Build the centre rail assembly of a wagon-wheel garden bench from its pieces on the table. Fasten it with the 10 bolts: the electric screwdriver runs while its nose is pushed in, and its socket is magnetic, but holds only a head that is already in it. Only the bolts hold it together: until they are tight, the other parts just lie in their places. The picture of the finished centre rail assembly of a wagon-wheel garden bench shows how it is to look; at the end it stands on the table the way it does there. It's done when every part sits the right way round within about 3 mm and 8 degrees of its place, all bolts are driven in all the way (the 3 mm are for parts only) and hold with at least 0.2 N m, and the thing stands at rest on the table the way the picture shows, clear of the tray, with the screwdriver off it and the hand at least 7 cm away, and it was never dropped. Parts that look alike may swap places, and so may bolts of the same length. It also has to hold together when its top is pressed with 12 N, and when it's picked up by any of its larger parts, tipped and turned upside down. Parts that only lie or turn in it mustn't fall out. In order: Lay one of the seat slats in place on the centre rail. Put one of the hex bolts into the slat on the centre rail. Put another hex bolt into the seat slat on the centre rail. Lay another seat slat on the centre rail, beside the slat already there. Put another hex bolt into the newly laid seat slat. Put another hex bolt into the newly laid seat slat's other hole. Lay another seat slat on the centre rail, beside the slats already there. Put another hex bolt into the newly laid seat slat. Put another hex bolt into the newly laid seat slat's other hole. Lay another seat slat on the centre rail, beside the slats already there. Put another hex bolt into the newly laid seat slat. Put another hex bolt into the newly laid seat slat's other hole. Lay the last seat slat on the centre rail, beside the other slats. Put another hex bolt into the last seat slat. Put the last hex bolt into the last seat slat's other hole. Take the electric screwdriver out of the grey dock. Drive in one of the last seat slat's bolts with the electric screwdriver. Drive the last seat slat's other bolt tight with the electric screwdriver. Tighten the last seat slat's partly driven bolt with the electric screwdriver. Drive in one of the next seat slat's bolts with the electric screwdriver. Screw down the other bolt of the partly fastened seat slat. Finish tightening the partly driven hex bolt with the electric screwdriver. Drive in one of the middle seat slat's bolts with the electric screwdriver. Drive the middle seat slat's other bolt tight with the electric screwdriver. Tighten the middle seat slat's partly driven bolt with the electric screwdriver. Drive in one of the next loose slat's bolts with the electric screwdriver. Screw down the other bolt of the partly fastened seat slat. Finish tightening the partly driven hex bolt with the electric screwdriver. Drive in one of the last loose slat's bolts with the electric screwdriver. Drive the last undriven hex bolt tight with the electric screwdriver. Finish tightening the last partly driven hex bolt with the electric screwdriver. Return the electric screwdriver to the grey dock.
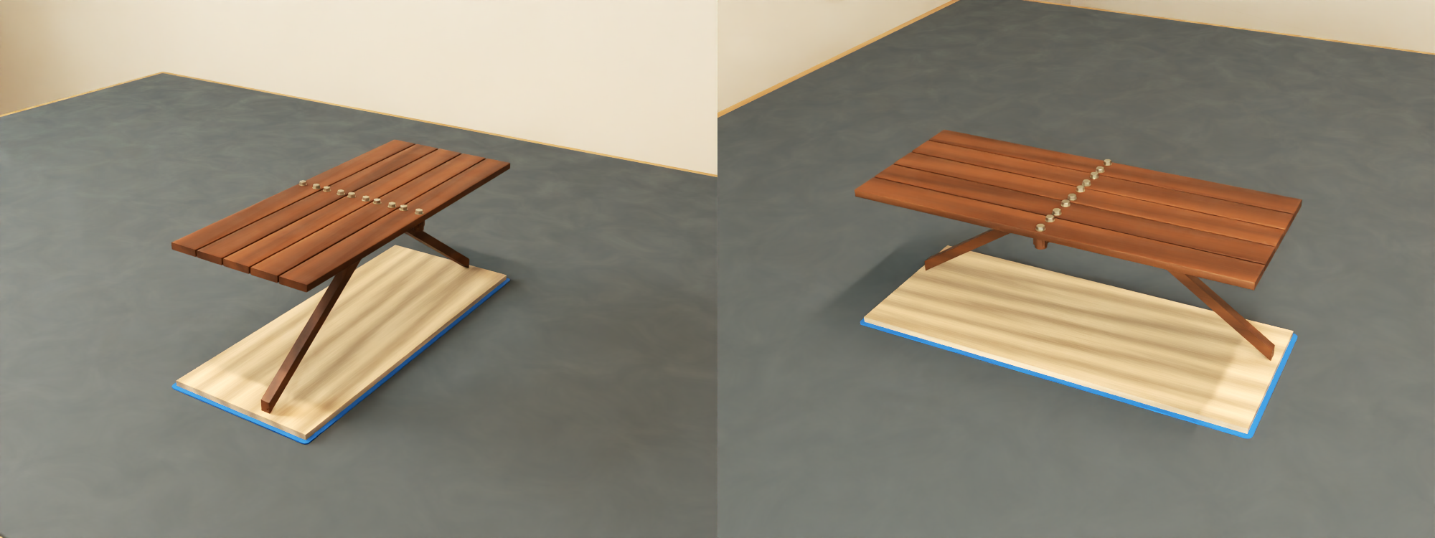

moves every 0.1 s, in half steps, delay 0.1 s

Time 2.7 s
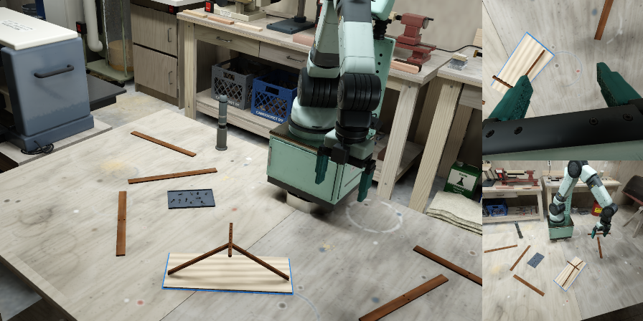C530 R562644472500600500579500439094e563543542

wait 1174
R500500500500500500460
R490504503500498500460
R478510509500496500460
R457518516500492500463
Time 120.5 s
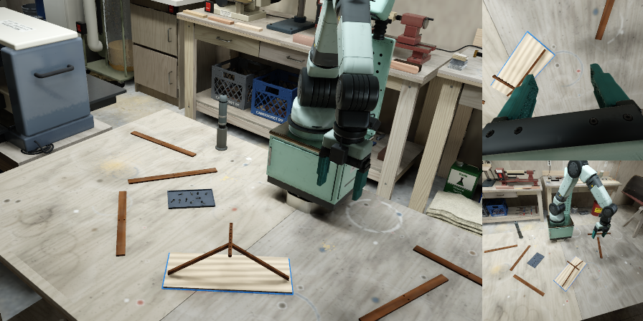C530 R560645473500600500580500440063e562543542

R435526523500488500500
R418532530500486500500
R414534532500486500500
R410536533500484500500
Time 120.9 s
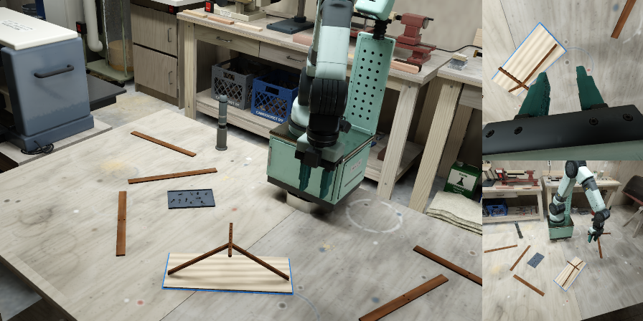C530 R544651479500600500586499448040e556543542

R410536533500484500500
R408538535500484500500
R410536535500484502500
R410534533500484502500
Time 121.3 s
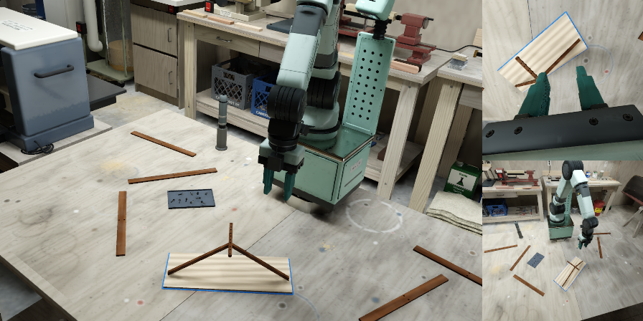C530 R527659486501600500591499458040e549544542

R410534533500484500500
R412536533500486500500
R412538535500486502500
R410536533500484502500
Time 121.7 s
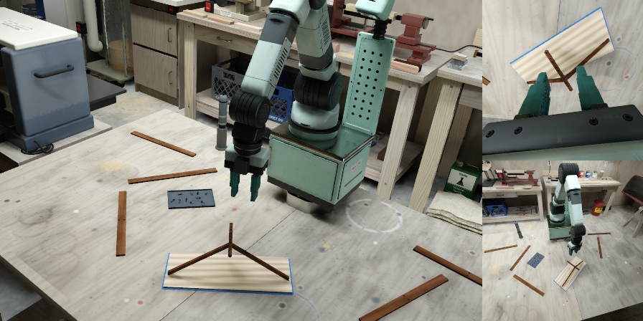C530 R507666493501600500595499469040e538547540

R408536533500484500500
R410538533500484500500
R412538533500484500500
R408536533500484502500
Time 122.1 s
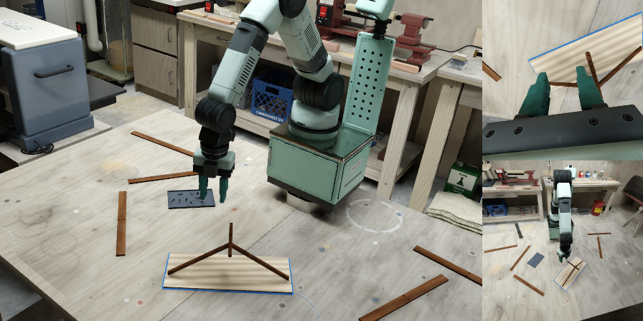C530 R485676502501600500598499482040e521555541

R410536531500486502500
R412536531500486500500
R412536533500484500500
R408538535500484502500
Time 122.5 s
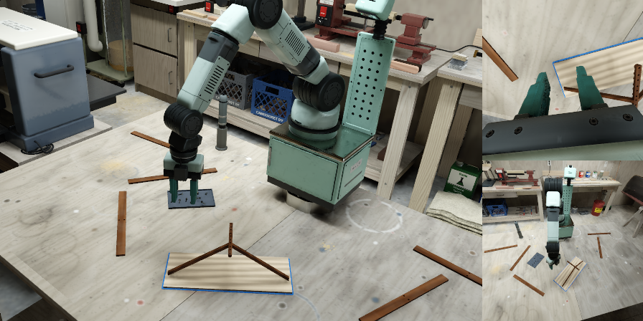C530 R468682509501600500600499492040e510561543

R408538533500484502500
R408536531500484500500
R412536531500484500500
R410538533500484502500
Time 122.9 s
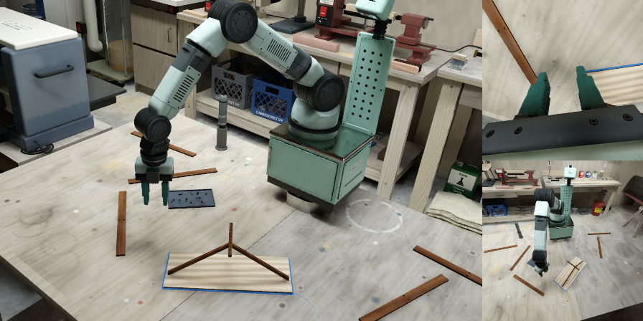C530 R446691517501600500600499506040e494575549

R408538533500486502500
R412538531500486500500
R422540530500486500500
R441544525500490502500
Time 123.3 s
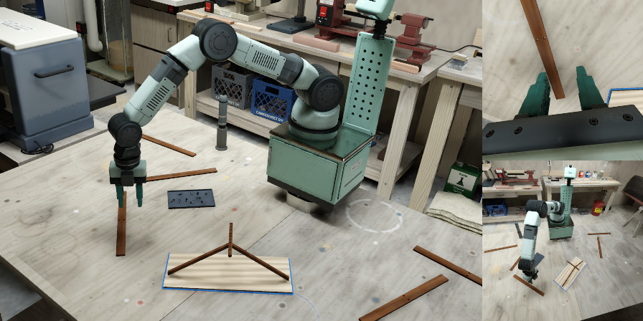C530 R427700525501600500599499517040e483590554

R465544512498494502500
R482538505
R494526502
R500512498
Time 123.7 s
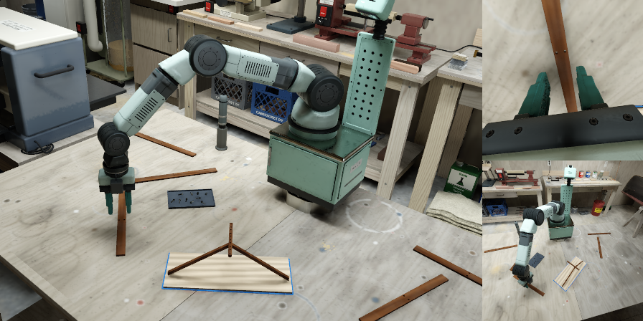C530 R422708527500600499598500520040e479598555

R500504498
hold
hold
hold
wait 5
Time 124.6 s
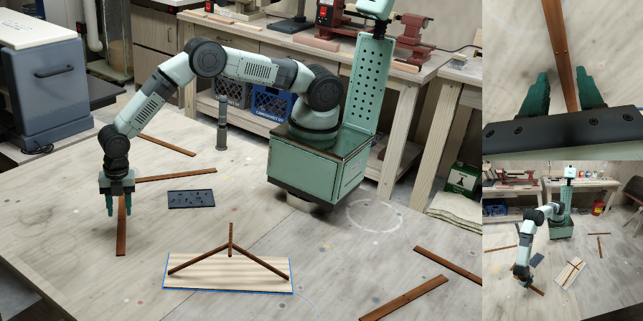C530 R422709526500600499598500520040e479598555

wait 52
R500502500500500500503
R500508500
R502516502500500500496
R502528502
R502540500
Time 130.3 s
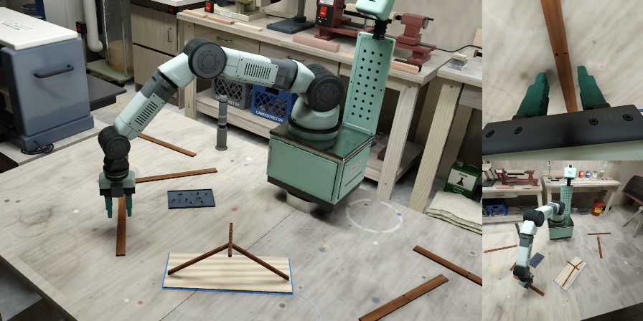C530 R423711527500600499598500520043e479601555

R502540500502498500506
R502534500
R500520500
R500512500
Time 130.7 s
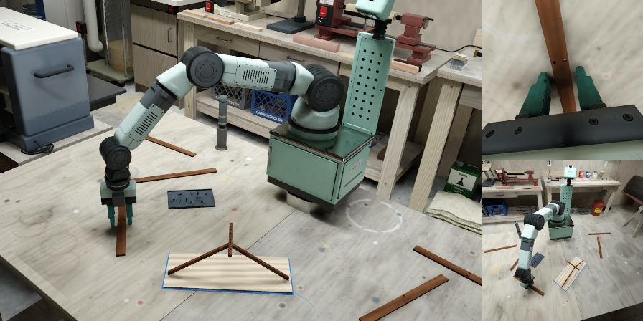C530 R423718527500600500598500520038e478605554

hold
R500504500500500500462
hold
hold
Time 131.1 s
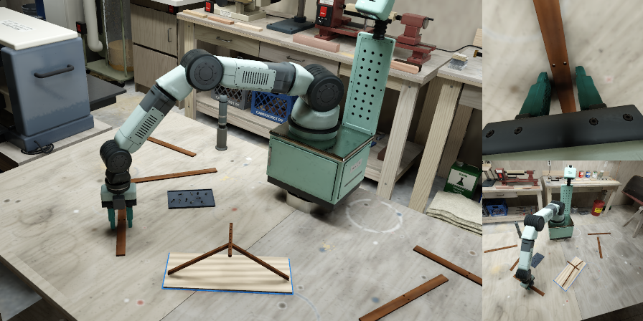C530 R423720527500600500598500520038e477607554

hold
hold
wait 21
R500498500
R500494500
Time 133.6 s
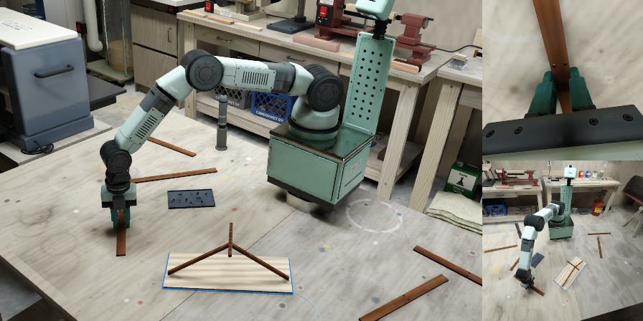C530 R423720527500600500598500520023e477607554

R502482498
R508464496500498500500
R519448489500492500500
R537440480500482500500
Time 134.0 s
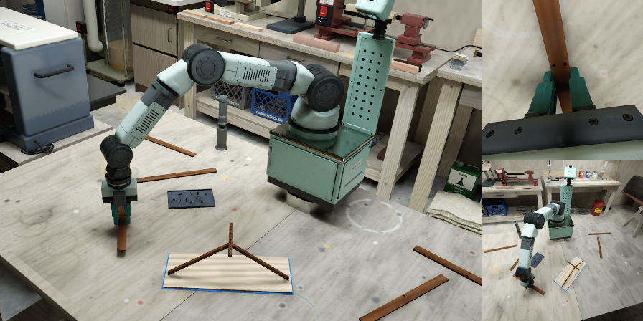C530 R425713526500600500597500523023e479600554

R556436471500474500500
R570436468500468500500
R578438464500466498500
R580444462500464498500
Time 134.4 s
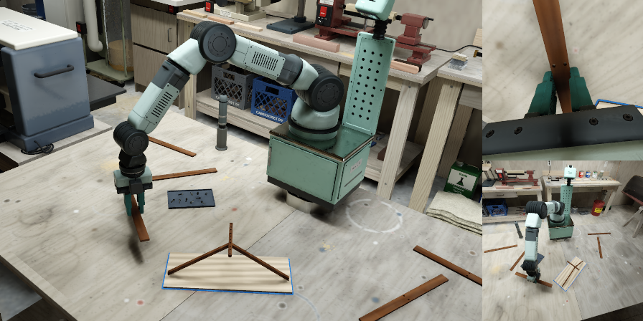C530 R437701519499600500591501542023e485587553

R580450460500462498500
R586450456500460500500
R588454457502460500500
R586460458502462498500
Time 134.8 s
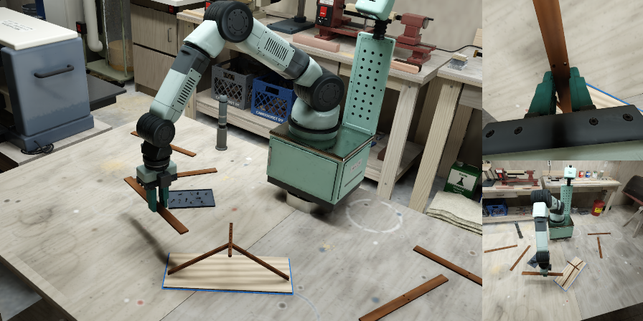C530 R455690510499600500575501566023e494573550

R588464457500460498500
R589470455500458500500
R591476453500456500500
R595482453500458498500
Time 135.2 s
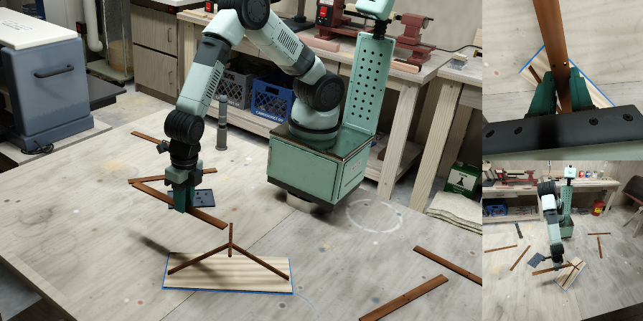C530 R477682499499600500548500588023e506563546

R595488455500458498500
R599494453500456500500
R595504455500458500500
R586512458500462500500
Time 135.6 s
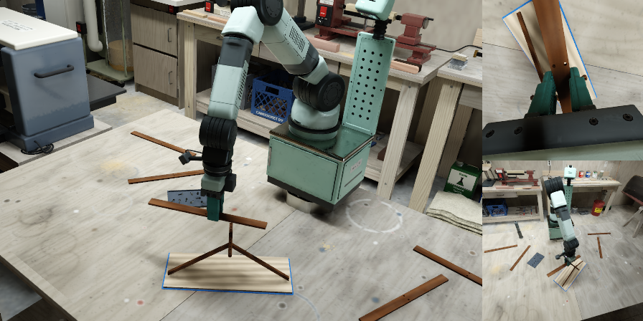C530 R497681488499600500518500598023e513561540

R570520468500468498500
R549528479500478498500
R529528487498488500500
R510522495
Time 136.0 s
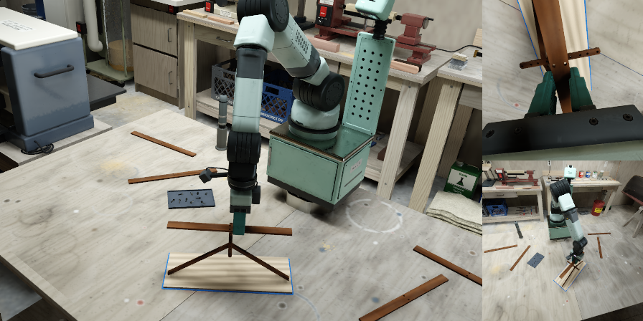C530 R509686483500600500500500600023e515563534

R502514500
hold
R500502500
hold
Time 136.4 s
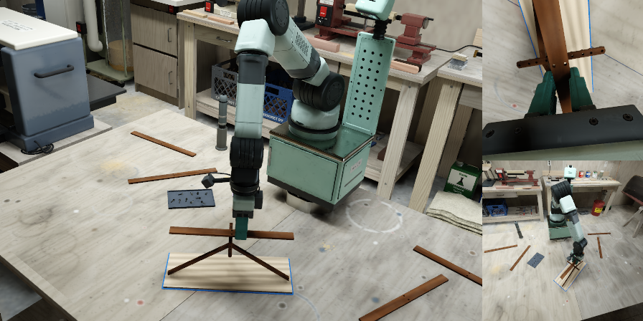C530 R509688483500600499500501600023e515564533

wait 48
R498502500
R498508500502498500500
R498512500
R498510500
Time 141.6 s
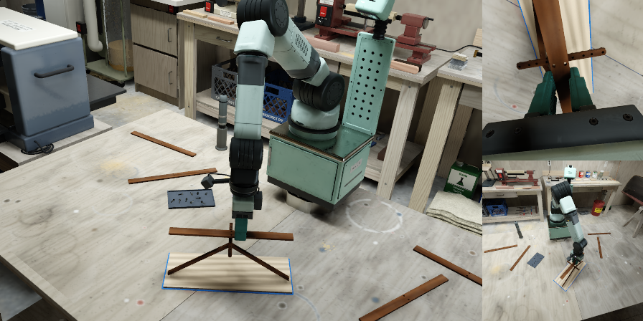C530 R508689483500600500499500600023e515565532

R498508500
R498506500
R500504500500500500515
R500500500500500500508
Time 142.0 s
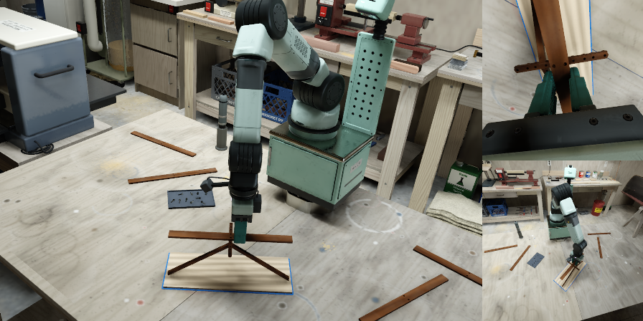C530 R508691483500600500499500600023e514566531

R500500500
hold
hold
hold
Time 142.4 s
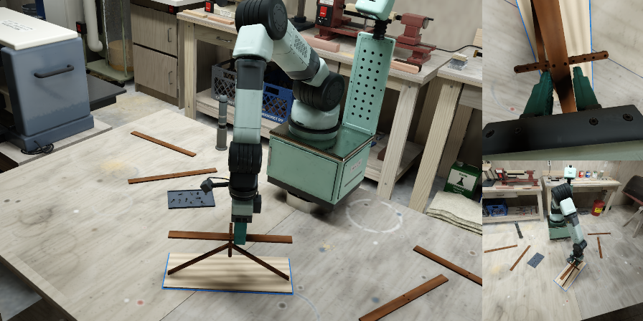C530 R508691483500600500499500600031e514566531

hold
hold
hold
hold
hold
Re494502504
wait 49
R500496500
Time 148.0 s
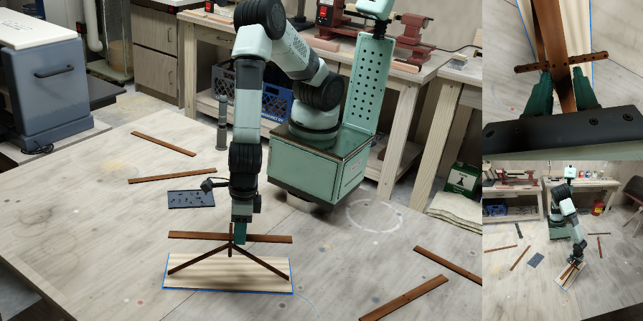C530 R508691483500600500499500600031e513567531

R502488500
R510474501500492502489
R524462501502480506500
R540458500503468512500
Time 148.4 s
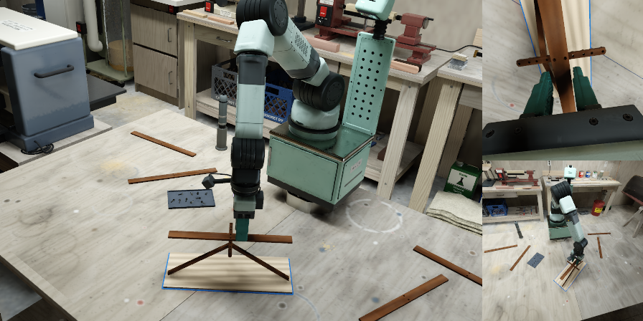C530 R511686483498600500492499600021e516563533

R556462499503456520500
R566472501507450526500
R574480502508448530500
R572488502510452535500
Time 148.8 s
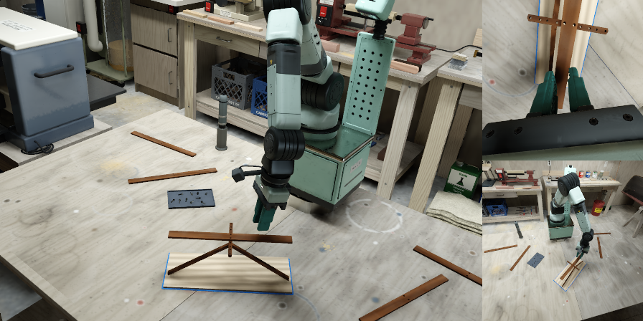C530 R525679483479598501458490590020e533555530

R568494502514454539500
R560498501516458541500
R556502501518462543500
R552506501522464545500
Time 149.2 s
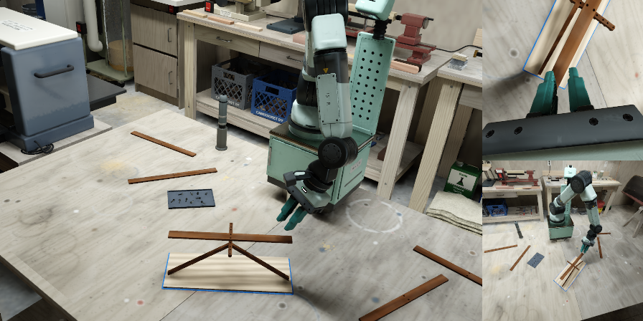C530 R538678483450587501439464570020e553557521

R546508500524466547500
R538512500525470549500
R528514499526474547500
R520516499528476548500
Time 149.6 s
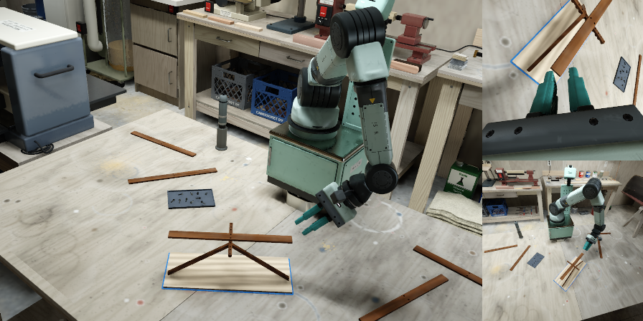C530 R547681483423564501444431546020e570569509

R512518499529478550500
R504520500531482552500
R498524500531486552500
R492526500531490552500
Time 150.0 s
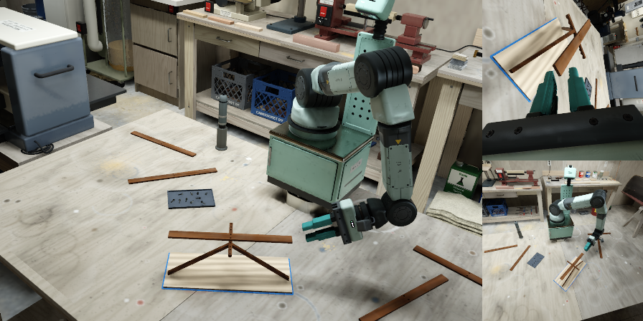C530 R548684483406535501466409523020e582584502

R484524499528494548500
R476520499522496537500
R466514498515496525500
R460510500509498515500
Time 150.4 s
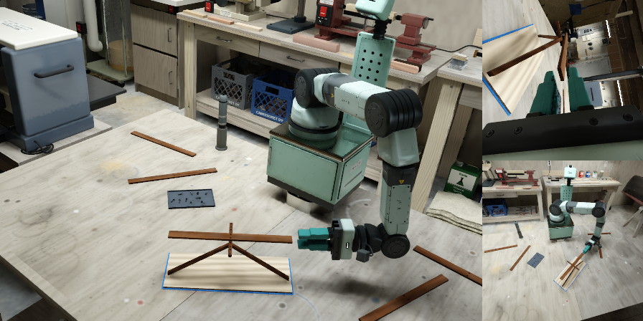C530 R544689483400504500496400503020e591606497

R462504500
R468500500
R478500499
R490500497500498500480
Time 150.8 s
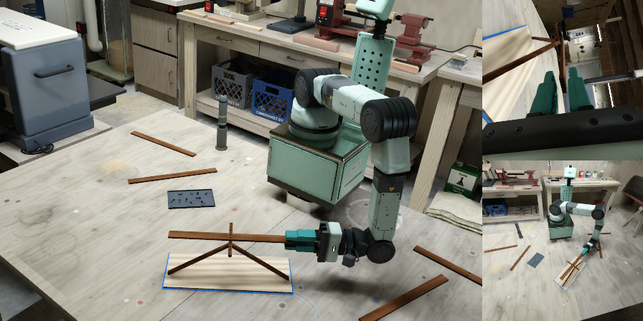C530 R536690483400500500500400500020e588610495

hold
R500500500500500500500
hold
hold
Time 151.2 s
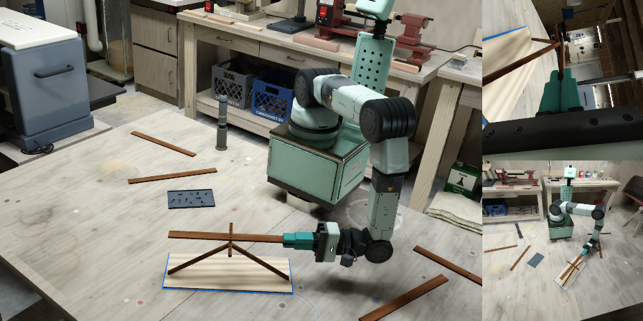C530 R536690482400500499500400500005e588610495

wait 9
R500496500
R500490500498500500500
R500480500488500499500
R500474498476500501500
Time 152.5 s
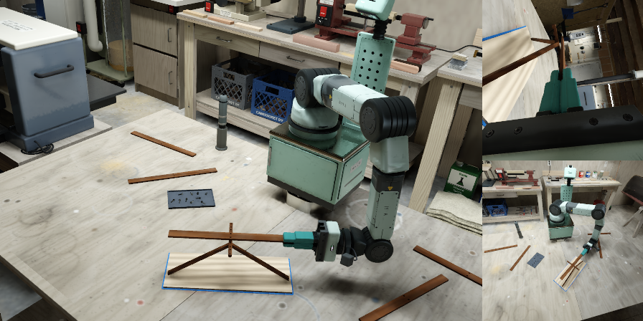C530 R536689483400500499500400502005e588607495

R500480494460500500500
R500486494444500499500
R500490492434500499500
R500494492430500498500e506496502
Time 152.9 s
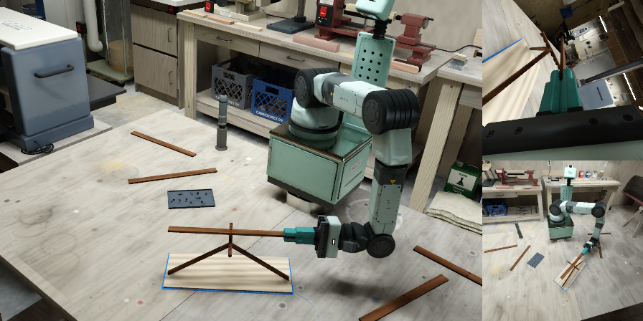C530 R536685482400500499500406535005e590604497

R500496492430500498500
R500496492430500498500
R502498492430500498500
R500498492430500498500
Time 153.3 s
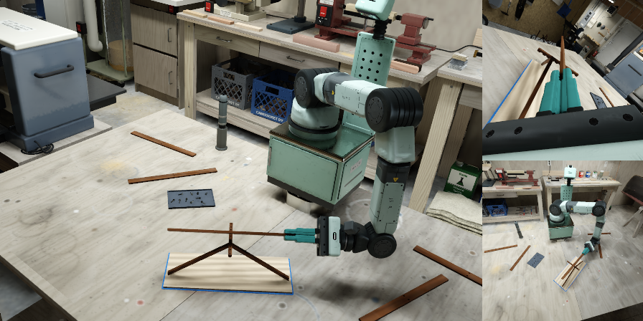C530 R536684480400500499499438578005e592604497

R500498492432500498500
R500498492430500498500
R498498492430500498500
R500500492430500498500
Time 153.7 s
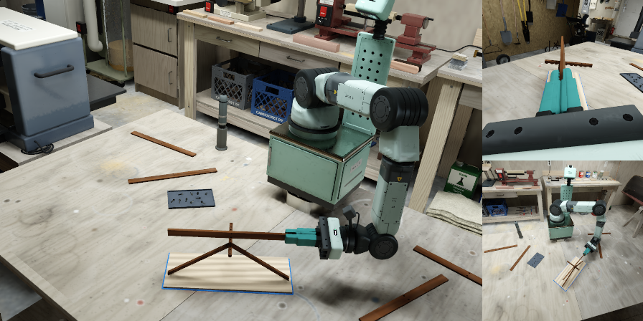C530 R536683478400500500500479598005e594604498

R500502492430500498500
R500502492430500498500
R500500492430500498500
R500502492430500498500
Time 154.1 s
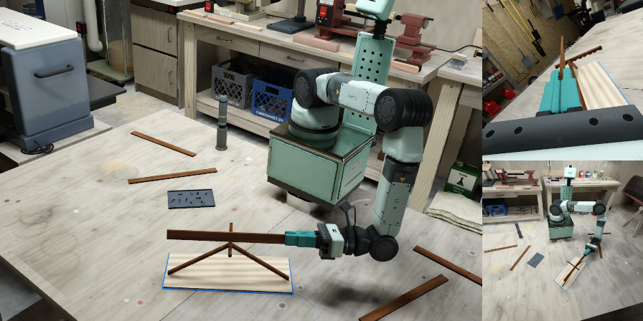C530 R536684476400500500500538593005e598605500

R500502492430500498500
R500504492430500498500
R500504492428500498500
R500504492428500498500
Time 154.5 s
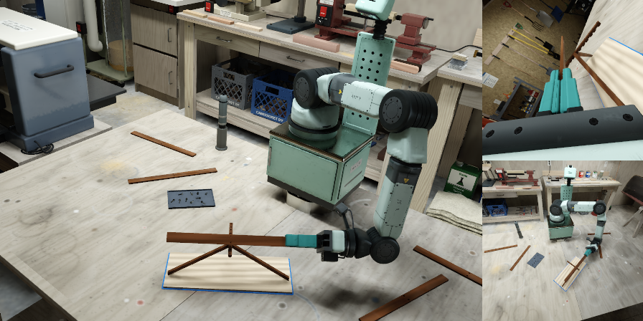C530 R536684474400501500500579561005e602607501

R500504492430500498500
R500506494436500499500
R500510494446500499500
R500514496462500498500
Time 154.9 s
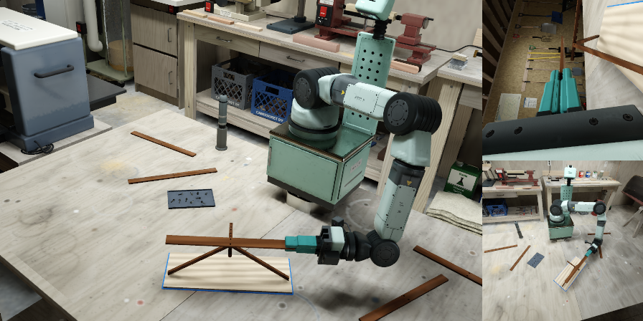C530 R536686473400501500501599515005e605610502

R498514496478500499500e498514496
R500512498
R500508500498500500500
hold
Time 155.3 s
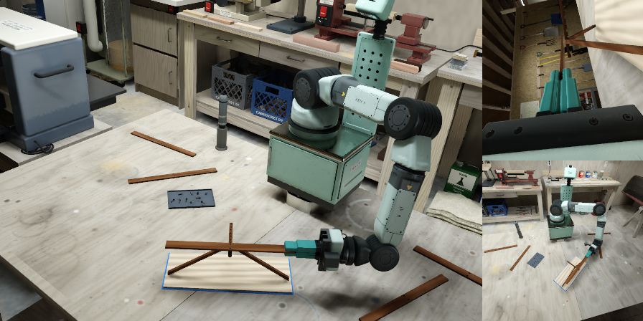C530 R536688472400501500501600501005e605612501

hold
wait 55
R500500500500500502500
R500502498
R500504496
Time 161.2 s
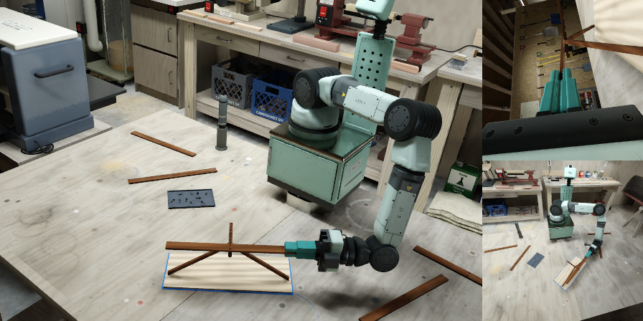C530 R536689472400500500500600500005e605613501

R500504496
R500504496
R500504496500500502500
hold
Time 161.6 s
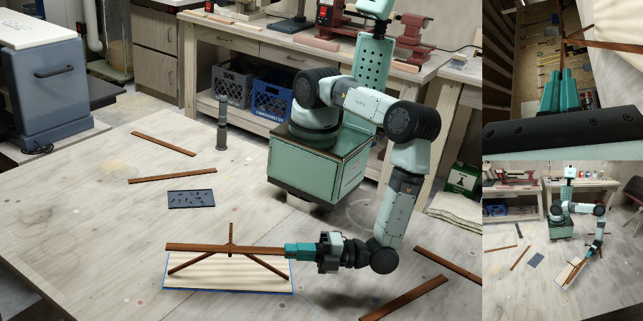C530 R536690471400500500500600500005e605615501

R500500498
hold
hold
Re508502504
hold
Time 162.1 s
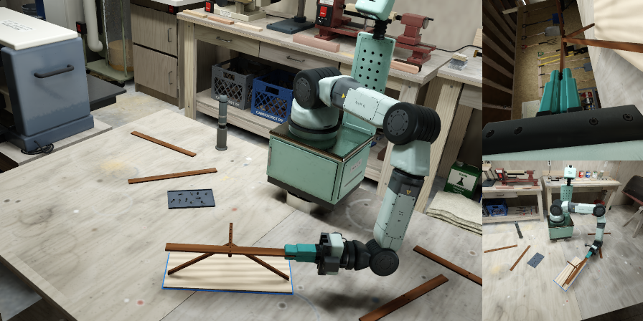C530 R536690471400500500500600500005e606615501

hold
hold
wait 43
R500502500
hold
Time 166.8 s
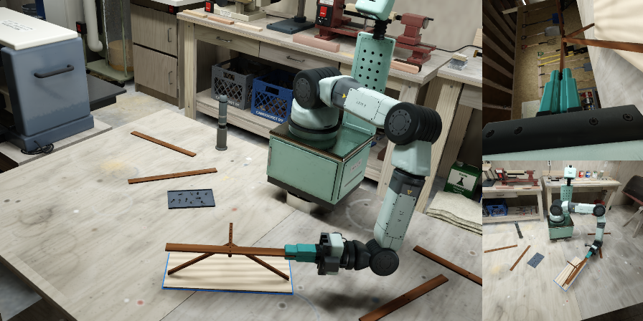C530 R536690471400500500500600500005e606615501

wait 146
R500500500500500500515
R500500500500500500510
hold
hold
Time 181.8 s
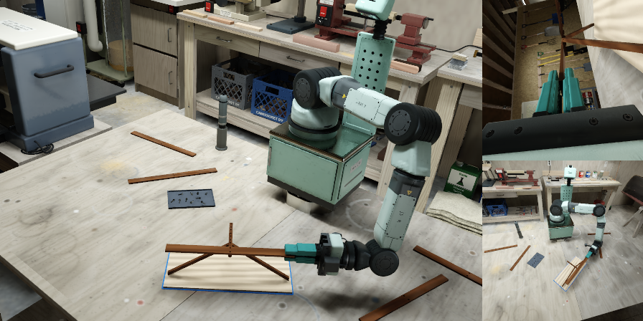C530 R536690471400500500500600500015e606615501

hold
R504500500
R510500501
R522498499
R538492500500500500522
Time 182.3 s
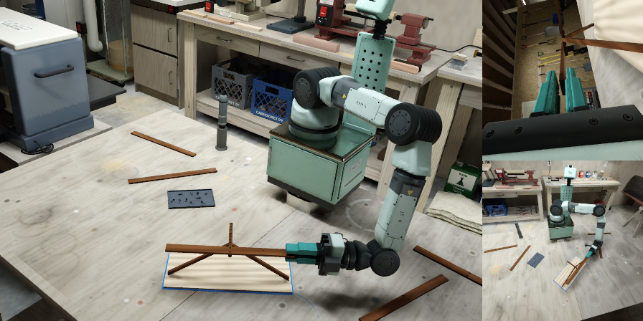C530 R537690471400500500500600500015e607615502

R546476502
R544456504500502498500
R525448511504508494500
R503450524507514488500
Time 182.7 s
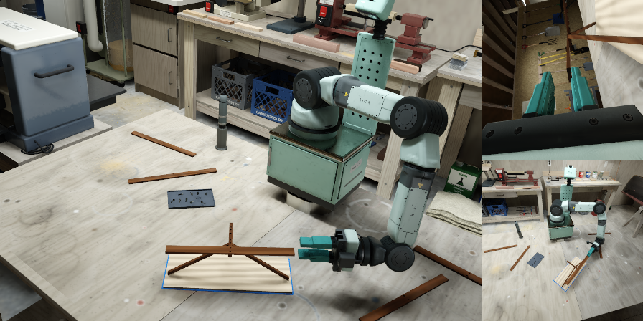C530 R546683471400501501501600500037e610607505

R476464543511526481500
R457484560517538473500
R446500571518542467500
R444506577516544463500
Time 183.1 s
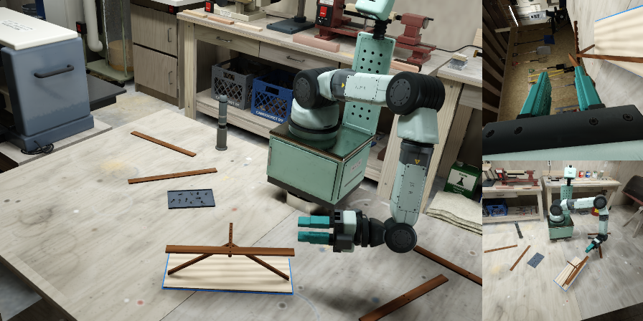C530 R540677482404516523518598508037e598593503

R444510577512546461500
R444514577508546458500
R442514577504544456500
R444514579498542456500
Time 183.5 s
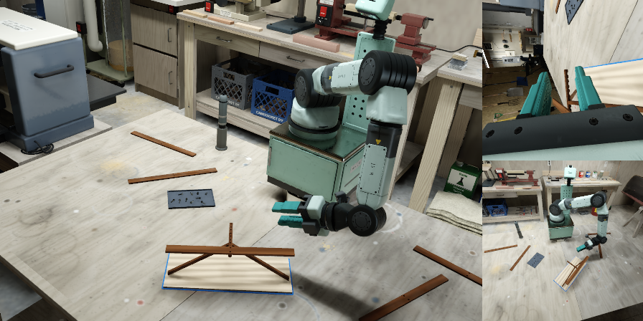C530 R528680499426540554549587504037e575581502

R444516579494542458500
R442518577490542459500
R444520575484540461500
R444520573480536465500
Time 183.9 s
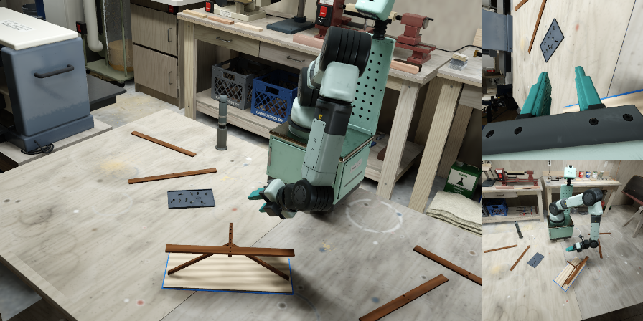C530 R516683516461562568572567480037e550572508

R442522571476536469500
R440522569473534473500
R438522567471532478500
R436524569469532482500
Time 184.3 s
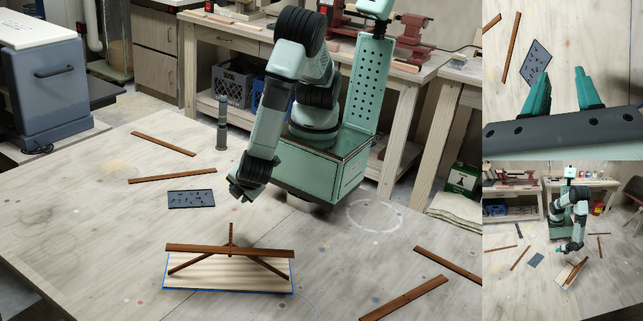C530 R506688530490577562576547454037e533567517

R439524565467532486500
R439522565466532490500
R437524563468530496500
R433526561470528502500
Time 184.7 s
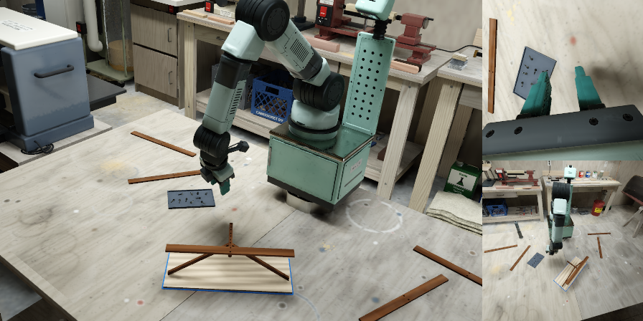C530 R490693546514592538563522425037e508564541

R431528562472528507500
R428530566471528511500
R431532564475528513500
R433534561477526515500
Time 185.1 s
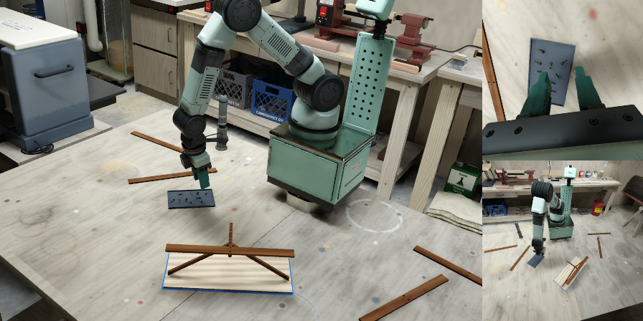C530 R475700560513598514544507411037e495567562

R447536549483522515500
R460540538489516511500
R477538519494508506500
R492528508496504504500
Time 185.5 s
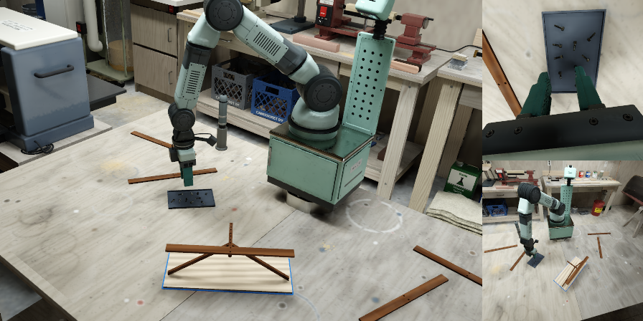C530 R465708570506600502530501405037e488573574

R498516502
hold
hold
hold
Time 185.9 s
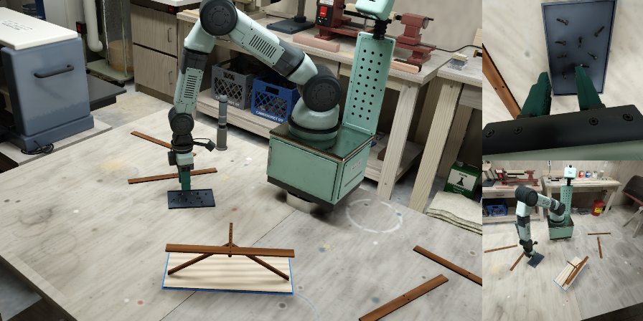C530 R464711571504600501529500404037e486575575

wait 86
R500502500500500500473
R500506500
R500508500
R502510500
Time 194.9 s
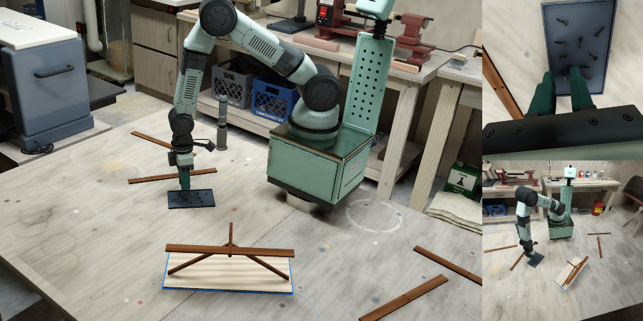C530 R464712571504600501529500404010e486575574

R502510500500502500500
R500510500
R500510500
R500510500
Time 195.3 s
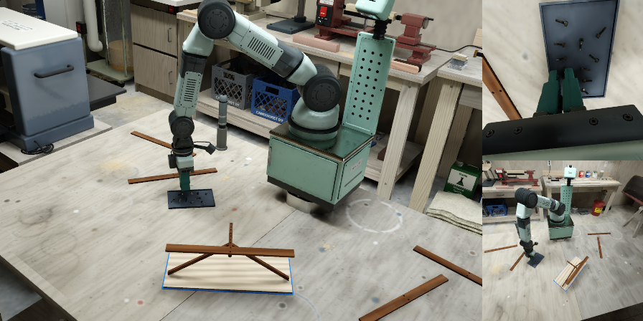C530 R464714571504600501529500404009e485577574

R502510500502502500500
R502510500
R502510500
R500510500500502500500
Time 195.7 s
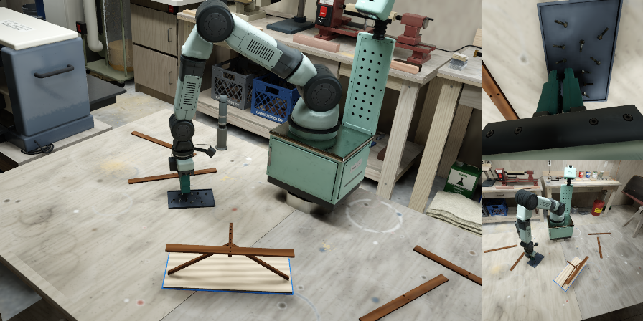C530 R465716571505600502528501404009e484579573

R500510500
R500510500
R500510500
hold
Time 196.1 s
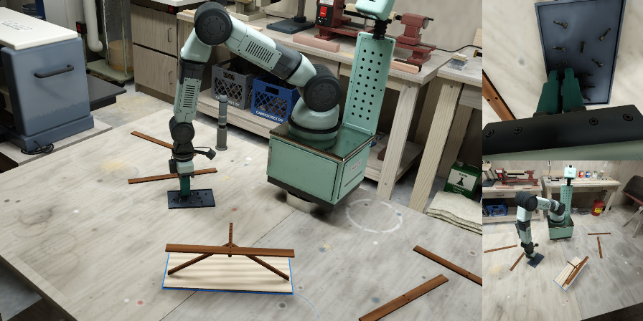C530 R465718571505600502527501404009e483581573

R500502500
R500502500
hold
R500502500
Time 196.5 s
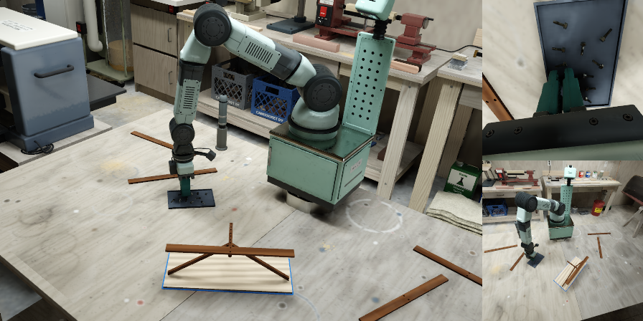C530 R465719571505600502527501404009e483581573

R500502500
R500502500
R500502500
R500500500
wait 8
R500502500500500500491
hold
hold
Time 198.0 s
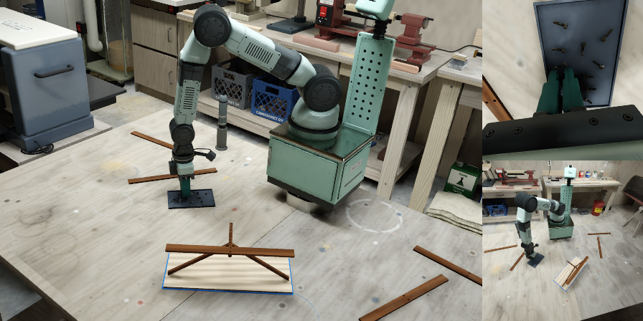C530 R465719571504600502527501404009e483582573

hold
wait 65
R500500500
R500496500
R500486498
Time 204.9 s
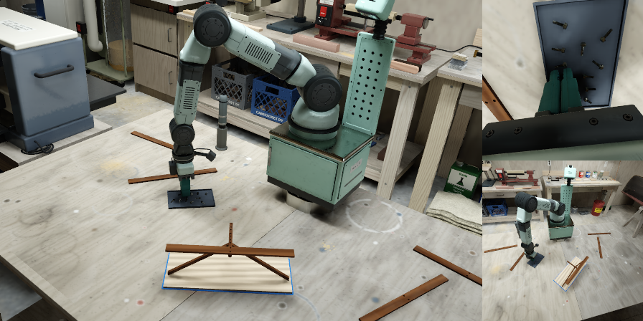C530 R465719570504600502527500404006e483582573

R503470490500504496500
R507456478501510490500
R514442461499518482500
R519434441497524474500
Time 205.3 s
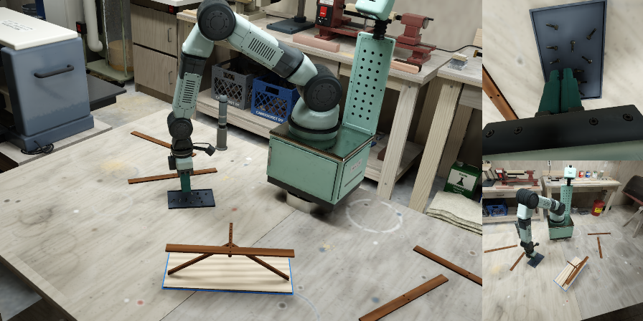C530 R466712567509600501522499402006e485577572

R524434427498530468500
R528436419496534462500
R530438415492536460500
R533440412490536459500
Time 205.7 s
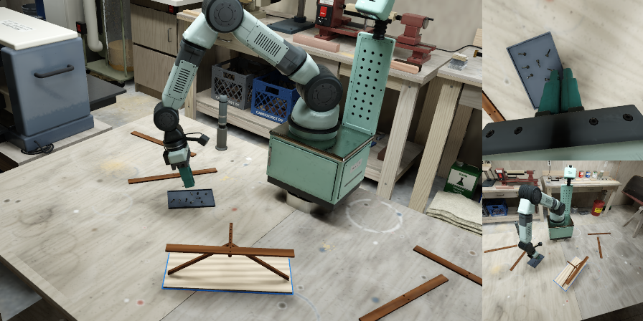C530 R471697551533594494498494400006e490571569

R537442410490538459500
R541444408488538457500
R541450406484538457500
R541456402482538457500
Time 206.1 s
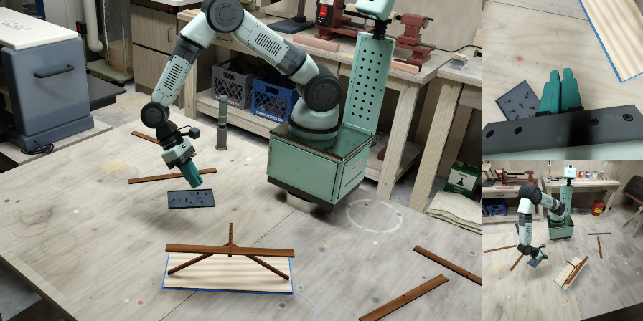C530 R480683529557577471465490407006e489572569

R545462400480538459500
R547468400480538461500
R549474400478538463500
R551482405478534467500
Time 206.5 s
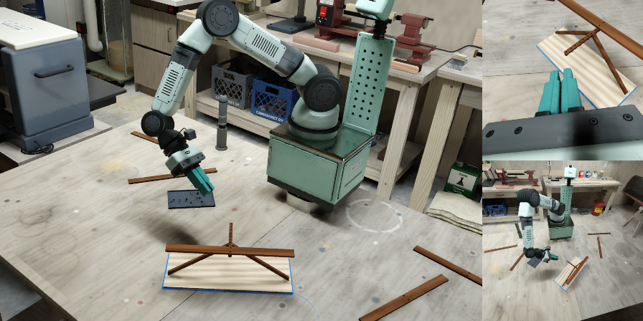C530 R490676507564552444439492422006e485577570

R553488405478534469500
R553494407478532471500
R553500409477530475500
R551506415479528477500
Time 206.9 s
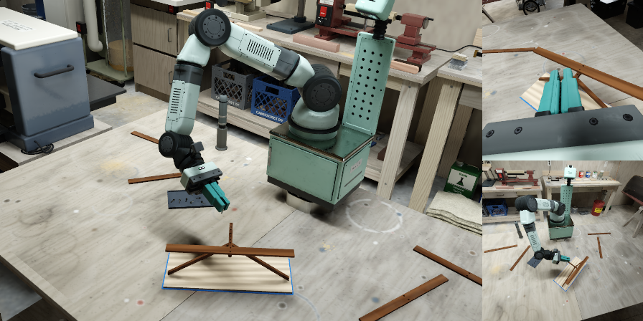C530 R501674486558527423421495439006e480588571

R546512424483526481500
R539520438487520485500
R528528457490512491500
R515530477496506498500
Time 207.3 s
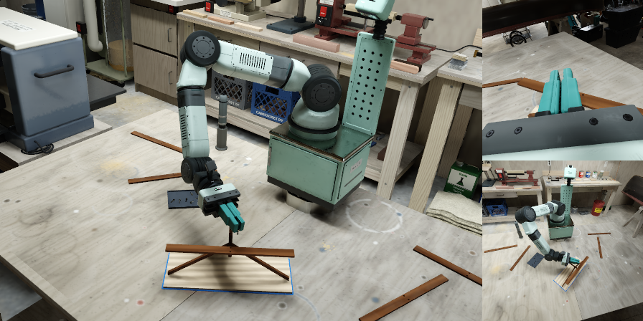C530 R508676473549513414413498450006e475600571

R509526488
R504518496500502500500
hold
R500504500
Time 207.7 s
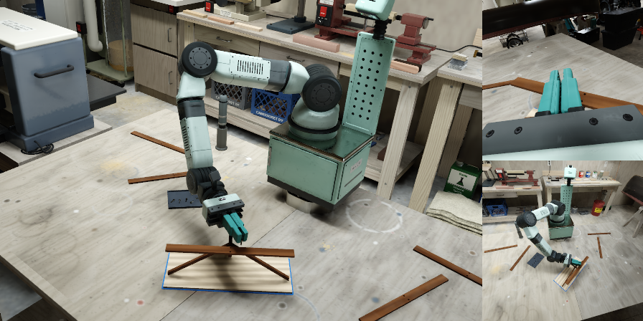C530 R510681471547512413412498452006e473608569

Re498506506
hold
hold
hold
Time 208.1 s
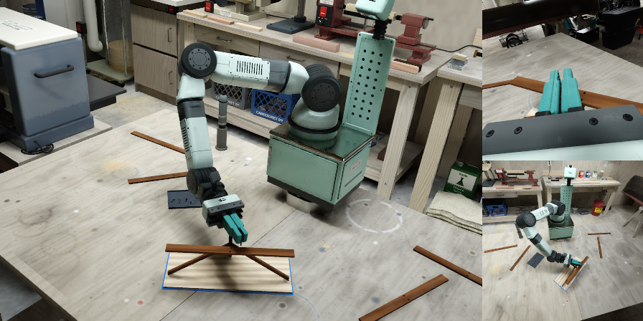C530 R510681471547512413412498452006e473609570

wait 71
R496500498
R490500493
R483502489
R479506487
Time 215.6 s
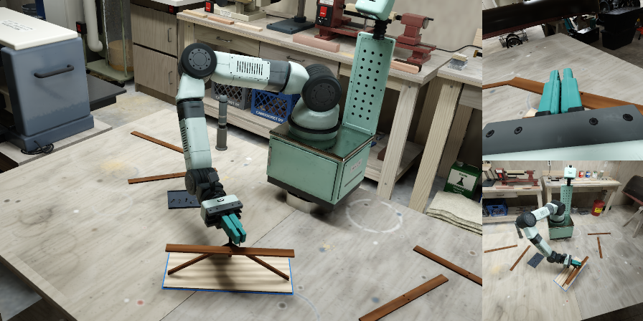C530 R508681470547512413412498452006e473609569

R479506487
R481506489
R488504493
R494502496
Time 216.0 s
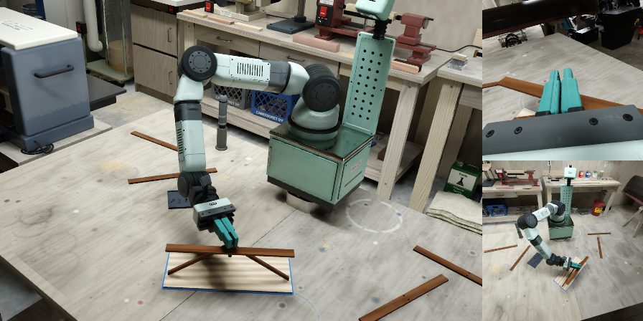C530 R504682467547512413412498452006e473610567

hold
R498500500
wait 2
Re502496492
hold
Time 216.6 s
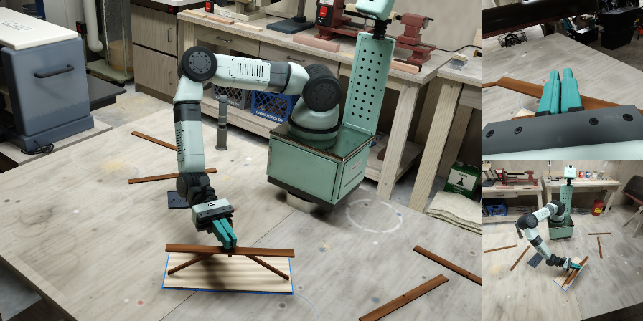C530 R503683467547512413412498452006e474610566

hold
hold
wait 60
R500502500500500498500
R500504500500500496500
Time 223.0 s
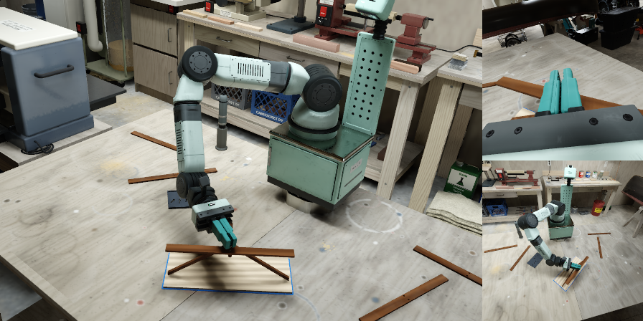C530 R503683467547511413412498452006e474610566

R500504500
R500504500
R500504500
R500504500
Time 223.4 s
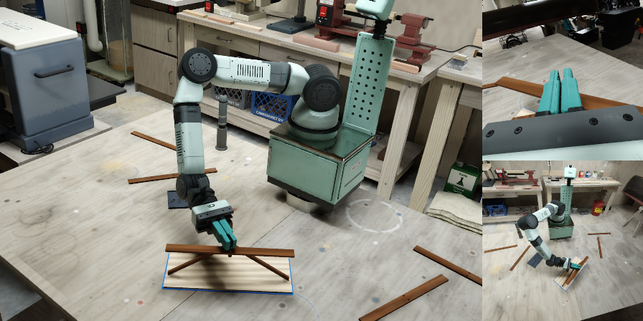C530 R503683467547511413412499452006e474611566

R500504500
R500504500
R500504500
R502504500
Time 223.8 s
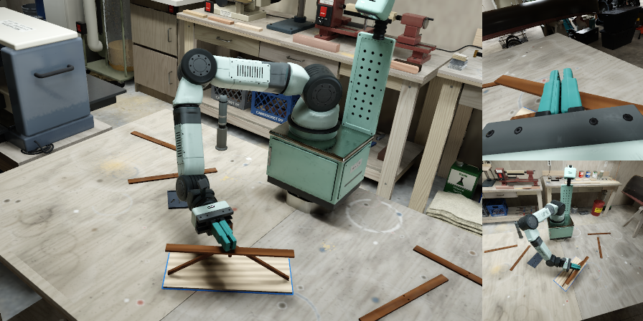C530 R503684467547511413412499452006e473611565

hold
R500504500
hold
R500504500
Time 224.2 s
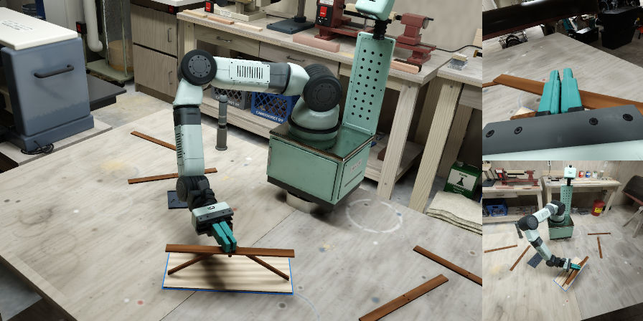C530 R503685467547511413412499452006e473612565

R500504500
hold
R500504500
hold
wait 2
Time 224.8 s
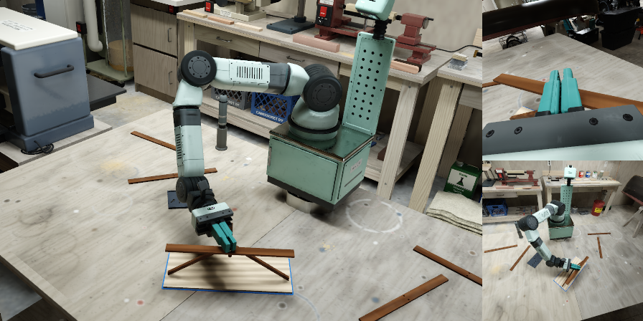C530 R503685467547510413412499452006e473613565

hold
hold
Re505494488
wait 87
R500504500502500500515
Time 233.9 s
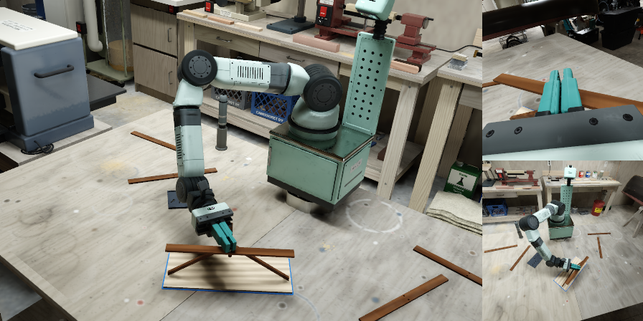C530 R503685467547510413412499452006e474612564

R500504500502500500507
hold
hold
R500500500
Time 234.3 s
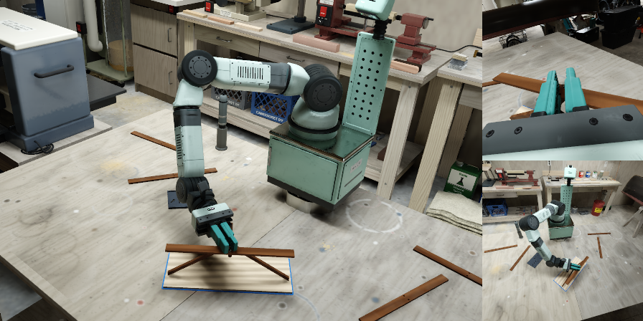C530 R503686467547511413412500452013e474612564

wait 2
R500496502
R496490508
R491480520500500502500
R486472535498498508523
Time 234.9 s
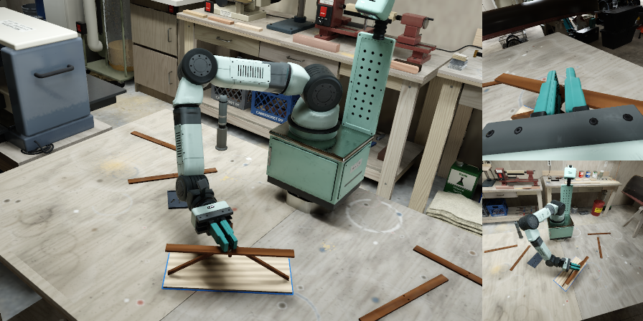C530 R503684468547511413412499452013e474611564

R481466555497498516500
R480468573499496524500
R479476587500492532500
R479488595502490538500
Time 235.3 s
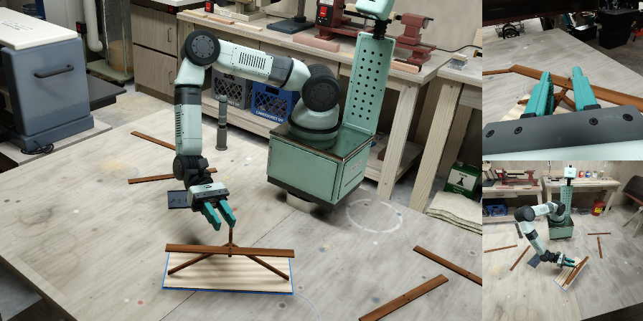C530 R498677484547519414415484450036e476596576

R479498597508488542500
R477506597512486545500
R477512599516484547500
R477518603520482547500
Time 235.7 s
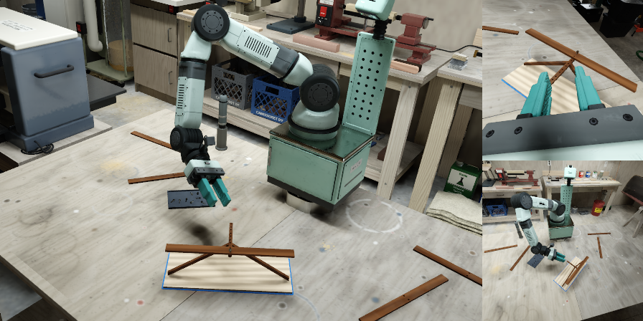C530 R494678506545542421429462440036e483580584

R477524601524478547500
R475532599528476548500
R475538599532476546500
R475540599534474544500
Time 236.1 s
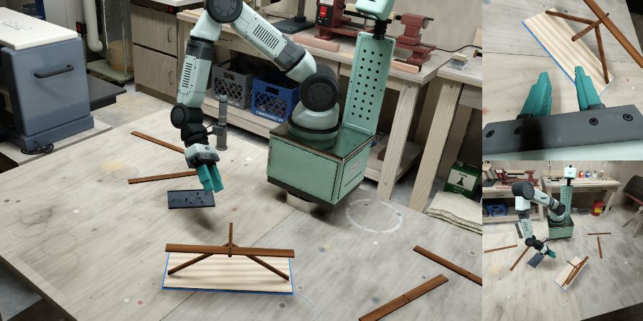C530 R489684528537570439455456422036e491568585

R475542595536472542500
R473546595538470542500
R475550593540470538500
R477552589540470534500
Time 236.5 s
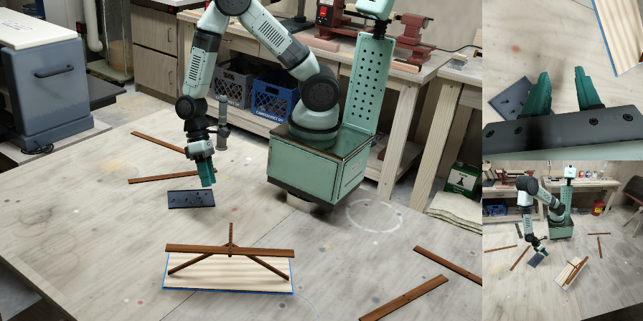C530 R485693546525590464481468407036e495563581

R478554581540472530500
R478556573539474528500
R483554553529480522500
R488550533519488513500
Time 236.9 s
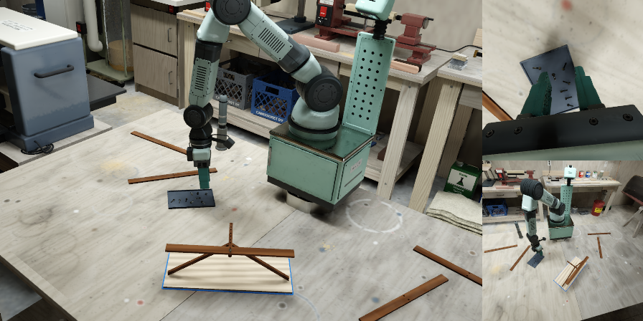C530 R480706564508600496505495400036e493567568

R495538516510494507500
R500522504
R500510500
R500502500502500500500
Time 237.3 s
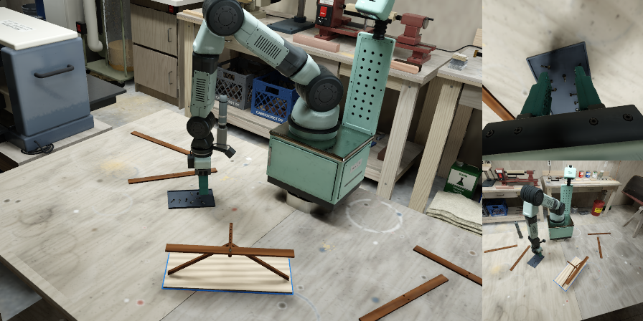C530 R480711566505600500508500400036e490572566

R500500500
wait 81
R500500500500500500474
R500502500
R500508500
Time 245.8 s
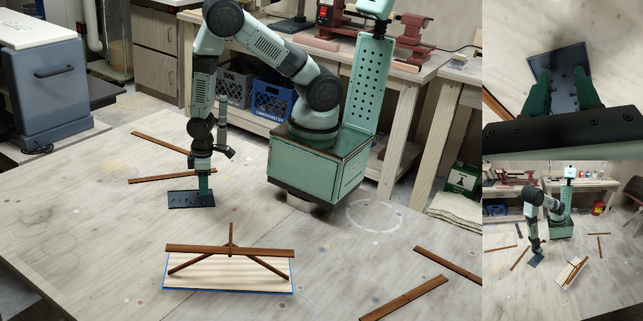C530 R480711566505600501508500400036e490572565

R498516500500502500500
R498524500
R500528500498504500500
R500526500
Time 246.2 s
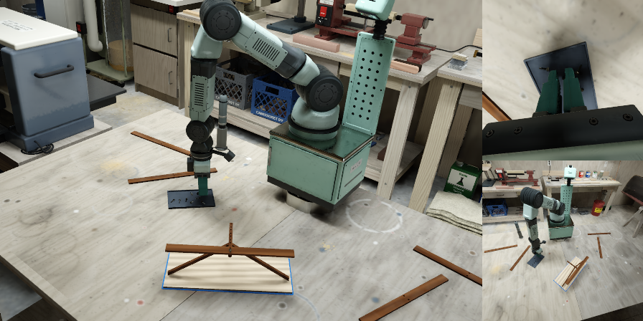C530 R480714566505600501507500400010e488575565

R500518500
R500510498
R498506500
R498506500500500500490
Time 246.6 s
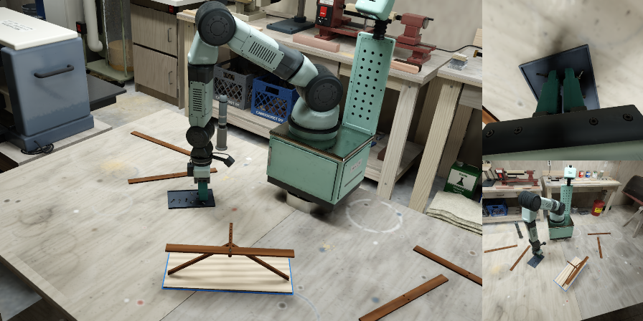C530 R480719565505600500506500400010e485579566

R500504500
hold
hold
hold
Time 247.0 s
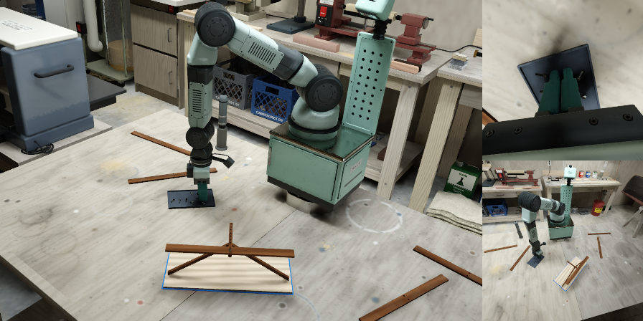C530 R480719565505600500506500400006e485579566

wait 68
R500500500
R500496500
R500486498
R504470492500504498500
R509456480498508492500
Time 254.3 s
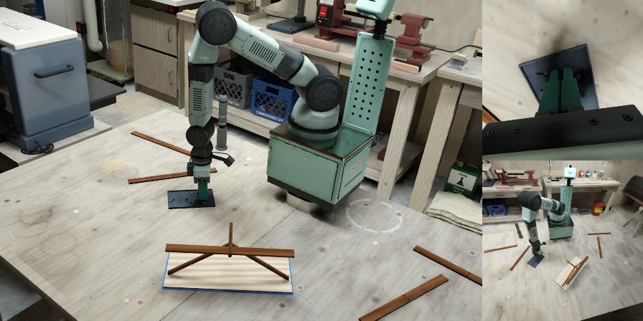C530 R480716565506600500505500400006e487576565

R516444461495516482500e535456486
R525436443491522476500
R532436432490526469500
R532440424488530465500
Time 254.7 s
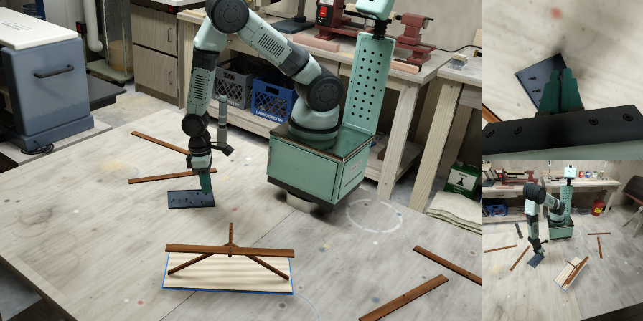C530 R484705556519598494492495400006e493569563

R533440414486532463500
R533442412484532463500
R533444406482532463500
R533450406480532463500
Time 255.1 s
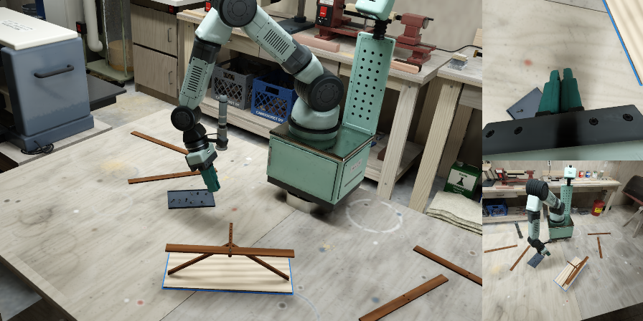C530 R492690534542587474464490407006e497564561

R533456404478534461500
R533458400476534459500
R533464398476532461500
R533468398474534461500
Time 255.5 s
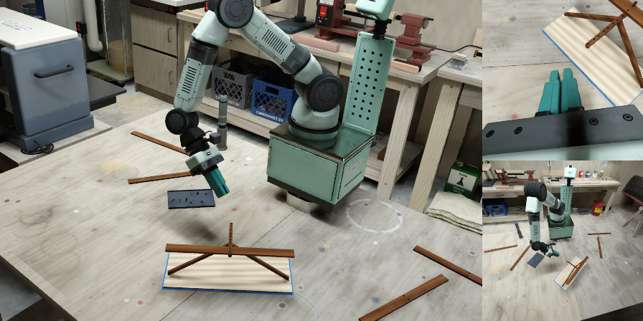C530 R498682516555569452442489419006e495567563

R534474396470534460500
R531480398468532460500
R529486397468532462500
R525496405468530466500
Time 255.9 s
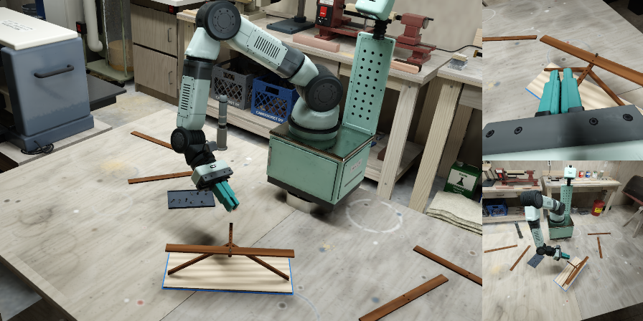C530 R504676493556539427423493437006e487576564

R522506417472526470500
R517516435477520477500
R512524457487512487500
R509526476494506496500
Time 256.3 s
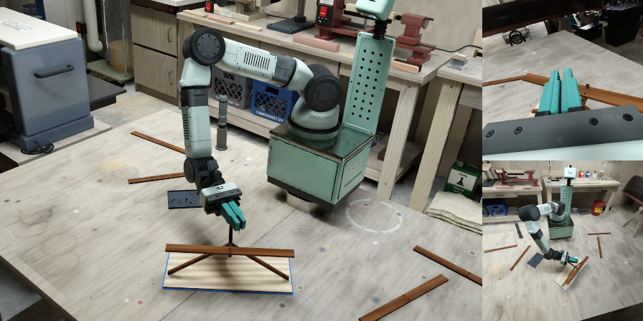C530 R509678476548512413412499452006e477598563

R505522488
R502514496
R502508500
hold
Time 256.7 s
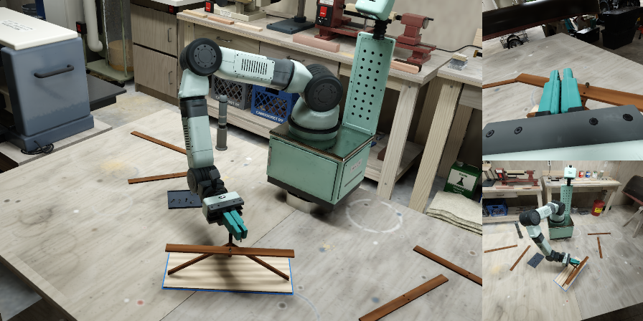C530 R510682474547511412412499453006e476602562

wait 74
R498500500
R496500498
R490500493
R485502489
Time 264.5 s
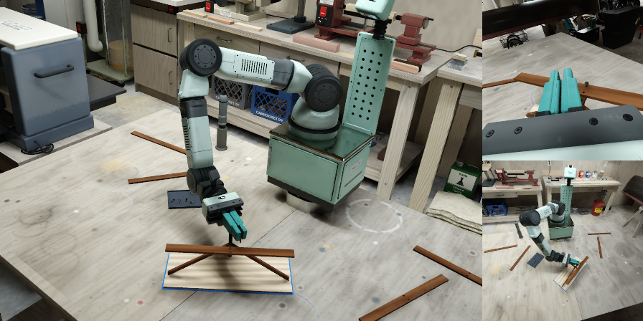C530 R509682474547511412412499453006e476602561

R479504489
R479504489
R481504489
R488504491
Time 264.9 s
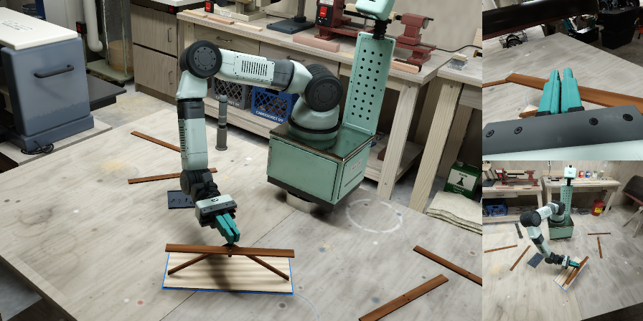C530 R505682472547511413412499452006e476603560

R492502496
hold
hold
hold
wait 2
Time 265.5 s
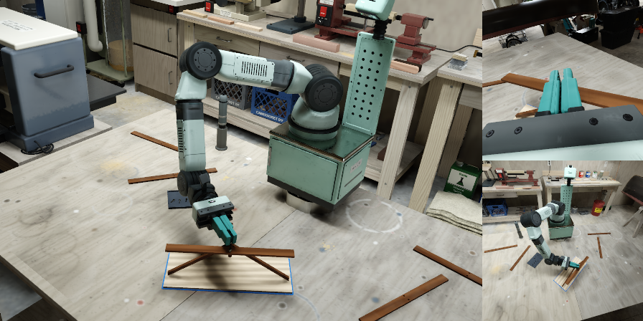C530 R503683471547511412412499453006e476604560

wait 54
R500502500
R500502500502500500500
R500504500
R500504500
R500504500
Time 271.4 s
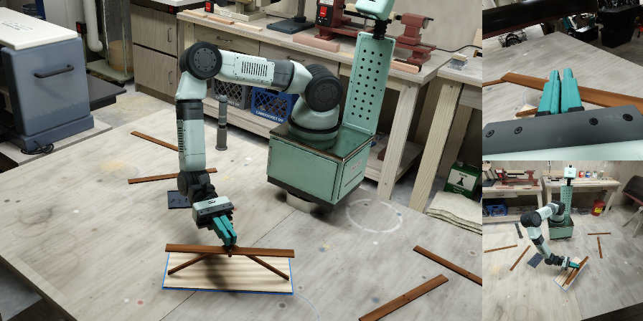C530 R503683471547512413412499453006e476604560

R500504500
R500504500
hold
R500502500
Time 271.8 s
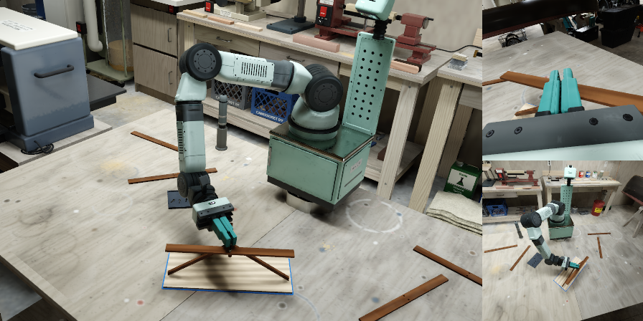C530 R503684471547512413412499453006e476605559

R500504500
R500504500
R500504500
R500504500
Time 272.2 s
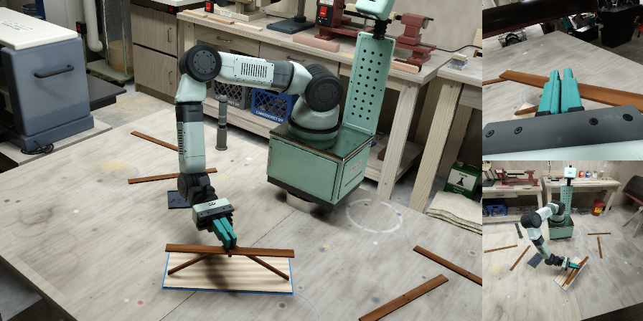C530 R503685471547512413412499453006e476605559

R500504500
R500504500
R500504500
hold
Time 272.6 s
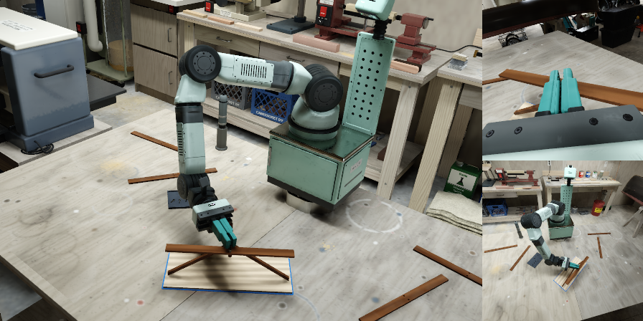C530 R503685471547512413412499452006e476606559

hold
hold
hold
hold
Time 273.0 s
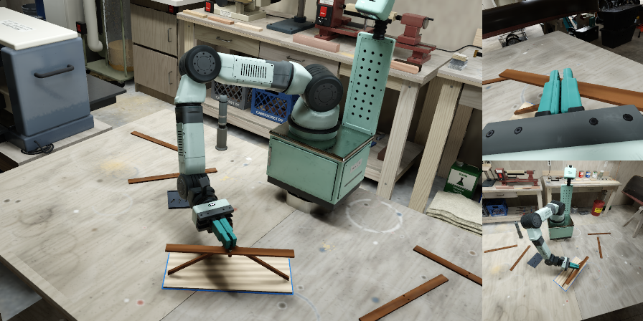C530 R503685471547512413412499452006e476606559

hold
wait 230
R500504500500502500515
R500504500500502500507
hold
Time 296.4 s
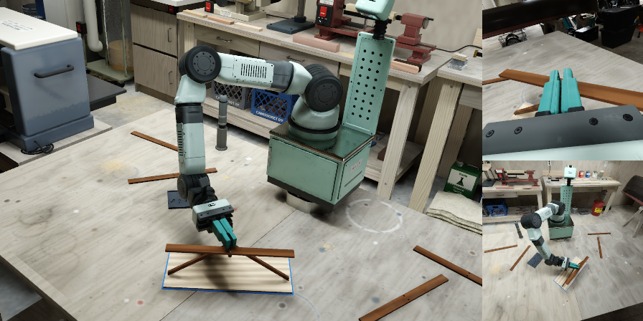C530 R503686471546512412412499453017e476606559

hold
R500498500
R498496504
R498488508502498500500
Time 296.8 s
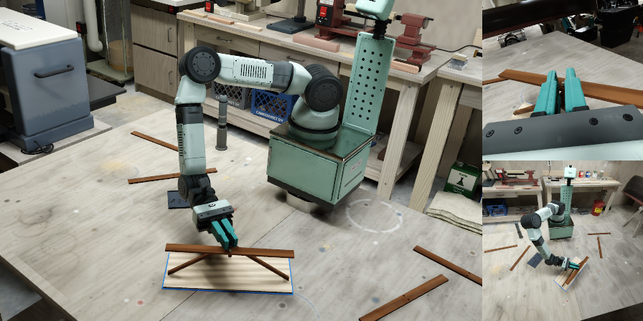C530 R503686471546512412412499453013e476606560

R499472514504494500500
R509456513506488502527
R532444508512478505500
R554436499516466507500
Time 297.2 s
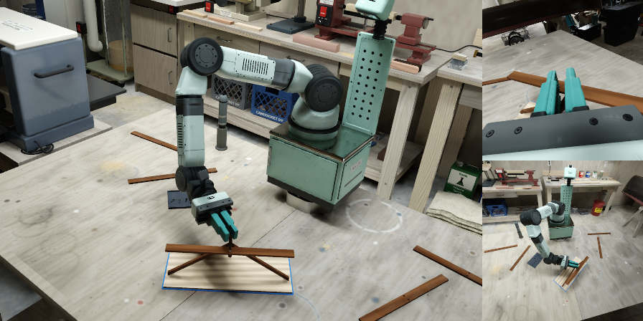C530 R505679473552516416415500447019e480594559

R569436490522458509500
R581438484525454513500
R589446485525452515500
R593454485525450519500
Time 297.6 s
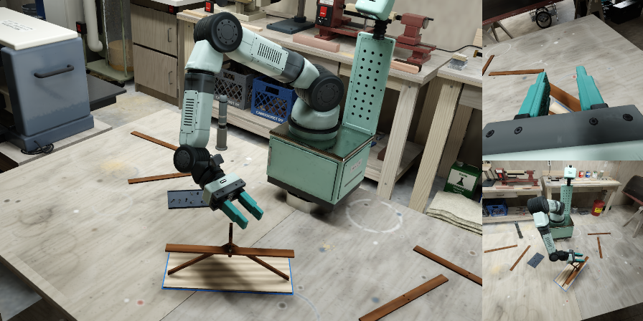C530 R520665471573533440435505424040e494575546

R595462487525450523500
R595470489525450527500
R597480489520450531500
R599492491518452535500
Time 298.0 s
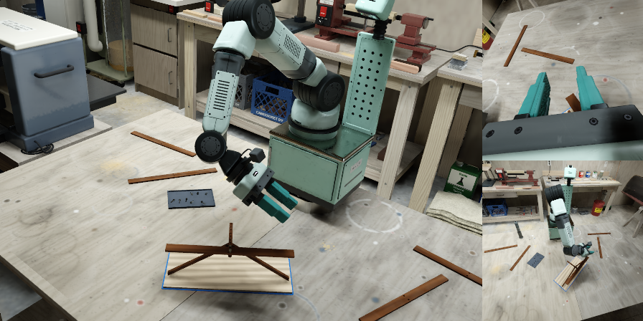C530 R541657468580555478466512407040e514565532

R598502493514454537500
R594512495508456538500
R596524495504456540500
R592534495500460538500
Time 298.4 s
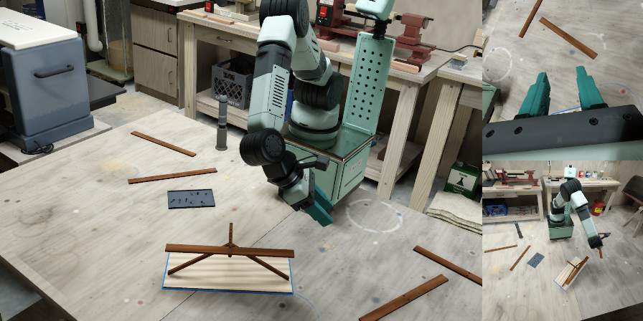C530 R560658466567574506492516402040e529562524

R586542497496464536500
R584548496490464536500
R578556496488466531500
R578564498484468529500
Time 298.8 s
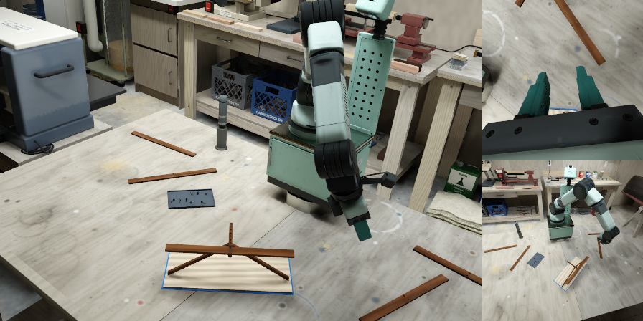C530 R581668465536591520519514403040e554564514

R576568500483470527500
R574570500481472525500
R570576500479474521500
R566580499479474517500
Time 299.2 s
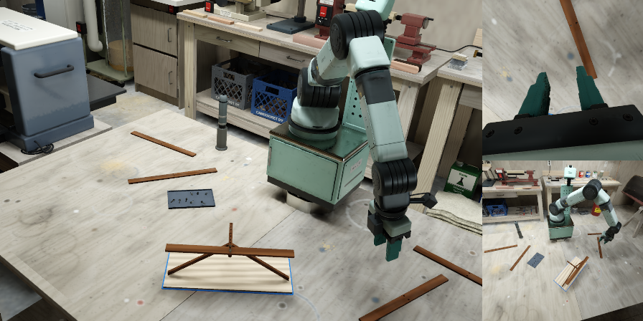C530 R596682464515598516536509407040e568568511

R560582501481476513500
R550580501483482511500
R534572500488488507500
R520558501492492504500
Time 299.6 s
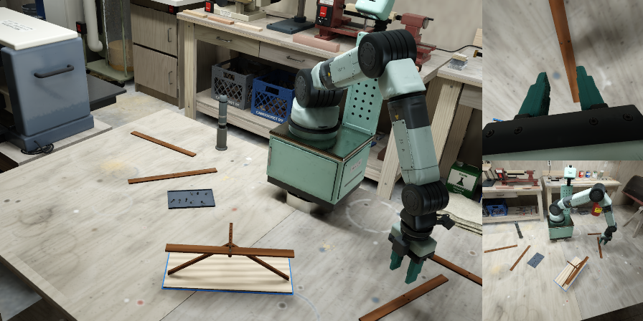C530 R609699464503600504551502414040e586577507

R508540500
R502524500
hold
R500502500
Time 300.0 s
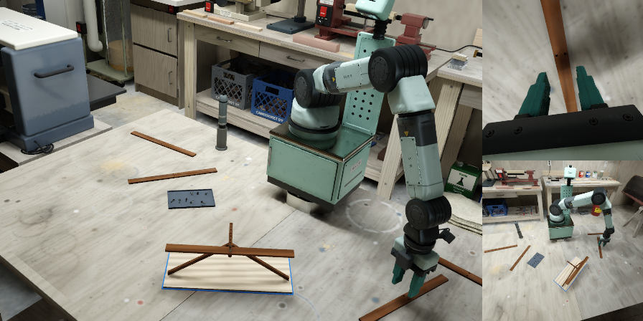C530 R611709464501600500554500416040e591583505

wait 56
R500502500500500500503
R500508500
R498518498
R498530498498498502495
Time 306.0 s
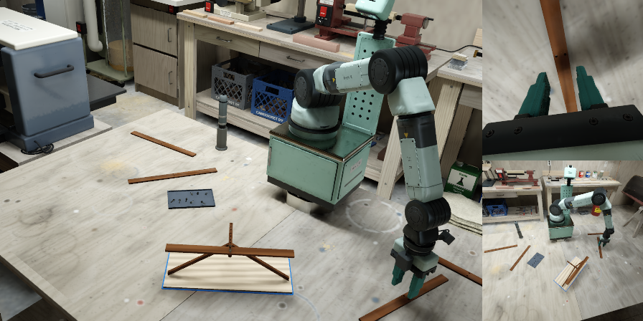C530 R611710464501600500554500416043e591583505

R498538496
R498536498
R498530498
R500520500
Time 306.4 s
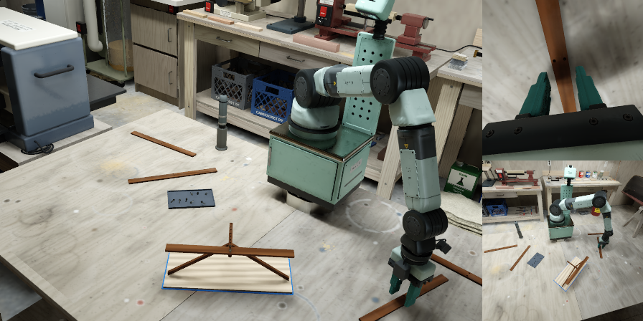C530 R611718463500600500554500416038e593590502

R500510500
R500506500
R500504500500500500462
hold
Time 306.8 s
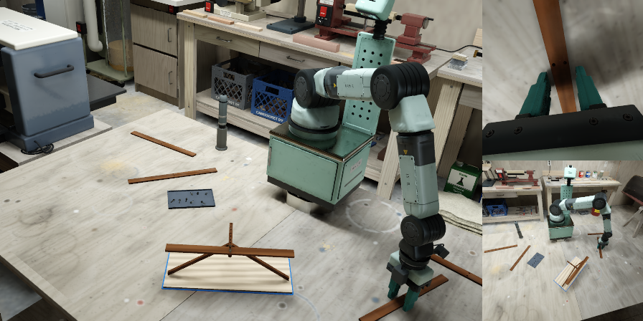C530 R611720463500600500554500416038e593591502

hold
hold
hold
hold
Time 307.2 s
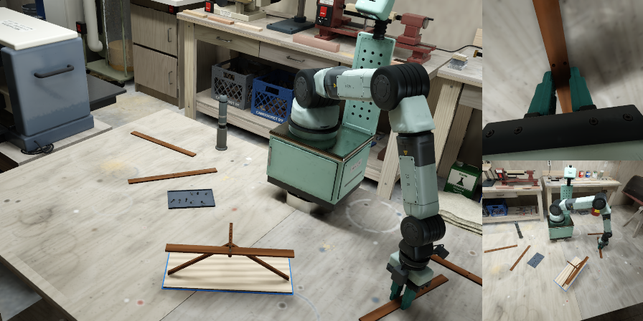C530 R611720463500600499554500416023e593592502

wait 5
Re518500507
hold
hold
hold
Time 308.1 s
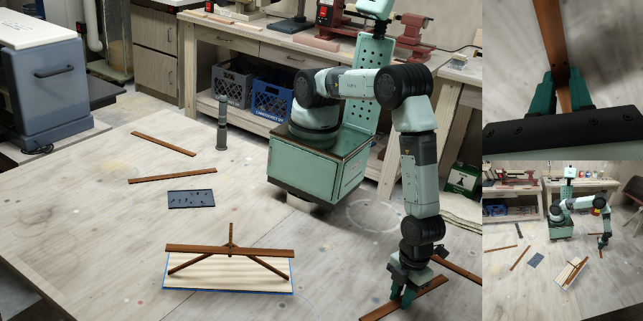C530 R611720463500600500554500416023e595592503

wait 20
R500496500
R500490500
R496476502500496500500
R488462503500492500500
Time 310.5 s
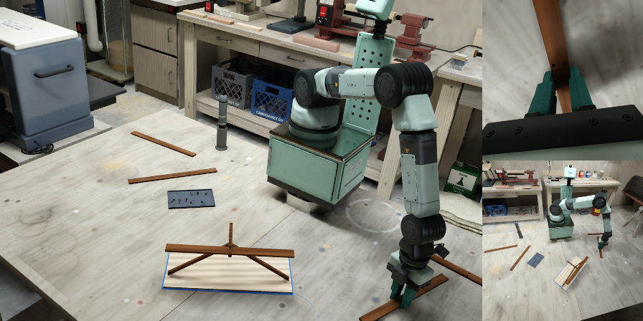C530 R611719463500600499554500416023e595591503

R472448505500480500500
R452440507502466500500
R433440511502454500500
R421444512500444500500
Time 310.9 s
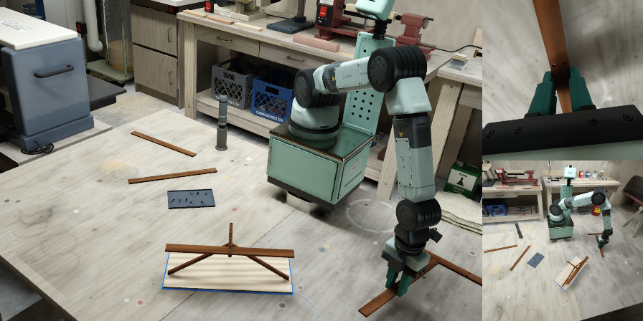C530 R605709465500600499567499426023e588581506

R417448514500440500500
R415450516502438500500
R415454516502438500500
R413456513500438500500
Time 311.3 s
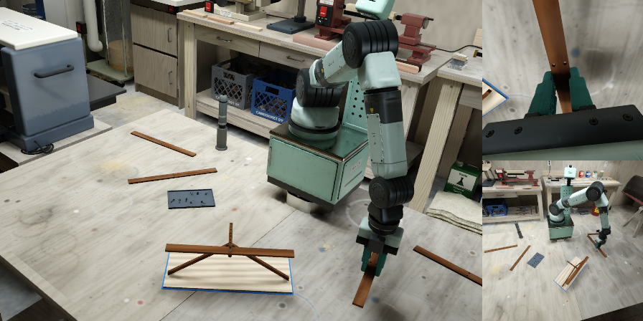C530 R587697468500600499592499461023e571570509

R413460513500438502500
R415464516502438502500
R413468515502438500500
R415472516502438500500
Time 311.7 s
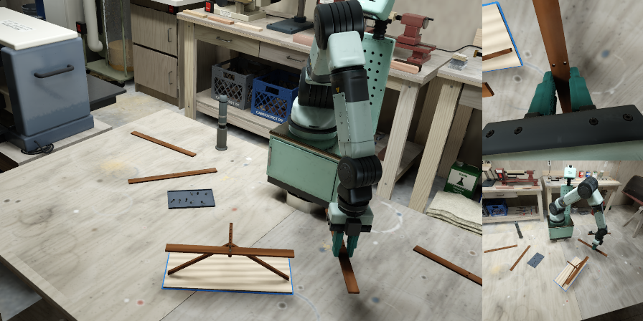C530 R568688472500600499600500508023e554562516

R415476516500438500500
R411478515500438500500
R413484515500438500500
R413488515500438500500
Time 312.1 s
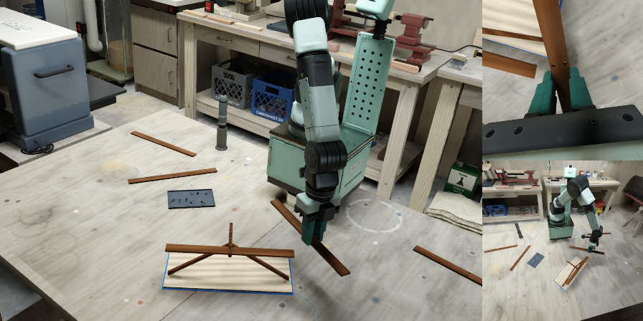C530 R549682475500600499585500552023e537559524

R415492514502438500500
R413494513500438500500
R413498513500438500500
R413502515500438500500
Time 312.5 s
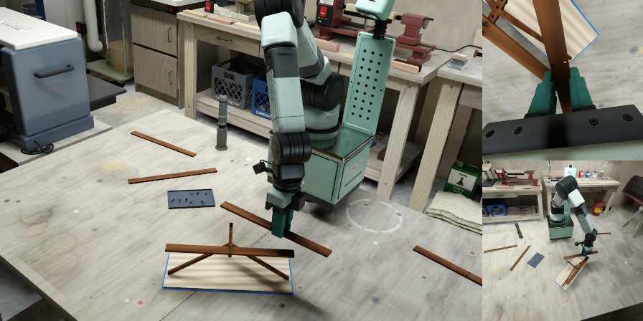C530 R528680479500600500547500588023e518561534

R421508514500442500500
R427514514500446500500
R445524511500460500500
R466530506500476502500
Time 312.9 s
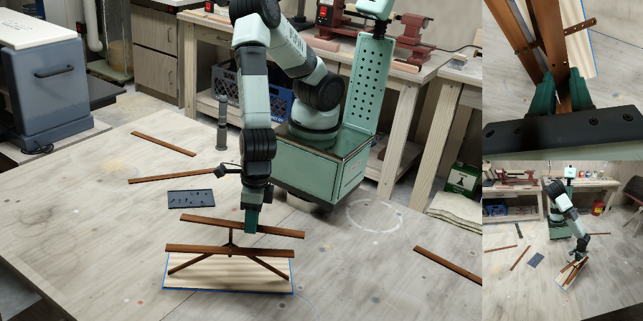C530 R511683483501600500507500600023e507566539

R484526501500488502500
R496518500
R500510500
hold
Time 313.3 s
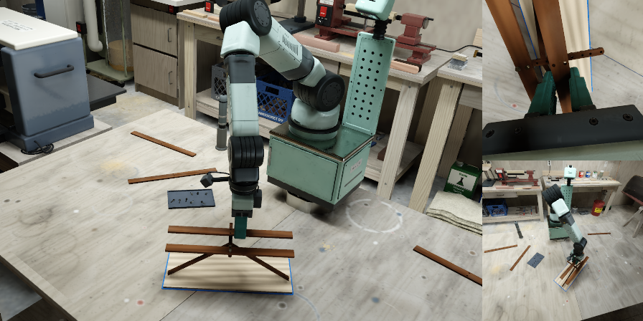C530 R508688483500600500500500600023e505569538

hold
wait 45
R500502500
R500506500
R502510498
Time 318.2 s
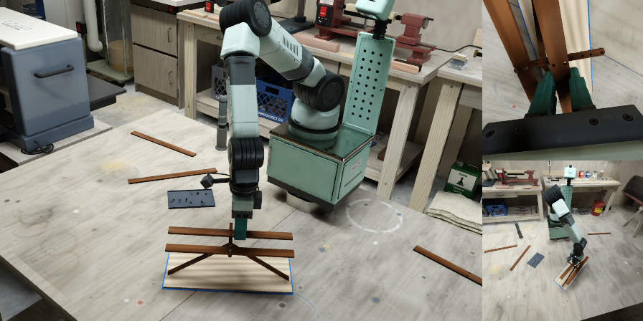C530 R508688483500600500500500600023e505569538

R502512498
R500510500
R498506500
R500504500500500500515
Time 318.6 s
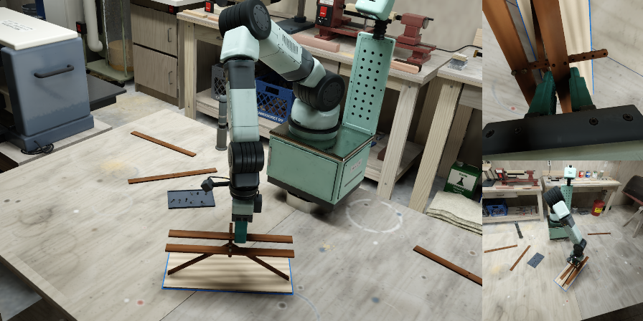C530 R509690483500600500500500600023e505570537

R500502500500500500508
hold
hold
hold
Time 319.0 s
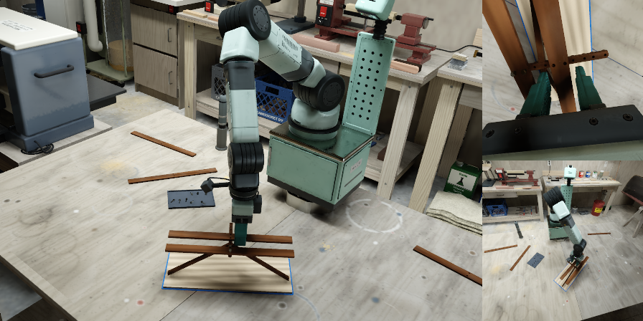C530 R508691483500600500500500600031e504571536

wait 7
Re512494493
hold
hold
hold
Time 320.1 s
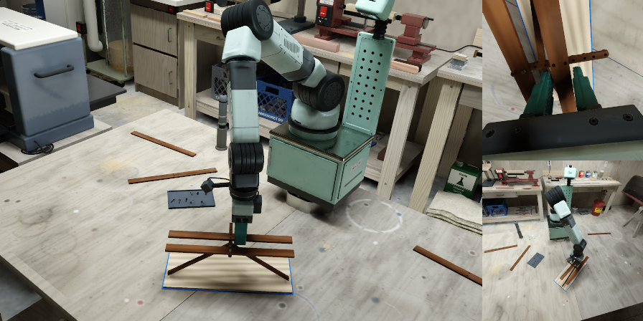C530 R509691483500600500500500600031e506570536

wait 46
R502494500
R504486500500502500489
R512472499500510502500
R526460499500522506500
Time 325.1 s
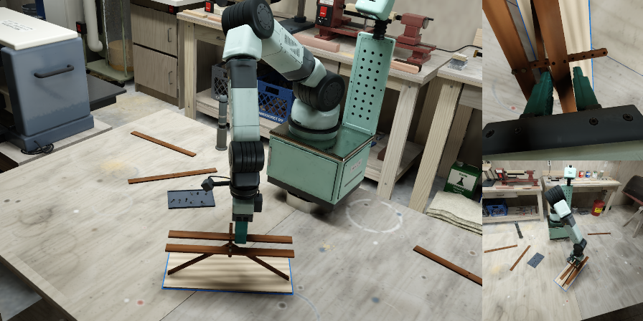C530 R509689483500600500501500600027e508567536

R544460500497534514500
R560466501495546522500
R570474502493550528500
R572480500490552534500
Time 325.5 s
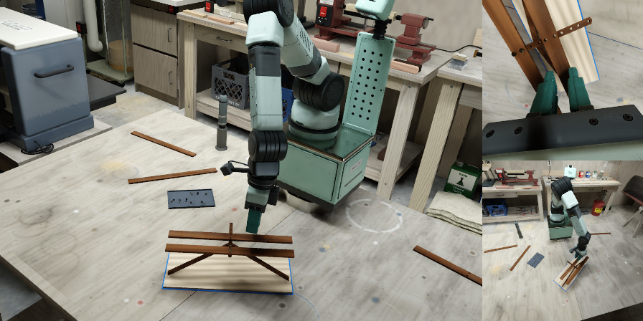C530 R520681483487599499529505596020e528556532

R568488500488548535500
R568492500484546539500
R562498499482544541500
R558502501480542543500
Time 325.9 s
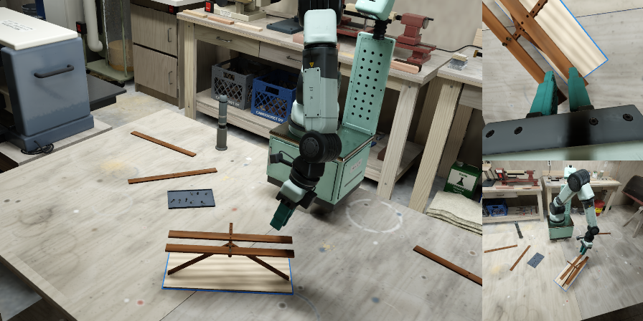C530 R533678483464593499554522581020e549554525

R552506501476538545500
R544510500474532547500
R536512500471530549500
R528514497469528548500
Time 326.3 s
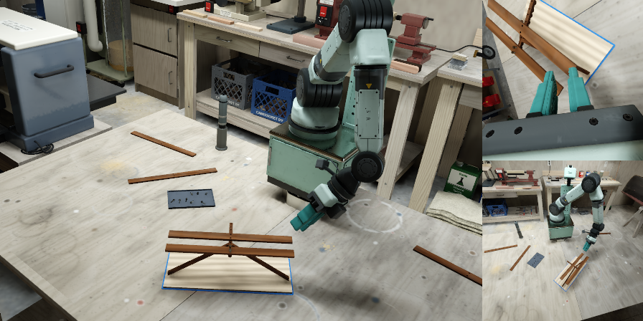C530 R544680483435576499562553558020e574561517

R520516499467524548500
R510518499467520548500
R504520498465516552500e582604472
R496522500467512550500
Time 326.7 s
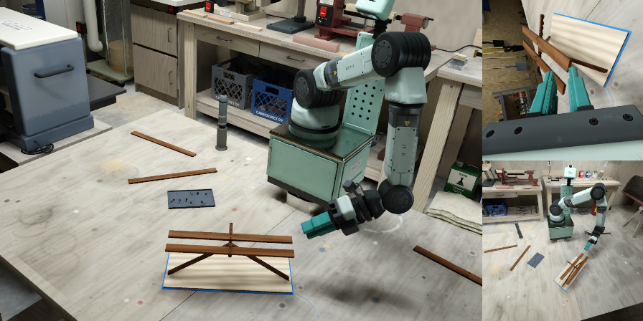C530 R548684482410543499541587529020e598584508

R490526499467508548500
R484524499470506544500
R474520501476504535500
R464514500485502523500
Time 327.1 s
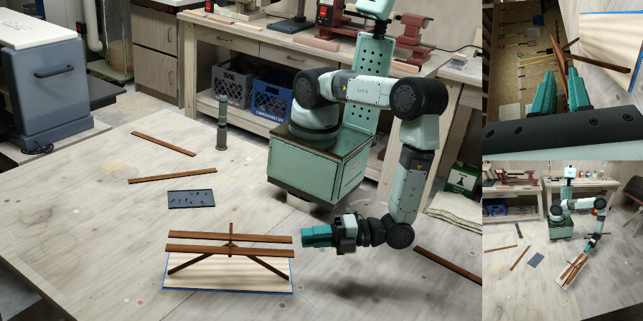C530 R546689482400508499508600505020e609608505

R460508498491500512500
R460504500
R472500501
R482500499502500500480
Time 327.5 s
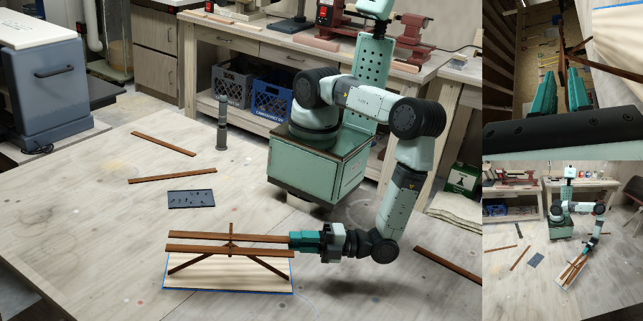C530 R537690482400500500500600500020e607612503

hold
R496500500500500500500
R500500500
hold
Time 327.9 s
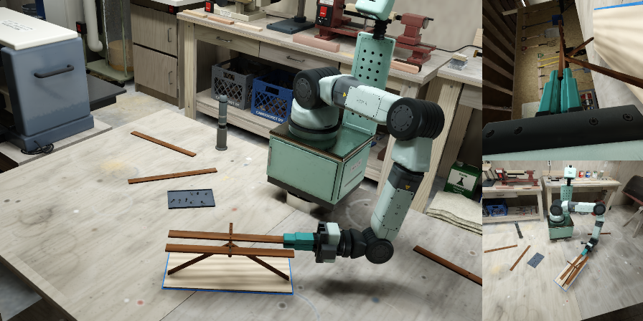C530 R536690482400500500500600500005e607612502

hold
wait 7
R500496500
R500490500
R500482500510500501500
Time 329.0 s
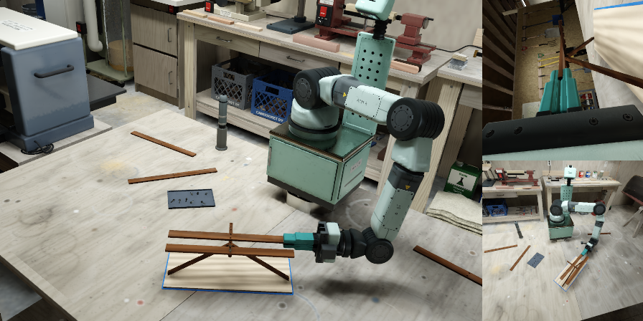C530 R536690482400500500500600500005e607611503

R500476500524500501500
R500478498540500500500
R500484498554500501500
R498490498564500503500
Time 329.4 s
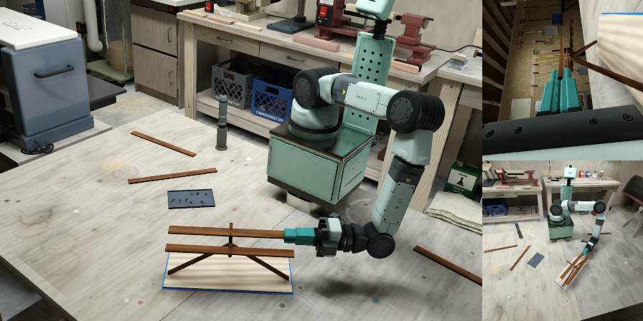C530 R536685482400501499501597523005e605606502

R498494498568500504500
R500496498568500502500
R500496496570500502500
R500496496570500502500
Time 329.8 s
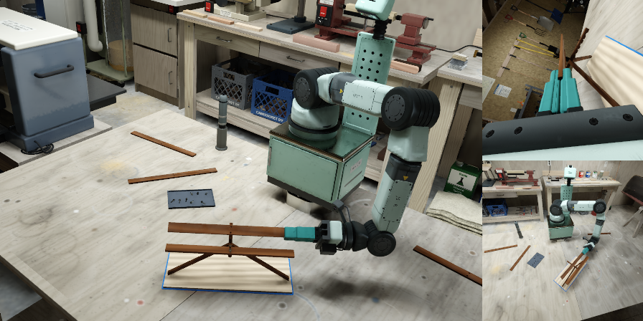C530 R536684482400501499500574568005e600604501

R500498498570500502500
R500498498570500502500
R500498498570500504500
R500498496570500504500
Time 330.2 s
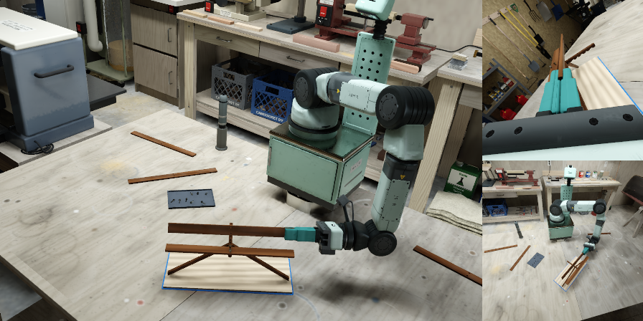C530 R536683481400501500500528596005e597603499

R500500496568500502500
R498500498570500502500
R500500498572500502500
R500500498570500502500
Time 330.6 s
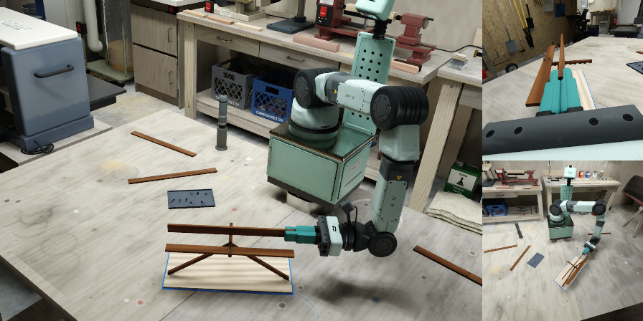C530 R536683480400501500500483598005e594603498

R500502496568500502500
R500504496570500502500
R500502498570500502500
R500504498572500502500
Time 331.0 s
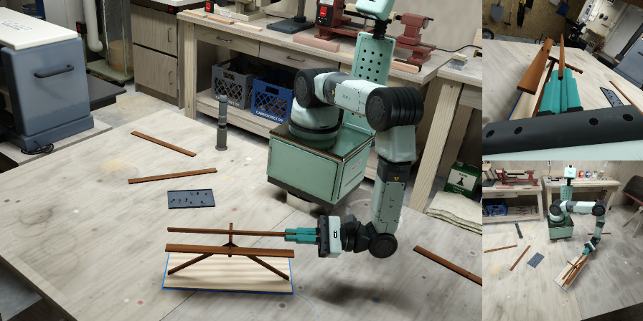C530 R536684480400501500500436577005e591604497

R500504498570500502500
R500504498568500502500
R500506498566500501500e480506493
R500510498556500501500
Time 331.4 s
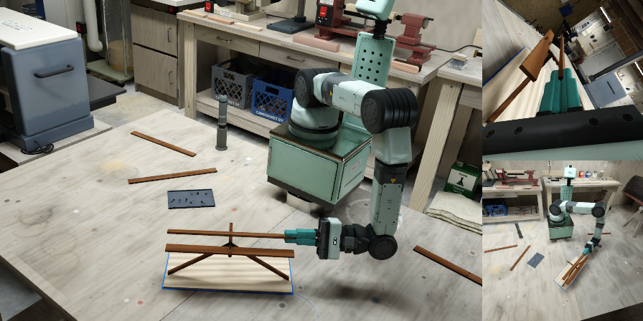C530 R536685479400501500499404527005e586605495

R500514498540500502500
R500514498524500501500
R500512500
R500508500502498500500
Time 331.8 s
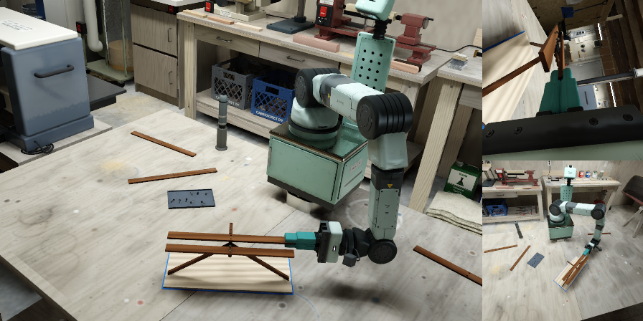C530 R536687479400500501500400501005e585608495

hold
R500500500500500500500
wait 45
R500502498
R498504496502500502500
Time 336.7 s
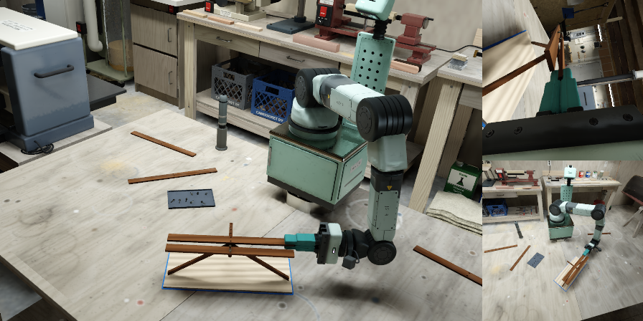C530 R536688479400501500499400500005e585608494

R498506496
R500506496
R500506498
R500504498
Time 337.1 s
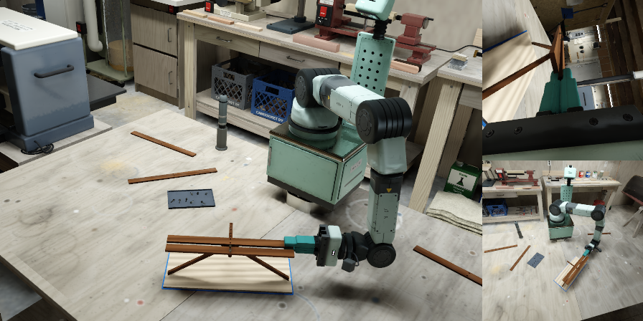C530 R536689478400500500500400499005e586610494

R500502496
hold
R500500498
hold
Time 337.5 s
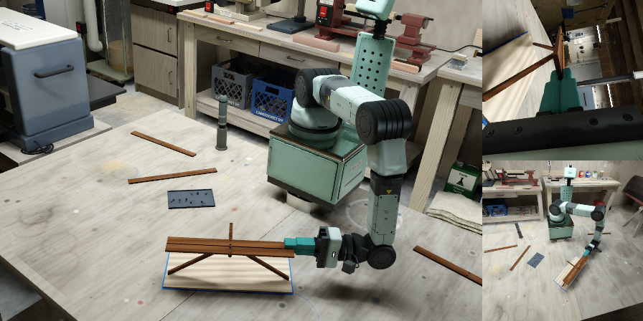C530 R536690477400500500500400499005e586611494

hold
hold
Re518500505
hold
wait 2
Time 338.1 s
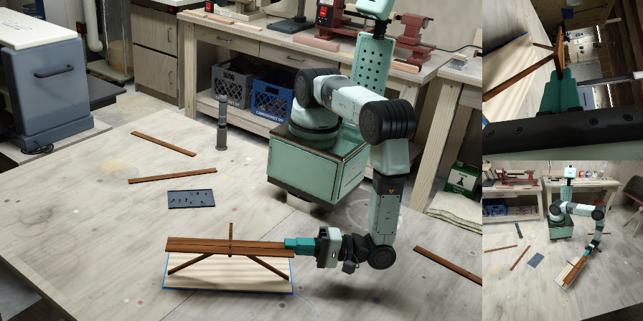C530 R536690477400500500500400499005e588611495

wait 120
R500500500500500500514
R500500500500500500510
hold
hold
R504500500
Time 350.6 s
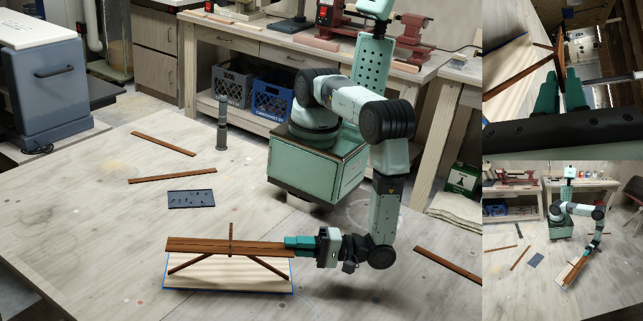C530 R536690477400500500500400499015e588611495

R510500501
R524496501
R538490502
R546474502500502500522
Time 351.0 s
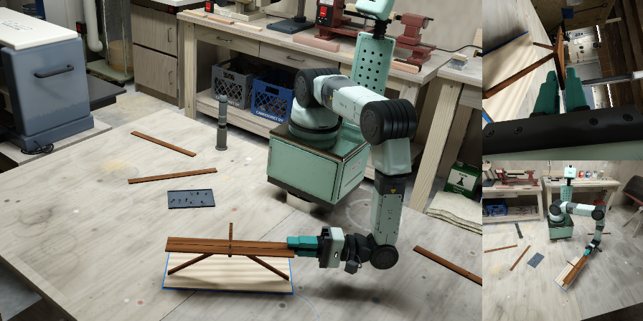C530 R539689477400500500500400499015e590610496

R542454504
R523444515498510494500
R494452532495522488500
R469468548491536481500
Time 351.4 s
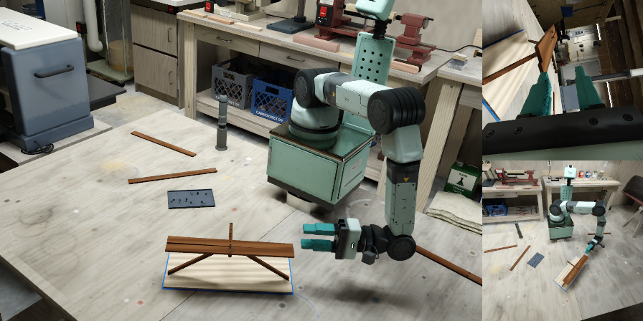C530 R546681479400502503498400500037e592602498

R453490562487546477500
R442502571481554473500
R440508573479556473500
R442510571477556477500
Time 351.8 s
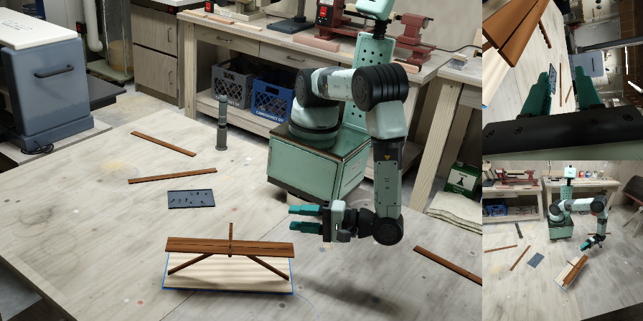C530 R536678494410523537482403516037e573587499

R444514571475556479500
R446516569475556481500
R448514565473556485500
R451514563471558486500
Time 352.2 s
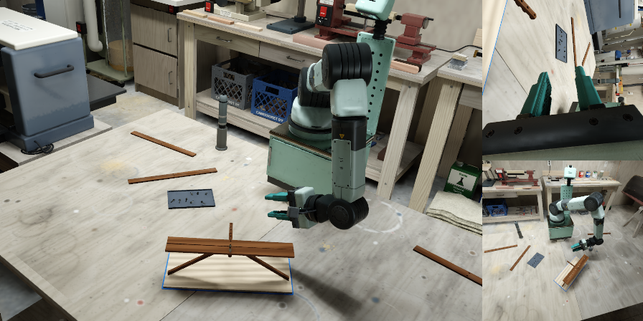C530 R524681509437544564480411542037e554578503

R451516561471556488500
R453518560470556492500
R451520557470558496500
R451520554470556498500
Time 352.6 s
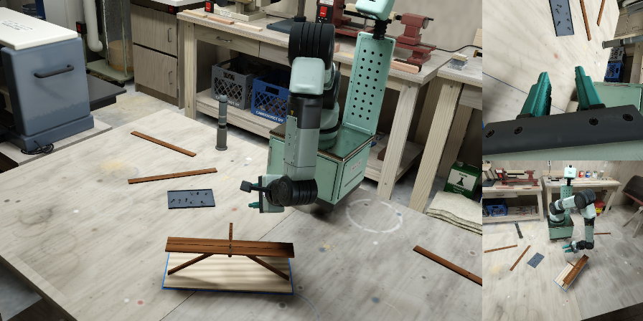C530 R514684523470563572499425566037e535572513

R451520554470556500500
R451520552470556502500
R449520551470556506500
R449520547472556509500
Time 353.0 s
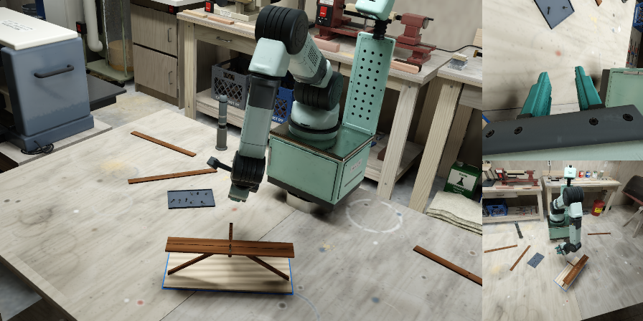C530 R505688533495576564526439575037e524568522

R449520547471556511500
R447522547473556513500
R448522545475556515500
R446522545475556517500
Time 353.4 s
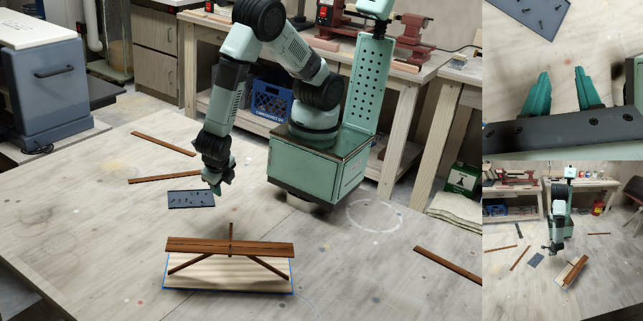C530 R492694545513590542565460564037e508565539

R443522547475556519500
R443524547477556519500
R444524545481556521500
R444526545483556521500
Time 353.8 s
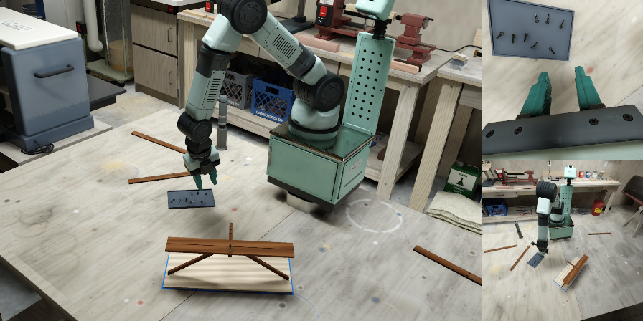C530 R482698554514597522589478539037e501565550

R444528545485556523500
R452532540487546519500
R464536530491534516500
R477536517493522510500
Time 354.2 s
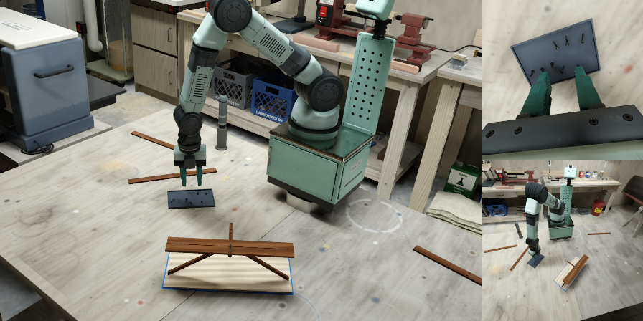C530 R469705564503600507600497499037e492570564

R490528507
R498518502500502502500
R500508500
hold
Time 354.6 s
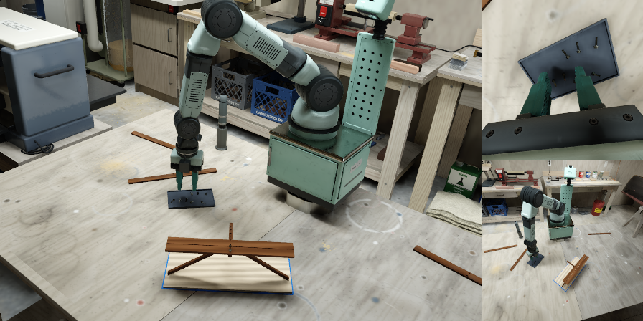C530 R467711566500600505600500492037e489573564

hold
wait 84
R500500500500500500473
R500504500502500500500
R500508500504500500500
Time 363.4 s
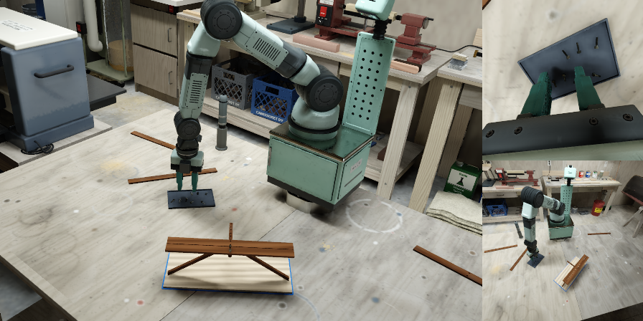C530 R467711566500600505600501492021e489574564

R500516500508498498500
R500524500512498499500
R500526500512498499500
R498524500510500501500
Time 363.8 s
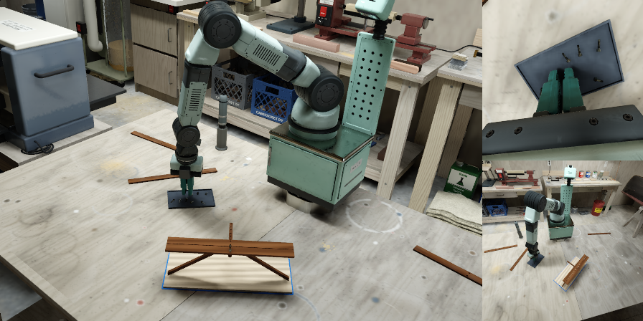C530 R467716566501599513600500493009e488579555

R500518500
R500510500502500500500
hold
R500504500500500500491
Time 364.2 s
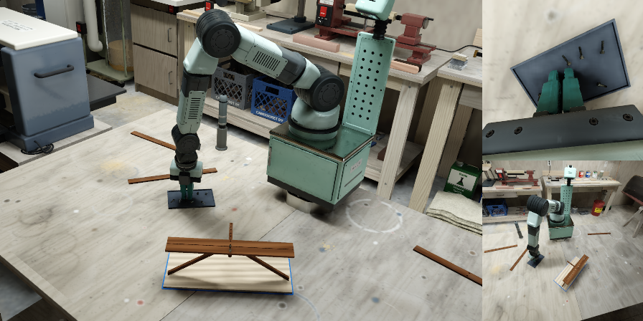C530 R467718566501599515600500493009e488581552

hold
hold
hold
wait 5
Re497498510
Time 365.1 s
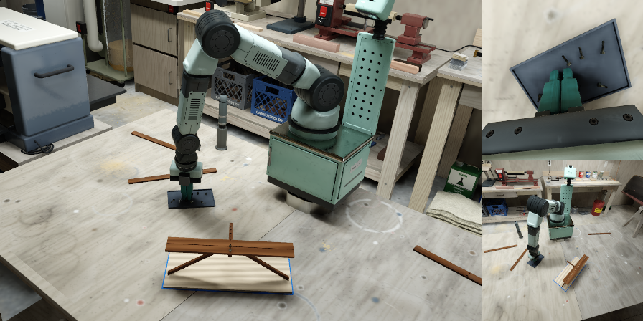C530 R467719566501599515600500493006e487582552

hold
hold
hold
hold
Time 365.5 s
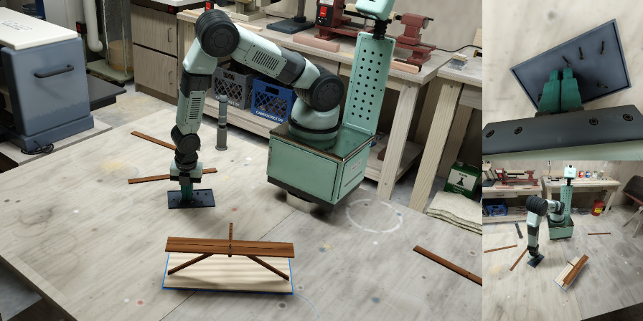C530 R467719566501599515600500493006e487582553

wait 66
R500496500
R500490500
R502476494500506498500
R509460486500512494500
R518448471501526488500
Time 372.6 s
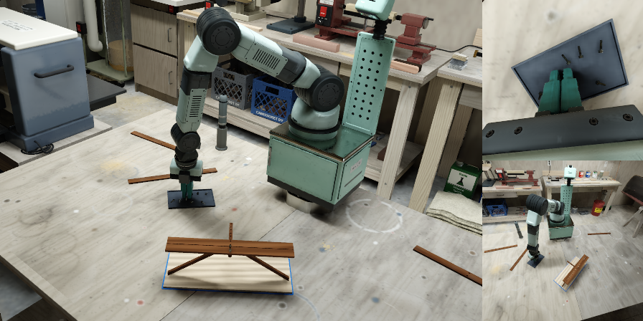C530 R467716565502599515600500491006e488579554

R526444457503542482500
R533442444503552476500
R539444438503556474500
R539450438503558472500
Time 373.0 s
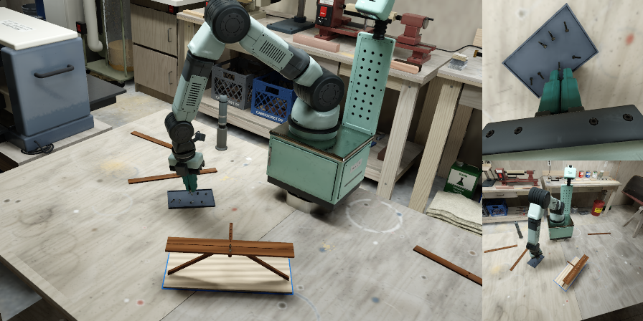C530 R472704557518597514592488464006e494572554

R537454436504558470500
R538456434504558468500
R538458432504558468500
R538462434504556466500
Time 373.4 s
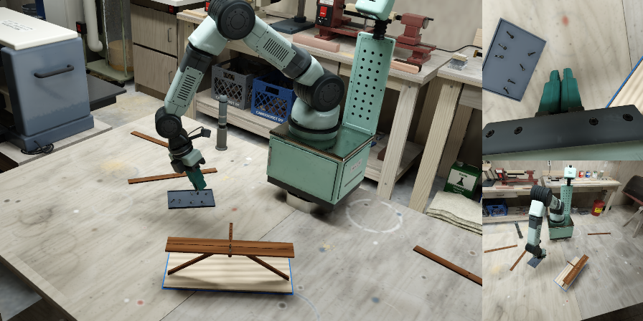C530 R481692541544590501560471425006e496570552

R540464432504554464500
R538468430504554462500
R538470428502554460500
R536472430502550460500
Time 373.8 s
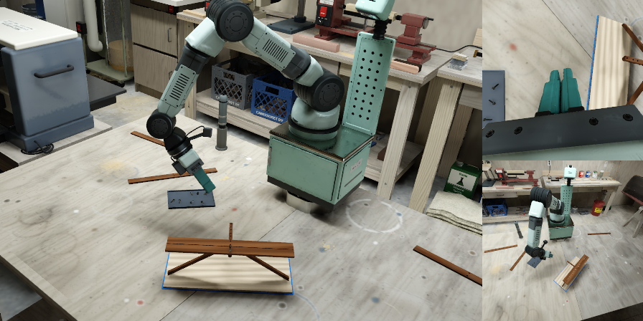C530 R489684525563575481517463408006e494573552

R536474426502550458500
R534478426500548456500
R532480428500548456500
R532482426498546454500e480530497
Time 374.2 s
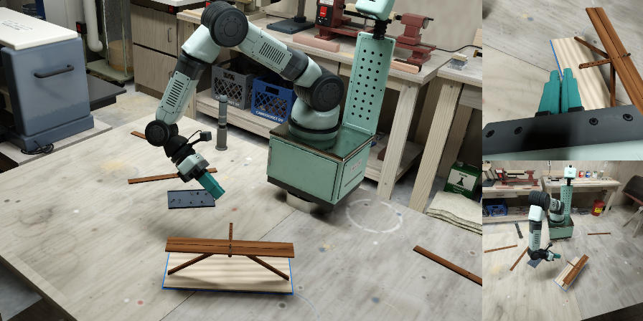C530 R496679511572556460477465409006e491576552

R534486424497544452500
R532490424495542450500
R530494423495540450500
R528502429492534454500
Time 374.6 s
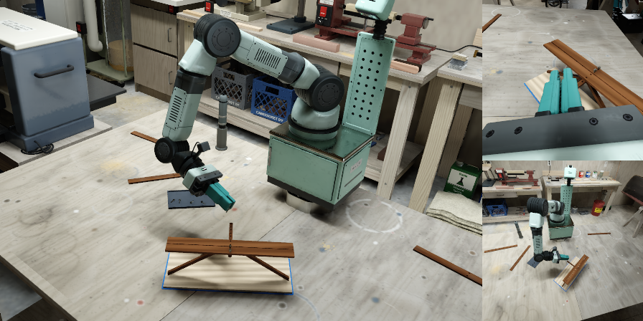C530 R502676494570528435438479424006e486584552

R525510435492530458500
R521518451494522470500
R516526469497514482500
R511526485498506492500
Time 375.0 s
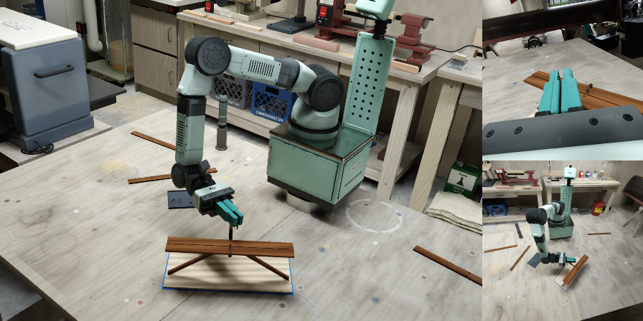C530 R508678480559503419419498441006e480600550

R506520492
R502512498
hold
R500502500
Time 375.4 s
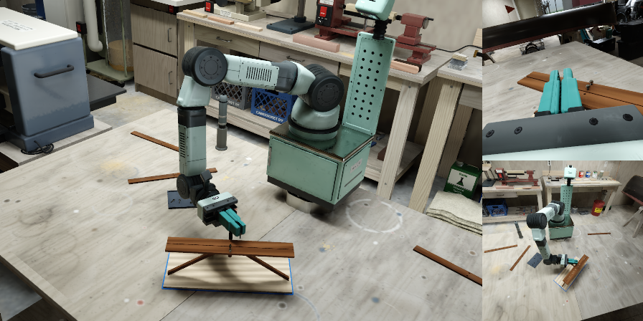C530 R509681478558501418418500442006e480603550

hold
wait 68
R496500496
R488500491
R483502487
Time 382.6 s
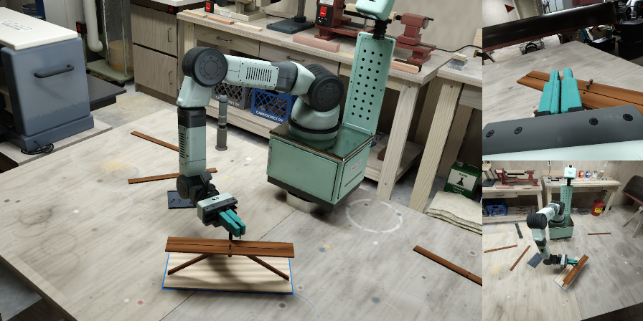C530 R508682478558501418418500442006e480603549

R481504487
R481504487
R485504489
R490502493
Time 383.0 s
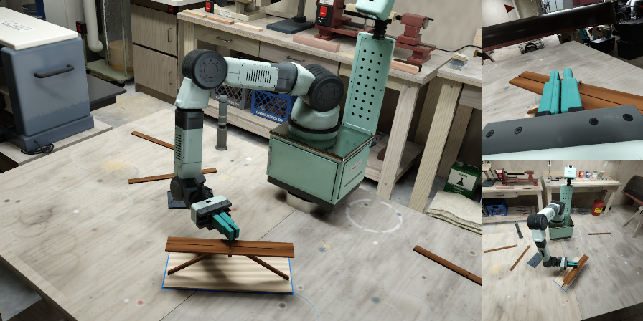C530 R504682475558501418418500442006e480605548

R494500496
R498500498
hold
hold
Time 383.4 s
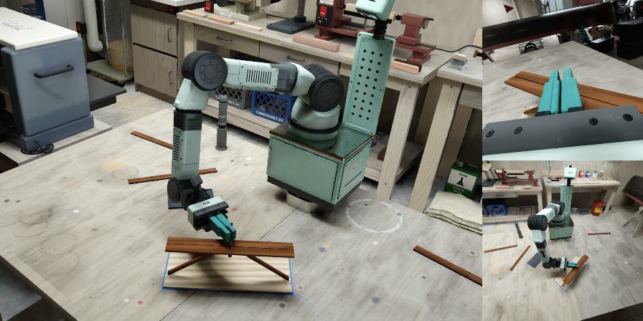C530 R503682474558501418418500442006e480605548

hold
Re493504514
hold
hold
hold
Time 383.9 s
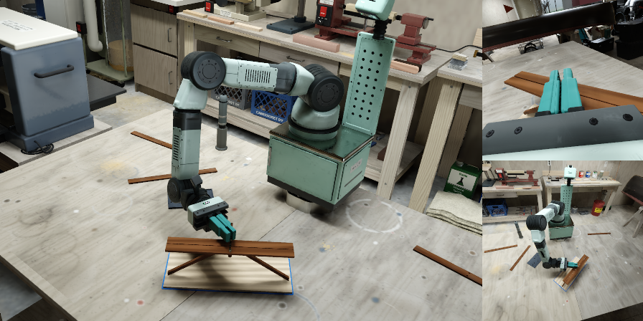C530 R503682474558501418418500442006e479606550

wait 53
R500502500
R500502500502500500500
R500504500
hold
R500504500
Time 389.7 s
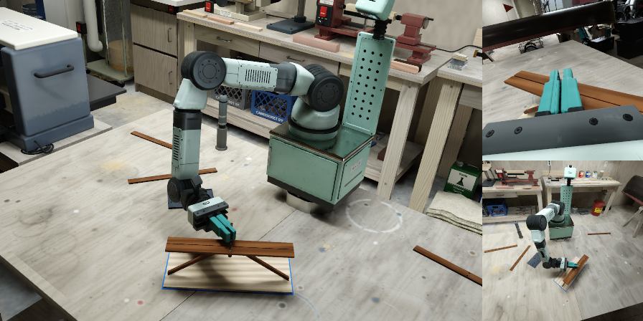C530 R503683474558502418418500442006e479606550

hold
R500504500
hold
R500504500
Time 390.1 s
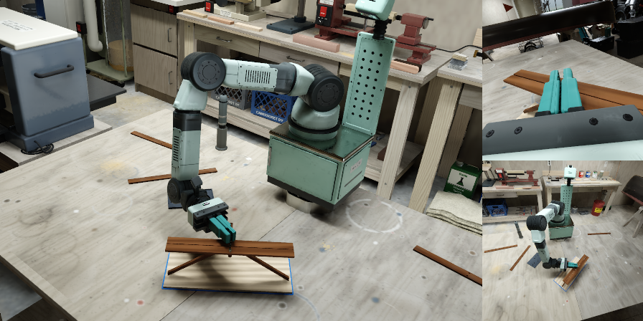C530 R503684474558502418418500442006e479606550

hold
R500502500
R500502500
R500504500
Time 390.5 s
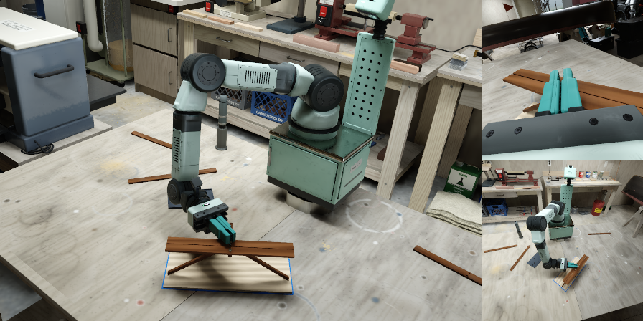C530 R503684474558502418418500442006e479607550

R500504500
R500504500
hold
R500502500
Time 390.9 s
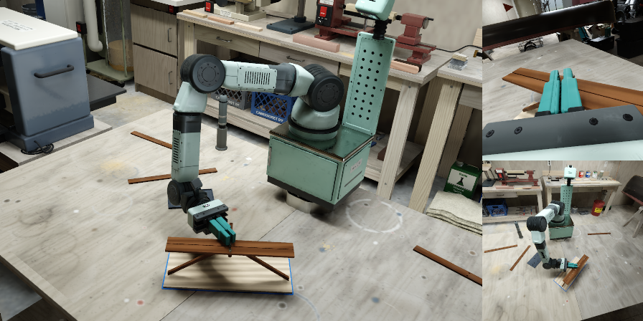C530 R503685474558502418418500442006e479608549

R500502500
hold
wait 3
Re487510527
hold
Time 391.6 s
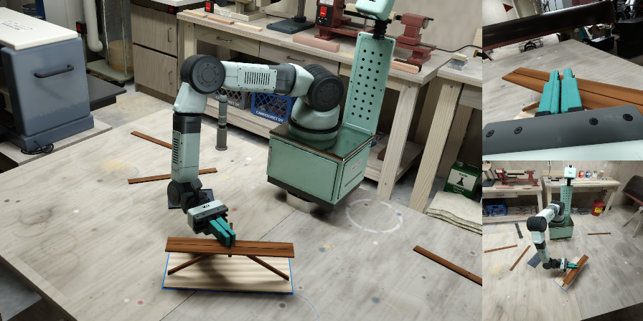C530 R503685474558502418418500442006e478609552

hold
hold
hold
hold
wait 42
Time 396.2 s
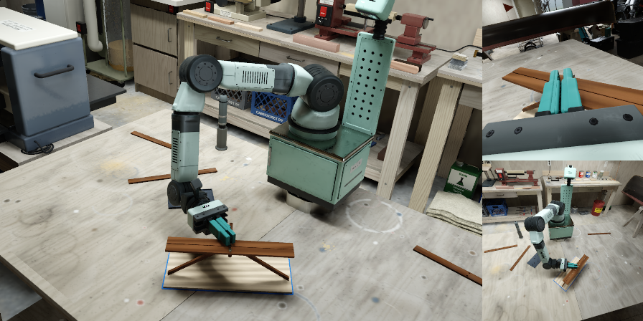C530 R503685474558502418418500442006e477609553

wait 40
R500502500500500500514
R500502500500500500507
hold
hold
hold
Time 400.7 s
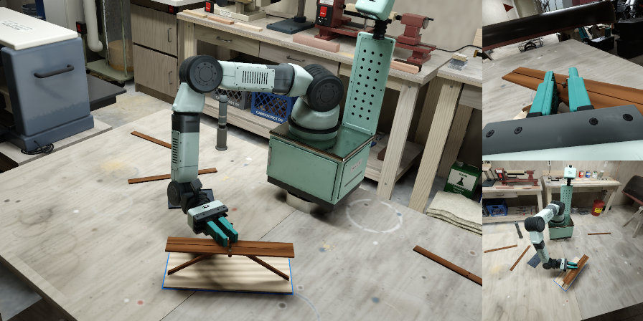C530 R503685474558502418418500442015e477609553

R500498502
R498494504
R491482510
R487468517500500500523
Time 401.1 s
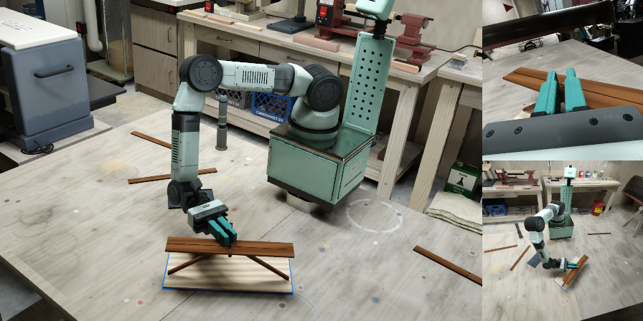C530 R503685475558502418418500442013e477608554

R483448525502500500500
R482436531506500500500
R484450543514502503500
R485474557526502505500
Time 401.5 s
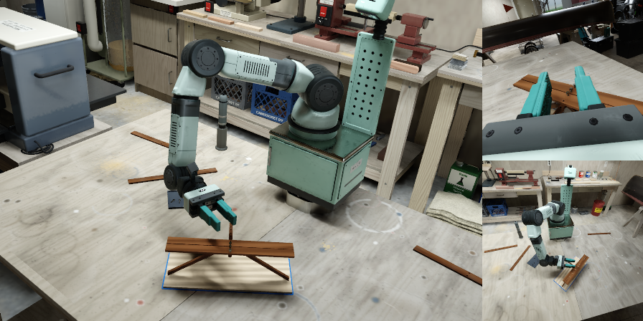C530 R499673481557505418418502443036e480594559

R482504573540504506500
R481530585548506509500
R481544595552508511500
R481546597554510511500
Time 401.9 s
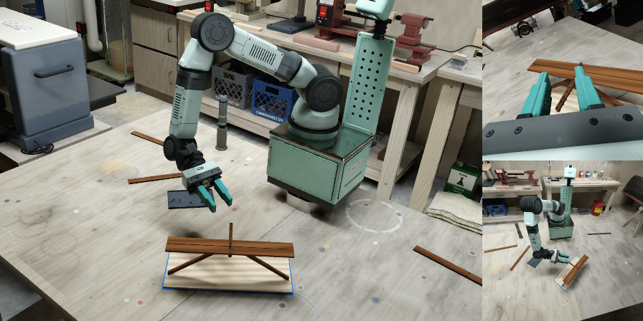C530 R496675495554528420416513448036e484582563

R479546597554514511500
R479548599554516511500
R479546599551516513500
R477546601551518515500
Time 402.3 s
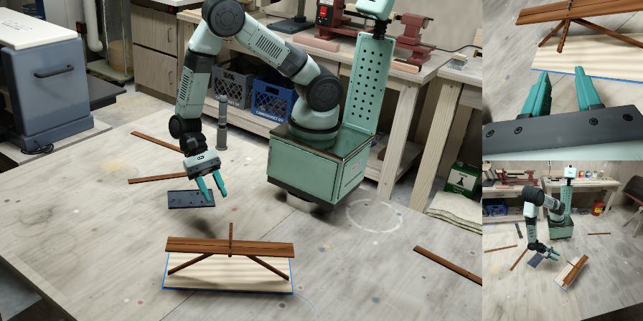C530 R492685517543561433410525464036e491571563

R476544605551520517500
R477542603551522519500
R477542603549524521500
R476542605547524521500
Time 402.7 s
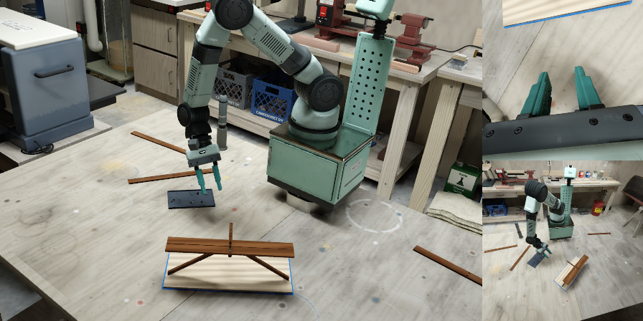C530 R487695542524588459403522491036e497565561

R477542603545524522500
R477540597543524522500
R482538577533520518500
R487538551521514513500e472522529
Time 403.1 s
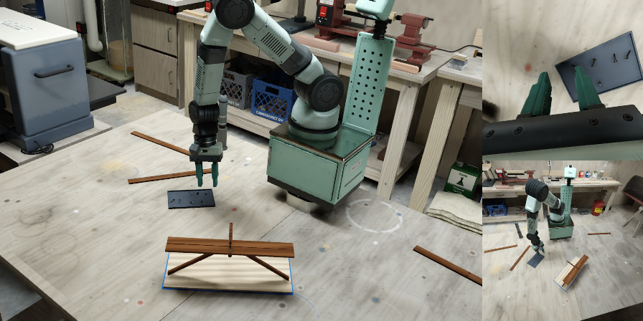C530 R483702561506598483401508512036e496565562

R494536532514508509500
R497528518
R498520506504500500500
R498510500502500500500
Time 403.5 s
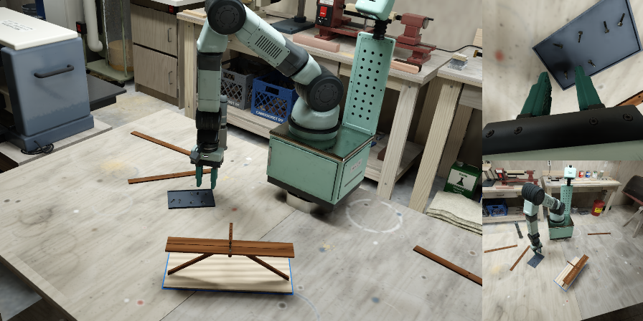C530 R481710569499600494402500519036e491571564

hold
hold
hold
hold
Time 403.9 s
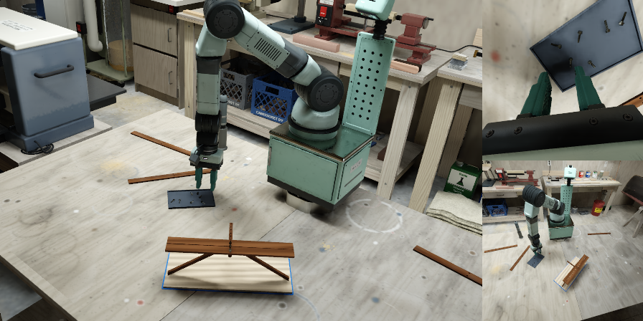C530 R481711569499600495402500520036e491572563

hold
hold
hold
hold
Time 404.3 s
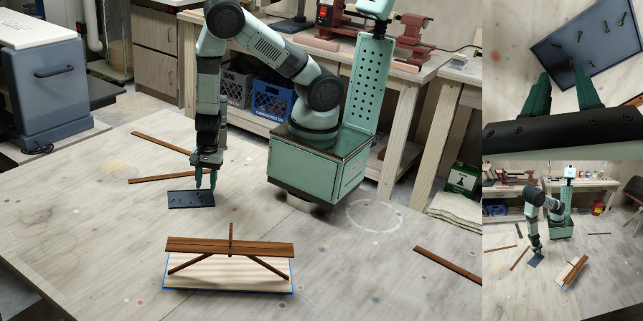C530 R481711569499600495402500520036e491572562

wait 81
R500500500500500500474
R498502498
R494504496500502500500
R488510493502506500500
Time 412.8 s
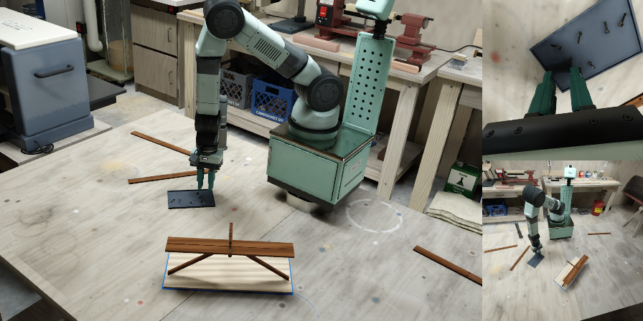C530 R481711569499600495402500520010e490572563

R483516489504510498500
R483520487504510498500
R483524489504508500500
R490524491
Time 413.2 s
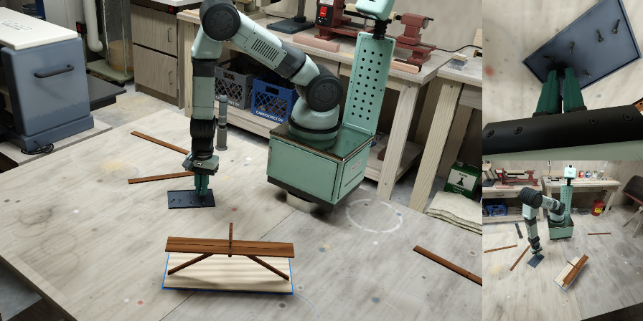C530 R478715566500600497403500526010e488574566

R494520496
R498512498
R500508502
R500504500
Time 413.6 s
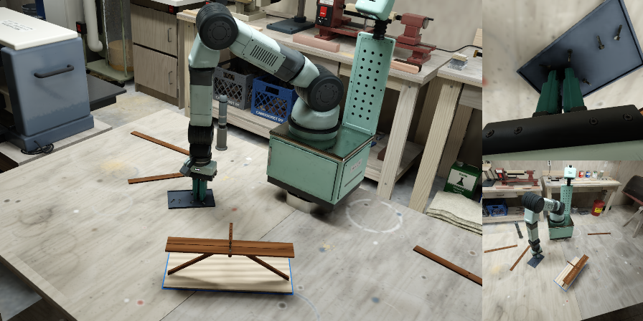C530 R477719566500600498404500527010e486579560

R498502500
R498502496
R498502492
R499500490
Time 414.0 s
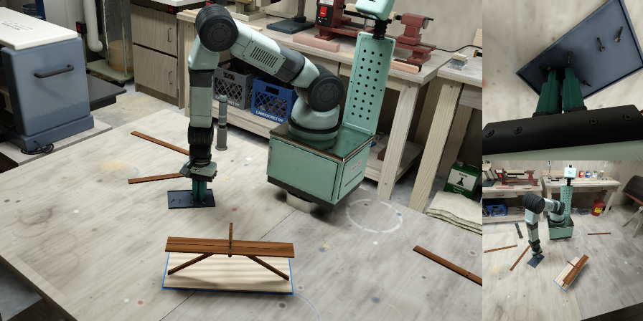C530 R476719565499600498404500527010e486580559

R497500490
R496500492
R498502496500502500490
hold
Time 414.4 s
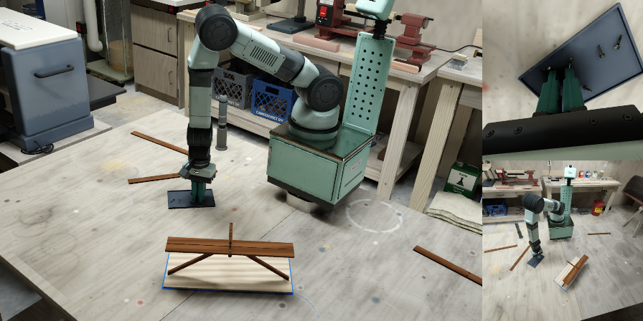C530 R476719563499600498404500528010e486580560

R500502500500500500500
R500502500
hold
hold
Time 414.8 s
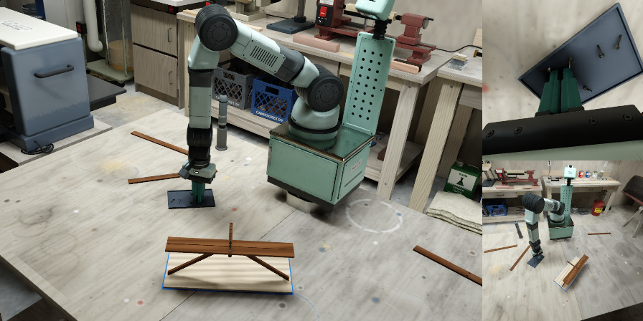C530 R476719563499600498404500528006e486580560

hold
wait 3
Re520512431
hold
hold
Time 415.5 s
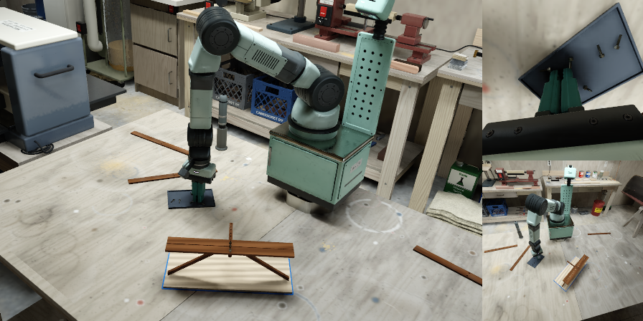C530 R476719563499600498404500527006e488581551

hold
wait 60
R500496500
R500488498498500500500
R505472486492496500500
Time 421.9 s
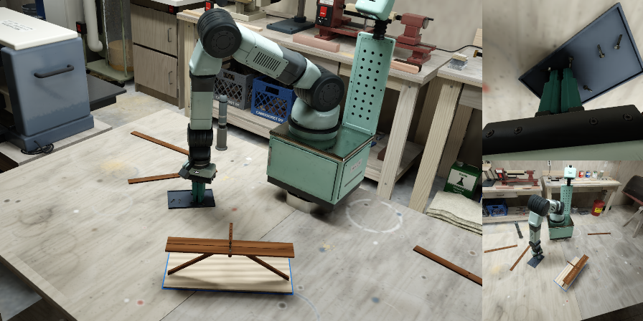C530 R476719563499600498404500528006e489580552

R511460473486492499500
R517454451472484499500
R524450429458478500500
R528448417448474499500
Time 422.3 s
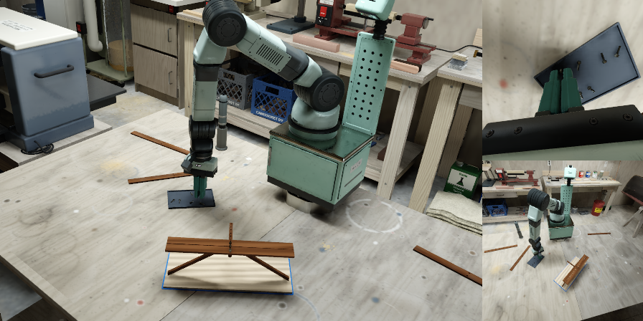C530 R478711557500599487402503521006e492573555

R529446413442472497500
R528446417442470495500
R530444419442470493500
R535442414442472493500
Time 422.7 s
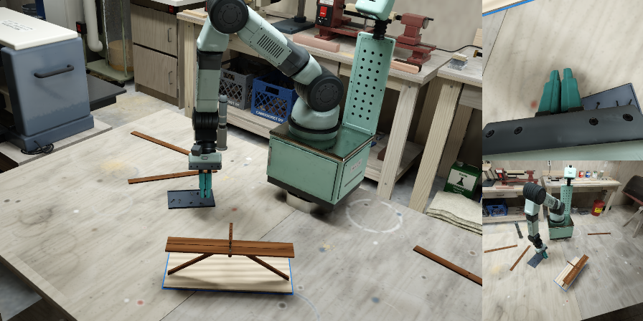C530 R484700539507586450400507498006e493569564

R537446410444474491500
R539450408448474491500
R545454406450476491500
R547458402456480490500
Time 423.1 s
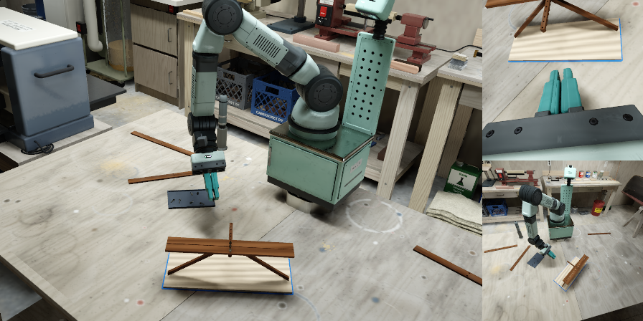C530 R492687517526555421404506472006e488574568

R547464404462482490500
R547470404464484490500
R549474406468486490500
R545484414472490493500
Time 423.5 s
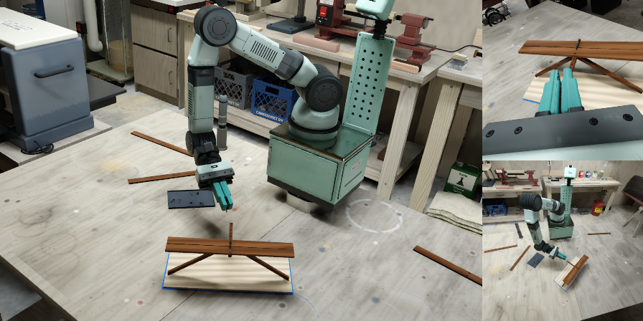C530 R501680499539532414408503460006e485581563

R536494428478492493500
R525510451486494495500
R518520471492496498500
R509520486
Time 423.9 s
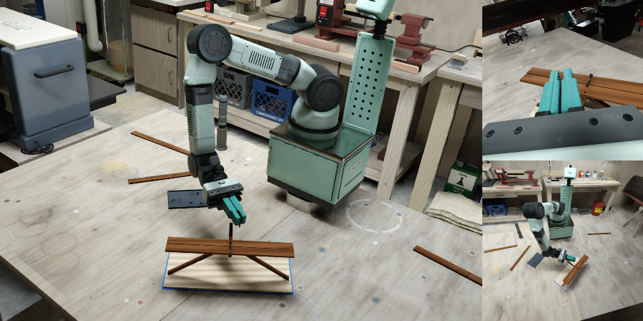C530 R509678483546516413412500453006e482590556

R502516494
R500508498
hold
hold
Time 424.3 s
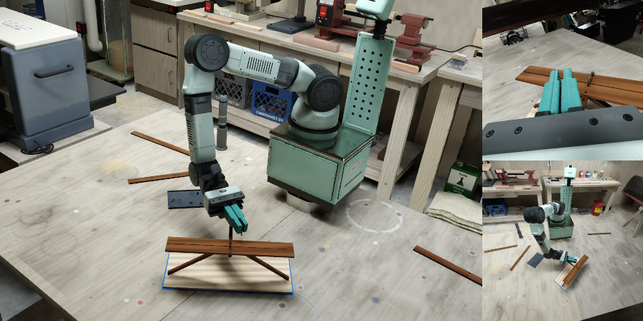C530 R510682481547514413412500453006e481595555

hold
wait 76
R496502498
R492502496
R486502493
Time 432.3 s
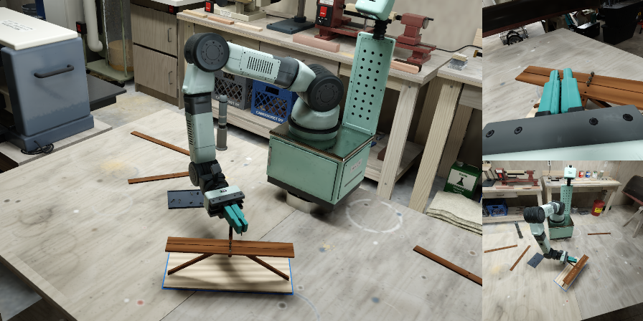C530 R509682480547515413412500453006e481595554

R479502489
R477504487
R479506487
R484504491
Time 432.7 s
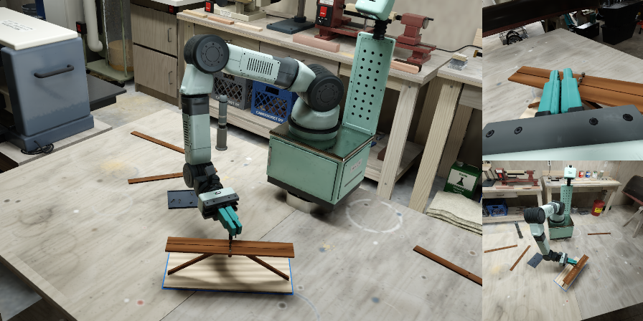C530 R505682478547514413412500452006e480596553

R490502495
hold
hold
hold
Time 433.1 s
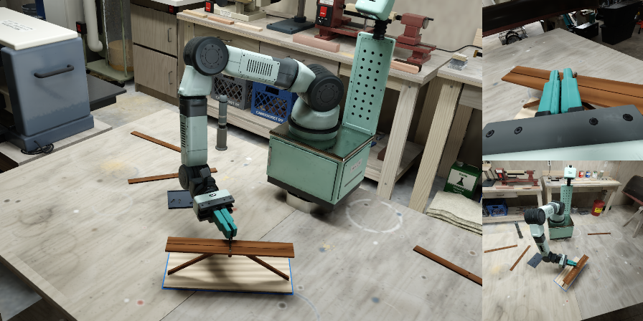C530 R503683477547514413412500453006e480597553

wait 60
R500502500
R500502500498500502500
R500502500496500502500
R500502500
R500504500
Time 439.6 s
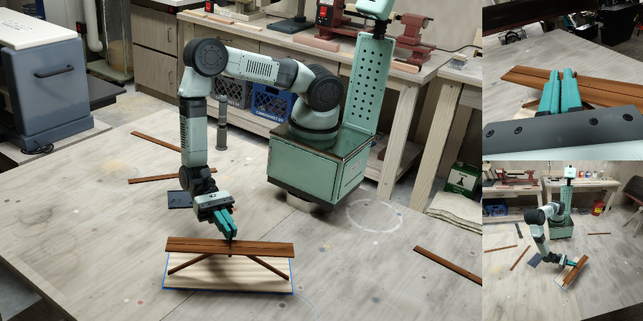C530 R503683477547513413412498453006e480598553

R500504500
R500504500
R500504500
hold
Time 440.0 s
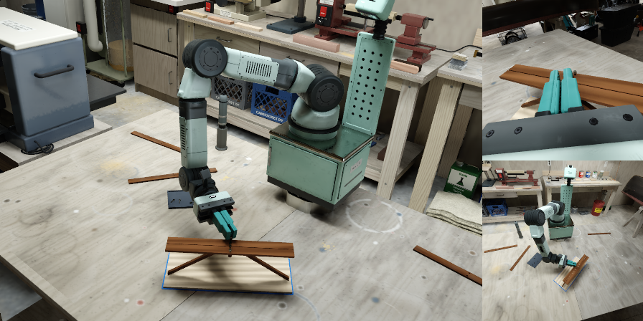C530 R503684477547513413412498453006e480599553

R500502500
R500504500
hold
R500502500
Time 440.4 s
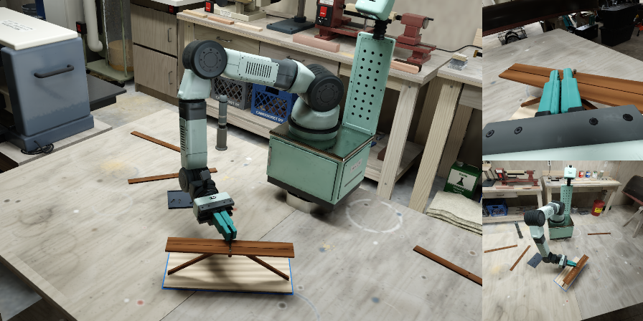C530 R503685477547513413412498453006e479599553

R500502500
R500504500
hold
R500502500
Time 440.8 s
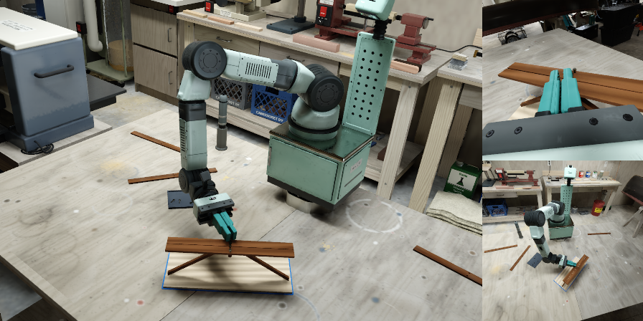C530 R503685477547513413412498453006e479600553

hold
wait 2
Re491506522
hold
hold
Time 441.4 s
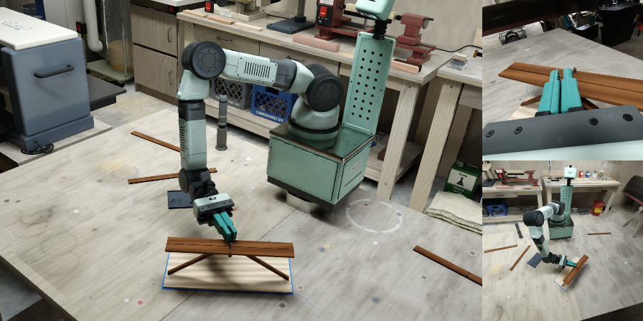C530 R503685477547513413412498453006e478601556

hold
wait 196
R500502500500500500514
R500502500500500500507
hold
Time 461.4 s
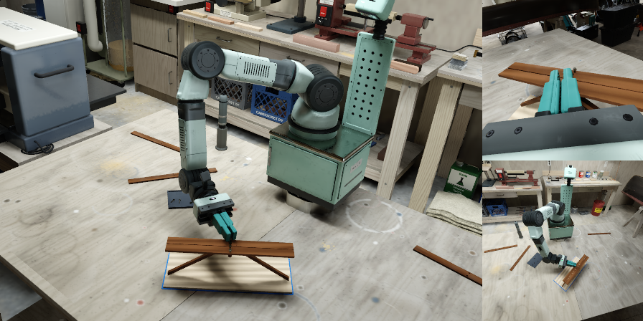C530 R503685477547513413412498453008e478601556

hold
R500498500
R498494504
R493486512500500502500
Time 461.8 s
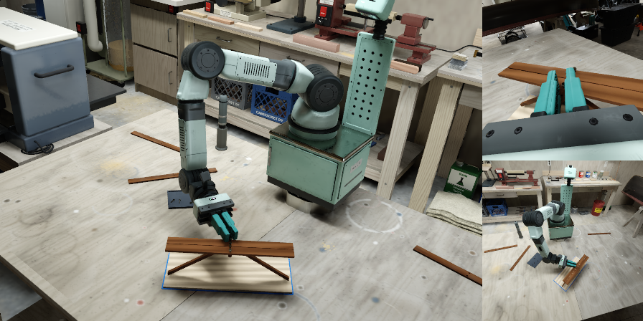C530 R503685478547513413412498453013e478601556

R489478523500500504500
R480474541500498508527
R467476560497498516500
R460484576495496526500
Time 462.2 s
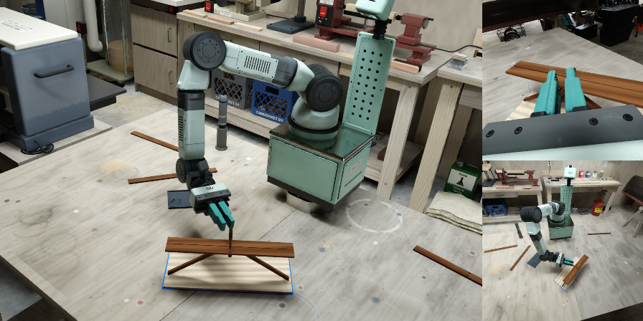C530 R499680486546516413413492452023e479593562

R455492586494494532500
R455500588498492536500
R455504592500490538500
R455506592504488540500
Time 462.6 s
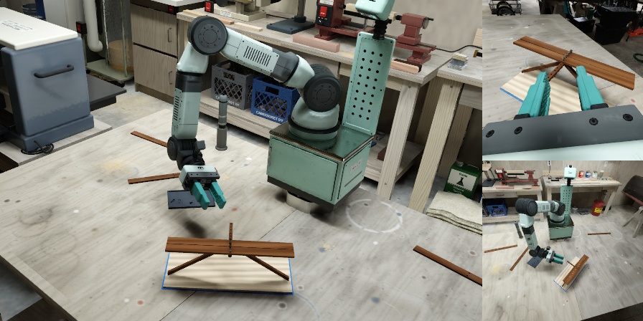C530 R489680506545527415421469448040e480586573

R453510594506488540500
R453514594508486540500
R455516592512486541500
R451518596516484545500
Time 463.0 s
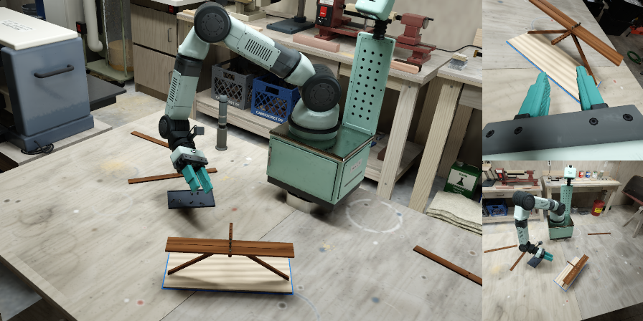C530 R479682527542546422439450438040e483579580

R455518592516480543500
R453522596520478541500
R453524592522478541500
R451526594524476541500
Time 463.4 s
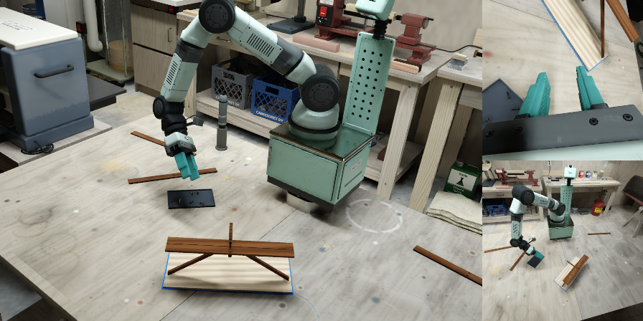C530 R471686545536566434463445425040e486575582

R451524596526474539500
R451526598530472538500
R451528600532472538500
R451528598534470536500
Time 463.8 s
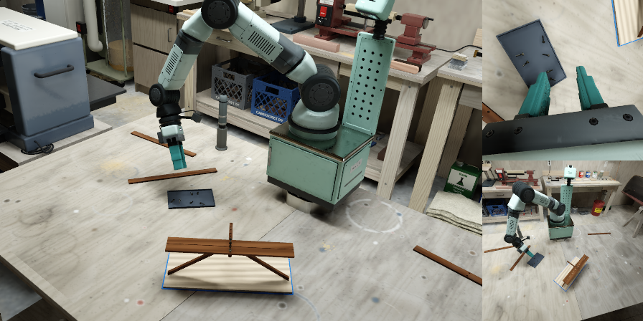C530 R459693569522588459498458409040e488571583

R449530597536468534500
R451532592536470532500
R457534588536472530500
R466538570531476522500
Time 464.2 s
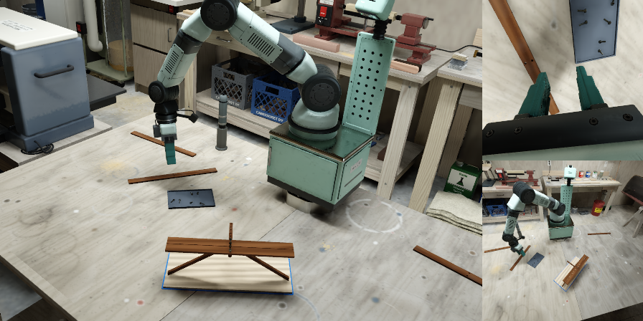C530 R449699590506599488526487404040e488572582

R478546547523484515500
R487544523514492509500
R496532508
R500518500
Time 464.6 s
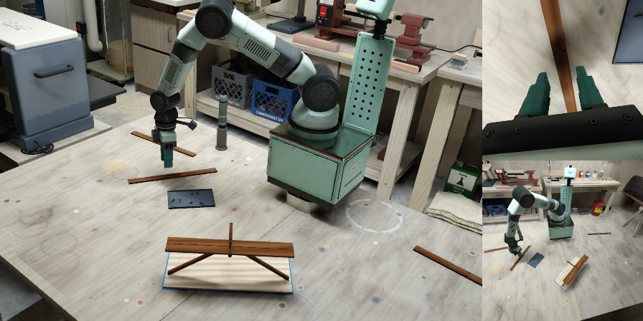C530 R446707597500600499534500406040e484577581

R500508500
R500502500
hold
hold
hold
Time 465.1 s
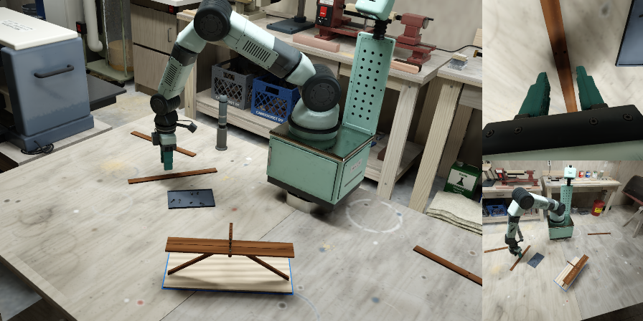C530 R446709597500600500534500406040e483579581

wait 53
R500502500500498500503
R500508500
R500514500500500500497
R500528500
R502540498
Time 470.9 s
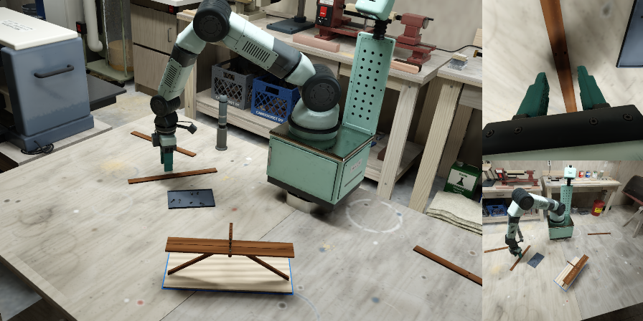C530 R446710597500600500535500406043e483580581

R502540498
R500532500
R498522502
R500512500
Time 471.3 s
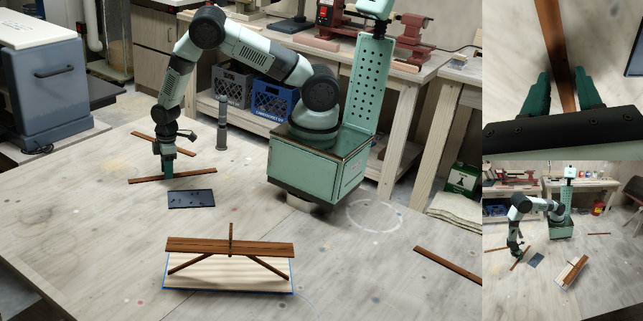C530 R446719597500600500535500406038e479587583

R500506500
R500504500500500500462
hold
hold
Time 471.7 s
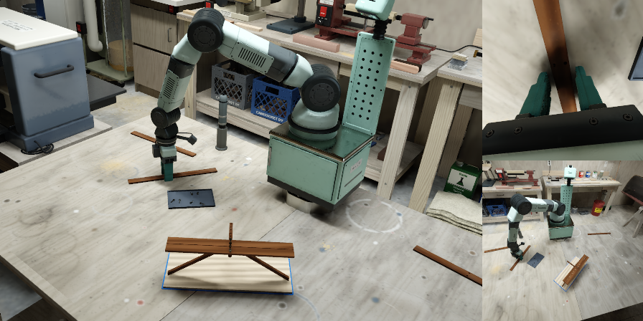C530 R446720597500600500535500406025e479588583

hold
hold
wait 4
Re501498516
hold
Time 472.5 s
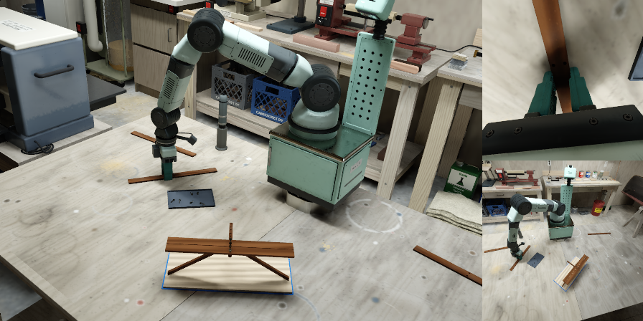C530 R446720597500600500535500406023e479588584

hold
hold
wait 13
R500496500
R500492500
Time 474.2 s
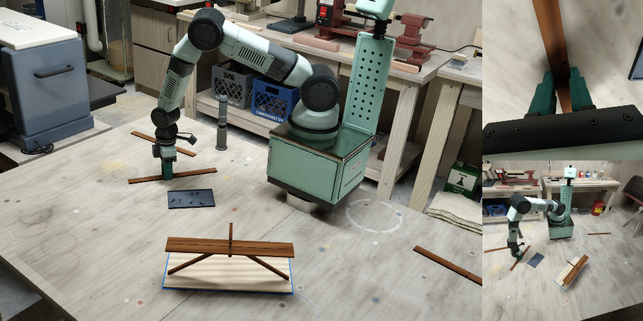C530 R446720597500600500535500406023e479587585

R504478496500496500500
R507462488500492500500
R516450471500480500500
R528444455500466500500
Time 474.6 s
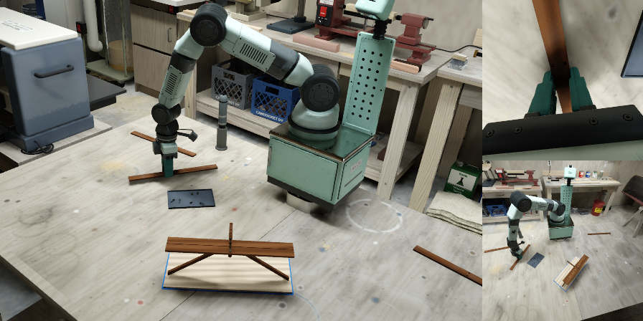C530 R447714595499600500539500408023e483580583

R537444438500454500500
R542448428500448500500
R546452422500442500500
R548454422500442498500
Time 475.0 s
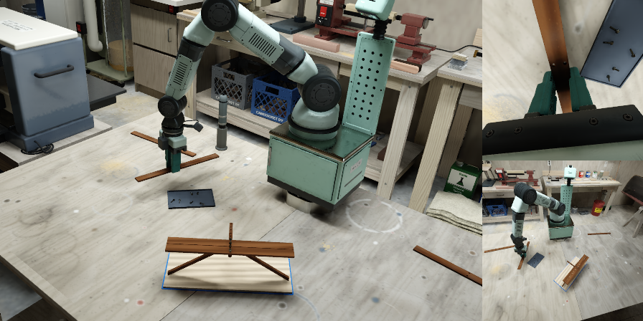C530 R455702580499600499569500428023e491568576

R548456418500440498500
R548458418500440500500
R550460417500438500500
R548464416500438500500
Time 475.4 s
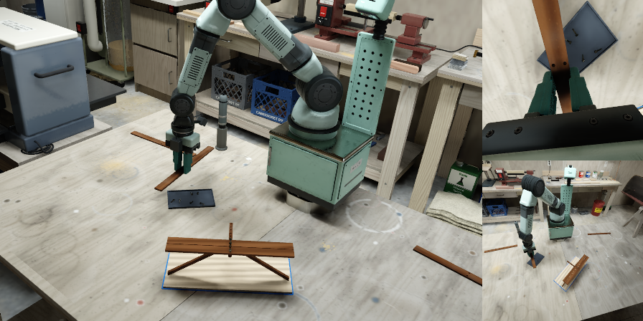C530 R466692563499600499594501466023e501558567

R548468416500438498500
R550470417500438498500
R550474417500438500500
R548476416500438500500
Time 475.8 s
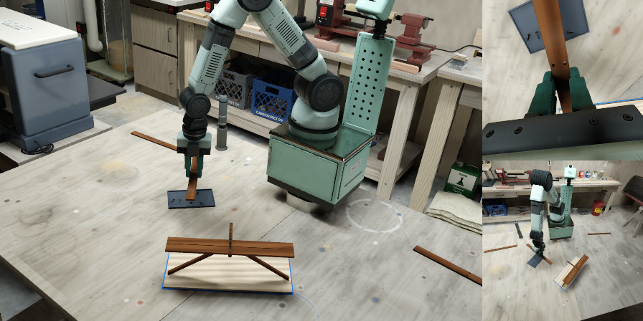C530 R476685544500600500599500512023e510553560

R549480414500436500500
R549484414500438500500
R549488414500438500500
R549490414500438500500
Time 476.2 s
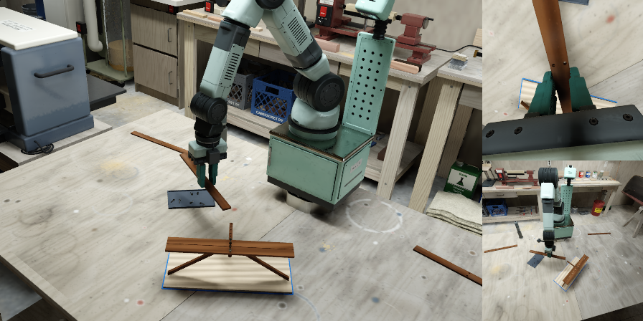C530 R485682528500600500586500552023e515552555

R548492418500438498500
R548494416498438498500
R551500415498438500500
R551504415500438500500e510516454
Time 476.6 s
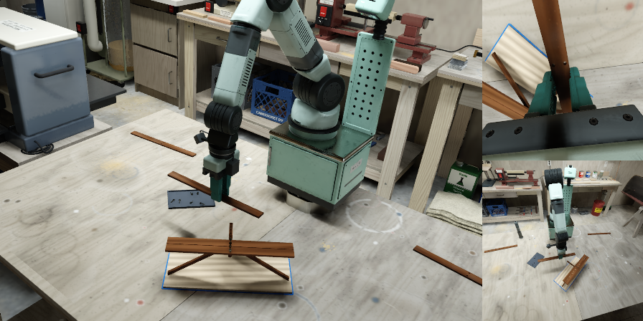C530 R496680510500600500552500585023e518553548

R546508420500442500500
R542514430500448500500
R533522448498460500500
R520528469498476500500
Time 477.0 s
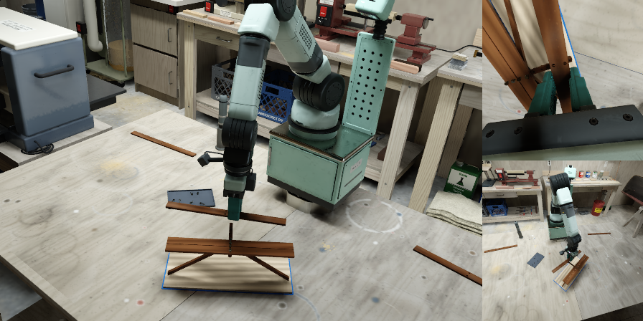C530 R506682491500600500507500600023e518559537

R509528484498488500500
R502520494500496500500
R500510498
hold
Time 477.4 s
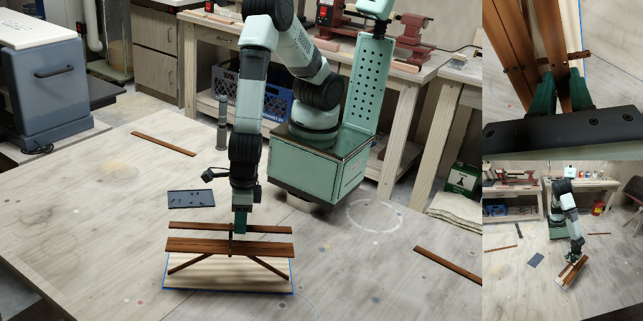C530 R508687488500600500499500600023e517562533

hold
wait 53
R500502500
R500504500
R500506500
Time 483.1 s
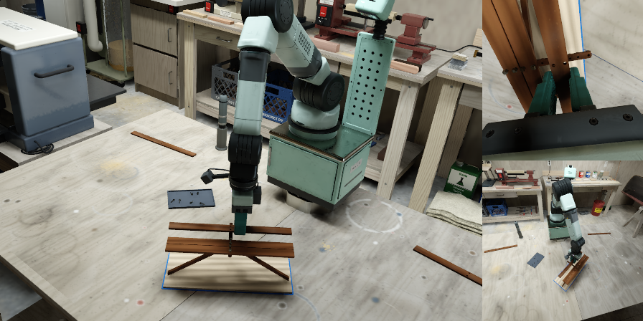C530 R508688488500600500499500600023e517562533

R502510500502502500500
R502510502
R500510502
R500508500
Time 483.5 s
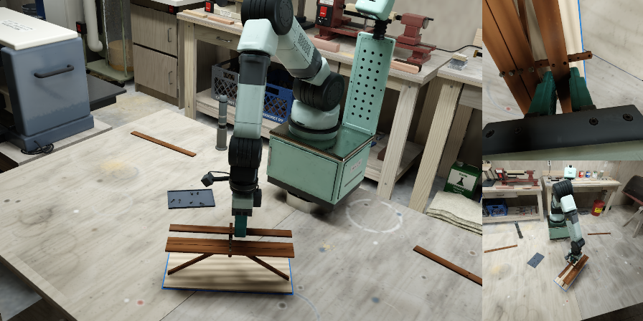C530 R508690488500600500500500600023e517563532

hold
R502502500500500498515
R500502500500500498508
hold
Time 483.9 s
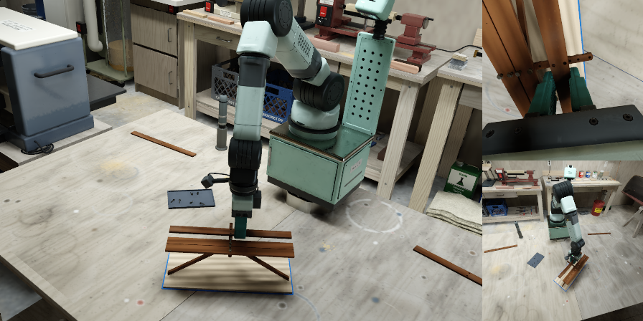C530 R508691488501600500500500600023e517564532

hold
hold
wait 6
Re490502505
hold
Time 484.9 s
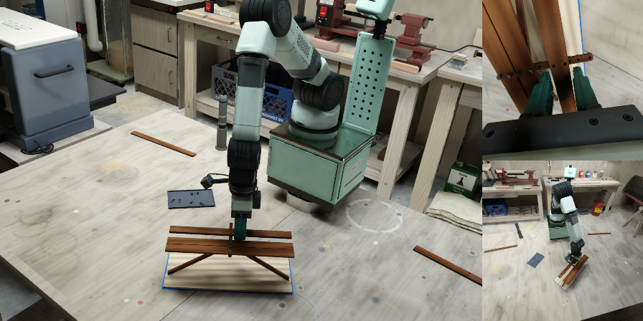C530 R508691488501600501500499600031e515564532

hold
hold
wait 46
R502494500
R504484500500498502489
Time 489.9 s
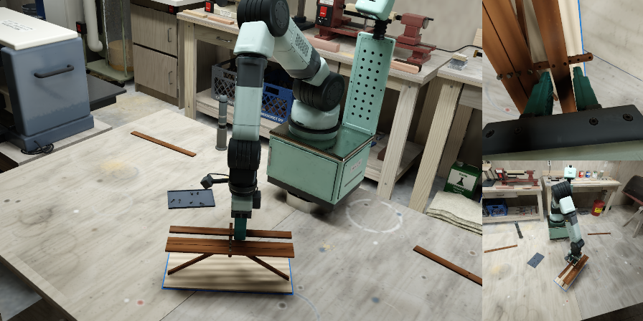C530 R508691488501600501500499600031e515564533

R512472501500488504500
R526462499502478506500
R544460500503466514500
R562464501503454520500
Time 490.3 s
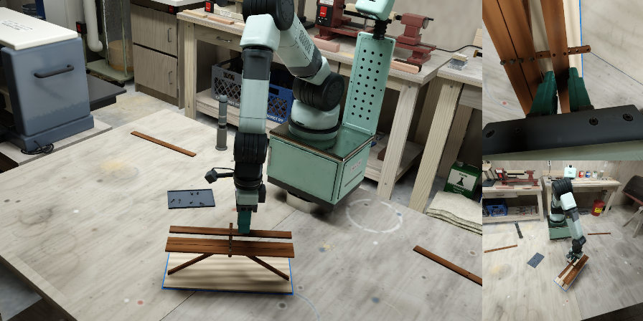C530 R512684488497600501489499599020e523558534

R570472502507448526500
R570480502508450532500
R570488500512452537500
R568494500514454539500
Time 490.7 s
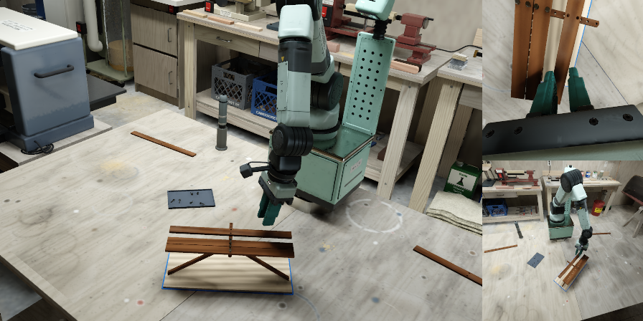C530 R527679488475597501454487588020e543553529

R562500501518458543500
R556502499518462545500
R548506497520464545500
R544508498524466545500
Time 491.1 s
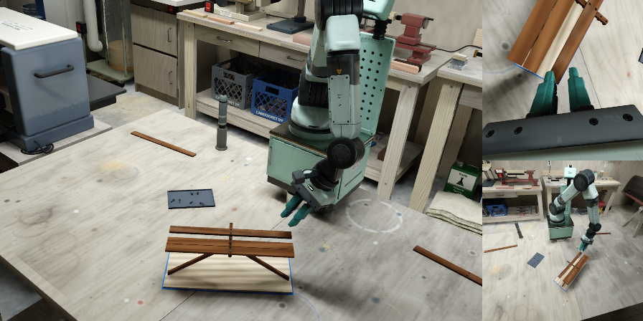C530 R541679487445584501438458567020e563558519

R534512500526472545500
R528516499527472550500
R518518499529476552500
R510518499531480552500
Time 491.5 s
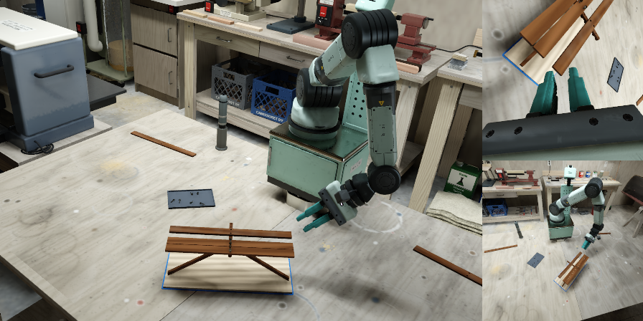C530 R548681487419559501447426542020e579573508

R502520500531484550500
R496524500531488550500
R490526499531490550500
R484524499528492548500
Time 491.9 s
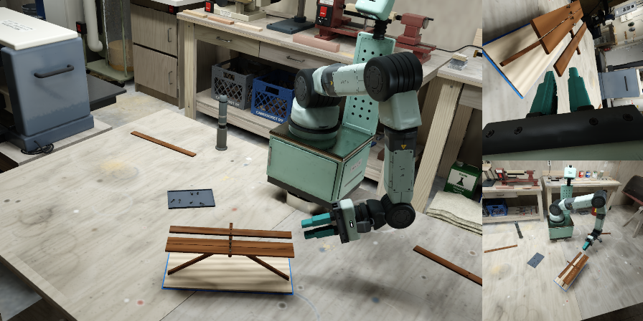C530 R548686487403525502476404516020e592596500

R474520499522494537500
R464514500515496523500
R458508500507498510500
R460504500502500504500
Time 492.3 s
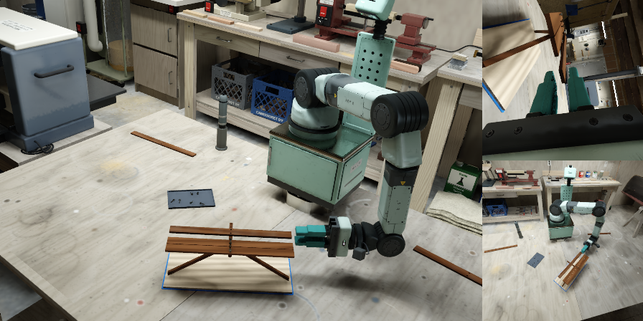C530 R541690487400501500499400500020e594609497

R472500499
R484500501500500500480
R490500499
R496500500
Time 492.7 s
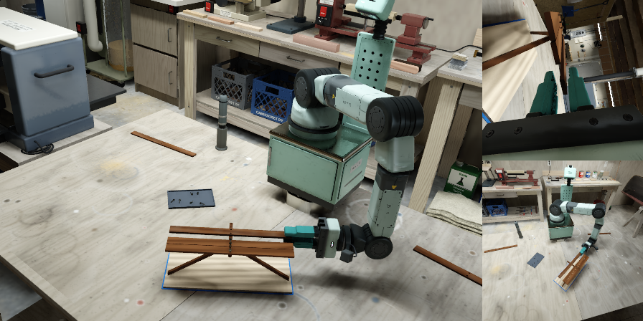C530 R536690487400500500500400500018e592609496

hold
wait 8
R500500500
R500494500
R500488500496500500500
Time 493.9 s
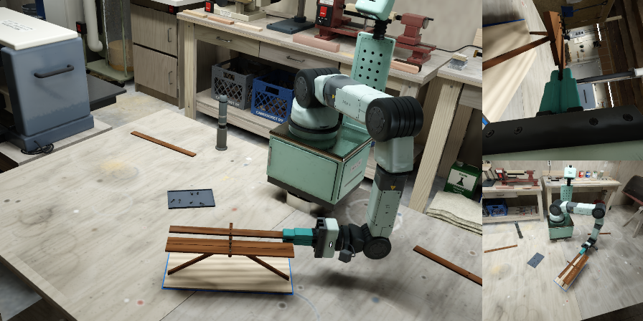C530 R536690487400500500500400500005e592609496

R500480500486500499500
R500476500474500499500
R500480500456500500500
R500486498442500499500
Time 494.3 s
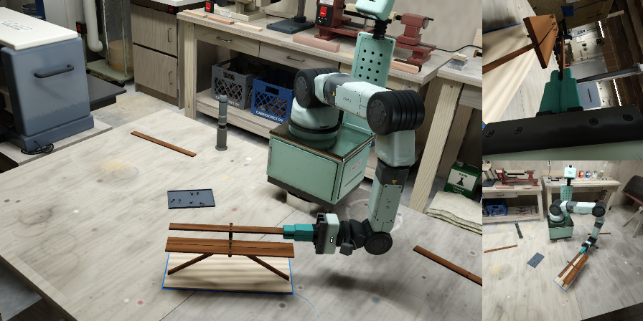C530 R536686487400501500499401511005e592605497

R500492498434500499500
R500494498432500500500
R500496500430500500500
R500496498428500498500
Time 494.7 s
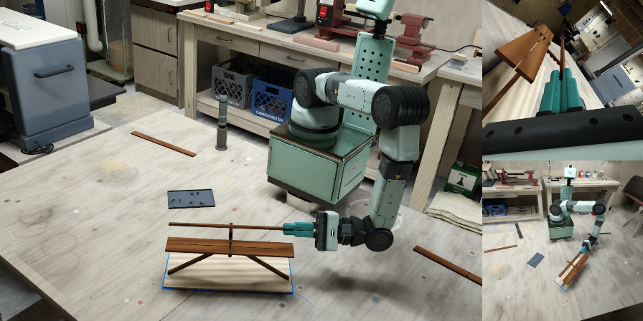C530 R536684487400500500500420560005e597603499

R500496498428500498500
R500496498430500498500
R502498500430500498500
R500498498430500498500
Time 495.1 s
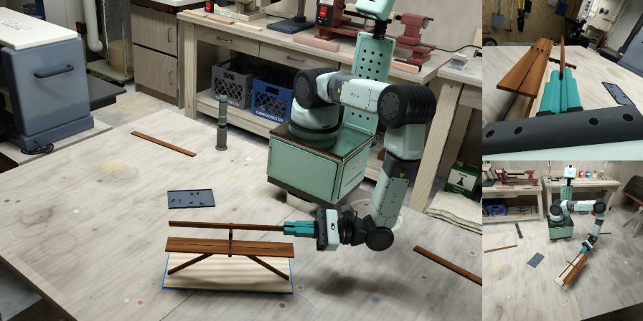C530 R535683486400501500499463593005e600603501

R500500498430500498500
R500500498430500500500
R502500498430500498500
R500500500430500498500
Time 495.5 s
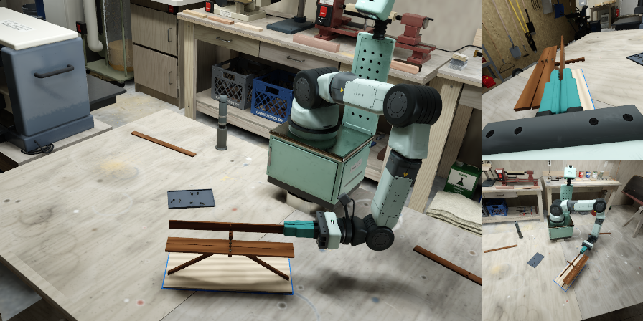C530 R536683486400500499500514599005e605604503

R500502500428500498500
R500502498430500498500e514506507
R500502498430500498500
R500502498428500498500
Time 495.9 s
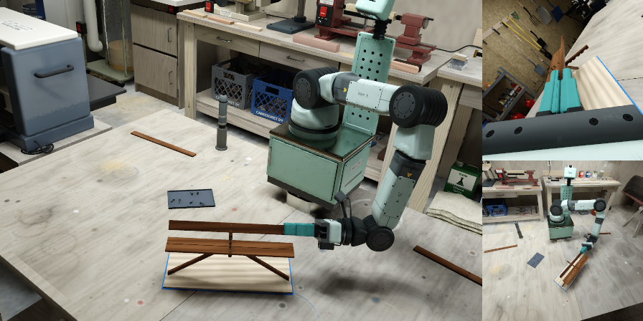C530 R536684486400501499500557582005e608605504

R500504498430500498500
R500504498432500498500
R500504500432500498500
R500506500434500499500
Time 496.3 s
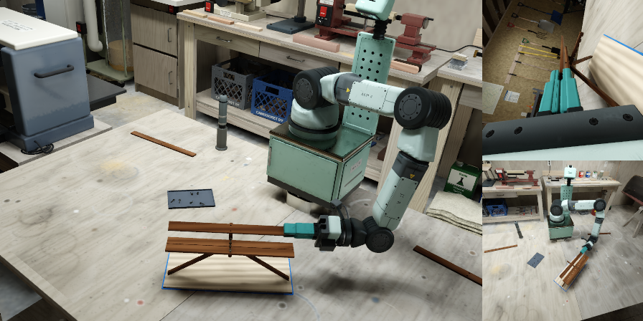C530 R536685485400500499500594535005e613608507

R500510498450500499500
R502516498464500500500
R500514500480500499500
R500510500
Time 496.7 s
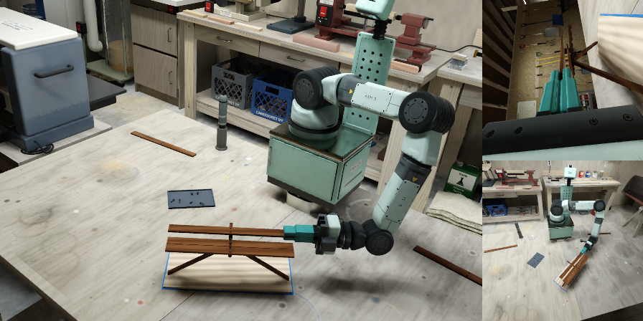C530 R536687485400500500500600501005e616612508

R500506500498500500500
hold
hold
hold
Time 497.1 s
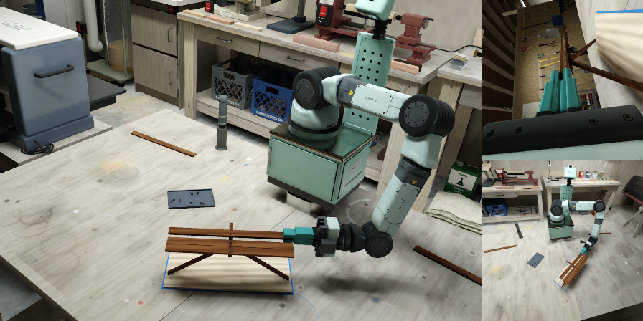C530 R536688485400500500500600500005e616613508

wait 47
R500502498
R500506498502500502500
R500508498
R500506498
R500504496
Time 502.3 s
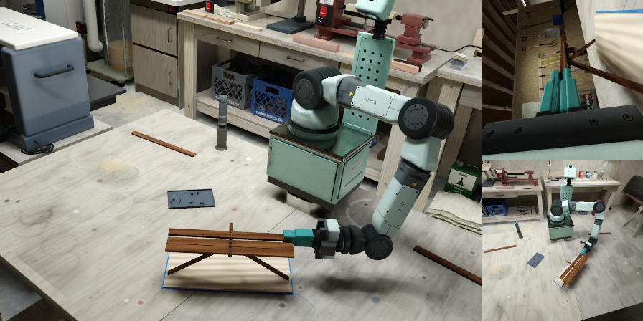C530 R536690485400500500500600500005e616614508

hold
R500502498
R500502496
hold
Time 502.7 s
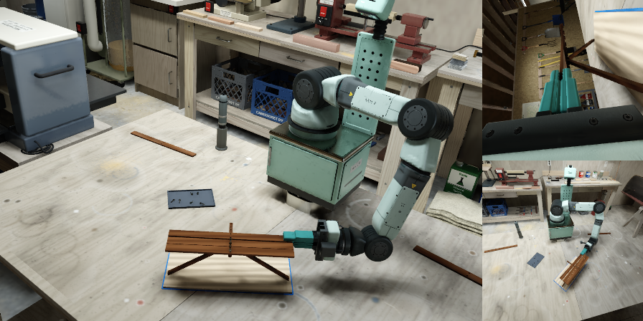C530 R536690484400500500500600500005e615615507

hold
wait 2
Re508504504
hold
hold
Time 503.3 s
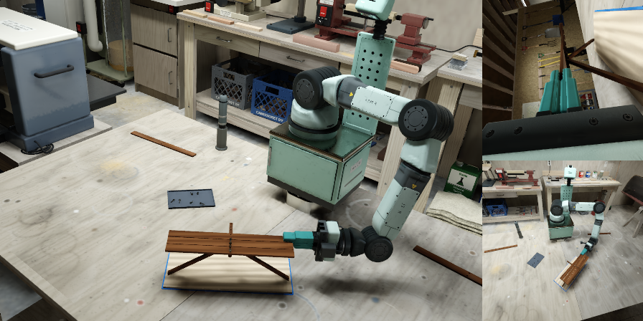C530 R536690484400500500500600500005e616615508

hold
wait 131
R500500500500500500514
R500500500500500500510
hold
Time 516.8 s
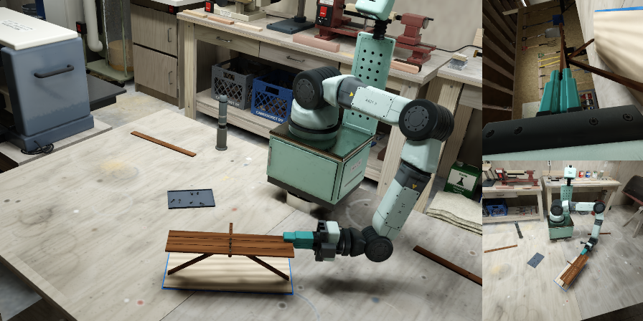C530 R536690484400500500500600500018e616615508

hold
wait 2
R502500500
R508500500
R520498501
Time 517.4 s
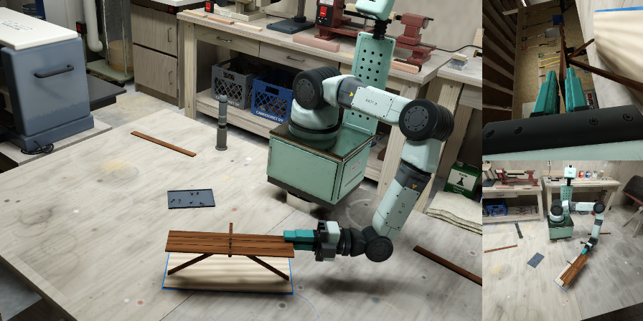C530 R536690484400500500500600500015e617615508

R534492502
R542478502500500500522
R542456502500502500500
R534432506498506496500
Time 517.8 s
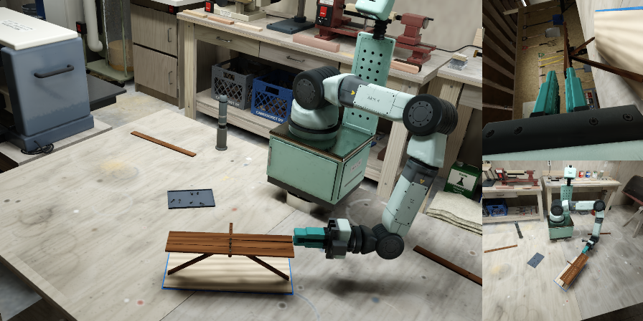C530 R544687484400500500500600501015e619613510

R509420519497516490500
R488414529493528486500
R470418540489540479500
R460424546487546473500
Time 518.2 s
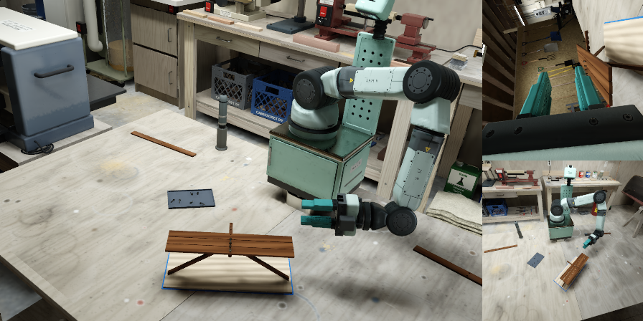C530 R544668490402511518510599494037e612588514

R457426550483550473500
R459436550481552475500
R457442550479554475500
R457450550477554477500
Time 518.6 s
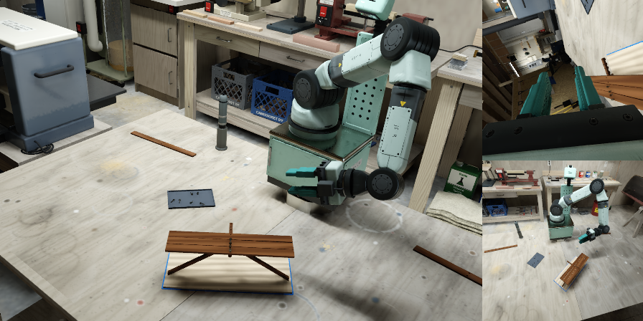C530 R536654499417532546523594477037e598571517

R461458548477554479500
R462464546475556481500
R462470542475554485500
R462474542473554487500
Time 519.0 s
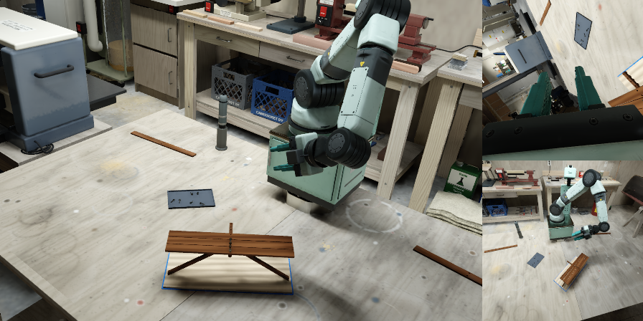C530 R526645511451555568520582447037e577555525

R462482542473556489500
R462488540472556491500
R462496538472556495500
R460502538472558497500
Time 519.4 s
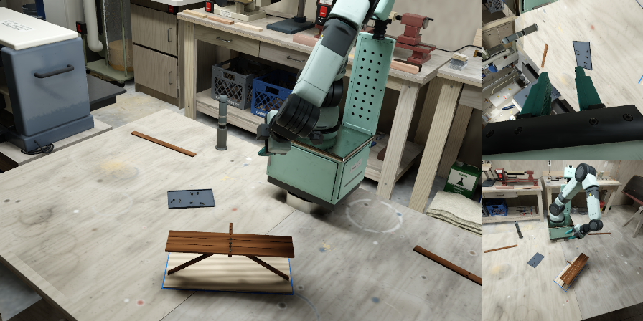C530 R518642520485572567498568426037e565548532

R462508534472556499500
R462514534474556501500
R458522534474556503500
R456528532474556505500
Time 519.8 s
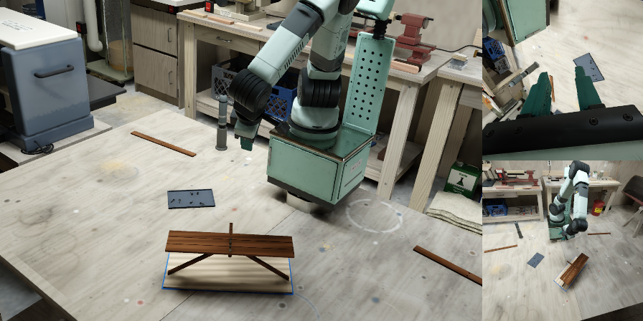C530 R510645527511585552464552422037e555546536

R456532534476558507500
R454536534476558507500
R454544532478556509500
R452552534479558513500
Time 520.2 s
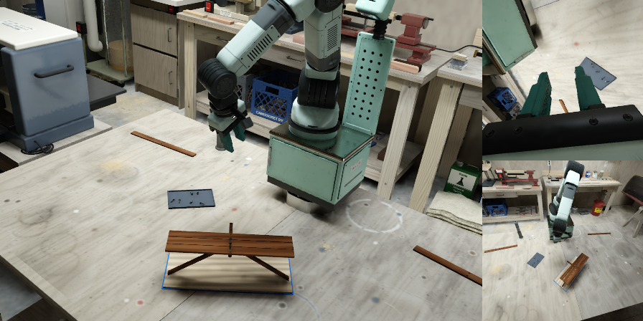C530 R500653535523593528431536438037e545546539

R452558534481558513500
R452562532481558513500
R450568531483560515500
R448574533485560517500
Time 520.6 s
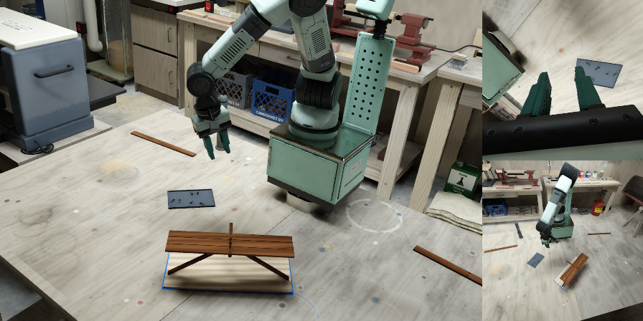C530 R489667542521598505407522472037e533550538

R448578533487556517500
R448584531487556517500
R450586529489552515500e419544508
R453586526491548516500
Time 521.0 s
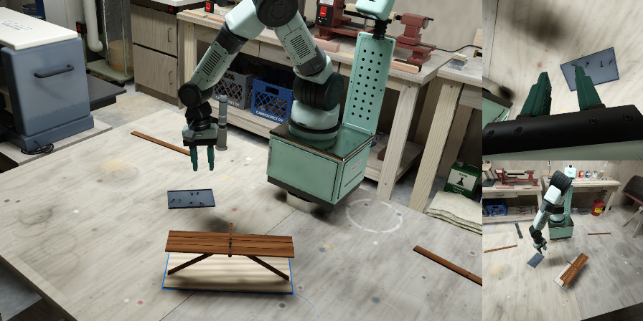C530 R478685549508599490401509511037e516558540

R456592528493548516500
R462590528495542514500
R473578521497530510500
R483562511498518506500
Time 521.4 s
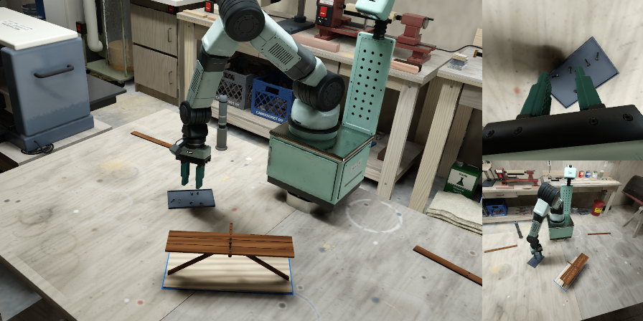C530 R471702555496599487408502539037e502567544

R490542503498508504500
R496524500
R498510500
R500502500
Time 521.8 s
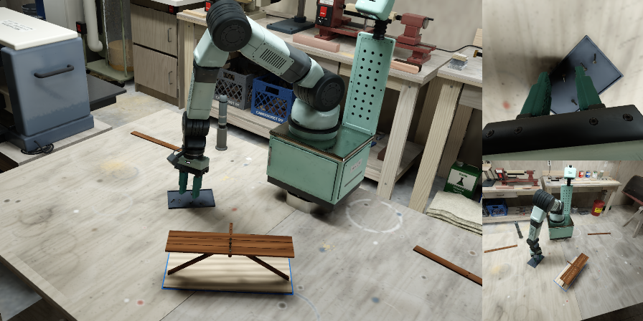C530 R469710556493599486410500544037e495575547

hold
hold
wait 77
R500500500500502500473
R500504500
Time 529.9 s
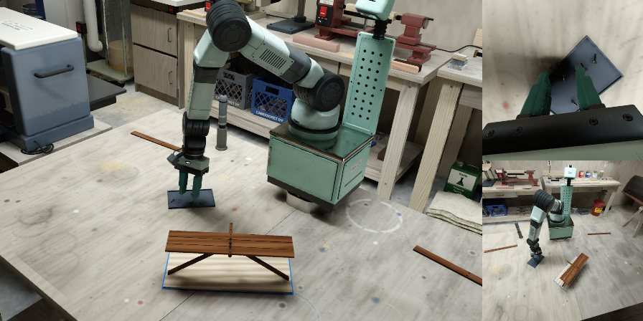C530 R469710556493599486410500544037e494575547

R500510498
R498518498500502500500
R498524498
R498528498500502500500
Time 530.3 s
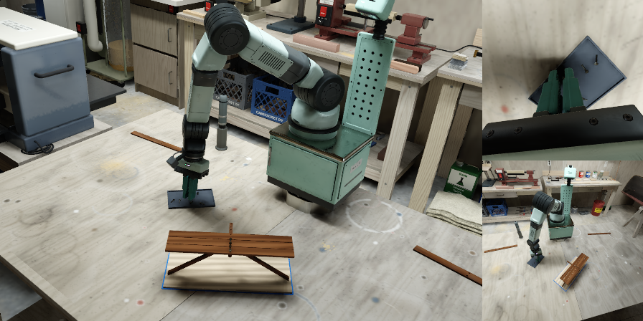C530 R469713556493599486411500545009e493577546

R500526498
R500520500498502500500
R500510500
R500506500
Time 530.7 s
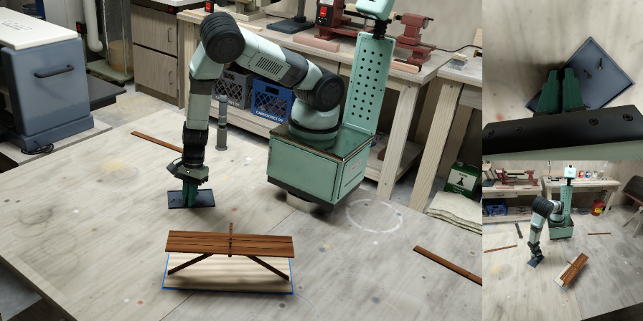C530 R469718556493599485412501547009e491582545

R500506500502500500491
hold
hold
hold
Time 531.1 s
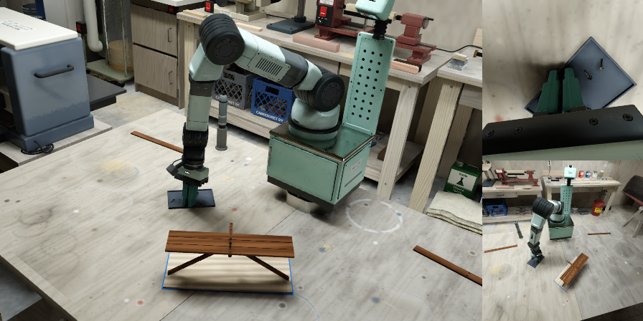C530 R469719555493599486412501547006e490583545

hold
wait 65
R498498502
R498492502
R500476494498498500500
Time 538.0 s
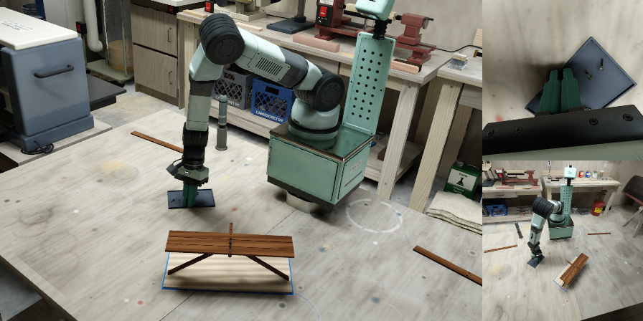C530 R469718556493599486412500547006e491582545

R503458486494496500500
R504440470486492497500
R505424452478488493500
R505420436472484491500
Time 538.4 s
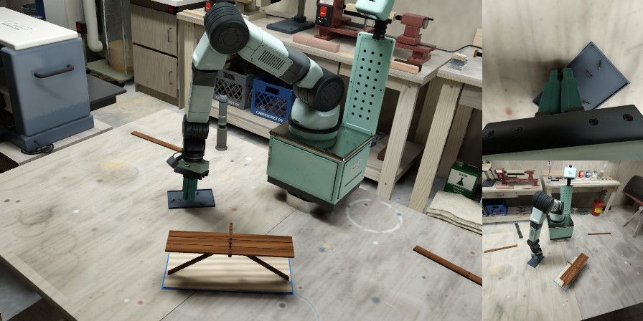C530 R469708551495598479410504543006e496571549

R508420424468482492500
R513424415466482494500
R517428411464482494500
R521432409462484494500
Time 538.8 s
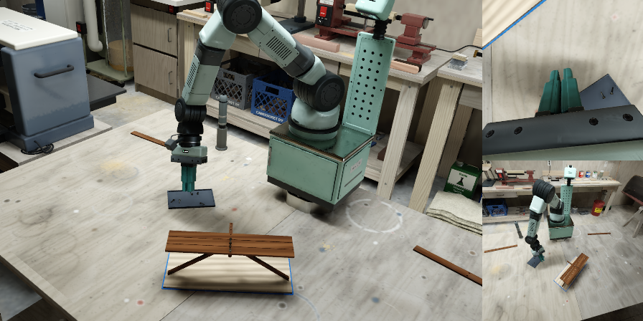C530 R471693536502591460406516530006e501564552

R525436409460486496500
R531440406458486500500
R537444402456486502500
R543452402452488503500
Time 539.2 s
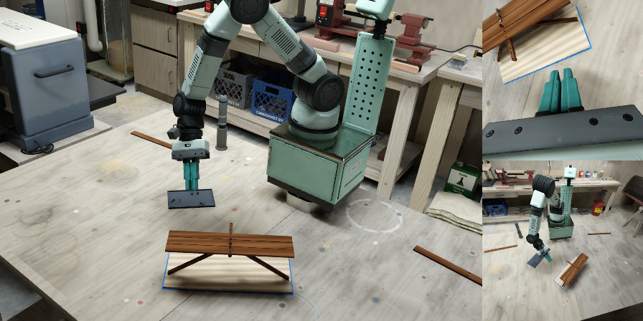C530 R476678516510576436404524513006e504560555

R549462406450492505500
R559474411448494507500e475532483
R566484419447498509500
R576498432445502511500
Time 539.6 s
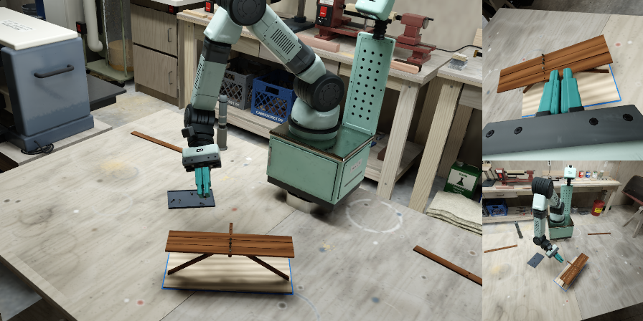C530 R486670496513549414402521497006e501563554

R581514450447508513500
R580528466451510513500
R571538480459510514500
R551540489473510511500
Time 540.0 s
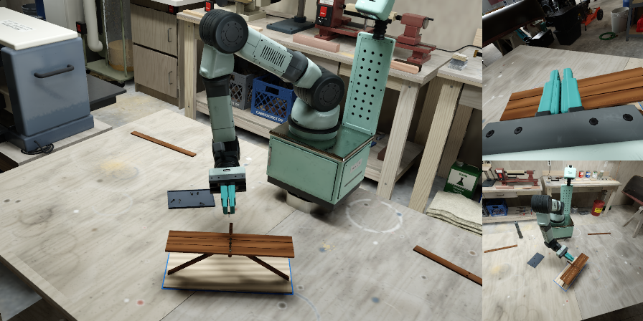C530 R504673483505511401400508496006e487589544

R530540492486506505500
R514532493494502502500
R504520494
R500512496
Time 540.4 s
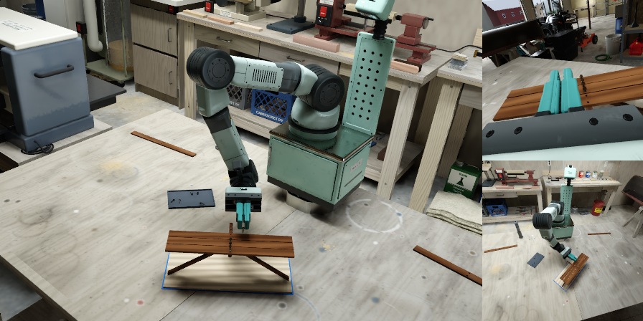C530 R510679481500501400400503500006e484601541

hold
hold
hold
hold
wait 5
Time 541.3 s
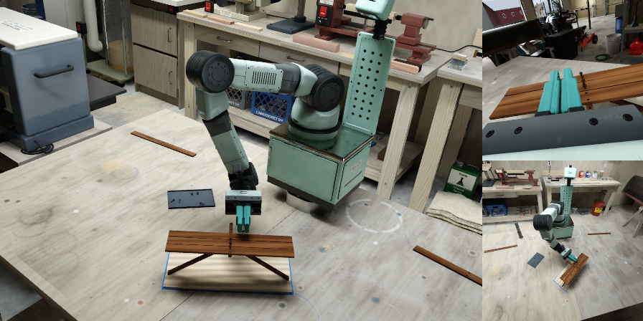C530 R510681481500501400400504500006e484603540

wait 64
R496500500
R488502499
R480504499
R474504501
R472504501
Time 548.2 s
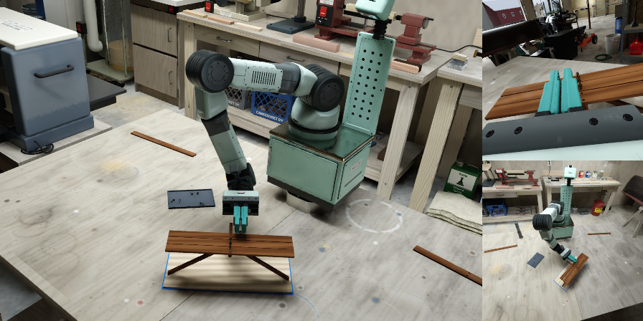C530 R507681481501501400400504500006e483602542

R478504499
R486504499
hold
R498502500
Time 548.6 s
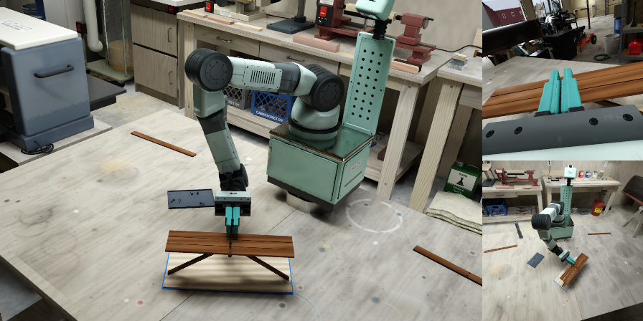C530 R503682481500501400400504500006e483602543

hold
hold
hold
Re491504516
hold
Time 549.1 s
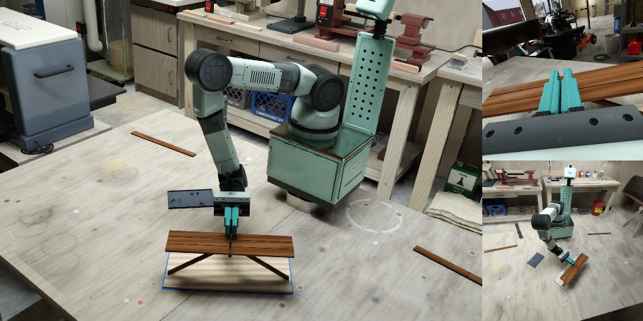C530 R503682481500501400400504500006e482603544

hold
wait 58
R500500500500500502500
R500502500
R500502500500500502500
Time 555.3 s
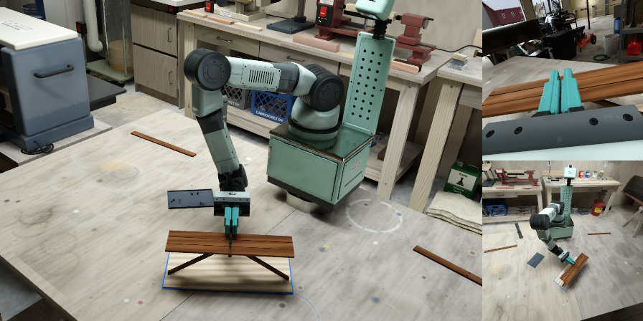C530 R503683481500501400400503500006e482603545

R500502500
R500504500500500502500
hold
R500502500
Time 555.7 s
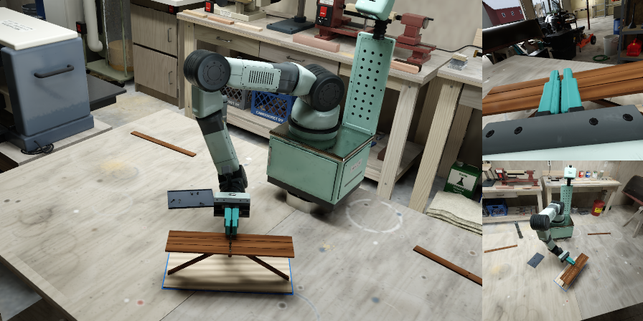C530 R503683481500501400400502500006e482604544

R500502500
R500504500
hold
R500502500
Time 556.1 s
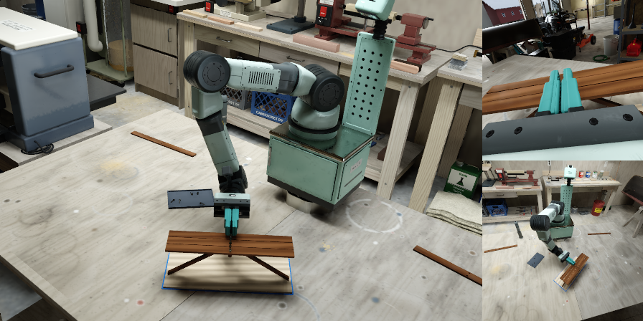C530 R503684481500501400400502500006e482604544

R500502500
R500502500
R500502500
R500502500
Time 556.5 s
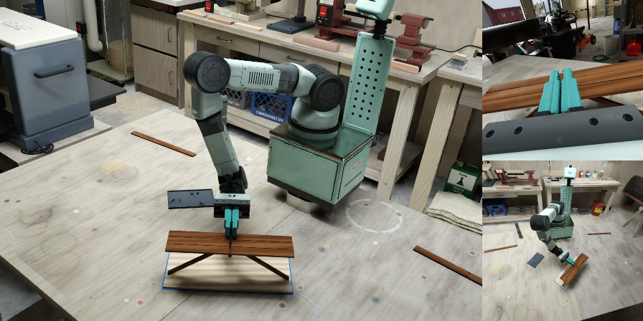C530 R503684481500501400400502500006e482605544

R500502500
R500502500
hold
hold
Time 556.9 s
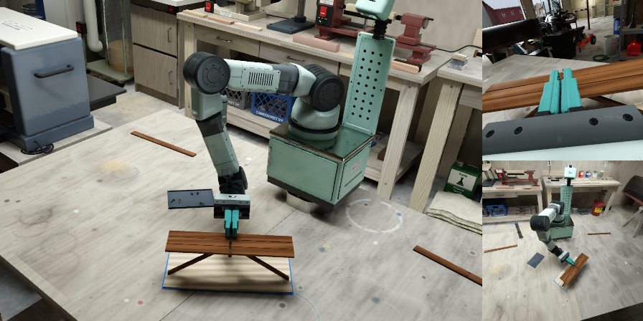C530 R503685481500501400400502500006e481605544

hold
hold
Re482510535
hold
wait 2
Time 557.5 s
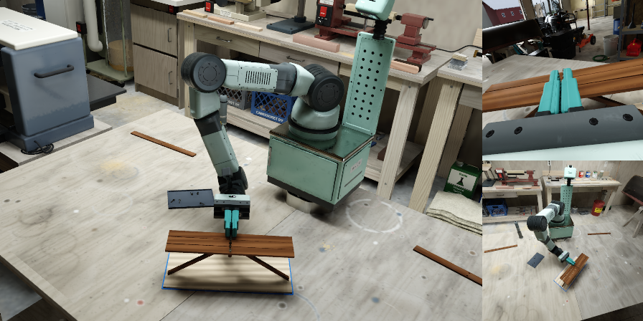C530 R503685481500501400400501500006e479606549

hold
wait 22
R500502500
hold
R500504500
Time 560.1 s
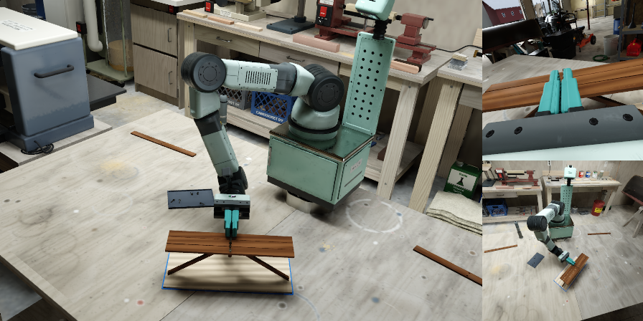C530 R503685481500501400400502500006e479606549

hold
R500504500
hold
hold
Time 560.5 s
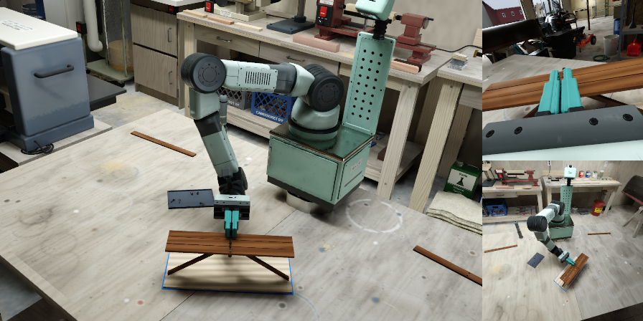C530 R503685481500501400400501500006e479607549

hold
hold
hold
Re496504508
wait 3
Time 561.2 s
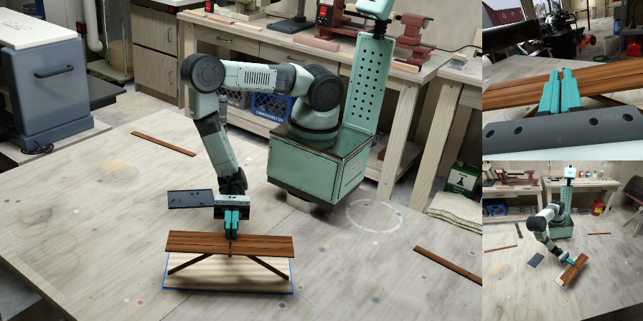C530 R503685481500500400400501500006e479607550

hold
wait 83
R500504500502500500514
R500504500502500500507
hold
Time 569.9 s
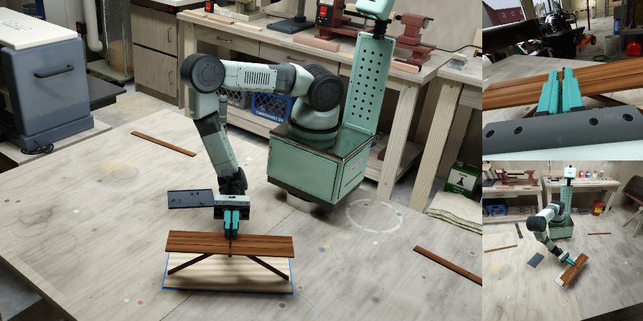C530 R503685481500501400400501500020e479608550

hold
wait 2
R500498500
R500496502
R500490508
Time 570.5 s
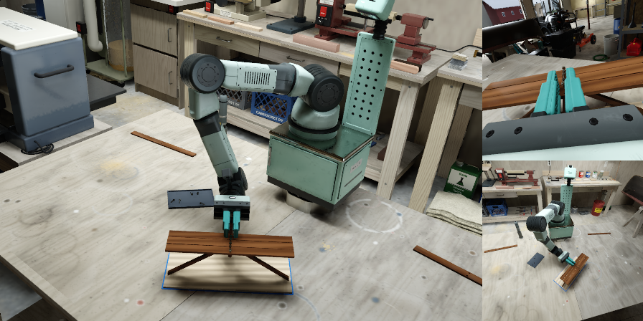C530 R503685481500501400400501500013e479607550

R493480522
R482470535502500500523
R461466550508500500500
R445468559512500501500
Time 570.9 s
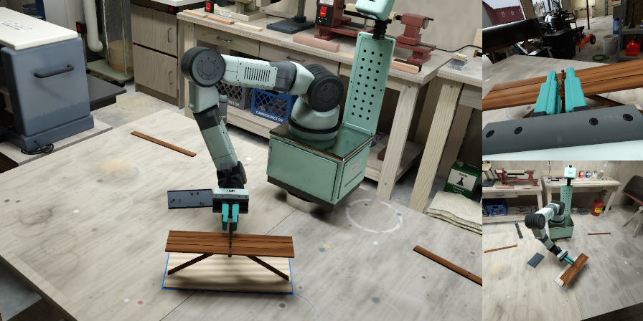C530 R501681485500502400400502500013e479602553

R434478569518500501500
R432492573526498503500
R432500581534498504500
R437506587538500502500
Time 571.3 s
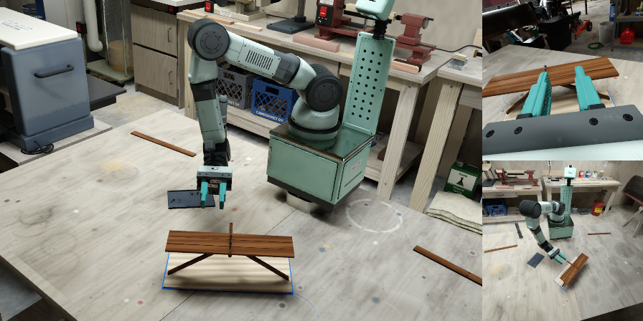C530 R486677502501519402400500499036e483582565

R445516595546500502500
R453524598552500503500
R463532602556500503500
R473540603560498503500
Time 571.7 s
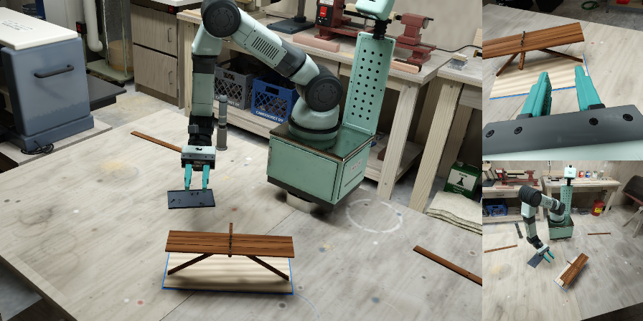C530 R476680520500547412400499499036e489572568

R480548605564498503500
R489550602564498501500
R499552598564498501500
R505554596564498503500
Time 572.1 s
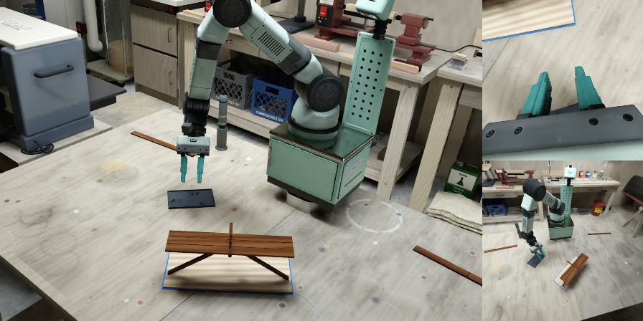C530 R472690546500584446400499498036e497564563

R511560593564498503500
R512562581560498501500
R511560561546498500500
R510556541532498500500e482546457
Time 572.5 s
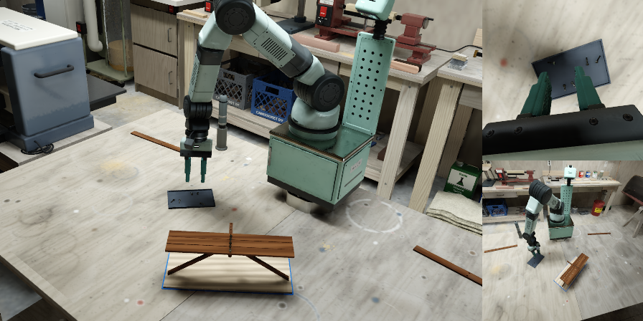C530 R474701563500599483400499497036e497568554

R507544520
R504528506506500500500
hold
R502504498
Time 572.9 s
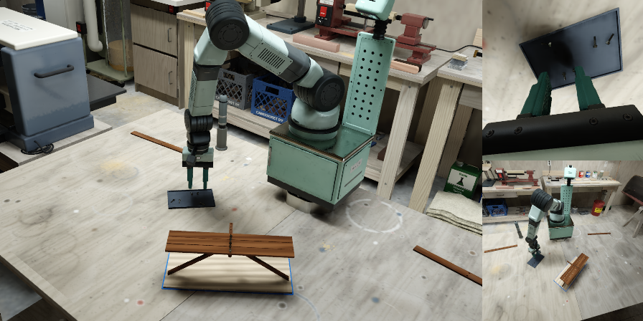C530 R475711569500600497400500497036e493575549

hold
hold
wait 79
R500502500500500500474
R500508502
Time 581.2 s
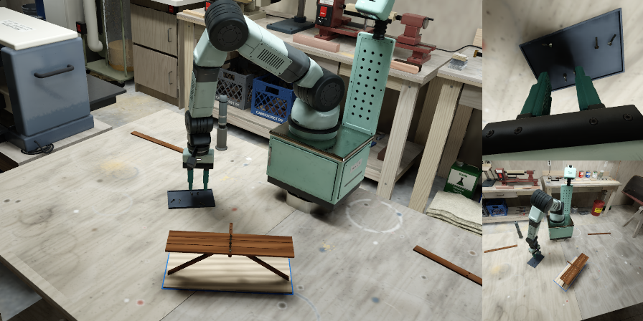C530 R475711568500600498400500497032e493575549

R500514502500502500500
R498522500502504500500
R498528500
R500528500500502500500
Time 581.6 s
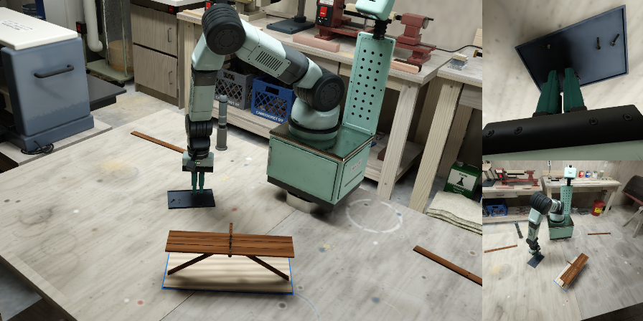C530 R475716569500600499400500498010e490579549

R500520500
R500512502
R500508500
hold
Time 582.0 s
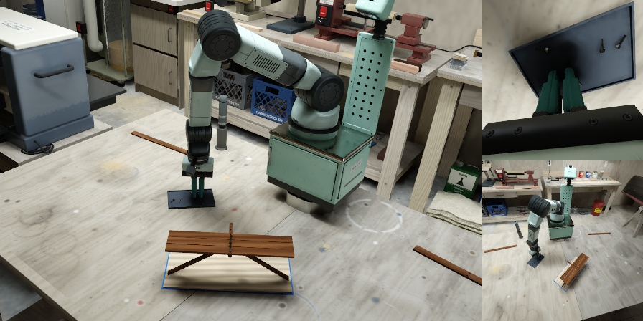C530 R475719569500600498400500499010e488582550

R500502500
R498500500
hold
R498502500
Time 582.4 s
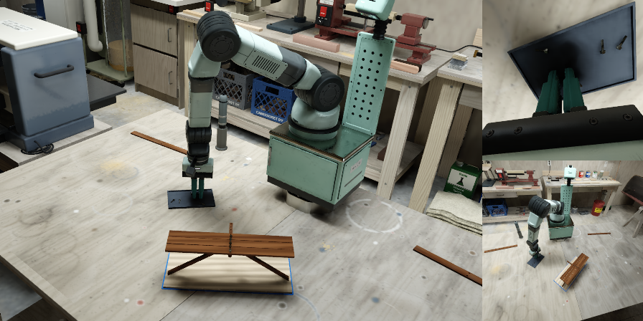C530 R475719569500600498400500499010e488582550

R500502500500500500490
R500502500
hold
hold
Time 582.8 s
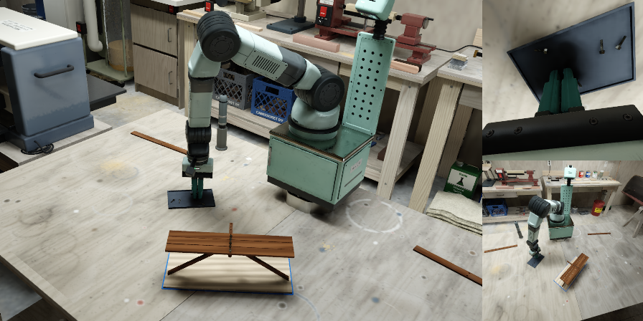C530 R475719569500600498400500499006e488583550

hold
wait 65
R500496500
R500486496498500500500
R503468488494500498500
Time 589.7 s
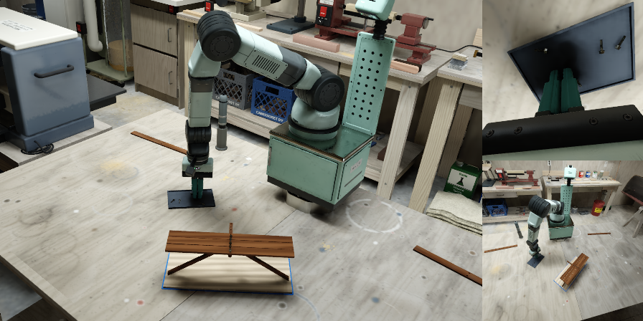C530 R475718568500600498400500499006e489581550

R507452472488498495500
R515444451476494493500
R520440431464492490500
R524436417457490486500
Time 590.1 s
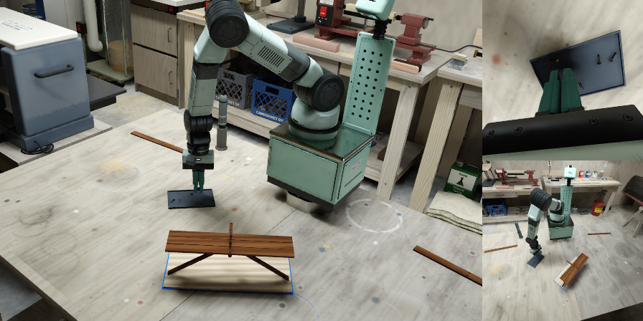C530 R477706558505598481400504495006e494571553

R529434407451488485500
R533436404449488487500
R537436404447490487500
R539440404447490487500
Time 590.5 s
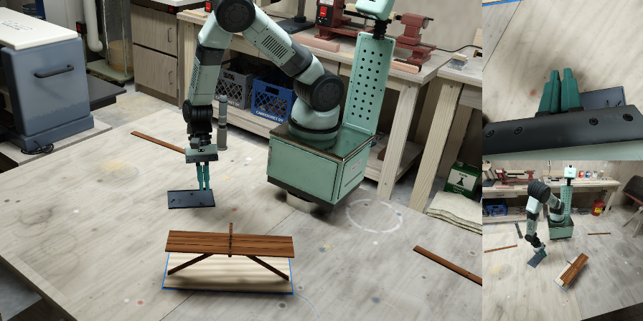C530 R484692538516584448402509484006e497565559

R541446404446490489500
R545450402446492491500
R547458404448494491500
R549466404450494491500
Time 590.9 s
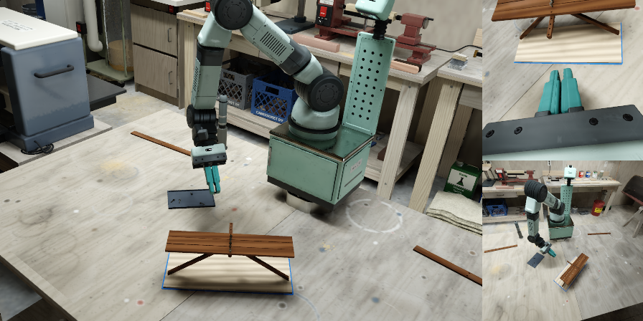C530 R492683520524561425403508475006e495566563

R551472403452496493500
R553480405456496494500
R551486411460498494500
R546496420464498496500
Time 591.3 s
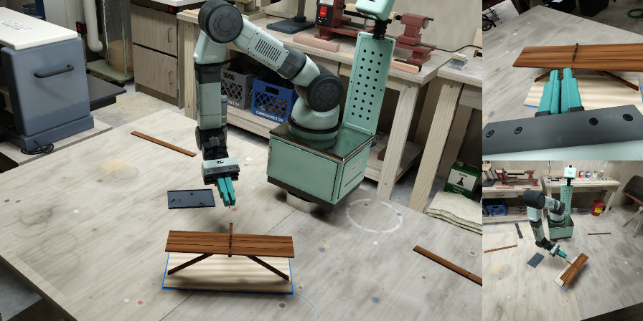C530 R503677499530532410405503469006e489575561

R535508438472500499500
R524518459484500499500
R513524475
R507520486498500500500
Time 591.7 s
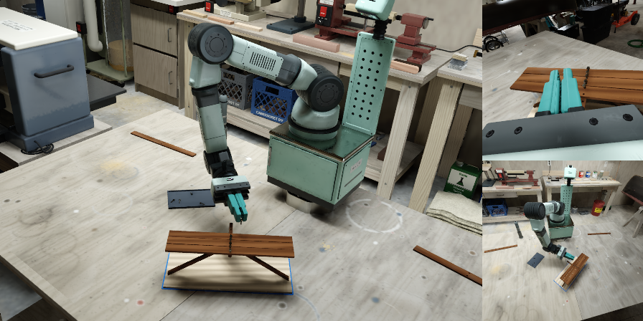C530 R510680486531516406405499469006e482590554

R502512494
R500506498
hold
hold
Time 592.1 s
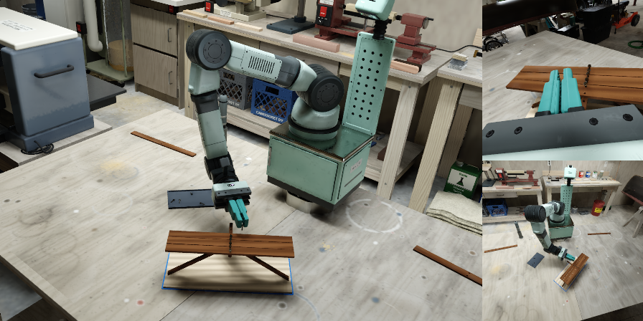C530 R510681486531515406405499469006e482592553

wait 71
R498500500
R494502498
R486502495
R478504493
R474504493
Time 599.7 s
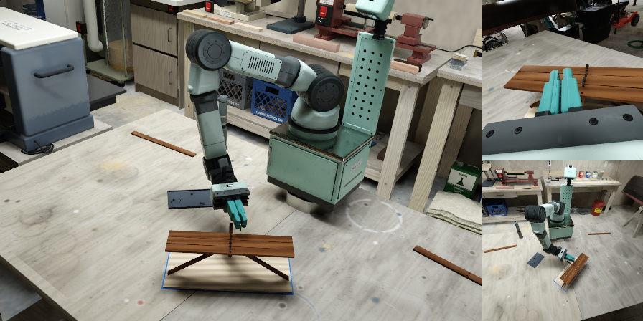C530 R508682485531515406405499469006e482593553

R476506493
R482504493
R490504495
hold
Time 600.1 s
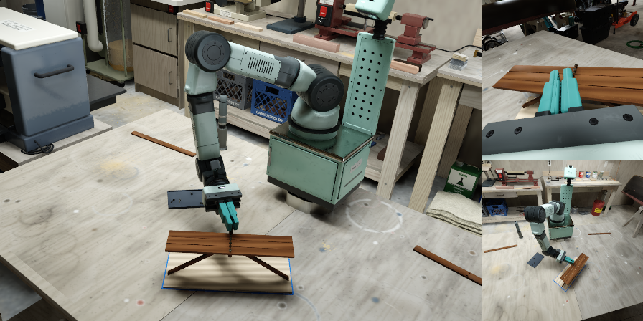C530 R503683484531515406405499469006e481594553

hold
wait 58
R500502500
hold
R500504500
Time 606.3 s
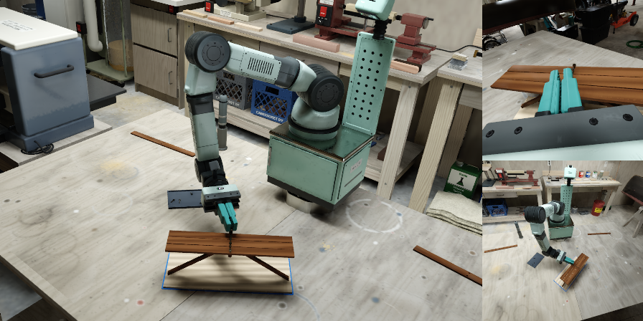C530 R503683483531515406405499469006e481594553

hold
R500504500
hold
R500502500
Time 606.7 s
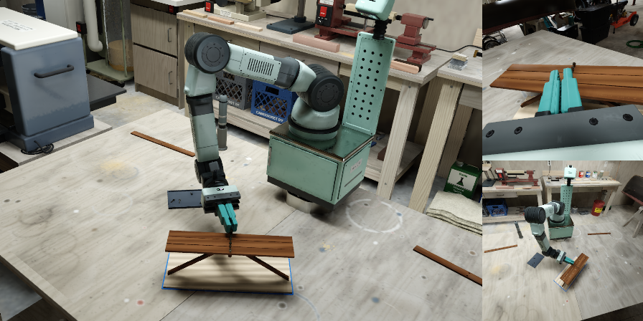C530 R503684483531515406405499469006e481595553

R500504500
hold
R500504500
hold
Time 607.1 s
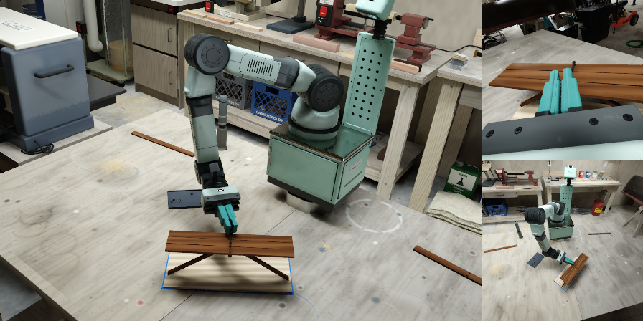C530 R503684483531515406405499469006e481596553

R500502500
R500502500
R500504500
R500504500
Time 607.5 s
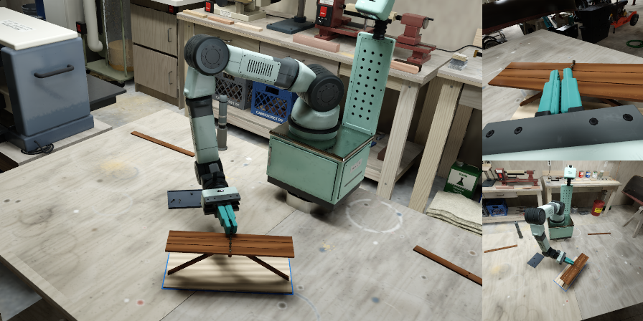C530 R503685483531515406405499469006e481596553

hold
hold
hold
hold
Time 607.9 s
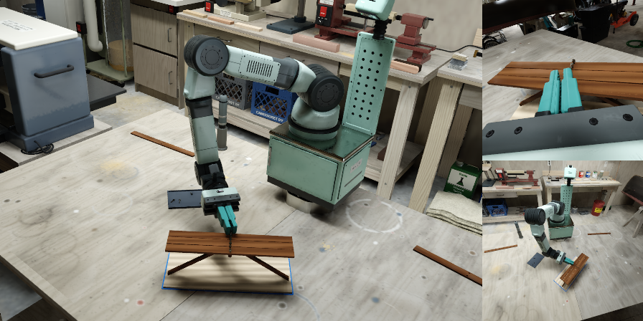C530 R503685484531515406405499469006e481596553

hold
Re491506522
hold
hold
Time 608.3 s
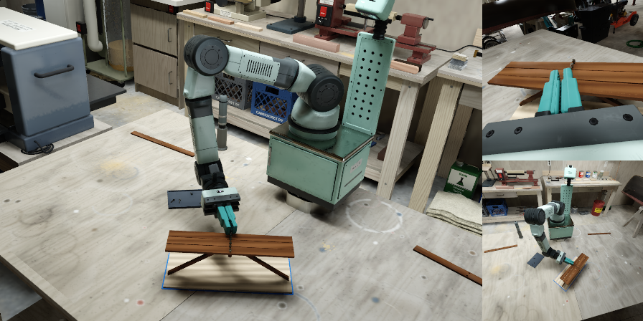C530 R503685484531515406405499469006e479597556

hold
hold
hold
hold
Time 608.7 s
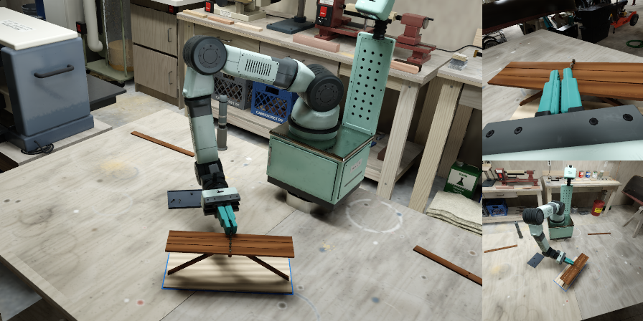C530 R503685484531515406405499469006e479597556

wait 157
R500502500500500502514
R500502500500500502507
hold
hold
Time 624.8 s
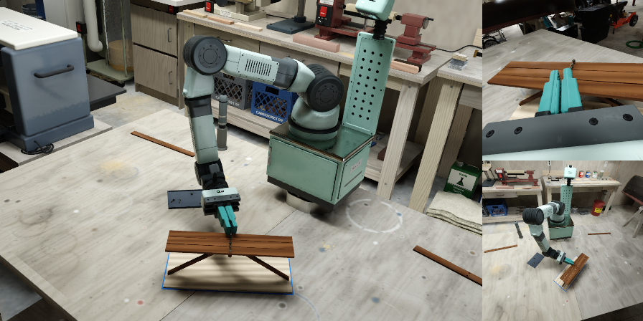C530 R503685484531515406405498469008e479597556

R500498500
R498494502
R500486508500498500500
R503474518500496500500
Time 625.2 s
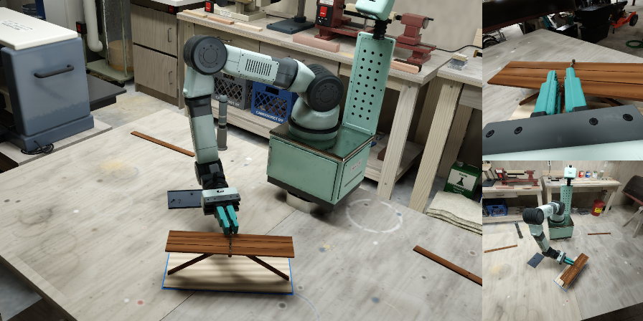C530 R503685484531515406405498469013e480596556

R517460521502488504527
R541450518502474508500
R565444513501462512500
R586444509501454514500
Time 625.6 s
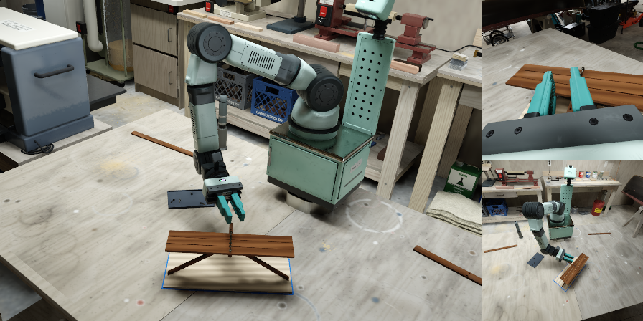C530 R507677487539517410409495459032e483587557

R596448507501448516500
R600452507501446518500
R600458509501446518500
R602462509499444518500
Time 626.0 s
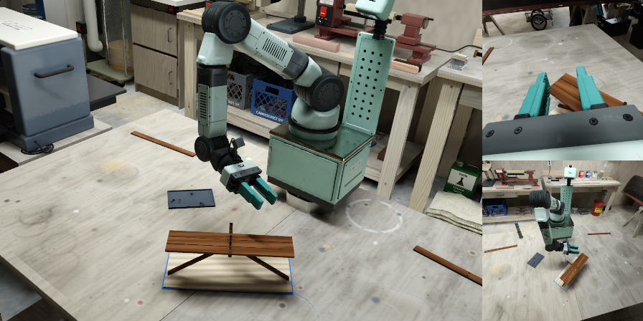C530 R530665489570526433435485426040e498569549

R600468509499444520500
R602472509497442522500
R600478509495442522500
R600482509495442522500
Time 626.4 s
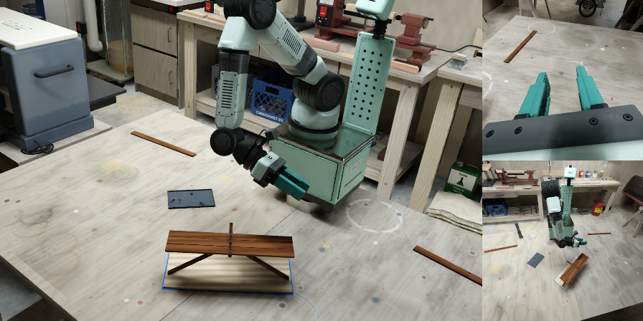C530 R552658491586538467475476406040e513560541

R598486509493444522500
R596490507491446524500
R594496507489444523500
R596502507487442523500
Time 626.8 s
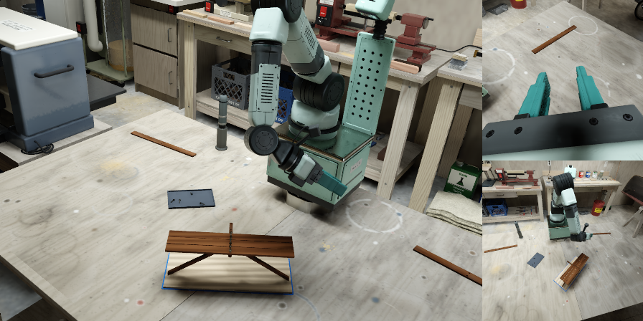C530 R573655492585553501519471406040e528555534

R596508507487444523500
R592512505485446521500
R592516505483446521500
R590520503481446519500
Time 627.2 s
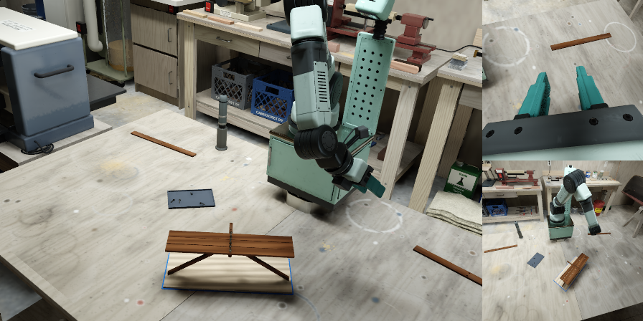C530 R594657493568568528561469427040e544555526

R590524503479446519500
R590530501479446519500
R590534499477448517500
R588538497475448515500
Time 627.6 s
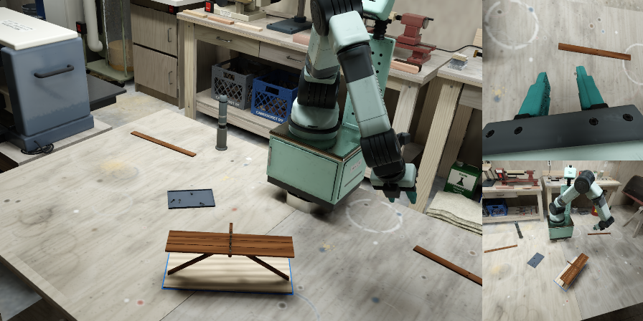C530 R614663493543581540588471463040e562558519

R586542497473448513500
R586546497473450511500
R586550495473452511500
R582550494474454509500
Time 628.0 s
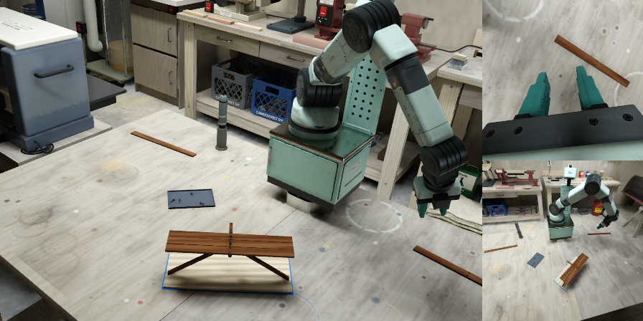C530 R633673492520592535597477504040e582565515

R584554494474452507500
R581556492474454505500
R579560492474456503500
R579566490474456501500
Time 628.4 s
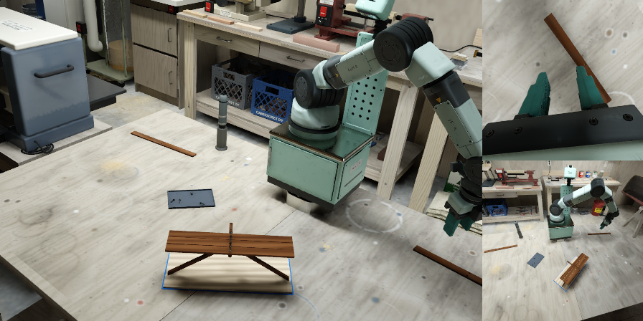C530 R651684490505598521590487542040e601575515

R573566492476460501500
R569566492478464501500
R556566493482470499500
R536562494486480499500
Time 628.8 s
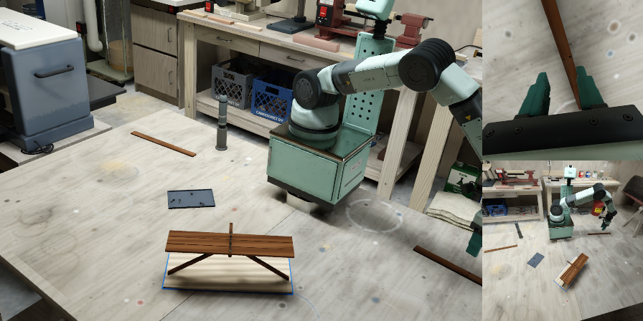C530 R666699489500600505574497568040e616588517

R520550497492490498500
R508532498
R500520498
R500508500500500500500
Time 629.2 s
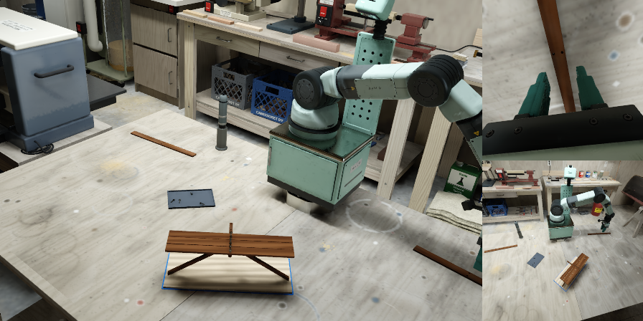C530 R670708488500600500569499573040e619594517

hold
hold
hold
hold
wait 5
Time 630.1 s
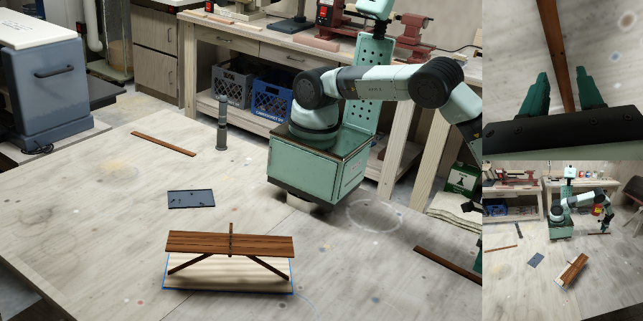C530 R670709488500600500569500573040e619594517

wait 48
R498504500500500500503
R498512498
R498524498500498500496
R498534496
R498538496498500500500
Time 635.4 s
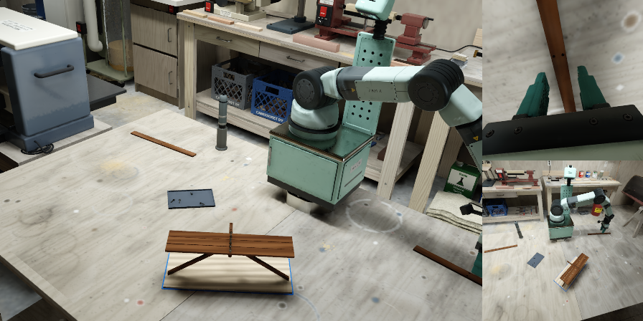C530 R670712487500600500568499573038e620597516

R498536498
R500526500
R498514500
R500508500
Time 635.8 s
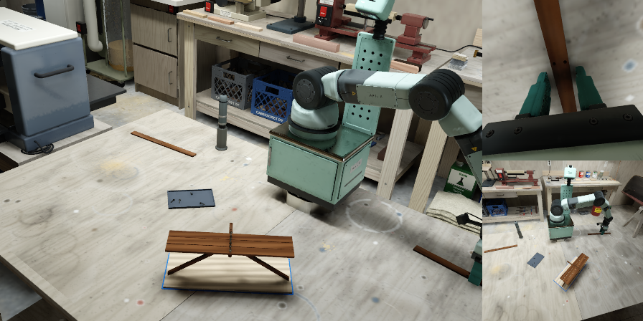C530 R670719487500600500569500573038e621601515

hold
R500502500500500500462
hold
hold
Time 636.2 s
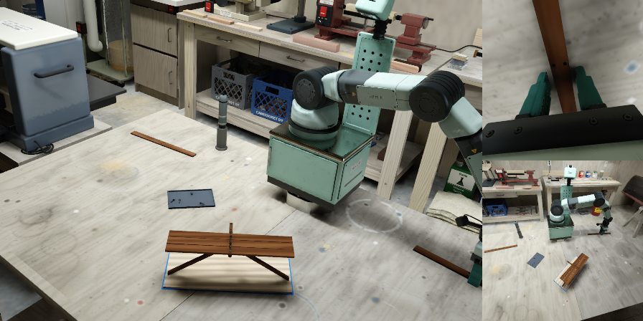C530 R670720487500600499568500573038e622602515

hold
hold
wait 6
Re506500504
hold
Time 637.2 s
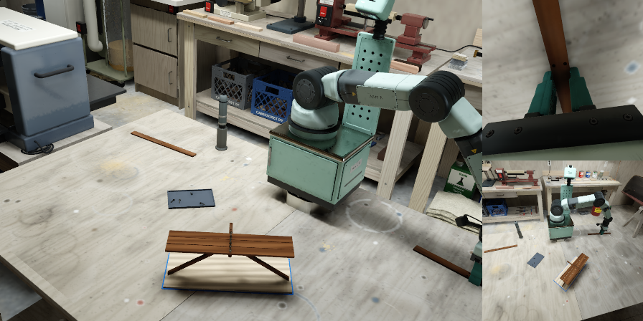C530 R670720487500600500568500573023e622601516

hold
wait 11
R500494500
R498484500
R492468498500498500500
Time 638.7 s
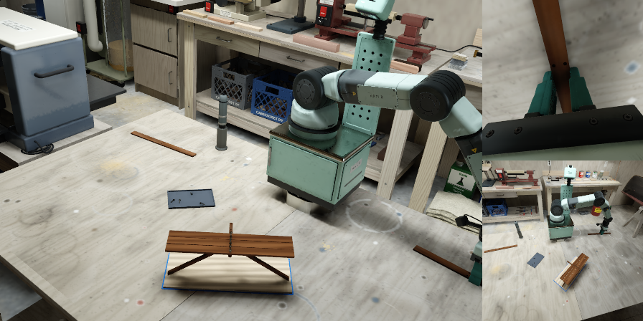C530 R670720487500600500568500573023e622601516

R478456499500496500500
R458452500500494500500
R438452501502492500500
R418454502502490500500
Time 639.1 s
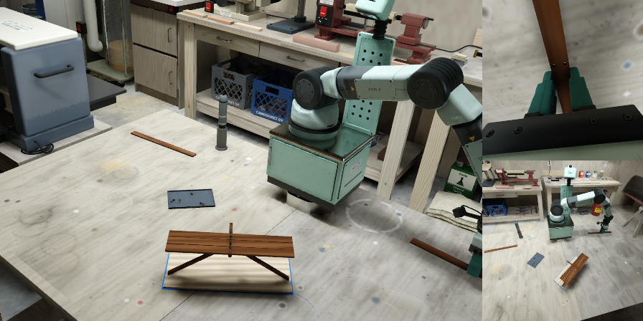C530 R663710487501600499566500575023e615588516

R410456503500488500500
R408460503500488502500
R404462501500486502500
R404464501502486500500
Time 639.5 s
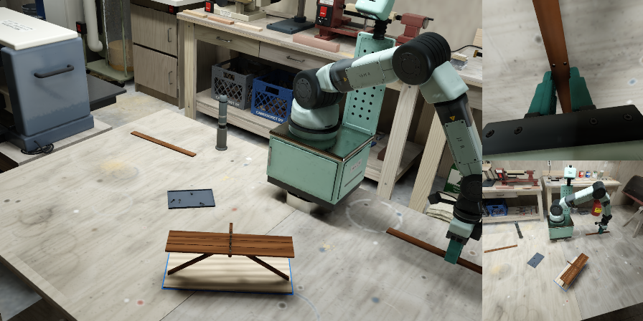C530 R646702488501600499560500580023e605578516

R406466503502488500500
R400468503500488502500
R400470503500486502500
R404472503502488500500
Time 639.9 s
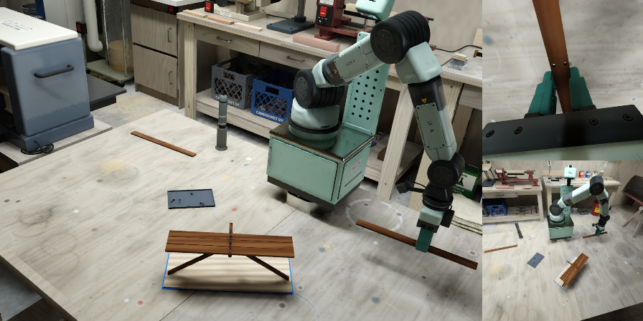C530 R622693489501600499550500586023e586564517

R404472503500488500500
R402474505500486502500
R400476505500486502500
R402476503502486500500
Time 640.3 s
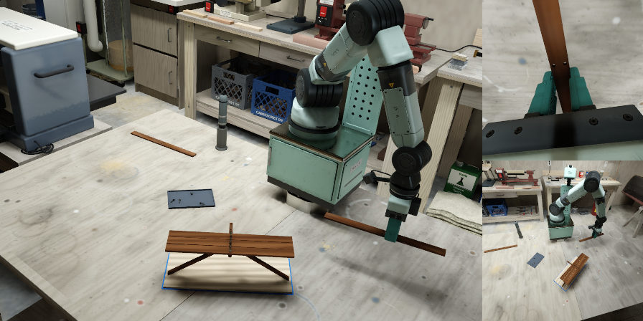C530 R600687490500600499541501591023e571557521

R398478503502488500500
R400480503500488500500
R400484503500486500500
R400486503500486500500
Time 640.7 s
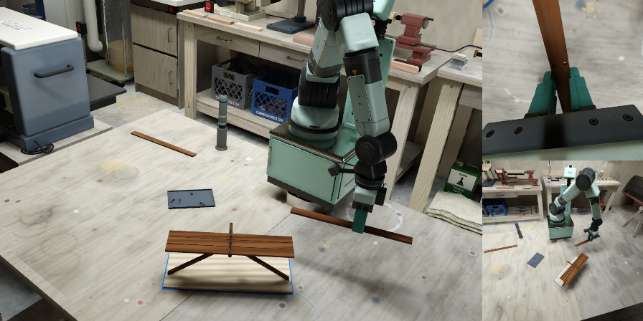C530 R581683491501600499533500594023e558554525

R398490503500486500500
R394492502500486502500
R394494502500486502500
R396494503500488500500
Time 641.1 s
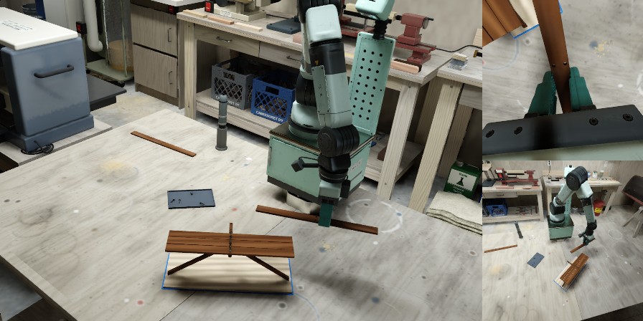C530 R556681492501600499521501598023e539552532

R398496503500488500500
R398498503500486502500
R398500501500486502500
R398504503500486500500
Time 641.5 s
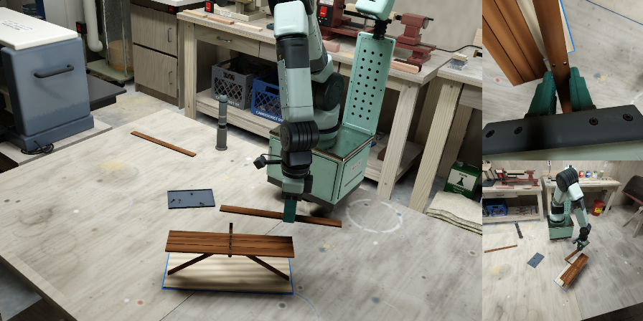C530 R533680493500600499511501599023e525554538

R404508503500488500500
R410512501500488502500
R428518500500490502500
R452526501500494500500
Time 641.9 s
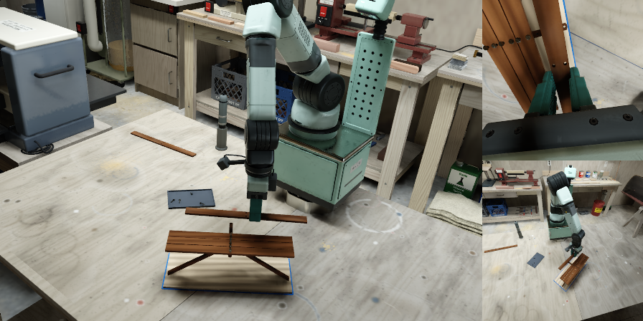C530 R515682494501600499503501600023e516557542

R476526501500498500500
R490522501
R498514502
R502506500
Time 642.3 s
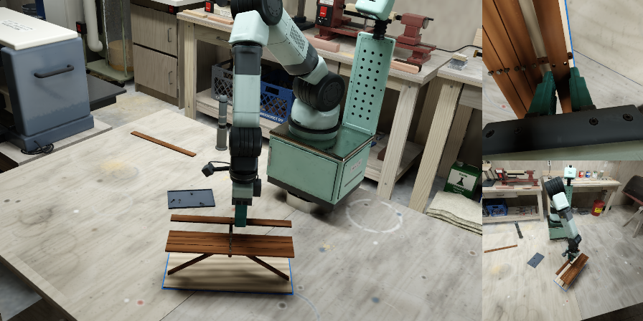C530 R508687494500600500500500600023e511562541

hold
hold
hold
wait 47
R500502500500498500500
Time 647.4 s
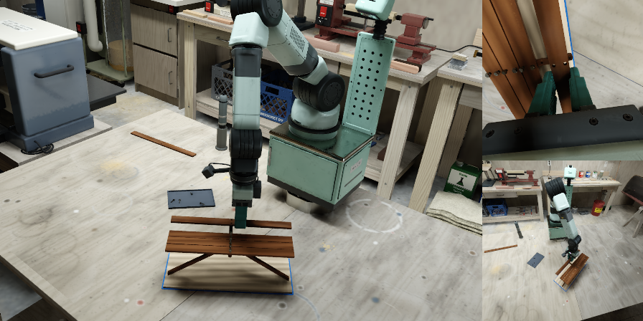C530 R508688494500600500500500600023e511562540

R500506500
R500510500
R498512502
R498510502
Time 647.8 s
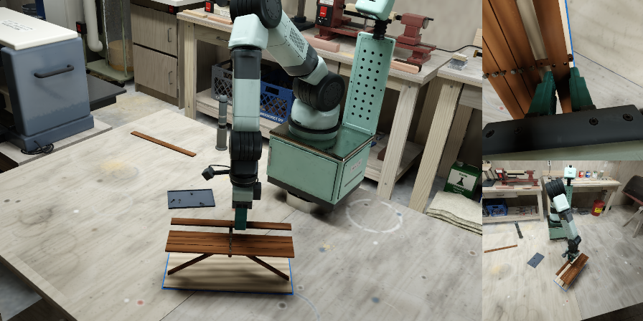C530 R508689494500600500499500600023e510563539

R500508500
hold
R502502500502500500515
R500502500502500500508
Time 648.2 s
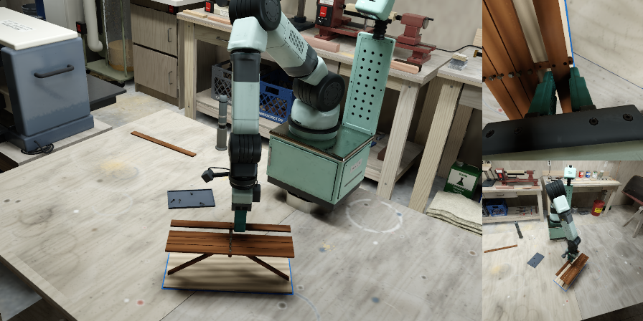C530 R508691494500600500499500600023e510563539

hold
R500500500
hold
hold
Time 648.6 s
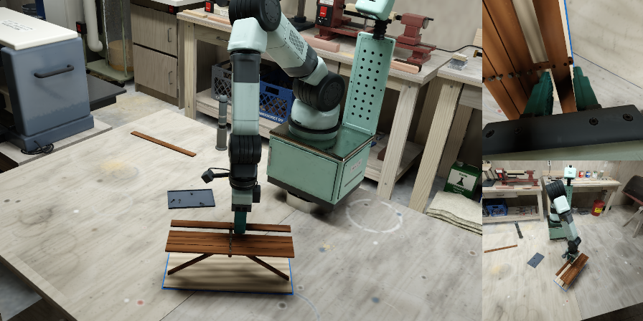C530 R508691494500600500499500600031e510564538

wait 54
R500496500
R502490500500498500500
R508480500500494502489
R520466501500484504500
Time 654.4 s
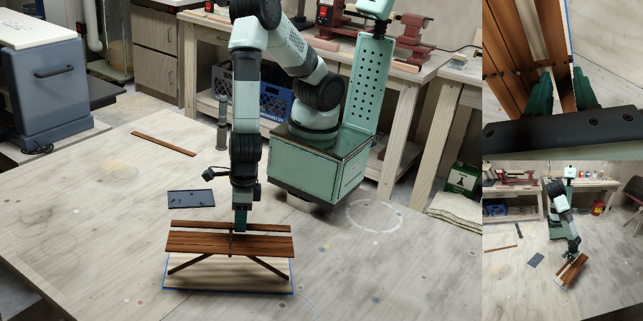C530 R509688494500600500497500600027e511562539

R534460500501472510500
R552462501503460516500
R566468501505450524500
R570478500506448530500
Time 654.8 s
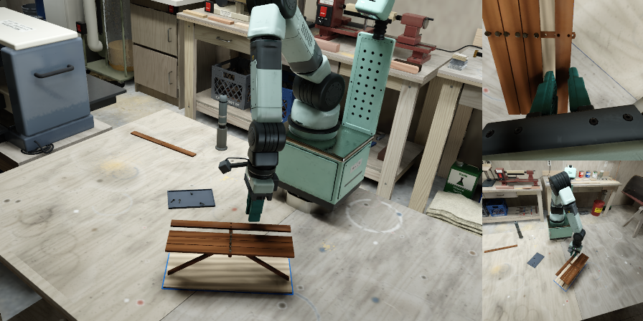C530 R519681494488599501470495595020e524554538

R572484500510450535500
R568492500514454539500
R564498499516456541500
R560502501518460543500
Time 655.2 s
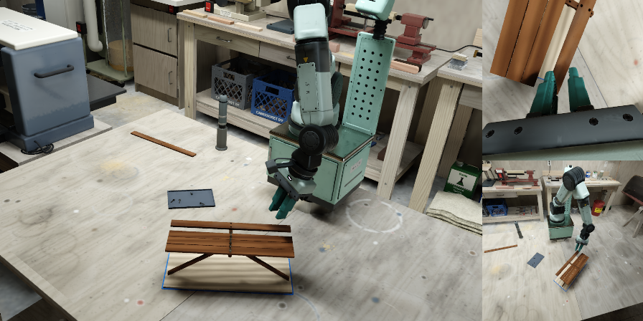C530 R534679494460592501442474577020e544553529

R554504499520464543500
R546508498522466545500
R538510500524468547500
R532512502527472550500
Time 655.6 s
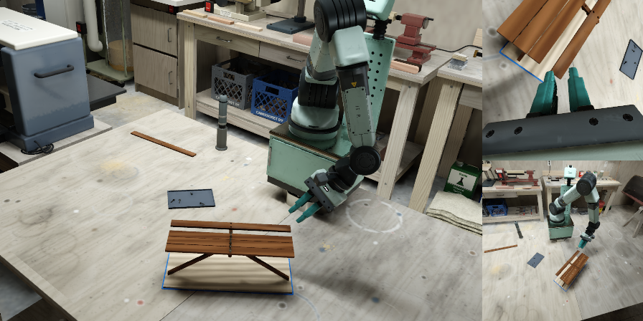C530 R545680494432573501439442554020e561562515

R524516501529476550500
R514518501529478550500
R506520498529480550500
R500524500531484552500
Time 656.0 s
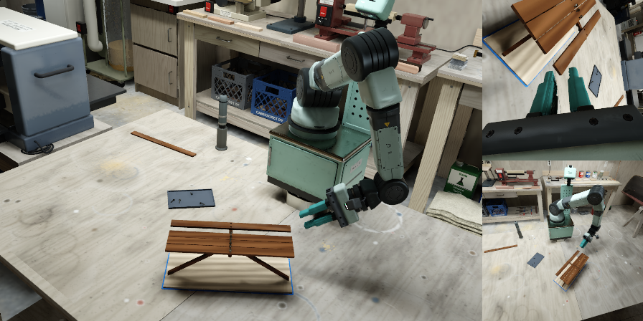C530 R548683494412547501456416531020e573576505

R492524500531490552500
R486524499530492548500
R478522499524494541500
R468518498518496531500
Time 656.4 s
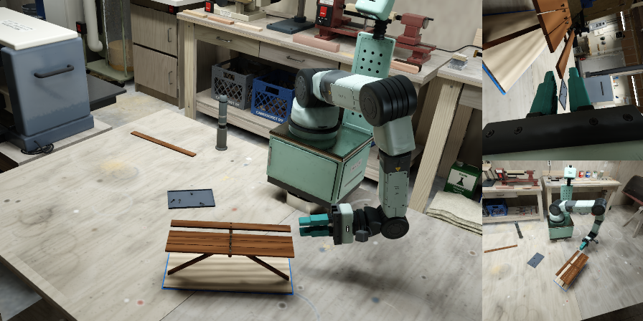C530 R545689494400508501492400505020e588604496

R462510498511498517500
R460506498504498506500
R464502500
R476500499
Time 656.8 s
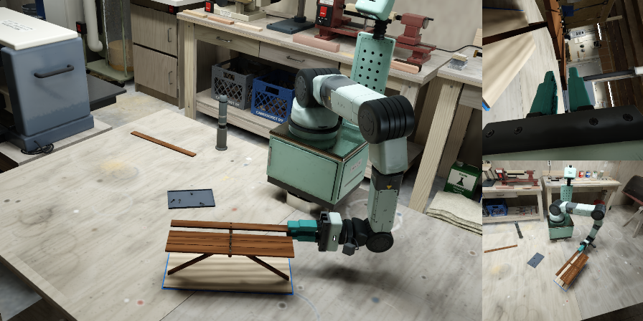C530 R537690494400500500500400500020e586609494

R486498499500500500480
hold
hold
hold
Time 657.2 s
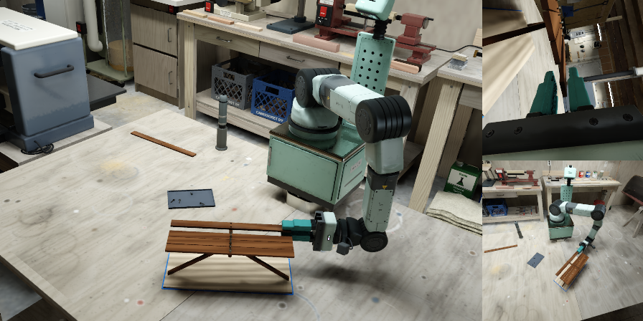C530 R535690493400500500500400500020e585609494

hold
hold
hold
hold
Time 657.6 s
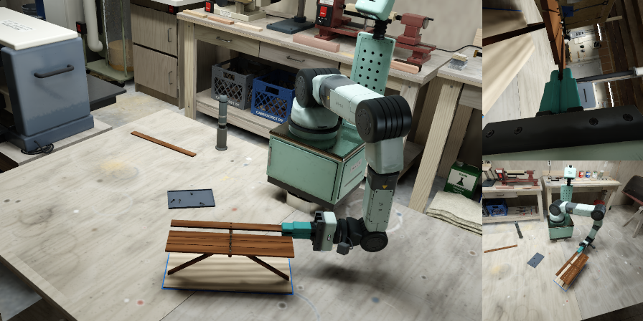C530 R535690493400500500500400500005e585609494

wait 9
R500494500
R500486500496500498500
R500478500484500499500
R500476500470500500500e498478504
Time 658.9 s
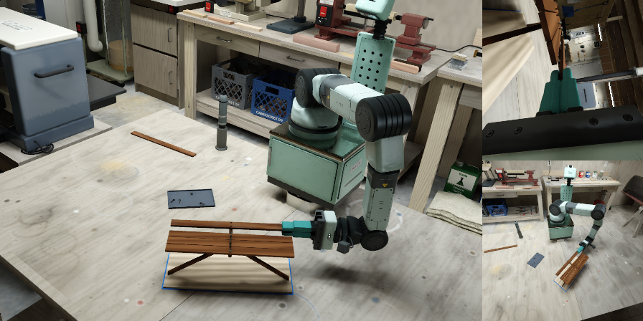C530 R535688493400501500499400502005e585606495

R500480500452500499500
R500488498438500499500
R500492498432500498500
R502494498430502498500
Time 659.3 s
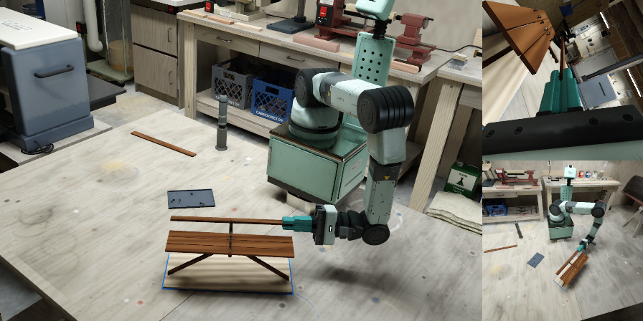C530 R535685493400501499499408540005e587603496

R500494498428502498500
R500496498430500498500
R500496498430500500500
R500498498430500500500
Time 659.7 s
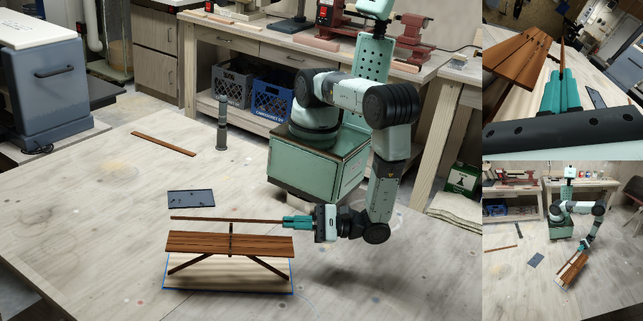C530 R536684493400501500499436577005e589602497

R500498498428500498500
R502498498430500498500
R502500498430500498500
R500500498430500498500
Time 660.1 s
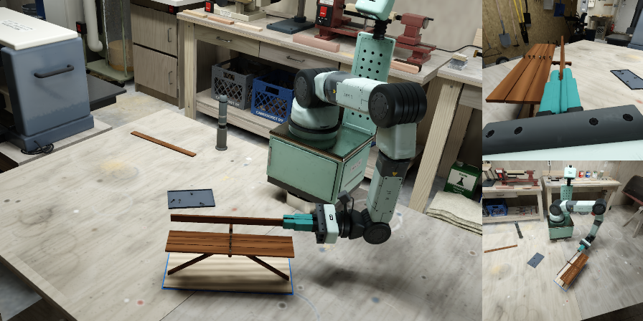C530 R536683492400501500500490600005e594602499

R500500498430500498500
R500500498428500498500
R500502500430500498500
R500502500428500498500
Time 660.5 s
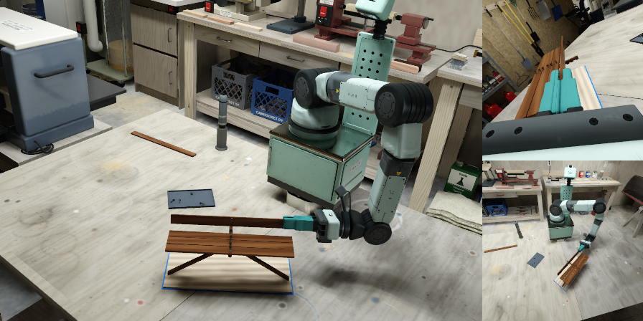C530 R536683492400500499500543591005e598602500

R500502498430500498500e512504505
R500502498430500498500
R500504498430500498500
R502504498430500498500
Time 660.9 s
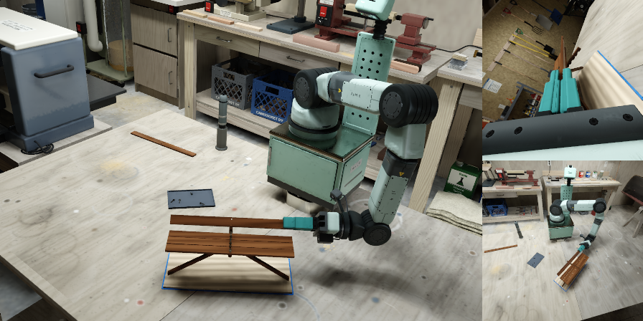C530 R536684492400501499500582557005e602603502

R502504500432500498500
R500506500438500499500
R500512500452500499500
R500516498466500500500
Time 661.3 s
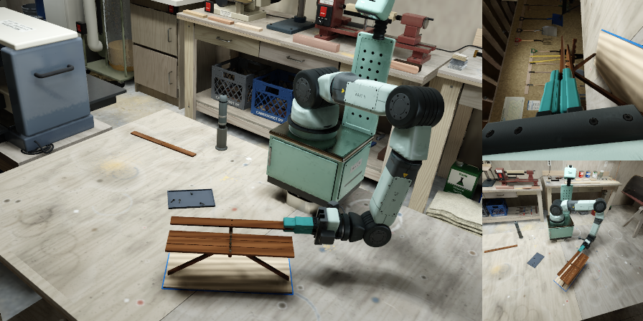C530 R536685492400500499500599512005e606606503

R500512498482500499500
R500508500
R500506500500500500500
R500502500
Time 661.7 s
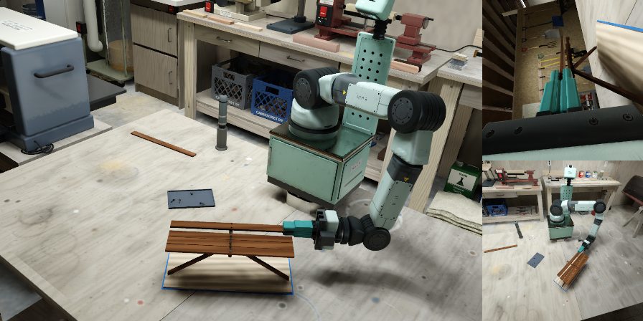C530 R536688491400500500500600500005e607608503

hold
hold
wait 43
R500502500
R498506500498500502500
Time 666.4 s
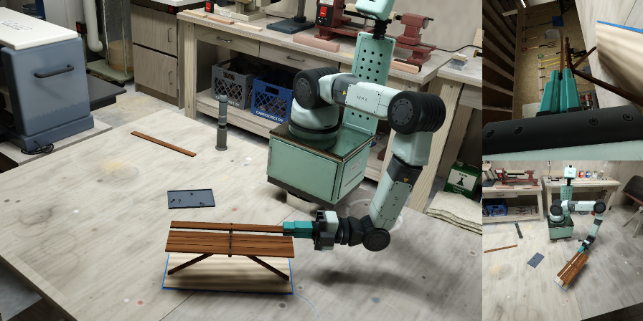C530 R536688491400500500500600501005e607608503

R498508498
R500508498
R500506498
R500504498
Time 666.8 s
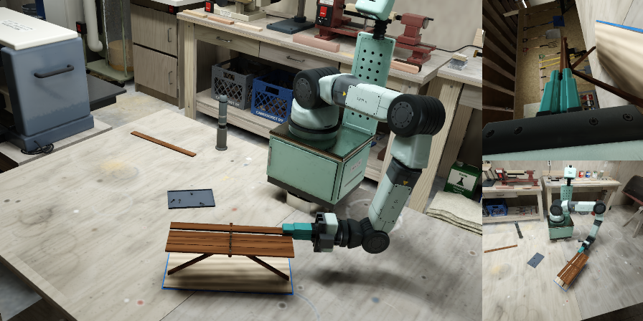C530 R536689491400500500500600500005e607610503

R498502496
hold
R500500498
hold
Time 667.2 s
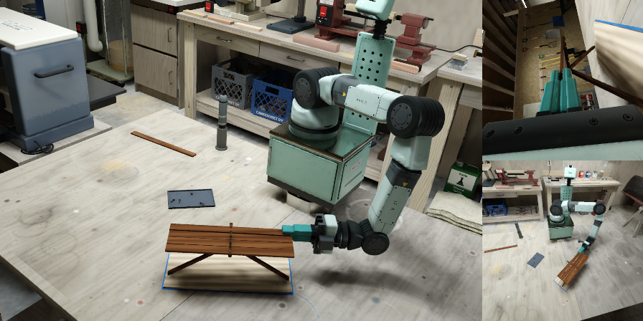C530 R535690491400500500500600500005e607610503

hold
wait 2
Re516506509
hold
hold
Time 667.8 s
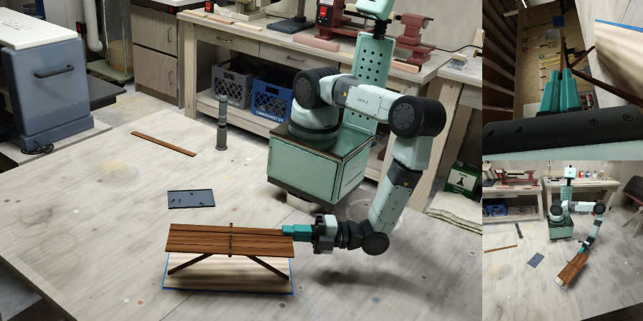C530 R536690490400499500499600500005e608611503

hold
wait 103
R500500500500500500514
R500500500500500500510
hold
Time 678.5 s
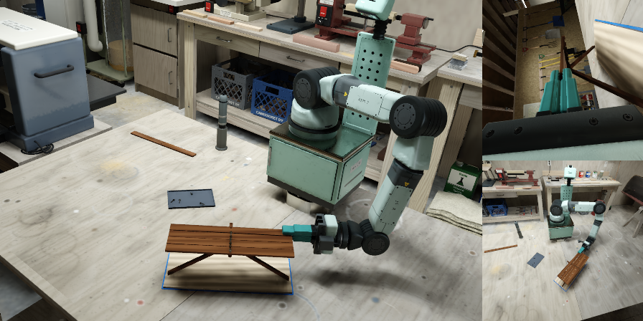C530 R535690490400500500500600500011e609611504

hold
R502500500
R508500500
R518498501
R532494500
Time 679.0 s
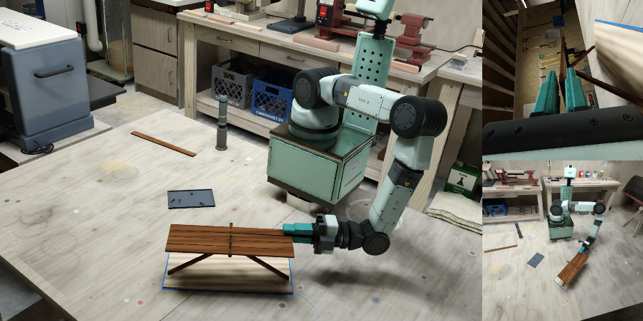C530 R537690490400499500499600500015e609611504

R542484500500500500522
R544462502500502500500
R534448508498506498500
R513448519498516492500
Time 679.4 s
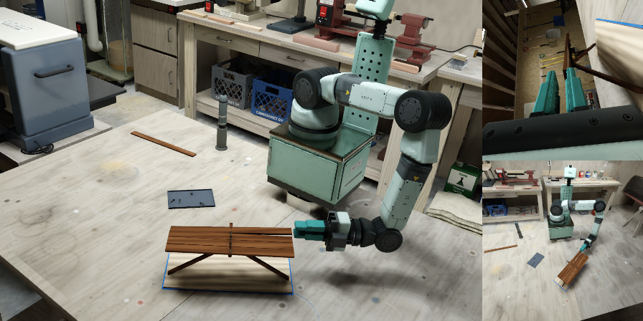C530 R545684491400500501500600500029e612603508

R488458531499528486500
R466478544497540478500
R455496556497550474500
R453506560495554472500
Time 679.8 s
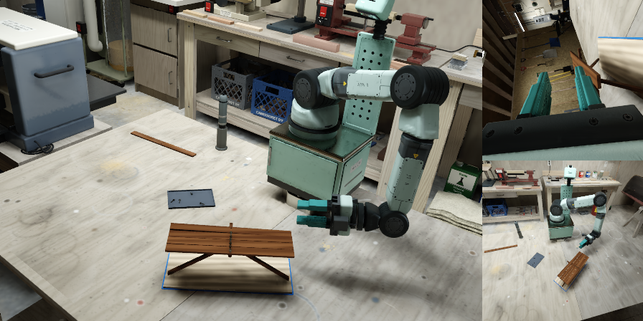C530 R542677499404513524512599496037e600590506

R451510561491556472500
R453512560487554471500
R455512558485554473500
R455512556483554475500
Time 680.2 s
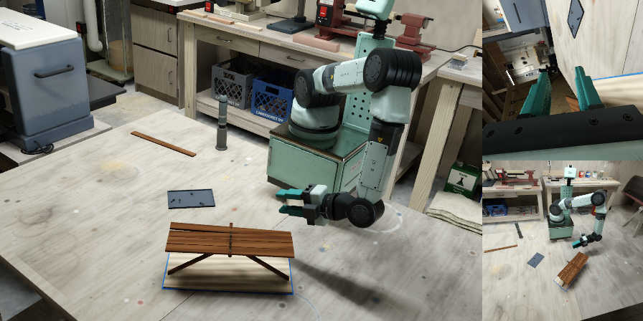C530 R532679512426535557529594480037e579581503

R455514556479554477500
R457514554477554479500
R457516552475554481500
R457516548475552483500
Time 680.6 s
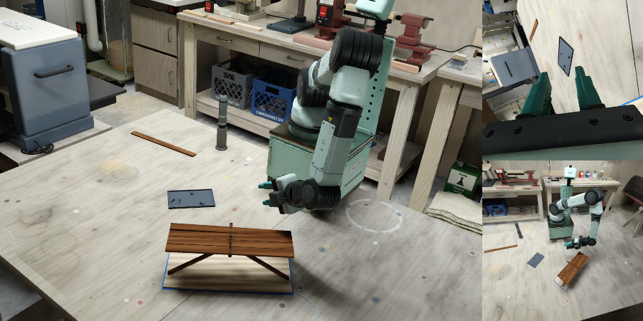C530 R523682523456553573531585457037e563575505

R455516548473554487500
R453518548471554488500
R454520546470552492500
R452520544468554496500
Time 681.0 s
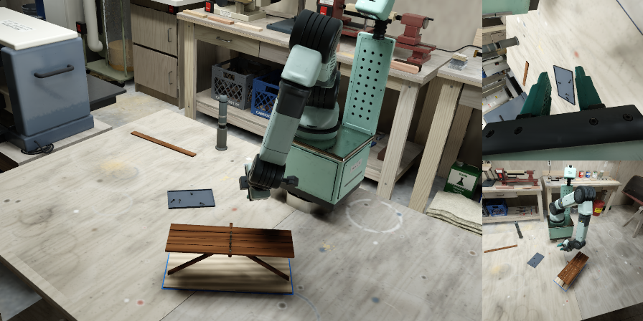C530 R512686535497573568512568428037e536567516

R450520543470552500500
R448520543470552502500e412484569
R448522545470554506500
R446522543471554511500
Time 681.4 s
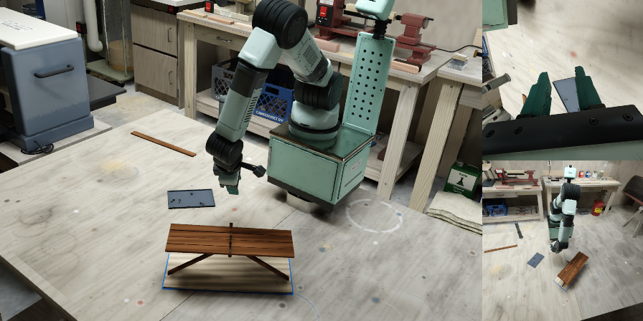C530 R502691544519587546480549416037e517564531

R444524541471554513500
R440526541473554515500
R438528543475554519500
R440526541479552521500
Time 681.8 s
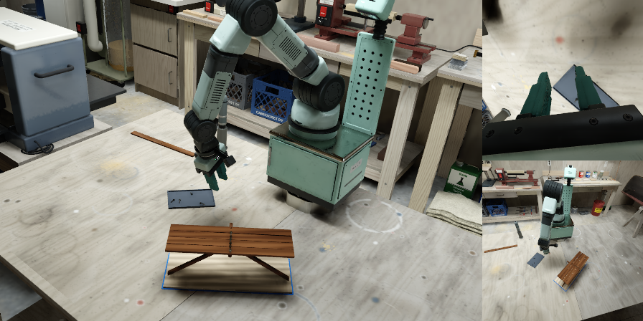C530 R489696554523596519442529424037e503564548

R438528545481554523500
R438530543485552523500
R444532539489546521500
R456538532491536518500
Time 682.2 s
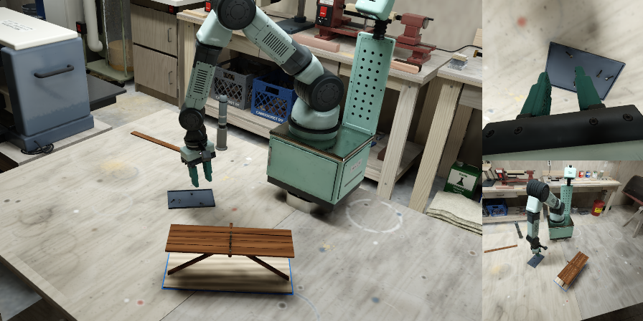C530 R476703563509600499413508451037e494567565

R473538521493524512500
R487532509498512506500
R496522502
hold
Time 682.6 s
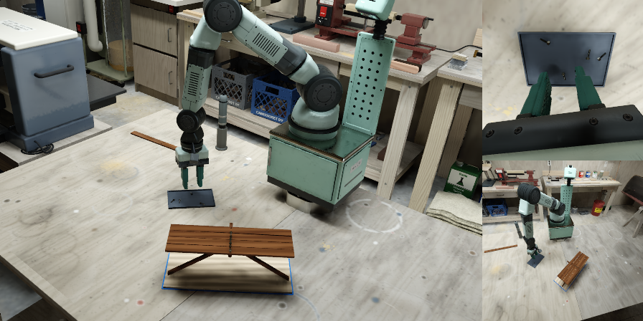C530 R471710567502600495406500465037e488572572

R500502500
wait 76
R500500500500500500473
R500504500
R500510500500498500500
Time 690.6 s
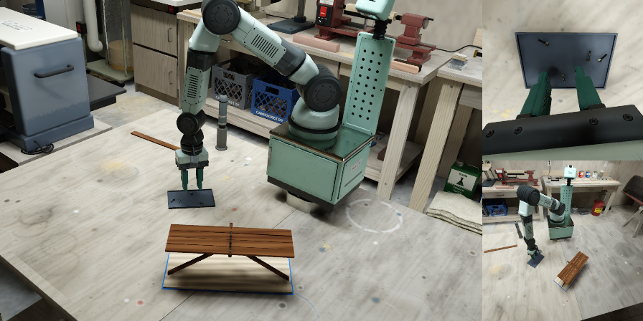C530 R470711567502600495406500465037e488573572

R502520502500496500500
R502526502498494500500
R502528502498494500500
R502526502500496500500
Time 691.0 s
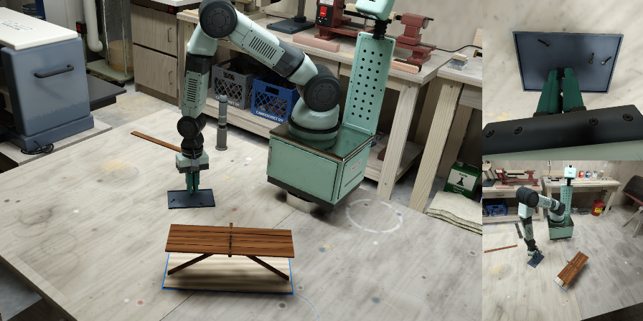C530 R471715568502600495407500462009e486576573

R500516500
R500510500
R500506500
R500506500500500500491
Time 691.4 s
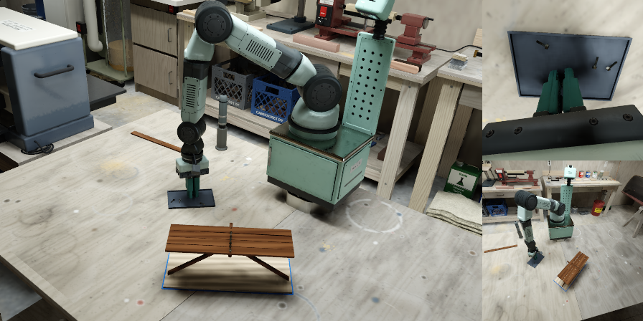C530 R471719568502600495408500460009e483580574

hold
hold
hold
hold
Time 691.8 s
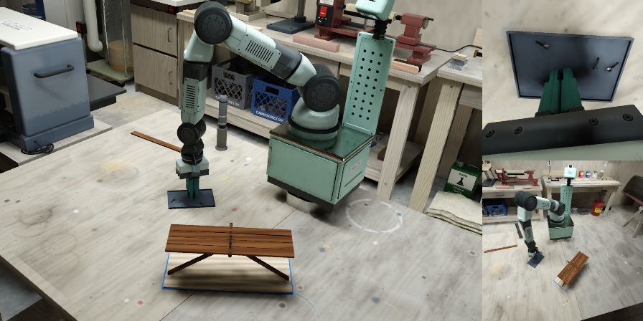C530 R471719568502600495408500460006e483580574

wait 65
R500498500
R500492500
R502474496498500498500
R505456488498500494500
R511438475495498486500
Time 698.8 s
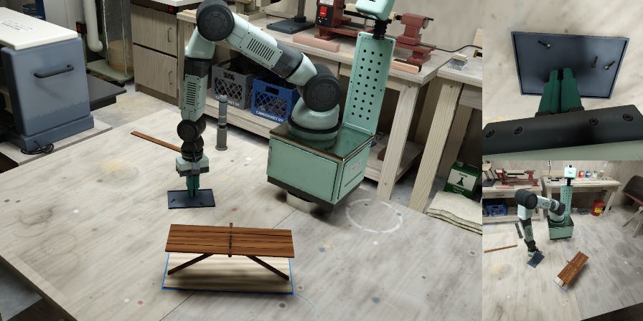C530 R471714567504600494408501460006e486576573

R518424459491498478500
R523418447487498473500e541452478
R527420439484498469500
R532424434480498467500
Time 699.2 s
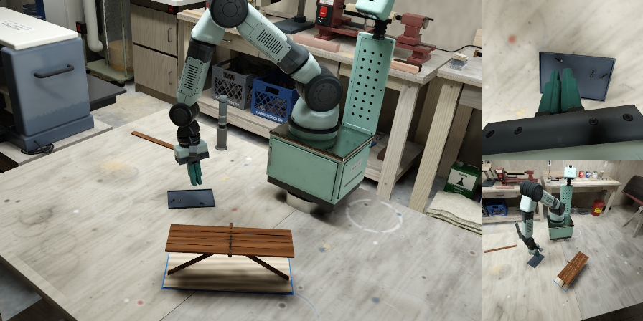C530 R476697556522596485410514458006e494565569

R536424428476498465500
R536428422470500466500
R536430416466502466500
R543436412462504468500
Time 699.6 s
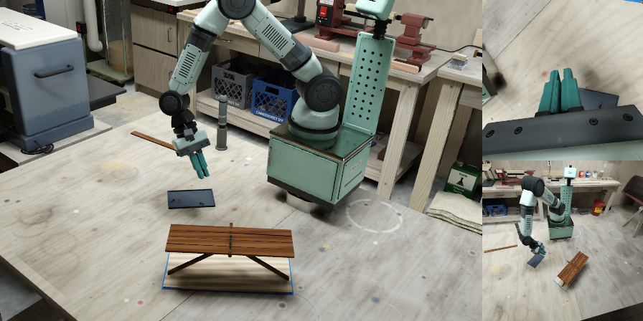C530 R484681539544583466416526453006e497562571

R547446410457506472500
R549456408453510476500
R549466406449514479500
R551478403445518483500
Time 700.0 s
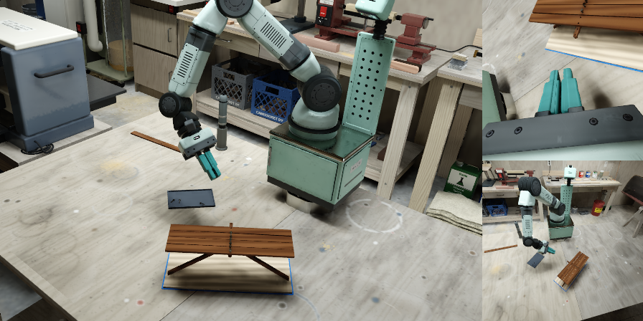C530 R494671519554558439417525450006e494565577

R551490403443522489500
R551504409446526495500
R548516416450528499500
R544528428458528504500
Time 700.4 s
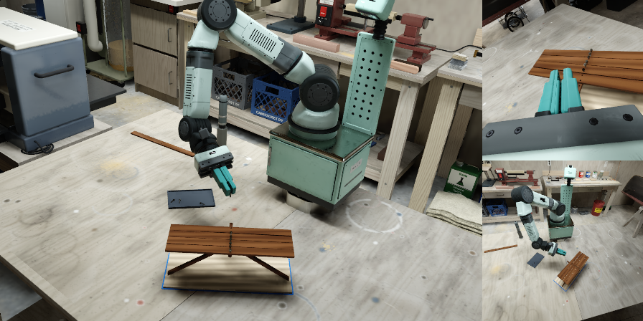C530 R504671499543526414410509458006e481583586

R535538444468524506500
R524540459478516505500e463616514
R513538475488508503500
R507528486
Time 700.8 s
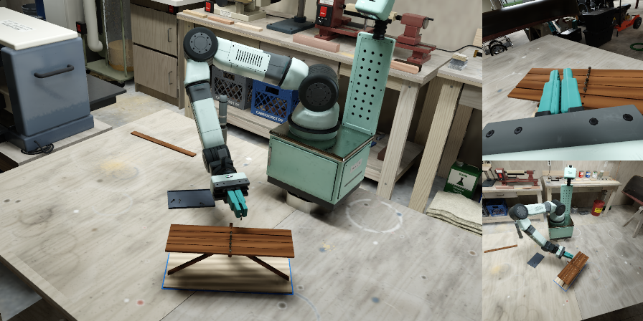C530 R509679490531511406405499468006e473606589

R504518492
R500510498
hold
hold
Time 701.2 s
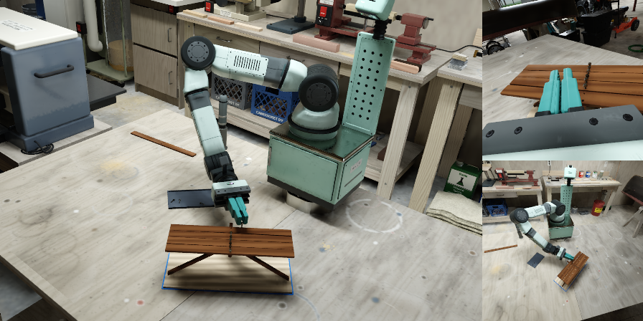C530 R510681489531511406405499469006e473609589

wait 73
R498500498
R494500498
R488502495
R480504493
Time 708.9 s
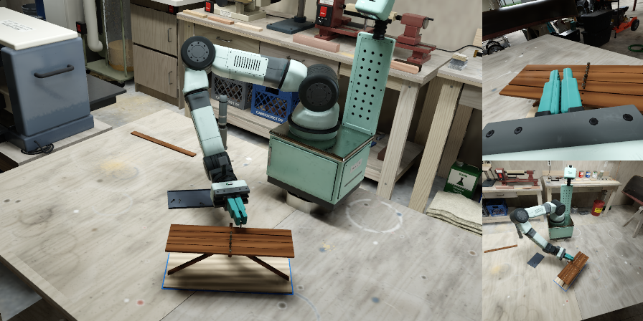C530 R508682488531511406405499469006e473609588

R476504491
R476504491
R482504493
R490504497
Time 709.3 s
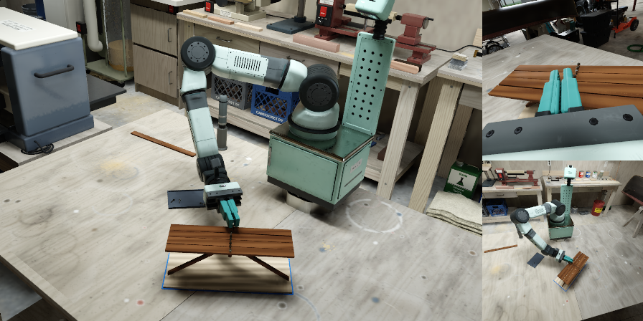C530 R504682487531511406405499468006e473609587

R494502500
hold
hold
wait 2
Re501492484
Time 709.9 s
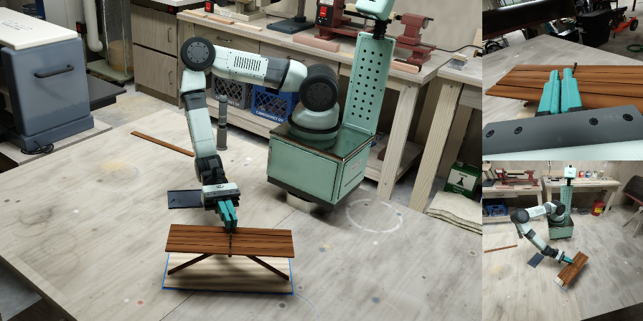C530 R503683486531511406405499469006e472609586

hold
hold
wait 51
R500502500
hold
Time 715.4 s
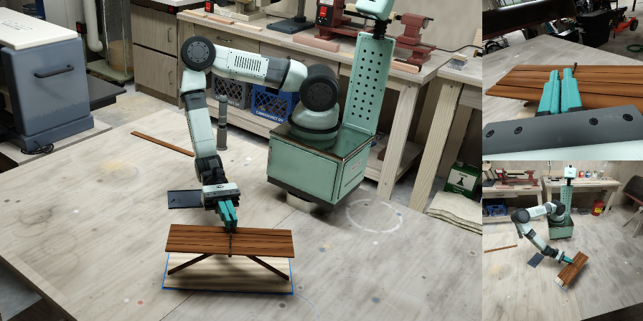C530 R503683486531511406405499469006e473608585

R500504500
hold
R500504500
hold
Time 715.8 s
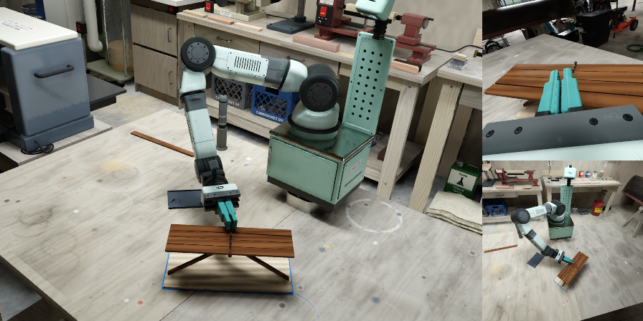C530 R503683486531511406405499469006e473608584

R500504500
hold
R500502500
R500502500
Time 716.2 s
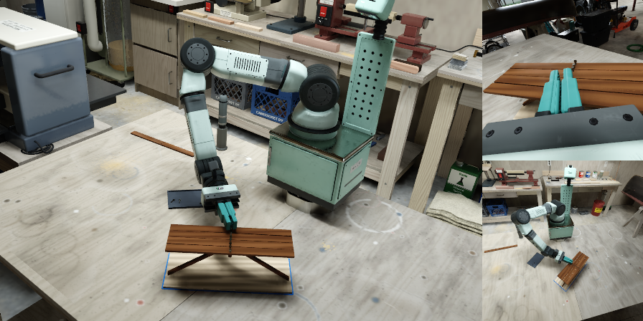C530 R503684486531511406405499469006e472609584

R500504500
R500504500
R500504500
hold
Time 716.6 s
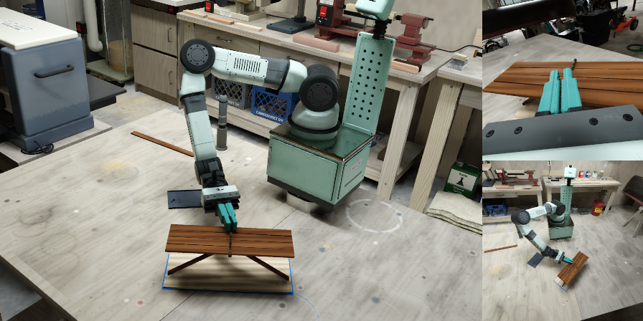C530 R503685486531511406405499469006e472610584

R500502500
R500502500
R500502500
R500502500
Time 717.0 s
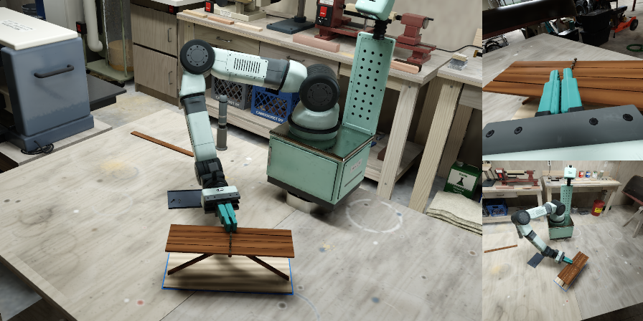C530 R503685486531511406405499469006e472610584

hold
hold
Re504484470
hold
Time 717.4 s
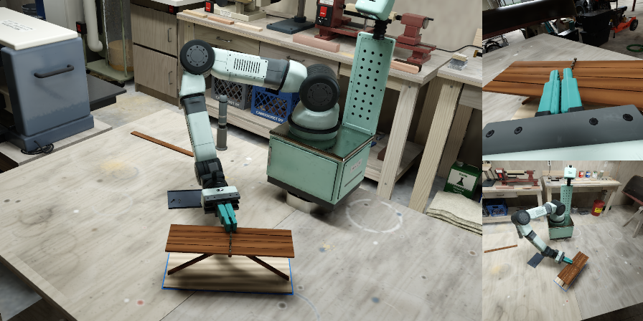C530 R503685486531511406405499469006e472610584

hold
hold
hold
hold
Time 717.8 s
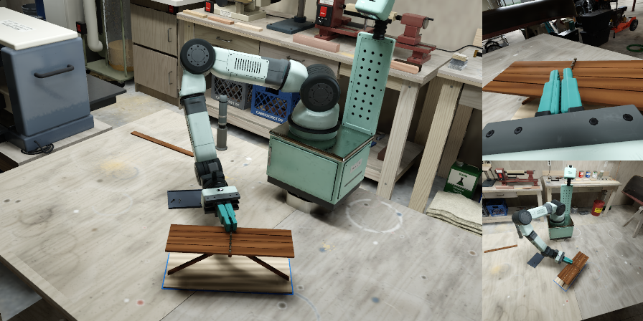C530 R503685486531511406405499469006e473608581

hold
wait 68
R500502500500500500514
R500502500500500500507
hold
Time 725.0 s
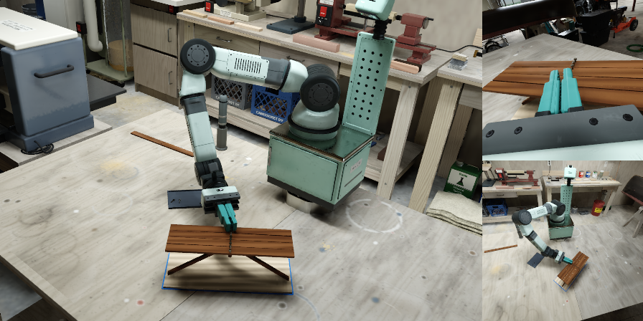C530 R503685486531511406405499469017e472608581

hold
hold
R500496502
R500494504
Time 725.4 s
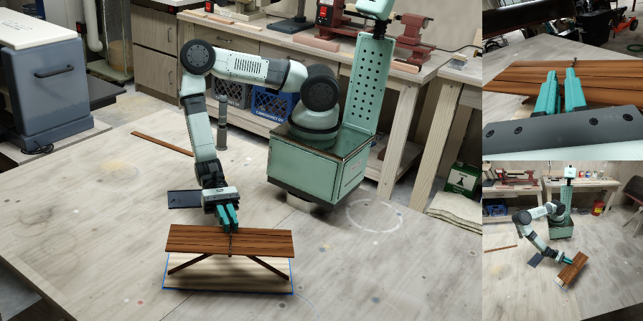C530 R503685486531511406405499469013e473608581

R495484514500498502500
R489470525502496506523
R482460537503490518500
R476454545504480530500
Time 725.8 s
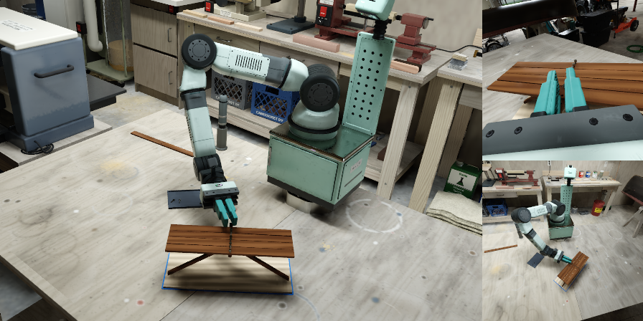C530 R502682489532512406405497467014e474603583

R472456547506472542500
R470464546505468548500
R470474546505464550500
R469480548505460550500
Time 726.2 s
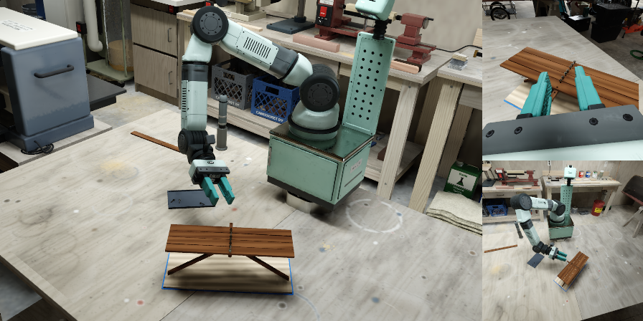C530 R495672501544530416421469447036e483579583

R467486550503460550500
R465490552503460550500
R467494552503458548500
R471500553504458546500
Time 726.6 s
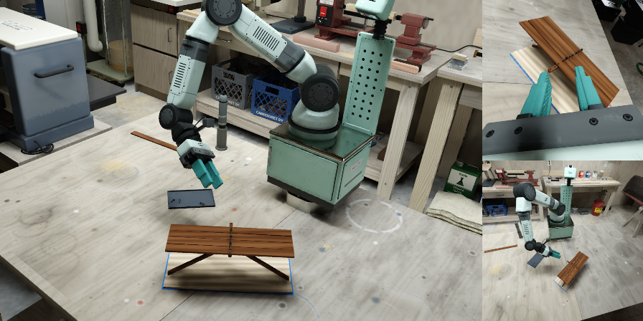C530 R488669512552552432456448427036e491568580

R471506553502456544500
R469510552502454544500
R467516554502454544500
R467520556504454542500
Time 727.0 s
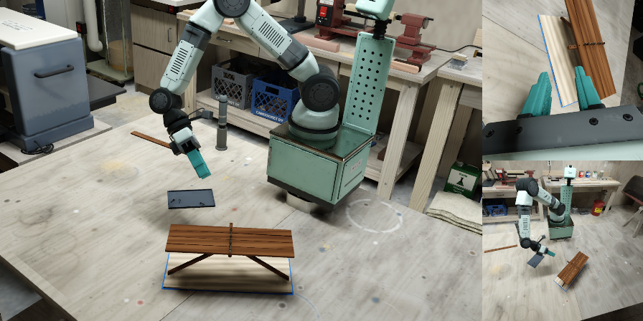C530 R482671524551571450502442419036e495564579

R469526558504452542500
R471530557504450538500
R469534558504450538500
R467538556504448538500
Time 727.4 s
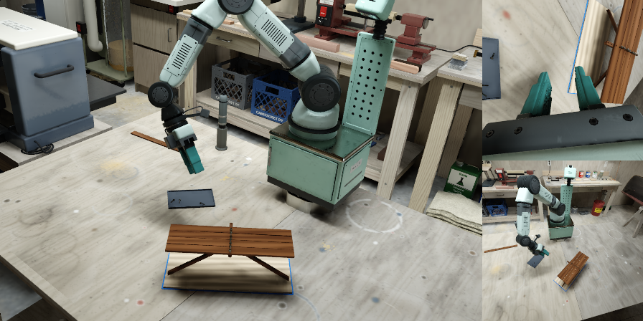C530 R475677537541586470547451427036e496562578

R469544556504448536500
R471548557506448534500
R471554559508448534500
R471558559508446532500
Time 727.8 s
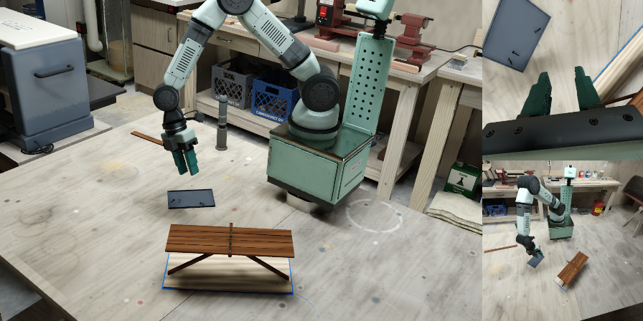C530 R470685548527595485579469448036e496563578

R473564557508446530500
R473572555509448528500
R478570543507458522500
R484564529505470516500
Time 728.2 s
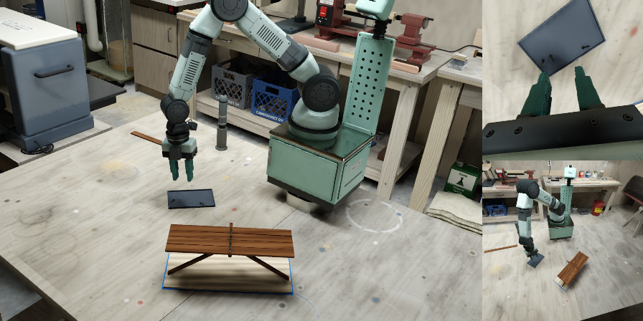C530 R463701562506600499599494487036e490570576

R491550518503482510500
R497534510
R500518502
R500506500
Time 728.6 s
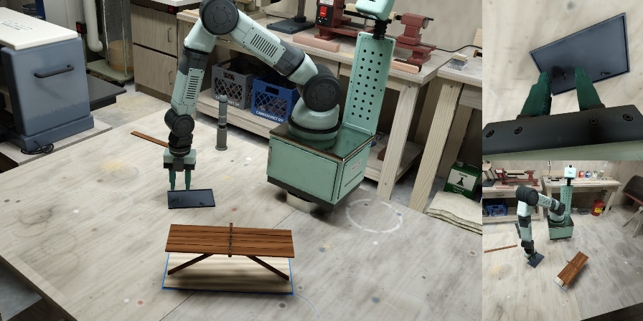C530 R462711565501600501600499498036e486575573

hold
hold
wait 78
R500502500502500500474
R500506500502498500500
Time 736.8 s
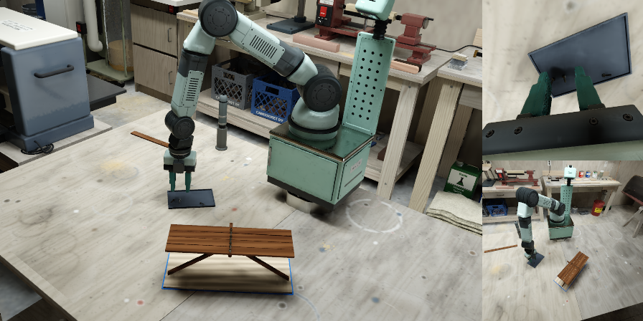C530 R462711565500600501600500498036e486575572

R500514500
R498522500500496502500
R498528500500494502500
R500526502
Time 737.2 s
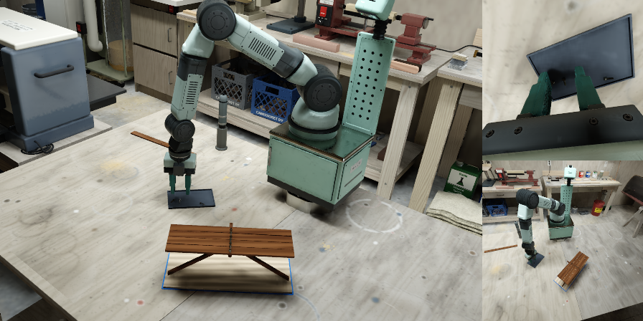C530 R462714565500600502600500500036e485578571

R500522502500498500500
R500512500
R500508500
hold
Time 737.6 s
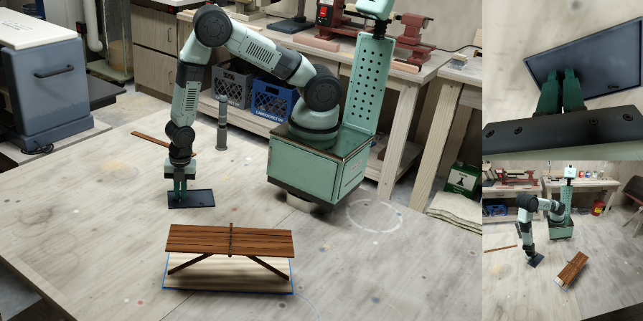C530 R462719565500600502600500502010e483581570

R500502498
R500500494
R500502494
hold
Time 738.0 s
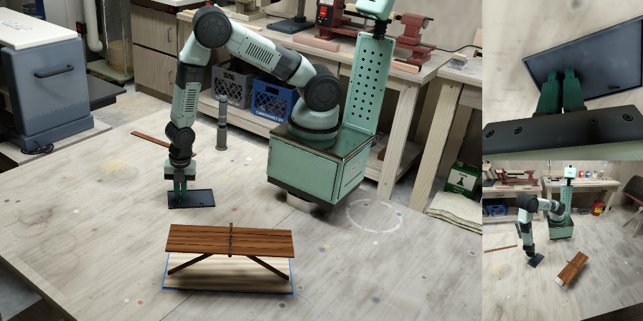C530 R461719565500600502600500502010e483582570

R500502498500500500490
hold
hold
hold
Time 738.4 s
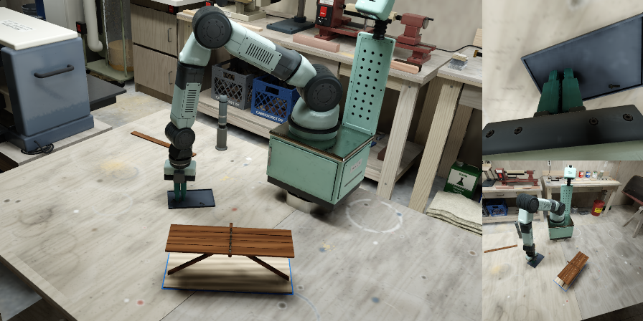C530 R461719564500600502600500502006e483582569

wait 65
R500500500
R500494500
R502484498500502498500e505486514
R506466492500508494500
R513452485503520488500
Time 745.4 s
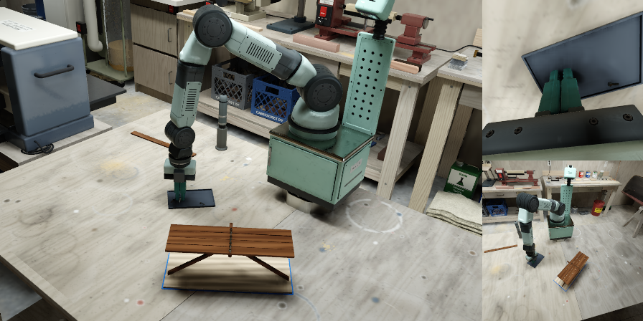C530 R462718564500600502600500501006e483581571

R522446471505534480500
R528444459505544472500
R532446454508548468500
R537450450508552466500
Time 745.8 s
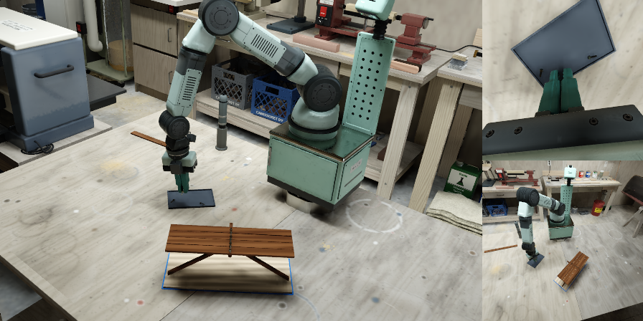C530 R466706558514599503597487478006e487574572

R539452448508554464500
R539454446508554462500
R539458446508552462500
R539460448508552462500
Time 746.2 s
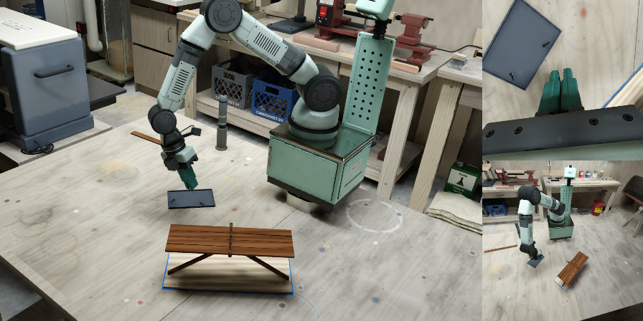C530 R475694545543590496570464438006e488573569

R539462448508552462500
R539464446508552462500
R539466446506552460500
R539468446506552460500
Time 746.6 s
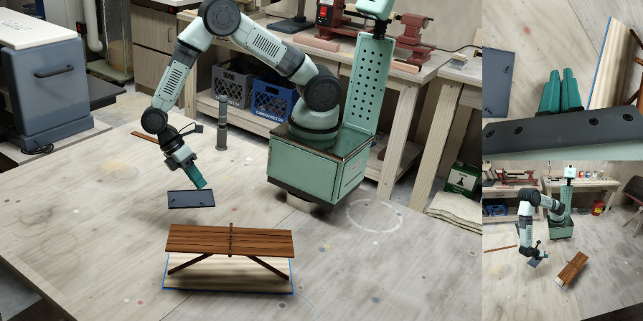C530 R483686533562576480529454416006e487575569

R539470444506550460500
R539474444506550460500
R537476446504550460500
R537478444502552458500
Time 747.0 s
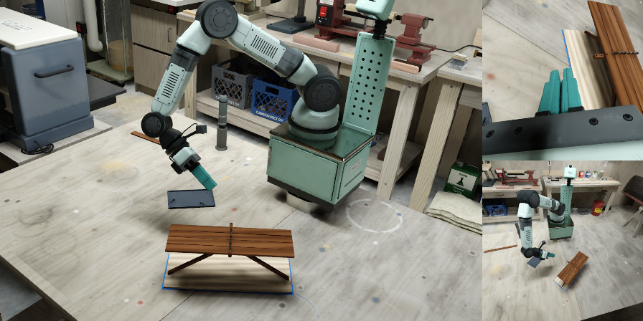C530 R490681522570559461488456411006e486577570

R537482446502550460500
R539486446502550460500
R537488446500552460500
R537492446500552460500
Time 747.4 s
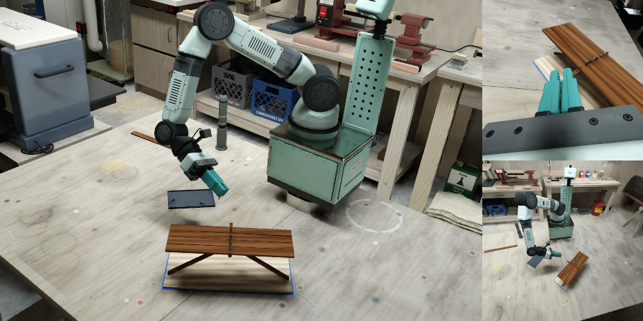C530 R498676510566539435444468424006e483580574

R537496448498550462500
R537504452496548464500
R532510458496544468500
R526518465497534476500
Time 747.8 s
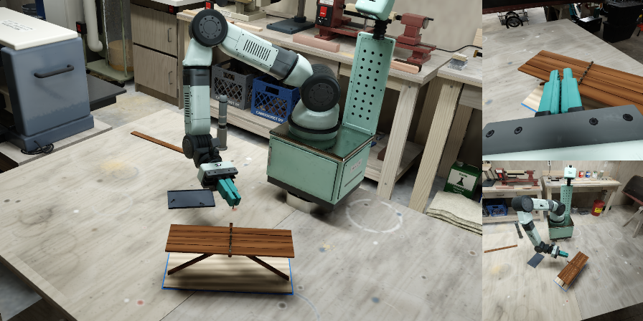C530 R506675499545520413413489452006e479588580

R519524475499522486500
R511526485500510494500
R504520492500504498500
R502512496
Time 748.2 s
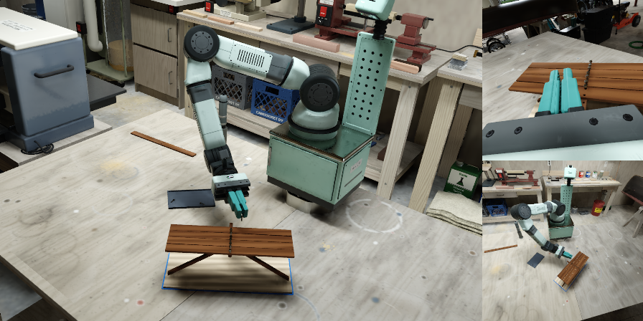C530 R510680492531514406405500469006e474601582

R502506498
hold
hold
hold
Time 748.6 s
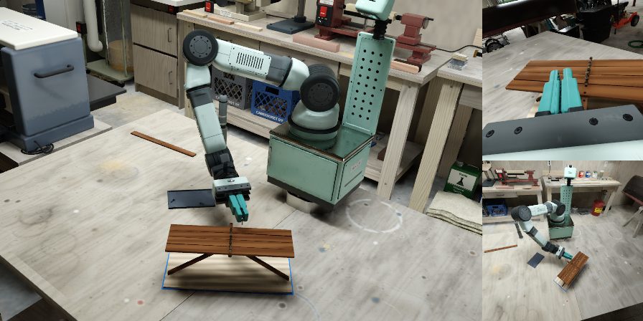C530 R510682492531514406405500469006e474602581

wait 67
R498500500
R496500498
R490500497
R482502495
R476504493
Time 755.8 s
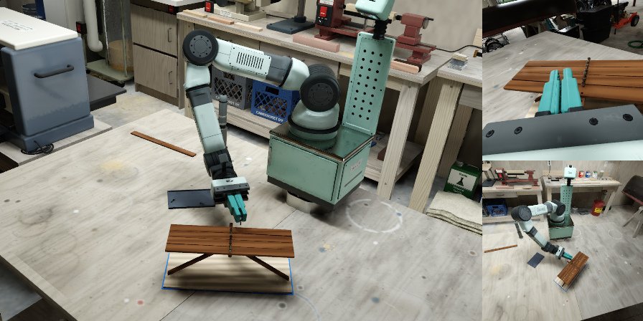C530 R508682491531514406405500469006e474601581

R476504491
R480504493
R484502495
R492502498
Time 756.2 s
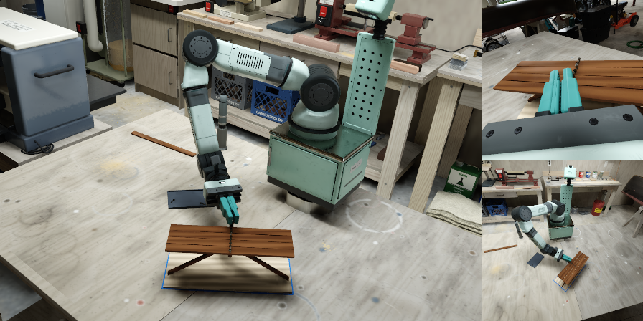C530 R503682490531514406405500469006e474602580

hold
hold
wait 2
Re503494488
hold
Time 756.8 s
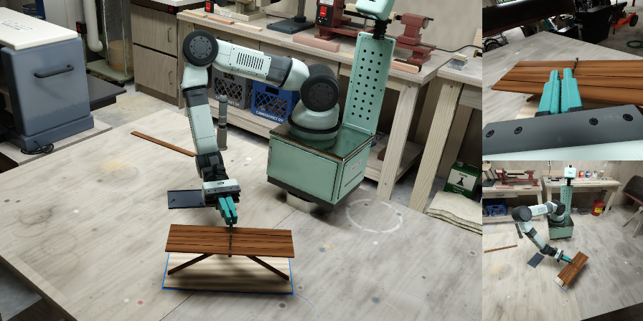C530 R503683490531514406405500469006e474601579

hold
hold
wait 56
R500502500502500502500
R500504500
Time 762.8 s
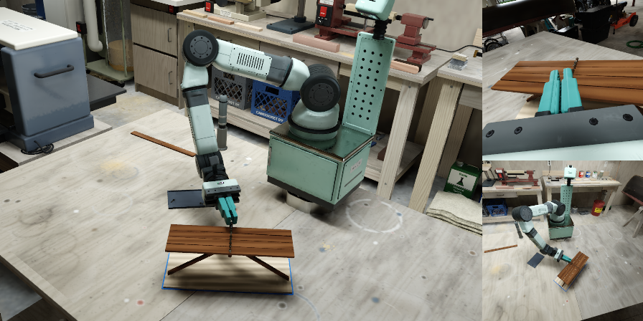C530 R503683490531515406405499469006e474601579

R500504500
hold
R500502500
R500504500
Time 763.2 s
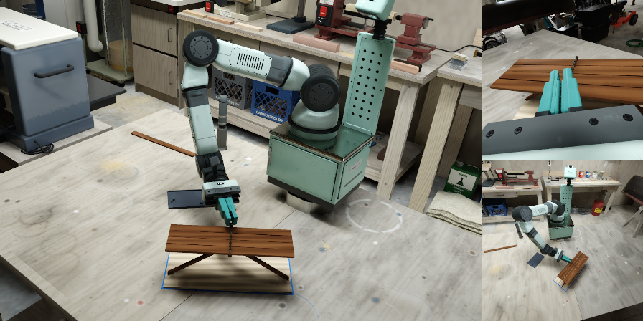C530 R503683490531515406405499469006e474601578

R500504500
R500502500
R500502500
R500504500
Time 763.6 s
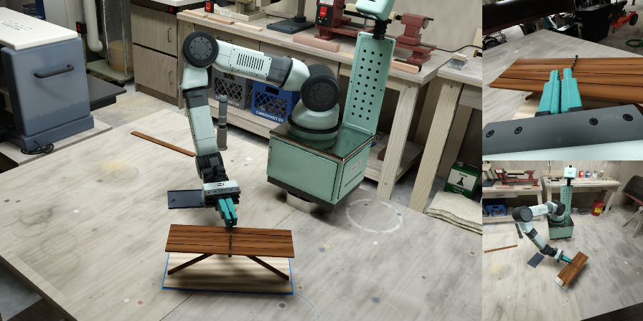C530 R503684490531515406405499469006e474602578

R500504500
hold
R500502500
R500504500
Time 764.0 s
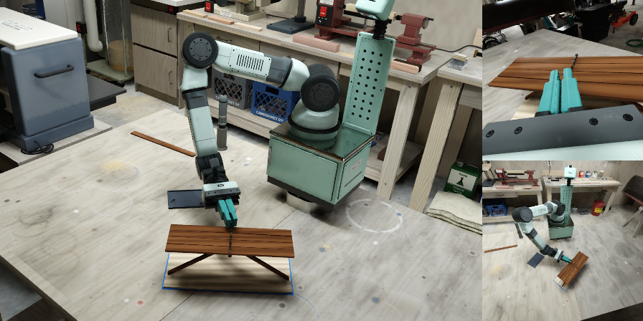C530 R503685490531515406405499469006e474602578

hold
hold
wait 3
Re503492478
hold
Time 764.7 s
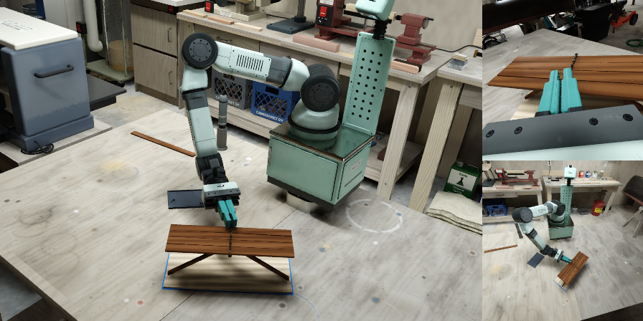C530 R503685490530515406405499469006e474602577

hold
hold
hold
hold
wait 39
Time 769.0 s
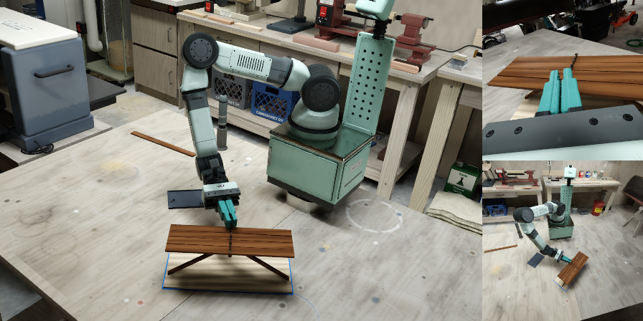C530 R503685490530515406405499469006e474601576

hold
hold
hold
hold
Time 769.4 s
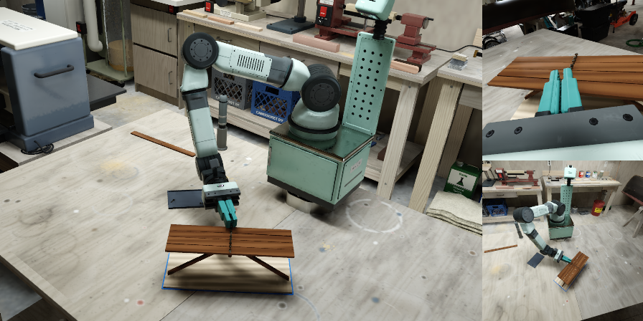C530 R503685490530515406405499469006e474601576

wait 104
R500500500500500500514
R500500500500500500507
hold
hold
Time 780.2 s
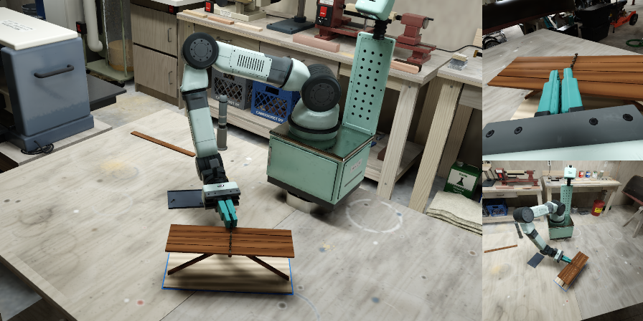C530 R503685490530515406405499469013e474601576

hold
R500498502
R498494506
R493484520
R486476535502498502527
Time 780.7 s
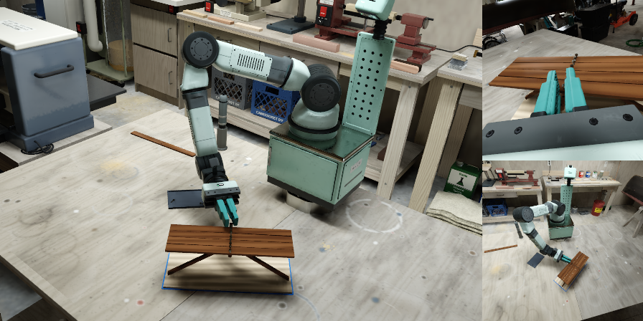C530 R503684491531515406405499469013e474601576

R475482555508498508500
R466492574513498513500
R459502588517498515500
R457510592519496517500
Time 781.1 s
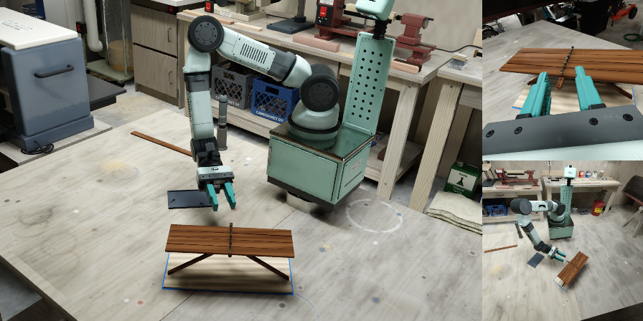C530 R496681507530526408406494468040e479588584

R455514596519496519500
R453516598519494519500
R451516598521494519500
R453516596521494519500
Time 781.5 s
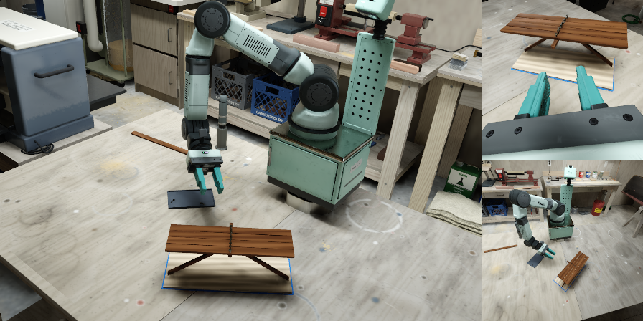C530 R488684525529541413408487463040e482581589

R453516600521494519500
R453516598519494517500
R455514596519492517500
R453516600521492519500
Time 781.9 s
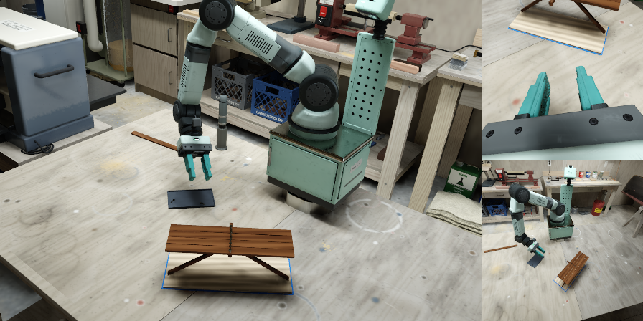C530 R478687547526557422412481457040e486576593

R453516598521492517500
R455514598521492515500
R455514598521492517500
R453516598521490517500
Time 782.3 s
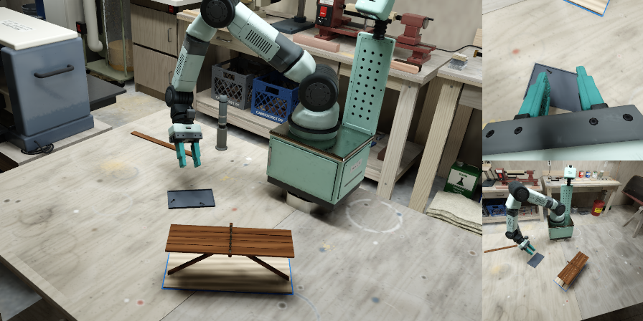C530 R468690569522572434417478449040e488574596

R453516598521490515500
R455516600521490515500
R455514602521490515500
R453512602523490513500
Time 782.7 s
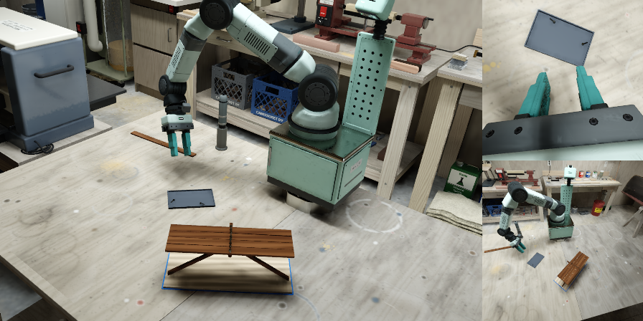C530 R458694591517583448424477439040e487576599

R453512600523490513500
R453514602523488513500
R455514598521488513500
R453514598521490513500
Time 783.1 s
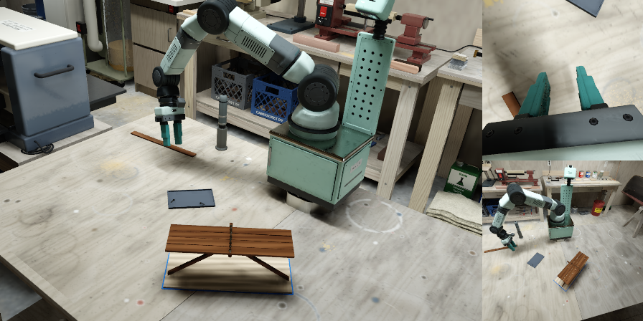C530 R448696613513592464431482430040e485580603

R453512600523490513500
R453512598523488511500
R450512604523488511500
R453512602523488511500
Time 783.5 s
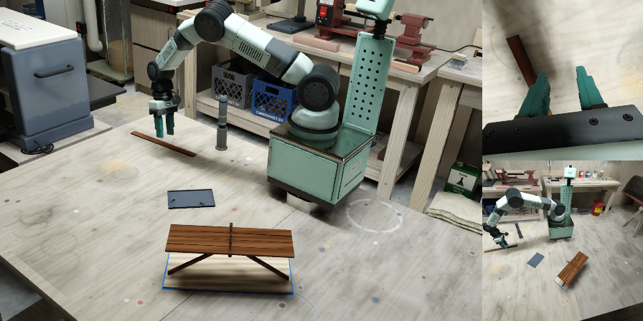C530 R437699638506598482440490421040e483589609

R455514598523488511500
R457518588520490509500
R468526566516492507500
R480534539512494505500
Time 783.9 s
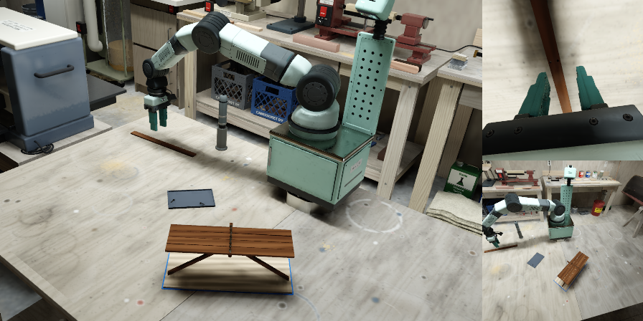C530 R430702656502600496446498416040e481597613

R491534520
R498526506
R498514500
hold
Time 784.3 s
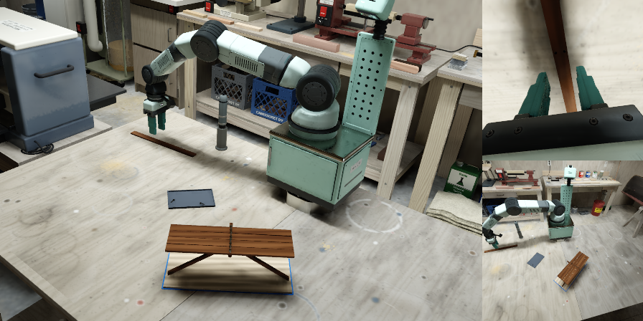C530 R428709659500600500448500415040e480605615

R500500500
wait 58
R500500500500500500503
R500506500
R500514500
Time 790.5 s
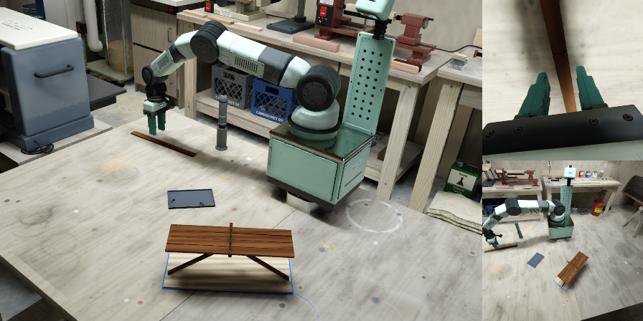C530 R428709659500600500448500415041e480605615

R502526500500500500495
R502536500
R502538500
R500534500
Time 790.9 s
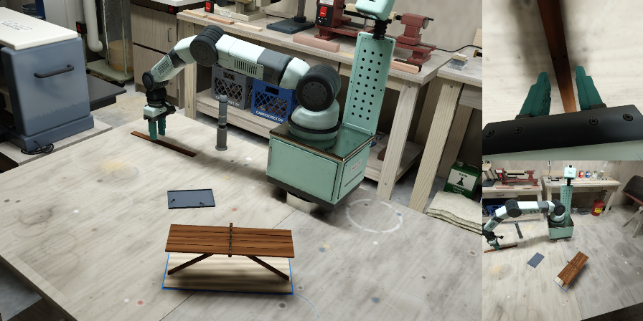C530 R428715659500600500448500415038e479608616

R500524500
R500512500
R502506500
R502506500500500500462
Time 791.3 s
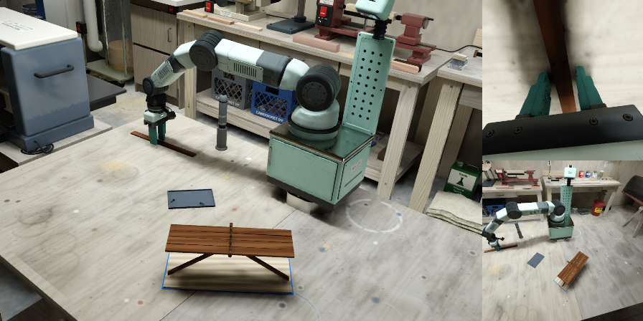C530 R428719659500600500448500415038e479613617

hold
hold
hold
hold
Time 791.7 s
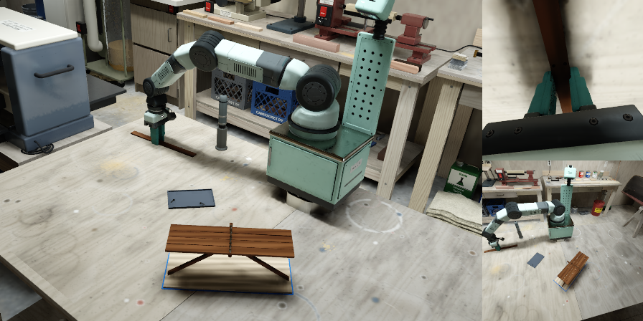C530 R428720659500600500448500415023e479613617

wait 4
Re505496510
hold
hold
hold
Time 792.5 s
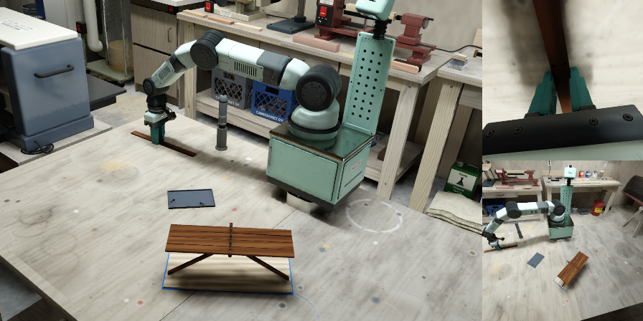C530 R428720659500600500448500415023e479612618

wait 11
R498496500
R498492500
R502480496
R505468490
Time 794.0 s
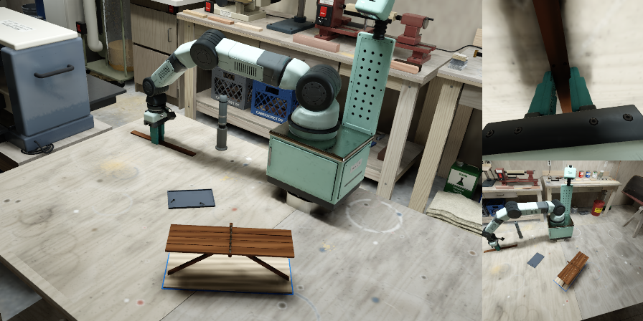C530 R428719659500600500448500415023e479612618

R511458473500498500500
R523458451500494500500
R532462432498492500500
R536468418498492500500
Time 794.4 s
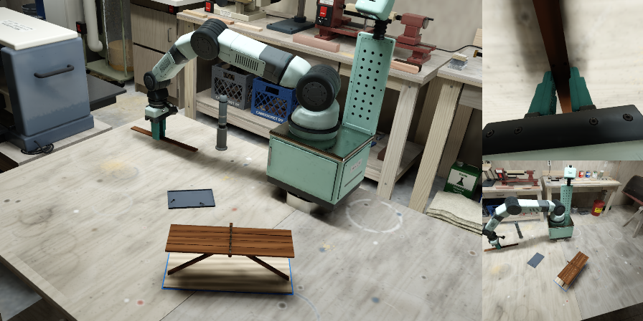C530 R431710651499600500450500413023e481596611

R539470412498492500500
R541470408498490498500
R541472406498490498500
R541474410498490500500
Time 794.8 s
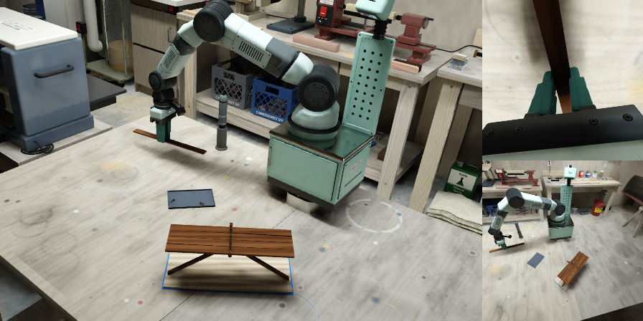C530 R440704632500600499456499410023e484582601

R543474408496490500500
R541476410496490498500
R539478410496490498500
R541478408496490500500
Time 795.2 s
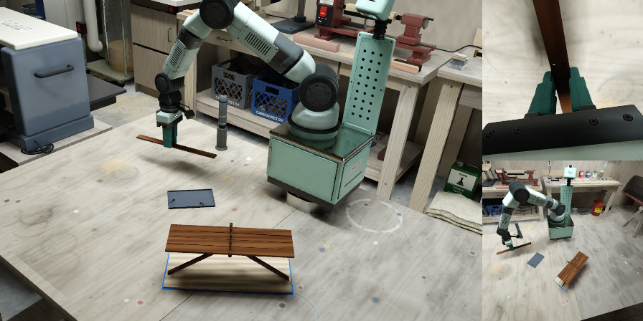C530 R447699615500600497462497407023e488573593

R543478408496492500500
R543478408496492500500
R541480410496490500500
R539480408496490500500
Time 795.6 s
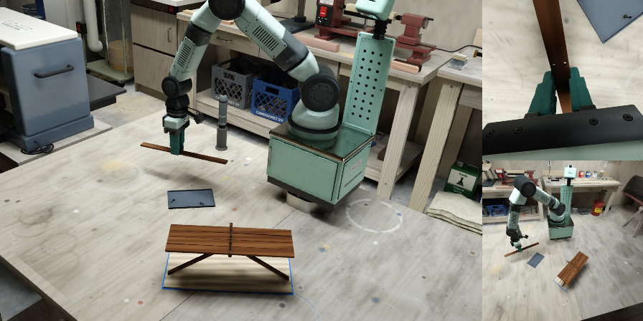C530 R456694594500600495469495405023e494564584

R541480408496490500500
R541482408496490500500
R543482406494490500500
R543484406494490500500
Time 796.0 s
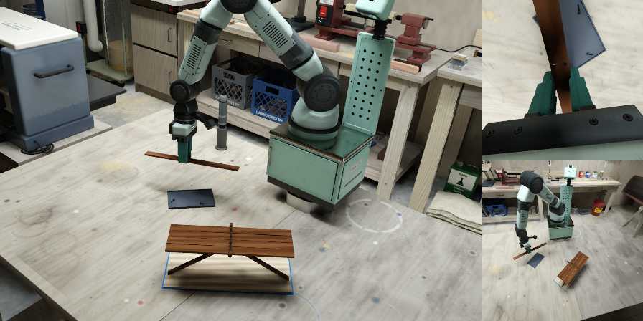C530 R466690571500600491477492403023e502557572

R543484404494490500500
R541486406496492500500
R541486404496490502500
R541488406494490502500
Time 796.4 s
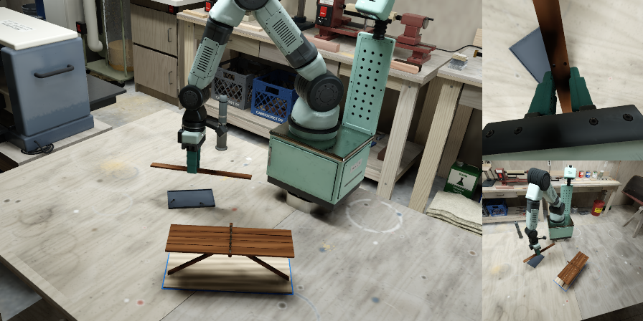C530 R474687553500599488483488402023e507554565

R541488408494490500500
R543488406494490500500
R541488406494490502500
R541490408494490502500
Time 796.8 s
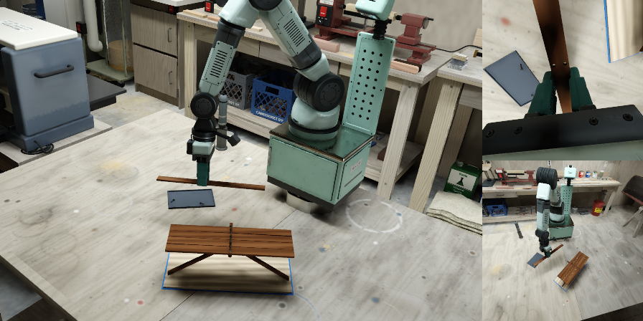C530 R484684529501599484492484402023e515552554

R541492408494492502500
R541494406492492502500
R539498412492490502500
R536502420494492500500
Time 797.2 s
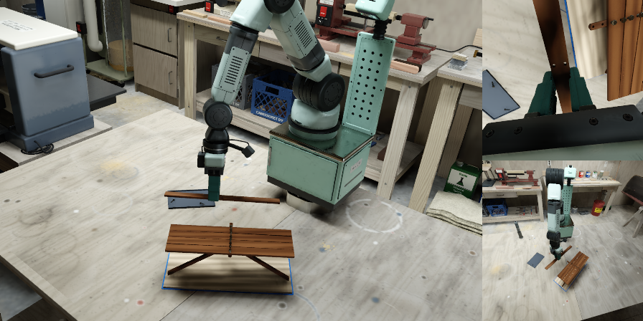C530 R492682509500598479499479402023e520553545

R527512439496494500500
R516522463
R505522482498498502500
R500518494
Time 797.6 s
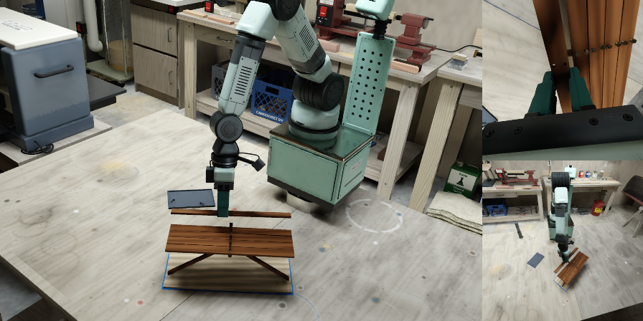C530 R497685498501597477502477403023e520555540

R500512500
hold
hold
hold
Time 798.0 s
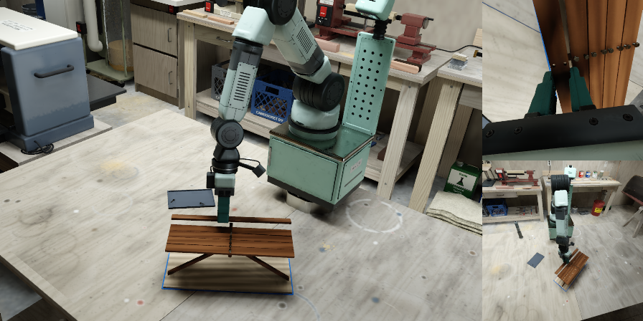C530 R497687497500597477503477403023e518557539

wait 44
R500502500
hold
R500506500500500498500
R500510500
R500512500
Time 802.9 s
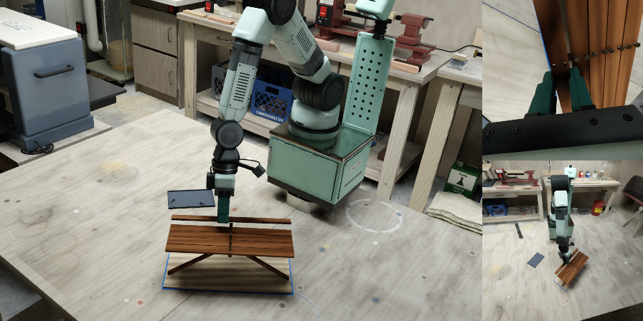C530 R497688497501597477503477403023e518558539

R500510500
R500506500
R500504500500500500514
R500502500500500500508
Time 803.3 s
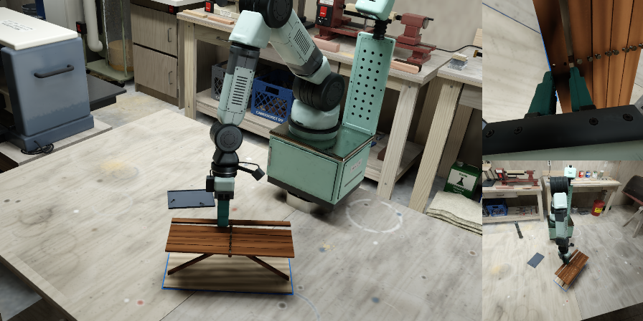C530 R497690497501597477503477403023e516559539

hold
hold
hold
hold
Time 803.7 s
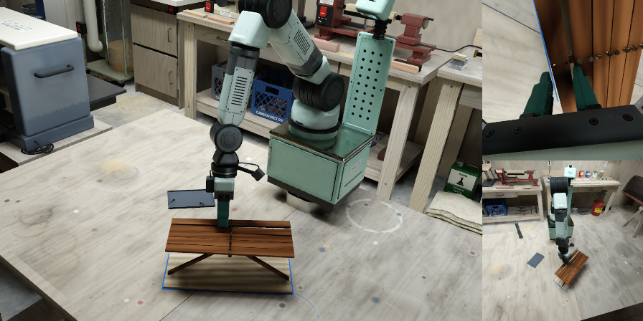C530 R497690497501597477503477403031e516559539

hold
hold
hold
hold
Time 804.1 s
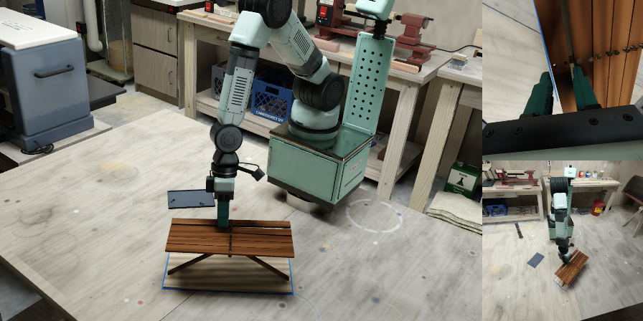C530 R497691497501597477503477403031e516559539

hold
hold
hold
hold
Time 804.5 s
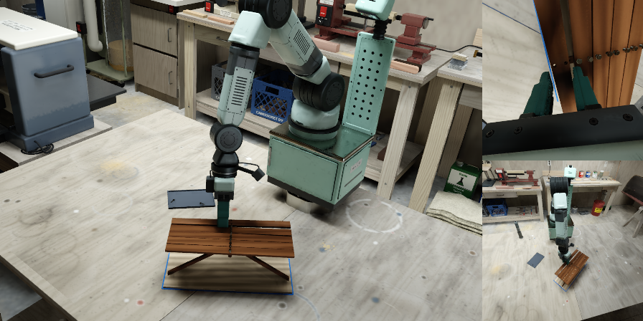C530 R497690497501597477503477403031e516559539

hold
hold
hold
hold
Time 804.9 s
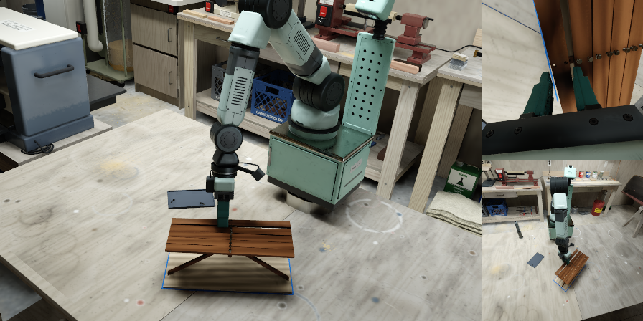C530 R497690497501597477503477403031e516559539

hold
hold
hold
hold
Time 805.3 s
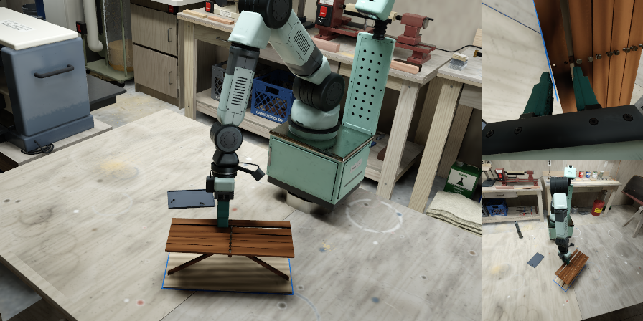C530 R497690497501597477503477403031e516559539

hold
hold
hold
hold
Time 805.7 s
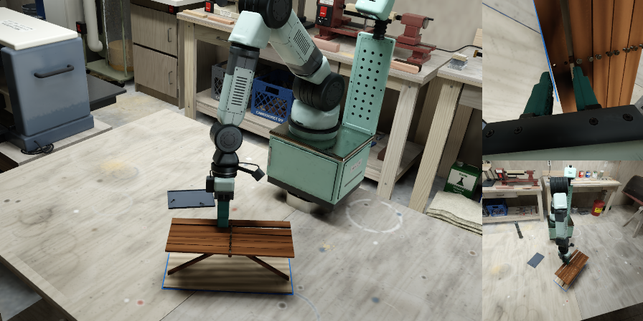C530 R497690497501597477503477403031e516559539

hold
hold
hold
hold
hold
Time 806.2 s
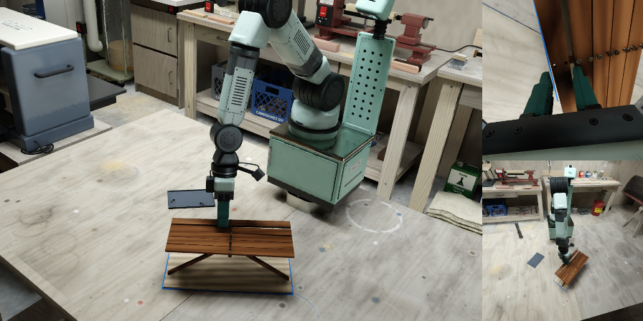C530 R497690497501597477503477403031e516559539

hold
hold
hold
hold
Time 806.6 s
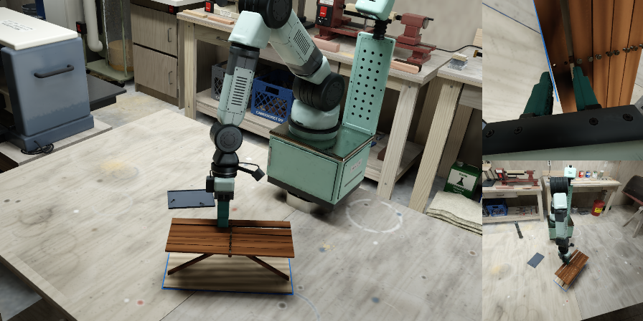C530 R497690497501597477503477403031e516559539

hold
hold
hold
hold
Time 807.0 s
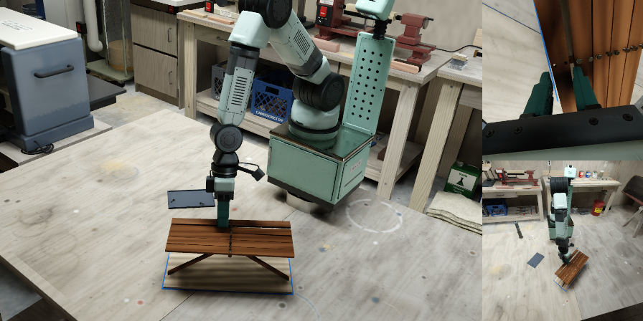C530 R497690497501597477503477403031e516559539

hold
hold
hold
hold
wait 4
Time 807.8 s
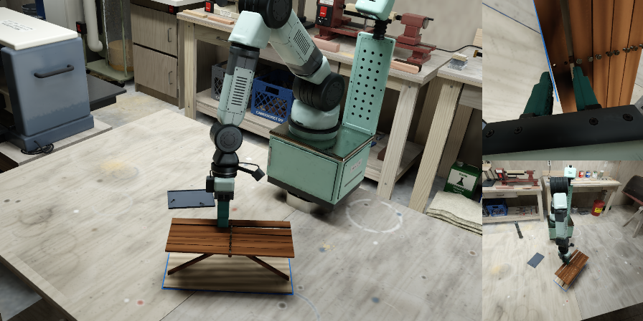C530 R497690497501597477503477403031e516559539

hold
hold
hold
hold
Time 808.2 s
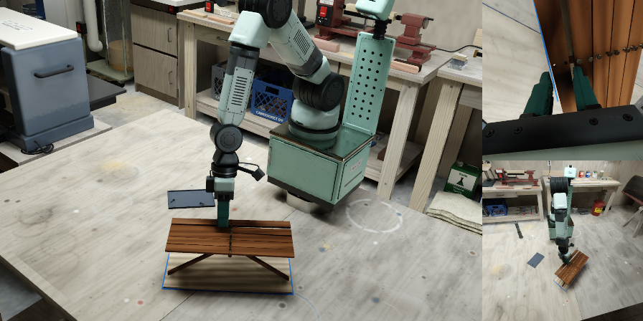C530 R497690497501597477503477403031e516559539

hold
hold
hold
hold
hold
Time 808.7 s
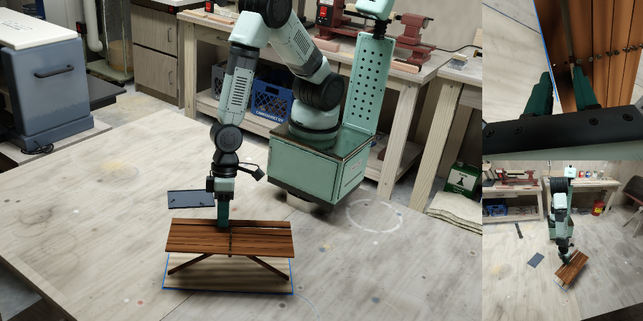C530 R497690497501597477503477403031e516559539

hold
hold
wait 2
R502492500502498498500
R504482500502498498489
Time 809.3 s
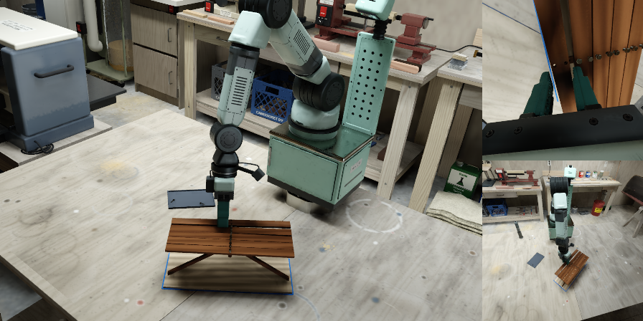C530 R497690497501597477503477403031e516559539

R514466503506492494500
R532452506515482487500
R550446507525472481500
R563446511535464480500
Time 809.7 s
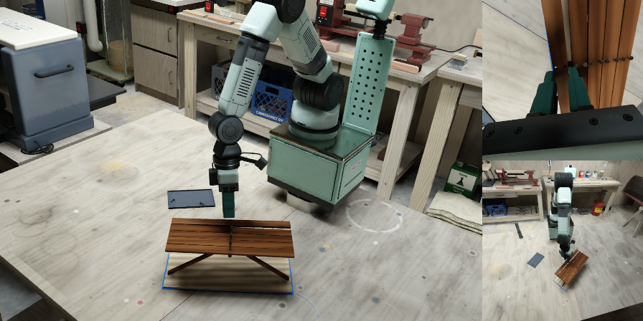C530 R504680498513598488514487402020e527554536

R569452514543460482500
R571458516547458486500
R571466516548460493500
R569474516550460499500
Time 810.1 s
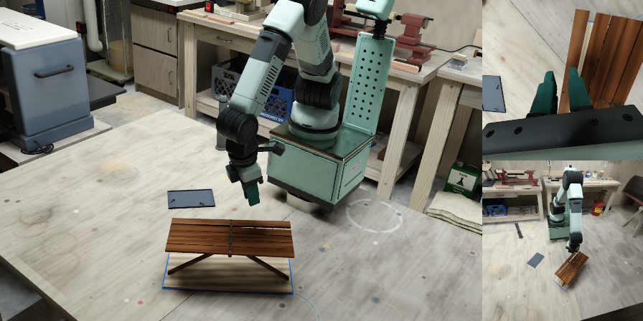C530 R517672500521595521539511409020e536554531

R565482513550460507500
R563486511549458515500
R557492511545460522500
R554498509541458526500
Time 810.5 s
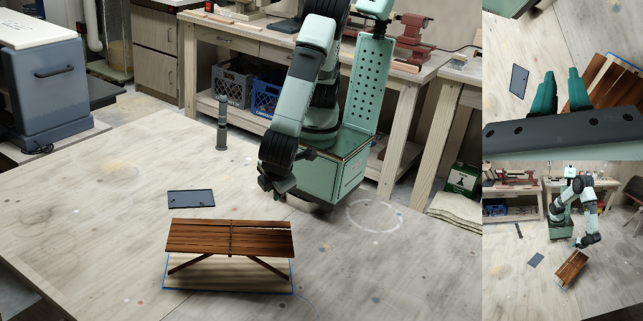C530 R533668503499579561563548439020e554560518

R548502507534458530500
R544508504530458534500
R538514500526456537500
R532518498522454539500
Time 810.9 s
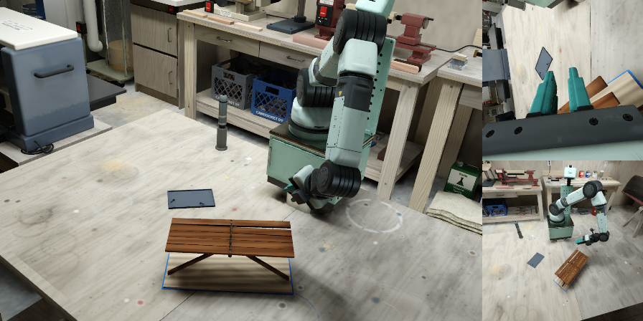C530 R542669504461558571562574474020e573569510

R524522495514452541500
R516526495508452540500
R512530493504452540500
R509536488500450540500
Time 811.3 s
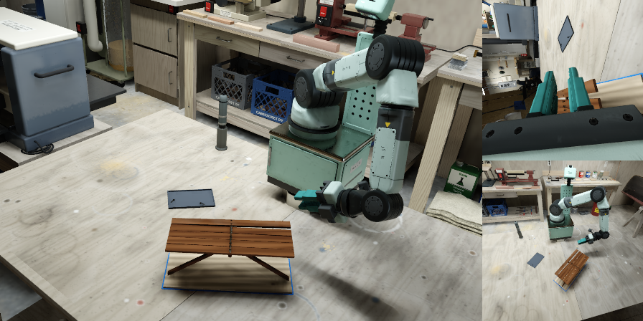C530 R547675503423534553540592500020e594582507

R503540486494450538500
R501544486490448536500
R497548486488450531500
R491548485489452527500
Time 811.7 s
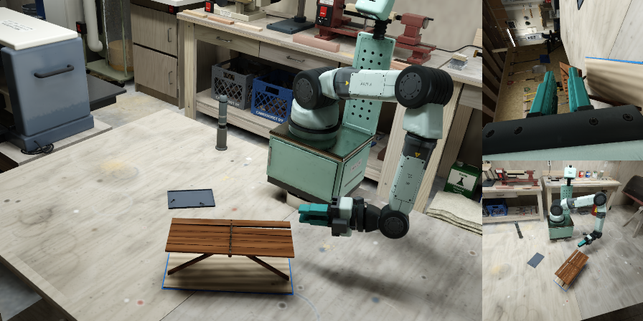C530 R546685500402511519512599504020e615600510

R479536489491462520500
R468524492493474514500
R464512494496486508500
R462504496
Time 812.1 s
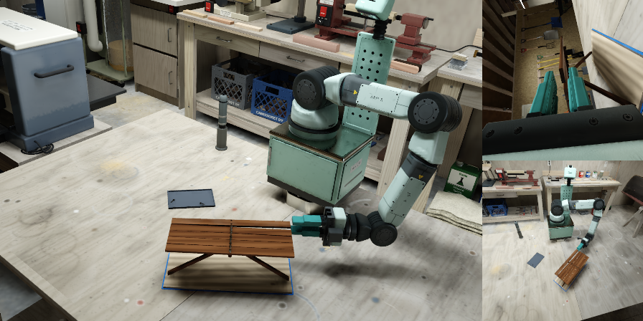C530 R540691498400500498500600500020e623614513

R470500496
R480500499500500498480
hold
hold
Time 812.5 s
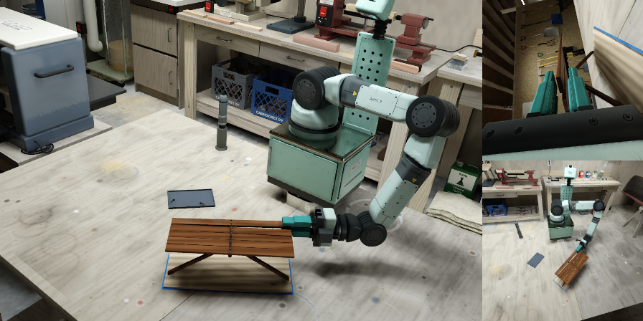C530 R536691498400501497501600500020e621614512

hold
hold
hold
R498500500
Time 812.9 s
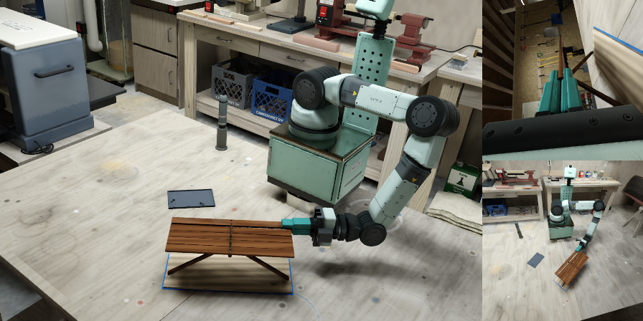C530 R536690498400501497501600500005e621614512

hold
hold
R500500500
hold
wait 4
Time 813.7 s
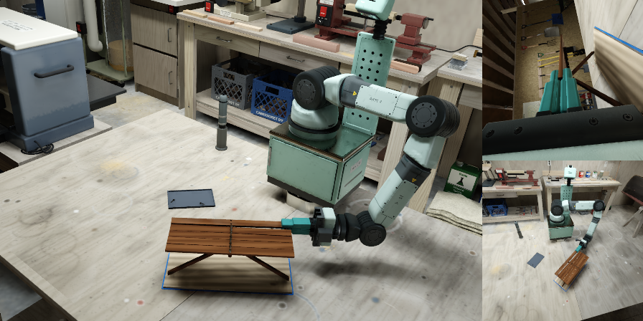C530 R535690498400500497500600500005e621614512

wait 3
R500498500
R500492500
R500484500508500500500
R500476500520500501500
R500476500536502502500
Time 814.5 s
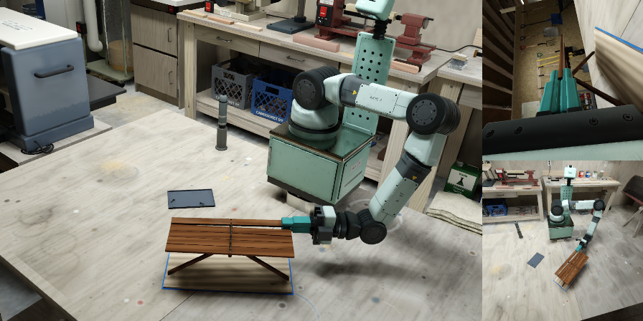C530 R536688498400501497501600504005e621610512

R500482500552502505500
R500490500564500505500
R500494500568500504500
R500496502570500504500
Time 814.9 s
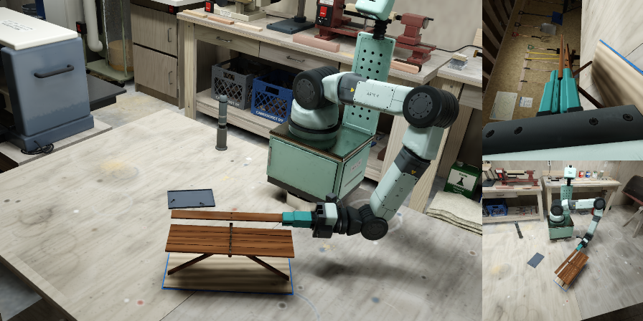C530 R536685498400500498499593538005e617607510

R498496502570500504500
R500496500570500504500
R500498500570502504500
R500498500570502504500
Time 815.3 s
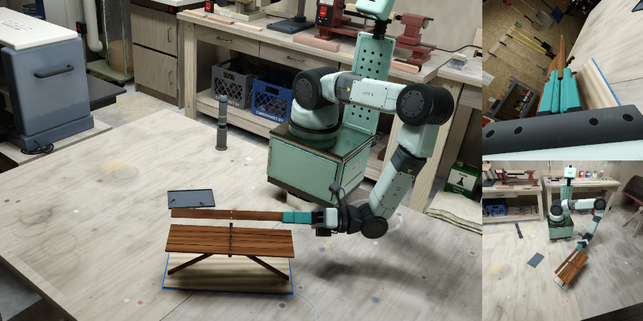C530 R536684498400500498498556583005e610604506

R500498500570500504500
R500498500570500504500
R500498500572500504500
R500500500570502502500
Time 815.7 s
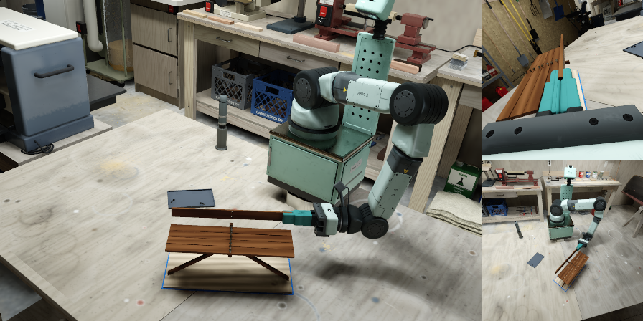C530 R536683498400500498498506600005e606603504

R498502500570502502500
R498502500570500502500
R500502502572500504500
R502502502572500504500
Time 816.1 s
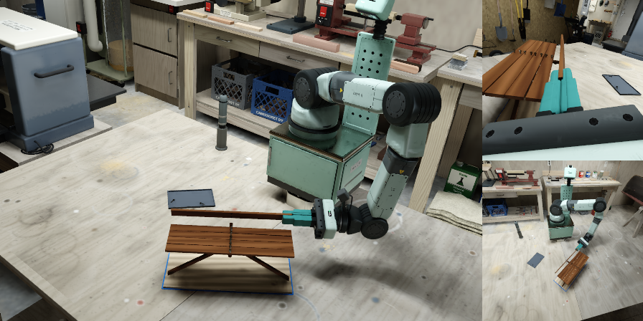C530 R535684498400500499499454589005e601602501

R500502500570500502500
R500502500570500502500
R498504500572500502500
R500506500570500502500
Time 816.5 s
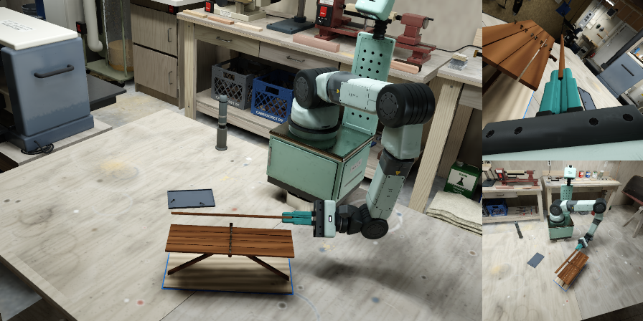C530 R536684498400500499499419559005e597602500

R500506500568502504500
R500508500560502503500
R500512500544500500500
R500514500528500499500
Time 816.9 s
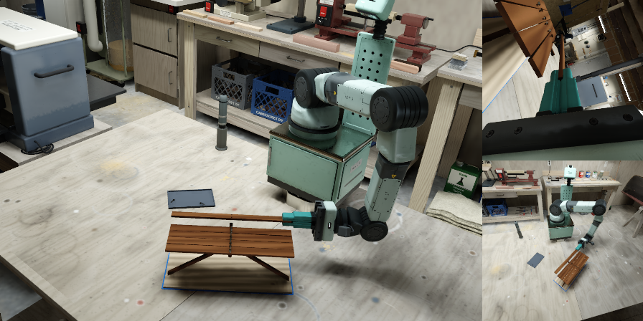C530 R536685498400500500500401513005e593604498

R500514502512500501500
R500510502
R500504500
hold
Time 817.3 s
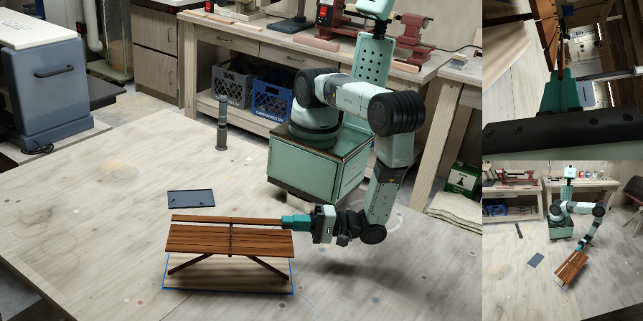C530 R536688498400500500500400500005e593606497

hold
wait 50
R500502498
R500504496502500502500
R500506496
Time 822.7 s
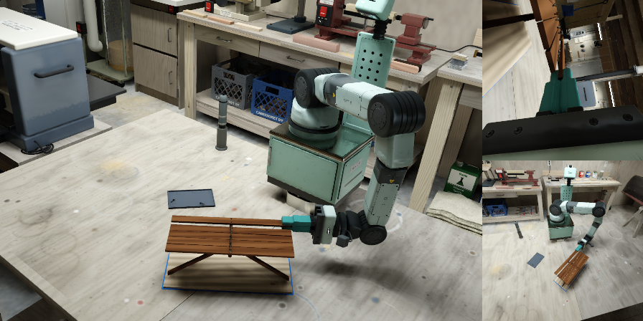C530 R536689498400500500500400500005e593607497

R500506496
R500504496
R500502496
R500502496
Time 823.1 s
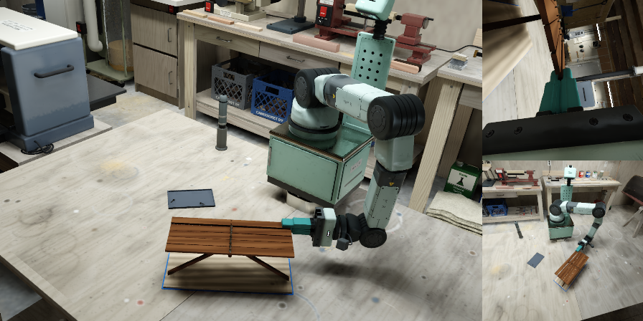C530 R536690497400500500500400500005e593608497

R500502496
hold
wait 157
R500500500500500500514
R500500500500500500510
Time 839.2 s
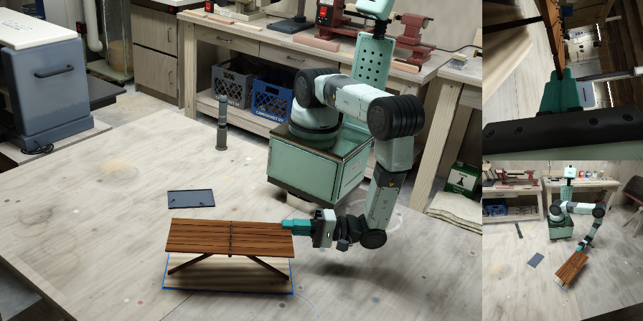C530 R536690496400500500500400500005e593608497

hold
hold
hold
R506500500
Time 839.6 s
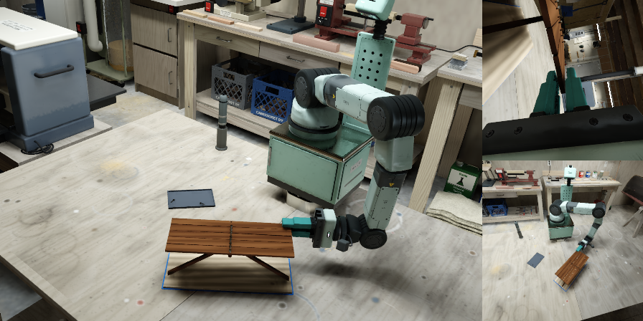C530 R536690496400500500500400500015e593608497

R514500501
R528494501
R542486502500500500522
R546468500
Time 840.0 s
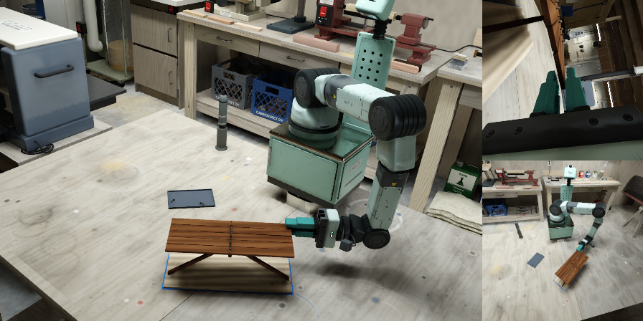C530 R540689497400500500500400500015e596607498

R538450504500504500500
R515442513494514496500
R493446524488524491500
R466462536485536487500
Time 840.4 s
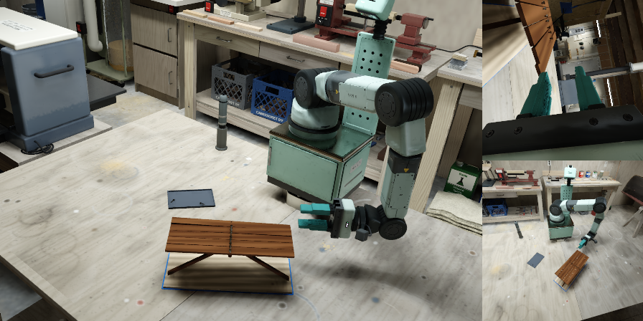C530 R546679498400502506498400503037e594595501

R449478547479546483500
R443490551475552483500
R445496553473556485500
R445498551473556487500
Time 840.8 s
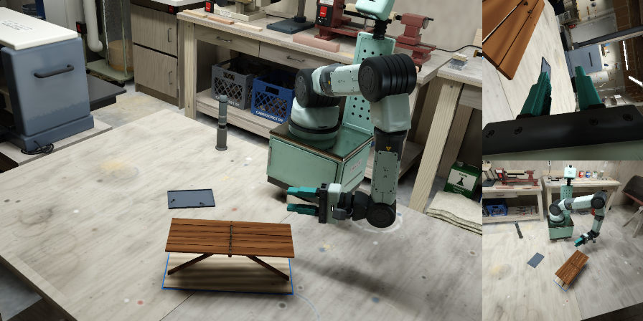C530 R536674509409517538490403521037e578583502

R447500549471554488500
R449504547470554492500
R450506545470554492500
R450506543470554494500
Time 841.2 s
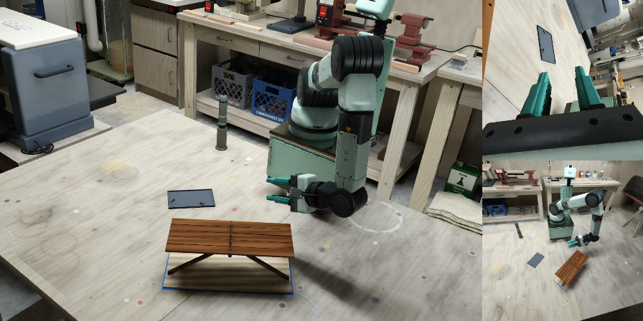C530 R524675520433535565498411545037e560575505

R450508541468554498500
R452510540470552500500
R452512540470554500500
R452514538470554502500
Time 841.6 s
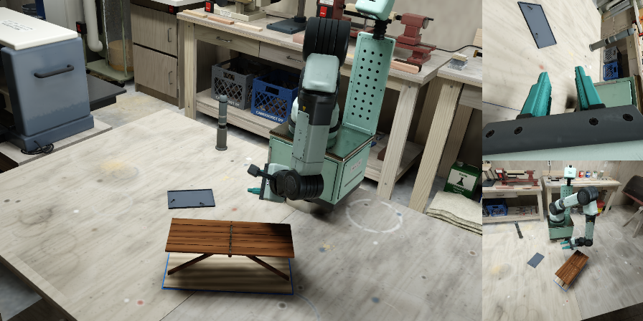C530 R515676528459550576516422560037e547570510

R452514538470556506500
R454516536472554509500
R454516534474554509500
R452518532473554511500e446490537
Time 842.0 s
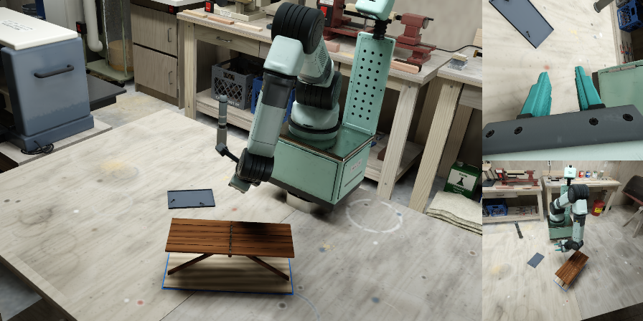C530 R504680537491568573549439563037e529566521

R450520529473554513500
R448522531473556515500
R450524529475554515500
R448526529477554517500
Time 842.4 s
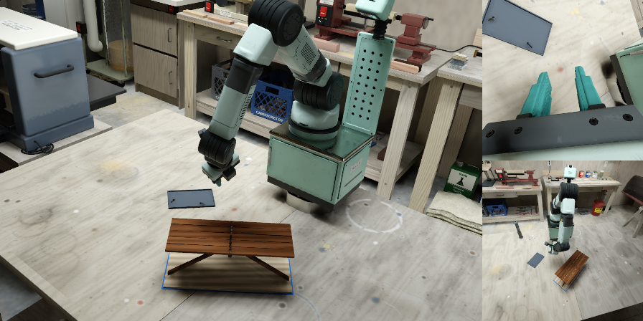C530 R493685544511581558578457546037e517565530

R448526529477556517500
R448526529477556519500
R448528529479554521500
R444530529481556521500
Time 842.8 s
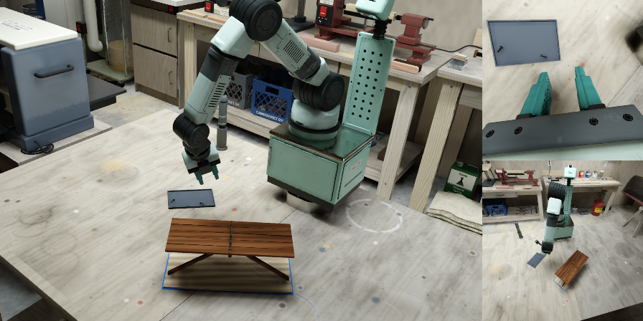C530 R482690550519591537595474515037e507565540

R444532529483556521500
R444534529483556521500
R444534527485554521500
R444536529485554523500
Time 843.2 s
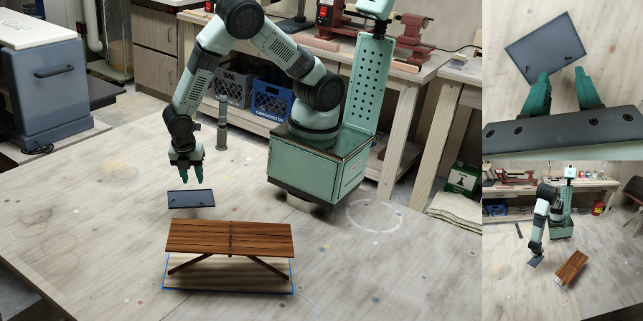C530 R471697556516597519597487481037e500568548

R446540529487550523500
R459540522491538518500
R473542515493528512500
R486536507496516506500
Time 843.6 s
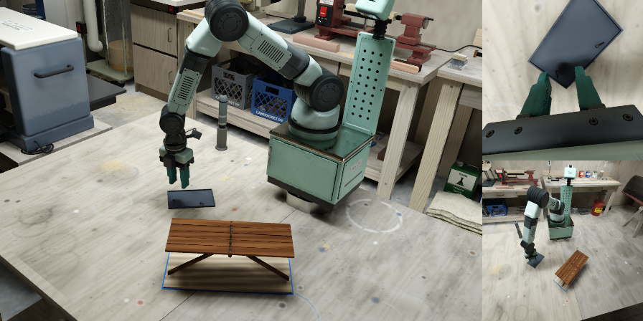C530 R460706562505600506584499445037e490574558

R494526504
R498514500500500502500
hold
hold
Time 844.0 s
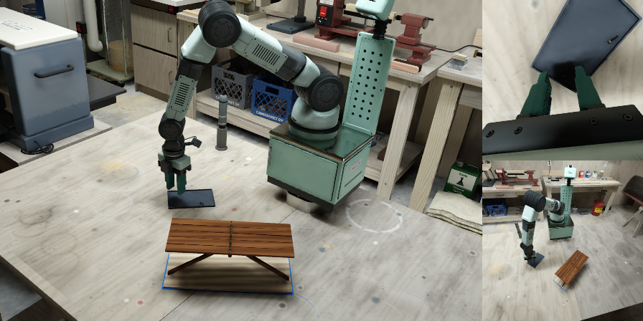C530 R458711563503600504581500441037e488577559

hold
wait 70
R500500500500500500473
R500502500
R500508500
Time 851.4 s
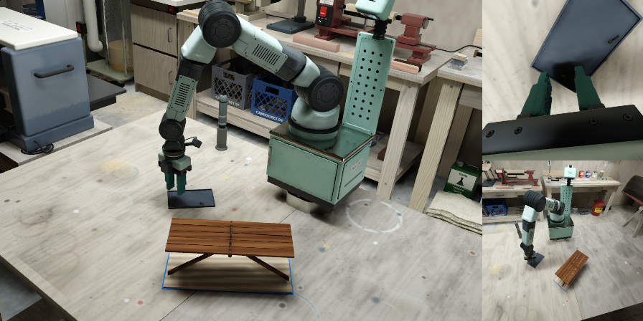C530 R458711563503600504581500442028e488577559

R500516500
R500526500
R500528500
R500526500
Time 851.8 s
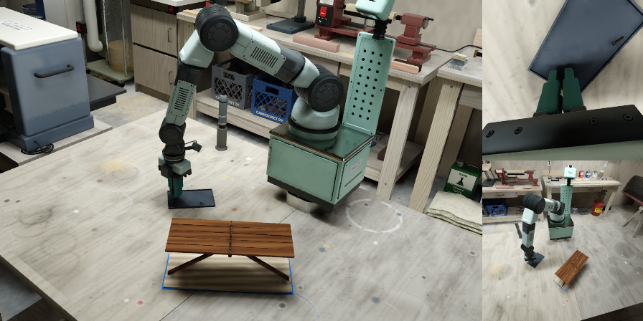C530 R458716563503600504581500442009e486581559

R500520500
R500512500498500500500
R500506500
R500504500500500500491
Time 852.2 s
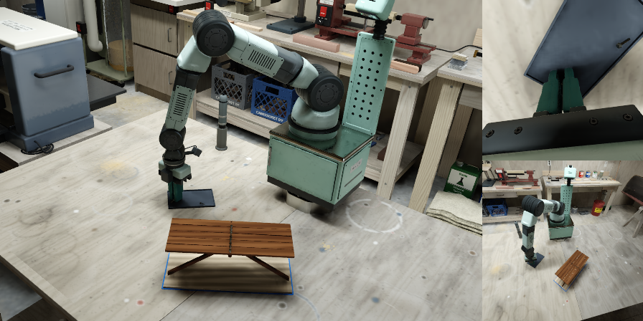C530 R458719563503600504581500441009e484583560

R500504500
hold
hold
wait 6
Re495500512
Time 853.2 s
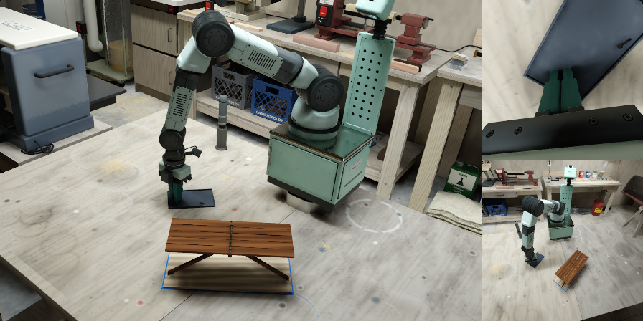C530 R458719563503600504581500442006e484584559

hold
hold
hold
R500502500
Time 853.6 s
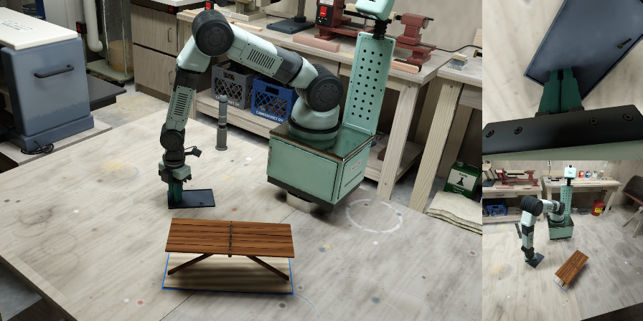C530 R458719563503600504581500442006e484583561

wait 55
R500498500
R500492500
R504478496500504496500
R511460489498510492500
R519444475497520484500
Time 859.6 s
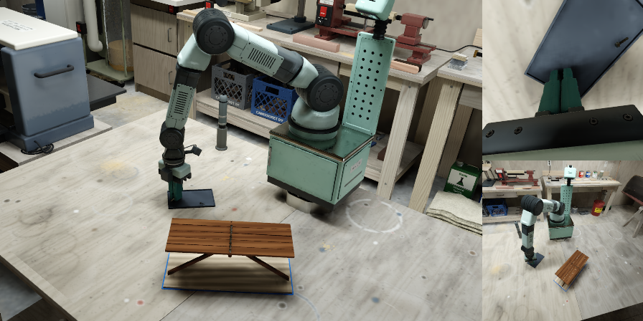C530 R459717563504600504580499441006e485582561

R530436462495534474500
R537436452494544466500
R541436446492548462500
R545440444492550460500
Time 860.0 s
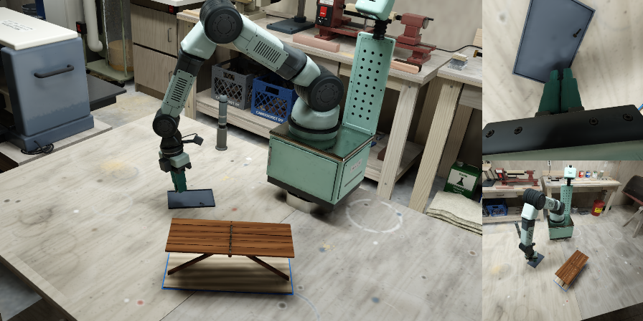C530 R465702553524597495559481421006e490573561

R547444448492550458500
R545446448492550456500
R545450450492550456500
R545452448492550458500
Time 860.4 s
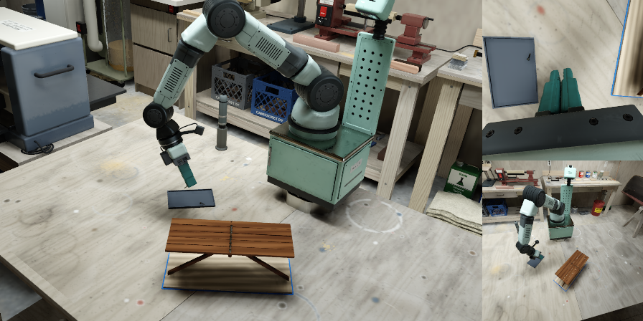C530 R475690542548585477518464408006e491572563

R545456450492548458500
R545460448492548456500
R545464446492548454500
R547468444490546455500
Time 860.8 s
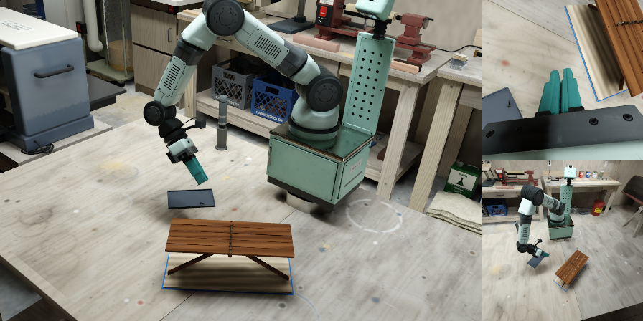C530 R483682532558568456478460411006e490572566

R549472443490546455500
R549478439490546455500
R549484437490546455500
R552492433490546455500
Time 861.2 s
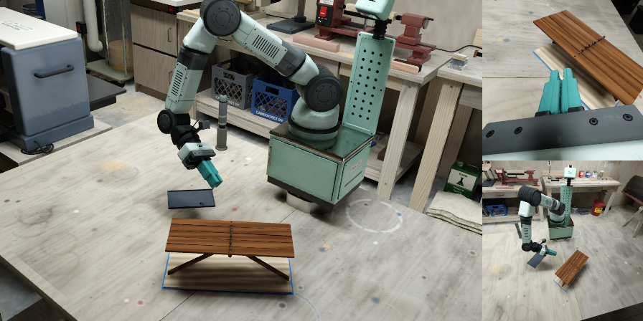C530 R494675517556541428433471431006e487575570

R556498429488546455500
R554506431488542459500
R547514436490536465500
R537522450493528476500
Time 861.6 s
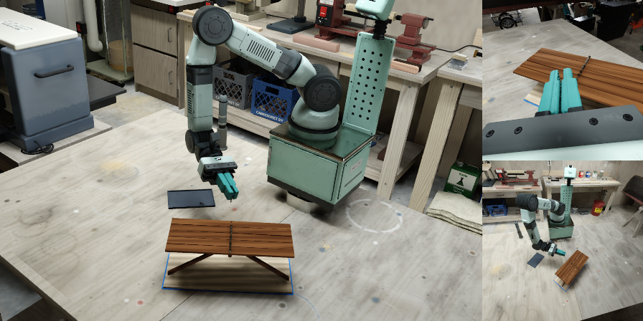C530 R504675504542520411411489456006e482583571

R524528465495516486500
R513526481498506494500
R507520490500502498500
R502512496
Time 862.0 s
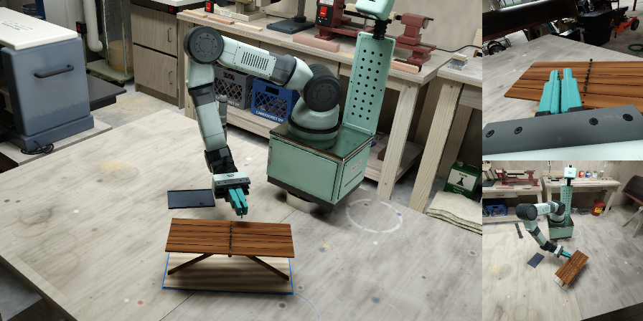C530 R510680495531511406405500469006e477596568

hold
R500502500
hold
hold
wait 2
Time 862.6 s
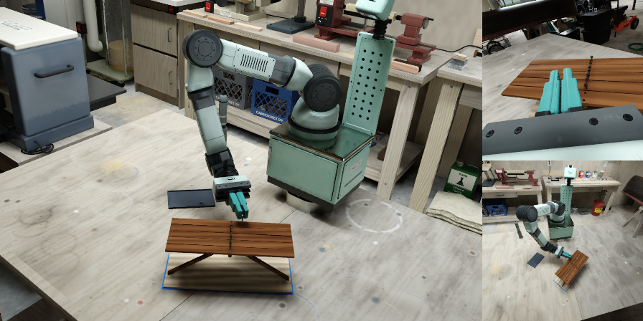C530 R510681495531512406405500469006e477596568

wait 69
R496500500
R490500497
R482502493
R478504491
R476504493
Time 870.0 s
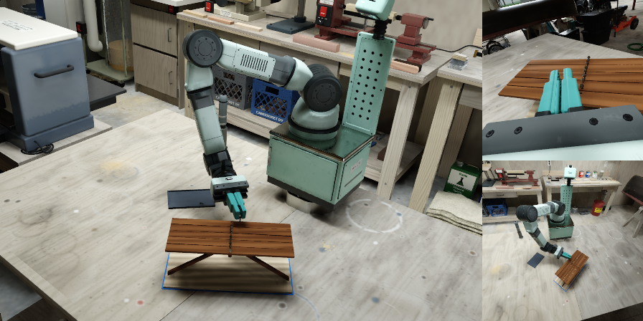C530 R507682494531512406405500469006e477596568

R478504493
R484504495
R492502498
R496502500
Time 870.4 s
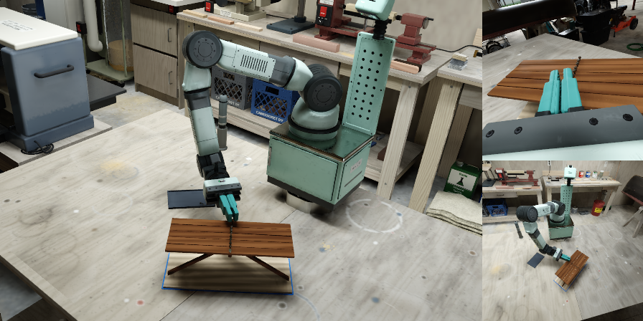C530 R504682493531512406405500469006e477597567

hold
hold
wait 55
R500500500498500500500
R500500500496500502500
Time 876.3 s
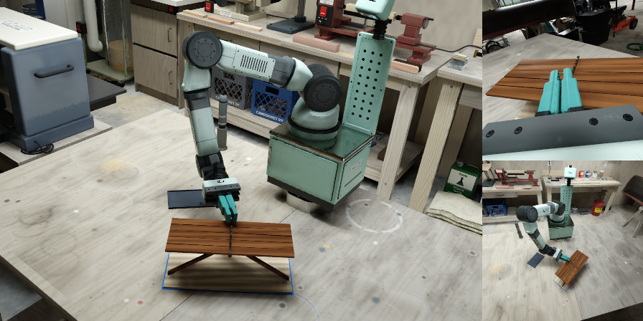C530 R503683493531512406405500469006e477597568

R500502500
hold
R500502500
R500504500
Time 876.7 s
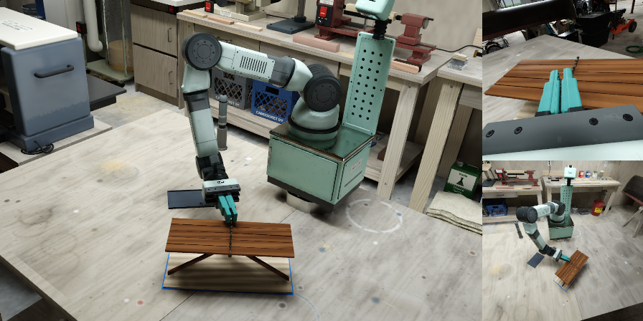C530 R503683493531510405405498469006e476598568

hold
R500504500
hold
R500502500
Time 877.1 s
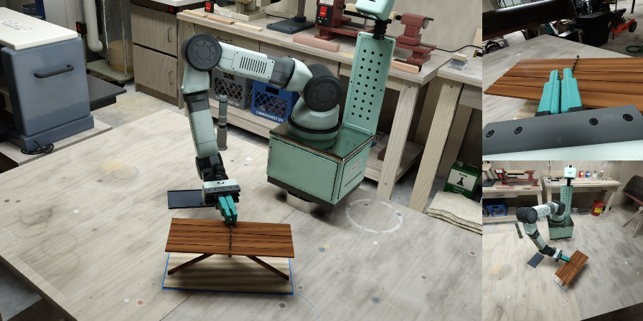C530 R503684493531510405405498469006e476599568

R500502500
R500504500
hold
R500502500
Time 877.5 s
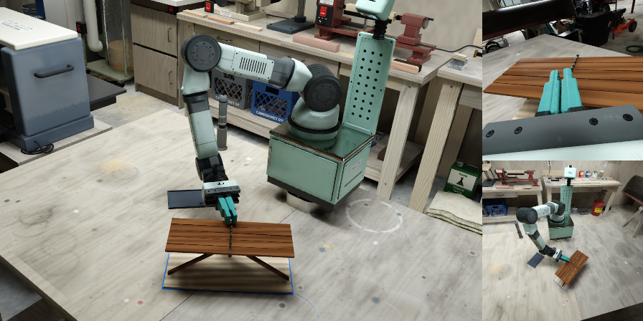C530 R503684493531510405405498469006e476600568

R500504500
hold
hold
hold
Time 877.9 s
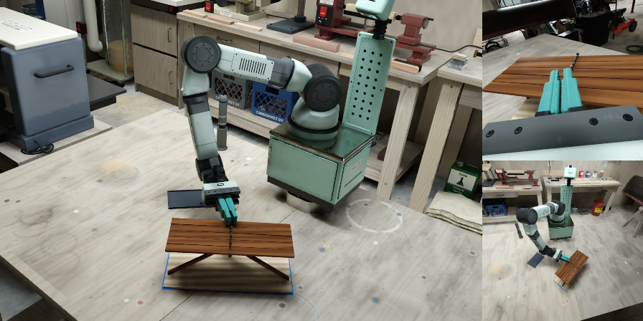C530 R503685493531510405405498469006e476600568

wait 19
R500502500
hold
R500504500
hold
R500504498
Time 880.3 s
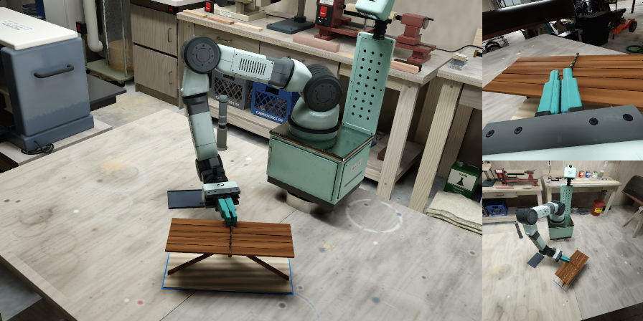C530 R503685493531510405405498469006e475601568

R500504498
hold
hold
hold
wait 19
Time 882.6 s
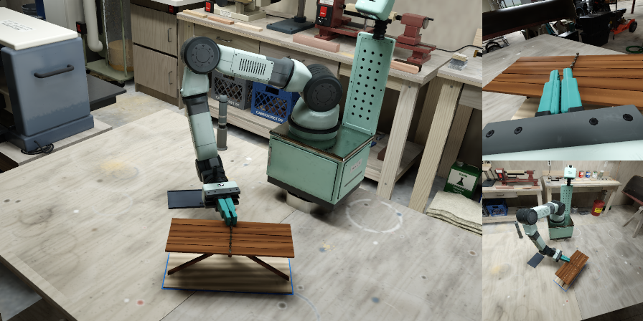C530 R503685493531510405405498469006e475601568

hold
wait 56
R500504498500500500514
R500504498500500500507
hold
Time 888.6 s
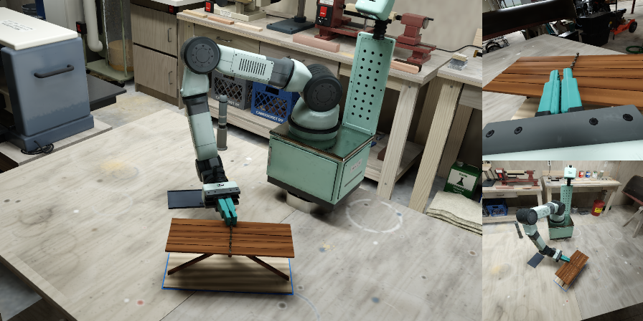C530 R503685493531510405405498469010e475601568

hold
R500498502
R498496504
R495486510
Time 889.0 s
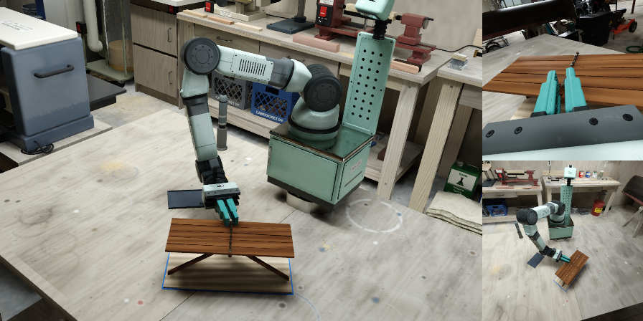C530 R503685493531510405405498469013e475601568

R493470518
R491450526502500500523
R491436528502500496500
R487438527507502488500
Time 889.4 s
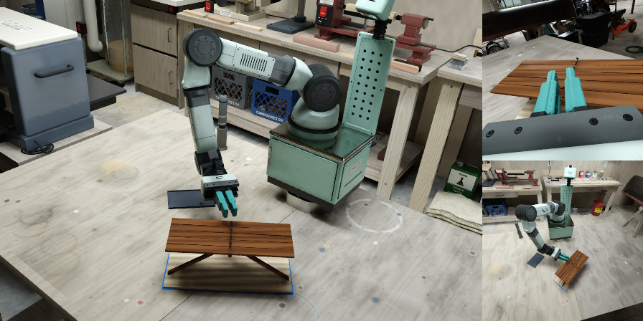C530 R502679496531510405405498469013e477594570

R481460525513504477500
R474488529522506467500
R472514535528508459500
R468528542534512454500
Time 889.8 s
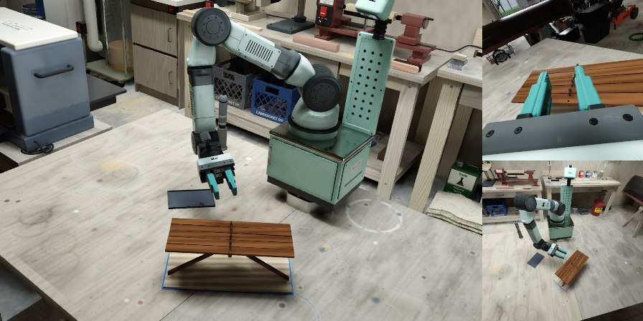C530 R497671504530516406406521474036e482581575

R468534544538514456500
R468536546544518458500
R469534548546520460500
R471532549546522462500
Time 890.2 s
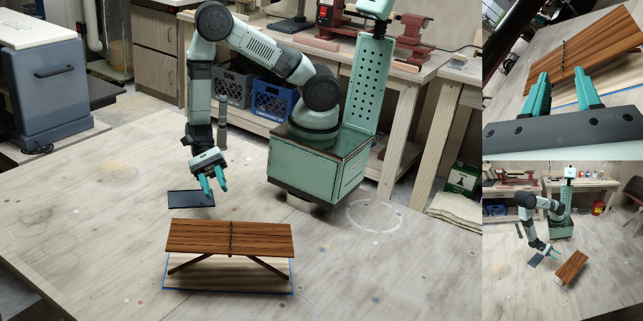C530 R490678514527534410417556496036e485577575

R473534551546524466500
R477534549548528470500
R477534551548530472500
R479532549547532474500
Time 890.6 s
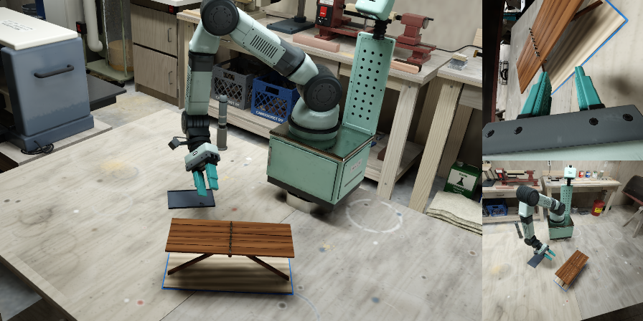C530 R485685524523554419434570528036e488573572

R479532551547534478500
R481530551547536482500
R483530551547536486500
R483530551547538488500
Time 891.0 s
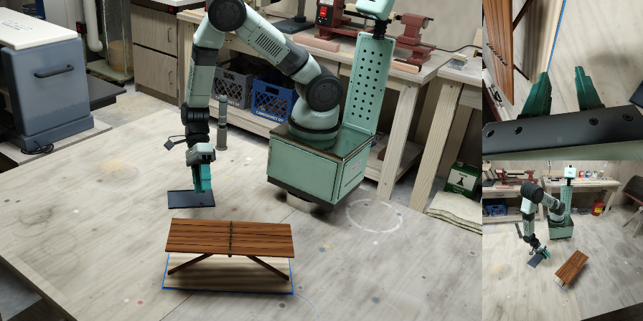C530 R481692536514579440462561570036e494567565

R483528551546540492500
R485526551546542496500
R487526553546544500500
R489526550544542502500
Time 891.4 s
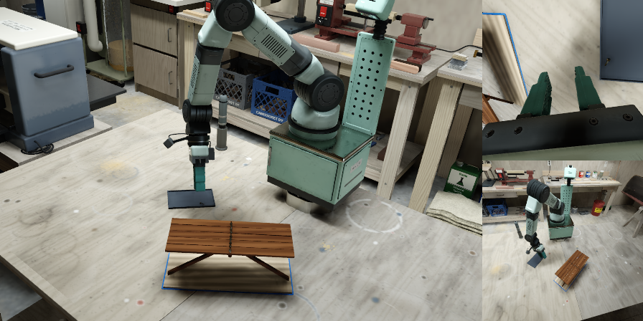C530 R478699548505594467491533594036e498565555

R491526548544542506500
R492530542538536508500
R494534532528526505500
R497534518518516503500
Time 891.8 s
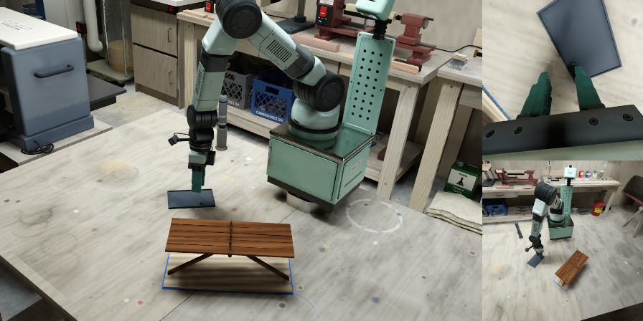C530 R476705557496600495518506598036e500569546

R500528508508508502500
R502520502
hold
hold
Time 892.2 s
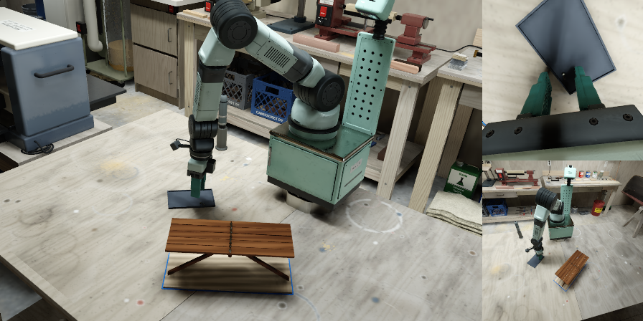C530 R476710559495600501523500597036e497573545

R500500500
hold
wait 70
R500502500502500500497
R500508500
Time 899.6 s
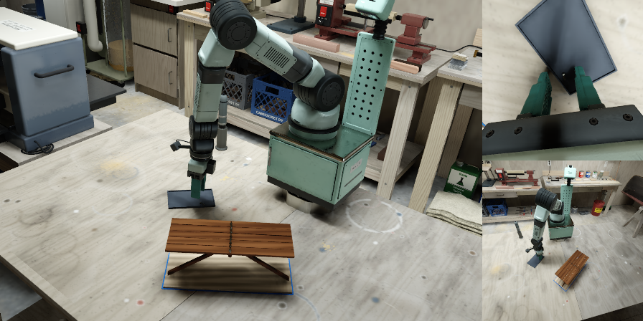C530 R476710559495600501523500597036e497573544

R500514498500500500497
R498522498500500500497
R498528500
R500528500500498500497
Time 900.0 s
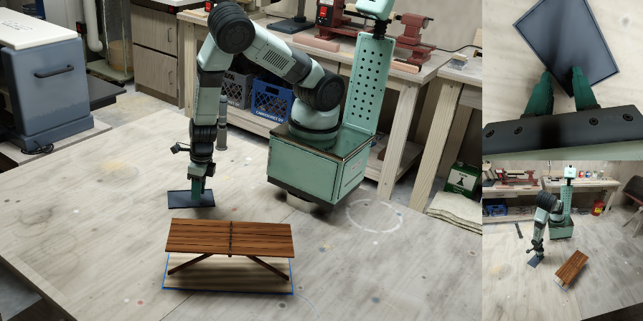C530 R476714559495600502523500597030e495578542

R500520500
R500512500500500500497
R500508500
R498506500500500500497
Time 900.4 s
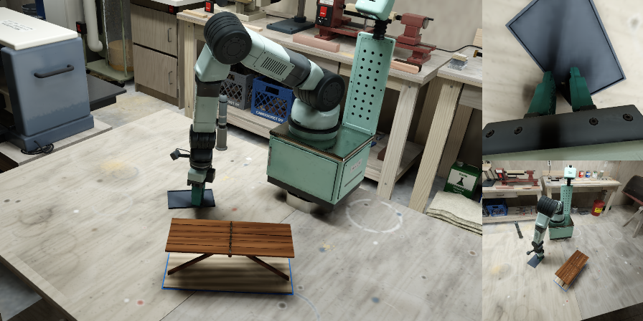C530 R476718559495600502523500597024e494581540

hold
R500502500500500500497
hold
R500502500500500500497
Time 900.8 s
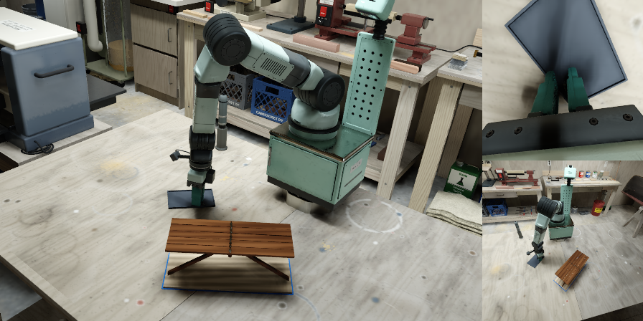C530 R476718559495600501522500597018e494582540

hold
R500502500500500500497
hold
R500502502500500500497
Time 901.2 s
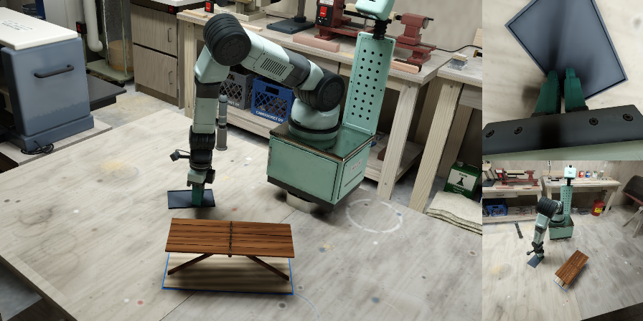C530 R476718559495600501522500597012e494582540

hold
R500502504502500500497
hold
hold
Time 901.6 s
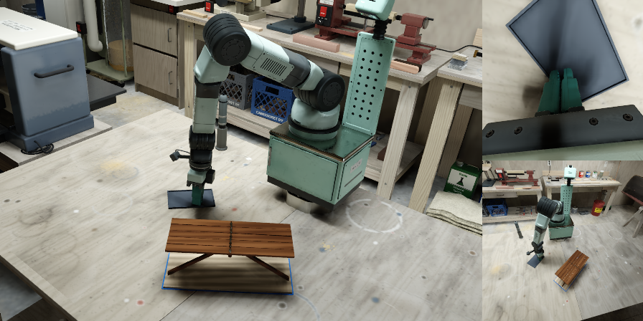C530 R475718559495600501522500597006e494582540

hold
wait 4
Re489494523
hold
hold
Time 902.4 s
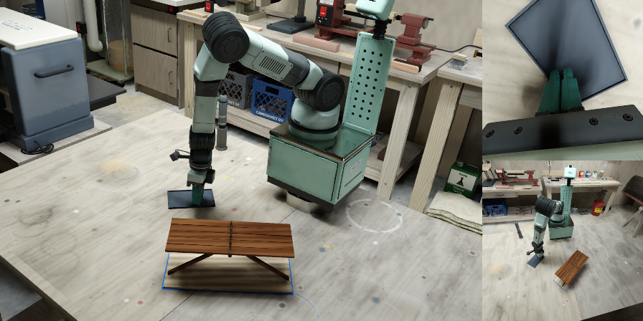C530 R475718559495600501522500597006e493581543

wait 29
R500502504
R498500508
R497500512
R495498510
R498498506500500500509
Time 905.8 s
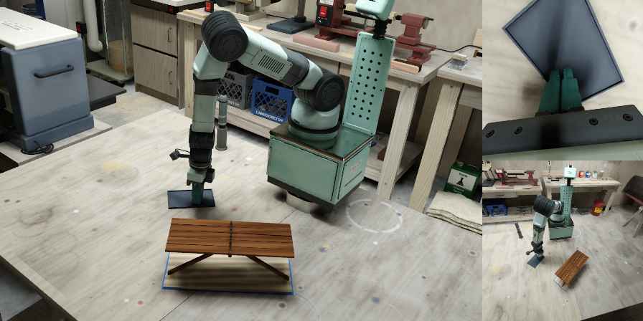C530 R475718561495600501522500597006e492581544

hold
R500500502
hold
hold
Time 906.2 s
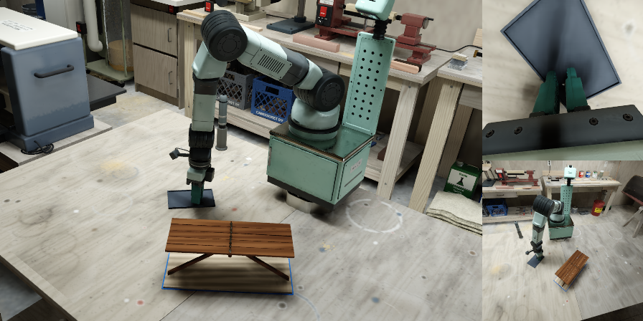C530 R475718561495600501522500597015e492580545

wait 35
R500502500
R500504500500498500500
R500504498500496500500
R500502498500496500500
R500504500
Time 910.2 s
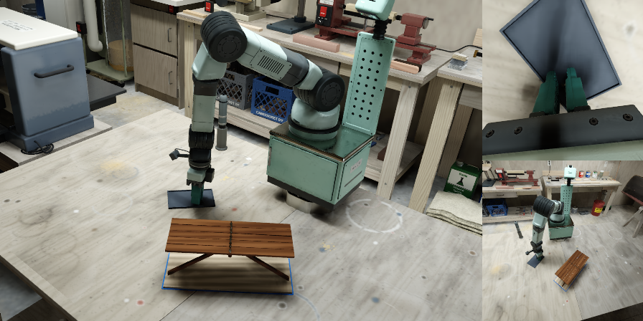C530 R475719561495600501521500598015e492581544

R500506500500498500485
hold
hold
hold
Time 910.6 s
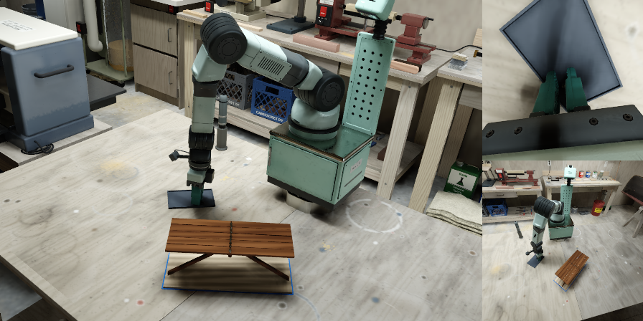C530 R475719561495600501519500598007e492582543

hold
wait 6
Re495498510
hold
hold
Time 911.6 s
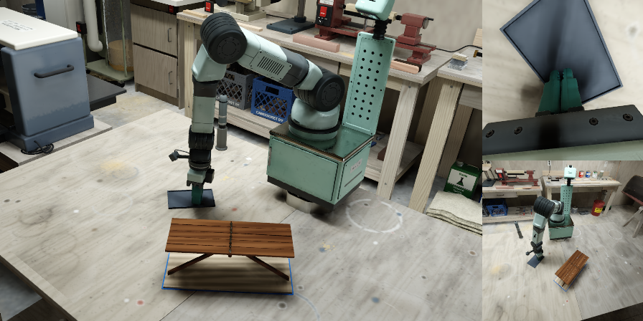C530 R475719561495600501519500598006e491582545

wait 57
R500500500
R500496500
R500488500
R502474496496494500500
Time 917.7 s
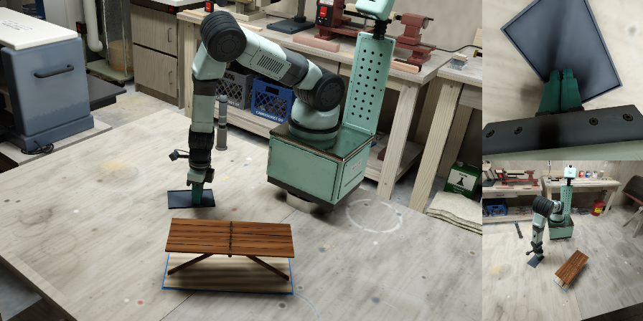C530 R475719561495600501519500598006e491581545

R507466488490486497500
R513464479482474495500
R522466471476462495500
R526468465470454496500
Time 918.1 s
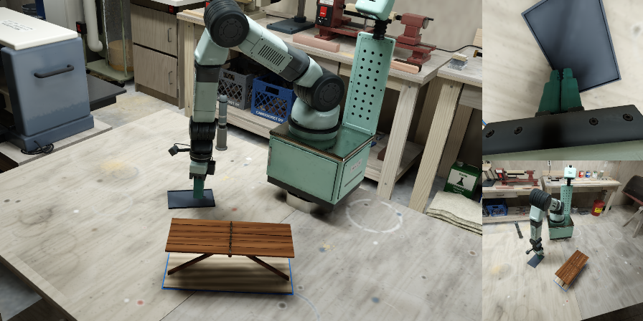C530 R477711557498599489501511599006e493572553

R526468463466452496500
R524468465464452500500
R526470467462450502500
R524470469460452506500
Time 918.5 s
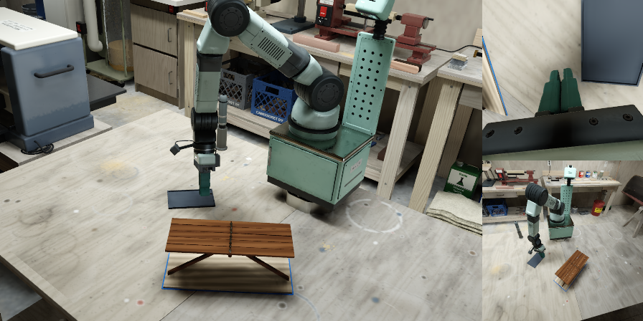C530 R483704549507593464465536587006e493569561

R524468469460454508500
R522466469459456512500
R522466469459458514500
R524466465457458518500
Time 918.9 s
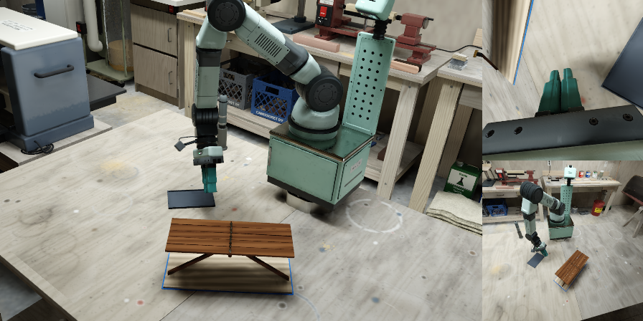C530 R488696542515580441436553556006e491569570

R524466463455460520500
R526466459455464522500
R528466453455468524500
R531468448455470526500
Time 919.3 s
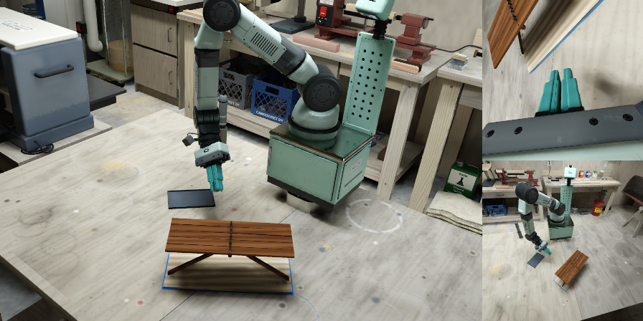C530 R493689533521560423417552518006e488572577

R533468442452472528500
R535470436452476530500
R538472430452478530500
R540470422452480532500e472550503
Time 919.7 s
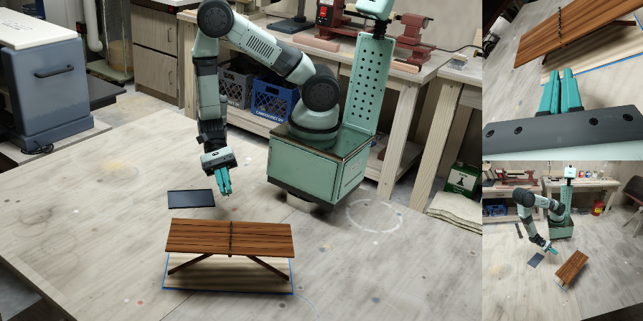C530 R501682518527536411406532485006e483580579

R540472420454484532500
R536480426458488528500
R531492436467492520500
R520508457481496513500
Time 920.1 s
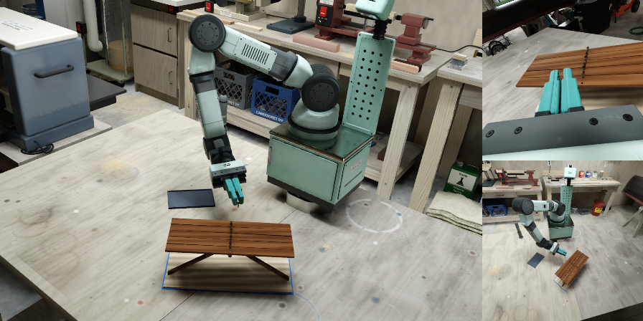C530 R508678502530514406405505470006e478591577

R513520475492498508500
R507520488
R502514496
hold
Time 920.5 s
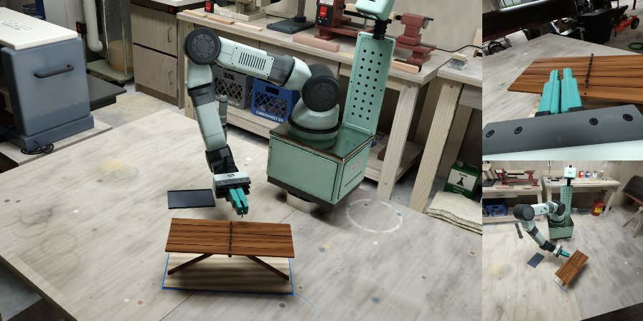C530 R510681499531511406405500469006e476597575

hold
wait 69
R498500498
R494500498
R490502495
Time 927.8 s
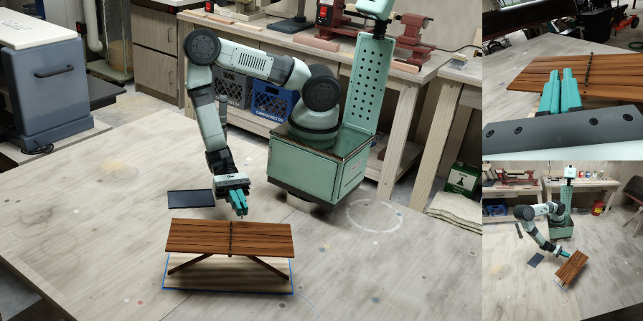C530 R509682498531512406405501469006e476597574

R482502493
R476502491
R474502491
R478504493
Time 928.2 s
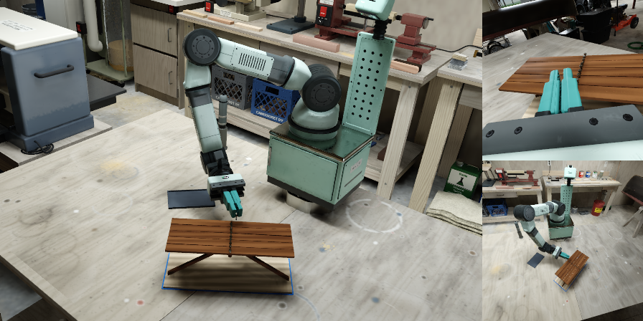C530 R505682497531512406405501469006e476597574

R488504497
R494502498
hold
hold
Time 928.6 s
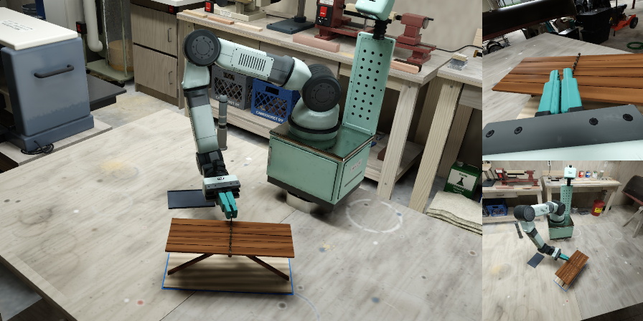C530 R503683496531512406405501469006e476598573

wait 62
R500502500502500498500
R500504500504500498500
R500504500
R500504500502500500500
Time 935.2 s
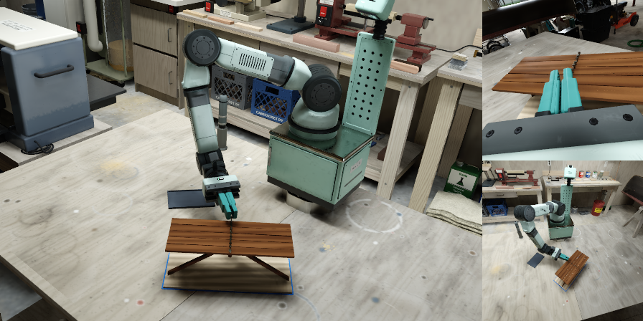C530 R503683496531513406405502469006e476597573

hold
R500502500
R500502500
R500504500
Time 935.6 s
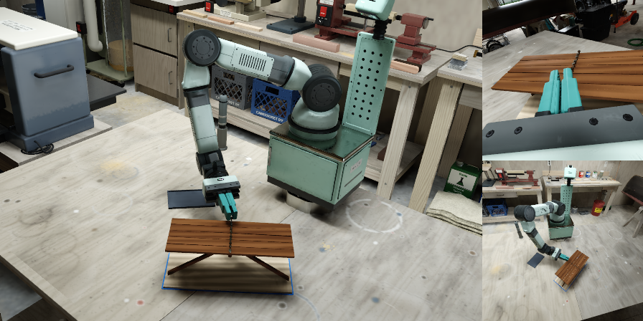C530 R503684496531514406405502469006e476598573

hold
R500502500
R500504500
hold
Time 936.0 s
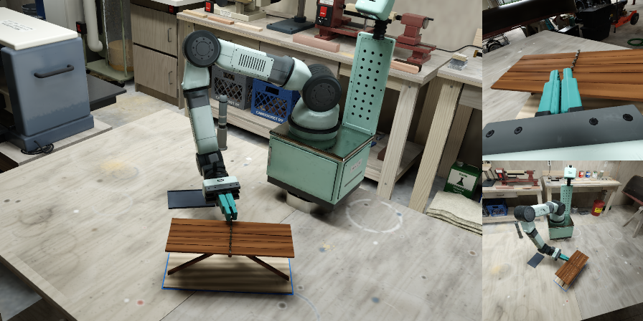C530 R503684496531514406405502469006e476598573

R500502500
R500502500
R500504500
hold
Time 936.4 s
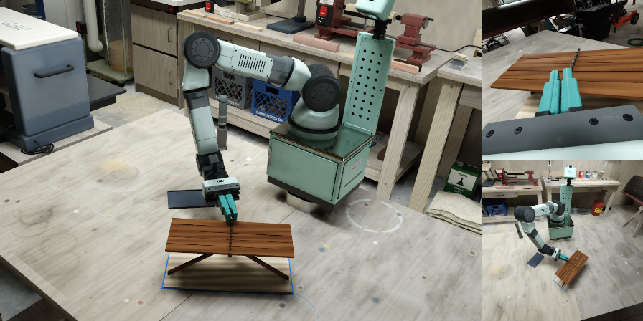C530 R503685496531513406405502469006e475599573

R500502500
hold
hold
hold
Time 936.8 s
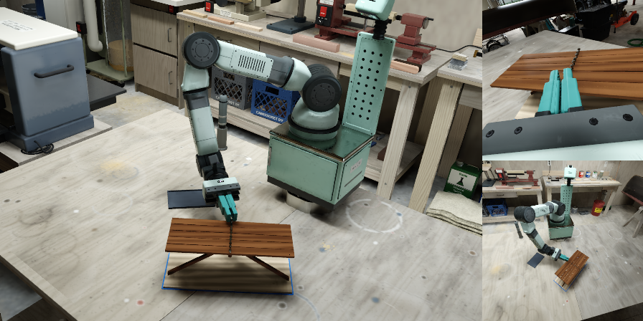C530 R503685496531513406405502469006e475599573

hold
hold
hold
hold
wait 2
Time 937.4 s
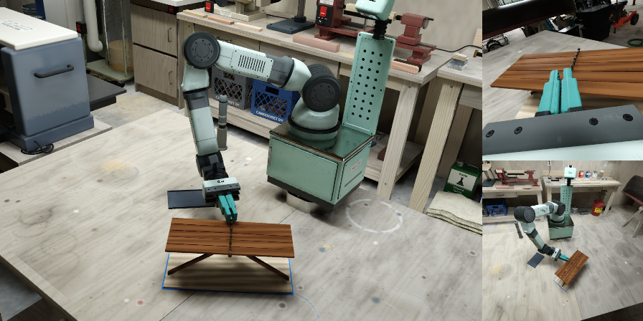C530 R503685496531513406405502469006e475599573

hold
hold
hold
hold
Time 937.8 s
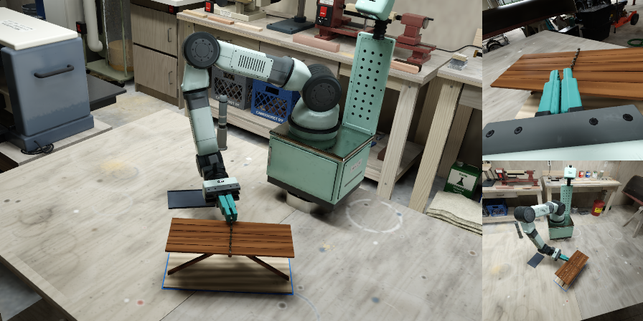C530 R503685496531513406405502469006e475599573

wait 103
R500502500502500500514
R500502500502500500507
hold
hold
hold
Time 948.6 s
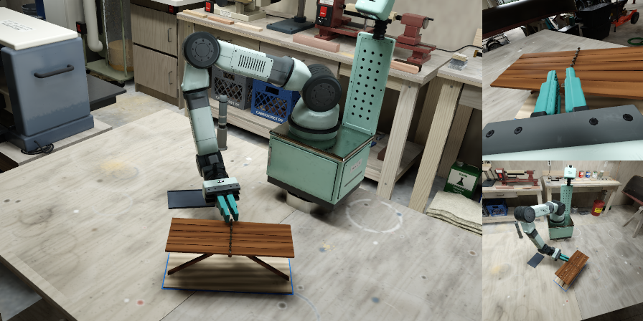C530 R503685496531514406405502469013e475599573

R498496504
R496492508
R493480522
R492470538502500498540
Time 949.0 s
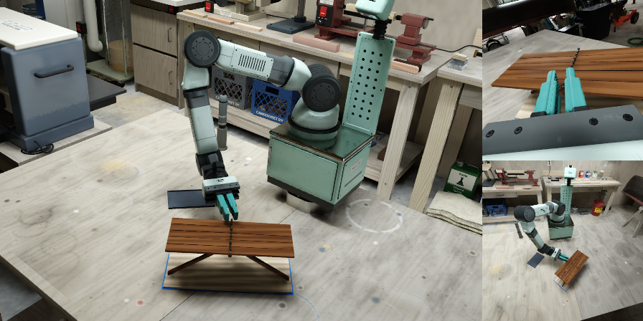C530 R502684498531514406405502469013e476596574

R491466560504502496540
R490468582508502494540
R491474594510500493535
R493478604514502493500
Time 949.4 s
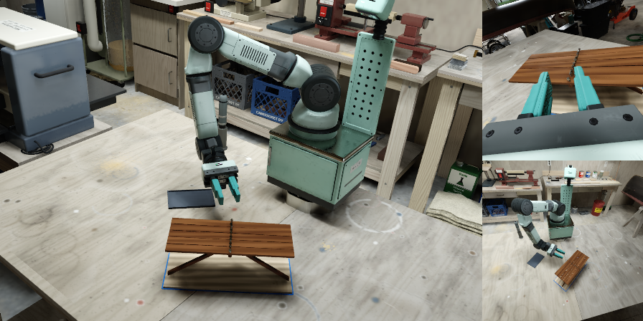C530 R501677512530518406405507470049e480585584

R493480604516502493500
R493482602518502493500
R493484604520502495500
R491484604522502495500
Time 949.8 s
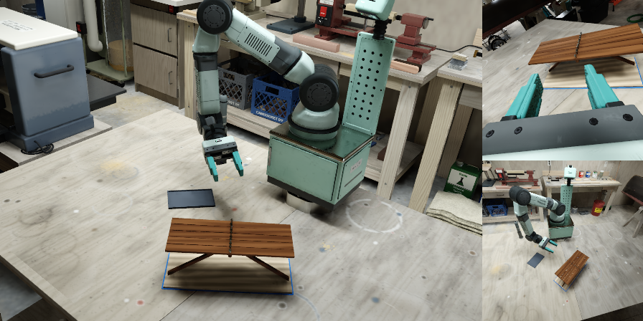C530 R499673535529528409405515474062e488574593

R490484606524504495500
R490484606526504497500
R490484608528504497500
R490484610530504498500
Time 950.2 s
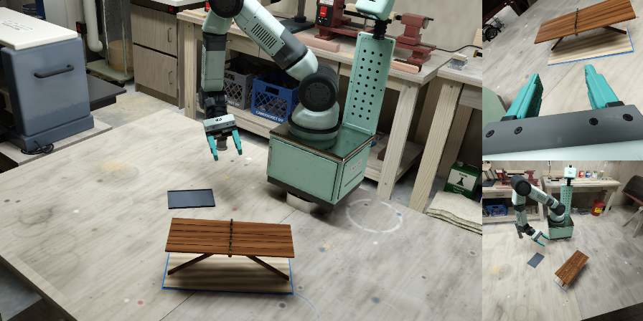C530 R498670555527541413404521480062e495565596

R490486610532506500500
R490486610534506500500
R488486608534506500500
R488484610534508502500
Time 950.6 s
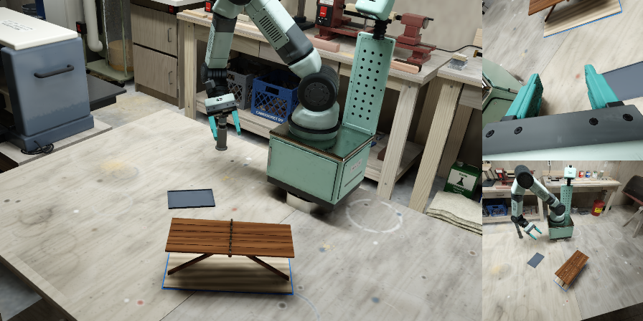C530 R497666579524560424404526490062e504556598

R488484610536508504500
R488484612538508504500
R486484613540508506500
R486486613540510506500
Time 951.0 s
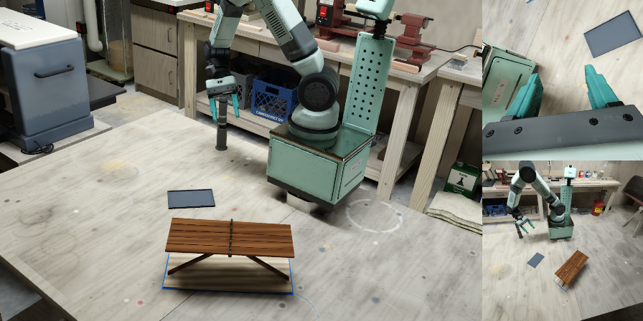C530 R494662605518580443403525505062e513550598

R486484617542512506500
R486484617542510508500
R486484615544510510500
R486484611544510510500
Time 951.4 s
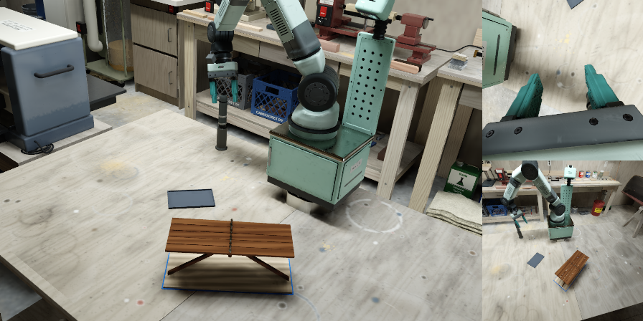C530 R493659628511593465403518518062e517547598

R488488606539510512500
R489496596535510512500
R492514568526508507500
R494530540516504503500
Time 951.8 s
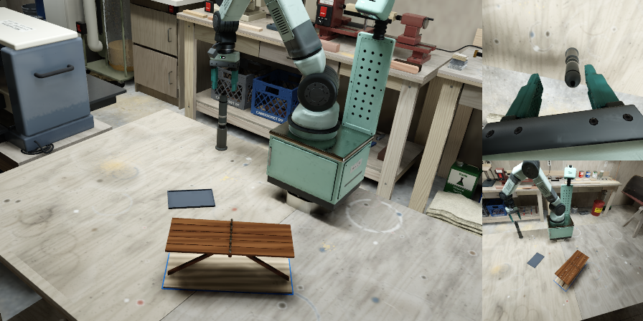C530 R491657650501600492404504529062e519546598

R497534518510502503500
R498526504
R498514500
R498504500500498500500
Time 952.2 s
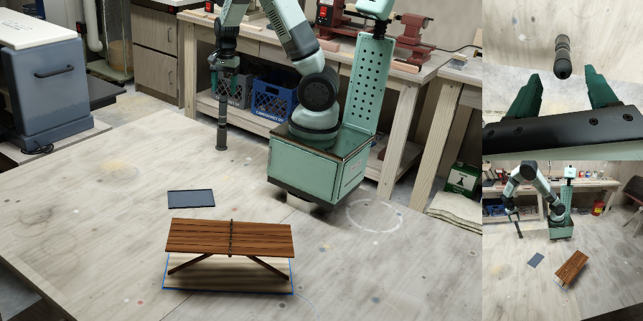C530 R490663655499600500405500531062e515549600

R500500500
hold
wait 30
R500500500500500500488
R500504500
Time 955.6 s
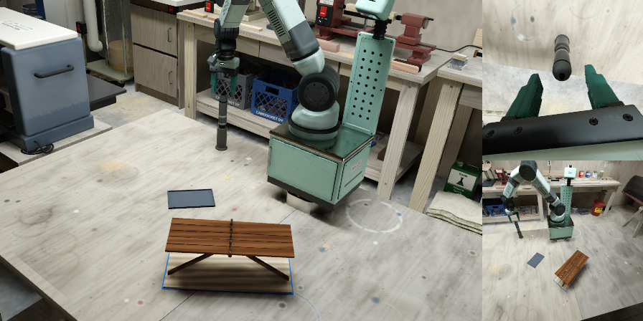C530 R490663655500600500405500531062e515549600

R500512500500500500484
R502526500
R502540500
R500552500
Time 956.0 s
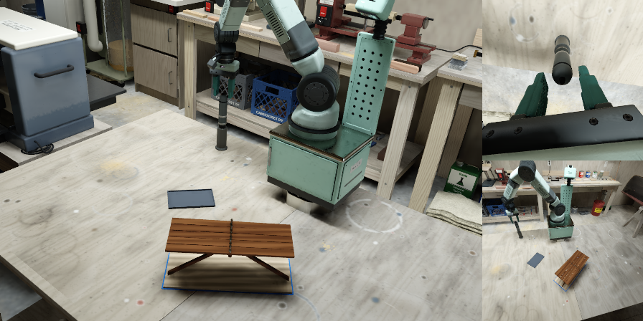C530 R490669655500600500405500531046e512551603

R500558500
R500556500
R500548498
R500532500
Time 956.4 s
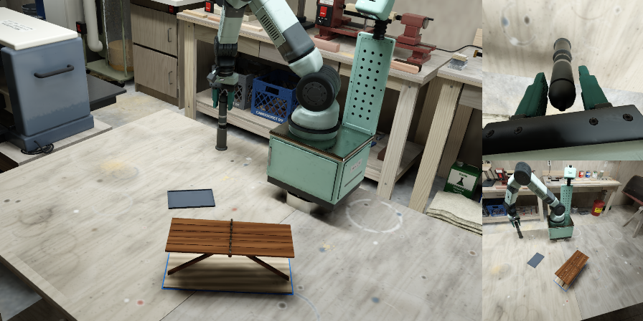C530 R490680655500600500405500531046e507557608

R500518500500500500460
R500506500500500500460
R500502500500500500460
R500500500500500500464
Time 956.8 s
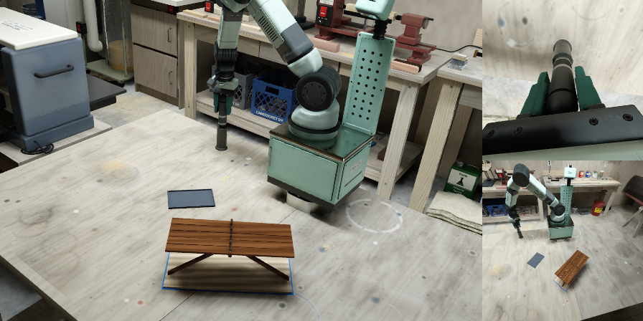C530 R490683655500600500405500531032e506558609

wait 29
R500498500
R500494500
R500484500
R500470500
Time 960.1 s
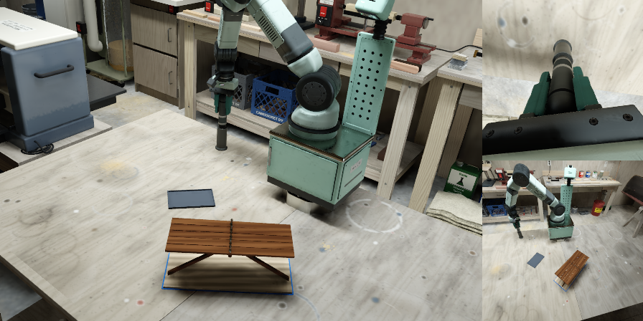C530 R490683655500600500405500531032e506558609

R500450500
R500436500
R500428500
R498424498
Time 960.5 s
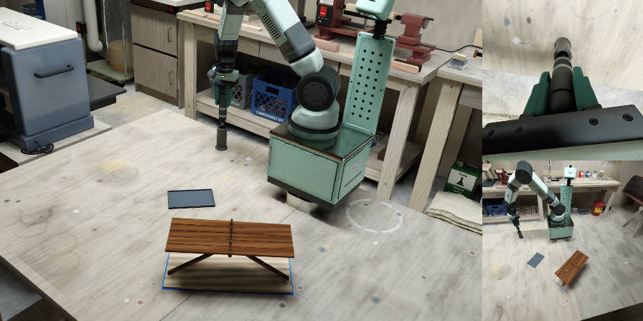C530 R490673655500600500405500531032e510553604

R497426488
R492434470
R485442447
R480456425
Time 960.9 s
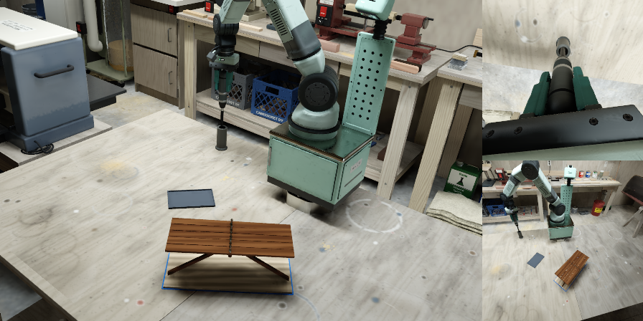C530 R489656651500600500405500531032e520544593

R477462411
R477466407
R477468403
R481470403
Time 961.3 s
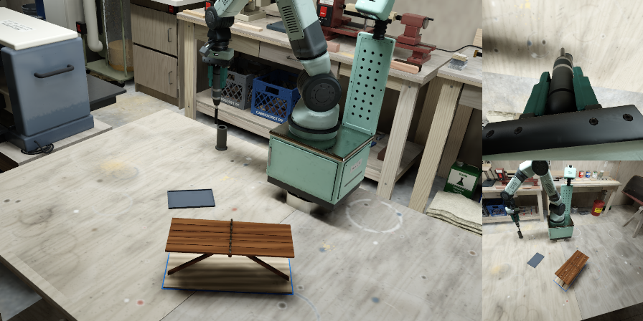C530 R484648631500600500405500531032e531539583

R483472399
R487474399
R491478401
R493480402
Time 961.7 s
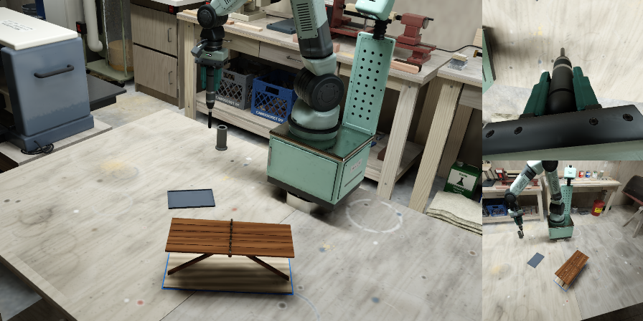C530 R480642609500600500405500531032e541536579

R497480400
R499482398
R503484398
R507488398
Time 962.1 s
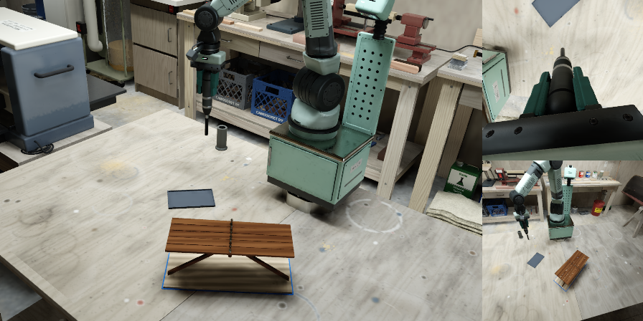C530 R479639587500600500405500531032e548535578

R511490398
R513490397
R515492399
R517496399
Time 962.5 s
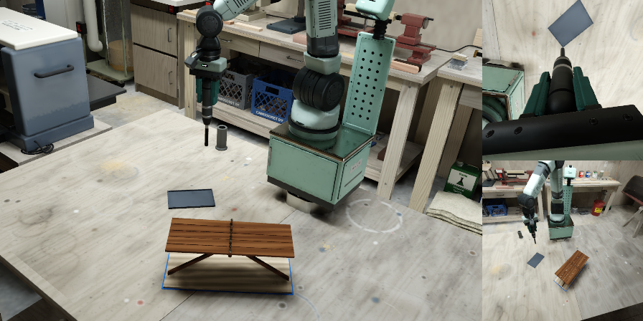C530 R481637564500600500405500531032e550534576

R521498399
R525498399
R531502400
R533504402
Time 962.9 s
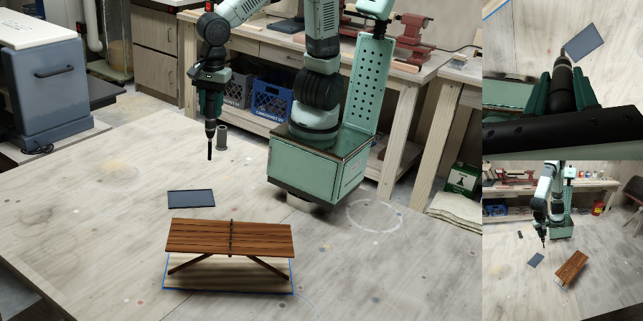C530 R485636545500600500405500531032e550535572

R535506402
R537510404
R539512406
R543514406
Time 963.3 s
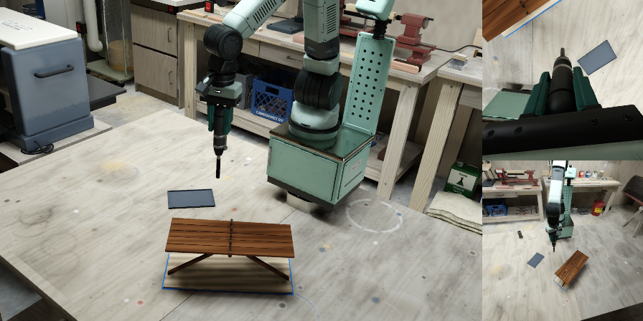C530 R493638524500600500405500531032e549536564

R541518412
R538524424
R529528443
R518530465
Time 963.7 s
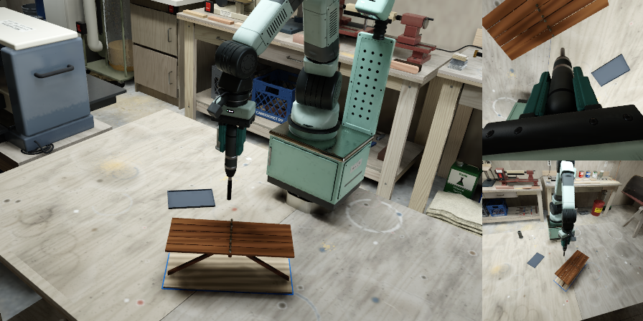C530 R501643505500600500405500531032e548539554

R507526486
R502520496
R500512500
hold
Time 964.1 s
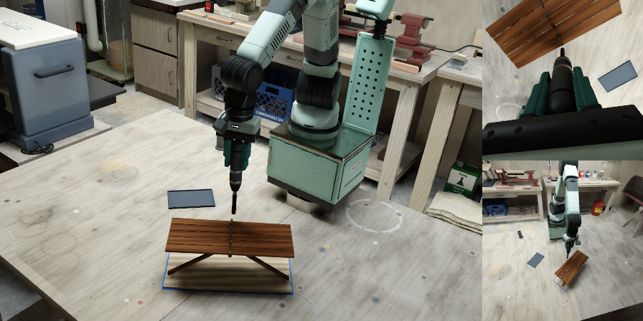C530 R504649500500600499405500531032e547541549

hold
hold
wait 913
R498500498
R498502494
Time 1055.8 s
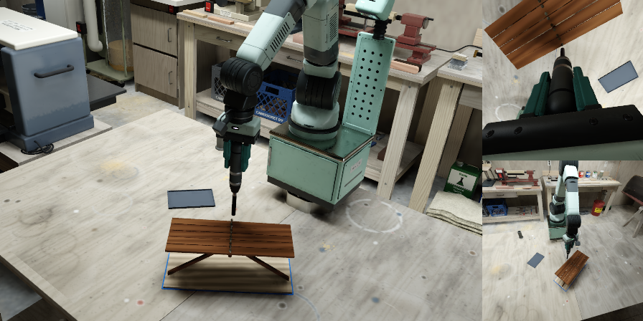C530 R503649500500600499405500531032e547541548

R497504490
R497504490
R496502492
R498500496
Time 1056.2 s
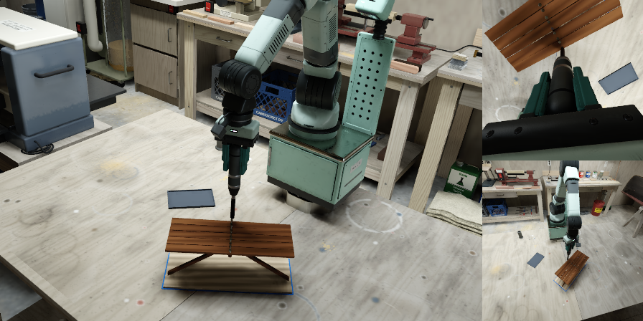C530 R503650498500600499405500531032e546542546

hold
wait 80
R500500500
R500502500
R500504500
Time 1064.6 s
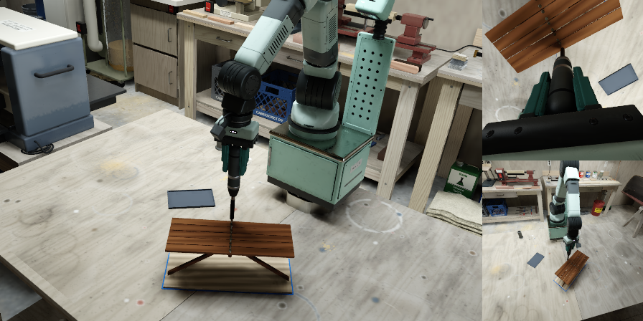C530 R503651498500600499405500531032e546542546

R500504500
hold
R500502498
hold
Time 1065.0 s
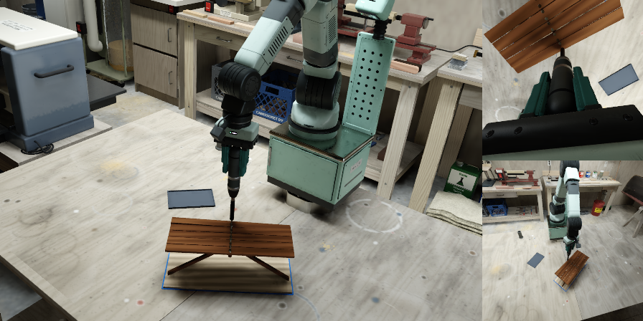C530 R503651498500600500405500531032e546543546

R500502498
R500502498
hold
hold
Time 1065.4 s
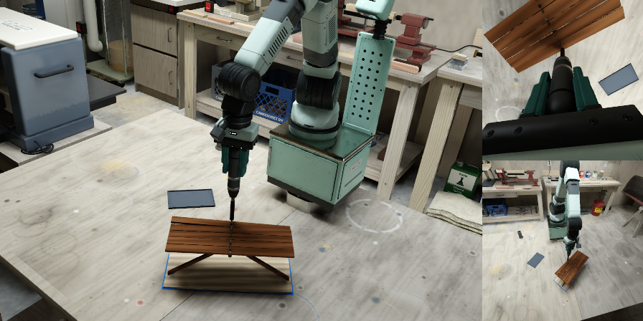C530 R503651497500600500405500531032e546543545

hold
R498504500
R498504502
hold
hold
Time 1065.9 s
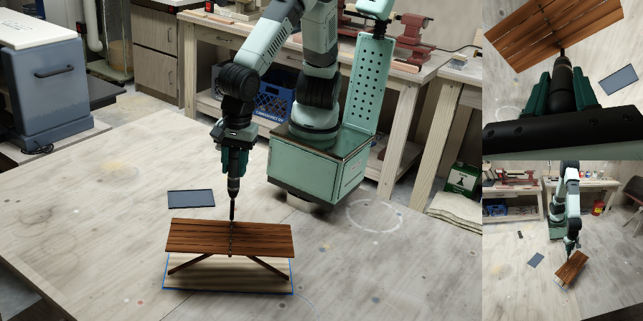C530 R502652498500600500405500531032e546543545

hold
hold
hold
hold
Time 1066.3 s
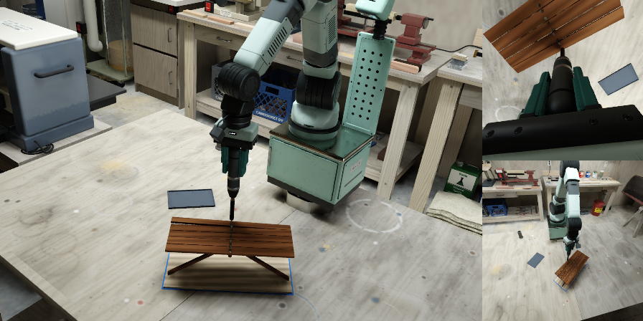C530 R502652498500600500405500531032e546543545

hold
Re519504485
hold
hold
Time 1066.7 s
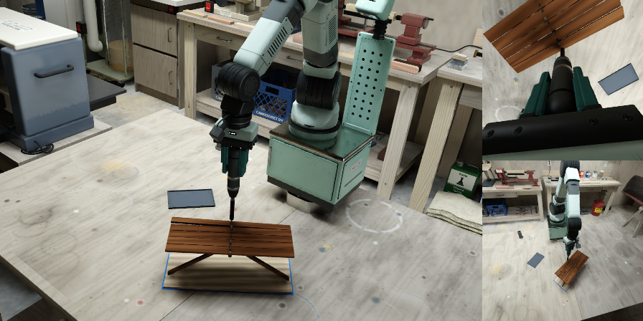C530 R502652498501600500405501531032e548543543

hold
hold
hold
hold
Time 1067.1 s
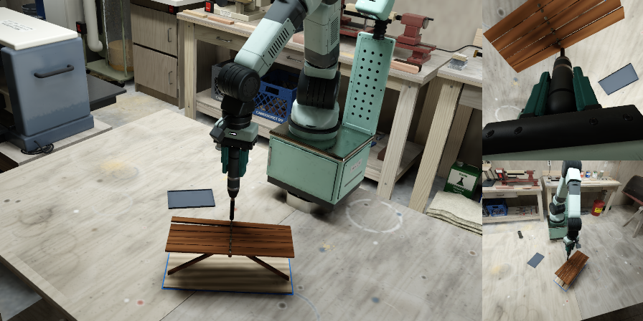C530 R502652498500600500405500531032e548543543

hold
hold
hold
hold
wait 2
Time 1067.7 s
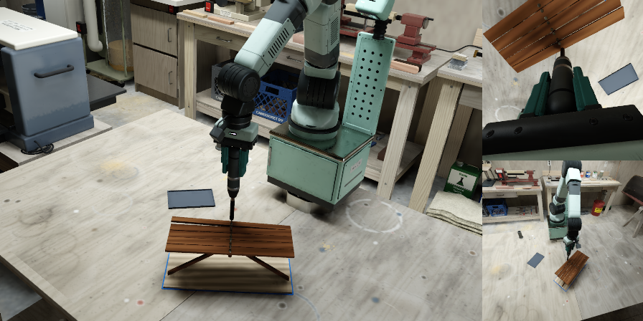C530 R502652498500600500405500531032e548543543

hold
hold
hold
hold
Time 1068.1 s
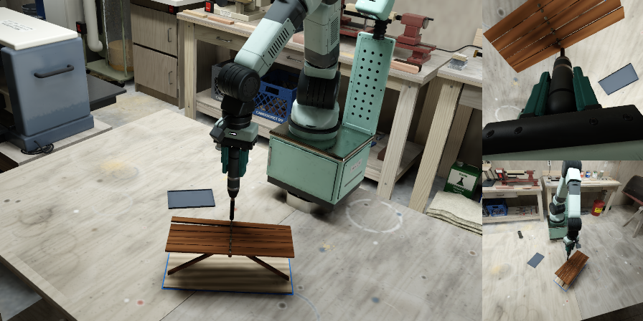C530 R502652498500600500405500531032e548543543

hold
hold
hold
hold
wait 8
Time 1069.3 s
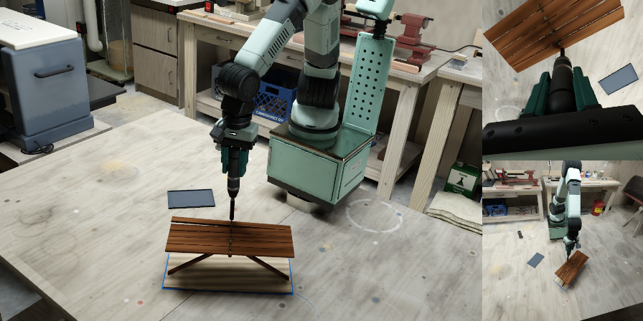C530 R502652498500600500405500531032e548543543

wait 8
R500502500
R502500502
R502482502
R500466502
R500474504
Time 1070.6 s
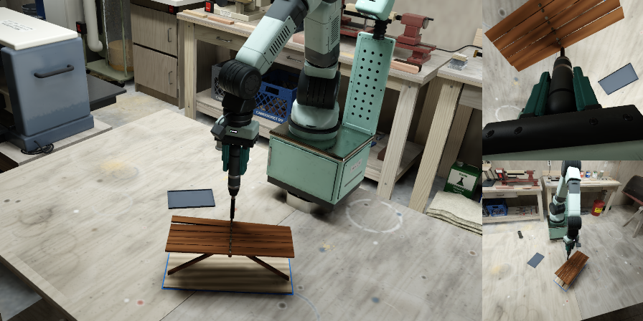C530 R503648498500600500405500531032e549542546

R502496506
R504510508
R502514508
R502510506
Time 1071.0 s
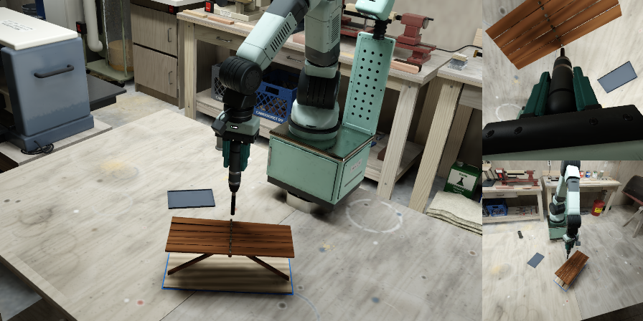C530 R503649500500600499405500531032e549542546

hold
hold
hold
hold
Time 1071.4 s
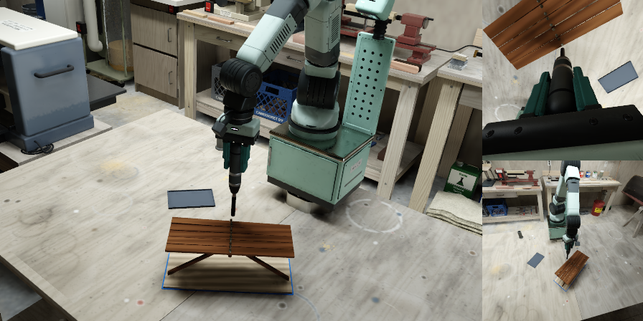C530 R503650500500600499405500531032e549542546

hold
hold
hold
hold
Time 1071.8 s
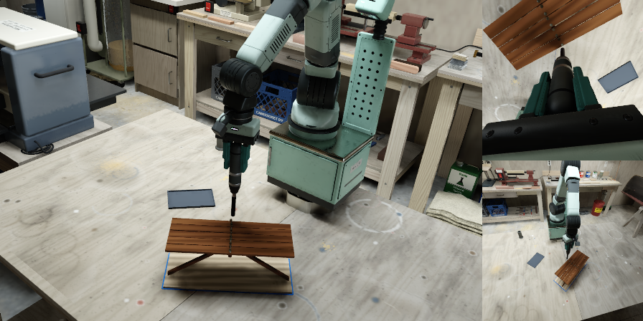C530 R503650500500600499405500531032e549542546

hold
hold
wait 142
R498498496
R496500492
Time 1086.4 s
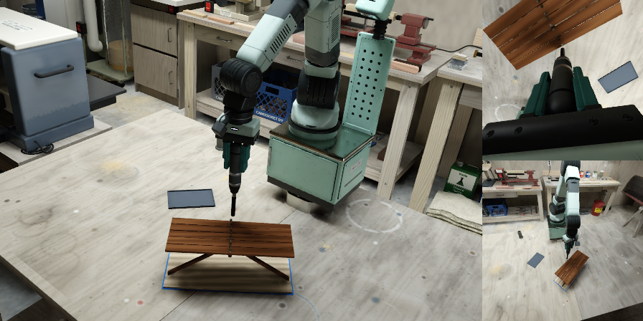C530 R503650500500600499405500531032e549542546

R495502490
R495502490
R496500492
hold
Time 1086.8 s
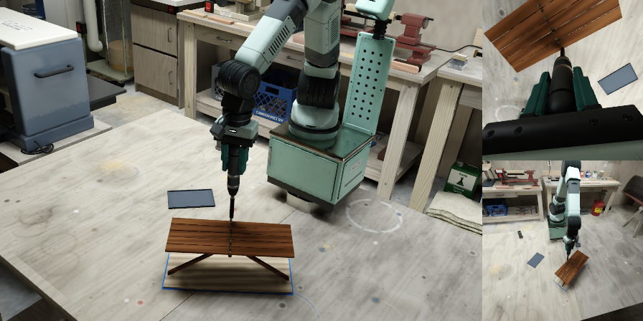C530 R502650498500600499405500531032e548543544

hold
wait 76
R500500500
R500502500
R500504502
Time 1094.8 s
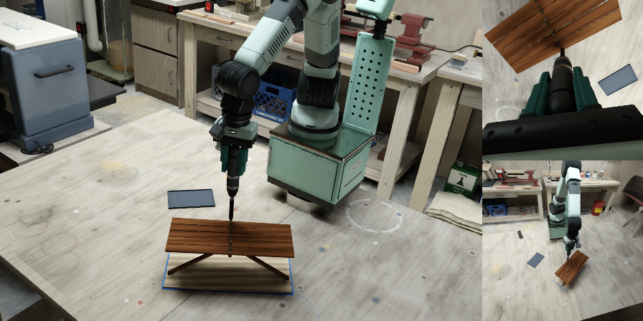C530 R502651498500600499405500531032e548543544

hold
R500500500
R502500498
hold
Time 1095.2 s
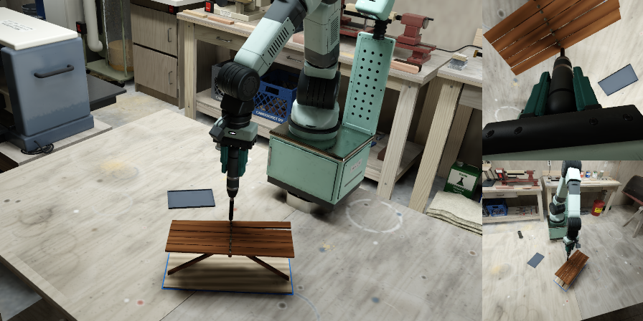C530 R502651498500600500405500531032e548543544

R502500498
R502500500
hold
hold
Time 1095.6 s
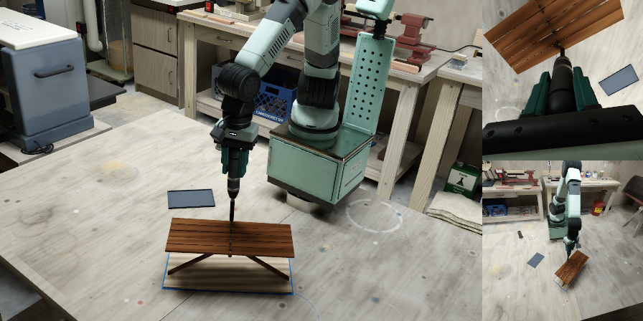C530 R503652498500600500405500531032e548543543

hold
hold
R498498502
R498500502
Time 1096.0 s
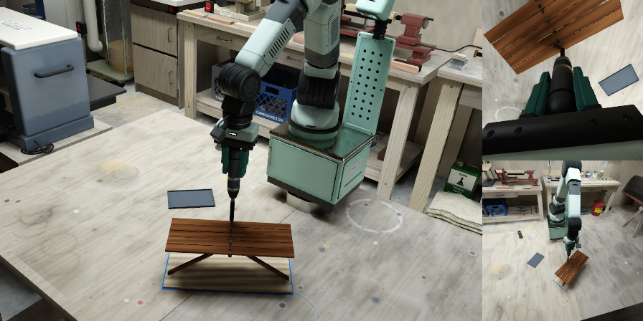C530 R502652498500600499405500531032e548543544

hold
hold
hold
hold
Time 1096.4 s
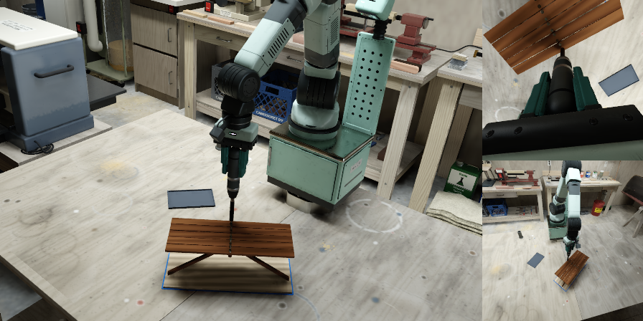C530 R502652498500600499405500531032e548543544

hold
Re515504489
hold
hold
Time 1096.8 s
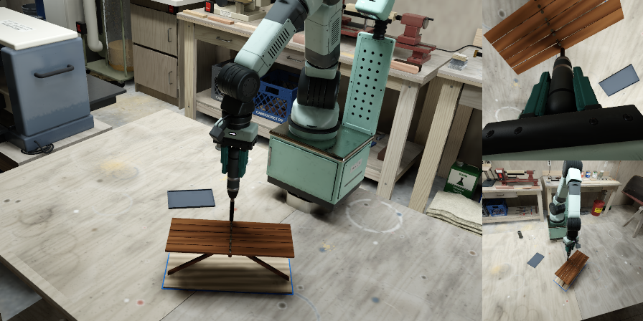C530 R502652498500600499405501531032e549543543

R500500500
hold
hold
hold
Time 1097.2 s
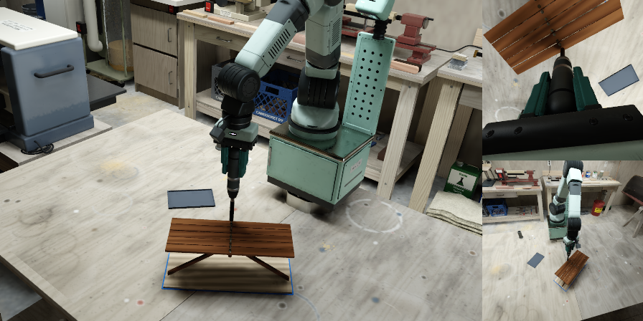C530 R502652498500600499405500531032e550543542

hold
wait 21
R500502500
R500504500
R500508500
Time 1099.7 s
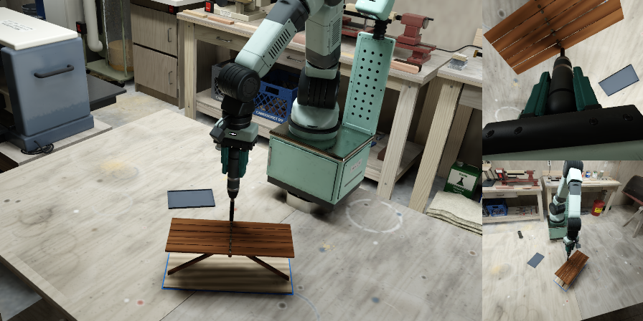C530 R502652498500600499405500531032e550543542

R500508500
R500508500
R500508500
hold
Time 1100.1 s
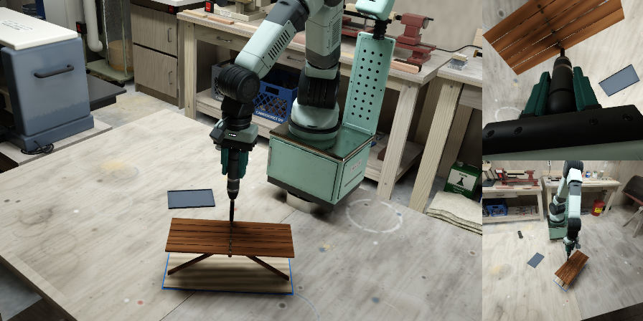C530 R502653498500600499405501531032e549544542

hold
hold
hold
R500508500
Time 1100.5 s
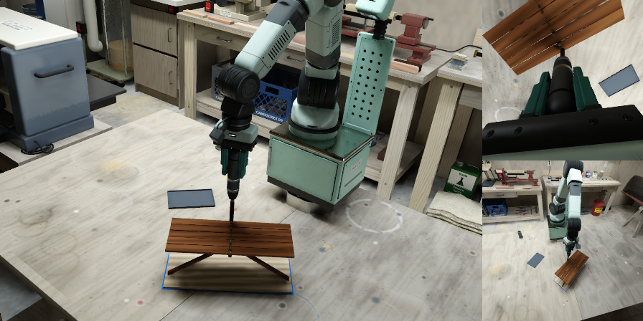C530 R502653498500600499405501531032e549544541

hold
hold
hold
hold
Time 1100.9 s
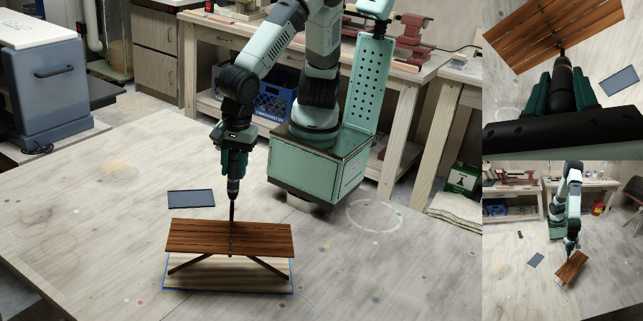C530 R502653498500600500405501531032e549544541

hold
Re508504492
hold
hold
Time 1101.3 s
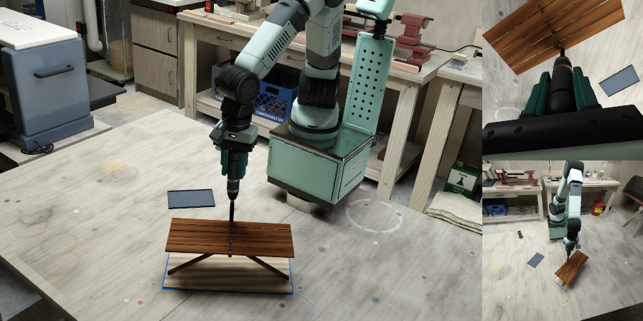C530 R502653498500600499405501531032e550544541

hold
hold
hold
hold
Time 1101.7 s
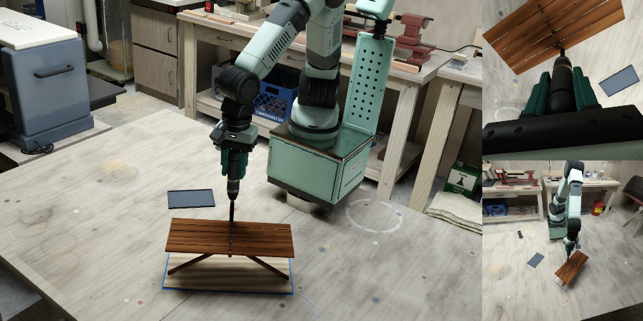C530 R502653498500600500405500531032e550544540

hold
hold
hold
hold
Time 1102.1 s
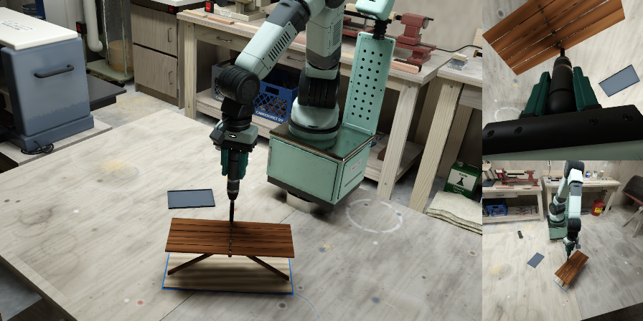C530 R502653498500600500405500531032e550544540

hold
hold
hold
hold
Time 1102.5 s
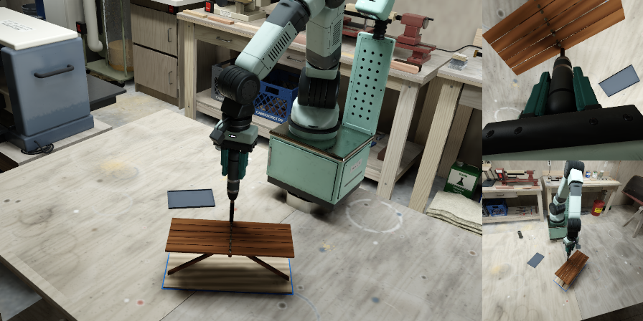C530 R502653498500600500405500531032e550544540

hold
hold
hold
hold
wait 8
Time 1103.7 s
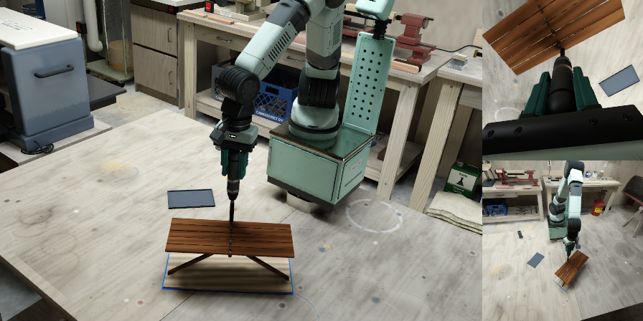C530 R502653498500600500405500531032e550544540

hold
hold
hold
hold
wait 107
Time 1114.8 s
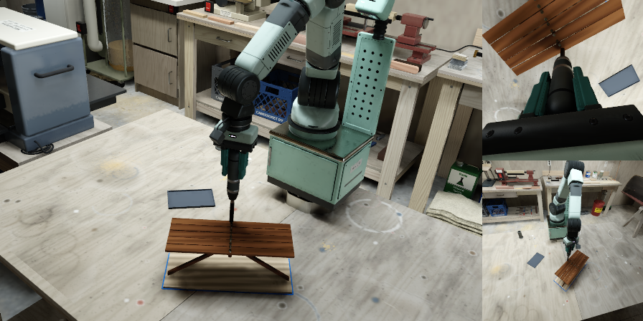C530 R502653498500600500405500531032e550544540

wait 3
R502502500
R502492500
R500474500
R500468498
R501482490
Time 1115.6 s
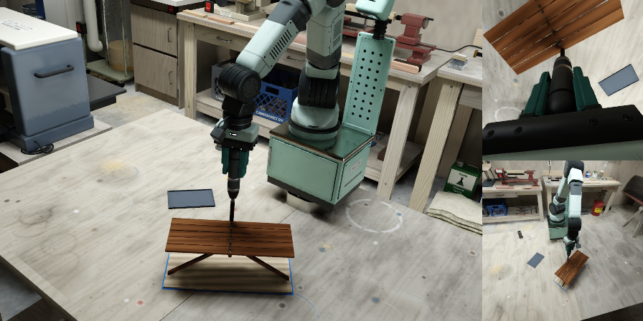C530 R503650498500600499405500531032e551543543

R499498484
R501508482
R501508486
hold
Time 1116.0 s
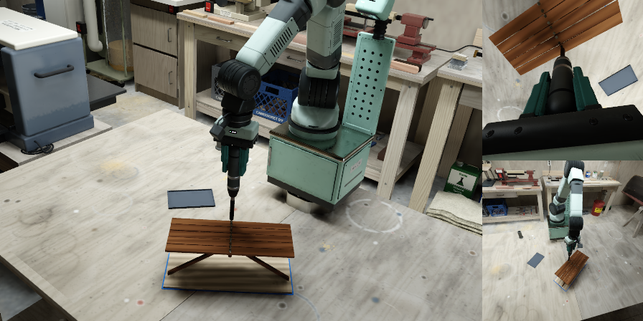C530 R503650494500600500405500531032e551544540

hold
hold
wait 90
R500500500
R500502500
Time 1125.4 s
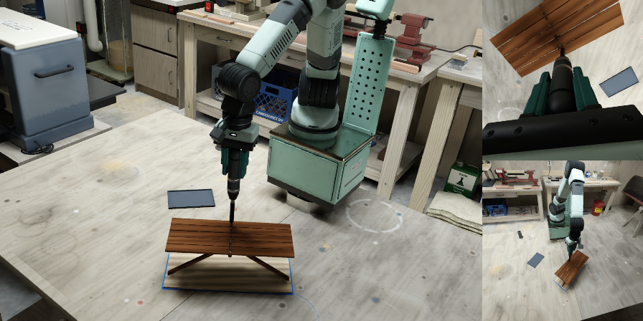C530 R503651494500600499405500531032e551544540

R500502500
R498502500
R498502500
hold
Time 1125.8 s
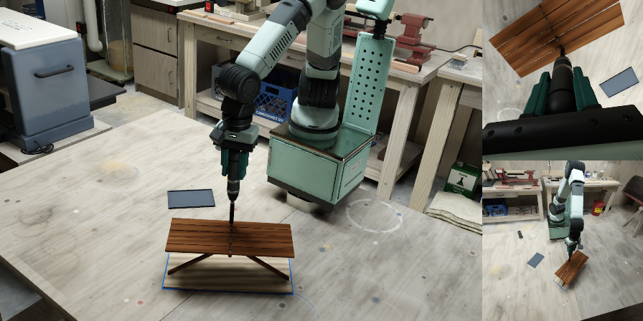C530 R502651494500600499405500531032e551545539

R500500498
hold
R498500498
hold
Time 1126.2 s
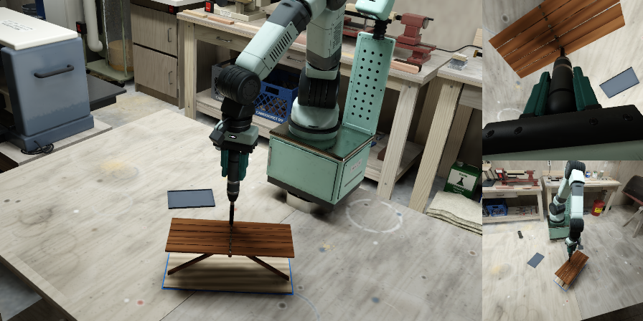C530 R502652494500600499405500531032e551545539

hold
R500498500
R502498502
R502498504
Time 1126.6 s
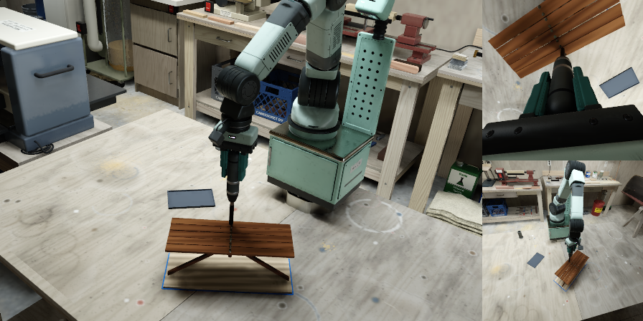C530 R502652494500600500405500531032e550545539

hold
hold
R500500500
hold
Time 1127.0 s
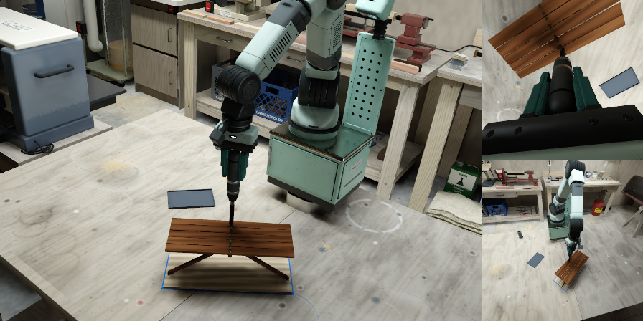C530 R502652494500600499405500531032e551545539

hold
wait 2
Re510502493
hold
hold
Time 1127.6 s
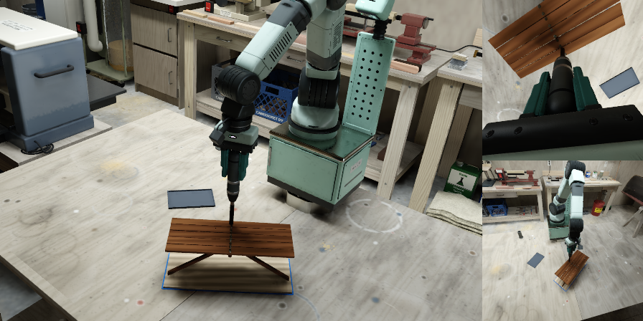C530 R502652494500600499405501531032e551545538

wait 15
R500502500
R500504500
R500506500
R500508500
R500508500
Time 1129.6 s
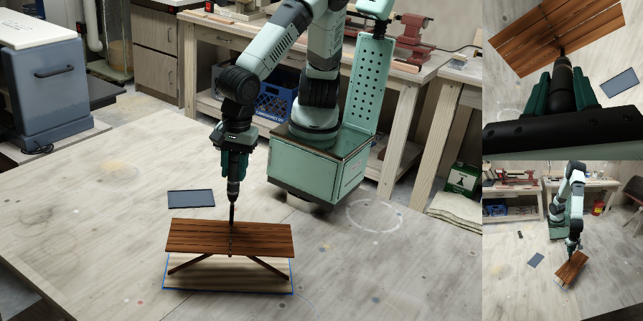C530 R502652494500600499405500531032e552545538

R500508500
hold
hold
hold
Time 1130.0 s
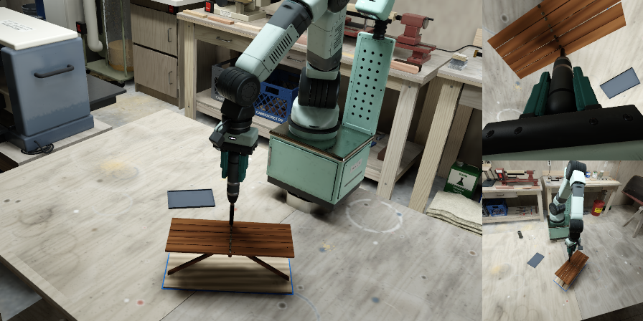C530 R502653494500600499405500531032e552546537

hold
R500508500
hold
hold
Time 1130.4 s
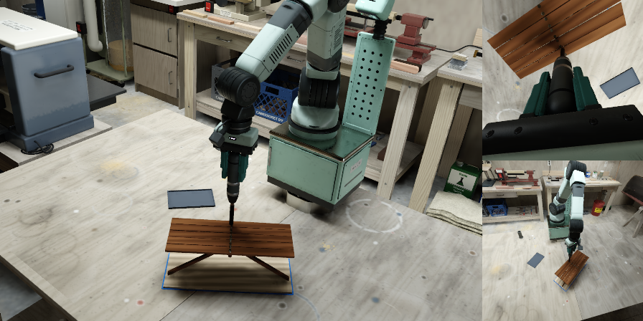C530 R502653494500600500405500531032e552546537

hold
hold
hold
hold
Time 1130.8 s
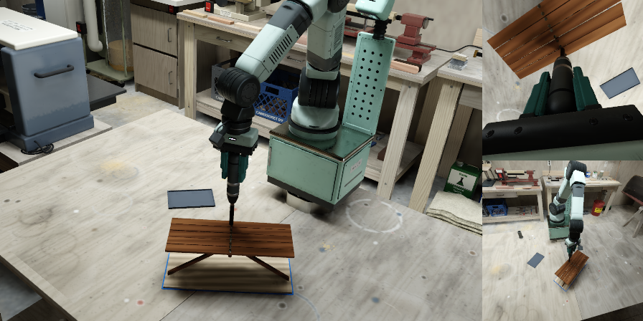C530 R502653494500600500405500531032e552546537

hold
R500506502
hold
R500506500
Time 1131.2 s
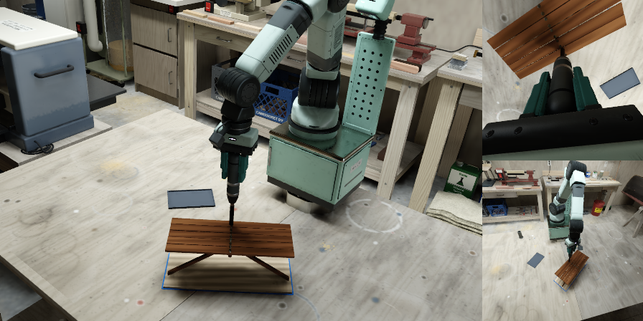C530 R502653494500600499405500531032e551546537

hold
hold
R500506502
hold
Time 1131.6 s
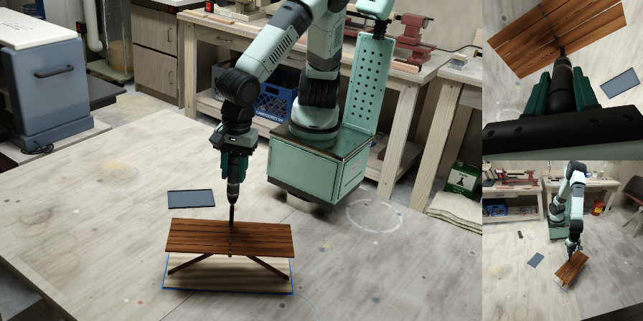C530 R502653494500600500405500531032e552546537

R500506500
hold
hold
R500506502
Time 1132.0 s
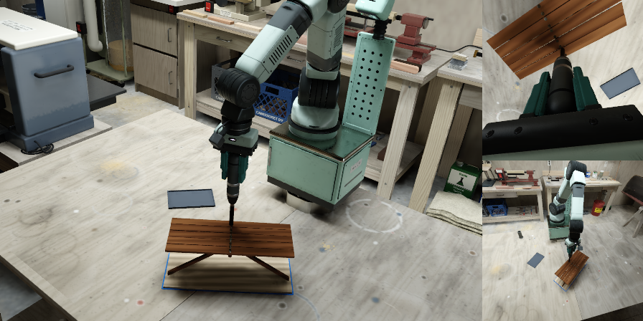C530 R502654494500600500405500531032e551546537

hold
R500506500
hold
hold
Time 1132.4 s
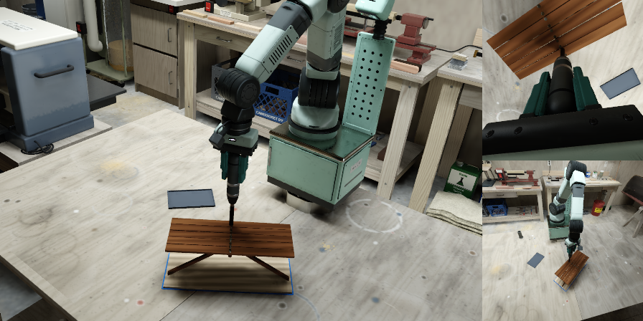C530 R502654494500600500405500531032e551546537

R500506502
hold
R500508500
hold
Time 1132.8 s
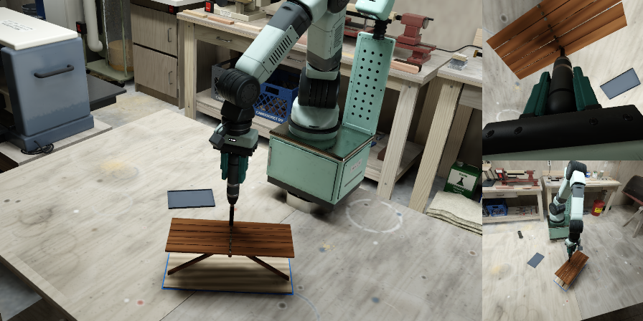C530 R502654494500600499405500531032e551546537

hold
R500506502
hold
hold
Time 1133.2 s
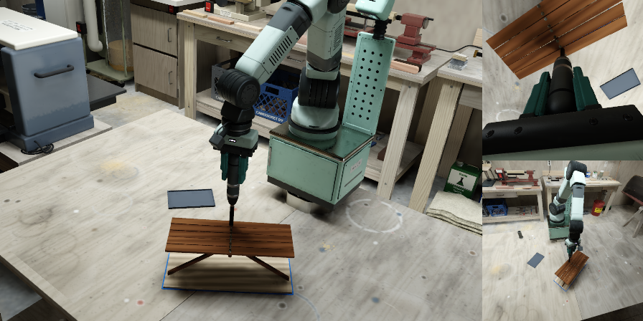C530 R502654494500600499405500531032e551546537

hold
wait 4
Re515508485
hold
hold
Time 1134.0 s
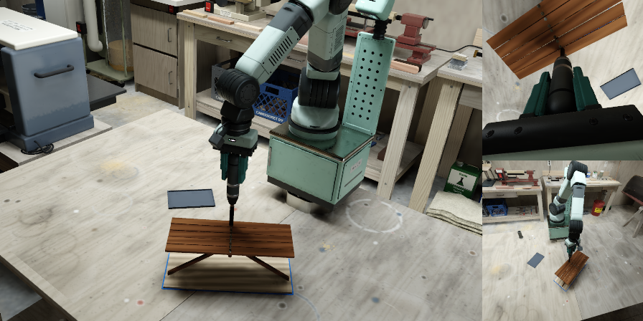C530 R502654494500600499405500531032e553547535

hold
hold
hold
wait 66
R502500500
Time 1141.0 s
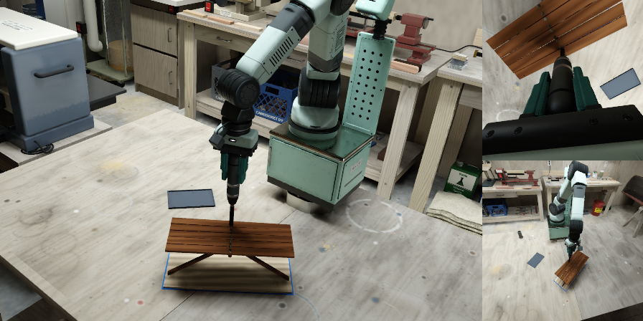C530 R502654494500600499405500531032e553547535

R502480500
R500470502
R499480510
R499494514
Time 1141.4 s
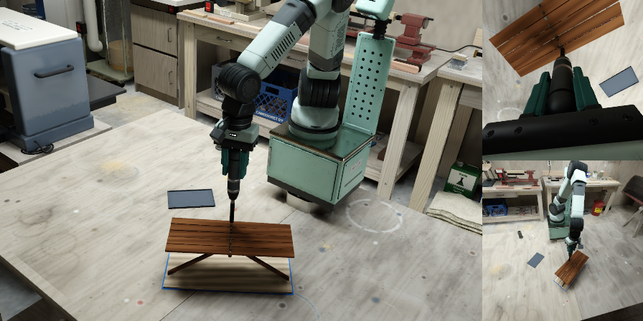C530 R503650495500600500405500531032e554545538

R499504516
R499506514
R500502508
hold
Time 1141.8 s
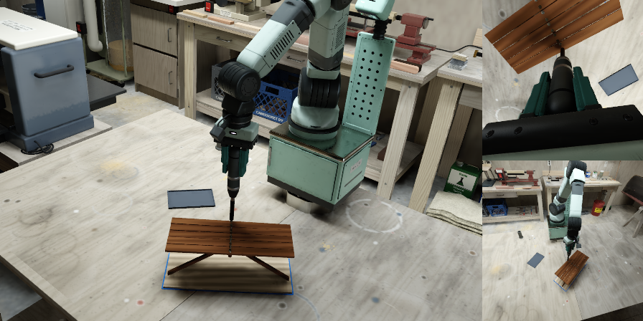C530 R502651498500600499405500531032e554544539

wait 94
R500500500
R500502500
R500504500
R500504500
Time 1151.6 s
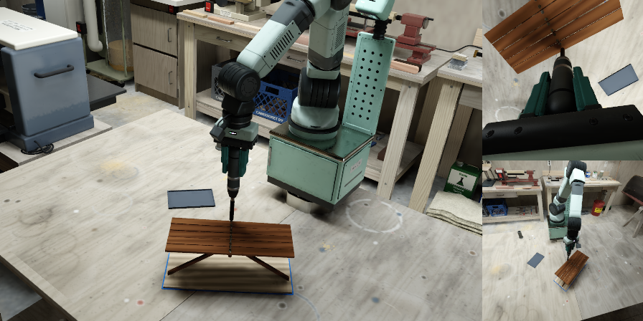C530 R502652498500600499405500531032e554545539

R500504500
R500504500
R500504500
R500506500
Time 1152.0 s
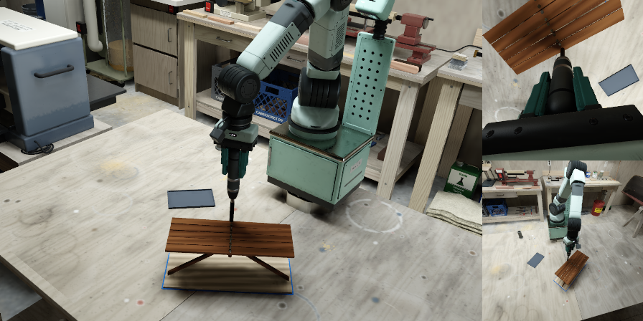C530 R502652498500600500405500531032e554545538

R500506500
R500506500
R500506500
R500506500
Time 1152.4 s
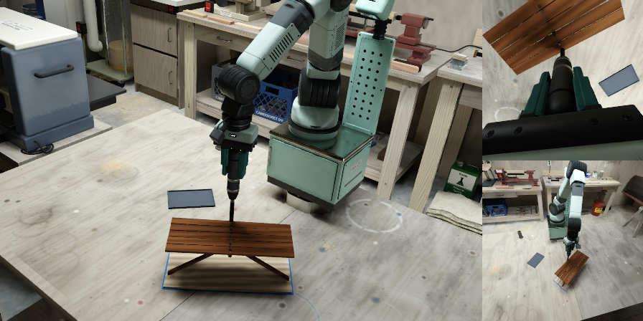C530 R502653497500600500405500531032e554545538

R500508500
hold
hold
hold
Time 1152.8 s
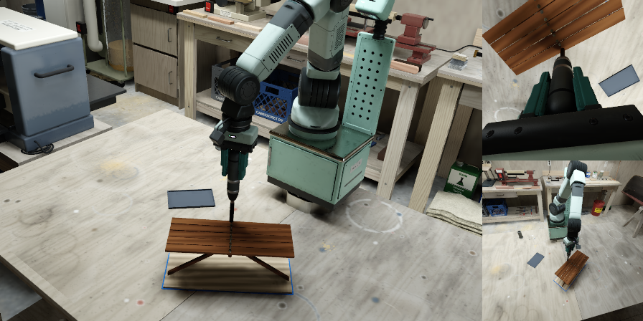C530 R502653497500600500405500531032e554545537

R500506500
hold
hold
hold
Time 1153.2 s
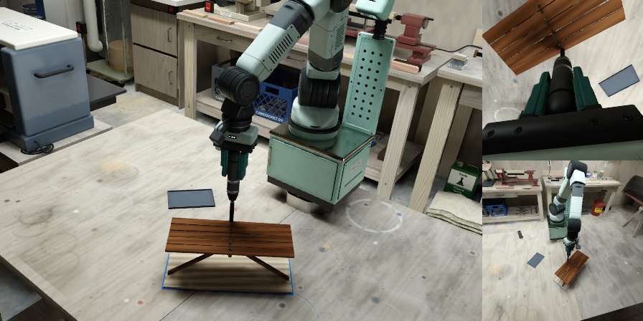C530 R502654497500600500405500531032e553545537

R500506500
hold
hold
hold
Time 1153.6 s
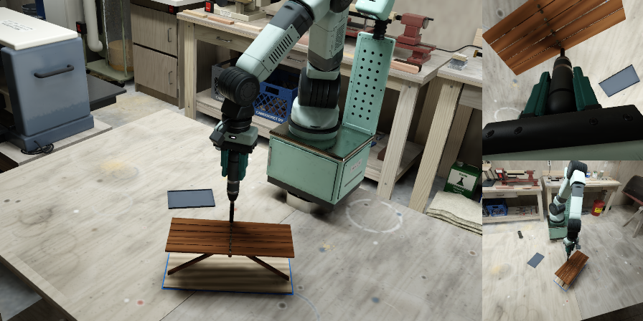C530 R502654497500600500405500530032e553546537

R500506500
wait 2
R500506500
hold
R500508500
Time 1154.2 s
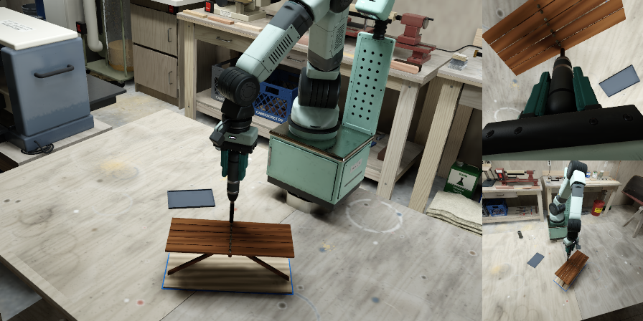C530 R502654497500600500405500531032e553546537

hold
hold
hold
hold
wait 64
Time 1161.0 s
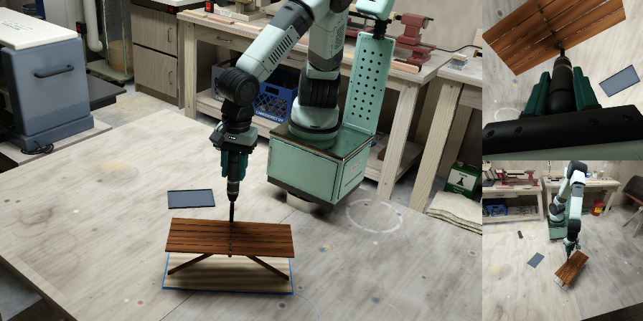C530 R502654497500600500405500531032e553546537

hold
hold
hold
hold
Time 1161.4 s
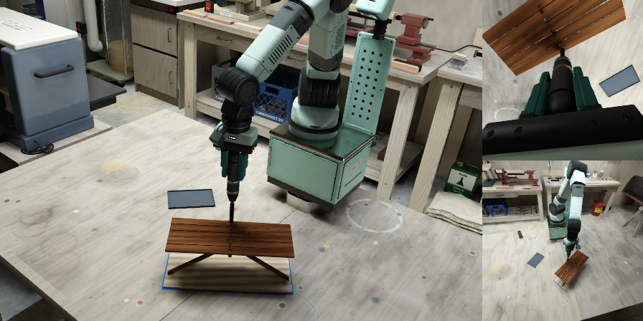C530 R502654497500600500405500531032e553546537

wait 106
R502506502
R502504502
R502490502
R500472502
R500472496
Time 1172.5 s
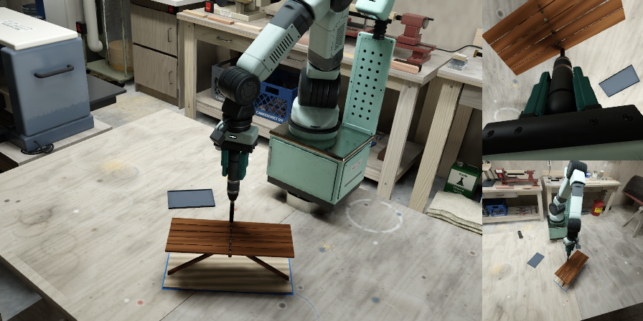C530 R503652498500600499405500531032e554544539

R501482486
R501496480
R501500478
R501502480
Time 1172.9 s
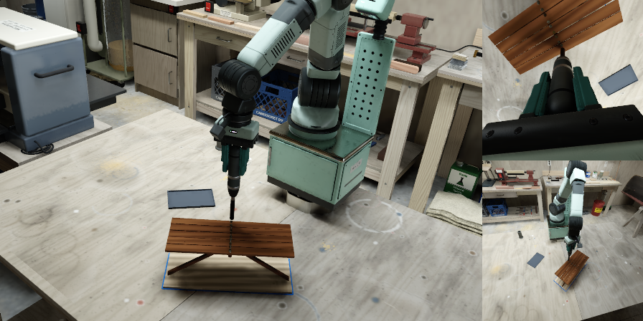C530 R503650495500600500405500531032e554545538

R501502480
R501502486
hold
hold
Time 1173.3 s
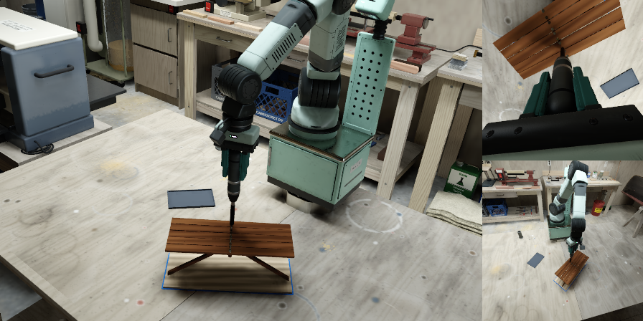C530 R503650491500600500405500531032e554546536

hold
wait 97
R500502498
R500504498
R500504500
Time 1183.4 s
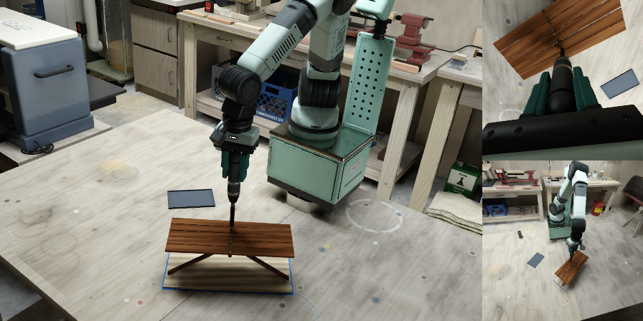C530 R503651491500600500405500531032e554547535

R500502500
hold
R498500500
hold
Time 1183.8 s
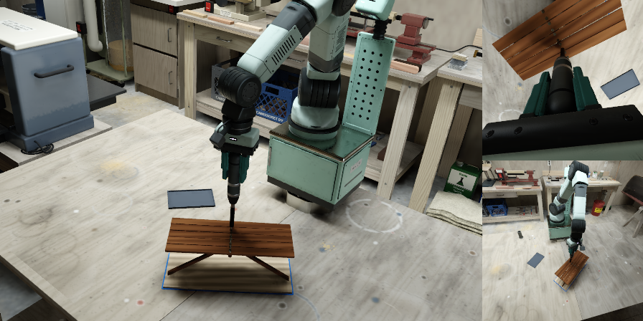C530 R503652491500600500405500531032e554547535

hold
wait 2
R500500500
R500502500
R500504500
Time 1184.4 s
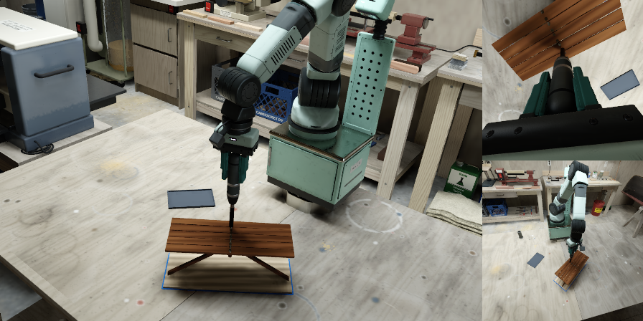C530 R502652491500600499405500531032e554547535

R500506500
R500508500
R500508500
R500508500
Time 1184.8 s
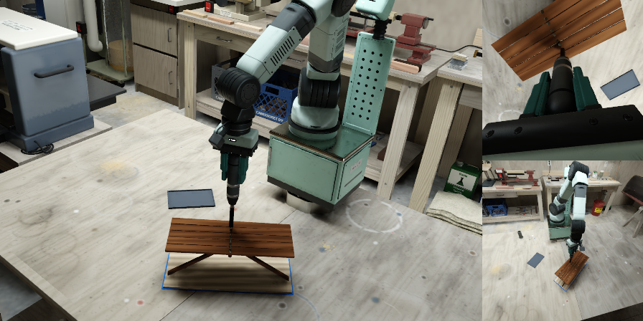C530 R502653491500600500405500531032e554547534

hold
R502508500
hold
hold
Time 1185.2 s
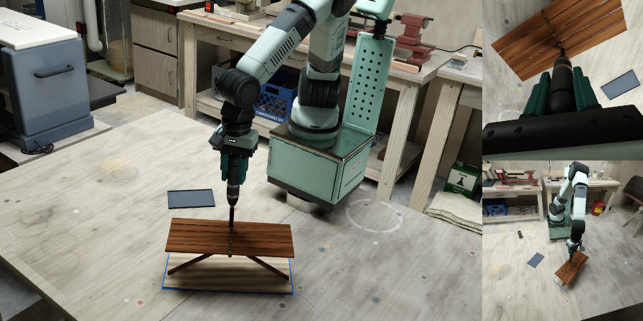C530 R502653491500600500405500531032e554547534

hold
hold
hold
hold
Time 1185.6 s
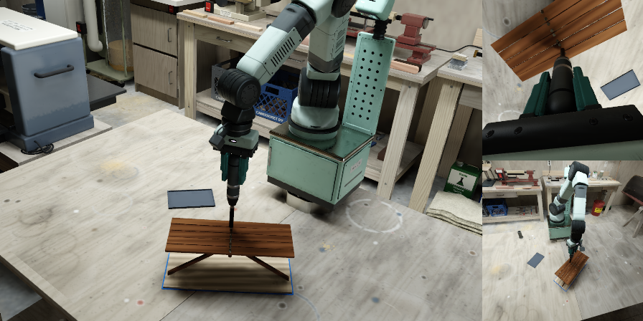C530 R502653491500600500405500531032e554547534

hold
R500506500
hold
Re506504492
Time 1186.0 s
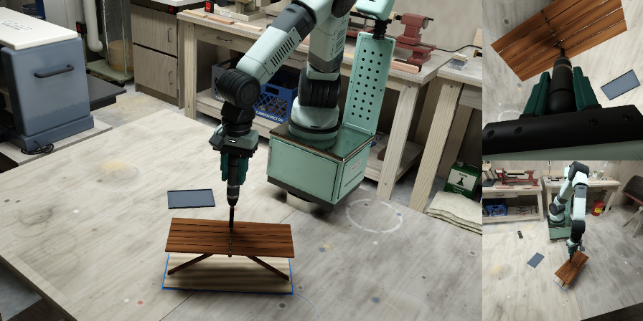C530 R502653491500600500405500531032e554547534

hold
hold
hold
hold
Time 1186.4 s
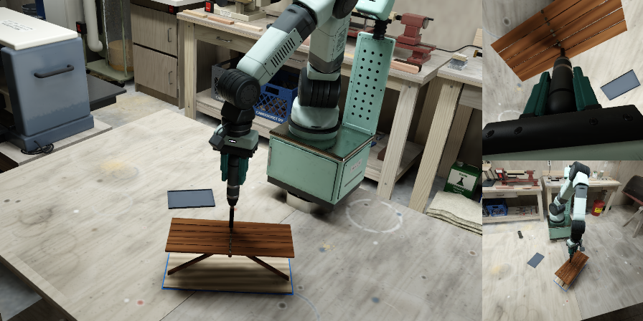C530 R502653491500600500405500531032e555548533

hold
hold
hold
hold
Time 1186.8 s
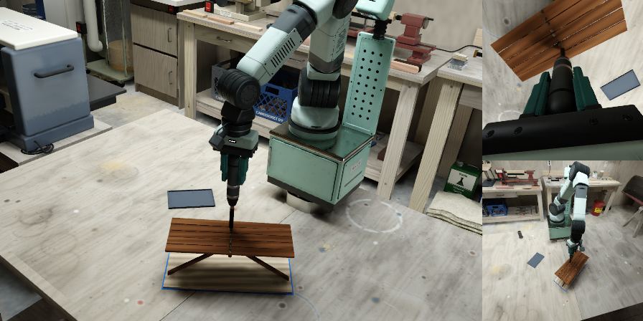C530 R502653491500600500405500531032e555548533

hold
hold
hold
hold
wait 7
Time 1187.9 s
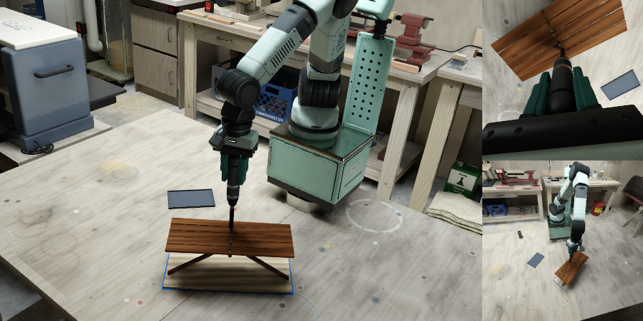C530 R502653491500600500405500531032e555548533

hold
hold
hold
hold
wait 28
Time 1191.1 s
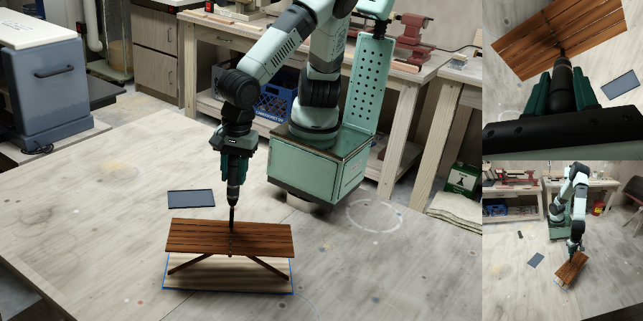C530 R502653491500600500405500531032e555548533

hold
hold
hold
hold
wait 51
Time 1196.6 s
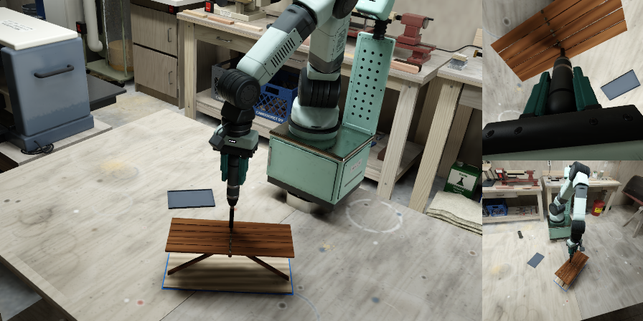C530 R502653491500600500405500531032e555548533

hold
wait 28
R500494502
R500474502
R500470498
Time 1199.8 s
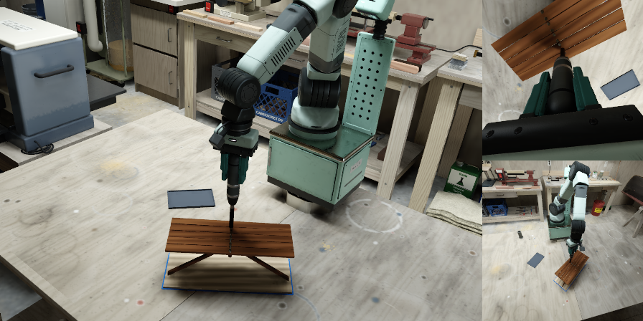C530 R502651491500600499405500531032e555547534

R501482488
R501500484
R501508482
R499506486
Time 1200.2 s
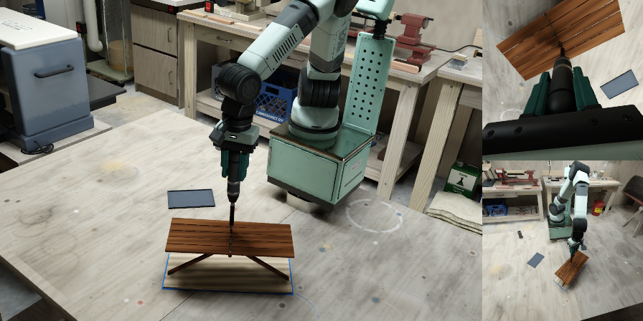C530 R502650488500600499405500531032e555548533

R500504494
R500500498
hold
hold
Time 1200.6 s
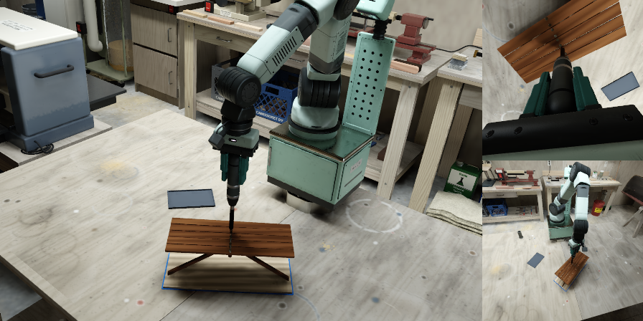C530 R502651487500600499405500531032e555548532

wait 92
R500500500
R500502500
R500504500
R500504500
R500504500
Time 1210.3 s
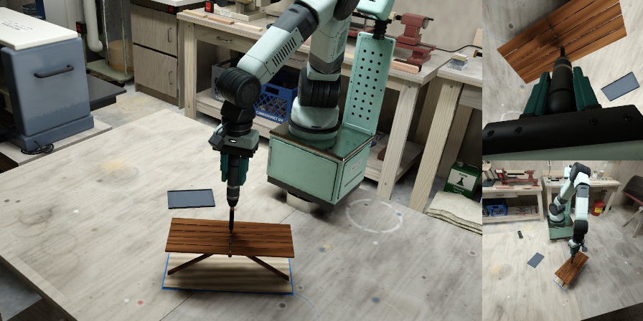C530 R502651487500600500405500531032e555549532

R500504500
R500506502
R500504500
R500506500
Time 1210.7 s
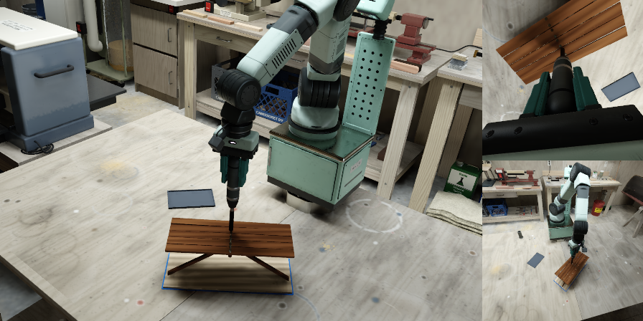C530 R502652487500600499405500531032e555549531

R500508500
R500508500
R502508500
hold
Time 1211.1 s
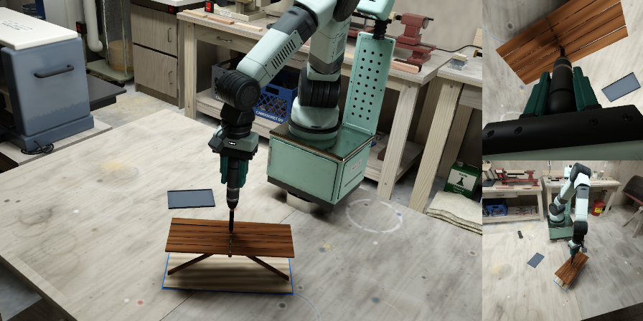C530 R502653487500600500405500531032e555549531

hold
R500508500
hold
hold
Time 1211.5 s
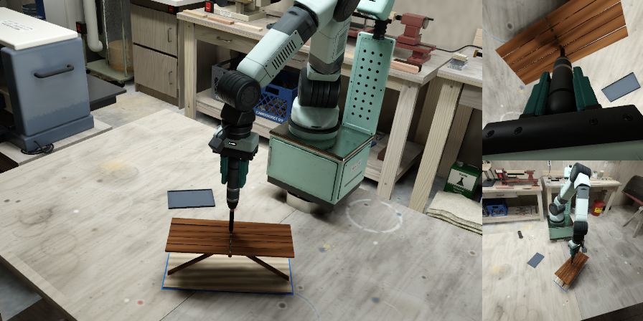C530 R502653487500600500405500531032e555549531

hold
hold
hold
hold
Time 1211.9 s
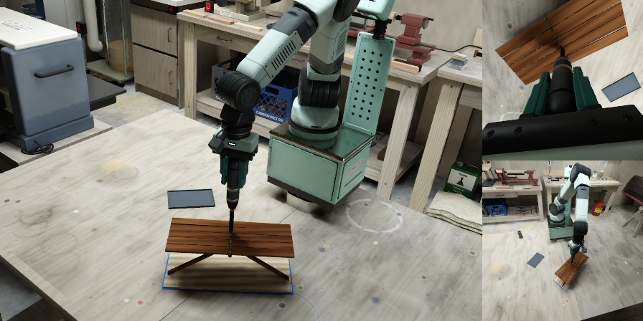C530 R502653487500600500405500531032e555549531

R502508500
hold
hold
hold
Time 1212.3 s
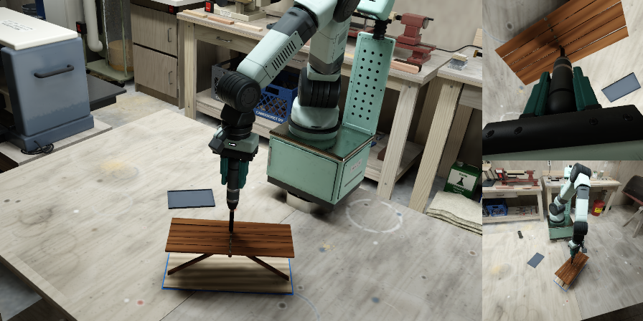C530 R502653487500600500405500531032e555549531

hold
hold
R500508500
hold
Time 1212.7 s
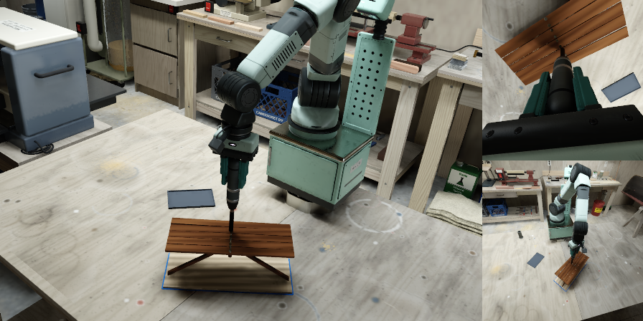C530 R502653487500600500405500531032e555549531

hold
hold
hold
hold
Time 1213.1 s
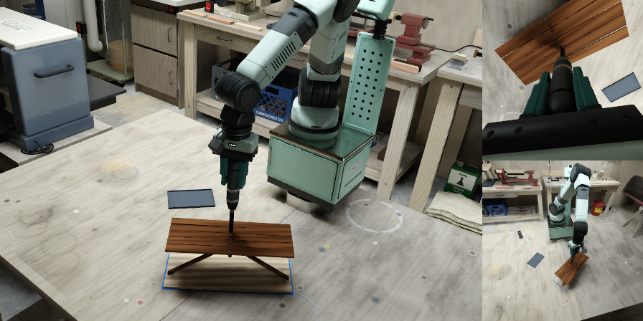C530 R502653487500600500405500531032e555549531

hold
R502508502
hold
hold
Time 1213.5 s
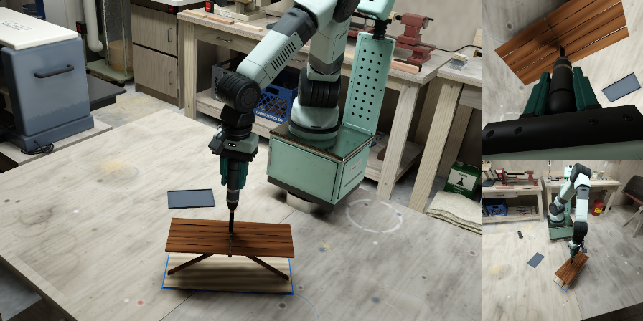C530 R502654487500600499405500531032e555549531

R500506500
hold
hold
R502508500
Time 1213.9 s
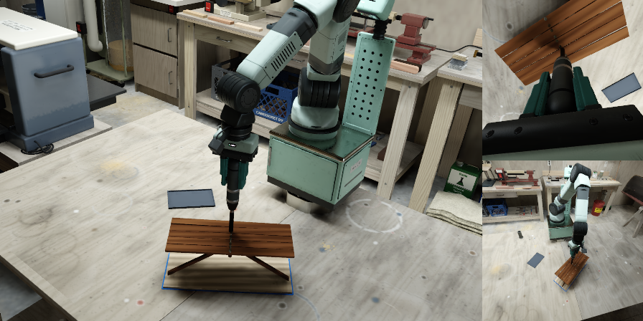C530 R502654487500600500405500531032e554549531

hold
hold
hold
hold
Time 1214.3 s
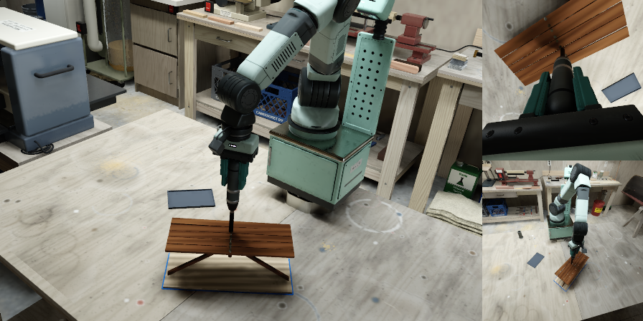C530 R502654487500600500405500530032e555549531

hold
R500508500
hold
hold
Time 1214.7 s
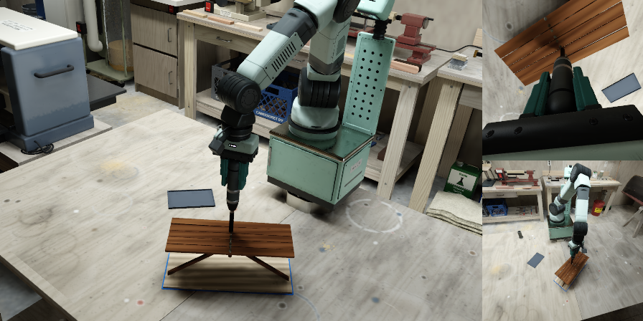C530 R502654487500600500405500531032e554550530

hold
hold
hold
hold
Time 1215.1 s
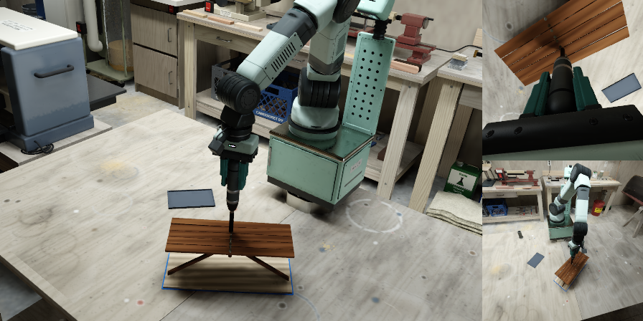C530 R502654487500600500405500531032e554550530

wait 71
R500506502
R500500502
R502482502
R502470504
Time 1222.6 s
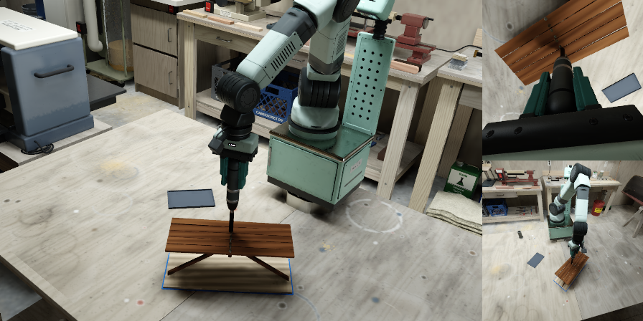C530 R502653487500600499405500531032e554549531

R499478510
R497494512
R499504516
R499504514
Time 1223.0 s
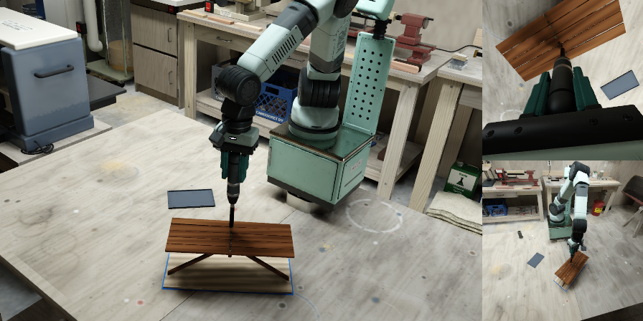C530 R503651490500600499405500531032e555547534

R500502508
hold
R500498500
hold
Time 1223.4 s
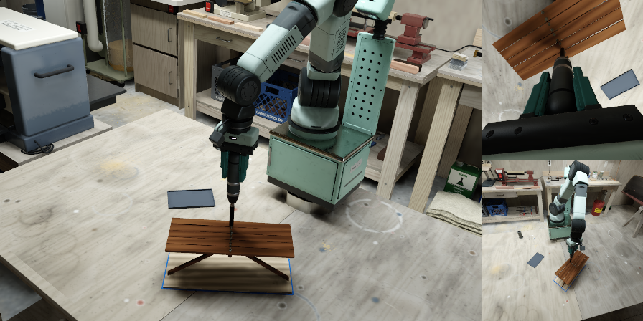C530 R502651491500600499405500531032e555547534

hold
hold
hold
hold
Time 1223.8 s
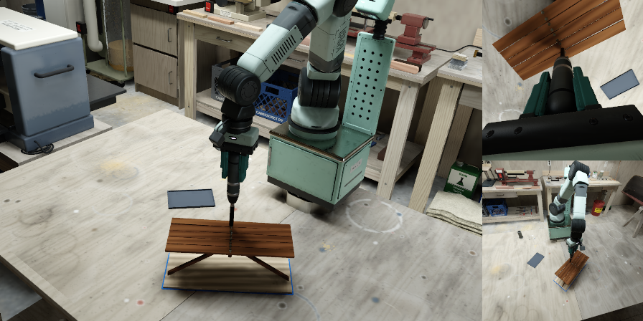C530 R502651491500600499405500531032e555547534

hold
hold
hold
hold
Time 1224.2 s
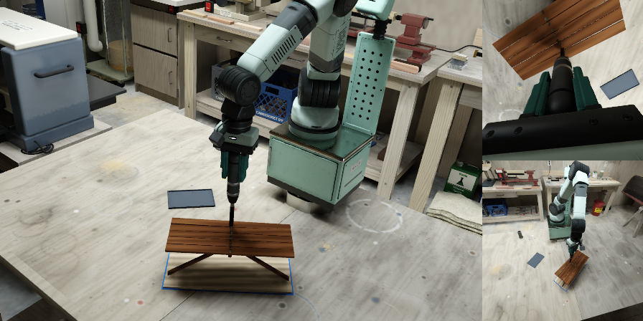C530 R502651491500600499405500531032e555547534

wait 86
R500500500
R500502500
R500504500
R500506500
R500504500
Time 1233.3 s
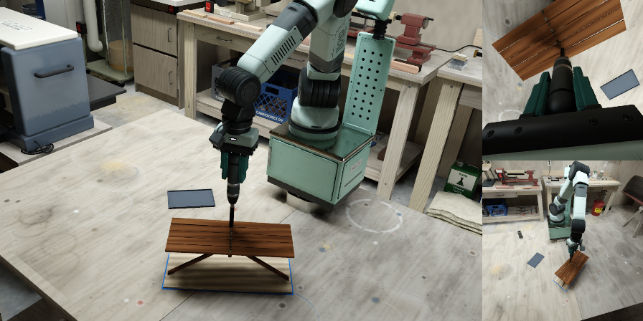C530 R502652491500600500405500531032e555547534

R500504500
R500506500
R500506500
R500506500
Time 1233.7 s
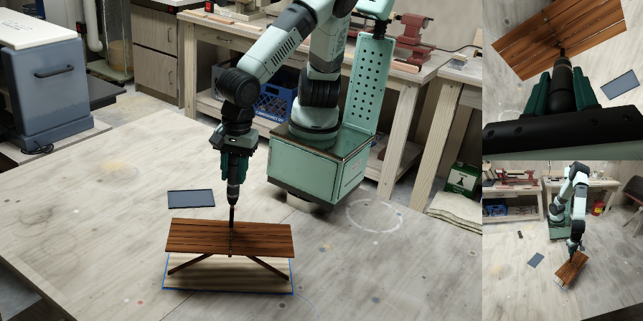C530 R502653491500600500405500531032e555548533

R500508500
hold
R500508500
hold
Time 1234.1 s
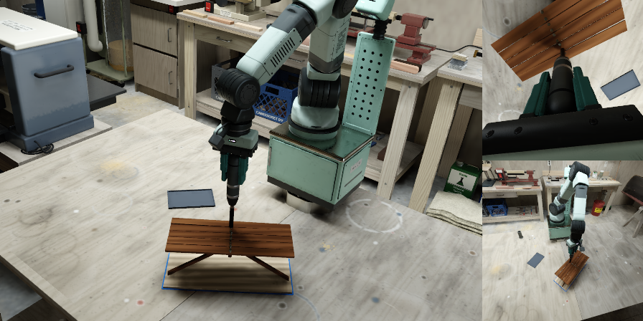C530 R502653491500600500405500531032e554548533

R500506500
hold
R500506500
hold
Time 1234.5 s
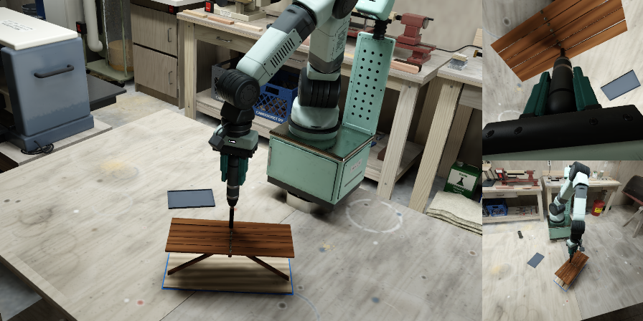C530 R502653491500600500405500531032e554548533

R502506500
hold
R500506500
R500508500
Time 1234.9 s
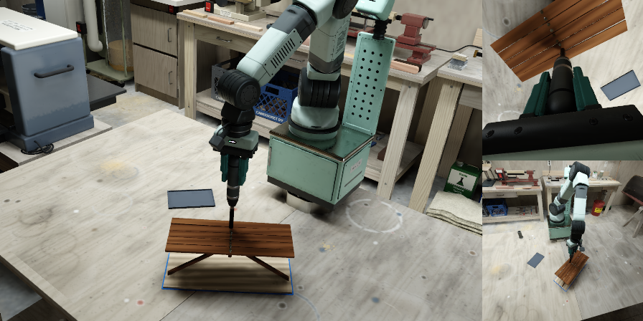C530 R502654491500600500405500531032e555548533

hold
hold
hold
hold
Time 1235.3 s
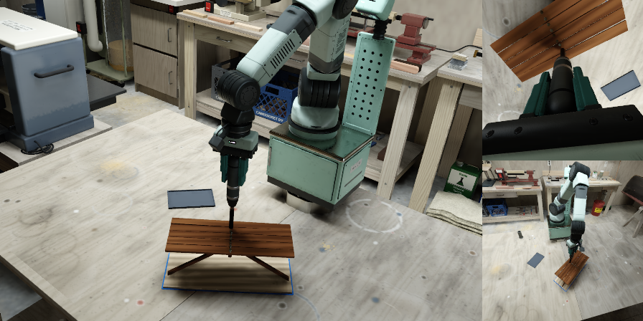C530 R502654491500600500405500531032e554548533

R502506500
R502508500
hold
hold
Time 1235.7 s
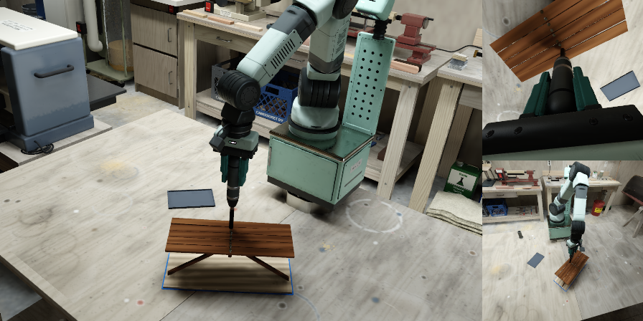C530 R502654491500600500404500530032e555548533

hold
hold
hold
hold
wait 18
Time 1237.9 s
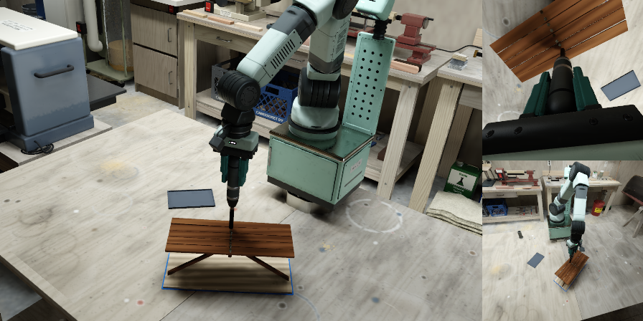C530 R502654491500600500405500531032e555548533

hold
hold
hold
hold
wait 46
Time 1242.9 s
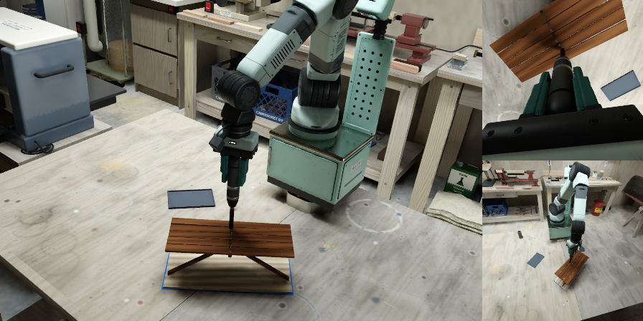C530 R502654491500600500405500531032e555548533

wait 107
R500504502
R500490502
R500472500
R500472494
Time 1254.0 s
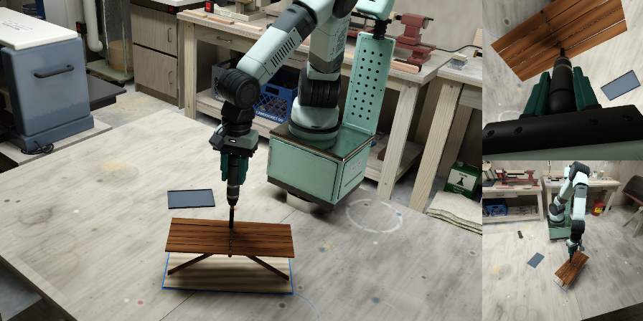C530 R503652491500600499405500531032e555547534

R501482486
R501496480
R501500478
R501502480
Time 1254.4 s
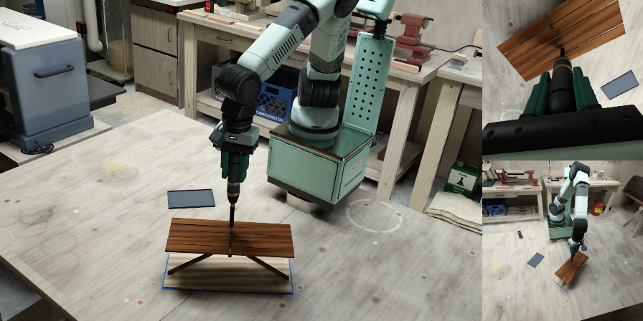C530 R503650487500600500405500531032e555548533

R501504480
R501502484
hold
hold
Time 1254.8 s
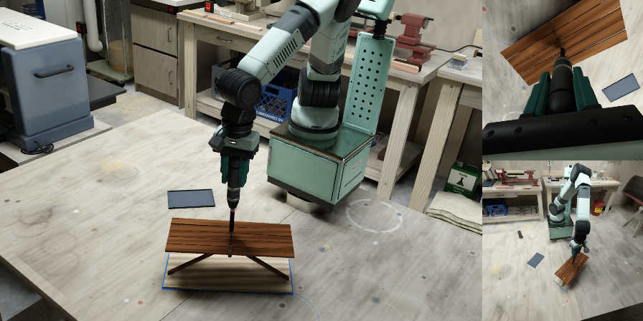C530 R503651484500600500405500531032e555549531

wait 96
R500500500
R500502500
R500504500
R500504500
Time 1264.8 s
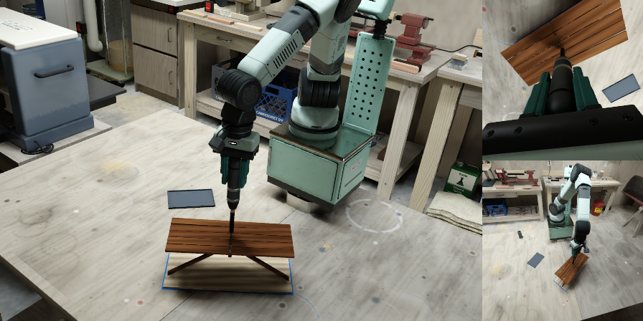C530 R503651484500600499405500531032e555550530

R500502500
hold
R500498502
R498498502
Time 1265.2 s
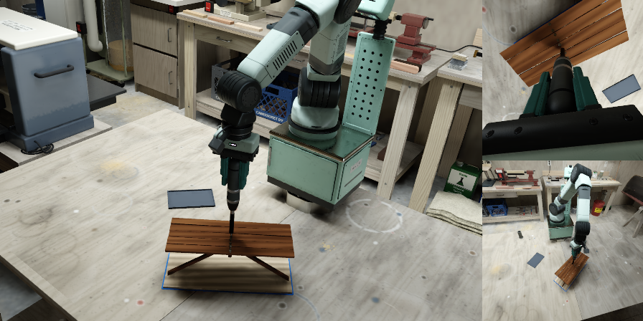C530 R503652484500600500405500531032e555550530

hold
hold
R500500500
R500502500
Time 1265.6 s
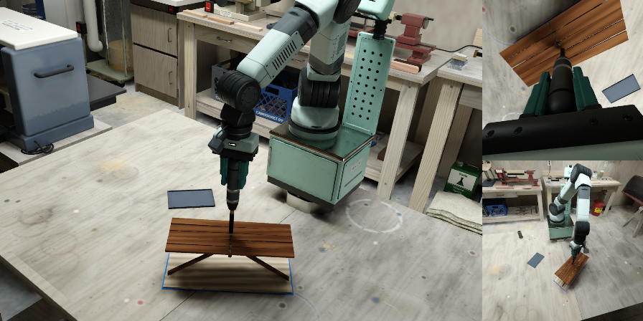C530 R502652485500600500405500531032e555550530

R500502500
R500504500
R500506500
R500508500
R500508500
R502508502
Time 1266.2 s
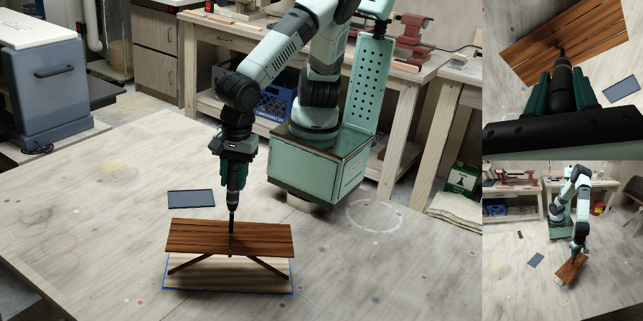C530 R502653485500600500405500531032e555550529

R502508502
hold
hold
hold
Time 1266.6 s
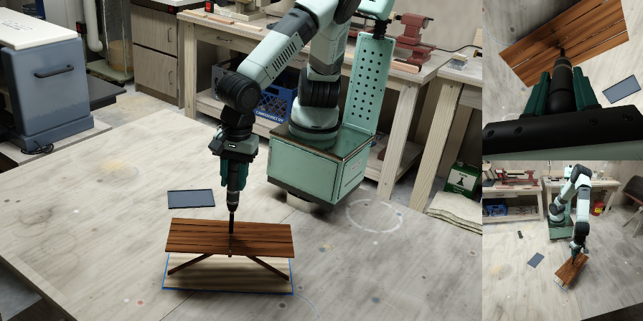C530 R502653485500600499405500531032e555550530

hold
R500508500
hold
hold
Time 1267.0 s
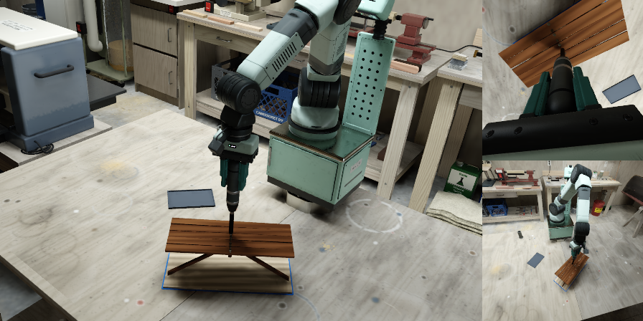C530 R502653485500600500405500531032e555550529

hold
hold
hold
hold
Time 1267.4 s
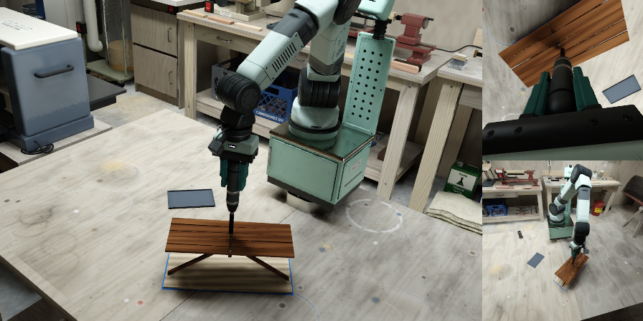C530 R502653485500600500405500531032e555550529

hold
hold
hold
hold
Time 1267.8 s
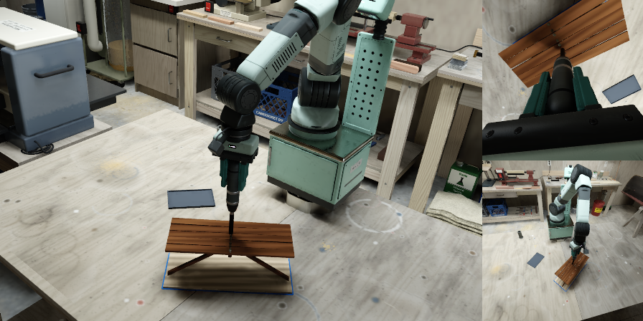C530 R502653485500600500405500531032e555550529

hold
hold
hold
hold
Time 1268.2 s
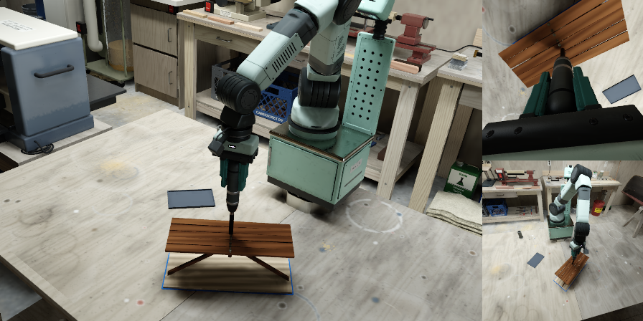C530 R502653485500600500405500531032e555550529

hold
hold
hold
hold
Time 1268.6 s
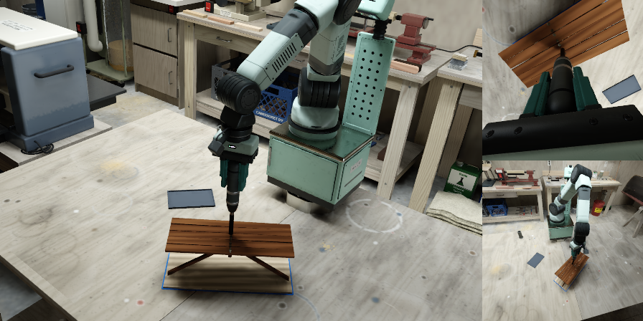C530 R502653485500600500405500531032e555550529

hold
hold
hold
hold
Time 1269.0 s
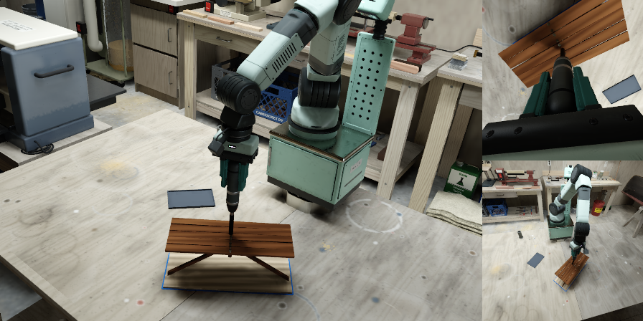C530 R502653485500600500405500531032e555550529

hold
hold
hold
hold
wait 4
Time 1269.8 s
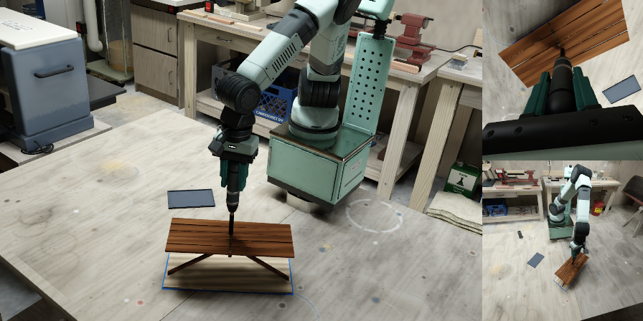C530 R502653485500600500405500531032e555550529

hold
hold
hold
hold
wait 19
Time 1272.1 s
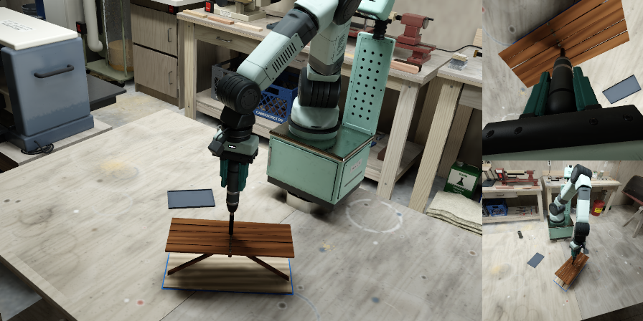C530 R502653485500600500405500531032e555550529

hold
hold
hold
hold
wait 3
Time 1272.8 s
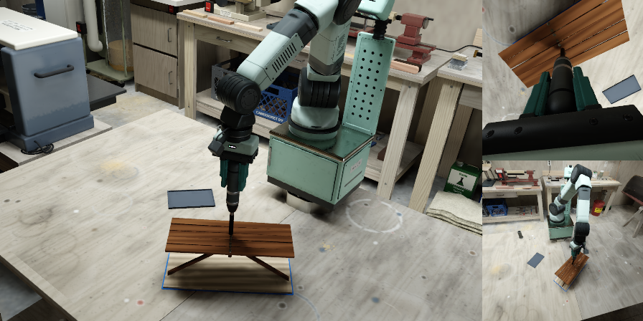C530 R502653485500600500405500531032e555550529

hold
hold
hold
hold
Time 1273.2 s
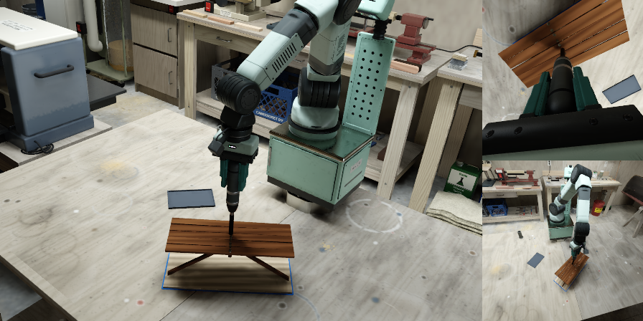C530 R502653485500600500405500531032e555550529

hold
hold
hold
hold
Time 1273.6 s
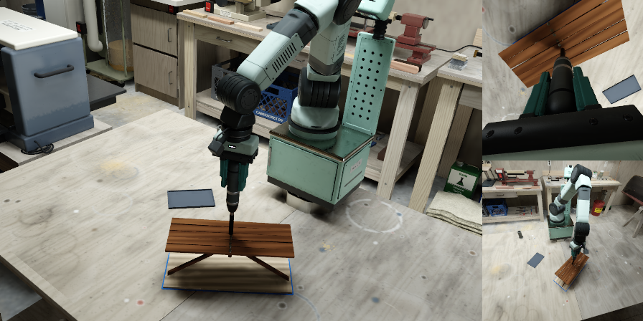C530 R502653485500600500405500531032e555550529

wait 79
R500502502
R500490502
R500470500
R500470496
R501488488
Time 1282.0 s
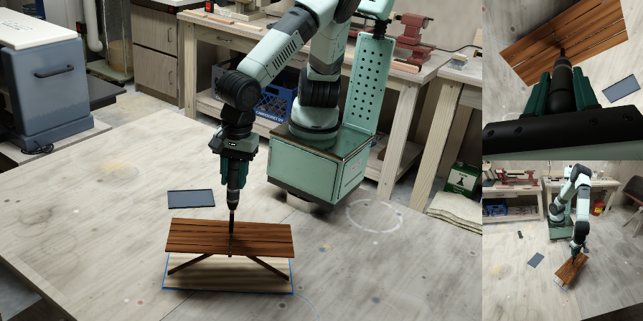C530 R502649485500600499405500531032e555549531

R501502482
R501508482
R501506486
hold
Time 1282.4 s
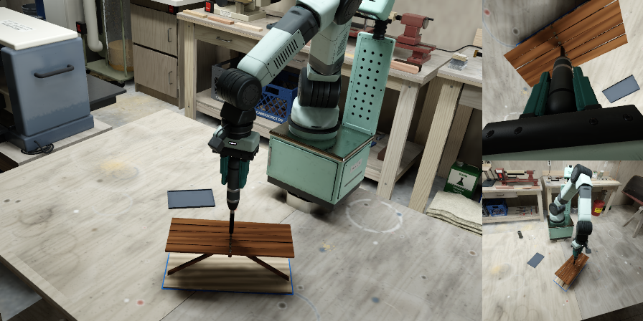C530 R503650482500600500405500531032e555551529

hold
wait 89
R500500500
R500502500
R500504500
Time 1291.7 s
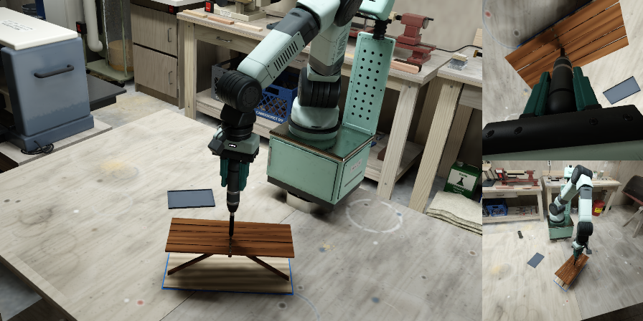C530 R503651481500600499405500531032e555551528

R500504500
R500504500
R500504502
R500506502
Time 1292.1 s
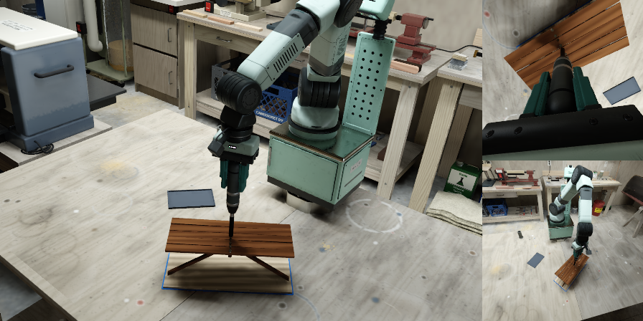C530 R502651481500600500405500531032e555551528

R500508502
R500508500
R500508500
R500510500
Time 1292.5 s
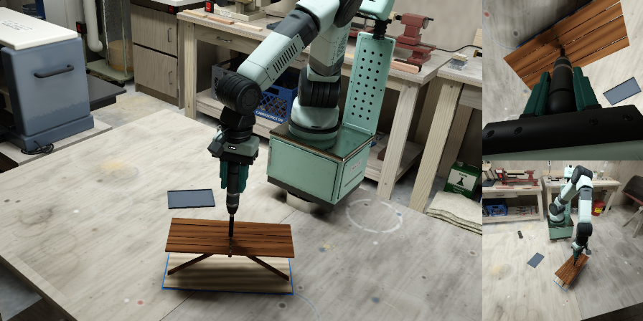C530 R502652481500600499405500531032e555551528

hold
R500508502
hold
hold
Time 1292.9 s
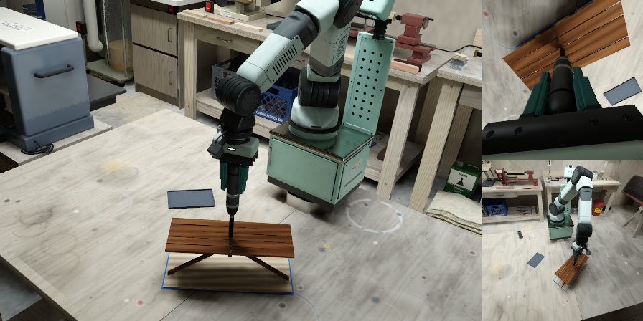C530 R502653481500600499405500531032e555552527

R502506500
hold
hold
hold
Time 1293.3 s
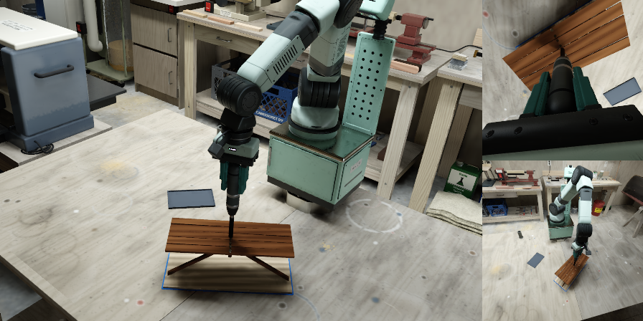C530 R503653481500600499405500531032e555552527

R500508500
hold
hold
hold
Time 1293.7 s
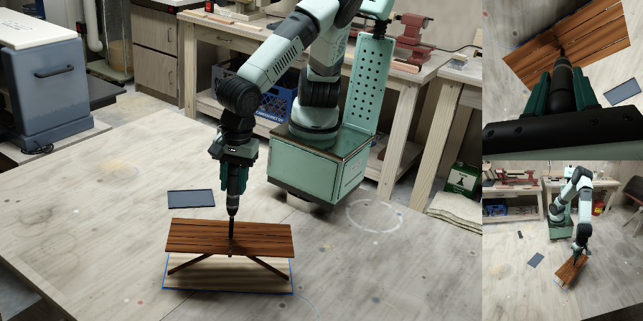C530 R502653481500600500405500531032e555552527

hold
hold
hold
hold
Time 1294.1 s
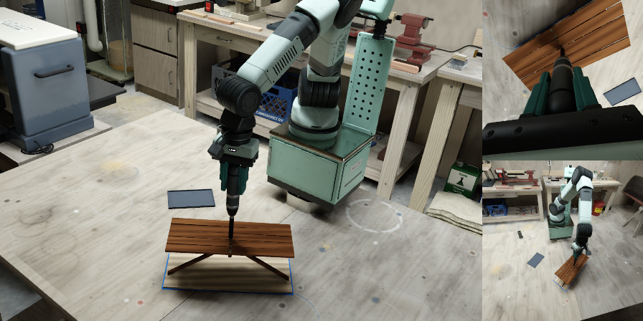C530 R502653481500600500405500531032e555552527

R500508502
hold
hold
hold
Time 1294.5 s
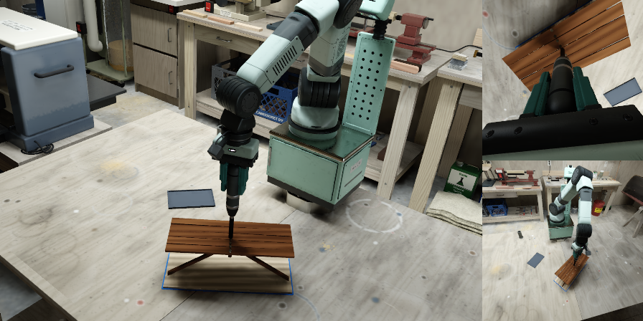C530 R502654481500600499405500531032e555552527

hold
hold
hold
R502508500
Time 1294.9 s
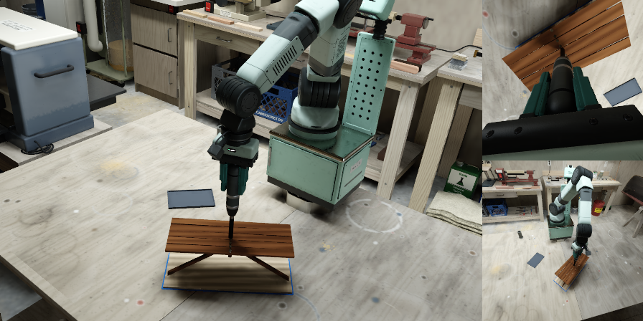C530 R502654481500600499405500531032e555552527

hold
hold
hold
hold
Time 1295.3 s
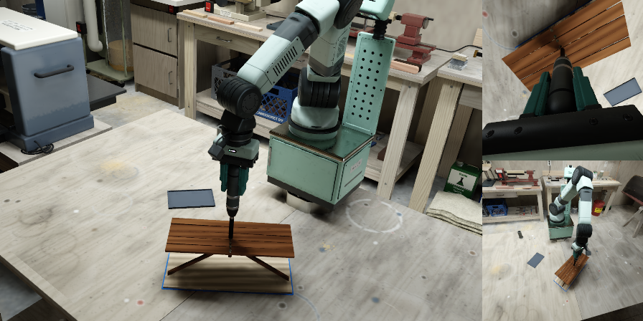C530 R503654481500600499405500531032e555552527

hold
hold
hold
R500508500
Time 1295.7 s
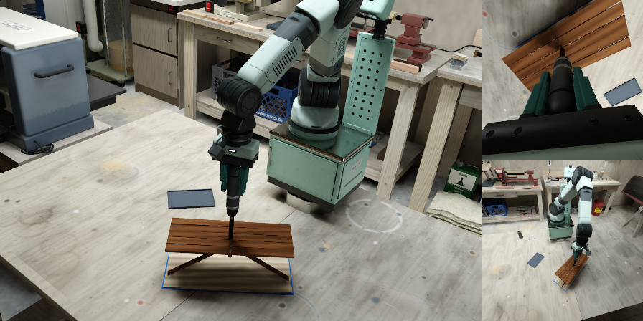C530 R503654481500600499405500531032e555552527

hold
hold
hold
hold
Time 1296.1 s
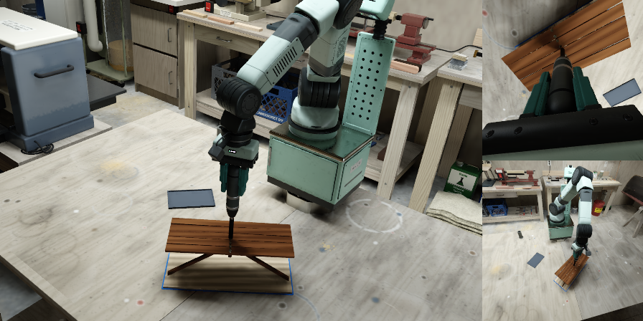C530 R502654481500600500405500530032e554552527

hold
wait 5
Re506504492
hold
hold
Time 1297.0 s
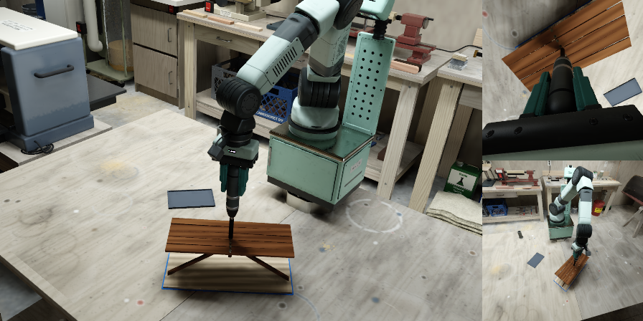C530 R502654481500600500405500531032e555552526

hold
hold
hold
hold
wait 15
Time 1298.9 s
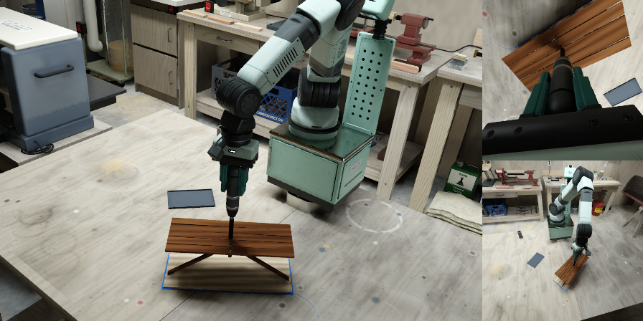C530 R502654481500600500405500531032e555553526

hold
hold
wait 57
R500506502
R500494502
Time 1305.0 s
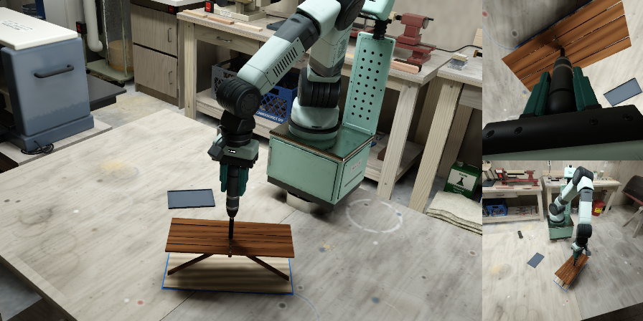C530 R502654481500600500405500531032e555553526

R500476502
R500472504
R499482510
R499498514
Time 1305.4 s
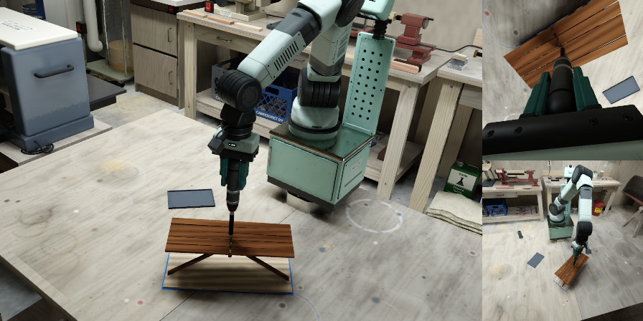C530 R502650482500600499405500531032e556551528

R499506516
R499504514
hold
hold
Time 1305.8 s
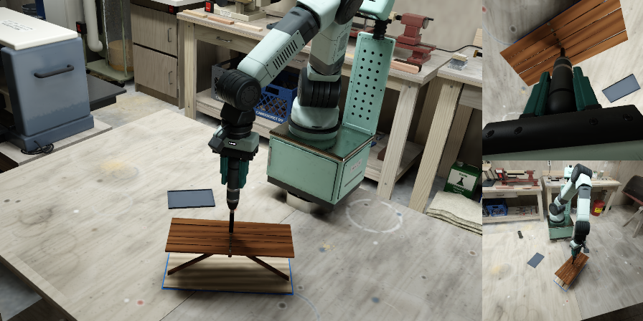C530 R502651485500600499405500531032e556550530

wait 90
R500500500
hold
R500502500
R500504500
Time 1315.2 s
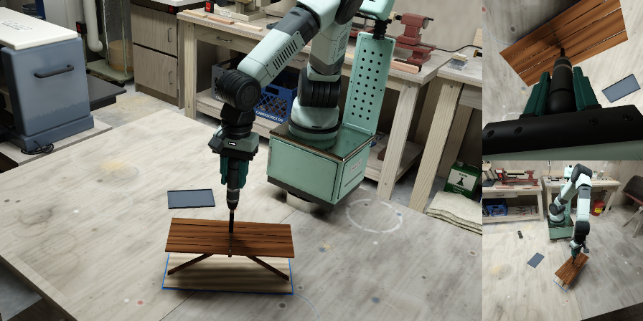C530 R502651485500600499405500531032e556550530

R500506500
R500504500
R500504500
hold
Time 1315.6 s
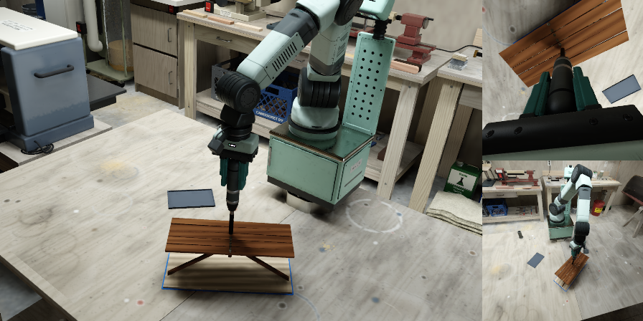C530 R502652485500600499405500531032e556550529

R500506500
R500504500
hold
R500506500
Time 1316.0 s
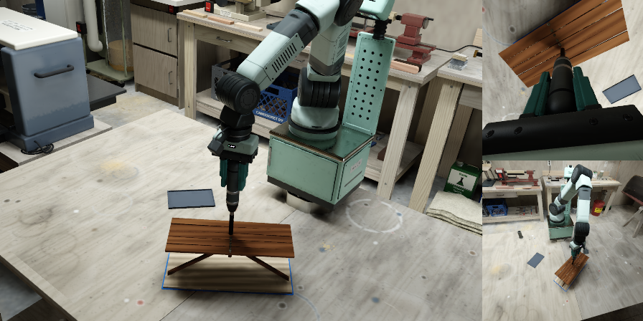C530 R502653485500600500405500531032e555551529

hold
R500506500
hold
R500506500
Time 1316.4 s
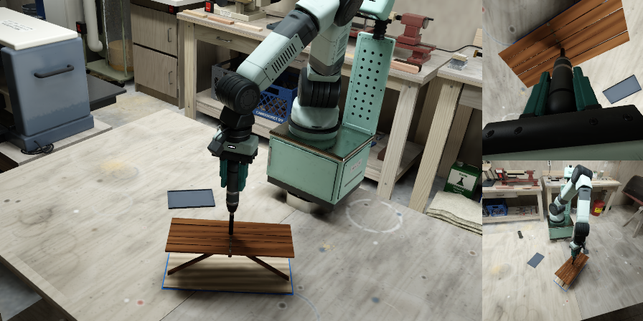C530 R502653485500600500405501531032e555551528

hold
hold
R502506500
hold
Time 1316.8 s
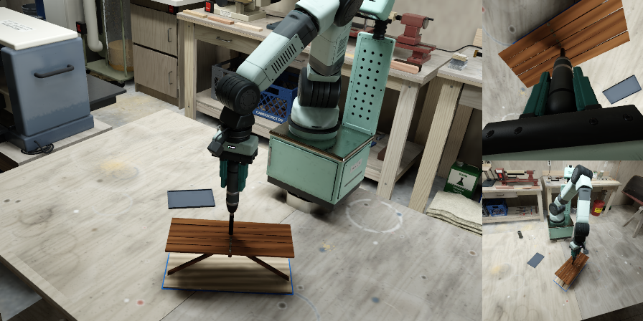C530 R502654485500600500405500531032e555551528

R500506500
R500506502
hold
R502506500
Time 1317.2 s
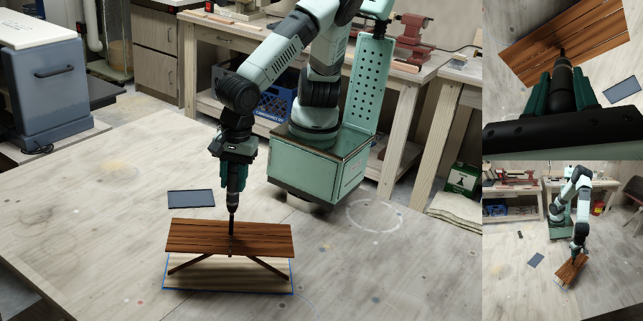C530 R502654485500600499405500531032e555551528

hold
hold
R500508502
hold
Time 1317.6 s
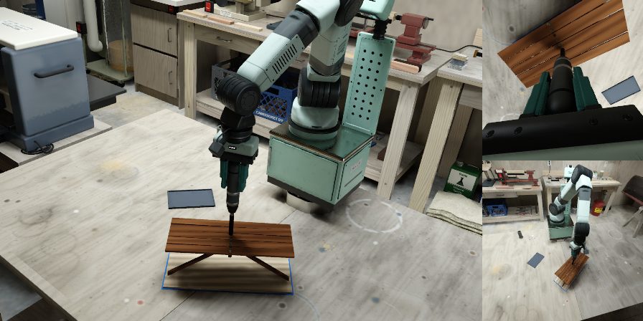C530 R502654485500600499405500530032e555551528

hold
hold
hold
hold
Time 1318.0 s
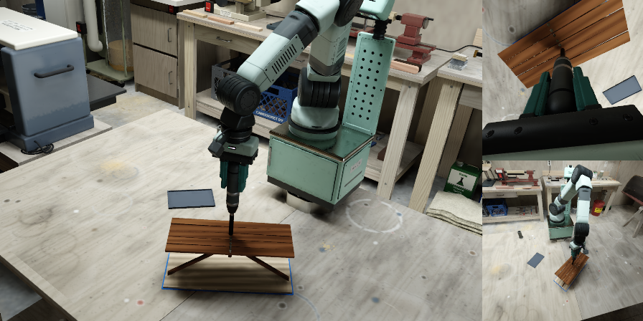C530 R502654485500600499405500531032e555551528

hold
hold
hold
hold
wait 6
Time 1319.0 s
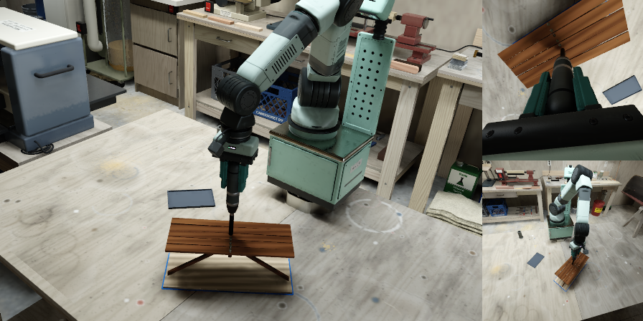C530 R502654485500600499405500531032e555551528

hold
hold
hold
hold
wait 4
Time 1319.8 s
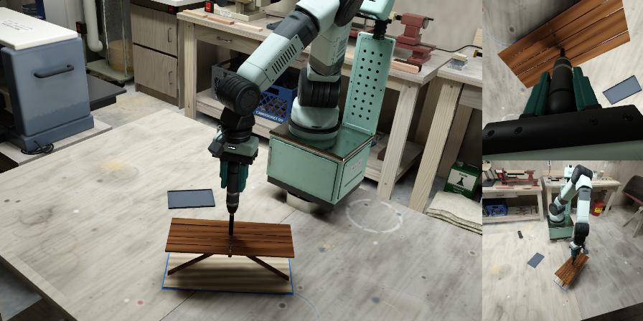C530 R502654485500600499405500531032e555551528

hold
hold
hold
hold
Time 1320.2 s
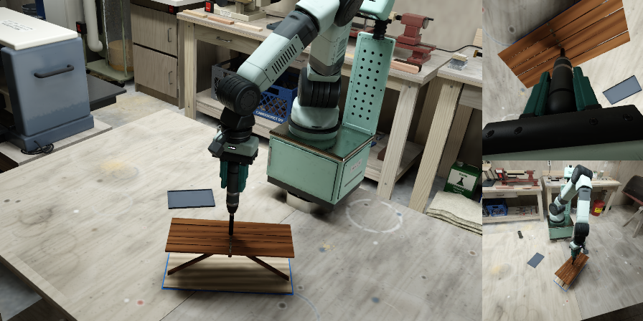C530 R502654485500600499405500531032e555551528

hold
hold
hold
hold
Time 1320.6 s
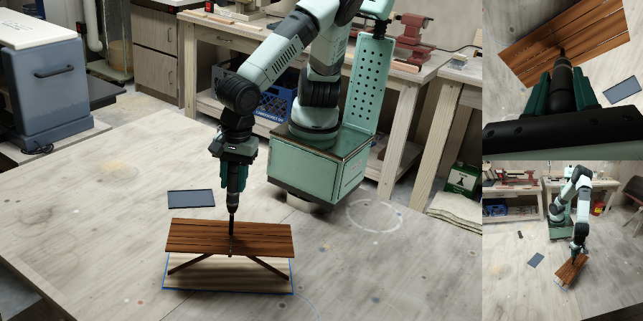C530 R502654485500600499405500531032e555551528

hold
hold
hold
hold
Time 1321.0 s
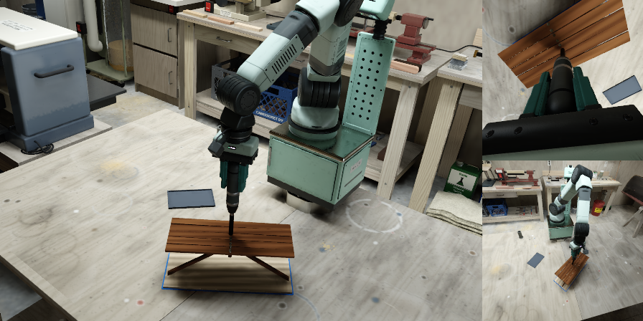C530 R502654485500600499405500531032e555551528

hold
hold
hold
hold
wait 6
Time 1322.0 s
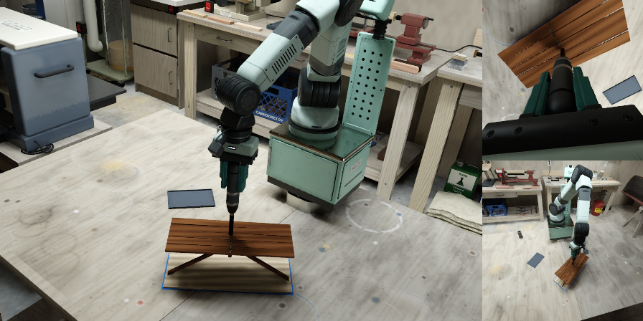C530 R502654485500600499405500531032e555551528

hold
hold
hold
hold
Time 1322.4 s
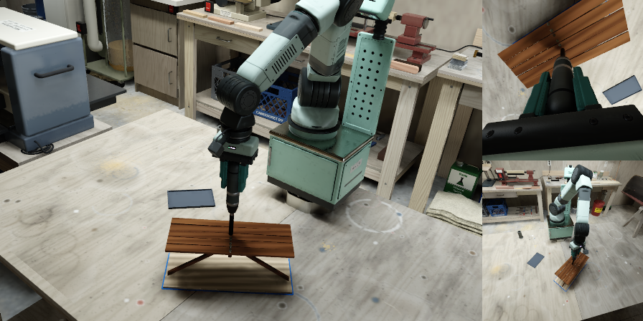C530 R502654485500600499405500531032e555551528

hold
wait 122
R502502500
R502484500
R500470498
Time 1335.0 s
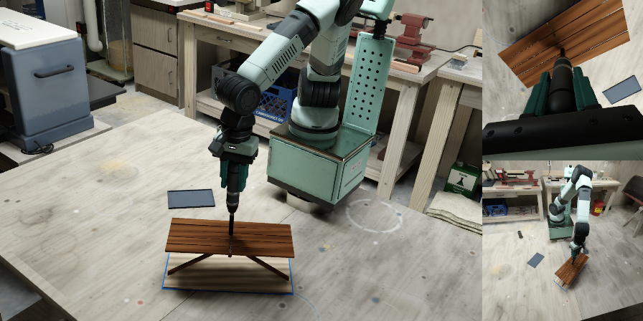C530 R502653485500600499405500531032e555551528

R500474492
R499488484
R501498480
R501500478
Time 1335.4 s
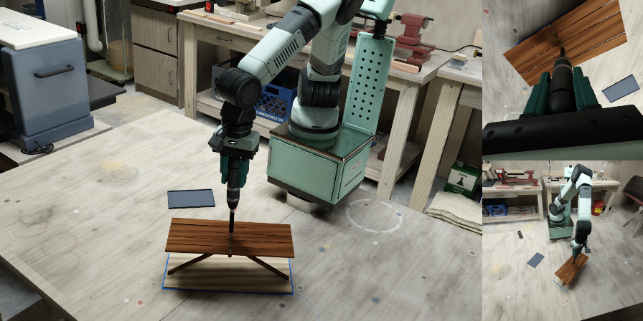C530 R503650482500600500405500531032e556551529

R499502478
R499504482
R501500488
hold
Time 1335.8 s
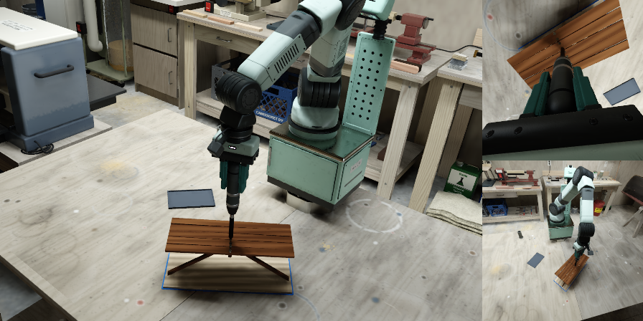C530 R502651478500600500405500531032e556552526

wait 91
R500500500
R500502500
R498504500
R498504500
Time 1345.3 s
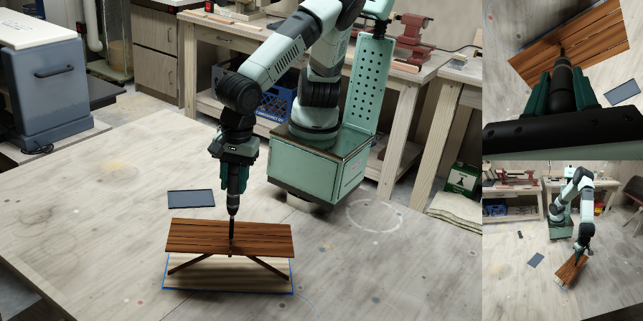C530 R503651478500600499405500531032e556553526

R500502500
R500500500
R498500500
hold
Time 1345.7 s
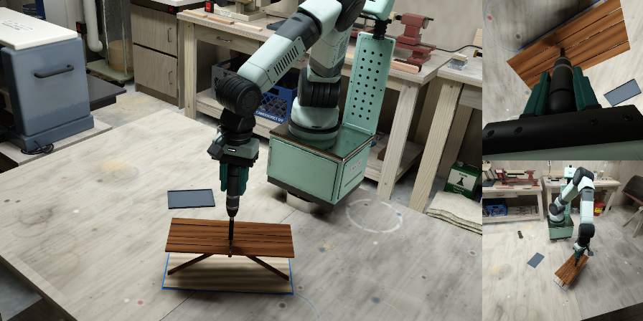C530 R502652478500600500405500531032e555553525

R498498500
R498498500
hold
R500500500
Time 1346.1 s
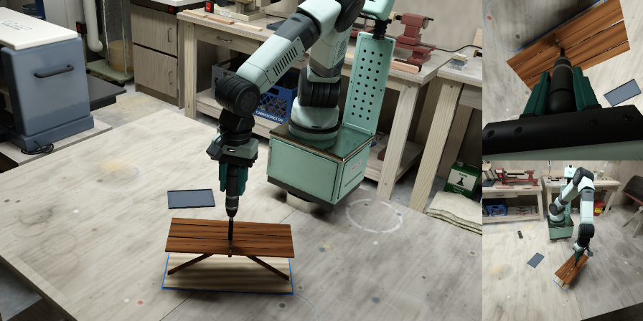C530 R502652478501600500405501531032e555553525

hold
R502500502
R502500502
hold
hold
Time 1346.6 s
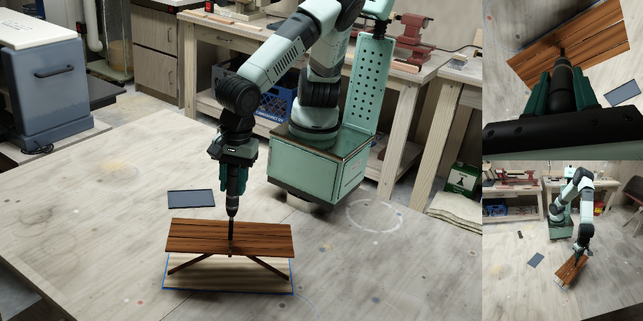C530 R502652478500600499405500531032e556553526

R500502500
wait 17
R502502500
R502504502
R502506502
R502508500
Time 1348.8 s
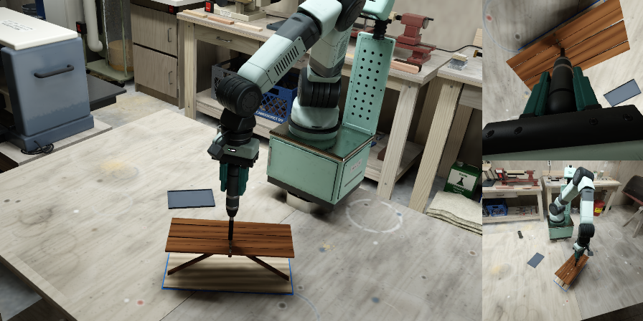C530 R502652478500600499405500531032e556553526

R502508500
R502508500
R502510502
hold
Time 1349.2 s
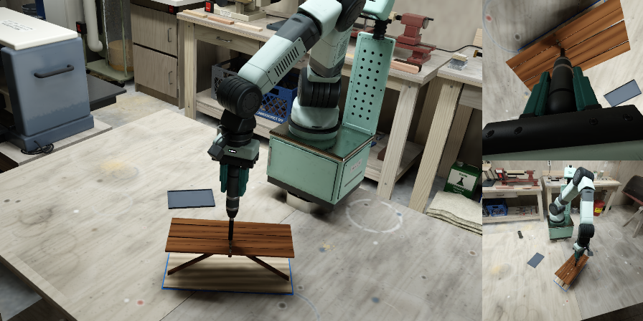C530 R503653478500600499405500531032e556553525

hold
hold
hold
hold
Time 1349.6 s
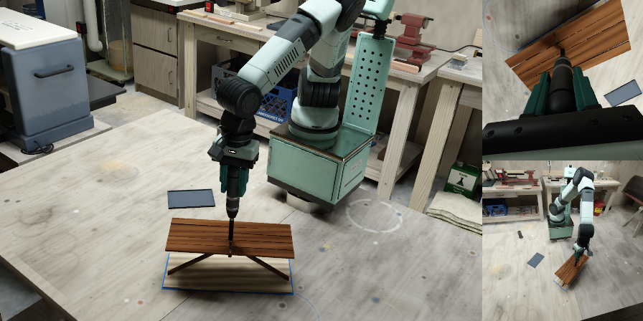C530 R502653478500600499405500531032e556553525

hold
hold
hold
hold
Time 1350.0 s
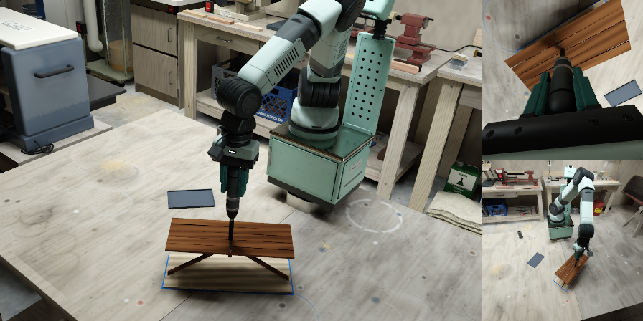C530 R503653478500600499405500531032e556553525

hold
hold
hold
R502506500
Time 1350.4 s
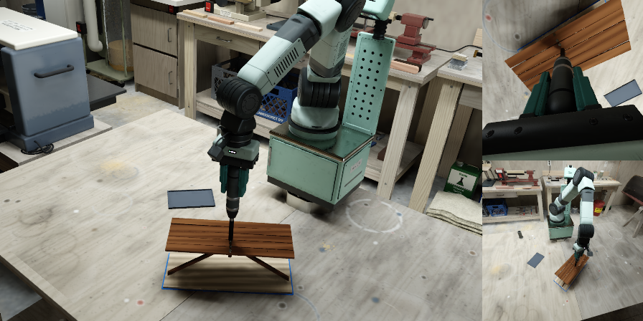C530 R503653478500600499405500531032e556553525

hold
hold
hold
hold
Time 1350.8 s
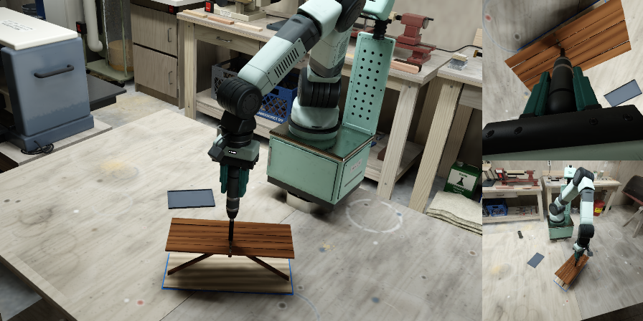C530 R503653478500600499405500531032e556553525

hold
hold
hold
hold
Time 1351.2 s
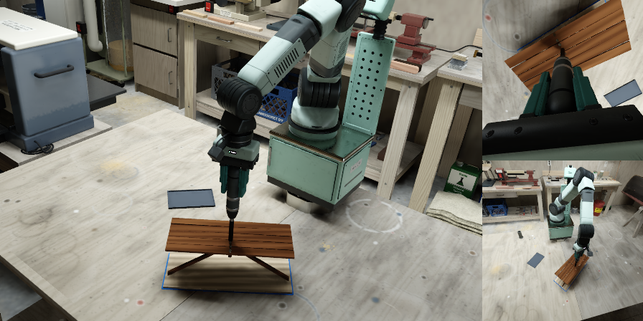C530 R503653478500600499405500531032e556553525

hold
hold
hold
hold
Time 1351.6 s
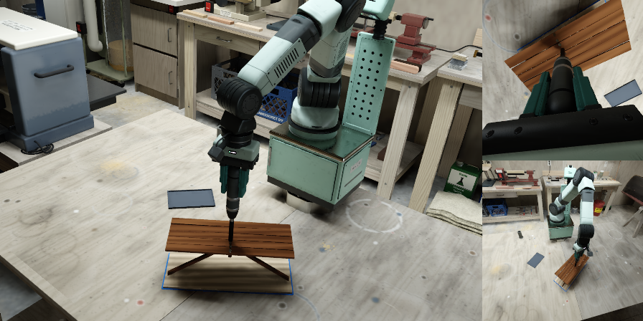C530 R503653478500600499405500531032e556553525

hold
hold
hold
hold
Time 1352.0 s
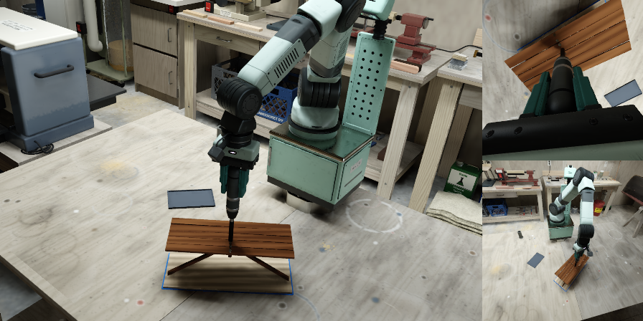C530 R503653478500600499405500531032e556553525

hold
hold
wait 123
R500502500
R498494500
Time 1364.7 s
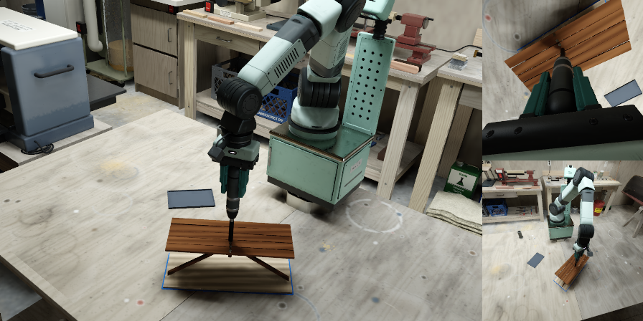C530 R503653478500600499405500531032e556553525

R500476500
R500468498
R499478490
R499498484
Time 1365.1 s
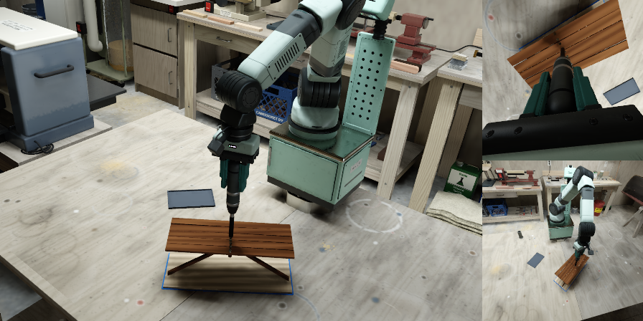C530 R502649478500600500405500531032e556552526

R499508480
R499508484
hold
R500498498
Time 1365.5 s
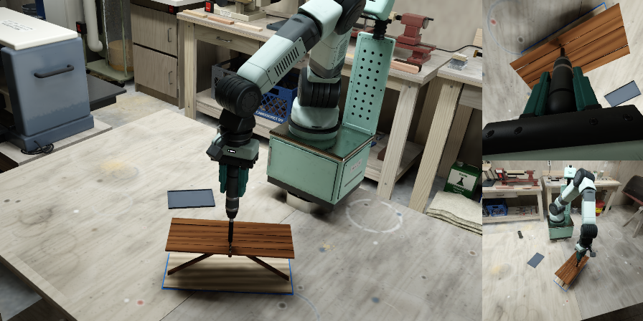C530 R502651474500600500405500531032e555554524

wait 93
R500500500
R500502500
R500504500
R500504500
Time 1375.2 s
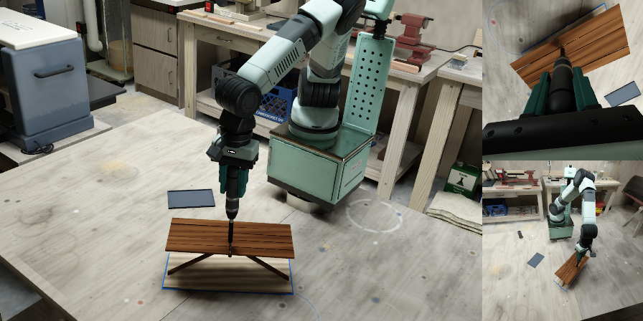C530 R502651474500600499405500531032e555555524

R500504500
hold
hold
hold
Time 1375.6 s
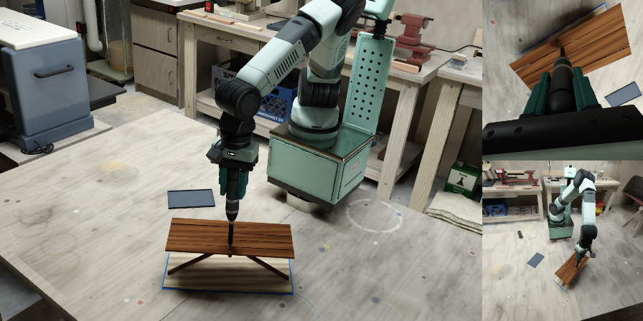C530 R502652474500600500405501531032e555555523

R502498500
hold
hold
R500500500
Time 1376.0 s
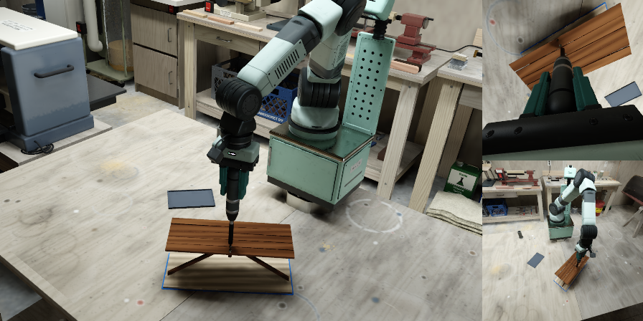C530 R502652474500600500405500531032e556555523

R500502500
R500504500
R500506500
R500508500
R500508500
R500508500
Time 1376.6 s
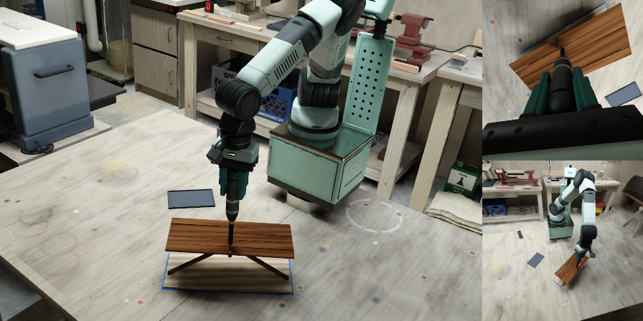C530 R502652474500600500405500531032e555555523

R502508500
R502508500
hold
hold
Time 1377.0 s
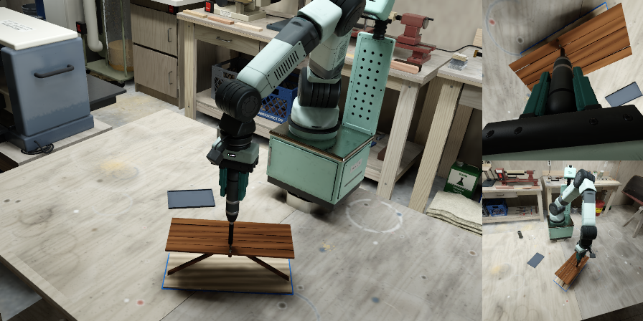C530 R502653474500600500405500531032e555555523

hold
R502508500
hold
hold
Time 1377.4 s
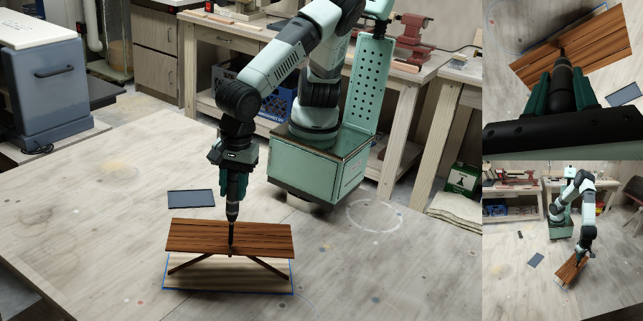C530 R502653474500600500405500531032e555555523

hold
hold
hold
R500508500
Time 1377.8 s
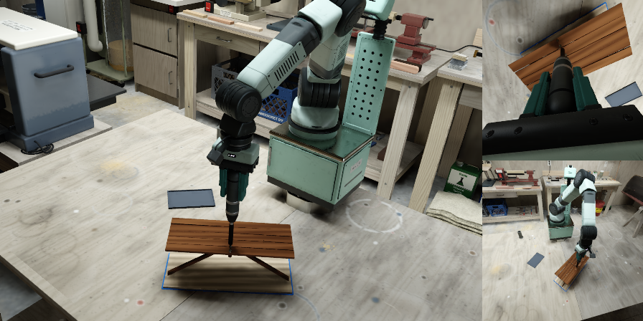C530 R502653474500600500405500531032e555555523

hold
hold
hold
R502508500
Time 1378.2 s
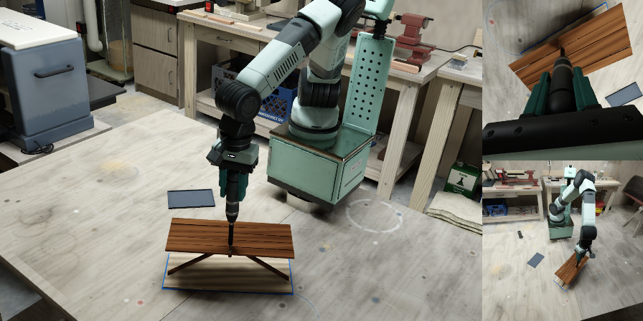C530 R502653474500600500405500531032e555555523

hold
hold
hold
hold
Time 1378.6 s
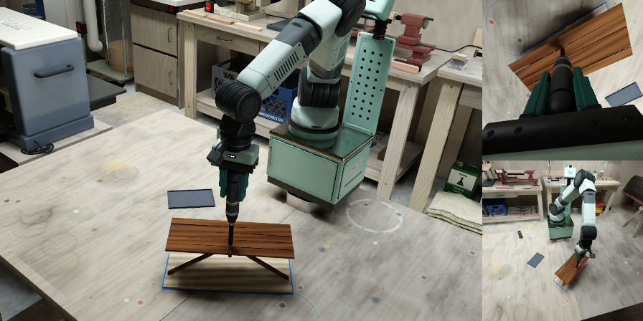C530 R502654474500600500405500531032e555555523

hold
hold
R502508500
hold
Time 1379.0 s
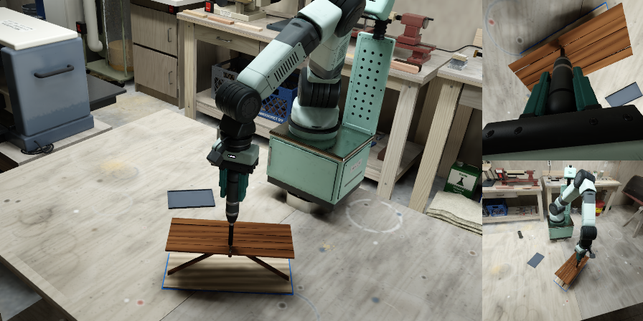C530 R502654474500600500405500531032e555555523

hold
hold
hold
R500508500
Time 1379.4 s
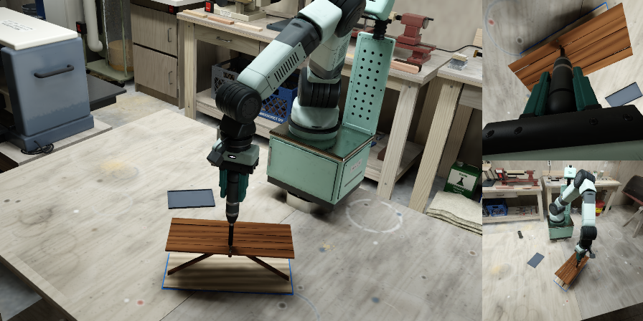C530 R502654474500600500405500531032e555555523

hold
hold
hold
hold
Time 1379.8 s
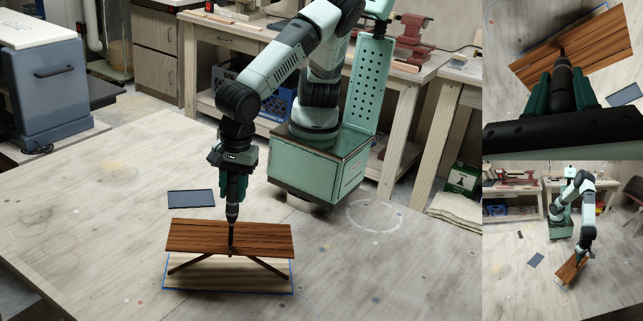C530 R502654474500600500405500531032e555556522

R502508500
hold
hold
hold
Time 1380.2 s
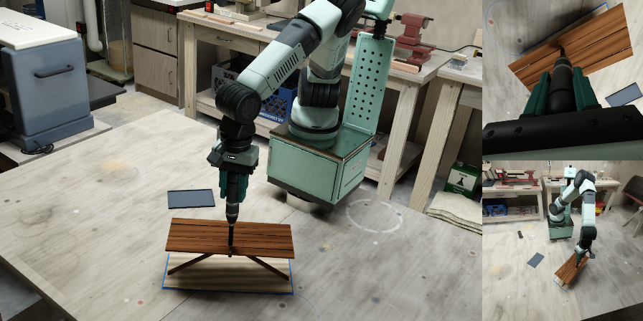C530 R502654474500600500405500531032e555556522

hold
hold
hold
hold
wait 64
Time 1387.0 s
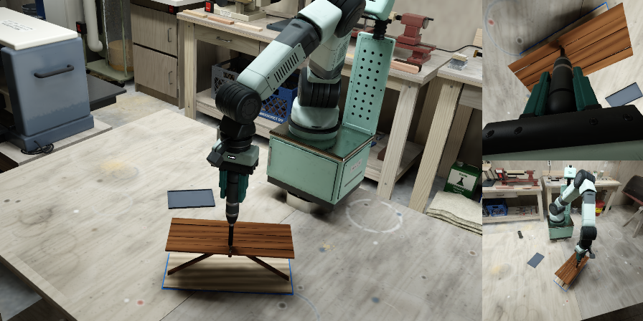C530 R502654474500600500405500531032e555556522

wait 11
R500506502
R500494502
R500476500
R502474504
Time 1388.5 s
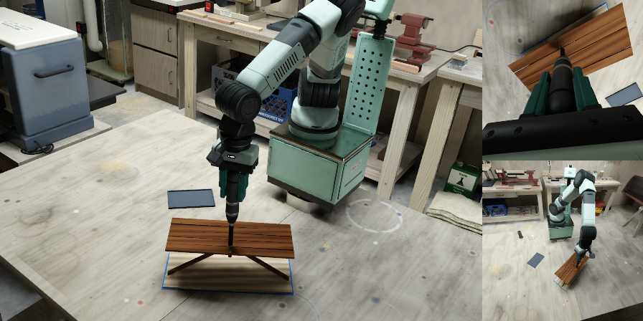C530 R502653475500600499405501531032e555555523

R499482510
R499498516
R497504518
R499504514
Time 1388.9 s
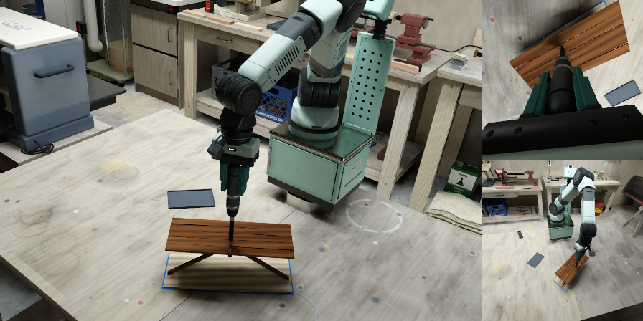C530 R503651477500600499405500531032e556553526

R500502506
hold
hold
hold
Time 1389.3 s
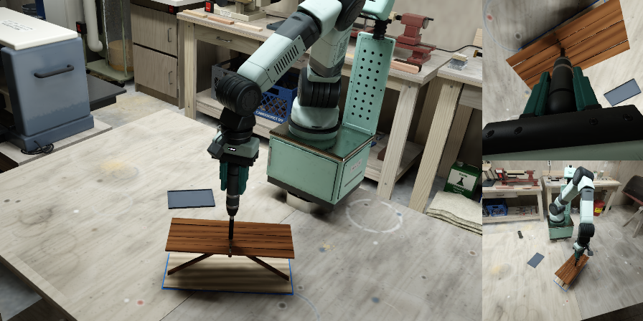C530 R502651478500600499405500531032e556553526

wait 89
R500500500
R500502500
R500504500
R500506500
R500504500
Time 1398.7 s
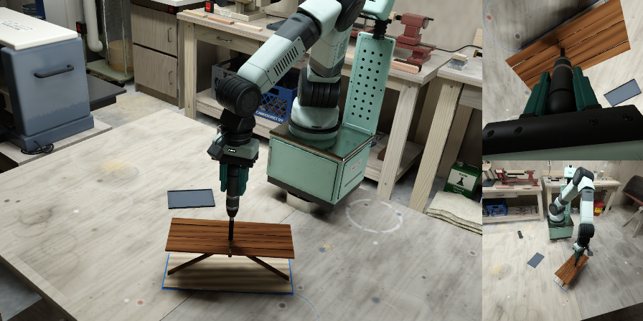C530 R502652478500600499405500531032e556553525

R500504500
hold
R500506500
hold
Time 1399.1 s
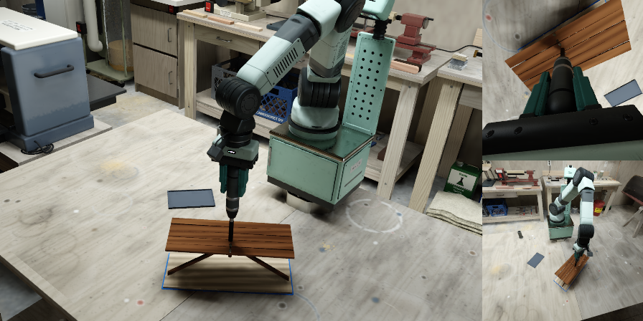C530 R502653478500600499405500531032e555553525

R500504500
R500506500
hold
hold
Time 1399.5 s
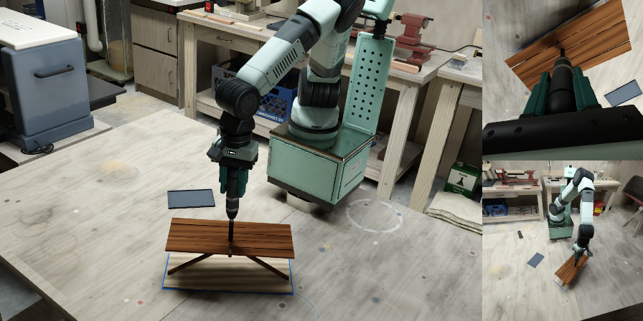C530 R502653478500600499405501531032e555554525

R500506500
hold
hold
hold
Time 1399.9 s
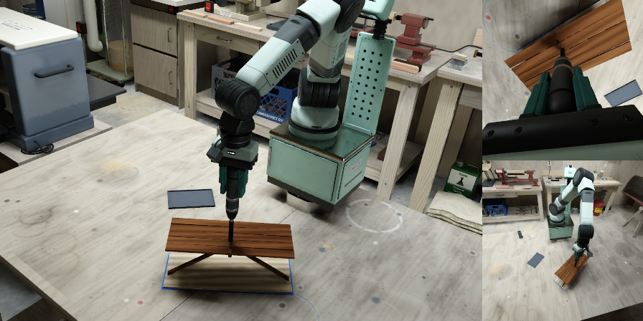C530 R502654478501600499405501531032e555554525

R502506500
hold
hold
R500506500
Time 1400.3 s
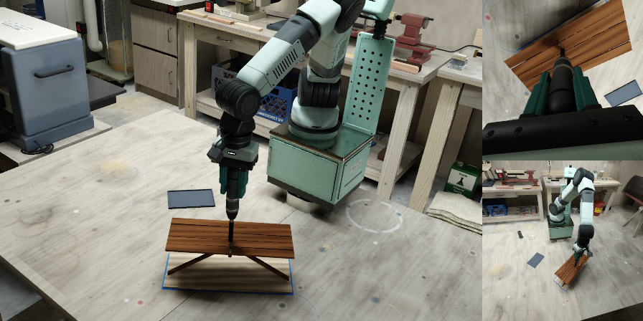C530 R502654478500600500405500530032e555554525

hold
R502506500
R502506500
hold
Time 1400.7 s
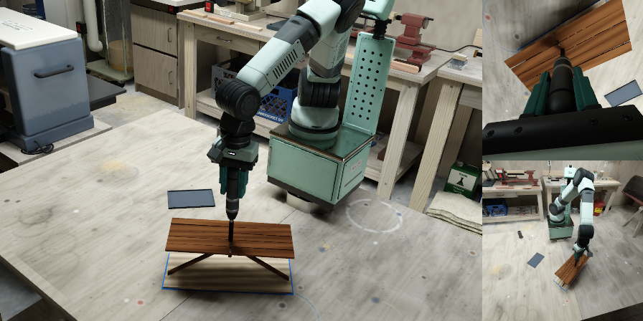C530 R502654478500600500405500531032e555554525

hold
hold
R502508500
hold
hold
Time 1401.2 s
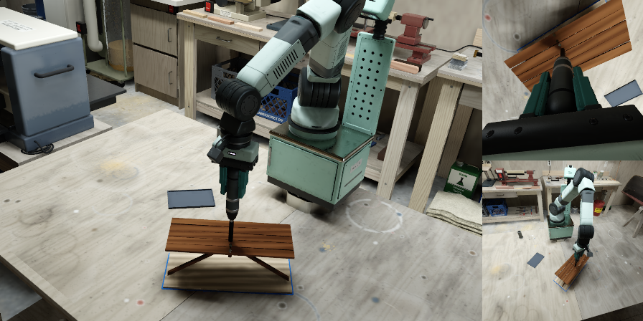C530 R502654478500600500405500531032e555554525

hold
hold
hold
hold
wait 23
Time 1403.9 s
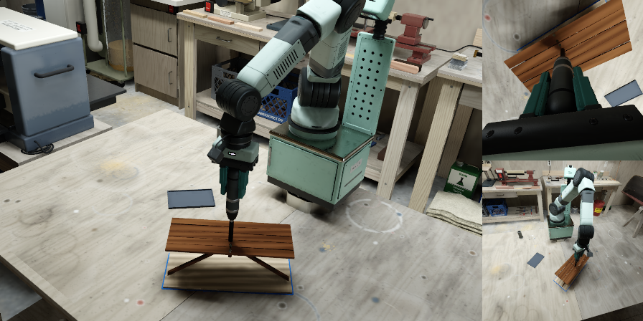C530 R502654478500600500405500531032e555554525

hold
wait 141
R500506500
hold
R500492500
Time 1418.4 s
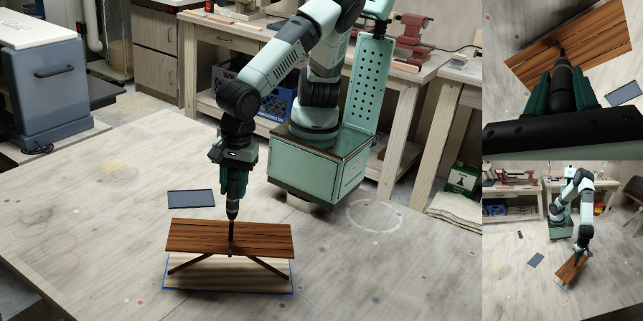C530 R502654478500600500405500531032e555554525

R502472500
R502472496
R499482486
R499496480
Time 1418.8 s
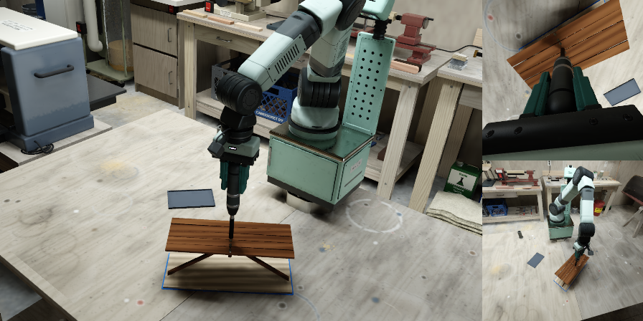C530 R503650477500600499405500531032e556553526

R501500480
R501500480
R501502478
R501502484
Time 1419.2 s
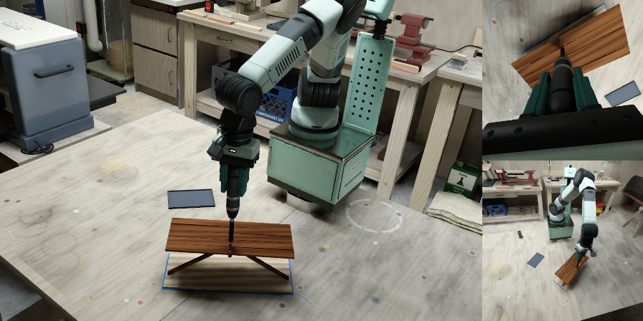C530 R503650473500600499405500531032e556555524

hold
hold
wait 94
R500500500
R500502500
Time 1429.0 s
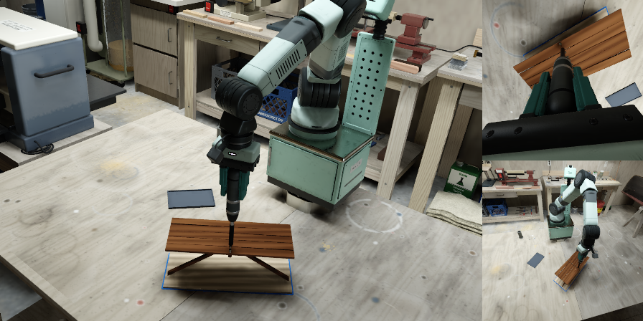C530 R503650471500600499405500531032e556556522

R500504500
R500504500
R500504500
hold
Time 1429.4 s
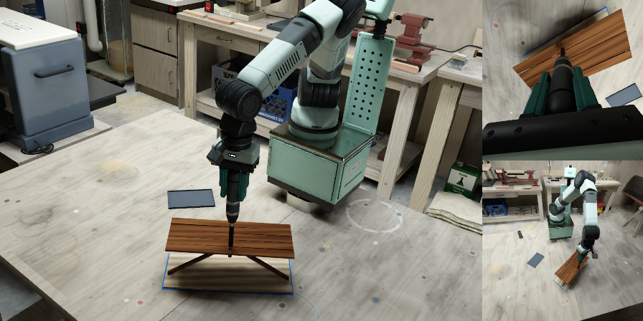C530 R502651471500600499405500531032e555556522

R500502502
hold
hold
hold
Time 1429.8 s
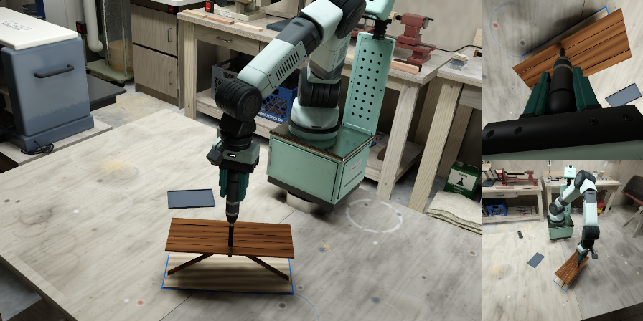C530 R502651472500600499405500531032e555556522

hold
R500504500
R500506500
R500508500
R500508500
R500510500
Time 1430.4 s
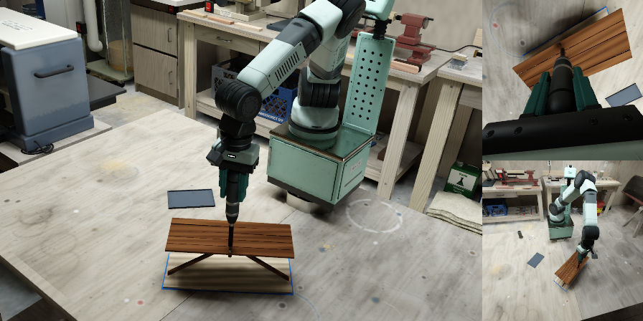C530 R502652472500600499405500531032e555556522

R500510500
R500508500
hold
R502508500
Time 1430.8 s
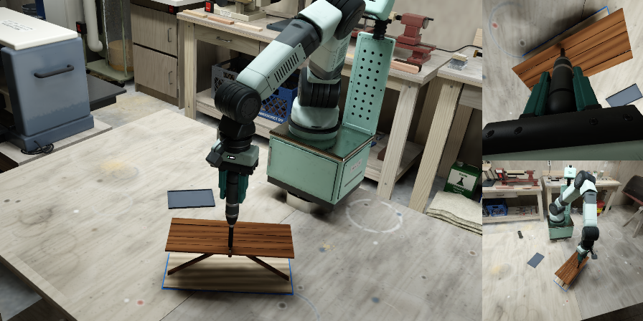C530 R502653472500600500405500531032e555556521

hold
hold
hold
hold
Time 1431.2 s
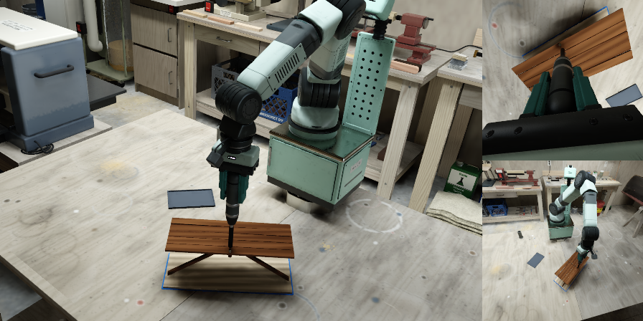C530 R502653472500600499405500531032e555556521

hold
hold
hold
R500506500
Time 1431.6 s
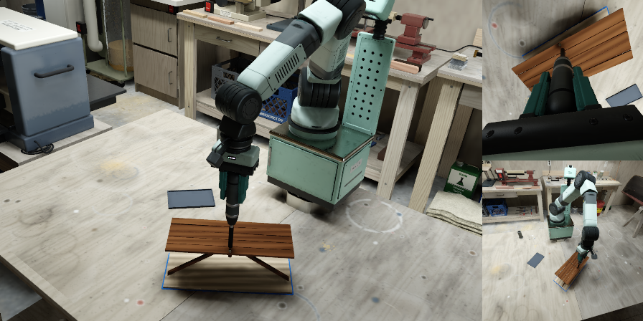C530 R502653472500600499405500531032e555556521

hold
hold
hold
hold
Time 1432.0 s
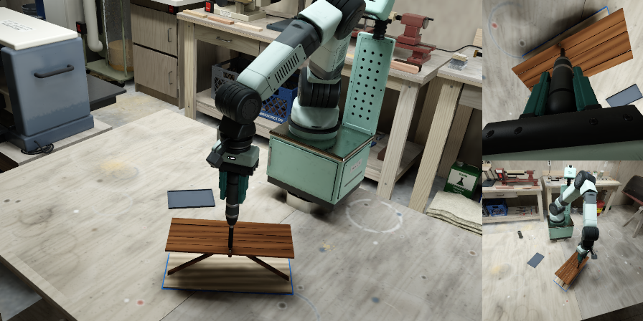C530 R502653472500600499405500531032e555556521

hold
hold
hold
hold
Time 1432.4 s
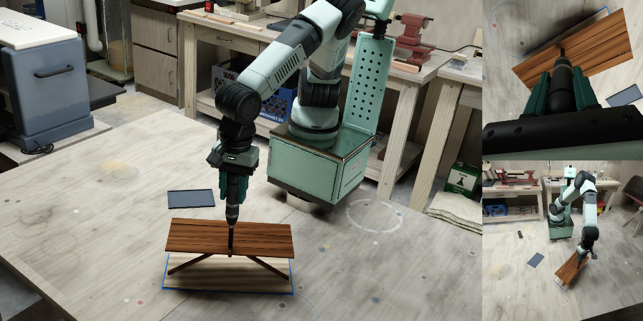C530 R502653472500600499405500531032e555557521

hold
hold
hold
hold
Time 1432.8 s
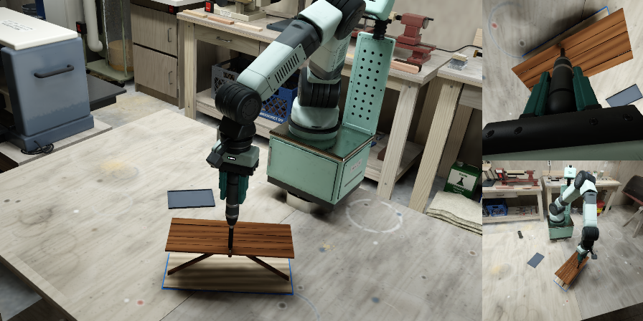C530 R502653472500600499405500531032e555557521

hold
hold
hold
hold
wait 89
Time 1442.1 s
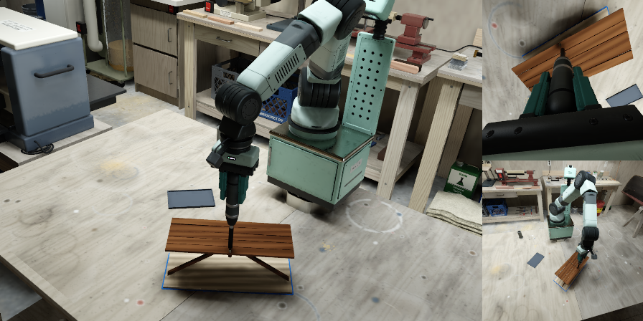C530 R502653472500600499405500531032e555557521

hold
hold
hold
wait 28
R500496500
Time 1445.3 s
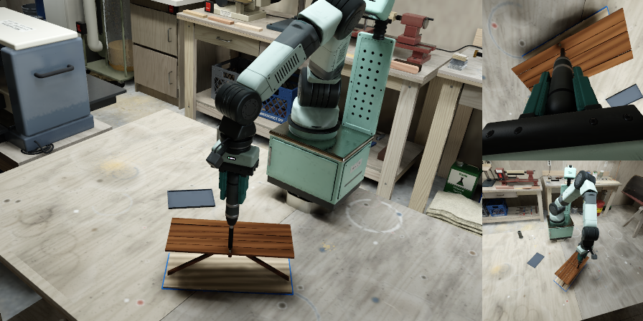C530 R502653472500600499405500531032e555557521

R500476500
R500468498
R499478490
R499498484
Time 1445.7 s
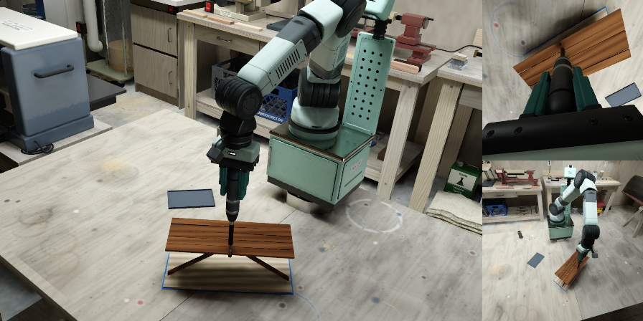C530 R503649471500600499405500531032e555556522

R499506482
R499506484
R499504490
hold
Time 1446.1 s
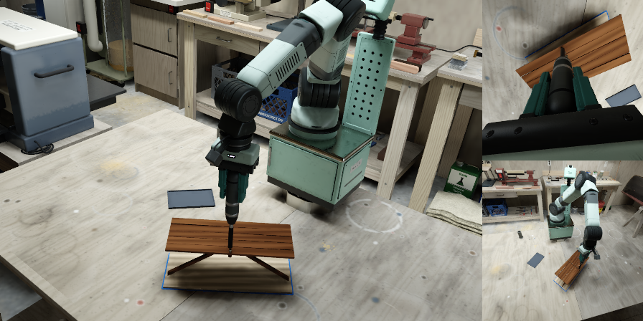C530 R502650468500600500405500531032e555558520

hold
hold
hold
hold
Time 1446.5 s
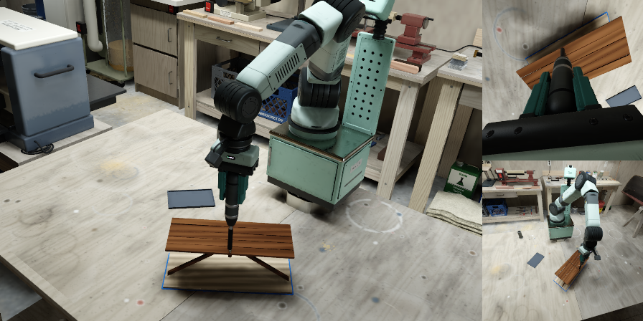C530 R502651468500600499405500531032e555558520

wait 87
R500502500
R502504500
R502504500
R500502500
hold
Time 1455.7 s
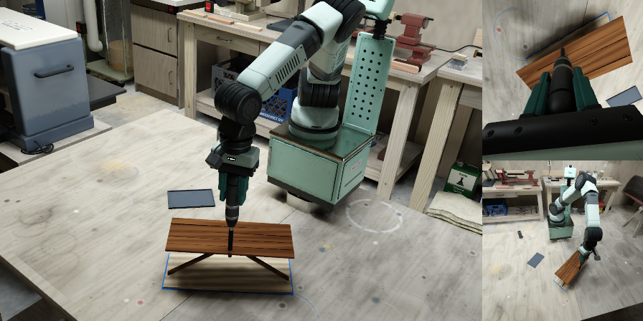C530 R502652468500600499405500531032e555558520

hold
R502500502
hold
hold
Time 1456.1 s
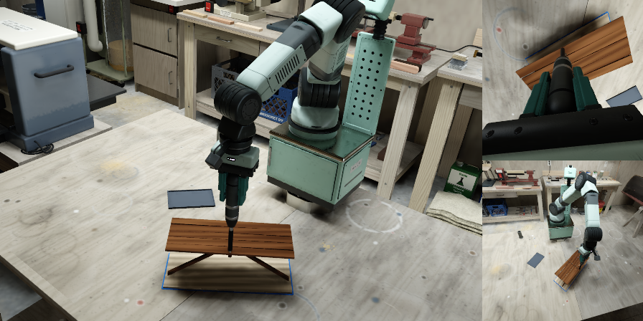C530 R502652468500600499405500531032e555558520

R500500500
R500500500
R500502500
R500504500
R500506500
R500508500
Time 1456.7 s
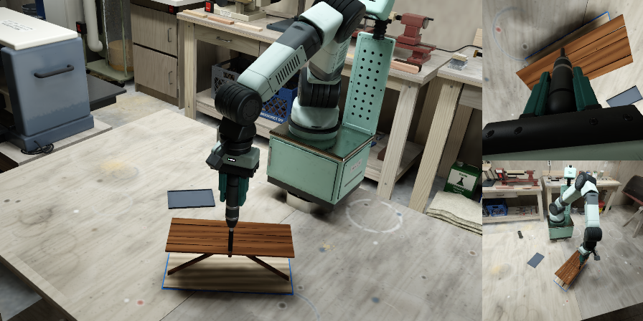C530 R502652468500600499405500531032e555558520

R500508500
R500508500
R502508500
hold
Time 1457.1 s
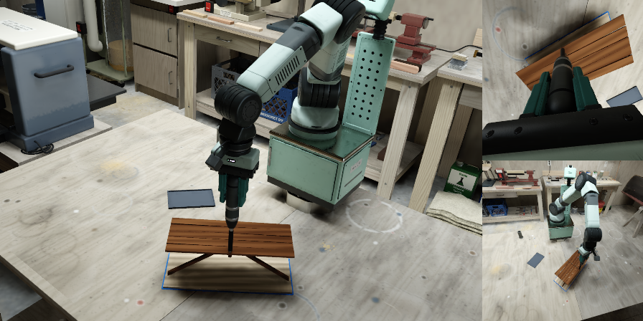C530 R502653468500600500405500531032e555558519

hold
R500508500
hold
hold
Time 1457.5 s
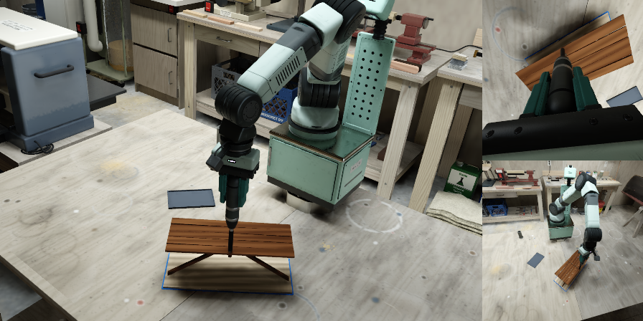C530 R502653468500600500405500531032e555558519

hold
hold
R502508502
hold
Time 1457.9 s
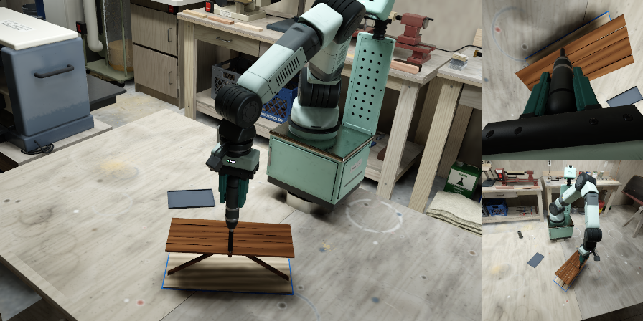C530 R502653468500600500405500531032e555558519

hold
hold
R500508500
hold
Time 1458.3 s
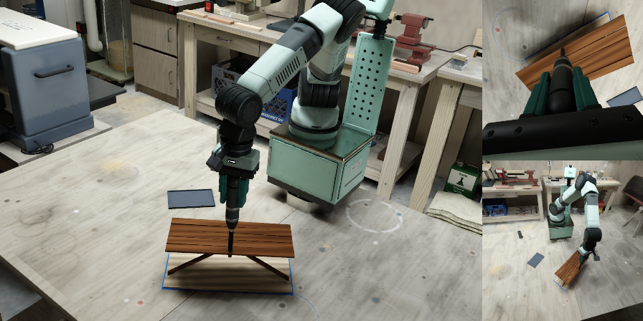C530 R502653468500600499405500531032e555558519

hold
hold
hold
hold
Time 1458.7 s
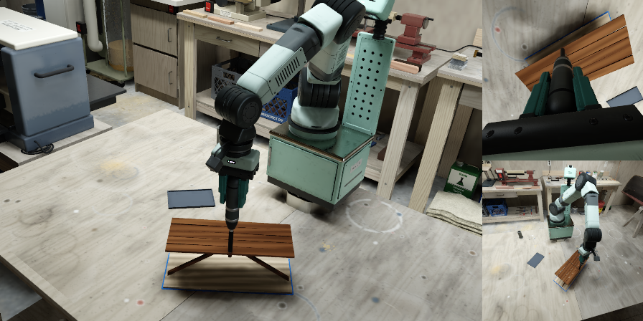C530 R502653468500600499405500531032e555558519

R502508500
hold
hold
hold
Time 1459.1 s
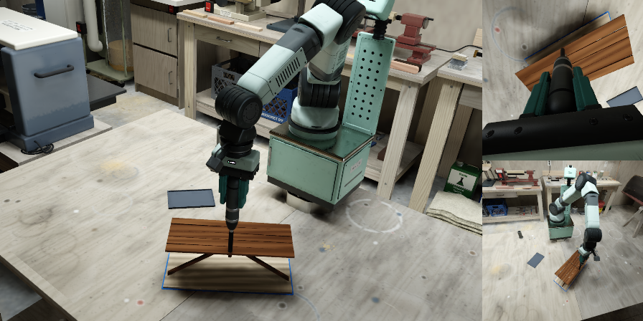C530 R503654468500600500405500531032e555559519

hold
R500508500
hold
hold
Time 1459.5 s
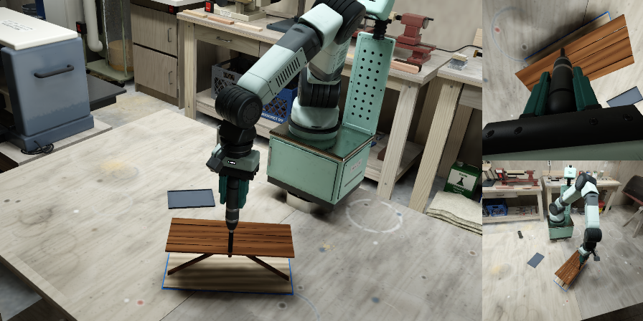C530 R502654468500600500405500531032e555559519

hold
hold
R502508502
hold
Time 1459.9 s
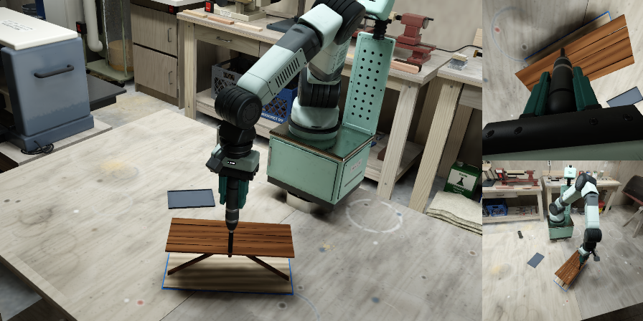C530 R502654468500600500405500531032e555559519

hold
R500508500
hold
hold
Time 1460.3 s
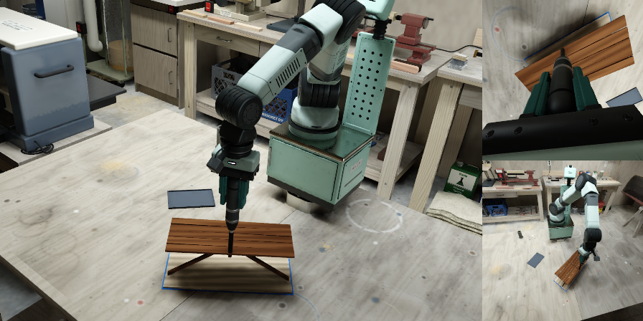C530 R503654468500600499404500530032e555559519

hold
hold
hold
hold
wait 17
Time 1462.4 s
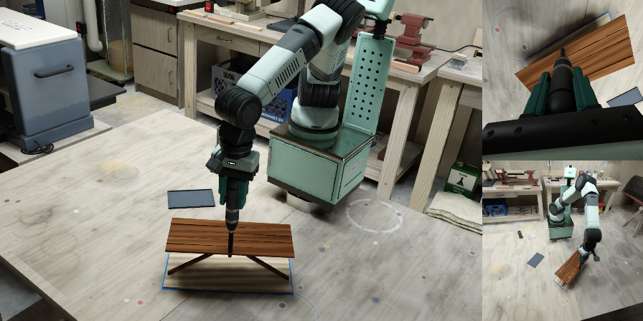C530 R502654468500600499405500531032e555559519

hold
hold
hold
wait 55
R500494502
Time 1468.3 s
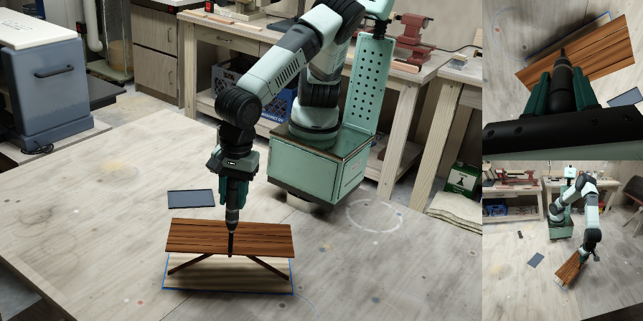C530 R502654468500600499405500531032e555559519

R500476500
R500472504
R499482510
R499498516
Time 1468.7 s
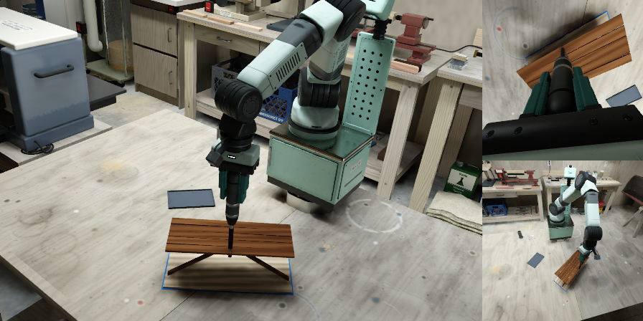C530 R502650469500600499405500531032e555557520

R499506516
R499506514
hold
hold
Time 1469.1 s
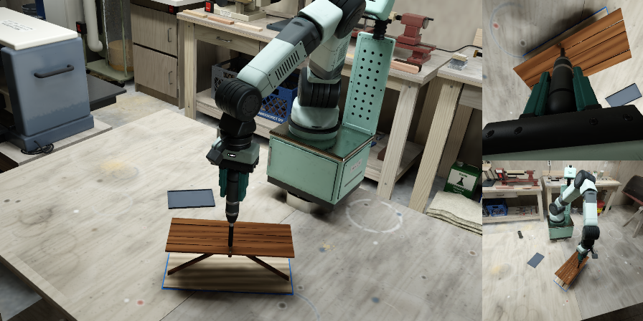C530 R502651472500600499405500531032e555556522

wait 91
R500500500
R500504500
R500506500
R500504500
R500504500
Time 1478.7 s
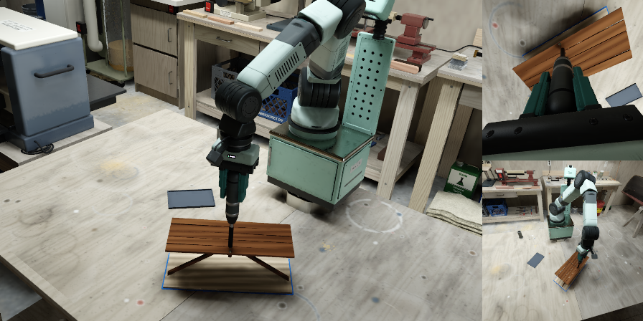C530 R502652472500600499405500531032e555556522

R500504500
R500506500
hold
R500504500
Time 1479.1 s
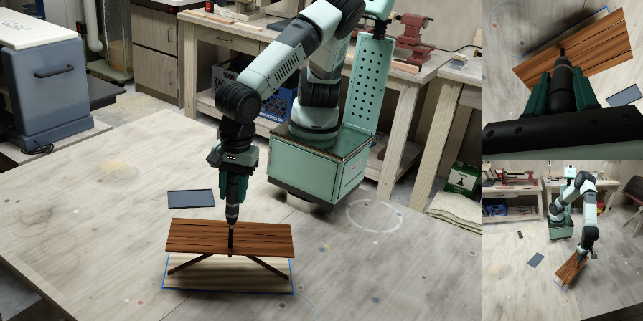C530 R502653472500600499405500531032e555556521

R500506500
hold
R500506500
R500506500
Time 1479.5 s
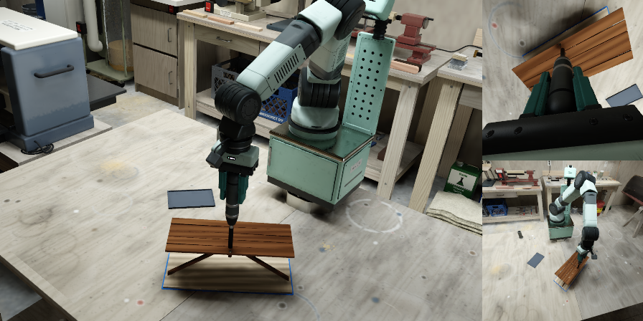C530 R502653472500600500405500531032e555557521

R500506500
R500506500
hold
R500506500
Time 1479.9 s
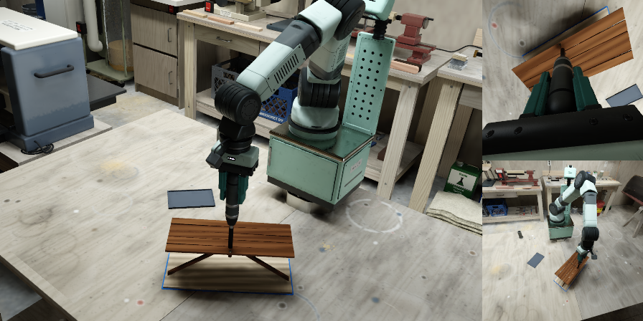C530 R502653472500600500405500531032e555557521

hold
R500506500
hold
R502508500
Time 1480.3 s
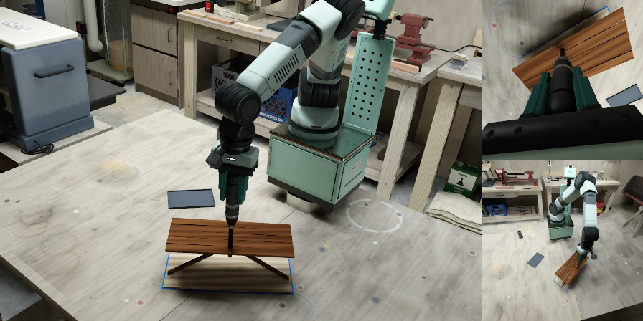C530 R502654472500600500405500531032e555557521

hold
hold
hold
hold
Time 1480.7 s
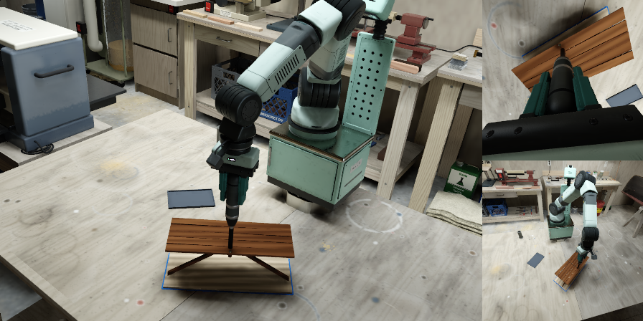C530 R502654472500600500405500531032e555557521

hold
R500508500
hold
hold
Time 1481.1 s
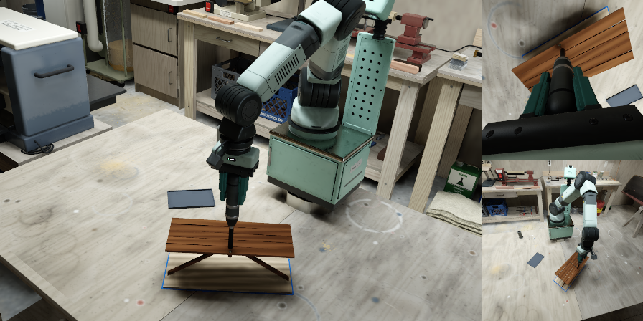C530 R502654472500600500405500531032e555557521

hold
hold
hold
hold
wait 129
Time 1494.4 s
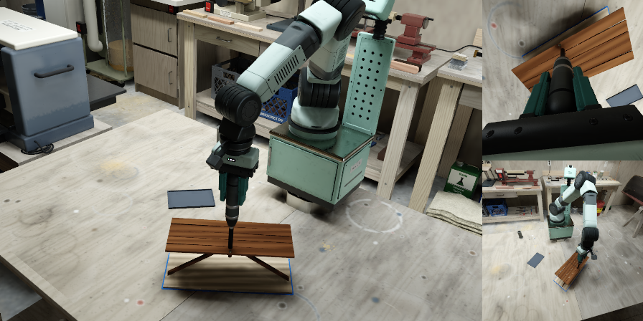C530 R502654472500600500405500531032e555557521

hold
hold
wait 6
R502506502
R502498502
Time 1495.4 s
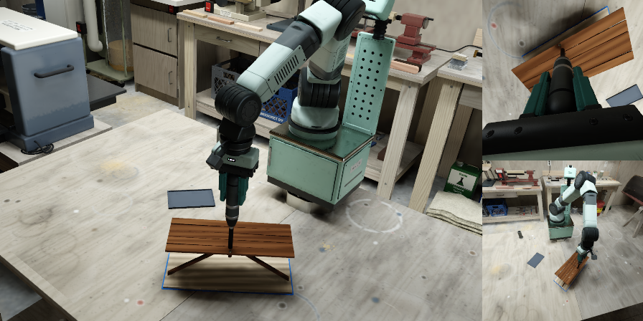C530 R502654472500600500405500531032e555557521

R500478500
R500470500
R500476500
hold
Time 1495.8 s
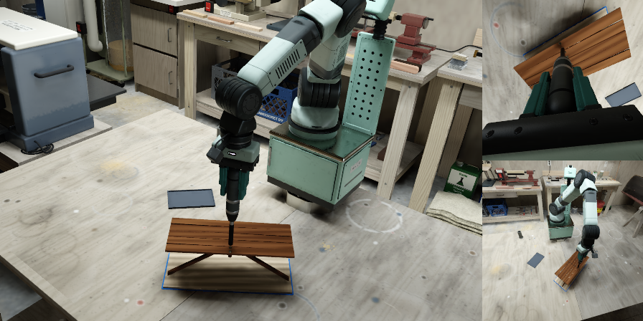C530 R503650472500600500405500531032e556555523

hold
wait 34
R500496502
R498488504
R493480510
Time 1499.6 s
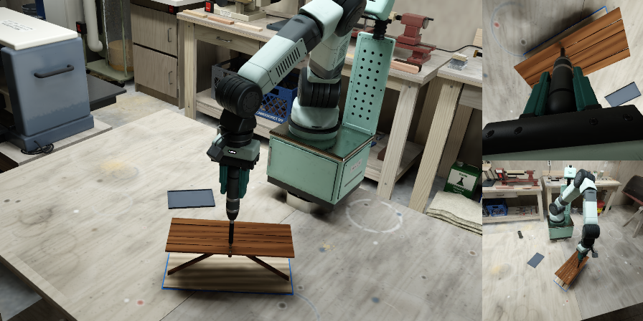C530 R502649472500600499405500531032e556555523

R485474527
R473472551
R460478570
R454486584
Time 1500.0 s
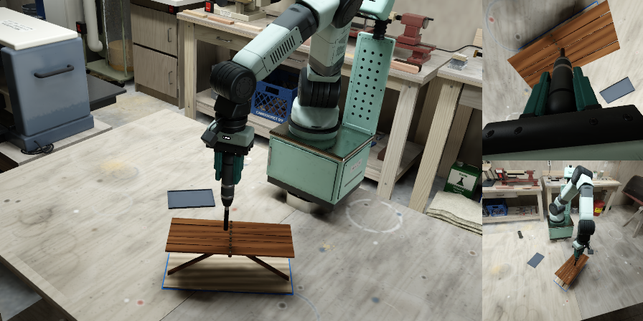C530 R498644480500600499405500531032e555552528

R453490590
R457492592
R457494596
R459494596
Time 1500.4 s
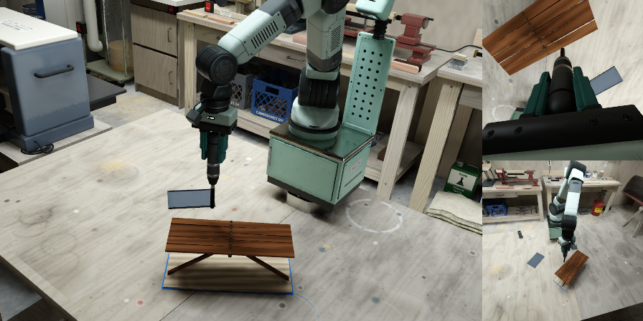C530 R487642503500600499405500531032e550545539

R465494598
R467496600
R471498601
R475500599
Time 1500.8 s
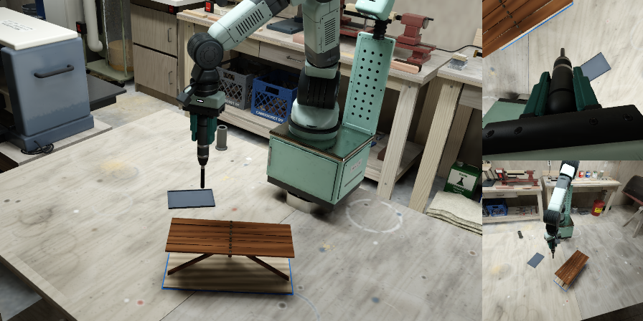C530 R481642522500600499405500531032e547542546

R475498603
R479498603
R483500603
R485502603
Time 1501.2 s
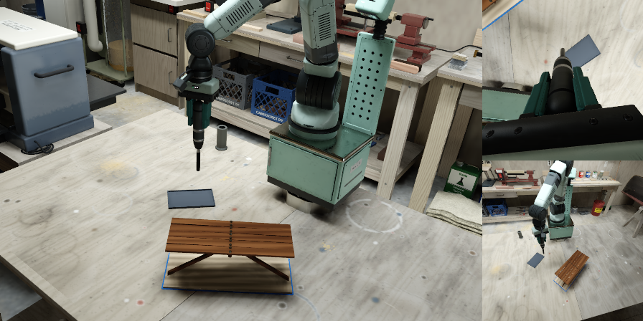C530 R477642544500600499405500531032e545539555

R487500601
R491500604
R493502604
R497504602
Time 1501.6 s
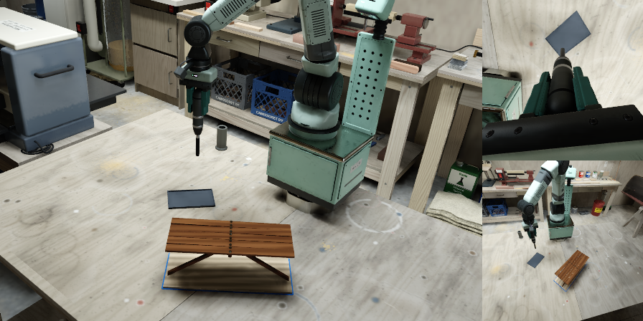C530 R474643570500600499405500531032e542538564

R498504606
R502504606
R505506604
R509508605
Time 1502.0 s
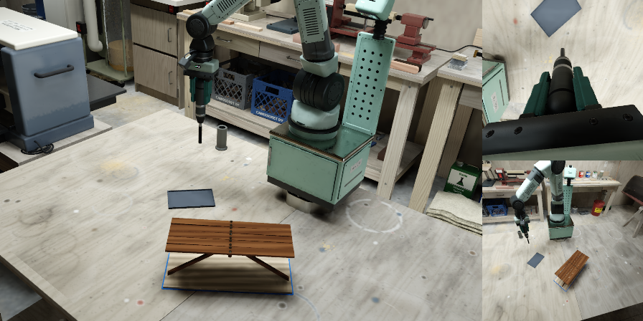C530 R475644593500600499405500531032e537538569

R510510607
R513510605
R515510603
R519510603
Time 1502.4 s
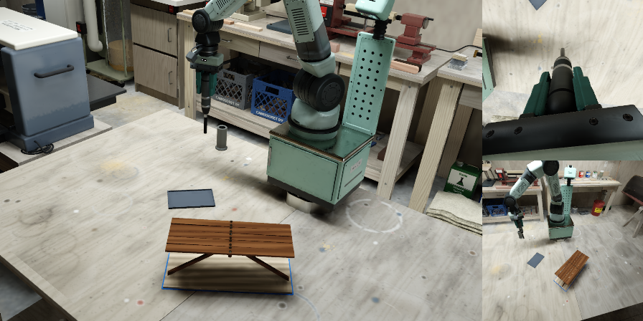C530 R478647615500600499405500531032e530540574

R523510601500500502500
R525510601
R527512598
R529514596
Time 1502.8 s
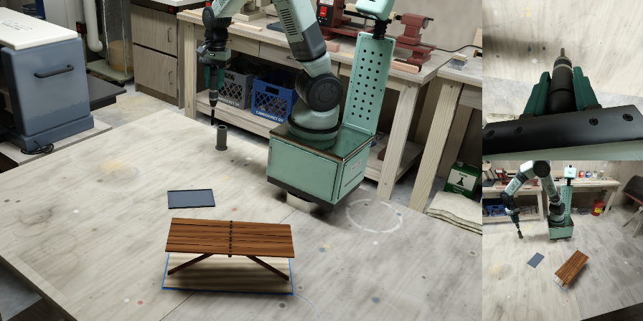C530 R483649635499600499405499531032e524542581

R529518588
R526524575
R519532553
R510532531
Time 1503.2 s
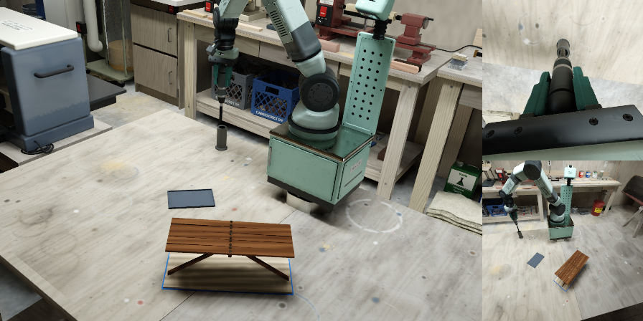C530 R490655654499600499405499531032e515547593

R503526514
R502516504
hold
R500500500
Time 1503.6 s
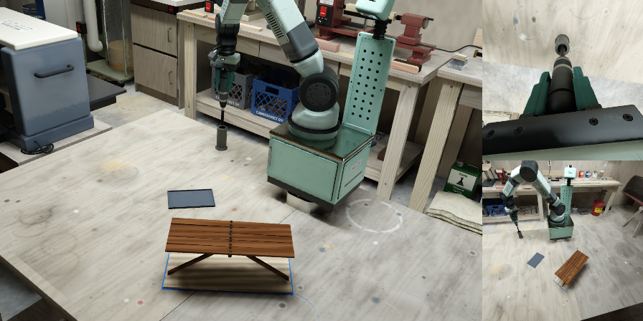C530 R491660655499600499405499531032e513549596

hold
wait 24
R500502500
R500508500
R500518500
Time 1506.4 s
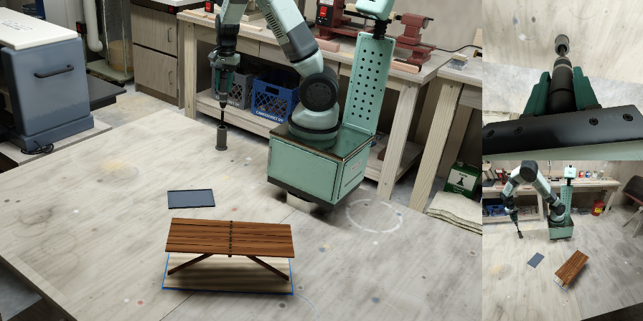C530 R490661655499600499405499531032e512550596

R500528500
R500538498
R500546498
R500548500
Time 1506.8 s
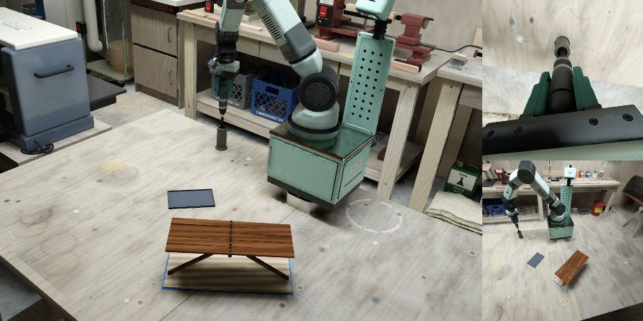C530 R490668655499600499405499531032e510552598

R500550500
R500542500
R500534500
R500526500502500500500
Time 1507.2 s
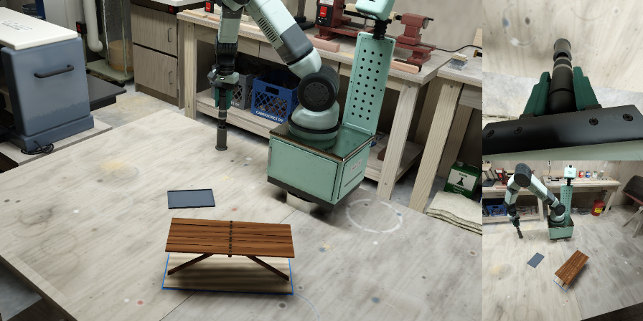C530 R490679655499600499405499531032e504558604

R502520500
R502512500
R500506500
R498502500
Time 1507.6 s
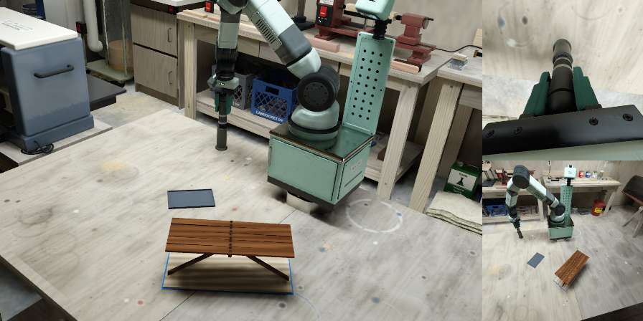C530 R491682655499600500405499531032e503559605

R500504500500500500517
R500502500
hold
hold
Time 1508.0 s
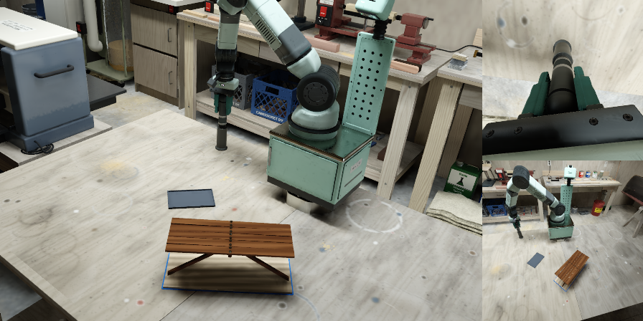C530 R490683655499600500405499531048e503560606

hold
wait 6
Re506498506
hold
hold
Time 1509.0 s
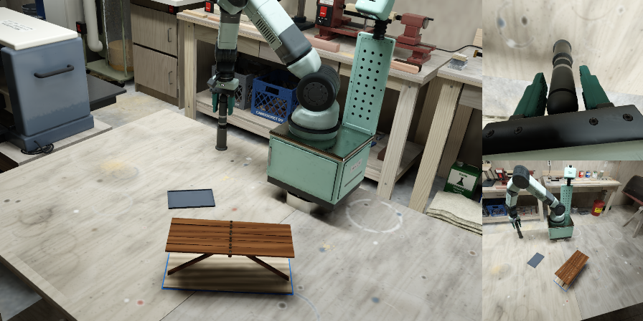C530 R490683655499600500405499531049e503560606

R500494500
R500486500
R500470500
R500452500
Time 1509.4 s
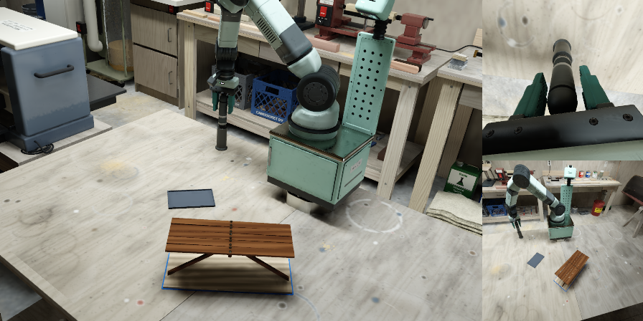C530 R491679655499600500405499531049e505558605

R500432500
R500418500
R500412500
R500412500
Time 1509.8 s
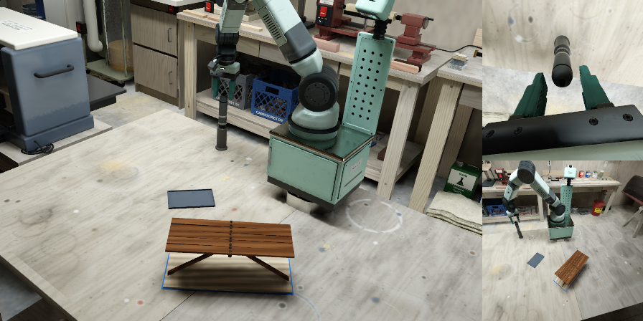C530 R490662655499600500405499531049e512550597

R502432500
R500456500
R500480498
R500492500
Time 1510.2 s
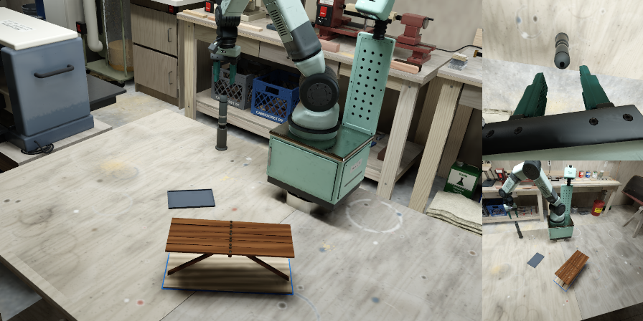C530 R491652655499600500405499531049e518546593

hold
hold
hold
hold
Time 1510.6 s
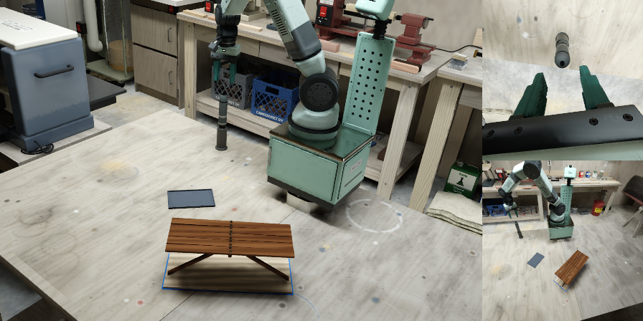C530 R491651655499600500405499531049e518546593

hold
hold
hold
hold
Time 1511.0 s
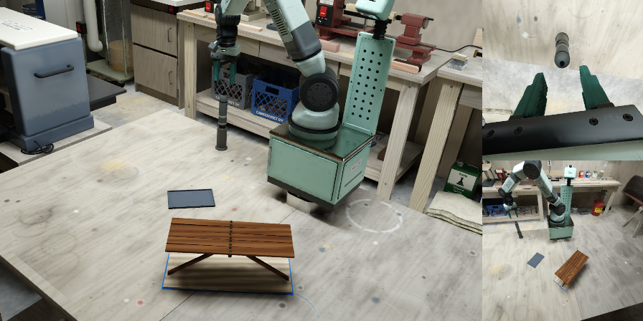C530 R491651655499600500405499531049e518546593

done
